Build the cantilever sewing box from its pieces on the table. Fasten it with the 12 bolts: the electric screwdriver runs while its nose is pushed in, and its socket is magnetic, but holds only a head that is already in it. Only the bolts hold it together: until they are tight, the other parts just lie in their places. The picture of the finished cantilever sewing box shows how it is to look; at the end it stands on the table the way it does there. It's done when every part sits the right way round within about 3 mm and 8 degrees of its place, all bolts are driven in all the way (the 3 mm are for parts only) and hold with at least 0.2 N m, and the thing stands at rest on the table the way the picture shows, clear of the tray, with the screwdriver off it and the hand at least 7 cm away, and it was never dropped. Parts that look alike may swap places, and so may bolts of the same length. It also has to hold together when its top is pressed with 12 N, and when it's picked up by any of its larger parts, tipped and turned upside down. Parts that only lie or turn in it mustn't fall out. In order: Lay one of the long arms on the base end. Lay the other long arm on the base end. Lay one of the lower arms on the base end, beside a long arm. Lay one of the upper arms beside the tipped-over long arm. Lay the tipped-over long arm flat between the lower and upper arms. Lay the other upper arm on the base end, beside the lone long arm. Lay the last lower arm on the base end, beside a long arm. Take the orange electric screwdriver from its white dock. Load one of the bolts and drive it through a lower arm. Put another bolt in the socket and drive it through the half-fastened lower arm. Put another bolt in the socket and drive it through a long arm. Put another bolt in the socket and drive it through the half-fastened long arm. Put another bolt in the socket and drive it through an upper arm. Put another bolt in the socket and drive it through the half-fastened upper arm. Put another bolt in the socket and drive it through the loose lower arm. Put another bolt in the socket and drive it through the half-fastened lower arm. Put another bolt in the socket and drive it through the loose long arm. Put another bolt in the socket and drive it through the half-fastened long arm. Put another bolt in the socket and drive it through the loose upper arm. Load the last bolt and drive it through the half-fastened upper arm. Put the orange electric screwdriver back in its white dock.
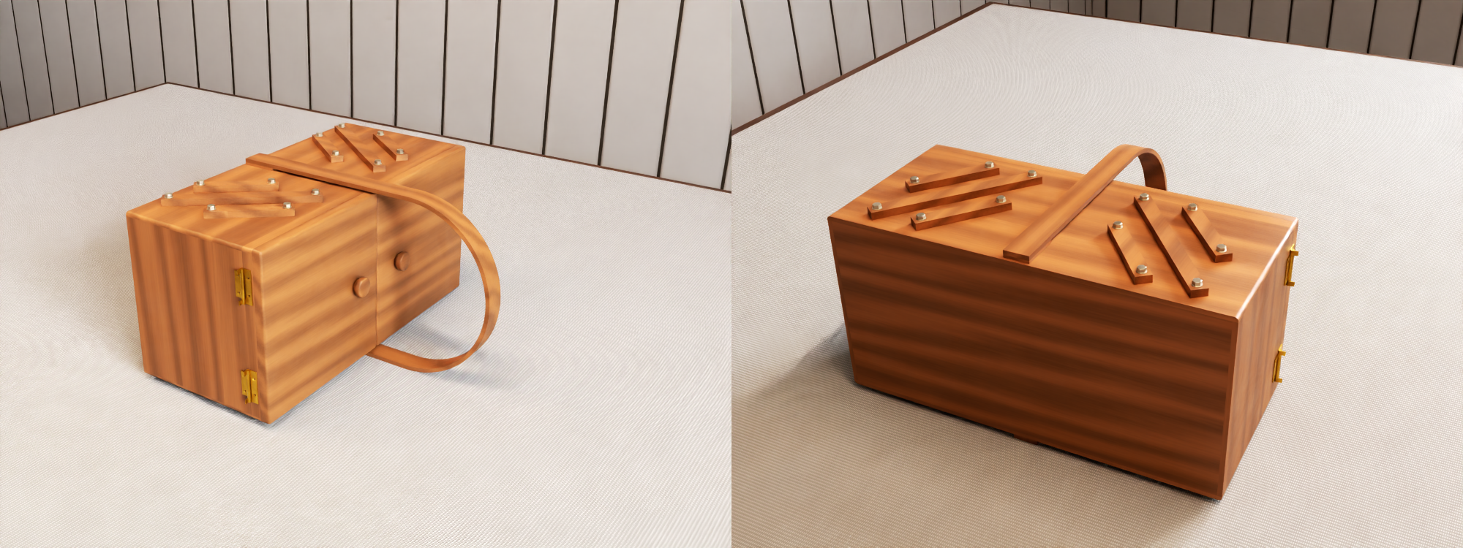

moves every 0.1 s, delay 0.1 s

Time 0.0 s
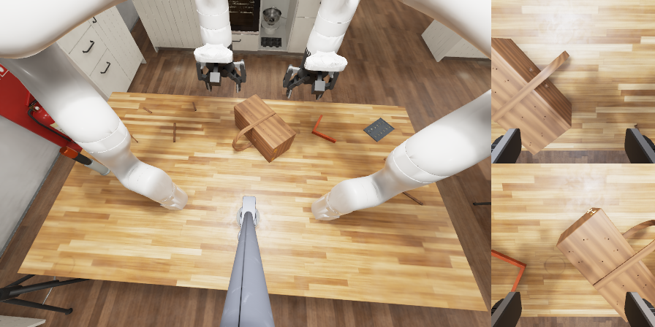C566 R544607358500600501400500506085e585525290 L480608366500600499400500506085e424526310

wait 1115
R502500499500501500460 L499500500500499500460
R507501497500505500460 L493500502500496500460
R516502494500510500460 L485500504500491500460
R527505490500518500460 L473500507500483500460
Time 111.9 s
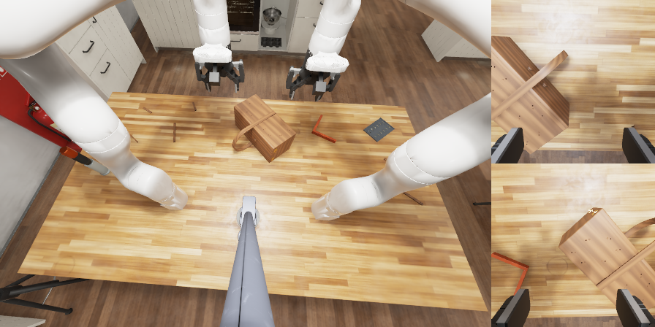C566 R546607357500600501401500510063e585525289 L478608366499600499400499502072e424526310

R536506487500526500470 L464500510500476500461
R542508484500532500500 L456500513500469500500
R546509482500535500500 L453500513500466500500
R547508482500537500500 L452502513500464500500
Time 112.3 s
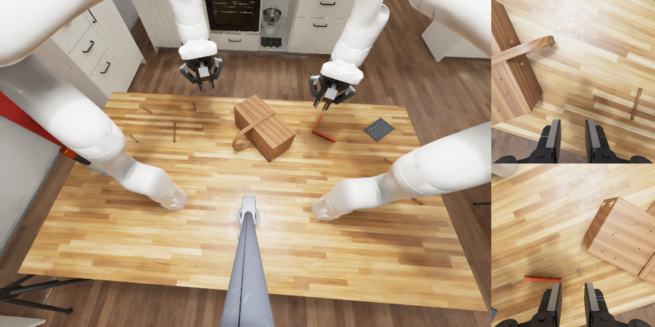C566 R559610353501600501409500542020e587525279 L465608370500600499404500471022e421526304

R547507482500537500500 L453505512500464500500
R545507483500537500500 L456510512500464500500
R544508484500537500500 L459514511500463500500
R542508484500537499500 L463520510500463500500
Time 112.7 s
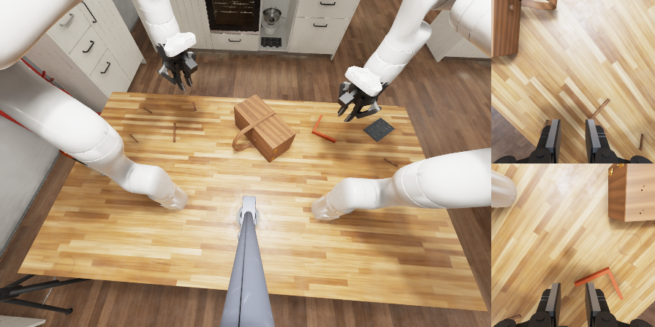C566 R581614345500600501450500587022e585527267 L443611375501600499438500422022e419525301

R541507484500537499500 L466524509500464500500
R540507485500536500500 L471528508500465501500
R540507486500535500500 L475530507500465501500
R539507486499535499500 L478533506501466500500e505501510
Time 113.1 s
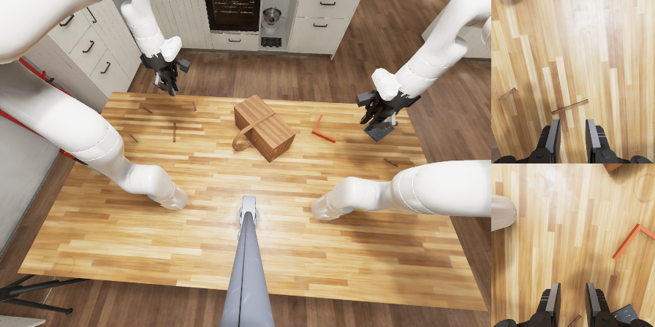C566 R599617338500600500502500600022e581528262 L430621379501600499486499401022e419525303

R538506485499535499500 L479535506501466500500
R537507486500535500500 L482537506501465500500
R536507487500535499500 L482538505500464500500
R537508487500536499500 L481536505501465501500
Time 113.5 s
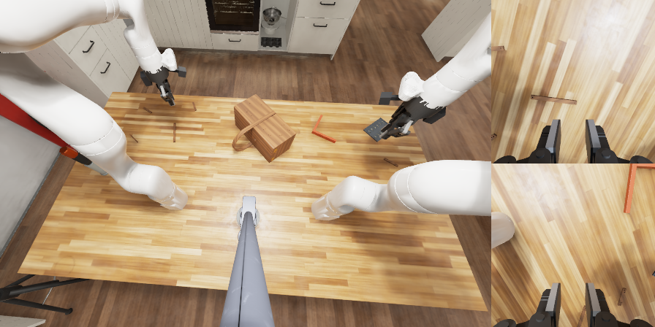C566 R613619333500600500546500589022e578527264 L422635381501600499530499405022e420526309

R538507486500537499500 L480538505501464501500e506504522
R539507486500537499500 L481538506501464500500
R538506486500536500500 L481539506501464500500
R538507486500537500500 L480541506501464500500
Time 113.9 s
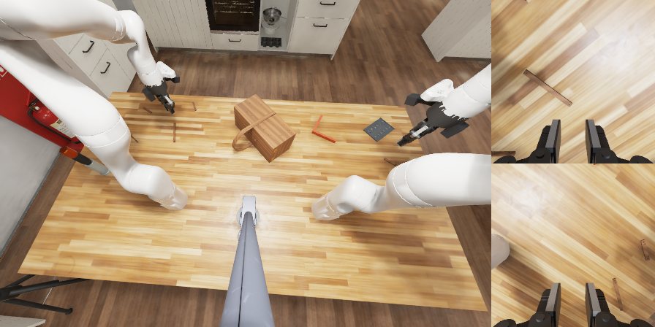C566 R632623327500600499588500547022e578526270 L413653384501600500579499438022e422528318

R538507486500537499500 L479543506501464500500
R538507486500537499500 L478545506500464500500
R538506485500537499500 L478546506501465500500
R538507485500537500500 L483544505501470501500
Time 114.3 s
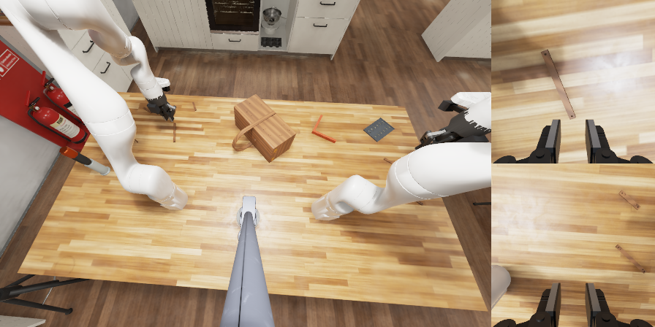C566 R648626321500600500600500494022e582525279 L404671386501600500599499487022e423533334

R539507486500536499500 L488540504501476501500
R539509485499536499500 L494531503501486500500
R538510485500537500500 L497521501
R537516485500537500500 L501510501
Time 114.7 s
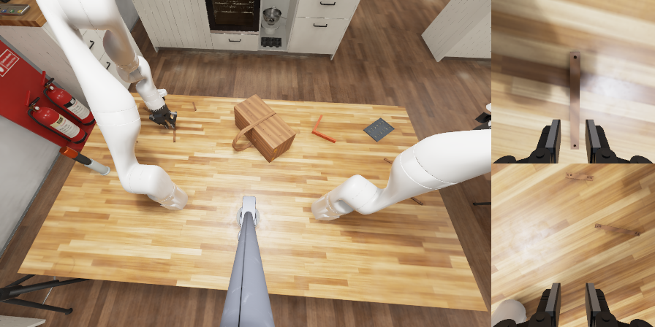C566 R664629314499600499582500443022e591525289 L399686388500600500599500517022e422541349

R535521487500537499500
R529529489500537499500
R524534490500537499500 L500500500500500500500
R517541493500537500500
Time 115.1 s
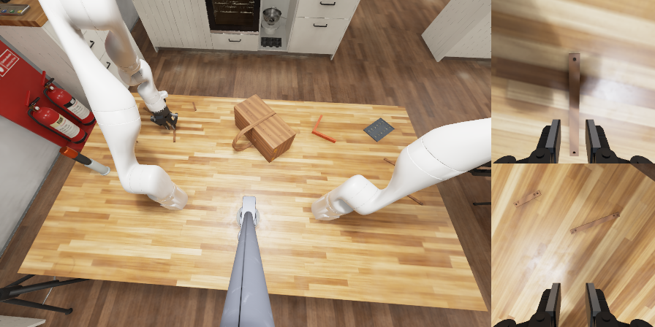C566 R678639309499600500540500409022e604528300 L399688387500600501599500516022e421542351

R511545496500536499500
R505548499500536499500
R501550500500537499500
R499552501500537499500
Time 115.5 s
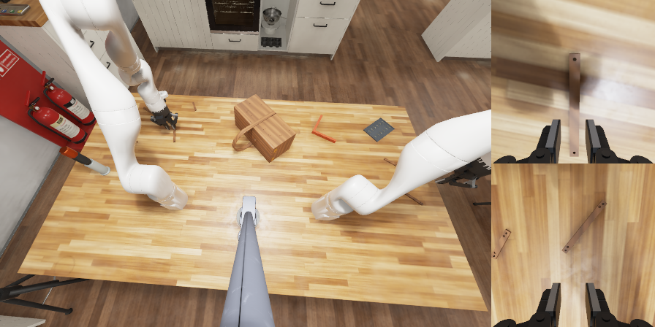C566 R682659307499600500487500401022e616533310 L399688387500600501599500516022e421542351

R499553501500536499500
R498551501500531499500
R498546500500526500500
R498535501500516500500
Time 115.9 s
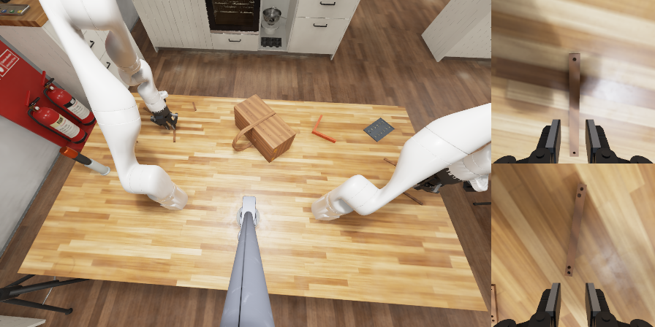C566 R682680307499600500442499419022e629542321 L399688387500600501599500516022e421542351

R498523501
R499511501
R500504500
hold
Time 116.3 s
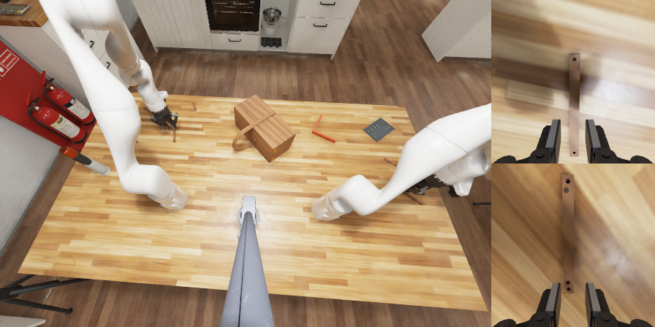C566 R681689307499600500434499425022e636547325 L399688387500600501599500516022e421542351

hold
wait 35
L501502500
L501506500
L501511499
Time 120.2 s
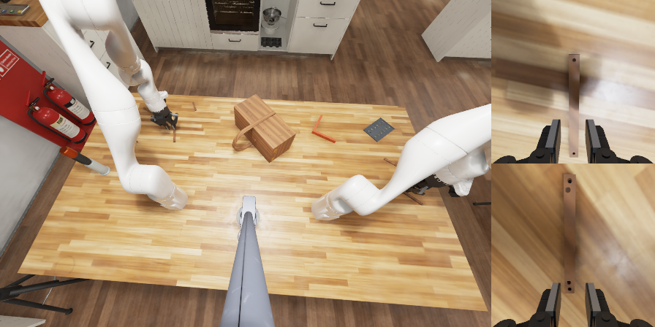C566 R681689307499600500434499425022e636547325 L399689388500600501599500516022e421542351

L500513499
L500513500
L500512501
L500511500
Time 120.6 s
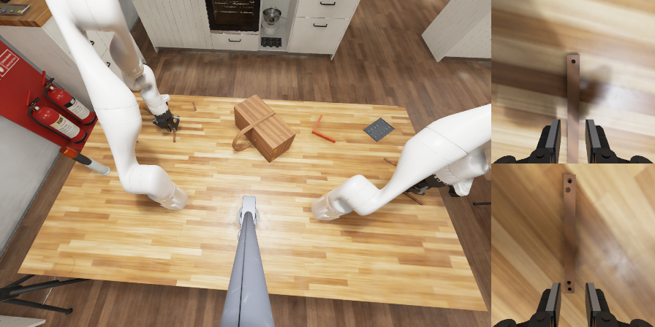C566 R681689307499600500434499425022e636547325 L399694388500600501599500516022e420545355

L500508500
L500506500
L500504500
L500503499
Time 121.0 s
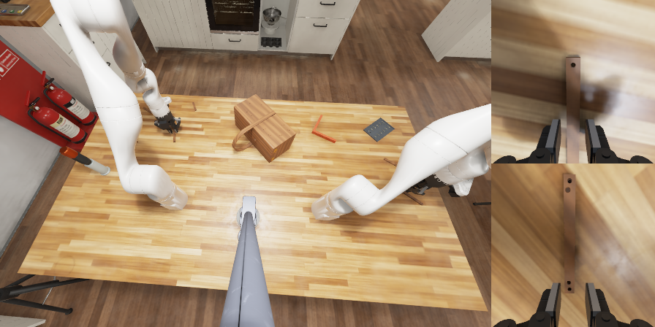C566 R681689307499600500434499425022e636547324 L399697388500600501599500516022e418547358

hold
hold
hold
hold
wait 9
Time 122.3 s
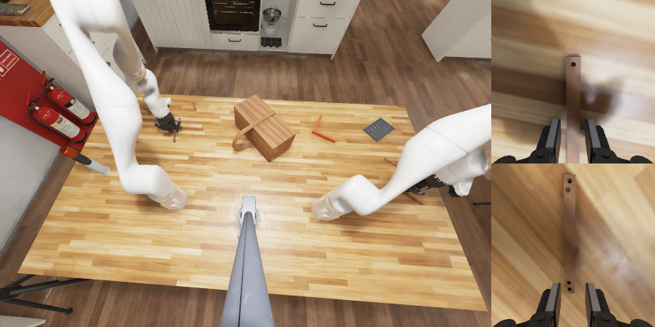C566 R681689307499600500434499425022e636547324 L399698387500600501599500516022e418547359

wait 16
L500500500500500500478
hold
hold
hold
hold
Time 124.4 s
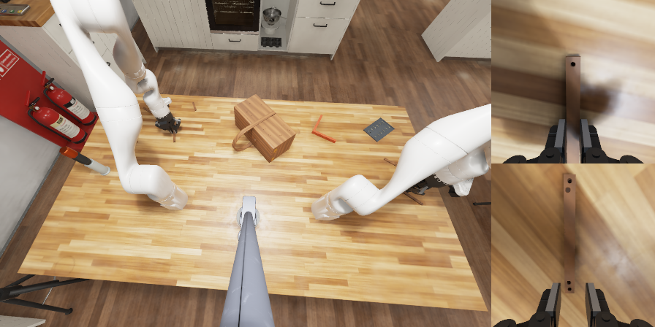C566 R681689307499600500434499425022e636547325 L399698387500600501599500516011e418547359

hold
L500499500
L500493500
L501484501500501500500
L506473501502503498500
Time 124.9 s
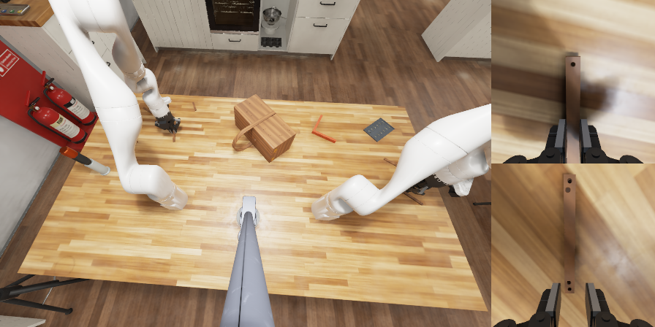C566 R681689307499600500434499425022e636547324 L399696387500600501599500516010e418547358

L511465500503506496500
L517457499505508493500
L522453497506510492500e496474452
L525451497507512491500
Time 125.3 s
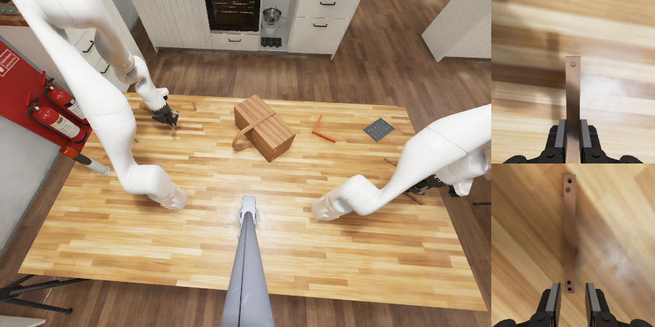C566 R681689307499600500434500425022e636547324 L405680387507600507599492507010e418538344

L527451498508513491500
L526450499509513491500
L527451499509513491500
L530454499510513491500
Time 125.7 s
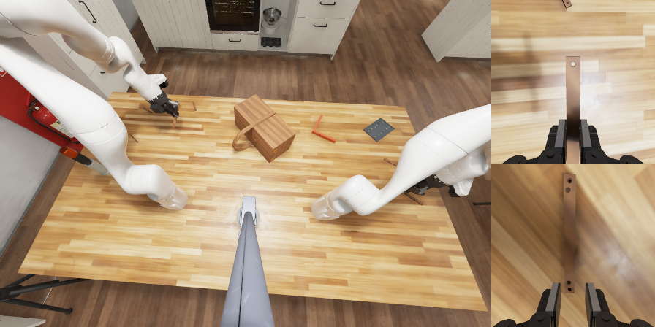C566 R681689307499600500434500425022e636547324 L414662386519597515598483489010e417529322

L535458499510513491500
L541464497511512492500
L548471496511512492500
L552480495512511493500
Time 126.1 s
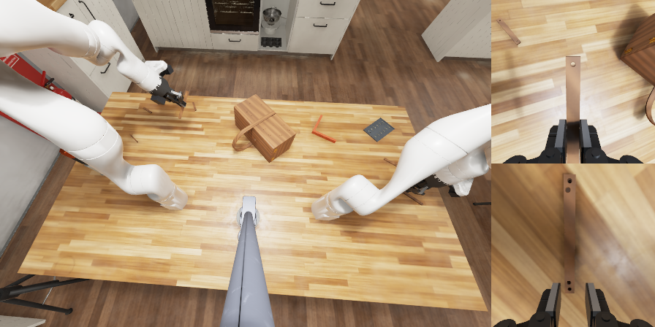C566 R681689307499600500434499425022e636547324 L431643385535590526590475466010e417526304

L551487496511510494500
L548494496510509494500
L541498497508507495500
L530500498506504497500
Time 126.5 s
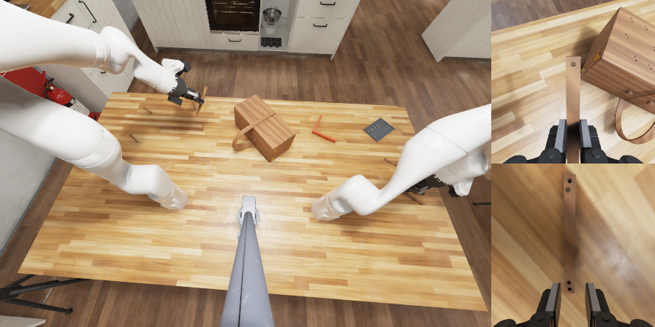C566 R681689307499600500434499425022e636547325 L450638384545583532583474451010e419525295

L518499499504502498500
L508499500
L502500500
hold
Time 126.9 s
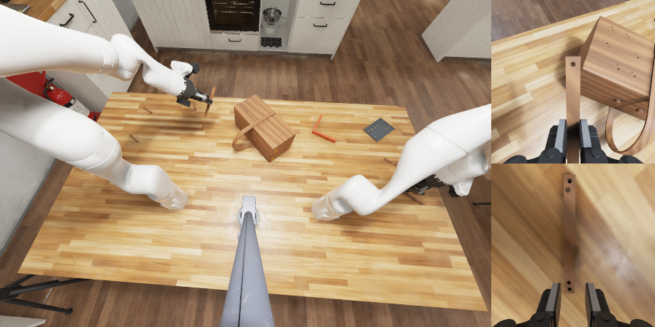C566 R681689307499600500434499425022e636547324 L459638383549580535580475446010e419525294

hold
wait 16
L500500500500501500500
L503501501501504502500
L507502503503507505500
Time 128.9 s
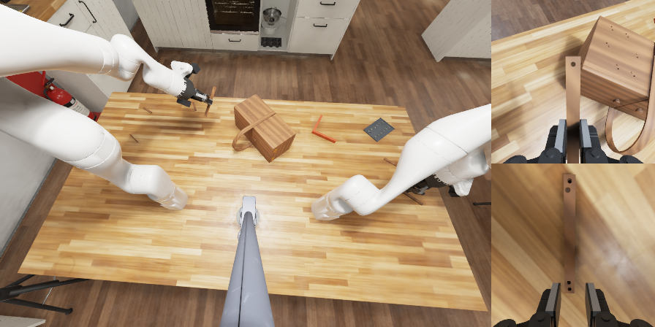C566 R681689307499600500434499425022e636547324 L459638383549580535580474446010e419525294

L513503504506513509500
L518503505508519512500
L521504506510525515500
L523505507511529516500
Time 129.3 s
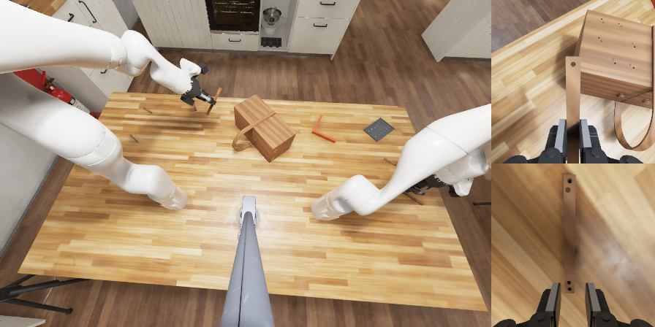C566 R681689307499600500434499425022e636547325 L463639385546583532571488430010e419525297

L522505507510531517500
L521505506509531517500
L521504506509532516500
L521505506508532515500
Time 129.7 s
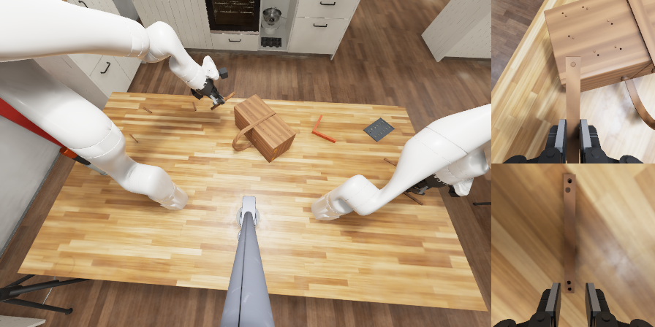C566 R681689307499600500434499425022e636547325 L473641388538589526533513407010e421526306

L520504507507533514500
L520505506506533514500
L520504505506533514500
L520504504505534513500
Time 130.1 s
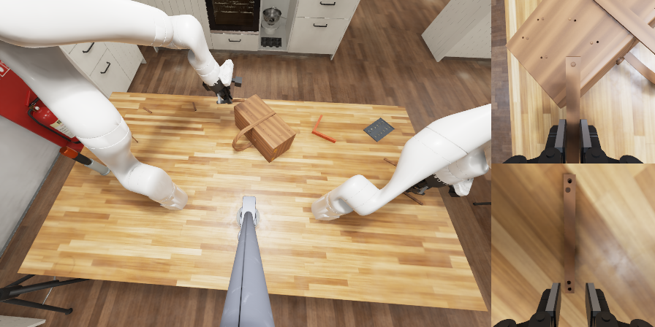C566 R681689307499600500434499425022e636547325 L481643391529594519482525405010e425528316

L519504506504534512500
L520505506503534512500
L521504505502535511500
L521504505501535511500e520513527
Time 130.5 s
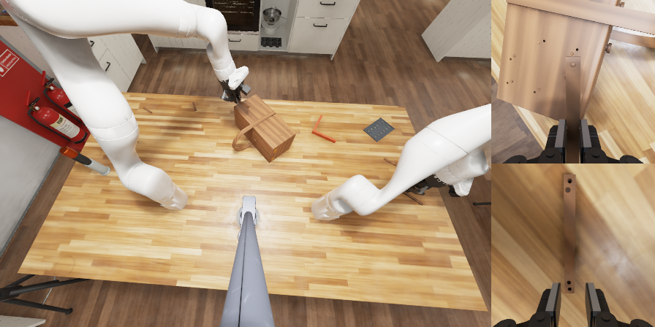C566 R681689307499600500434499425022e636547325 L489645393520597513434523428010e430531328

L521505506500535510500
L522506506500535510500
L523506507499536509500
L523508507498535508500
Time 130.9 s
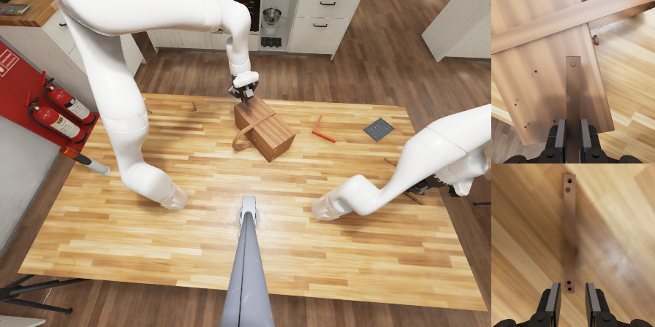C566 R681689307499600500434499425022e636547325 L498647395510599506405511471010e438537340

L520512506497532507500
L517514505497528506500
L511515503499517504500
L504514502500507501500
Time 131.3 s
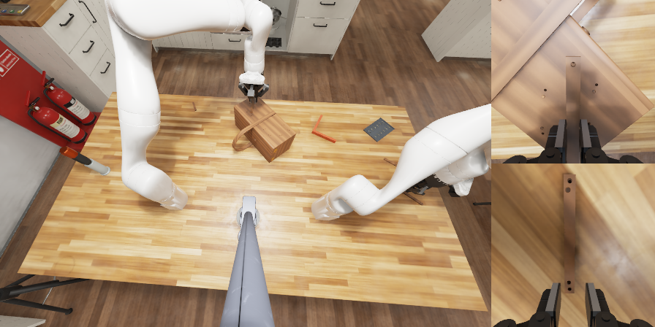C566 R681689307499600500434499425022e636547325 L507651398501600499402501518010e447547352

L501510500
hold
hold
hold
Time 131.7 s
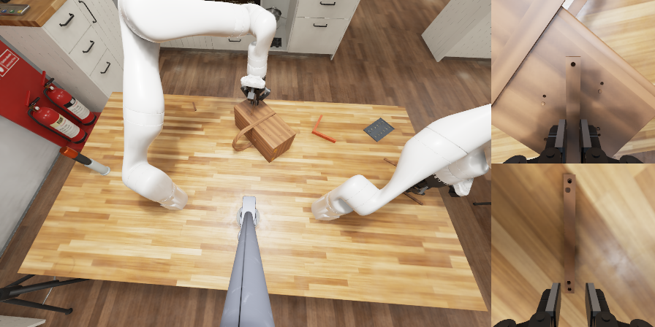C566 R681689307499600500434499425022e636547324 L508655399500600499403500525010e448549355

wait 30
L500501500
L500504500
L500506500
L500506500
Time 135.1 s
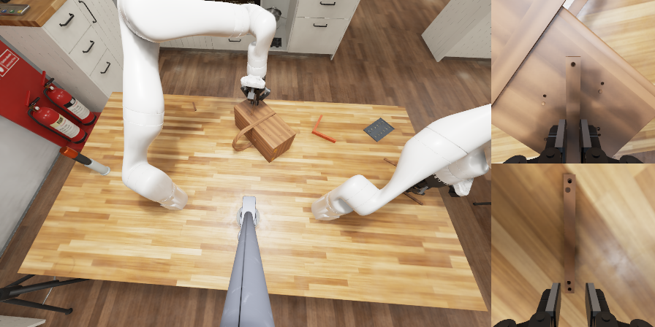C566 R681689307499600500434499425022e636547325 L508655399500600499403500524010e448549355

L500505500
L500506500
L500506500
L500504500
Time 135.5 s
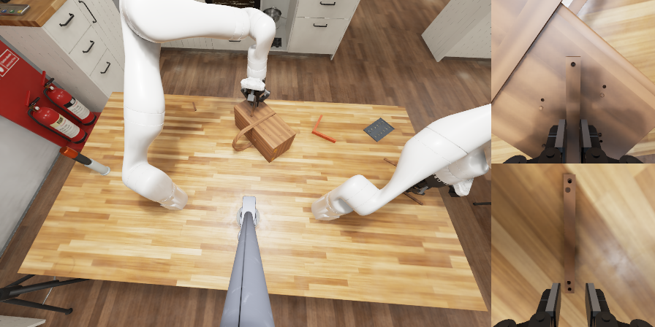C566 R681689307499600500434499425022e636547325 L508658399500600499403500524010e449550355

L500503500
L500503500
L500503500
L500502500
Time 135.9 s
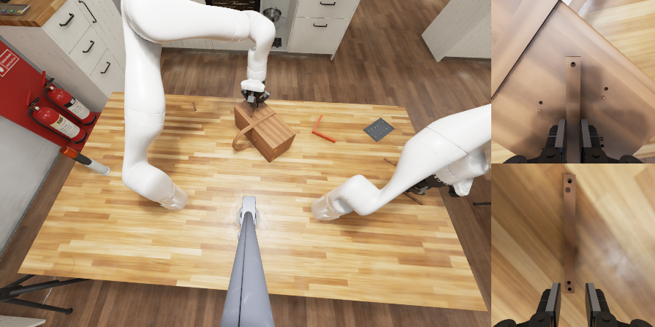C566 R681689307499600500434499425022e636547324 L508659399500600499403500524010e449550356

L500502500
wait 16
R500502501
R500506501
R500510502
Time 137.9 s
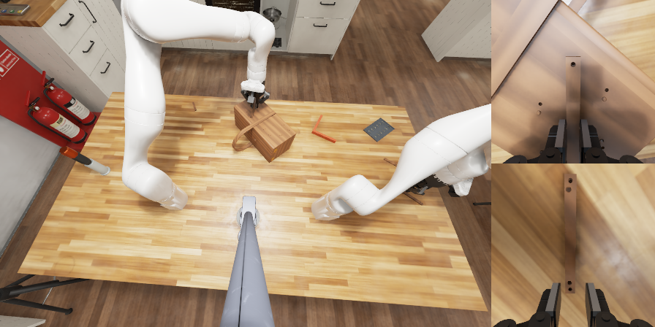C566 R681689308499600500434500425022e636547325 L508660399500600499403500524010e449550356

R500511502
R500511502
R500512500
R500511500
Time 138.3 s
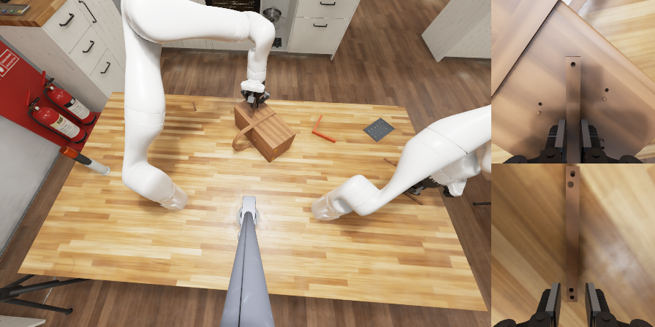C566 R681694308499600500434499425022e639550326 L508660399500600499403500524010e449550356

R500509500
R500506500
R500504500
R501503500
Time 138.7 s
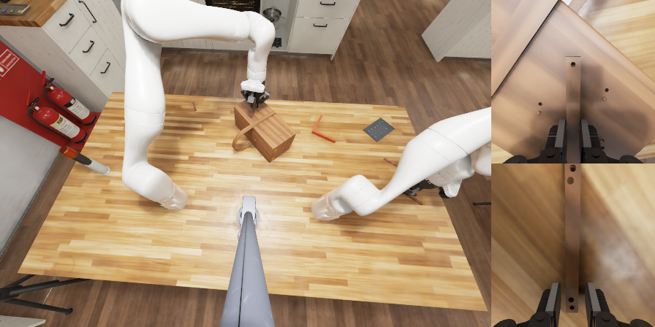C566 R681698308499600500434499425022e642552326 L508660399500600499403500524010e449550356

hold
hold
hold
hold
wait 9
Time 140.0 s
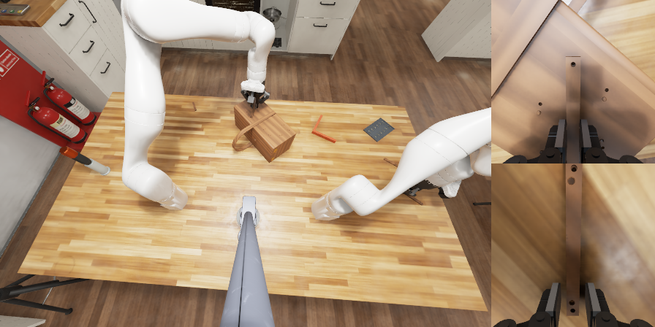C566 R682698308499600500434499425022e642552326 L508660399500600499403500524010e449550356

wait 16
R500500500500501500478
hold
hold
hold
hold
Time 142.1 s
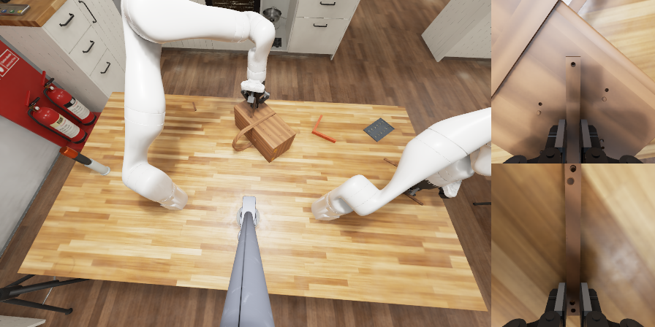C566 R682698308499600500434499425011e642552326 L508660399500600499403500524010e449550356

hold
R499499500
R499493500 L500501500
R497485501500499500500 L500500500500500500514
R489477505501496504500 L500500500500500500509
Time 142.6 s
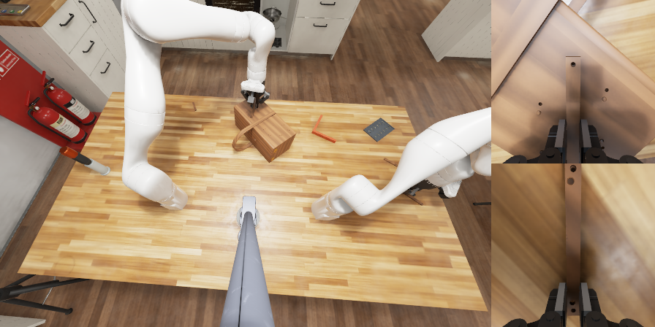C566 R681697308499600500434499425010e641552326 L508660399500600499403500524010e449550356

R477473508501494509500
R466472512501492513500
R457475516502490516500
R453476517503488517500
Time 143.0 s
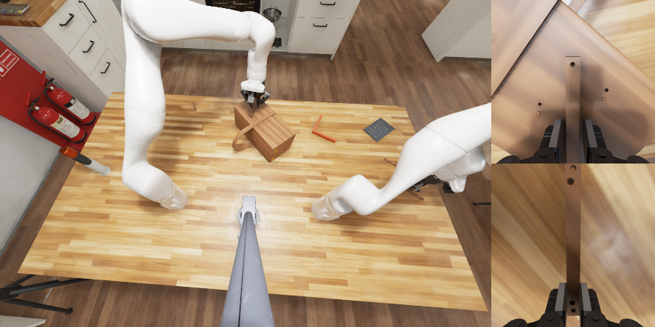C566 R675688311492600501439496421010e633546325 L508660399500600499403500524018e449550356

R453476516504488518500
R451477516505488520500
R450477517506487521500 L500499500
R451477517507488521500 L500494500
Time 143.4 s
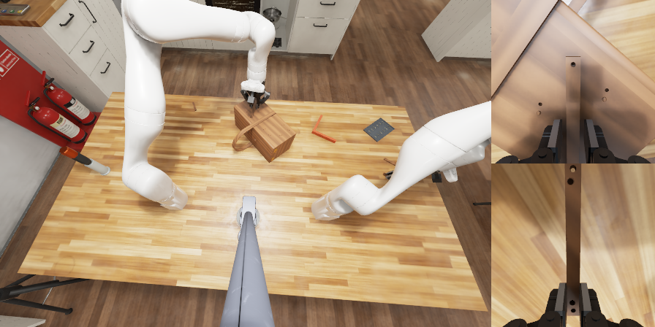C566 R653676318465594502457486411010e629543323 L508660399500600499403500524020e449550356

R451476516508488521500 L500487500500498500500
R451477515510489521500 L500480500500493498500
R451477516511489522500 L500478499499485495500
R451476516511490522500 L501478499498476492500
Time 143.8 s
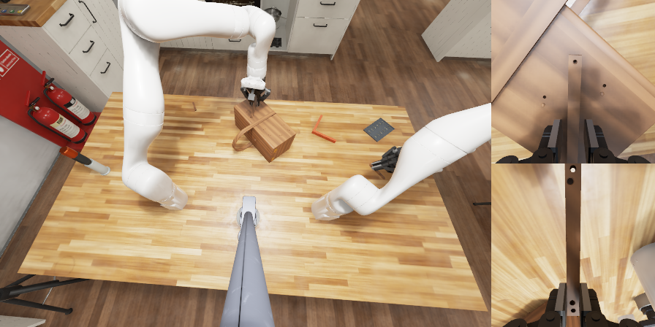C566 R632667324440580503477487403010e629543322 L508655398501600499402501520020e448549354

R451476517512490522500 L502483497497469491505
R452476517513491522500 L504489493495466490500
R453476517514492522500 L507493488494466489500e488486482
R452475516514494521500 L507495486492466489500
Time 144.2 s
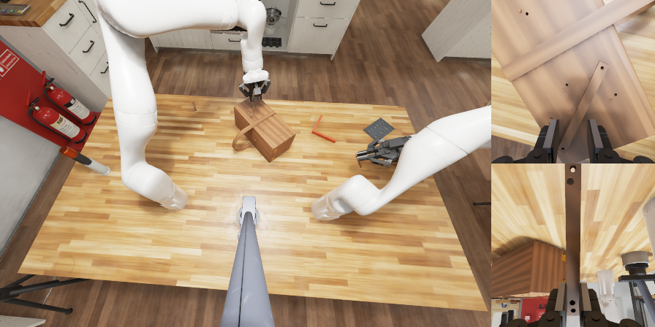C566 R612657331418557504495499400010e633546324 L509648397514599498403513479024e442543349

R451475516514495521500 L508494486491466489500
R452475517515496520500 L507495488490467489500
R453476517515497520500 L507495488489468489500
R453475517514498519500 L506496488487468490500
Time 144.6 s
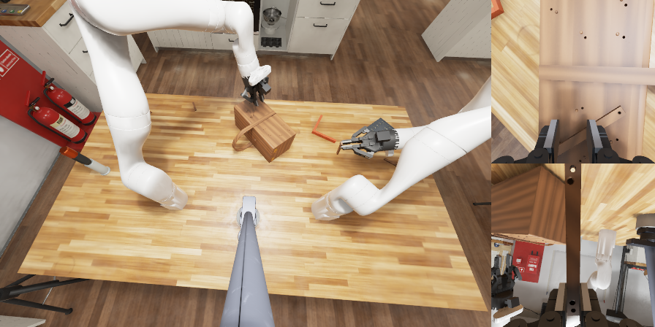C566 R592646338405530505501518402010e638550327 L513646391530595497428521433024e438538342

R453476516514499519500 L507494488486468490500
R453475516514499518500e505517521 L507495488485469490500
R454476516513500517500 L506494489484470489500
R458477515511501514500 L505496489482470489500
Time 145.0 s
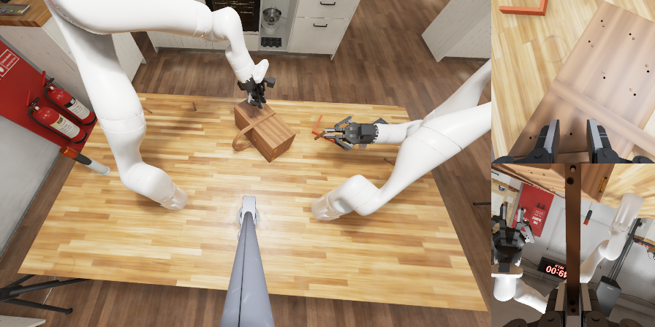C566 R572636345400503505497538407010e641556334 L516643386545589497470512405025e433535337

R465481513508502512500 L507495488481471490500
R474486510506502509500 L507496488480472490500
R483491507504502506500 L506495488479473490500
R492496503 L506495488477473490500
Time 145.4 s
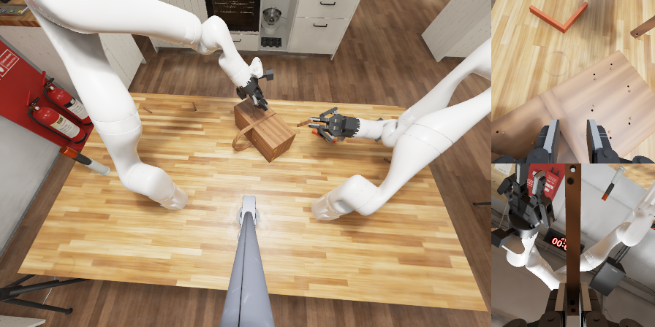C566 R558629349401486504489547413010e640562342 L518642382558582496508490401025e429534334

R498499501 L507495488476474490500e495499498
L507496487475476490500
L506495488475477490500
L506496488474478491500
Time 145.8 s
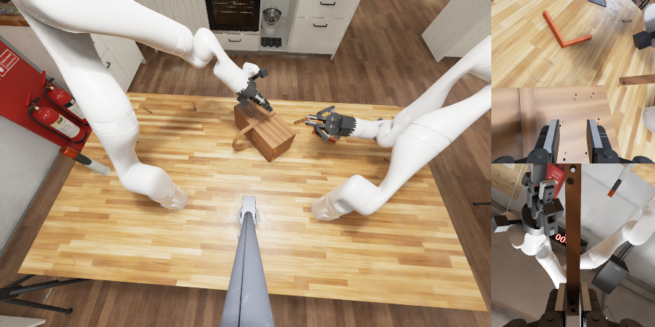C566 R555627351402482506486549414010e640562343 L521640376572570496543451424025e427533333

L507496488473478491500
L507496488472479491500
L507495487471481490500
L507495489470482490500
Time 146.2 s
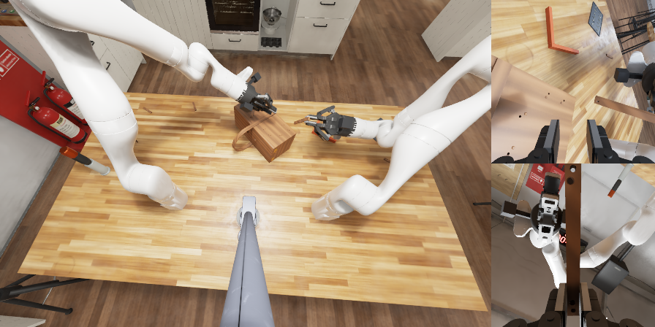C566 R555627351402482506486549414010e640562343 L524638371582558496553423465025e424533335

L507495488470483491500
L507495487469484491500
L507494487468485491500
L508495487468487491500
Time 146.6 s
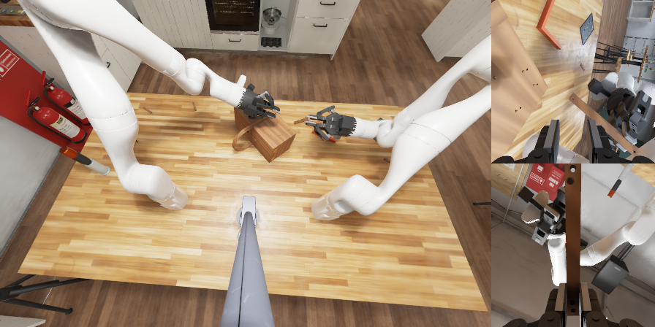C566 R555627351402482506486549414010e640562343 L527636366590544496544412516025e423536340

L510495487468488491500
L511496487467489491500
L512495488467491491500
L513497489470493491500
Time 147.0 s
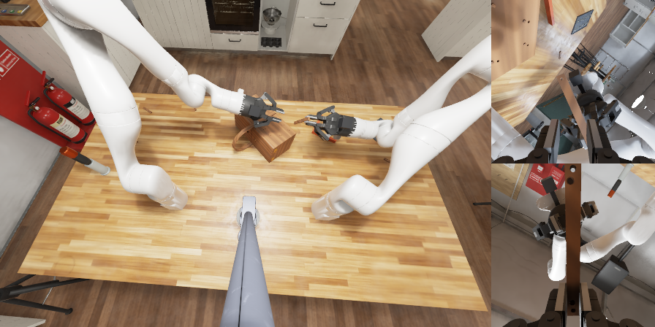C566 R555627351402482506486549414010e640562343 L530634362595531496528423558025e423540348

L514498491476495493500
L515501494486497496500
L514501498
L508501499
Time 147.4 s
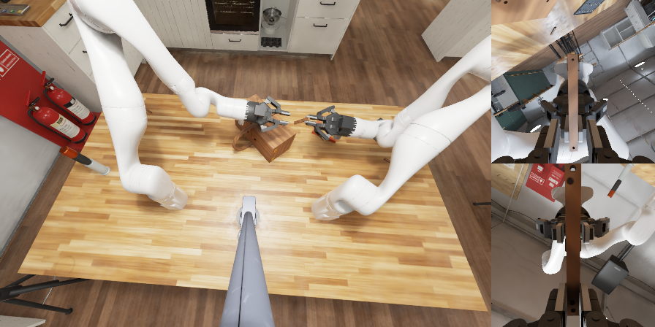C566 R555627351402482506486549414010e640562343 L537633358598518495513451586025e426547358

hold
hold
L500500500
hold
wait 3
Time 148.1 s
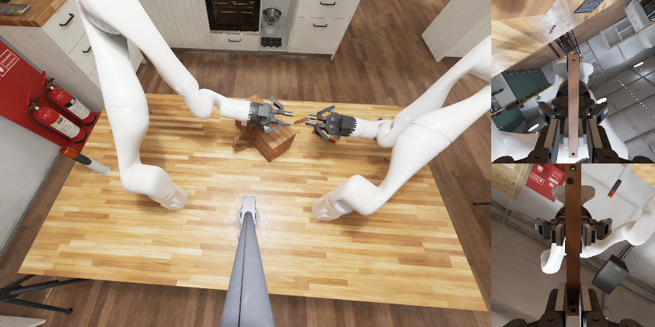C566 R555627351402482506486549414010e640562343 L539633357598518495513451586025e427548359

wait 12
L501500500
L505501500
L509501499
L511501499
L511501499
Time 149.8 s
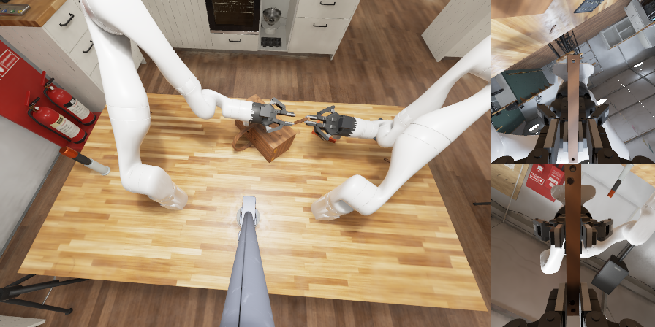C566 R555627351402482505486549414010e640562343 L541634357598518495513451586025e429549359

L511502500
L511502499
L509501499
L507501499
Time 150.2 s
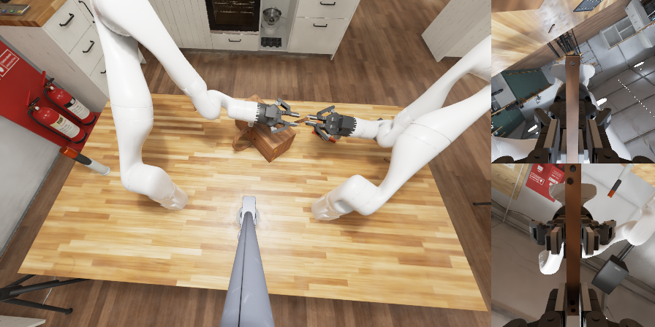C566 R555627351402482505486549414010e640562343 L546634357598518495513451586025e432550360

L505501500
L503501500
L502500500
L501500500
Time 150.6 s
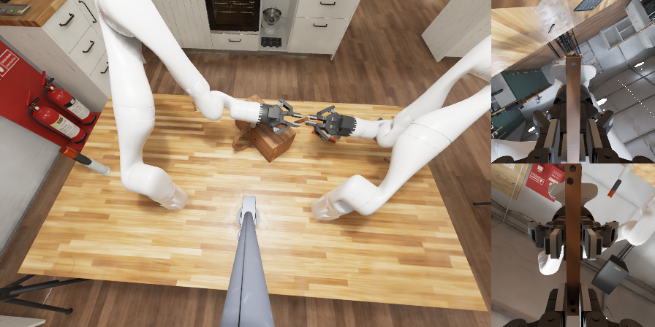C566 R555627351402482506486549414010e640562343 L548635357598518495513451586025e434550361

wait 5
L500500500500500500476
hold
hold
hold
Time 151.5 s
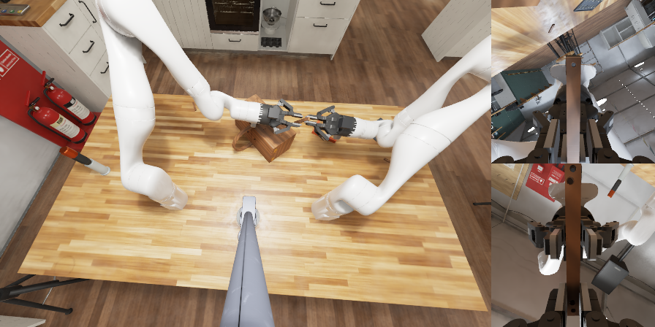C566 R555627351402482506486549414010e640562343 L548635357598518495513451586025e435550361

hold
hold
hold
hold
hold
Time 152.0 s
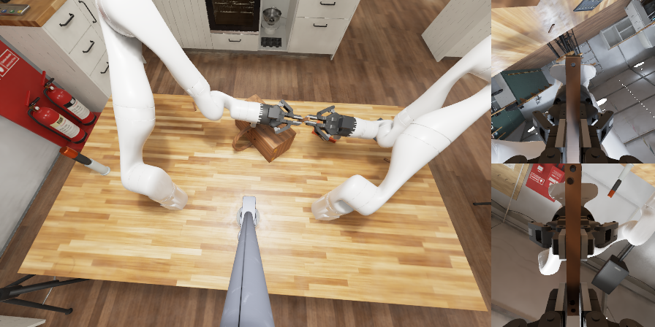C566 R555627351402482506486549414010e640562343 L548635357598518495513451586010e435550361

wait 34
R499500500500500500514
R499500500500500500512
hold
R500500500
R501500500
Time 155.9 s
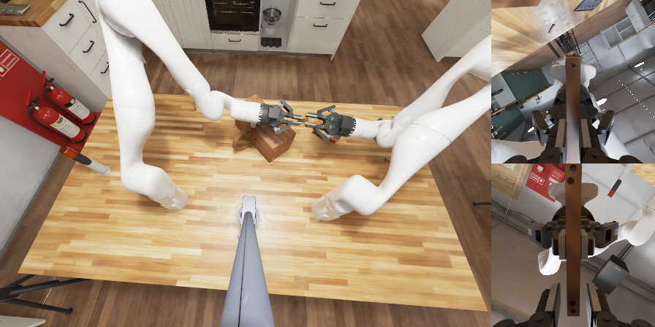C566 R555627351402482506486549414022e640562343 L548635357598518495513451586010e435550361

R506501500
R513503500
R524506499499500499500
R533508497498499496500
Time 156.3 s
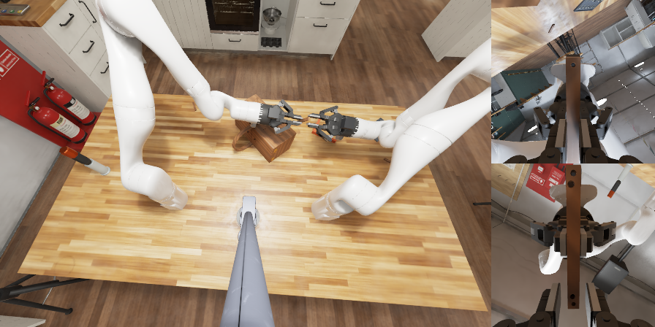C566 R559628351402483506486549414022e641563342 L548635357598518495513451586010e435550361

R542513497494499491500 L496500501
R546516498489499486500 L491500502500500501500
R546519499487499483500 L490502503498500506500e486488488
R543519499488500483500 L491504503496500512500e482482480
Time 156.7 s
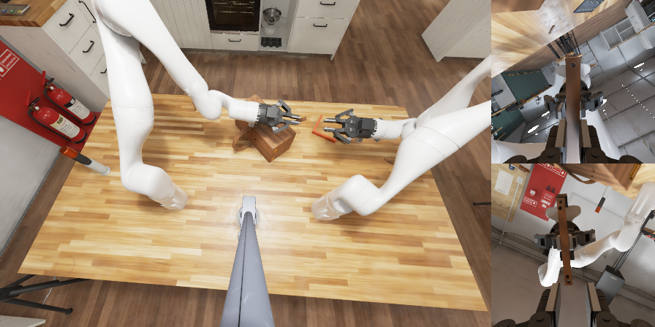C566 R577634350400498506494540409022e643559335 L546635357598519495514451586010e433550360

R536517499489500485500 L493504504496499514500e482481477
R527512500492501488500 L493504504497498513500
R520510500494500491500 L495504502497499511500
R518509500494501492500 L496503503497499510500
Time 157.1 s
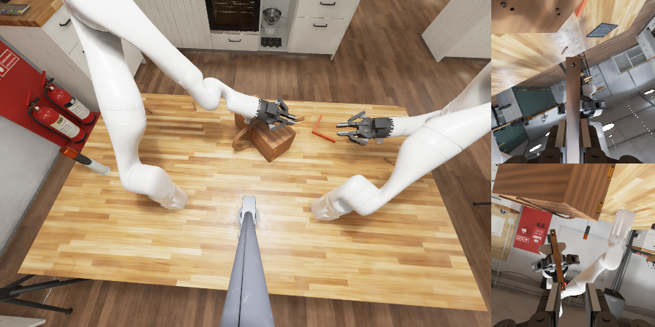C566 R591640349402519506499528404022e639553331 L543637358593536495520460589010e427543352

R518510499494501492500 L496504503497499510500
R518509499494501492500 L496503503498498510500
R516508500495501492500 L496503502498499509500
R514507500496501493500 L497502502498499508500
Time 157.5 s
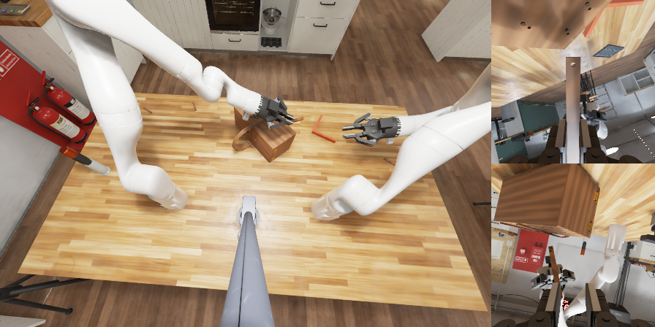C566 R598644349405530506500520402022e638552330 L541638360587549496523466591010e425539346

R513507500496501493500 L497503503498498508500
R513507500495502494500 L498502502498498508500
R513506500496502494500 L498503502498498508500
R514507500496501493500 L498503502498499508500
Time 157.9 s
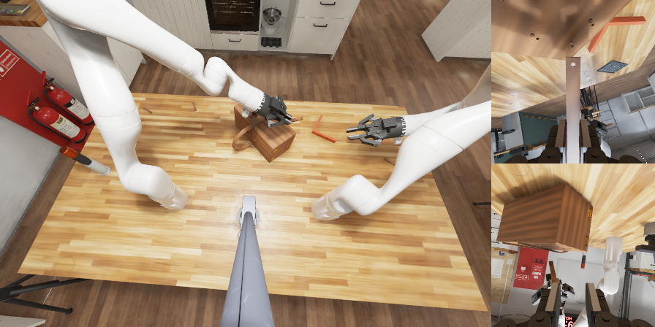C566 R603646349408538506500514401022e635550330 L540639361582557496525471593010e426536341

R514507499496501493500 L497503502498499508500
R515507499495502493500 L497503502498498508500e514493481
R516507500495503492500 L497503502498497508500
R516507501495503492500 L498503502499498509500
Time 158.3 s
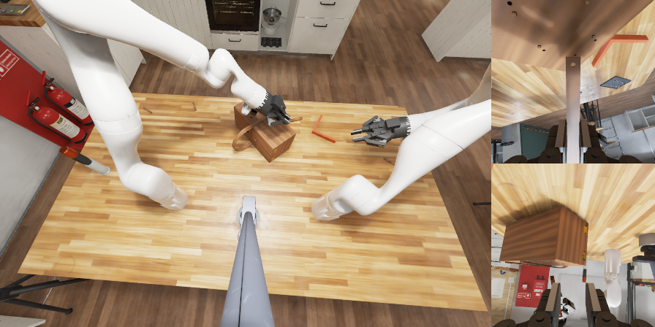C566 R610650349413549505498507400022e634549329 L539640362575566496525478594010e430534335

R516508500495503492500 L497503503499498509500e516496483
R516508500495502492500 L497503502498498509500
R517507500495502492500 L497503503498497509500
R519508499495503491500 L497504503498497511500e518498485
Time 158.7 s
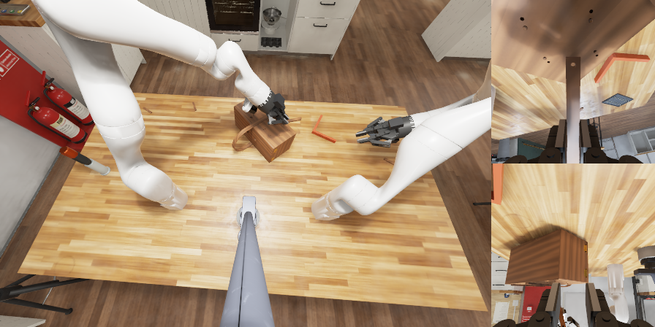C566 R617653349419559505495500400022e631547329 L538642363566575496524483596010e436532328

R522510499495505490500 L496504503498496512500
R523511499494505489500 L496504503499496512500e521500485
R522511500494505489500 L496504503499496512500
R525511500494505488500 L496506503498496514500e525504489
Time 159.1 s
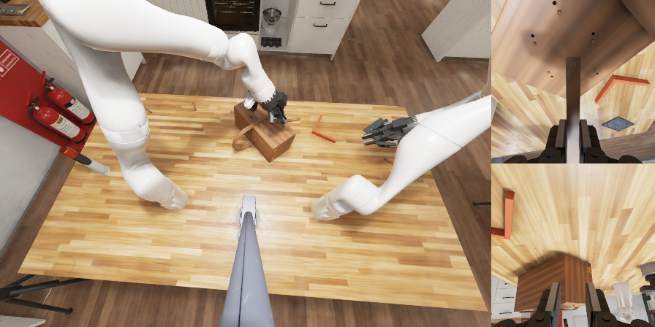C566 R626657349429570504488494401022e629546329 L536643364553585498521489597010e444532323

R530513499493507486500 L495508504498495516500e531507489
R533514499493508484500 L495508504498494517500e535509488
R537516499492509482500 L495510503499493520500e542513487
R544519499492511480500 L496514502499491524500e553521488
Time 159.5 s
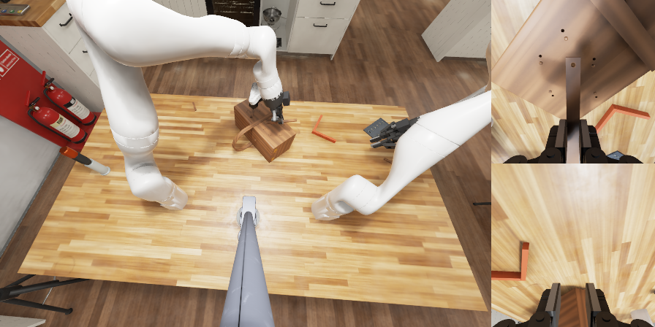C566 R639662349445584504475488404022e625545330 L534645366533594498515497599010e455534318

R549521499492512478500 L498516500500491524500
R551521498493513477500 L499516500501492522500
R550524499495513478500 L499516500501495515500
R549527499496513479500 L500516499500498507500
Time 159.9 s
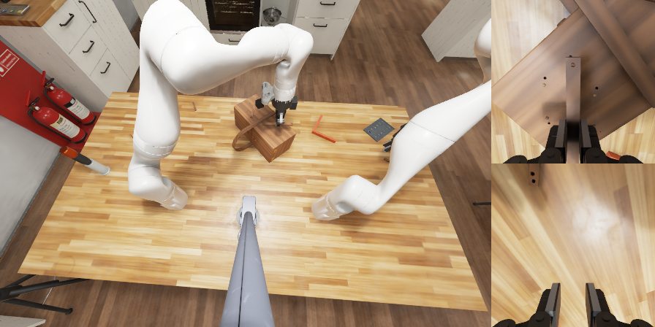C566 R660671348474596502455489411022e621544333 L533651367502600501503499600010e475543315

R541530499497511482500 L500512500
R531531499498509485500 L501506499499500500500
R519529499499506489500
R508523500
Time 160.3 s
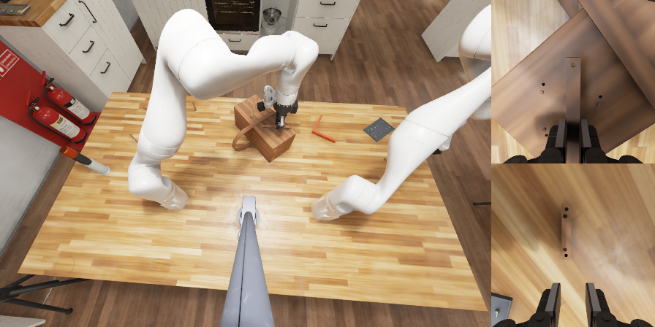C566 R675683349497600501441498419022e621549340 L533655367499600500502500600010e480546315

R502515500
hold
hold
hold
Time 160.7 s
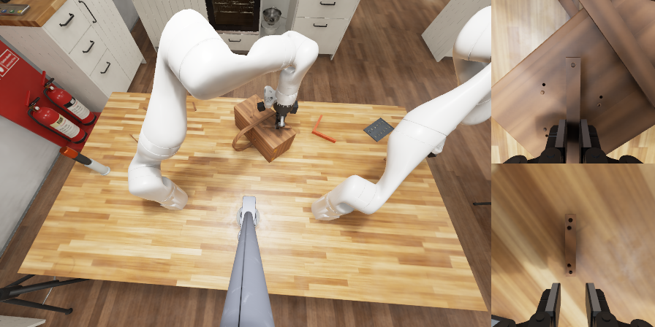C566 R677689348500600500440500420022e623552343 L533655366499600500502500600010e480547316

R499500500
hold
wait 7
L500502500
L500504500
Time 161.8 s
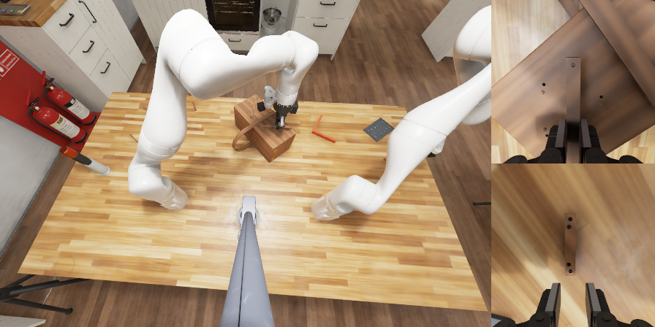C566 R676689348500600501440500420022e623551343 L533655366499600500502500600010e480547316

L500506500
L500506500
L500506500
L500505499
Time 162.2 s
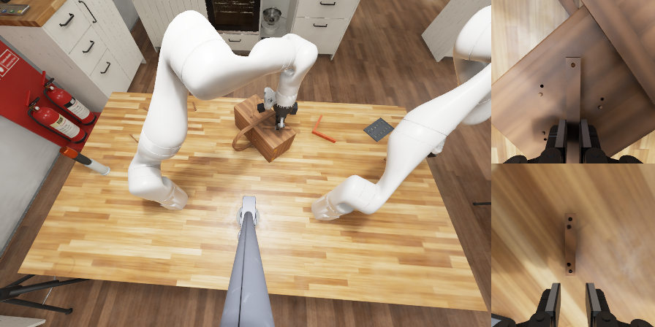C566 R676689348500600501440500420022e623551343 L533657367499600500502500600010e481547316

L500505499
L500504500
L500503500
L500502500
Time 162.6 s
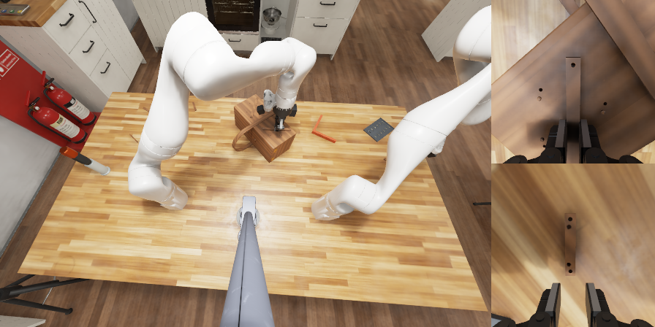C566 R676689348500600501440500420022e623551343 L533659366499600500502500600010e481548316

L500502500
L500502500
L500502500
hold
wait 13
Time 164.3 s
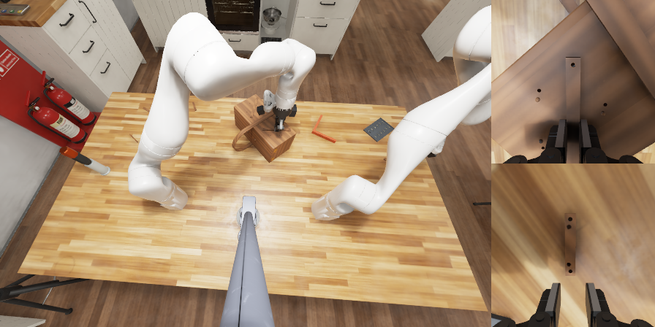C566 R676689348500600501440500420022e623551343 L533660366499600500502500600010e481548316

hold
R500502500
R501507501
R500511501
R501512502
R500511502
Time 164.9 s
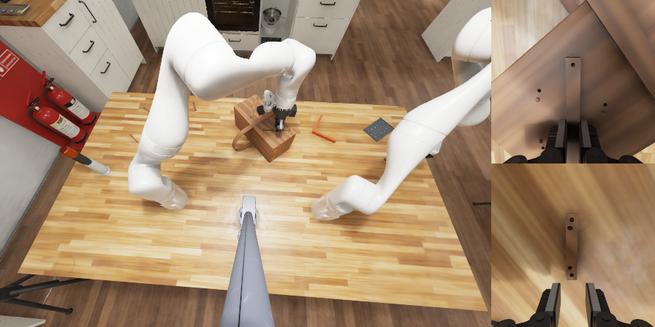C566 R676692349500600501440500420022e624553344 L533660366499600500502500600010e481548316

R500512501
R500511500500500500500
R500509499
R500507500
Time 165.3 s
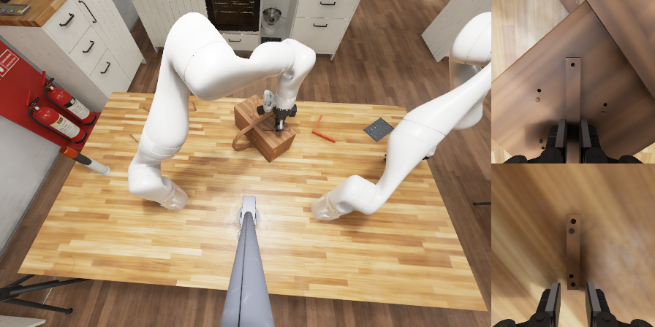C566 R677696349500600500440500420022e627556346 L533660366499600500502500600010e481548316

R501504500
R500503500
hold
hold
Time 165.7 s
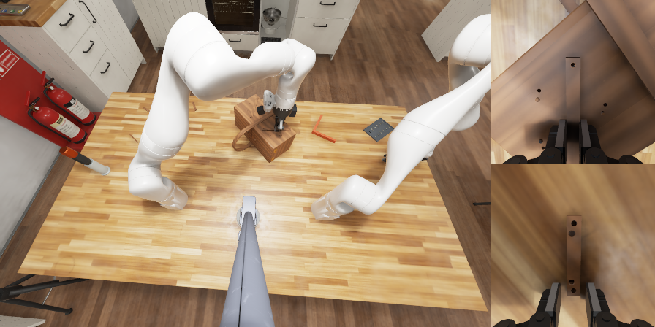C566 R677698349500600500440500420022e628557346 L533660366499600500502500600010e481548316

hold
hold
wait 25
R500500500500500500478
hold
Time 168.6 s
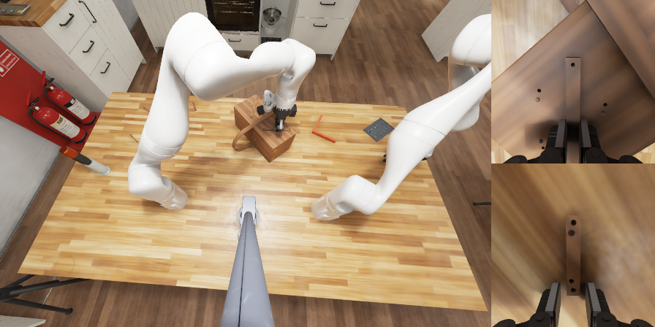C566 R677698349500600500440500420022e628557346 L533660366499600500502500600010e481548316

hold
R500501500
R500499500
R499493500 L500501500
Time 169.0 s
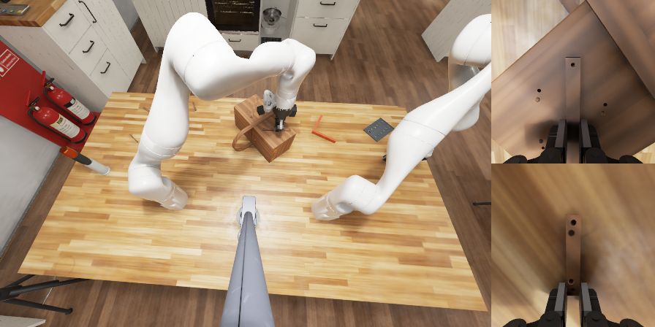C566 R677698349500600500440500420010e628557346 L533660366499600500502500600010e481548316

R497485501500500501500 L500500500500500500514
R488477504502501504500 L500500500500500500509
R476473507503502509500
R464472511505502513500
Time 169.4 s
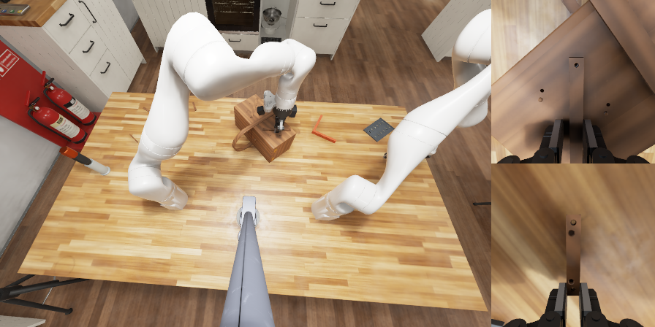C566 R673691350496600502439499421010e625553344 L533660366499600500502500600019e481548316

R457473514506502516500
R452475515507503518500
R451475515507503519500
R450475514508503520500
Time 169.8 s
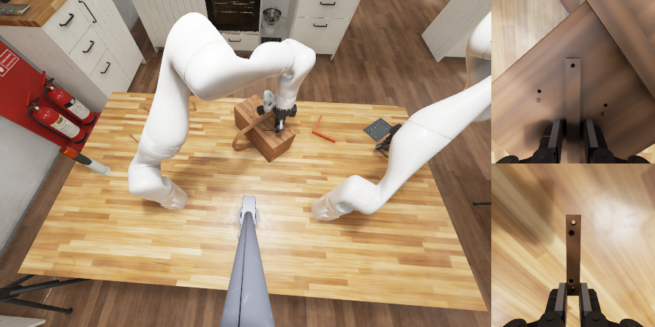C566 R657681355477597510437493423010e622547337 L533660366499600500502500600019e481548316

R450475515508503521500 L500499500
R450475515508503522500 L500496500
R450475515507503523500 L500491500
R451475514507503523500 L500483502499500498500
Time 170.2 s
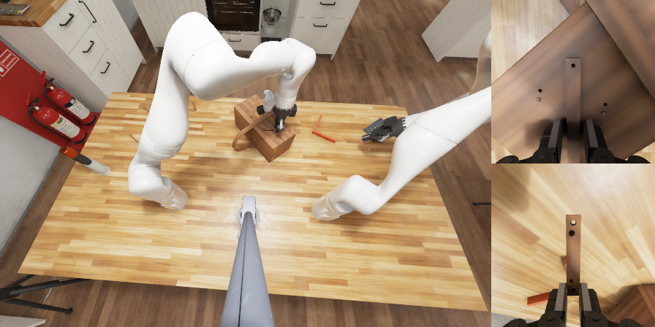C566 R634669362449583522437481424010e623544332 L533659366499600500502500600019e481548316

R451476515508503523500 L501478504498499494500
R451476515508503523500 L501478507494498487500
R450475516507502524500 L501482508491498482505
R451475515507502524500 L501485513490498478500
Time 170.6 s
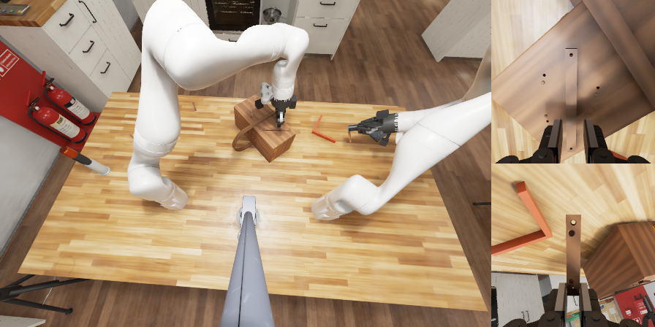C566 R616660367429564531441471424010e627546330 L533651367508600496501503600019e475544318

R452475514507502523500e513514511 L502485512489498477500
R452474514507502523500 L501486513488497477500
R451474514506501522500 L502487513488497477500
R452474514506501522500 L501489514488498477500
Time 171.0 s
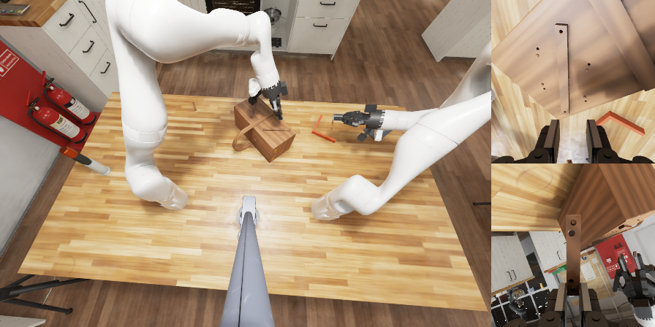C566 R595649373414535537451460422010e632550334 L534645372539591483501518598024e461540328

R452474514505501521500 L501490514488498476500
R453475513505501520500 L501490514488498476500
R454475513505501519500 L501489514487498477500e485517540
R458477513504501517500 L501489515487498477500
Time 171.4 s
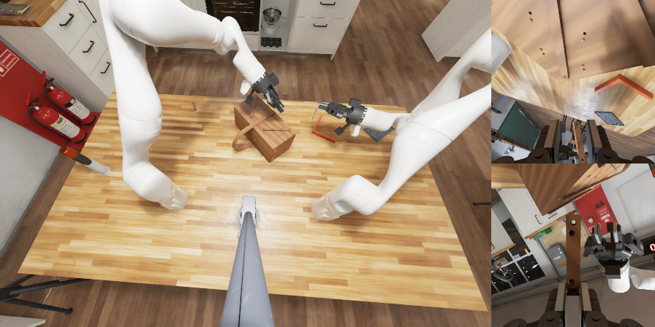C566 R573637379408502539465453419010e634557341 L534640378569566470508534594024e452542342

R463480511503500514500 L502489516487499477500
R473486508502500510500 L504489516487499477500
R483491505502501506500 L506489516488499478500
R492496502501501503500 L510492511490499482500
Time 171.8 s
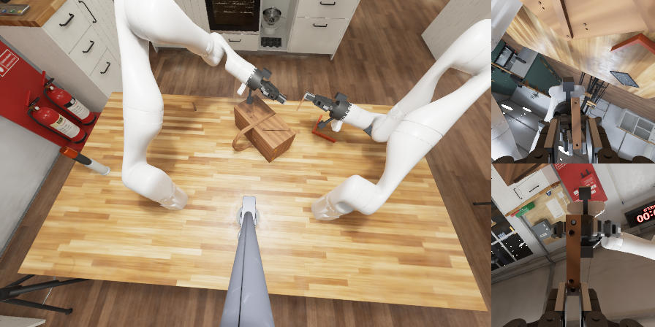C566 R559629383409484539473450417010e633563349 L536635385586536463519545587024e446552359

L513495506492499486500
L513499500
L510502498498500497500
hold
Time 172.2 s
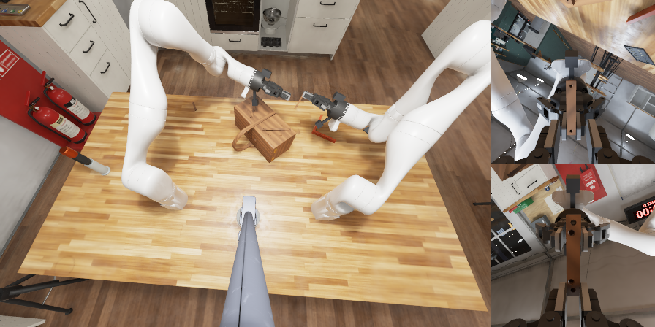C566 R558629383410482539474451417010e633564351 L540634387590519461525549583024e445561369

hold
hold
hold
hold
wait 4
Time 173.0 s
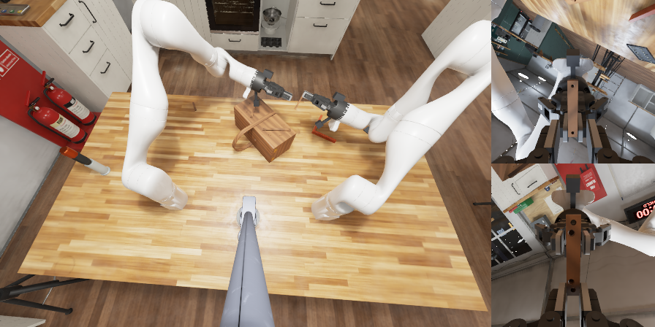C566 R558629383410483539474451417010e633564351 L541634386590518461526549583024e446562370

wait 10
L502500499
L506501497
L510502495
L510503495
L510502496
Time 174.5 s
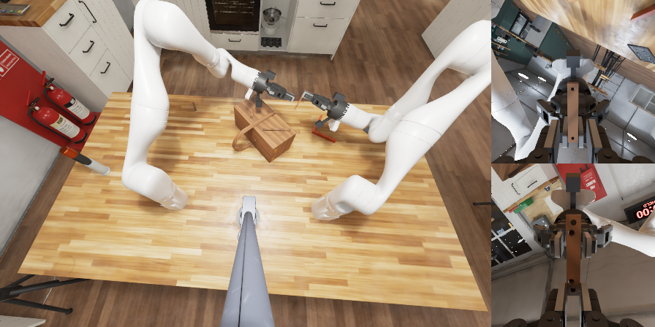C566 R558629383410483539474451417010e633564351 L543634385590518461526549583024e447562369

L511501495
L510501495
L507502497
L505502498
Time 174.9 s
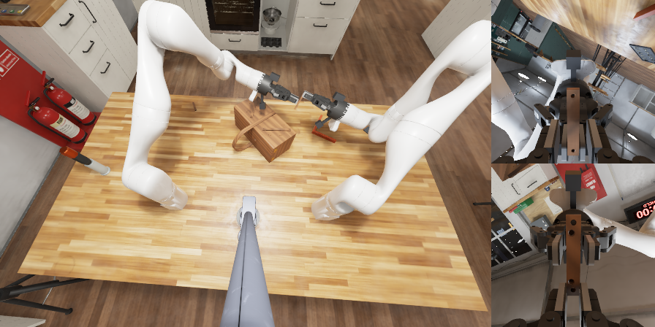C566 R558629383410483539474451417010e633564351 L548635384590518461526549583024e449563369

L504501498
L503500499
hold
hold
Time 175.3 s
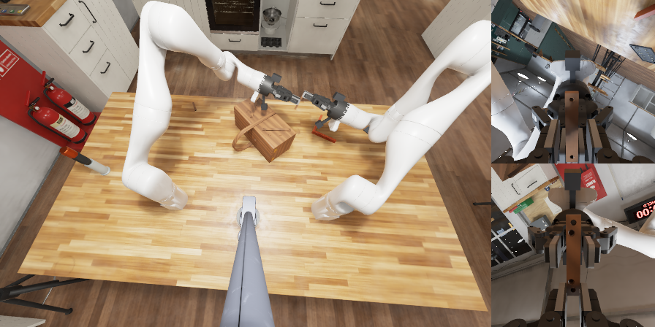C566 R558629383410483539474451417010e633564351 L550635383590518461526549583024e450563369

L500500500
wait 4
L500500500500500500476
hold
hold
hold
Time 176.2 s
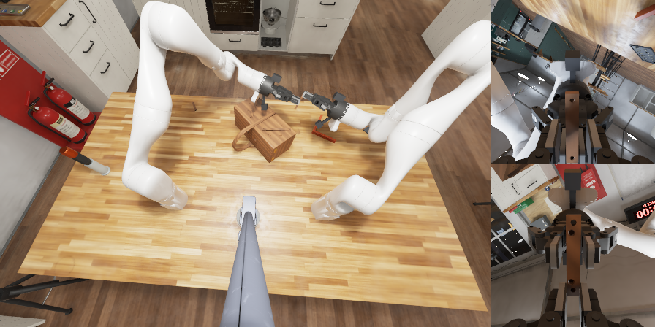C566 R558629383410483539474451417010e633564351 L550635383590518461526549583023e450563369

hold
hold
hold
hold
hold
hold
L500500500
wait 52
R499500500500500500514
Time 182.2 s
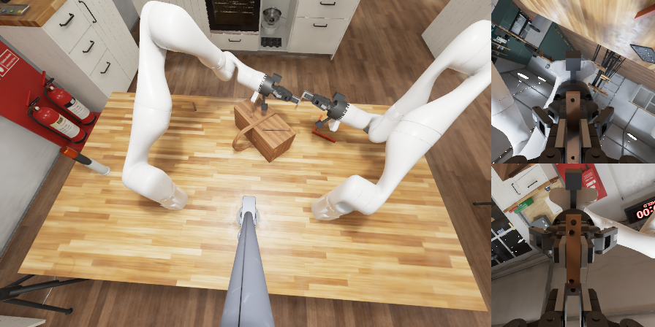C566 R558629383410483539473451417010e633564351 L550635383590518461526549583010e450563369

R499500500500500500512
hold
hold
R502500499
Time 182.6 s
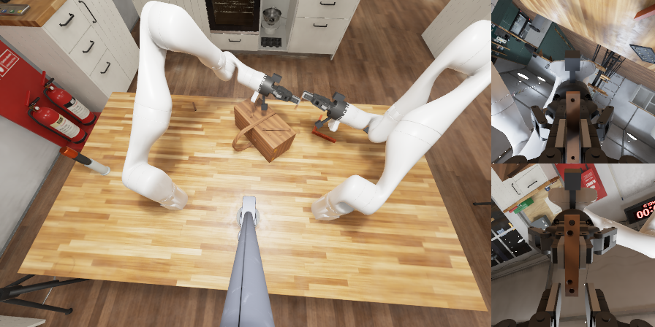C566 R558629383410483539473451417023e632564351 L550635383590518461526550583010e450563369

R507501497
R514503494500500499500
R522504492502500497500
R525504491506500492505 L498500501
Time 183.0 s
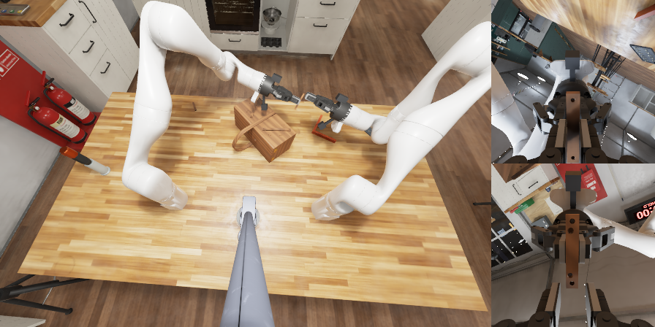C566 R562630381410483539473451417022e634564350 L550635383590518461526550583010e450563369

R522503493511501482500 L494499503502500501500
R516502495516501474500 L488500505505501501500
R513501497518500471497 L483501506513503503500
R512501498518498471500 L480505507521505505500
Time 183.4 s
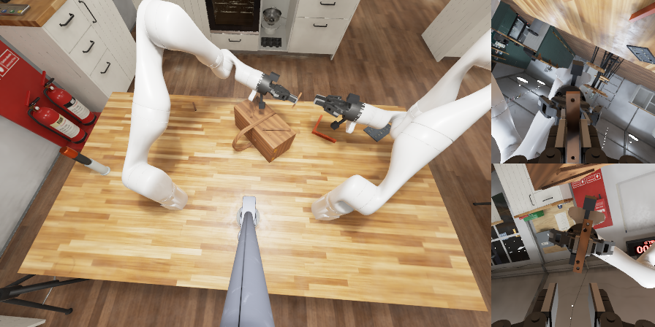C566 R570631379408501539462476411027e633555340 L546636384590521461526545585010e449562368

R512501498518496471500 L478505508528507507500e499478478
R512501498518494471500 L477508508531510508500
R512500498517492471500 L478507507531512508500
R511500499516490471500 L477507508530513509500
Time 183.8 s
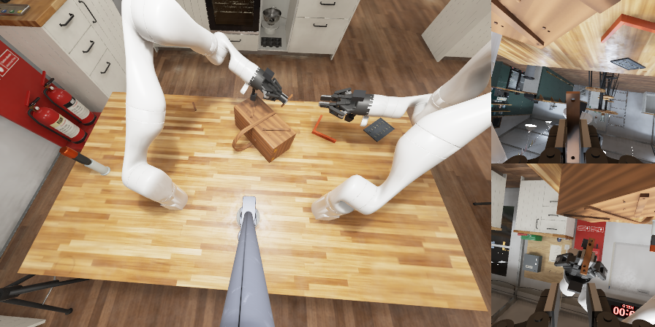C566 R575632378412529537466517407024e620540326 L537638387582545464534511593010e448554361

R511500499515488471500 L478507507529515510500
R511500499515487472500 L479507506528517510500
R512500499514485472500 L479507506527518511500
R511500498513483473500 L479507507526520511500
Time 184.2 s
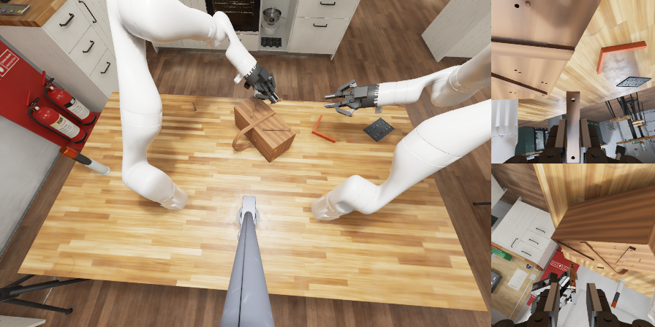C566 R580632377423555532496547412024e607531313 L527641390567568471555480581010e448547352

R511499499512482474500 L479506507524521511500
R512500499510481474500 L479507507522522512500
R512499499509479474500 L479508507521523513500
R512499498508478475500 L479508506520525514500
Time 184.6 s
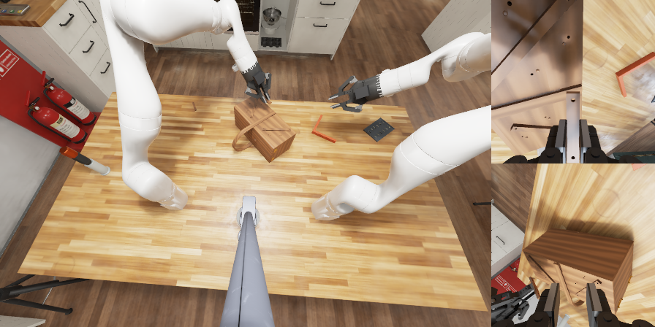C566 R586632377440576525538555426024e597528304 L518644393547586480580468550010e450543345

R511499498506476476500 L478507506518525515500
R512499499504475476500 L478507506517526515500
R513499499503475477500 L477509507515527516500
R513498499501474478500 L477511507513526516500
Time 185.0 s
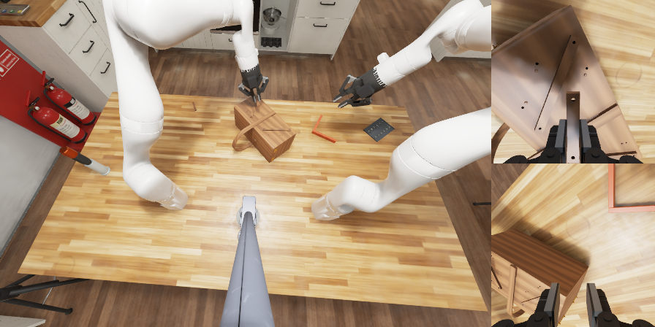C566 R591631377462591516577541451024e592526299 L509646396522597491597478509010e454542340

R513499499499473479500 L480514506510524515500
R513499499498473480500 L485516505507519513500e518506496
R513499498496475482500 L492518502504511508500
R511499499496479485500 L497515499
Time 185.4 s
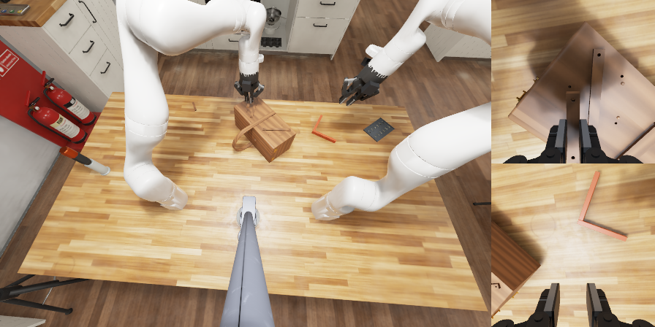C566 R597630377486599506598514486024e591526299 L502652399502600500597498477010e459543338

R508500499496485489500 L499508499500500501500
R505500499497490493500 L501503499
R503500499
hold
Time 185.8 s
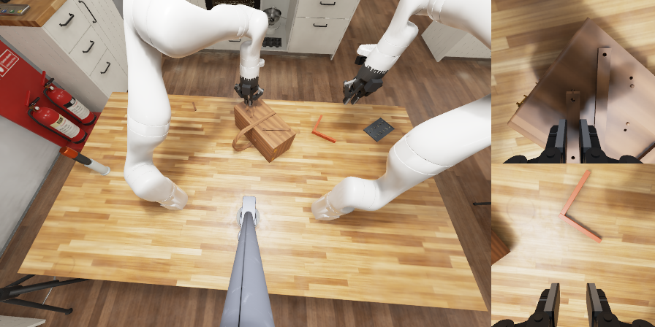C566 R600629377500600500600500506024e590527301 L501655399500600501597500476010e462544338

hold
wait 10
L500501500
L500503500
L500505500
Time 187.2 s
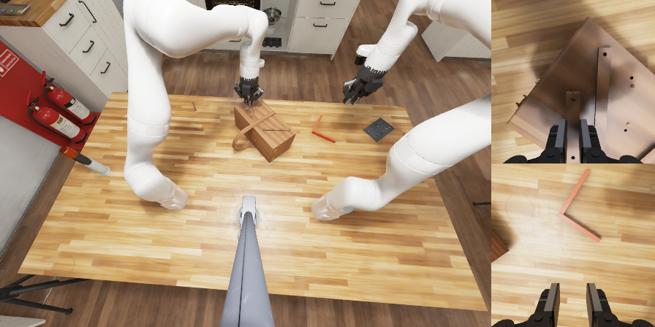C566 R600629377500600500600500506024e590527302 L501655399500600501597500476010e462544338

L500505500
L500505500500500501500
L499506500
L500506500
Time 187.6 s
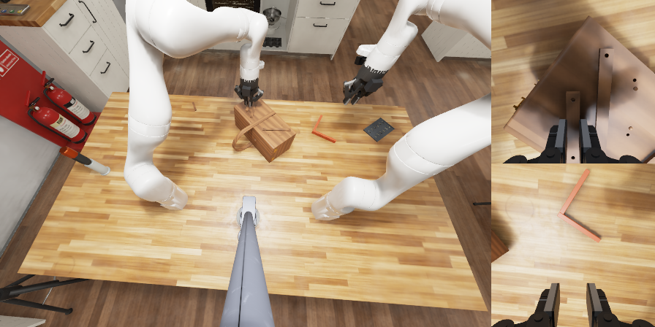C566 R600629377500600500600500506024e590527302 L501657399500600501597500476010e462545339

L499503500
L500502500
L500503500
L500503500
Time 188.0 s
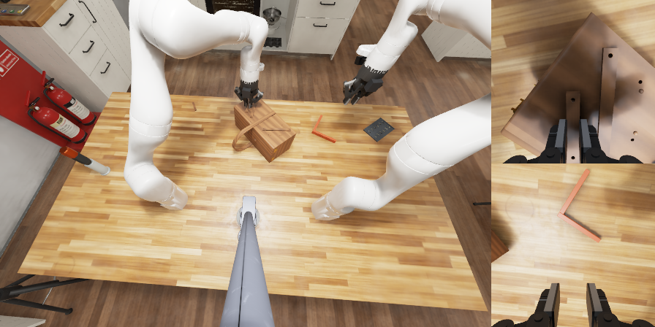C566 R600629377500600500600500506024e590527302 L501659399499600500597501476010e463546339

hold
L500501500
hold
hold
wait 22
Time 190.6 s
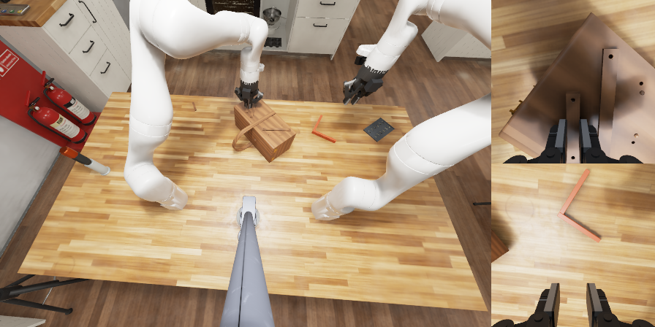C566 R600629377500600500600500506024e590527302 L501660399499600501597501476010e463546339

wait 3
L500500500
L500500500500500500515
L500500500500500500505
hold
hold
L500499500
L500493500
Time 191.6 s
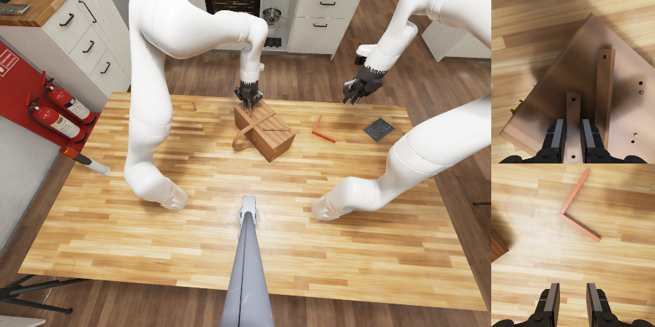C566 R600629377500600500600500506024e590527302 L501659399500600501597501476015e463546339

L497484501
L489477505500499500500
L477476511500496500507
L465482518500494499500
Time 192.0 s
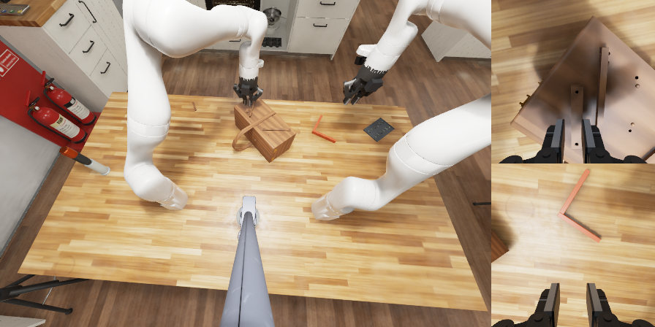C566 R600629377500600500600500506024e590527302 L499654399499600501597501476015e461544338

L456489520500492499500
L452496522499491500500
L454499522500491500500
L452503522500490500500
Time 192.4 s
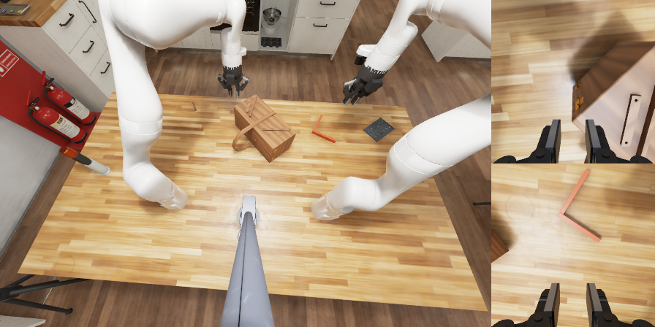C566 R600629377500600500600500506024e590527302 L482648407500600501599500487022e453541339

L452507521500490500500
L453510521500490500500
L454514520500490500500
L455518521500489500500
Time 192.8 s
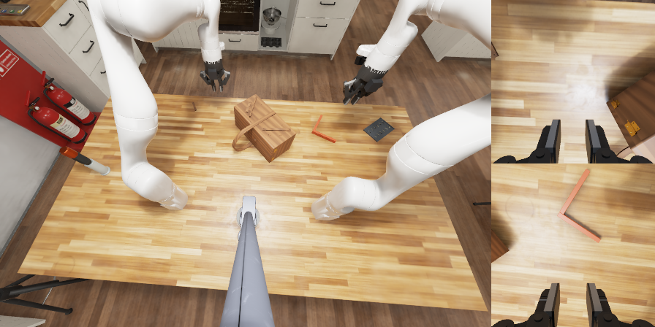C566 R600629377500600500600500506024e590527302 L462651416500600501600500501022e446542345

L457522521500489500500
L459528520500490500500
L459529519501490500500
L461531518500490500500
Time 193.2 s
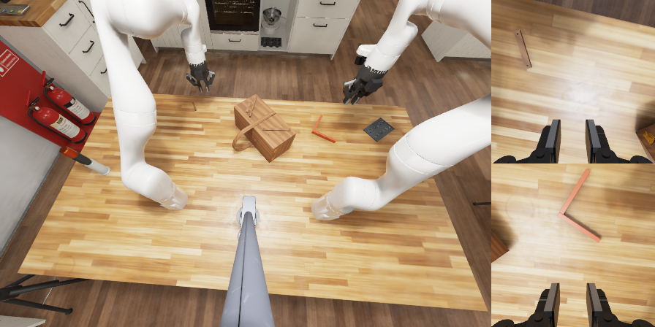C566 R600629377500600500600500506024e590527302 L444660424500600500599500516022e441546354

L462532517500491500500
L464533517501491500500e490519525
L468535515501492500500
L477535511501494500500
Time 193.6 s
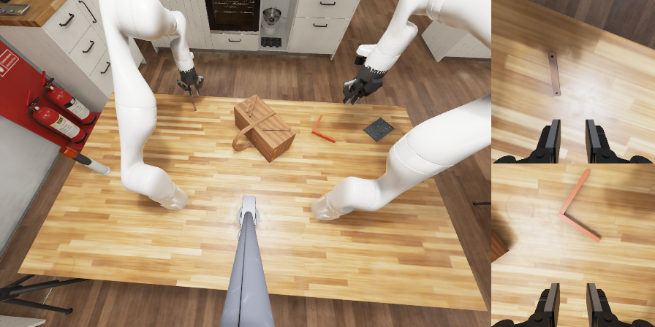C566 R600629377500600500600500506024e590527302 L427674432500600500595500530022e436554365

L485532507501496500500
L495524503
L498515501
L500507500500500500500
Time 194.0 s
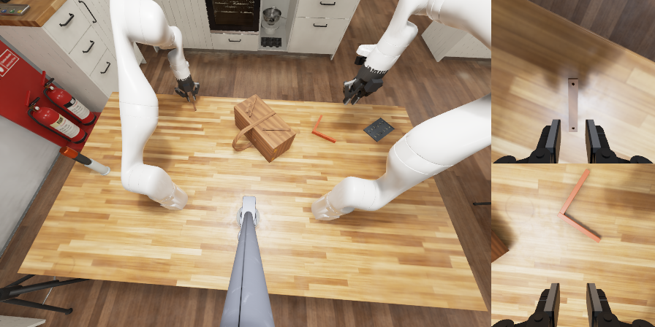C566 R600629377500600500600500506024e590527302 L420687435500600501593500536022e433561372

L500502499
hold
hold
hold
hold
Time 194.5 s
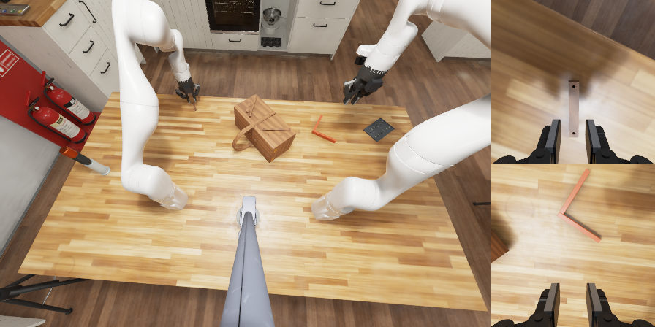C566 R600629377500600500600500506024e590527302 L420689435500600501593500536022e433562373

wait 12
L500502500
L500506500
L501510499
L501512499
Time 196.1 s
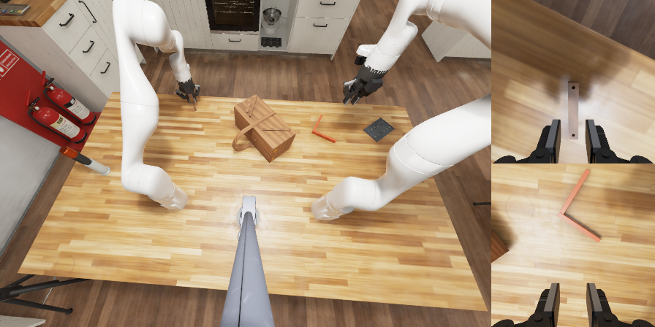C566 R600629377500600500600500506024e590527302 L420690435500600500593500536022e433562373

L501512500
L500512500
L499511500
L499509501
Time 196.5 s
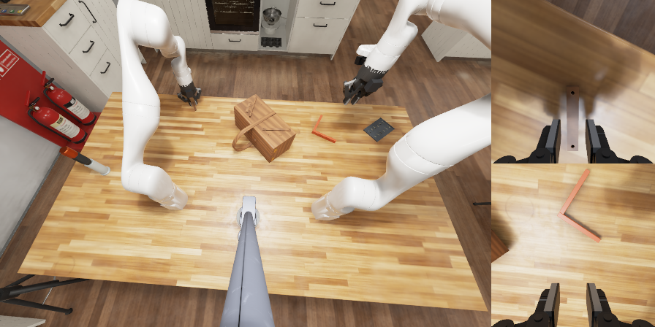C566 R600629377500600500600500506024e590527302 L421695434500600500593500536022e433565375

L501507500
L501504500
L501503500
hold
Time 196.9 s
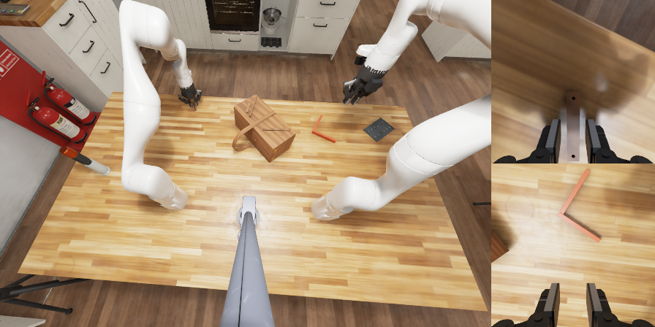C566 R600629377500600500600500506024e590527302 L421698435500600500593500536022e433566376

hold
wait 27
L500500500500500500478
hold
hold
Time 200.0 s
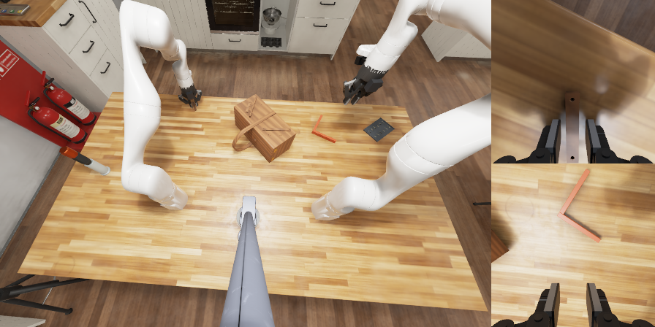C566 R600629377500600500600500506024e590527302 L421698435500600501593500536022e433567377

hold
hold
L499500500
hold
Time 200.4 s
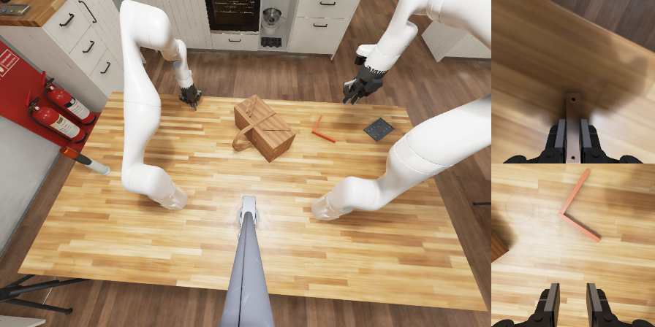C566 R600629377500600500600500506024e590527302 L421698435500600501593500536010e433567377

L499495500
L501488499
L506477497502497498500
L514470492503493495500
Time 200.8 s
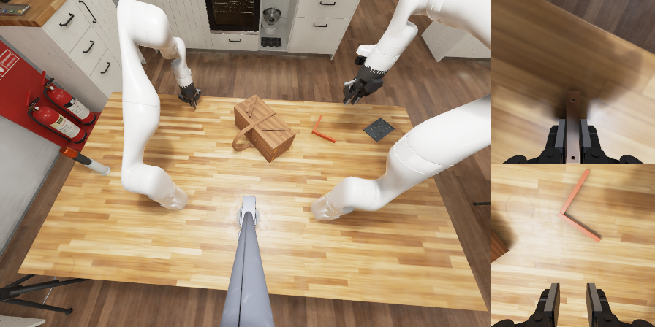C566 R600629377500600500600500506024e590527302 L421695435500600501593499537010e433565376

L523464487504488492500
L530461484504484490500
L534461482504482488500
L534462481504481486500
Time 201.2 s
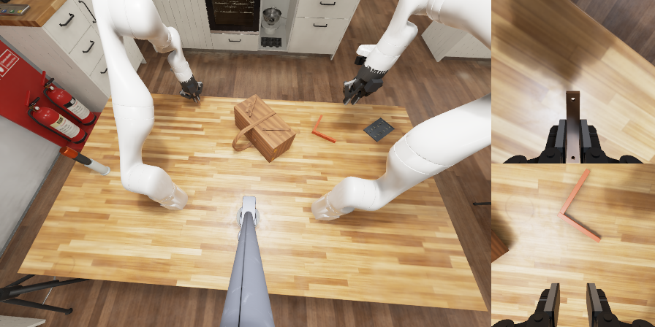C566 R600629377500600500600500506024e590527302 L431679429511599509583486553010e432553364

L535462479504481484500
L535462479503481484500
L536461479502481483500
L536461479501482483500
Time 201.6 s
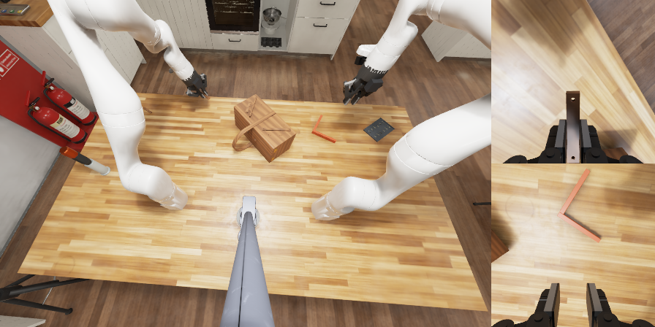C566 R600629377500600500600500506024e590527302 L446663421529594520560466573010e429540347

L535461480500483483500
L535462480500484483500
L532465482499486485500
L528468484499489487500
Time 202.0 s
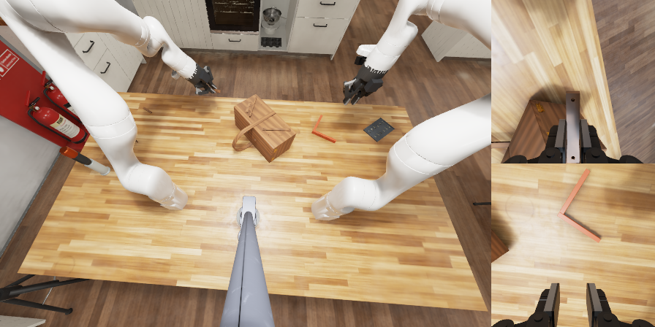C566 R600629377500600500600500506024e590527302 L461647412544585530530455584010e426531329

L520476488499492491500
L513485492499496494500
L507493496499498497500
hold
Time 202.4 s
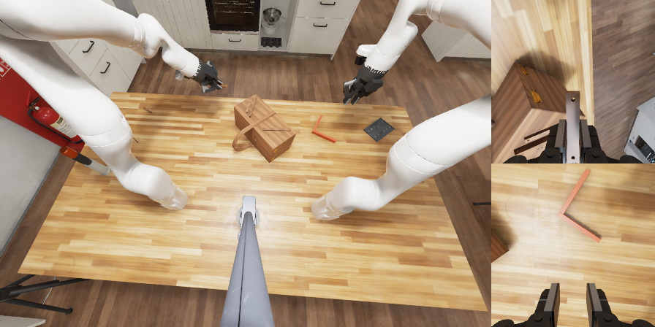C566 R600629377500600500600500506024e590527302 L468639408550580534517453587010e425528318

hold
hold
hold
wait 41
L501499500501501500500
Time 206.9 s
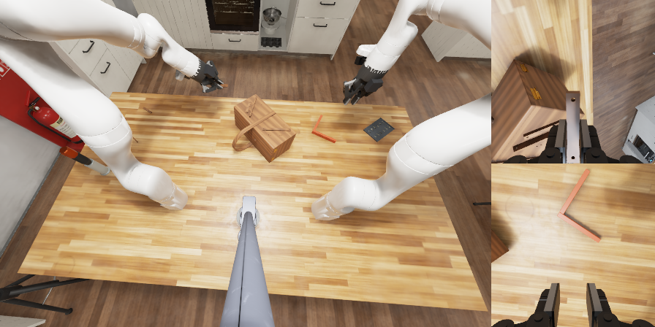C566 R600629377500600500600500506024e590527302 L469638408551579534515453587010e425528318

L505498499501503502500
L510497498502505505500
L519495496504510509500
L525493495505516513500
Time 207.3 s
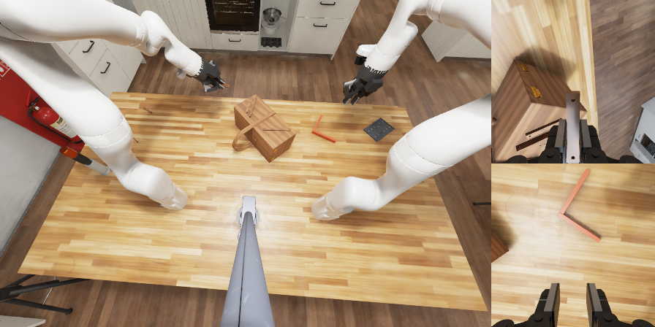C566 R600629377500600500600500506024e590527302 L472637407549581533523452585010e425528317

L531493494505521516500e521501498
L533494493505524518500
L535497492505526519500
L535499493504527519500
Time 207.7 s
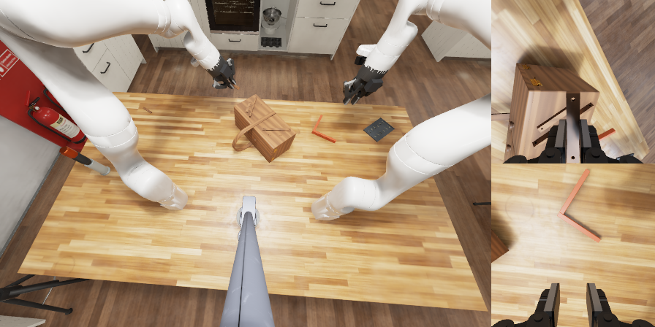C566 R600629377500600500600500506024e590527302 L485634404538589525558456568010e432528317

L534504493503528518500
L533509493501530517500
L532514493500530516500
L530518494499530516500
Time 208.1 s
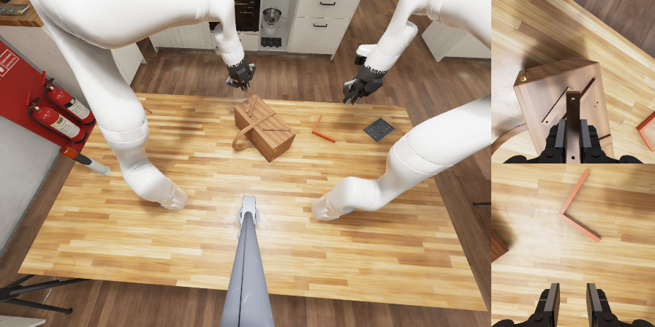C566 R600629377500600500600500506024e590527302 L497636402525595517587470540010e443532324

L530522494498530515500
L529525494497530514500
L526527494496528511500
L520527495495524509500
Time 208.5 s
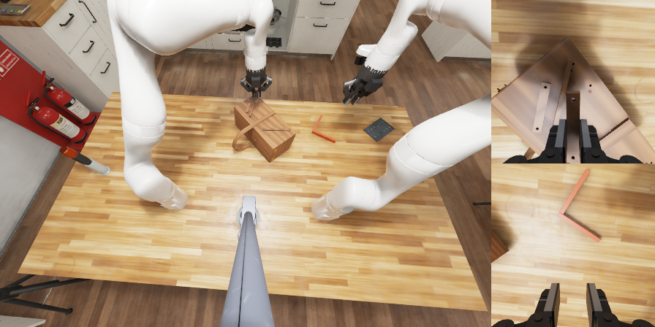C566 R600629377500600500600500506024e590527302 L511646399507600505600494493010e458541335

L511524498497515506500
L505518499
L501510500
hold
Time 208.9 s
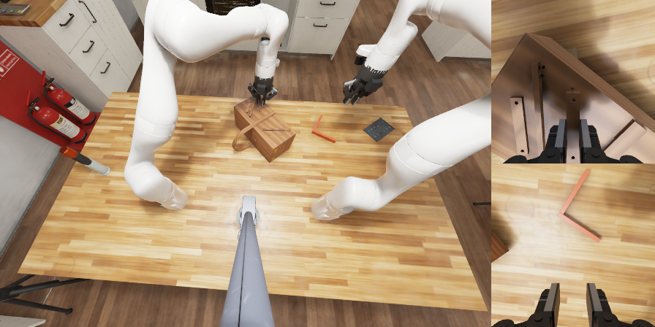C566 R600629377500600500600500506024e590527302 L516655398500600501597500475010e467549342

hold
hold
hold
hold
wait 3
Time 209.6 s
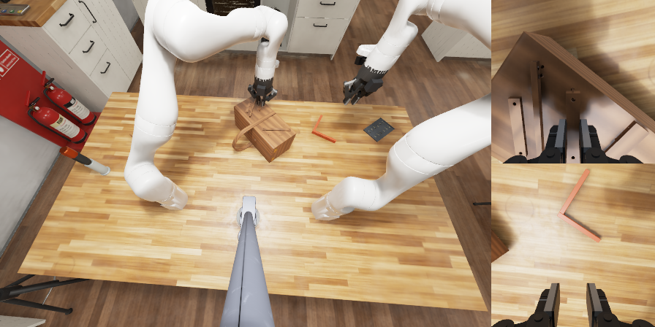C566 R600629377500600500600500506024e590527302 L516655398500600501597500475010e467549342

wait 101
L500501501
L500503501
L500505500
L500505500
L500505500
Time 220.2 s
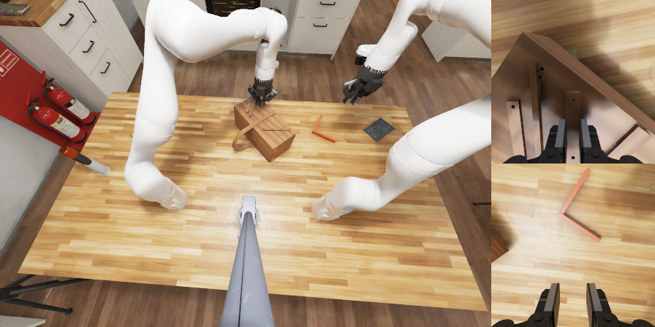C566 R600629377500600500600500506024e590527302 L516656398500600501597500476010e467550342

L499505500
L499505500
L500504500
L500504500
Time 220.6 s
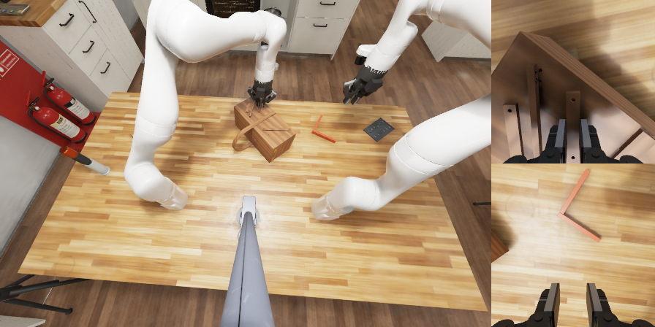C566 R600629377500600500600500506024e590527302 L515658398500600501597500475010e467550343

L500503499
L500503500
L501502500
L500502500
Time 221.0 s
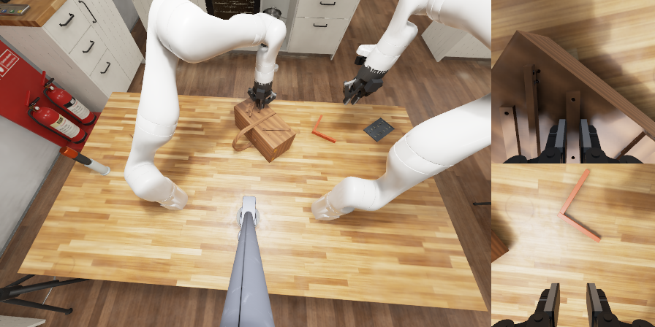C566 R600629377500600500600500506024e590527302 L516660398500600501597500475010e468550343

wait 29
R499501500500499500489 L500501500500500500506
R494501502499496500500 L500500500
R487502505499491500500 L500500500500500500514
R476503509499483500500 L500499500500500500509
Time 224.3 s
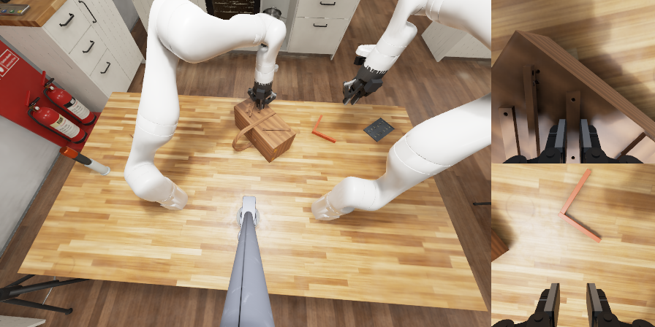C566 R600630377500600500600500507024e590527302 L516660398500600501597500476010e468550343

R468504512499476500500
R461504514498470501500
R460504515497466502500
R459504515498464502500
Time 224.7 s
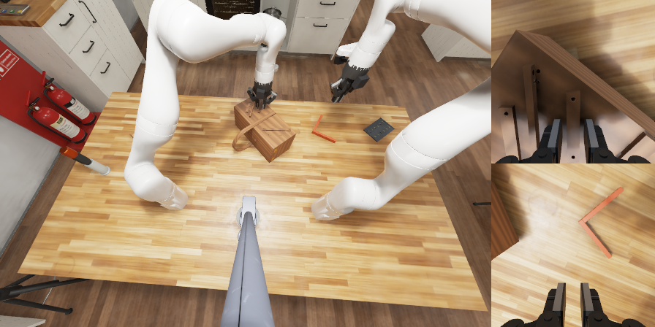C566 R587631381500600497592501540013e590528308 L516660398500600500597500476019e468550343

R460505515498464502500
R461505515498464503500
R465505514498467503500
R478503509499479502500 L500495500
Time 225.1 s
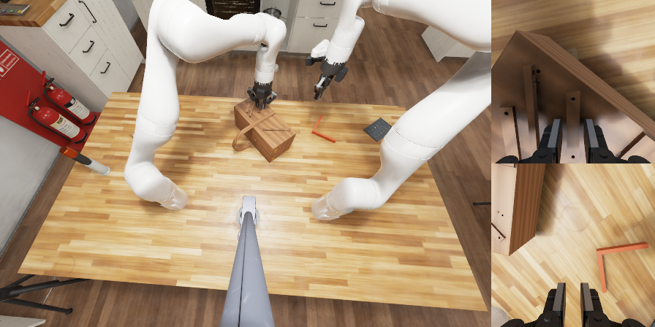C566 R572633387499600494564505577013e589531319 L516660398500600501597500476020e468550343

L499487500
L496475500500499500500
L490467499500498500505e490488488
L477464499500495500500
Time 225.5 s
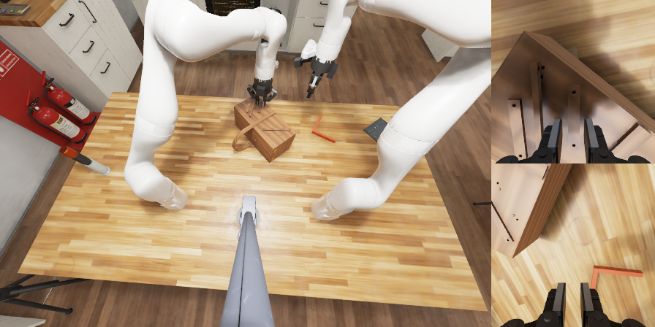C566 R564634390499600492542508590013e588533324 L515654398500600500597500476020e466549342

R498500501500498501500 L465466497500492500500
R485501506499485502500 L455472496500489500500
R471503511499472503500 L452477495500489500500
R463505513498465504500 L450482494499488500500
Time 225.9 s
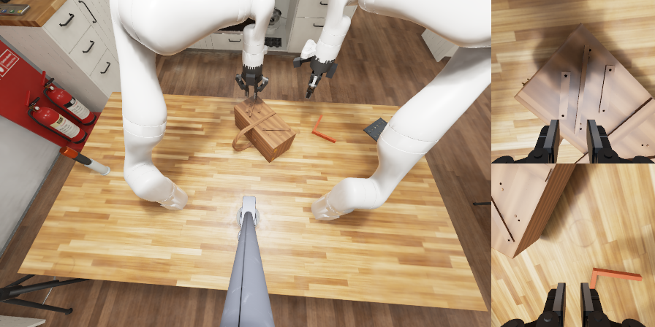C565 R563634390498600492539508592013e588533325 L504642397500600501599500484025e457540335

R463505514498464504500 L449484494499488500500
R463506514498464505500 L448486495500488500500
R462505514499464505500 L447488495500487501500
R463505514499464505500 L446490495500487501500
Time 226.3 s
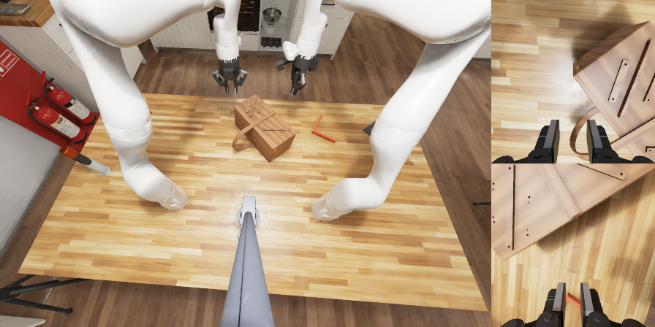C566 R548635396498599488490511599013e586540338 L483634395501600501600499502025e444533327

R462505514499464506500 L447492494499487500500
R463506514499466506500 L450494494499488500500
R462506513499467506500e485528532 L451496495500488501500
R462506514499468506500 L452497495500489501500
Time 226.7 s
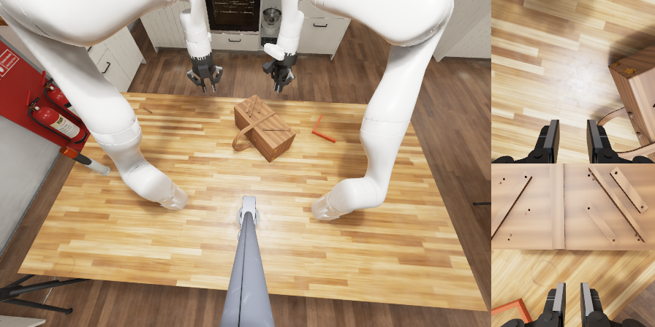C566 R530638402497599485436510576013e580549352 L458630392501600501597499523025e434529319

R463508515499469506500 L453500495500489500500
R464514513499472506500 L452501495500490500500
R469522511500476505500 L450500495500489501500
R480525508500484504500 L450499496499490501500
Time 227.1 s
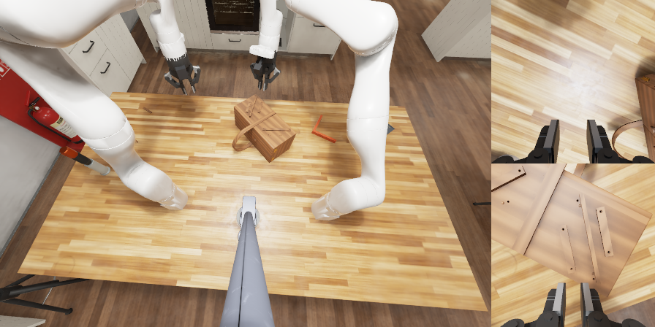C566 R514641408495598481408503540013e570563364 L438629389501600501593499538025e428527314

R491521503500492502500 L455500496499491500500
R499512502 L464500497500493500500
R500505500 L475500498500496500500
L486500499500498501500
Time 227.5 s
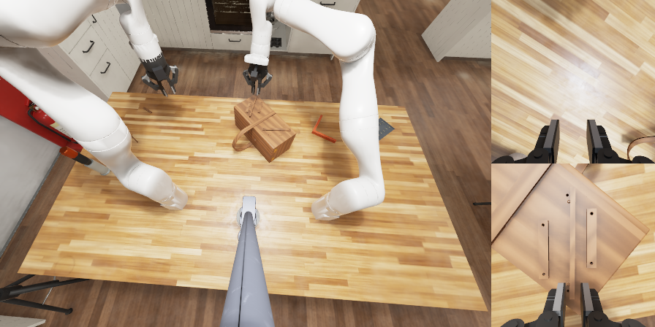C566 R509649409495598480403500524013e566569368 L419629388500600501587499550025e425527312

hold
L499500499
hold
hold
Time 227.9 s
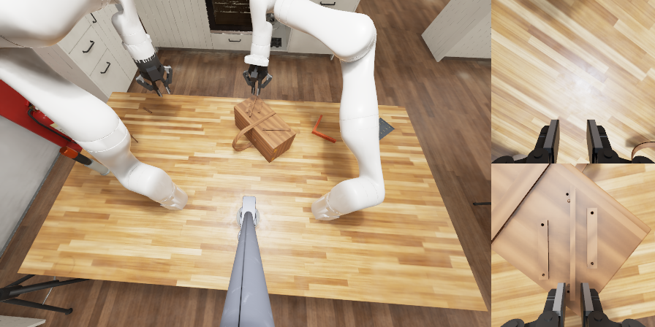C566 R509650409495598480403500525013e567569368 L415629387500600501586500551025e424527312

hold
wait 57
R500501500
R500504500
R500509501
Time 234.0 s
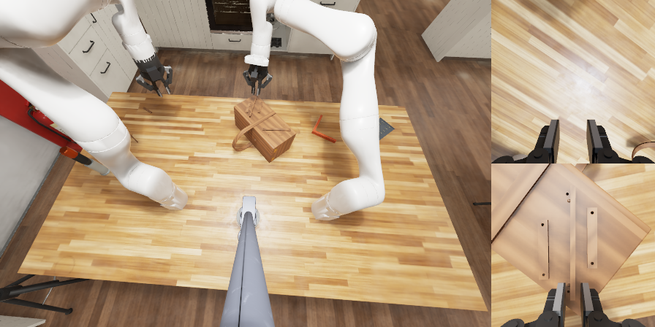C566 R509650409495598480403500525013e567569368 L415629387499600501586500551025e424527312

R501512501
R501512500
R500511500
R500511500
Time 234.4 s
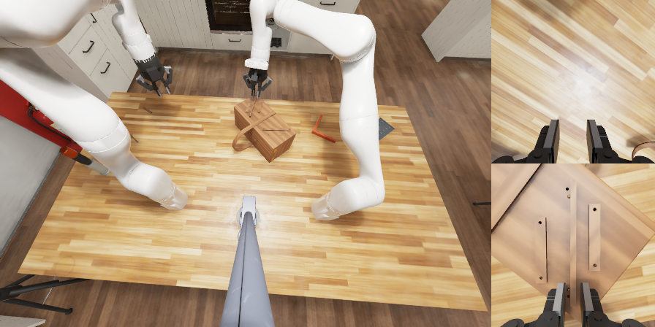C566 R509654410495598480403500525013e567570369 L415629387499600501586500551025e424527312

R501510500
R500508500
R499505500
R500504500
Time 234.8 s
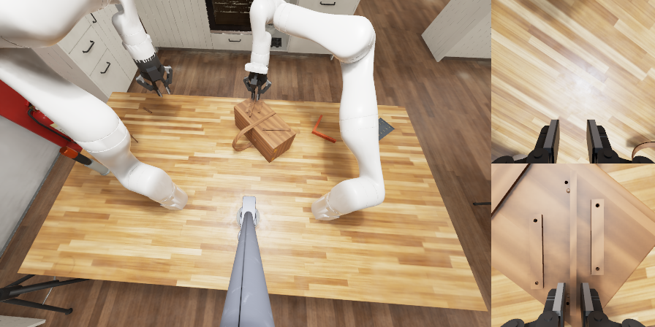C566 R509658410495598480403500525013e568571370 L415629387499600501586500551025e424527312

hold
R500501500
hold
hold
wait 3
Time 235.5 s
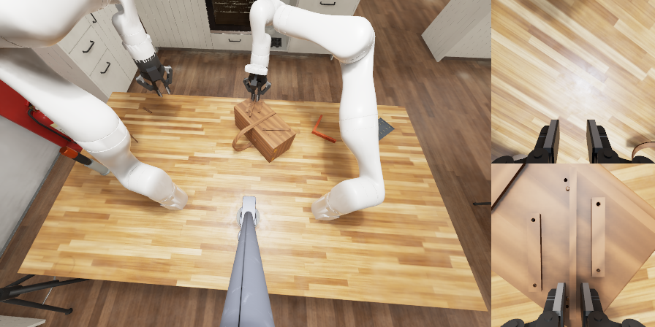C566 R509659410495598480403500525013e568571370 L415629387499600501586500551025e424527312

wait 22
R500500500500500500487
hold
hold
hold
hold
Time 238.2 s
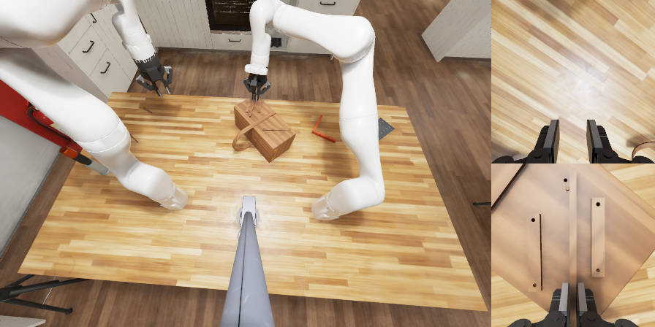C566 R509659410495598480403500525005e568571370 L415629387499600501586500551025e424527312

R500497500 L504499501500501499500
R500493500 L509498503500502498500
R498486501500499503500 L517497506500504497500
R494481501500498508500 L524496508500506495500
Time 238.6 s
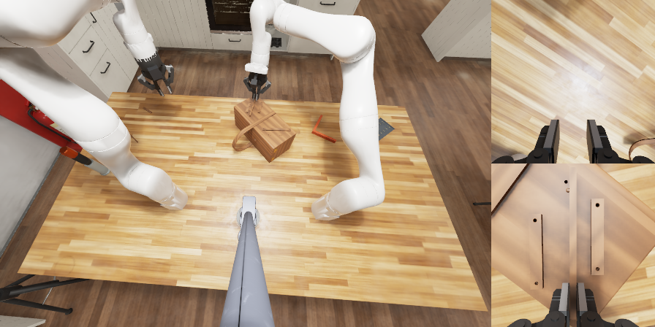C566 R509657410495598480403500525005e568571370 L418629388501600501587498550025e424527312

R491479503500497515500 L534494510500508492500
R487480504500496522500 L540492512500510490500
R485482506501496526500 L545492513501513489500
R483482506502495528500 L547492514501514488500
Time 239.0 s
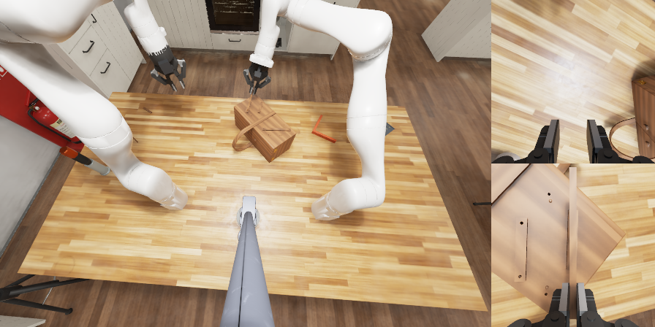C566 R504649411473594480405477520005e577568369 L432626393513599500592488538025e425528316

R483483506503495528500 L548492514502514487500
R483485506503496528500 L547491514503513487500
R483484506504497529500 L546491514503513487500e506505515
R483483506505497528500 L547491515504513487500
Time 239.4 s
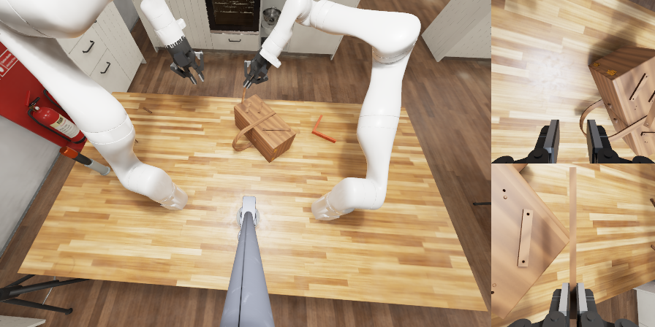C566 R497642413440578481420442512005e595571371 L452622398530595499594471518025e427529322

R484484506506498525500 L546493515504512487500
R485485505505499522500 L546495514504511487500
R489489505504500517500 L540501511504509490500
R493493504503500512500 L533507507504506492500
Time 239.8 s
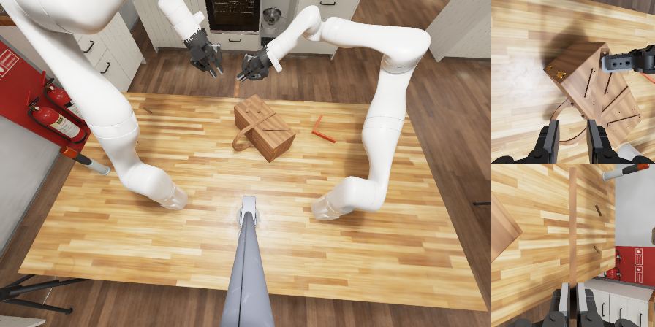C566 R491635416418555484443418504005e611582374 L472620404545589497589455500025e429532329

R496496502 L522511504502503495500
R498498500 L513512501
R499499499500500501500 L506508500
hold
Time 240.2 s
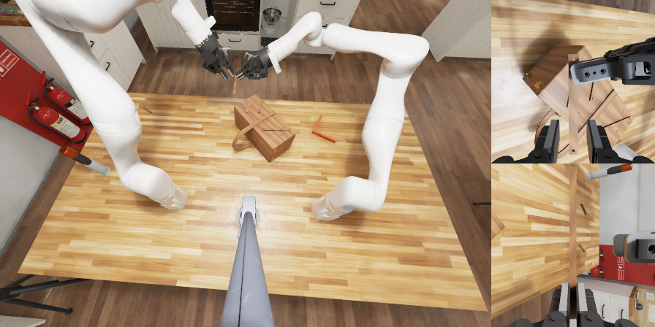C566 R489634416414549485450414503005e615587375 L480624406550587498586450495025e431533333

hold
hold
hold
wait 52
L502503500
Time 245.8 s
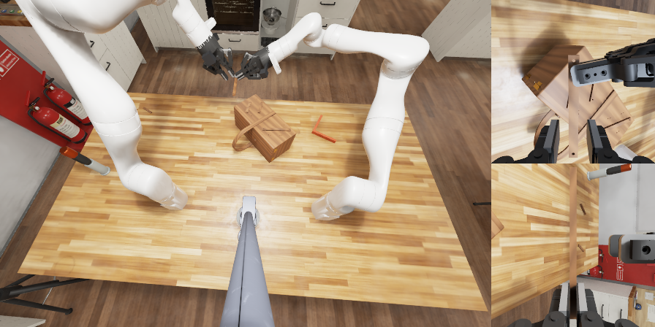C566 R489634416414549485450413503005e615587375 L480624406550587498586450496025e431533333

L504507499
L506511498500501500500
L506511498
L506510499
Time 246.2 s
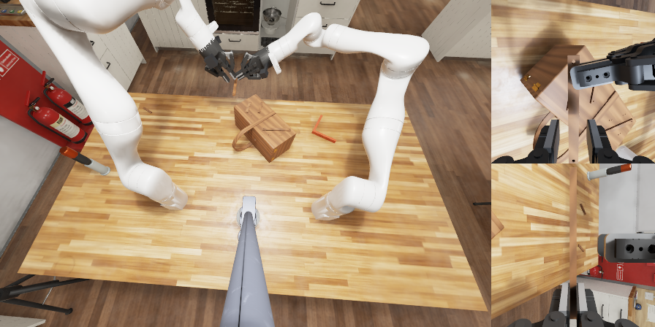C566 R489634416414549485450413503005e615587375 L482628406550587497586450495025e431534334

L506510499
L505508499
L505507500
L503504500
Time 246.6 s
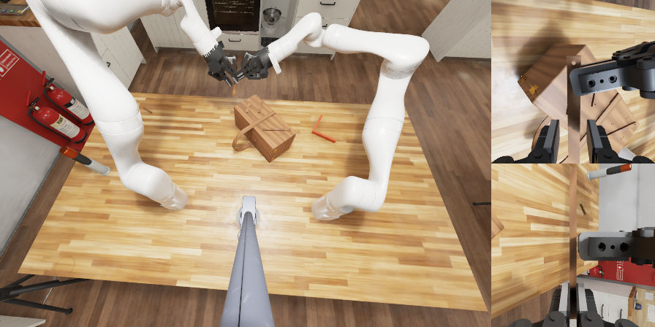C566 R489634416414549485450413503005e615587375 L484631405550587497586450495025e433534335

L502504499
hold
hold
hold
hold
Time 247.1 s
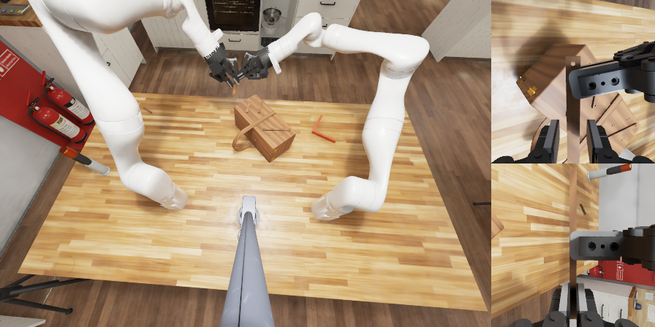C566 R489634416414549485450413503005e615587375 L485633405550587497586450495025e433535336

hold
hold
hold
L500500500500500500475
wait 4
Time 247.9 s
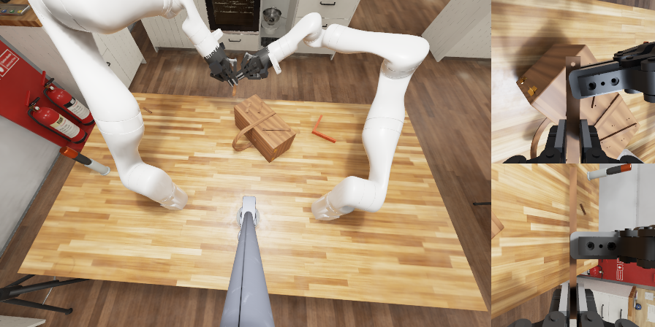C566 R489634416414549485450413503005e615587375 L485633405550587497586450495011e433534335

hold
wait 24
R500500500500500500516
hold
hold
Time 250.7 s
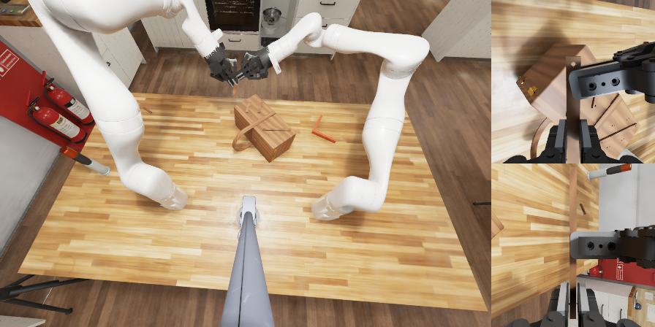C566 R489634416414549485450413503018e615587375 L485633405550587497586450495010e433535335

hold
R502499501
R507496502
R517492502499500499500
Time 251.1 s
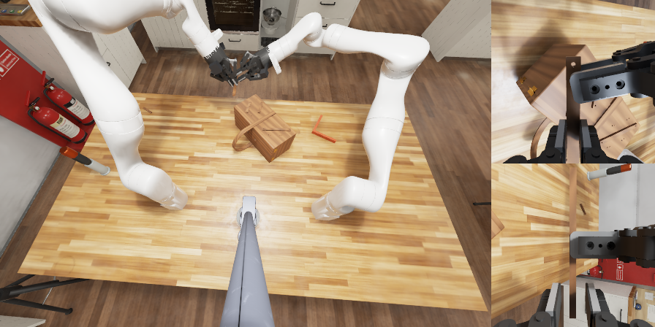C566 R490633416414549485450413503022e615587375 L485633405550587497586450495010e433535335

R528487502498501498500
R538486499496503495505 L500498500
R546489493492507490500 L500495500
R551493486489509485500 L503496499500501503500
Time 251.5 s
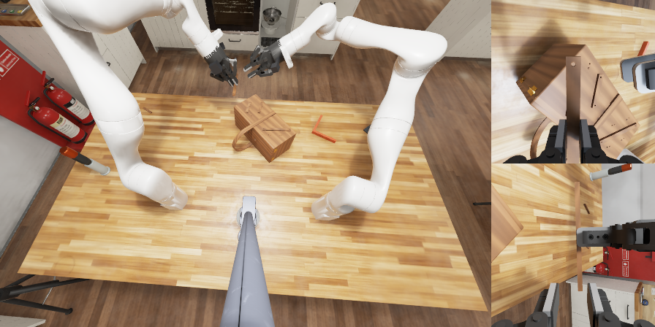C566 R503628417416553486446416508027e621583371 L485632405550586497586450495010e433535335

R553497481487511483497 L512505496501502508500
R553500479487513482500 L523516491503504513500
R552501478487514481500 L532524490504506518500
R551501477487515481500 L535527489505508522500
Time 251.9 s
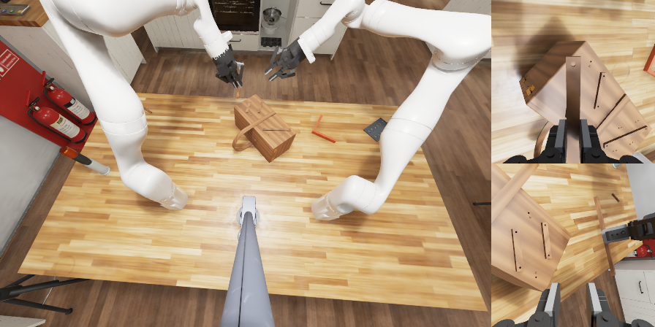C566 R525627409429569488431435533024e626566356 L491636403539592498592461490010e437535335

R552501476488517481500 L537529488504508524500
R552502476489518480500 L533528490504508522500e557521501
R551502477490519480500 L526529493503506518500
R551502477491520480500 L517527495502504512500
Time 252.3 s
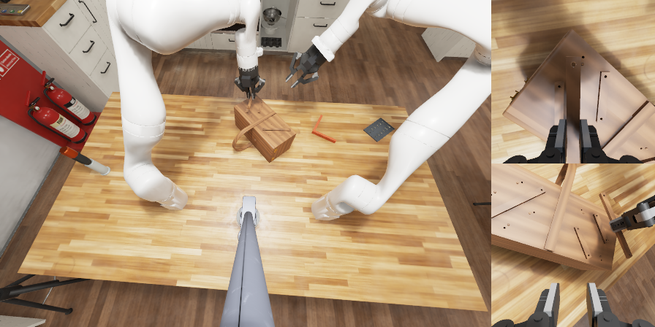C566 R546628399448585491429462559024e624549339 L505647399508600499597492478010e457541336

R552501477493520481500 L508520498501502506500
R552501477494520481500 L502512500
R552502477495521482500
R551501478497520483500
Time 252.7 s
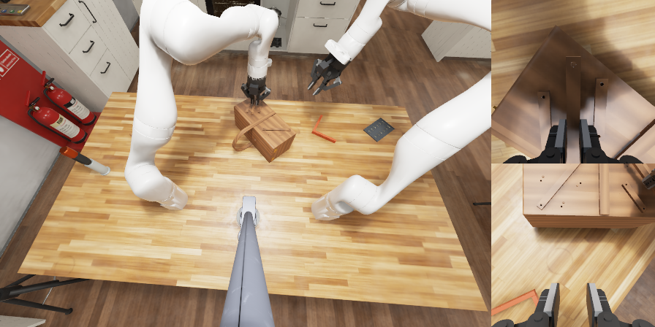C566 R569629390470595495444487582024e617538322 L508655398500600501597500476010e467547337

R551500478499520483500
R548500478499518484500 L500500500
R544501480500516487500
R538502483500513490500
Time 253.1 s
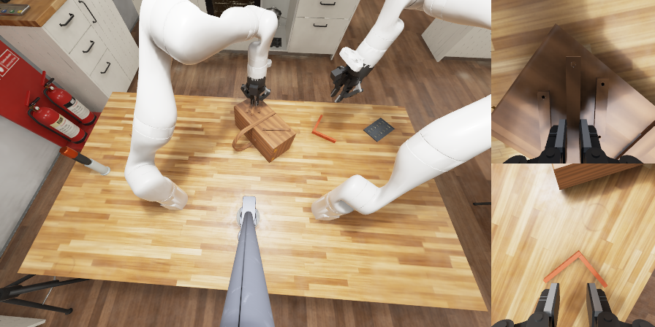C566 R587629382489599499465497593024e608530308 L508655398501600500597500476010e467547337

R527500488501509493500
R516500493500505495500
hold
R501500499
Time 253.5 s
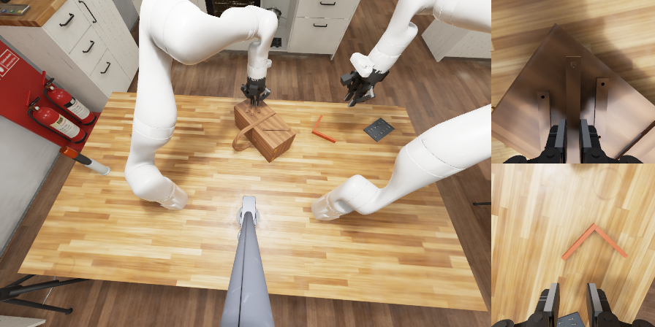C566 R600629377500600500479500598024e603528301 L508655398501600500597500476010e467547337

hold
hold
hold
hold
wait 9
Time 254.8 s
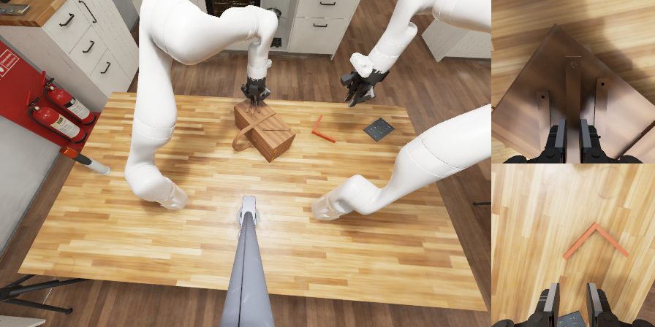C566 R600629377501600500479500598024e603528301 L508655398501600500597500476010e467547337

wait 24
L500502500
L499504500
L499506500
L499506501
L500506501
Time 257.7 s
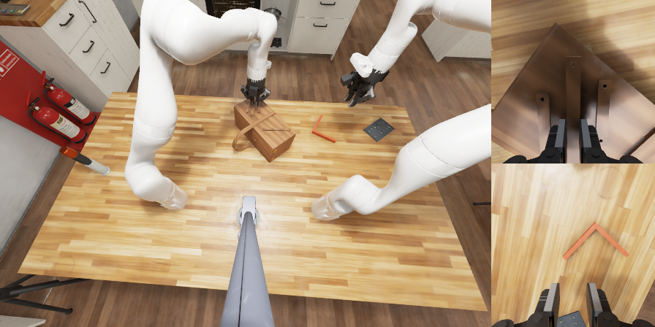C566 R600629377501600500479500598024e603528301 L508657398501600501597500476010e468547337

L500505500
L500504500501500500500
L500503500
L500503500
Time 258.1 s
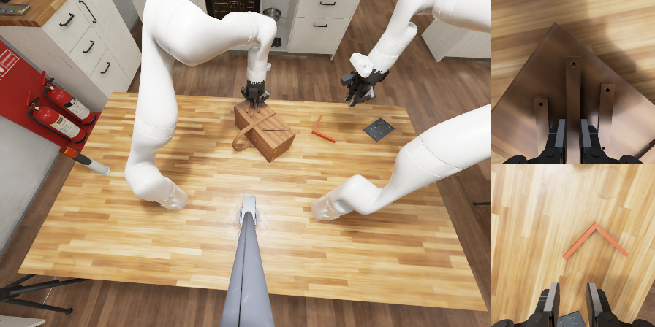C566 R600629377501600500479500598024e603528301 L508659398500600501597500476010e468548338

L500502500
L500502500
L500502500
hold
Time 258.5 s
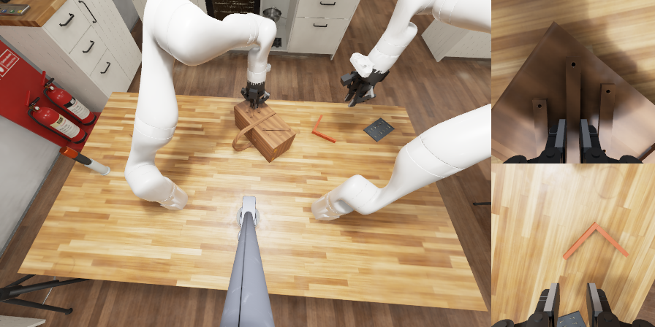C566 R600629377501600500479500598024e603528301 L508659398501600501597500476010e468548338

hold
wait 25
L500501500500500500506
L500500500
L500500500500500500515
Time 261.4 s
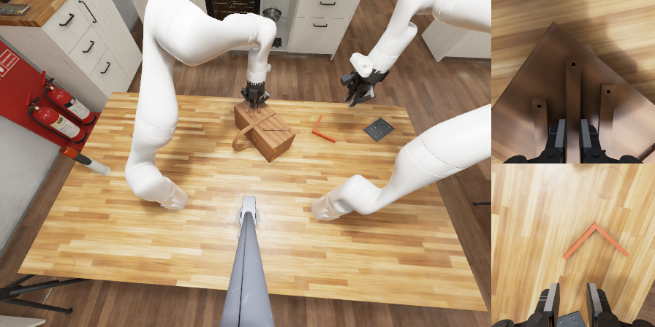C566 R600629377501600500479500598024e603528301 L508660398500600500597500476010e468548338

L500499500501500500504
L499499500
L499495500500500500500
L498488500
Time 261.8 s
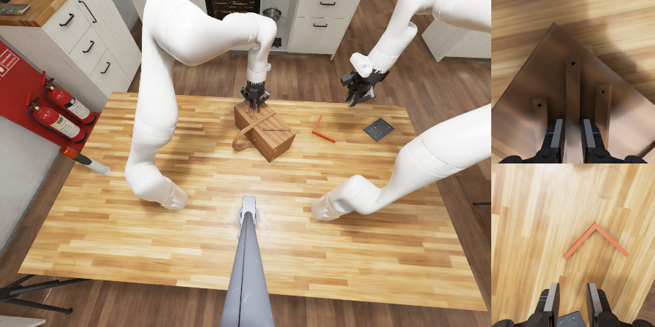C566 R600629377501600500479500598024e603528301 L508659398500600501597500476015e468548338

L493475499500499500500
L483469498500497500500
L468470495501495500500
L456476493501493501508
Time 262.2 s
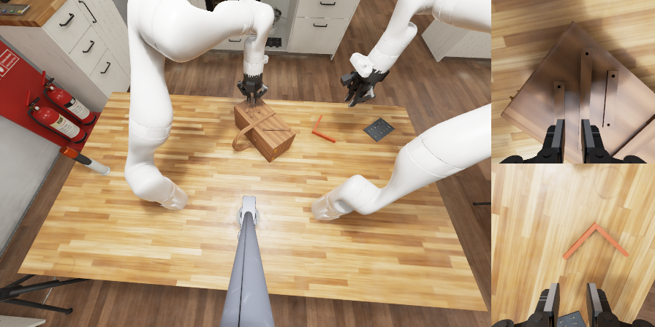C566 R600629377501600500479500598024e603528301 L505650398500600501597500477015e464544335

L450483491501491501500
L447487491501490502500
L447490491501491502500
L447491491501491502500
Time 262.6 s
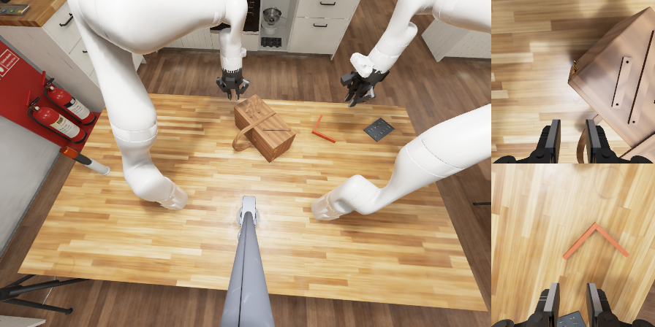C566 R600629377501600500479500598024e603528301 L482642394499600503600502491023e452535327

L446491491501490501500
L446491491501490501500
L446491491501490502500
L447490491502489502500
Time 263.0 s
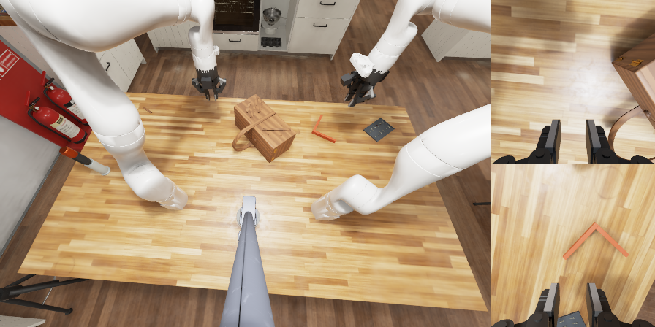C566 R600629377501600500479500598024e603528301 L459638390497600505600503505023e440530318

L446491491502489502500
L447493491502489501500
L446498491502489501500
L447502491502489501500
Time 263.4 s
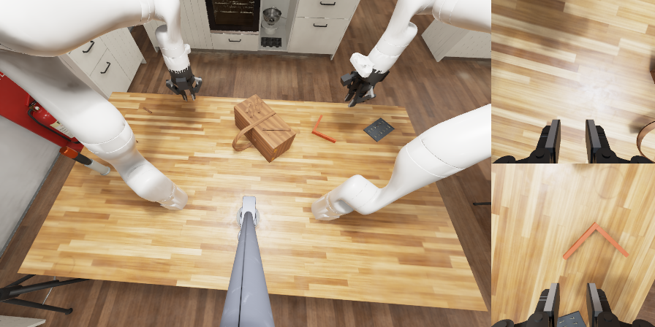C566 R600629377501600500479500598024e603528301 L437635386494600507598504521023e430527309

L447508491502489502500
L448512491502489502500
L449518491502489501500
L450522491502489501500
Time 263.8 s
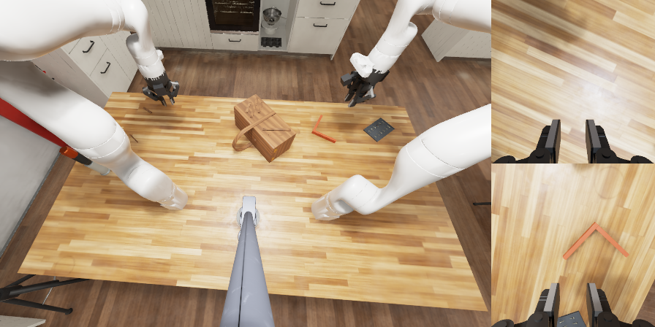C566 R600629377501600500479500598024e603528301 L415639382491599509593505537023e424526304

L452526492502489501500
L454529492503489501500
L454530492503489501500e504503520
L454529493503490501500
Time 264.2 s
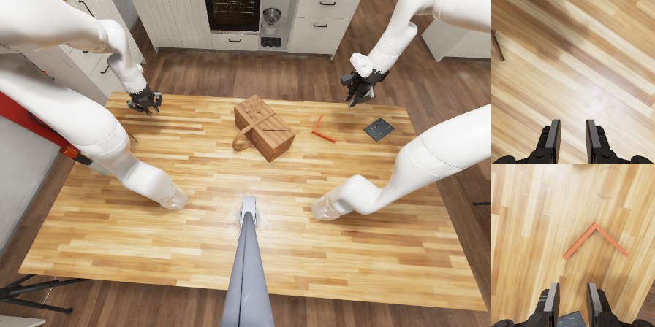C566 R600629377501600500479500598024e603528301 L395650378489599510586504552023e424526308

L454529493503490501500
L454529493503490501500
L454530493503491501500
L455530493503491501500
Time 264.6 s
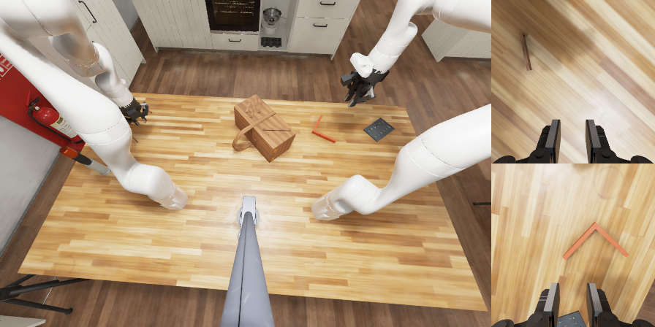C566 R600629377501600500479500598024e603528301 L375663375487598512577503564023e423529321

L456532492503491501500
L458533493503492500500
L467535495503493500500
L477535497503494500500
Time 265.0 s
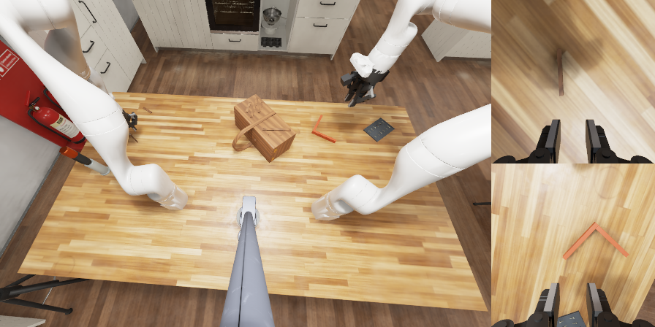C566 R600629377501600500478500598024e603528301 L357677371485598513569501573023e411534336

L489529499
L496520500
L501510502
hold
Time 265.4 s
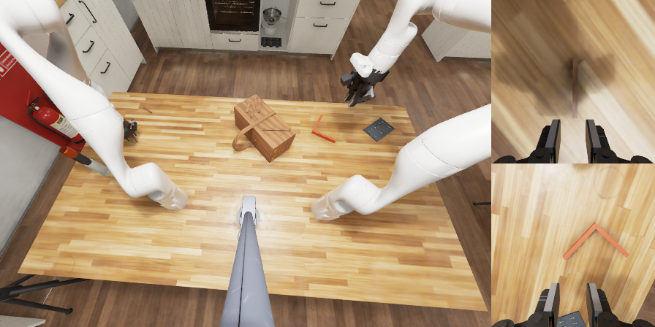C566 R600629377501600500479500598024e603528301 L352687371484598514566500575023e398540343

hold
hold
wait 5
L500500500
hold
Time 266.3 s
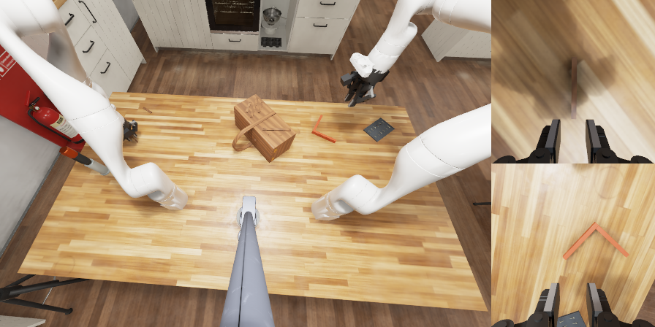C566 R600629377501600500479500598024e603528301 L353688371484598515566500575023e397540343

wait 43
L500504500
L501509500
L501512499
L500512500500501500500
L500512500
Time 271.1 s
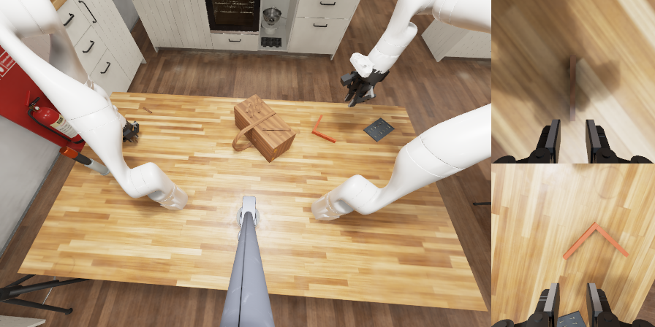C566 R600629377501600500479500598024e603528301 L353691371484598514566500575023e394541344

L501512500
L501510499
L500507500
L500504501
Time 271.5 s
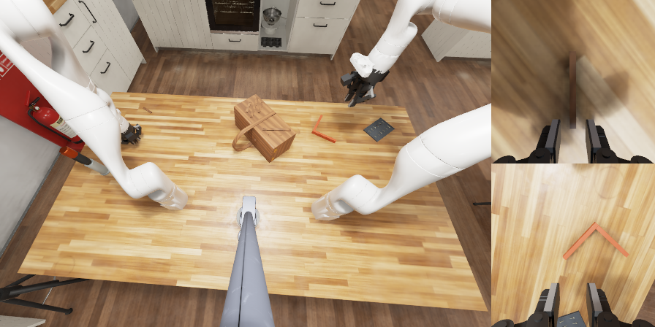C566 R600629377501600500479500598024e603528301 L353696371484598514566500575023e389544346

L500504500
hold
hold
hold
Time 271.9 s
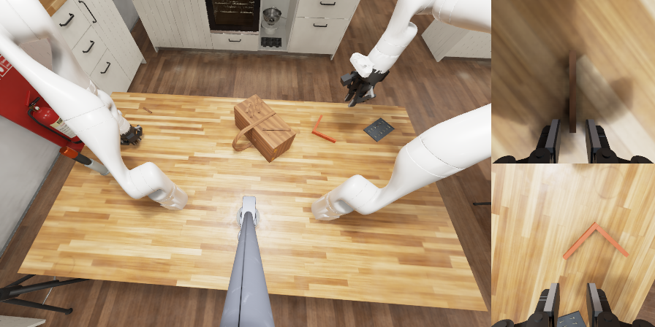C566 R600629377501600500479500598024e603528301 L353697371484598514567500575023e387545346

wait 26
L500500500500500500478
hold
hold
hold
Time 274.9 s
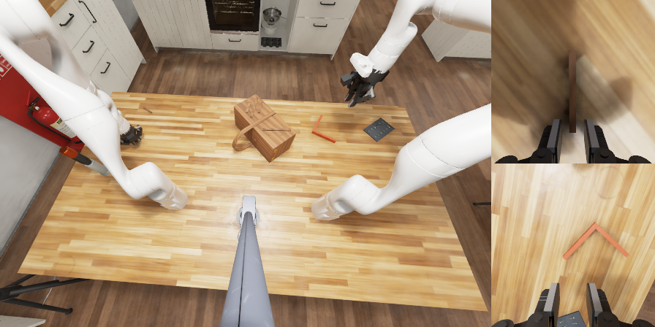C566 R600629377501600500479500598024e603528301 L353697371484598515567500575010e387545346

hold
hold
hold
R496500500501499500500 L500496500
R490500501501497501500 L500489500
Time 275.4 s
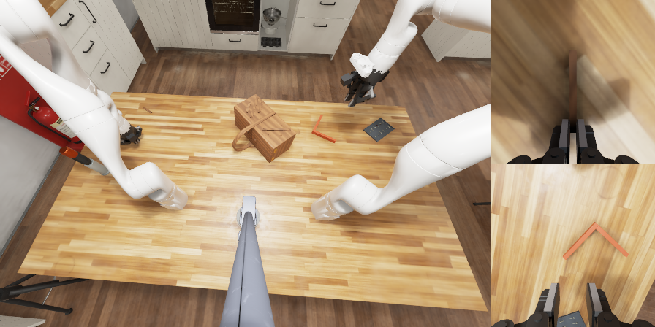C566 R600629377501600500478500598024e603528301 L353697371484598514567500575005e387545346

R480499501501494501500 L505480501501497498500
R472498501502492502500 L512472502501492494500
R464497501503489502500 L520468504501488490500
R461497501503488502500 L525468506501485487500
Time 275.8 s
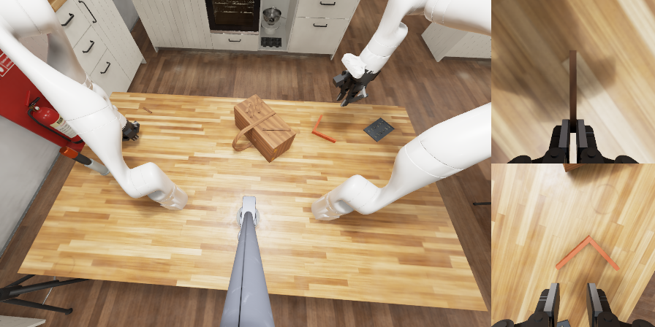C566 R590629377498600502469497595024e601528300 L356688371489598515561495579005e395540343

R458497501503487503500 L528469507501483485500
R457496501504486503500 L531468508501482484500
R457496502505485503500 L532467507500481482500
R456495503505484503500 L533467507498481481500
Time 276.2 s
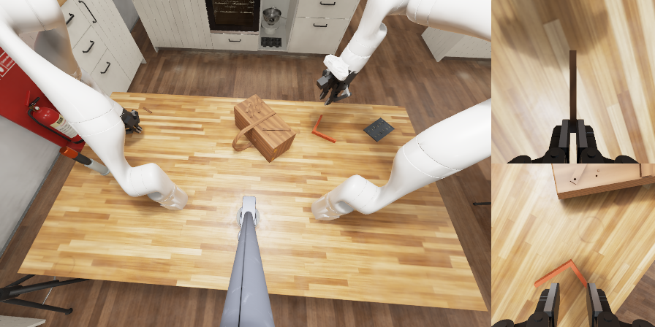C566 R573627377494600507451491587024e599527299 L368674374505598517537482591005e405535336

R458496502505484503500 L533467507497480481500
R457496503506484502500e501501504 L533468507496480481500
R457496502506484502500 L533469507495480480500
R456496502506483502500 L534469508493480479500e504501504
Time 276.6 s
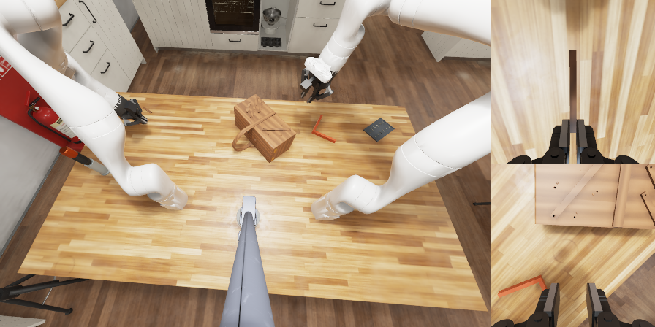C566 R554626378489599512433483572024e598527300 L382661377526595518503481598005e409532331

R455496502506482502500 L536470508492479478500
R453496502507482502500 L539471508490480478500
R452496501508481502500 L541473508489480478500
R453496501508481501500 L543476509487481478500
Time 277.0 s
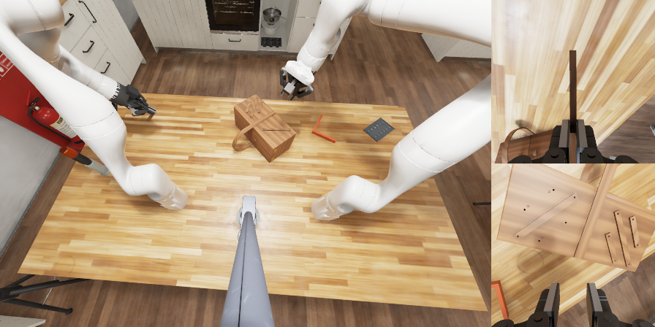C566 R535624379482597518417476551024e598528304 L397648380548586518470497595005e411532331

R453495502509482501500 L544479510486482477500
R453495502509483501500 L547482510485483477500e502507518
R452496502509482501500 L549485510484483477500
R451496502509482500500 L551488510482484478500
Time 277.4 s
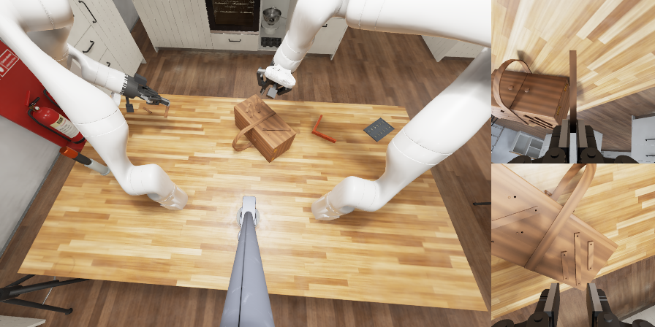C566 R515622379476594524407470524024e595529312 L416639384568572517450528582005e412534334

R451496501510483500500 L552489511481486478500
R450495501510483500500 L552490511481487479500
R451496501510484499500 L551490511481489480500
R452496502509485499500 L550491510481491481500
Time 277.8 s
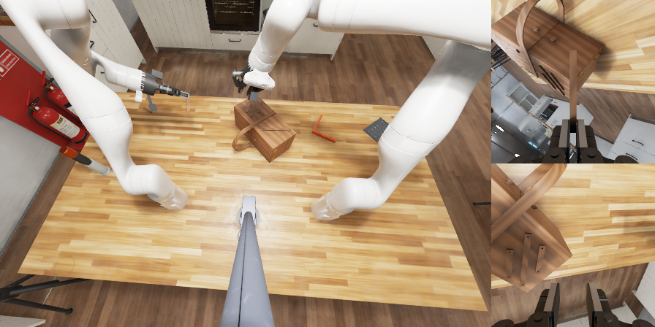C566 R494621379470591529405470495024e589532321 L437635389583553516449563559005e414537341

R451496501509486499500 L545492509483493483500
R453499504509487499500 L537493508486494486500
R459505505508489499500 L528495506491496490500
R470511507506492500500 L518497504494497494500
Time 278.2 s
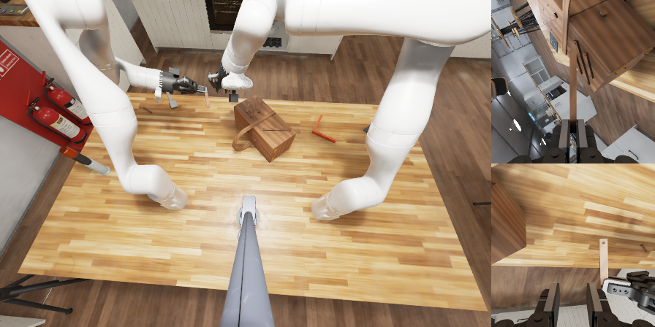C566 R476619379465588533407473475024e578536331 L453632392591538513459582539005e417540348

R482513506 L509499502
R491511505
R497506504501500500500
R500502502
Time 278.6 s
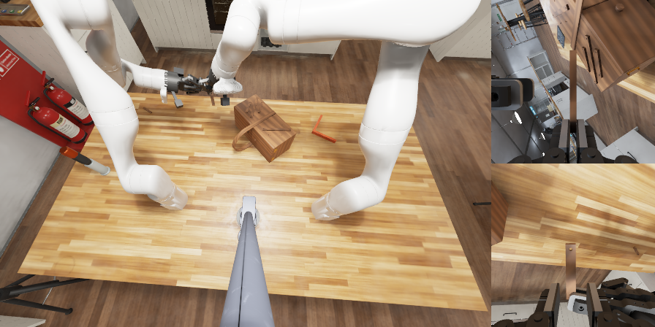C566 R466624382463586534409475467024e571539336 L458631393593534514463586534005e419541350

hold
hold
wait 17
R500502500
R498506502
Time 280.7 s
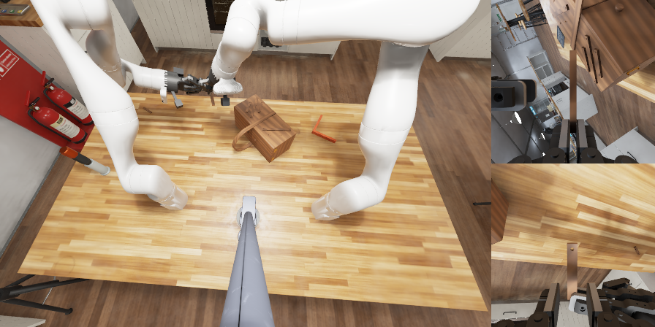C566 R467625382463586535409475466024e571539336 L458631393593534514463586534005e418541350

R497509503
R496511504
R496510504
R496511504
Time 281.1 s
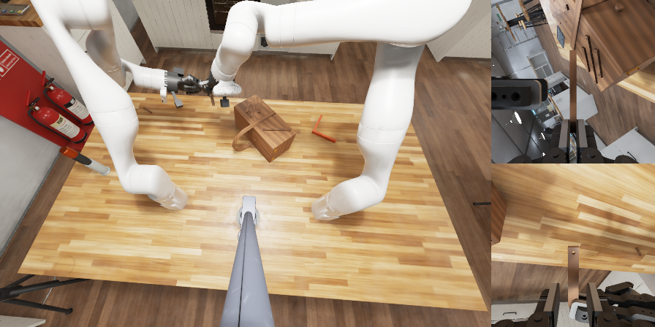C566 R465628383463586535409475466024e569541337 L458631393593534514463586534005e418541350

R496509504
R497508503
R498506503
R498504502
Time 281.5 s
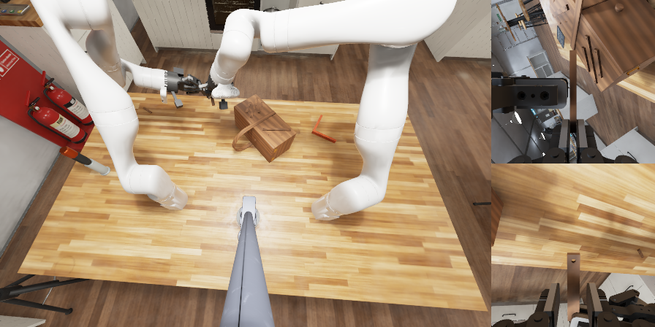C566 R464632385464586535409475466024e567542340 L458631393593534514463586534005e418541350

hold
hold
R500500500
hold
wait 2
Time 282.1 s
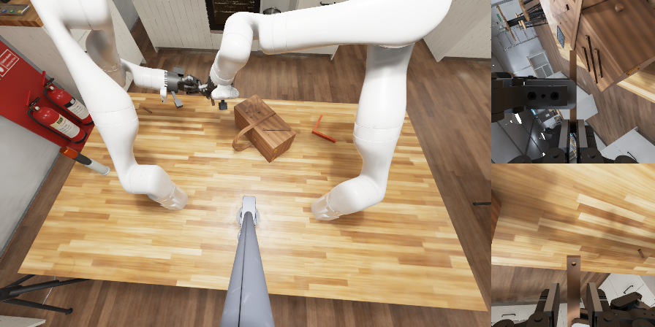C566 R463633385463586535409475466024e567543340 L458631393593534514463586534005e418541350

hold
hold
R500500500500500500476
hold
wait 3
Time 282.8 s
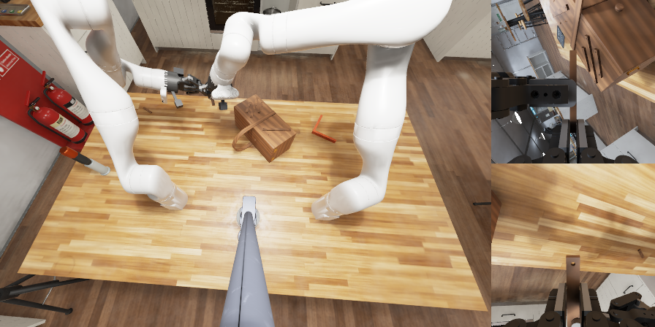C566 R463633385463586535409475466010e567543340 L458631393593534514463586534005e418541350

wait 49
L500500500500500500516
hold
hold
hold
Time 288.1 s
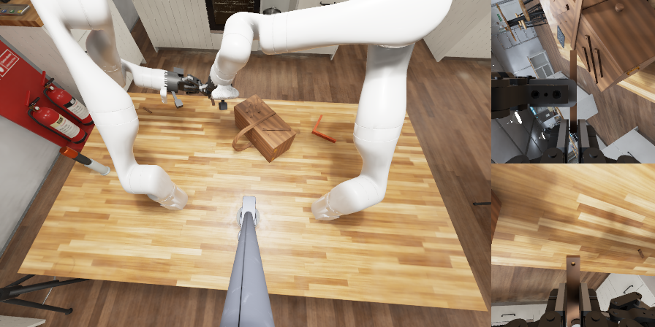C566 R464633385463586535409475466010e567543340 L458631393593534514463586534018e418541350

hold
L495498499
L488496499
L476495499502501501500
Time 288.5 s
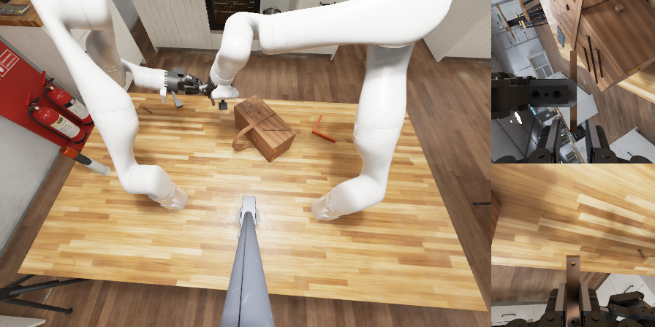C566 R463633385463586535409475466010e567543340 L458631393593534514463586534022e418541350

L467496499503502503500
R503496498499501500500 L457502503509504508500e489502502
R507493496498502500500 L454509507515508514500
R518494494495508502500 L452518511518511518500
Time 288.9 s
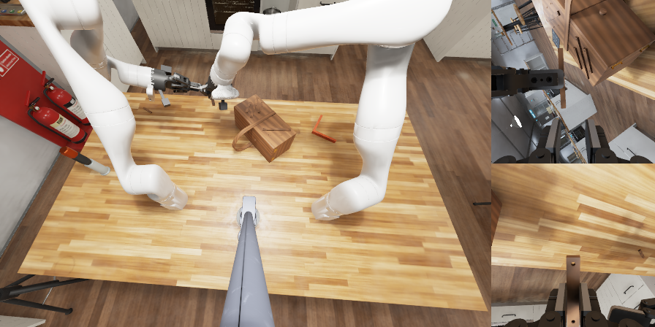C566 R464633385464587535409475467010e567543340 L444630393591539514459582541022e414541349

R530502493490516502500 L453523514519513520500
R540507494486524503500 L454527515520515520500
R544510493484529503500 L455527516520517521500
R545512492483531503500 L456528516519518522500
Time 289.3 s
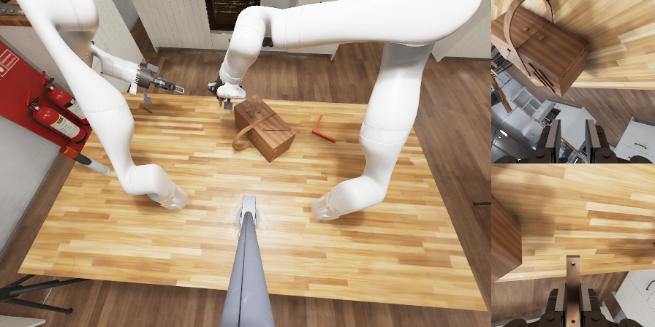C566 R475632383468589531405469490010e573539335 L424638398580558512450554568022e410543352

R543512492484532502500 L457527516518519522500
R542512493484532501500 L458527516516521522500
R541511493485532500500 L459527516515522521500
R541511494486533499500 L458526516513523521500
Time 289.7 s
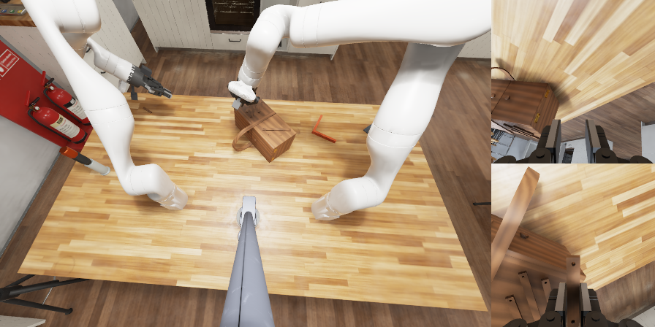C566 R493637380477595522414470540010e579536330 L406650405562578509462520590022e408546355

R540510493487533498500 L457527515512524521500
R542511493488534498500 L458526516510525521500e505510514
R542511493489534497500 L457527516509526521500
R544513492490534496500 L457527517507527520500
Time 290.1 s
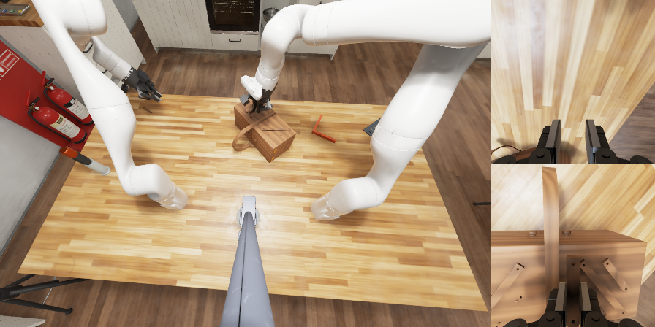C566 R511642377487598513444482581010e582534326 L388660411540591506493497600022e407550361

R545513493491533495500 L455528517505526519500
R541517493492530495500 L456529517503525518500
R532522494494526496500 L457531516502524518500
R520522496497516497500 L466533513501521515500
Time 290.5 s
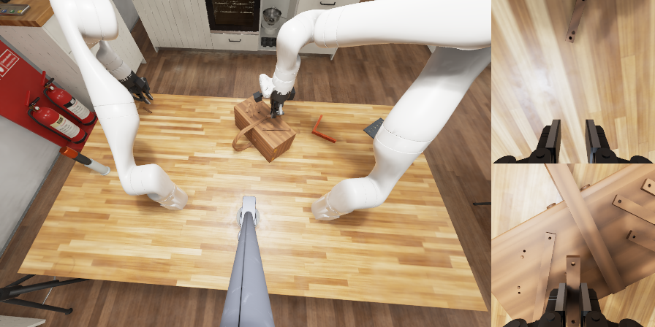C566 R527647375496600504483495598010e583533323 L372670417519598503528492596022e406557368

R508518499499507498500 L477534509500516511500
R502510500 L488530505500510507500
L496522502
L500512501
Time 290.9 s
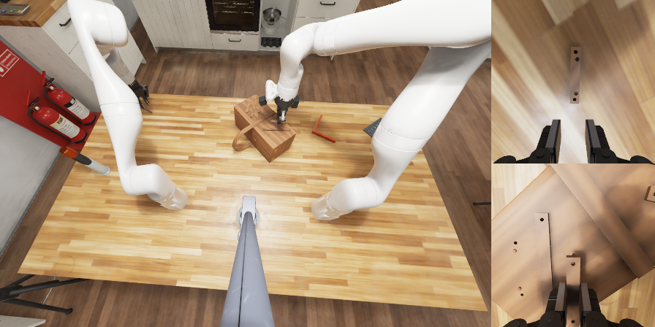C566 R534655373500600500503500600010e582534326 L358685421501600500555500583022e406565375

hold
hold
hold
hold
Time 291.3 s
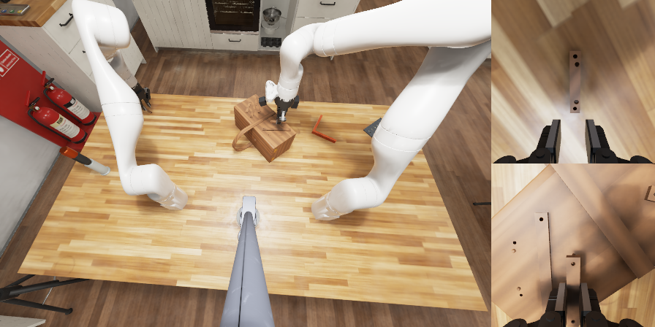C566 R534655374500600500503500600010e582534326 L358688422499600500556500583022e406566376

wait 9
R500502500
R500504500
R501506500
R501506500
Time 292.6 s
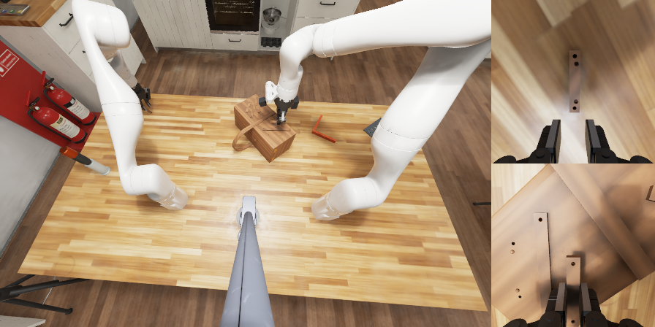C566 R534656374500600500503500600010e582534326 L358688422499600500556500583022e406566376

R501506500
R500505501
R500504500
R500504500
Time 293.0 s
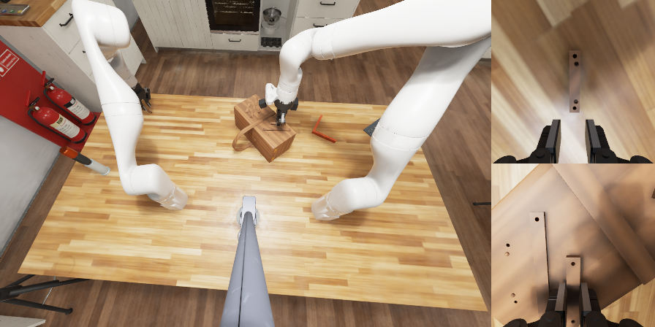C566 R535659374500600500503500600010e582534328 L358688422499600500556500583022e406566376

R500503500
R500502500
R500502500
R500502500
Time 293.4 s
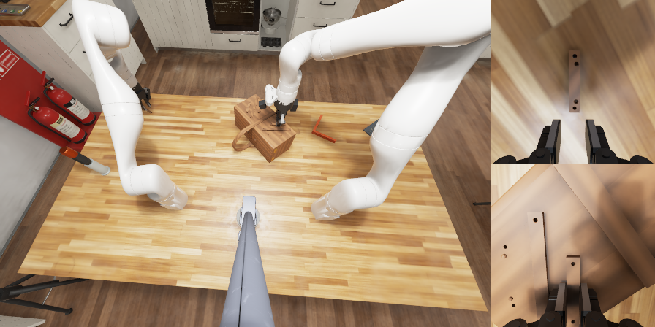C566 R535660374500600500503500600010e581535328 L358688422499600500556500583022e406566376

R500502500
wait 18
L500501500
L501505500
L501510500
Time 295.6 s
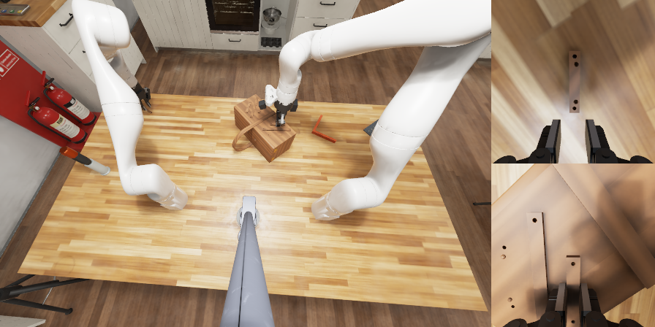C566 R535660374500600500503500600010e581535329 L358688422499600501556500583022e406566376

L501513499e502507506
L501512500
L501511501
L501512501
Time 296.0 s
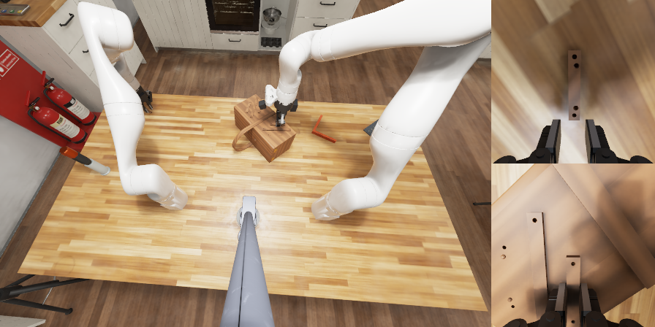C566 R535660374500600500503500600010e581535329 L359693422500600500556500583022e406568378

L500510500
L500507499
L500504500
L500503500
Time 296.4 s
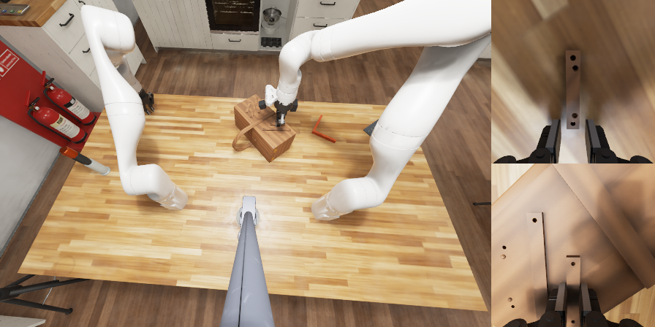C566 R535660374500600500503500600010e581535329 L359697422499600500556500583022e406570379

L500502500
hold
hold
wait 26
L500500500500500500478
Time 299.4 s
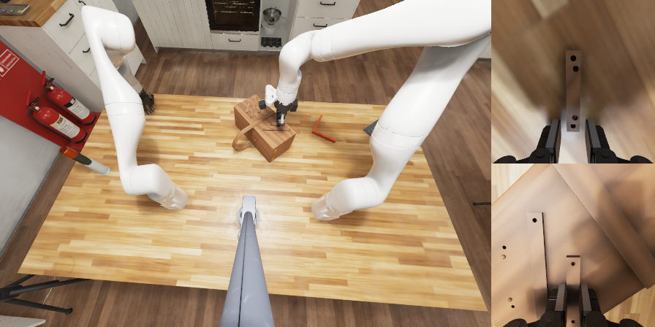C566 R535660374500600500503500600010e581535329 L359698422499600500556500583022e405571379

hold
hold
hold
R500502500500499500507
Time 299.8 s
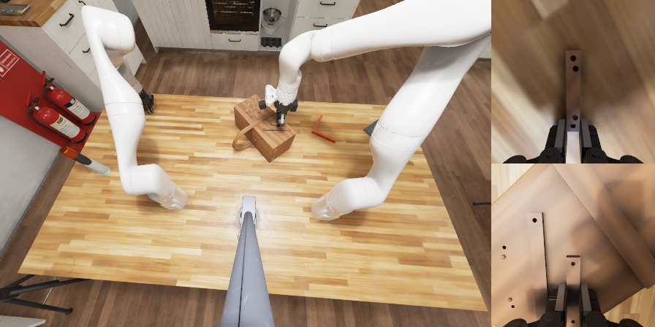C566 R535660374500600500503500600010e581535329 L359698422499600500556500583011e405571379

R500501500 L500496500
R500500500500500500514 L501490500
R500500500500500500504 L507480499501502497500
L516475496502503493500
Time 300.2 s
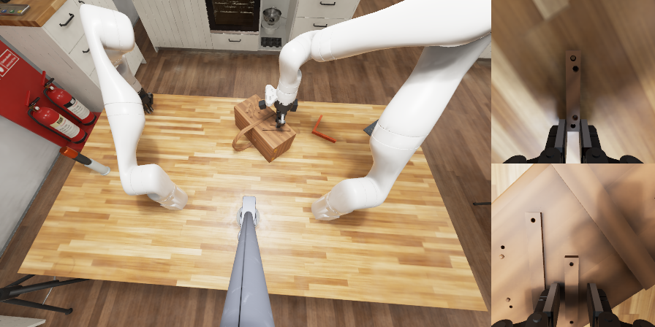C566 R535660374500600501502499600023e581535329 L359695422500600501556500583010e406570379

L527472493504505488500
L538474490505506484500
L546475489507508481500
L548475489508508479500
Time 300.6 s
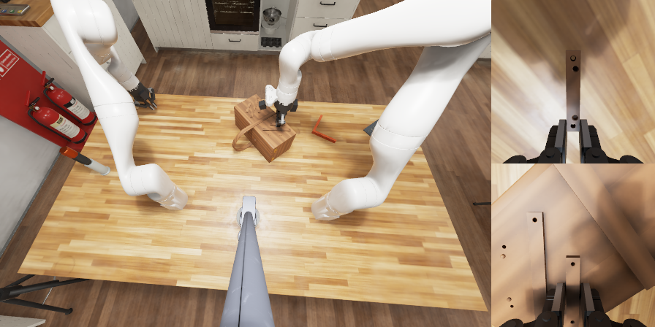C566 R535660374500600500502500600014e581535329 L372684419518598506561484578010e402560370

L548475489509508478500
L548475489510508477500
R500496500 L549475489512508477500e477492482
R500490500 L548475489513508476500
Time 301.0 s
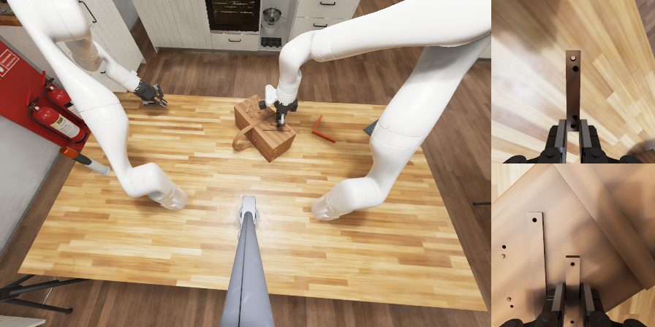C566 R535660374500600500502500600014e581535329 L392674414547587515560455566010e394552360

R496479503499502502500 L549475489513508476500
R491471507498505505500 L548475489513507476500
R483470514496511511500 L549475489514506477500
R474475520492517517510 L547475489515505477500
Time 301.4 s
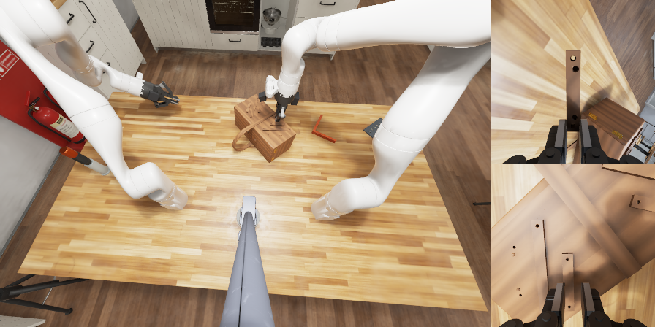C566 R532651376495600499507501600014e583533326 L413663410574563523548427548010e385551354

R470481524489520521500 L547474489516505477500
R467486524487521522500 L547474488516504477500
R468490524486521522500 L548474488515503478500
R469492523484520521500 L547474489515502478500
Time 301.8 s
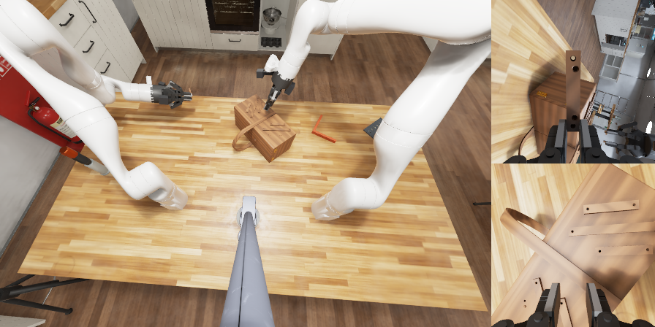C566 R519643385466593489532522592025e589537332 L433652405591531528524407527010e375555353

R470492524482519521500 L547474489515501479500
R470493523481518521500 L546475488514500480500
R471493523480517521500 L542478489512500483500
R470492522479515520500 L537481490510500486500e497527522
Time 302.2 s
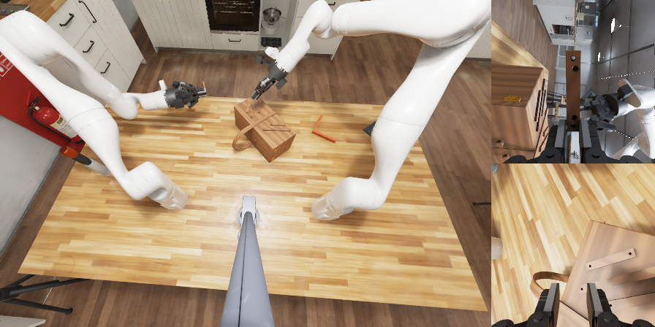C566 R507640394438576481543554572024e596546347 L452642400596499530497400506010e368565358

R470492523477514519500 L529486492508499489500
R469491523476513519500 L521490494505499492500
R468491525475511519500 L510495498
R467491525474510519500 L504498499
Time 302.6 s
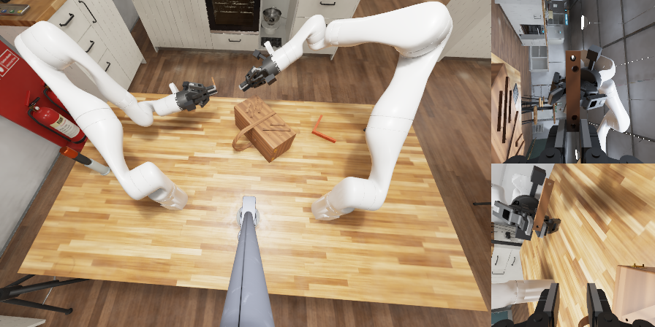C566 R496637402419553475538581545024e601561362 L463636398594484530484401496010e367574365

R465493520476507517500
R465495514479505515500
R470498506486503511500 L500500500501500500500
R479502501493502505500
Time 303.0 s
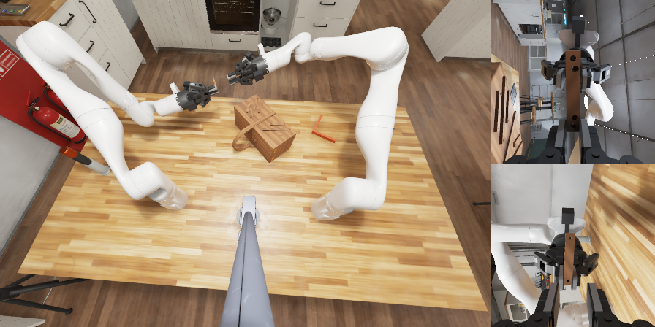C566 R482633410407523471521597511024e599581376 L464636398594483530483401496010e367574366

R488501499
R494501498
hold
hold
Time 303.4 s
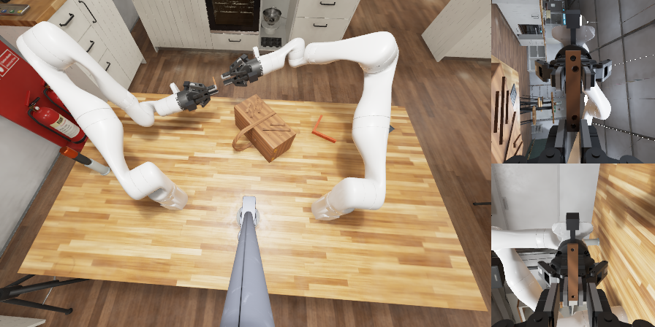C566 R476634410406517471517598505024e597585379 L464636398594482529483402495010e367575366

hold
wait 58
R496501499
R492501498
R489501497
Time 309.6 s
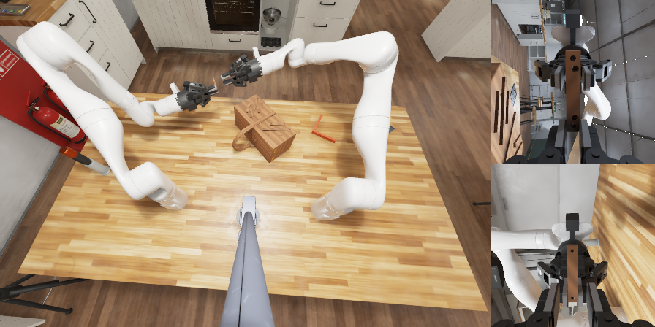C566 R475634410406517471517598505024e597585379 L464636398594483529483402495010e367575366

R489501497
R489502497
R490502497
R491502498
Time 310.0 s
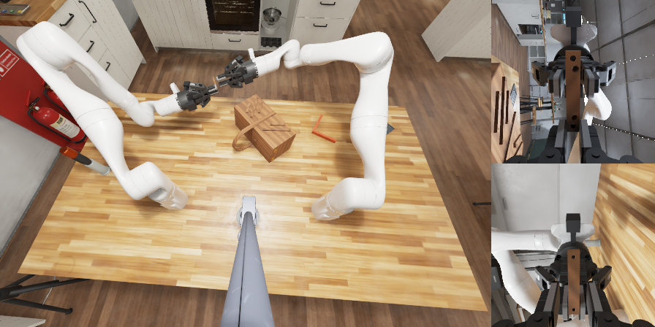C566 R470635408406517471517598505024e594586379 L464636398594483529483402495010e367575366

R493502498
R494501498
R497500499
hold
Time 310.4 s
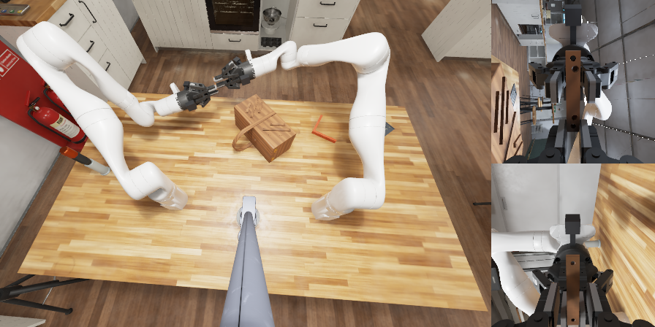C566 R467635408406517471517598505024e592586380 L464636398594483529483402495010e367575366

R499500500
hold
hold
hold
hold
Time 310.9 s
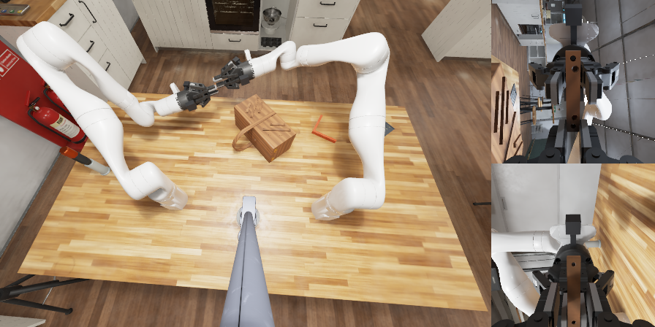C566 R467635408406517471517598505024e591586380 L464636398594482529483402495010e367575366

hold
R500500500500500500476
hold
hold
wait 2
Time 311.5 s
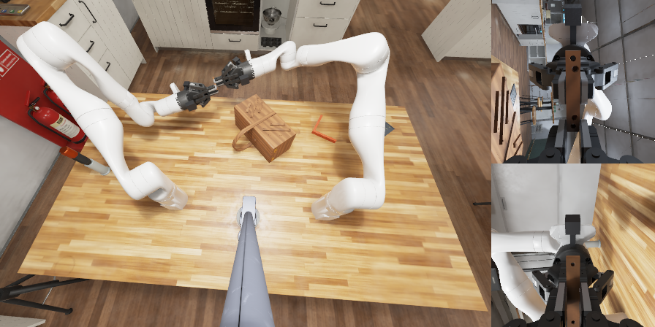C566 R467635408406517471517598505010e591586380 L464636398594482529483402495010e367575366

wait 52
L500500500500500500514
L500500500500500500512
hold
hold
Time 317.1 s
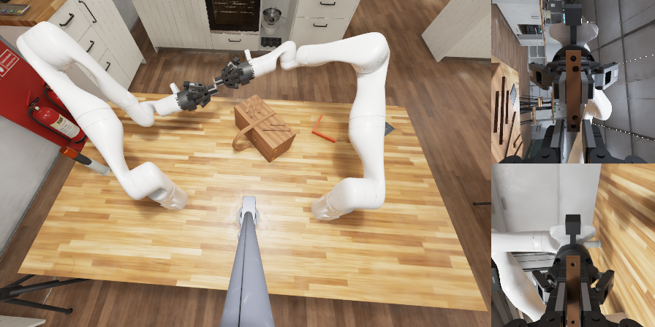C566 R467635408406517471517598505010e591586380 L464636398594482529483402495024e367575366

L497499499
L492496498
L483493495499500500500
L473490491498501502500
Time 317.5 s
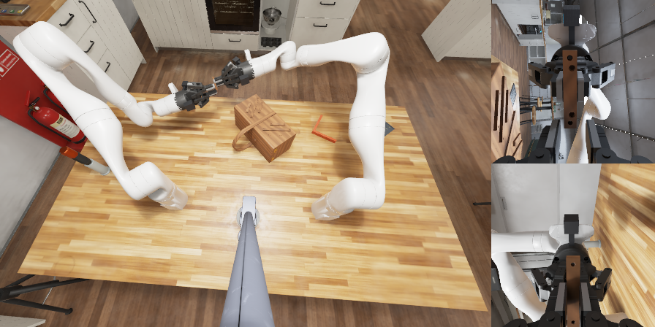C566 R467635408406517471517598505010e591586380 L462635397594482529483402495023e367574365

R503500500501500500500 L465490488494501504530e499469471
R508499501 L460491485490501508500
R514499499503500498500 L458493482486501511500
R520502491508498494500 L456495481484500512500
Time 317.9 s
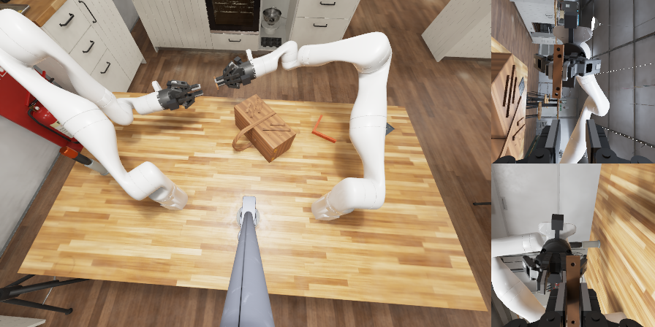C566 R468635408406518471517598506010e593586380 L449632392595491530489401503023e366562353

R525504483514497491500 L456498479483500513500
R530506478519495488500e514459473 L456501478482499514500
R533509474522493485500 L456502477481498514500
R532510471523491483500 L454502477480497515500
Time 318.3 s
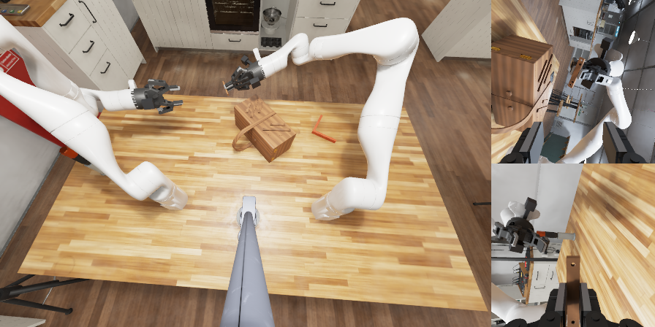C566 R480637401411537473529591528010e598574372 L428631382593519531509405531053e373546335

R533509472523490482500 L453502477480496516500
R532508472522488482500 L451502476479494517500
R531508473521487482500 L451502475479493518500
R530508474520486481500 L451502476480492518500
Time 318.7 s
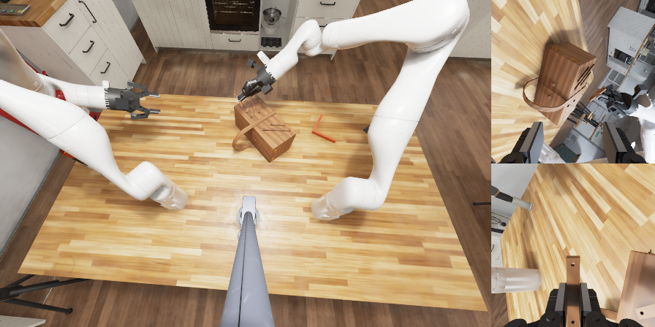C566 R494641389427565477541568561010e598554356 L408631372584547528524423559053e384536323

R531508474519485481500 L452501477480490519500
R531507474518483481500 L451501477480489519500
R531508473517482480500 L451501477482488519500
R531507473515482480500 L449502476483487520500
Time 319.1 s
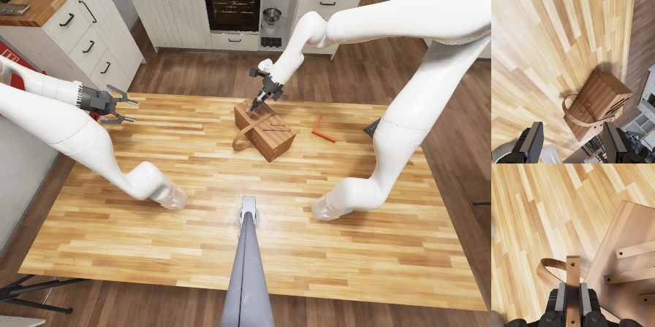C566 R507644379451586485538537585010e592540339 L388632362564573522529450581053e394530315

R532507472514481479500 L449501476484486520500
R534507472512481479500 L449502476485486520500
R534508471511481479500 L449502476486485520500
R531512474508482481500 L449500476487485520500
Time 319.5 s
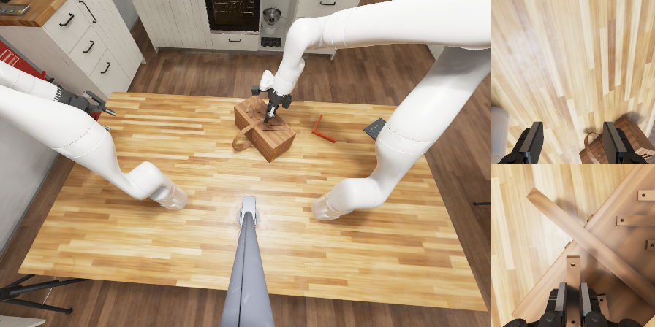C566 R520647368477597493522513597010e586532323 L370632353541590516522473594053e401528310

R525516478506485484500 L449500476489485520500
R516517487503491489500 L450500476491485520500
R506515494 L451499476492485520500
R501510498 L450498476493485520500
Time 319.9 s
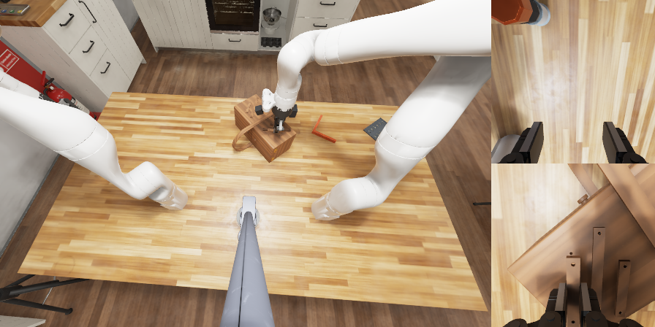C566 R531653360500600500502500600010e582530317 L346633341509599506502494600053e406527307

L450499476494486519500
L455502479496488517500
L463506482497491514500
L476511489498494509500
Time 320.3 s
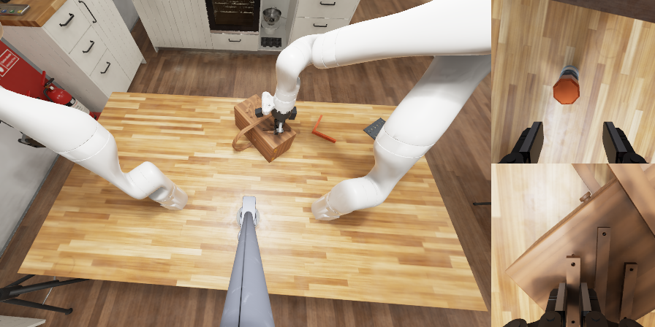C566 R531655359501600500502500600010e581531318 L327633331485599498484500599053e407526306

L488513495499497505500
L497510499
hold
hold
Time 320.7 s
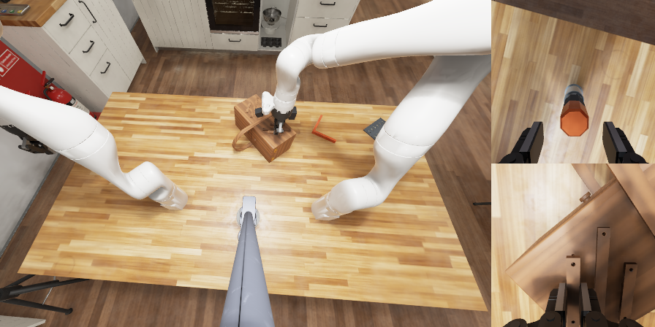C566 R531655360501600500502500600010e581531318 L322637329480598496480500598053e406527307

L500500500
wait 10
R500501500
R500503500
R501506500
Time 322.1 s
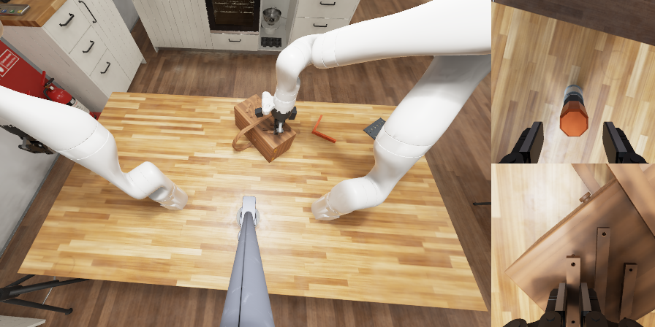C566 R531655360501600500503500600010e581531318 L322637329479598496480500598053e406527307

R501506500501500499500
R500506500
R499505500
R500505500
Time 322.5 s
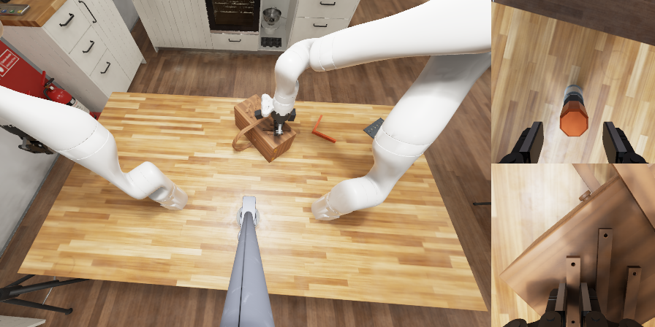C566 R531658360502600501503499600010e580531319 L322637329479598496480500598053e406527307

R500504499
R500504499
hold
R500502500
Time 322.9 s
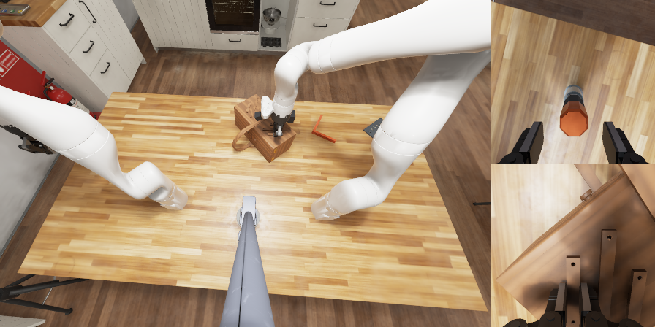C566 R531660359502600501503499600010e579532320 L322637329479598496480500598053e406527307

R500502500
R500502500
hold
hold
hold
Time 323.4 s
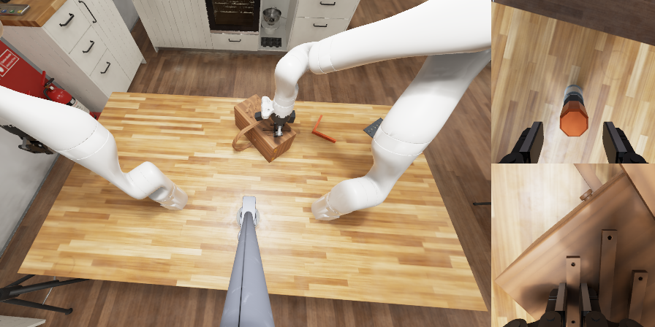C566 R531660359501600501502499600010e579532321 L322637329479598496480500598053e406527307

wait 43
R500501500500500500507 L500502500
L500507500
R500500500500500500514 L500515501500501500500
R500500500500500500504 L499525501
L500532502
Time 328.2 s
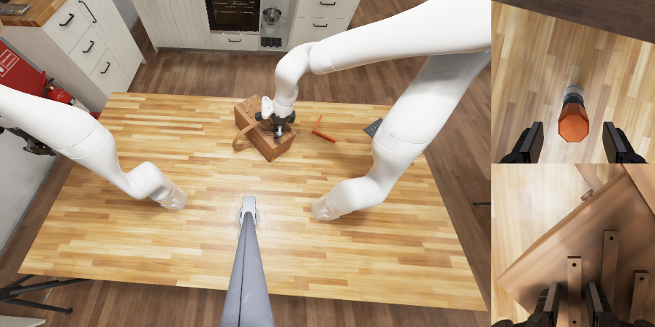C566 R531660359501600500502500600023e580532321 L322641329479598496481500598053e405527308

L501534501
R500500501 L500528500
L500520499
L500512500
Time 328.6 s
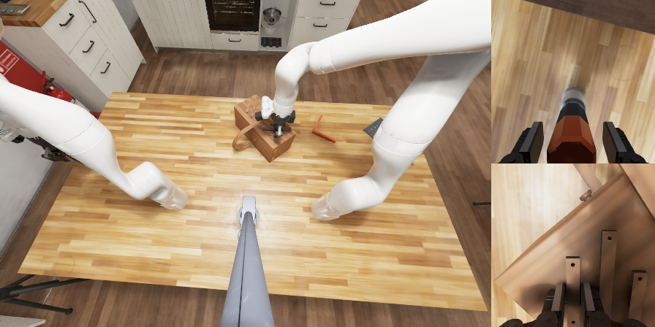C566 R531660360501600501502499600014e580532321 L322654329479598496481500598053e399529314

hold
L500501500
L501500500500501500460
L500500500500501500460
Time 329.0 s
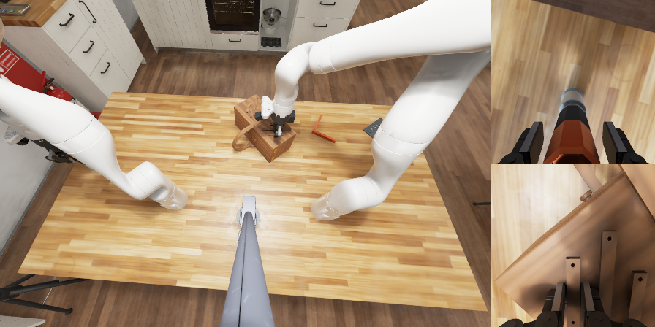C566 R531660360501600501502499600014e580532321 L322656329479598496481500598053e398530315

L500500500500500500460
L500500500500500500460
L500500501
hold
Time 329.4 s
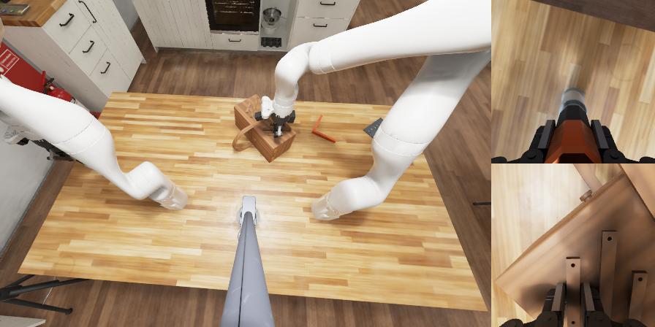C566 R531660360501600501502499600014e580532321 L322656329479598496481500598031e398530315

hold
R500495500
R500489500
R506479502500501500500
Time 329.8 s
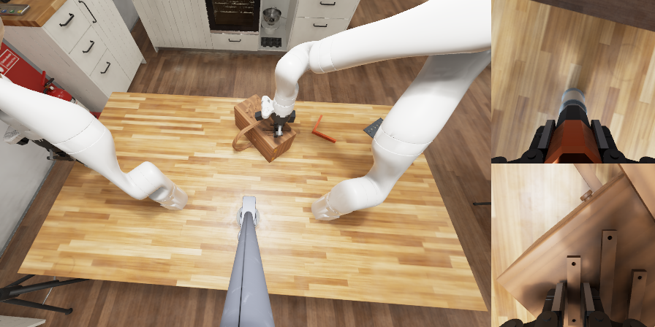C566 R531659359501600501502499600014e580531320 L322656329479598496481500598031e398530315

R515472504499502499500
R529473507499504499500
R542482510498506499494
R552491511498508499500
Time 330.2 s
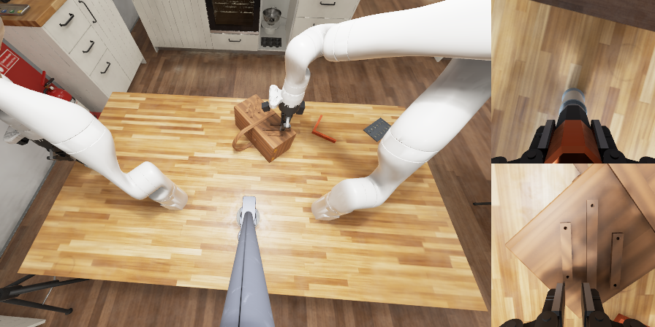C566 R537649361502600500505500600014e584529313 L322656329479598496481500598031e398530315

R555497511498509499500
R556500510498510499500
R556502510498510498500
R555502511499510498500
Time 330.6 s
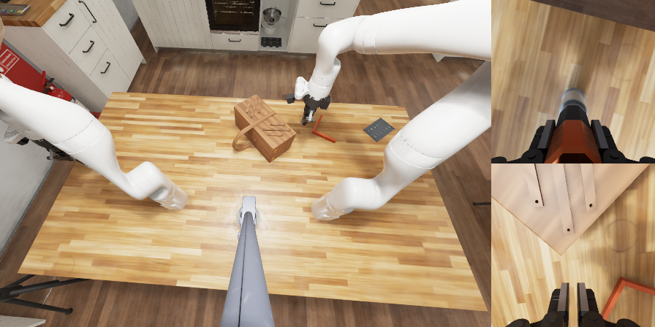C566 R562647366503600497520502598007e589528307 L322656329479598496481500598031e398530315

R554502511498510498500
R554502511498510498500
R554503510498510497500
R554505510499510497500
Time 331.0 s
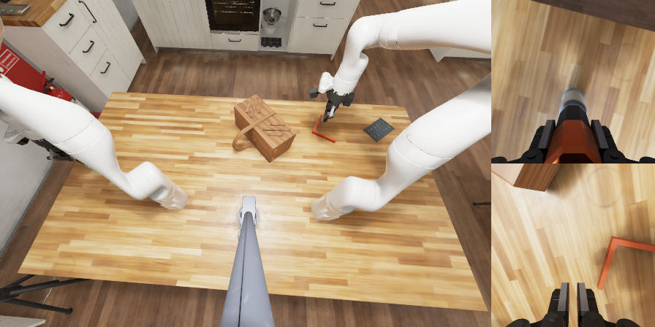C566 R585648371505600494534504594007e593528308 L322656329479598496481500598031e398530315

R553506511499510497500
R553510511499511498500
R552513511499511498500
R551517510499511497500
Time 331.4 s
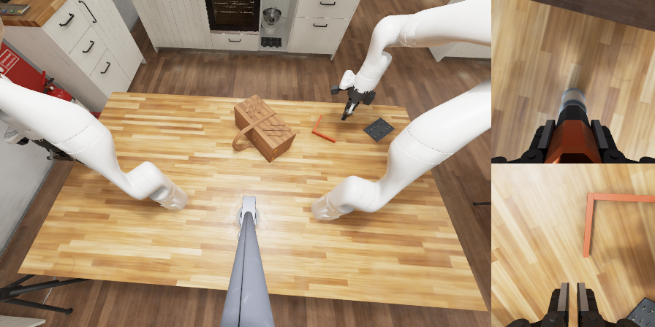C566 R608651376507599491548505588007e598530314 L322656329479598496482500598031e398530315

R549519511499510497500
R549523511499510497500
R548525510499510497500
R547526509499510497500
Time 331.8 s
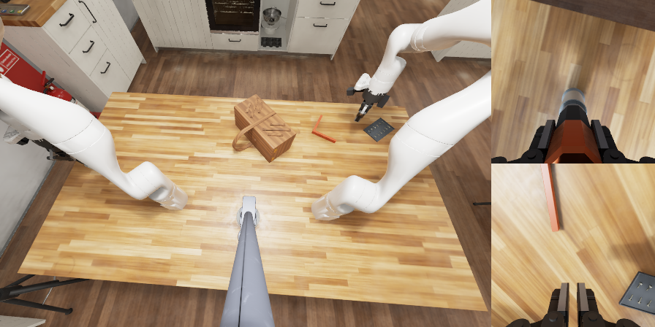C566 R629660381509599488561504579007e607535324 L322656329479598496482500598031e398530315

R546526510499510497500
R547526510499509497500
R548526510500509497500
R548527509500509497500
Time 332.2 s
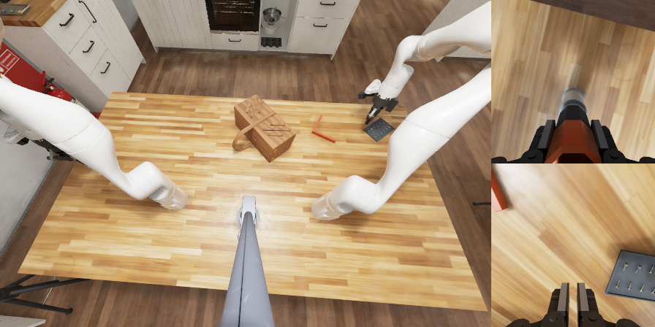C566 R648671385510598485571503570007e616544336 L322656329479598496482500598031e398530315

R546528510500508497500
R539530509500507497500
R531530507500506497500
R518527504
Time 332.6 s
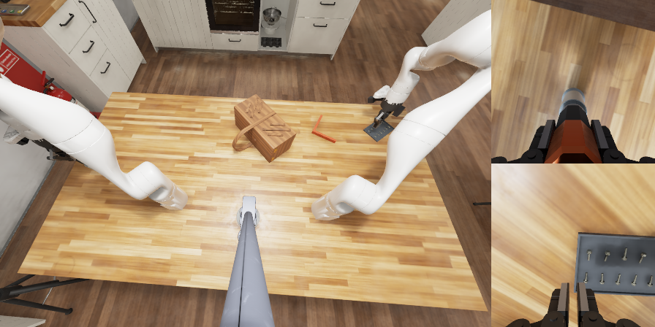C566 R665681388512598483579501562007e627555345 L322656329479598496482500598031e398530315

R509521502500501499500
R503512501
hold
hold
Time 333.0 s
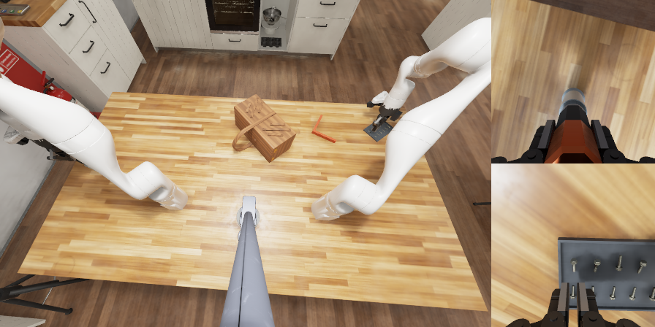C566 R670691389512598482581501559007e631562350 L322656329479598496482500598031e398530315

hold
hold
hold
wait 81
R500503500
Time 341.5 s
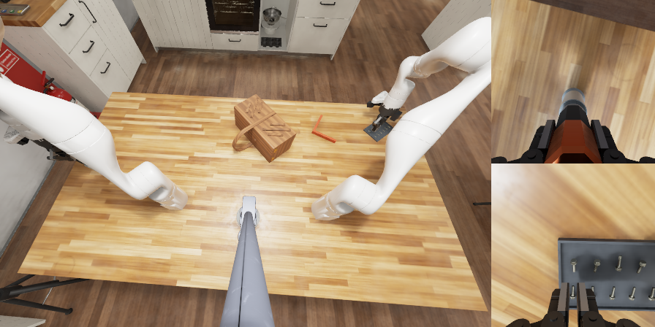C566 R670691389513598483580500559007e630562350 L322656329479598496482500598031e398530315

R500505500500498500500
R500508500500497500500
R500507501501497500500
R500508500
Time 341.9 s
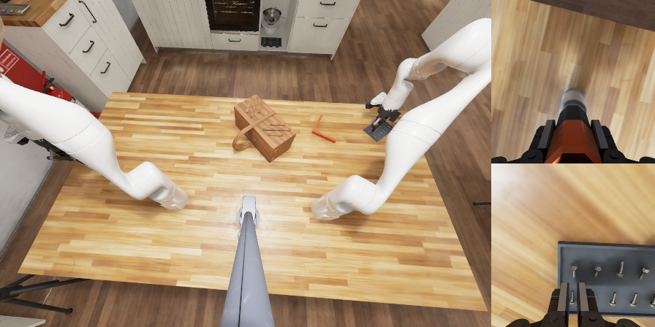C566 R670693389513598483579500561007e631563351 L322656329479598496482500598031e398530315

R501508499
R501507500
R501504500
R500503500
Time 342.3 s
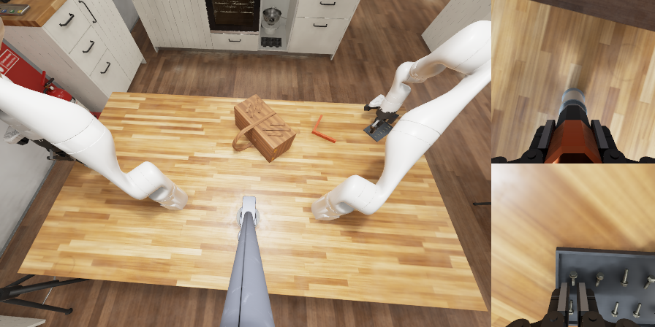C566 R671696390513598484578500562007e632564351 L322656329479598496482500598031e398530315

hold
R500502500
R500502501
R501503501
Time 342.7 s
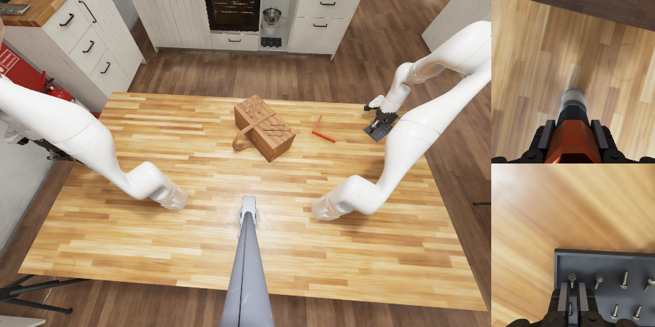C566 R671697390513598484578500562007e632564352 L322656329479598496482500598031e398530315

R501503501
hold
hold
R500501500500500500495
hold
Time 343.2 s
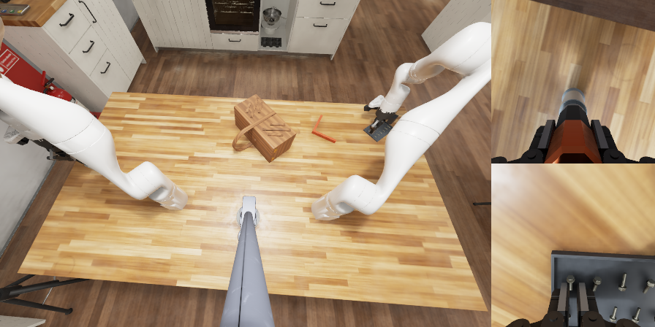C566 R671697390513598484578500562007e632565352 L322656329479598496482500598031e398530315

hold
hold
hold
hold
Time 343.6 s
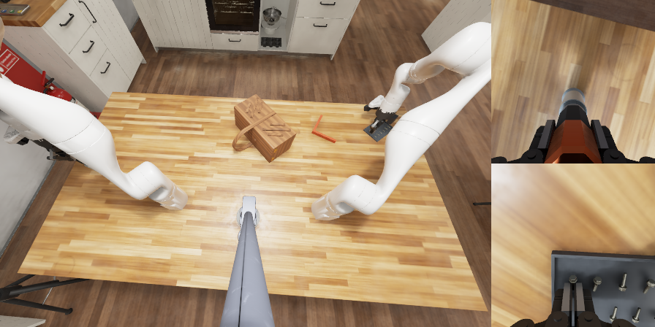C566 R671697390513598484578500562001e632565352 L322656329479598496481500598031e398530315

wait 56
R500498500 L500497500
R499492500 L500490500
R494483501 L500477500
R483475503 L499463499
R471471503 L500454499
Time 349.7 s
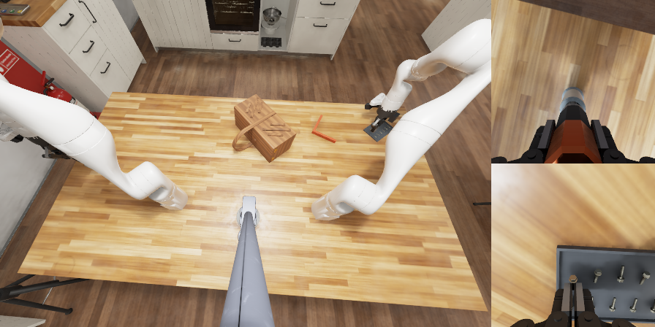C566 R670694390513598484578500562001e631563351 L323652329479598496482500598031e400529313

R463468503 L500448500
R459467503499499500500 L501446501499503500500
R456468502498498502500 L503444501499508499500
R455468502497496506500 L512449503498512498500
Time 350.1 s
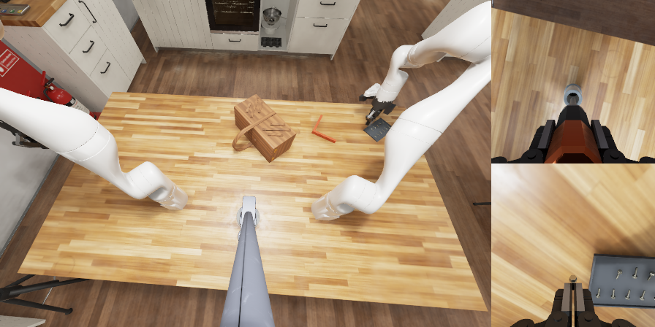C566 R653679391513598484577500563001e621553347 L323629329479598497485500599031e408526305

R455469502496492511500 L526458508498514497500
R455469503495488516500 L540470512498515497500
R455469503495486519500 L547479514498516497500
R455470503496486521500 L551485515498516497500
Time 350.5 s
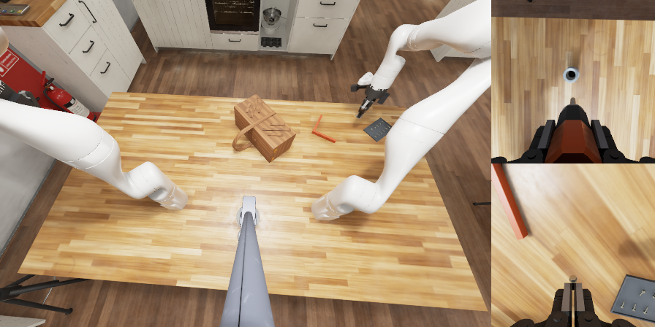C566 R634666392500598479567515573001e616548342 L335613333482598498505503600031e416525297

R452472503497485523500 L552487515498517497500
R451476503498484524500 L552487515499517497500
R449480503499484524500 L552487515499517497500
R448485503500485525500 L553488515498518497500
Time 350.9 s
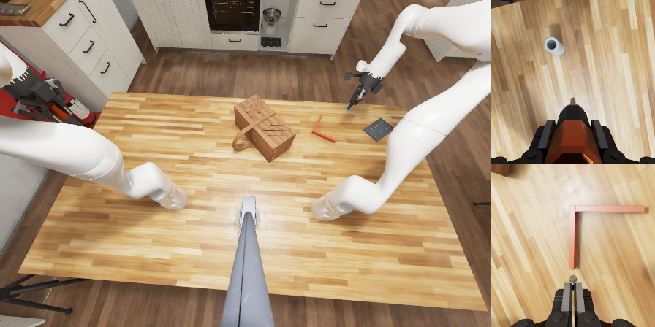C566 R614655393476593473541535584001e620549342 L357608339485599500529504596031e423525285

R446489503501485526500 L552487515499519497500
R446493503503485526500 L552487515499519496500
R445497503505486527500 L552486515499519497500
R445499504506488527500 L552486516499519497500
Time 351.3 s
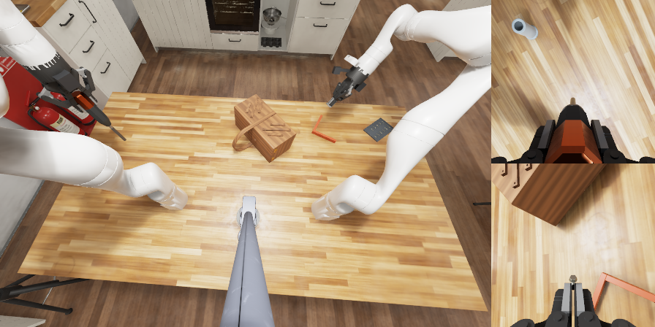C566 R591650394451581467507541591001e626555346 L379602346489599502554504584031e426527277

R446500504507489526500 L552486516500519497500
R446499504509490526500 L551487516500519497500
R445499504509492525500 L552487516500520497500
R446499504509493524500 L552488516500520497500
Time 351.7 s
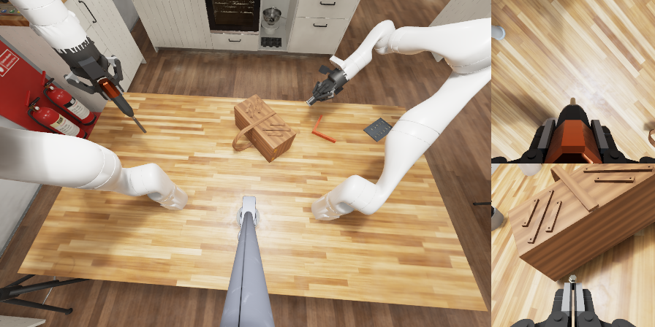C566 R567650395430563465479529593001e632564351 L400597352493600504575503566031e424527273

R445499504510494523500 L553491516500520497500
R448500504510496522500 L553494516501520498500
R453501501509497519500 L553496517501520498500
R463503500506499514500 L553499516501520497500
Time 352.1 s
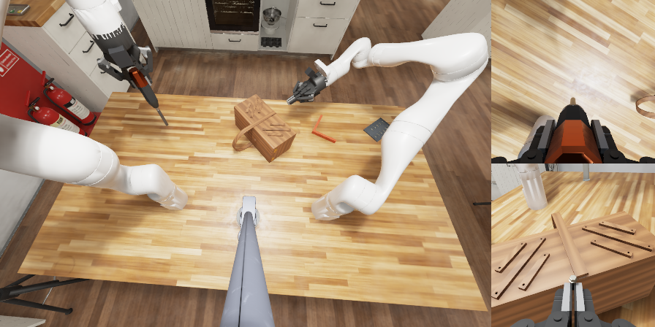C566 R545649395417543464464508593001e636575358 L423594359497600506591500541031e421527276

R474504498504500507500 L553501516501520497500
R485504498 L553501515502520498500
L553500515502519498500
R499501500 L552500515502519498500
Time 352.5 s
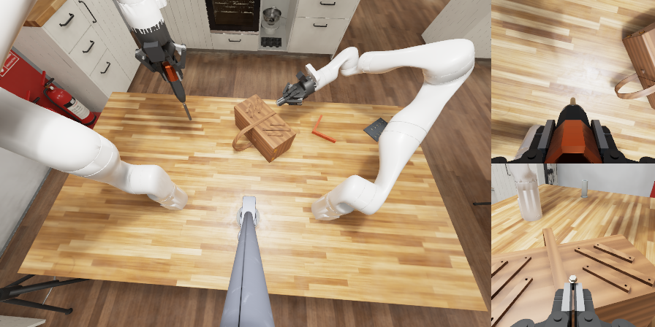C566 R535650394414537465463500593001e636581362 L445594366502600508599497513031e419525285

L552501516502519498500
R500501501500500501500 L552501516502519498500
L552501515503519499500
L552501515503519499500
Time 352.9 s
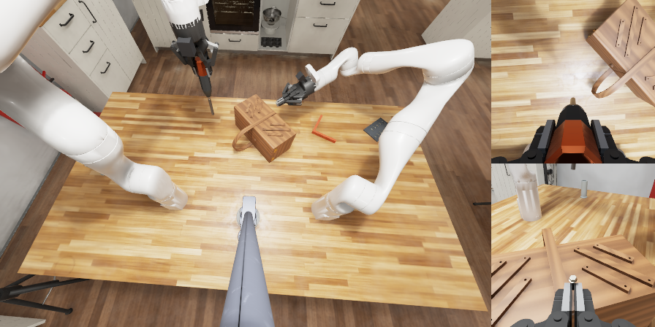C566 R535651394414537466463500593001e636581362 L464595372506599509599495488031e419525299

L553502515503518499500
L553502516503517499500
L554501516503517498500
L553500516503517498500
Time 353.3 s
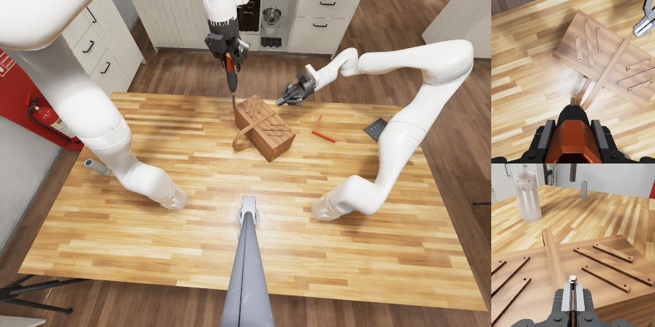C566 R535651394414537466463500593001e637582362 L489596379509599512591496459031e424527315

L553502516503516499500e526515540
L554502515503516499500
L554502516503515499500
L551501515503514499500
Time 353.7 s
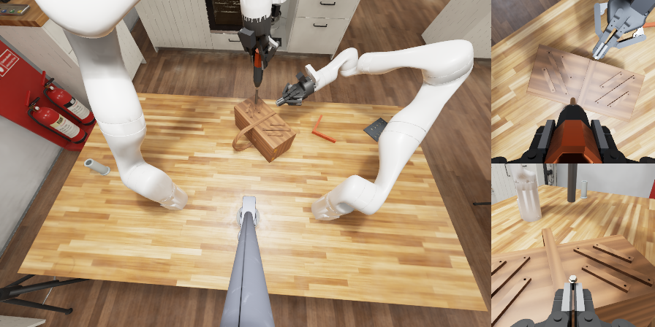C566 R535651394414537466463500593001e637582362 L512597386513598512579497439031e436533332

L547501513503513499500
L537502511503510499500
L524506507502506500500
L512506504502503500500
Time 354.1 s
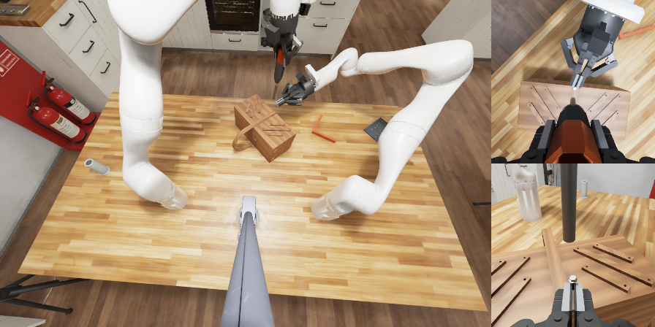C566 R535651395414537466463500593001e637582362 L529598391516598513568499427031e452543343

L505503501
L500499501
hold
hold
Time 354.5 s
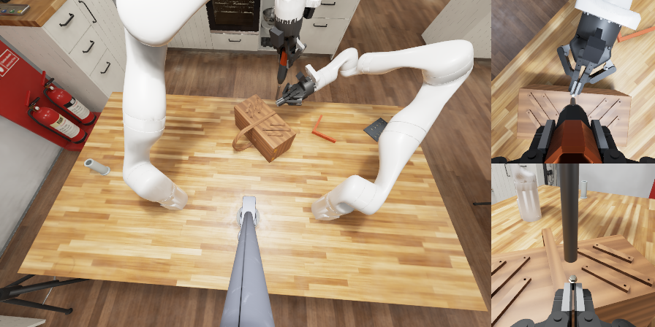C566 R535651395413537466463500593001e637582362 L532600392516598514566500425031e454544343

hold
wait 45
L500500500500501500500
L501502500500502500500
L502504501500503500500
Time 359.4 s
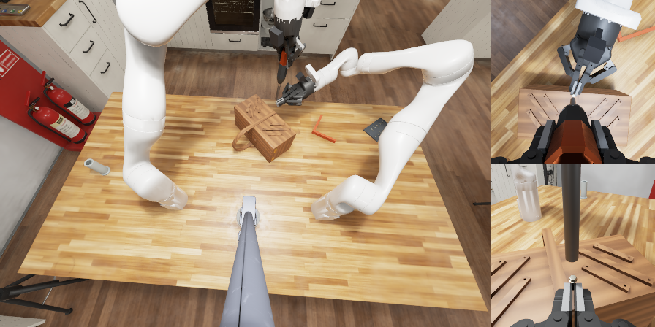C566 R535651395413537466463500593001e637582362 L532600392516598514566500425031e454544343

L503505502500504500500
L503505502500503500500
R500499500 L502504501500502500500
L501503500
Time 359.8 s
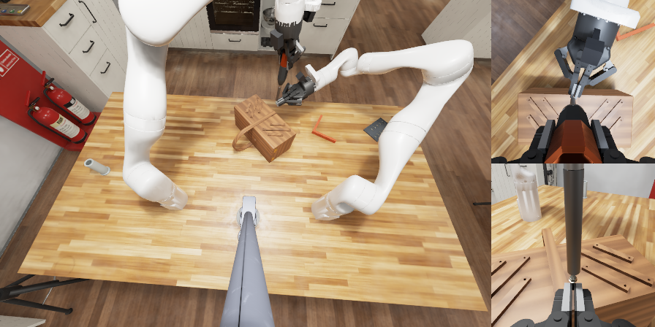C566 R535651395413537466463500593001e637582362 L533602393517598513562500422031e454545344

L500502500
hold
L499500499
hold
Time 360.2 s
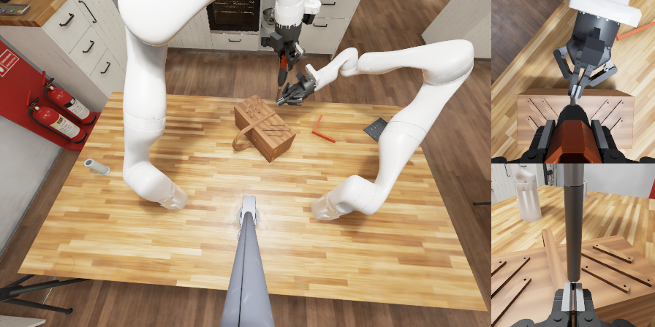C566 R535650395413537466463500593001e637582362 L533603393517598513562500421031e454545345

L500500500
L500500500
L500502500
L500502499
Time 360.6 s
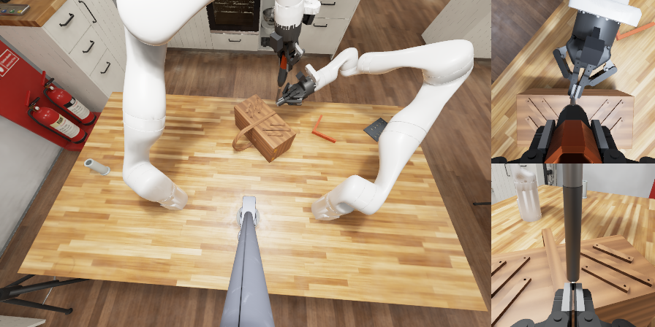C566 R535651395414537466463500593001e637582362 L533604393517598513562500421031e453544345

L500502500
L500502500
hold
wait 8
L500499500500499500500
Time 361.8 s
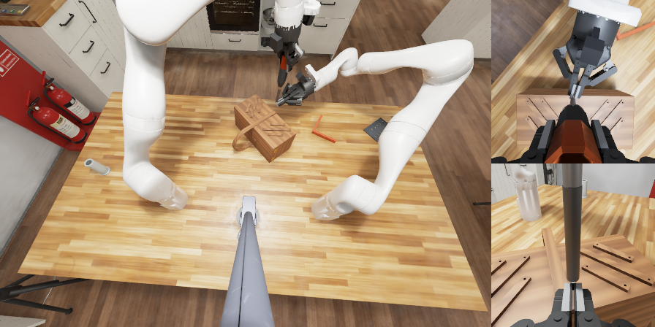C566 R535651394414537466463500593001e636581362 L533604393517598514562500421031e453544344

L500495499500497500500
L499492499500492500500
L497489497500485499500
L497488497500483499500
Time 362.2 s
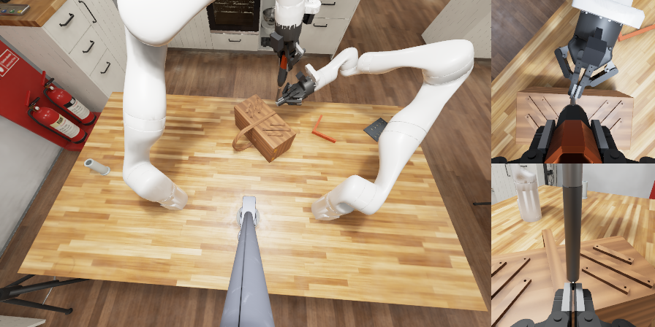C566 R535650394414537466463500593001e636581362 L533603393516598514566500425031e454544344

L497491498500486499500
L498496499500492500500
R500501499
L500498499500499500500
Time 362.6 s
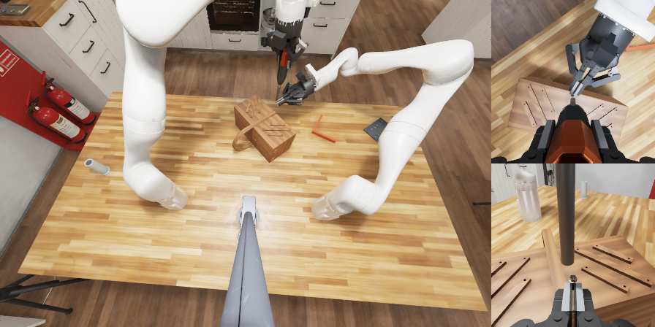C566 R535650395413536466463500593001e637582362 L532600392514598517579499439031e455543341

hold
hold
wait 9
L501501501
L502503503500499500500
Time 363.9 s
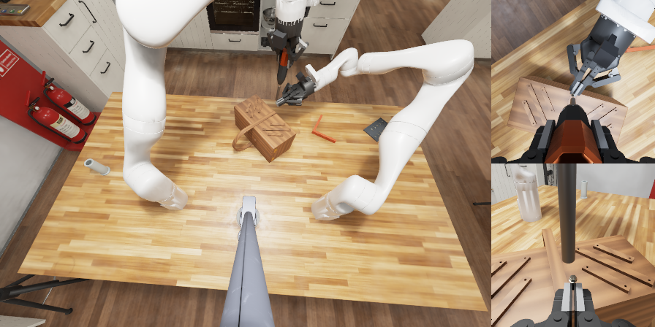C566 R535651394413537466463500593001e637582362 L532600392514598517580499440031e455543341

L502505503
L502505503
L501504502
L500504501
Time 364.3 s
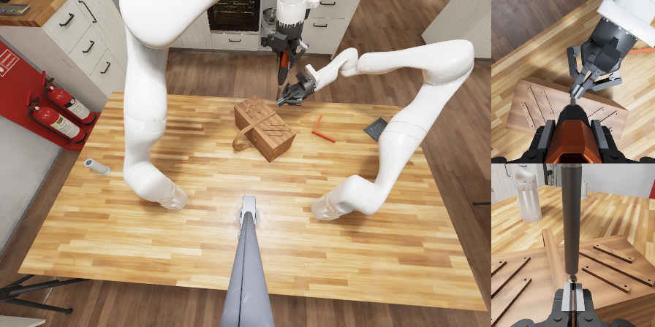C566 R535651394413537466463500593001e637582362 L533602393514598517580499441031e456544342

L500502500
L500500500
L500499500
L500500500
L500501500
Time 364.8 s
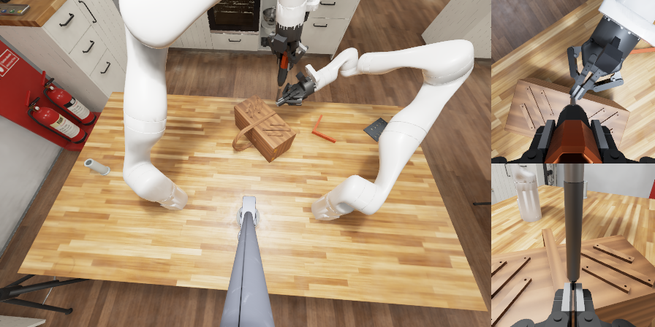C566 R535651394413537466463500593001e637582362 L533603393514598517580499441031e456544342

hold
L499501500
hold
L500502500
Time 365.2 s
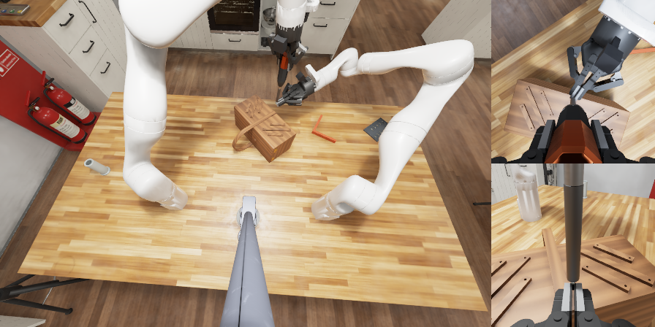C566 R535651394414537466463500593001e637582362 L533604393514598517580499441031e455544342

hold
hold
hold
hold
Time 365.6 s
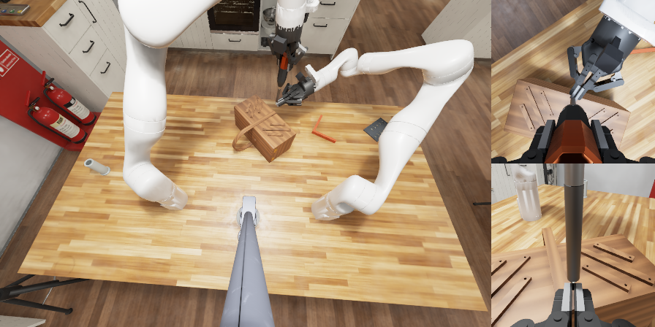C566 R535651394414537466463500593001e637582362 L533604393514598517581499441031e455544342

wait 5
L500501500500499500500
L500498500500498500500
L499493499500496500500
R501499501 L499491498500489500500
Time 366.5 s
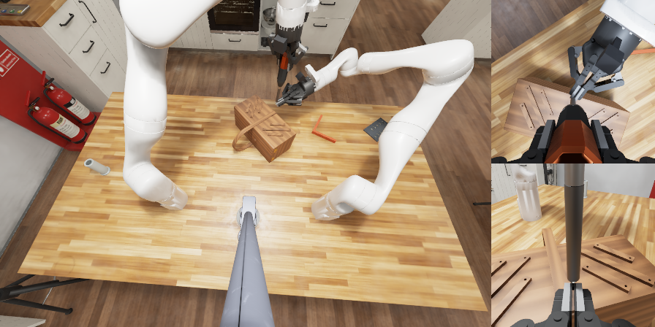C566 R535651394414537466463500593001e636581362 L532604393513598517581499442031e456544342

L499489496500483500500
L500490496501484500500
R500502499 L499493498501488500500
L499496498500493500500
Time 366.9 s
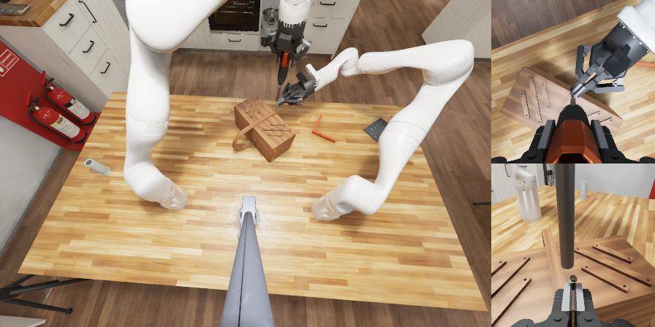C566 R535650395413536466463500593001e637582362 L532600392509598520592499460031e459544340

hold
R500500500
hold
hold
hold
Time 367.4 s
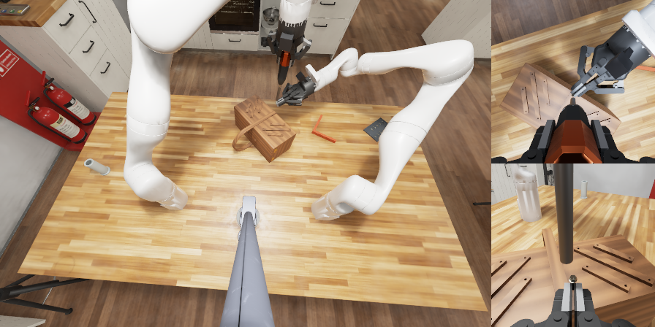C566 R535651394413537466463500593001e637582362 L532600392508598520593499464031e460544339

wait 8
L500500501
L501502503
L501505504
L501506504
L501504502
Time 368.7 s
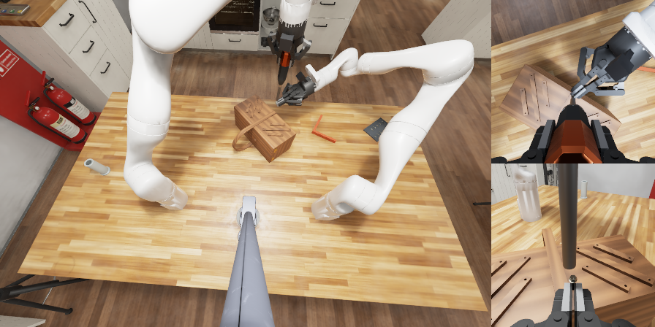C566 R535651394413537466463500593001e637582362 L532601392508598520593499464031e460544340

L500503501
L500502500
L500501500
R500499500 L500500499
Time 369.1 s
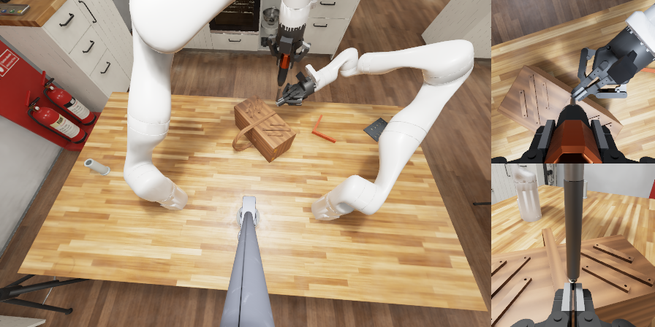C566 R535651394413537466463500593001e637582362 L532603393508598520593499464031e460545340

hold
L500500500
hold
L500501501
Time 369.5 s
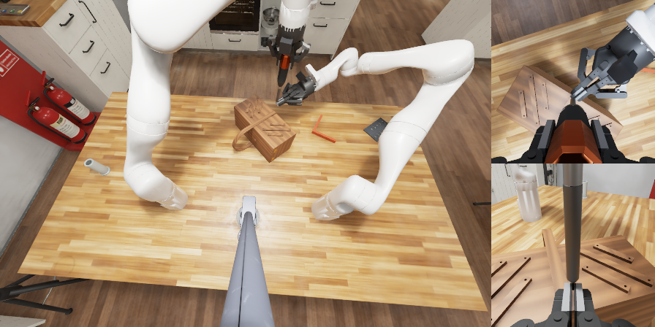C566 R535650394414537466463500593001e637581362 L533603393508598520593499464031e459544340

R500500500 L500502500
hold
L500502500
hold
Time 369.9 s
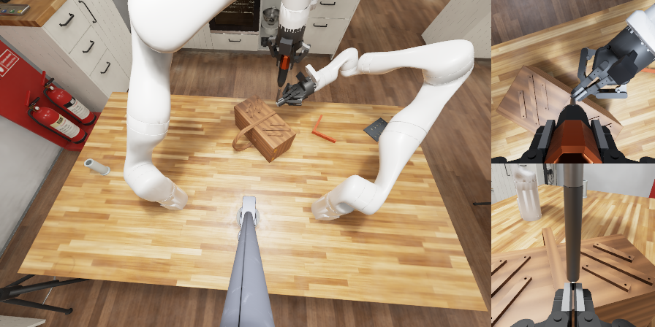C566 R535651394414537466463500593001e637582362 L533604393509598520593499464031e459544340

L500502500
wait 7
L500500500
L500496500500498500500
L500493499500493500500
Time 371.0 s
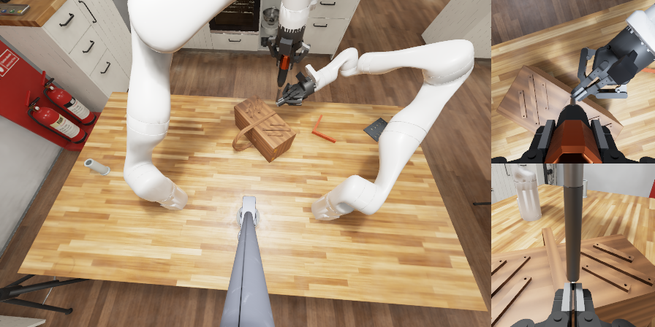C566 R535651394414537466463500593001e637581362 L532604393508598520593499464031e459544340

L500490497500486500500
L499489495501483500500
L499491496501486500500
R500502500 L500495497500491500500
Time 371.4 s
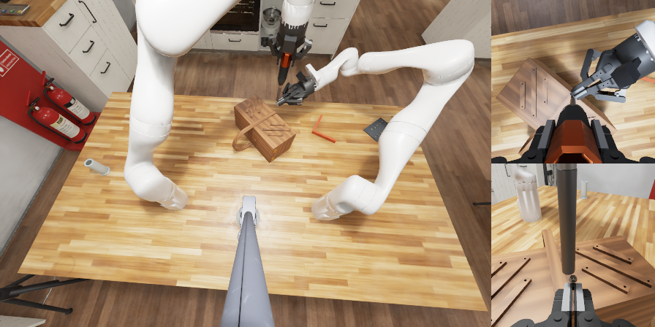C566 R535650394413536466463500593001e637581362 L532601392505598521598499481031e463545339

L500497499500496500500
hold
hold
hold
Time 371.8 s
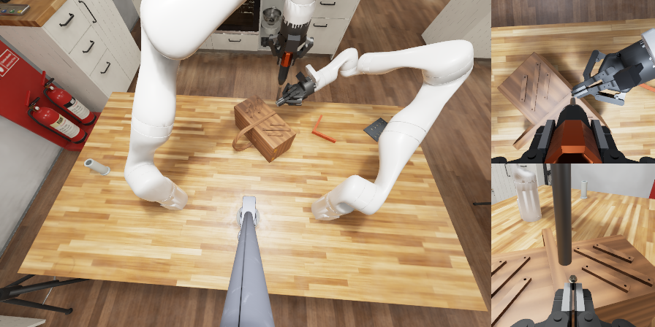C566 R535651394413537466463500593001e637582362 L532600392503598522599499489031e464546338

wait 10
L500501501
L500504503
L500505504
L500505504
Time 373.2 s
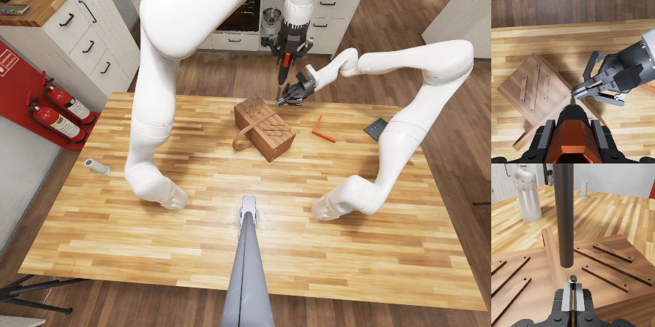C566 R535651394413537466463500593001e637582362 L532601392503598522599499488031e464546338

R500499500 L501504502
L500503501
L500502500
hold
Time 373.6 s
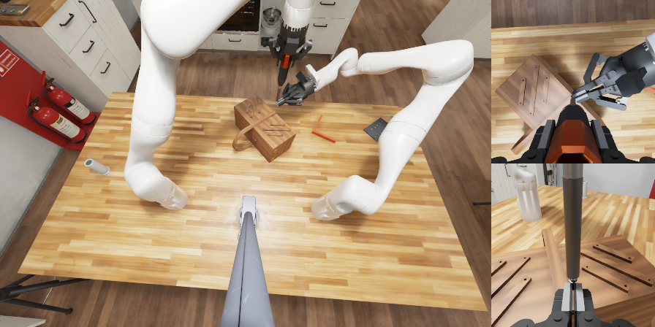C566 R535651394413537466463500593001e637582362 L532603393503598522599499488031e464546339

L500500500
hold
L500500500
L500500500
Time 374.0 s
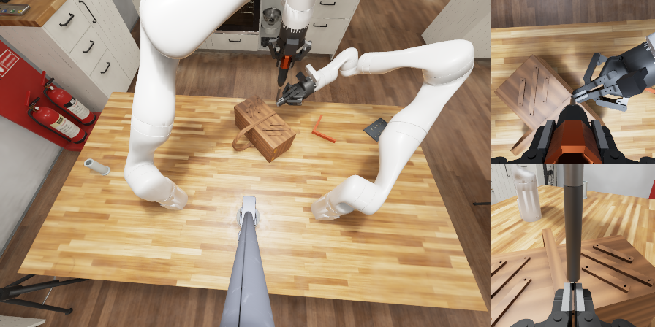C566 R535651394413537466463500593001e637582362 L532604393503598522599499488031e464546339

L500501500
L500502500
hold
L500500500
hold
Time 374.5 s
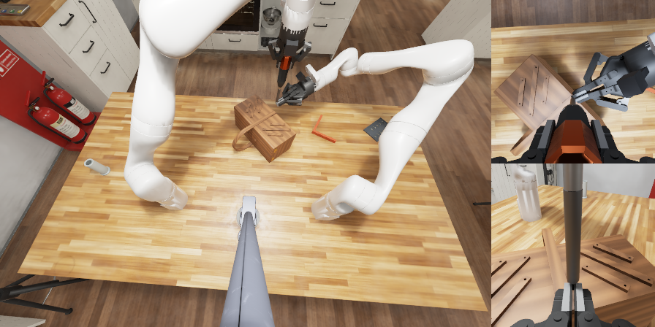C566 R535651394414537466463500593001e637582362 L532604393503598522599499488031e464546339

hold
hold
hold
L500500500
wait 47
R500500500500500500514
R500500500500500500503
hold
R504498501 L500498500
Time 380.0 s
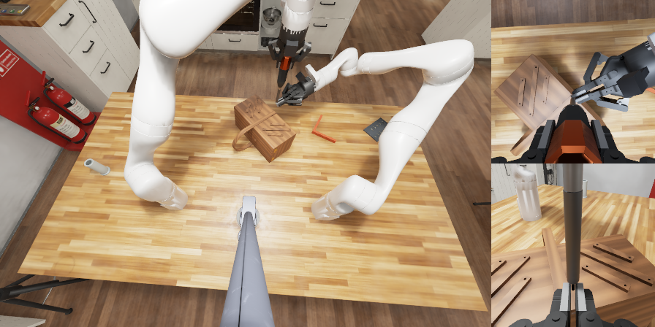C566 R535651394414537466463500593016e636581362 L532605393503598522599500488031e464546339

R511497503 L500495500
R522498505498501497500 L500494498
R533501504496502493500 L501494494
R542505503494504489500 L502496486
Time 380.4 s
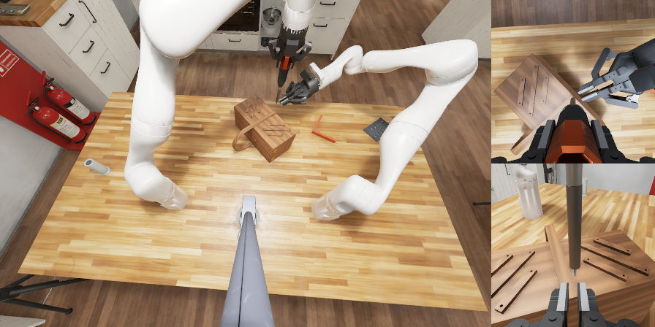C566 R541650396414539466464503593008e638581361 L533604393503598522599499488031e464546339

R548510500493505486500 L503501476e493492491
R550514498492506484500 L506505465
R553515498492507483500 L507506459
R551514498492508483500 L507507454
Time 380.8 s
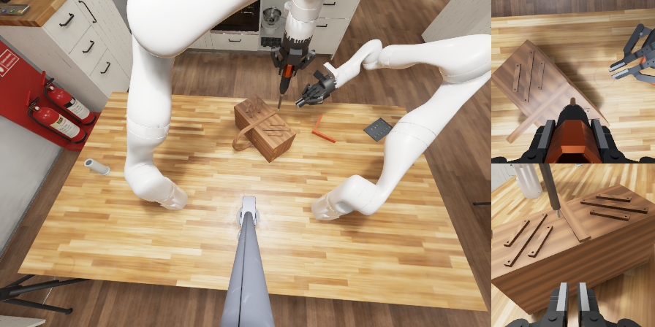C566 R562654396421552468474519595008e639574355 L534605382503598522599499489031e462543335

R552514498492509482500 L506508454
R552514497492510482500 L506508458
R552514497492511481500 L505507465
R552514498493512481500 L504506476
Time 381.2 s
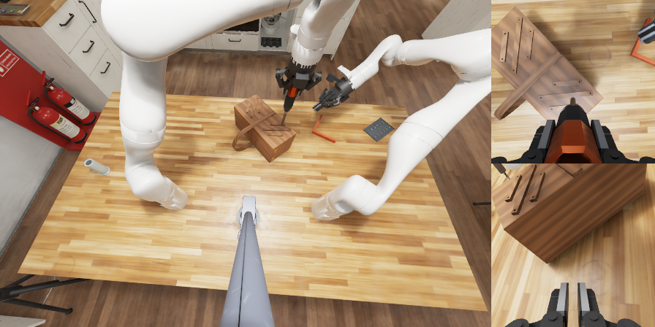C566 R584660395432568472494534594008e639568350 L537609364503597522599499488031e459538326

R552514498494512481500 L502507487
R553514498495513481500 L501506495
R552514498495514481500
R552513498496515482500
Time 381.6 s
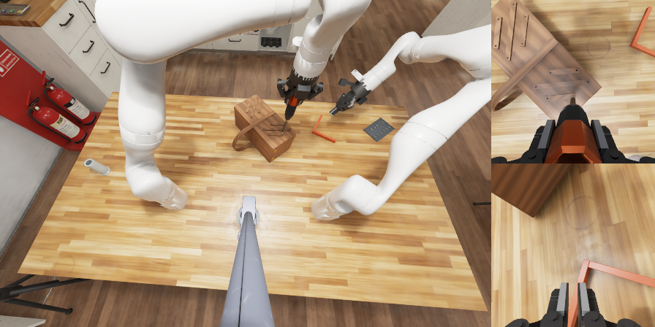C566 R603666395445580476518539590008e637562346 L538611359503598522599499488031e459537324

R552513498497515482500
R553513498498515482500
R552513498499515483500
R553514498499516483500
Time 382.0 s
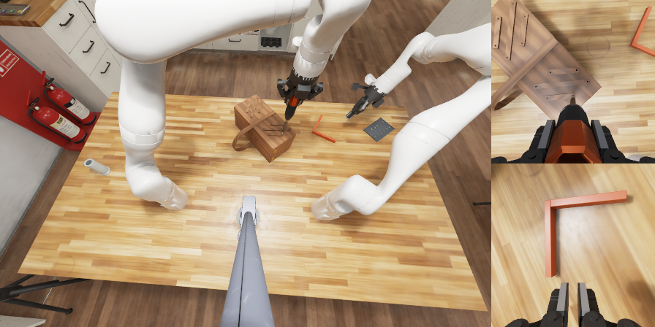C566 R629672394465592483551534579008e635559343 L538611358503598522599499488031e459537324

R553513498500516484500
R551513499501515485500
R552514497502515485500
R550514498503515486500
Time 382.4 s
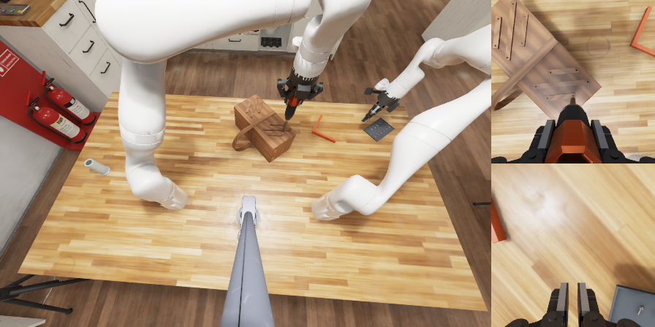C566 R651677393483598489574520565008e634557342 L538612358503598522599499488031e459537324

R550514498503514487500
R544517499503512489500
R536522498503510491500
R522523499502507493500
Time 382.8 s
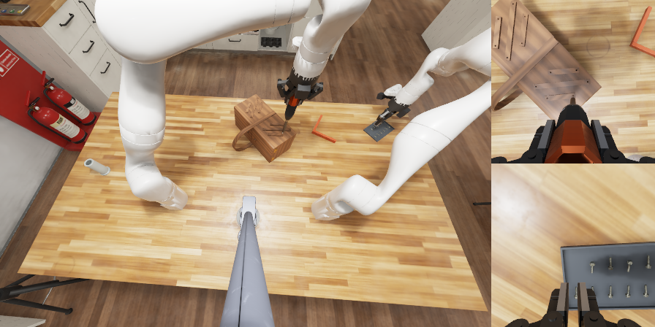C566 R671684392498600495587504549008e636559342 L538612358503598522599499488031e459537324

R509520499
R500513501
R499505501
hold
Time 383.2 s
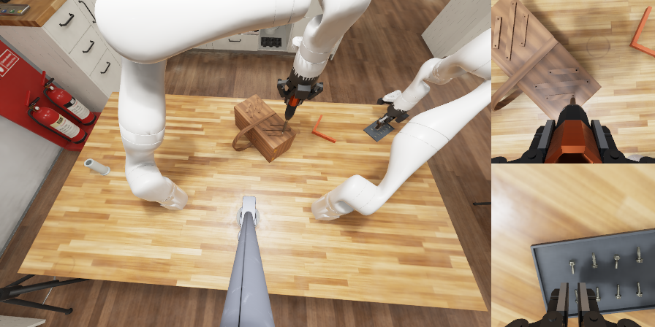C566 R675691392502600496589500545008e637562345 L538611358503598522599499488031e459537324

hold
hold
hold
hold
hold
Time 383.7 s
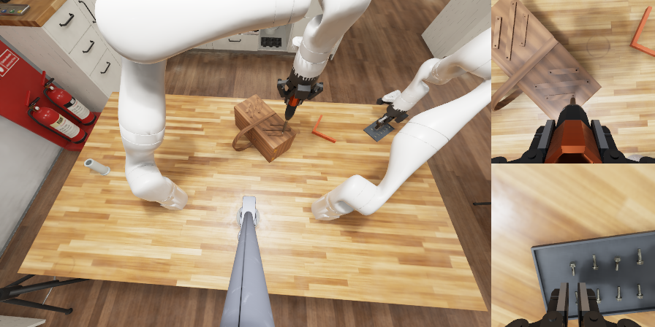C566 R675691392502600496589500546008e637562345 L538612358503598522599499488031e459537324

hold
hold
hold
hold
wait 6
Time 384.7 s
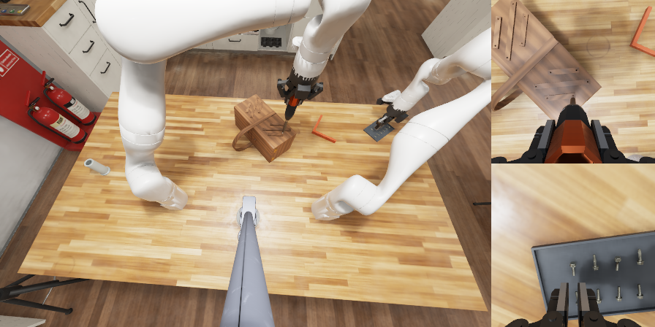C566 R675691392502600496589500546008e637562345 L538612358503598522599499488031e459537324

hold
hold
hold
hold
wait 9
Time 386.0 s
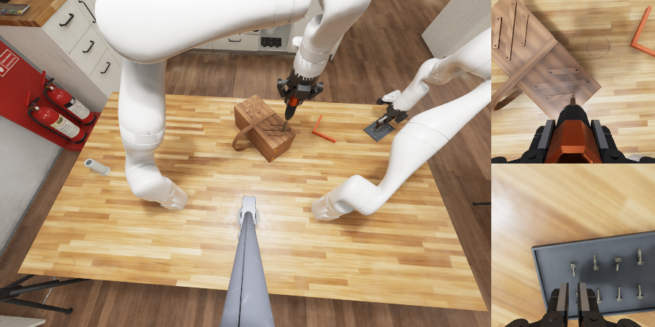C566 R675691392502600496589500546008e637562345 L538612358503598522599499488031e459537324

hold
hold
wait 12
R500501500
R500503500500498500500 L500501501
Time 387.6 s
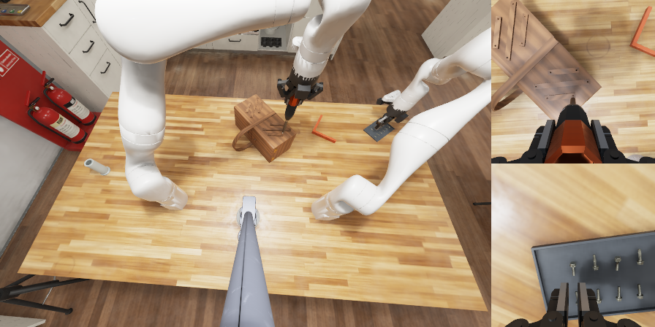C566 R675691392502600496589500546008e637562345 L538612358503598522599499488031e459537324

R500507500500496500500 L500503502
R500508500500495500500 L500504502
R500508500500495500500 L500504502
R501508501 L500503501
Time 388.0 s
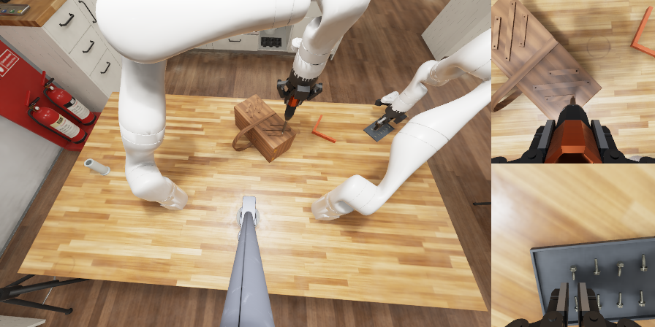C566 R675693392502600496587500550008e638563345 L538613359503598522599499488031e459538324

R501509500500499500500 L500503501
R501508500 L500502500
R500506500
R500504500 L500500499
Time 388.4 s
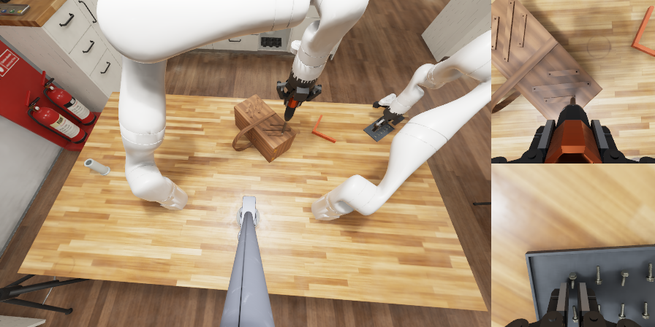C566 R675696393502600496585500552008e639565346 L538615359503598522599499488031e459538324

R500503500
L500500500
R500501500500500500492
L500500500
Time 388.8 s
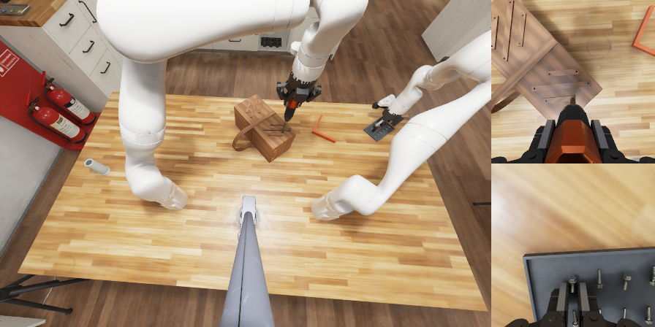C566 R675698393502600496585500552008e640565347 L538615359503598522599499488031e459538324

L500501500
hold
L500501500
hold
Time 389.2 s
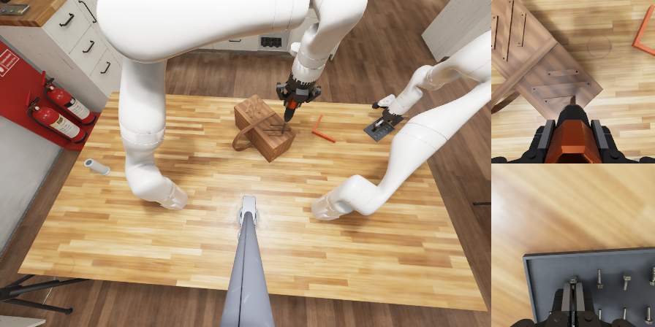C566 R675698393502600496585500552001e640565346 L538616359503598522599499488031e459538324

L500500500
hold
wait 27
R499495500 L500500500
R497488500 L500502500
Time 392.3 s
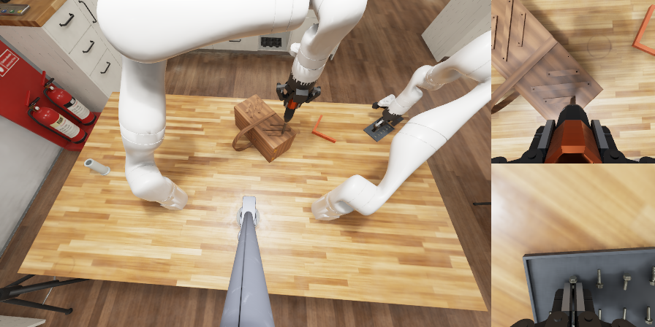C566 R675698393502600496585500552001e640565346 L538616359503598522599499488031e459538324

R488478501 L500503500
R476473502 L500504500
R464470502 L500503500
R458468502 L500505500
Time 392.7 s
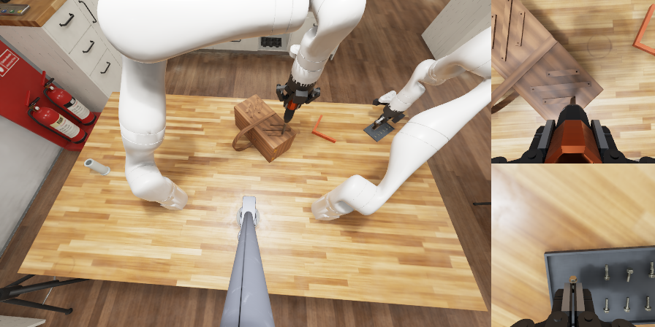C566 R670690393502600497585500552001e635560344 L538617359503598522599499488031e459538324

R455469502499498502500 L500506500
R454469503498496504500 L500506500
R453469502497492509500
R452469502496487514500 L500506500
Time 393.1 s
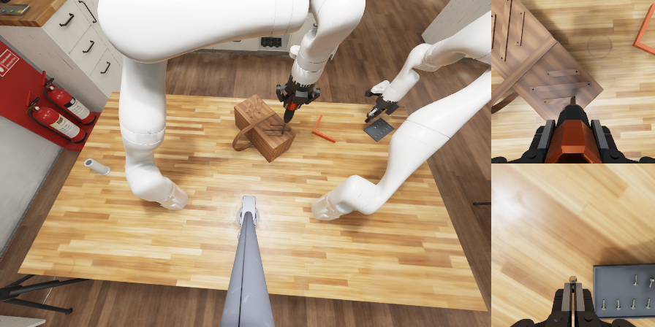C566 R652677393500600496584502554001e623550340 L539617359503598522599499488031e460538324

R454469500496484517500
R453470500496483519500
R452471501497482521500
R450475503498481523500
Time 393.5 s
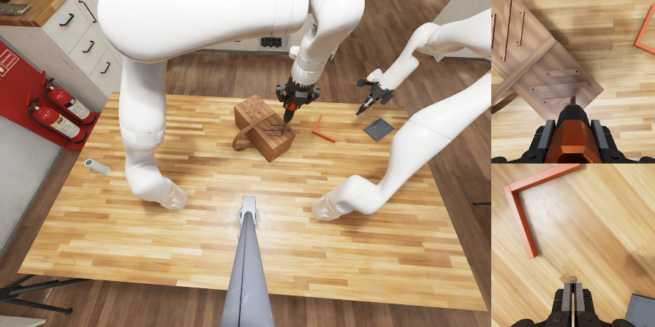C565 R632664394481598489568521570001e623547337 L538618359503598522599499489031e459538324

R449479503499482524500
R446481503500482524500
R445486503502482525500
R443490503504483526500 L500505500
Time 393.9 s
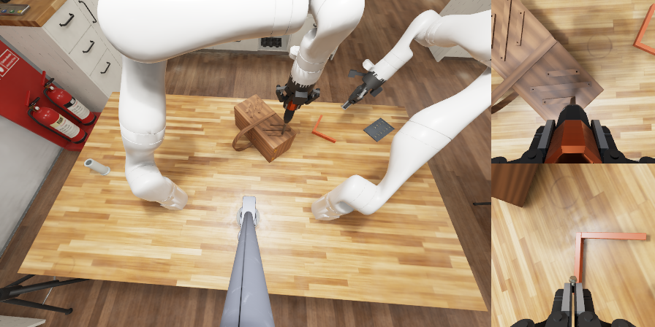C566 R613655394459589480542538583001e628552340 L538618359503598522599499488031e459538324

R443495502505484527500
R443497502506485527500
R445499502507487527500
R445499502508489527500e514531519 L500505500
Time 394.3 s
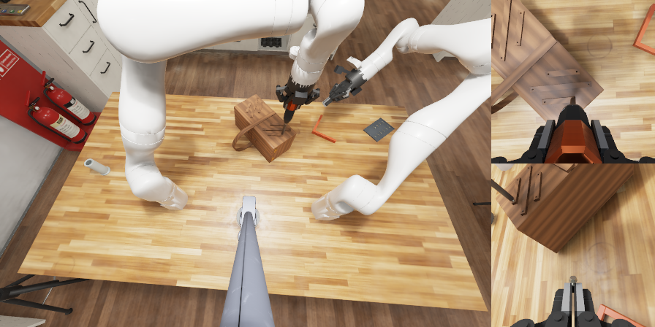C565 R589651395436572472505541591001e635562347 L538618359503598522599499489031e459538324

R445499503509490526500
R444499504509491525500
R444499503509493524500 L500505500
R445499503510495523500
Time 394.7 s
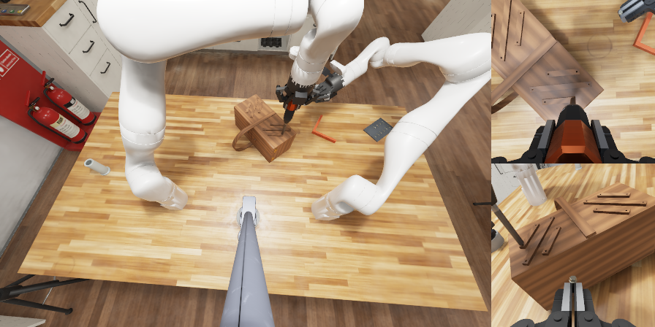C566 R565650395419548466476527593001e639575356 L538618359503598522599499489031e459538324

R449500501509497521500 L500506500
R455501499507498517500
R466503497504499511500
R478503496502500505500
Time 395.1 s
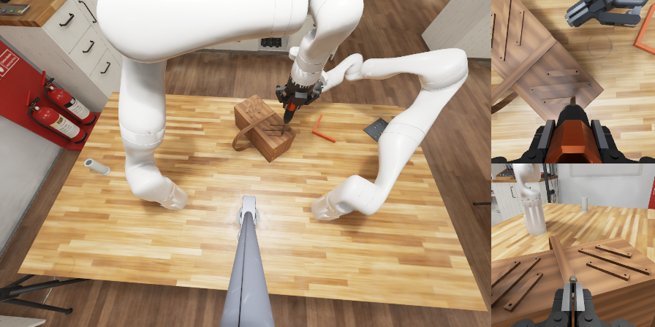C566 R541650396410524463463504593001e640589364 L538618359503598522599499489031e459538324

R491502498
R497501499
hold
hold
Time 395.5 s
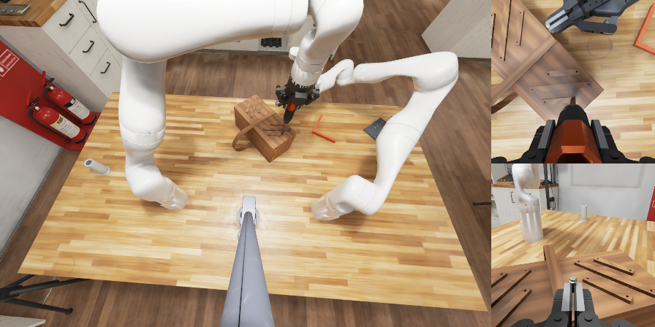C566 R535651394409521464463501593001e640592365 L538618359503598522599499489031e459538324

L500506500
hold
hold
hold
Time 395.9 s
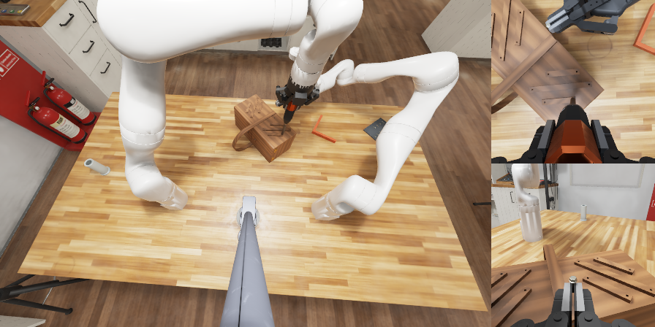C566 R535651394409521464463501593001e640591365 L538618359503598522599499489031e459538324

hold
hold
hold
hold
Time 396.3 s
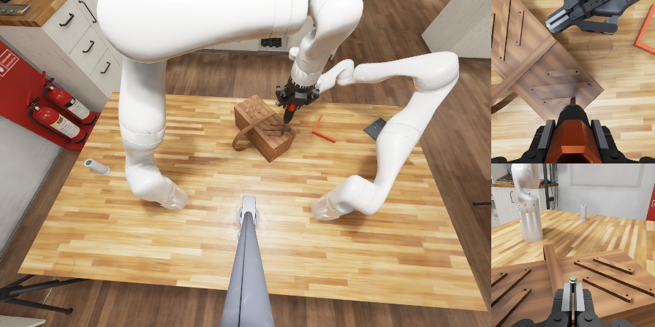C566 R535651394409521464463501593001e640591365 L538619359503598522599499489031e459538324

hold
L500506500
hold
hold
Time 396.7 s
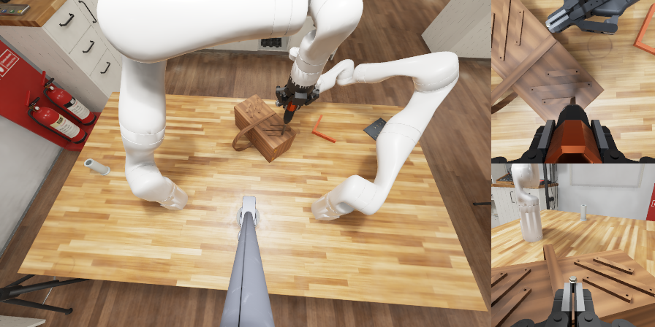C566 R535651394409521464463501593001e640591365 L538619359503598522599499489031e459538324

hold
hold
hold
hold
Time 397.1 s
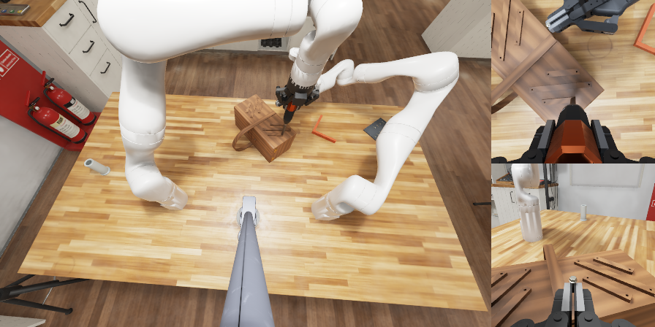C566 R535651394409521464463501593001e640591365 L538619359503598522599499489031e459538324

hold
hold
hold
hold
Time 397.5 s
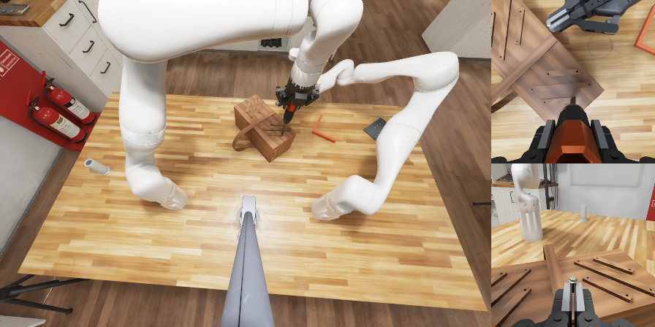C566 R535651394409521464463501593001e640591365 L538619359503598522599499489031e460538324

hold
hold
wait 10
L500502500
L500498500
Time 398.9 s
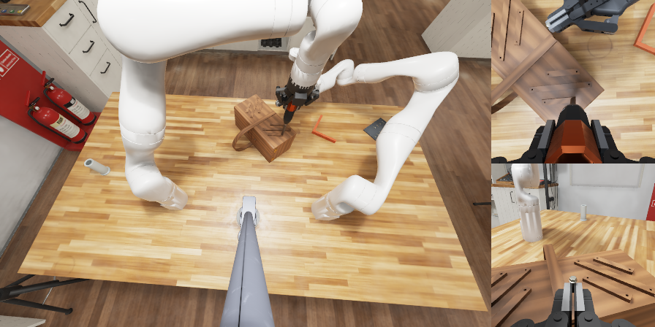C566 R535651394409521464463501593001e640591365 L538619359503598522599499489031e459538324

L500494500
L500490500
L499478504500501500500
L498468509500503500500
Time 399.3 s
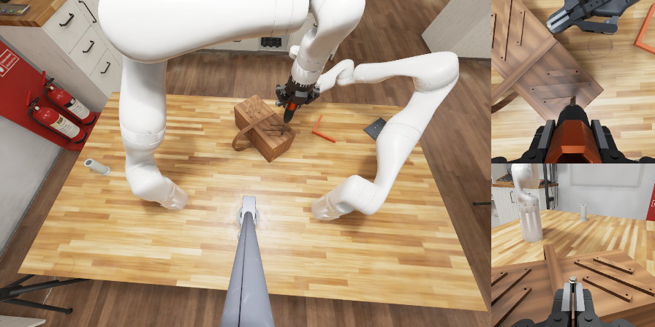C566 R535651394409521464463501593001e640591365 L538618359503598521599500488031e460538325

L495471522500505500500
L493477537500508500500
L491480547500509500500
L491481549500510500500
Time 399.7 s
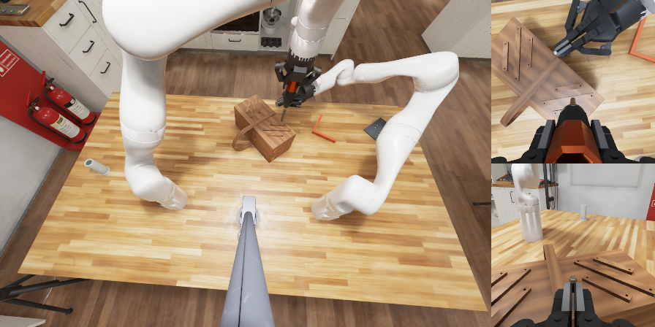C566 R535651394409521464463501593001e640591365 L536605371505598521598500479031e459538327

L492484544500509500500
L493487540501507500500
L495494528501505500500
L497501517
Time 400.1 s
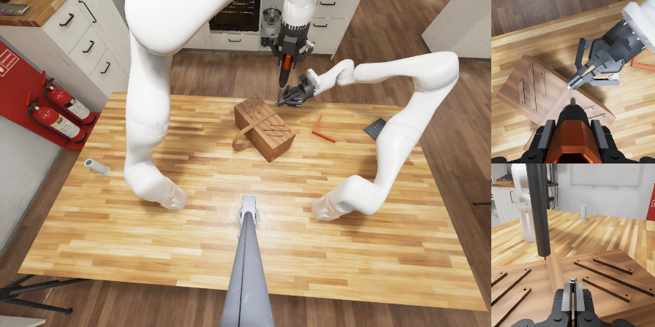C566 R535651394409521464463501593001e640591365 L533599389507598520595499468031e460543336

L499503507
hold
hold
L500498500
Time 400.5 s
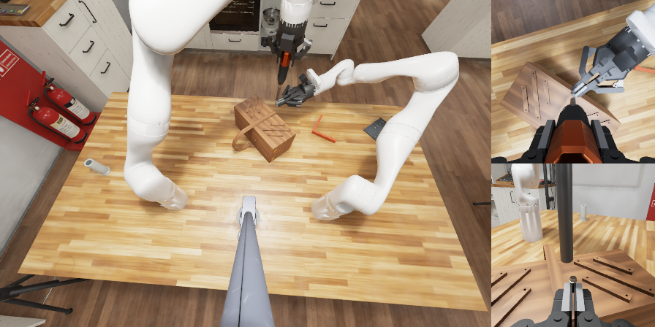C566 R535651394409521464463501593001e640591365 L532600391507598521594500467031e460544339

hold
hold
hold
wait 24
L500499500500501499500
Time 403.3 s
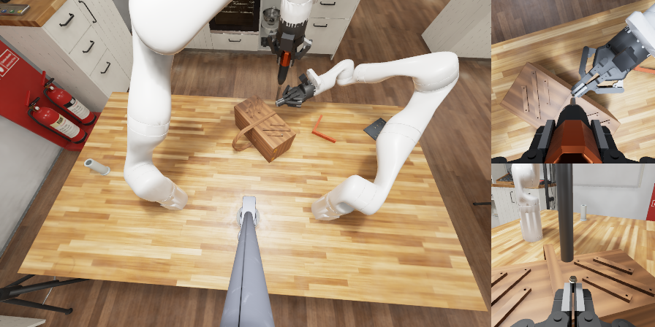C566 R535651394409521464463501593001e640591365 L532600391507598521594500467031e460544339

L500499500500504500500
L499499500500508500500
L499499500500514500500
L499499501500518499500e488499508
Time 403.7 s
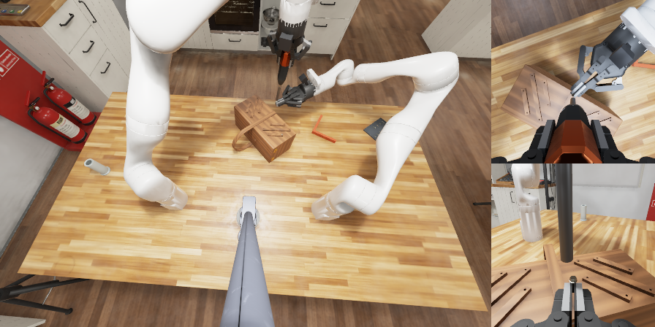C566 R535651394409521464463501593001e640591365 L532600391509598520592500461031e459544339

L499498500500516500500
L499499501500511500500
hold
hold
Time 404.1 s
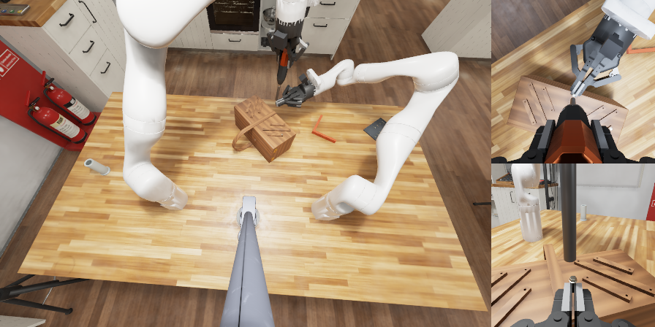C566 R535651394409521464463501593001e640591365 L532600392513598518581500441031e455543341

hold
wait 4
L500499500500501500500
hold
hold
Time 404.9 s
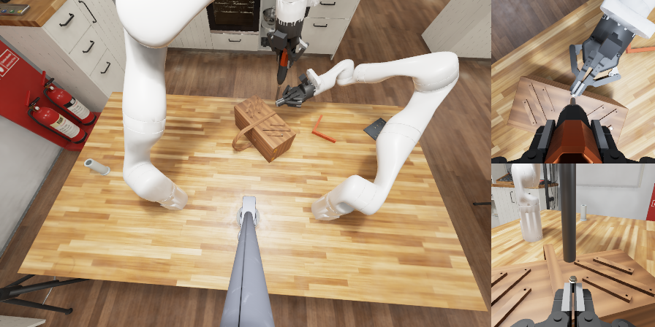C566 R535651394409521464463501593001e640591365 L532600392513598518581500441031e455543341

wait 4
L500500500
L501502501
L502503502
L503504503500499500500
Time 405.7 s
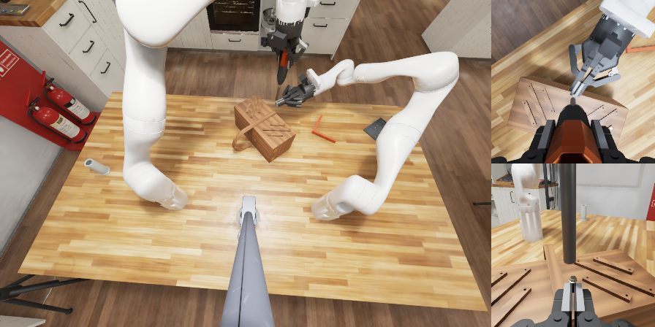C566 R535651394409521464463501593001e640591365 L532600392513598517580500440031e455543341

L503504502
L501504501
L500503500
L500501501
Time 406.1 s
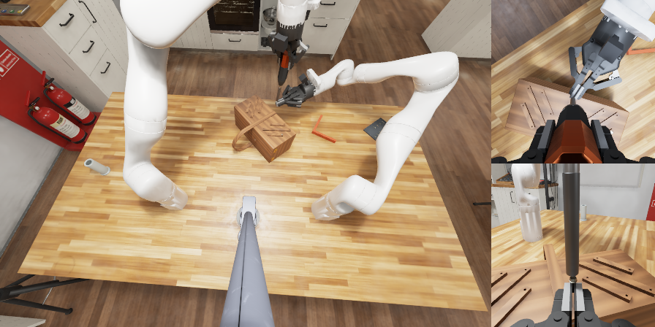C566 R535651394409521464463501593001e640591365 L533603393513598518581500441031e456544342

L500499500
L500500500
hold
L500500500
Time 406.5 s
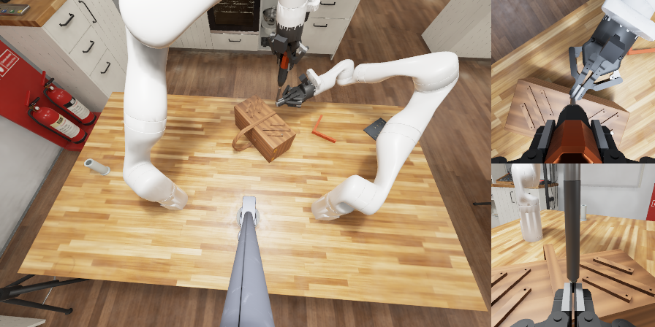C566 R535651394409521464463501593001e640591365 L533603393513598518581500441031e456544342

L499501500
hold
R500499500 L499501500
L500501500
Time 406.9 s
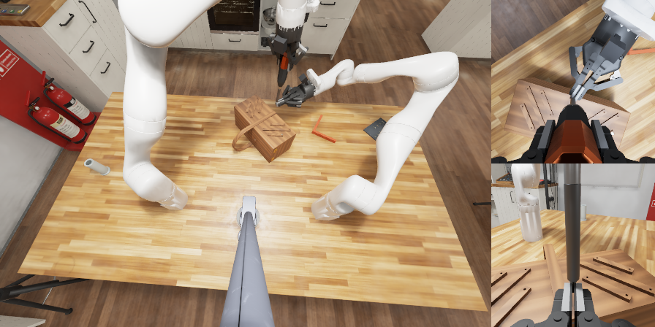C566 R535651394409521464463501593001e640591365 L533604393513598517581499441031e455544342

hold
hold
hold
hold
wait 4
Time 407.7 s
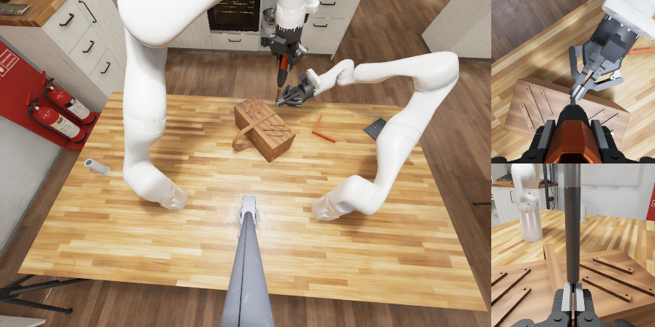C566 R535651394409521464463501593001e640591365 L533604393513598518581499441031e455544342

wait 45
R500500500500500501514
R500500500500500501503
R500500500500500500500
R505499502 L500498500
R512499504499500499500 L500495499
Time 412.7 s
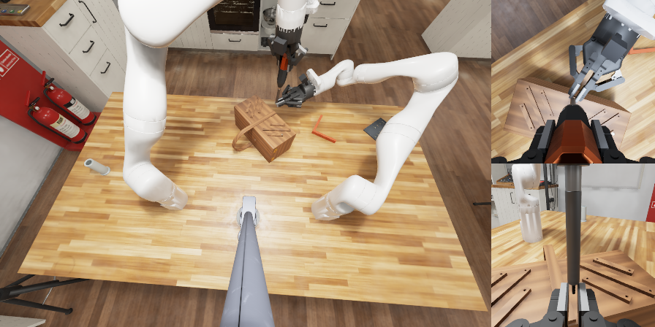C566 R535651394409520464463500593008e640592365 L533605393513598517581500441031e455544342

R523500505493502495500 L499494497
R531503503486505489500 L498494493
R538506501480509483500 L496498484
R541509498476511481500 L493502474
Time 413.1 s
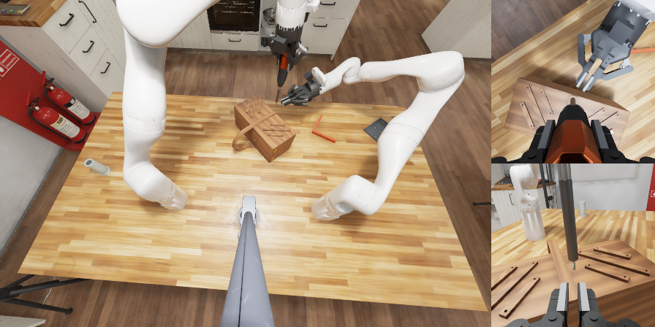C566 R543651396410524465467512594008e641589363 L532603392513598517581500441031e455543341

R541509496474512481500 L491506465
R540510496474513480500 L488507460
R537509495475514481500 L487508456
R537510496475515481500 L487508455
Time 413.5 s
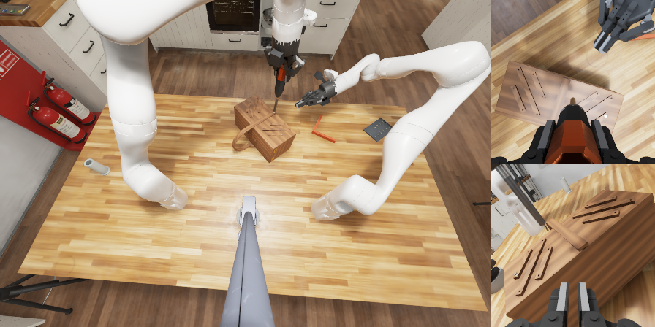C566 R561655395412537469492552585008e641578356 L529606378513597518581500441031e447536332

R537510496475516481500 L489508460
R535509496476517482500 L491507467
R534510496477519482500 L494507479
R534510497477520483500 L497507489
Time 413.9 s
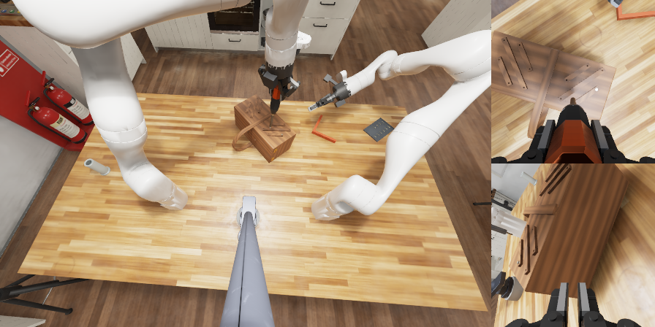C566 R576659393418550474528576559008e638569352 L524609362514597518581500441031e439531322

R534508498478521483500 L499504497
R534508497478521484500 L499501499
R533508497479522484500
R533509497480524485500
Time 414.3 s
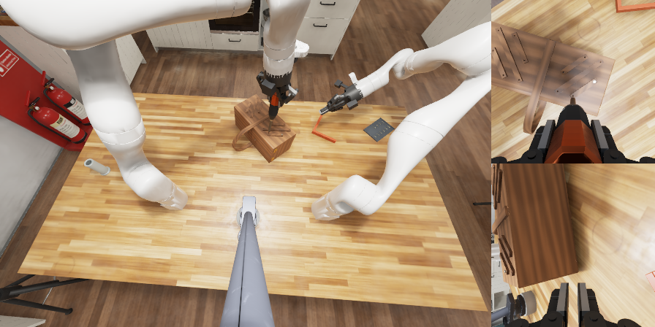C566 R591663392424562480559578519008e634563349 L524612359513598518581500441031e439530320

R532508497481525485500
R533509497481525486500
R532508497482526487500
R534508497482527487500
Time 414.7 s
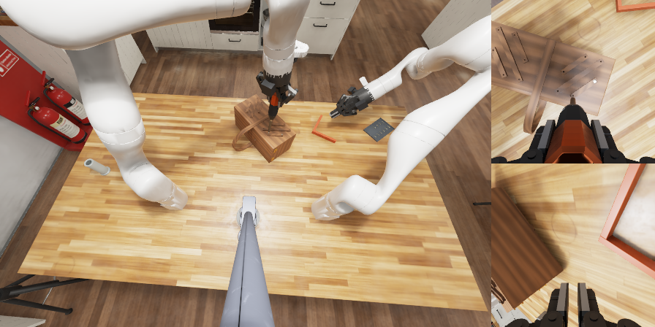C566 R605666391433573486573563474008e630559347 L523612359513598518581500441031e438530320

R532508497483528487500
R532509497484528487500
R534509496485529488500
R534508496486530489500
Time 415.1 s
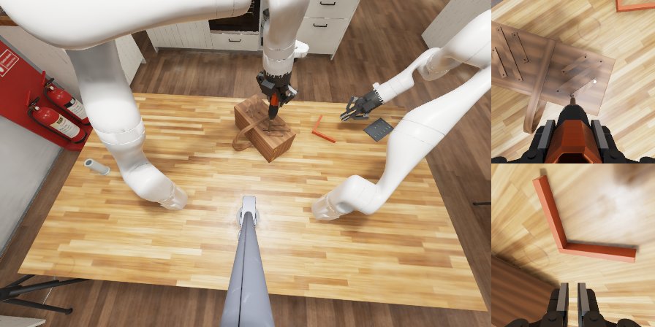C566 R619670389443582493563538432008e626556346 L523612359513598518581500441031e438530320

R534508497487531490500e489496502
R534508498489531490500
R535509497489531490500
R535509496490532491500
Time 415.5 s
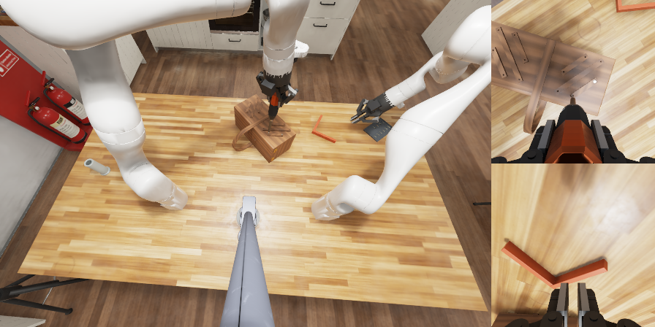C566 R633673388454589500529515405008e623554347 L523612359513598518581500441031e439530320

R535509496491532492500
R536509496492533492500
R537509497494533493500
R539509496495534493500
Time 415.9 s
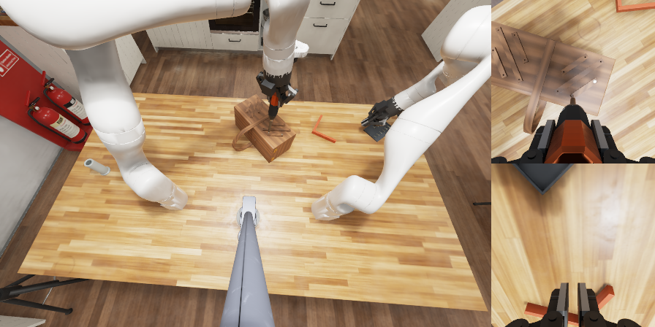C566 R648677386467594507483501402008e621555348 L523612359513598518581500441031e438530320

R542510495495534494500
R540513496497533495500
R537518495498531495500
R530521496499526496500
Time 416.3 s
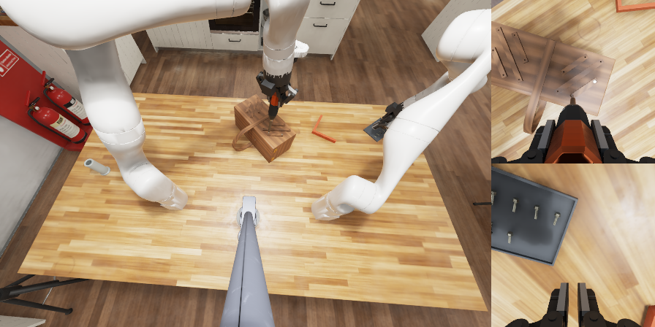C566 R665682385480597514438498422008e622557350 L523612359513598518581500441031e438530320

R517521498500516498500
R507517499500506499500
R501510501
hold
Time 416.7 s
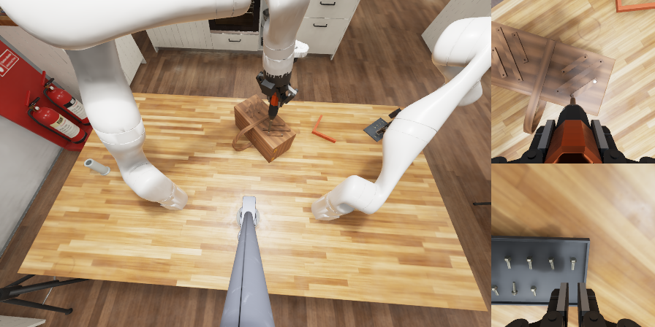C566 R673689384487598517420500440008e625562353 L523612359513598518581500441031e438530320

hold
hold
hold
hold
hold
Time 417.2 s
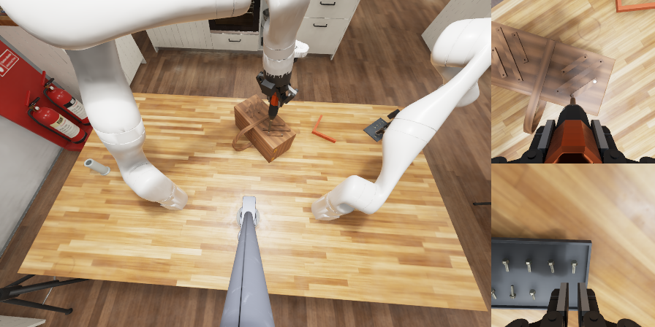C566 R673691384487598517420500440008e626562354 L523612359513598518581500441031e438530320

hold
hold
hold
hold
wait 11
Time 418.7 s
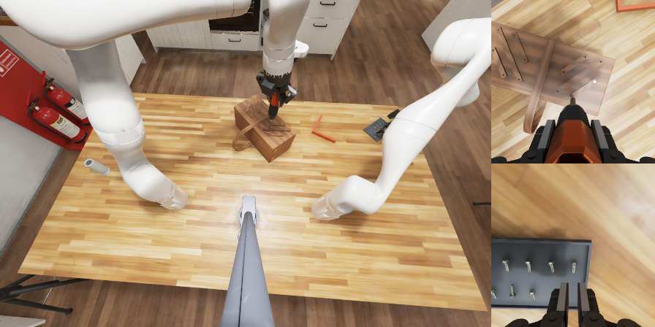C566 R673691384487598517420500440008e625562354 L523612359513598518581500441031e438530320

hold
hold
hold
hold
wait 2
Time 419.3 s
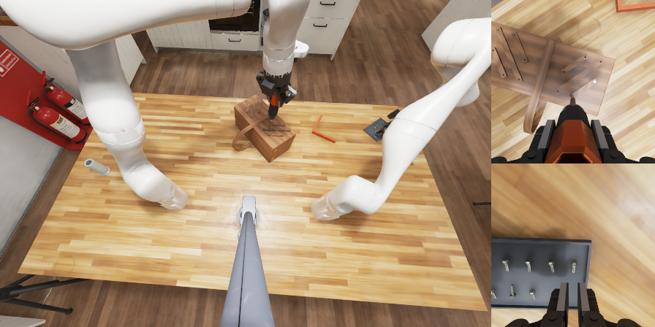C566 R673691384487598517420500440008e625562354 L523612359513598518581500441031e438530320

hold
hold
hold
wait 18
R499502500500501500500 L501500500
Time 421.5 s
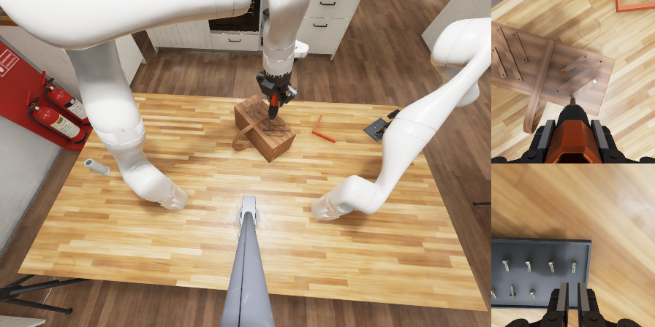C566 R673691384487598517420500440008e625562354 L523612359513598518581500441031e438530320

R499505500500502500500 L501502501
R499508501500503500500 L501503501
R499508501500504500500 L501503502
R499508500500503500500 L501503501
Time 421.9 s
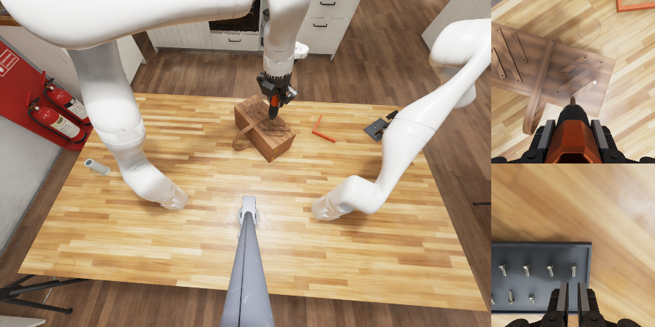C566 R673693384488598517418500443008e626563354 L524613359513598518581500441031e439530321

R500508500 L501503501
R501507500 L500503500
R501504500
R500503500 L499501500
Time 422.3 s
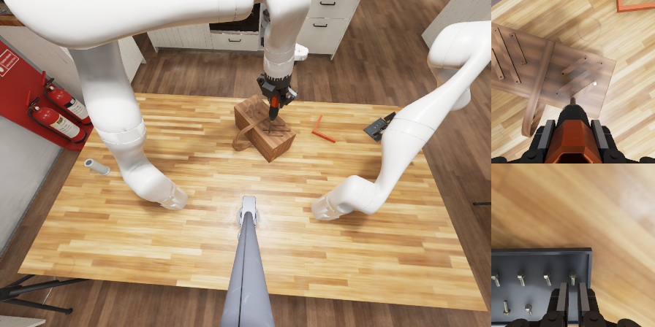C566 R673696384488598518417500444008e626565355 L524615359513598518581500441031e439531321

R500503500 L500500500
hold
R501502500
R501502500 L500500500
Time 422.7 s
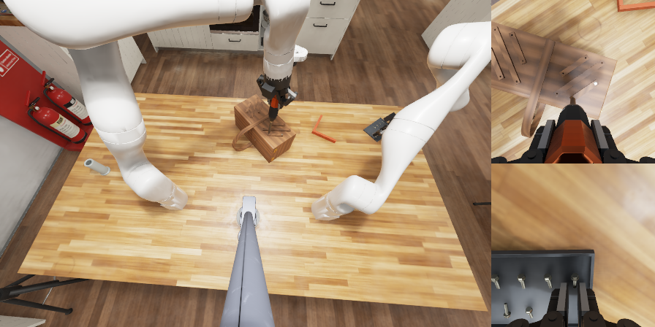C566 R673697385488598518417500444008e627565356 L524615359513598518581500441031e439530321

R501503500 L500501500
L500501500
L500501500
R500501500500500500492
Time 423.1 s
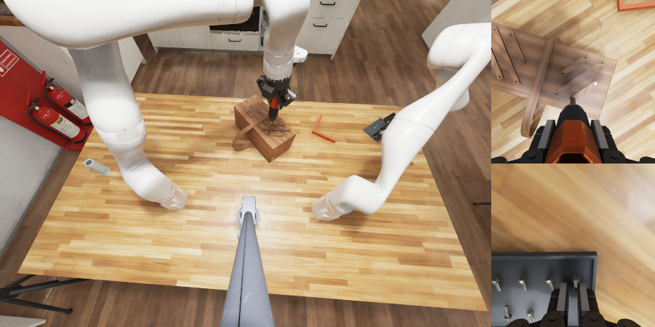C566 R674697385488598518417500444008e627566356 L524616359513598518581500441031e439531321

hold
hold
hold
hold
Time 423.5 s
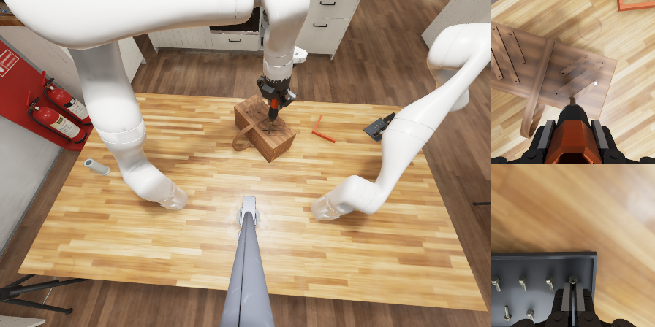C566 R674697385488598518417500444001e627566356 L524616359513598518581500441031e439531321

hold
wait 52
R499498500 L500500500
R498492500500499500500 L500502500
R491485502500493500500 L500503500
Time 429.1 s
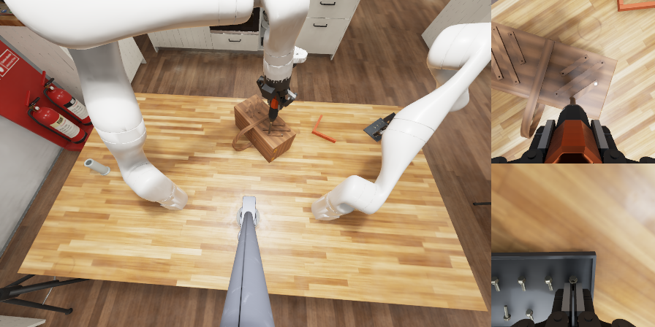C566 R674697385488598517417500444001e627566356 L524616359513598518581500441031e439531321

R480481503500483501500 L500504500
R467482505501473502500 L500503499
R460484505502467503500 L500505499
R457485504503465504500 L500506500
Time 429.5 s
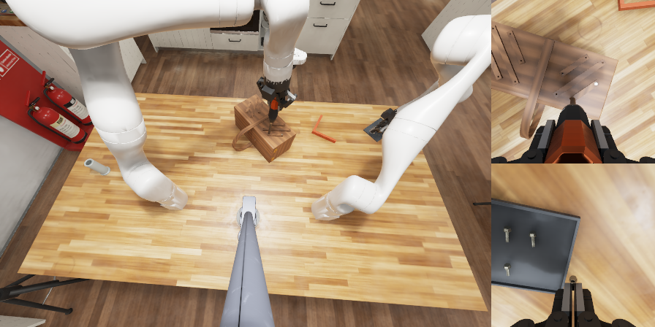C566 R666690385483597515432500427001e624561353 L524617359513598518581500441031e439531321

R457487503504464505500 L500506500
R459487503505464505500
R461488503506464506500
R462487504507465507500 L500505500
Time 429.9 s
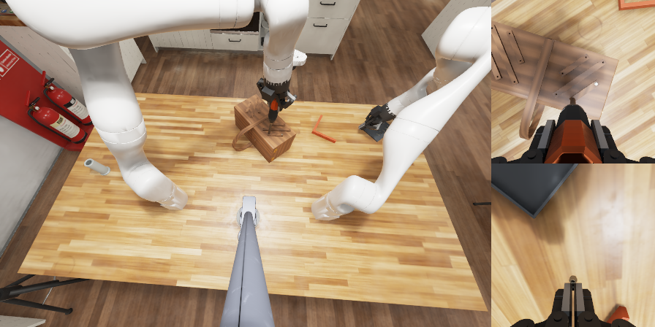C566 R646684387470595508484503401001e621556350 L524618359513598518581500441031e440531321

R464487504508465507500e500497497
R463487504509465508500
R464487504511466508500
R465489504512467509500
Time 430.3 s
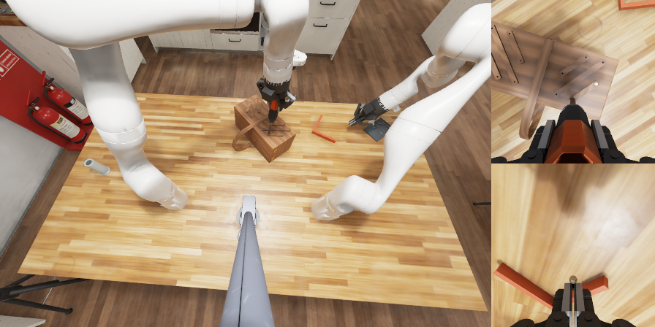C566 R630679388458591500534516407001e620554348 L524618359513598518581500441031e440531321

R465489504512467509500
R465489503513467510500 L500505500
R466489502514469510500
R467490502514471511500
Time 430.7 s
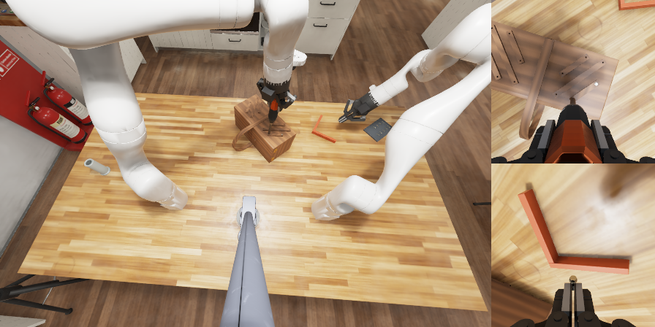C566 R616674390448585493569538439001e622554346 L524618359513598518581500441031e440531321

R466489503515471511500 L500505500
R467490503516471512500
R468489503517472512500 L500505500
R467489503517472513500
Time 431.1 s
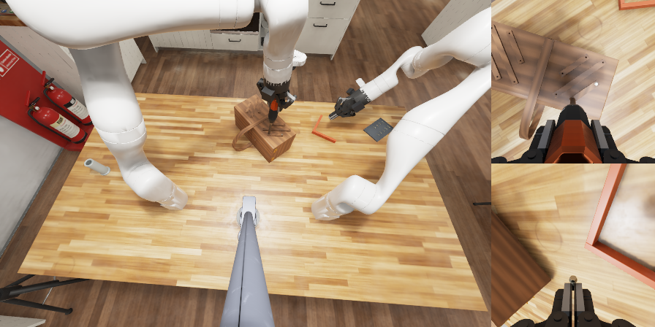C565 R602669391439578487579559482001e625555346 L524618359513598518581500441031e440531321

R466487504519473513500 L500506500
R465489503519473514500
R465489503520474515500
R465488503521474516500
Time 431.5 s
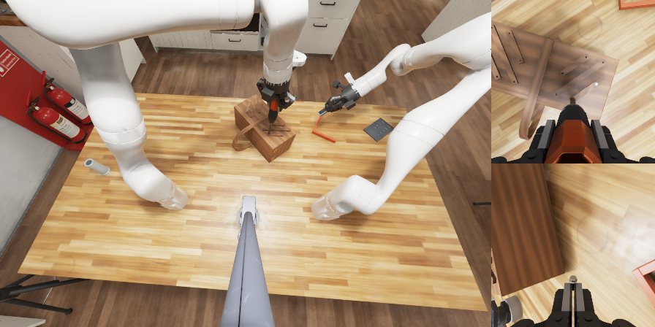C566 R587664392431570481563571530001e629558347 L524618359513598518581500441031e440531321

R465487503522475516500
R463487503522476517500
R463487504523478517500
R462488504524478518500
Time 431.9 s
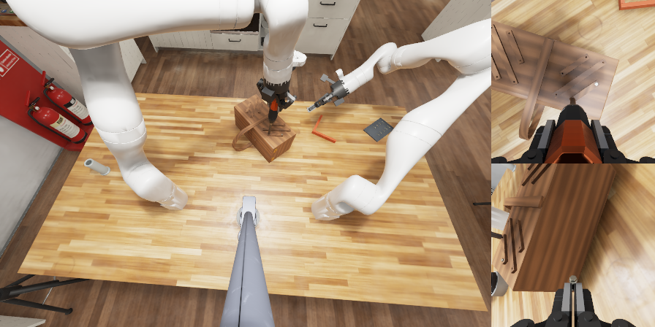C566 R572659394424559475528566570001e633563350 L524618359513598518581500441031e440531321

R461487504524479518500
R460487503524480518500
R458486504525482519500e503517513 L500505500
R457487504525483519500
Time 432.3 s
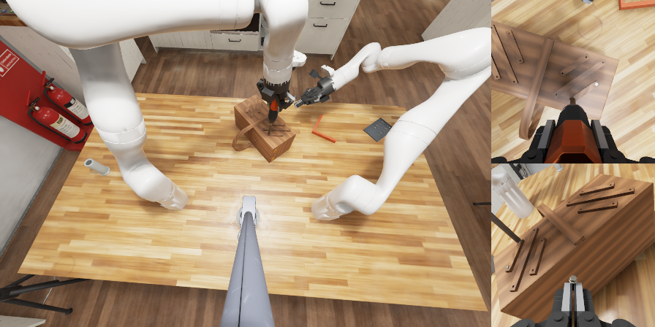C566 R555653395418548469488538592001e635570355 L524618359513598518581500441031e440531321

R458490502523485518500
R463494500520488515500 L500505500
R473499497512493510500
R482502496505498504500
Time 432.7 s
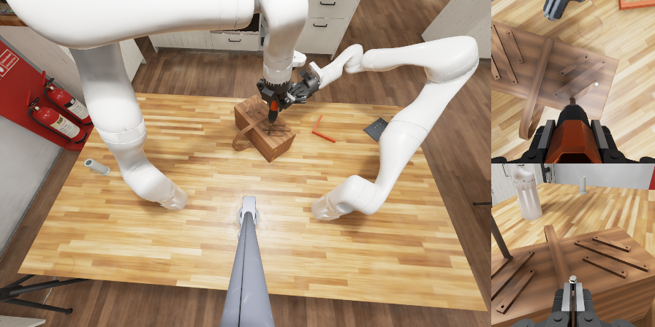C566 R538650396414538465464503593001e635579361 L524618359513598518581500441031e440531321

R492502498501500501500 L500505500
R498501499
hold
L500505500
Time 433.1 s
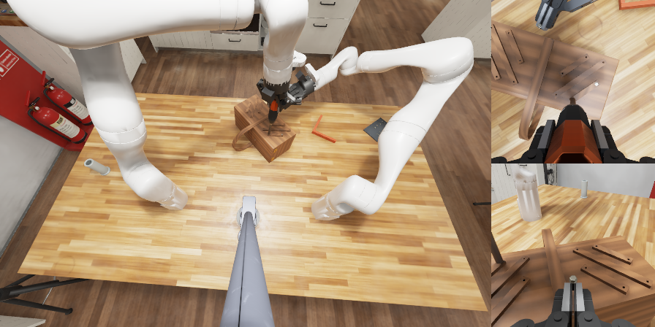C566 R535650395414537465463500593001e635580362 L524619359513598518581500441031e440531322

hold
hold
L500505500
hold
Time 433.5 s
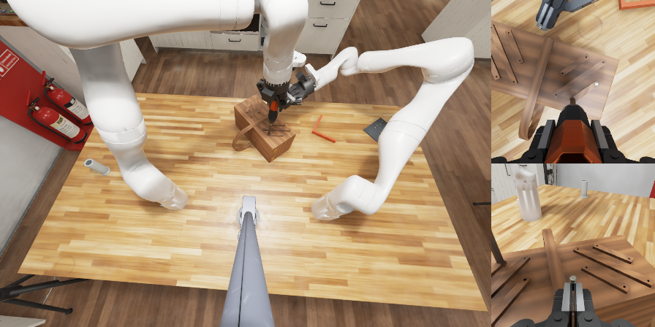C566 R535650395414537465463500593001e635580362 L524619359513598518581500441031e440531322

hold
L500505500
hold
hold
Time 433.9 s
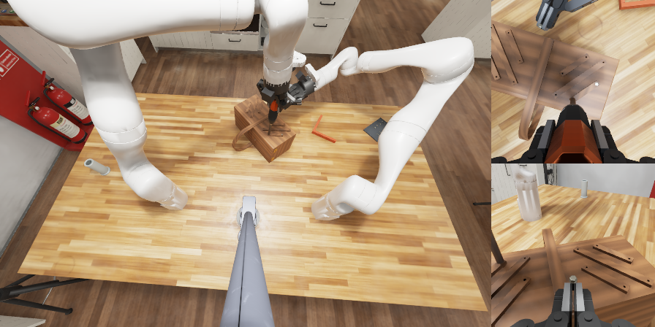C566 R535650395414537465463500593001e635580362 L524619359513598518581500441031e440531322

L500505500
hold
hold
hold
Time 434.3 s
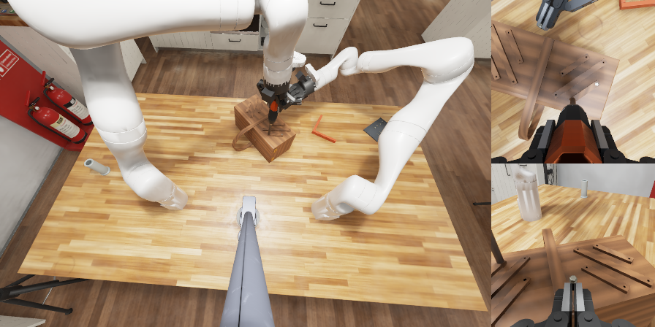C566 R535650395414537465463500593001e635580362 L524619359513598518581500441031e440531322

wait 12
L500502500
L500499500
L500495500
L500491500
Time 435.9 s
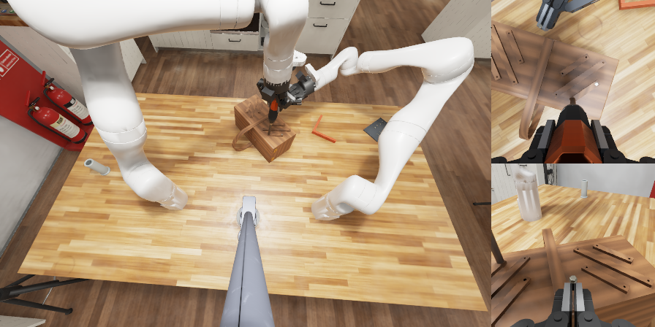C566 R535650395414537465463500593001e635580362 L524618359513598518581500441031e440531322

L501481503500501500500
L502469507500503500500
L504470519500507500500
L508475535500510500500
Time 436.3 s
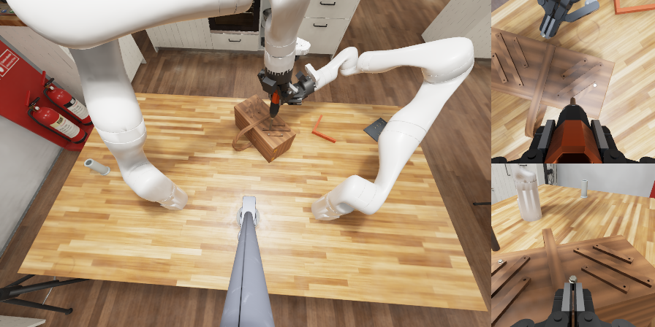C566 R535650395414537465463500593001e635580362 L525610361514598517579500438031e439531322

L510480547499512500500
L511482551499513500500
L510484548500512500500
L509488542501510500500
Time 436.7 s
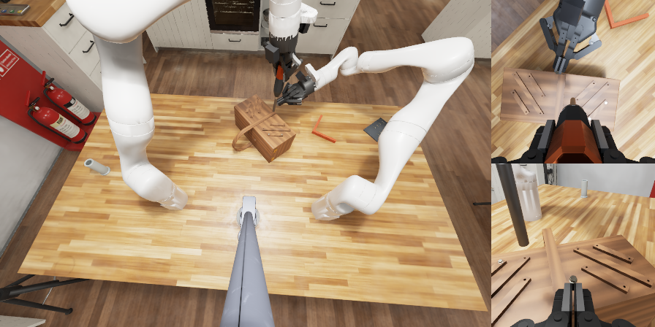C566 R535650395414537465463500593001e635580362 L528602378516598514568499427031e445536333

L507493531501507499500
L505499519501504499500
L504502508e502505509
L502501503
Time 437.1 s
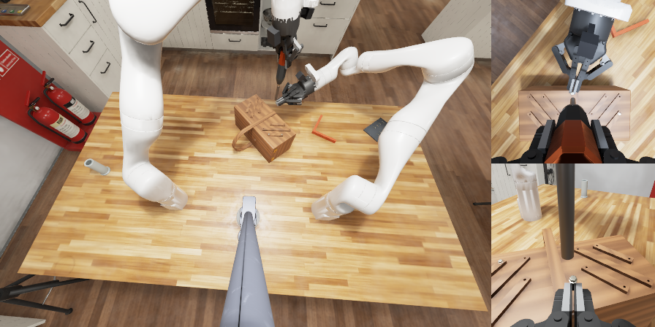C566 R535650395414537465463500593001e635580362 L531600392518598512559499420031e452543343

L500499501500500500500
hold
hold
hold
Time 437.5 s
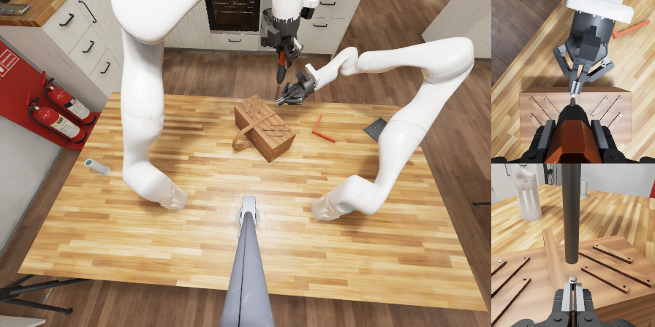C566 R535650395414537465463500593001e635580362 L531600392518598512559499420031e452544345

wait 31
L500500500
L502502501
L503504502500499500500
L503505503500498500500
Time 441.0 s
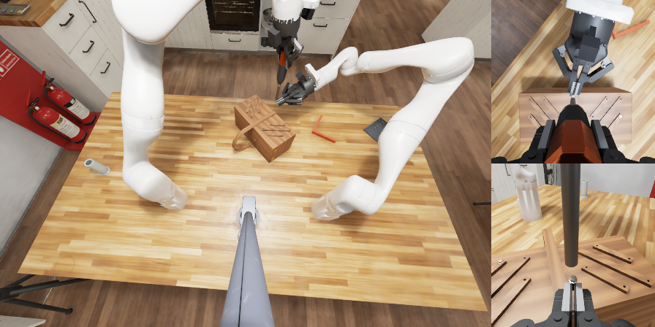C566 R535650395414537465463500593001e635580362 L532600393518598512559499420031e452544345

L502504502
L501502501
L500502500
L500501500
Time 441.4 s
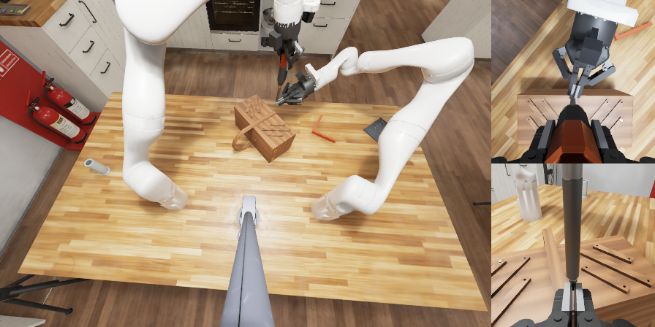C566 R535650395414537465463500593001e635580362 L533603393518598513561499421031e453544345

L500500500
L500499500
L500500500
hold
L500501500
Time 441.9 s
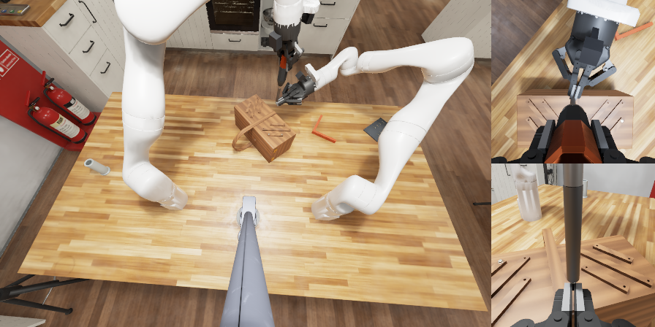C566 R535650395414537465463500593001e635580362 L533603393518598513561499421031e452544345

L500501500
L500502499
hold
hold
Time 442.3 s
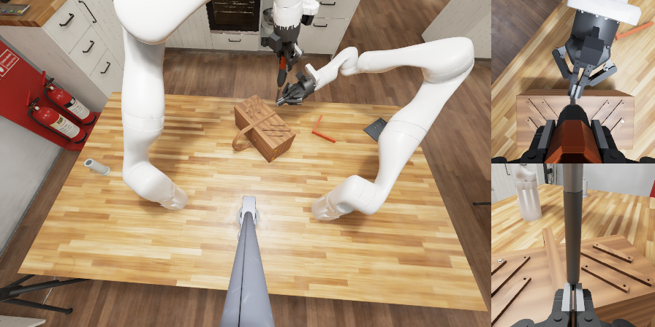C566 R535650395414537466463500593001e635580362 L533604393518598513561499421031e452544345

L500500500
R500499501
L500500500
hold
hold
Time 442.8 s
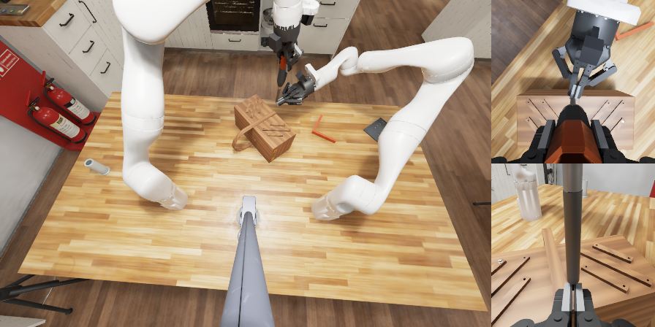C566 R535650395414537466463500593001e635580362 L533604393518597513561500421031e452544345

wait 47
R500500500500500500514
R500500500500500500503
R502499500
R509497502 L500497500
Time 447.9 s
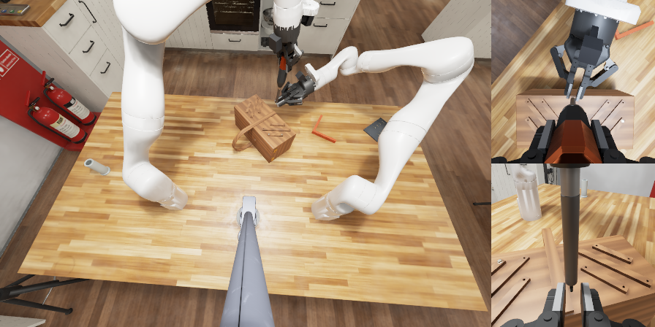C566 R535650395414538466463500593013e635580362 L533604393518598513561499421031e452544345

R518497505497502498500 L501493498
R529500505489507492500 L504493494
R536504504482511487500 L506496488
R541506503478514484500 L510502479
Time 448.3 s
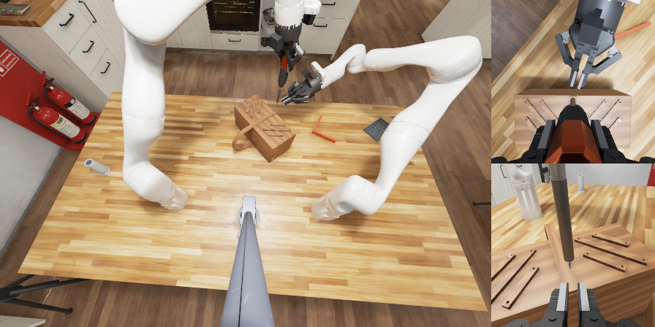C566 R544650396415541467470512594008e636578360 L534603391518598513561499421031e453544345

R543509502476516482500 L515507468
R542511501475518482500 L519509460
R540511501476518483500 L520509458
R539511500477519483500 L519510460
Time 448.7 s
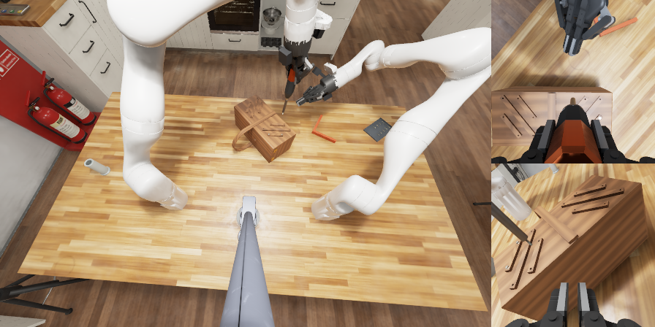C566 R562654397419551472500549587008e635570355 L540606378518598513561499421031e454542340

R538510501477520483500 L516510466
R536510500477521484500 L510508478
R535511500478522484500 L506508488
R535510501479522484500 L502506496
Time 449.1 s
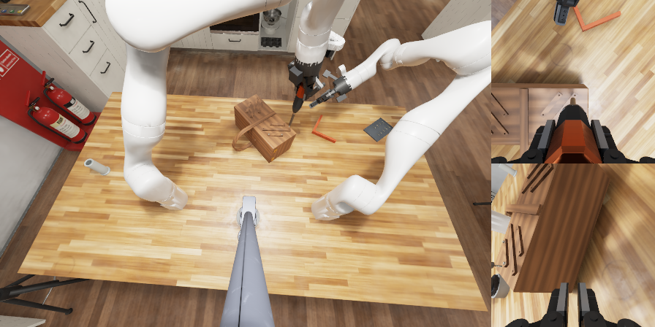C566 R578658398424561477537570561008e633565351 L546611366518598513561500421031e457540334

R535510500480523485500
R535509500480524486500
R535508500481525486500
R534509500481526486500
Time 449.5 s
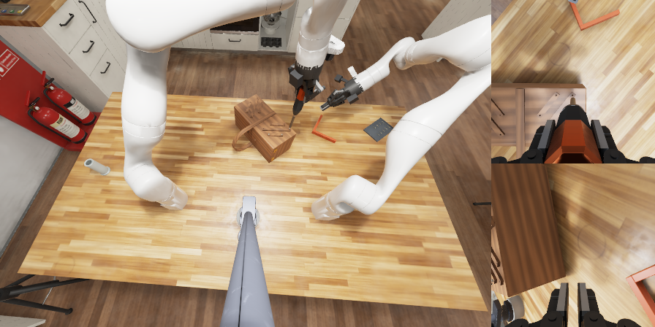C566 R593662398431570482567571520008e630561349 L547612365518598513561499421031e457540334

R534508500482527486500
R534510500483527487500
R533510501484528488500
R534509501484529489500
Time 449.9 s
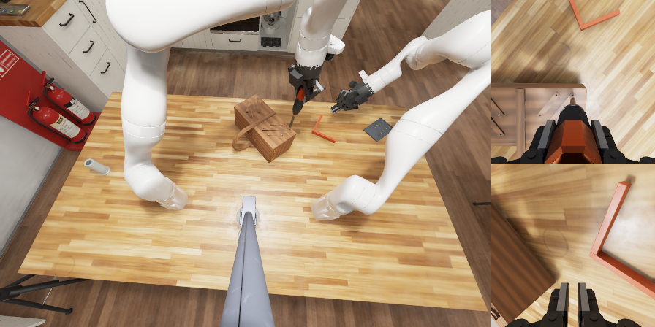C566 R608666398440579488579556474008e627558348 L547612365518598513561499421031e457540334

R535509501485529489500
R535509501486529489500
R533508501487530490500
R534509501487531491500e488500507
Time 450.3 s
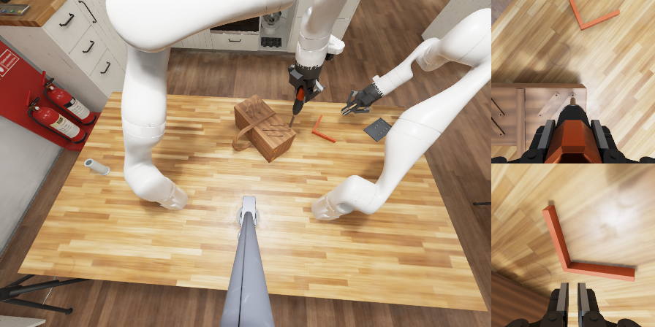C566 R620669398448585494568537436008e625557349 L547612365518598513561499421031e457541334

R534509501488532491500
R535509501489532492500
R536509501490532492500
R537509500491532493500
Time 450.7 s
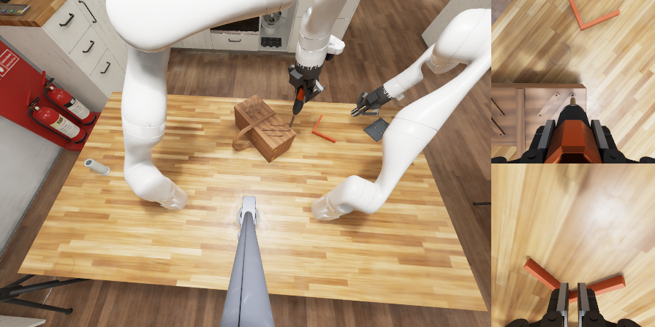C566 R637673398459591501528514405008e621558351 L547612365518598513561499421031e457541334

R536509501492533493500
R539509501493534493500 L500499500
R538510501494533494500
R539511500495533495500
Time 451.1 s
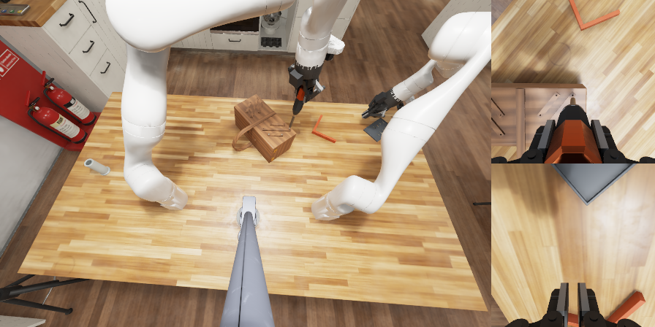C566 R650676399469595507487503401008e621560353 L547612365518598513561499421031e457540334

R541511500496534496500
R542511501496535496500
R540515501497533496500
R532521501499528497500
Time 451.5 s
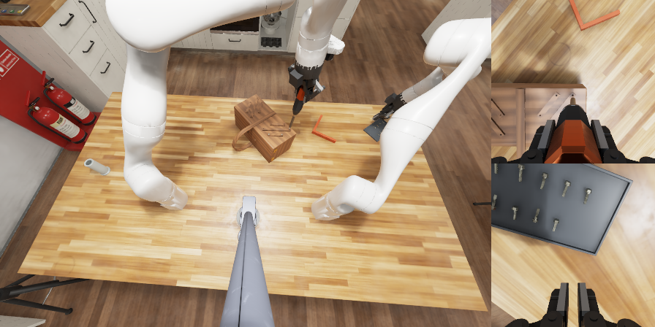C566 R669682399482597514436499423008e623564356 L547612365518598513561499421031e457540334

R521522500500518498500
R509519499500508499500
R501512501
hold
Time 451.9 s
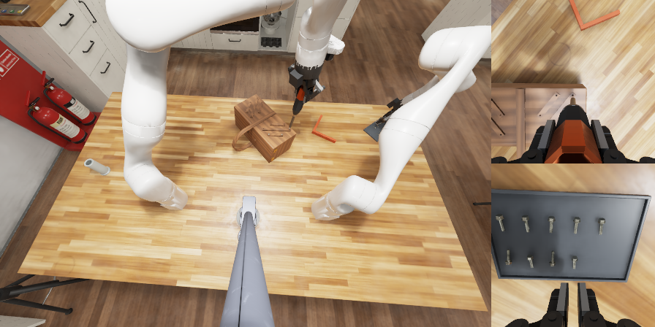C566 R677690400487598517420500440008e626569359 L547612365518598513561499421031e457540334

hold
hold
R500500500
hold
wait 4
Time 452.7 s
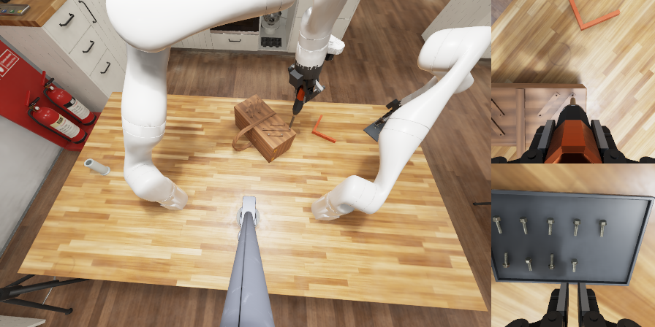C566 R677691400487598517420500439008e627570360 L547612365518598513561499421031e457541334

hold
hold
hold
hold
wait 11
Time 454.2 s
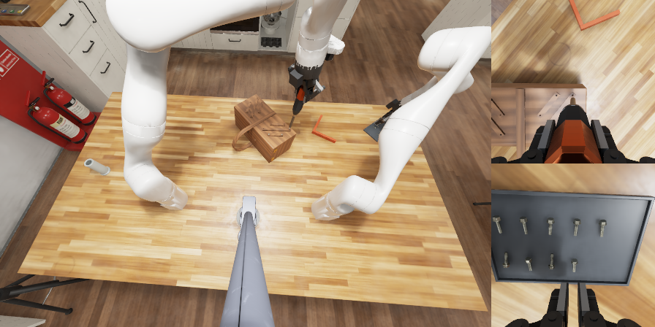C566 R677691400487598517420500439008e627570360 L547612365518598513561499421031e457541334

hold
hold
hold
hold
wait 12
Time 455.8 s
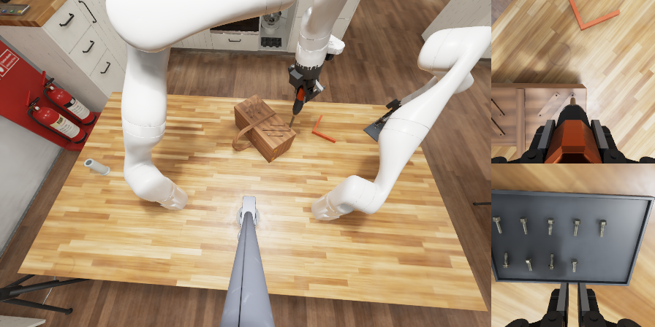C566 R677691400487598517420500439008e627570360 L547612365518598513561499421031e457541334

hold
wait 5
R500501500
R500504500500501500500 L501501501
R499507500500502500500 L502502502
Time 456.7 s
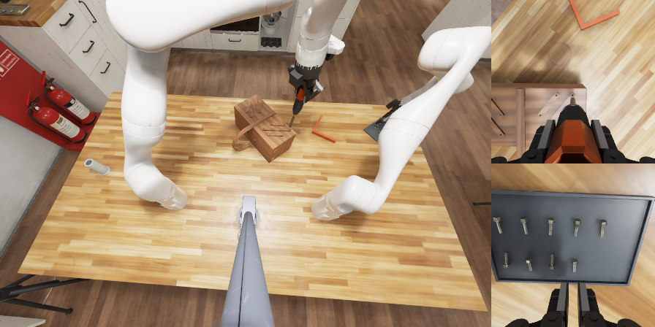C566 R677691400487598517420500439008e627570360 L547612365518598513561499421031e457541334

R499508500500503500500 L502503502
R499507500500503500500 L502502501
R500508499 L501502500
R500509499 L500503500
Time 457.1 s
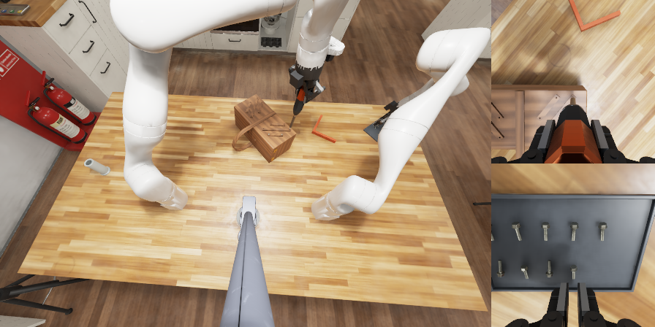C566 R677694400488598517418500443008e627571361 L548613366518598513561499421031e458541335

R500507500 L500502500
R500505500 L500500500
R500503500 L500500500
R500503500 L500500500
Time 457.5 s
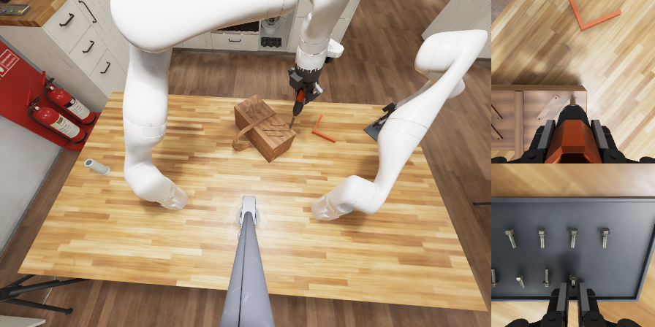C566 R677697400488598517418500443008e627573361 L548615366518598513561499421031e458541335

hold
R500501500500500500492 L500500500
L500500500
L500501500
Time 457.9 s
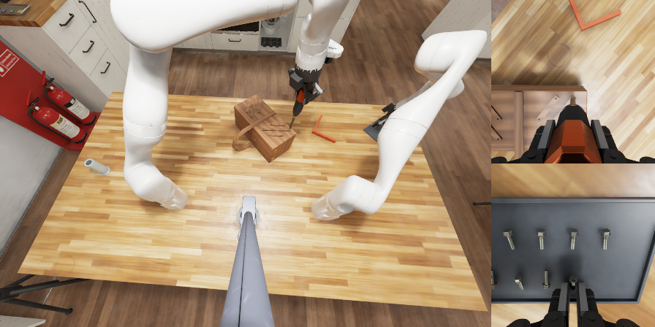C566 R677697400488598517418500443002e627573362 L548615366518598513561499421031e458541335

L500501500
L500501500
hold
hold
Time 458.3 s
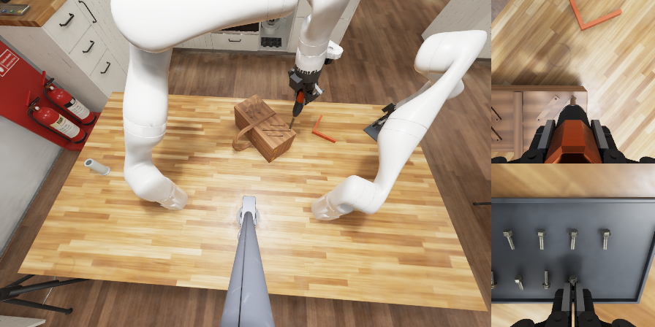C566 R677697400488598517418500443001e627573362 L548616366518598513561499421031e458541335

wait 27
R499495500500499500500 L500501500
R496489500500497500500 L500502500
R486482501501488501500 L500504500
R472481500501478502500e489486495 L500503500
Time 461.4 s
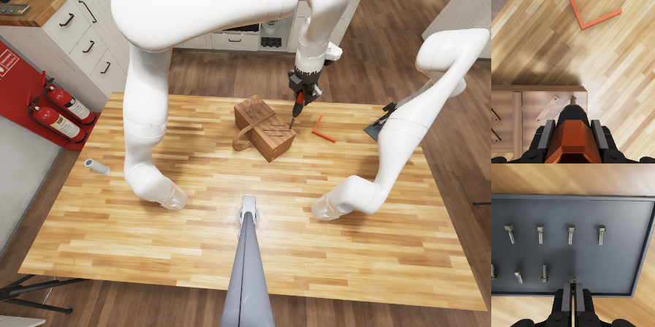C566 R676695399488598517419500441001e627572361 L548617366518598513561499421031e458541335

R462483500501470502500 L500504500
R456484500502466503500 L500506500
R456486499503464504500 L500506500
R458487499505464505500 L500505500
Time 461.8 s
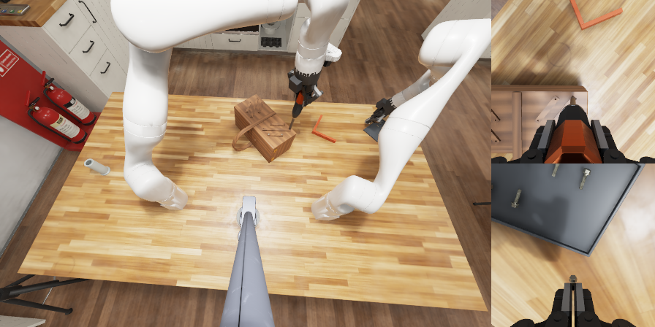C566 R659687399477597511454500411001e622565358 L548617366518598513561499421031e458541335

R460487500506465506500 L500506500
R462487499506466506500
R463488499507466507500
R464488499508467507500
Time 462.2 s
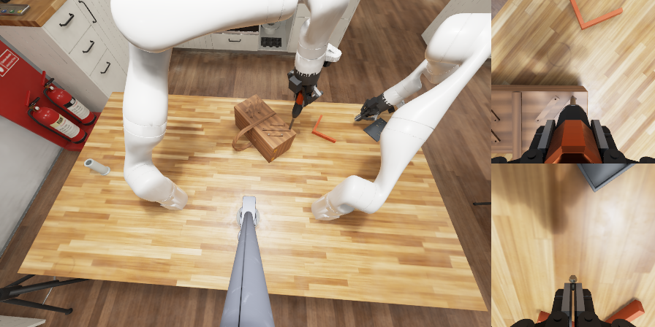C566 R645683398467594506498505400001e621561355 L548618366518598513561499421031e458541335

R465489499509467508500e509496490
R464489500511467508500
R465488500512467509500 L500506500
R465488500512468509500
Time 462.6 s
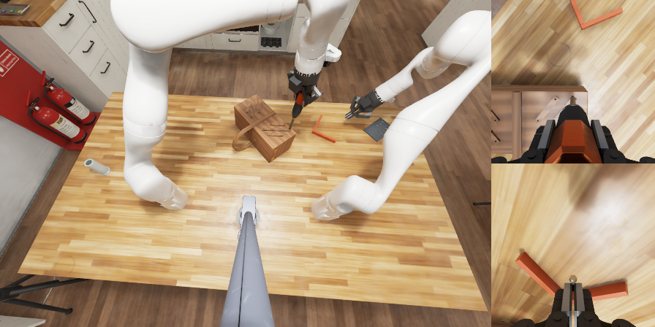C566 R628677398455589498549523416001e623559351 L548618366518598513561499421031e458541335

R466490500512469510500
R466490500513470511500
R467490499514471511500
R466489499516471511500 L500506500
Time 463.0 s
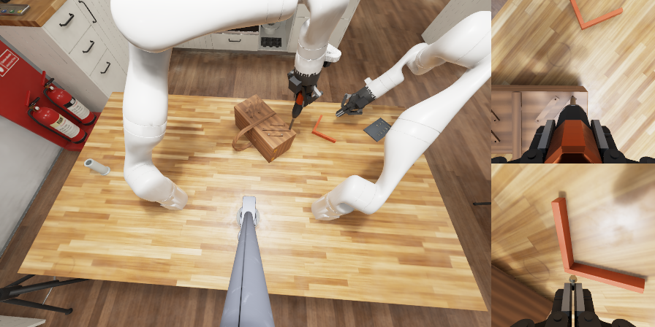C566 R615673398446584492573542446001e626559350 L548618366518598513561499421031e458541335

R466489499516471512500
R467489499516472512500
R467490500517473513500
R466489500519474514500
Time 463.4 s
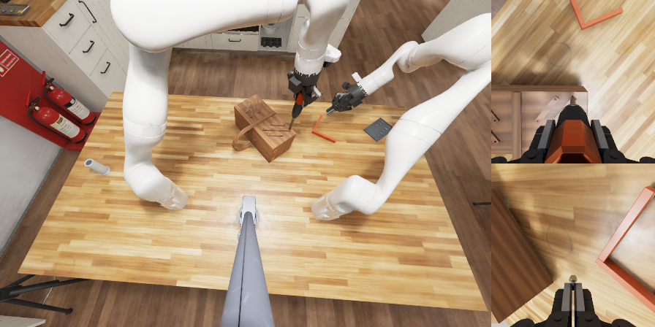C566 R599668398436576485577564497001e628560350 L548618366518598513561499421031e458541335

R467489499519475514500
R466489498519475514500
R465489499520476515500
R465489499521477515500
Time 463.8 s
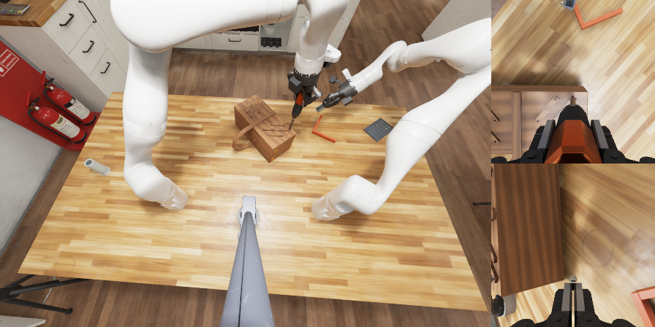C566 R584663397429567479555572543001e632563350 L548618366518598513561499421031e458541335

R465489499521477516500 L500506500
R463488498522477517500
R462487499523478517500
R460486499524480518500
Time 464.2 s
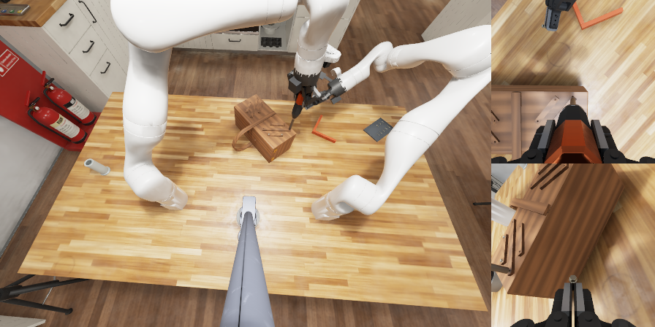C566 R569658397422557473518561577001e635568353 L548618366518598513561499421031e458541335

R458486499525481519500
R458486499525482519500
R457486500525483519500
R458489498523485518500
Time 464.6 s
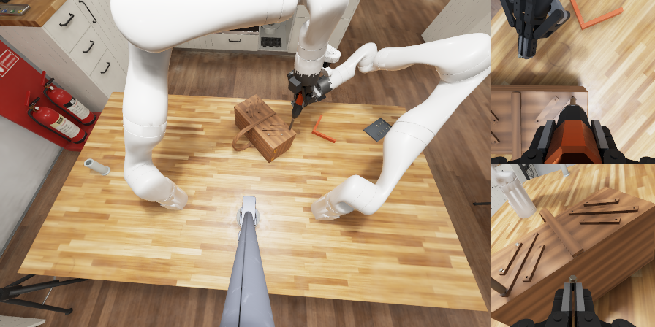C566 R551652396416545469480529594001e638574356 L548618366518598513561499421031e458541335

R462493497520488515500
R471498496513492510500
R480502496 L500506500
R491503497501500501500
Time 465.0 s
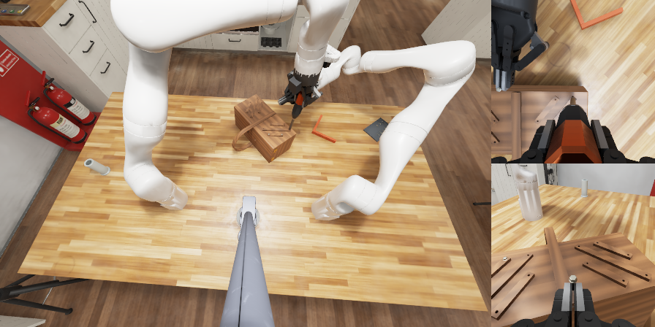C566 R537650395414537465463501593001e638582361 L548618366518598513561499421031e458541335

hold
hold
hold
hold
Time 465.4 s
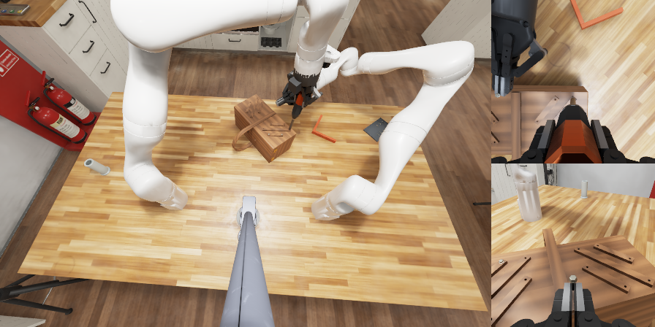C566 R535650394414537465463500593001e637582362 L548619366518598513561499421031e458541335

hold
hold
hold
L500506500
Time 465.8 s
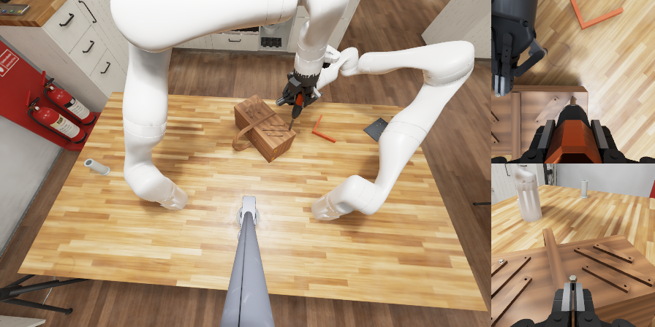C566 R535650394414537466463500593001e637582362 L548619366518598513561499421031e458541335

hold
hold
hold
hold
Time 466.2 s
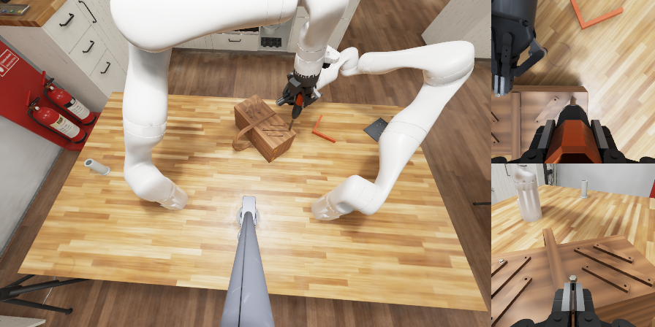C566 R535650394414537466463500593001e637582362 L548619366518598513561499421031e458541335

hold
hold
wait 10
L500504500
L500501500
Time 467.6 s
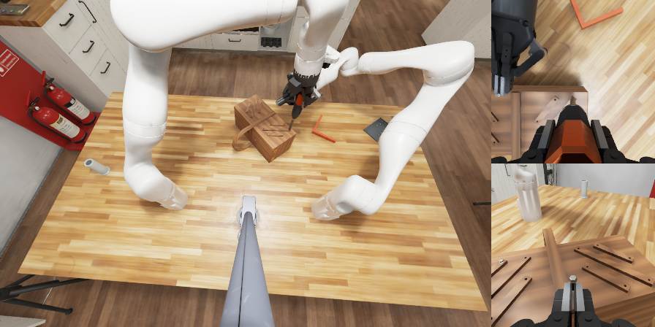C566 R535650394414537466463500593001e637582362 L548619366518598513561499421031e458541335

L500497500
L500494500
L499487501
L498475503500502500500
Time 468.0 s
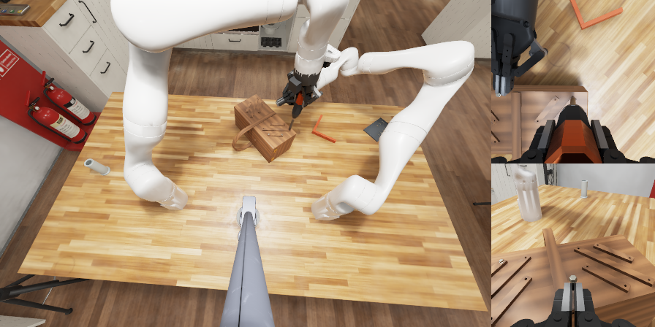C566 R535650394414537466463500593001e637582362 L548618366518598513561499421031e458541335

L494467510500503500500
L486472522500506500500
L479477535500508500500
L475480541500509500500
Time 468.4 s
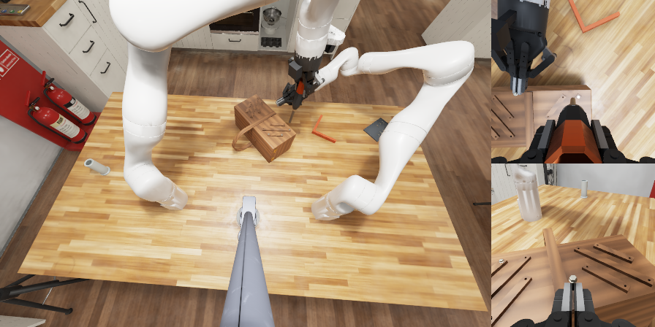C566 R535650394414537466463500593001e637582362 L545607370518598512557500418031e457541336

L476483540499509500500
L478486537500507500500
L482490531500505500500
L489496520500503500500
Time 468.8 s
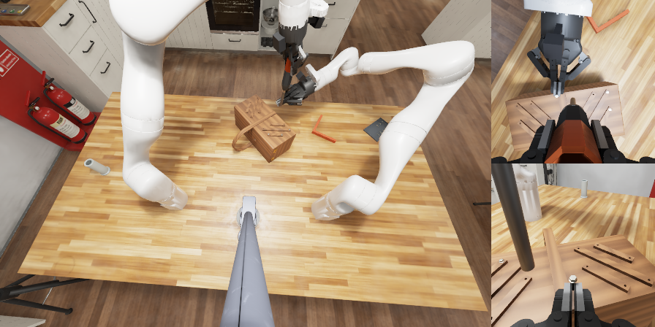C566 R535650394414537466463500593001e637582362 L536601385520598509547499412031e452543343

L494502510500502500500
hold
L499499501
hold
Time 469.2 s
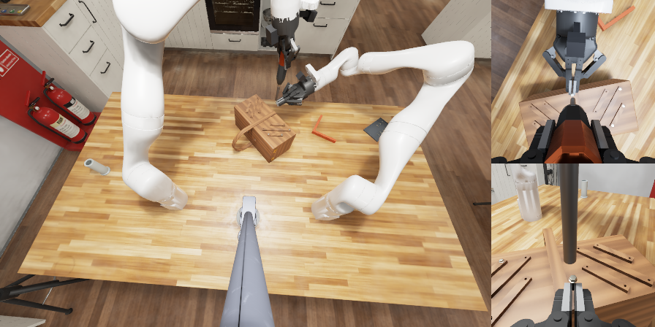C566 R535650394414537466463500593001e637582362 L531600392520598508543499410031e451544346

hold
hold
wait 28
L500500500
L501502501500498500500
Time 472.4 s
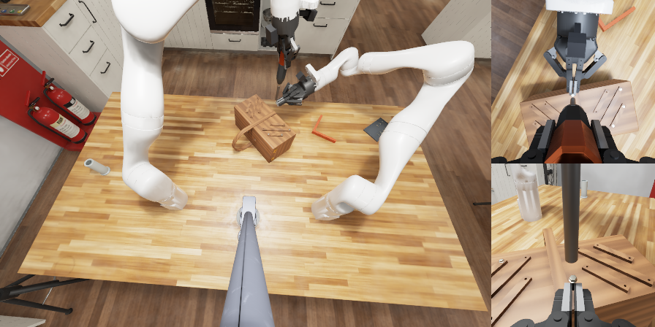C566 R535650394414537466463500593001e637582362 L531600392520598509543499410031e451544346

L503503502500497500500
L504504502500496500500
L503504501500497500500
L502503501500498500500
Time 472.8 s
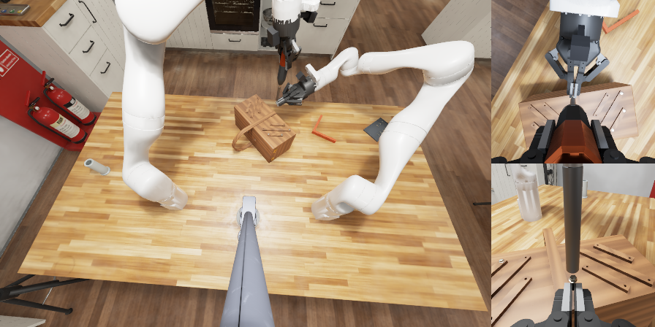C566 R535650394414537466463500593001e637582362 L532602393520598509547499412031e452545346

L501502500
L500502500
hold
L499500500
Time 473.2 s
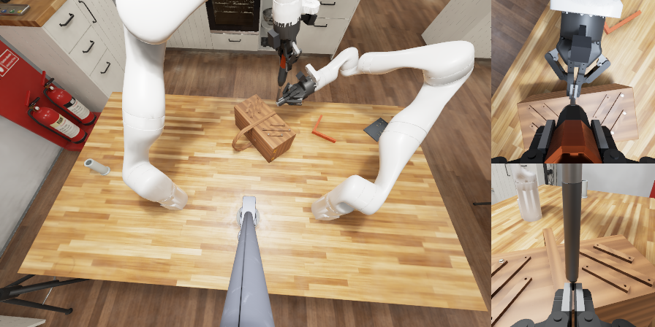C566 R535650394414537466463500593001e637582362 L533603393520598510548499412031e452545346

hold
L500500500
L500500500
L500501500
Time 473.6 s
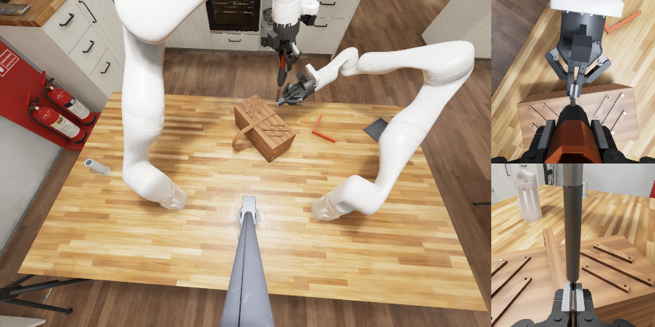C566 R535650394414537466463500593001e637582362 L533603393520598510548499412031e452545346

hold
L500501500
hold
hold
L500501500
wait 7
L500498500
L500496500
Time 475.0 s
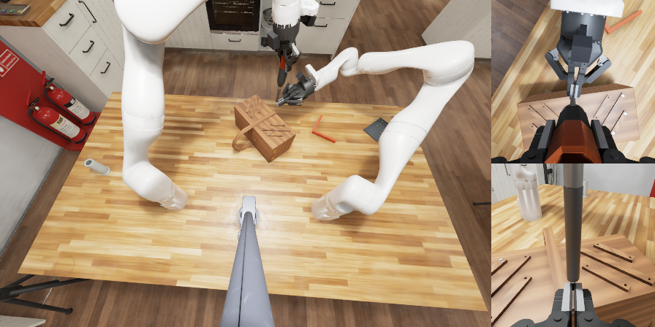C566 R535651394414537466463500593001e637582362 L533604393520598510548499412031e452545346

L500496500
hold
hold
hold
L500499500
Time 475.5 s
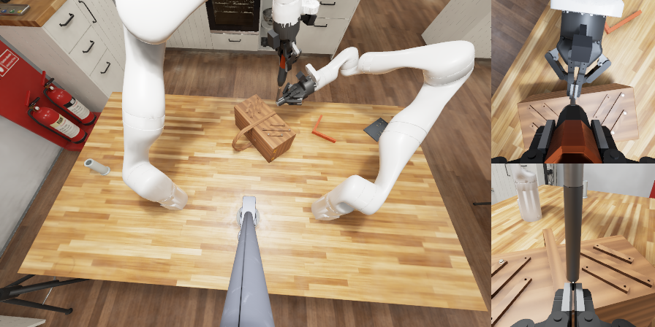C566 R535650394414537466463500593001e637582362 L533603393520598509548499412031e452545346

L500501500
L500502499
L500501499
L500501500
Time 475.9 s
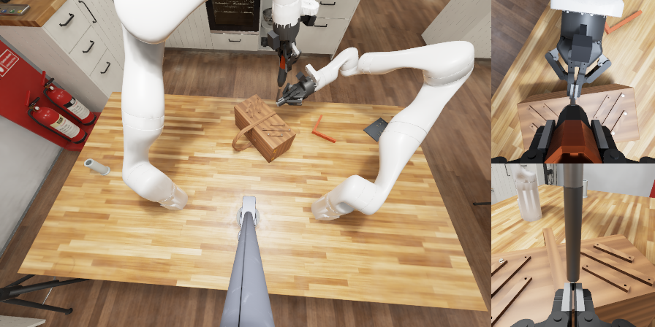C566 R535651394414537466463500593001e637582362 L533604393520598510548499412031e452545346

hold
hold
L500501500
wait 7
L500499500
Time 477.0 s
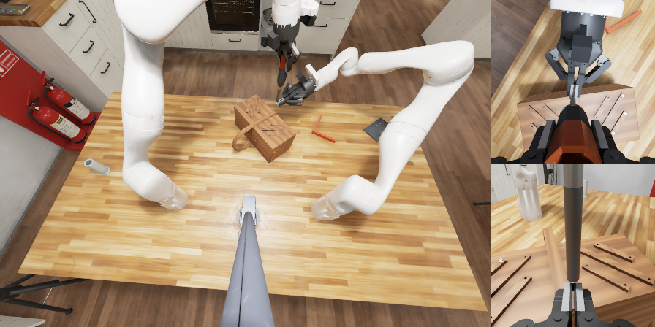C566 R535651394414537466463500593001e637582362 L533604393520598510548499412031e452545346

L500497500
L500496500
L500496500
hold
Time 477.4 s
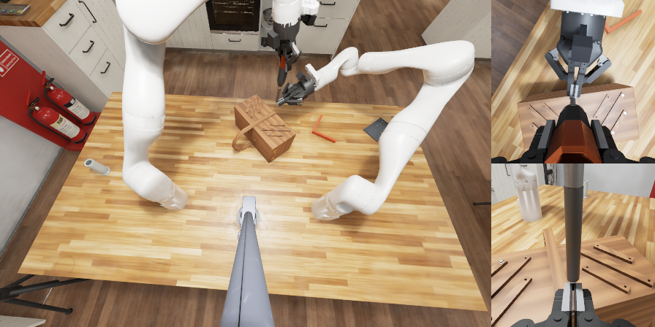C566 R535650394414537465463500593001e637582362 L533603393520598509548499412031e452545346

L500498500
L500500500e497501503
L500501500
L500501500
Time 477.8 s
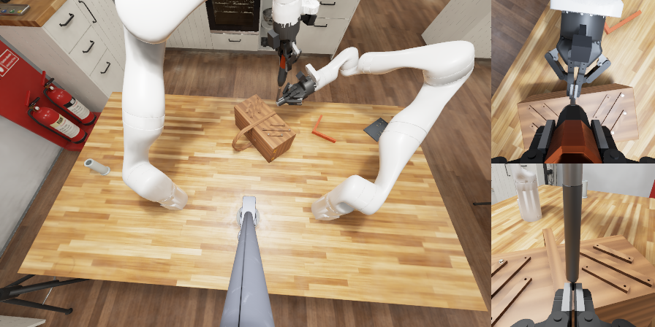C566 R535650394414537466463500593001e637582362 L533603393520598510548499412031e452545347

L500501500
L500502500
hold
hold
hold
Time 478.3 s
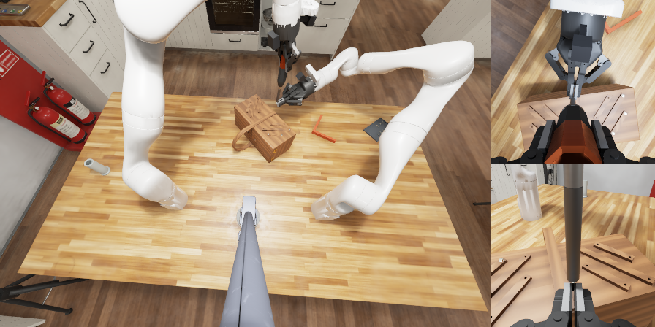C566 R535651394414537466463500593001e637582362 L533604393520598510548499412031e451545347

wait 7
L500500500
L500497500
L500496500500501500500
L500496500500503500500
L500497500500503500500
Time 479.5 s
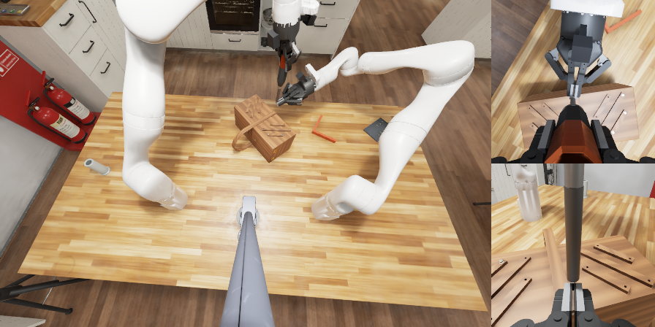C566 R535650394414537465463500593001e637582362 L533603393520598509547499412031e452545347

L500498500
L500500499
L500501499
L500501500
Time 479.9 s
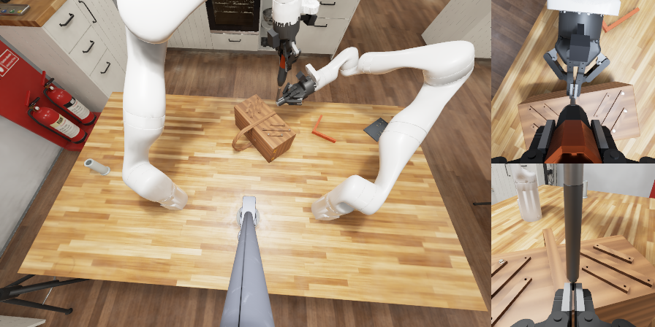C566 R535650394414537466463500593001e637582362 L533603393520598509545499411031e452546348

L500501500
L500502500
hold
hold
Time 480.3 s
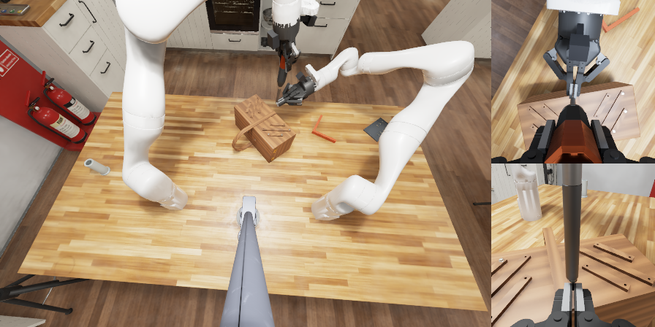C566 R535651394414537466463500593001e637582362 L533604393520598509545499411031e452545347

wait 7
R500498500500500501500
hold
L500499500
R500499500 L500497501
L501497501
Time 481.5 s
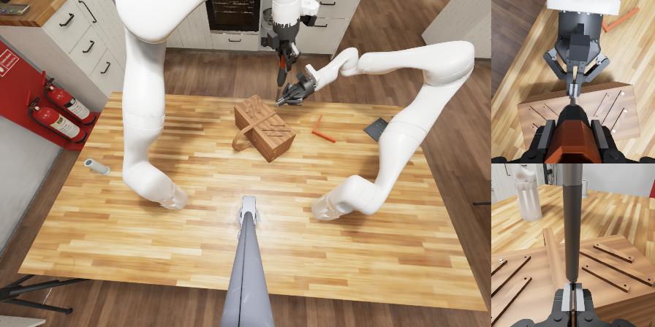C566 R535651394414537466463500593001e638582362 L533603393520598509545499411031e452545347

hold
L500498501501501499500
L500499500
L500499500
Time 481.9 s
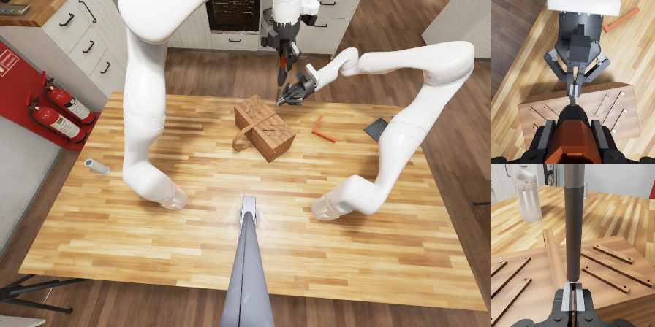C566 R535650394414537466463500593001e638582362 L533603393520598509545499411031e452546348

L500501499
L500501500
L500502500
hold
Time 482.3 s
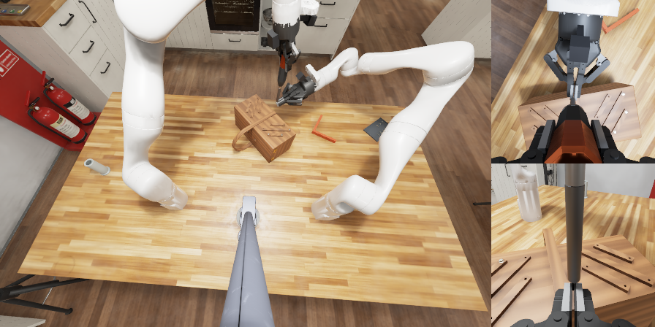C566 R535651394414537466463500593001e638582362 L533603393520597509544499410031e451545347

L499502500
hold
hold
hold
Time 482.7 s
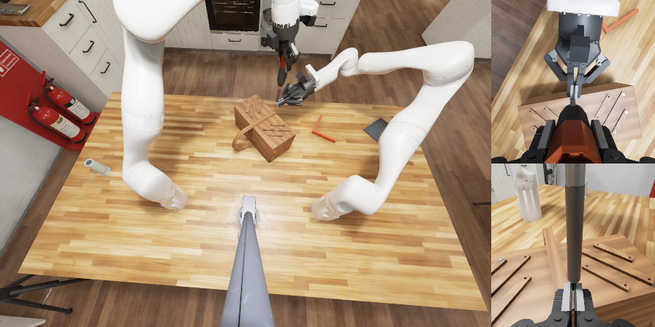C566 R535651394414537466463500593001e638582362 L533604393521597509544499410031e451545347

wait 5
L500501500
L500498500
L500497500
L500497499
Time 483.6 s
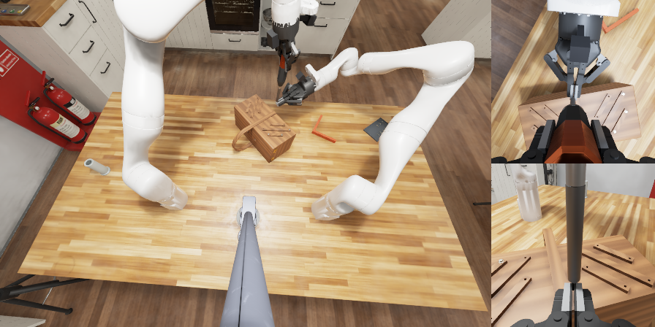C566 R535651394414537466463500593001e637582362 L533603393521597509544499410031e451545347

hold
hold
L500499500
L500500500
L500501500
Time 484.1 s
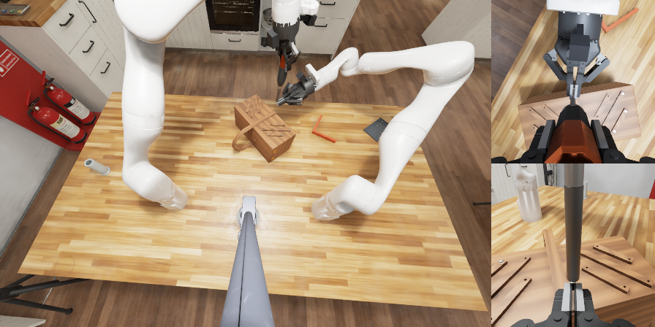C566 R535650394414537466463500593001e638582362 L533603393520598509544499410031e451545347

L500501500
L500502500
hold
hold
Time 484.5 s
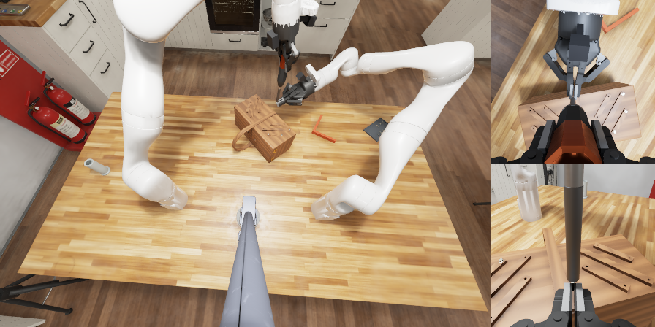C566 R535651394414537466463500593001e638582362 L533604393520597509544499410031e451545347

L500501500
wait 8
L500499500
L500497500500499500500
L500496500500498500500
L500497500500496500500
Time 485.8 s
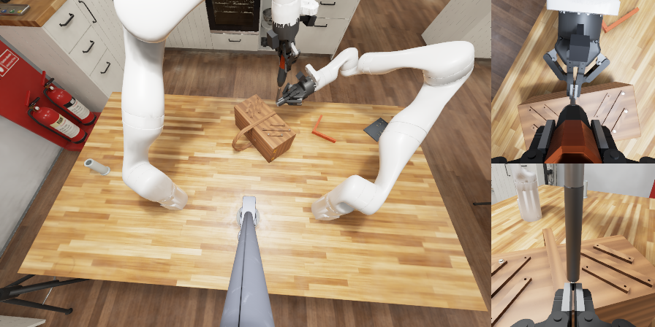C566 R535650394414537466463500593001e637582362 L533603393520598509545499411031e451545347

L500497500500495500500
L500497500500496500500
hold
L500499500501499500500
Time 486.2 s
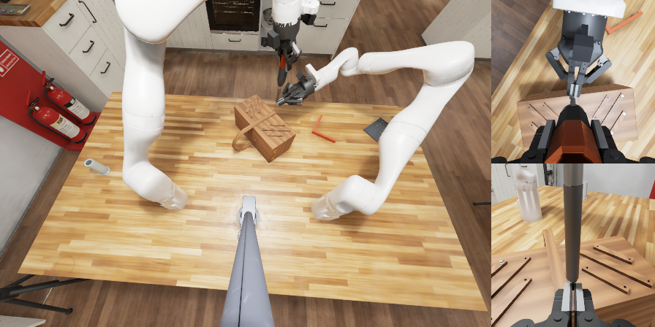C566 R535650394414537466463500593001e638582362 L533603393519598510550499413031e452545347

L500500500
L500501500
L499501500
R500500500 L500502500
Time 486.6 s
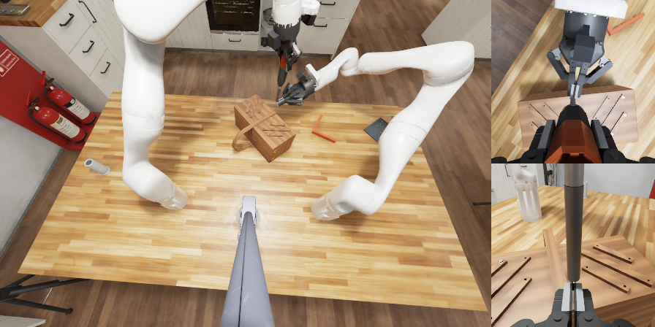C566 R535650394414537466463500593001e638582362 L533603393519598511551499414031e452545346

hold
L500500500
hold
L499500500
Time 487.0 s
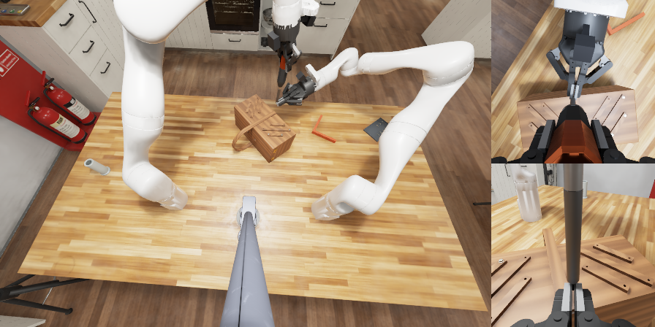C566 R535651394414537466463500593001e638582362 L533604393519598511551499414031e451545346

hold
hold
hold
hold
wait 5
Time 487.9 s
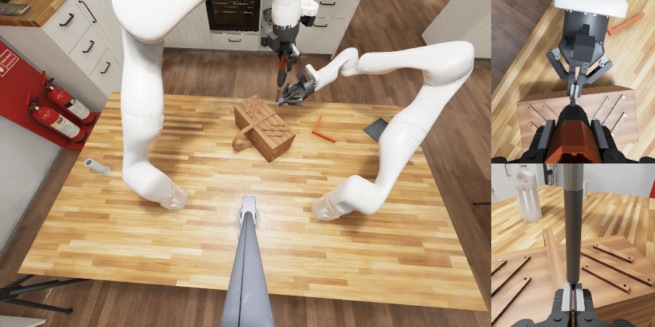C566 R535651394414537466463500593001e638582362 L533604393520597511551499414031e451544346

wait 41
R500500500500500500514
R500500500500500500503
R501500500
R506498502 L500498500
R513497504499500499500 L501495499
R525498505492504494500 L498493497
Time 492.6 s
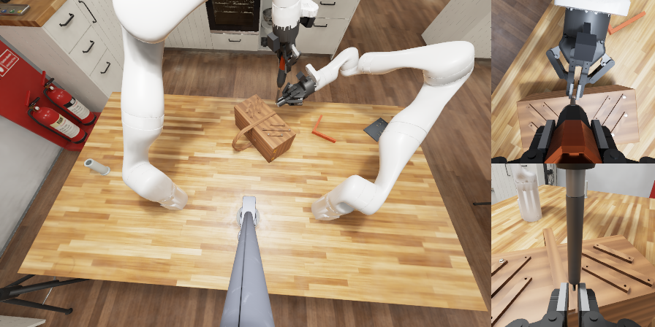C566 R535650394414537466463500593008e638582362 L532605393519598510551499414031e451545346

R534501503484508488500 L495495492
R542506500478513483500 L489499482
R544510496475515481500 L484505472
R544511497475516480500 L480509463
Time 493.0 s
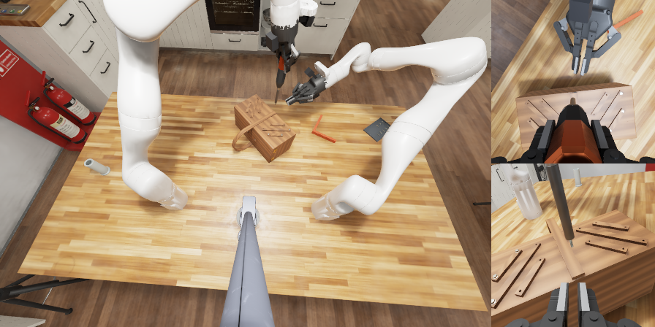C566 R549651396416543467475524594008e638577358 L530603389519598511551499414031e448542343

R541511498476517481500 L477510459
R538510498477517481500 L477510460
R538511497477518481500 L480509465
R537510497477519481500 L486508475
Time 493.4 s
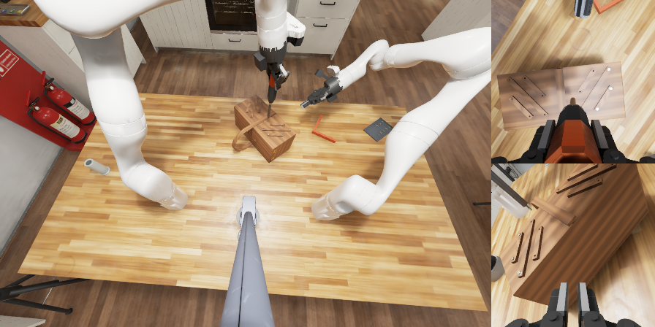C566 R567656395422555470510558581008e636569353 L522608373520597511551500414031e436533330

R536511498478521482500 L491508486
R535510498479522482500 L496507494
R535509497480522482500 L498503498
R534508497481523483500
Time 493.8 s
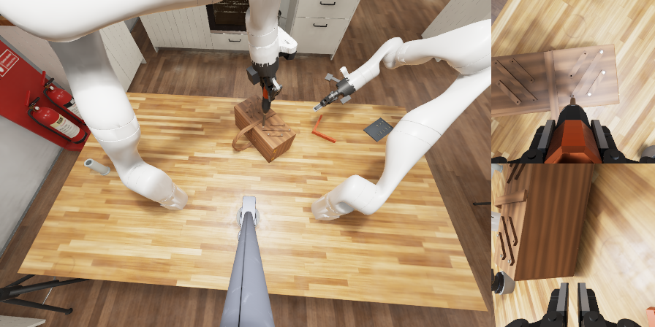C566 R583660394429566473548572550008e632563350 L518612366519598511551499414031e431530324

R534509498482524483500
R534510498482525483500
R534509498483525483500
R534509498483526484500
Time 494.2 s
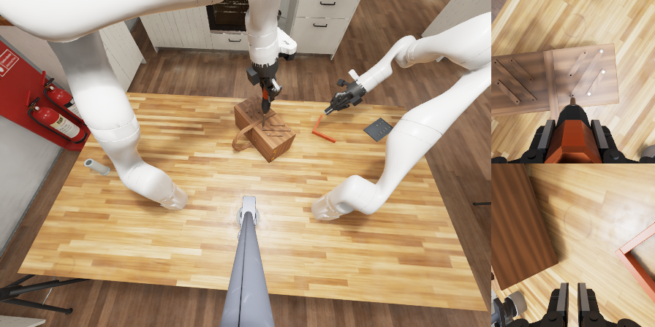C566 R598664393438575477576565508008e628559348 L517612366519598511551499414031e431530324

R533508498484527485500
R534508498485528485500
R534508497486528485500
R534509498487528485500
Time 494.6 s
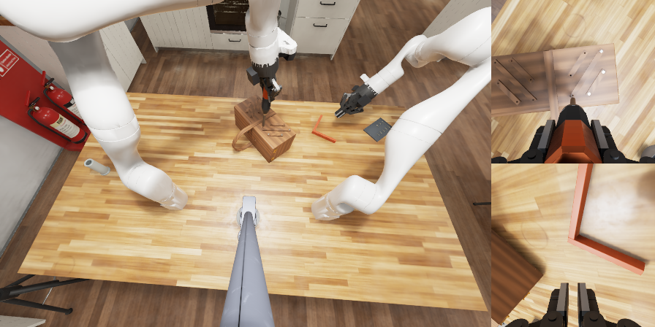C566 R612667392448583481582543463008e624556348 L518612366519598511551499414031e431530324

R535509498488529485500
R535509498489530486500
R535509498490531487500
R536509497491531487500
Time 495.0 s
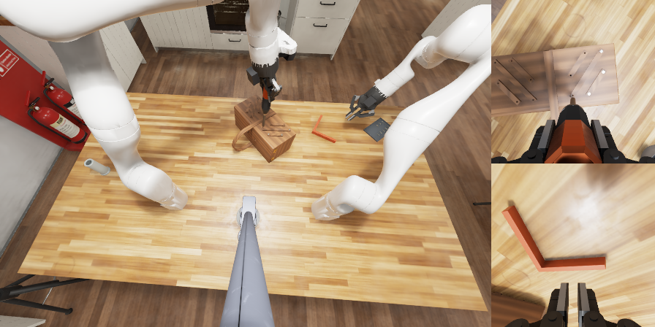C566 R627671391459590486564518425008e621555349 L518612366519598511551499414031e431530324

R536509497492531487500
R536509497493532488500
R538509498494533488500
R539510497494534488500
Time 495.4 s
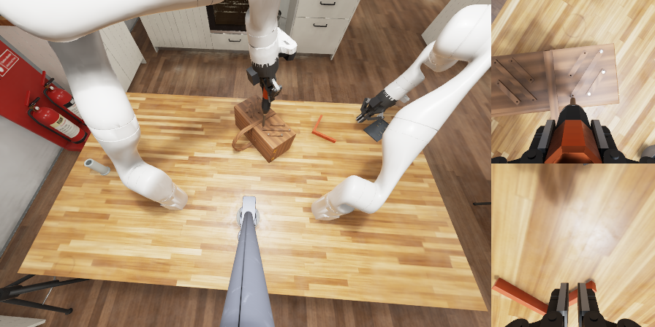C566 R640674390469594491530501405008e619555350 L518612366519598511551499414031e431530324

R540509497496534489500
R541510497497535489500
R544511496498535489500
R543513497499535490500
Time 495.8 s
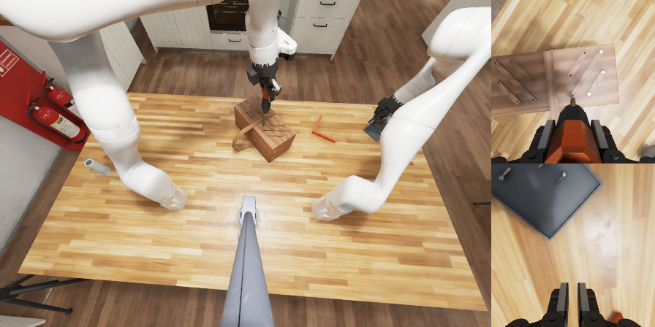C566 R659678389483598497473493404008e618558353 L518612366519598511551499414031e431530324

R542517496500533491500
R535521498501529493500
R521523499501518495500
R510519499501507497500
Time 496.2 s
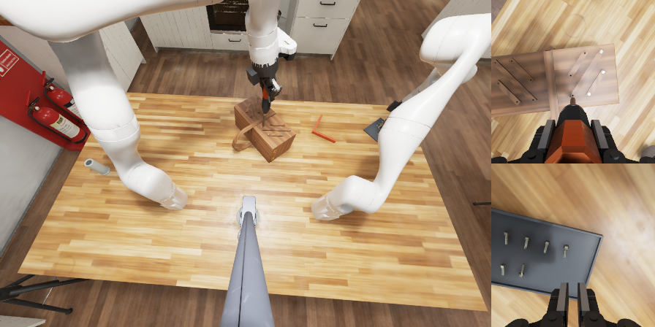C566 R676686388495600502431498428008e620563357 L518612366519597511551499414031e431530324

R501512500
hold
hold
hold
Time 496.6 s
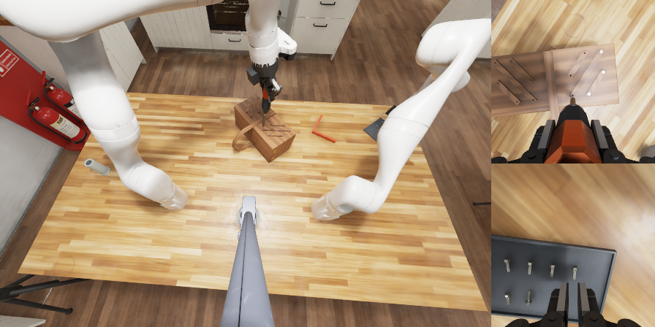C566 R678691387497600503426500432008e621566359 L518612366519598511551499414031e431530324

R499500501500500500500
hold
R500500500
hold
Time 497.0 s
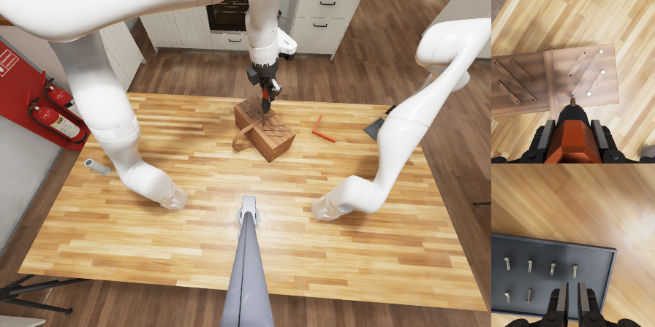C566 R678691388498600503426500432008e621566359 L518612366519598511551499414031e431530324

hold
hold
hold
hold
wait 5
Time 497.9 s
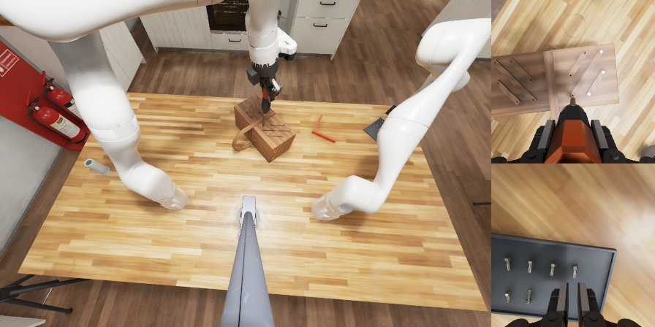C566 R678691388498600503426500432008e621566359 L518612366519598511551499414031e431530324

hold
hold
hold
hold
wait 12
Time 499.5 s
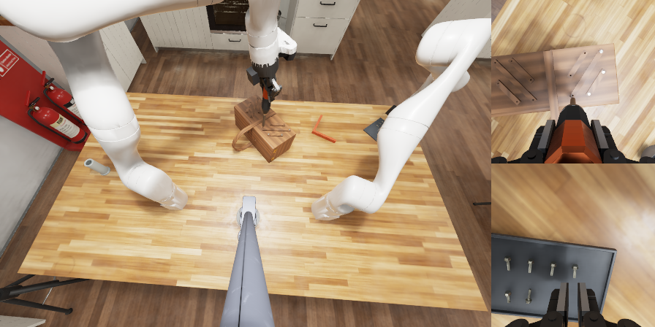C566 R678691388498600503426500432008e621566359 L518612366519598511551499414031e431530324

hold
hold
hold
hold
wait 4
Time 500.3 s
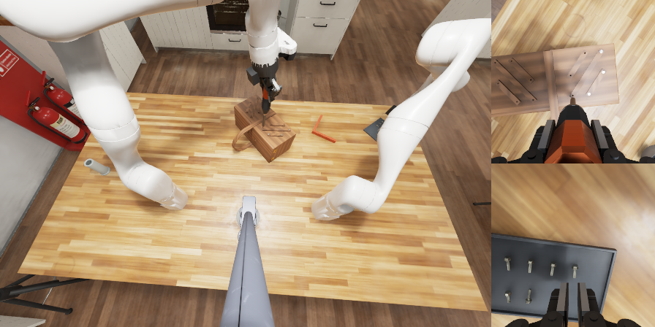C566 R678691388498600503426500432008e621566359 L518612366519598511551499414031e431530324

hold
hold
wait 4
R500503500500501500500 L501500500
R499506500500502500500 L502502501
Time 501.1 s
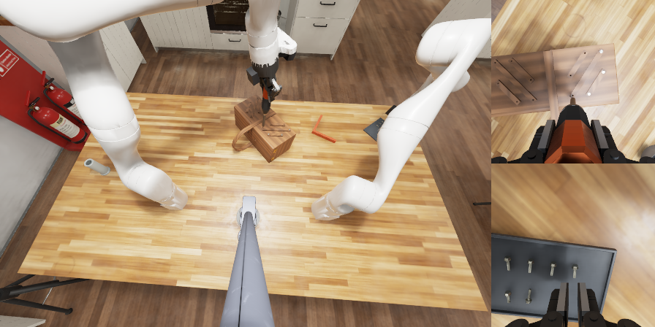C566 R678691388498600503426500432008e621566359 L518612366519598511551499414031e431530324

R498508500500503500500 L502503501
R499508501500503500500 L502503501
R499508500 L502503501
R500509499 L501503501
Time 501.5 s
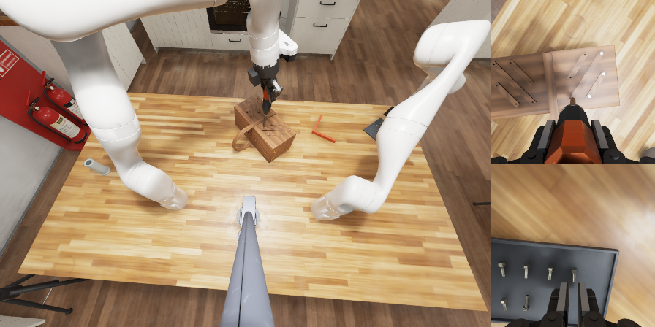C566 R678694388498600503424500435008e621567360 L518613366520597511551499414031e432530325

R500508500 L499502500
R500507499 L499501499
R499505500
R500503500 L500500500
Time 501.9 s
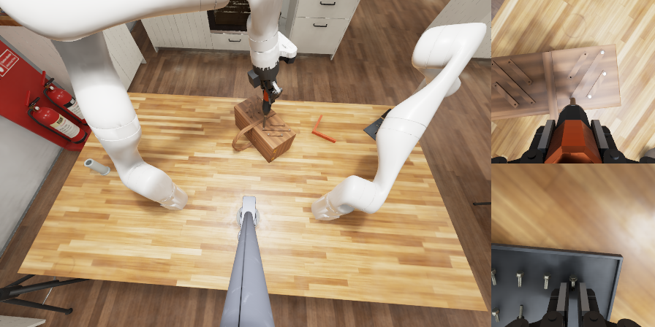C566 R677697388498600503424500435008e622569361 L518615366519598511551499414031e432531325

hold
R500502500500500500495 L500500500
L500500500
hold
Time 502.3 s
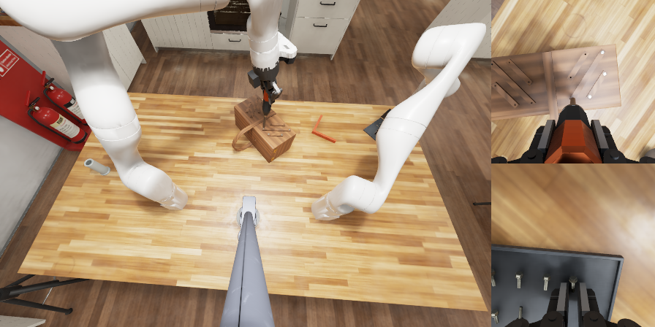C566 R677698388498600503424500435008e622569361 L518615366519598511551499414031e432530325

R500502500500500500494 L500501500
L500501500
hold
hold
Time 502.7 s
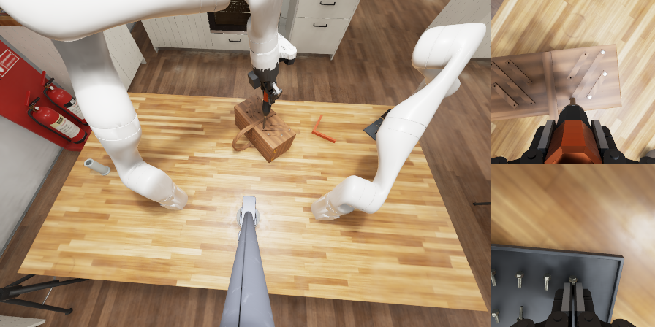C566 R678698388498600503424500435001e622569361 L518616366519598511551499414031e432531325

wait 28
R500498500 L500500500
R500492500500499501500 L500502500
R500479500500494502500 L500503500
R500466500499485504500 L500504500
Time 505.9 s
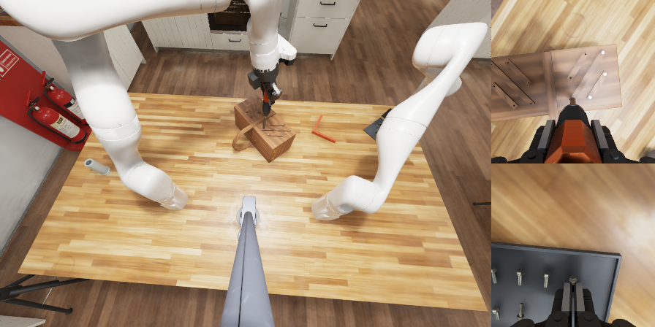C566 R677696388497600503425499434001e622569361 L518617366519598511551499414031e432531325

R499458500499476506500 L500503500
R499454499499471509500 L500505500
R499451499500469510500 L500506500
R495450499501467511500 L500506500
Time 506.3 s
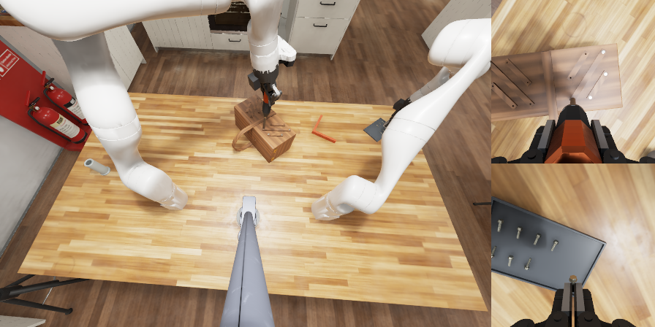C566 R677680388489599500447494415001e625563355 L519617366519598511551499414031e432531325

R488452500502466512500
R480457501503466513500
R472464502504466513500 L499505500
R464474503506467513500
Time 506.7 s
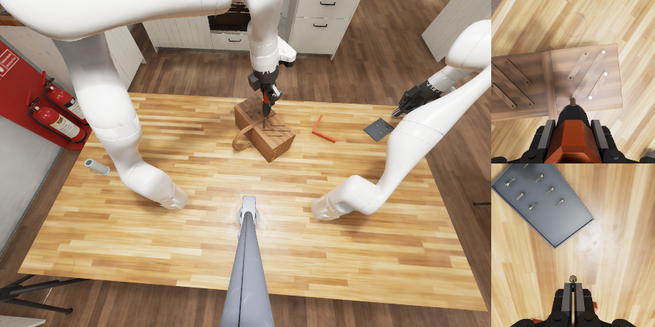C565 R671658388473596493501493400001e631561349 L519618366519598511551499414031e432531326

R459484504507468514500
R456492503508468515500 L500505500
R455497503509468515500
R456499503510469515500
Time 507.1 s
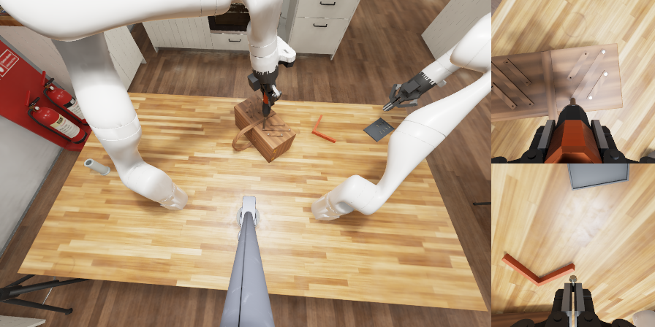C566 R655652389460591487546508412001e631559347 L518618366519597511551499414031e432531325

R456499503512470516500
R457500503513471516500
R457500503514472516500 L500505500
R457499503514472517500
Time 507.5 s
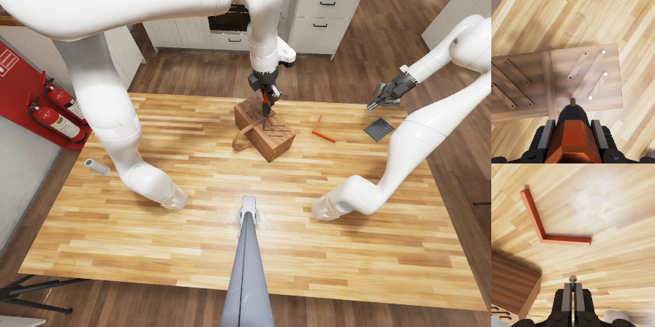C566 R636652390447583482575534443001e632559346 L519618366519598511551499414031e432531325

R457499502515473517500
R458500503517474518500
R458499504518475518500 L500505500
R458499504518476518500
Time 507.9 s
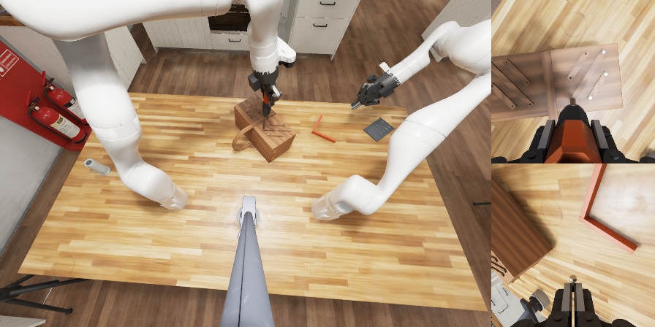C566 R620652391438575477578559480001e633561347 L519618366519598511551500414031e432531326

R458498503519477518500e503507505
R458499503520478519500 L500505500
R458498503521479519500
R457500503522480520500
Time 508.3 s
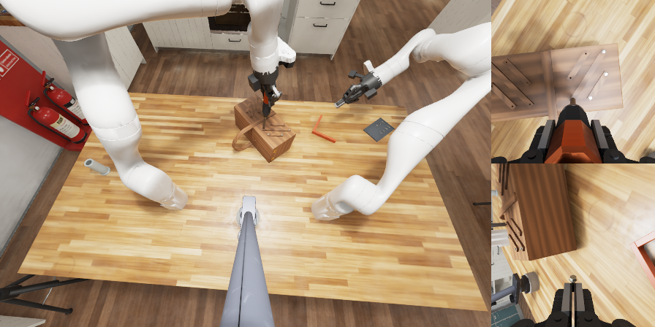C565 R600651393427562472555578529001e635564349 L519618366519598511551500414031e433531326

R457500503522481520500 L500505500
R456500503523482520500
R456499503524483520500
R456499503523485520500 L500505500
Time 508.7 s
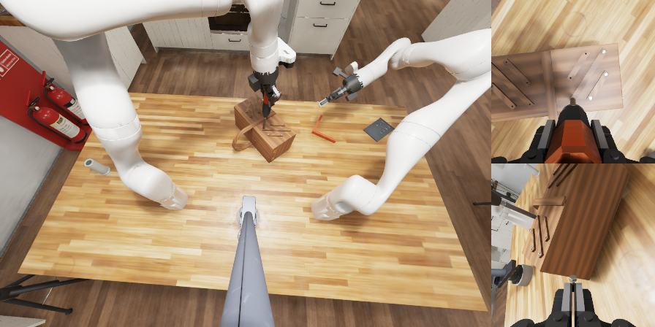C566 R581651394419549468518573566001e638569352 L519618366519598511551500414031e433531326

R455499503523486520500
R453499503524487520500
R452499503524489520500
R452500503524490520500 L500505500
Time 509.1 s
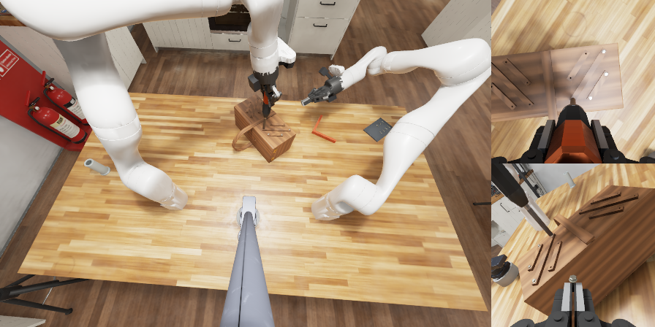C566 R562650395413536465484546587001e640577356 L519618366519598511551500414031e433531326

R451500503524491520500e506531514
R453500501522493518500
R460501500519495515500
R471502498511498509500 L500505500
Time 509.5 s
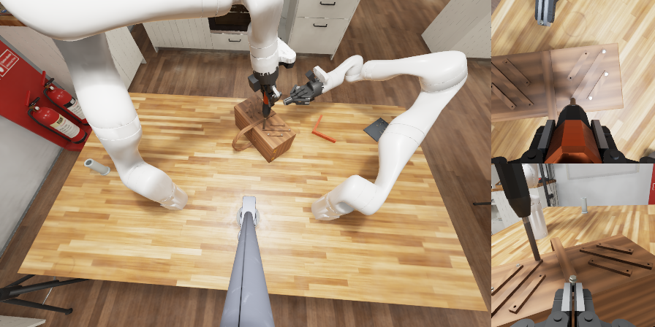C566 R542650395410523464465509593001e642589363 L519619366519598511551500414031e433531326

R481503496504499504500
R491502498
hold
hold
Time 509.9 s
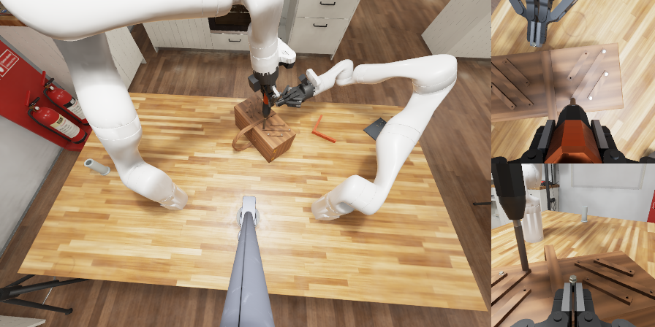C566 R534651394409520463462500593001e641594366 L519619366519598511551500414031e433531326

hold
L500505500
hold
hold
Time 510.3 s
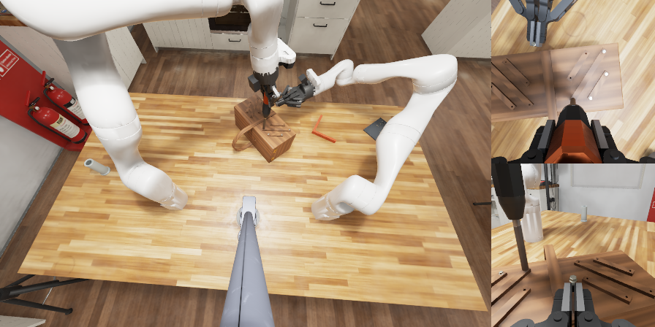C566 R535651394409520463463500593001e641593365 L519619366519598511551500414031e433531326

hold
hold
L499505500
hold
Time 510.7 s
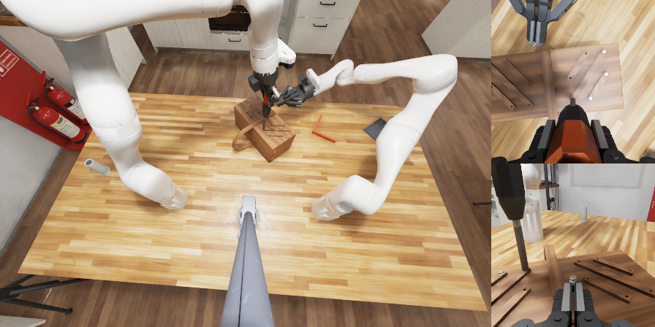C566 R535651394409520463463500593001e641593365 L519619366519598511551500414031e433531326

hold
hold
L500505500
hold
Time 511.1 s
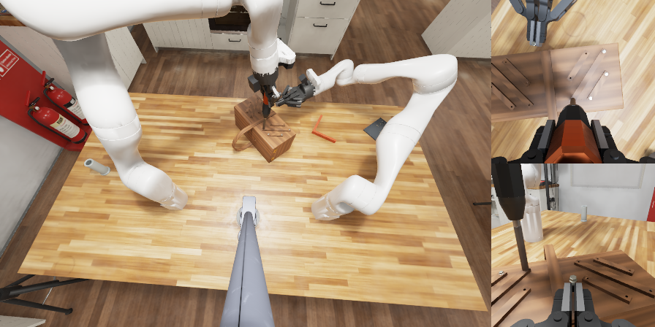C566 R535651394409520463463500593001e641593365 L519619366519598511551499414031e433531326

hold
hold
hold
hold
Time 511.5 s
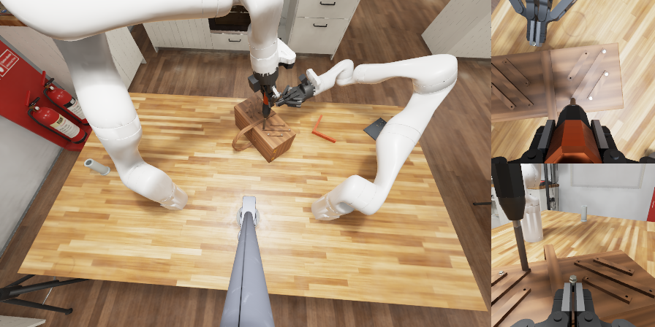C566 R535651394409520463463500593001e641593365 L519619366519598511551499414031e433531326

hold
hold
hold
hold
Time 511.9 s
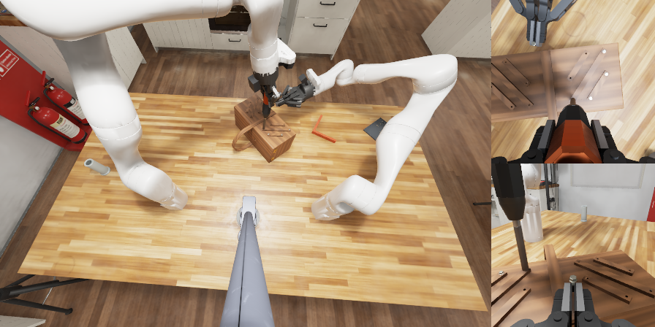C566 R535651394409520463463500593001e641593365 L519619366519598511551499414031e433531326

hold
hold
hold
hold
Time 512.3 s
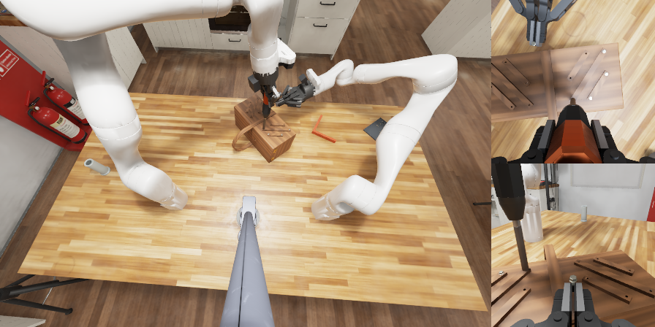C566 R535651394409520463463500593001e641593365 L519619366519598511551499414031e433531326

hold
hold
L500502500
L499498500
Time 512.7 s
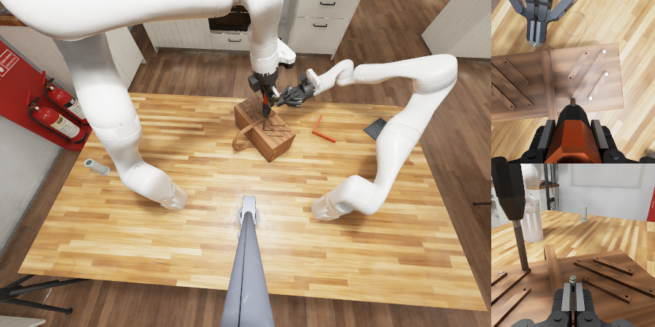C566 R535651394409520463463500593001e641593365 L519619367519598511551499414031e433531326

L499494500
L500491500
L501481501
L503473504500498500500
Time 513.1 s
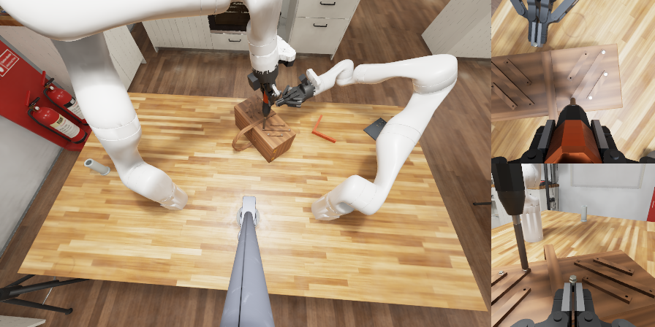C566 R535651394409520463463500593001e641593365 L519616367520597511551499414031e432531325

L508472515500496500500
L515474528500493501500
L519477538500492501500
L521481541500491500500
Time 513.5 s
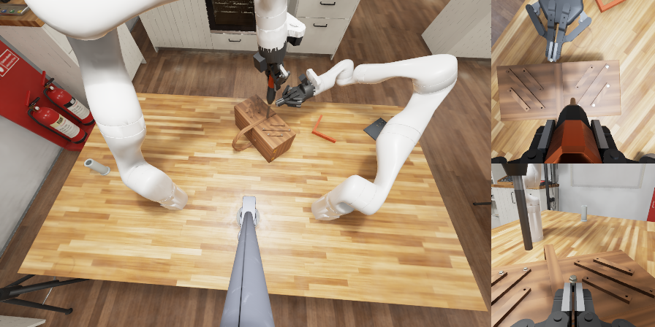C566 R535651394409520463463500593001e641593365 L522606373519598512555500417031e437533329

L520484538500492499500
L517487532500493499500
L512493523501496500500
L507500513501498500500
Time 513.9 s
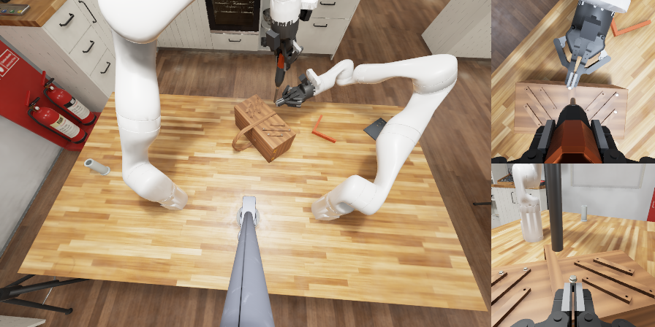C566 R535651394409520463463500593001e641593365 L530599389517598513565499424031e450541341

L504503506
hold
hold
hold
L499499500
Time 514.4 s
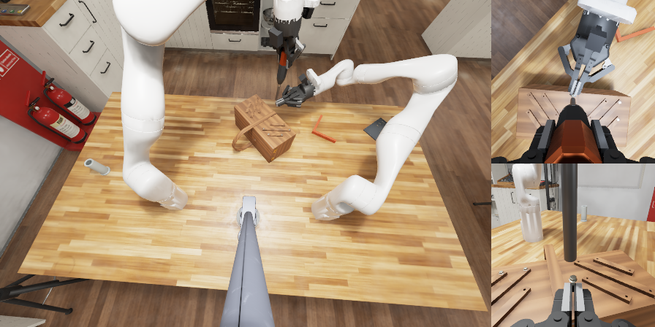C566 R535651394409520463463500593001e641593365 L532600392517598514566499425031e453543343

hold
hold
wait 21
L500499500500499500500
L501501501500497500500
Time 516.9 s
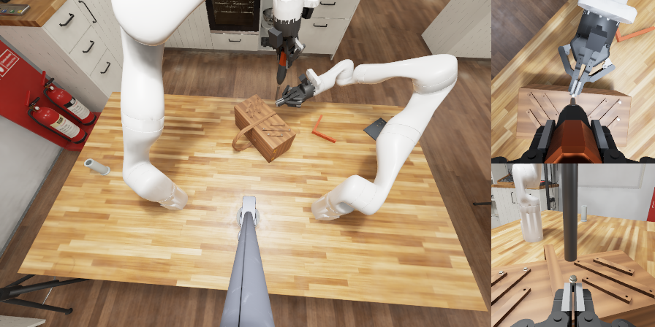C566 R535651394409520463463500593001e641593365 L531600392517598514566499425031e453543343

L502503502500495500500
L503505502500495500500
L503505502500495500500
L502503501
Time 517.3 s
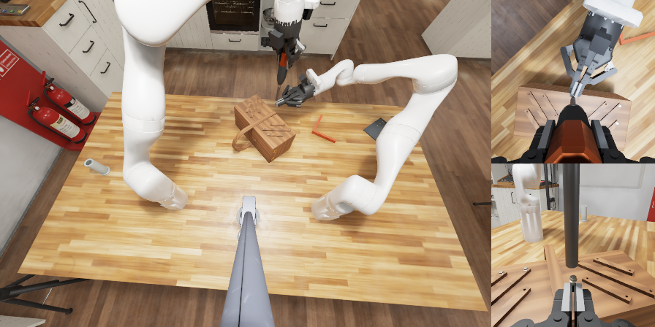C566 R535651394409520463463500593001e641593365 L532601393516598515570499429031e454543343

L500503501
L500501500
L500500500
L500500499e498501503
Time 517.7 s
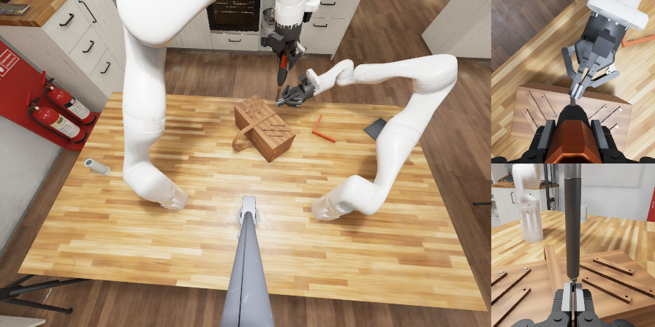C566 R535651394409520463463500593001e641593365 L533603393515598515572499431031e454544343

hold
L499501501
L499501501
hold
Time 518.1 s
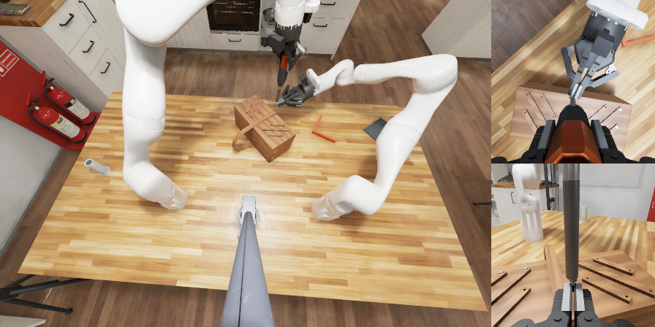C566 R535651394409520463463500593001e641593365 L533603393516598515572499431031e454544344

L500501499
hold
L500500500
hold
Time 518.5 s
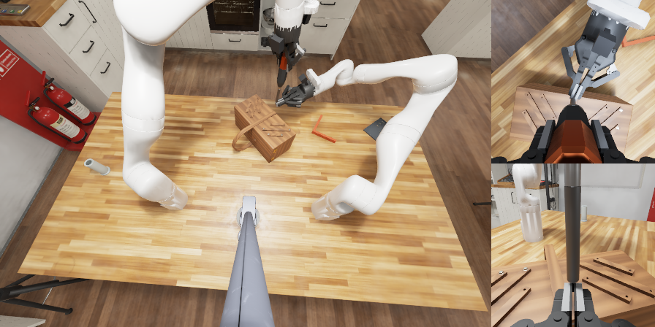C566 R535651394409520463463500593001e641593365 L532604393516598515572499431031e453544343

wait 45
R500500500500500500514
R500500500500500500503
R502499501 L500499500
R507498503 L500498500
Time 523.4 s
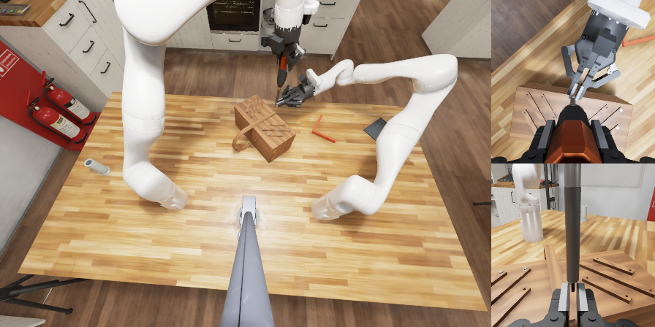C566 R535651394409520463463500593018e641593365 L532604393515598515572499431031e453544344

R516499504500501499500 L500495499
R527502504498501495500 L501494496
R537504505496502491500 L504495492
R545508503494502487500 L507501484
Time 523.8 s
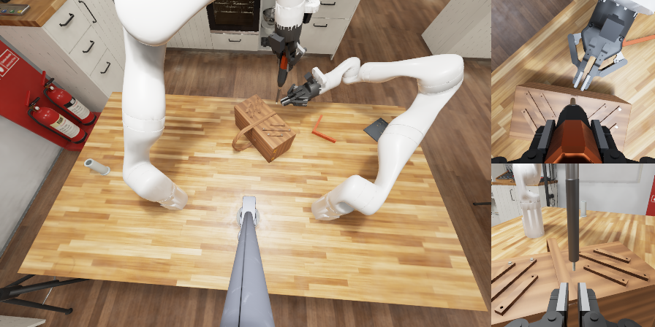C566 R543651396410524464464503593008e643592363 L533603392516598515572499431031e454544343

R550511502492503485500 L510508476
R550512500492504483500 L513511468
R551513500492505482500 L514511465
R551512500493505482500 L513511468
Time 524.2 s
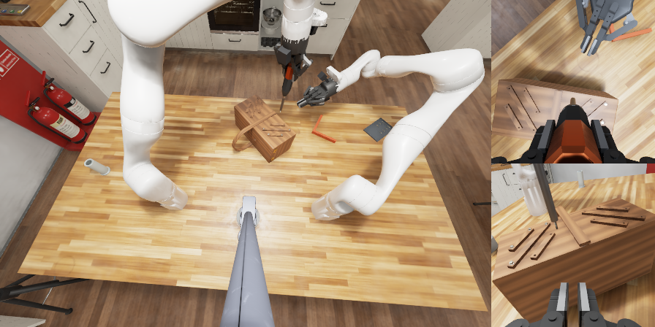C566 R564655397415540466472521594008e645585358 L538607381516598515572499431031e454542339

R551513500493506482500 L510511475
R552513500493507481500 L506509485
R552514500492508480500 L502507493
R551513501493509480500
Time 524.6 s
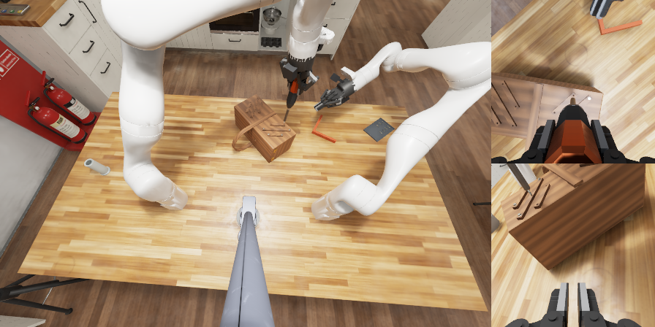C566 R586661397425558469489536593008e645577353 L541611372515598516572500431031e455540335

R552513502494510480500 L500501499
R552513501494511480500 L500499500
R552513500495511480500
R551513500496512481500
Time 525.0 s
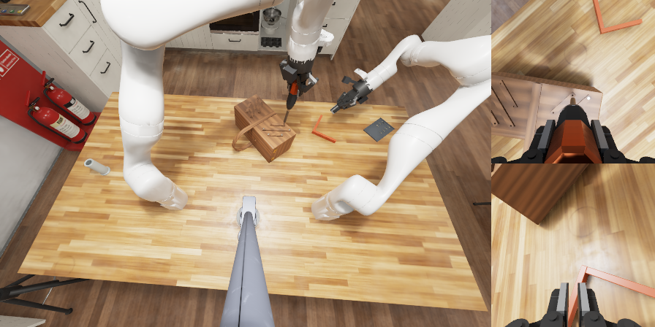C566 R608666398439575473515544589008e643572350 L541612372516598515572499431031e455540335

R552512501497513481500
R553512501497513481500
R553512501498513481500
R553512501499514482500
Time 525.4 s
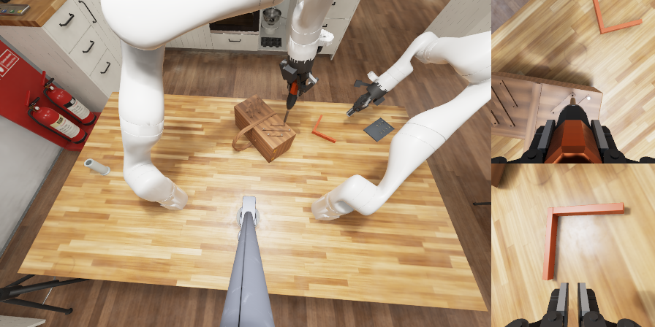C566 R627671398454586479539541582008e641567348 L541612372516598515572499431031e455540335

R552512500500514483500
R552513500500514483500
R552512501501514484500
R552511502502514484500
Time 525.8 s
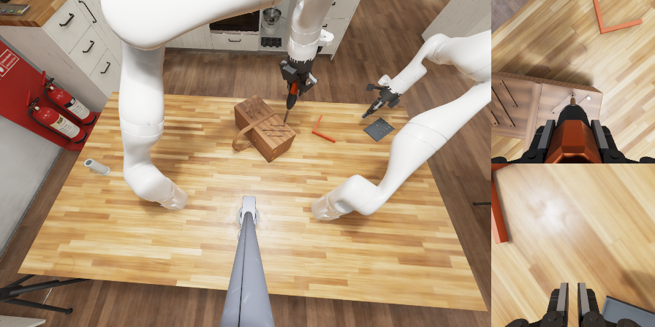C566 R652677398475596486566527570008e640565346 L541612372516598515572499431031e455540335

R552512501503513485500
R551513501503513486500
R549515500503512487500
R540519500504510489500
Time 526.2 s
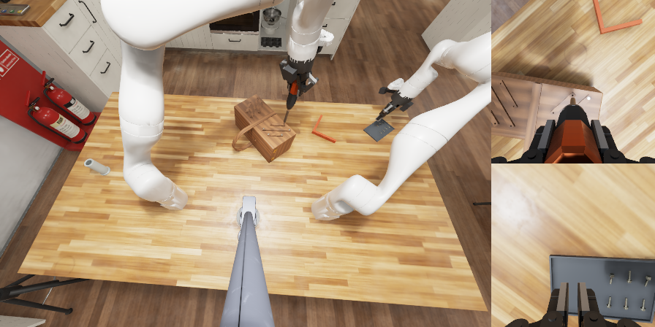C566 R675681399493599493583510555008e641566346 L541612372516598515572499431031e455540335

R528522501503507492500
R514522501502504496500
R503517502
R499508501
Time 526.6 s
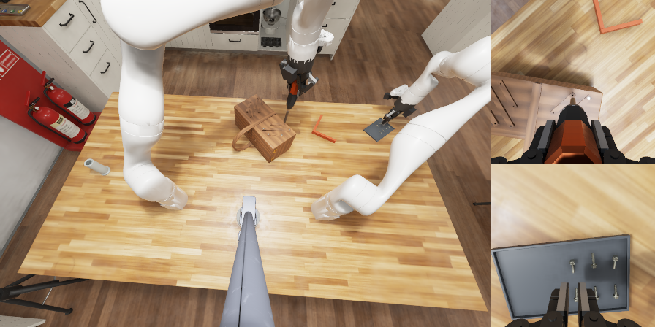C566 R685690399501600496588501548008e643569347 L541612372516598515572499431031e455540335

hold
hold
hold
R500500500
hold
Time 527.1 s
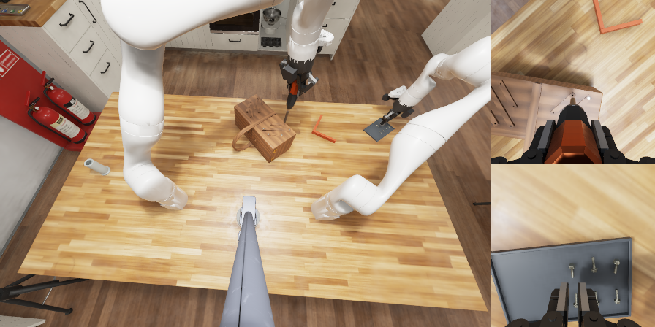C566 R685691399502600497588500548008e643570348 L541612372516598515572499431031e455540335

hold
hold
hold
hold
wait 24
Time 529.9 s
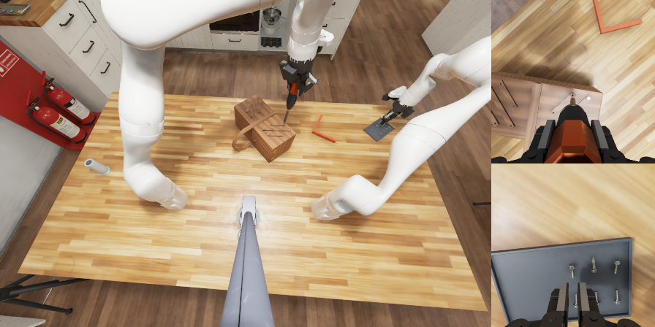C566 R685691399502600497588500548008e643570348 L541612372516598515572499431031e455540335

hold
hold
hold
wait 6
R500501500500499500500
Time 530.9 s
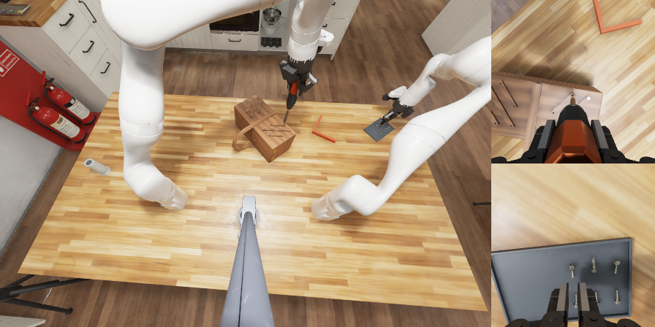C566 R685691399502600497588500548008e643570348 L541612372516598515572499431031e455540335

R500504500500497500500 L501501501
R500507499500496500500 L501502502
R500509499500496500500 L502503503
R500508500500496500500 L502502502
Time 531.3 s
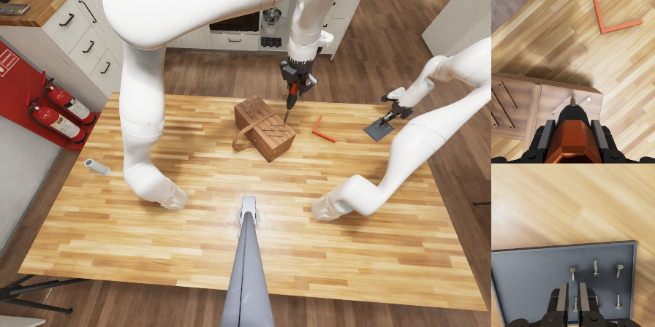C566 R685692399502600497586500551008e644570348 L542613372516598515572499431031e455540335

R500508500 L501502501
R500508500 L500502500
R500507500 L500501500
R500505500 L500500500
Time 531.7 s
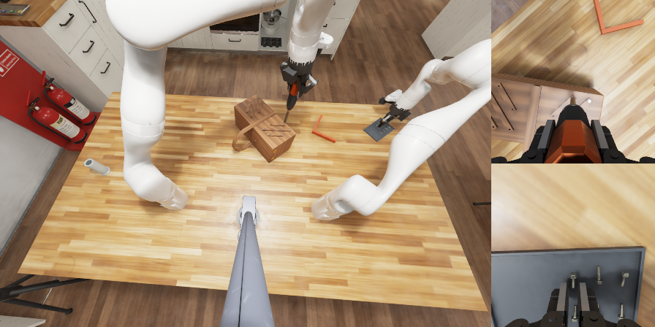C566 R685696399502600497584500554008e645572348 L542614373515598515572499431031e456541336

R500504500 L500500500
L500500500
R500502500
R500501500500500500495 L499500499
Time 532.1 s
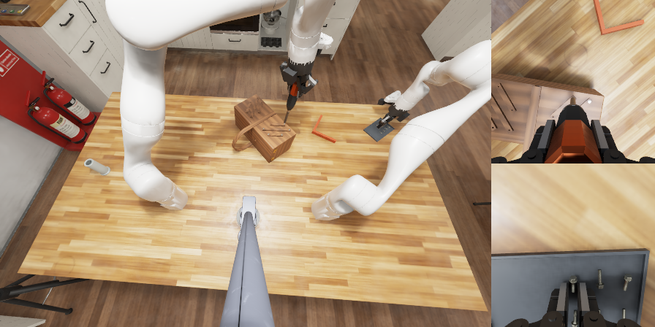C566 R685698399502600497584500554008e645573349 L542615373516598515572499431031e456541336

L500501499
L500501500
R500502500500500500495 L500501500
L500501500
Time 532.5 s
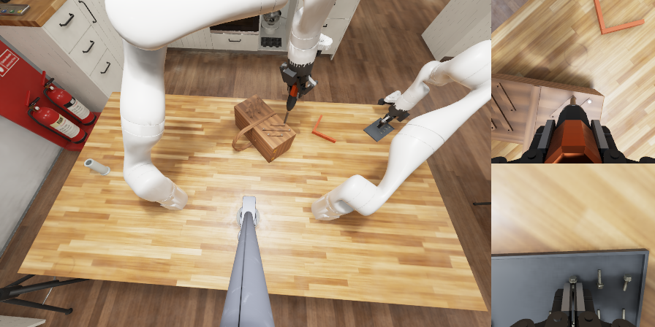C566 R685698399502600497584500554002e645573349 L542615373516598515572499431031e456541336

hold
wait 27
R499501500
R498495499 L500500500
R496489499 L499502500
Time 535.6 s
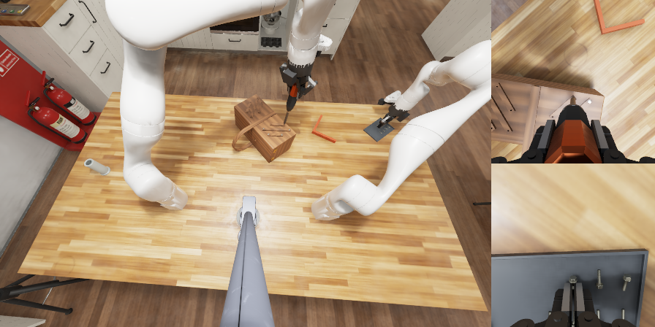C566 R685698399502600497584500554001e645573349 L542616373516598515572499431031e456541336

R488479501 L499504500
R476473501 L500504500
R464470501 L500503500
R458470500 L500505500
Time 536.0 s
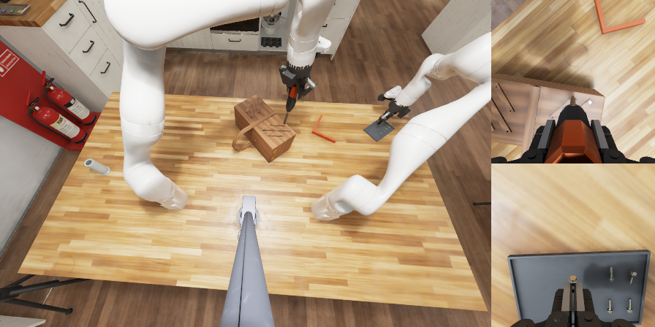C566 R677689399502600497584500554001e641567347 L542617373516598515572499431031e455541336

R455471499499499501500e468473494 L500506500
R454471499498497503500 L500506500
R454470499497493507500 L500506500
R454471500496489512500
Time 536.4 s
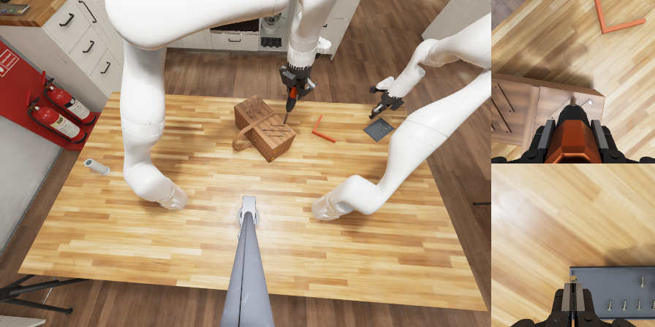C566 R659676399500600496582502557001e628555344 L542617373516598515572499431031e456541336

R453471500496486516500
R453471500496484517500
R453472499497484519500
R452474498497484520500 L500506500
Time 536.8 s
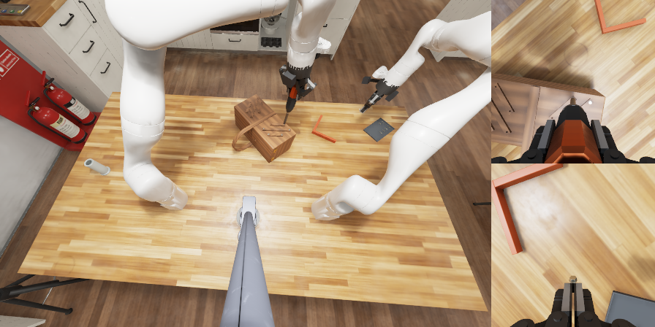C566 R639664398481598489566521572001e627552341 L542618373516598515572499431031e455541336

R451477498498483521500
R448480499499483522500
R447484499501484522500
R446489500502484523500
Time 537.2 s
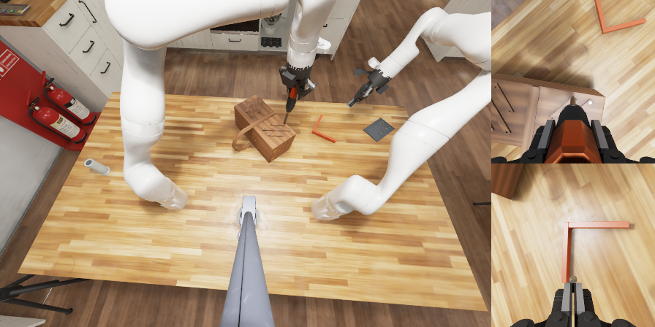C566 R617654397458588480539538584001e630555342 L542618373516598515572499431031e455541336

R445493500503485524500
R445496500504486524500
R444498500506487525500 L500506500
R444499500506487525500
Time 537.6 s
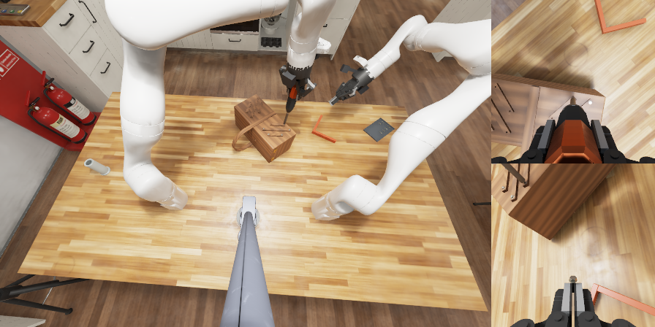C566 R594651397437572472507541591001e634561347 L542618373516598515572499431031e455541336

R445499500507489524500
R445498501508490524500
R445498501508492523500
R446499500508493523500
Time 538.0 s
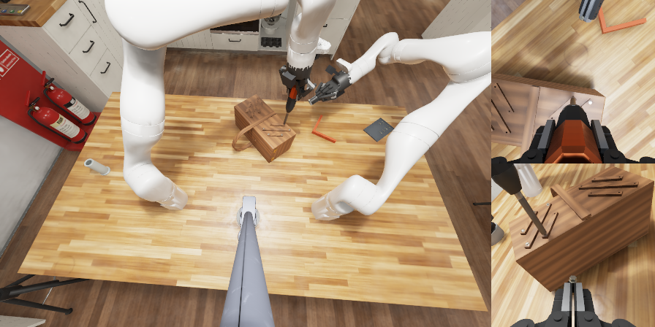C566 R573650397422554467482531593001e639572353 L542618373516598515572499431031e455541336

R446499500509495522500 L500506500
R446500500508496521500
R449500498507497518500
R456501497507498515500
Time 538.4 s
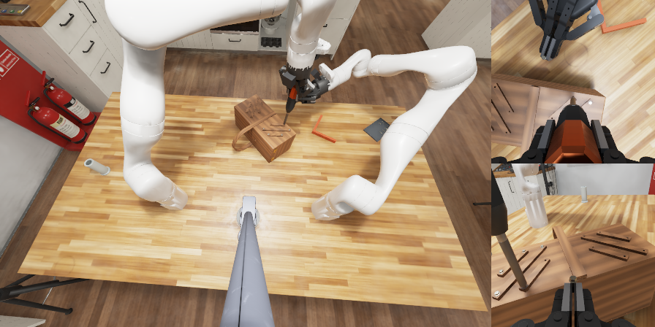C566 R547650396411529464465509593001e641585361 L542618373516598515572499431031e455541336

R468503496505499510500
R479504496e495507507 L500506500
R490502498
R497501499500501500500
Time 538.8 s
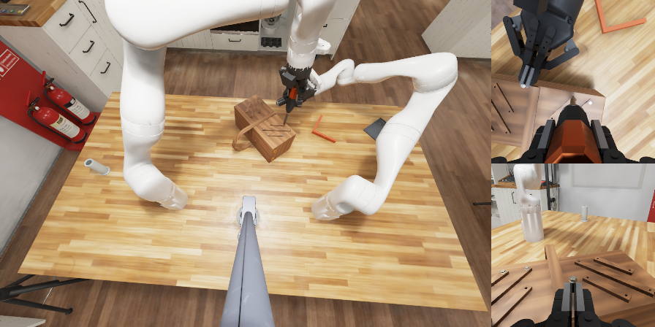C566 R535651394409520463462500593001e640592366 L542618373516598516572499431031e455541336

hold
hold
R500500501 L500506500
hold
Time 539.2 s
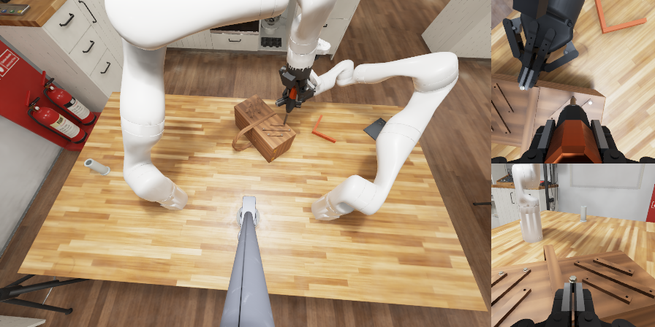C566 R535651394409520464463500593001e640592365 L542618373516598516572499431031e455541336

hold
hold
hold
hold
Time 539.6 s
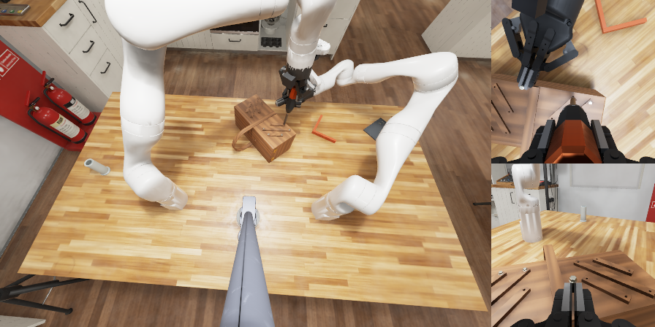C566 R535651394409520464463500593001e640592366 L542619373516598516572499431031e455541336

hold
hold
hold
L500506500
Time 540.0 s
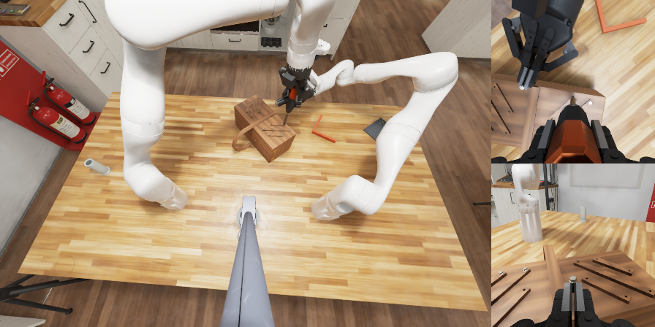C566 R535651394409520464463500593001e640592366 L542619373516598516572499431031e455541336

hold
hold
hold
hold
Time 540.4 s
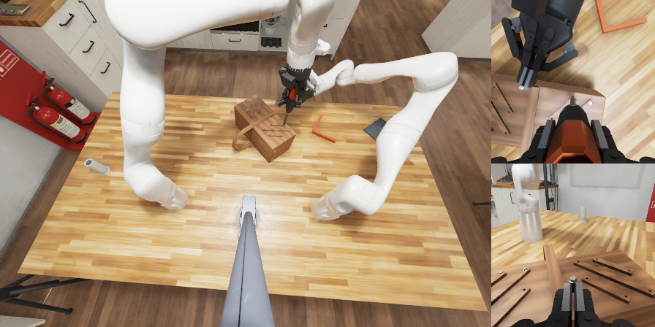C566 R535651394409520464463500593001e640592366 L542619373516598516572499431031e455541336

hold
hold
hold
hold
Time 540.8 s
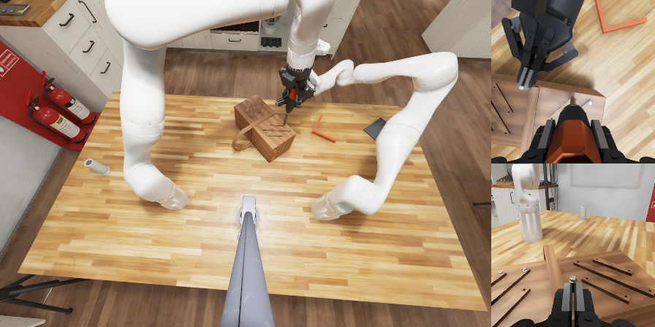C566 R535651394409520464463500593001e640592366 L542619373516598516572499431031e455541336

L500505500
hold
hold
hold
hold
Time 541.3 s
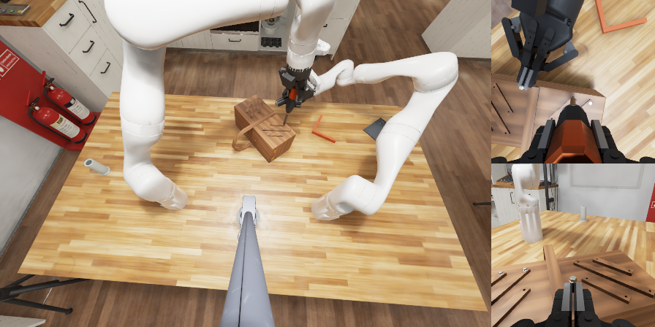C566 R535651394409520464463500593001e640592366 L542619373516598516572499431031e455541336

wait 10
L500504500
L500501500
L500497500
L500493500
L499486501
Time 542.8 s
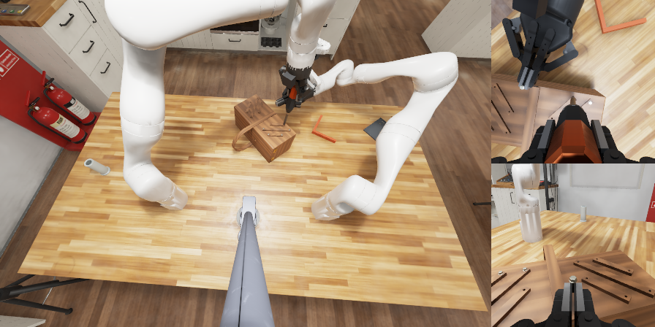C566 R535651394409520464463500593001e640592366 L542618373516598515572499431031e455541336

L497473505500502500500
L494467511500505500500
L487469523500509500500
L481473534500511500500
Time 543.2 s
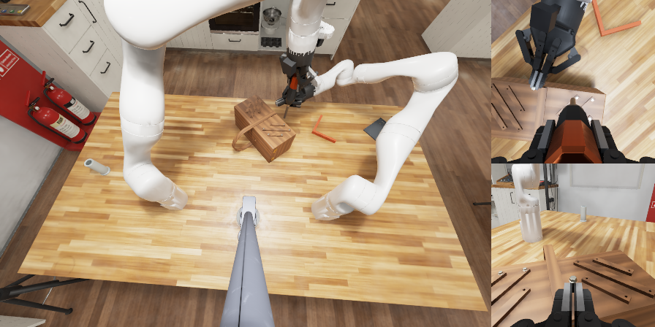C566 R535651394409520464463500593001e640592366 L540608376516598515568500427031e455540336

L479478537500511500500
L482483531500509500500
L489492521500506500500
L494500513
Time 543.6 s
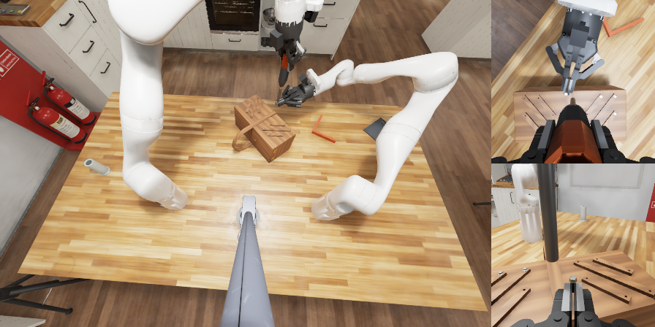C566 R535651394409520464463500593001e640592365 L532599390518598512557499418031e452543342

L498502505
hold
L499499500
hold
hold
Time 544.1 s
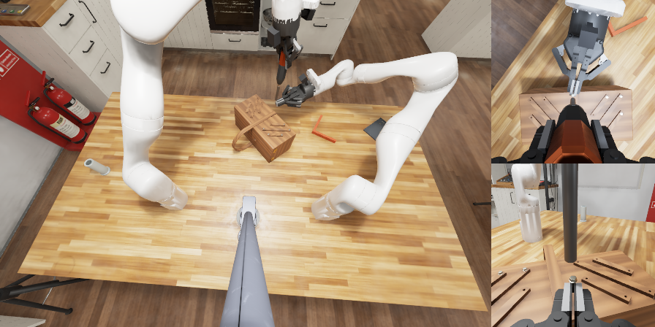C566 R535651394409520464463500593001e640592366 L531600392518598512556500417031e452543344

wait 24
L501500501
L502502502500499500500
L503504502
L504504502500498500500
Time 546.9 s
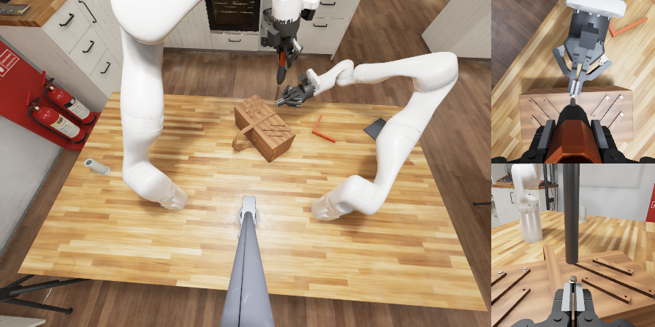C566 R535651394409520464463500593001e640592366 L532600392518598512557500418031e452544344

L503503502
L502503501
L500502500
hold
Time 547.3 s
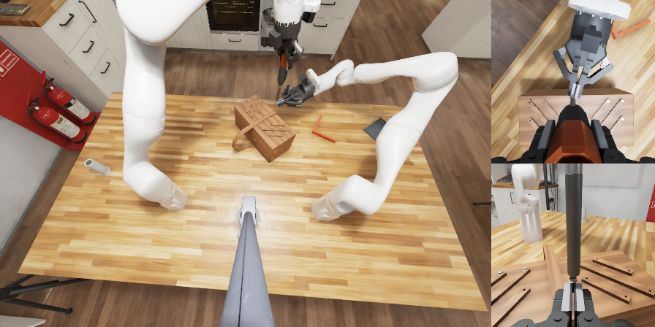C566 R535651394409520464463500593001e640592365 L533602393518598512558500419031e453544345

L499499500
L500500500
L500501500
hold
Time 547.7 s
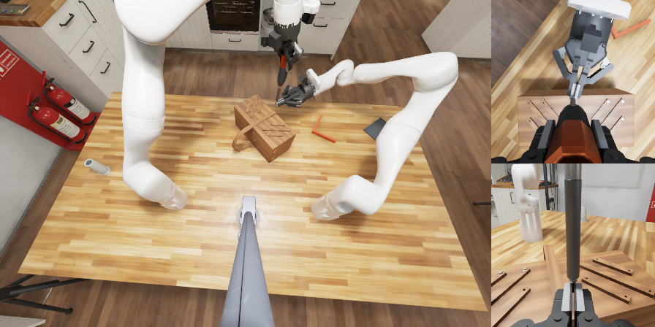C566 R535651394409520464463500593001e640592366 L533603393518598512558500419031e453544345

L499501500
hold
L500501500
L500500500
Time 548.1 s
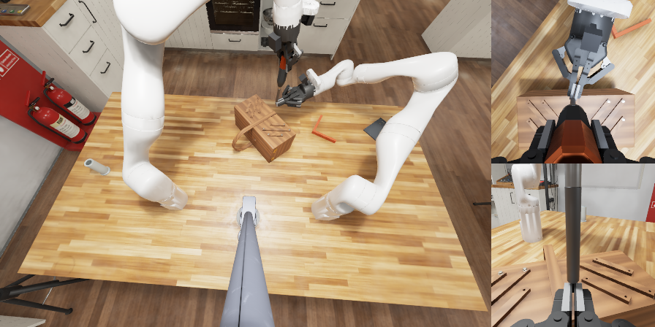C566 R535651394409520464463500593001e640592366 L533604393518598512558499419031e452544345

hold
R500499500
hold
hold
hold
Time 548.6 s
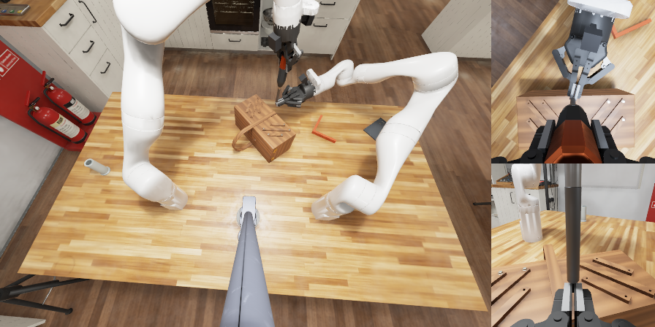C566 R535651394409520464463500593001e640592365 L533604393518598512558499419031e452544345

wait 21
R500500500500500500514
R500500500500500500503
R503499501
R509499503 L500497500
R518499505497501498500 L500495499
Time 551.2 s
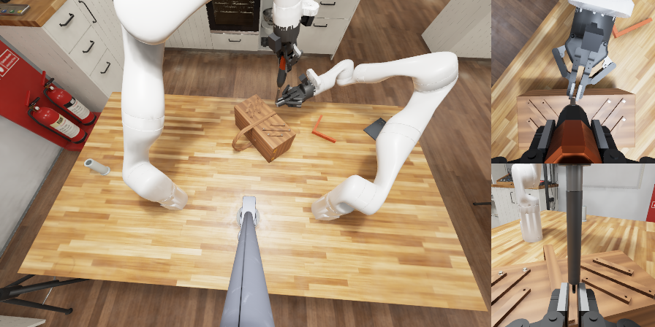C566 R535651394409520464463500593008e640592365 L532604393518598512558500419031e452544345

R529502504488503491500 L500494497
R537505503481506485500 L498497492
R541507501477508481500 L496501484e487491492
R541510499475509480500 L493507477
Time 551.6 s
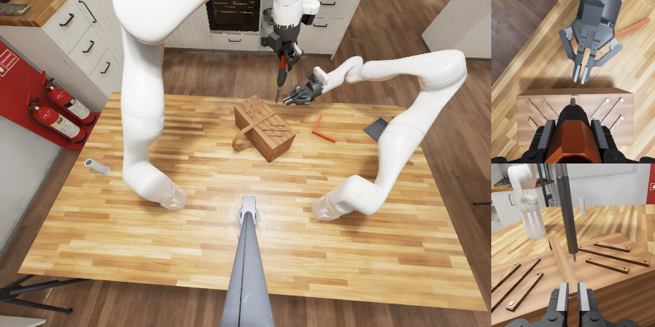C566 R546651396410526465469518593008e641588362 L532603391518598512558499419031e452543344

R540510499474511480500 L490510470
R540511498474512479500 L489511467
R539510498475513479500 L490510470
R537509498476514480500 L493510476
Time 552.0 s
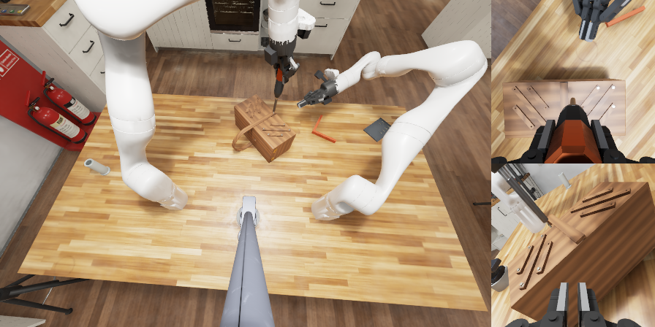C566 R563656396414539467494557582008e639579358 L529608380518597513558500419031e444537337

R536509498476515481500 L495508485
R536509499477516480500 L497507493
R535510499477517480500 L499503497
R534508499478518481500
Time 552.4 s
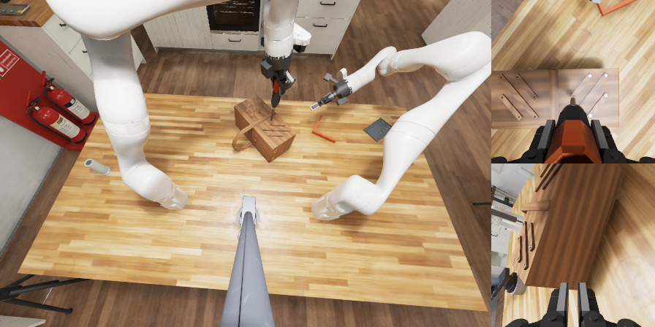C566 R579660395420552469530578555008e636572356 L527612373518598513558500419031e440534332

R533509498479519481500
R534508498480520481500
R533508498480521482500
R534508500481523482500
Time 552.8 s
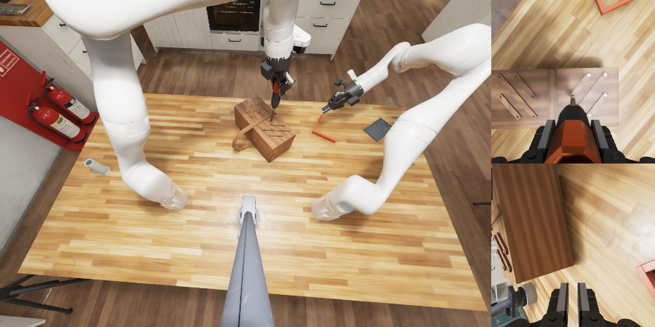C566 R594663394428564473562577516008e632567354 L527612373518598512558500419031e440534332

R533508500481523482500
R533508499482524483500
R533508498483525483500
R534508498484526483500
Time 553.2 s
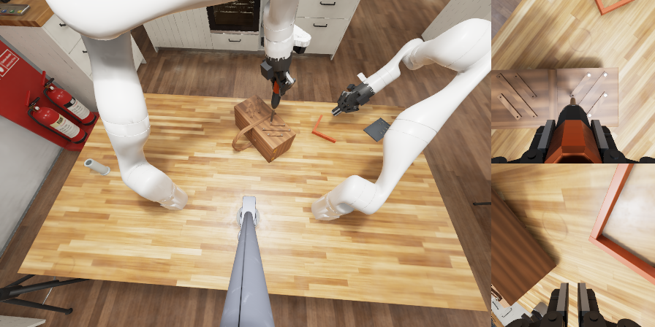C566 R608666394437574477577557473008e628564354 L527612373518598512558500419031e440534332

R532508498485526484500
R533508498486527484500
R533508498487528485500
R533507499488528485500
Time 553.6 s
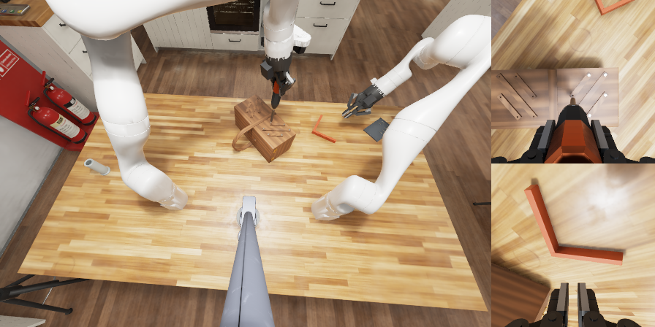C566 R622670393448583482569529433008e625561353 L527612373518598512558500419031e440534332

R534508498488529485500
R534508499490529486500
R535509498491530486500
R535509499492531486500
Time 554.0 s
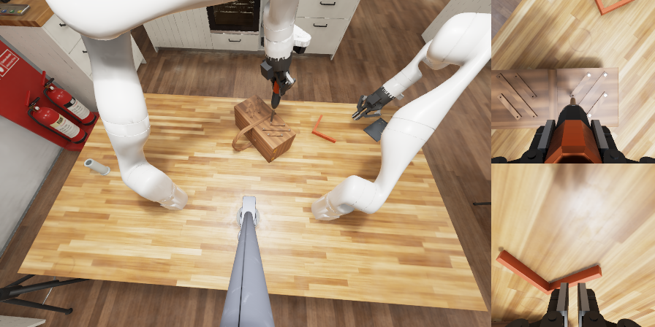C566 R637673393459590487537504407008e622561354 L527612373518598512558500419031e440534332

R536508499493531487500
R539508498494532487500
R540509498494533488500e494506509
R540510499496534488500
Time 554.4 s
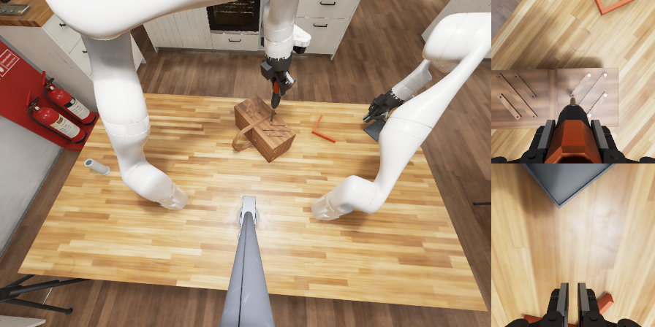C566 R652676392473596493491490401008e619561356 L527612373518598512558500419031e440534332

R542510498497534488500
R543511497499534489500
R543512498500534490500
R540517498501532491500
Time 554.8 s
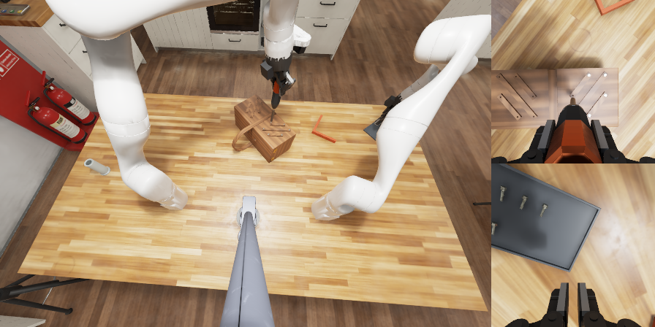C566 R667680391485599498448490415008e619565359 L527612373518598512558500419031e440534332

R532521499501527492500
R519521500501516495500
R507517501
R501510500
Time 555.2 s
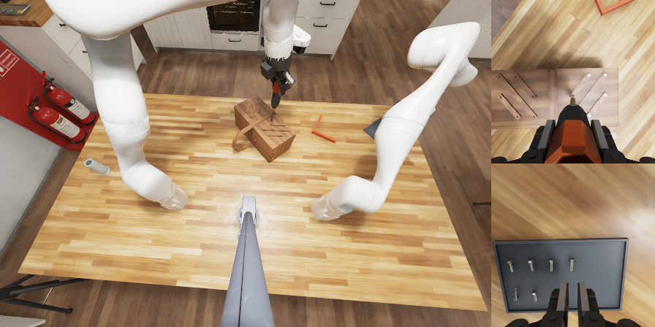C566 R683688391497600503416499446008e621571363 L527612373518598512558500419031e440534332

hold
hold
hold
hold
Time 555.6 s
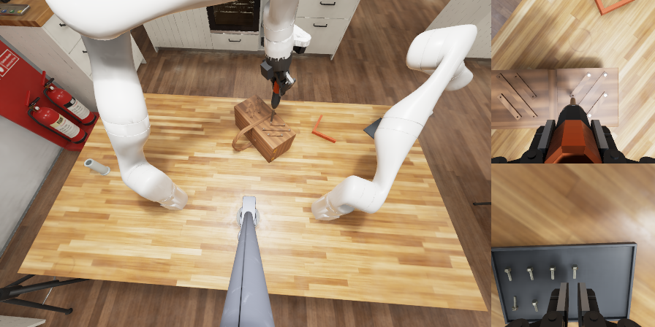C566 R683691391498600503416500446008e622572364 L527612373518598512558500419031e440534332

hold
hold
hold
hold
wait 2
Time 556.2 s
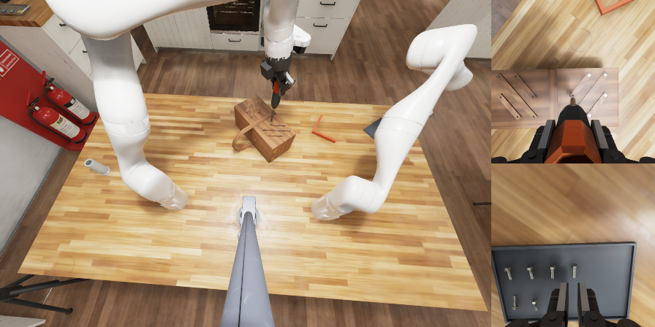C566 R683691391498600503416500446008e622572364 L527612373518598512558500419031e440534332

hold
hold
hold
hold
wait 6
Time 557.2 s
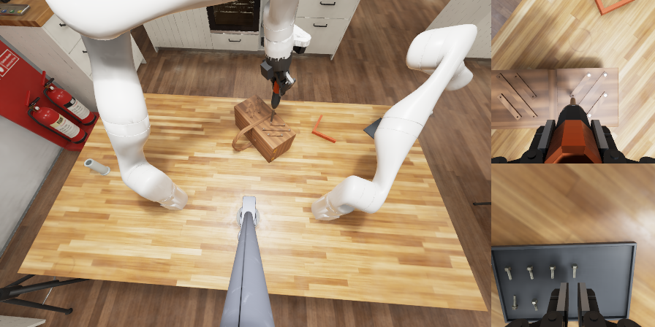C566 R683691391498600503416500446008e622572364 L527612373518598512558500419031e440534332

hold
hold
hold
hold
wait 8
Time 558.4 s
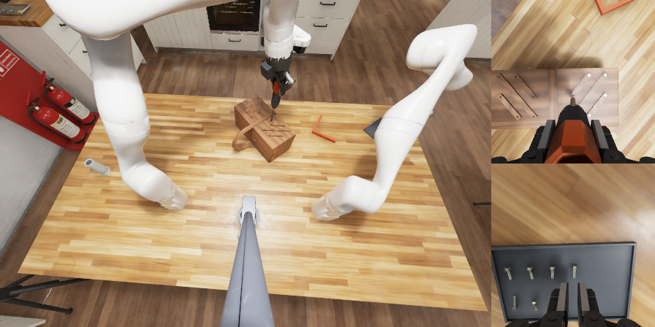C566 R683691391498600503416500446008e622572364 L527612373518598512558500419031e440534332

hold
hold
hold
hold
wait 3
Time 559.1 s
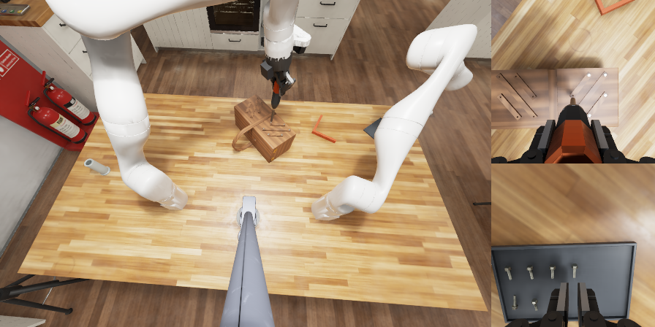C566 R683691391498600503416500446008e622572364 L527612373518598512558500419031e440534332

hold
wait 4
R500501500 L500500501
R499505500500501500500 L501501501
R499508500500502500500 L501503501
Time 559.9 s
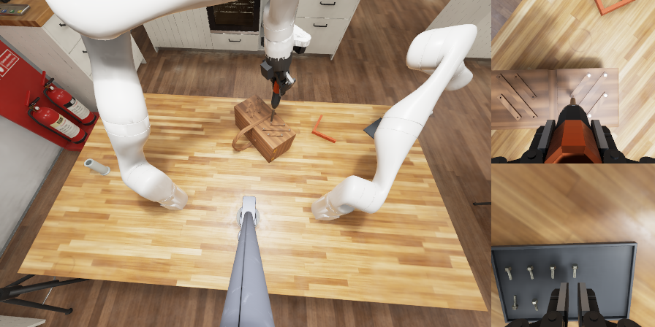C566 R683691391498600504416500446008e622572364 L527612373518598512558500419031e440534332

R498509500 L502503501
R499507501500501500500 L502503502
R499508500 L501502501
R500509500 L500502500
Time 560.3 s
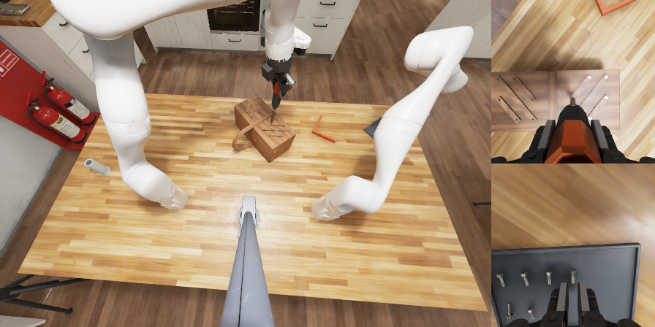C566 R682695391498600503415500447008e622573365 L528614374518598512558500419031e441535333

R500507500 L500501499
R500506500 L500501500
R500503500
R500502499 L500500500
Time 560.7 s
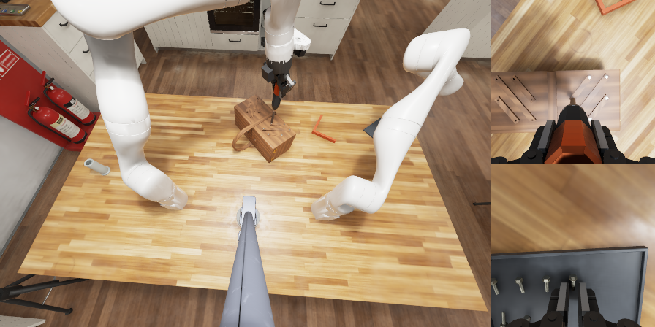C566 R682697391498600503415500447008e622575365 L528615373518598512558500419031e441535333

R500501500 L500500500
R500502500500500500495
L500500500
L500501500
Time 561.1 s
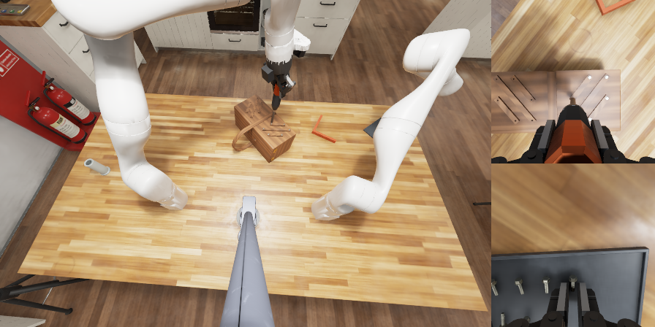C566 R682698391498600503415500447008e623575366 L528615373518598512558500419031e441535333

hold
L499501500
hold
hold
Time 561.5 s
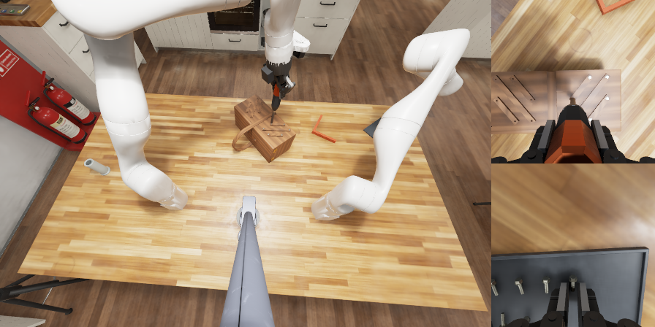C566 R682698391498600503415500447008e623575366 L528616373518598512558499419031e441535333

R500502499500500500494
hold
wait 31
R499498500 L500500500
R498491500500499500500 L500501500
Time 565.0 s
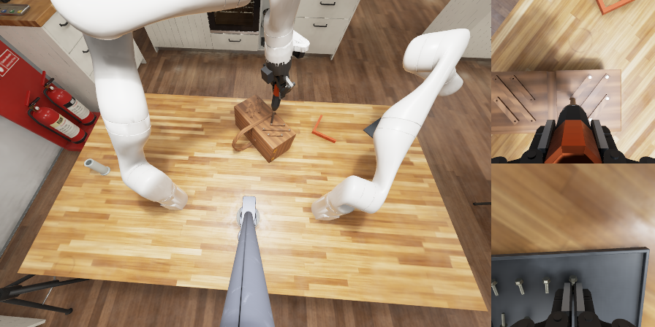C566 R682698391498600504415500447001e623575366 L528616373518598512558499419031e441535333

R490484501500493502500 L500503500
R478480502499483504500 L500504500
R465484501498473507500 L500504500
R459485502499468509500 L500505500
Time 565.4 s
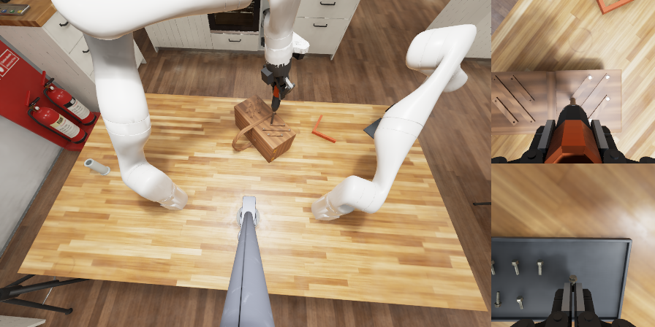C566 R680693391496600503419499442001e621571363 L528617373518598512558499419031e441535333

R458487502500466510500 L500506500
R457487502501466511500
R458488501502466512500 L500505500
R460488501504466512500 L500506500
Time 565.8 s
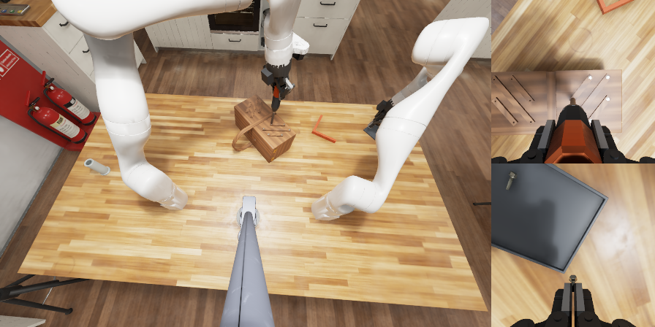C566 R660687392482598497461489409001e619565360 L528617373518598512558500419031e441535333

R462489501505466513500
R462489503506467513500
R464490502507468513500
R465490501509469514500e505500497
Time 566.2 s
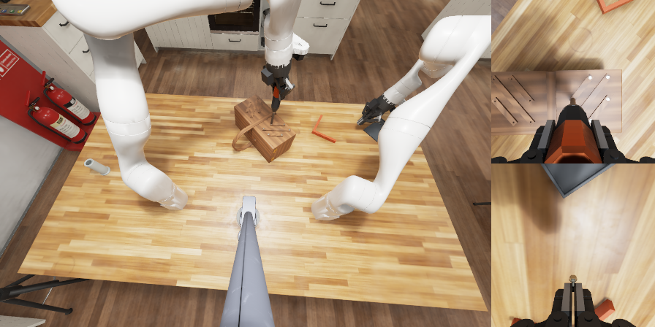C566 R644682392468594490511494401001e620563357 L528618373518598512558499419031e441535334

R466490501510470514500
R465490502510470514500
R466490502511470514500
R467490501512471515500
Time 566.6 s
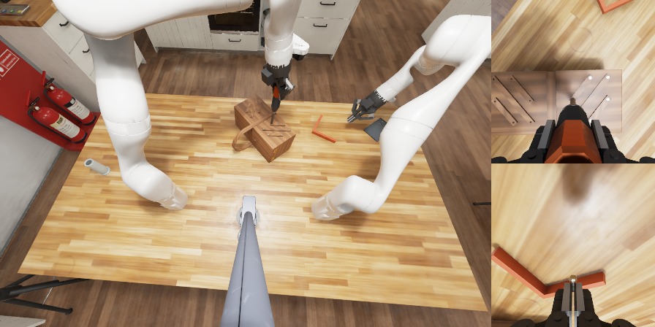C566 R629677393455588485553513416001e622562356 L528618373518598512558500419031e441535333

R468490501513473516500
R467490501514473516500
R467490501515474516500 L500505500
R466491501516474517500
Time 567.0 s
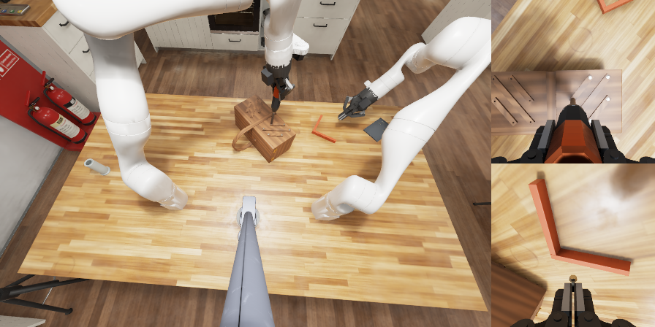C566 R616673393444580480576540449001e626563355 L528618373518598512558500419031e441535334

R467491501516475517500
R467491501517476517500 L500505500
R466490502518477518500 L500505500
R467490502519478518500
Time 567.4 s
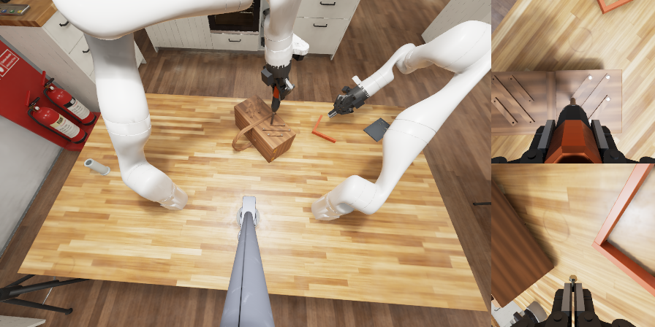C566 R601669394434571475575566491001e630566355 L528618373518598512558500419031e441535334

R467490501520479518500
R466489501521480519500
R466489501521480519500
R467489501522481519500 L500505500
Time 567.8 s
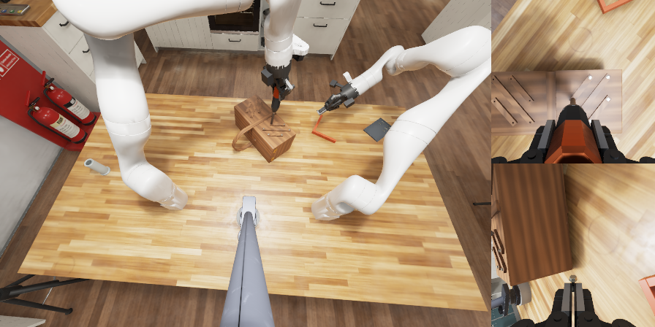C565 R587665395425560471551579534001e634570355 L528618373518598512558499419031e441535334

R465488501522482520500
R464489501523484520500
R463489502523485520500 L500505500
R463489502524486520500
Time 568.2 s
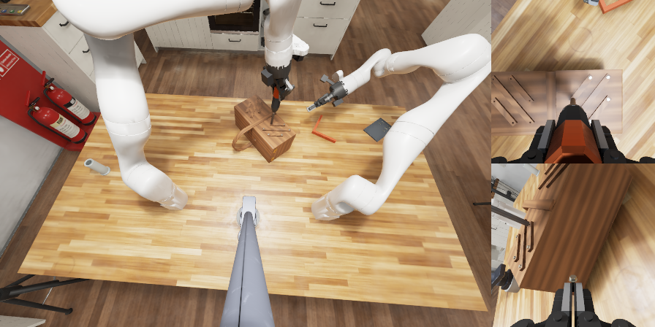C566 R572660395418548468515572568001e638575357 L528618373518598512558500419031e441535333

R463488502525487520500
R462488501525488520500 L500505500
R460487502525489520500
R458488500524490520500 L500505500
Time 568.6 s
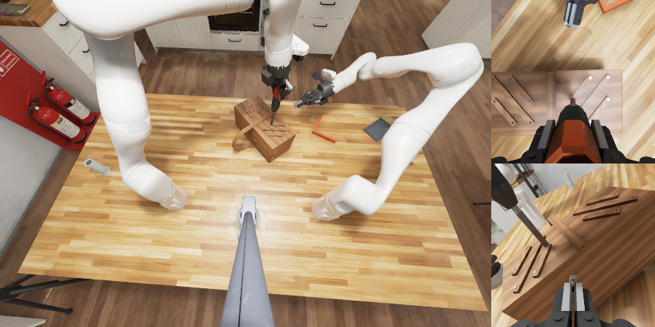C565 R556655396413535466482542589001e641583360 L528618373518598512558500419031e441535334

R460491499523492519500 L500505500
R465494497519495516500
R474498496511497509500
R484501496504499503500
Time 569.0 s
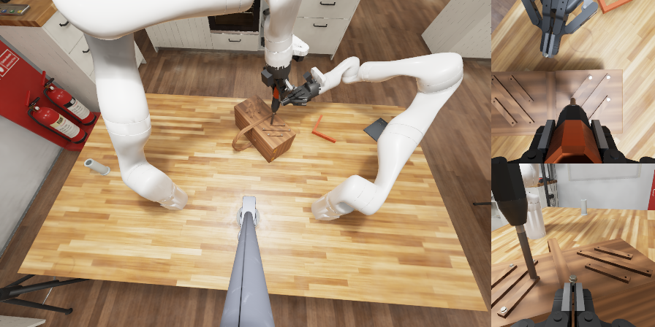C566 R539651395410522463464504593001e642592364 L528619373518598513558500419031e441535333

R493501498 L499505500
R498501499
hold
L500505500
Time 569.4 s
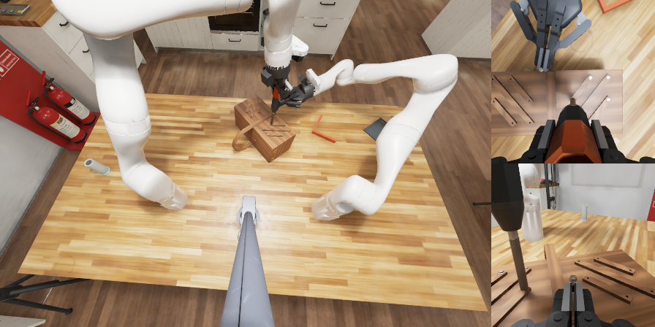C566 R535651394409521463462500593001e641593365 L528619373518598512558499419031e441535333

hold
hold
hold
L500505500
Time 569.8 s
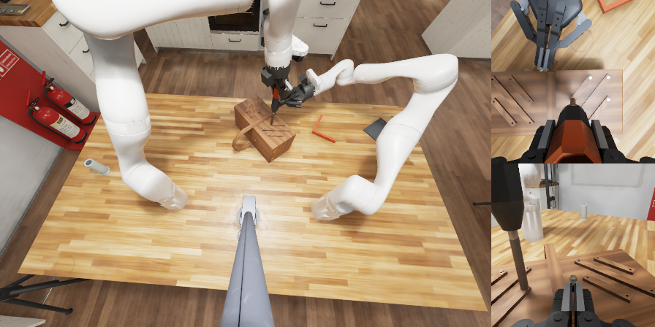C566 R535651394409521463463500593001e641593365 L528619373518598512558500419031e441535334

hold
hold
hold
hold
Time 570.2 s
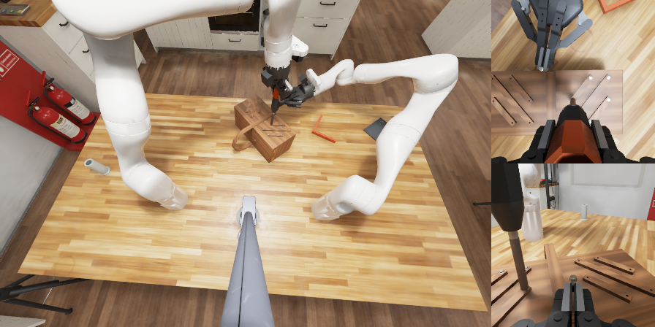C566 R535651394409521463463500593001e641593365 L528619373518598513559499419031e441535333

hold
hold
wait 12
L499503500
L499500500
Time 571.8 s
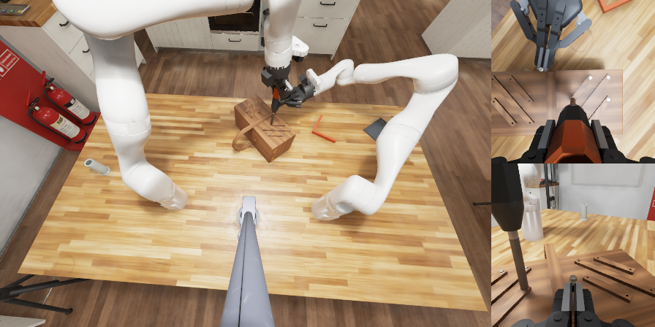C566 R535651394409521463463500593001e641593365 L528619373518598512558500419031e441535334

L499495500
L500491500
L500482502500501500500
L501470505500502501500
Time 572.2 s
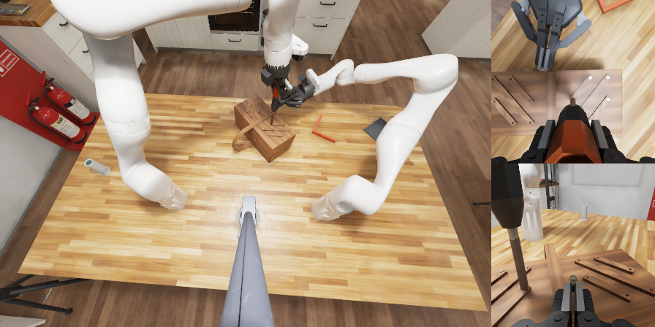C566 R535651394409521463463500593001e641593365 L528618373519598512558499419031e441535333

L503468514500504500500
L506469528500507500500
L506473537500507500500
L506478537500507500500
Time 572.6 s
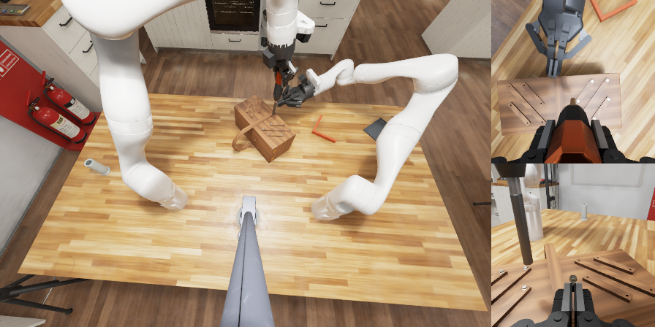C566 R535651394409521463463500593001e641593365 L529605379519597511553500415031e444537337

L506487527500505500500
L504497517
L503502509501501500500
hold
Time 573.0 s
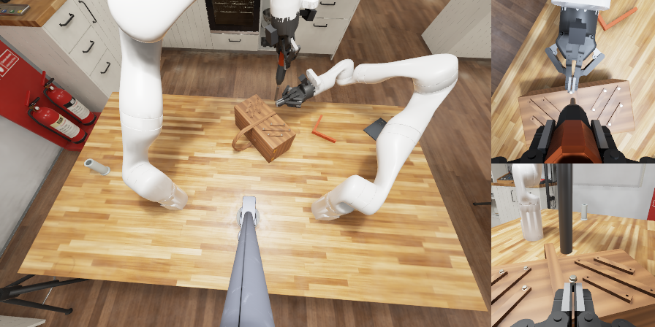C566 R535651394409521463463500593001e641593365 L531599390519598509547499412031e451544345

hold
hold
hold
hold
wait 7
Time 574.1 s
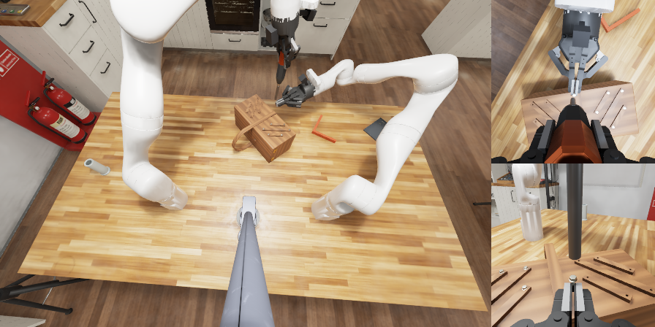C566 R535651394409521463463500593001e641593365 L531600392519598510546500411031e451544345

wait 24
L500500500
L501502500500501500500
L503503500500502500500
L504504501500502500500
L504504500500502500500
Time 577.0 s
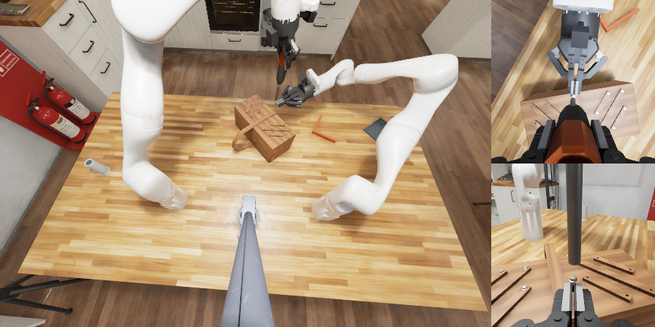C566 R535651394409521463463500593001e641593365 L532601392520598510545500411031e451544346

L503504500500502500500
L502503500
L500502500
hold
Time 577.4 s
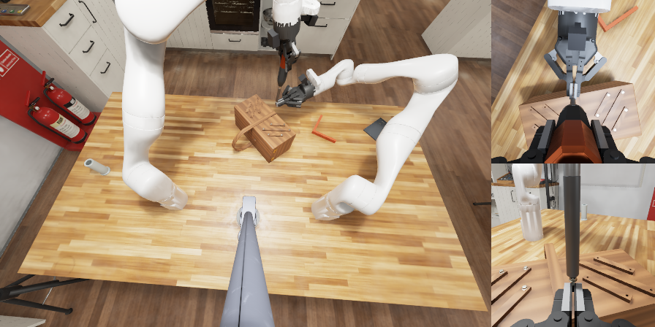C566 R535651394409521463463500593001e641593365 L533603392520598509543500410031e452545347

L500499500
L500499500
L500500500
L500501500
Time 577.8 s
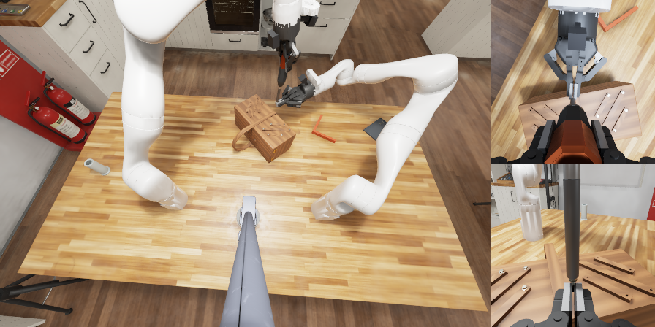C566 R535651394409521463463500593001e641593365 L533603392520598509543500410031e452545347

L500501500
L499501500
R500499500 L500501500
hold
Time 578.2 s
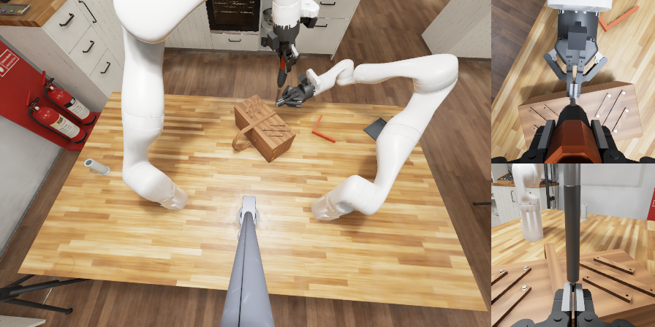C566 R535651394409521463463500593001e641593365 L533604392520598509543500410031e451545347

hold
hold
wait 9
R500499500500500501500
hold
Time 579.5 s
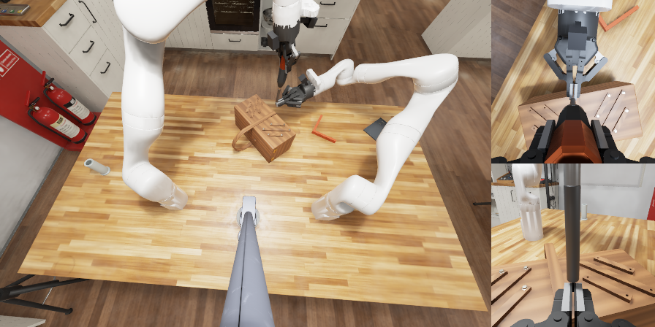C566 R535651394409521463463500593001e641593365 L533604392520598509543500410031e451545347

hold
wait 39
R500500500500500500514
R500500500500500500503
R504499501
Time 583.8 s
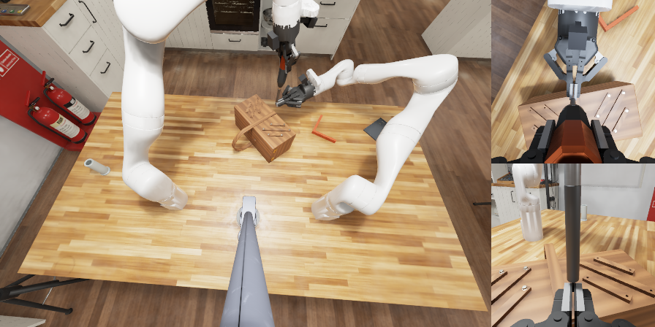C566 R535651394409521463463500593001e641593365 L533604392520598509543500410031e451545347

R510498504 L500498500
R520501506495502496500 L498494501
R530503505487504490500 L496492501
R538505504480507484500 L489495504
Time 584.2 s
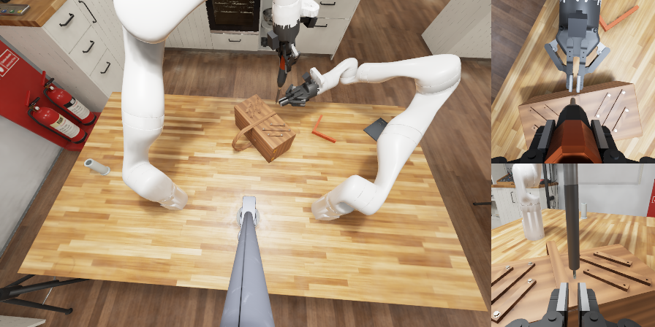C566 R540651396409522464464506593008e642593364 L532604393520598509543500410031e451545347

R543508501476509481500 L482500507e482495502
R543510499475510480500 L474504512
R543510500475511480500 L468508515
R540509499475512480500 L464508516
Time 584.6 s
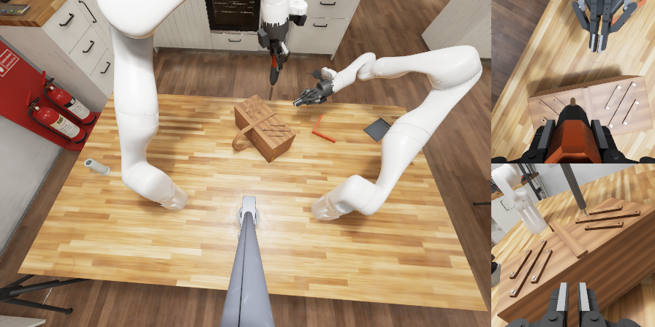C566 R556654396412533466481540590008e642584359 L526604395520598510543500410031e445543347

R540510499475513479500 L462508516
R538510499475514480500 L463508516
R537509499476515480500 L468507514
R537509499477516480500 L475506510499500500500
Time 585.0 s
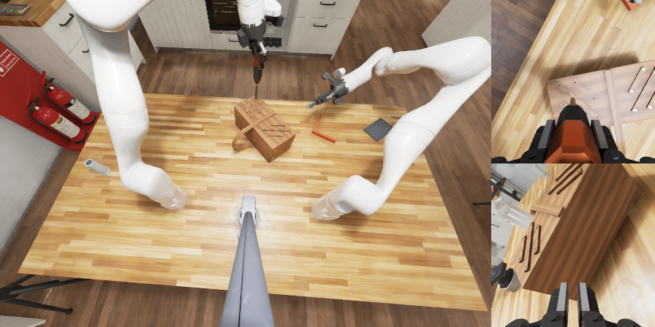C566 R575658396418548468518573565008e639576356 L508609403520597510543500410031e433540346

R536508500478517481500 L485507506
R536509499478519481500 L492506504
R535508500479520481500 L498504500
R535508500480520482500
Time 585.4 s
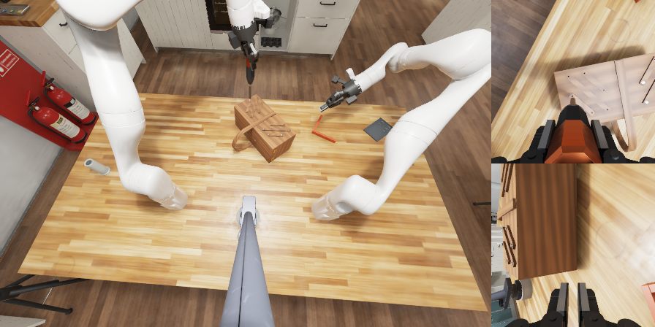C566 R591662396425560472553579530008e636570354 L503612405520598508543499410031e429539346

R534509499481521482500
R534509499481522482500
R533507500482523482500
R534509499482524483500 L500499500
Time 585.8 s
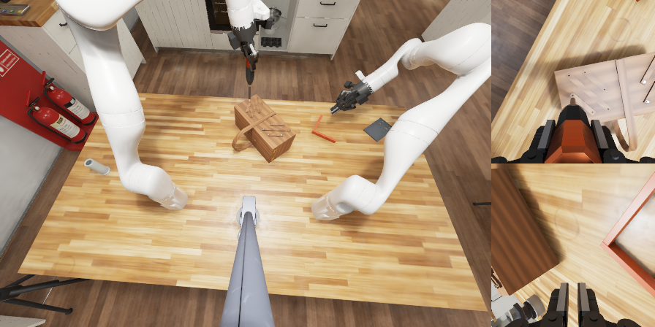C566 R606665396434571476575565488008e632566353 L503612405520598509543499410031e429539346

R534508499484525483500
R534508499485526484500
R534507499485527484500
R535508498486527484500
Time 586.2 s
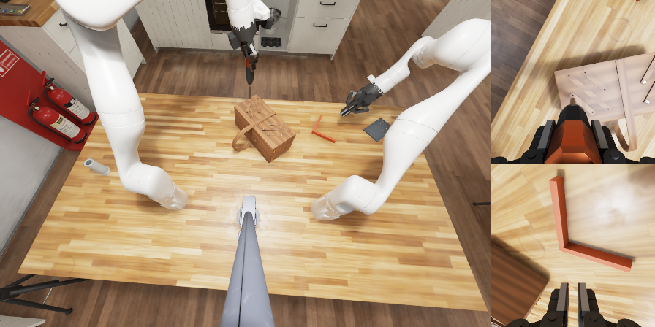C566 R620669395444581481575539446008e629564353 L503612405520598509543499410031e429539346

R534508499487527485500
R535508500488528485500
R535509500489529485500e489499505
R535508500490530486500
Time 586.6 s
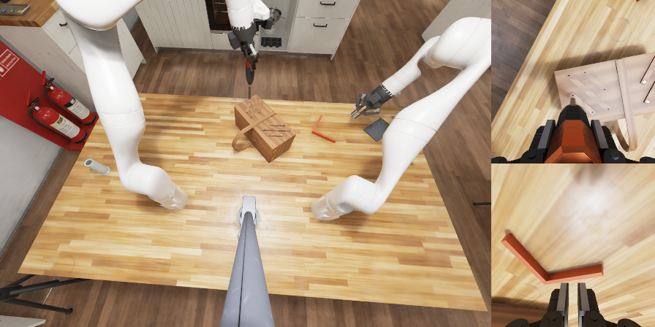C566 R635672395456588485551511415008e626563354 L503612405520598509543499410031e429539346

R535508499491530486500
R537509499492531487500
R537509500493531487500
R539509499494531488500
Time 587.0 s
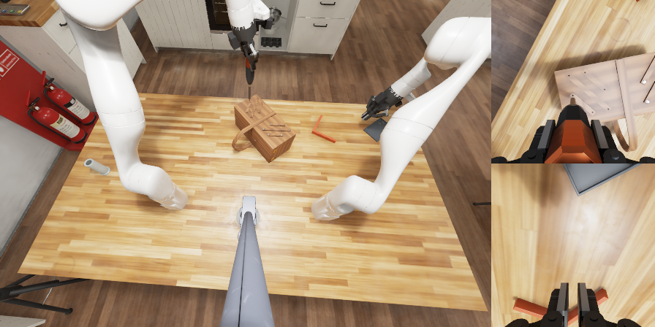C566 R650675395468594491509494401008e623563356 L503612405520598509543499410031e429539346

R538508500496531488500
R540508499497532488500
R540509500497533489500
R542511499498534490500
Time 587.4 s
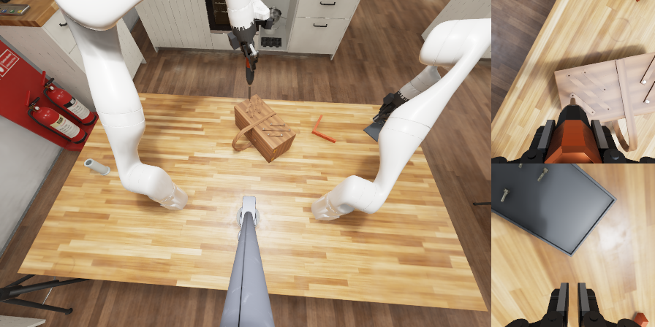C566 R664678395480598496467490406008e622565358 L503612405520598509543499410031e429539346

R543513500500533490500
R541516500501531490500
R533521500501526492500
R519521500501516495500
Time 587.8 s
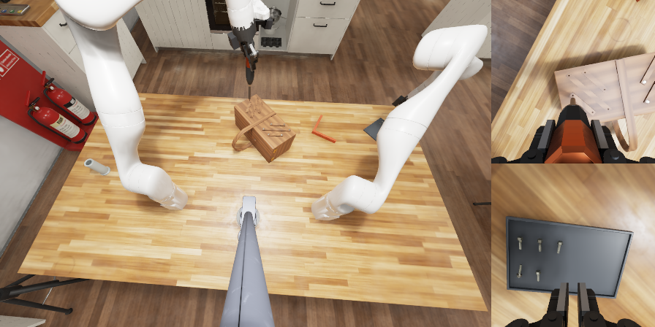C566 R684685395495600502423497436008e624570361 L503612405520598509543499410031e429539346

R507518500
R501510500
hold
hold
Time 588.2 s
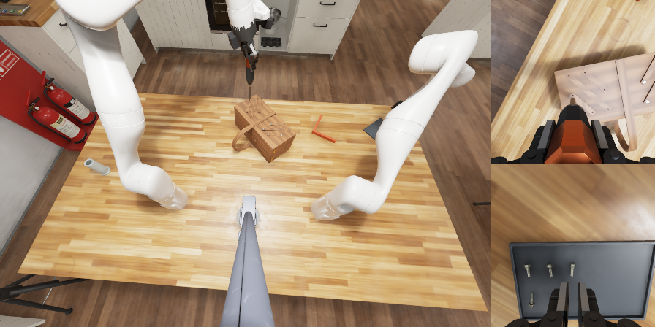C566 R687691395498600503417500444008e626574364 L503612405520598509543499410031e429539346

hold
hold
hold
hold
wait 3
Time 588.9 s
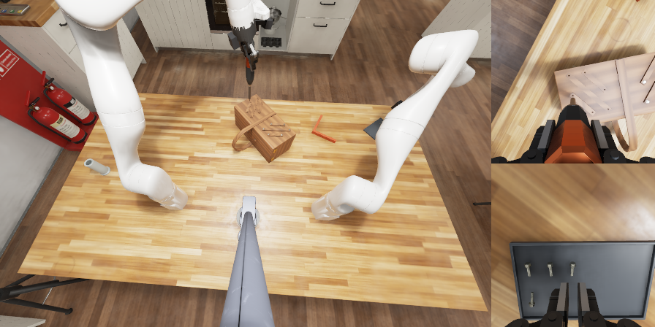C566 R687691395498600503417500443008e625574364 L503612405520598509543499410031e429539346

hold
hold
hold
hold
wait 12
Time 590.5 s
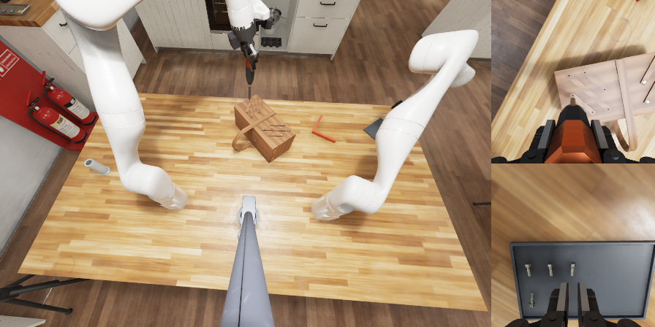C566 R687691395498600503418500443008e625574364 L503612405520598509543499410031e429539346

hold
hold
hold
hold
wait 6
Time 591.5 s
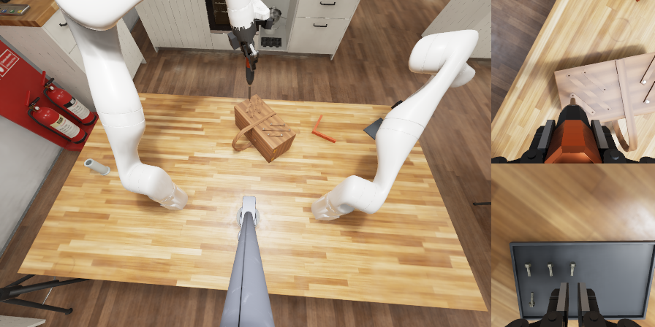C566 R687691395498600503418500443008e625574364 L503612405520598509543499410031e429539346

hold
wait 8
R500502500500502500500 L501500500
R501506500500504500500 L502501501
R501508500500505500500 L502503501
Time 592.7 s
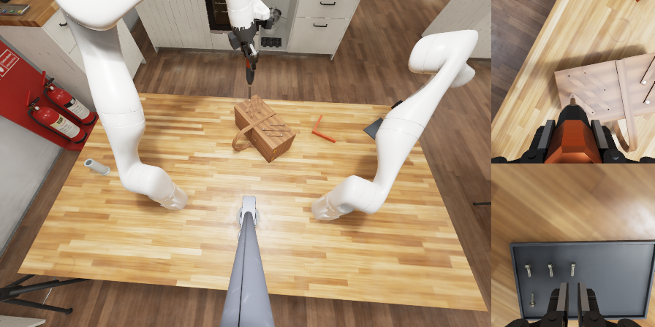C566 R687691395498600503416500445008e625574364 L503612405520598509543499410031e429539346

R500508500500505500500 L502503502
R500507500 L502503501
R500509500500501500500 L501503500
R500508500 L500502499
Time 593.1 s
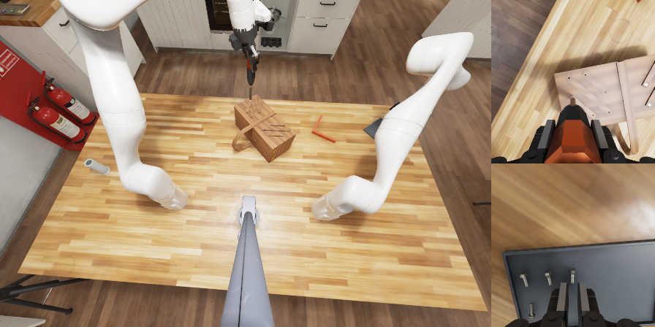C566 R687694395498600503414500450008e626576365 L504614406520598509543499410031e429540347

R501506499 L500501500
R500505500 L500500500
R500504500 L500501500
hold
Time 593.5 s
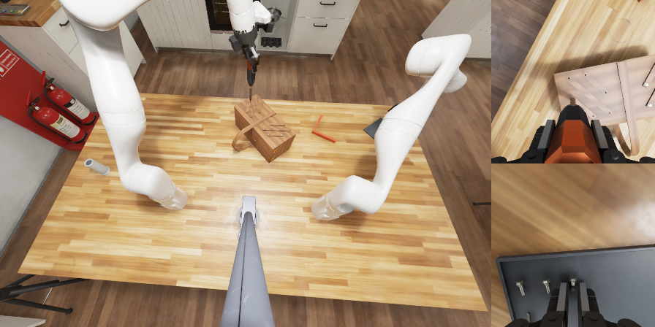C566 R687697395498600503413500450008e626578365 L504615406520598509543499410031e429540347

R500501500500500500495 L499500500
L499500500
hold
L500500500
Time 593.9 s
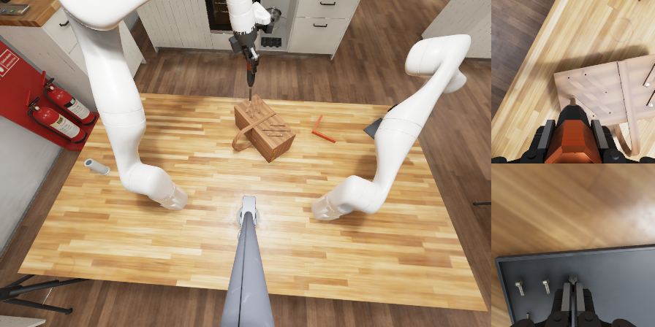C566 R687698395498600503414500450002e627578366 L504615406520598509543499410031e429540347

L500501500
hold
L500500500
hold
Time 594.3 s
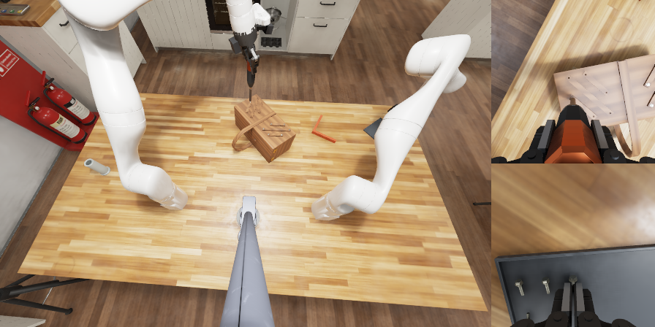C566 R687698395498600503414500450001e626578366 L504616406520598509543499410031e429540347

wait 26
R499499500
R498492500500499500500 L500501500
R492485500500494502500 L500503500
R480481501500485504500 L500504500
R468484500499475506500 L500503500
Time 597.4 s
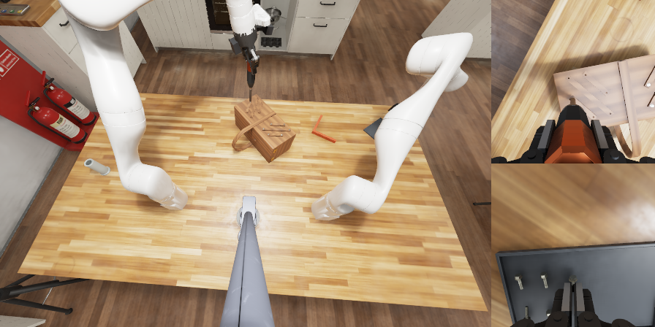C566 R686696395498600503414500449001e626576365 L504616406520598509543499410031e429540347

R458485500499469508500 L500504500
R456486501500466510500 L500506500
R456488501501465511500
R458489501502465511500e498494496 L499505500
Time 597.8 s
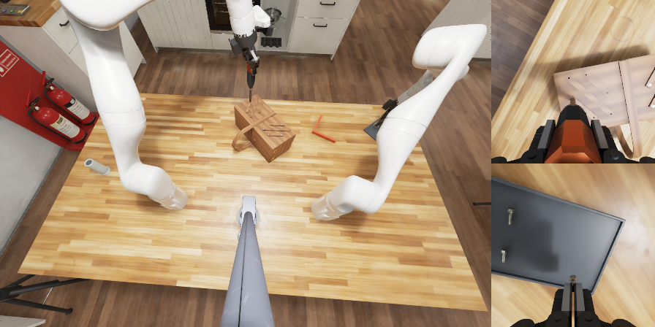C565 R670688395486599499445491417001e623569361 L504617406520598509543499410031e429540347

R460488501503466511500 L499505500
R460489501504467512500 L500505500
R462489501506468513500 L500505500
R464489501507469513500
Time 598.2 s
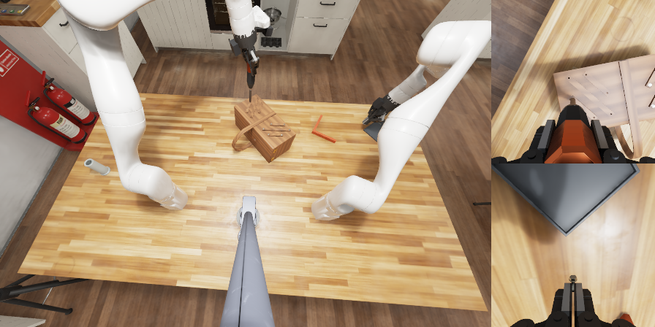C566 R653683395472596492493490401001e622566359 L504618406520598509543499410031e429540347

R464490500508469513500
R464490500508470514500 L500505500
R465490501509470514500
R465491501511470514500
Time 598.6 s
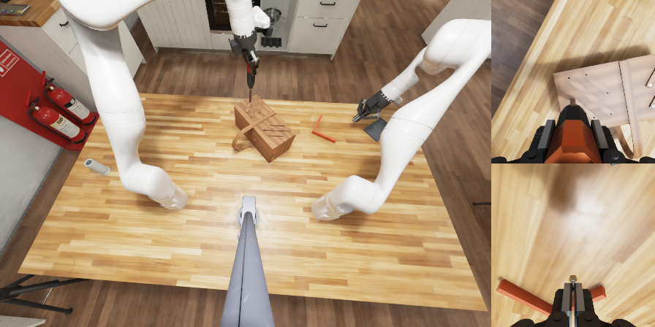C565 R638679395459590487539504408001e624564356 L504618406520598509543499410031e429540347

R465491501512471515500 L500506500
R466490501513472516500
R466490501514473516500
R467491500515474516500
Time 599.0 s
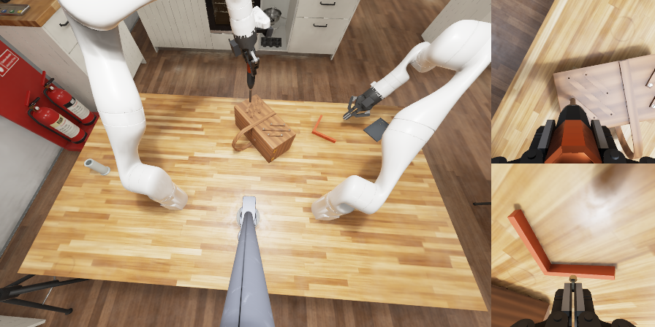C566 R625675395449584482568526431001e627565355 L504618406520598509543500410031e429540347

R466490500515474516500
R466490501516474517500
R466490502518475517500
R467491501518477518500
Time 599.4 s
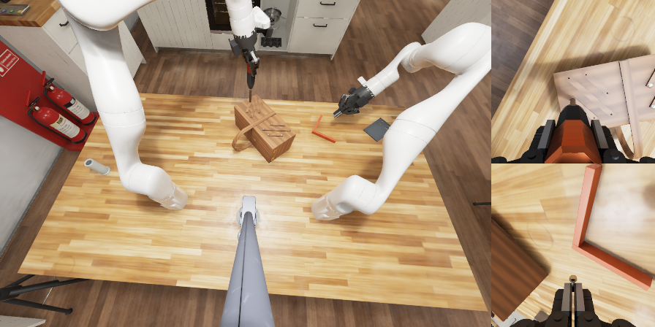C565 R608671395437574476578558475001e631567355 L504618406520598509543499410031e429540347

R465490500519478518500 L500505500
R465489500520478518500
R465489501520479518500
R465490500520480519500 L500505500
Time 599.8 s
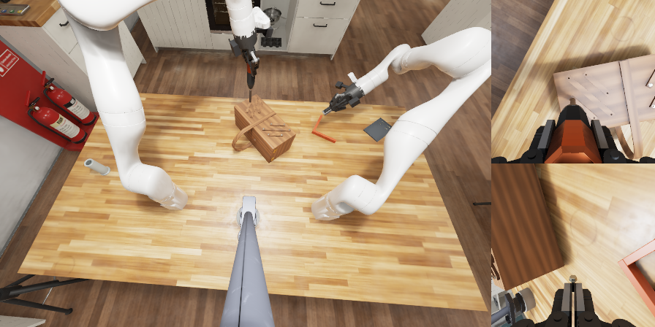C565 R594666396428564473561577519001e635570355 L504618406520598509543499410031e429540347

R465490500522481519500
R464489500523482520500
R463489500523483520500 L500505500
R463489501523484520500
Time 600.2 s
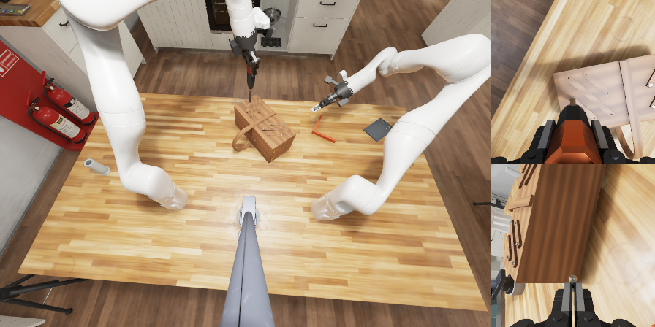C565 R579662396420552469528577557001e638575356 L504618406520598509543499410031e429540347

R462488501524485520500 L500505500
R461488501524487520500
R460489500525488520500 L500505500
R458489501525489521500
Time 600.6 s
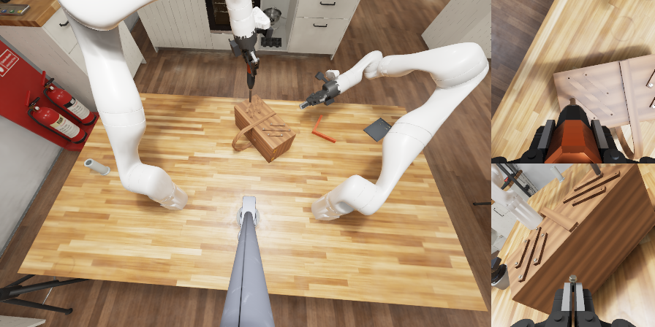C565 R562657396414539466493555583001e642582358 L504618406520598509543499410031e429540347

R457487501525490521500e501521512
R458489500524491519500 L500505500
R460491498522493517500
R470497497514496512500 L500506500
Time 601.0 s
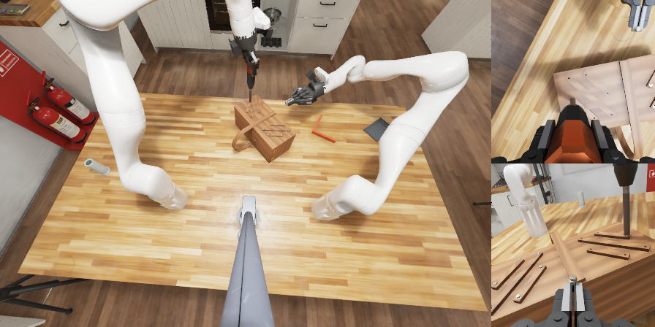C565 R544652396410526464467516593001e642590363 L504618406520598509543499410031e429540347

R480500495506499506500
R490501496
hold
hold
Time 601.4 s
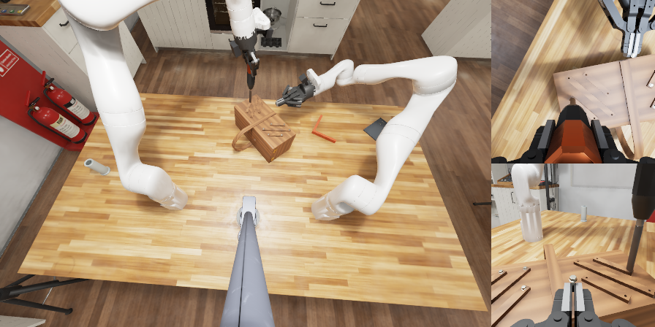C565 R535651394409520463463500593001e642595365 L504619406520598509543500410031e429540347

hold
hold
L499505500
hold
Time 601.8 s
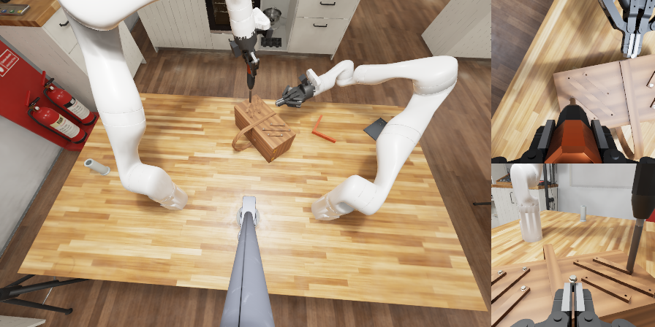C566 R535651394409520464463500593001e642594365 L504619406520598509543500410031e429540347

L500505500
L500505500
hold
hold
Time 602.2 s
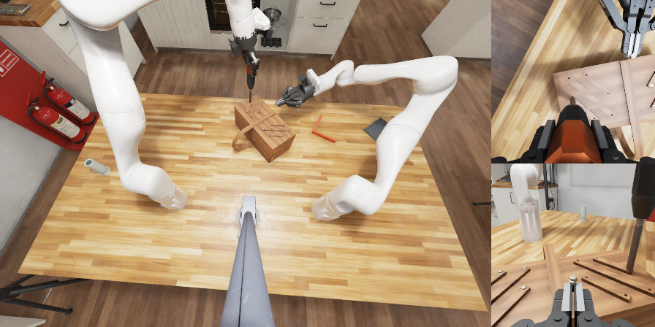C566 R535651394409520464463500593001e642594365 L504619406520598509543500410031e429540347

hold
hold
hold
hold
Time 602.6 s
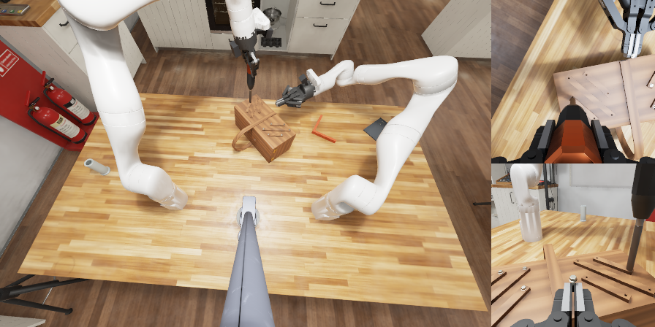C565 R535651394409520464463500593001e642594365 L504619406520598509543500410031e429540347

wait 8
L500503500
L500500500
L500496500
L500493500
L502484499500501500500
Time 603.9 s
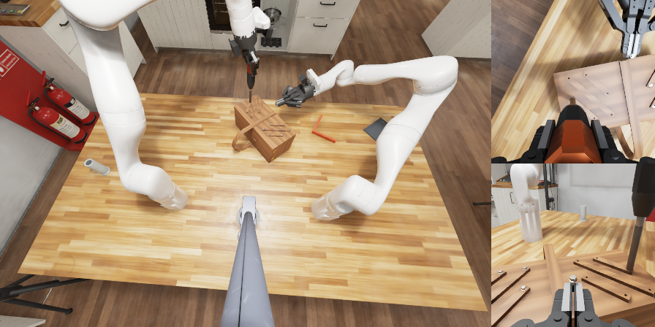C566 R535651394409520464463500593001e642594365 L504618406520598509543499410031e429540347

L505472497500502500500
L514468492500504500500
L526474486500507500500
L538478482500509500500
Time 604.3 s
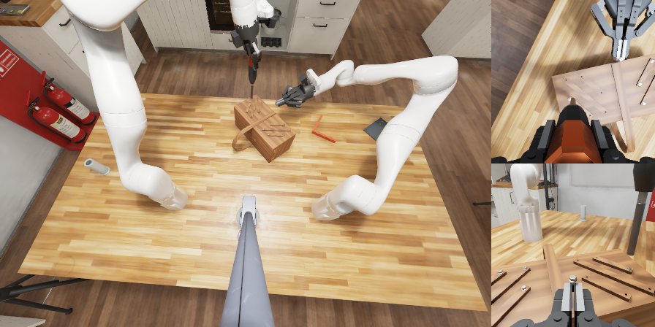C566 R535651394409520464463500593001e642594365 L506609404520598508540499409031e431540347

L543480479501510500500
L541483480500509500500
L537486482500508499500
L527492487500506499500
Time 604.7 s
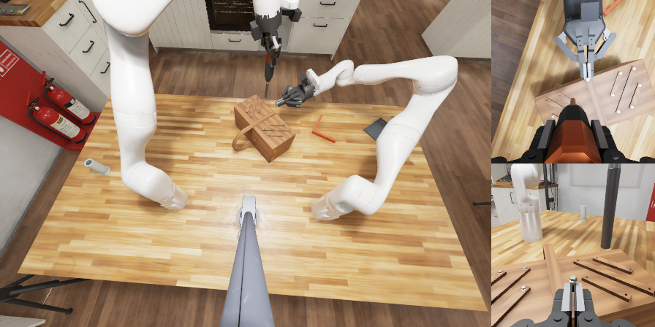C566 R535651394409520464463500593001e642594365 L523601396521598505528499404031e444544349

L517499491
L508503497500501500500
hold
hold
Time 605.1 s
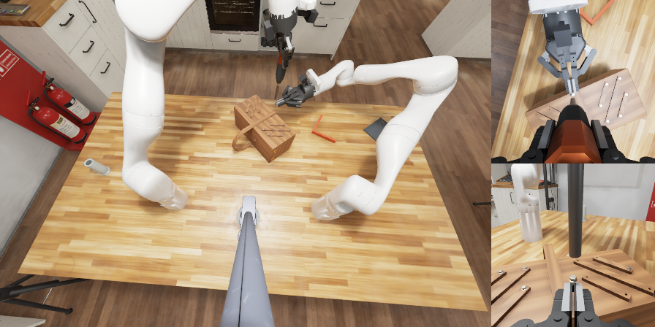C566 R535651394409520464463500593001e642594365 L531600392522598504522499403031e451546349

L500498500
hold
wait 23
L502502501500499500500
L503504501500498500500
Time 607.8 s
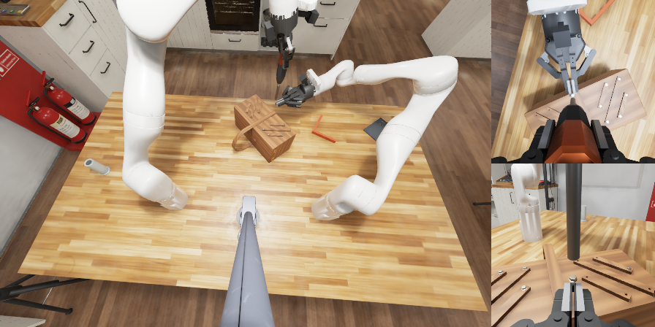C566 R535651394409520464463500593001e642594365 L531600392522598504522499402031e451546349

L504506501500497500500
L503504501
L502502500
L501502500
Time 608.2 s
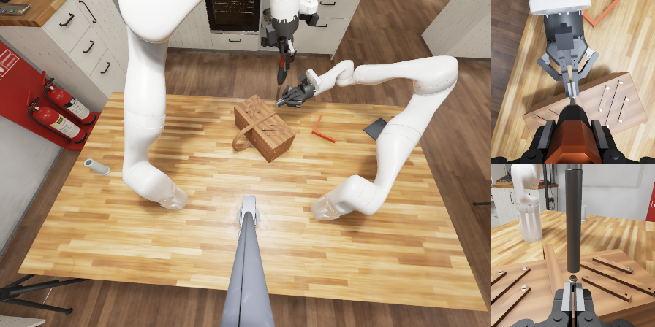C566 R535651394409520464463500593001e642594365 L532602393521598505525499403031e452547349

Le498501503
L500501500
hold
L499501500
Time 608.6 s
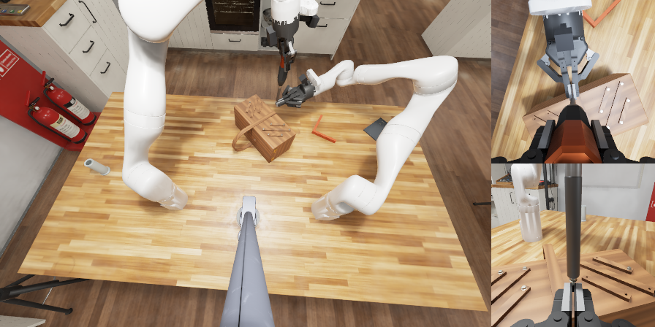C566 R535651394409520464463500593001e642594365 L533603393522598505525499403031e451547350

L499500500
L500500500
L500500500
L500501500
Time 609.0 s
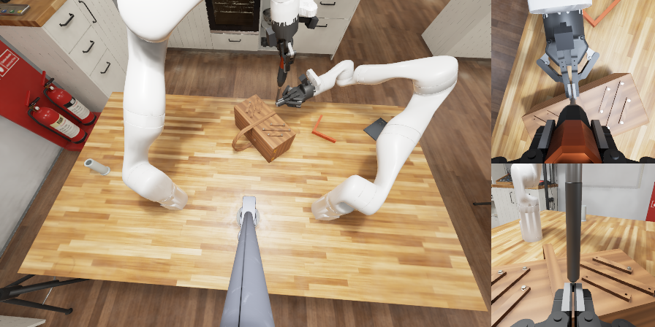C566 R535651394409520464463500593001e642594365 L533604393522598505525499403031e451547350

L500501500
L500500500
hold
hold
hold
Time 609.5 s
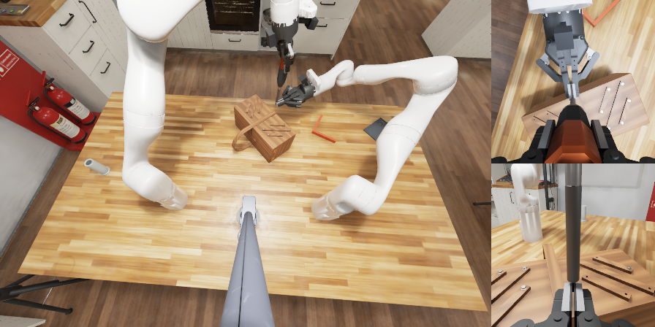C566 R535651394409520464463500593001e642594365 L533604393522598505525499403031e451547350

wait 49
R500500500500500500503
hold
hold
R506499503 L500497500
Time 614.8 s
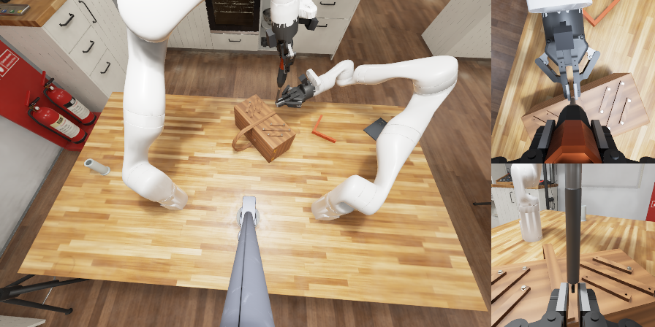C566 R535651394409520464463500593008e642594365 L533605393521598505525499403031e451547350

R513498506499500499500 L499495500
R525498511492503494500 L497494500
R533497515484506488500 L494494499
R538498519480508484500e491477495 L487496500
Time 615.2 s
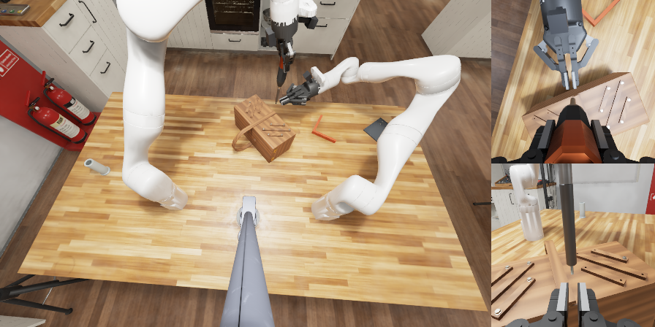C566 R542650398409523465466510594008e642593364 L532604393521598505525499403031e450547350

R536499518479508484500 L481501499
R534500517479509484500 L475505500
R534501516479511483500 L470506499
R534501515479512483500 L465505499
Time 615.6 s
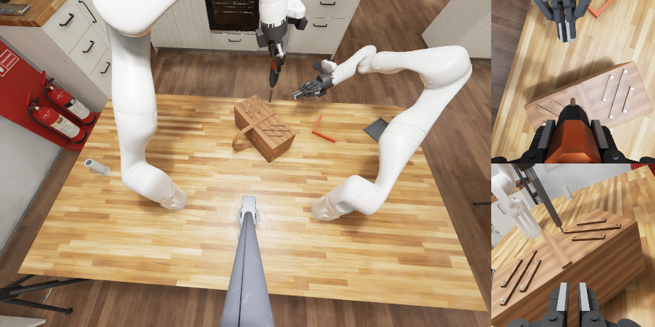C566 R558650405412534468485544589008e639585362 L524605393522597505525499403031e443543348

R536503513478513483500 L462507498
R537505510477514484500 L461507498
R537505507477515483500 L464507499
R538506505478516483500 L469506499
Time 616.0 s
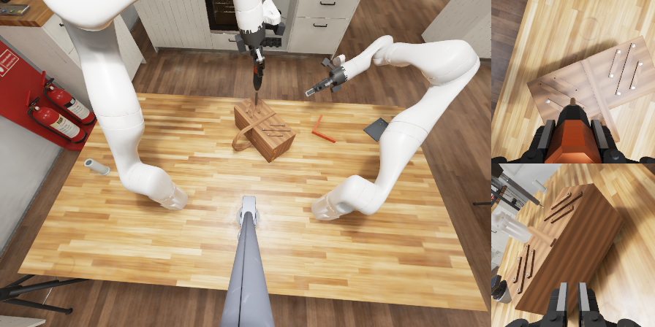C566 R573651410415546473515570570008e637581361 L508608392522597505525499403031e429537342

R538507503478518483500 L476507499
R538509500477520483500 L485507499
R538508499478521483500 L493506499
R538510497478522484500 L498503499
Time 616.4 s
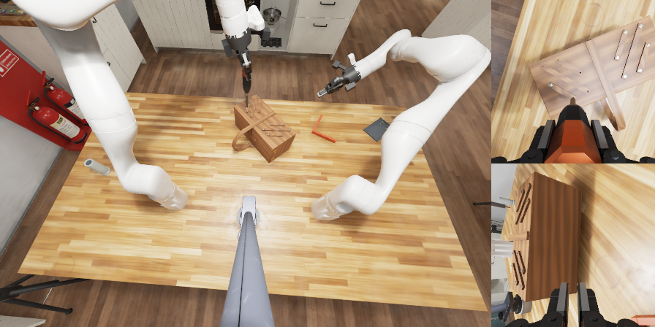C566 R589654411422558478549580536008e636576359 L499611391522597505525499403031e422534337

R539511495478524484500
R538512493479525484500
R538511493480526484500
R538512493480527485500
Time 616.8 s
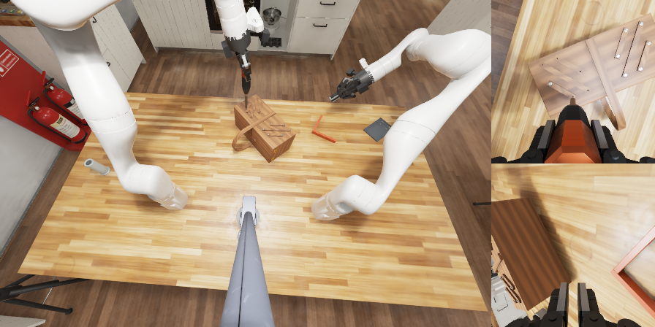C566 R606659409430569484571570489008e635571356 L499612391522598505525499403031e422534336

R538511493481528486500
R539511494482528486500
R539511495483529487500
R539512496484530488500
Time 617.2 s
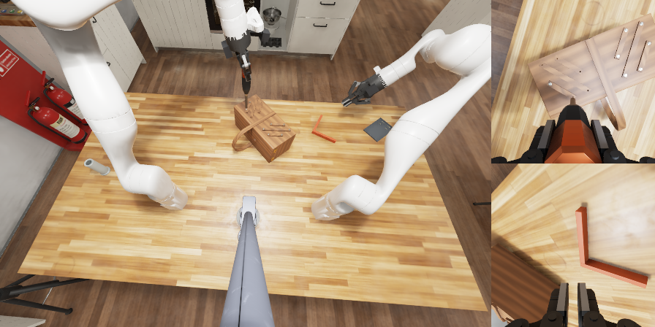C566 R622664406440579491568546443008e633566353 L499612391522598505525499403031e422534337

R539511496485531488500
R539511497486531489500
R538511498487531489500
R539512499489531490500
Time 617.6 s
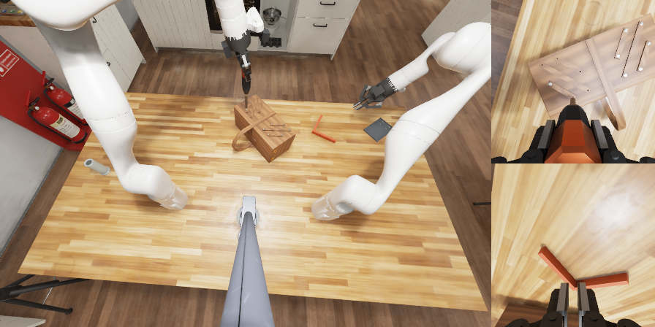C566 R639669405451587498540521410008e631565352 L499612391522598505525499403031e422534336

R539512500490531491500
R540513500491532491500
R540513501492533492500
R541512502493533493500
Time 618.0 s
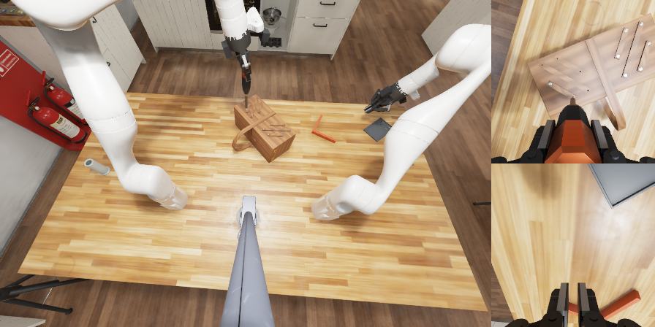C566 R655674405463593505496504400008e631565353 L499612391522598505525499403031e422534336

R543514501493534493500
R544515502495534493500
R545516502496534494500
R543519501498532495500
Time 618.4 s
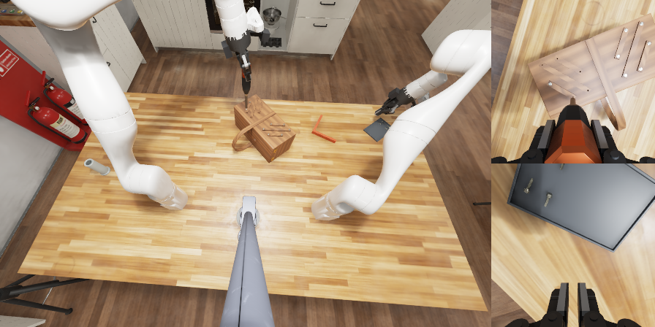C566 R671679406475596511454498411008e632569356 L499612391522598505525499403031e422534336

R537523500499529496500
R524523500499520497500
R511520500500509498500e500511508
R502512501
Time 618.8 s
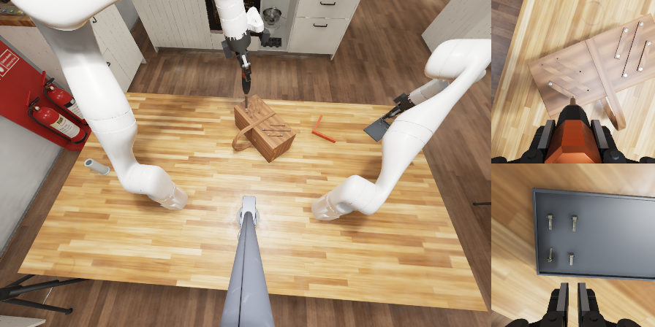C566 R686687406486598516422499437008e636575358 L499612391522598505525499403031e422534336

hold
R500500500
hold
hold
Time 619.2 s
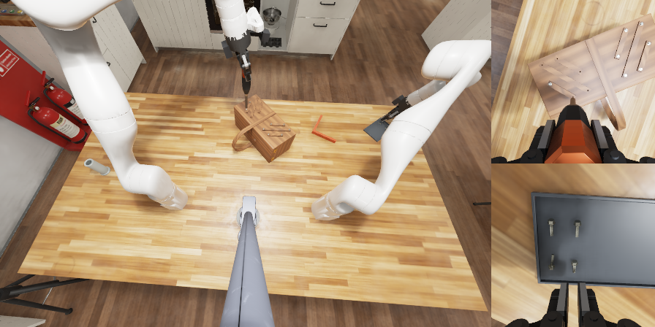C566 R686691406487598517421500438008e635577360 L499612391522598505525499403031e422534336

hold
hold
R500500500
hold
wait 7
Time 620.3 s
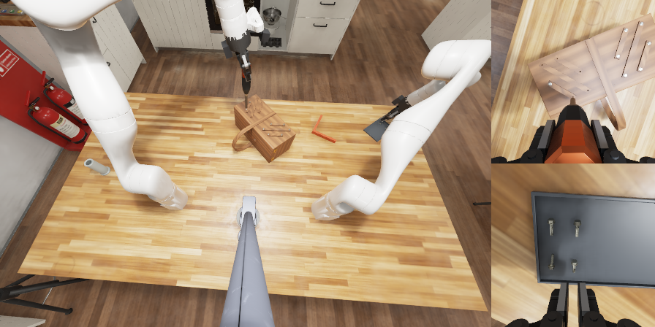C566 R686691406487598517422500438008e635577360 L499612391522598505525499403031e422534336

hold
hold
hold
hold
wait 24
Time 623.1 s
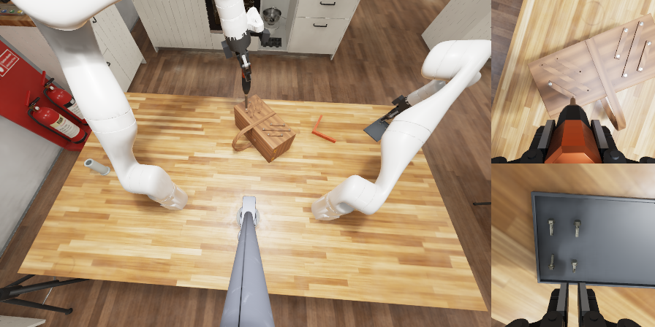C566 R686691406487598517422500438008e635577360 L499612391522598505525499403031e422534336

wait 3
R500502500 L500500500
R499505501500501500500 L500501500
R498508501500502500500 L501503500
R498509501500503500500 L502503501
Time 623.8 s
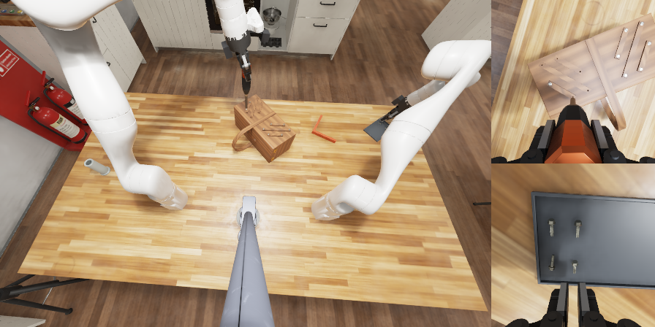C566 R686691406487598517421500438008e635577360 L499612391522598505525499403031e422534336

R499508500 L502503501
R500509500 L500502500
R500508500 L500502499
R500507500 L500501500
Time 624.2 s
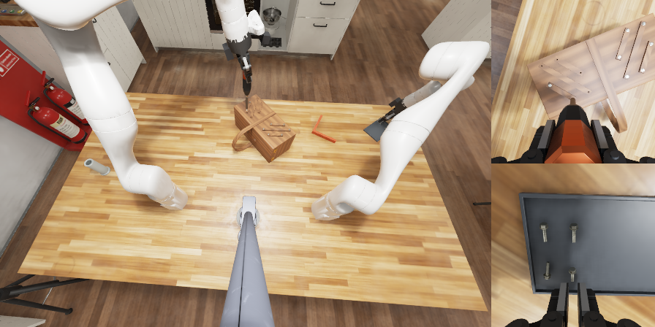C566 R686695406488598517420500441008e635578361 L500614392522598505525499403031e422534337

R500505500 L500500500
R500504500
R500502500 L500500500
R500503500 L500500500
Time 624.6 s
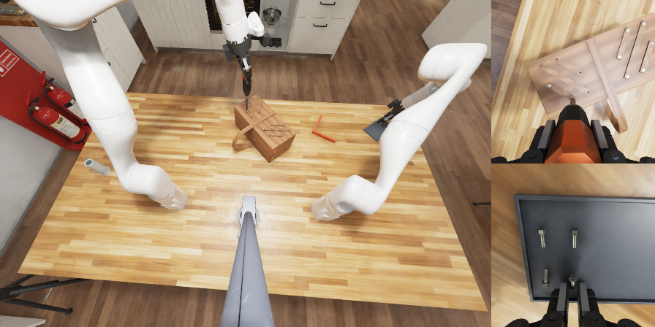C566 R686697406488598517420500440008e636579361 L500615391522598505525499403031e422534337

R500503500500500500495 L500501499
hold
L500500500
L500500500
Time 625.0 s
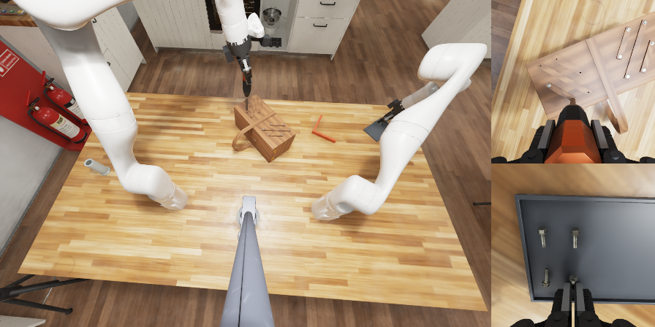C566 R686697406488598517420500440002e636579361 L500615391522597505525499403031e422534337

L500501500
hold
hold
hold
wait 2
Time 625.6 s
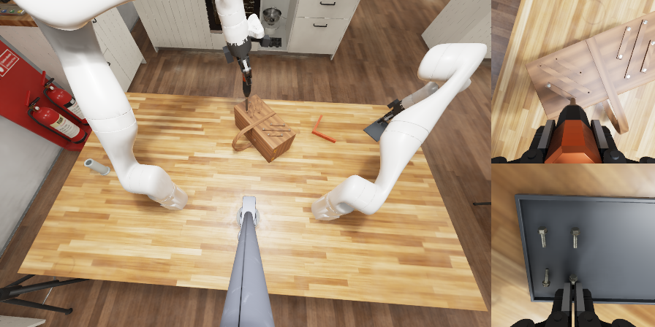C566 R686697406488598517420500440001e636579361 L500616391522598505525499403031e422534337

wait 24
R500501500
R499495499 L500501500
R495487499500496501500 L500503500
R485476500501487501500 L500504500
R473471500501477502500 L500503500
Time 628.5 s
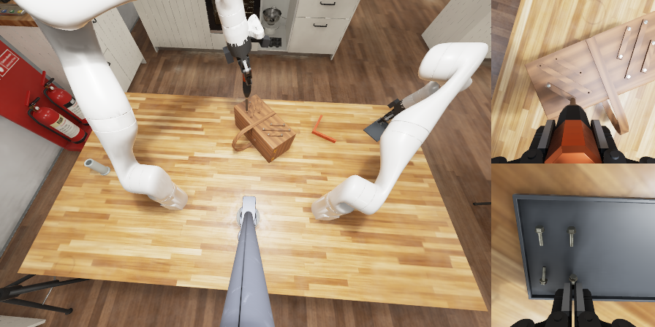C566 R685695406487598517421500439001e635578361 L500617391522598505525499403031e422534337

R462471498501469503500e492477488 L499504500
R457472497502465503500 L499506500
R458472497504464504500e496479484 L499506500
R459473497505464505500 L500505500
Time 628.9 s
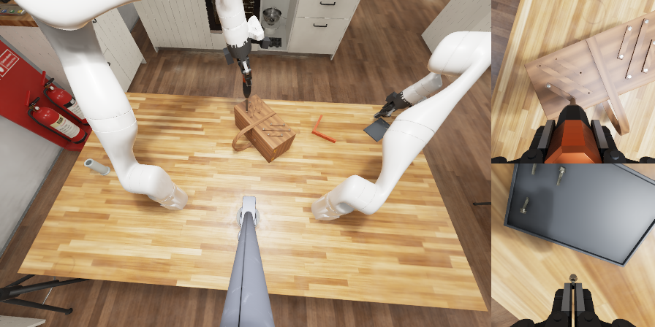C566 R671683405478597512452500412001e632569356 L500617391522597505525499403031e422534337

R462475497506465506500
R463476498507466506500 L500505500
R465477498507466507500
R465477498508467507500
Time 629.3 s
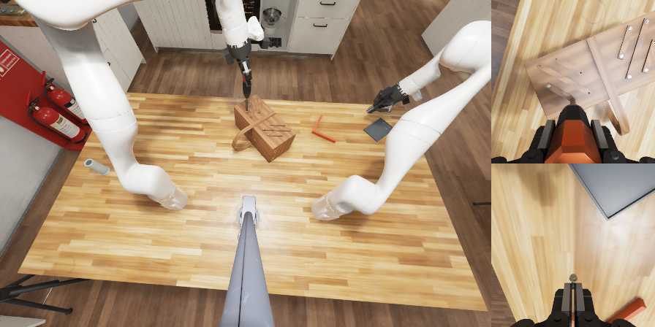C566 R656674404467594507495505400001e630562351 L500618391522597505525499403031e422535337

R465478498509467508500 L499505500
R466478498510468508500
R466479498511468509500
R465480497512469510500 L499505500
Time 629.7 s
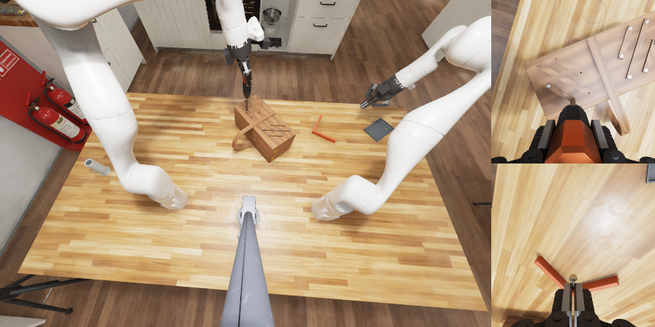C566 R642664403457590499541519411001e630560348 L500618391522598505525499403031e422535338

R464483497513469510500 L499505500
R465484497514470510500
R463486498514470511500
R463488498515471511500 L500505500
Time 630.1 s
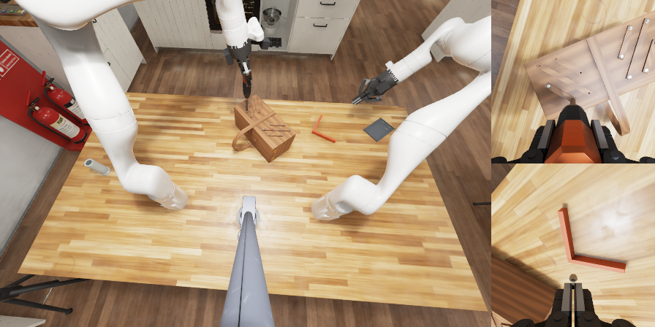C565 R627656402447584493572541443001e631558346 L500618391522597505525499403031e422534337

R462490498516472512500
R462492497516472513500
R462494497517473513500
R460496497518474513500 L499505500
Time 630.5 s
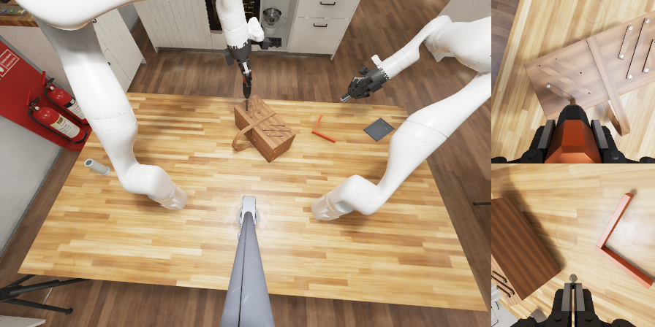C565 R611651401438577487578561488001e632559345 L500618391522598505525499403031e422535337

R461497498519475514500
R461499498520475515500
R461500498520476515500
R459499498521477515500 L500505500
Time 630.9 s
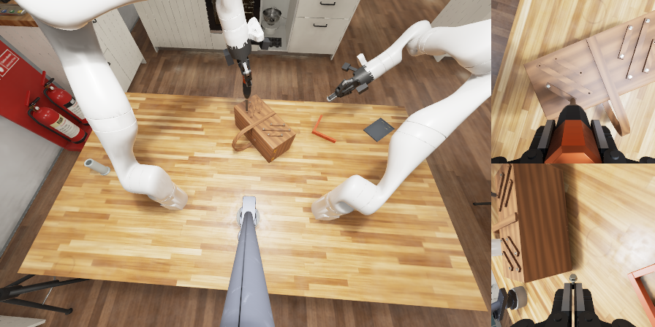C566 R593650400429567480557572539001e634561347 L499618391522597505525499403031e422534337

R458500498521478515500
R458499498522479516500
R457499497522479517500
R457499497523480517500 L499505500
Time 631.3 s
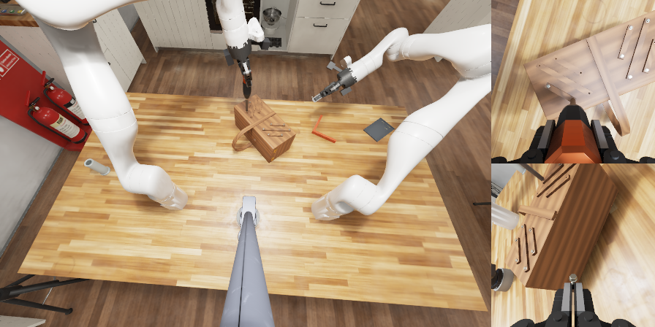C565 R577649399423559475527565571001e637566350 L500618391521598505525499403031e422535338

R455499497524481517500
R454499497524483518500e509523512
R453499497524483518500
R455501496523485517500
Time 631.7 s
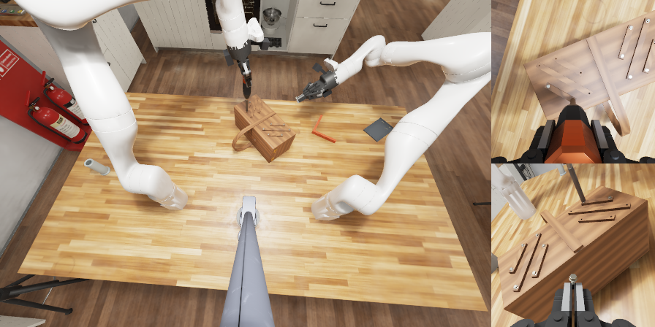C565 R556649398417547469485534593001e639574355 L499618391522597505525499403031e422534337

R457502495520487516500
R467505495513493511500 L499505500
R478505495506497505500
R489504497
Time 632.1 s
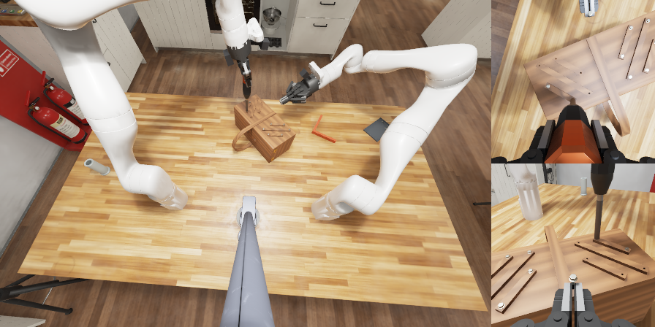C566 R538650395414538465463502593001e640584361 L500619391522597505525499403031e422535338

R496502499
R500500500500501500500 L500505500
hold
hold
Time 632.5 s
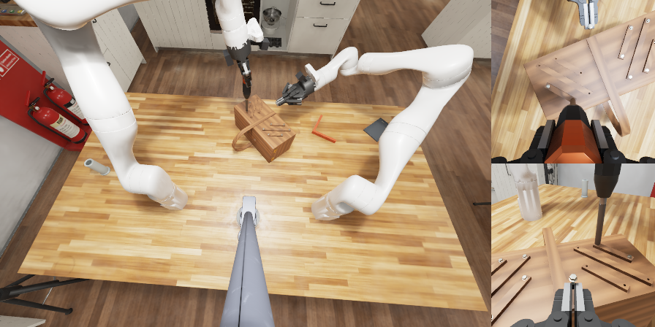C566 R535651395414537465463500593001e639585362 L499619391522597505525499403031e422535337

hold
Le498502504
hold
L499505500
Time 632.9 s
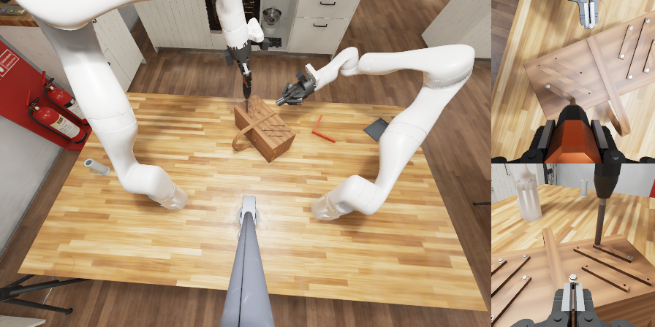C565 R535650395414537466463500593001e640584362 L500619391522597505525499403031e422535338

hold
hold
hold
hold
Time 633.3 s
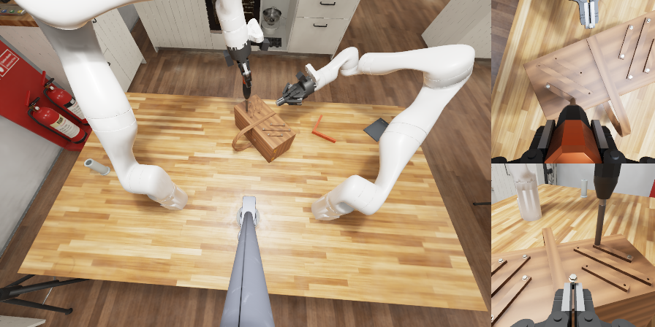C566 R535650395414537466463500593001e640584362 L499619391522597505525499403031e421535338

hold
hold
hold
hold
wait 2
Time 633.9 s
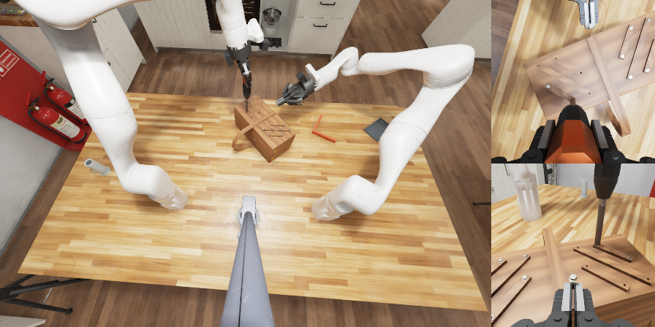C566 R535650395414537466463500593001e640584362 L500619391522597505525499403031e421535338

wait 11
L499501500
L499498500
L499493500
L500488500
L504476500500495501500
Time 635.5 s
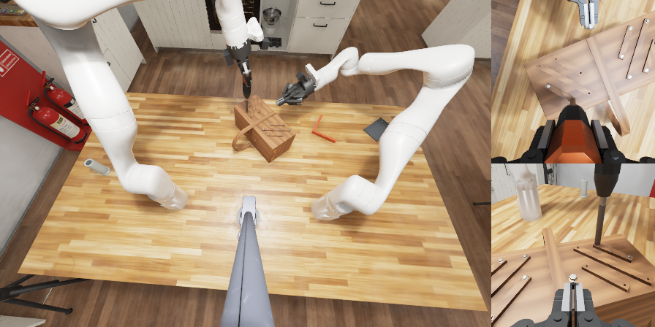C566 R535650395414537466463500593001e640584362 L499618391522597505525499403031e421535338

L511469500500489501500
L519474499499483501500e523500496
L527481500499479501500e532501495
L532485500500477501500e538502494
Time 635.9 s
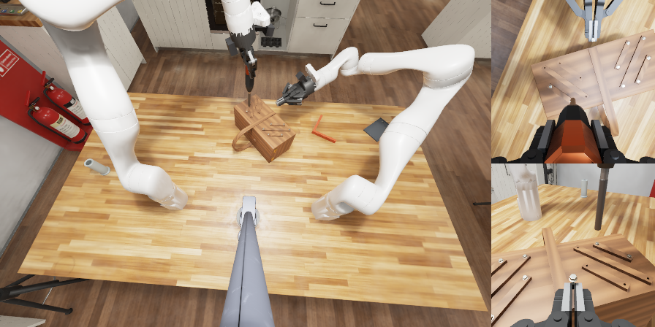C566 R535650395414537466463500593001e640584362 L502609391521598507536499407031e426534337

L533487500501476501500e539503493
L533487500501475500500e540505492
L534489500501475500500e542508493
L536488500501476500500e545511493
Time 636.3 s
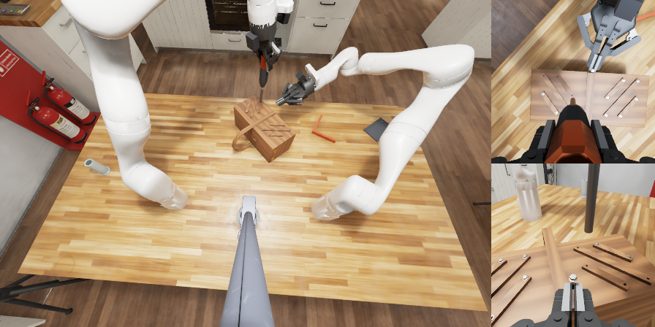C566 R535650395414537466463500593001e640584362 L517602392516598513568499427031e443536335

L535489499502478500500
L525496499502485500500
L514502500501492499500
hold
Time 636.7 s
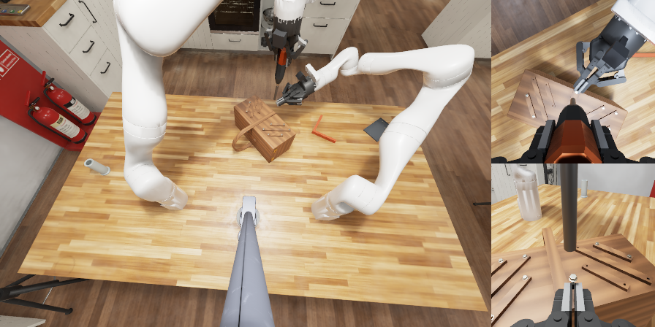C566 R535650395414537466463500593001e640584362 L530599391511598518587500451031e460541334

L501500500
L499499500500500500500
hold
hold
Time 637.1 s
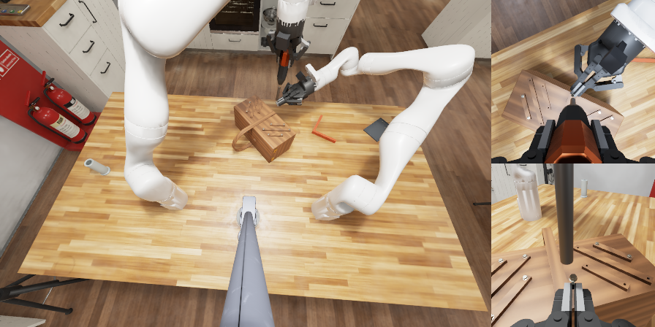C566 R535650394414537466463500593001e640584362 L532600392511598519588499453031e460542334

hold
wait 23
L501501501500502500500
L502502503500505500500
L502504504500507500500
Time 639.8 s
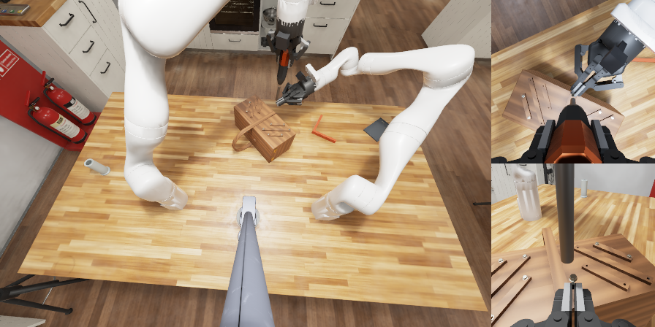C566 R535650395414537466463500593001e640584362 L532600392511598519588499452031e460542334

L502504504500507500500
L502503503500505500500
L501503502
L500502500
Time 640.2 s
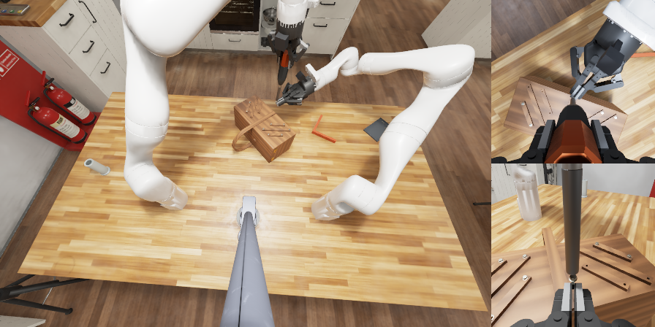C566 R535650394414537466463500593001e640584362 L533602393513598518583499445031e460542336

hold
L499500499
L500500500
hold
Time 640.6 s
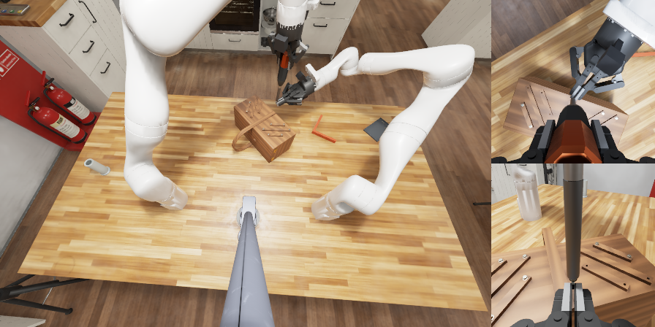C566 R535650395414537466463500593001e640584362 L532603393513598518583499444031e460542335

L500500500
L500501500
L500501500
L500501500
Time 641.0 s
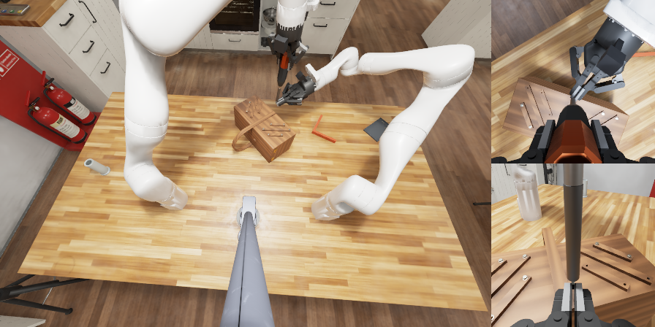C566 R535650394414537466463500593001e640584362 L533604393513598518583499444031e460542335

hold
hold
R500499500
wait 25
R500499500500500501500
hold
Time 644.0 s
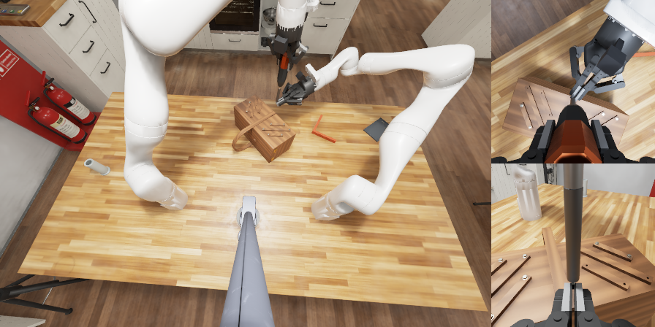C566 R535651395414538466463500593001e640584362 L533604393513598518583499444031e459542335

hold
hold
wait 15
R500500500500500500503
hold
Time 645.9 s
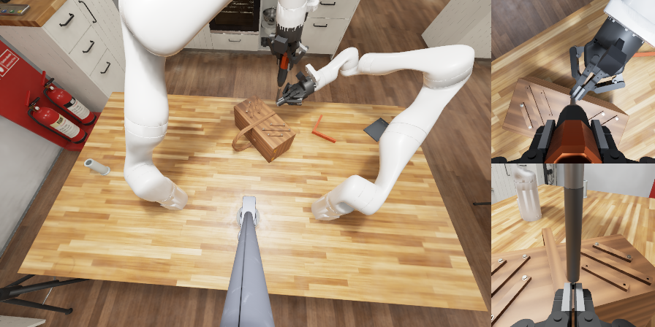C566 R535650395414537466463500593001e640585362 L533604393513598518583499444031e460542335

R501500500
R506499502 L500496500
R513497504 L499495500
R526499506497501496500 L497494502
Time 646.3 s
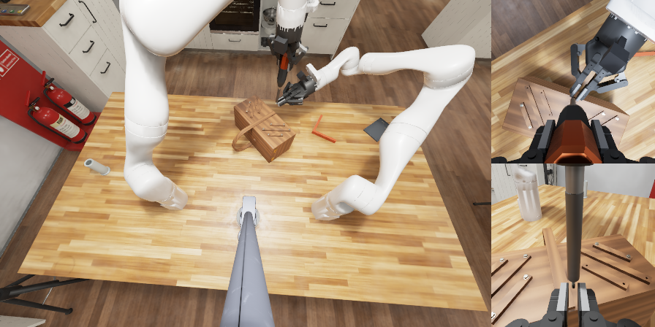C566 R537650395414537466463500593008e640585361 L533604393513598518583499444031e460542336

R537502506495502492500 L494495505
R547506505493503488500 L487499513
R551511504492503486500 L479506520
R553513504491504484500 L471510527
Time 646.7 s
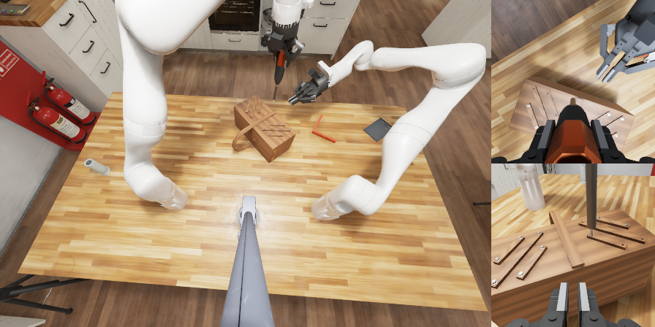C566 R550651397417544466466509594008e642581358 L530603396513598518583499444031e458542336

R554514503490505483500 L467511529
R554514503490506483500 L468510528
R555513503491507482500 L473511524
R555513503491508481500 L482510515
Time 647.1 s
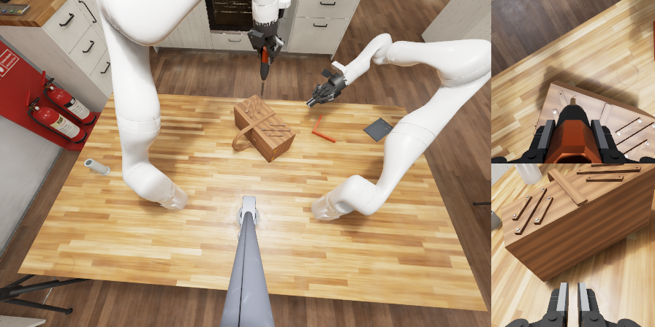C566 R576657399427559465480531593008e642578356 L515609409513598518583499444031e451541340

R555514503492508481500 L491509508
R555515503492509481500 L497505502501500500500
R556514503492510480500 L498501501
R555513503493510480500
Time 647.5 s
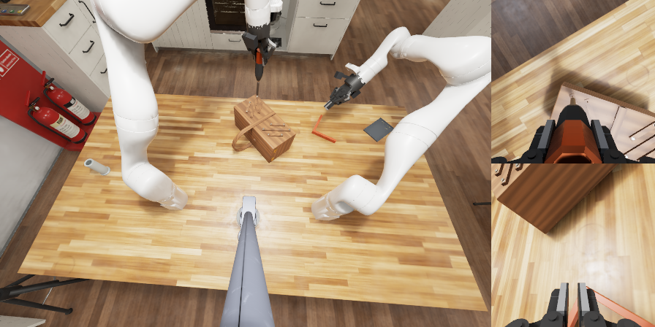C566 R599662400440573466503544590008e641575354 L512612412513598518583499444031e448540341

R554514504494511480500
R555513503495512480500
R555513502495512481500
R556513503496513481500
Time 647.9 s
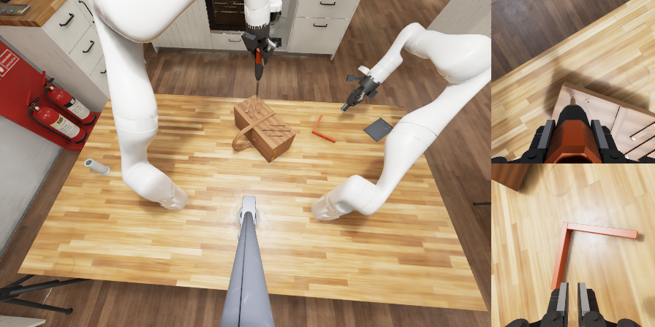C566 R619667402455583468527547584008e639574355 L511612412513597518583499444031e448540340

R556514504497513481500
R556514504498513481500
R555513504499513481500
R554513504500513482500
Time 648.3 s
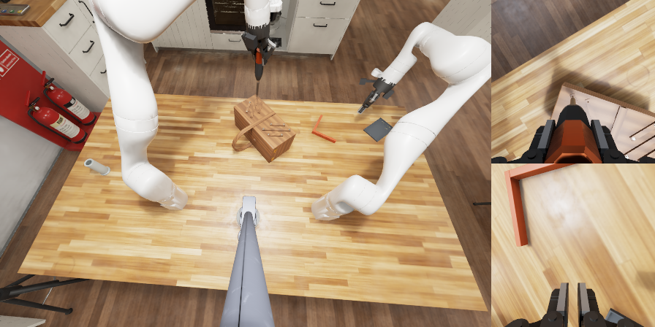C566 R646673403474592471557539573008e639575356 L512612412513597518583499444031e448540341

R554512504501513483500
R555513503501513483500
R555514503502513484500
R554514503503512485500
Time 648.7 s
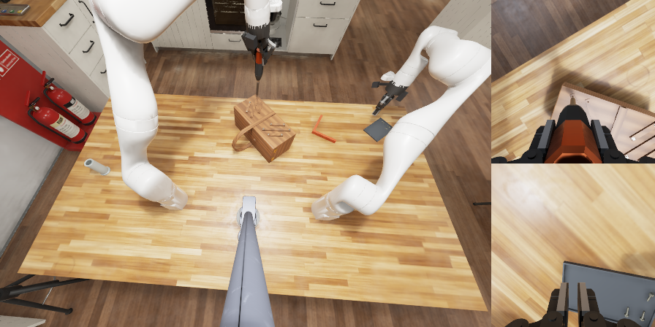C566 R666677405489596475575524562008e640578357 L512612412513597518583499444031e448540341

R554516503503512485500
R548519504503511487500
R538523503503509490500
R523523502502505493500
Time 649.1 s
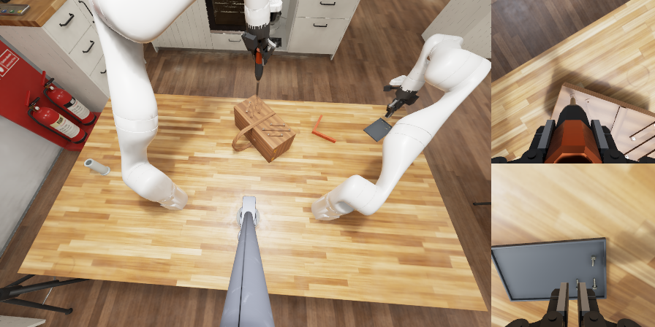C566 R688683406504598479588506548008e643584358 L512612412513597518583499444031e448540341

R509519501
R500512501
hold
hold
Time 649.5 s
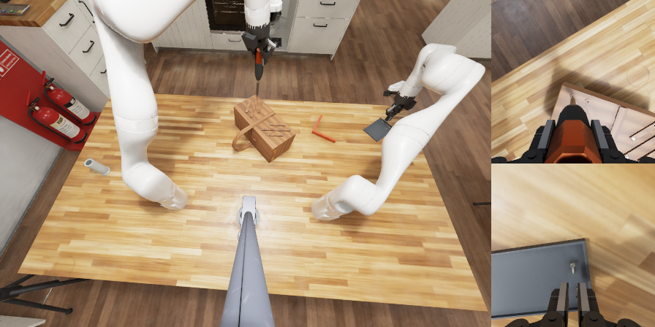C566 R694691406509598480590500544008e645588360 L512612412513597518583499444031e448540341

R500499501
hold
hold
hold
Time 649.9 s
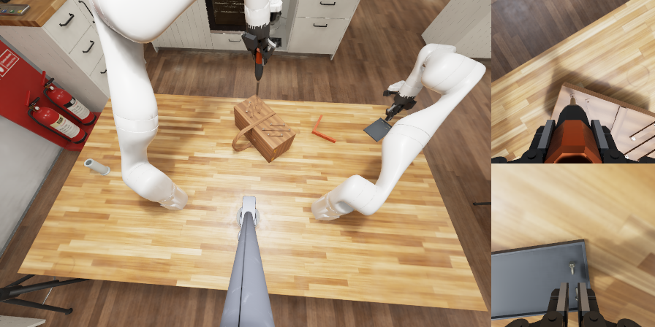C566 R694691406510598481590500544008e645587360 L512612412513597518583499444031e448540341

hold
hold
hold
hold
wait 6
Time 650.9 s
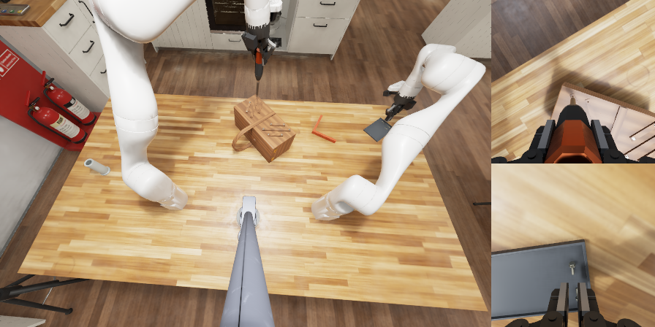C566 R694691406510598481590500544008e645587360 L512612412513597518583499444031e448540341

hold
hold
hold
hold
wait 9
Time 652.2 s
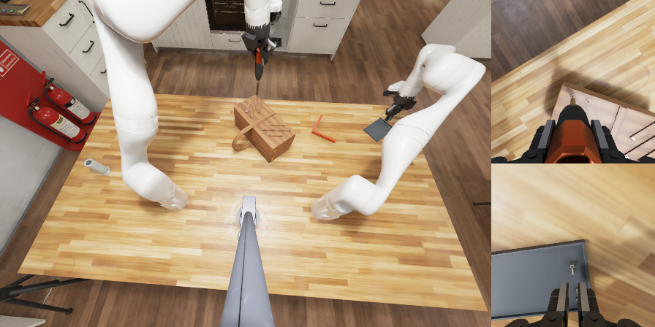C566 R694691406510598481590500544008e645587360 L512612412513597518583499444031e448540341

hold
hold
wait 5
R500502500500499500500 L501500500
R501505499500497500500 L501501501
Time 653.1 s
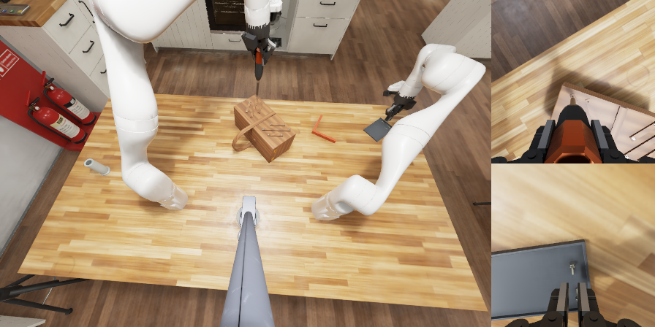C566 R694691406510598481590500544008e645587360 L512612412513597518583499444031e448540341

R501507498500495500500 L501503501
R500508498500495500500 L501503501
R500507499 L500503501
R500507500500498500500 L500503500
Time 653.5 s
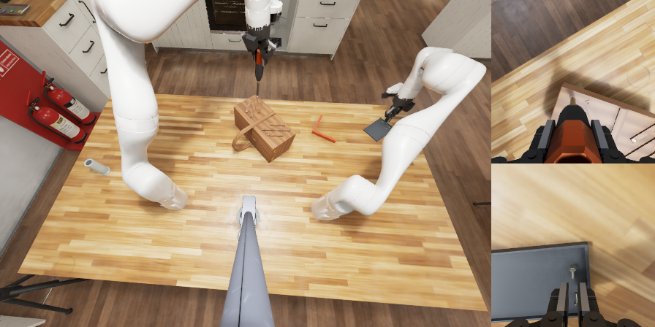C566 R694694406511598481587500549008e645587359 L512613412513597518583499444031e448540341

R500507500 L499502500
R500506500 L500501500
R500503500 L500500500
R500502500
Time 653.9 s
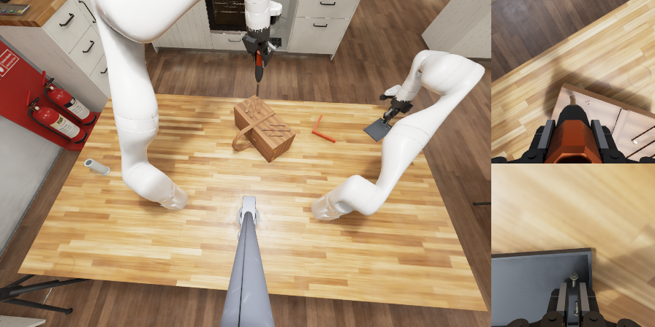C566 R694696406511598481586500550008e645588360 L512615412513597518583499444031e448541341

R500502500 L500500500
R500502500 L500500500
R500502500
R499502500 L500501500
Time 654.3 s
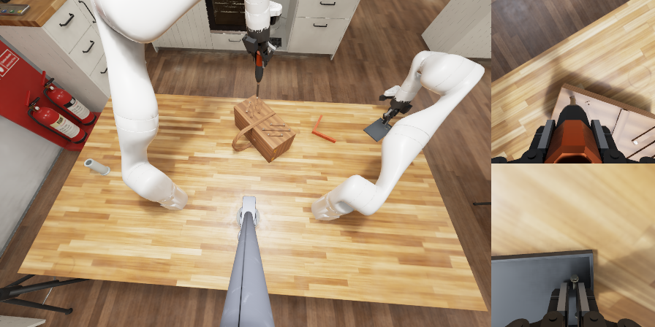C566 R694697406511598481586500550007e645588360 L512615412513597518583499444031e448541341

R499503499 L500500500
L500501500
hold
hold
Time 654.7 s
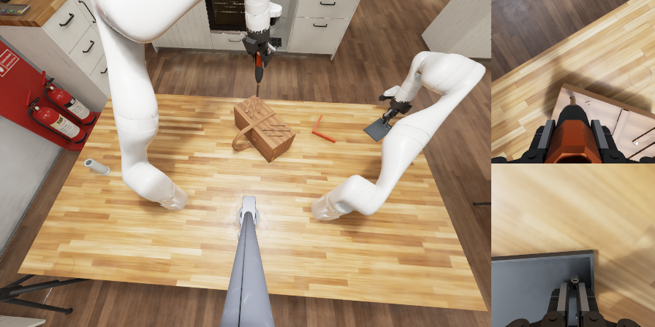C566 R694697406511598481586500550007e645588359 L512616413513597518583499444031e448540341

R499503500500500500492
hold
hold
hold
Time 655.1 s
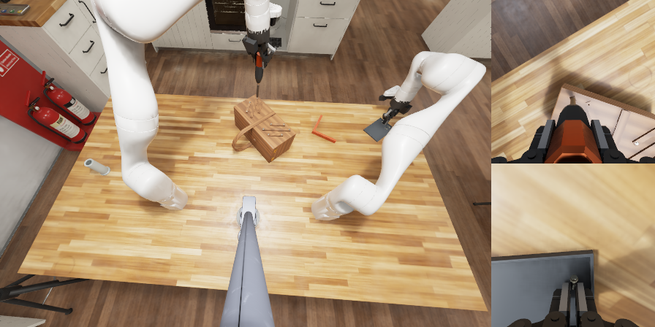C566 R694697406511598482586499550002e645587359 L512616413513597518583499444031e448541341

hold
hold
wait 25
R499502499
R498498499500500501500 L500500500
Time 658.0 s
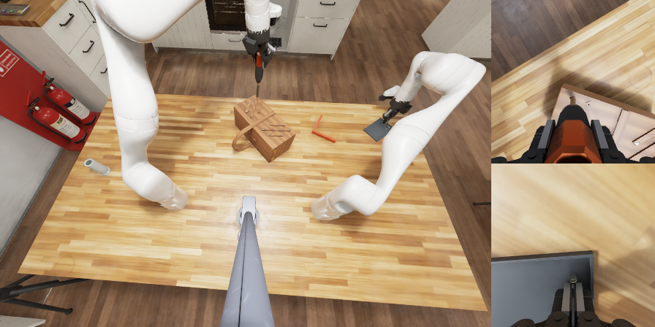C566 R694697406511598482586499550001e645587359 L512616413513597518583499444031e448541341

R497491499 L500502500
R487483499499497504500 L500504499
R473479500497493508500 L499504499
R458482498496489512500 L500504500
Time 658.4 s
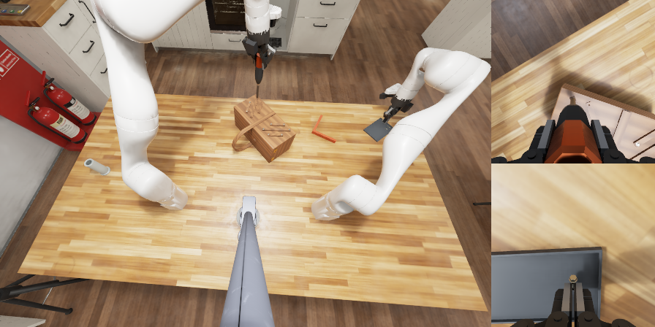C566 R691694405509598482586502552001e645585358 L512617412513597518583499445031e448541341

R449484497496487515500 L500505500
R446484497496486517500 L500506500
R445485497497485519500 L500506500e502499498
R445486497498485521500 L500506500
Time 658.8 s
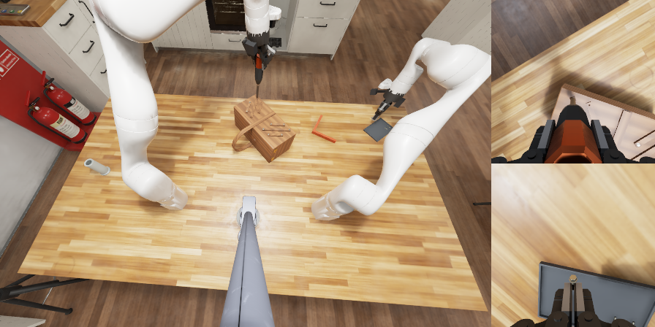C565 R669686404491597476570523568001e642580357 L512617412513597519583500444031e448540341

R446485497499485521500
R447484497500484522500
R446485497501484523500
R446485497502485523500
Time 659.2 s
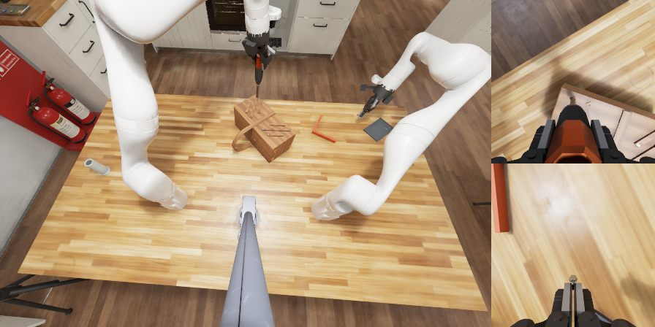C565 R646679403470591471543540581001e643580357 L512618412513597519583500444031e448540340

R445485497503485524500 L500506500
R445485497505486524500
R445485496506487524500
R445484496507488524500
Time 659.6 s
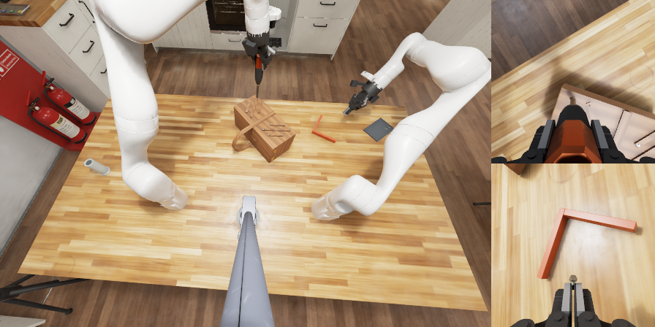C566 R626674402451581467514545588001e645582357 L512618412513597519583500444031e448540340

R445484497508488524500
R446485497509490523500
R446484497509491523500 L500506500
R447484497510492522500
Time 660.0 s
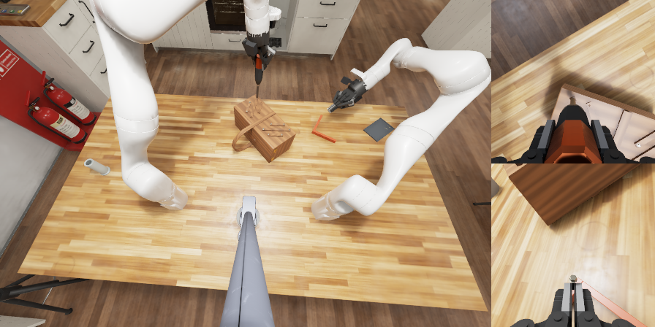C566 R599666400430563465482532593001e647585356 L512618412513597519583500444031e448540340

R447484497510493521500e511513498
R447485497510495520500 L500506500
R447484497510496519500
R446484497508497515500
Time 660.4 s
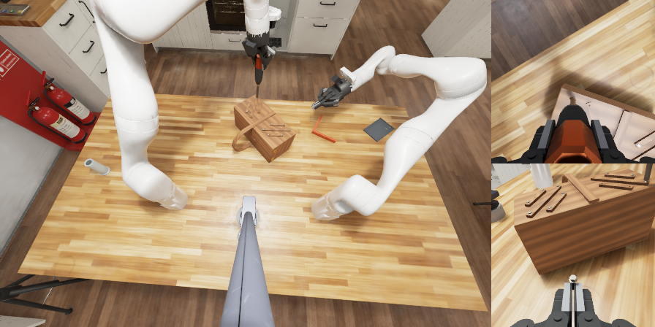C565 R577659398418545465466510593001e651589355 L512618412513597519583500444031e448540340

R445484498505499509500
R445485499502500505500
R447485498
R451488497 L500506500
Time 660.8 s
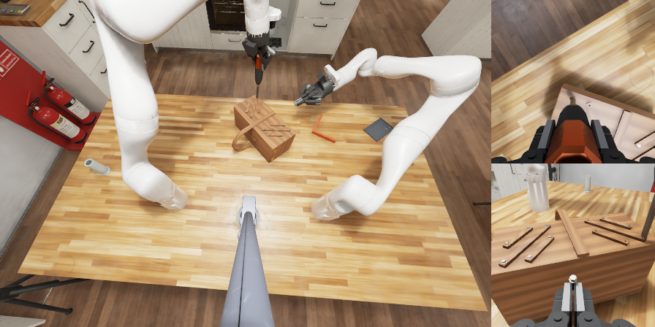C565 R554652397414537465462500593001e648589358 L512618412513597519583500444031e448540340

R455492496
R465498496
R476502496
R488504497
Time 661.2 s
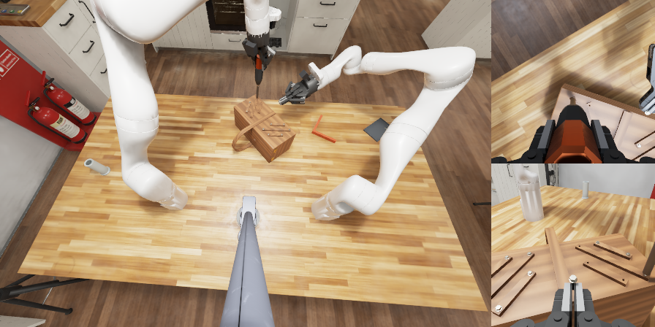C565 R537649395414537465462500593001e641585361 L512618412513597519583500445031e448540340

hold
L500506500
hold
hold
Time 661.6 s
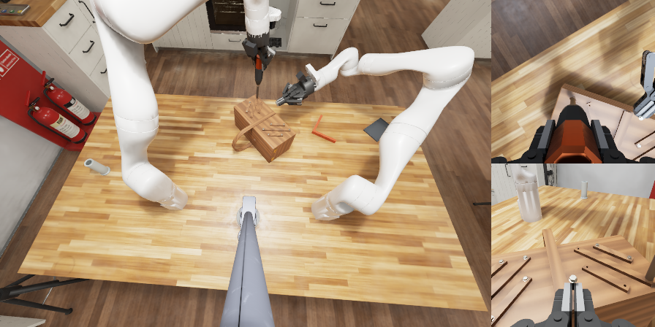C565 R535650394414537465463500593001e640585362 L512618412513597519583500444031e448540340

L500506500
hold
L500506500
hold
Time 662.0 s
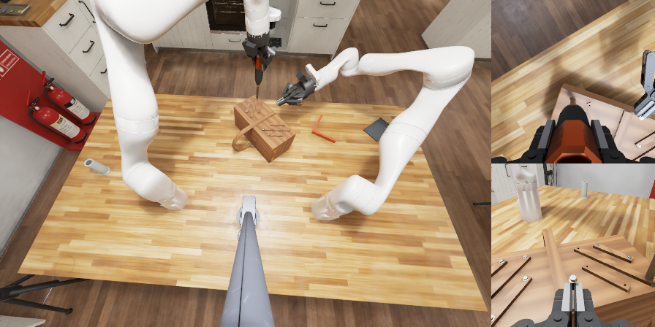C566 R535650394414537465463500593001e641585362 L512618412513597519583500444031e448540340

L500506500
hold
hold
L500506500
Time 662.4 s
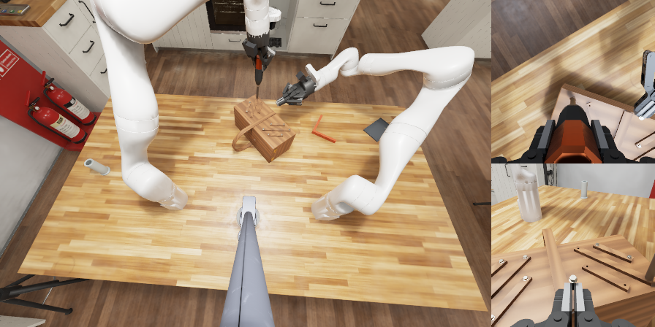C565 R535650394414537465463500593001e641585362 L512619412513597519583500444031e448540340

hold
hold
hold
hold
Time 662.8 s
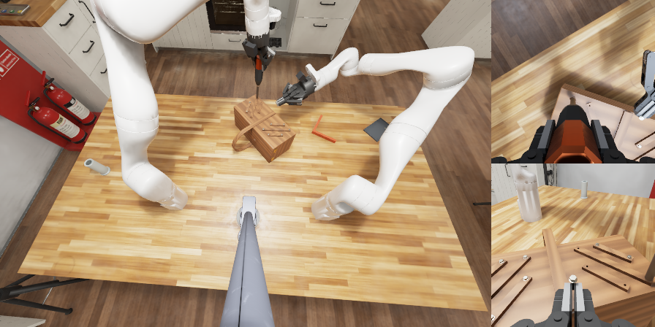C565 R535650394414537465463500593001e641585362 L512619412513597519583500444031e448540340

hold
hold
hold
hold
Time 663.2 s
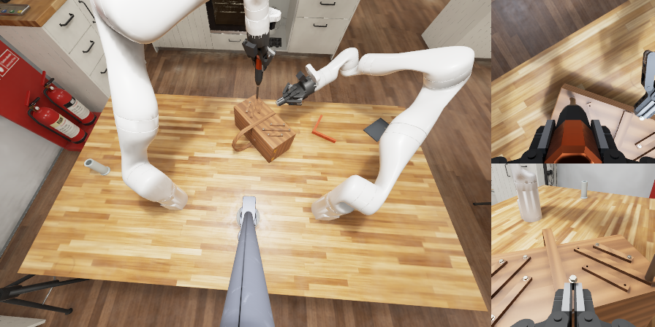C565 R535650394414537465463500593001e641585362 L512619412513597519583499445031e448540340

hold
L500506500
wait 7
L500504500
L500501500
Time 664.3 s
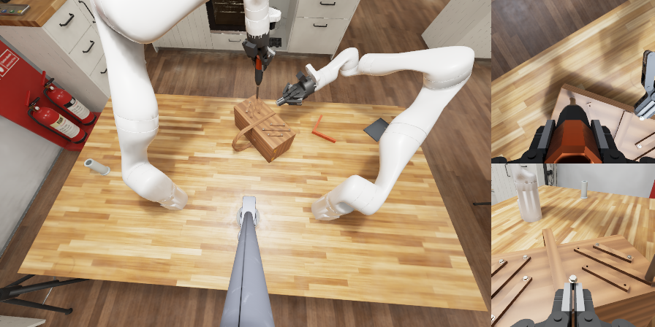C565 R535650394414537465463500593001e641585362 L512619412513597519583500445031e448540340

L500497500
L500494499
L500486498
L502474497500502500500
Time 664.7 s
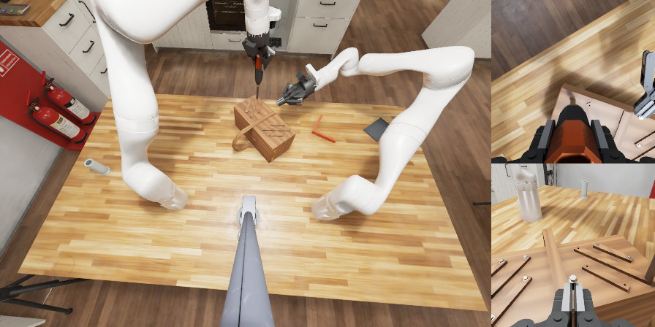C566 R535650394414537465463500593001e641585362 L512618412513597518583500445031e448540340

L509467492500504500500
L519472481500507500500
L527477472500510500500
L531478468500512500500
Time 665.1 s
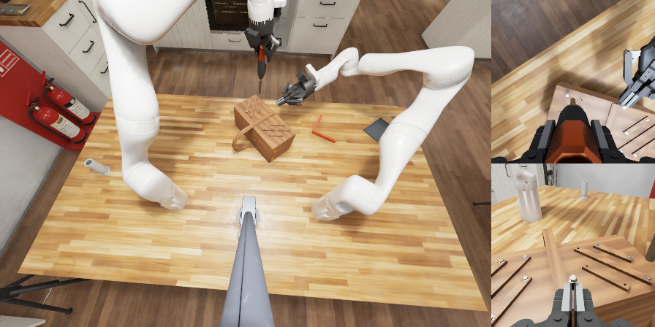C566 R535650394414537465463500593001e640585362 L514608410514597518581499441031e450540340

L530481469500511500500
L527486471500509500500
L521491477500506500500
L512497486500503500500
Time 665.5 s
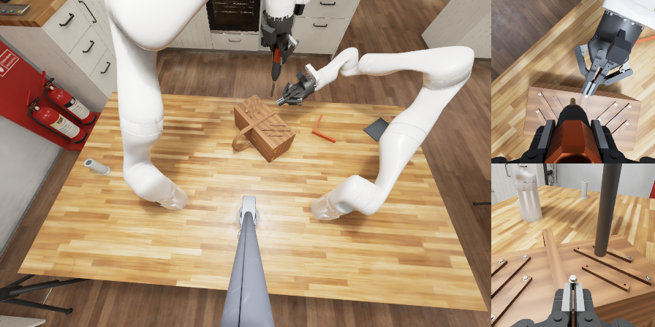C566 R535650394414537465463500593001e640585362 L528600396516597515570499428031e455541337

L506503494500502500500
hold
hold
hold
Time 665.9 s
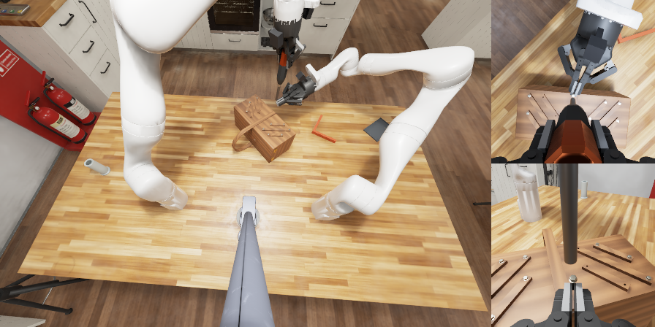C566 R535650394414537465463500593001e641585362 L532600392517597515567500426031e457541335

hold
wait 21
L501500500
L502502501
L503505502
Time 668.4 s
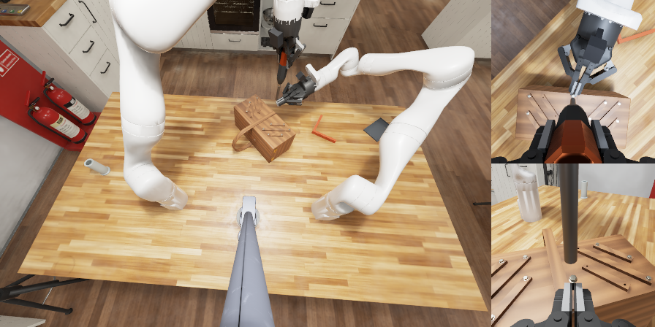C566 R535650394414537465463500593001e641585362 L532600392517597515567500426031e457541335

L503505503
L502503502
L500502501
L499502500
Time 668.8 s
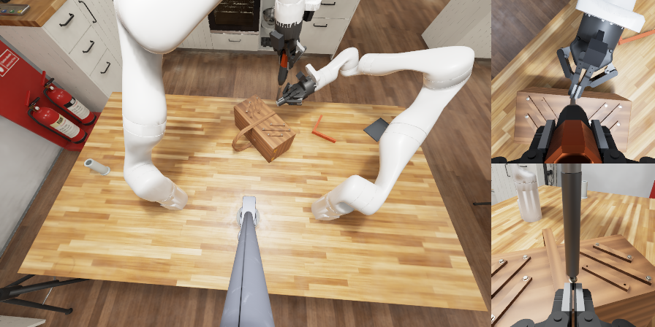C566 R535650394414537465463500593001e640585362 L533602393517597515567500426031e458542336

L499501500
L500500500
hold
L500500500
L500500500
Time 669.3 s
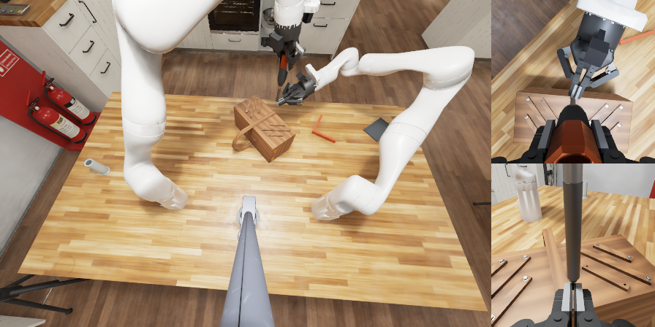C566 R535650394414537465463500593001e641585362 L533603393517597515567500426031e457541336

L500501499
L500501499
L500501500
hold
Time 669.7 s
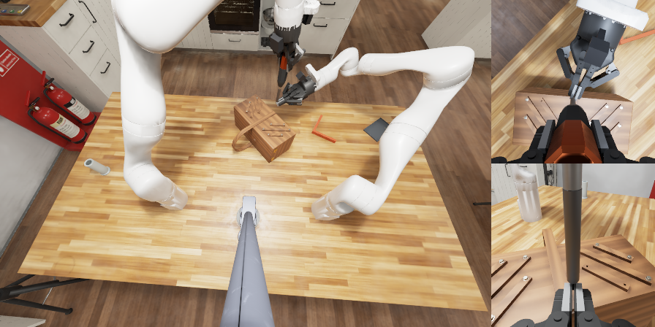C566 R535650394414537465463500593001e641585362 L533604393517597515567500426031e457541336

hold
R500499500
L500500500
hold
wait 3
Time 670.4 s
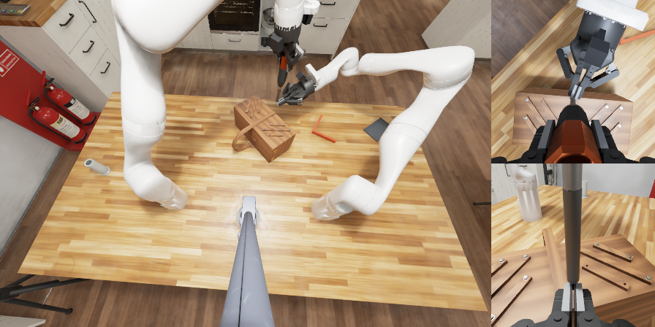C566 R535650394414537466463500593001e640585362 L533604393517597515567500426031e457541336

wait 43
R500500500500500500514
R500500500500500500503
R502499500
R507498503 L500496500
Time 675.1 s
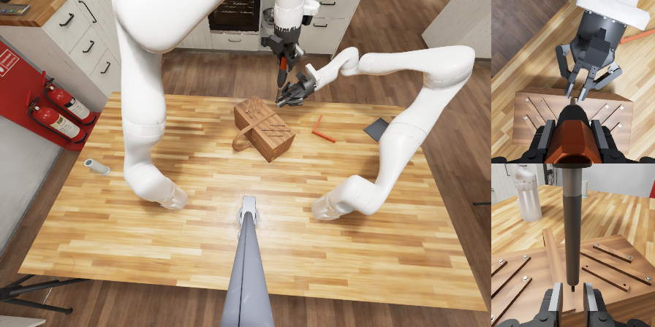C566 R535650394414537465463500593019e640585362 L533605393517598515567500426031e457541336

R516495505498501498500 L498494499
R527492505492505493500 L495495499
R538491504485509488500e496474486 L489496497
R544490503480511485500 L479500493
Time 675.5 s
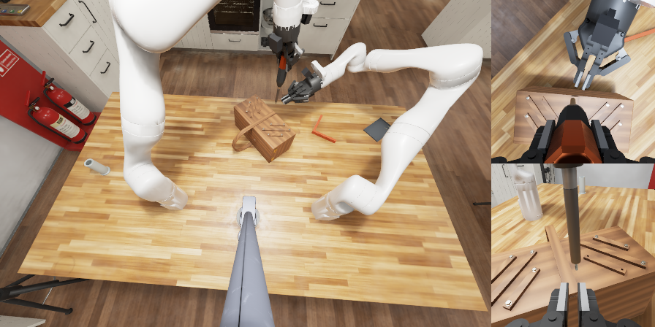C566 R544648396415540467468510594008e641582359 L531603393517597515567500426031e456541336

R545489501477513484500 L470505491
R545490501477514482500 L463509489
R544491501477515482500 L458509487
R543492500478516483500 L459510486
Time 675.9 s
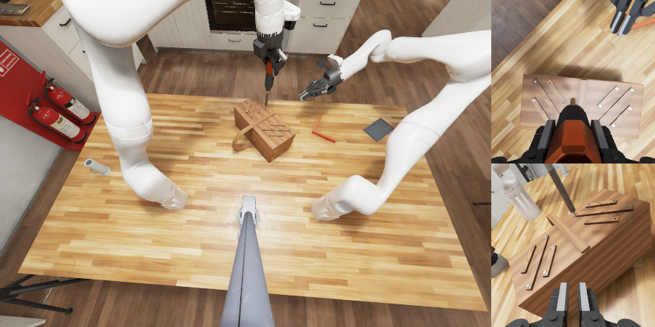C566 R563644397419550469493545589008e639571352 L518606388517597515567500426031e445534329

R544493500478517483500 L464509488
R543492500478518483500 L474509491
R541492500478519482500 L484508495
R541493500479520482500 L493506498
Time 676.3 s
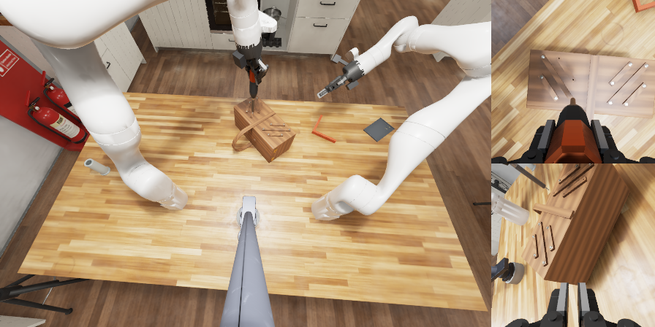C566 R581640397425560472528568568008e636563347 L505611384518597515567499426031e434529319

R540492500480521483500 L497502499
R540493500480522483500
R540493500481522483500
R539494499481523484500
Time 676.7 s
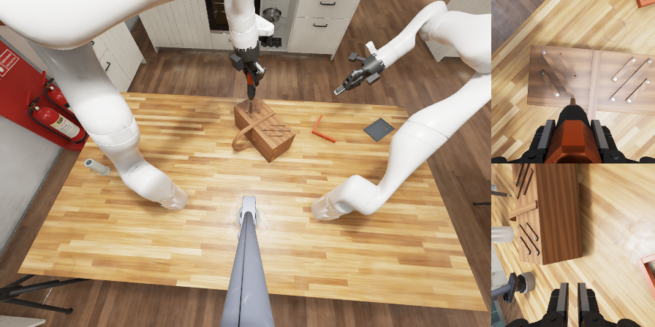C566 R599637397433570475562571532008e633558344 L504612383517597515567500426031e433529318

R541496499482525484500
R542500499482526484500
R542503500483527484500
R541506501484527484500
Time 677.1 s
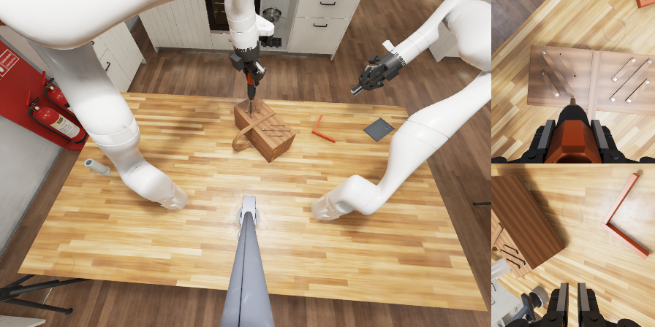C566 R617636397442579479581557487008e631556343 L504612383517597515567500426031e433529318

R540510501485528485500
R539515501486529485500
R539519501487530485500
R537521501488530486500
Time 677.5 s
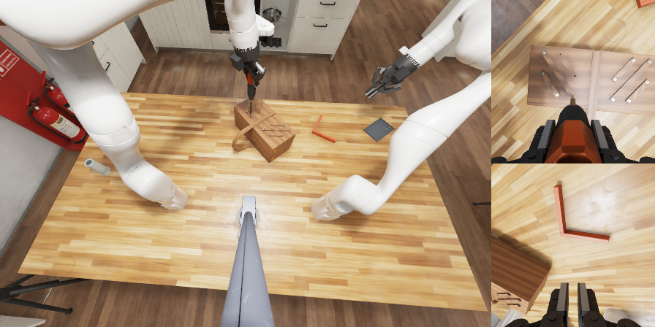C566 R634640397452586484576531443008e630557344 L504612383517597515567500426031e433529318

R536524500489531486500
R535527500489531487500
R535527501491532487500
R535527500492532487500
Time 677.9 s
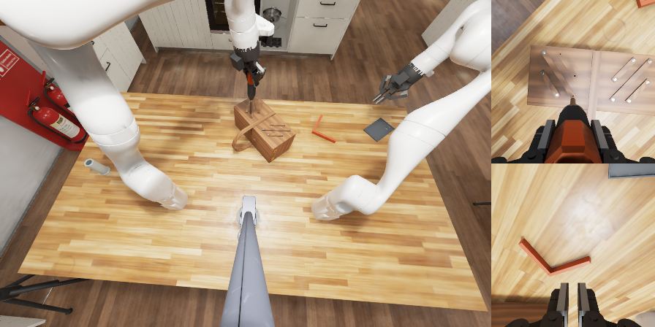C566 R649650397463592488545507411008e630558347 L504612383517597515567500426031e433529318

R535526500493532487500
R535528501494533488500
R536529500495534489500
R538529500496534489500
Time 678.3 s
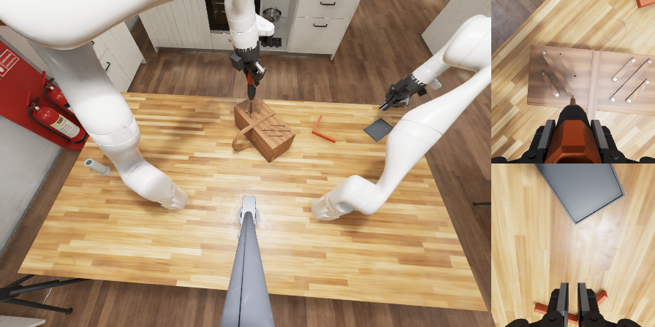C566 R664662397475597494499493400008e630561349 L504612383517597515567500426031e433529318

R539529500497534489500
R540531500498534490500
R542531500500534490500
R539533500500532491500
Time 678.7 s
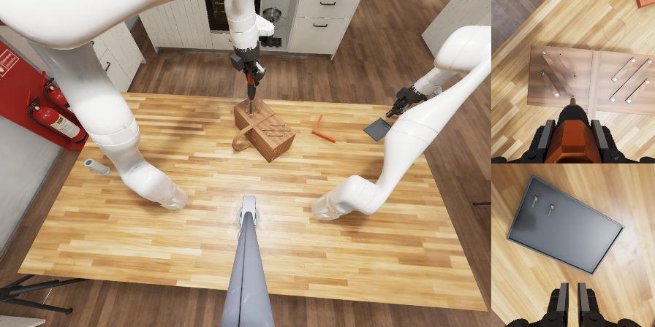C566 R680674398488599499450493414008e631566354 L504612383517597515567500426031e433529318

R532534500501528493500
R522532501502521494500
R511525500501511496500
R503516501
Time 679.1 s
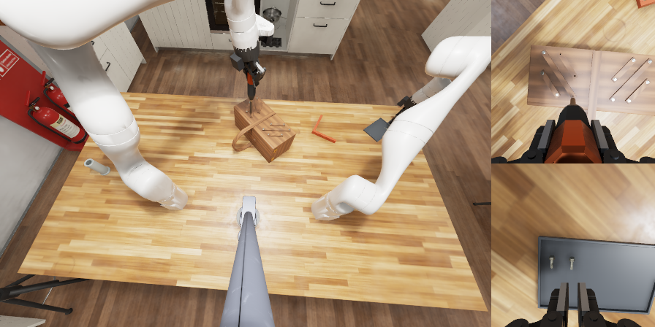C566 R692688397497600503421500438008e634573358 L504612383517597515567500426031e433529318

R500508501500500500500
hold
hold
hold
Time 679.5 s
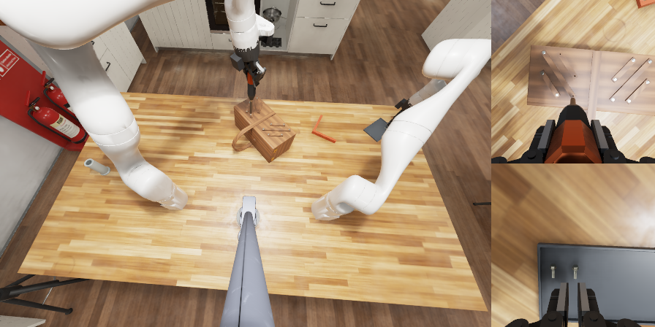C566 R692691398497600503421500439008e635576359 L504612383517597515567500426031e433529318

hold
hold
hold
hold
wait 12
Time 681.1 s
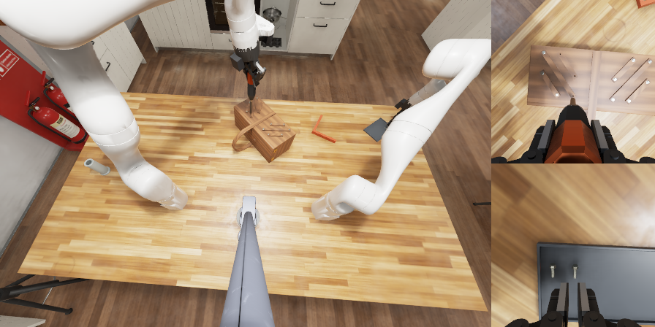C566 R692691398497600503421500439008e635576359 L504612383517597515567500426031e433529318

hold
hold
hold
hold
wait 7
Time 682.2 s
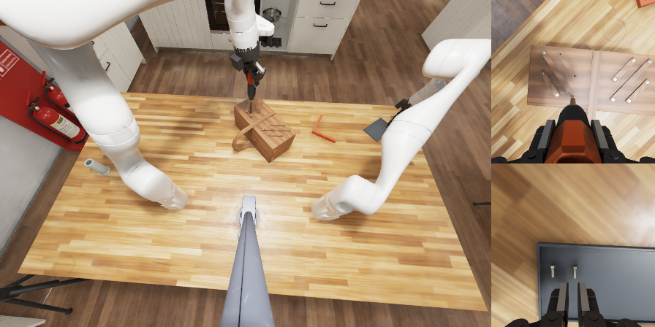C566 R692691398497600503421500439008e635576359 L504612383517597515567500426031e433529318

hold
hold
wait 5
R499503500 L501500501
R498506500 L501502501
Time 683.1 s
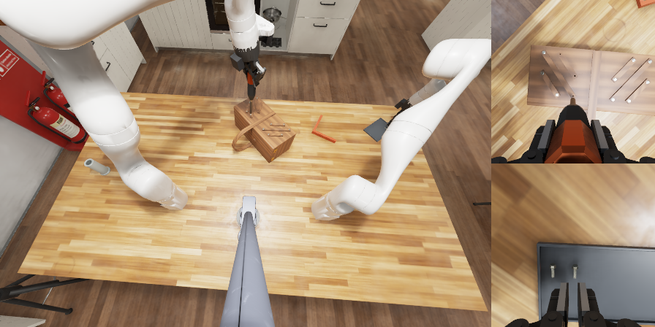C566 R692691398497600503421500439008e635576359 L504612383517597515567500426031e433529318

R498509501500501500500 L501503501
R499509501 L501503501
R499508501 L501503501
R499509500 L501503500
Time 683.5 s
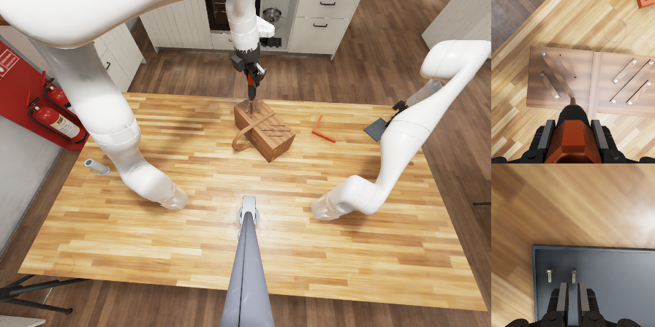C566 R692694398498600503420500439008e635577360 L504613384517597515567500426031e434529319

R500508500 L500502500
R500506500 L500501500
R501503500
R500503500 L500500499
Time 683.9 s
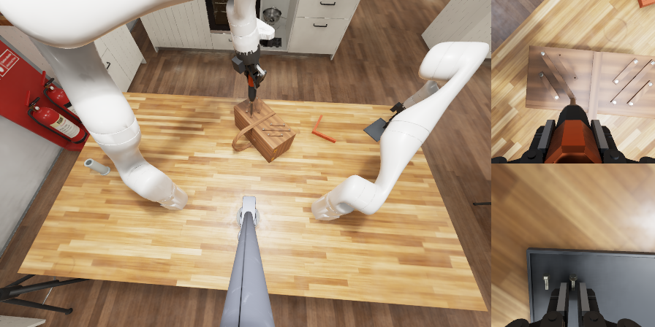C566 R692697398498600503420500439008e635578361 L505615384517597515567500426031e434529319

L500500499
R500503500500500500495
L500500500
hold
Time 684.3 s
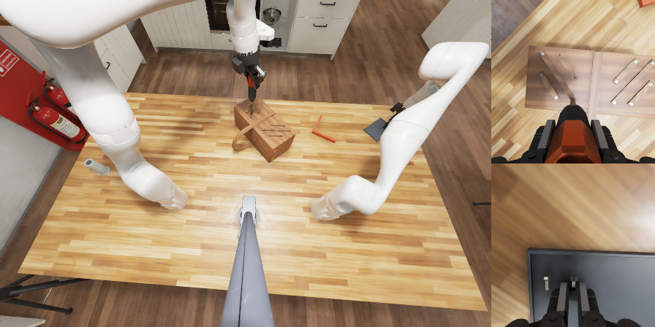C566 R692698398498600503420500439008e635578361 L505615384517597515567500426031e434529319

L500501500
L500501500
hold
hold
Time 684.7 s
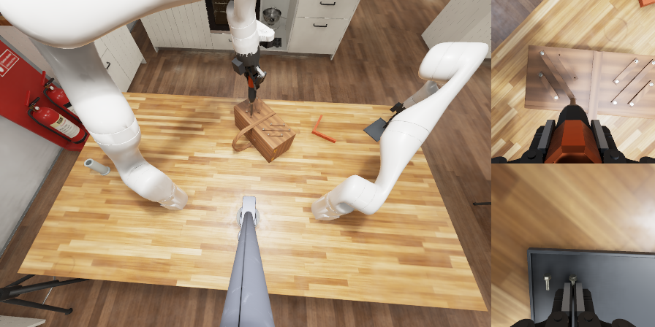C566 R692698398498600503420500439001e635579361 L505616384517597515567500426031e434529319

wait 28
R499499499 L500500500
R498492499500499500500 L500502500
R490483499500492502500 L500503500
R479474501499483504500 L499504500
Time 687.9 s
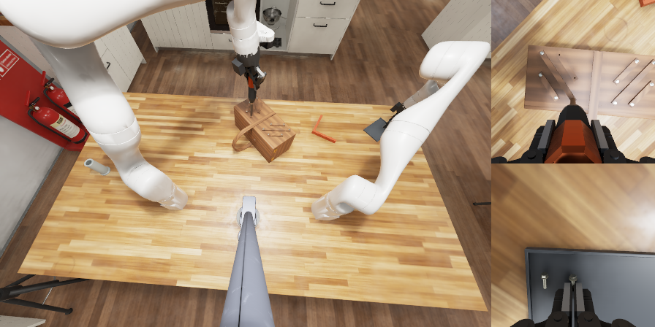C566 R691696398497600503422500438001e635578361 L505617384517597515567500426031e434529319

R468473501498474507500 L499504500
R460474501499469509500 L499505500
R458473499500467511500 L500506500
R458473499501466512500 L500506500
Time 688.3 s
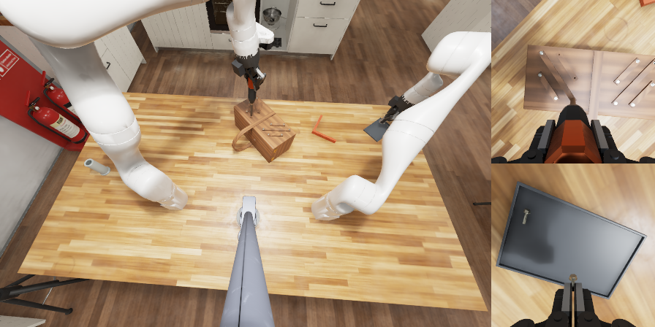C566 R677685398487599499451493413001e632571357 L505617384517597515567500426031e434529319

R460475499502466512500
R460476499504466512500
R461477499505467513500
R463477500506467513500 L500505500
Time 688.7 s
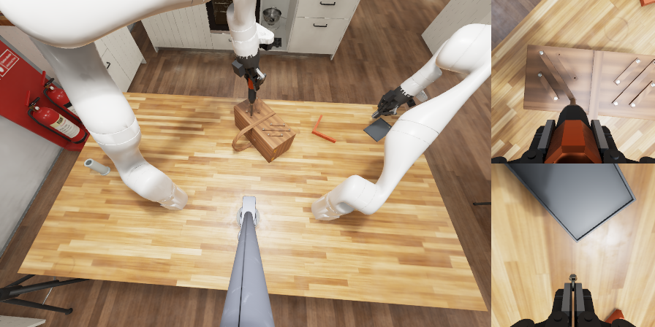C566 R660674397473596493501493400001e631565353 L505618384517597515567500426031e434529320

R464478500507468514500
R465478500508469514500 L500506500
R465479500510469515500
R464480500511469515500
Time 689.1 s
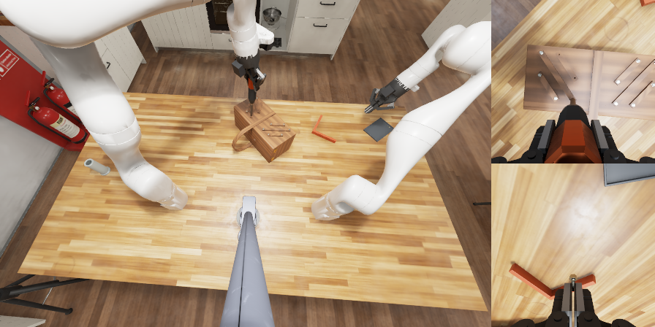C566 R645665397459590487546508412001e632563350 L505618384517597515567500426031e434529320

R465482500512470516500
R464483500513471516500
R464485500513472516500
R462487500514472517500
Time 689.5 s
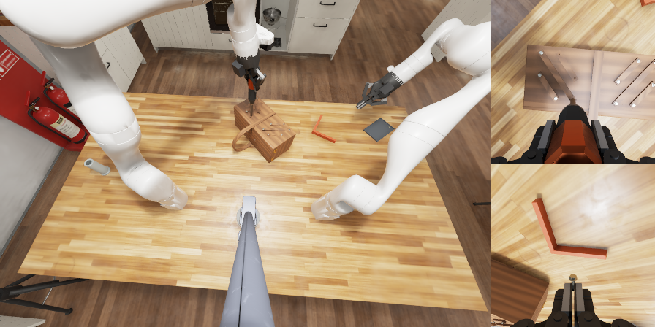C566 R630657397447583481574535443001e634563348 L505618384517597515567500426031e434529320

R462489500516473517500
R461492499517474518500
R460494499518475518500 L500505500
R460496499518476519500
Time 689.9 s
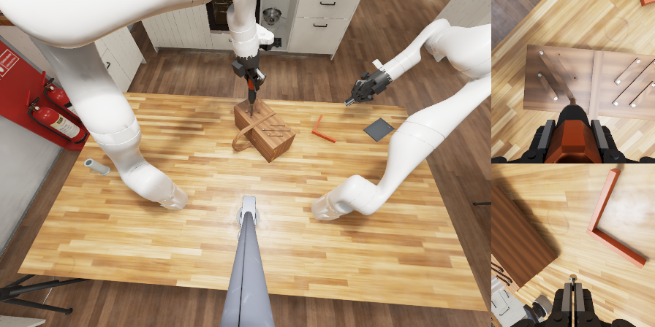C565 R614653397436573476577562486001e636564348 L505618384517597515567500426031e434529320

R461497500519477519500
R460498500520478519500 L500506500
R459499500521479519500
R459499500522480519500
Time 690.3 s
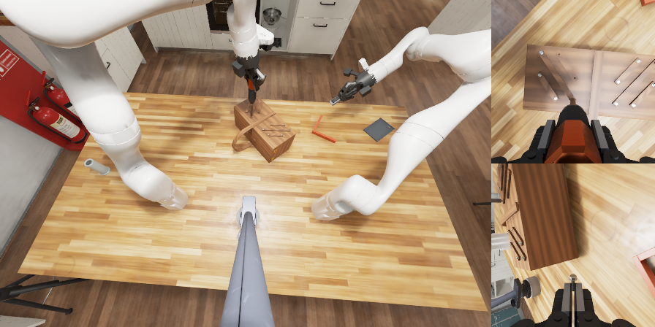C566 R599652397427563472558578524001e640568349 L505618384517597515567500426031e434529320

R460499500522481519500
R459499500522482520500
R459499501523484520500
R458499500523485520500
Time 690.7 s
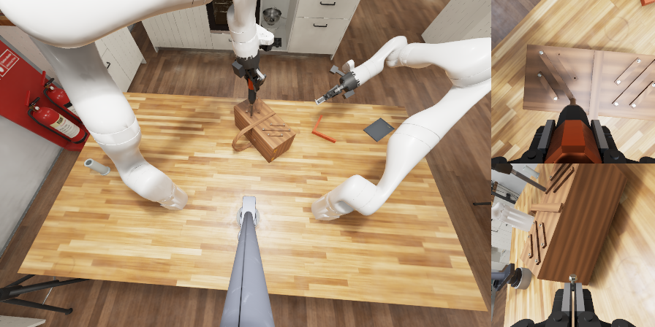C565 R579651397419549468518574565001e643574352 L505618384517597515567500426031e434529320

R458498500524487520500
R456499500524488520500
R456499501524489520500 L500506500
R454499501525489520500e507533513
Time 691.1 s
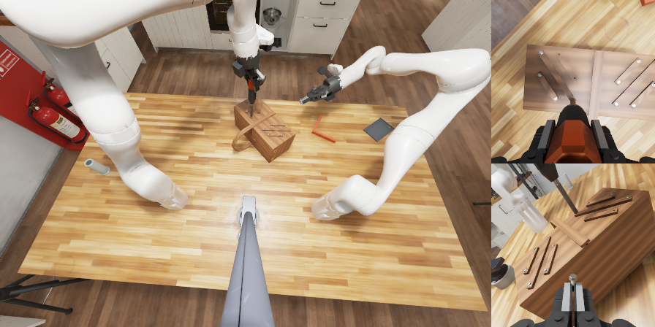C566 R563651397414537466489551585001e646583356 L505618384517597515567500426031e434529320

R454499500525491520500
R456501498523493519500
R461502497519495515500
R471503495511497509500
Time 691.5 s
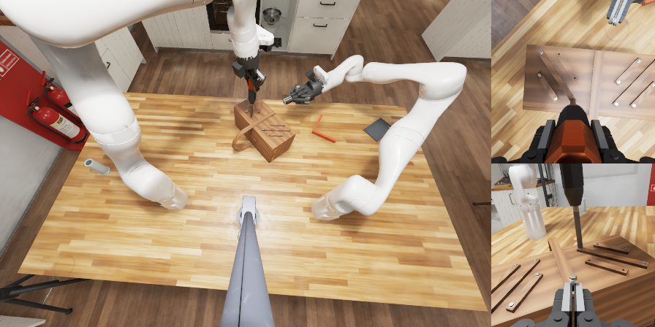C565 R542650396410523464465508593001e648597362 L505619384517597515567500426031e434529320

R482503495
R493502498
hold
hold
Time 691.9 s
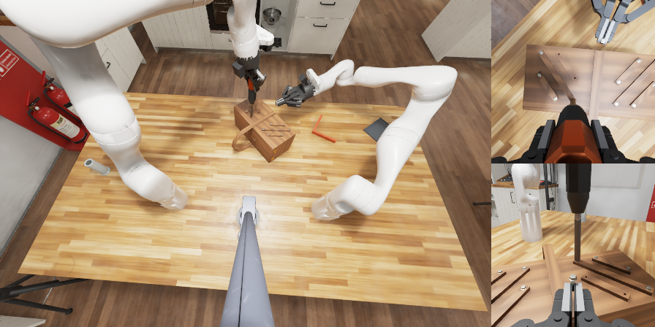C566 R535651395409520464463500593001e647601364 L505619384517597515567500426031e434529320

hold
L500506499
hold
hold
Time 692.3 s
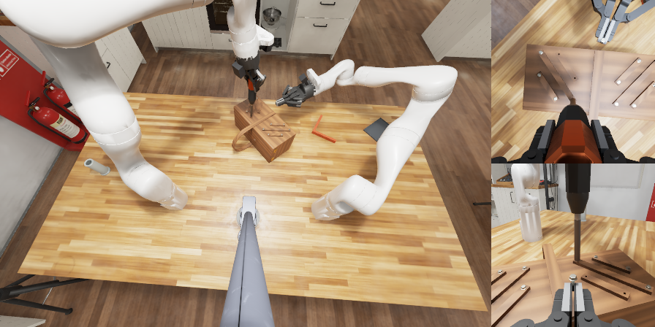C566 R535651395409520464463500593001e647601364 L505619384517597515567500426031e434529320

L500505500
hold
hold
hold
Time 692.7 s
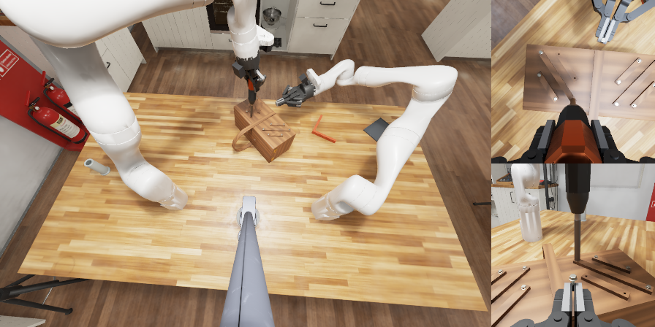C566 R535651395409520464463500593001e647601364 L505619384517597515567500426031e434529320

hold
hold
hold
hold
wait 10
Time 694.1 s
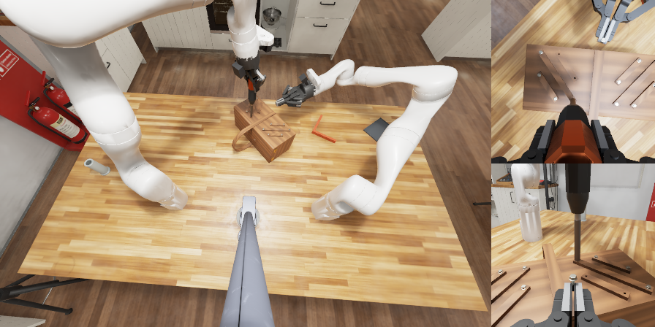C566 R535651395409520464463500593001e647601364 L505619384517597515567500426031e434529320

hold
L500502500
L500498500
L500494499
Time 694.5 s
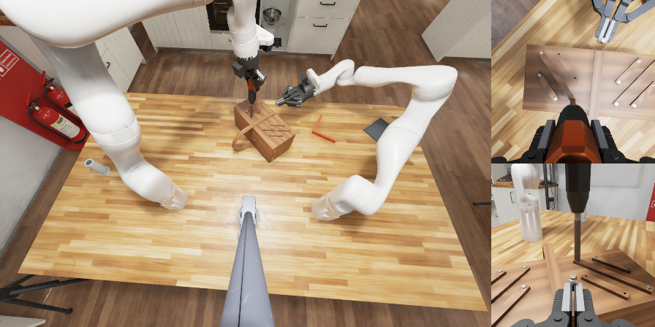C566 R535651395409520464463500593001e647601364 L505618384517597515567500426031e434529320

L500490499
L502479500
L507471502
L519472506
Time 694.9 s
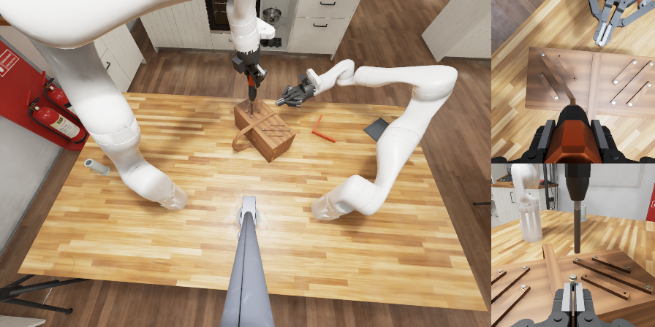C566 R535651395409520464463500593001e647601364 L505613384517597515567500426031e434529319

L532475509499501500500
L541478512
L543481512500501500500
L539484511501501500500
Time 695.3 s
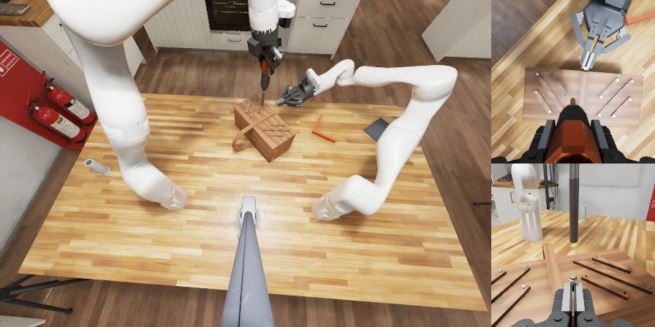C566 R535651395409520464463500593001e647601364 L519603388517598514566499425031e442533327

L533488509
L522495507
L513501504
L505502502
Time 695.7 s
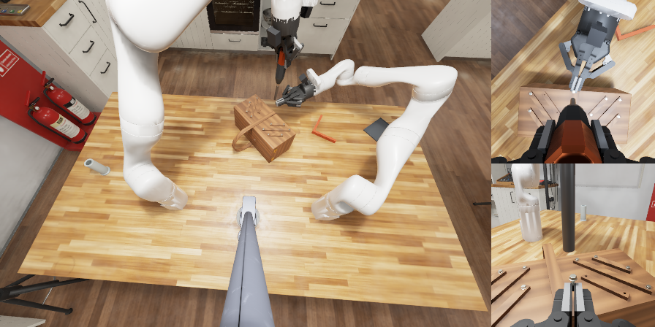C566 R535651395409520464463500593001e647601364 L530599392517598514566500425031e455540335

hold
hold
hold
hold
hold
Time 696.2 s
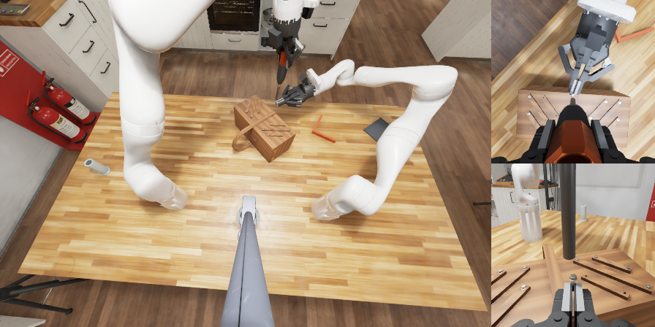C566 R535651395409520464463500593001e647601364 L531600392517597514566500425031e456541336

L500499500
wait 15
L500499500500501500500
L500499500500503500500
L500499500500505500500
L500499501499510500500
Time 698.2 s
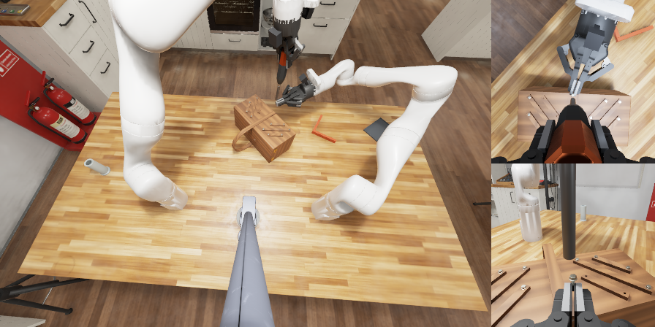C566 R535651395409520464463500593001e647601364 L531600392518597514564500423031e456541336

L499499501499515500500
L498499501500518500500
L500499500500518500500
L500499500500514500500
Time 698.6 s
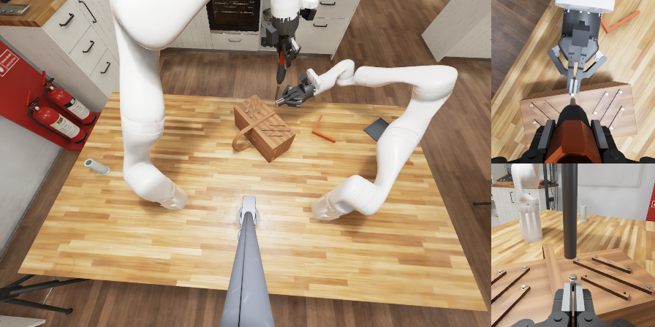C566 R535651395409520464463500593001e647601364 L531600392520598509545499411031e455542339

L500500501500509500500
hold
hold
hold
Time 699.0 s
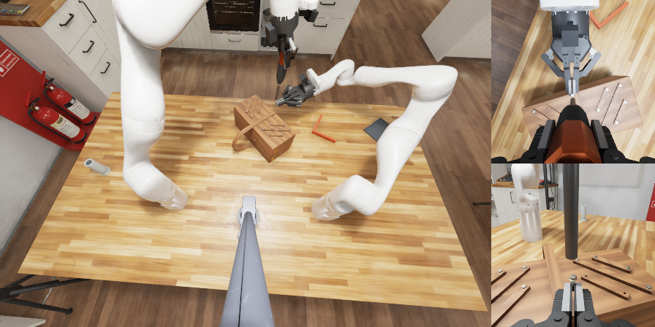C566 R535651395409520464463500593001e647601364 L531600392521598507535499406031e455543341

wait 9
L500500500
L502502501
L504504502
L505505503
L503504502
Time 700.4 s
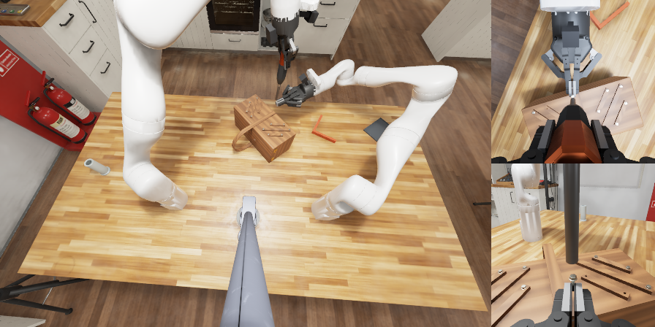C566 R535651395409520464463500593001e647601364 L532600393521598507535499406031e455543341

L501502501
L500502500
L500501500
L500500500
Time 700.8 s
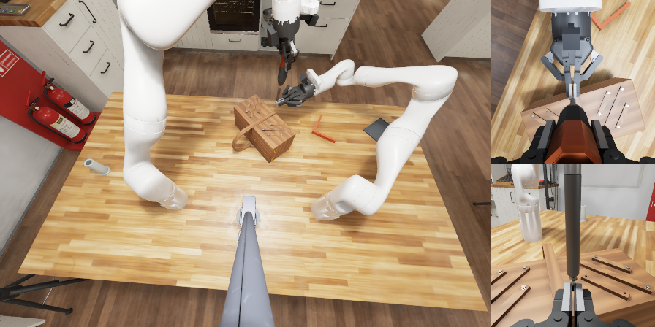C566 R535651395409520464463500593001e647601364 L533603393521598507535499406031e456544341

L500500500
hold
L500500500
L500501500
hold
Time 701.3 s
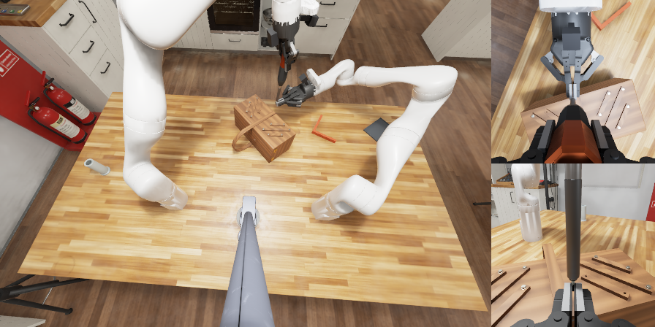C566 R535651395409520464463500593001e647601364 L533603393521598507535500406031e456543341

L500501500
L500500500
L500500500
hold
hold
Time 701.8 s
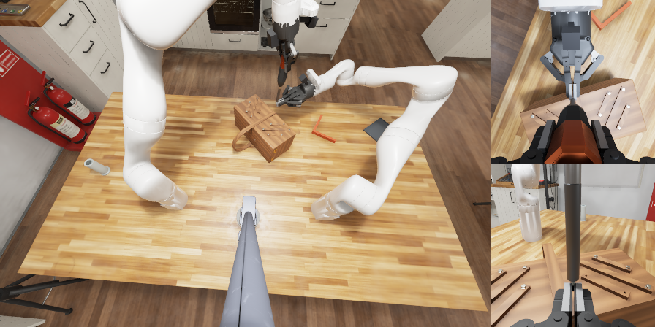C566 R535651395409520464463500593001e647601364 L533604393521598507535499406031e455543341

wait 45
R500500500500500500514
R500500500500500500503
R502499500
R508498502 L500497500
R517498507497501498500 L498495501
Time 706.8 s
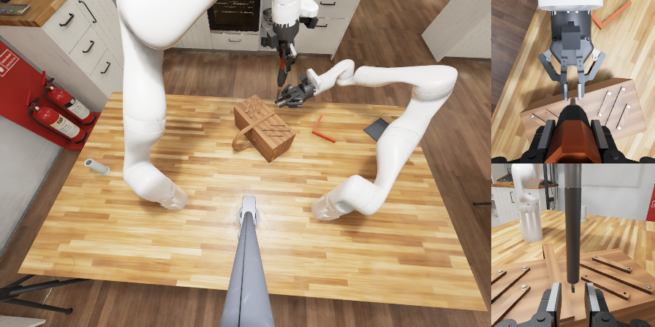C566 R535651395409520464463500593014e647601364 L533604393521598507535499406031e456543342

R527498512491504493500 L495495503
R534498515484506488500e495478494 L489498507
R538499518480508484500 L481504513
R538500518478509483500 L475510517
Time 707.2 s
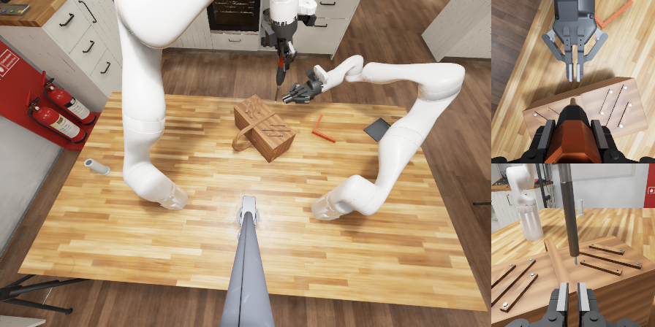C566 R546650399409525466469515594008e648596362 L531603395521598507535500406031e454543342

R539500518478510483500 L473513519
R538500517478511483500 L473513518
R538501515477512483500 L478511515
R539503512477513483500 L486510509500500500500
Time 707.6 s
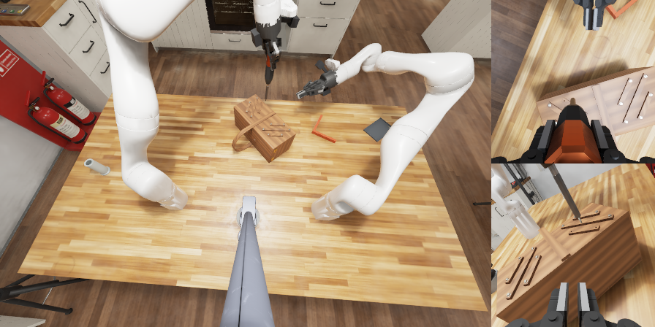C566 R562650407412536469490549586008e644588360 L520609402521597507535499406031e447541343

R541505509477515482500 L495507503
R541505506477516482500 L498503501
R541506504477518483500
R541509501477519483500
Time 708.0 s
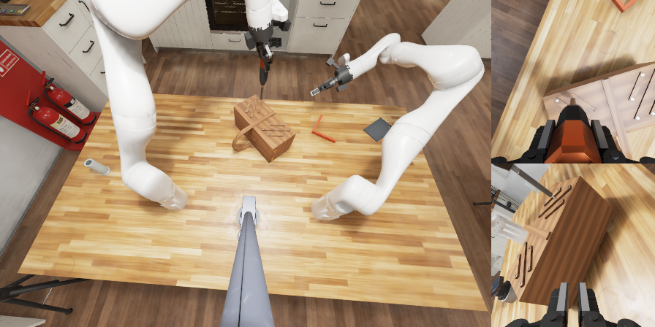C566 R577651411416547473518571568008e642583359 L516612404521597507535499406031e444541344

R541510497477520483500
R540510495478521483500
R540511494478523484500
R539510493479524484500
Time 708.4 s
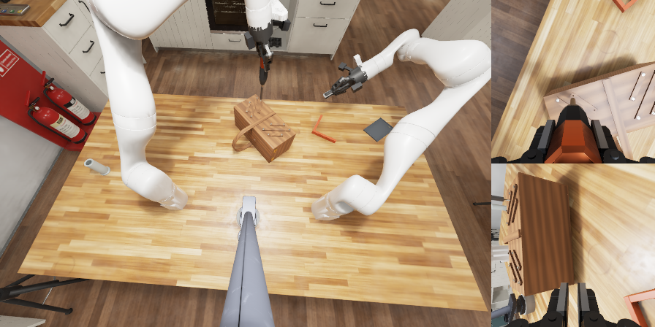C566 R597655410423560479555579526008e641577355 L516612405521597507535499406031e444541344

R539511491480524485500
R539510491481525485500
R541511491481526486500
R540510491482527487500
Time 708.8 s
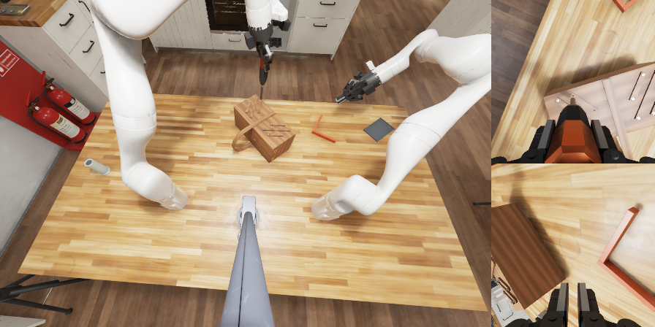C566 R611659407430570485572568486008e640571351 L516612405521597507535499406031e444541344

R539511492483528487500
R538511493484528487500
R538510495485528488500
R540512495485530489500
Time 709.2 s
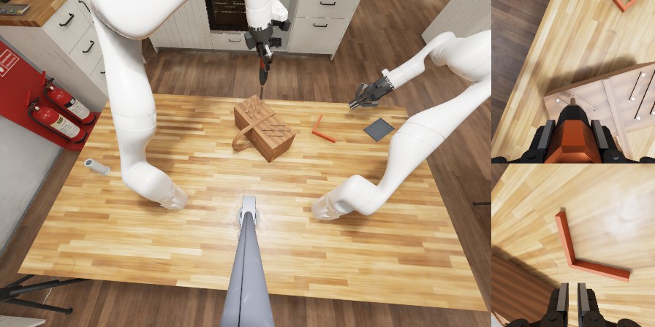C566 R630664403441580493565542437008e639567348 L516612405521597507535499406031e444541344

R541513495486531489500
R542512497488531489500
R541511498489531490500
R542512498489532491500
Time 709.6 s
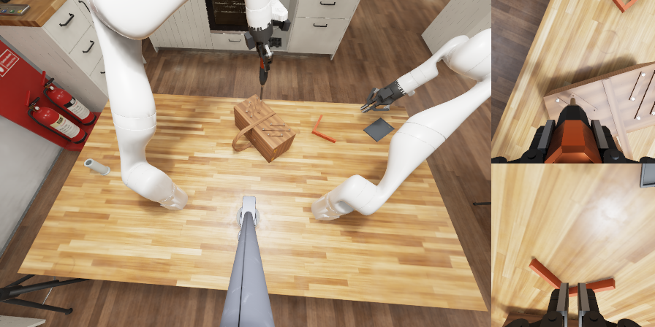C566 R647669401453588500534518408008e638566348 L516612405521597507535499406031e444541344

R542512498490533492500
R543512499492533492500
R544512499493533492500
R545513499494534493500
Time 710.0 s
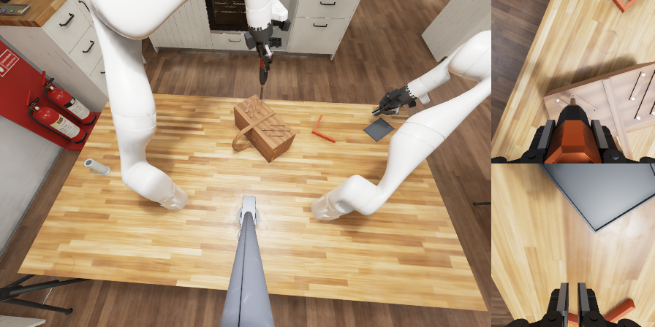C566 R665674401465593506488502401008e639567349 L516612405521597507535499406031e444541344

R547515499495534494500
R549515499496534494500
R546518500497533495500
R538522500499529496500
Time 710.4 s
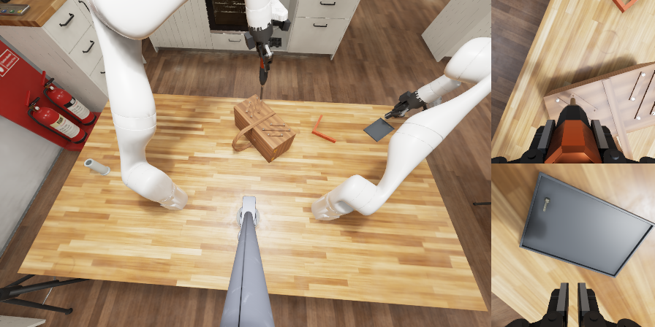C566 R685680401478597513442498419008e642572351 L516612405521597507535499406031e444541344

R528524500500522497500
R515521500500511498500
R505515500
R500508500
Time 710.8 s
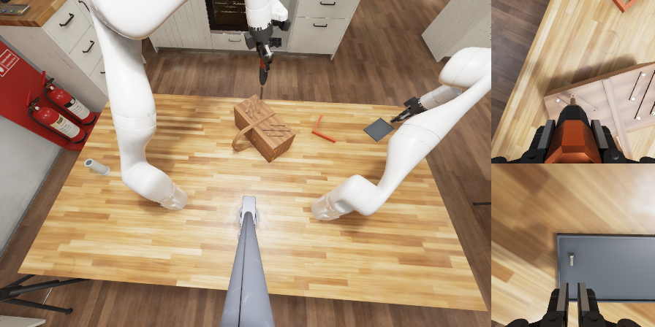C566 R696688401487598517419499441008e645578353 L516612405521597507535499406031e444541344

hold
hold
R500499500
hold
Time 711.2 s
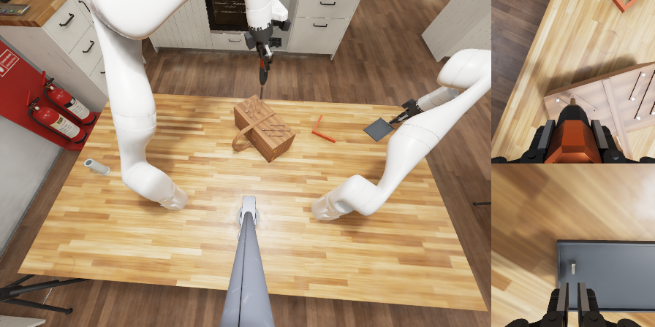C566 R697691401487598517419500441008e646578353 L516612405521597507535499406031e444541344

hold
R500500500
hold
hold
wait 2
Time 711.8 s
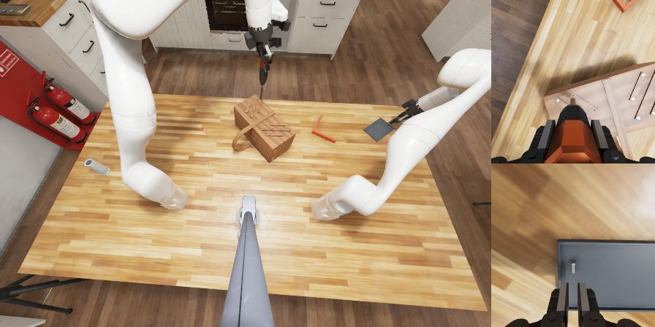C566 R697691401487598517419500441008e645578353 L516612405521597507535499406031e444541344

hold
hold
hold
hold
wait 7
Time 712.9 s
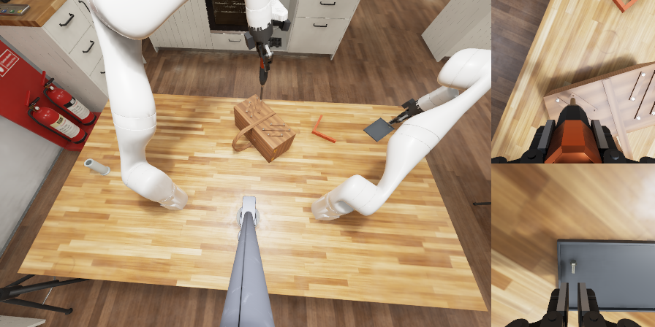C566 R697691401487598517419500441008e645578353 L516612405521597507535499406031e444541344

hold
hold
hold
hold
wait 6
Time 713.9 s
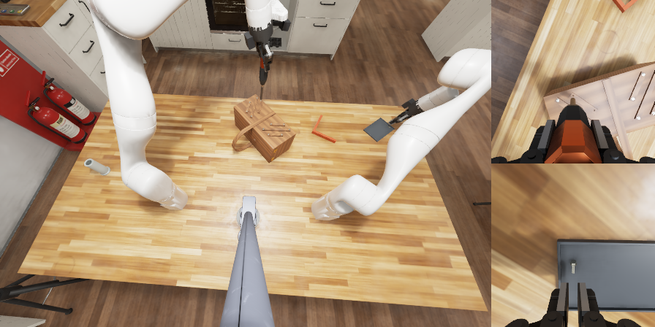C566 R697691401487598517419500441008e645578353 L516612405521597507535499406031e444541344

hold
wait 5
R500501500 L500500500
R500503500500501500500 L501501500
R499506500 L502502501
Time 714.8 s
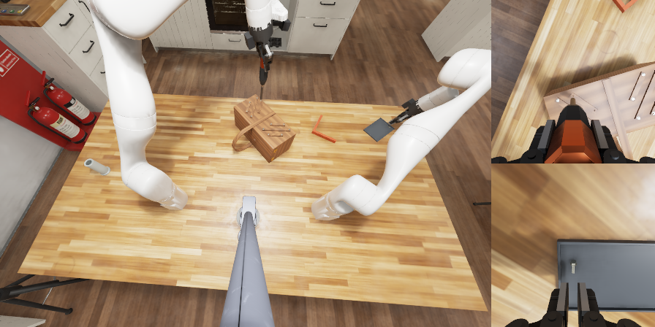C566 R697691401488598517419500441008e645578353 L516612405521597507535499406031e444541344

R499508500500501500500 L503503501
R499508500 L503503500
R500508500 L502502500
R500508500 L500502500
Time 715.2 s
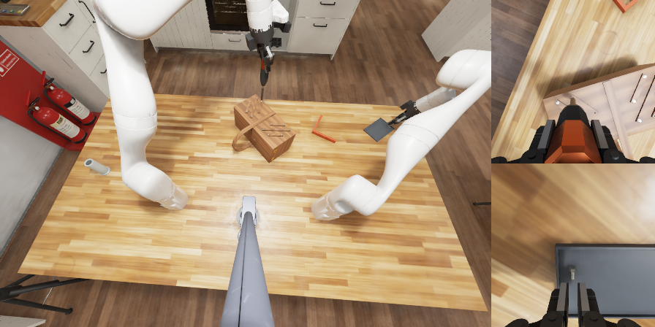C566 R697694401488598517418500442008e646579353 L517614405521597507535499406031e445541344

R500506500
R500503500 L500501500
R500502501
R500502500 L500500499
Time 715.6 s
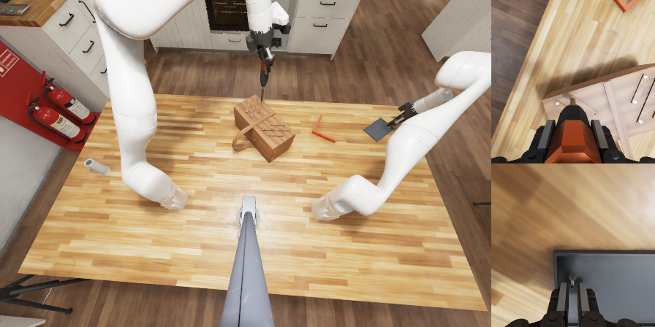C566 R697696401488598517418500442008e646581354 L517615405521597507535499406031e445541344

R500502500
R500502500 L500500500
R499502500 L500500500
R499502499 L500501500
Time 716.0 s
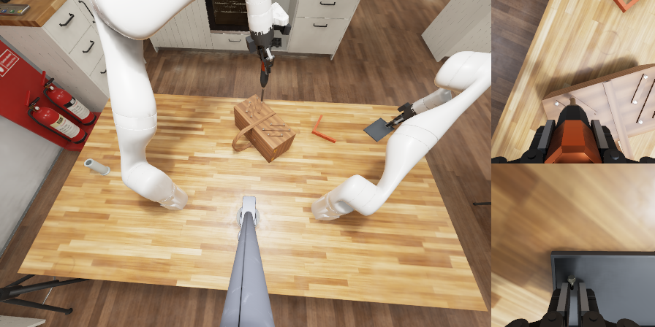C566 R696697401488598517418500442007e646581354 L517615405521597507535499406031e445541344

L500501500
L500501500
hold
R500502500500500500495
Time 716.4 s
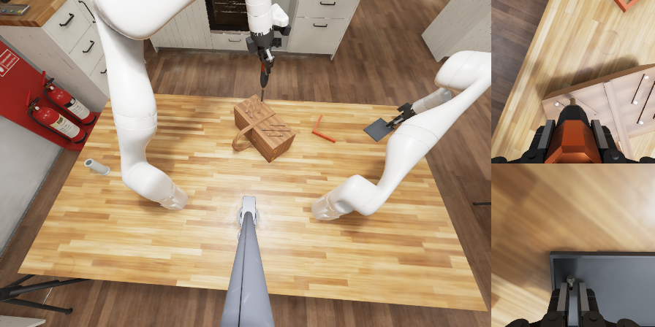C566 R696697401488598518418500442007e646580354 L518616405521597507535499406031e445541344

hold
hold
hold
hold
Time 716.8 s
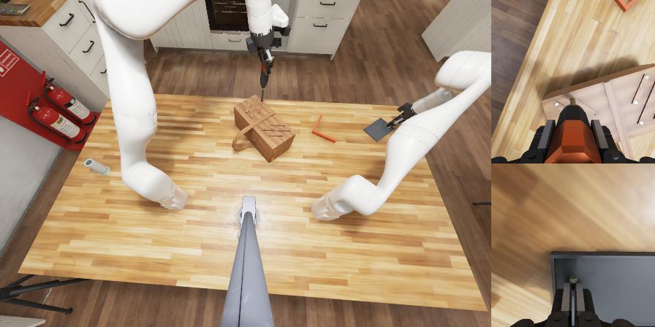C566 R696697401488598518418500442002e646580354 L518616405521597507535499406031e445541344

hold
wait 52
R498496499 L499500500
R496489499500498500500 L499502500
R487479500500490501500 L499503500
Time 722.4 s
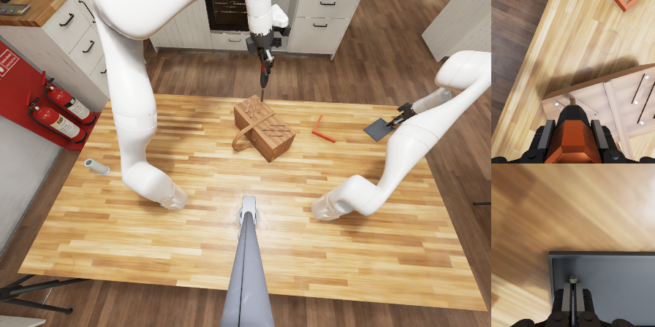C566 R696697400488598517418500442001e646580354 L517616405521597507535499406031e445541344

R474473501500480502500 L500503500
R462473500501471503500 L500504500
R456472500502466503500e490477489 L500506500
R454472499503464504500 L500507500
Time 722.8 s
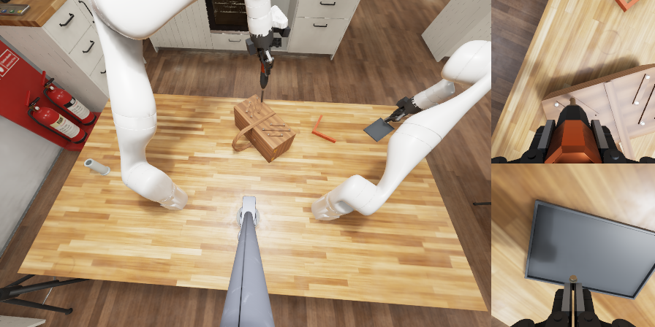C566 R684686400480597514441500419001e642573351 L517617405521597507535499406031e445541344

R454473499504464505500e495482487
R457475498505465506500 L500506500
R460476498506465506500
R461476499507466507500 L500506500
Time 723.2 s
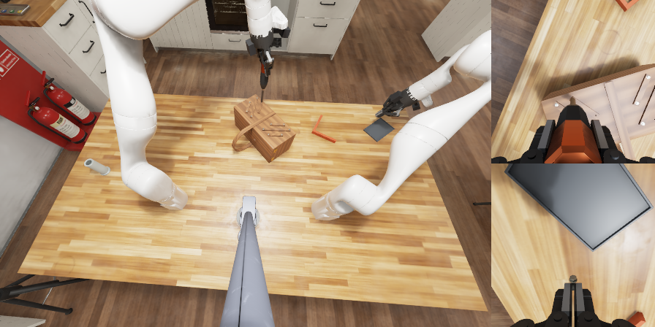C566 R666674400469595507489504401001e639565346 L517617405521597507535500406031e445541344

R462476499508466507500
R463477499509467508500 L500506500
R464478499510468508500
R463479499511468509500 L500506500
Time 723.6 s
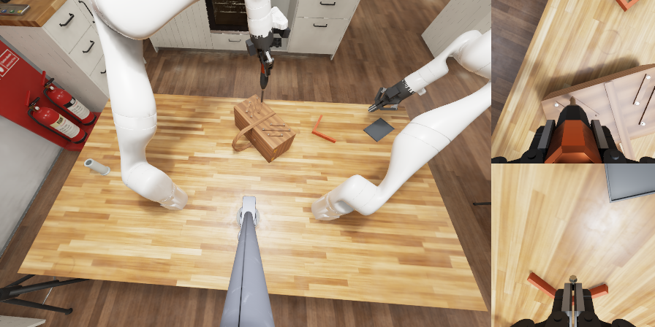C565 R650665399458591500537517409001e638561343 L517618405521597507535500406031e445541344

R462478500512467510500
R461481500513467510500
R461483500514469510500
R461486499515470511500
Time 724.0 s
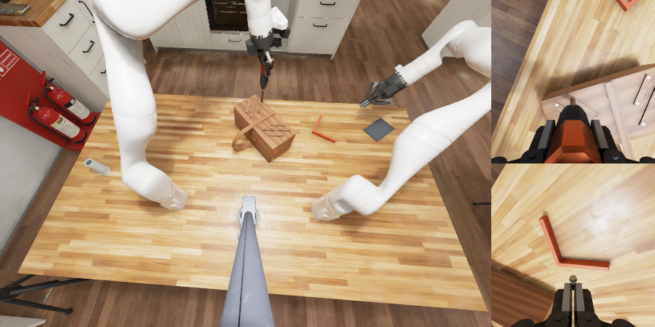C566 R634656399448585494570539440001e638559341 L517618405521597507535500406031e445541344

R459488498515470512500 L500506500
R458490499516470513500
R458492499517471513500
R459494499518472513500
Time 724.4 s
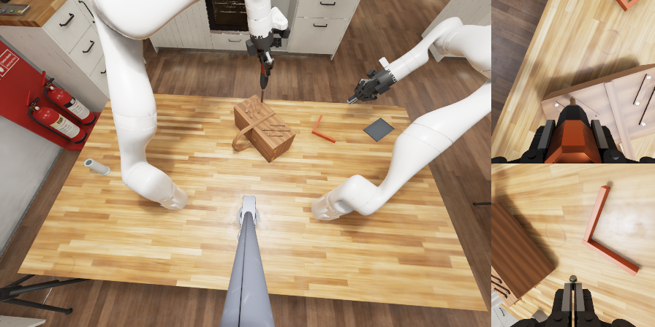C565 R617651398438577487578560486001e638559341 L517618405521597507535500406031e445541344

R458497499518473513500 L500506500
R458498500519474514500
R458499499520475515500
R459500499520476515500
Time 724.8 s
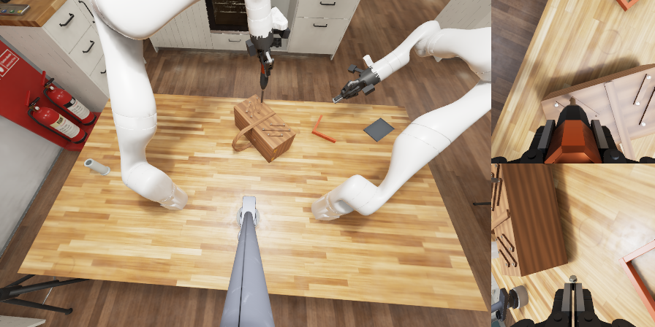C565 R599650398430569480561572533001e640562342 L517618405521597507535500406031e445541344

R458499499521477515500
R456499499521478516500
R454498499523478517500 L500506500
R452499500524479517500
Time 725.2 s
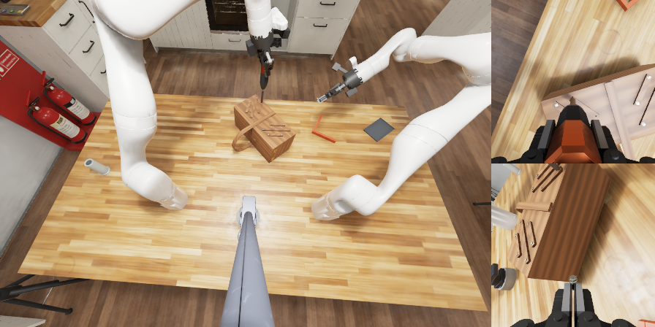C565 R580649398423559475528566570001e643567345 L517618405521597507535500406031e445541344

R450499499524479518500
R448499499524480518500
R446500499525481519500 L500506500
R446500499526483519500
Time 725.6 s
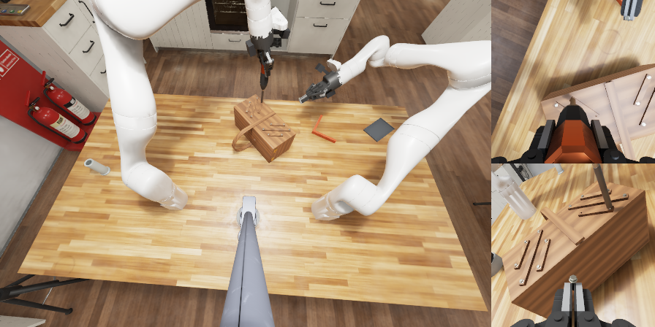C566 R559649397418548469488538592001e645576352 L517618405521597507535500406031e445541344

R450502498523486517500
R456503496519489515500
R469504496512493510500
R481505496505497504500
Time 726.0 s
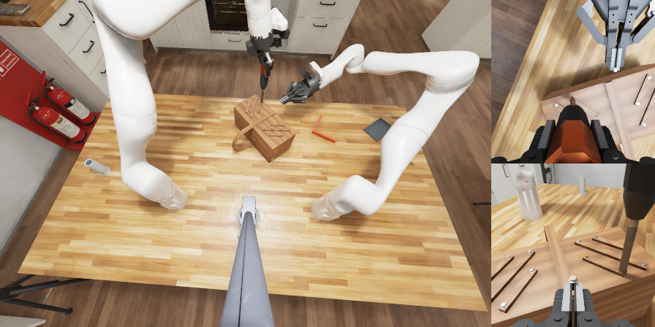C565 R538649396414538465464503593001e644588360 L517618405521597507535500406031e445541344

R492504498 L500506500
hold
R501500501500501500500
hold
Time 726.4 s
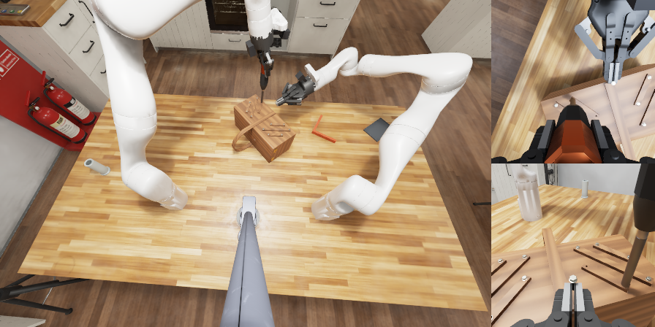C566 R535651395414537465462500593001e644590362 L517619405521597507535500406031e445541344

R500500500
hold
hold
L500506500
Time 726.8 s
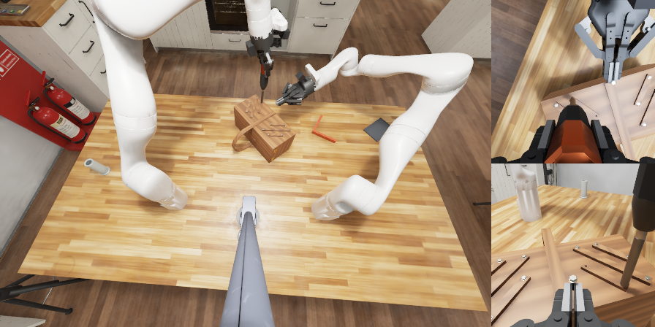C566 R535651395414537466463500593001e644590362 L517619405521597507535500406031e445541344

hold
hold
hold
hold
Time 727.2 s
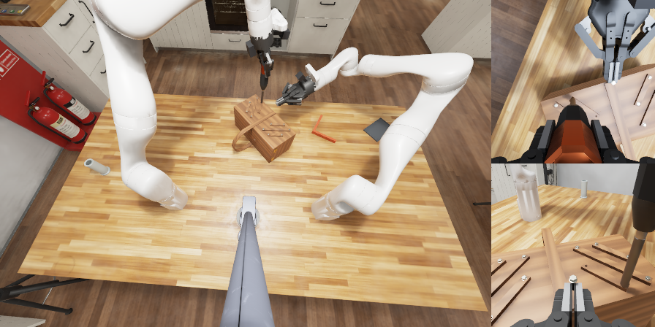C566 R535651395414537466463500593001e644590362 L518619405521597507535500406031e445541344

hold
hold
hold
hold
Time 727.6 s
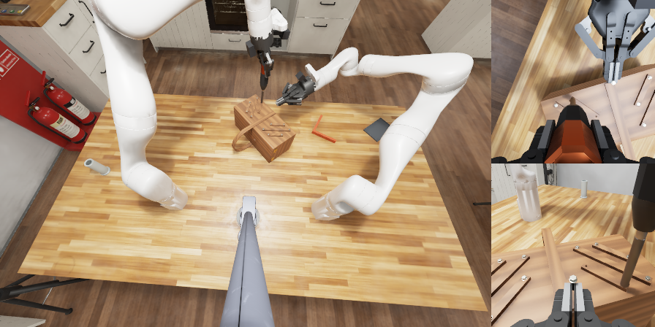C566 R535651395414537466463500593001e644590362 L518619405521597508535500406031e445541344

hold
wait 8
L500504500
L499500500
L499496500
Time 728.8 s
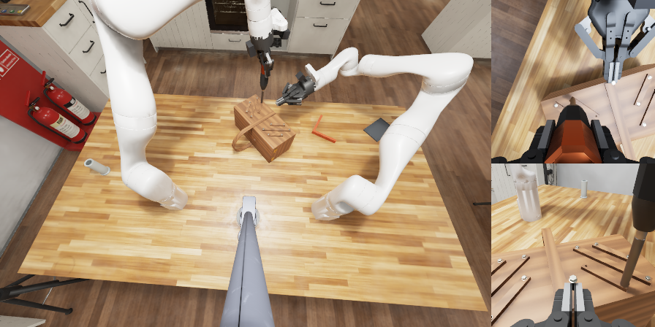C566 R535651395414537466463500593001e644590362 L518619405521597507535500406031e445541344

L499492500
L501483499500498500500
L504470496500495501500
L512464489501490500500
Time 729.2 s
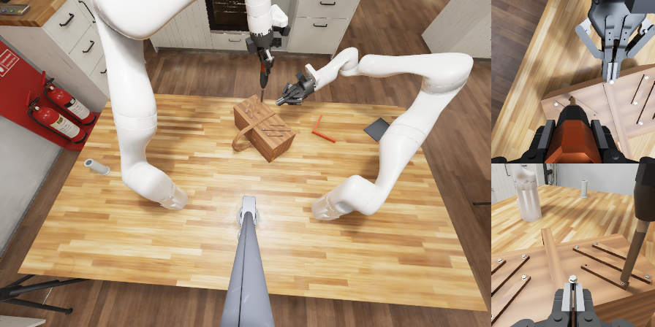C566 R535651395414537466463500593001e644590362 L517614405521597507537499407031e445541344

L521469480500482501500e526497478
L526473475500479501500e531497473
L527475474501481500500
L521484481501486500500
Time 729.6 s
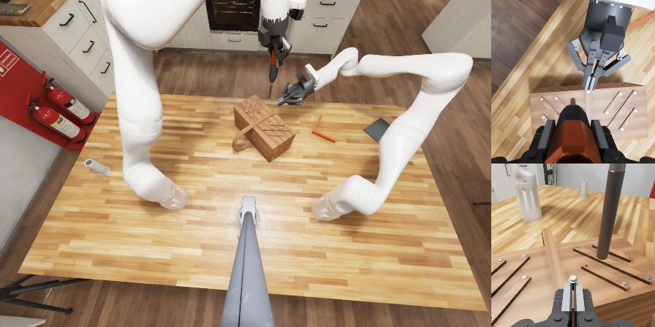C566 R535651395414537465463500593001e644590362 L526601397518598512558499419031e454540337

L514496488500492500500
L507502494500496500500
hold
hold
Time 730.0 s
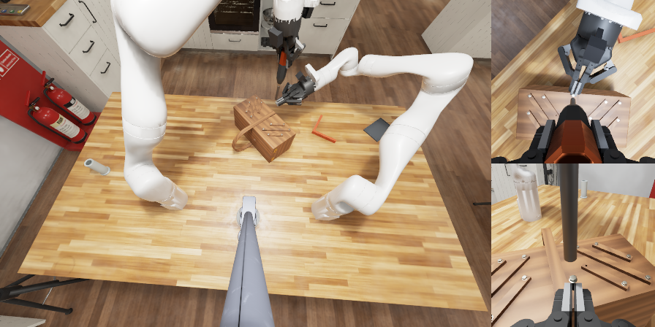C566 R535651395414537466463500593001e644590362 L531600392516598515567500426031e459541333

hold
hold
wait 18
L501501500500501500500
L502504501
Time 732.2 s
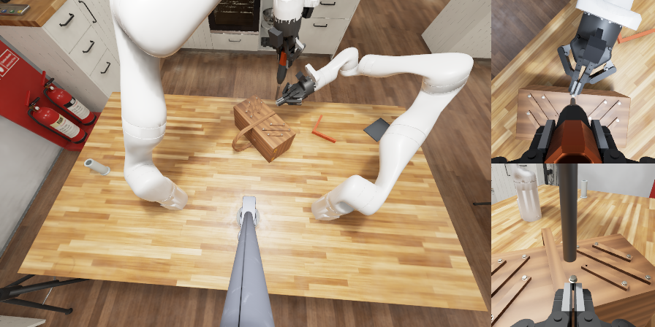C566 R535651395414537466463500593001e644590362 L531600392517597515567500426031e459541333

L503506503500502500500
L502506503500502500500
R500499500 L501504502
L500502500
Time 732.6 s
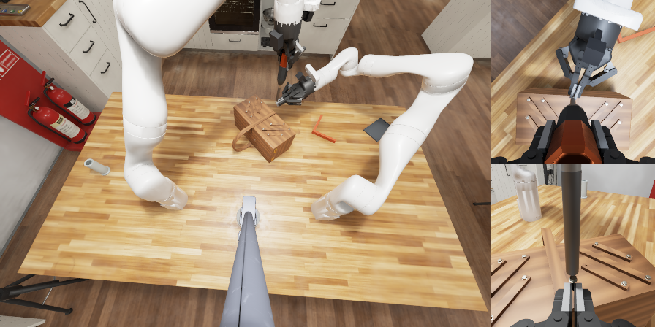C566 R535651395414537466463500593001e644590362 L532602393517598514565500424031e459541334

L500501500
L500501500
hold
L500500500
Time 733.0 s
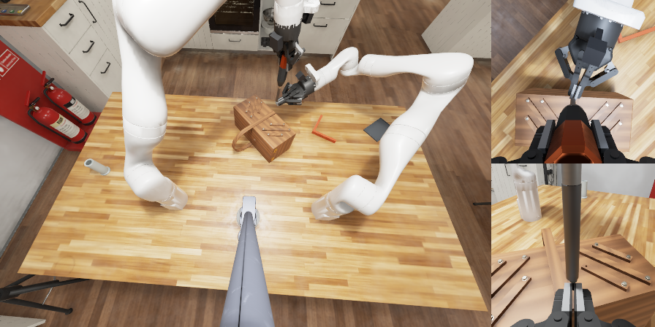C566 R535650395414537466463500593001e644590362 L533603393517597514565500424031e459541334

L500500500
L500501500
hold
L500501499
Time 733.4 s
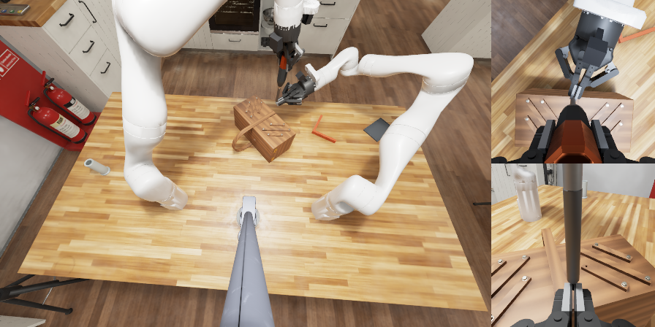C566 R535650395414537466463500593001e644590362 L533604393517597514565500424031e459541334

L500501499
R500500500 L500501500
L500501500
hold
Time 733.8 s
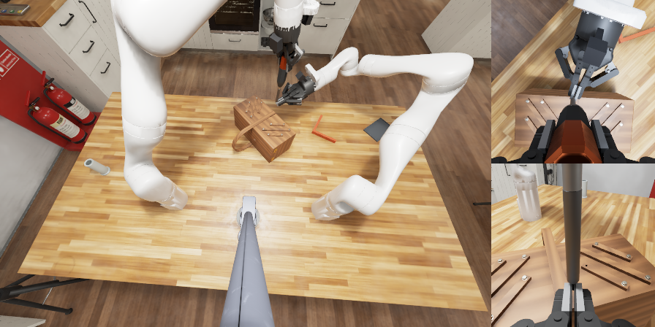C566 R535651395414537466463500593001e644590362 L533604393517597515565500424031e459541333

hold
hold
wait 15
R500500500500500500514
R500500500500500500503
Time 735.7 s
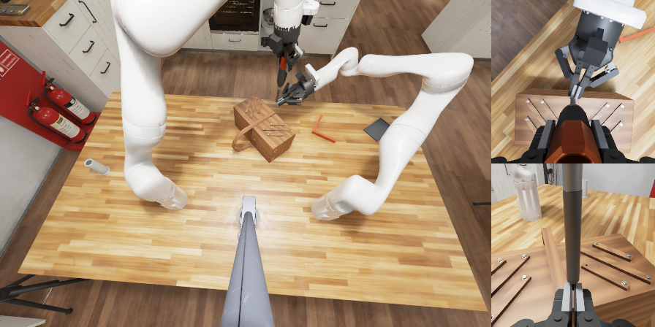C566 R535651395414537466463500593001e644590362 L533604393517597515565500424031e459541334

R503498501 L500499500
R508497502 L500495500
R516495502498502497500 L497493499
R524493501495504490497 L492495499
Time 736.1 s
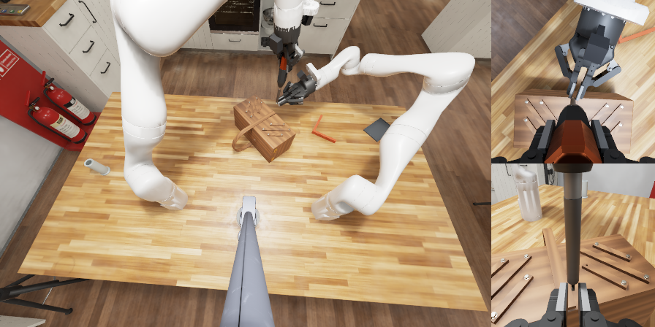C566 R537649395414537466463500593008e644589361 L533604393518597515565500424031e458541333

R530490497491507483522 L484500499
R532488493488510478500 L473506497
R534489489487512476500 L465511496
R533489488488514475500 L462513495
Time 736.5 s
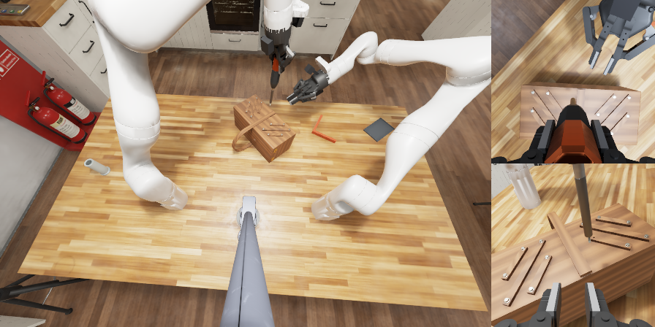C566 R550645394422554469477521595031e642574353 L524606392517597515565500424031e453538331

R532490488489515475500 L469513496
R531490490490517475500 L481511497
R530491489491518476500 L492508498
R530490489493519476500 L497503499
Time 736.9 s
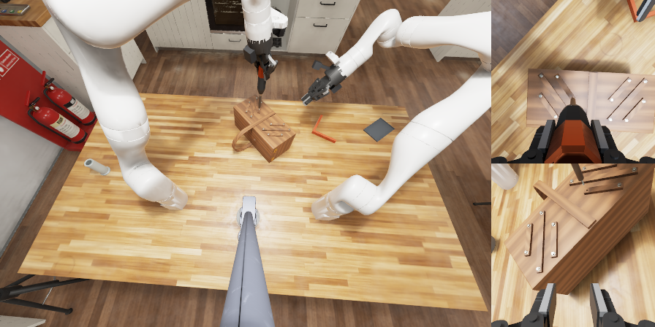C566 R563641389438575476511539592030e631553339 L513612390517597514565499424031e443533325

R531491489494520477500 L499499501500500500500
R530490490495521478500
R531491490496521478500
R531490490498522478500
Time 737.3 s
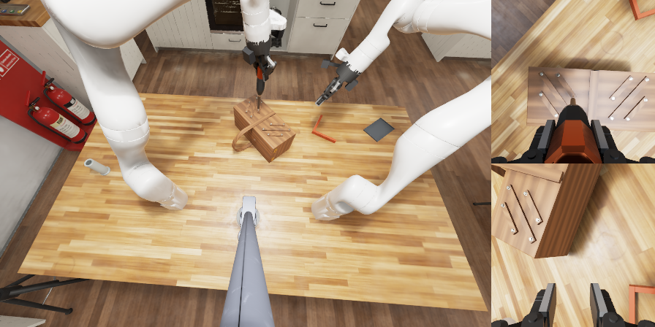C566 R577637384460590484550536579030e618539325 L513612391517598514565499424031e443532325

R532490489499523479500
R532489488501524480500
R532489489502522481500
R529489490503519484500
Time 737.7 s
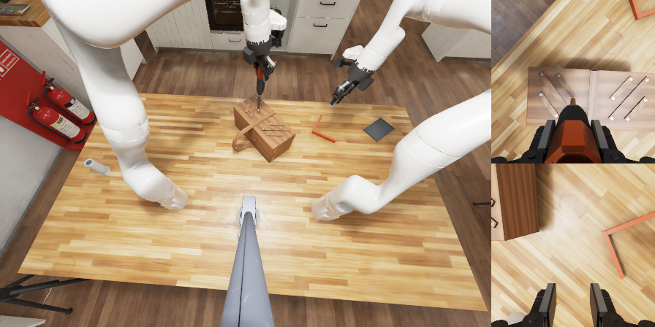C566 R591633380484599494581517555030e605530311 L513612391517598514565500424031e443532325

R524491492503515488500
R517494494502511491500
R510497497501506494500
R504499498
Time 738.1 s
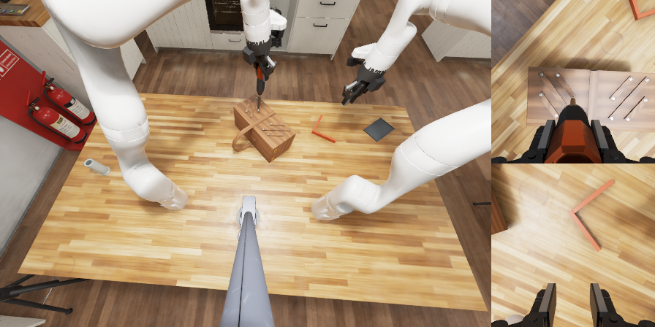C566 R600630377499600499593501538030e597527302 L513612391517597514565500424031e443532325

hold
R500500500500500500500
hold
hold
hold
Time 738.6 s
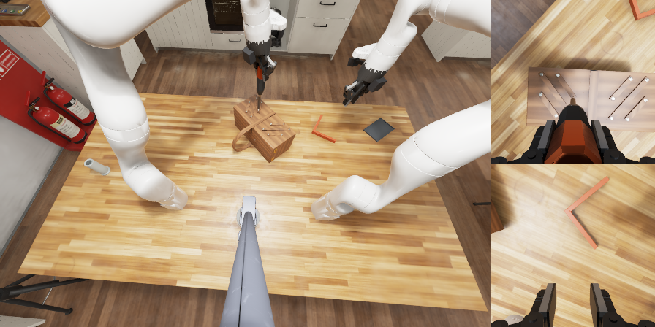C566 R600629377500600499593500537030e597527301 L513612391517597514565500424031e443532325

hold
hold
hold
hold
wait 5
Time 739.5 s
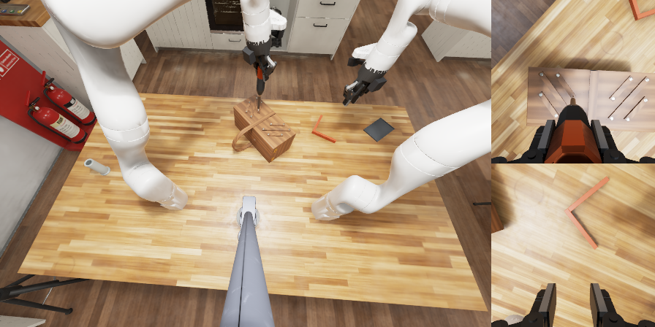C566 R600629377500600499593500537030e597527301 L513612391517597514565500424031e443532325

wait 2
L500500500
L501501500
L501502501
L502502501
L501503501
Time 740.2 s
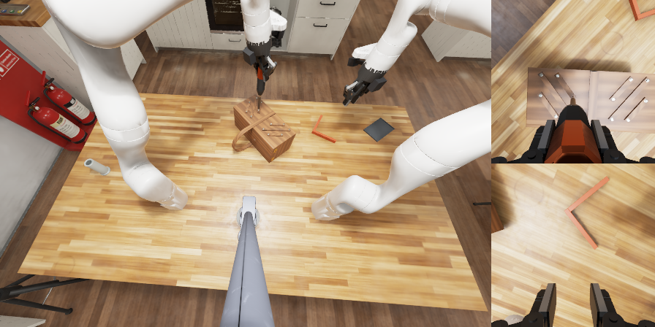C566 R600629377500600499593500537030e597527301 L513613391517597514565500424031e443533325

L501503501
L500503500
L500502500
hold
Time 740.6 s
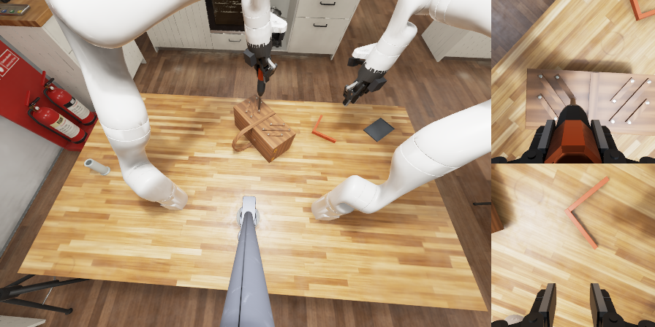C566 R600629377500600499593500537030e597527301 L514614391517597514565500424031e443533326

L500500500
hold
L500500500
L500500500
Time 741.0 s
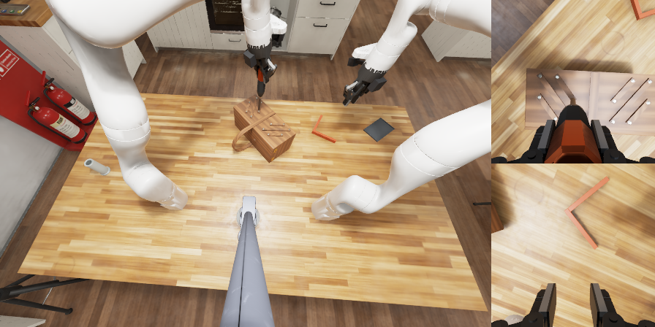C566 R600629377500600499593500537030e597527301 L514615391517597514565500424031e443533326

hold
L500500499
L500501500
L500501500
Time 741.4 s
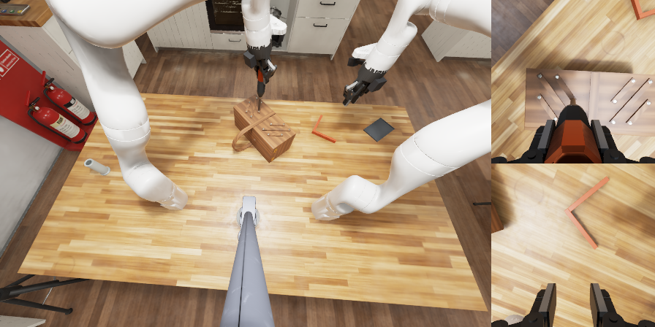C566 R600629377500600499593500537030e597527301 L514616391517597514565500424031e443533326

hold
hold
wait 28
L500501500
L500502500
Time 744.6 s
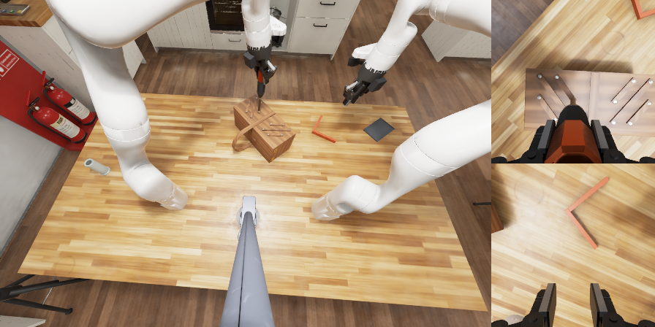C566 R600629377500600499593500537030e597527301 L514616391517597514565500424031e444533326

L500504499
L500504500
L500504500
L500506500
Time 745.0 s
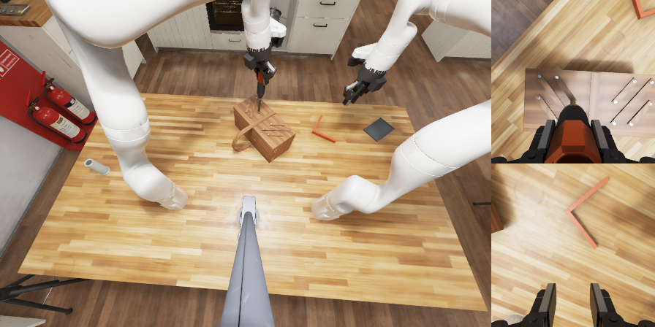C566 R600629377500600499593500537030e597527301 L514617391517597514565500424031e443533326

L499506500
L499506500
hold
hold
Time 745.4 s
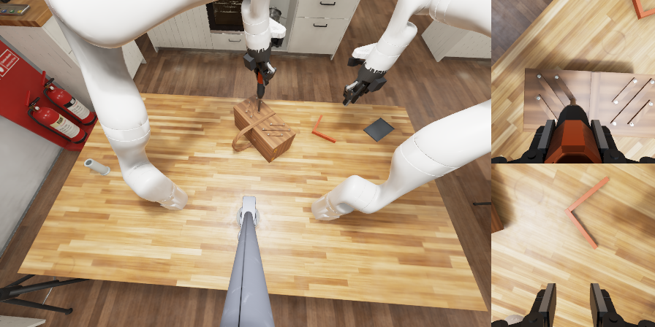C566 R600629377500600499593500537030e597527301 L514618391517597514565500424031e443533326

hold
hold
hold
L500506500
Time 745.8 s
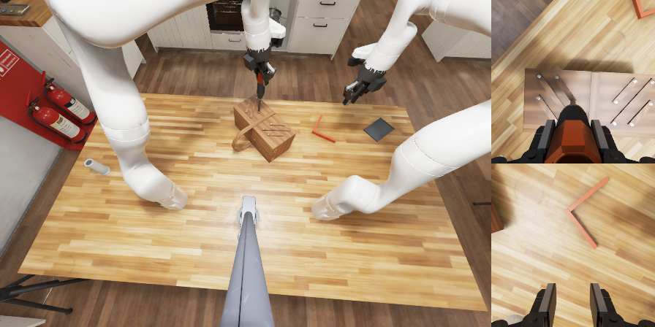C566 R600629377500600499593500537030e597527301 L514618391517597514565500424031e443533326

hold
hold
hold
hold
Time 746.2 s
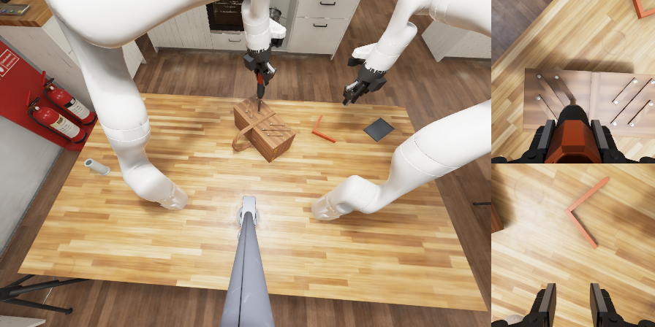C566 R600629377500600499593500537030e597527301 L514618391517597514565500424031e443533326

hold
hold
hold
L500506500
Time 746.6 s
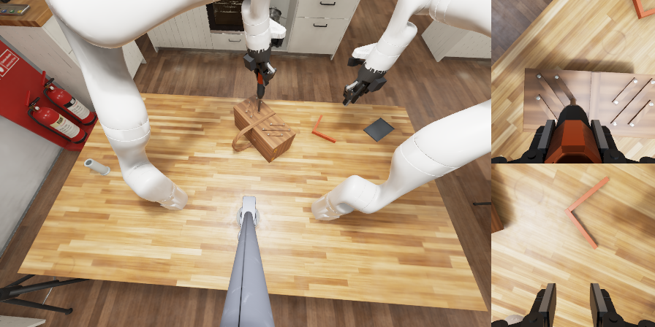C566 R600629377500600499593500537030e597527301 L514618391517597514565500424031e443533326

hold
hold
hold
hold
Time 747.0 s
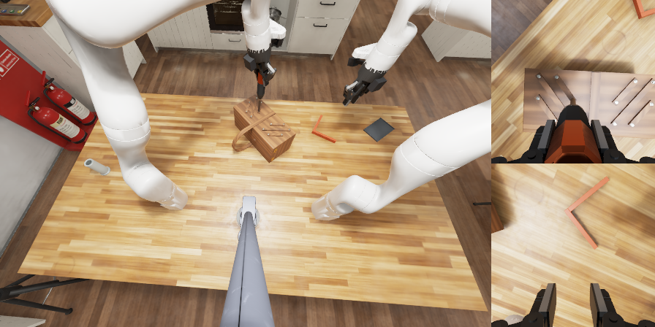C566 R600629377500600499593500537030e597527301 L514618391517597514565500424031e444533326

hold
hold
hold
hold
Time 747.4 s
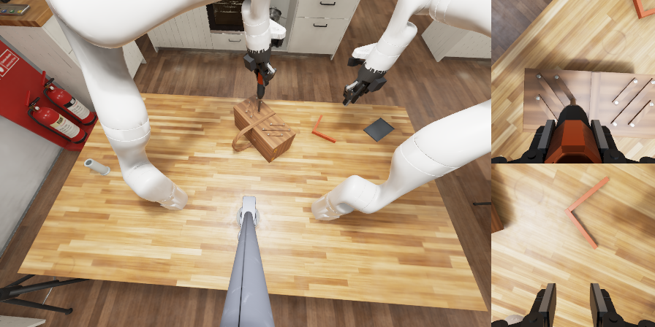C566 R600629377500600499593500537030e597527301 L514618391517597514565500424031e444533326

L500506500
hold
hold
hold
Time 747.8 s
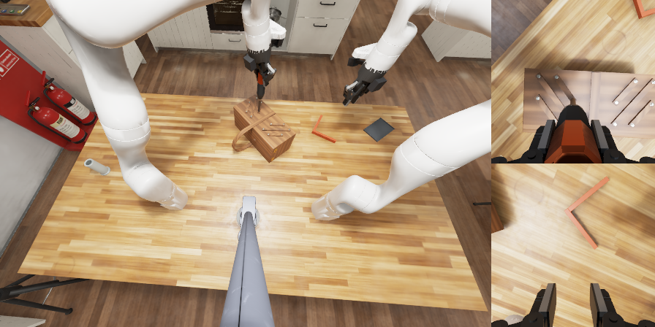C566 R600629377500600499593500537030e597527301 L514618391517597514565500424031e444533326

hold
hold
hold
L500506500
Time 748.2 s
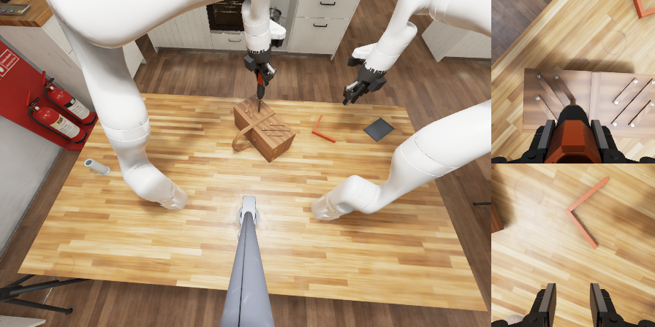C566 R600629377500600499593500537030e597527301 L514618391517597514565500424031e444533326

hold
hold
hold
hold
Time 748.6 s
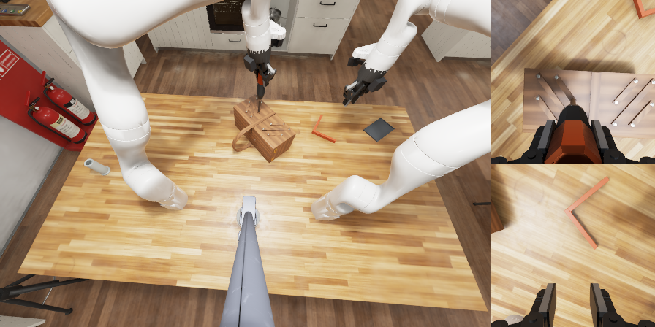C566 R600629377500600499593500537030e597527301 L514619391517597514565500424031e444533326

hold
hold
L499506500
hold
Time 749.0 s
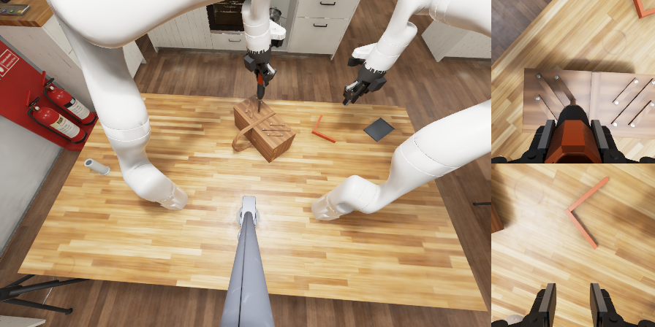C566 R600629377500600499593500537030e597527301 L514619391517597514565500424031e444533326

hold
L500505500
hold
hold
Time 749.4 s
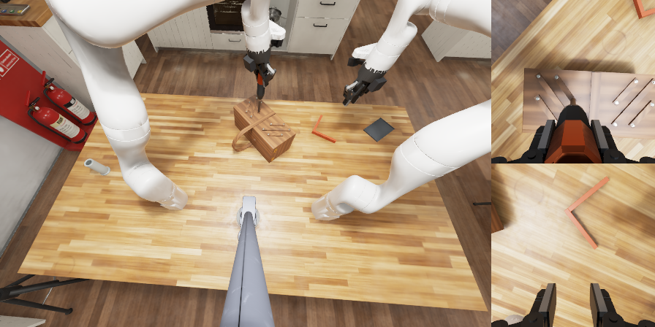C566 R600629377500600499593500537030e597527301 L514619391517597514565500424031e443533326

hold
hold
hold
hold
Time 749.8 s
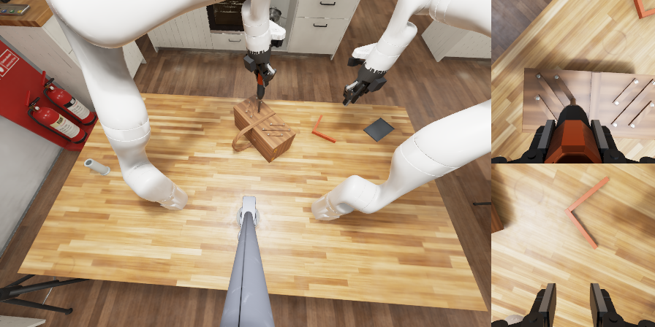C566 R600629377500600499593500537030e597527301 L514619391517597514565500424031e444533326

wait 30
L500504500
L500500500
L500495500
L500489499
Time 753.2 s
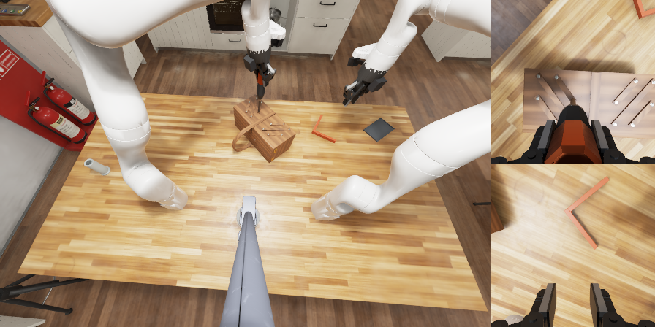C566 R600629377500600499593500537030e597527301 L514619391517597514565500424031e444533326

L496480500
L485471500
L471476501
L457486501
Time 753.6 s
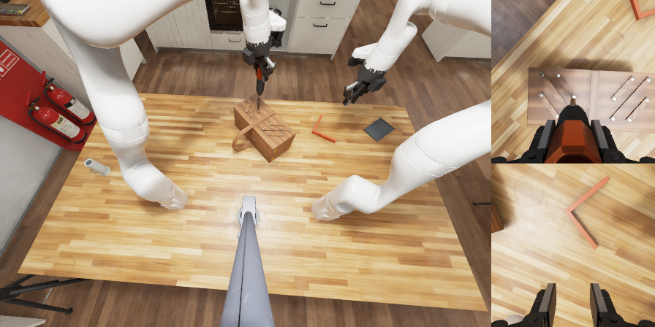C566 R600629377500600499593500537030e597527301 L511612391517598514565500424031e442532325

L449495500
L446499501
L447498501
L446499501
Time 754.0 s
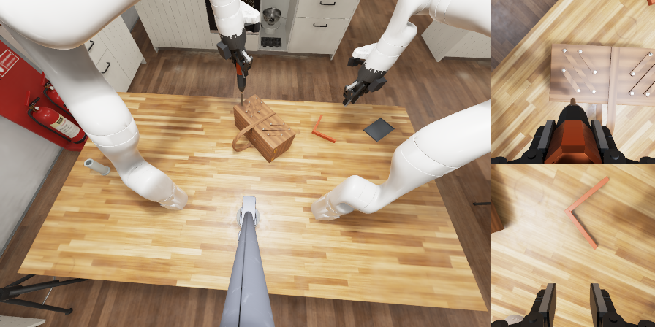C566 R600629377500600499593500537030e597527301 L491608391518597514565499424031e431528317

L445499501
L446499501
L446499501
L446499500
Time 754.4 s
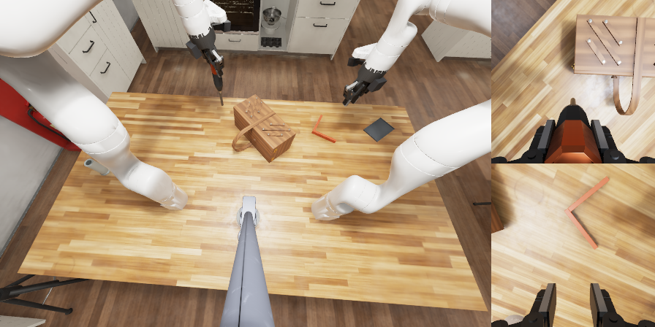C566 R600629377500600499593500537030e597527301 L469608391518597514565500424031e423526308

L446499500
L446500500
L446500501
L446500501
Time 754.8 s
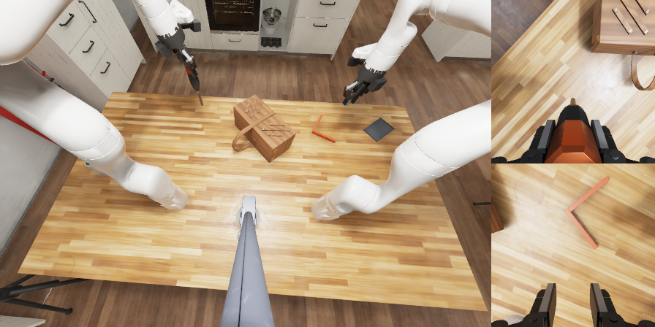C566 R600629377500600499593500537030e597527301 L446608391518597514565499424031e420525302

L445500501
L445500499
L447501493
L450503484
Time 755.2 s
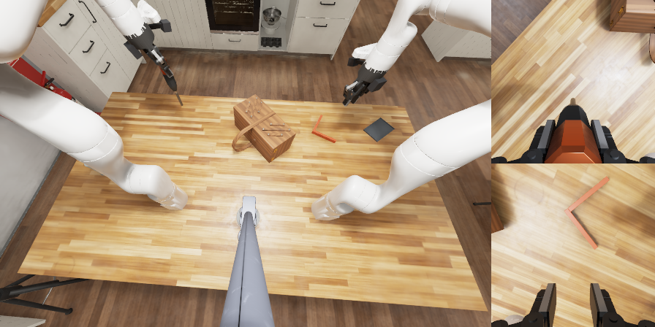C566 R600629377500600499593500537030e597527301 L423609391517597514565500424031e419525302

L452505476
L454505472
L455505470
L455505470
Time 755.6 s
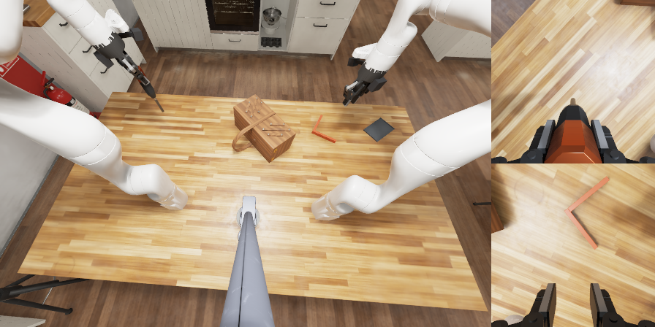C566 R600629377500600499593500537030e597527301 L403611382518597514565500424031e418525298

L456505470
L456505471
L456505471
L455505471
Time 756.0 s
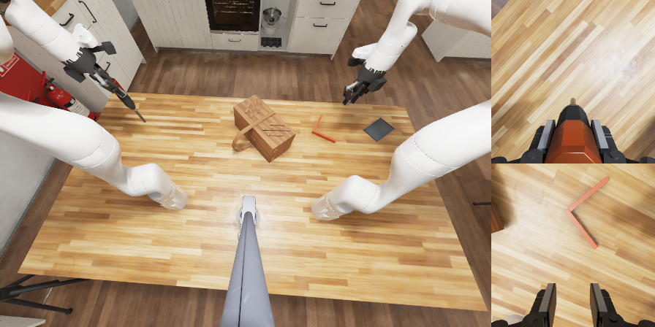C566 R600629377500600499593500537030e597527301 L384613369518597515565500424031e418525296

L455505471
L454505471
L455506471
L455506471
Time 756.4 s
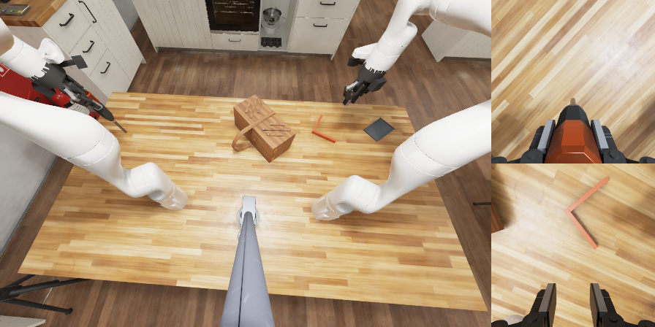C566 R600629377500600499593500537030e597527301 L365616357518597514565500424031e415525301

L454505471
L454505470
L454505470e472508524
L454506471
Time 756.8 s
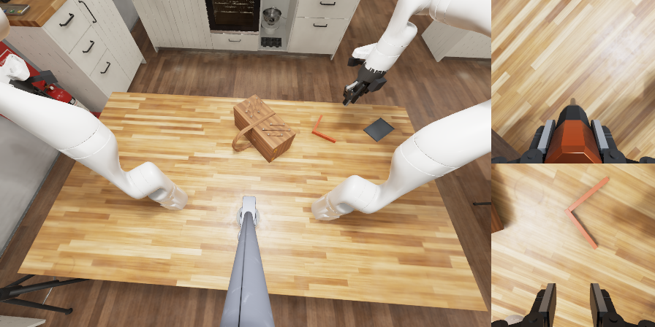C566 R600629377500600499593500537030e597527301 L346618344518597514565499424031e406527309

L457506471
L461506474
L468507479
L480510487
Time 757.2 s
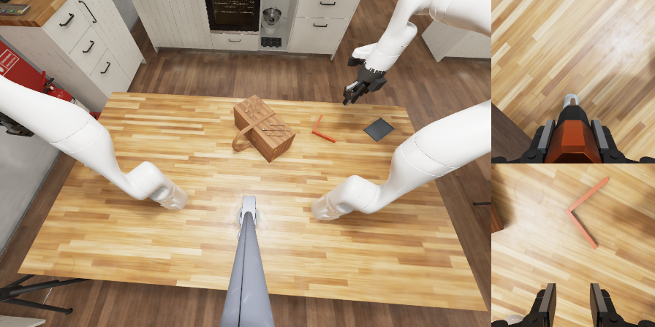C566 R600629377500600499593500537030e597527301 L328621332518597514565499424031e392531317

L491510494
L498505499
hold
L500499500
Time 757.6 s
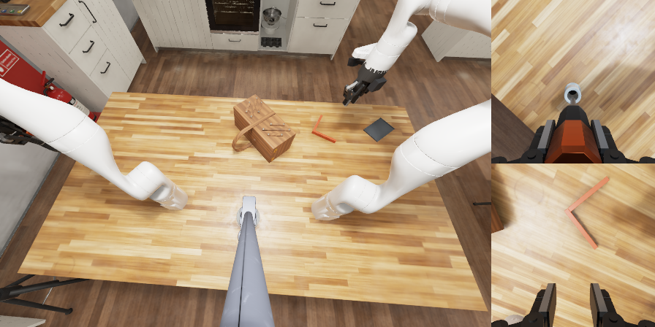C566 R600629377500600499593500537030e597527301 L323625328518597514565499424031e386534318

hold
hold
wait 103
L500500501
L501504502
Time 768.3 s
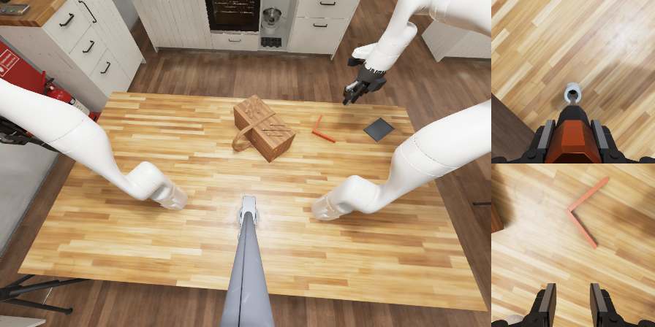C566 R600629377500600499593500537030e597527301 L323625328517597514565499424031e387533318

L503507502
L503509502
L502507502
L501506502
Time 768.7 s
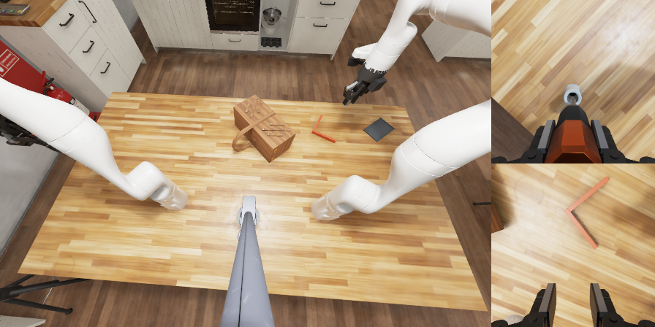C566 R600629377500600499593500537030e597527301 L323628329517597514565499424031e387534319

L501506500
L500507499
L500509500
L500513500
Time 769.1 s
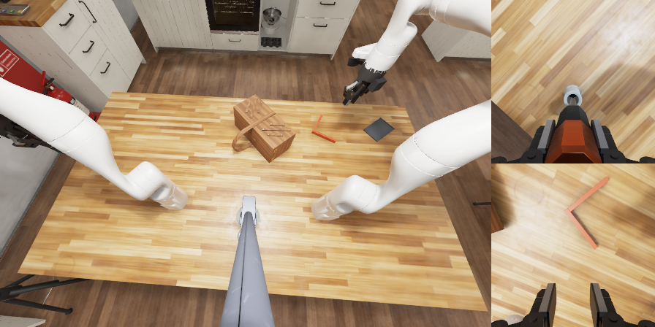C566 R600629377500600499593500537030e597527301 L324631329517597514565499424031e387534319

L499520500
L499528500
L500533500e490507510
L500535500
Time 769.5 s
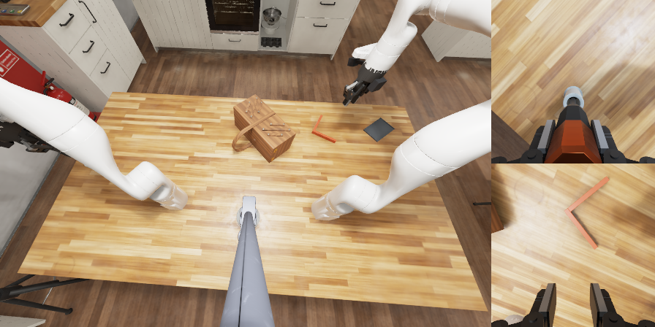C566 R600629377500600499593500537030e597527301 L323640329518597514565499424031e384535320

L500531500
L500525500
L500517499
L500510499
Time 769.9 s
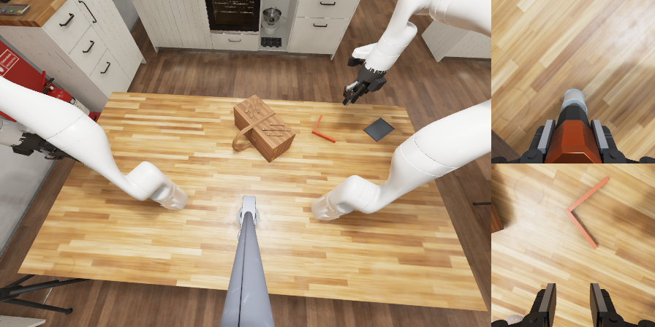C566 R600629377500600499593500537030e597527301 L324654330518597514565499424031e379538324

L500506500500500500521
hold
hold
hold
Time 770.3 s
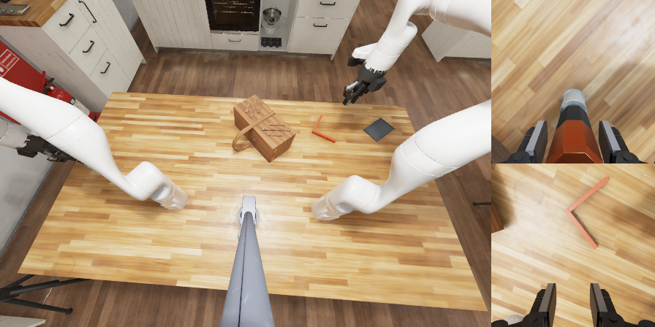C566 R600629377500600499593500537030e597527301 L323656329517597514565499424054e378539325

L500499500
L500494500
L500485500
L500474500
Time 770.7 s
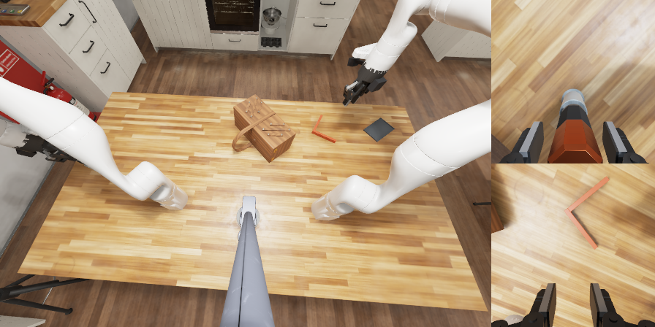C566 R600629377500600499593500537030e597527301 L324655329518597514565499424053e378539324

L500467500
L500462500
L500465499
L500474499e508496498
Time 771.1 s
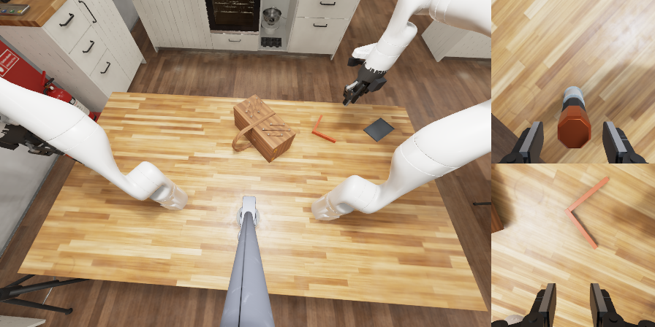C566 R600629377500600499593500537030e597527301 L324643329517598514565499424053e383536321

L501486500
hold
hold
hold
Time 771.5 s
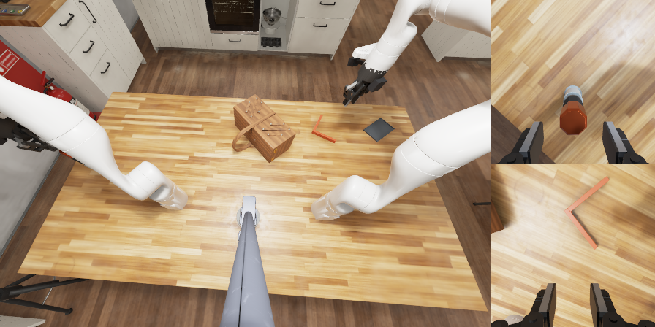C566 R600629377500600499593500537030e597527301 L324635329517598514565499424053e386534320

hold
hold
hold
hold
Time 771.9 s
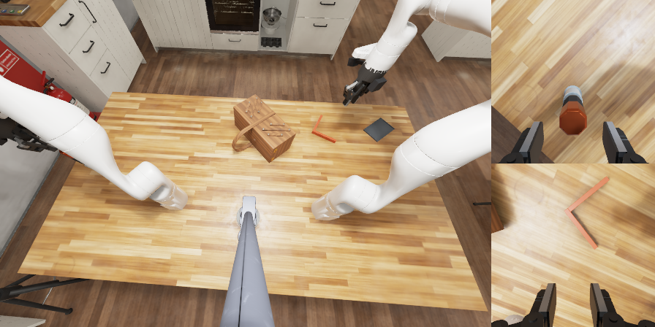C566 R600629377500600499593500537030e597527301 L324635329517597514565499424053e385534320

hold
hold
hold
hold
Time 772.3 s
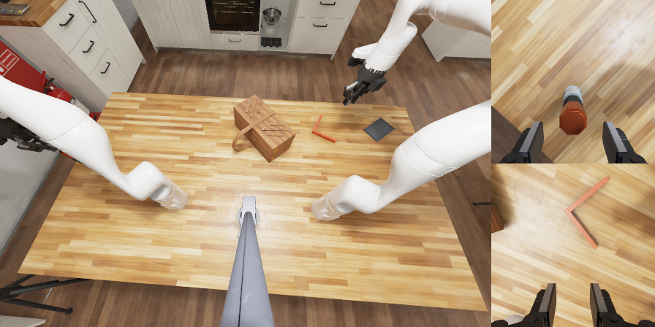C566 R600629377500600499593500537030e597527301 L324635329518597514565499424053e385534320

done
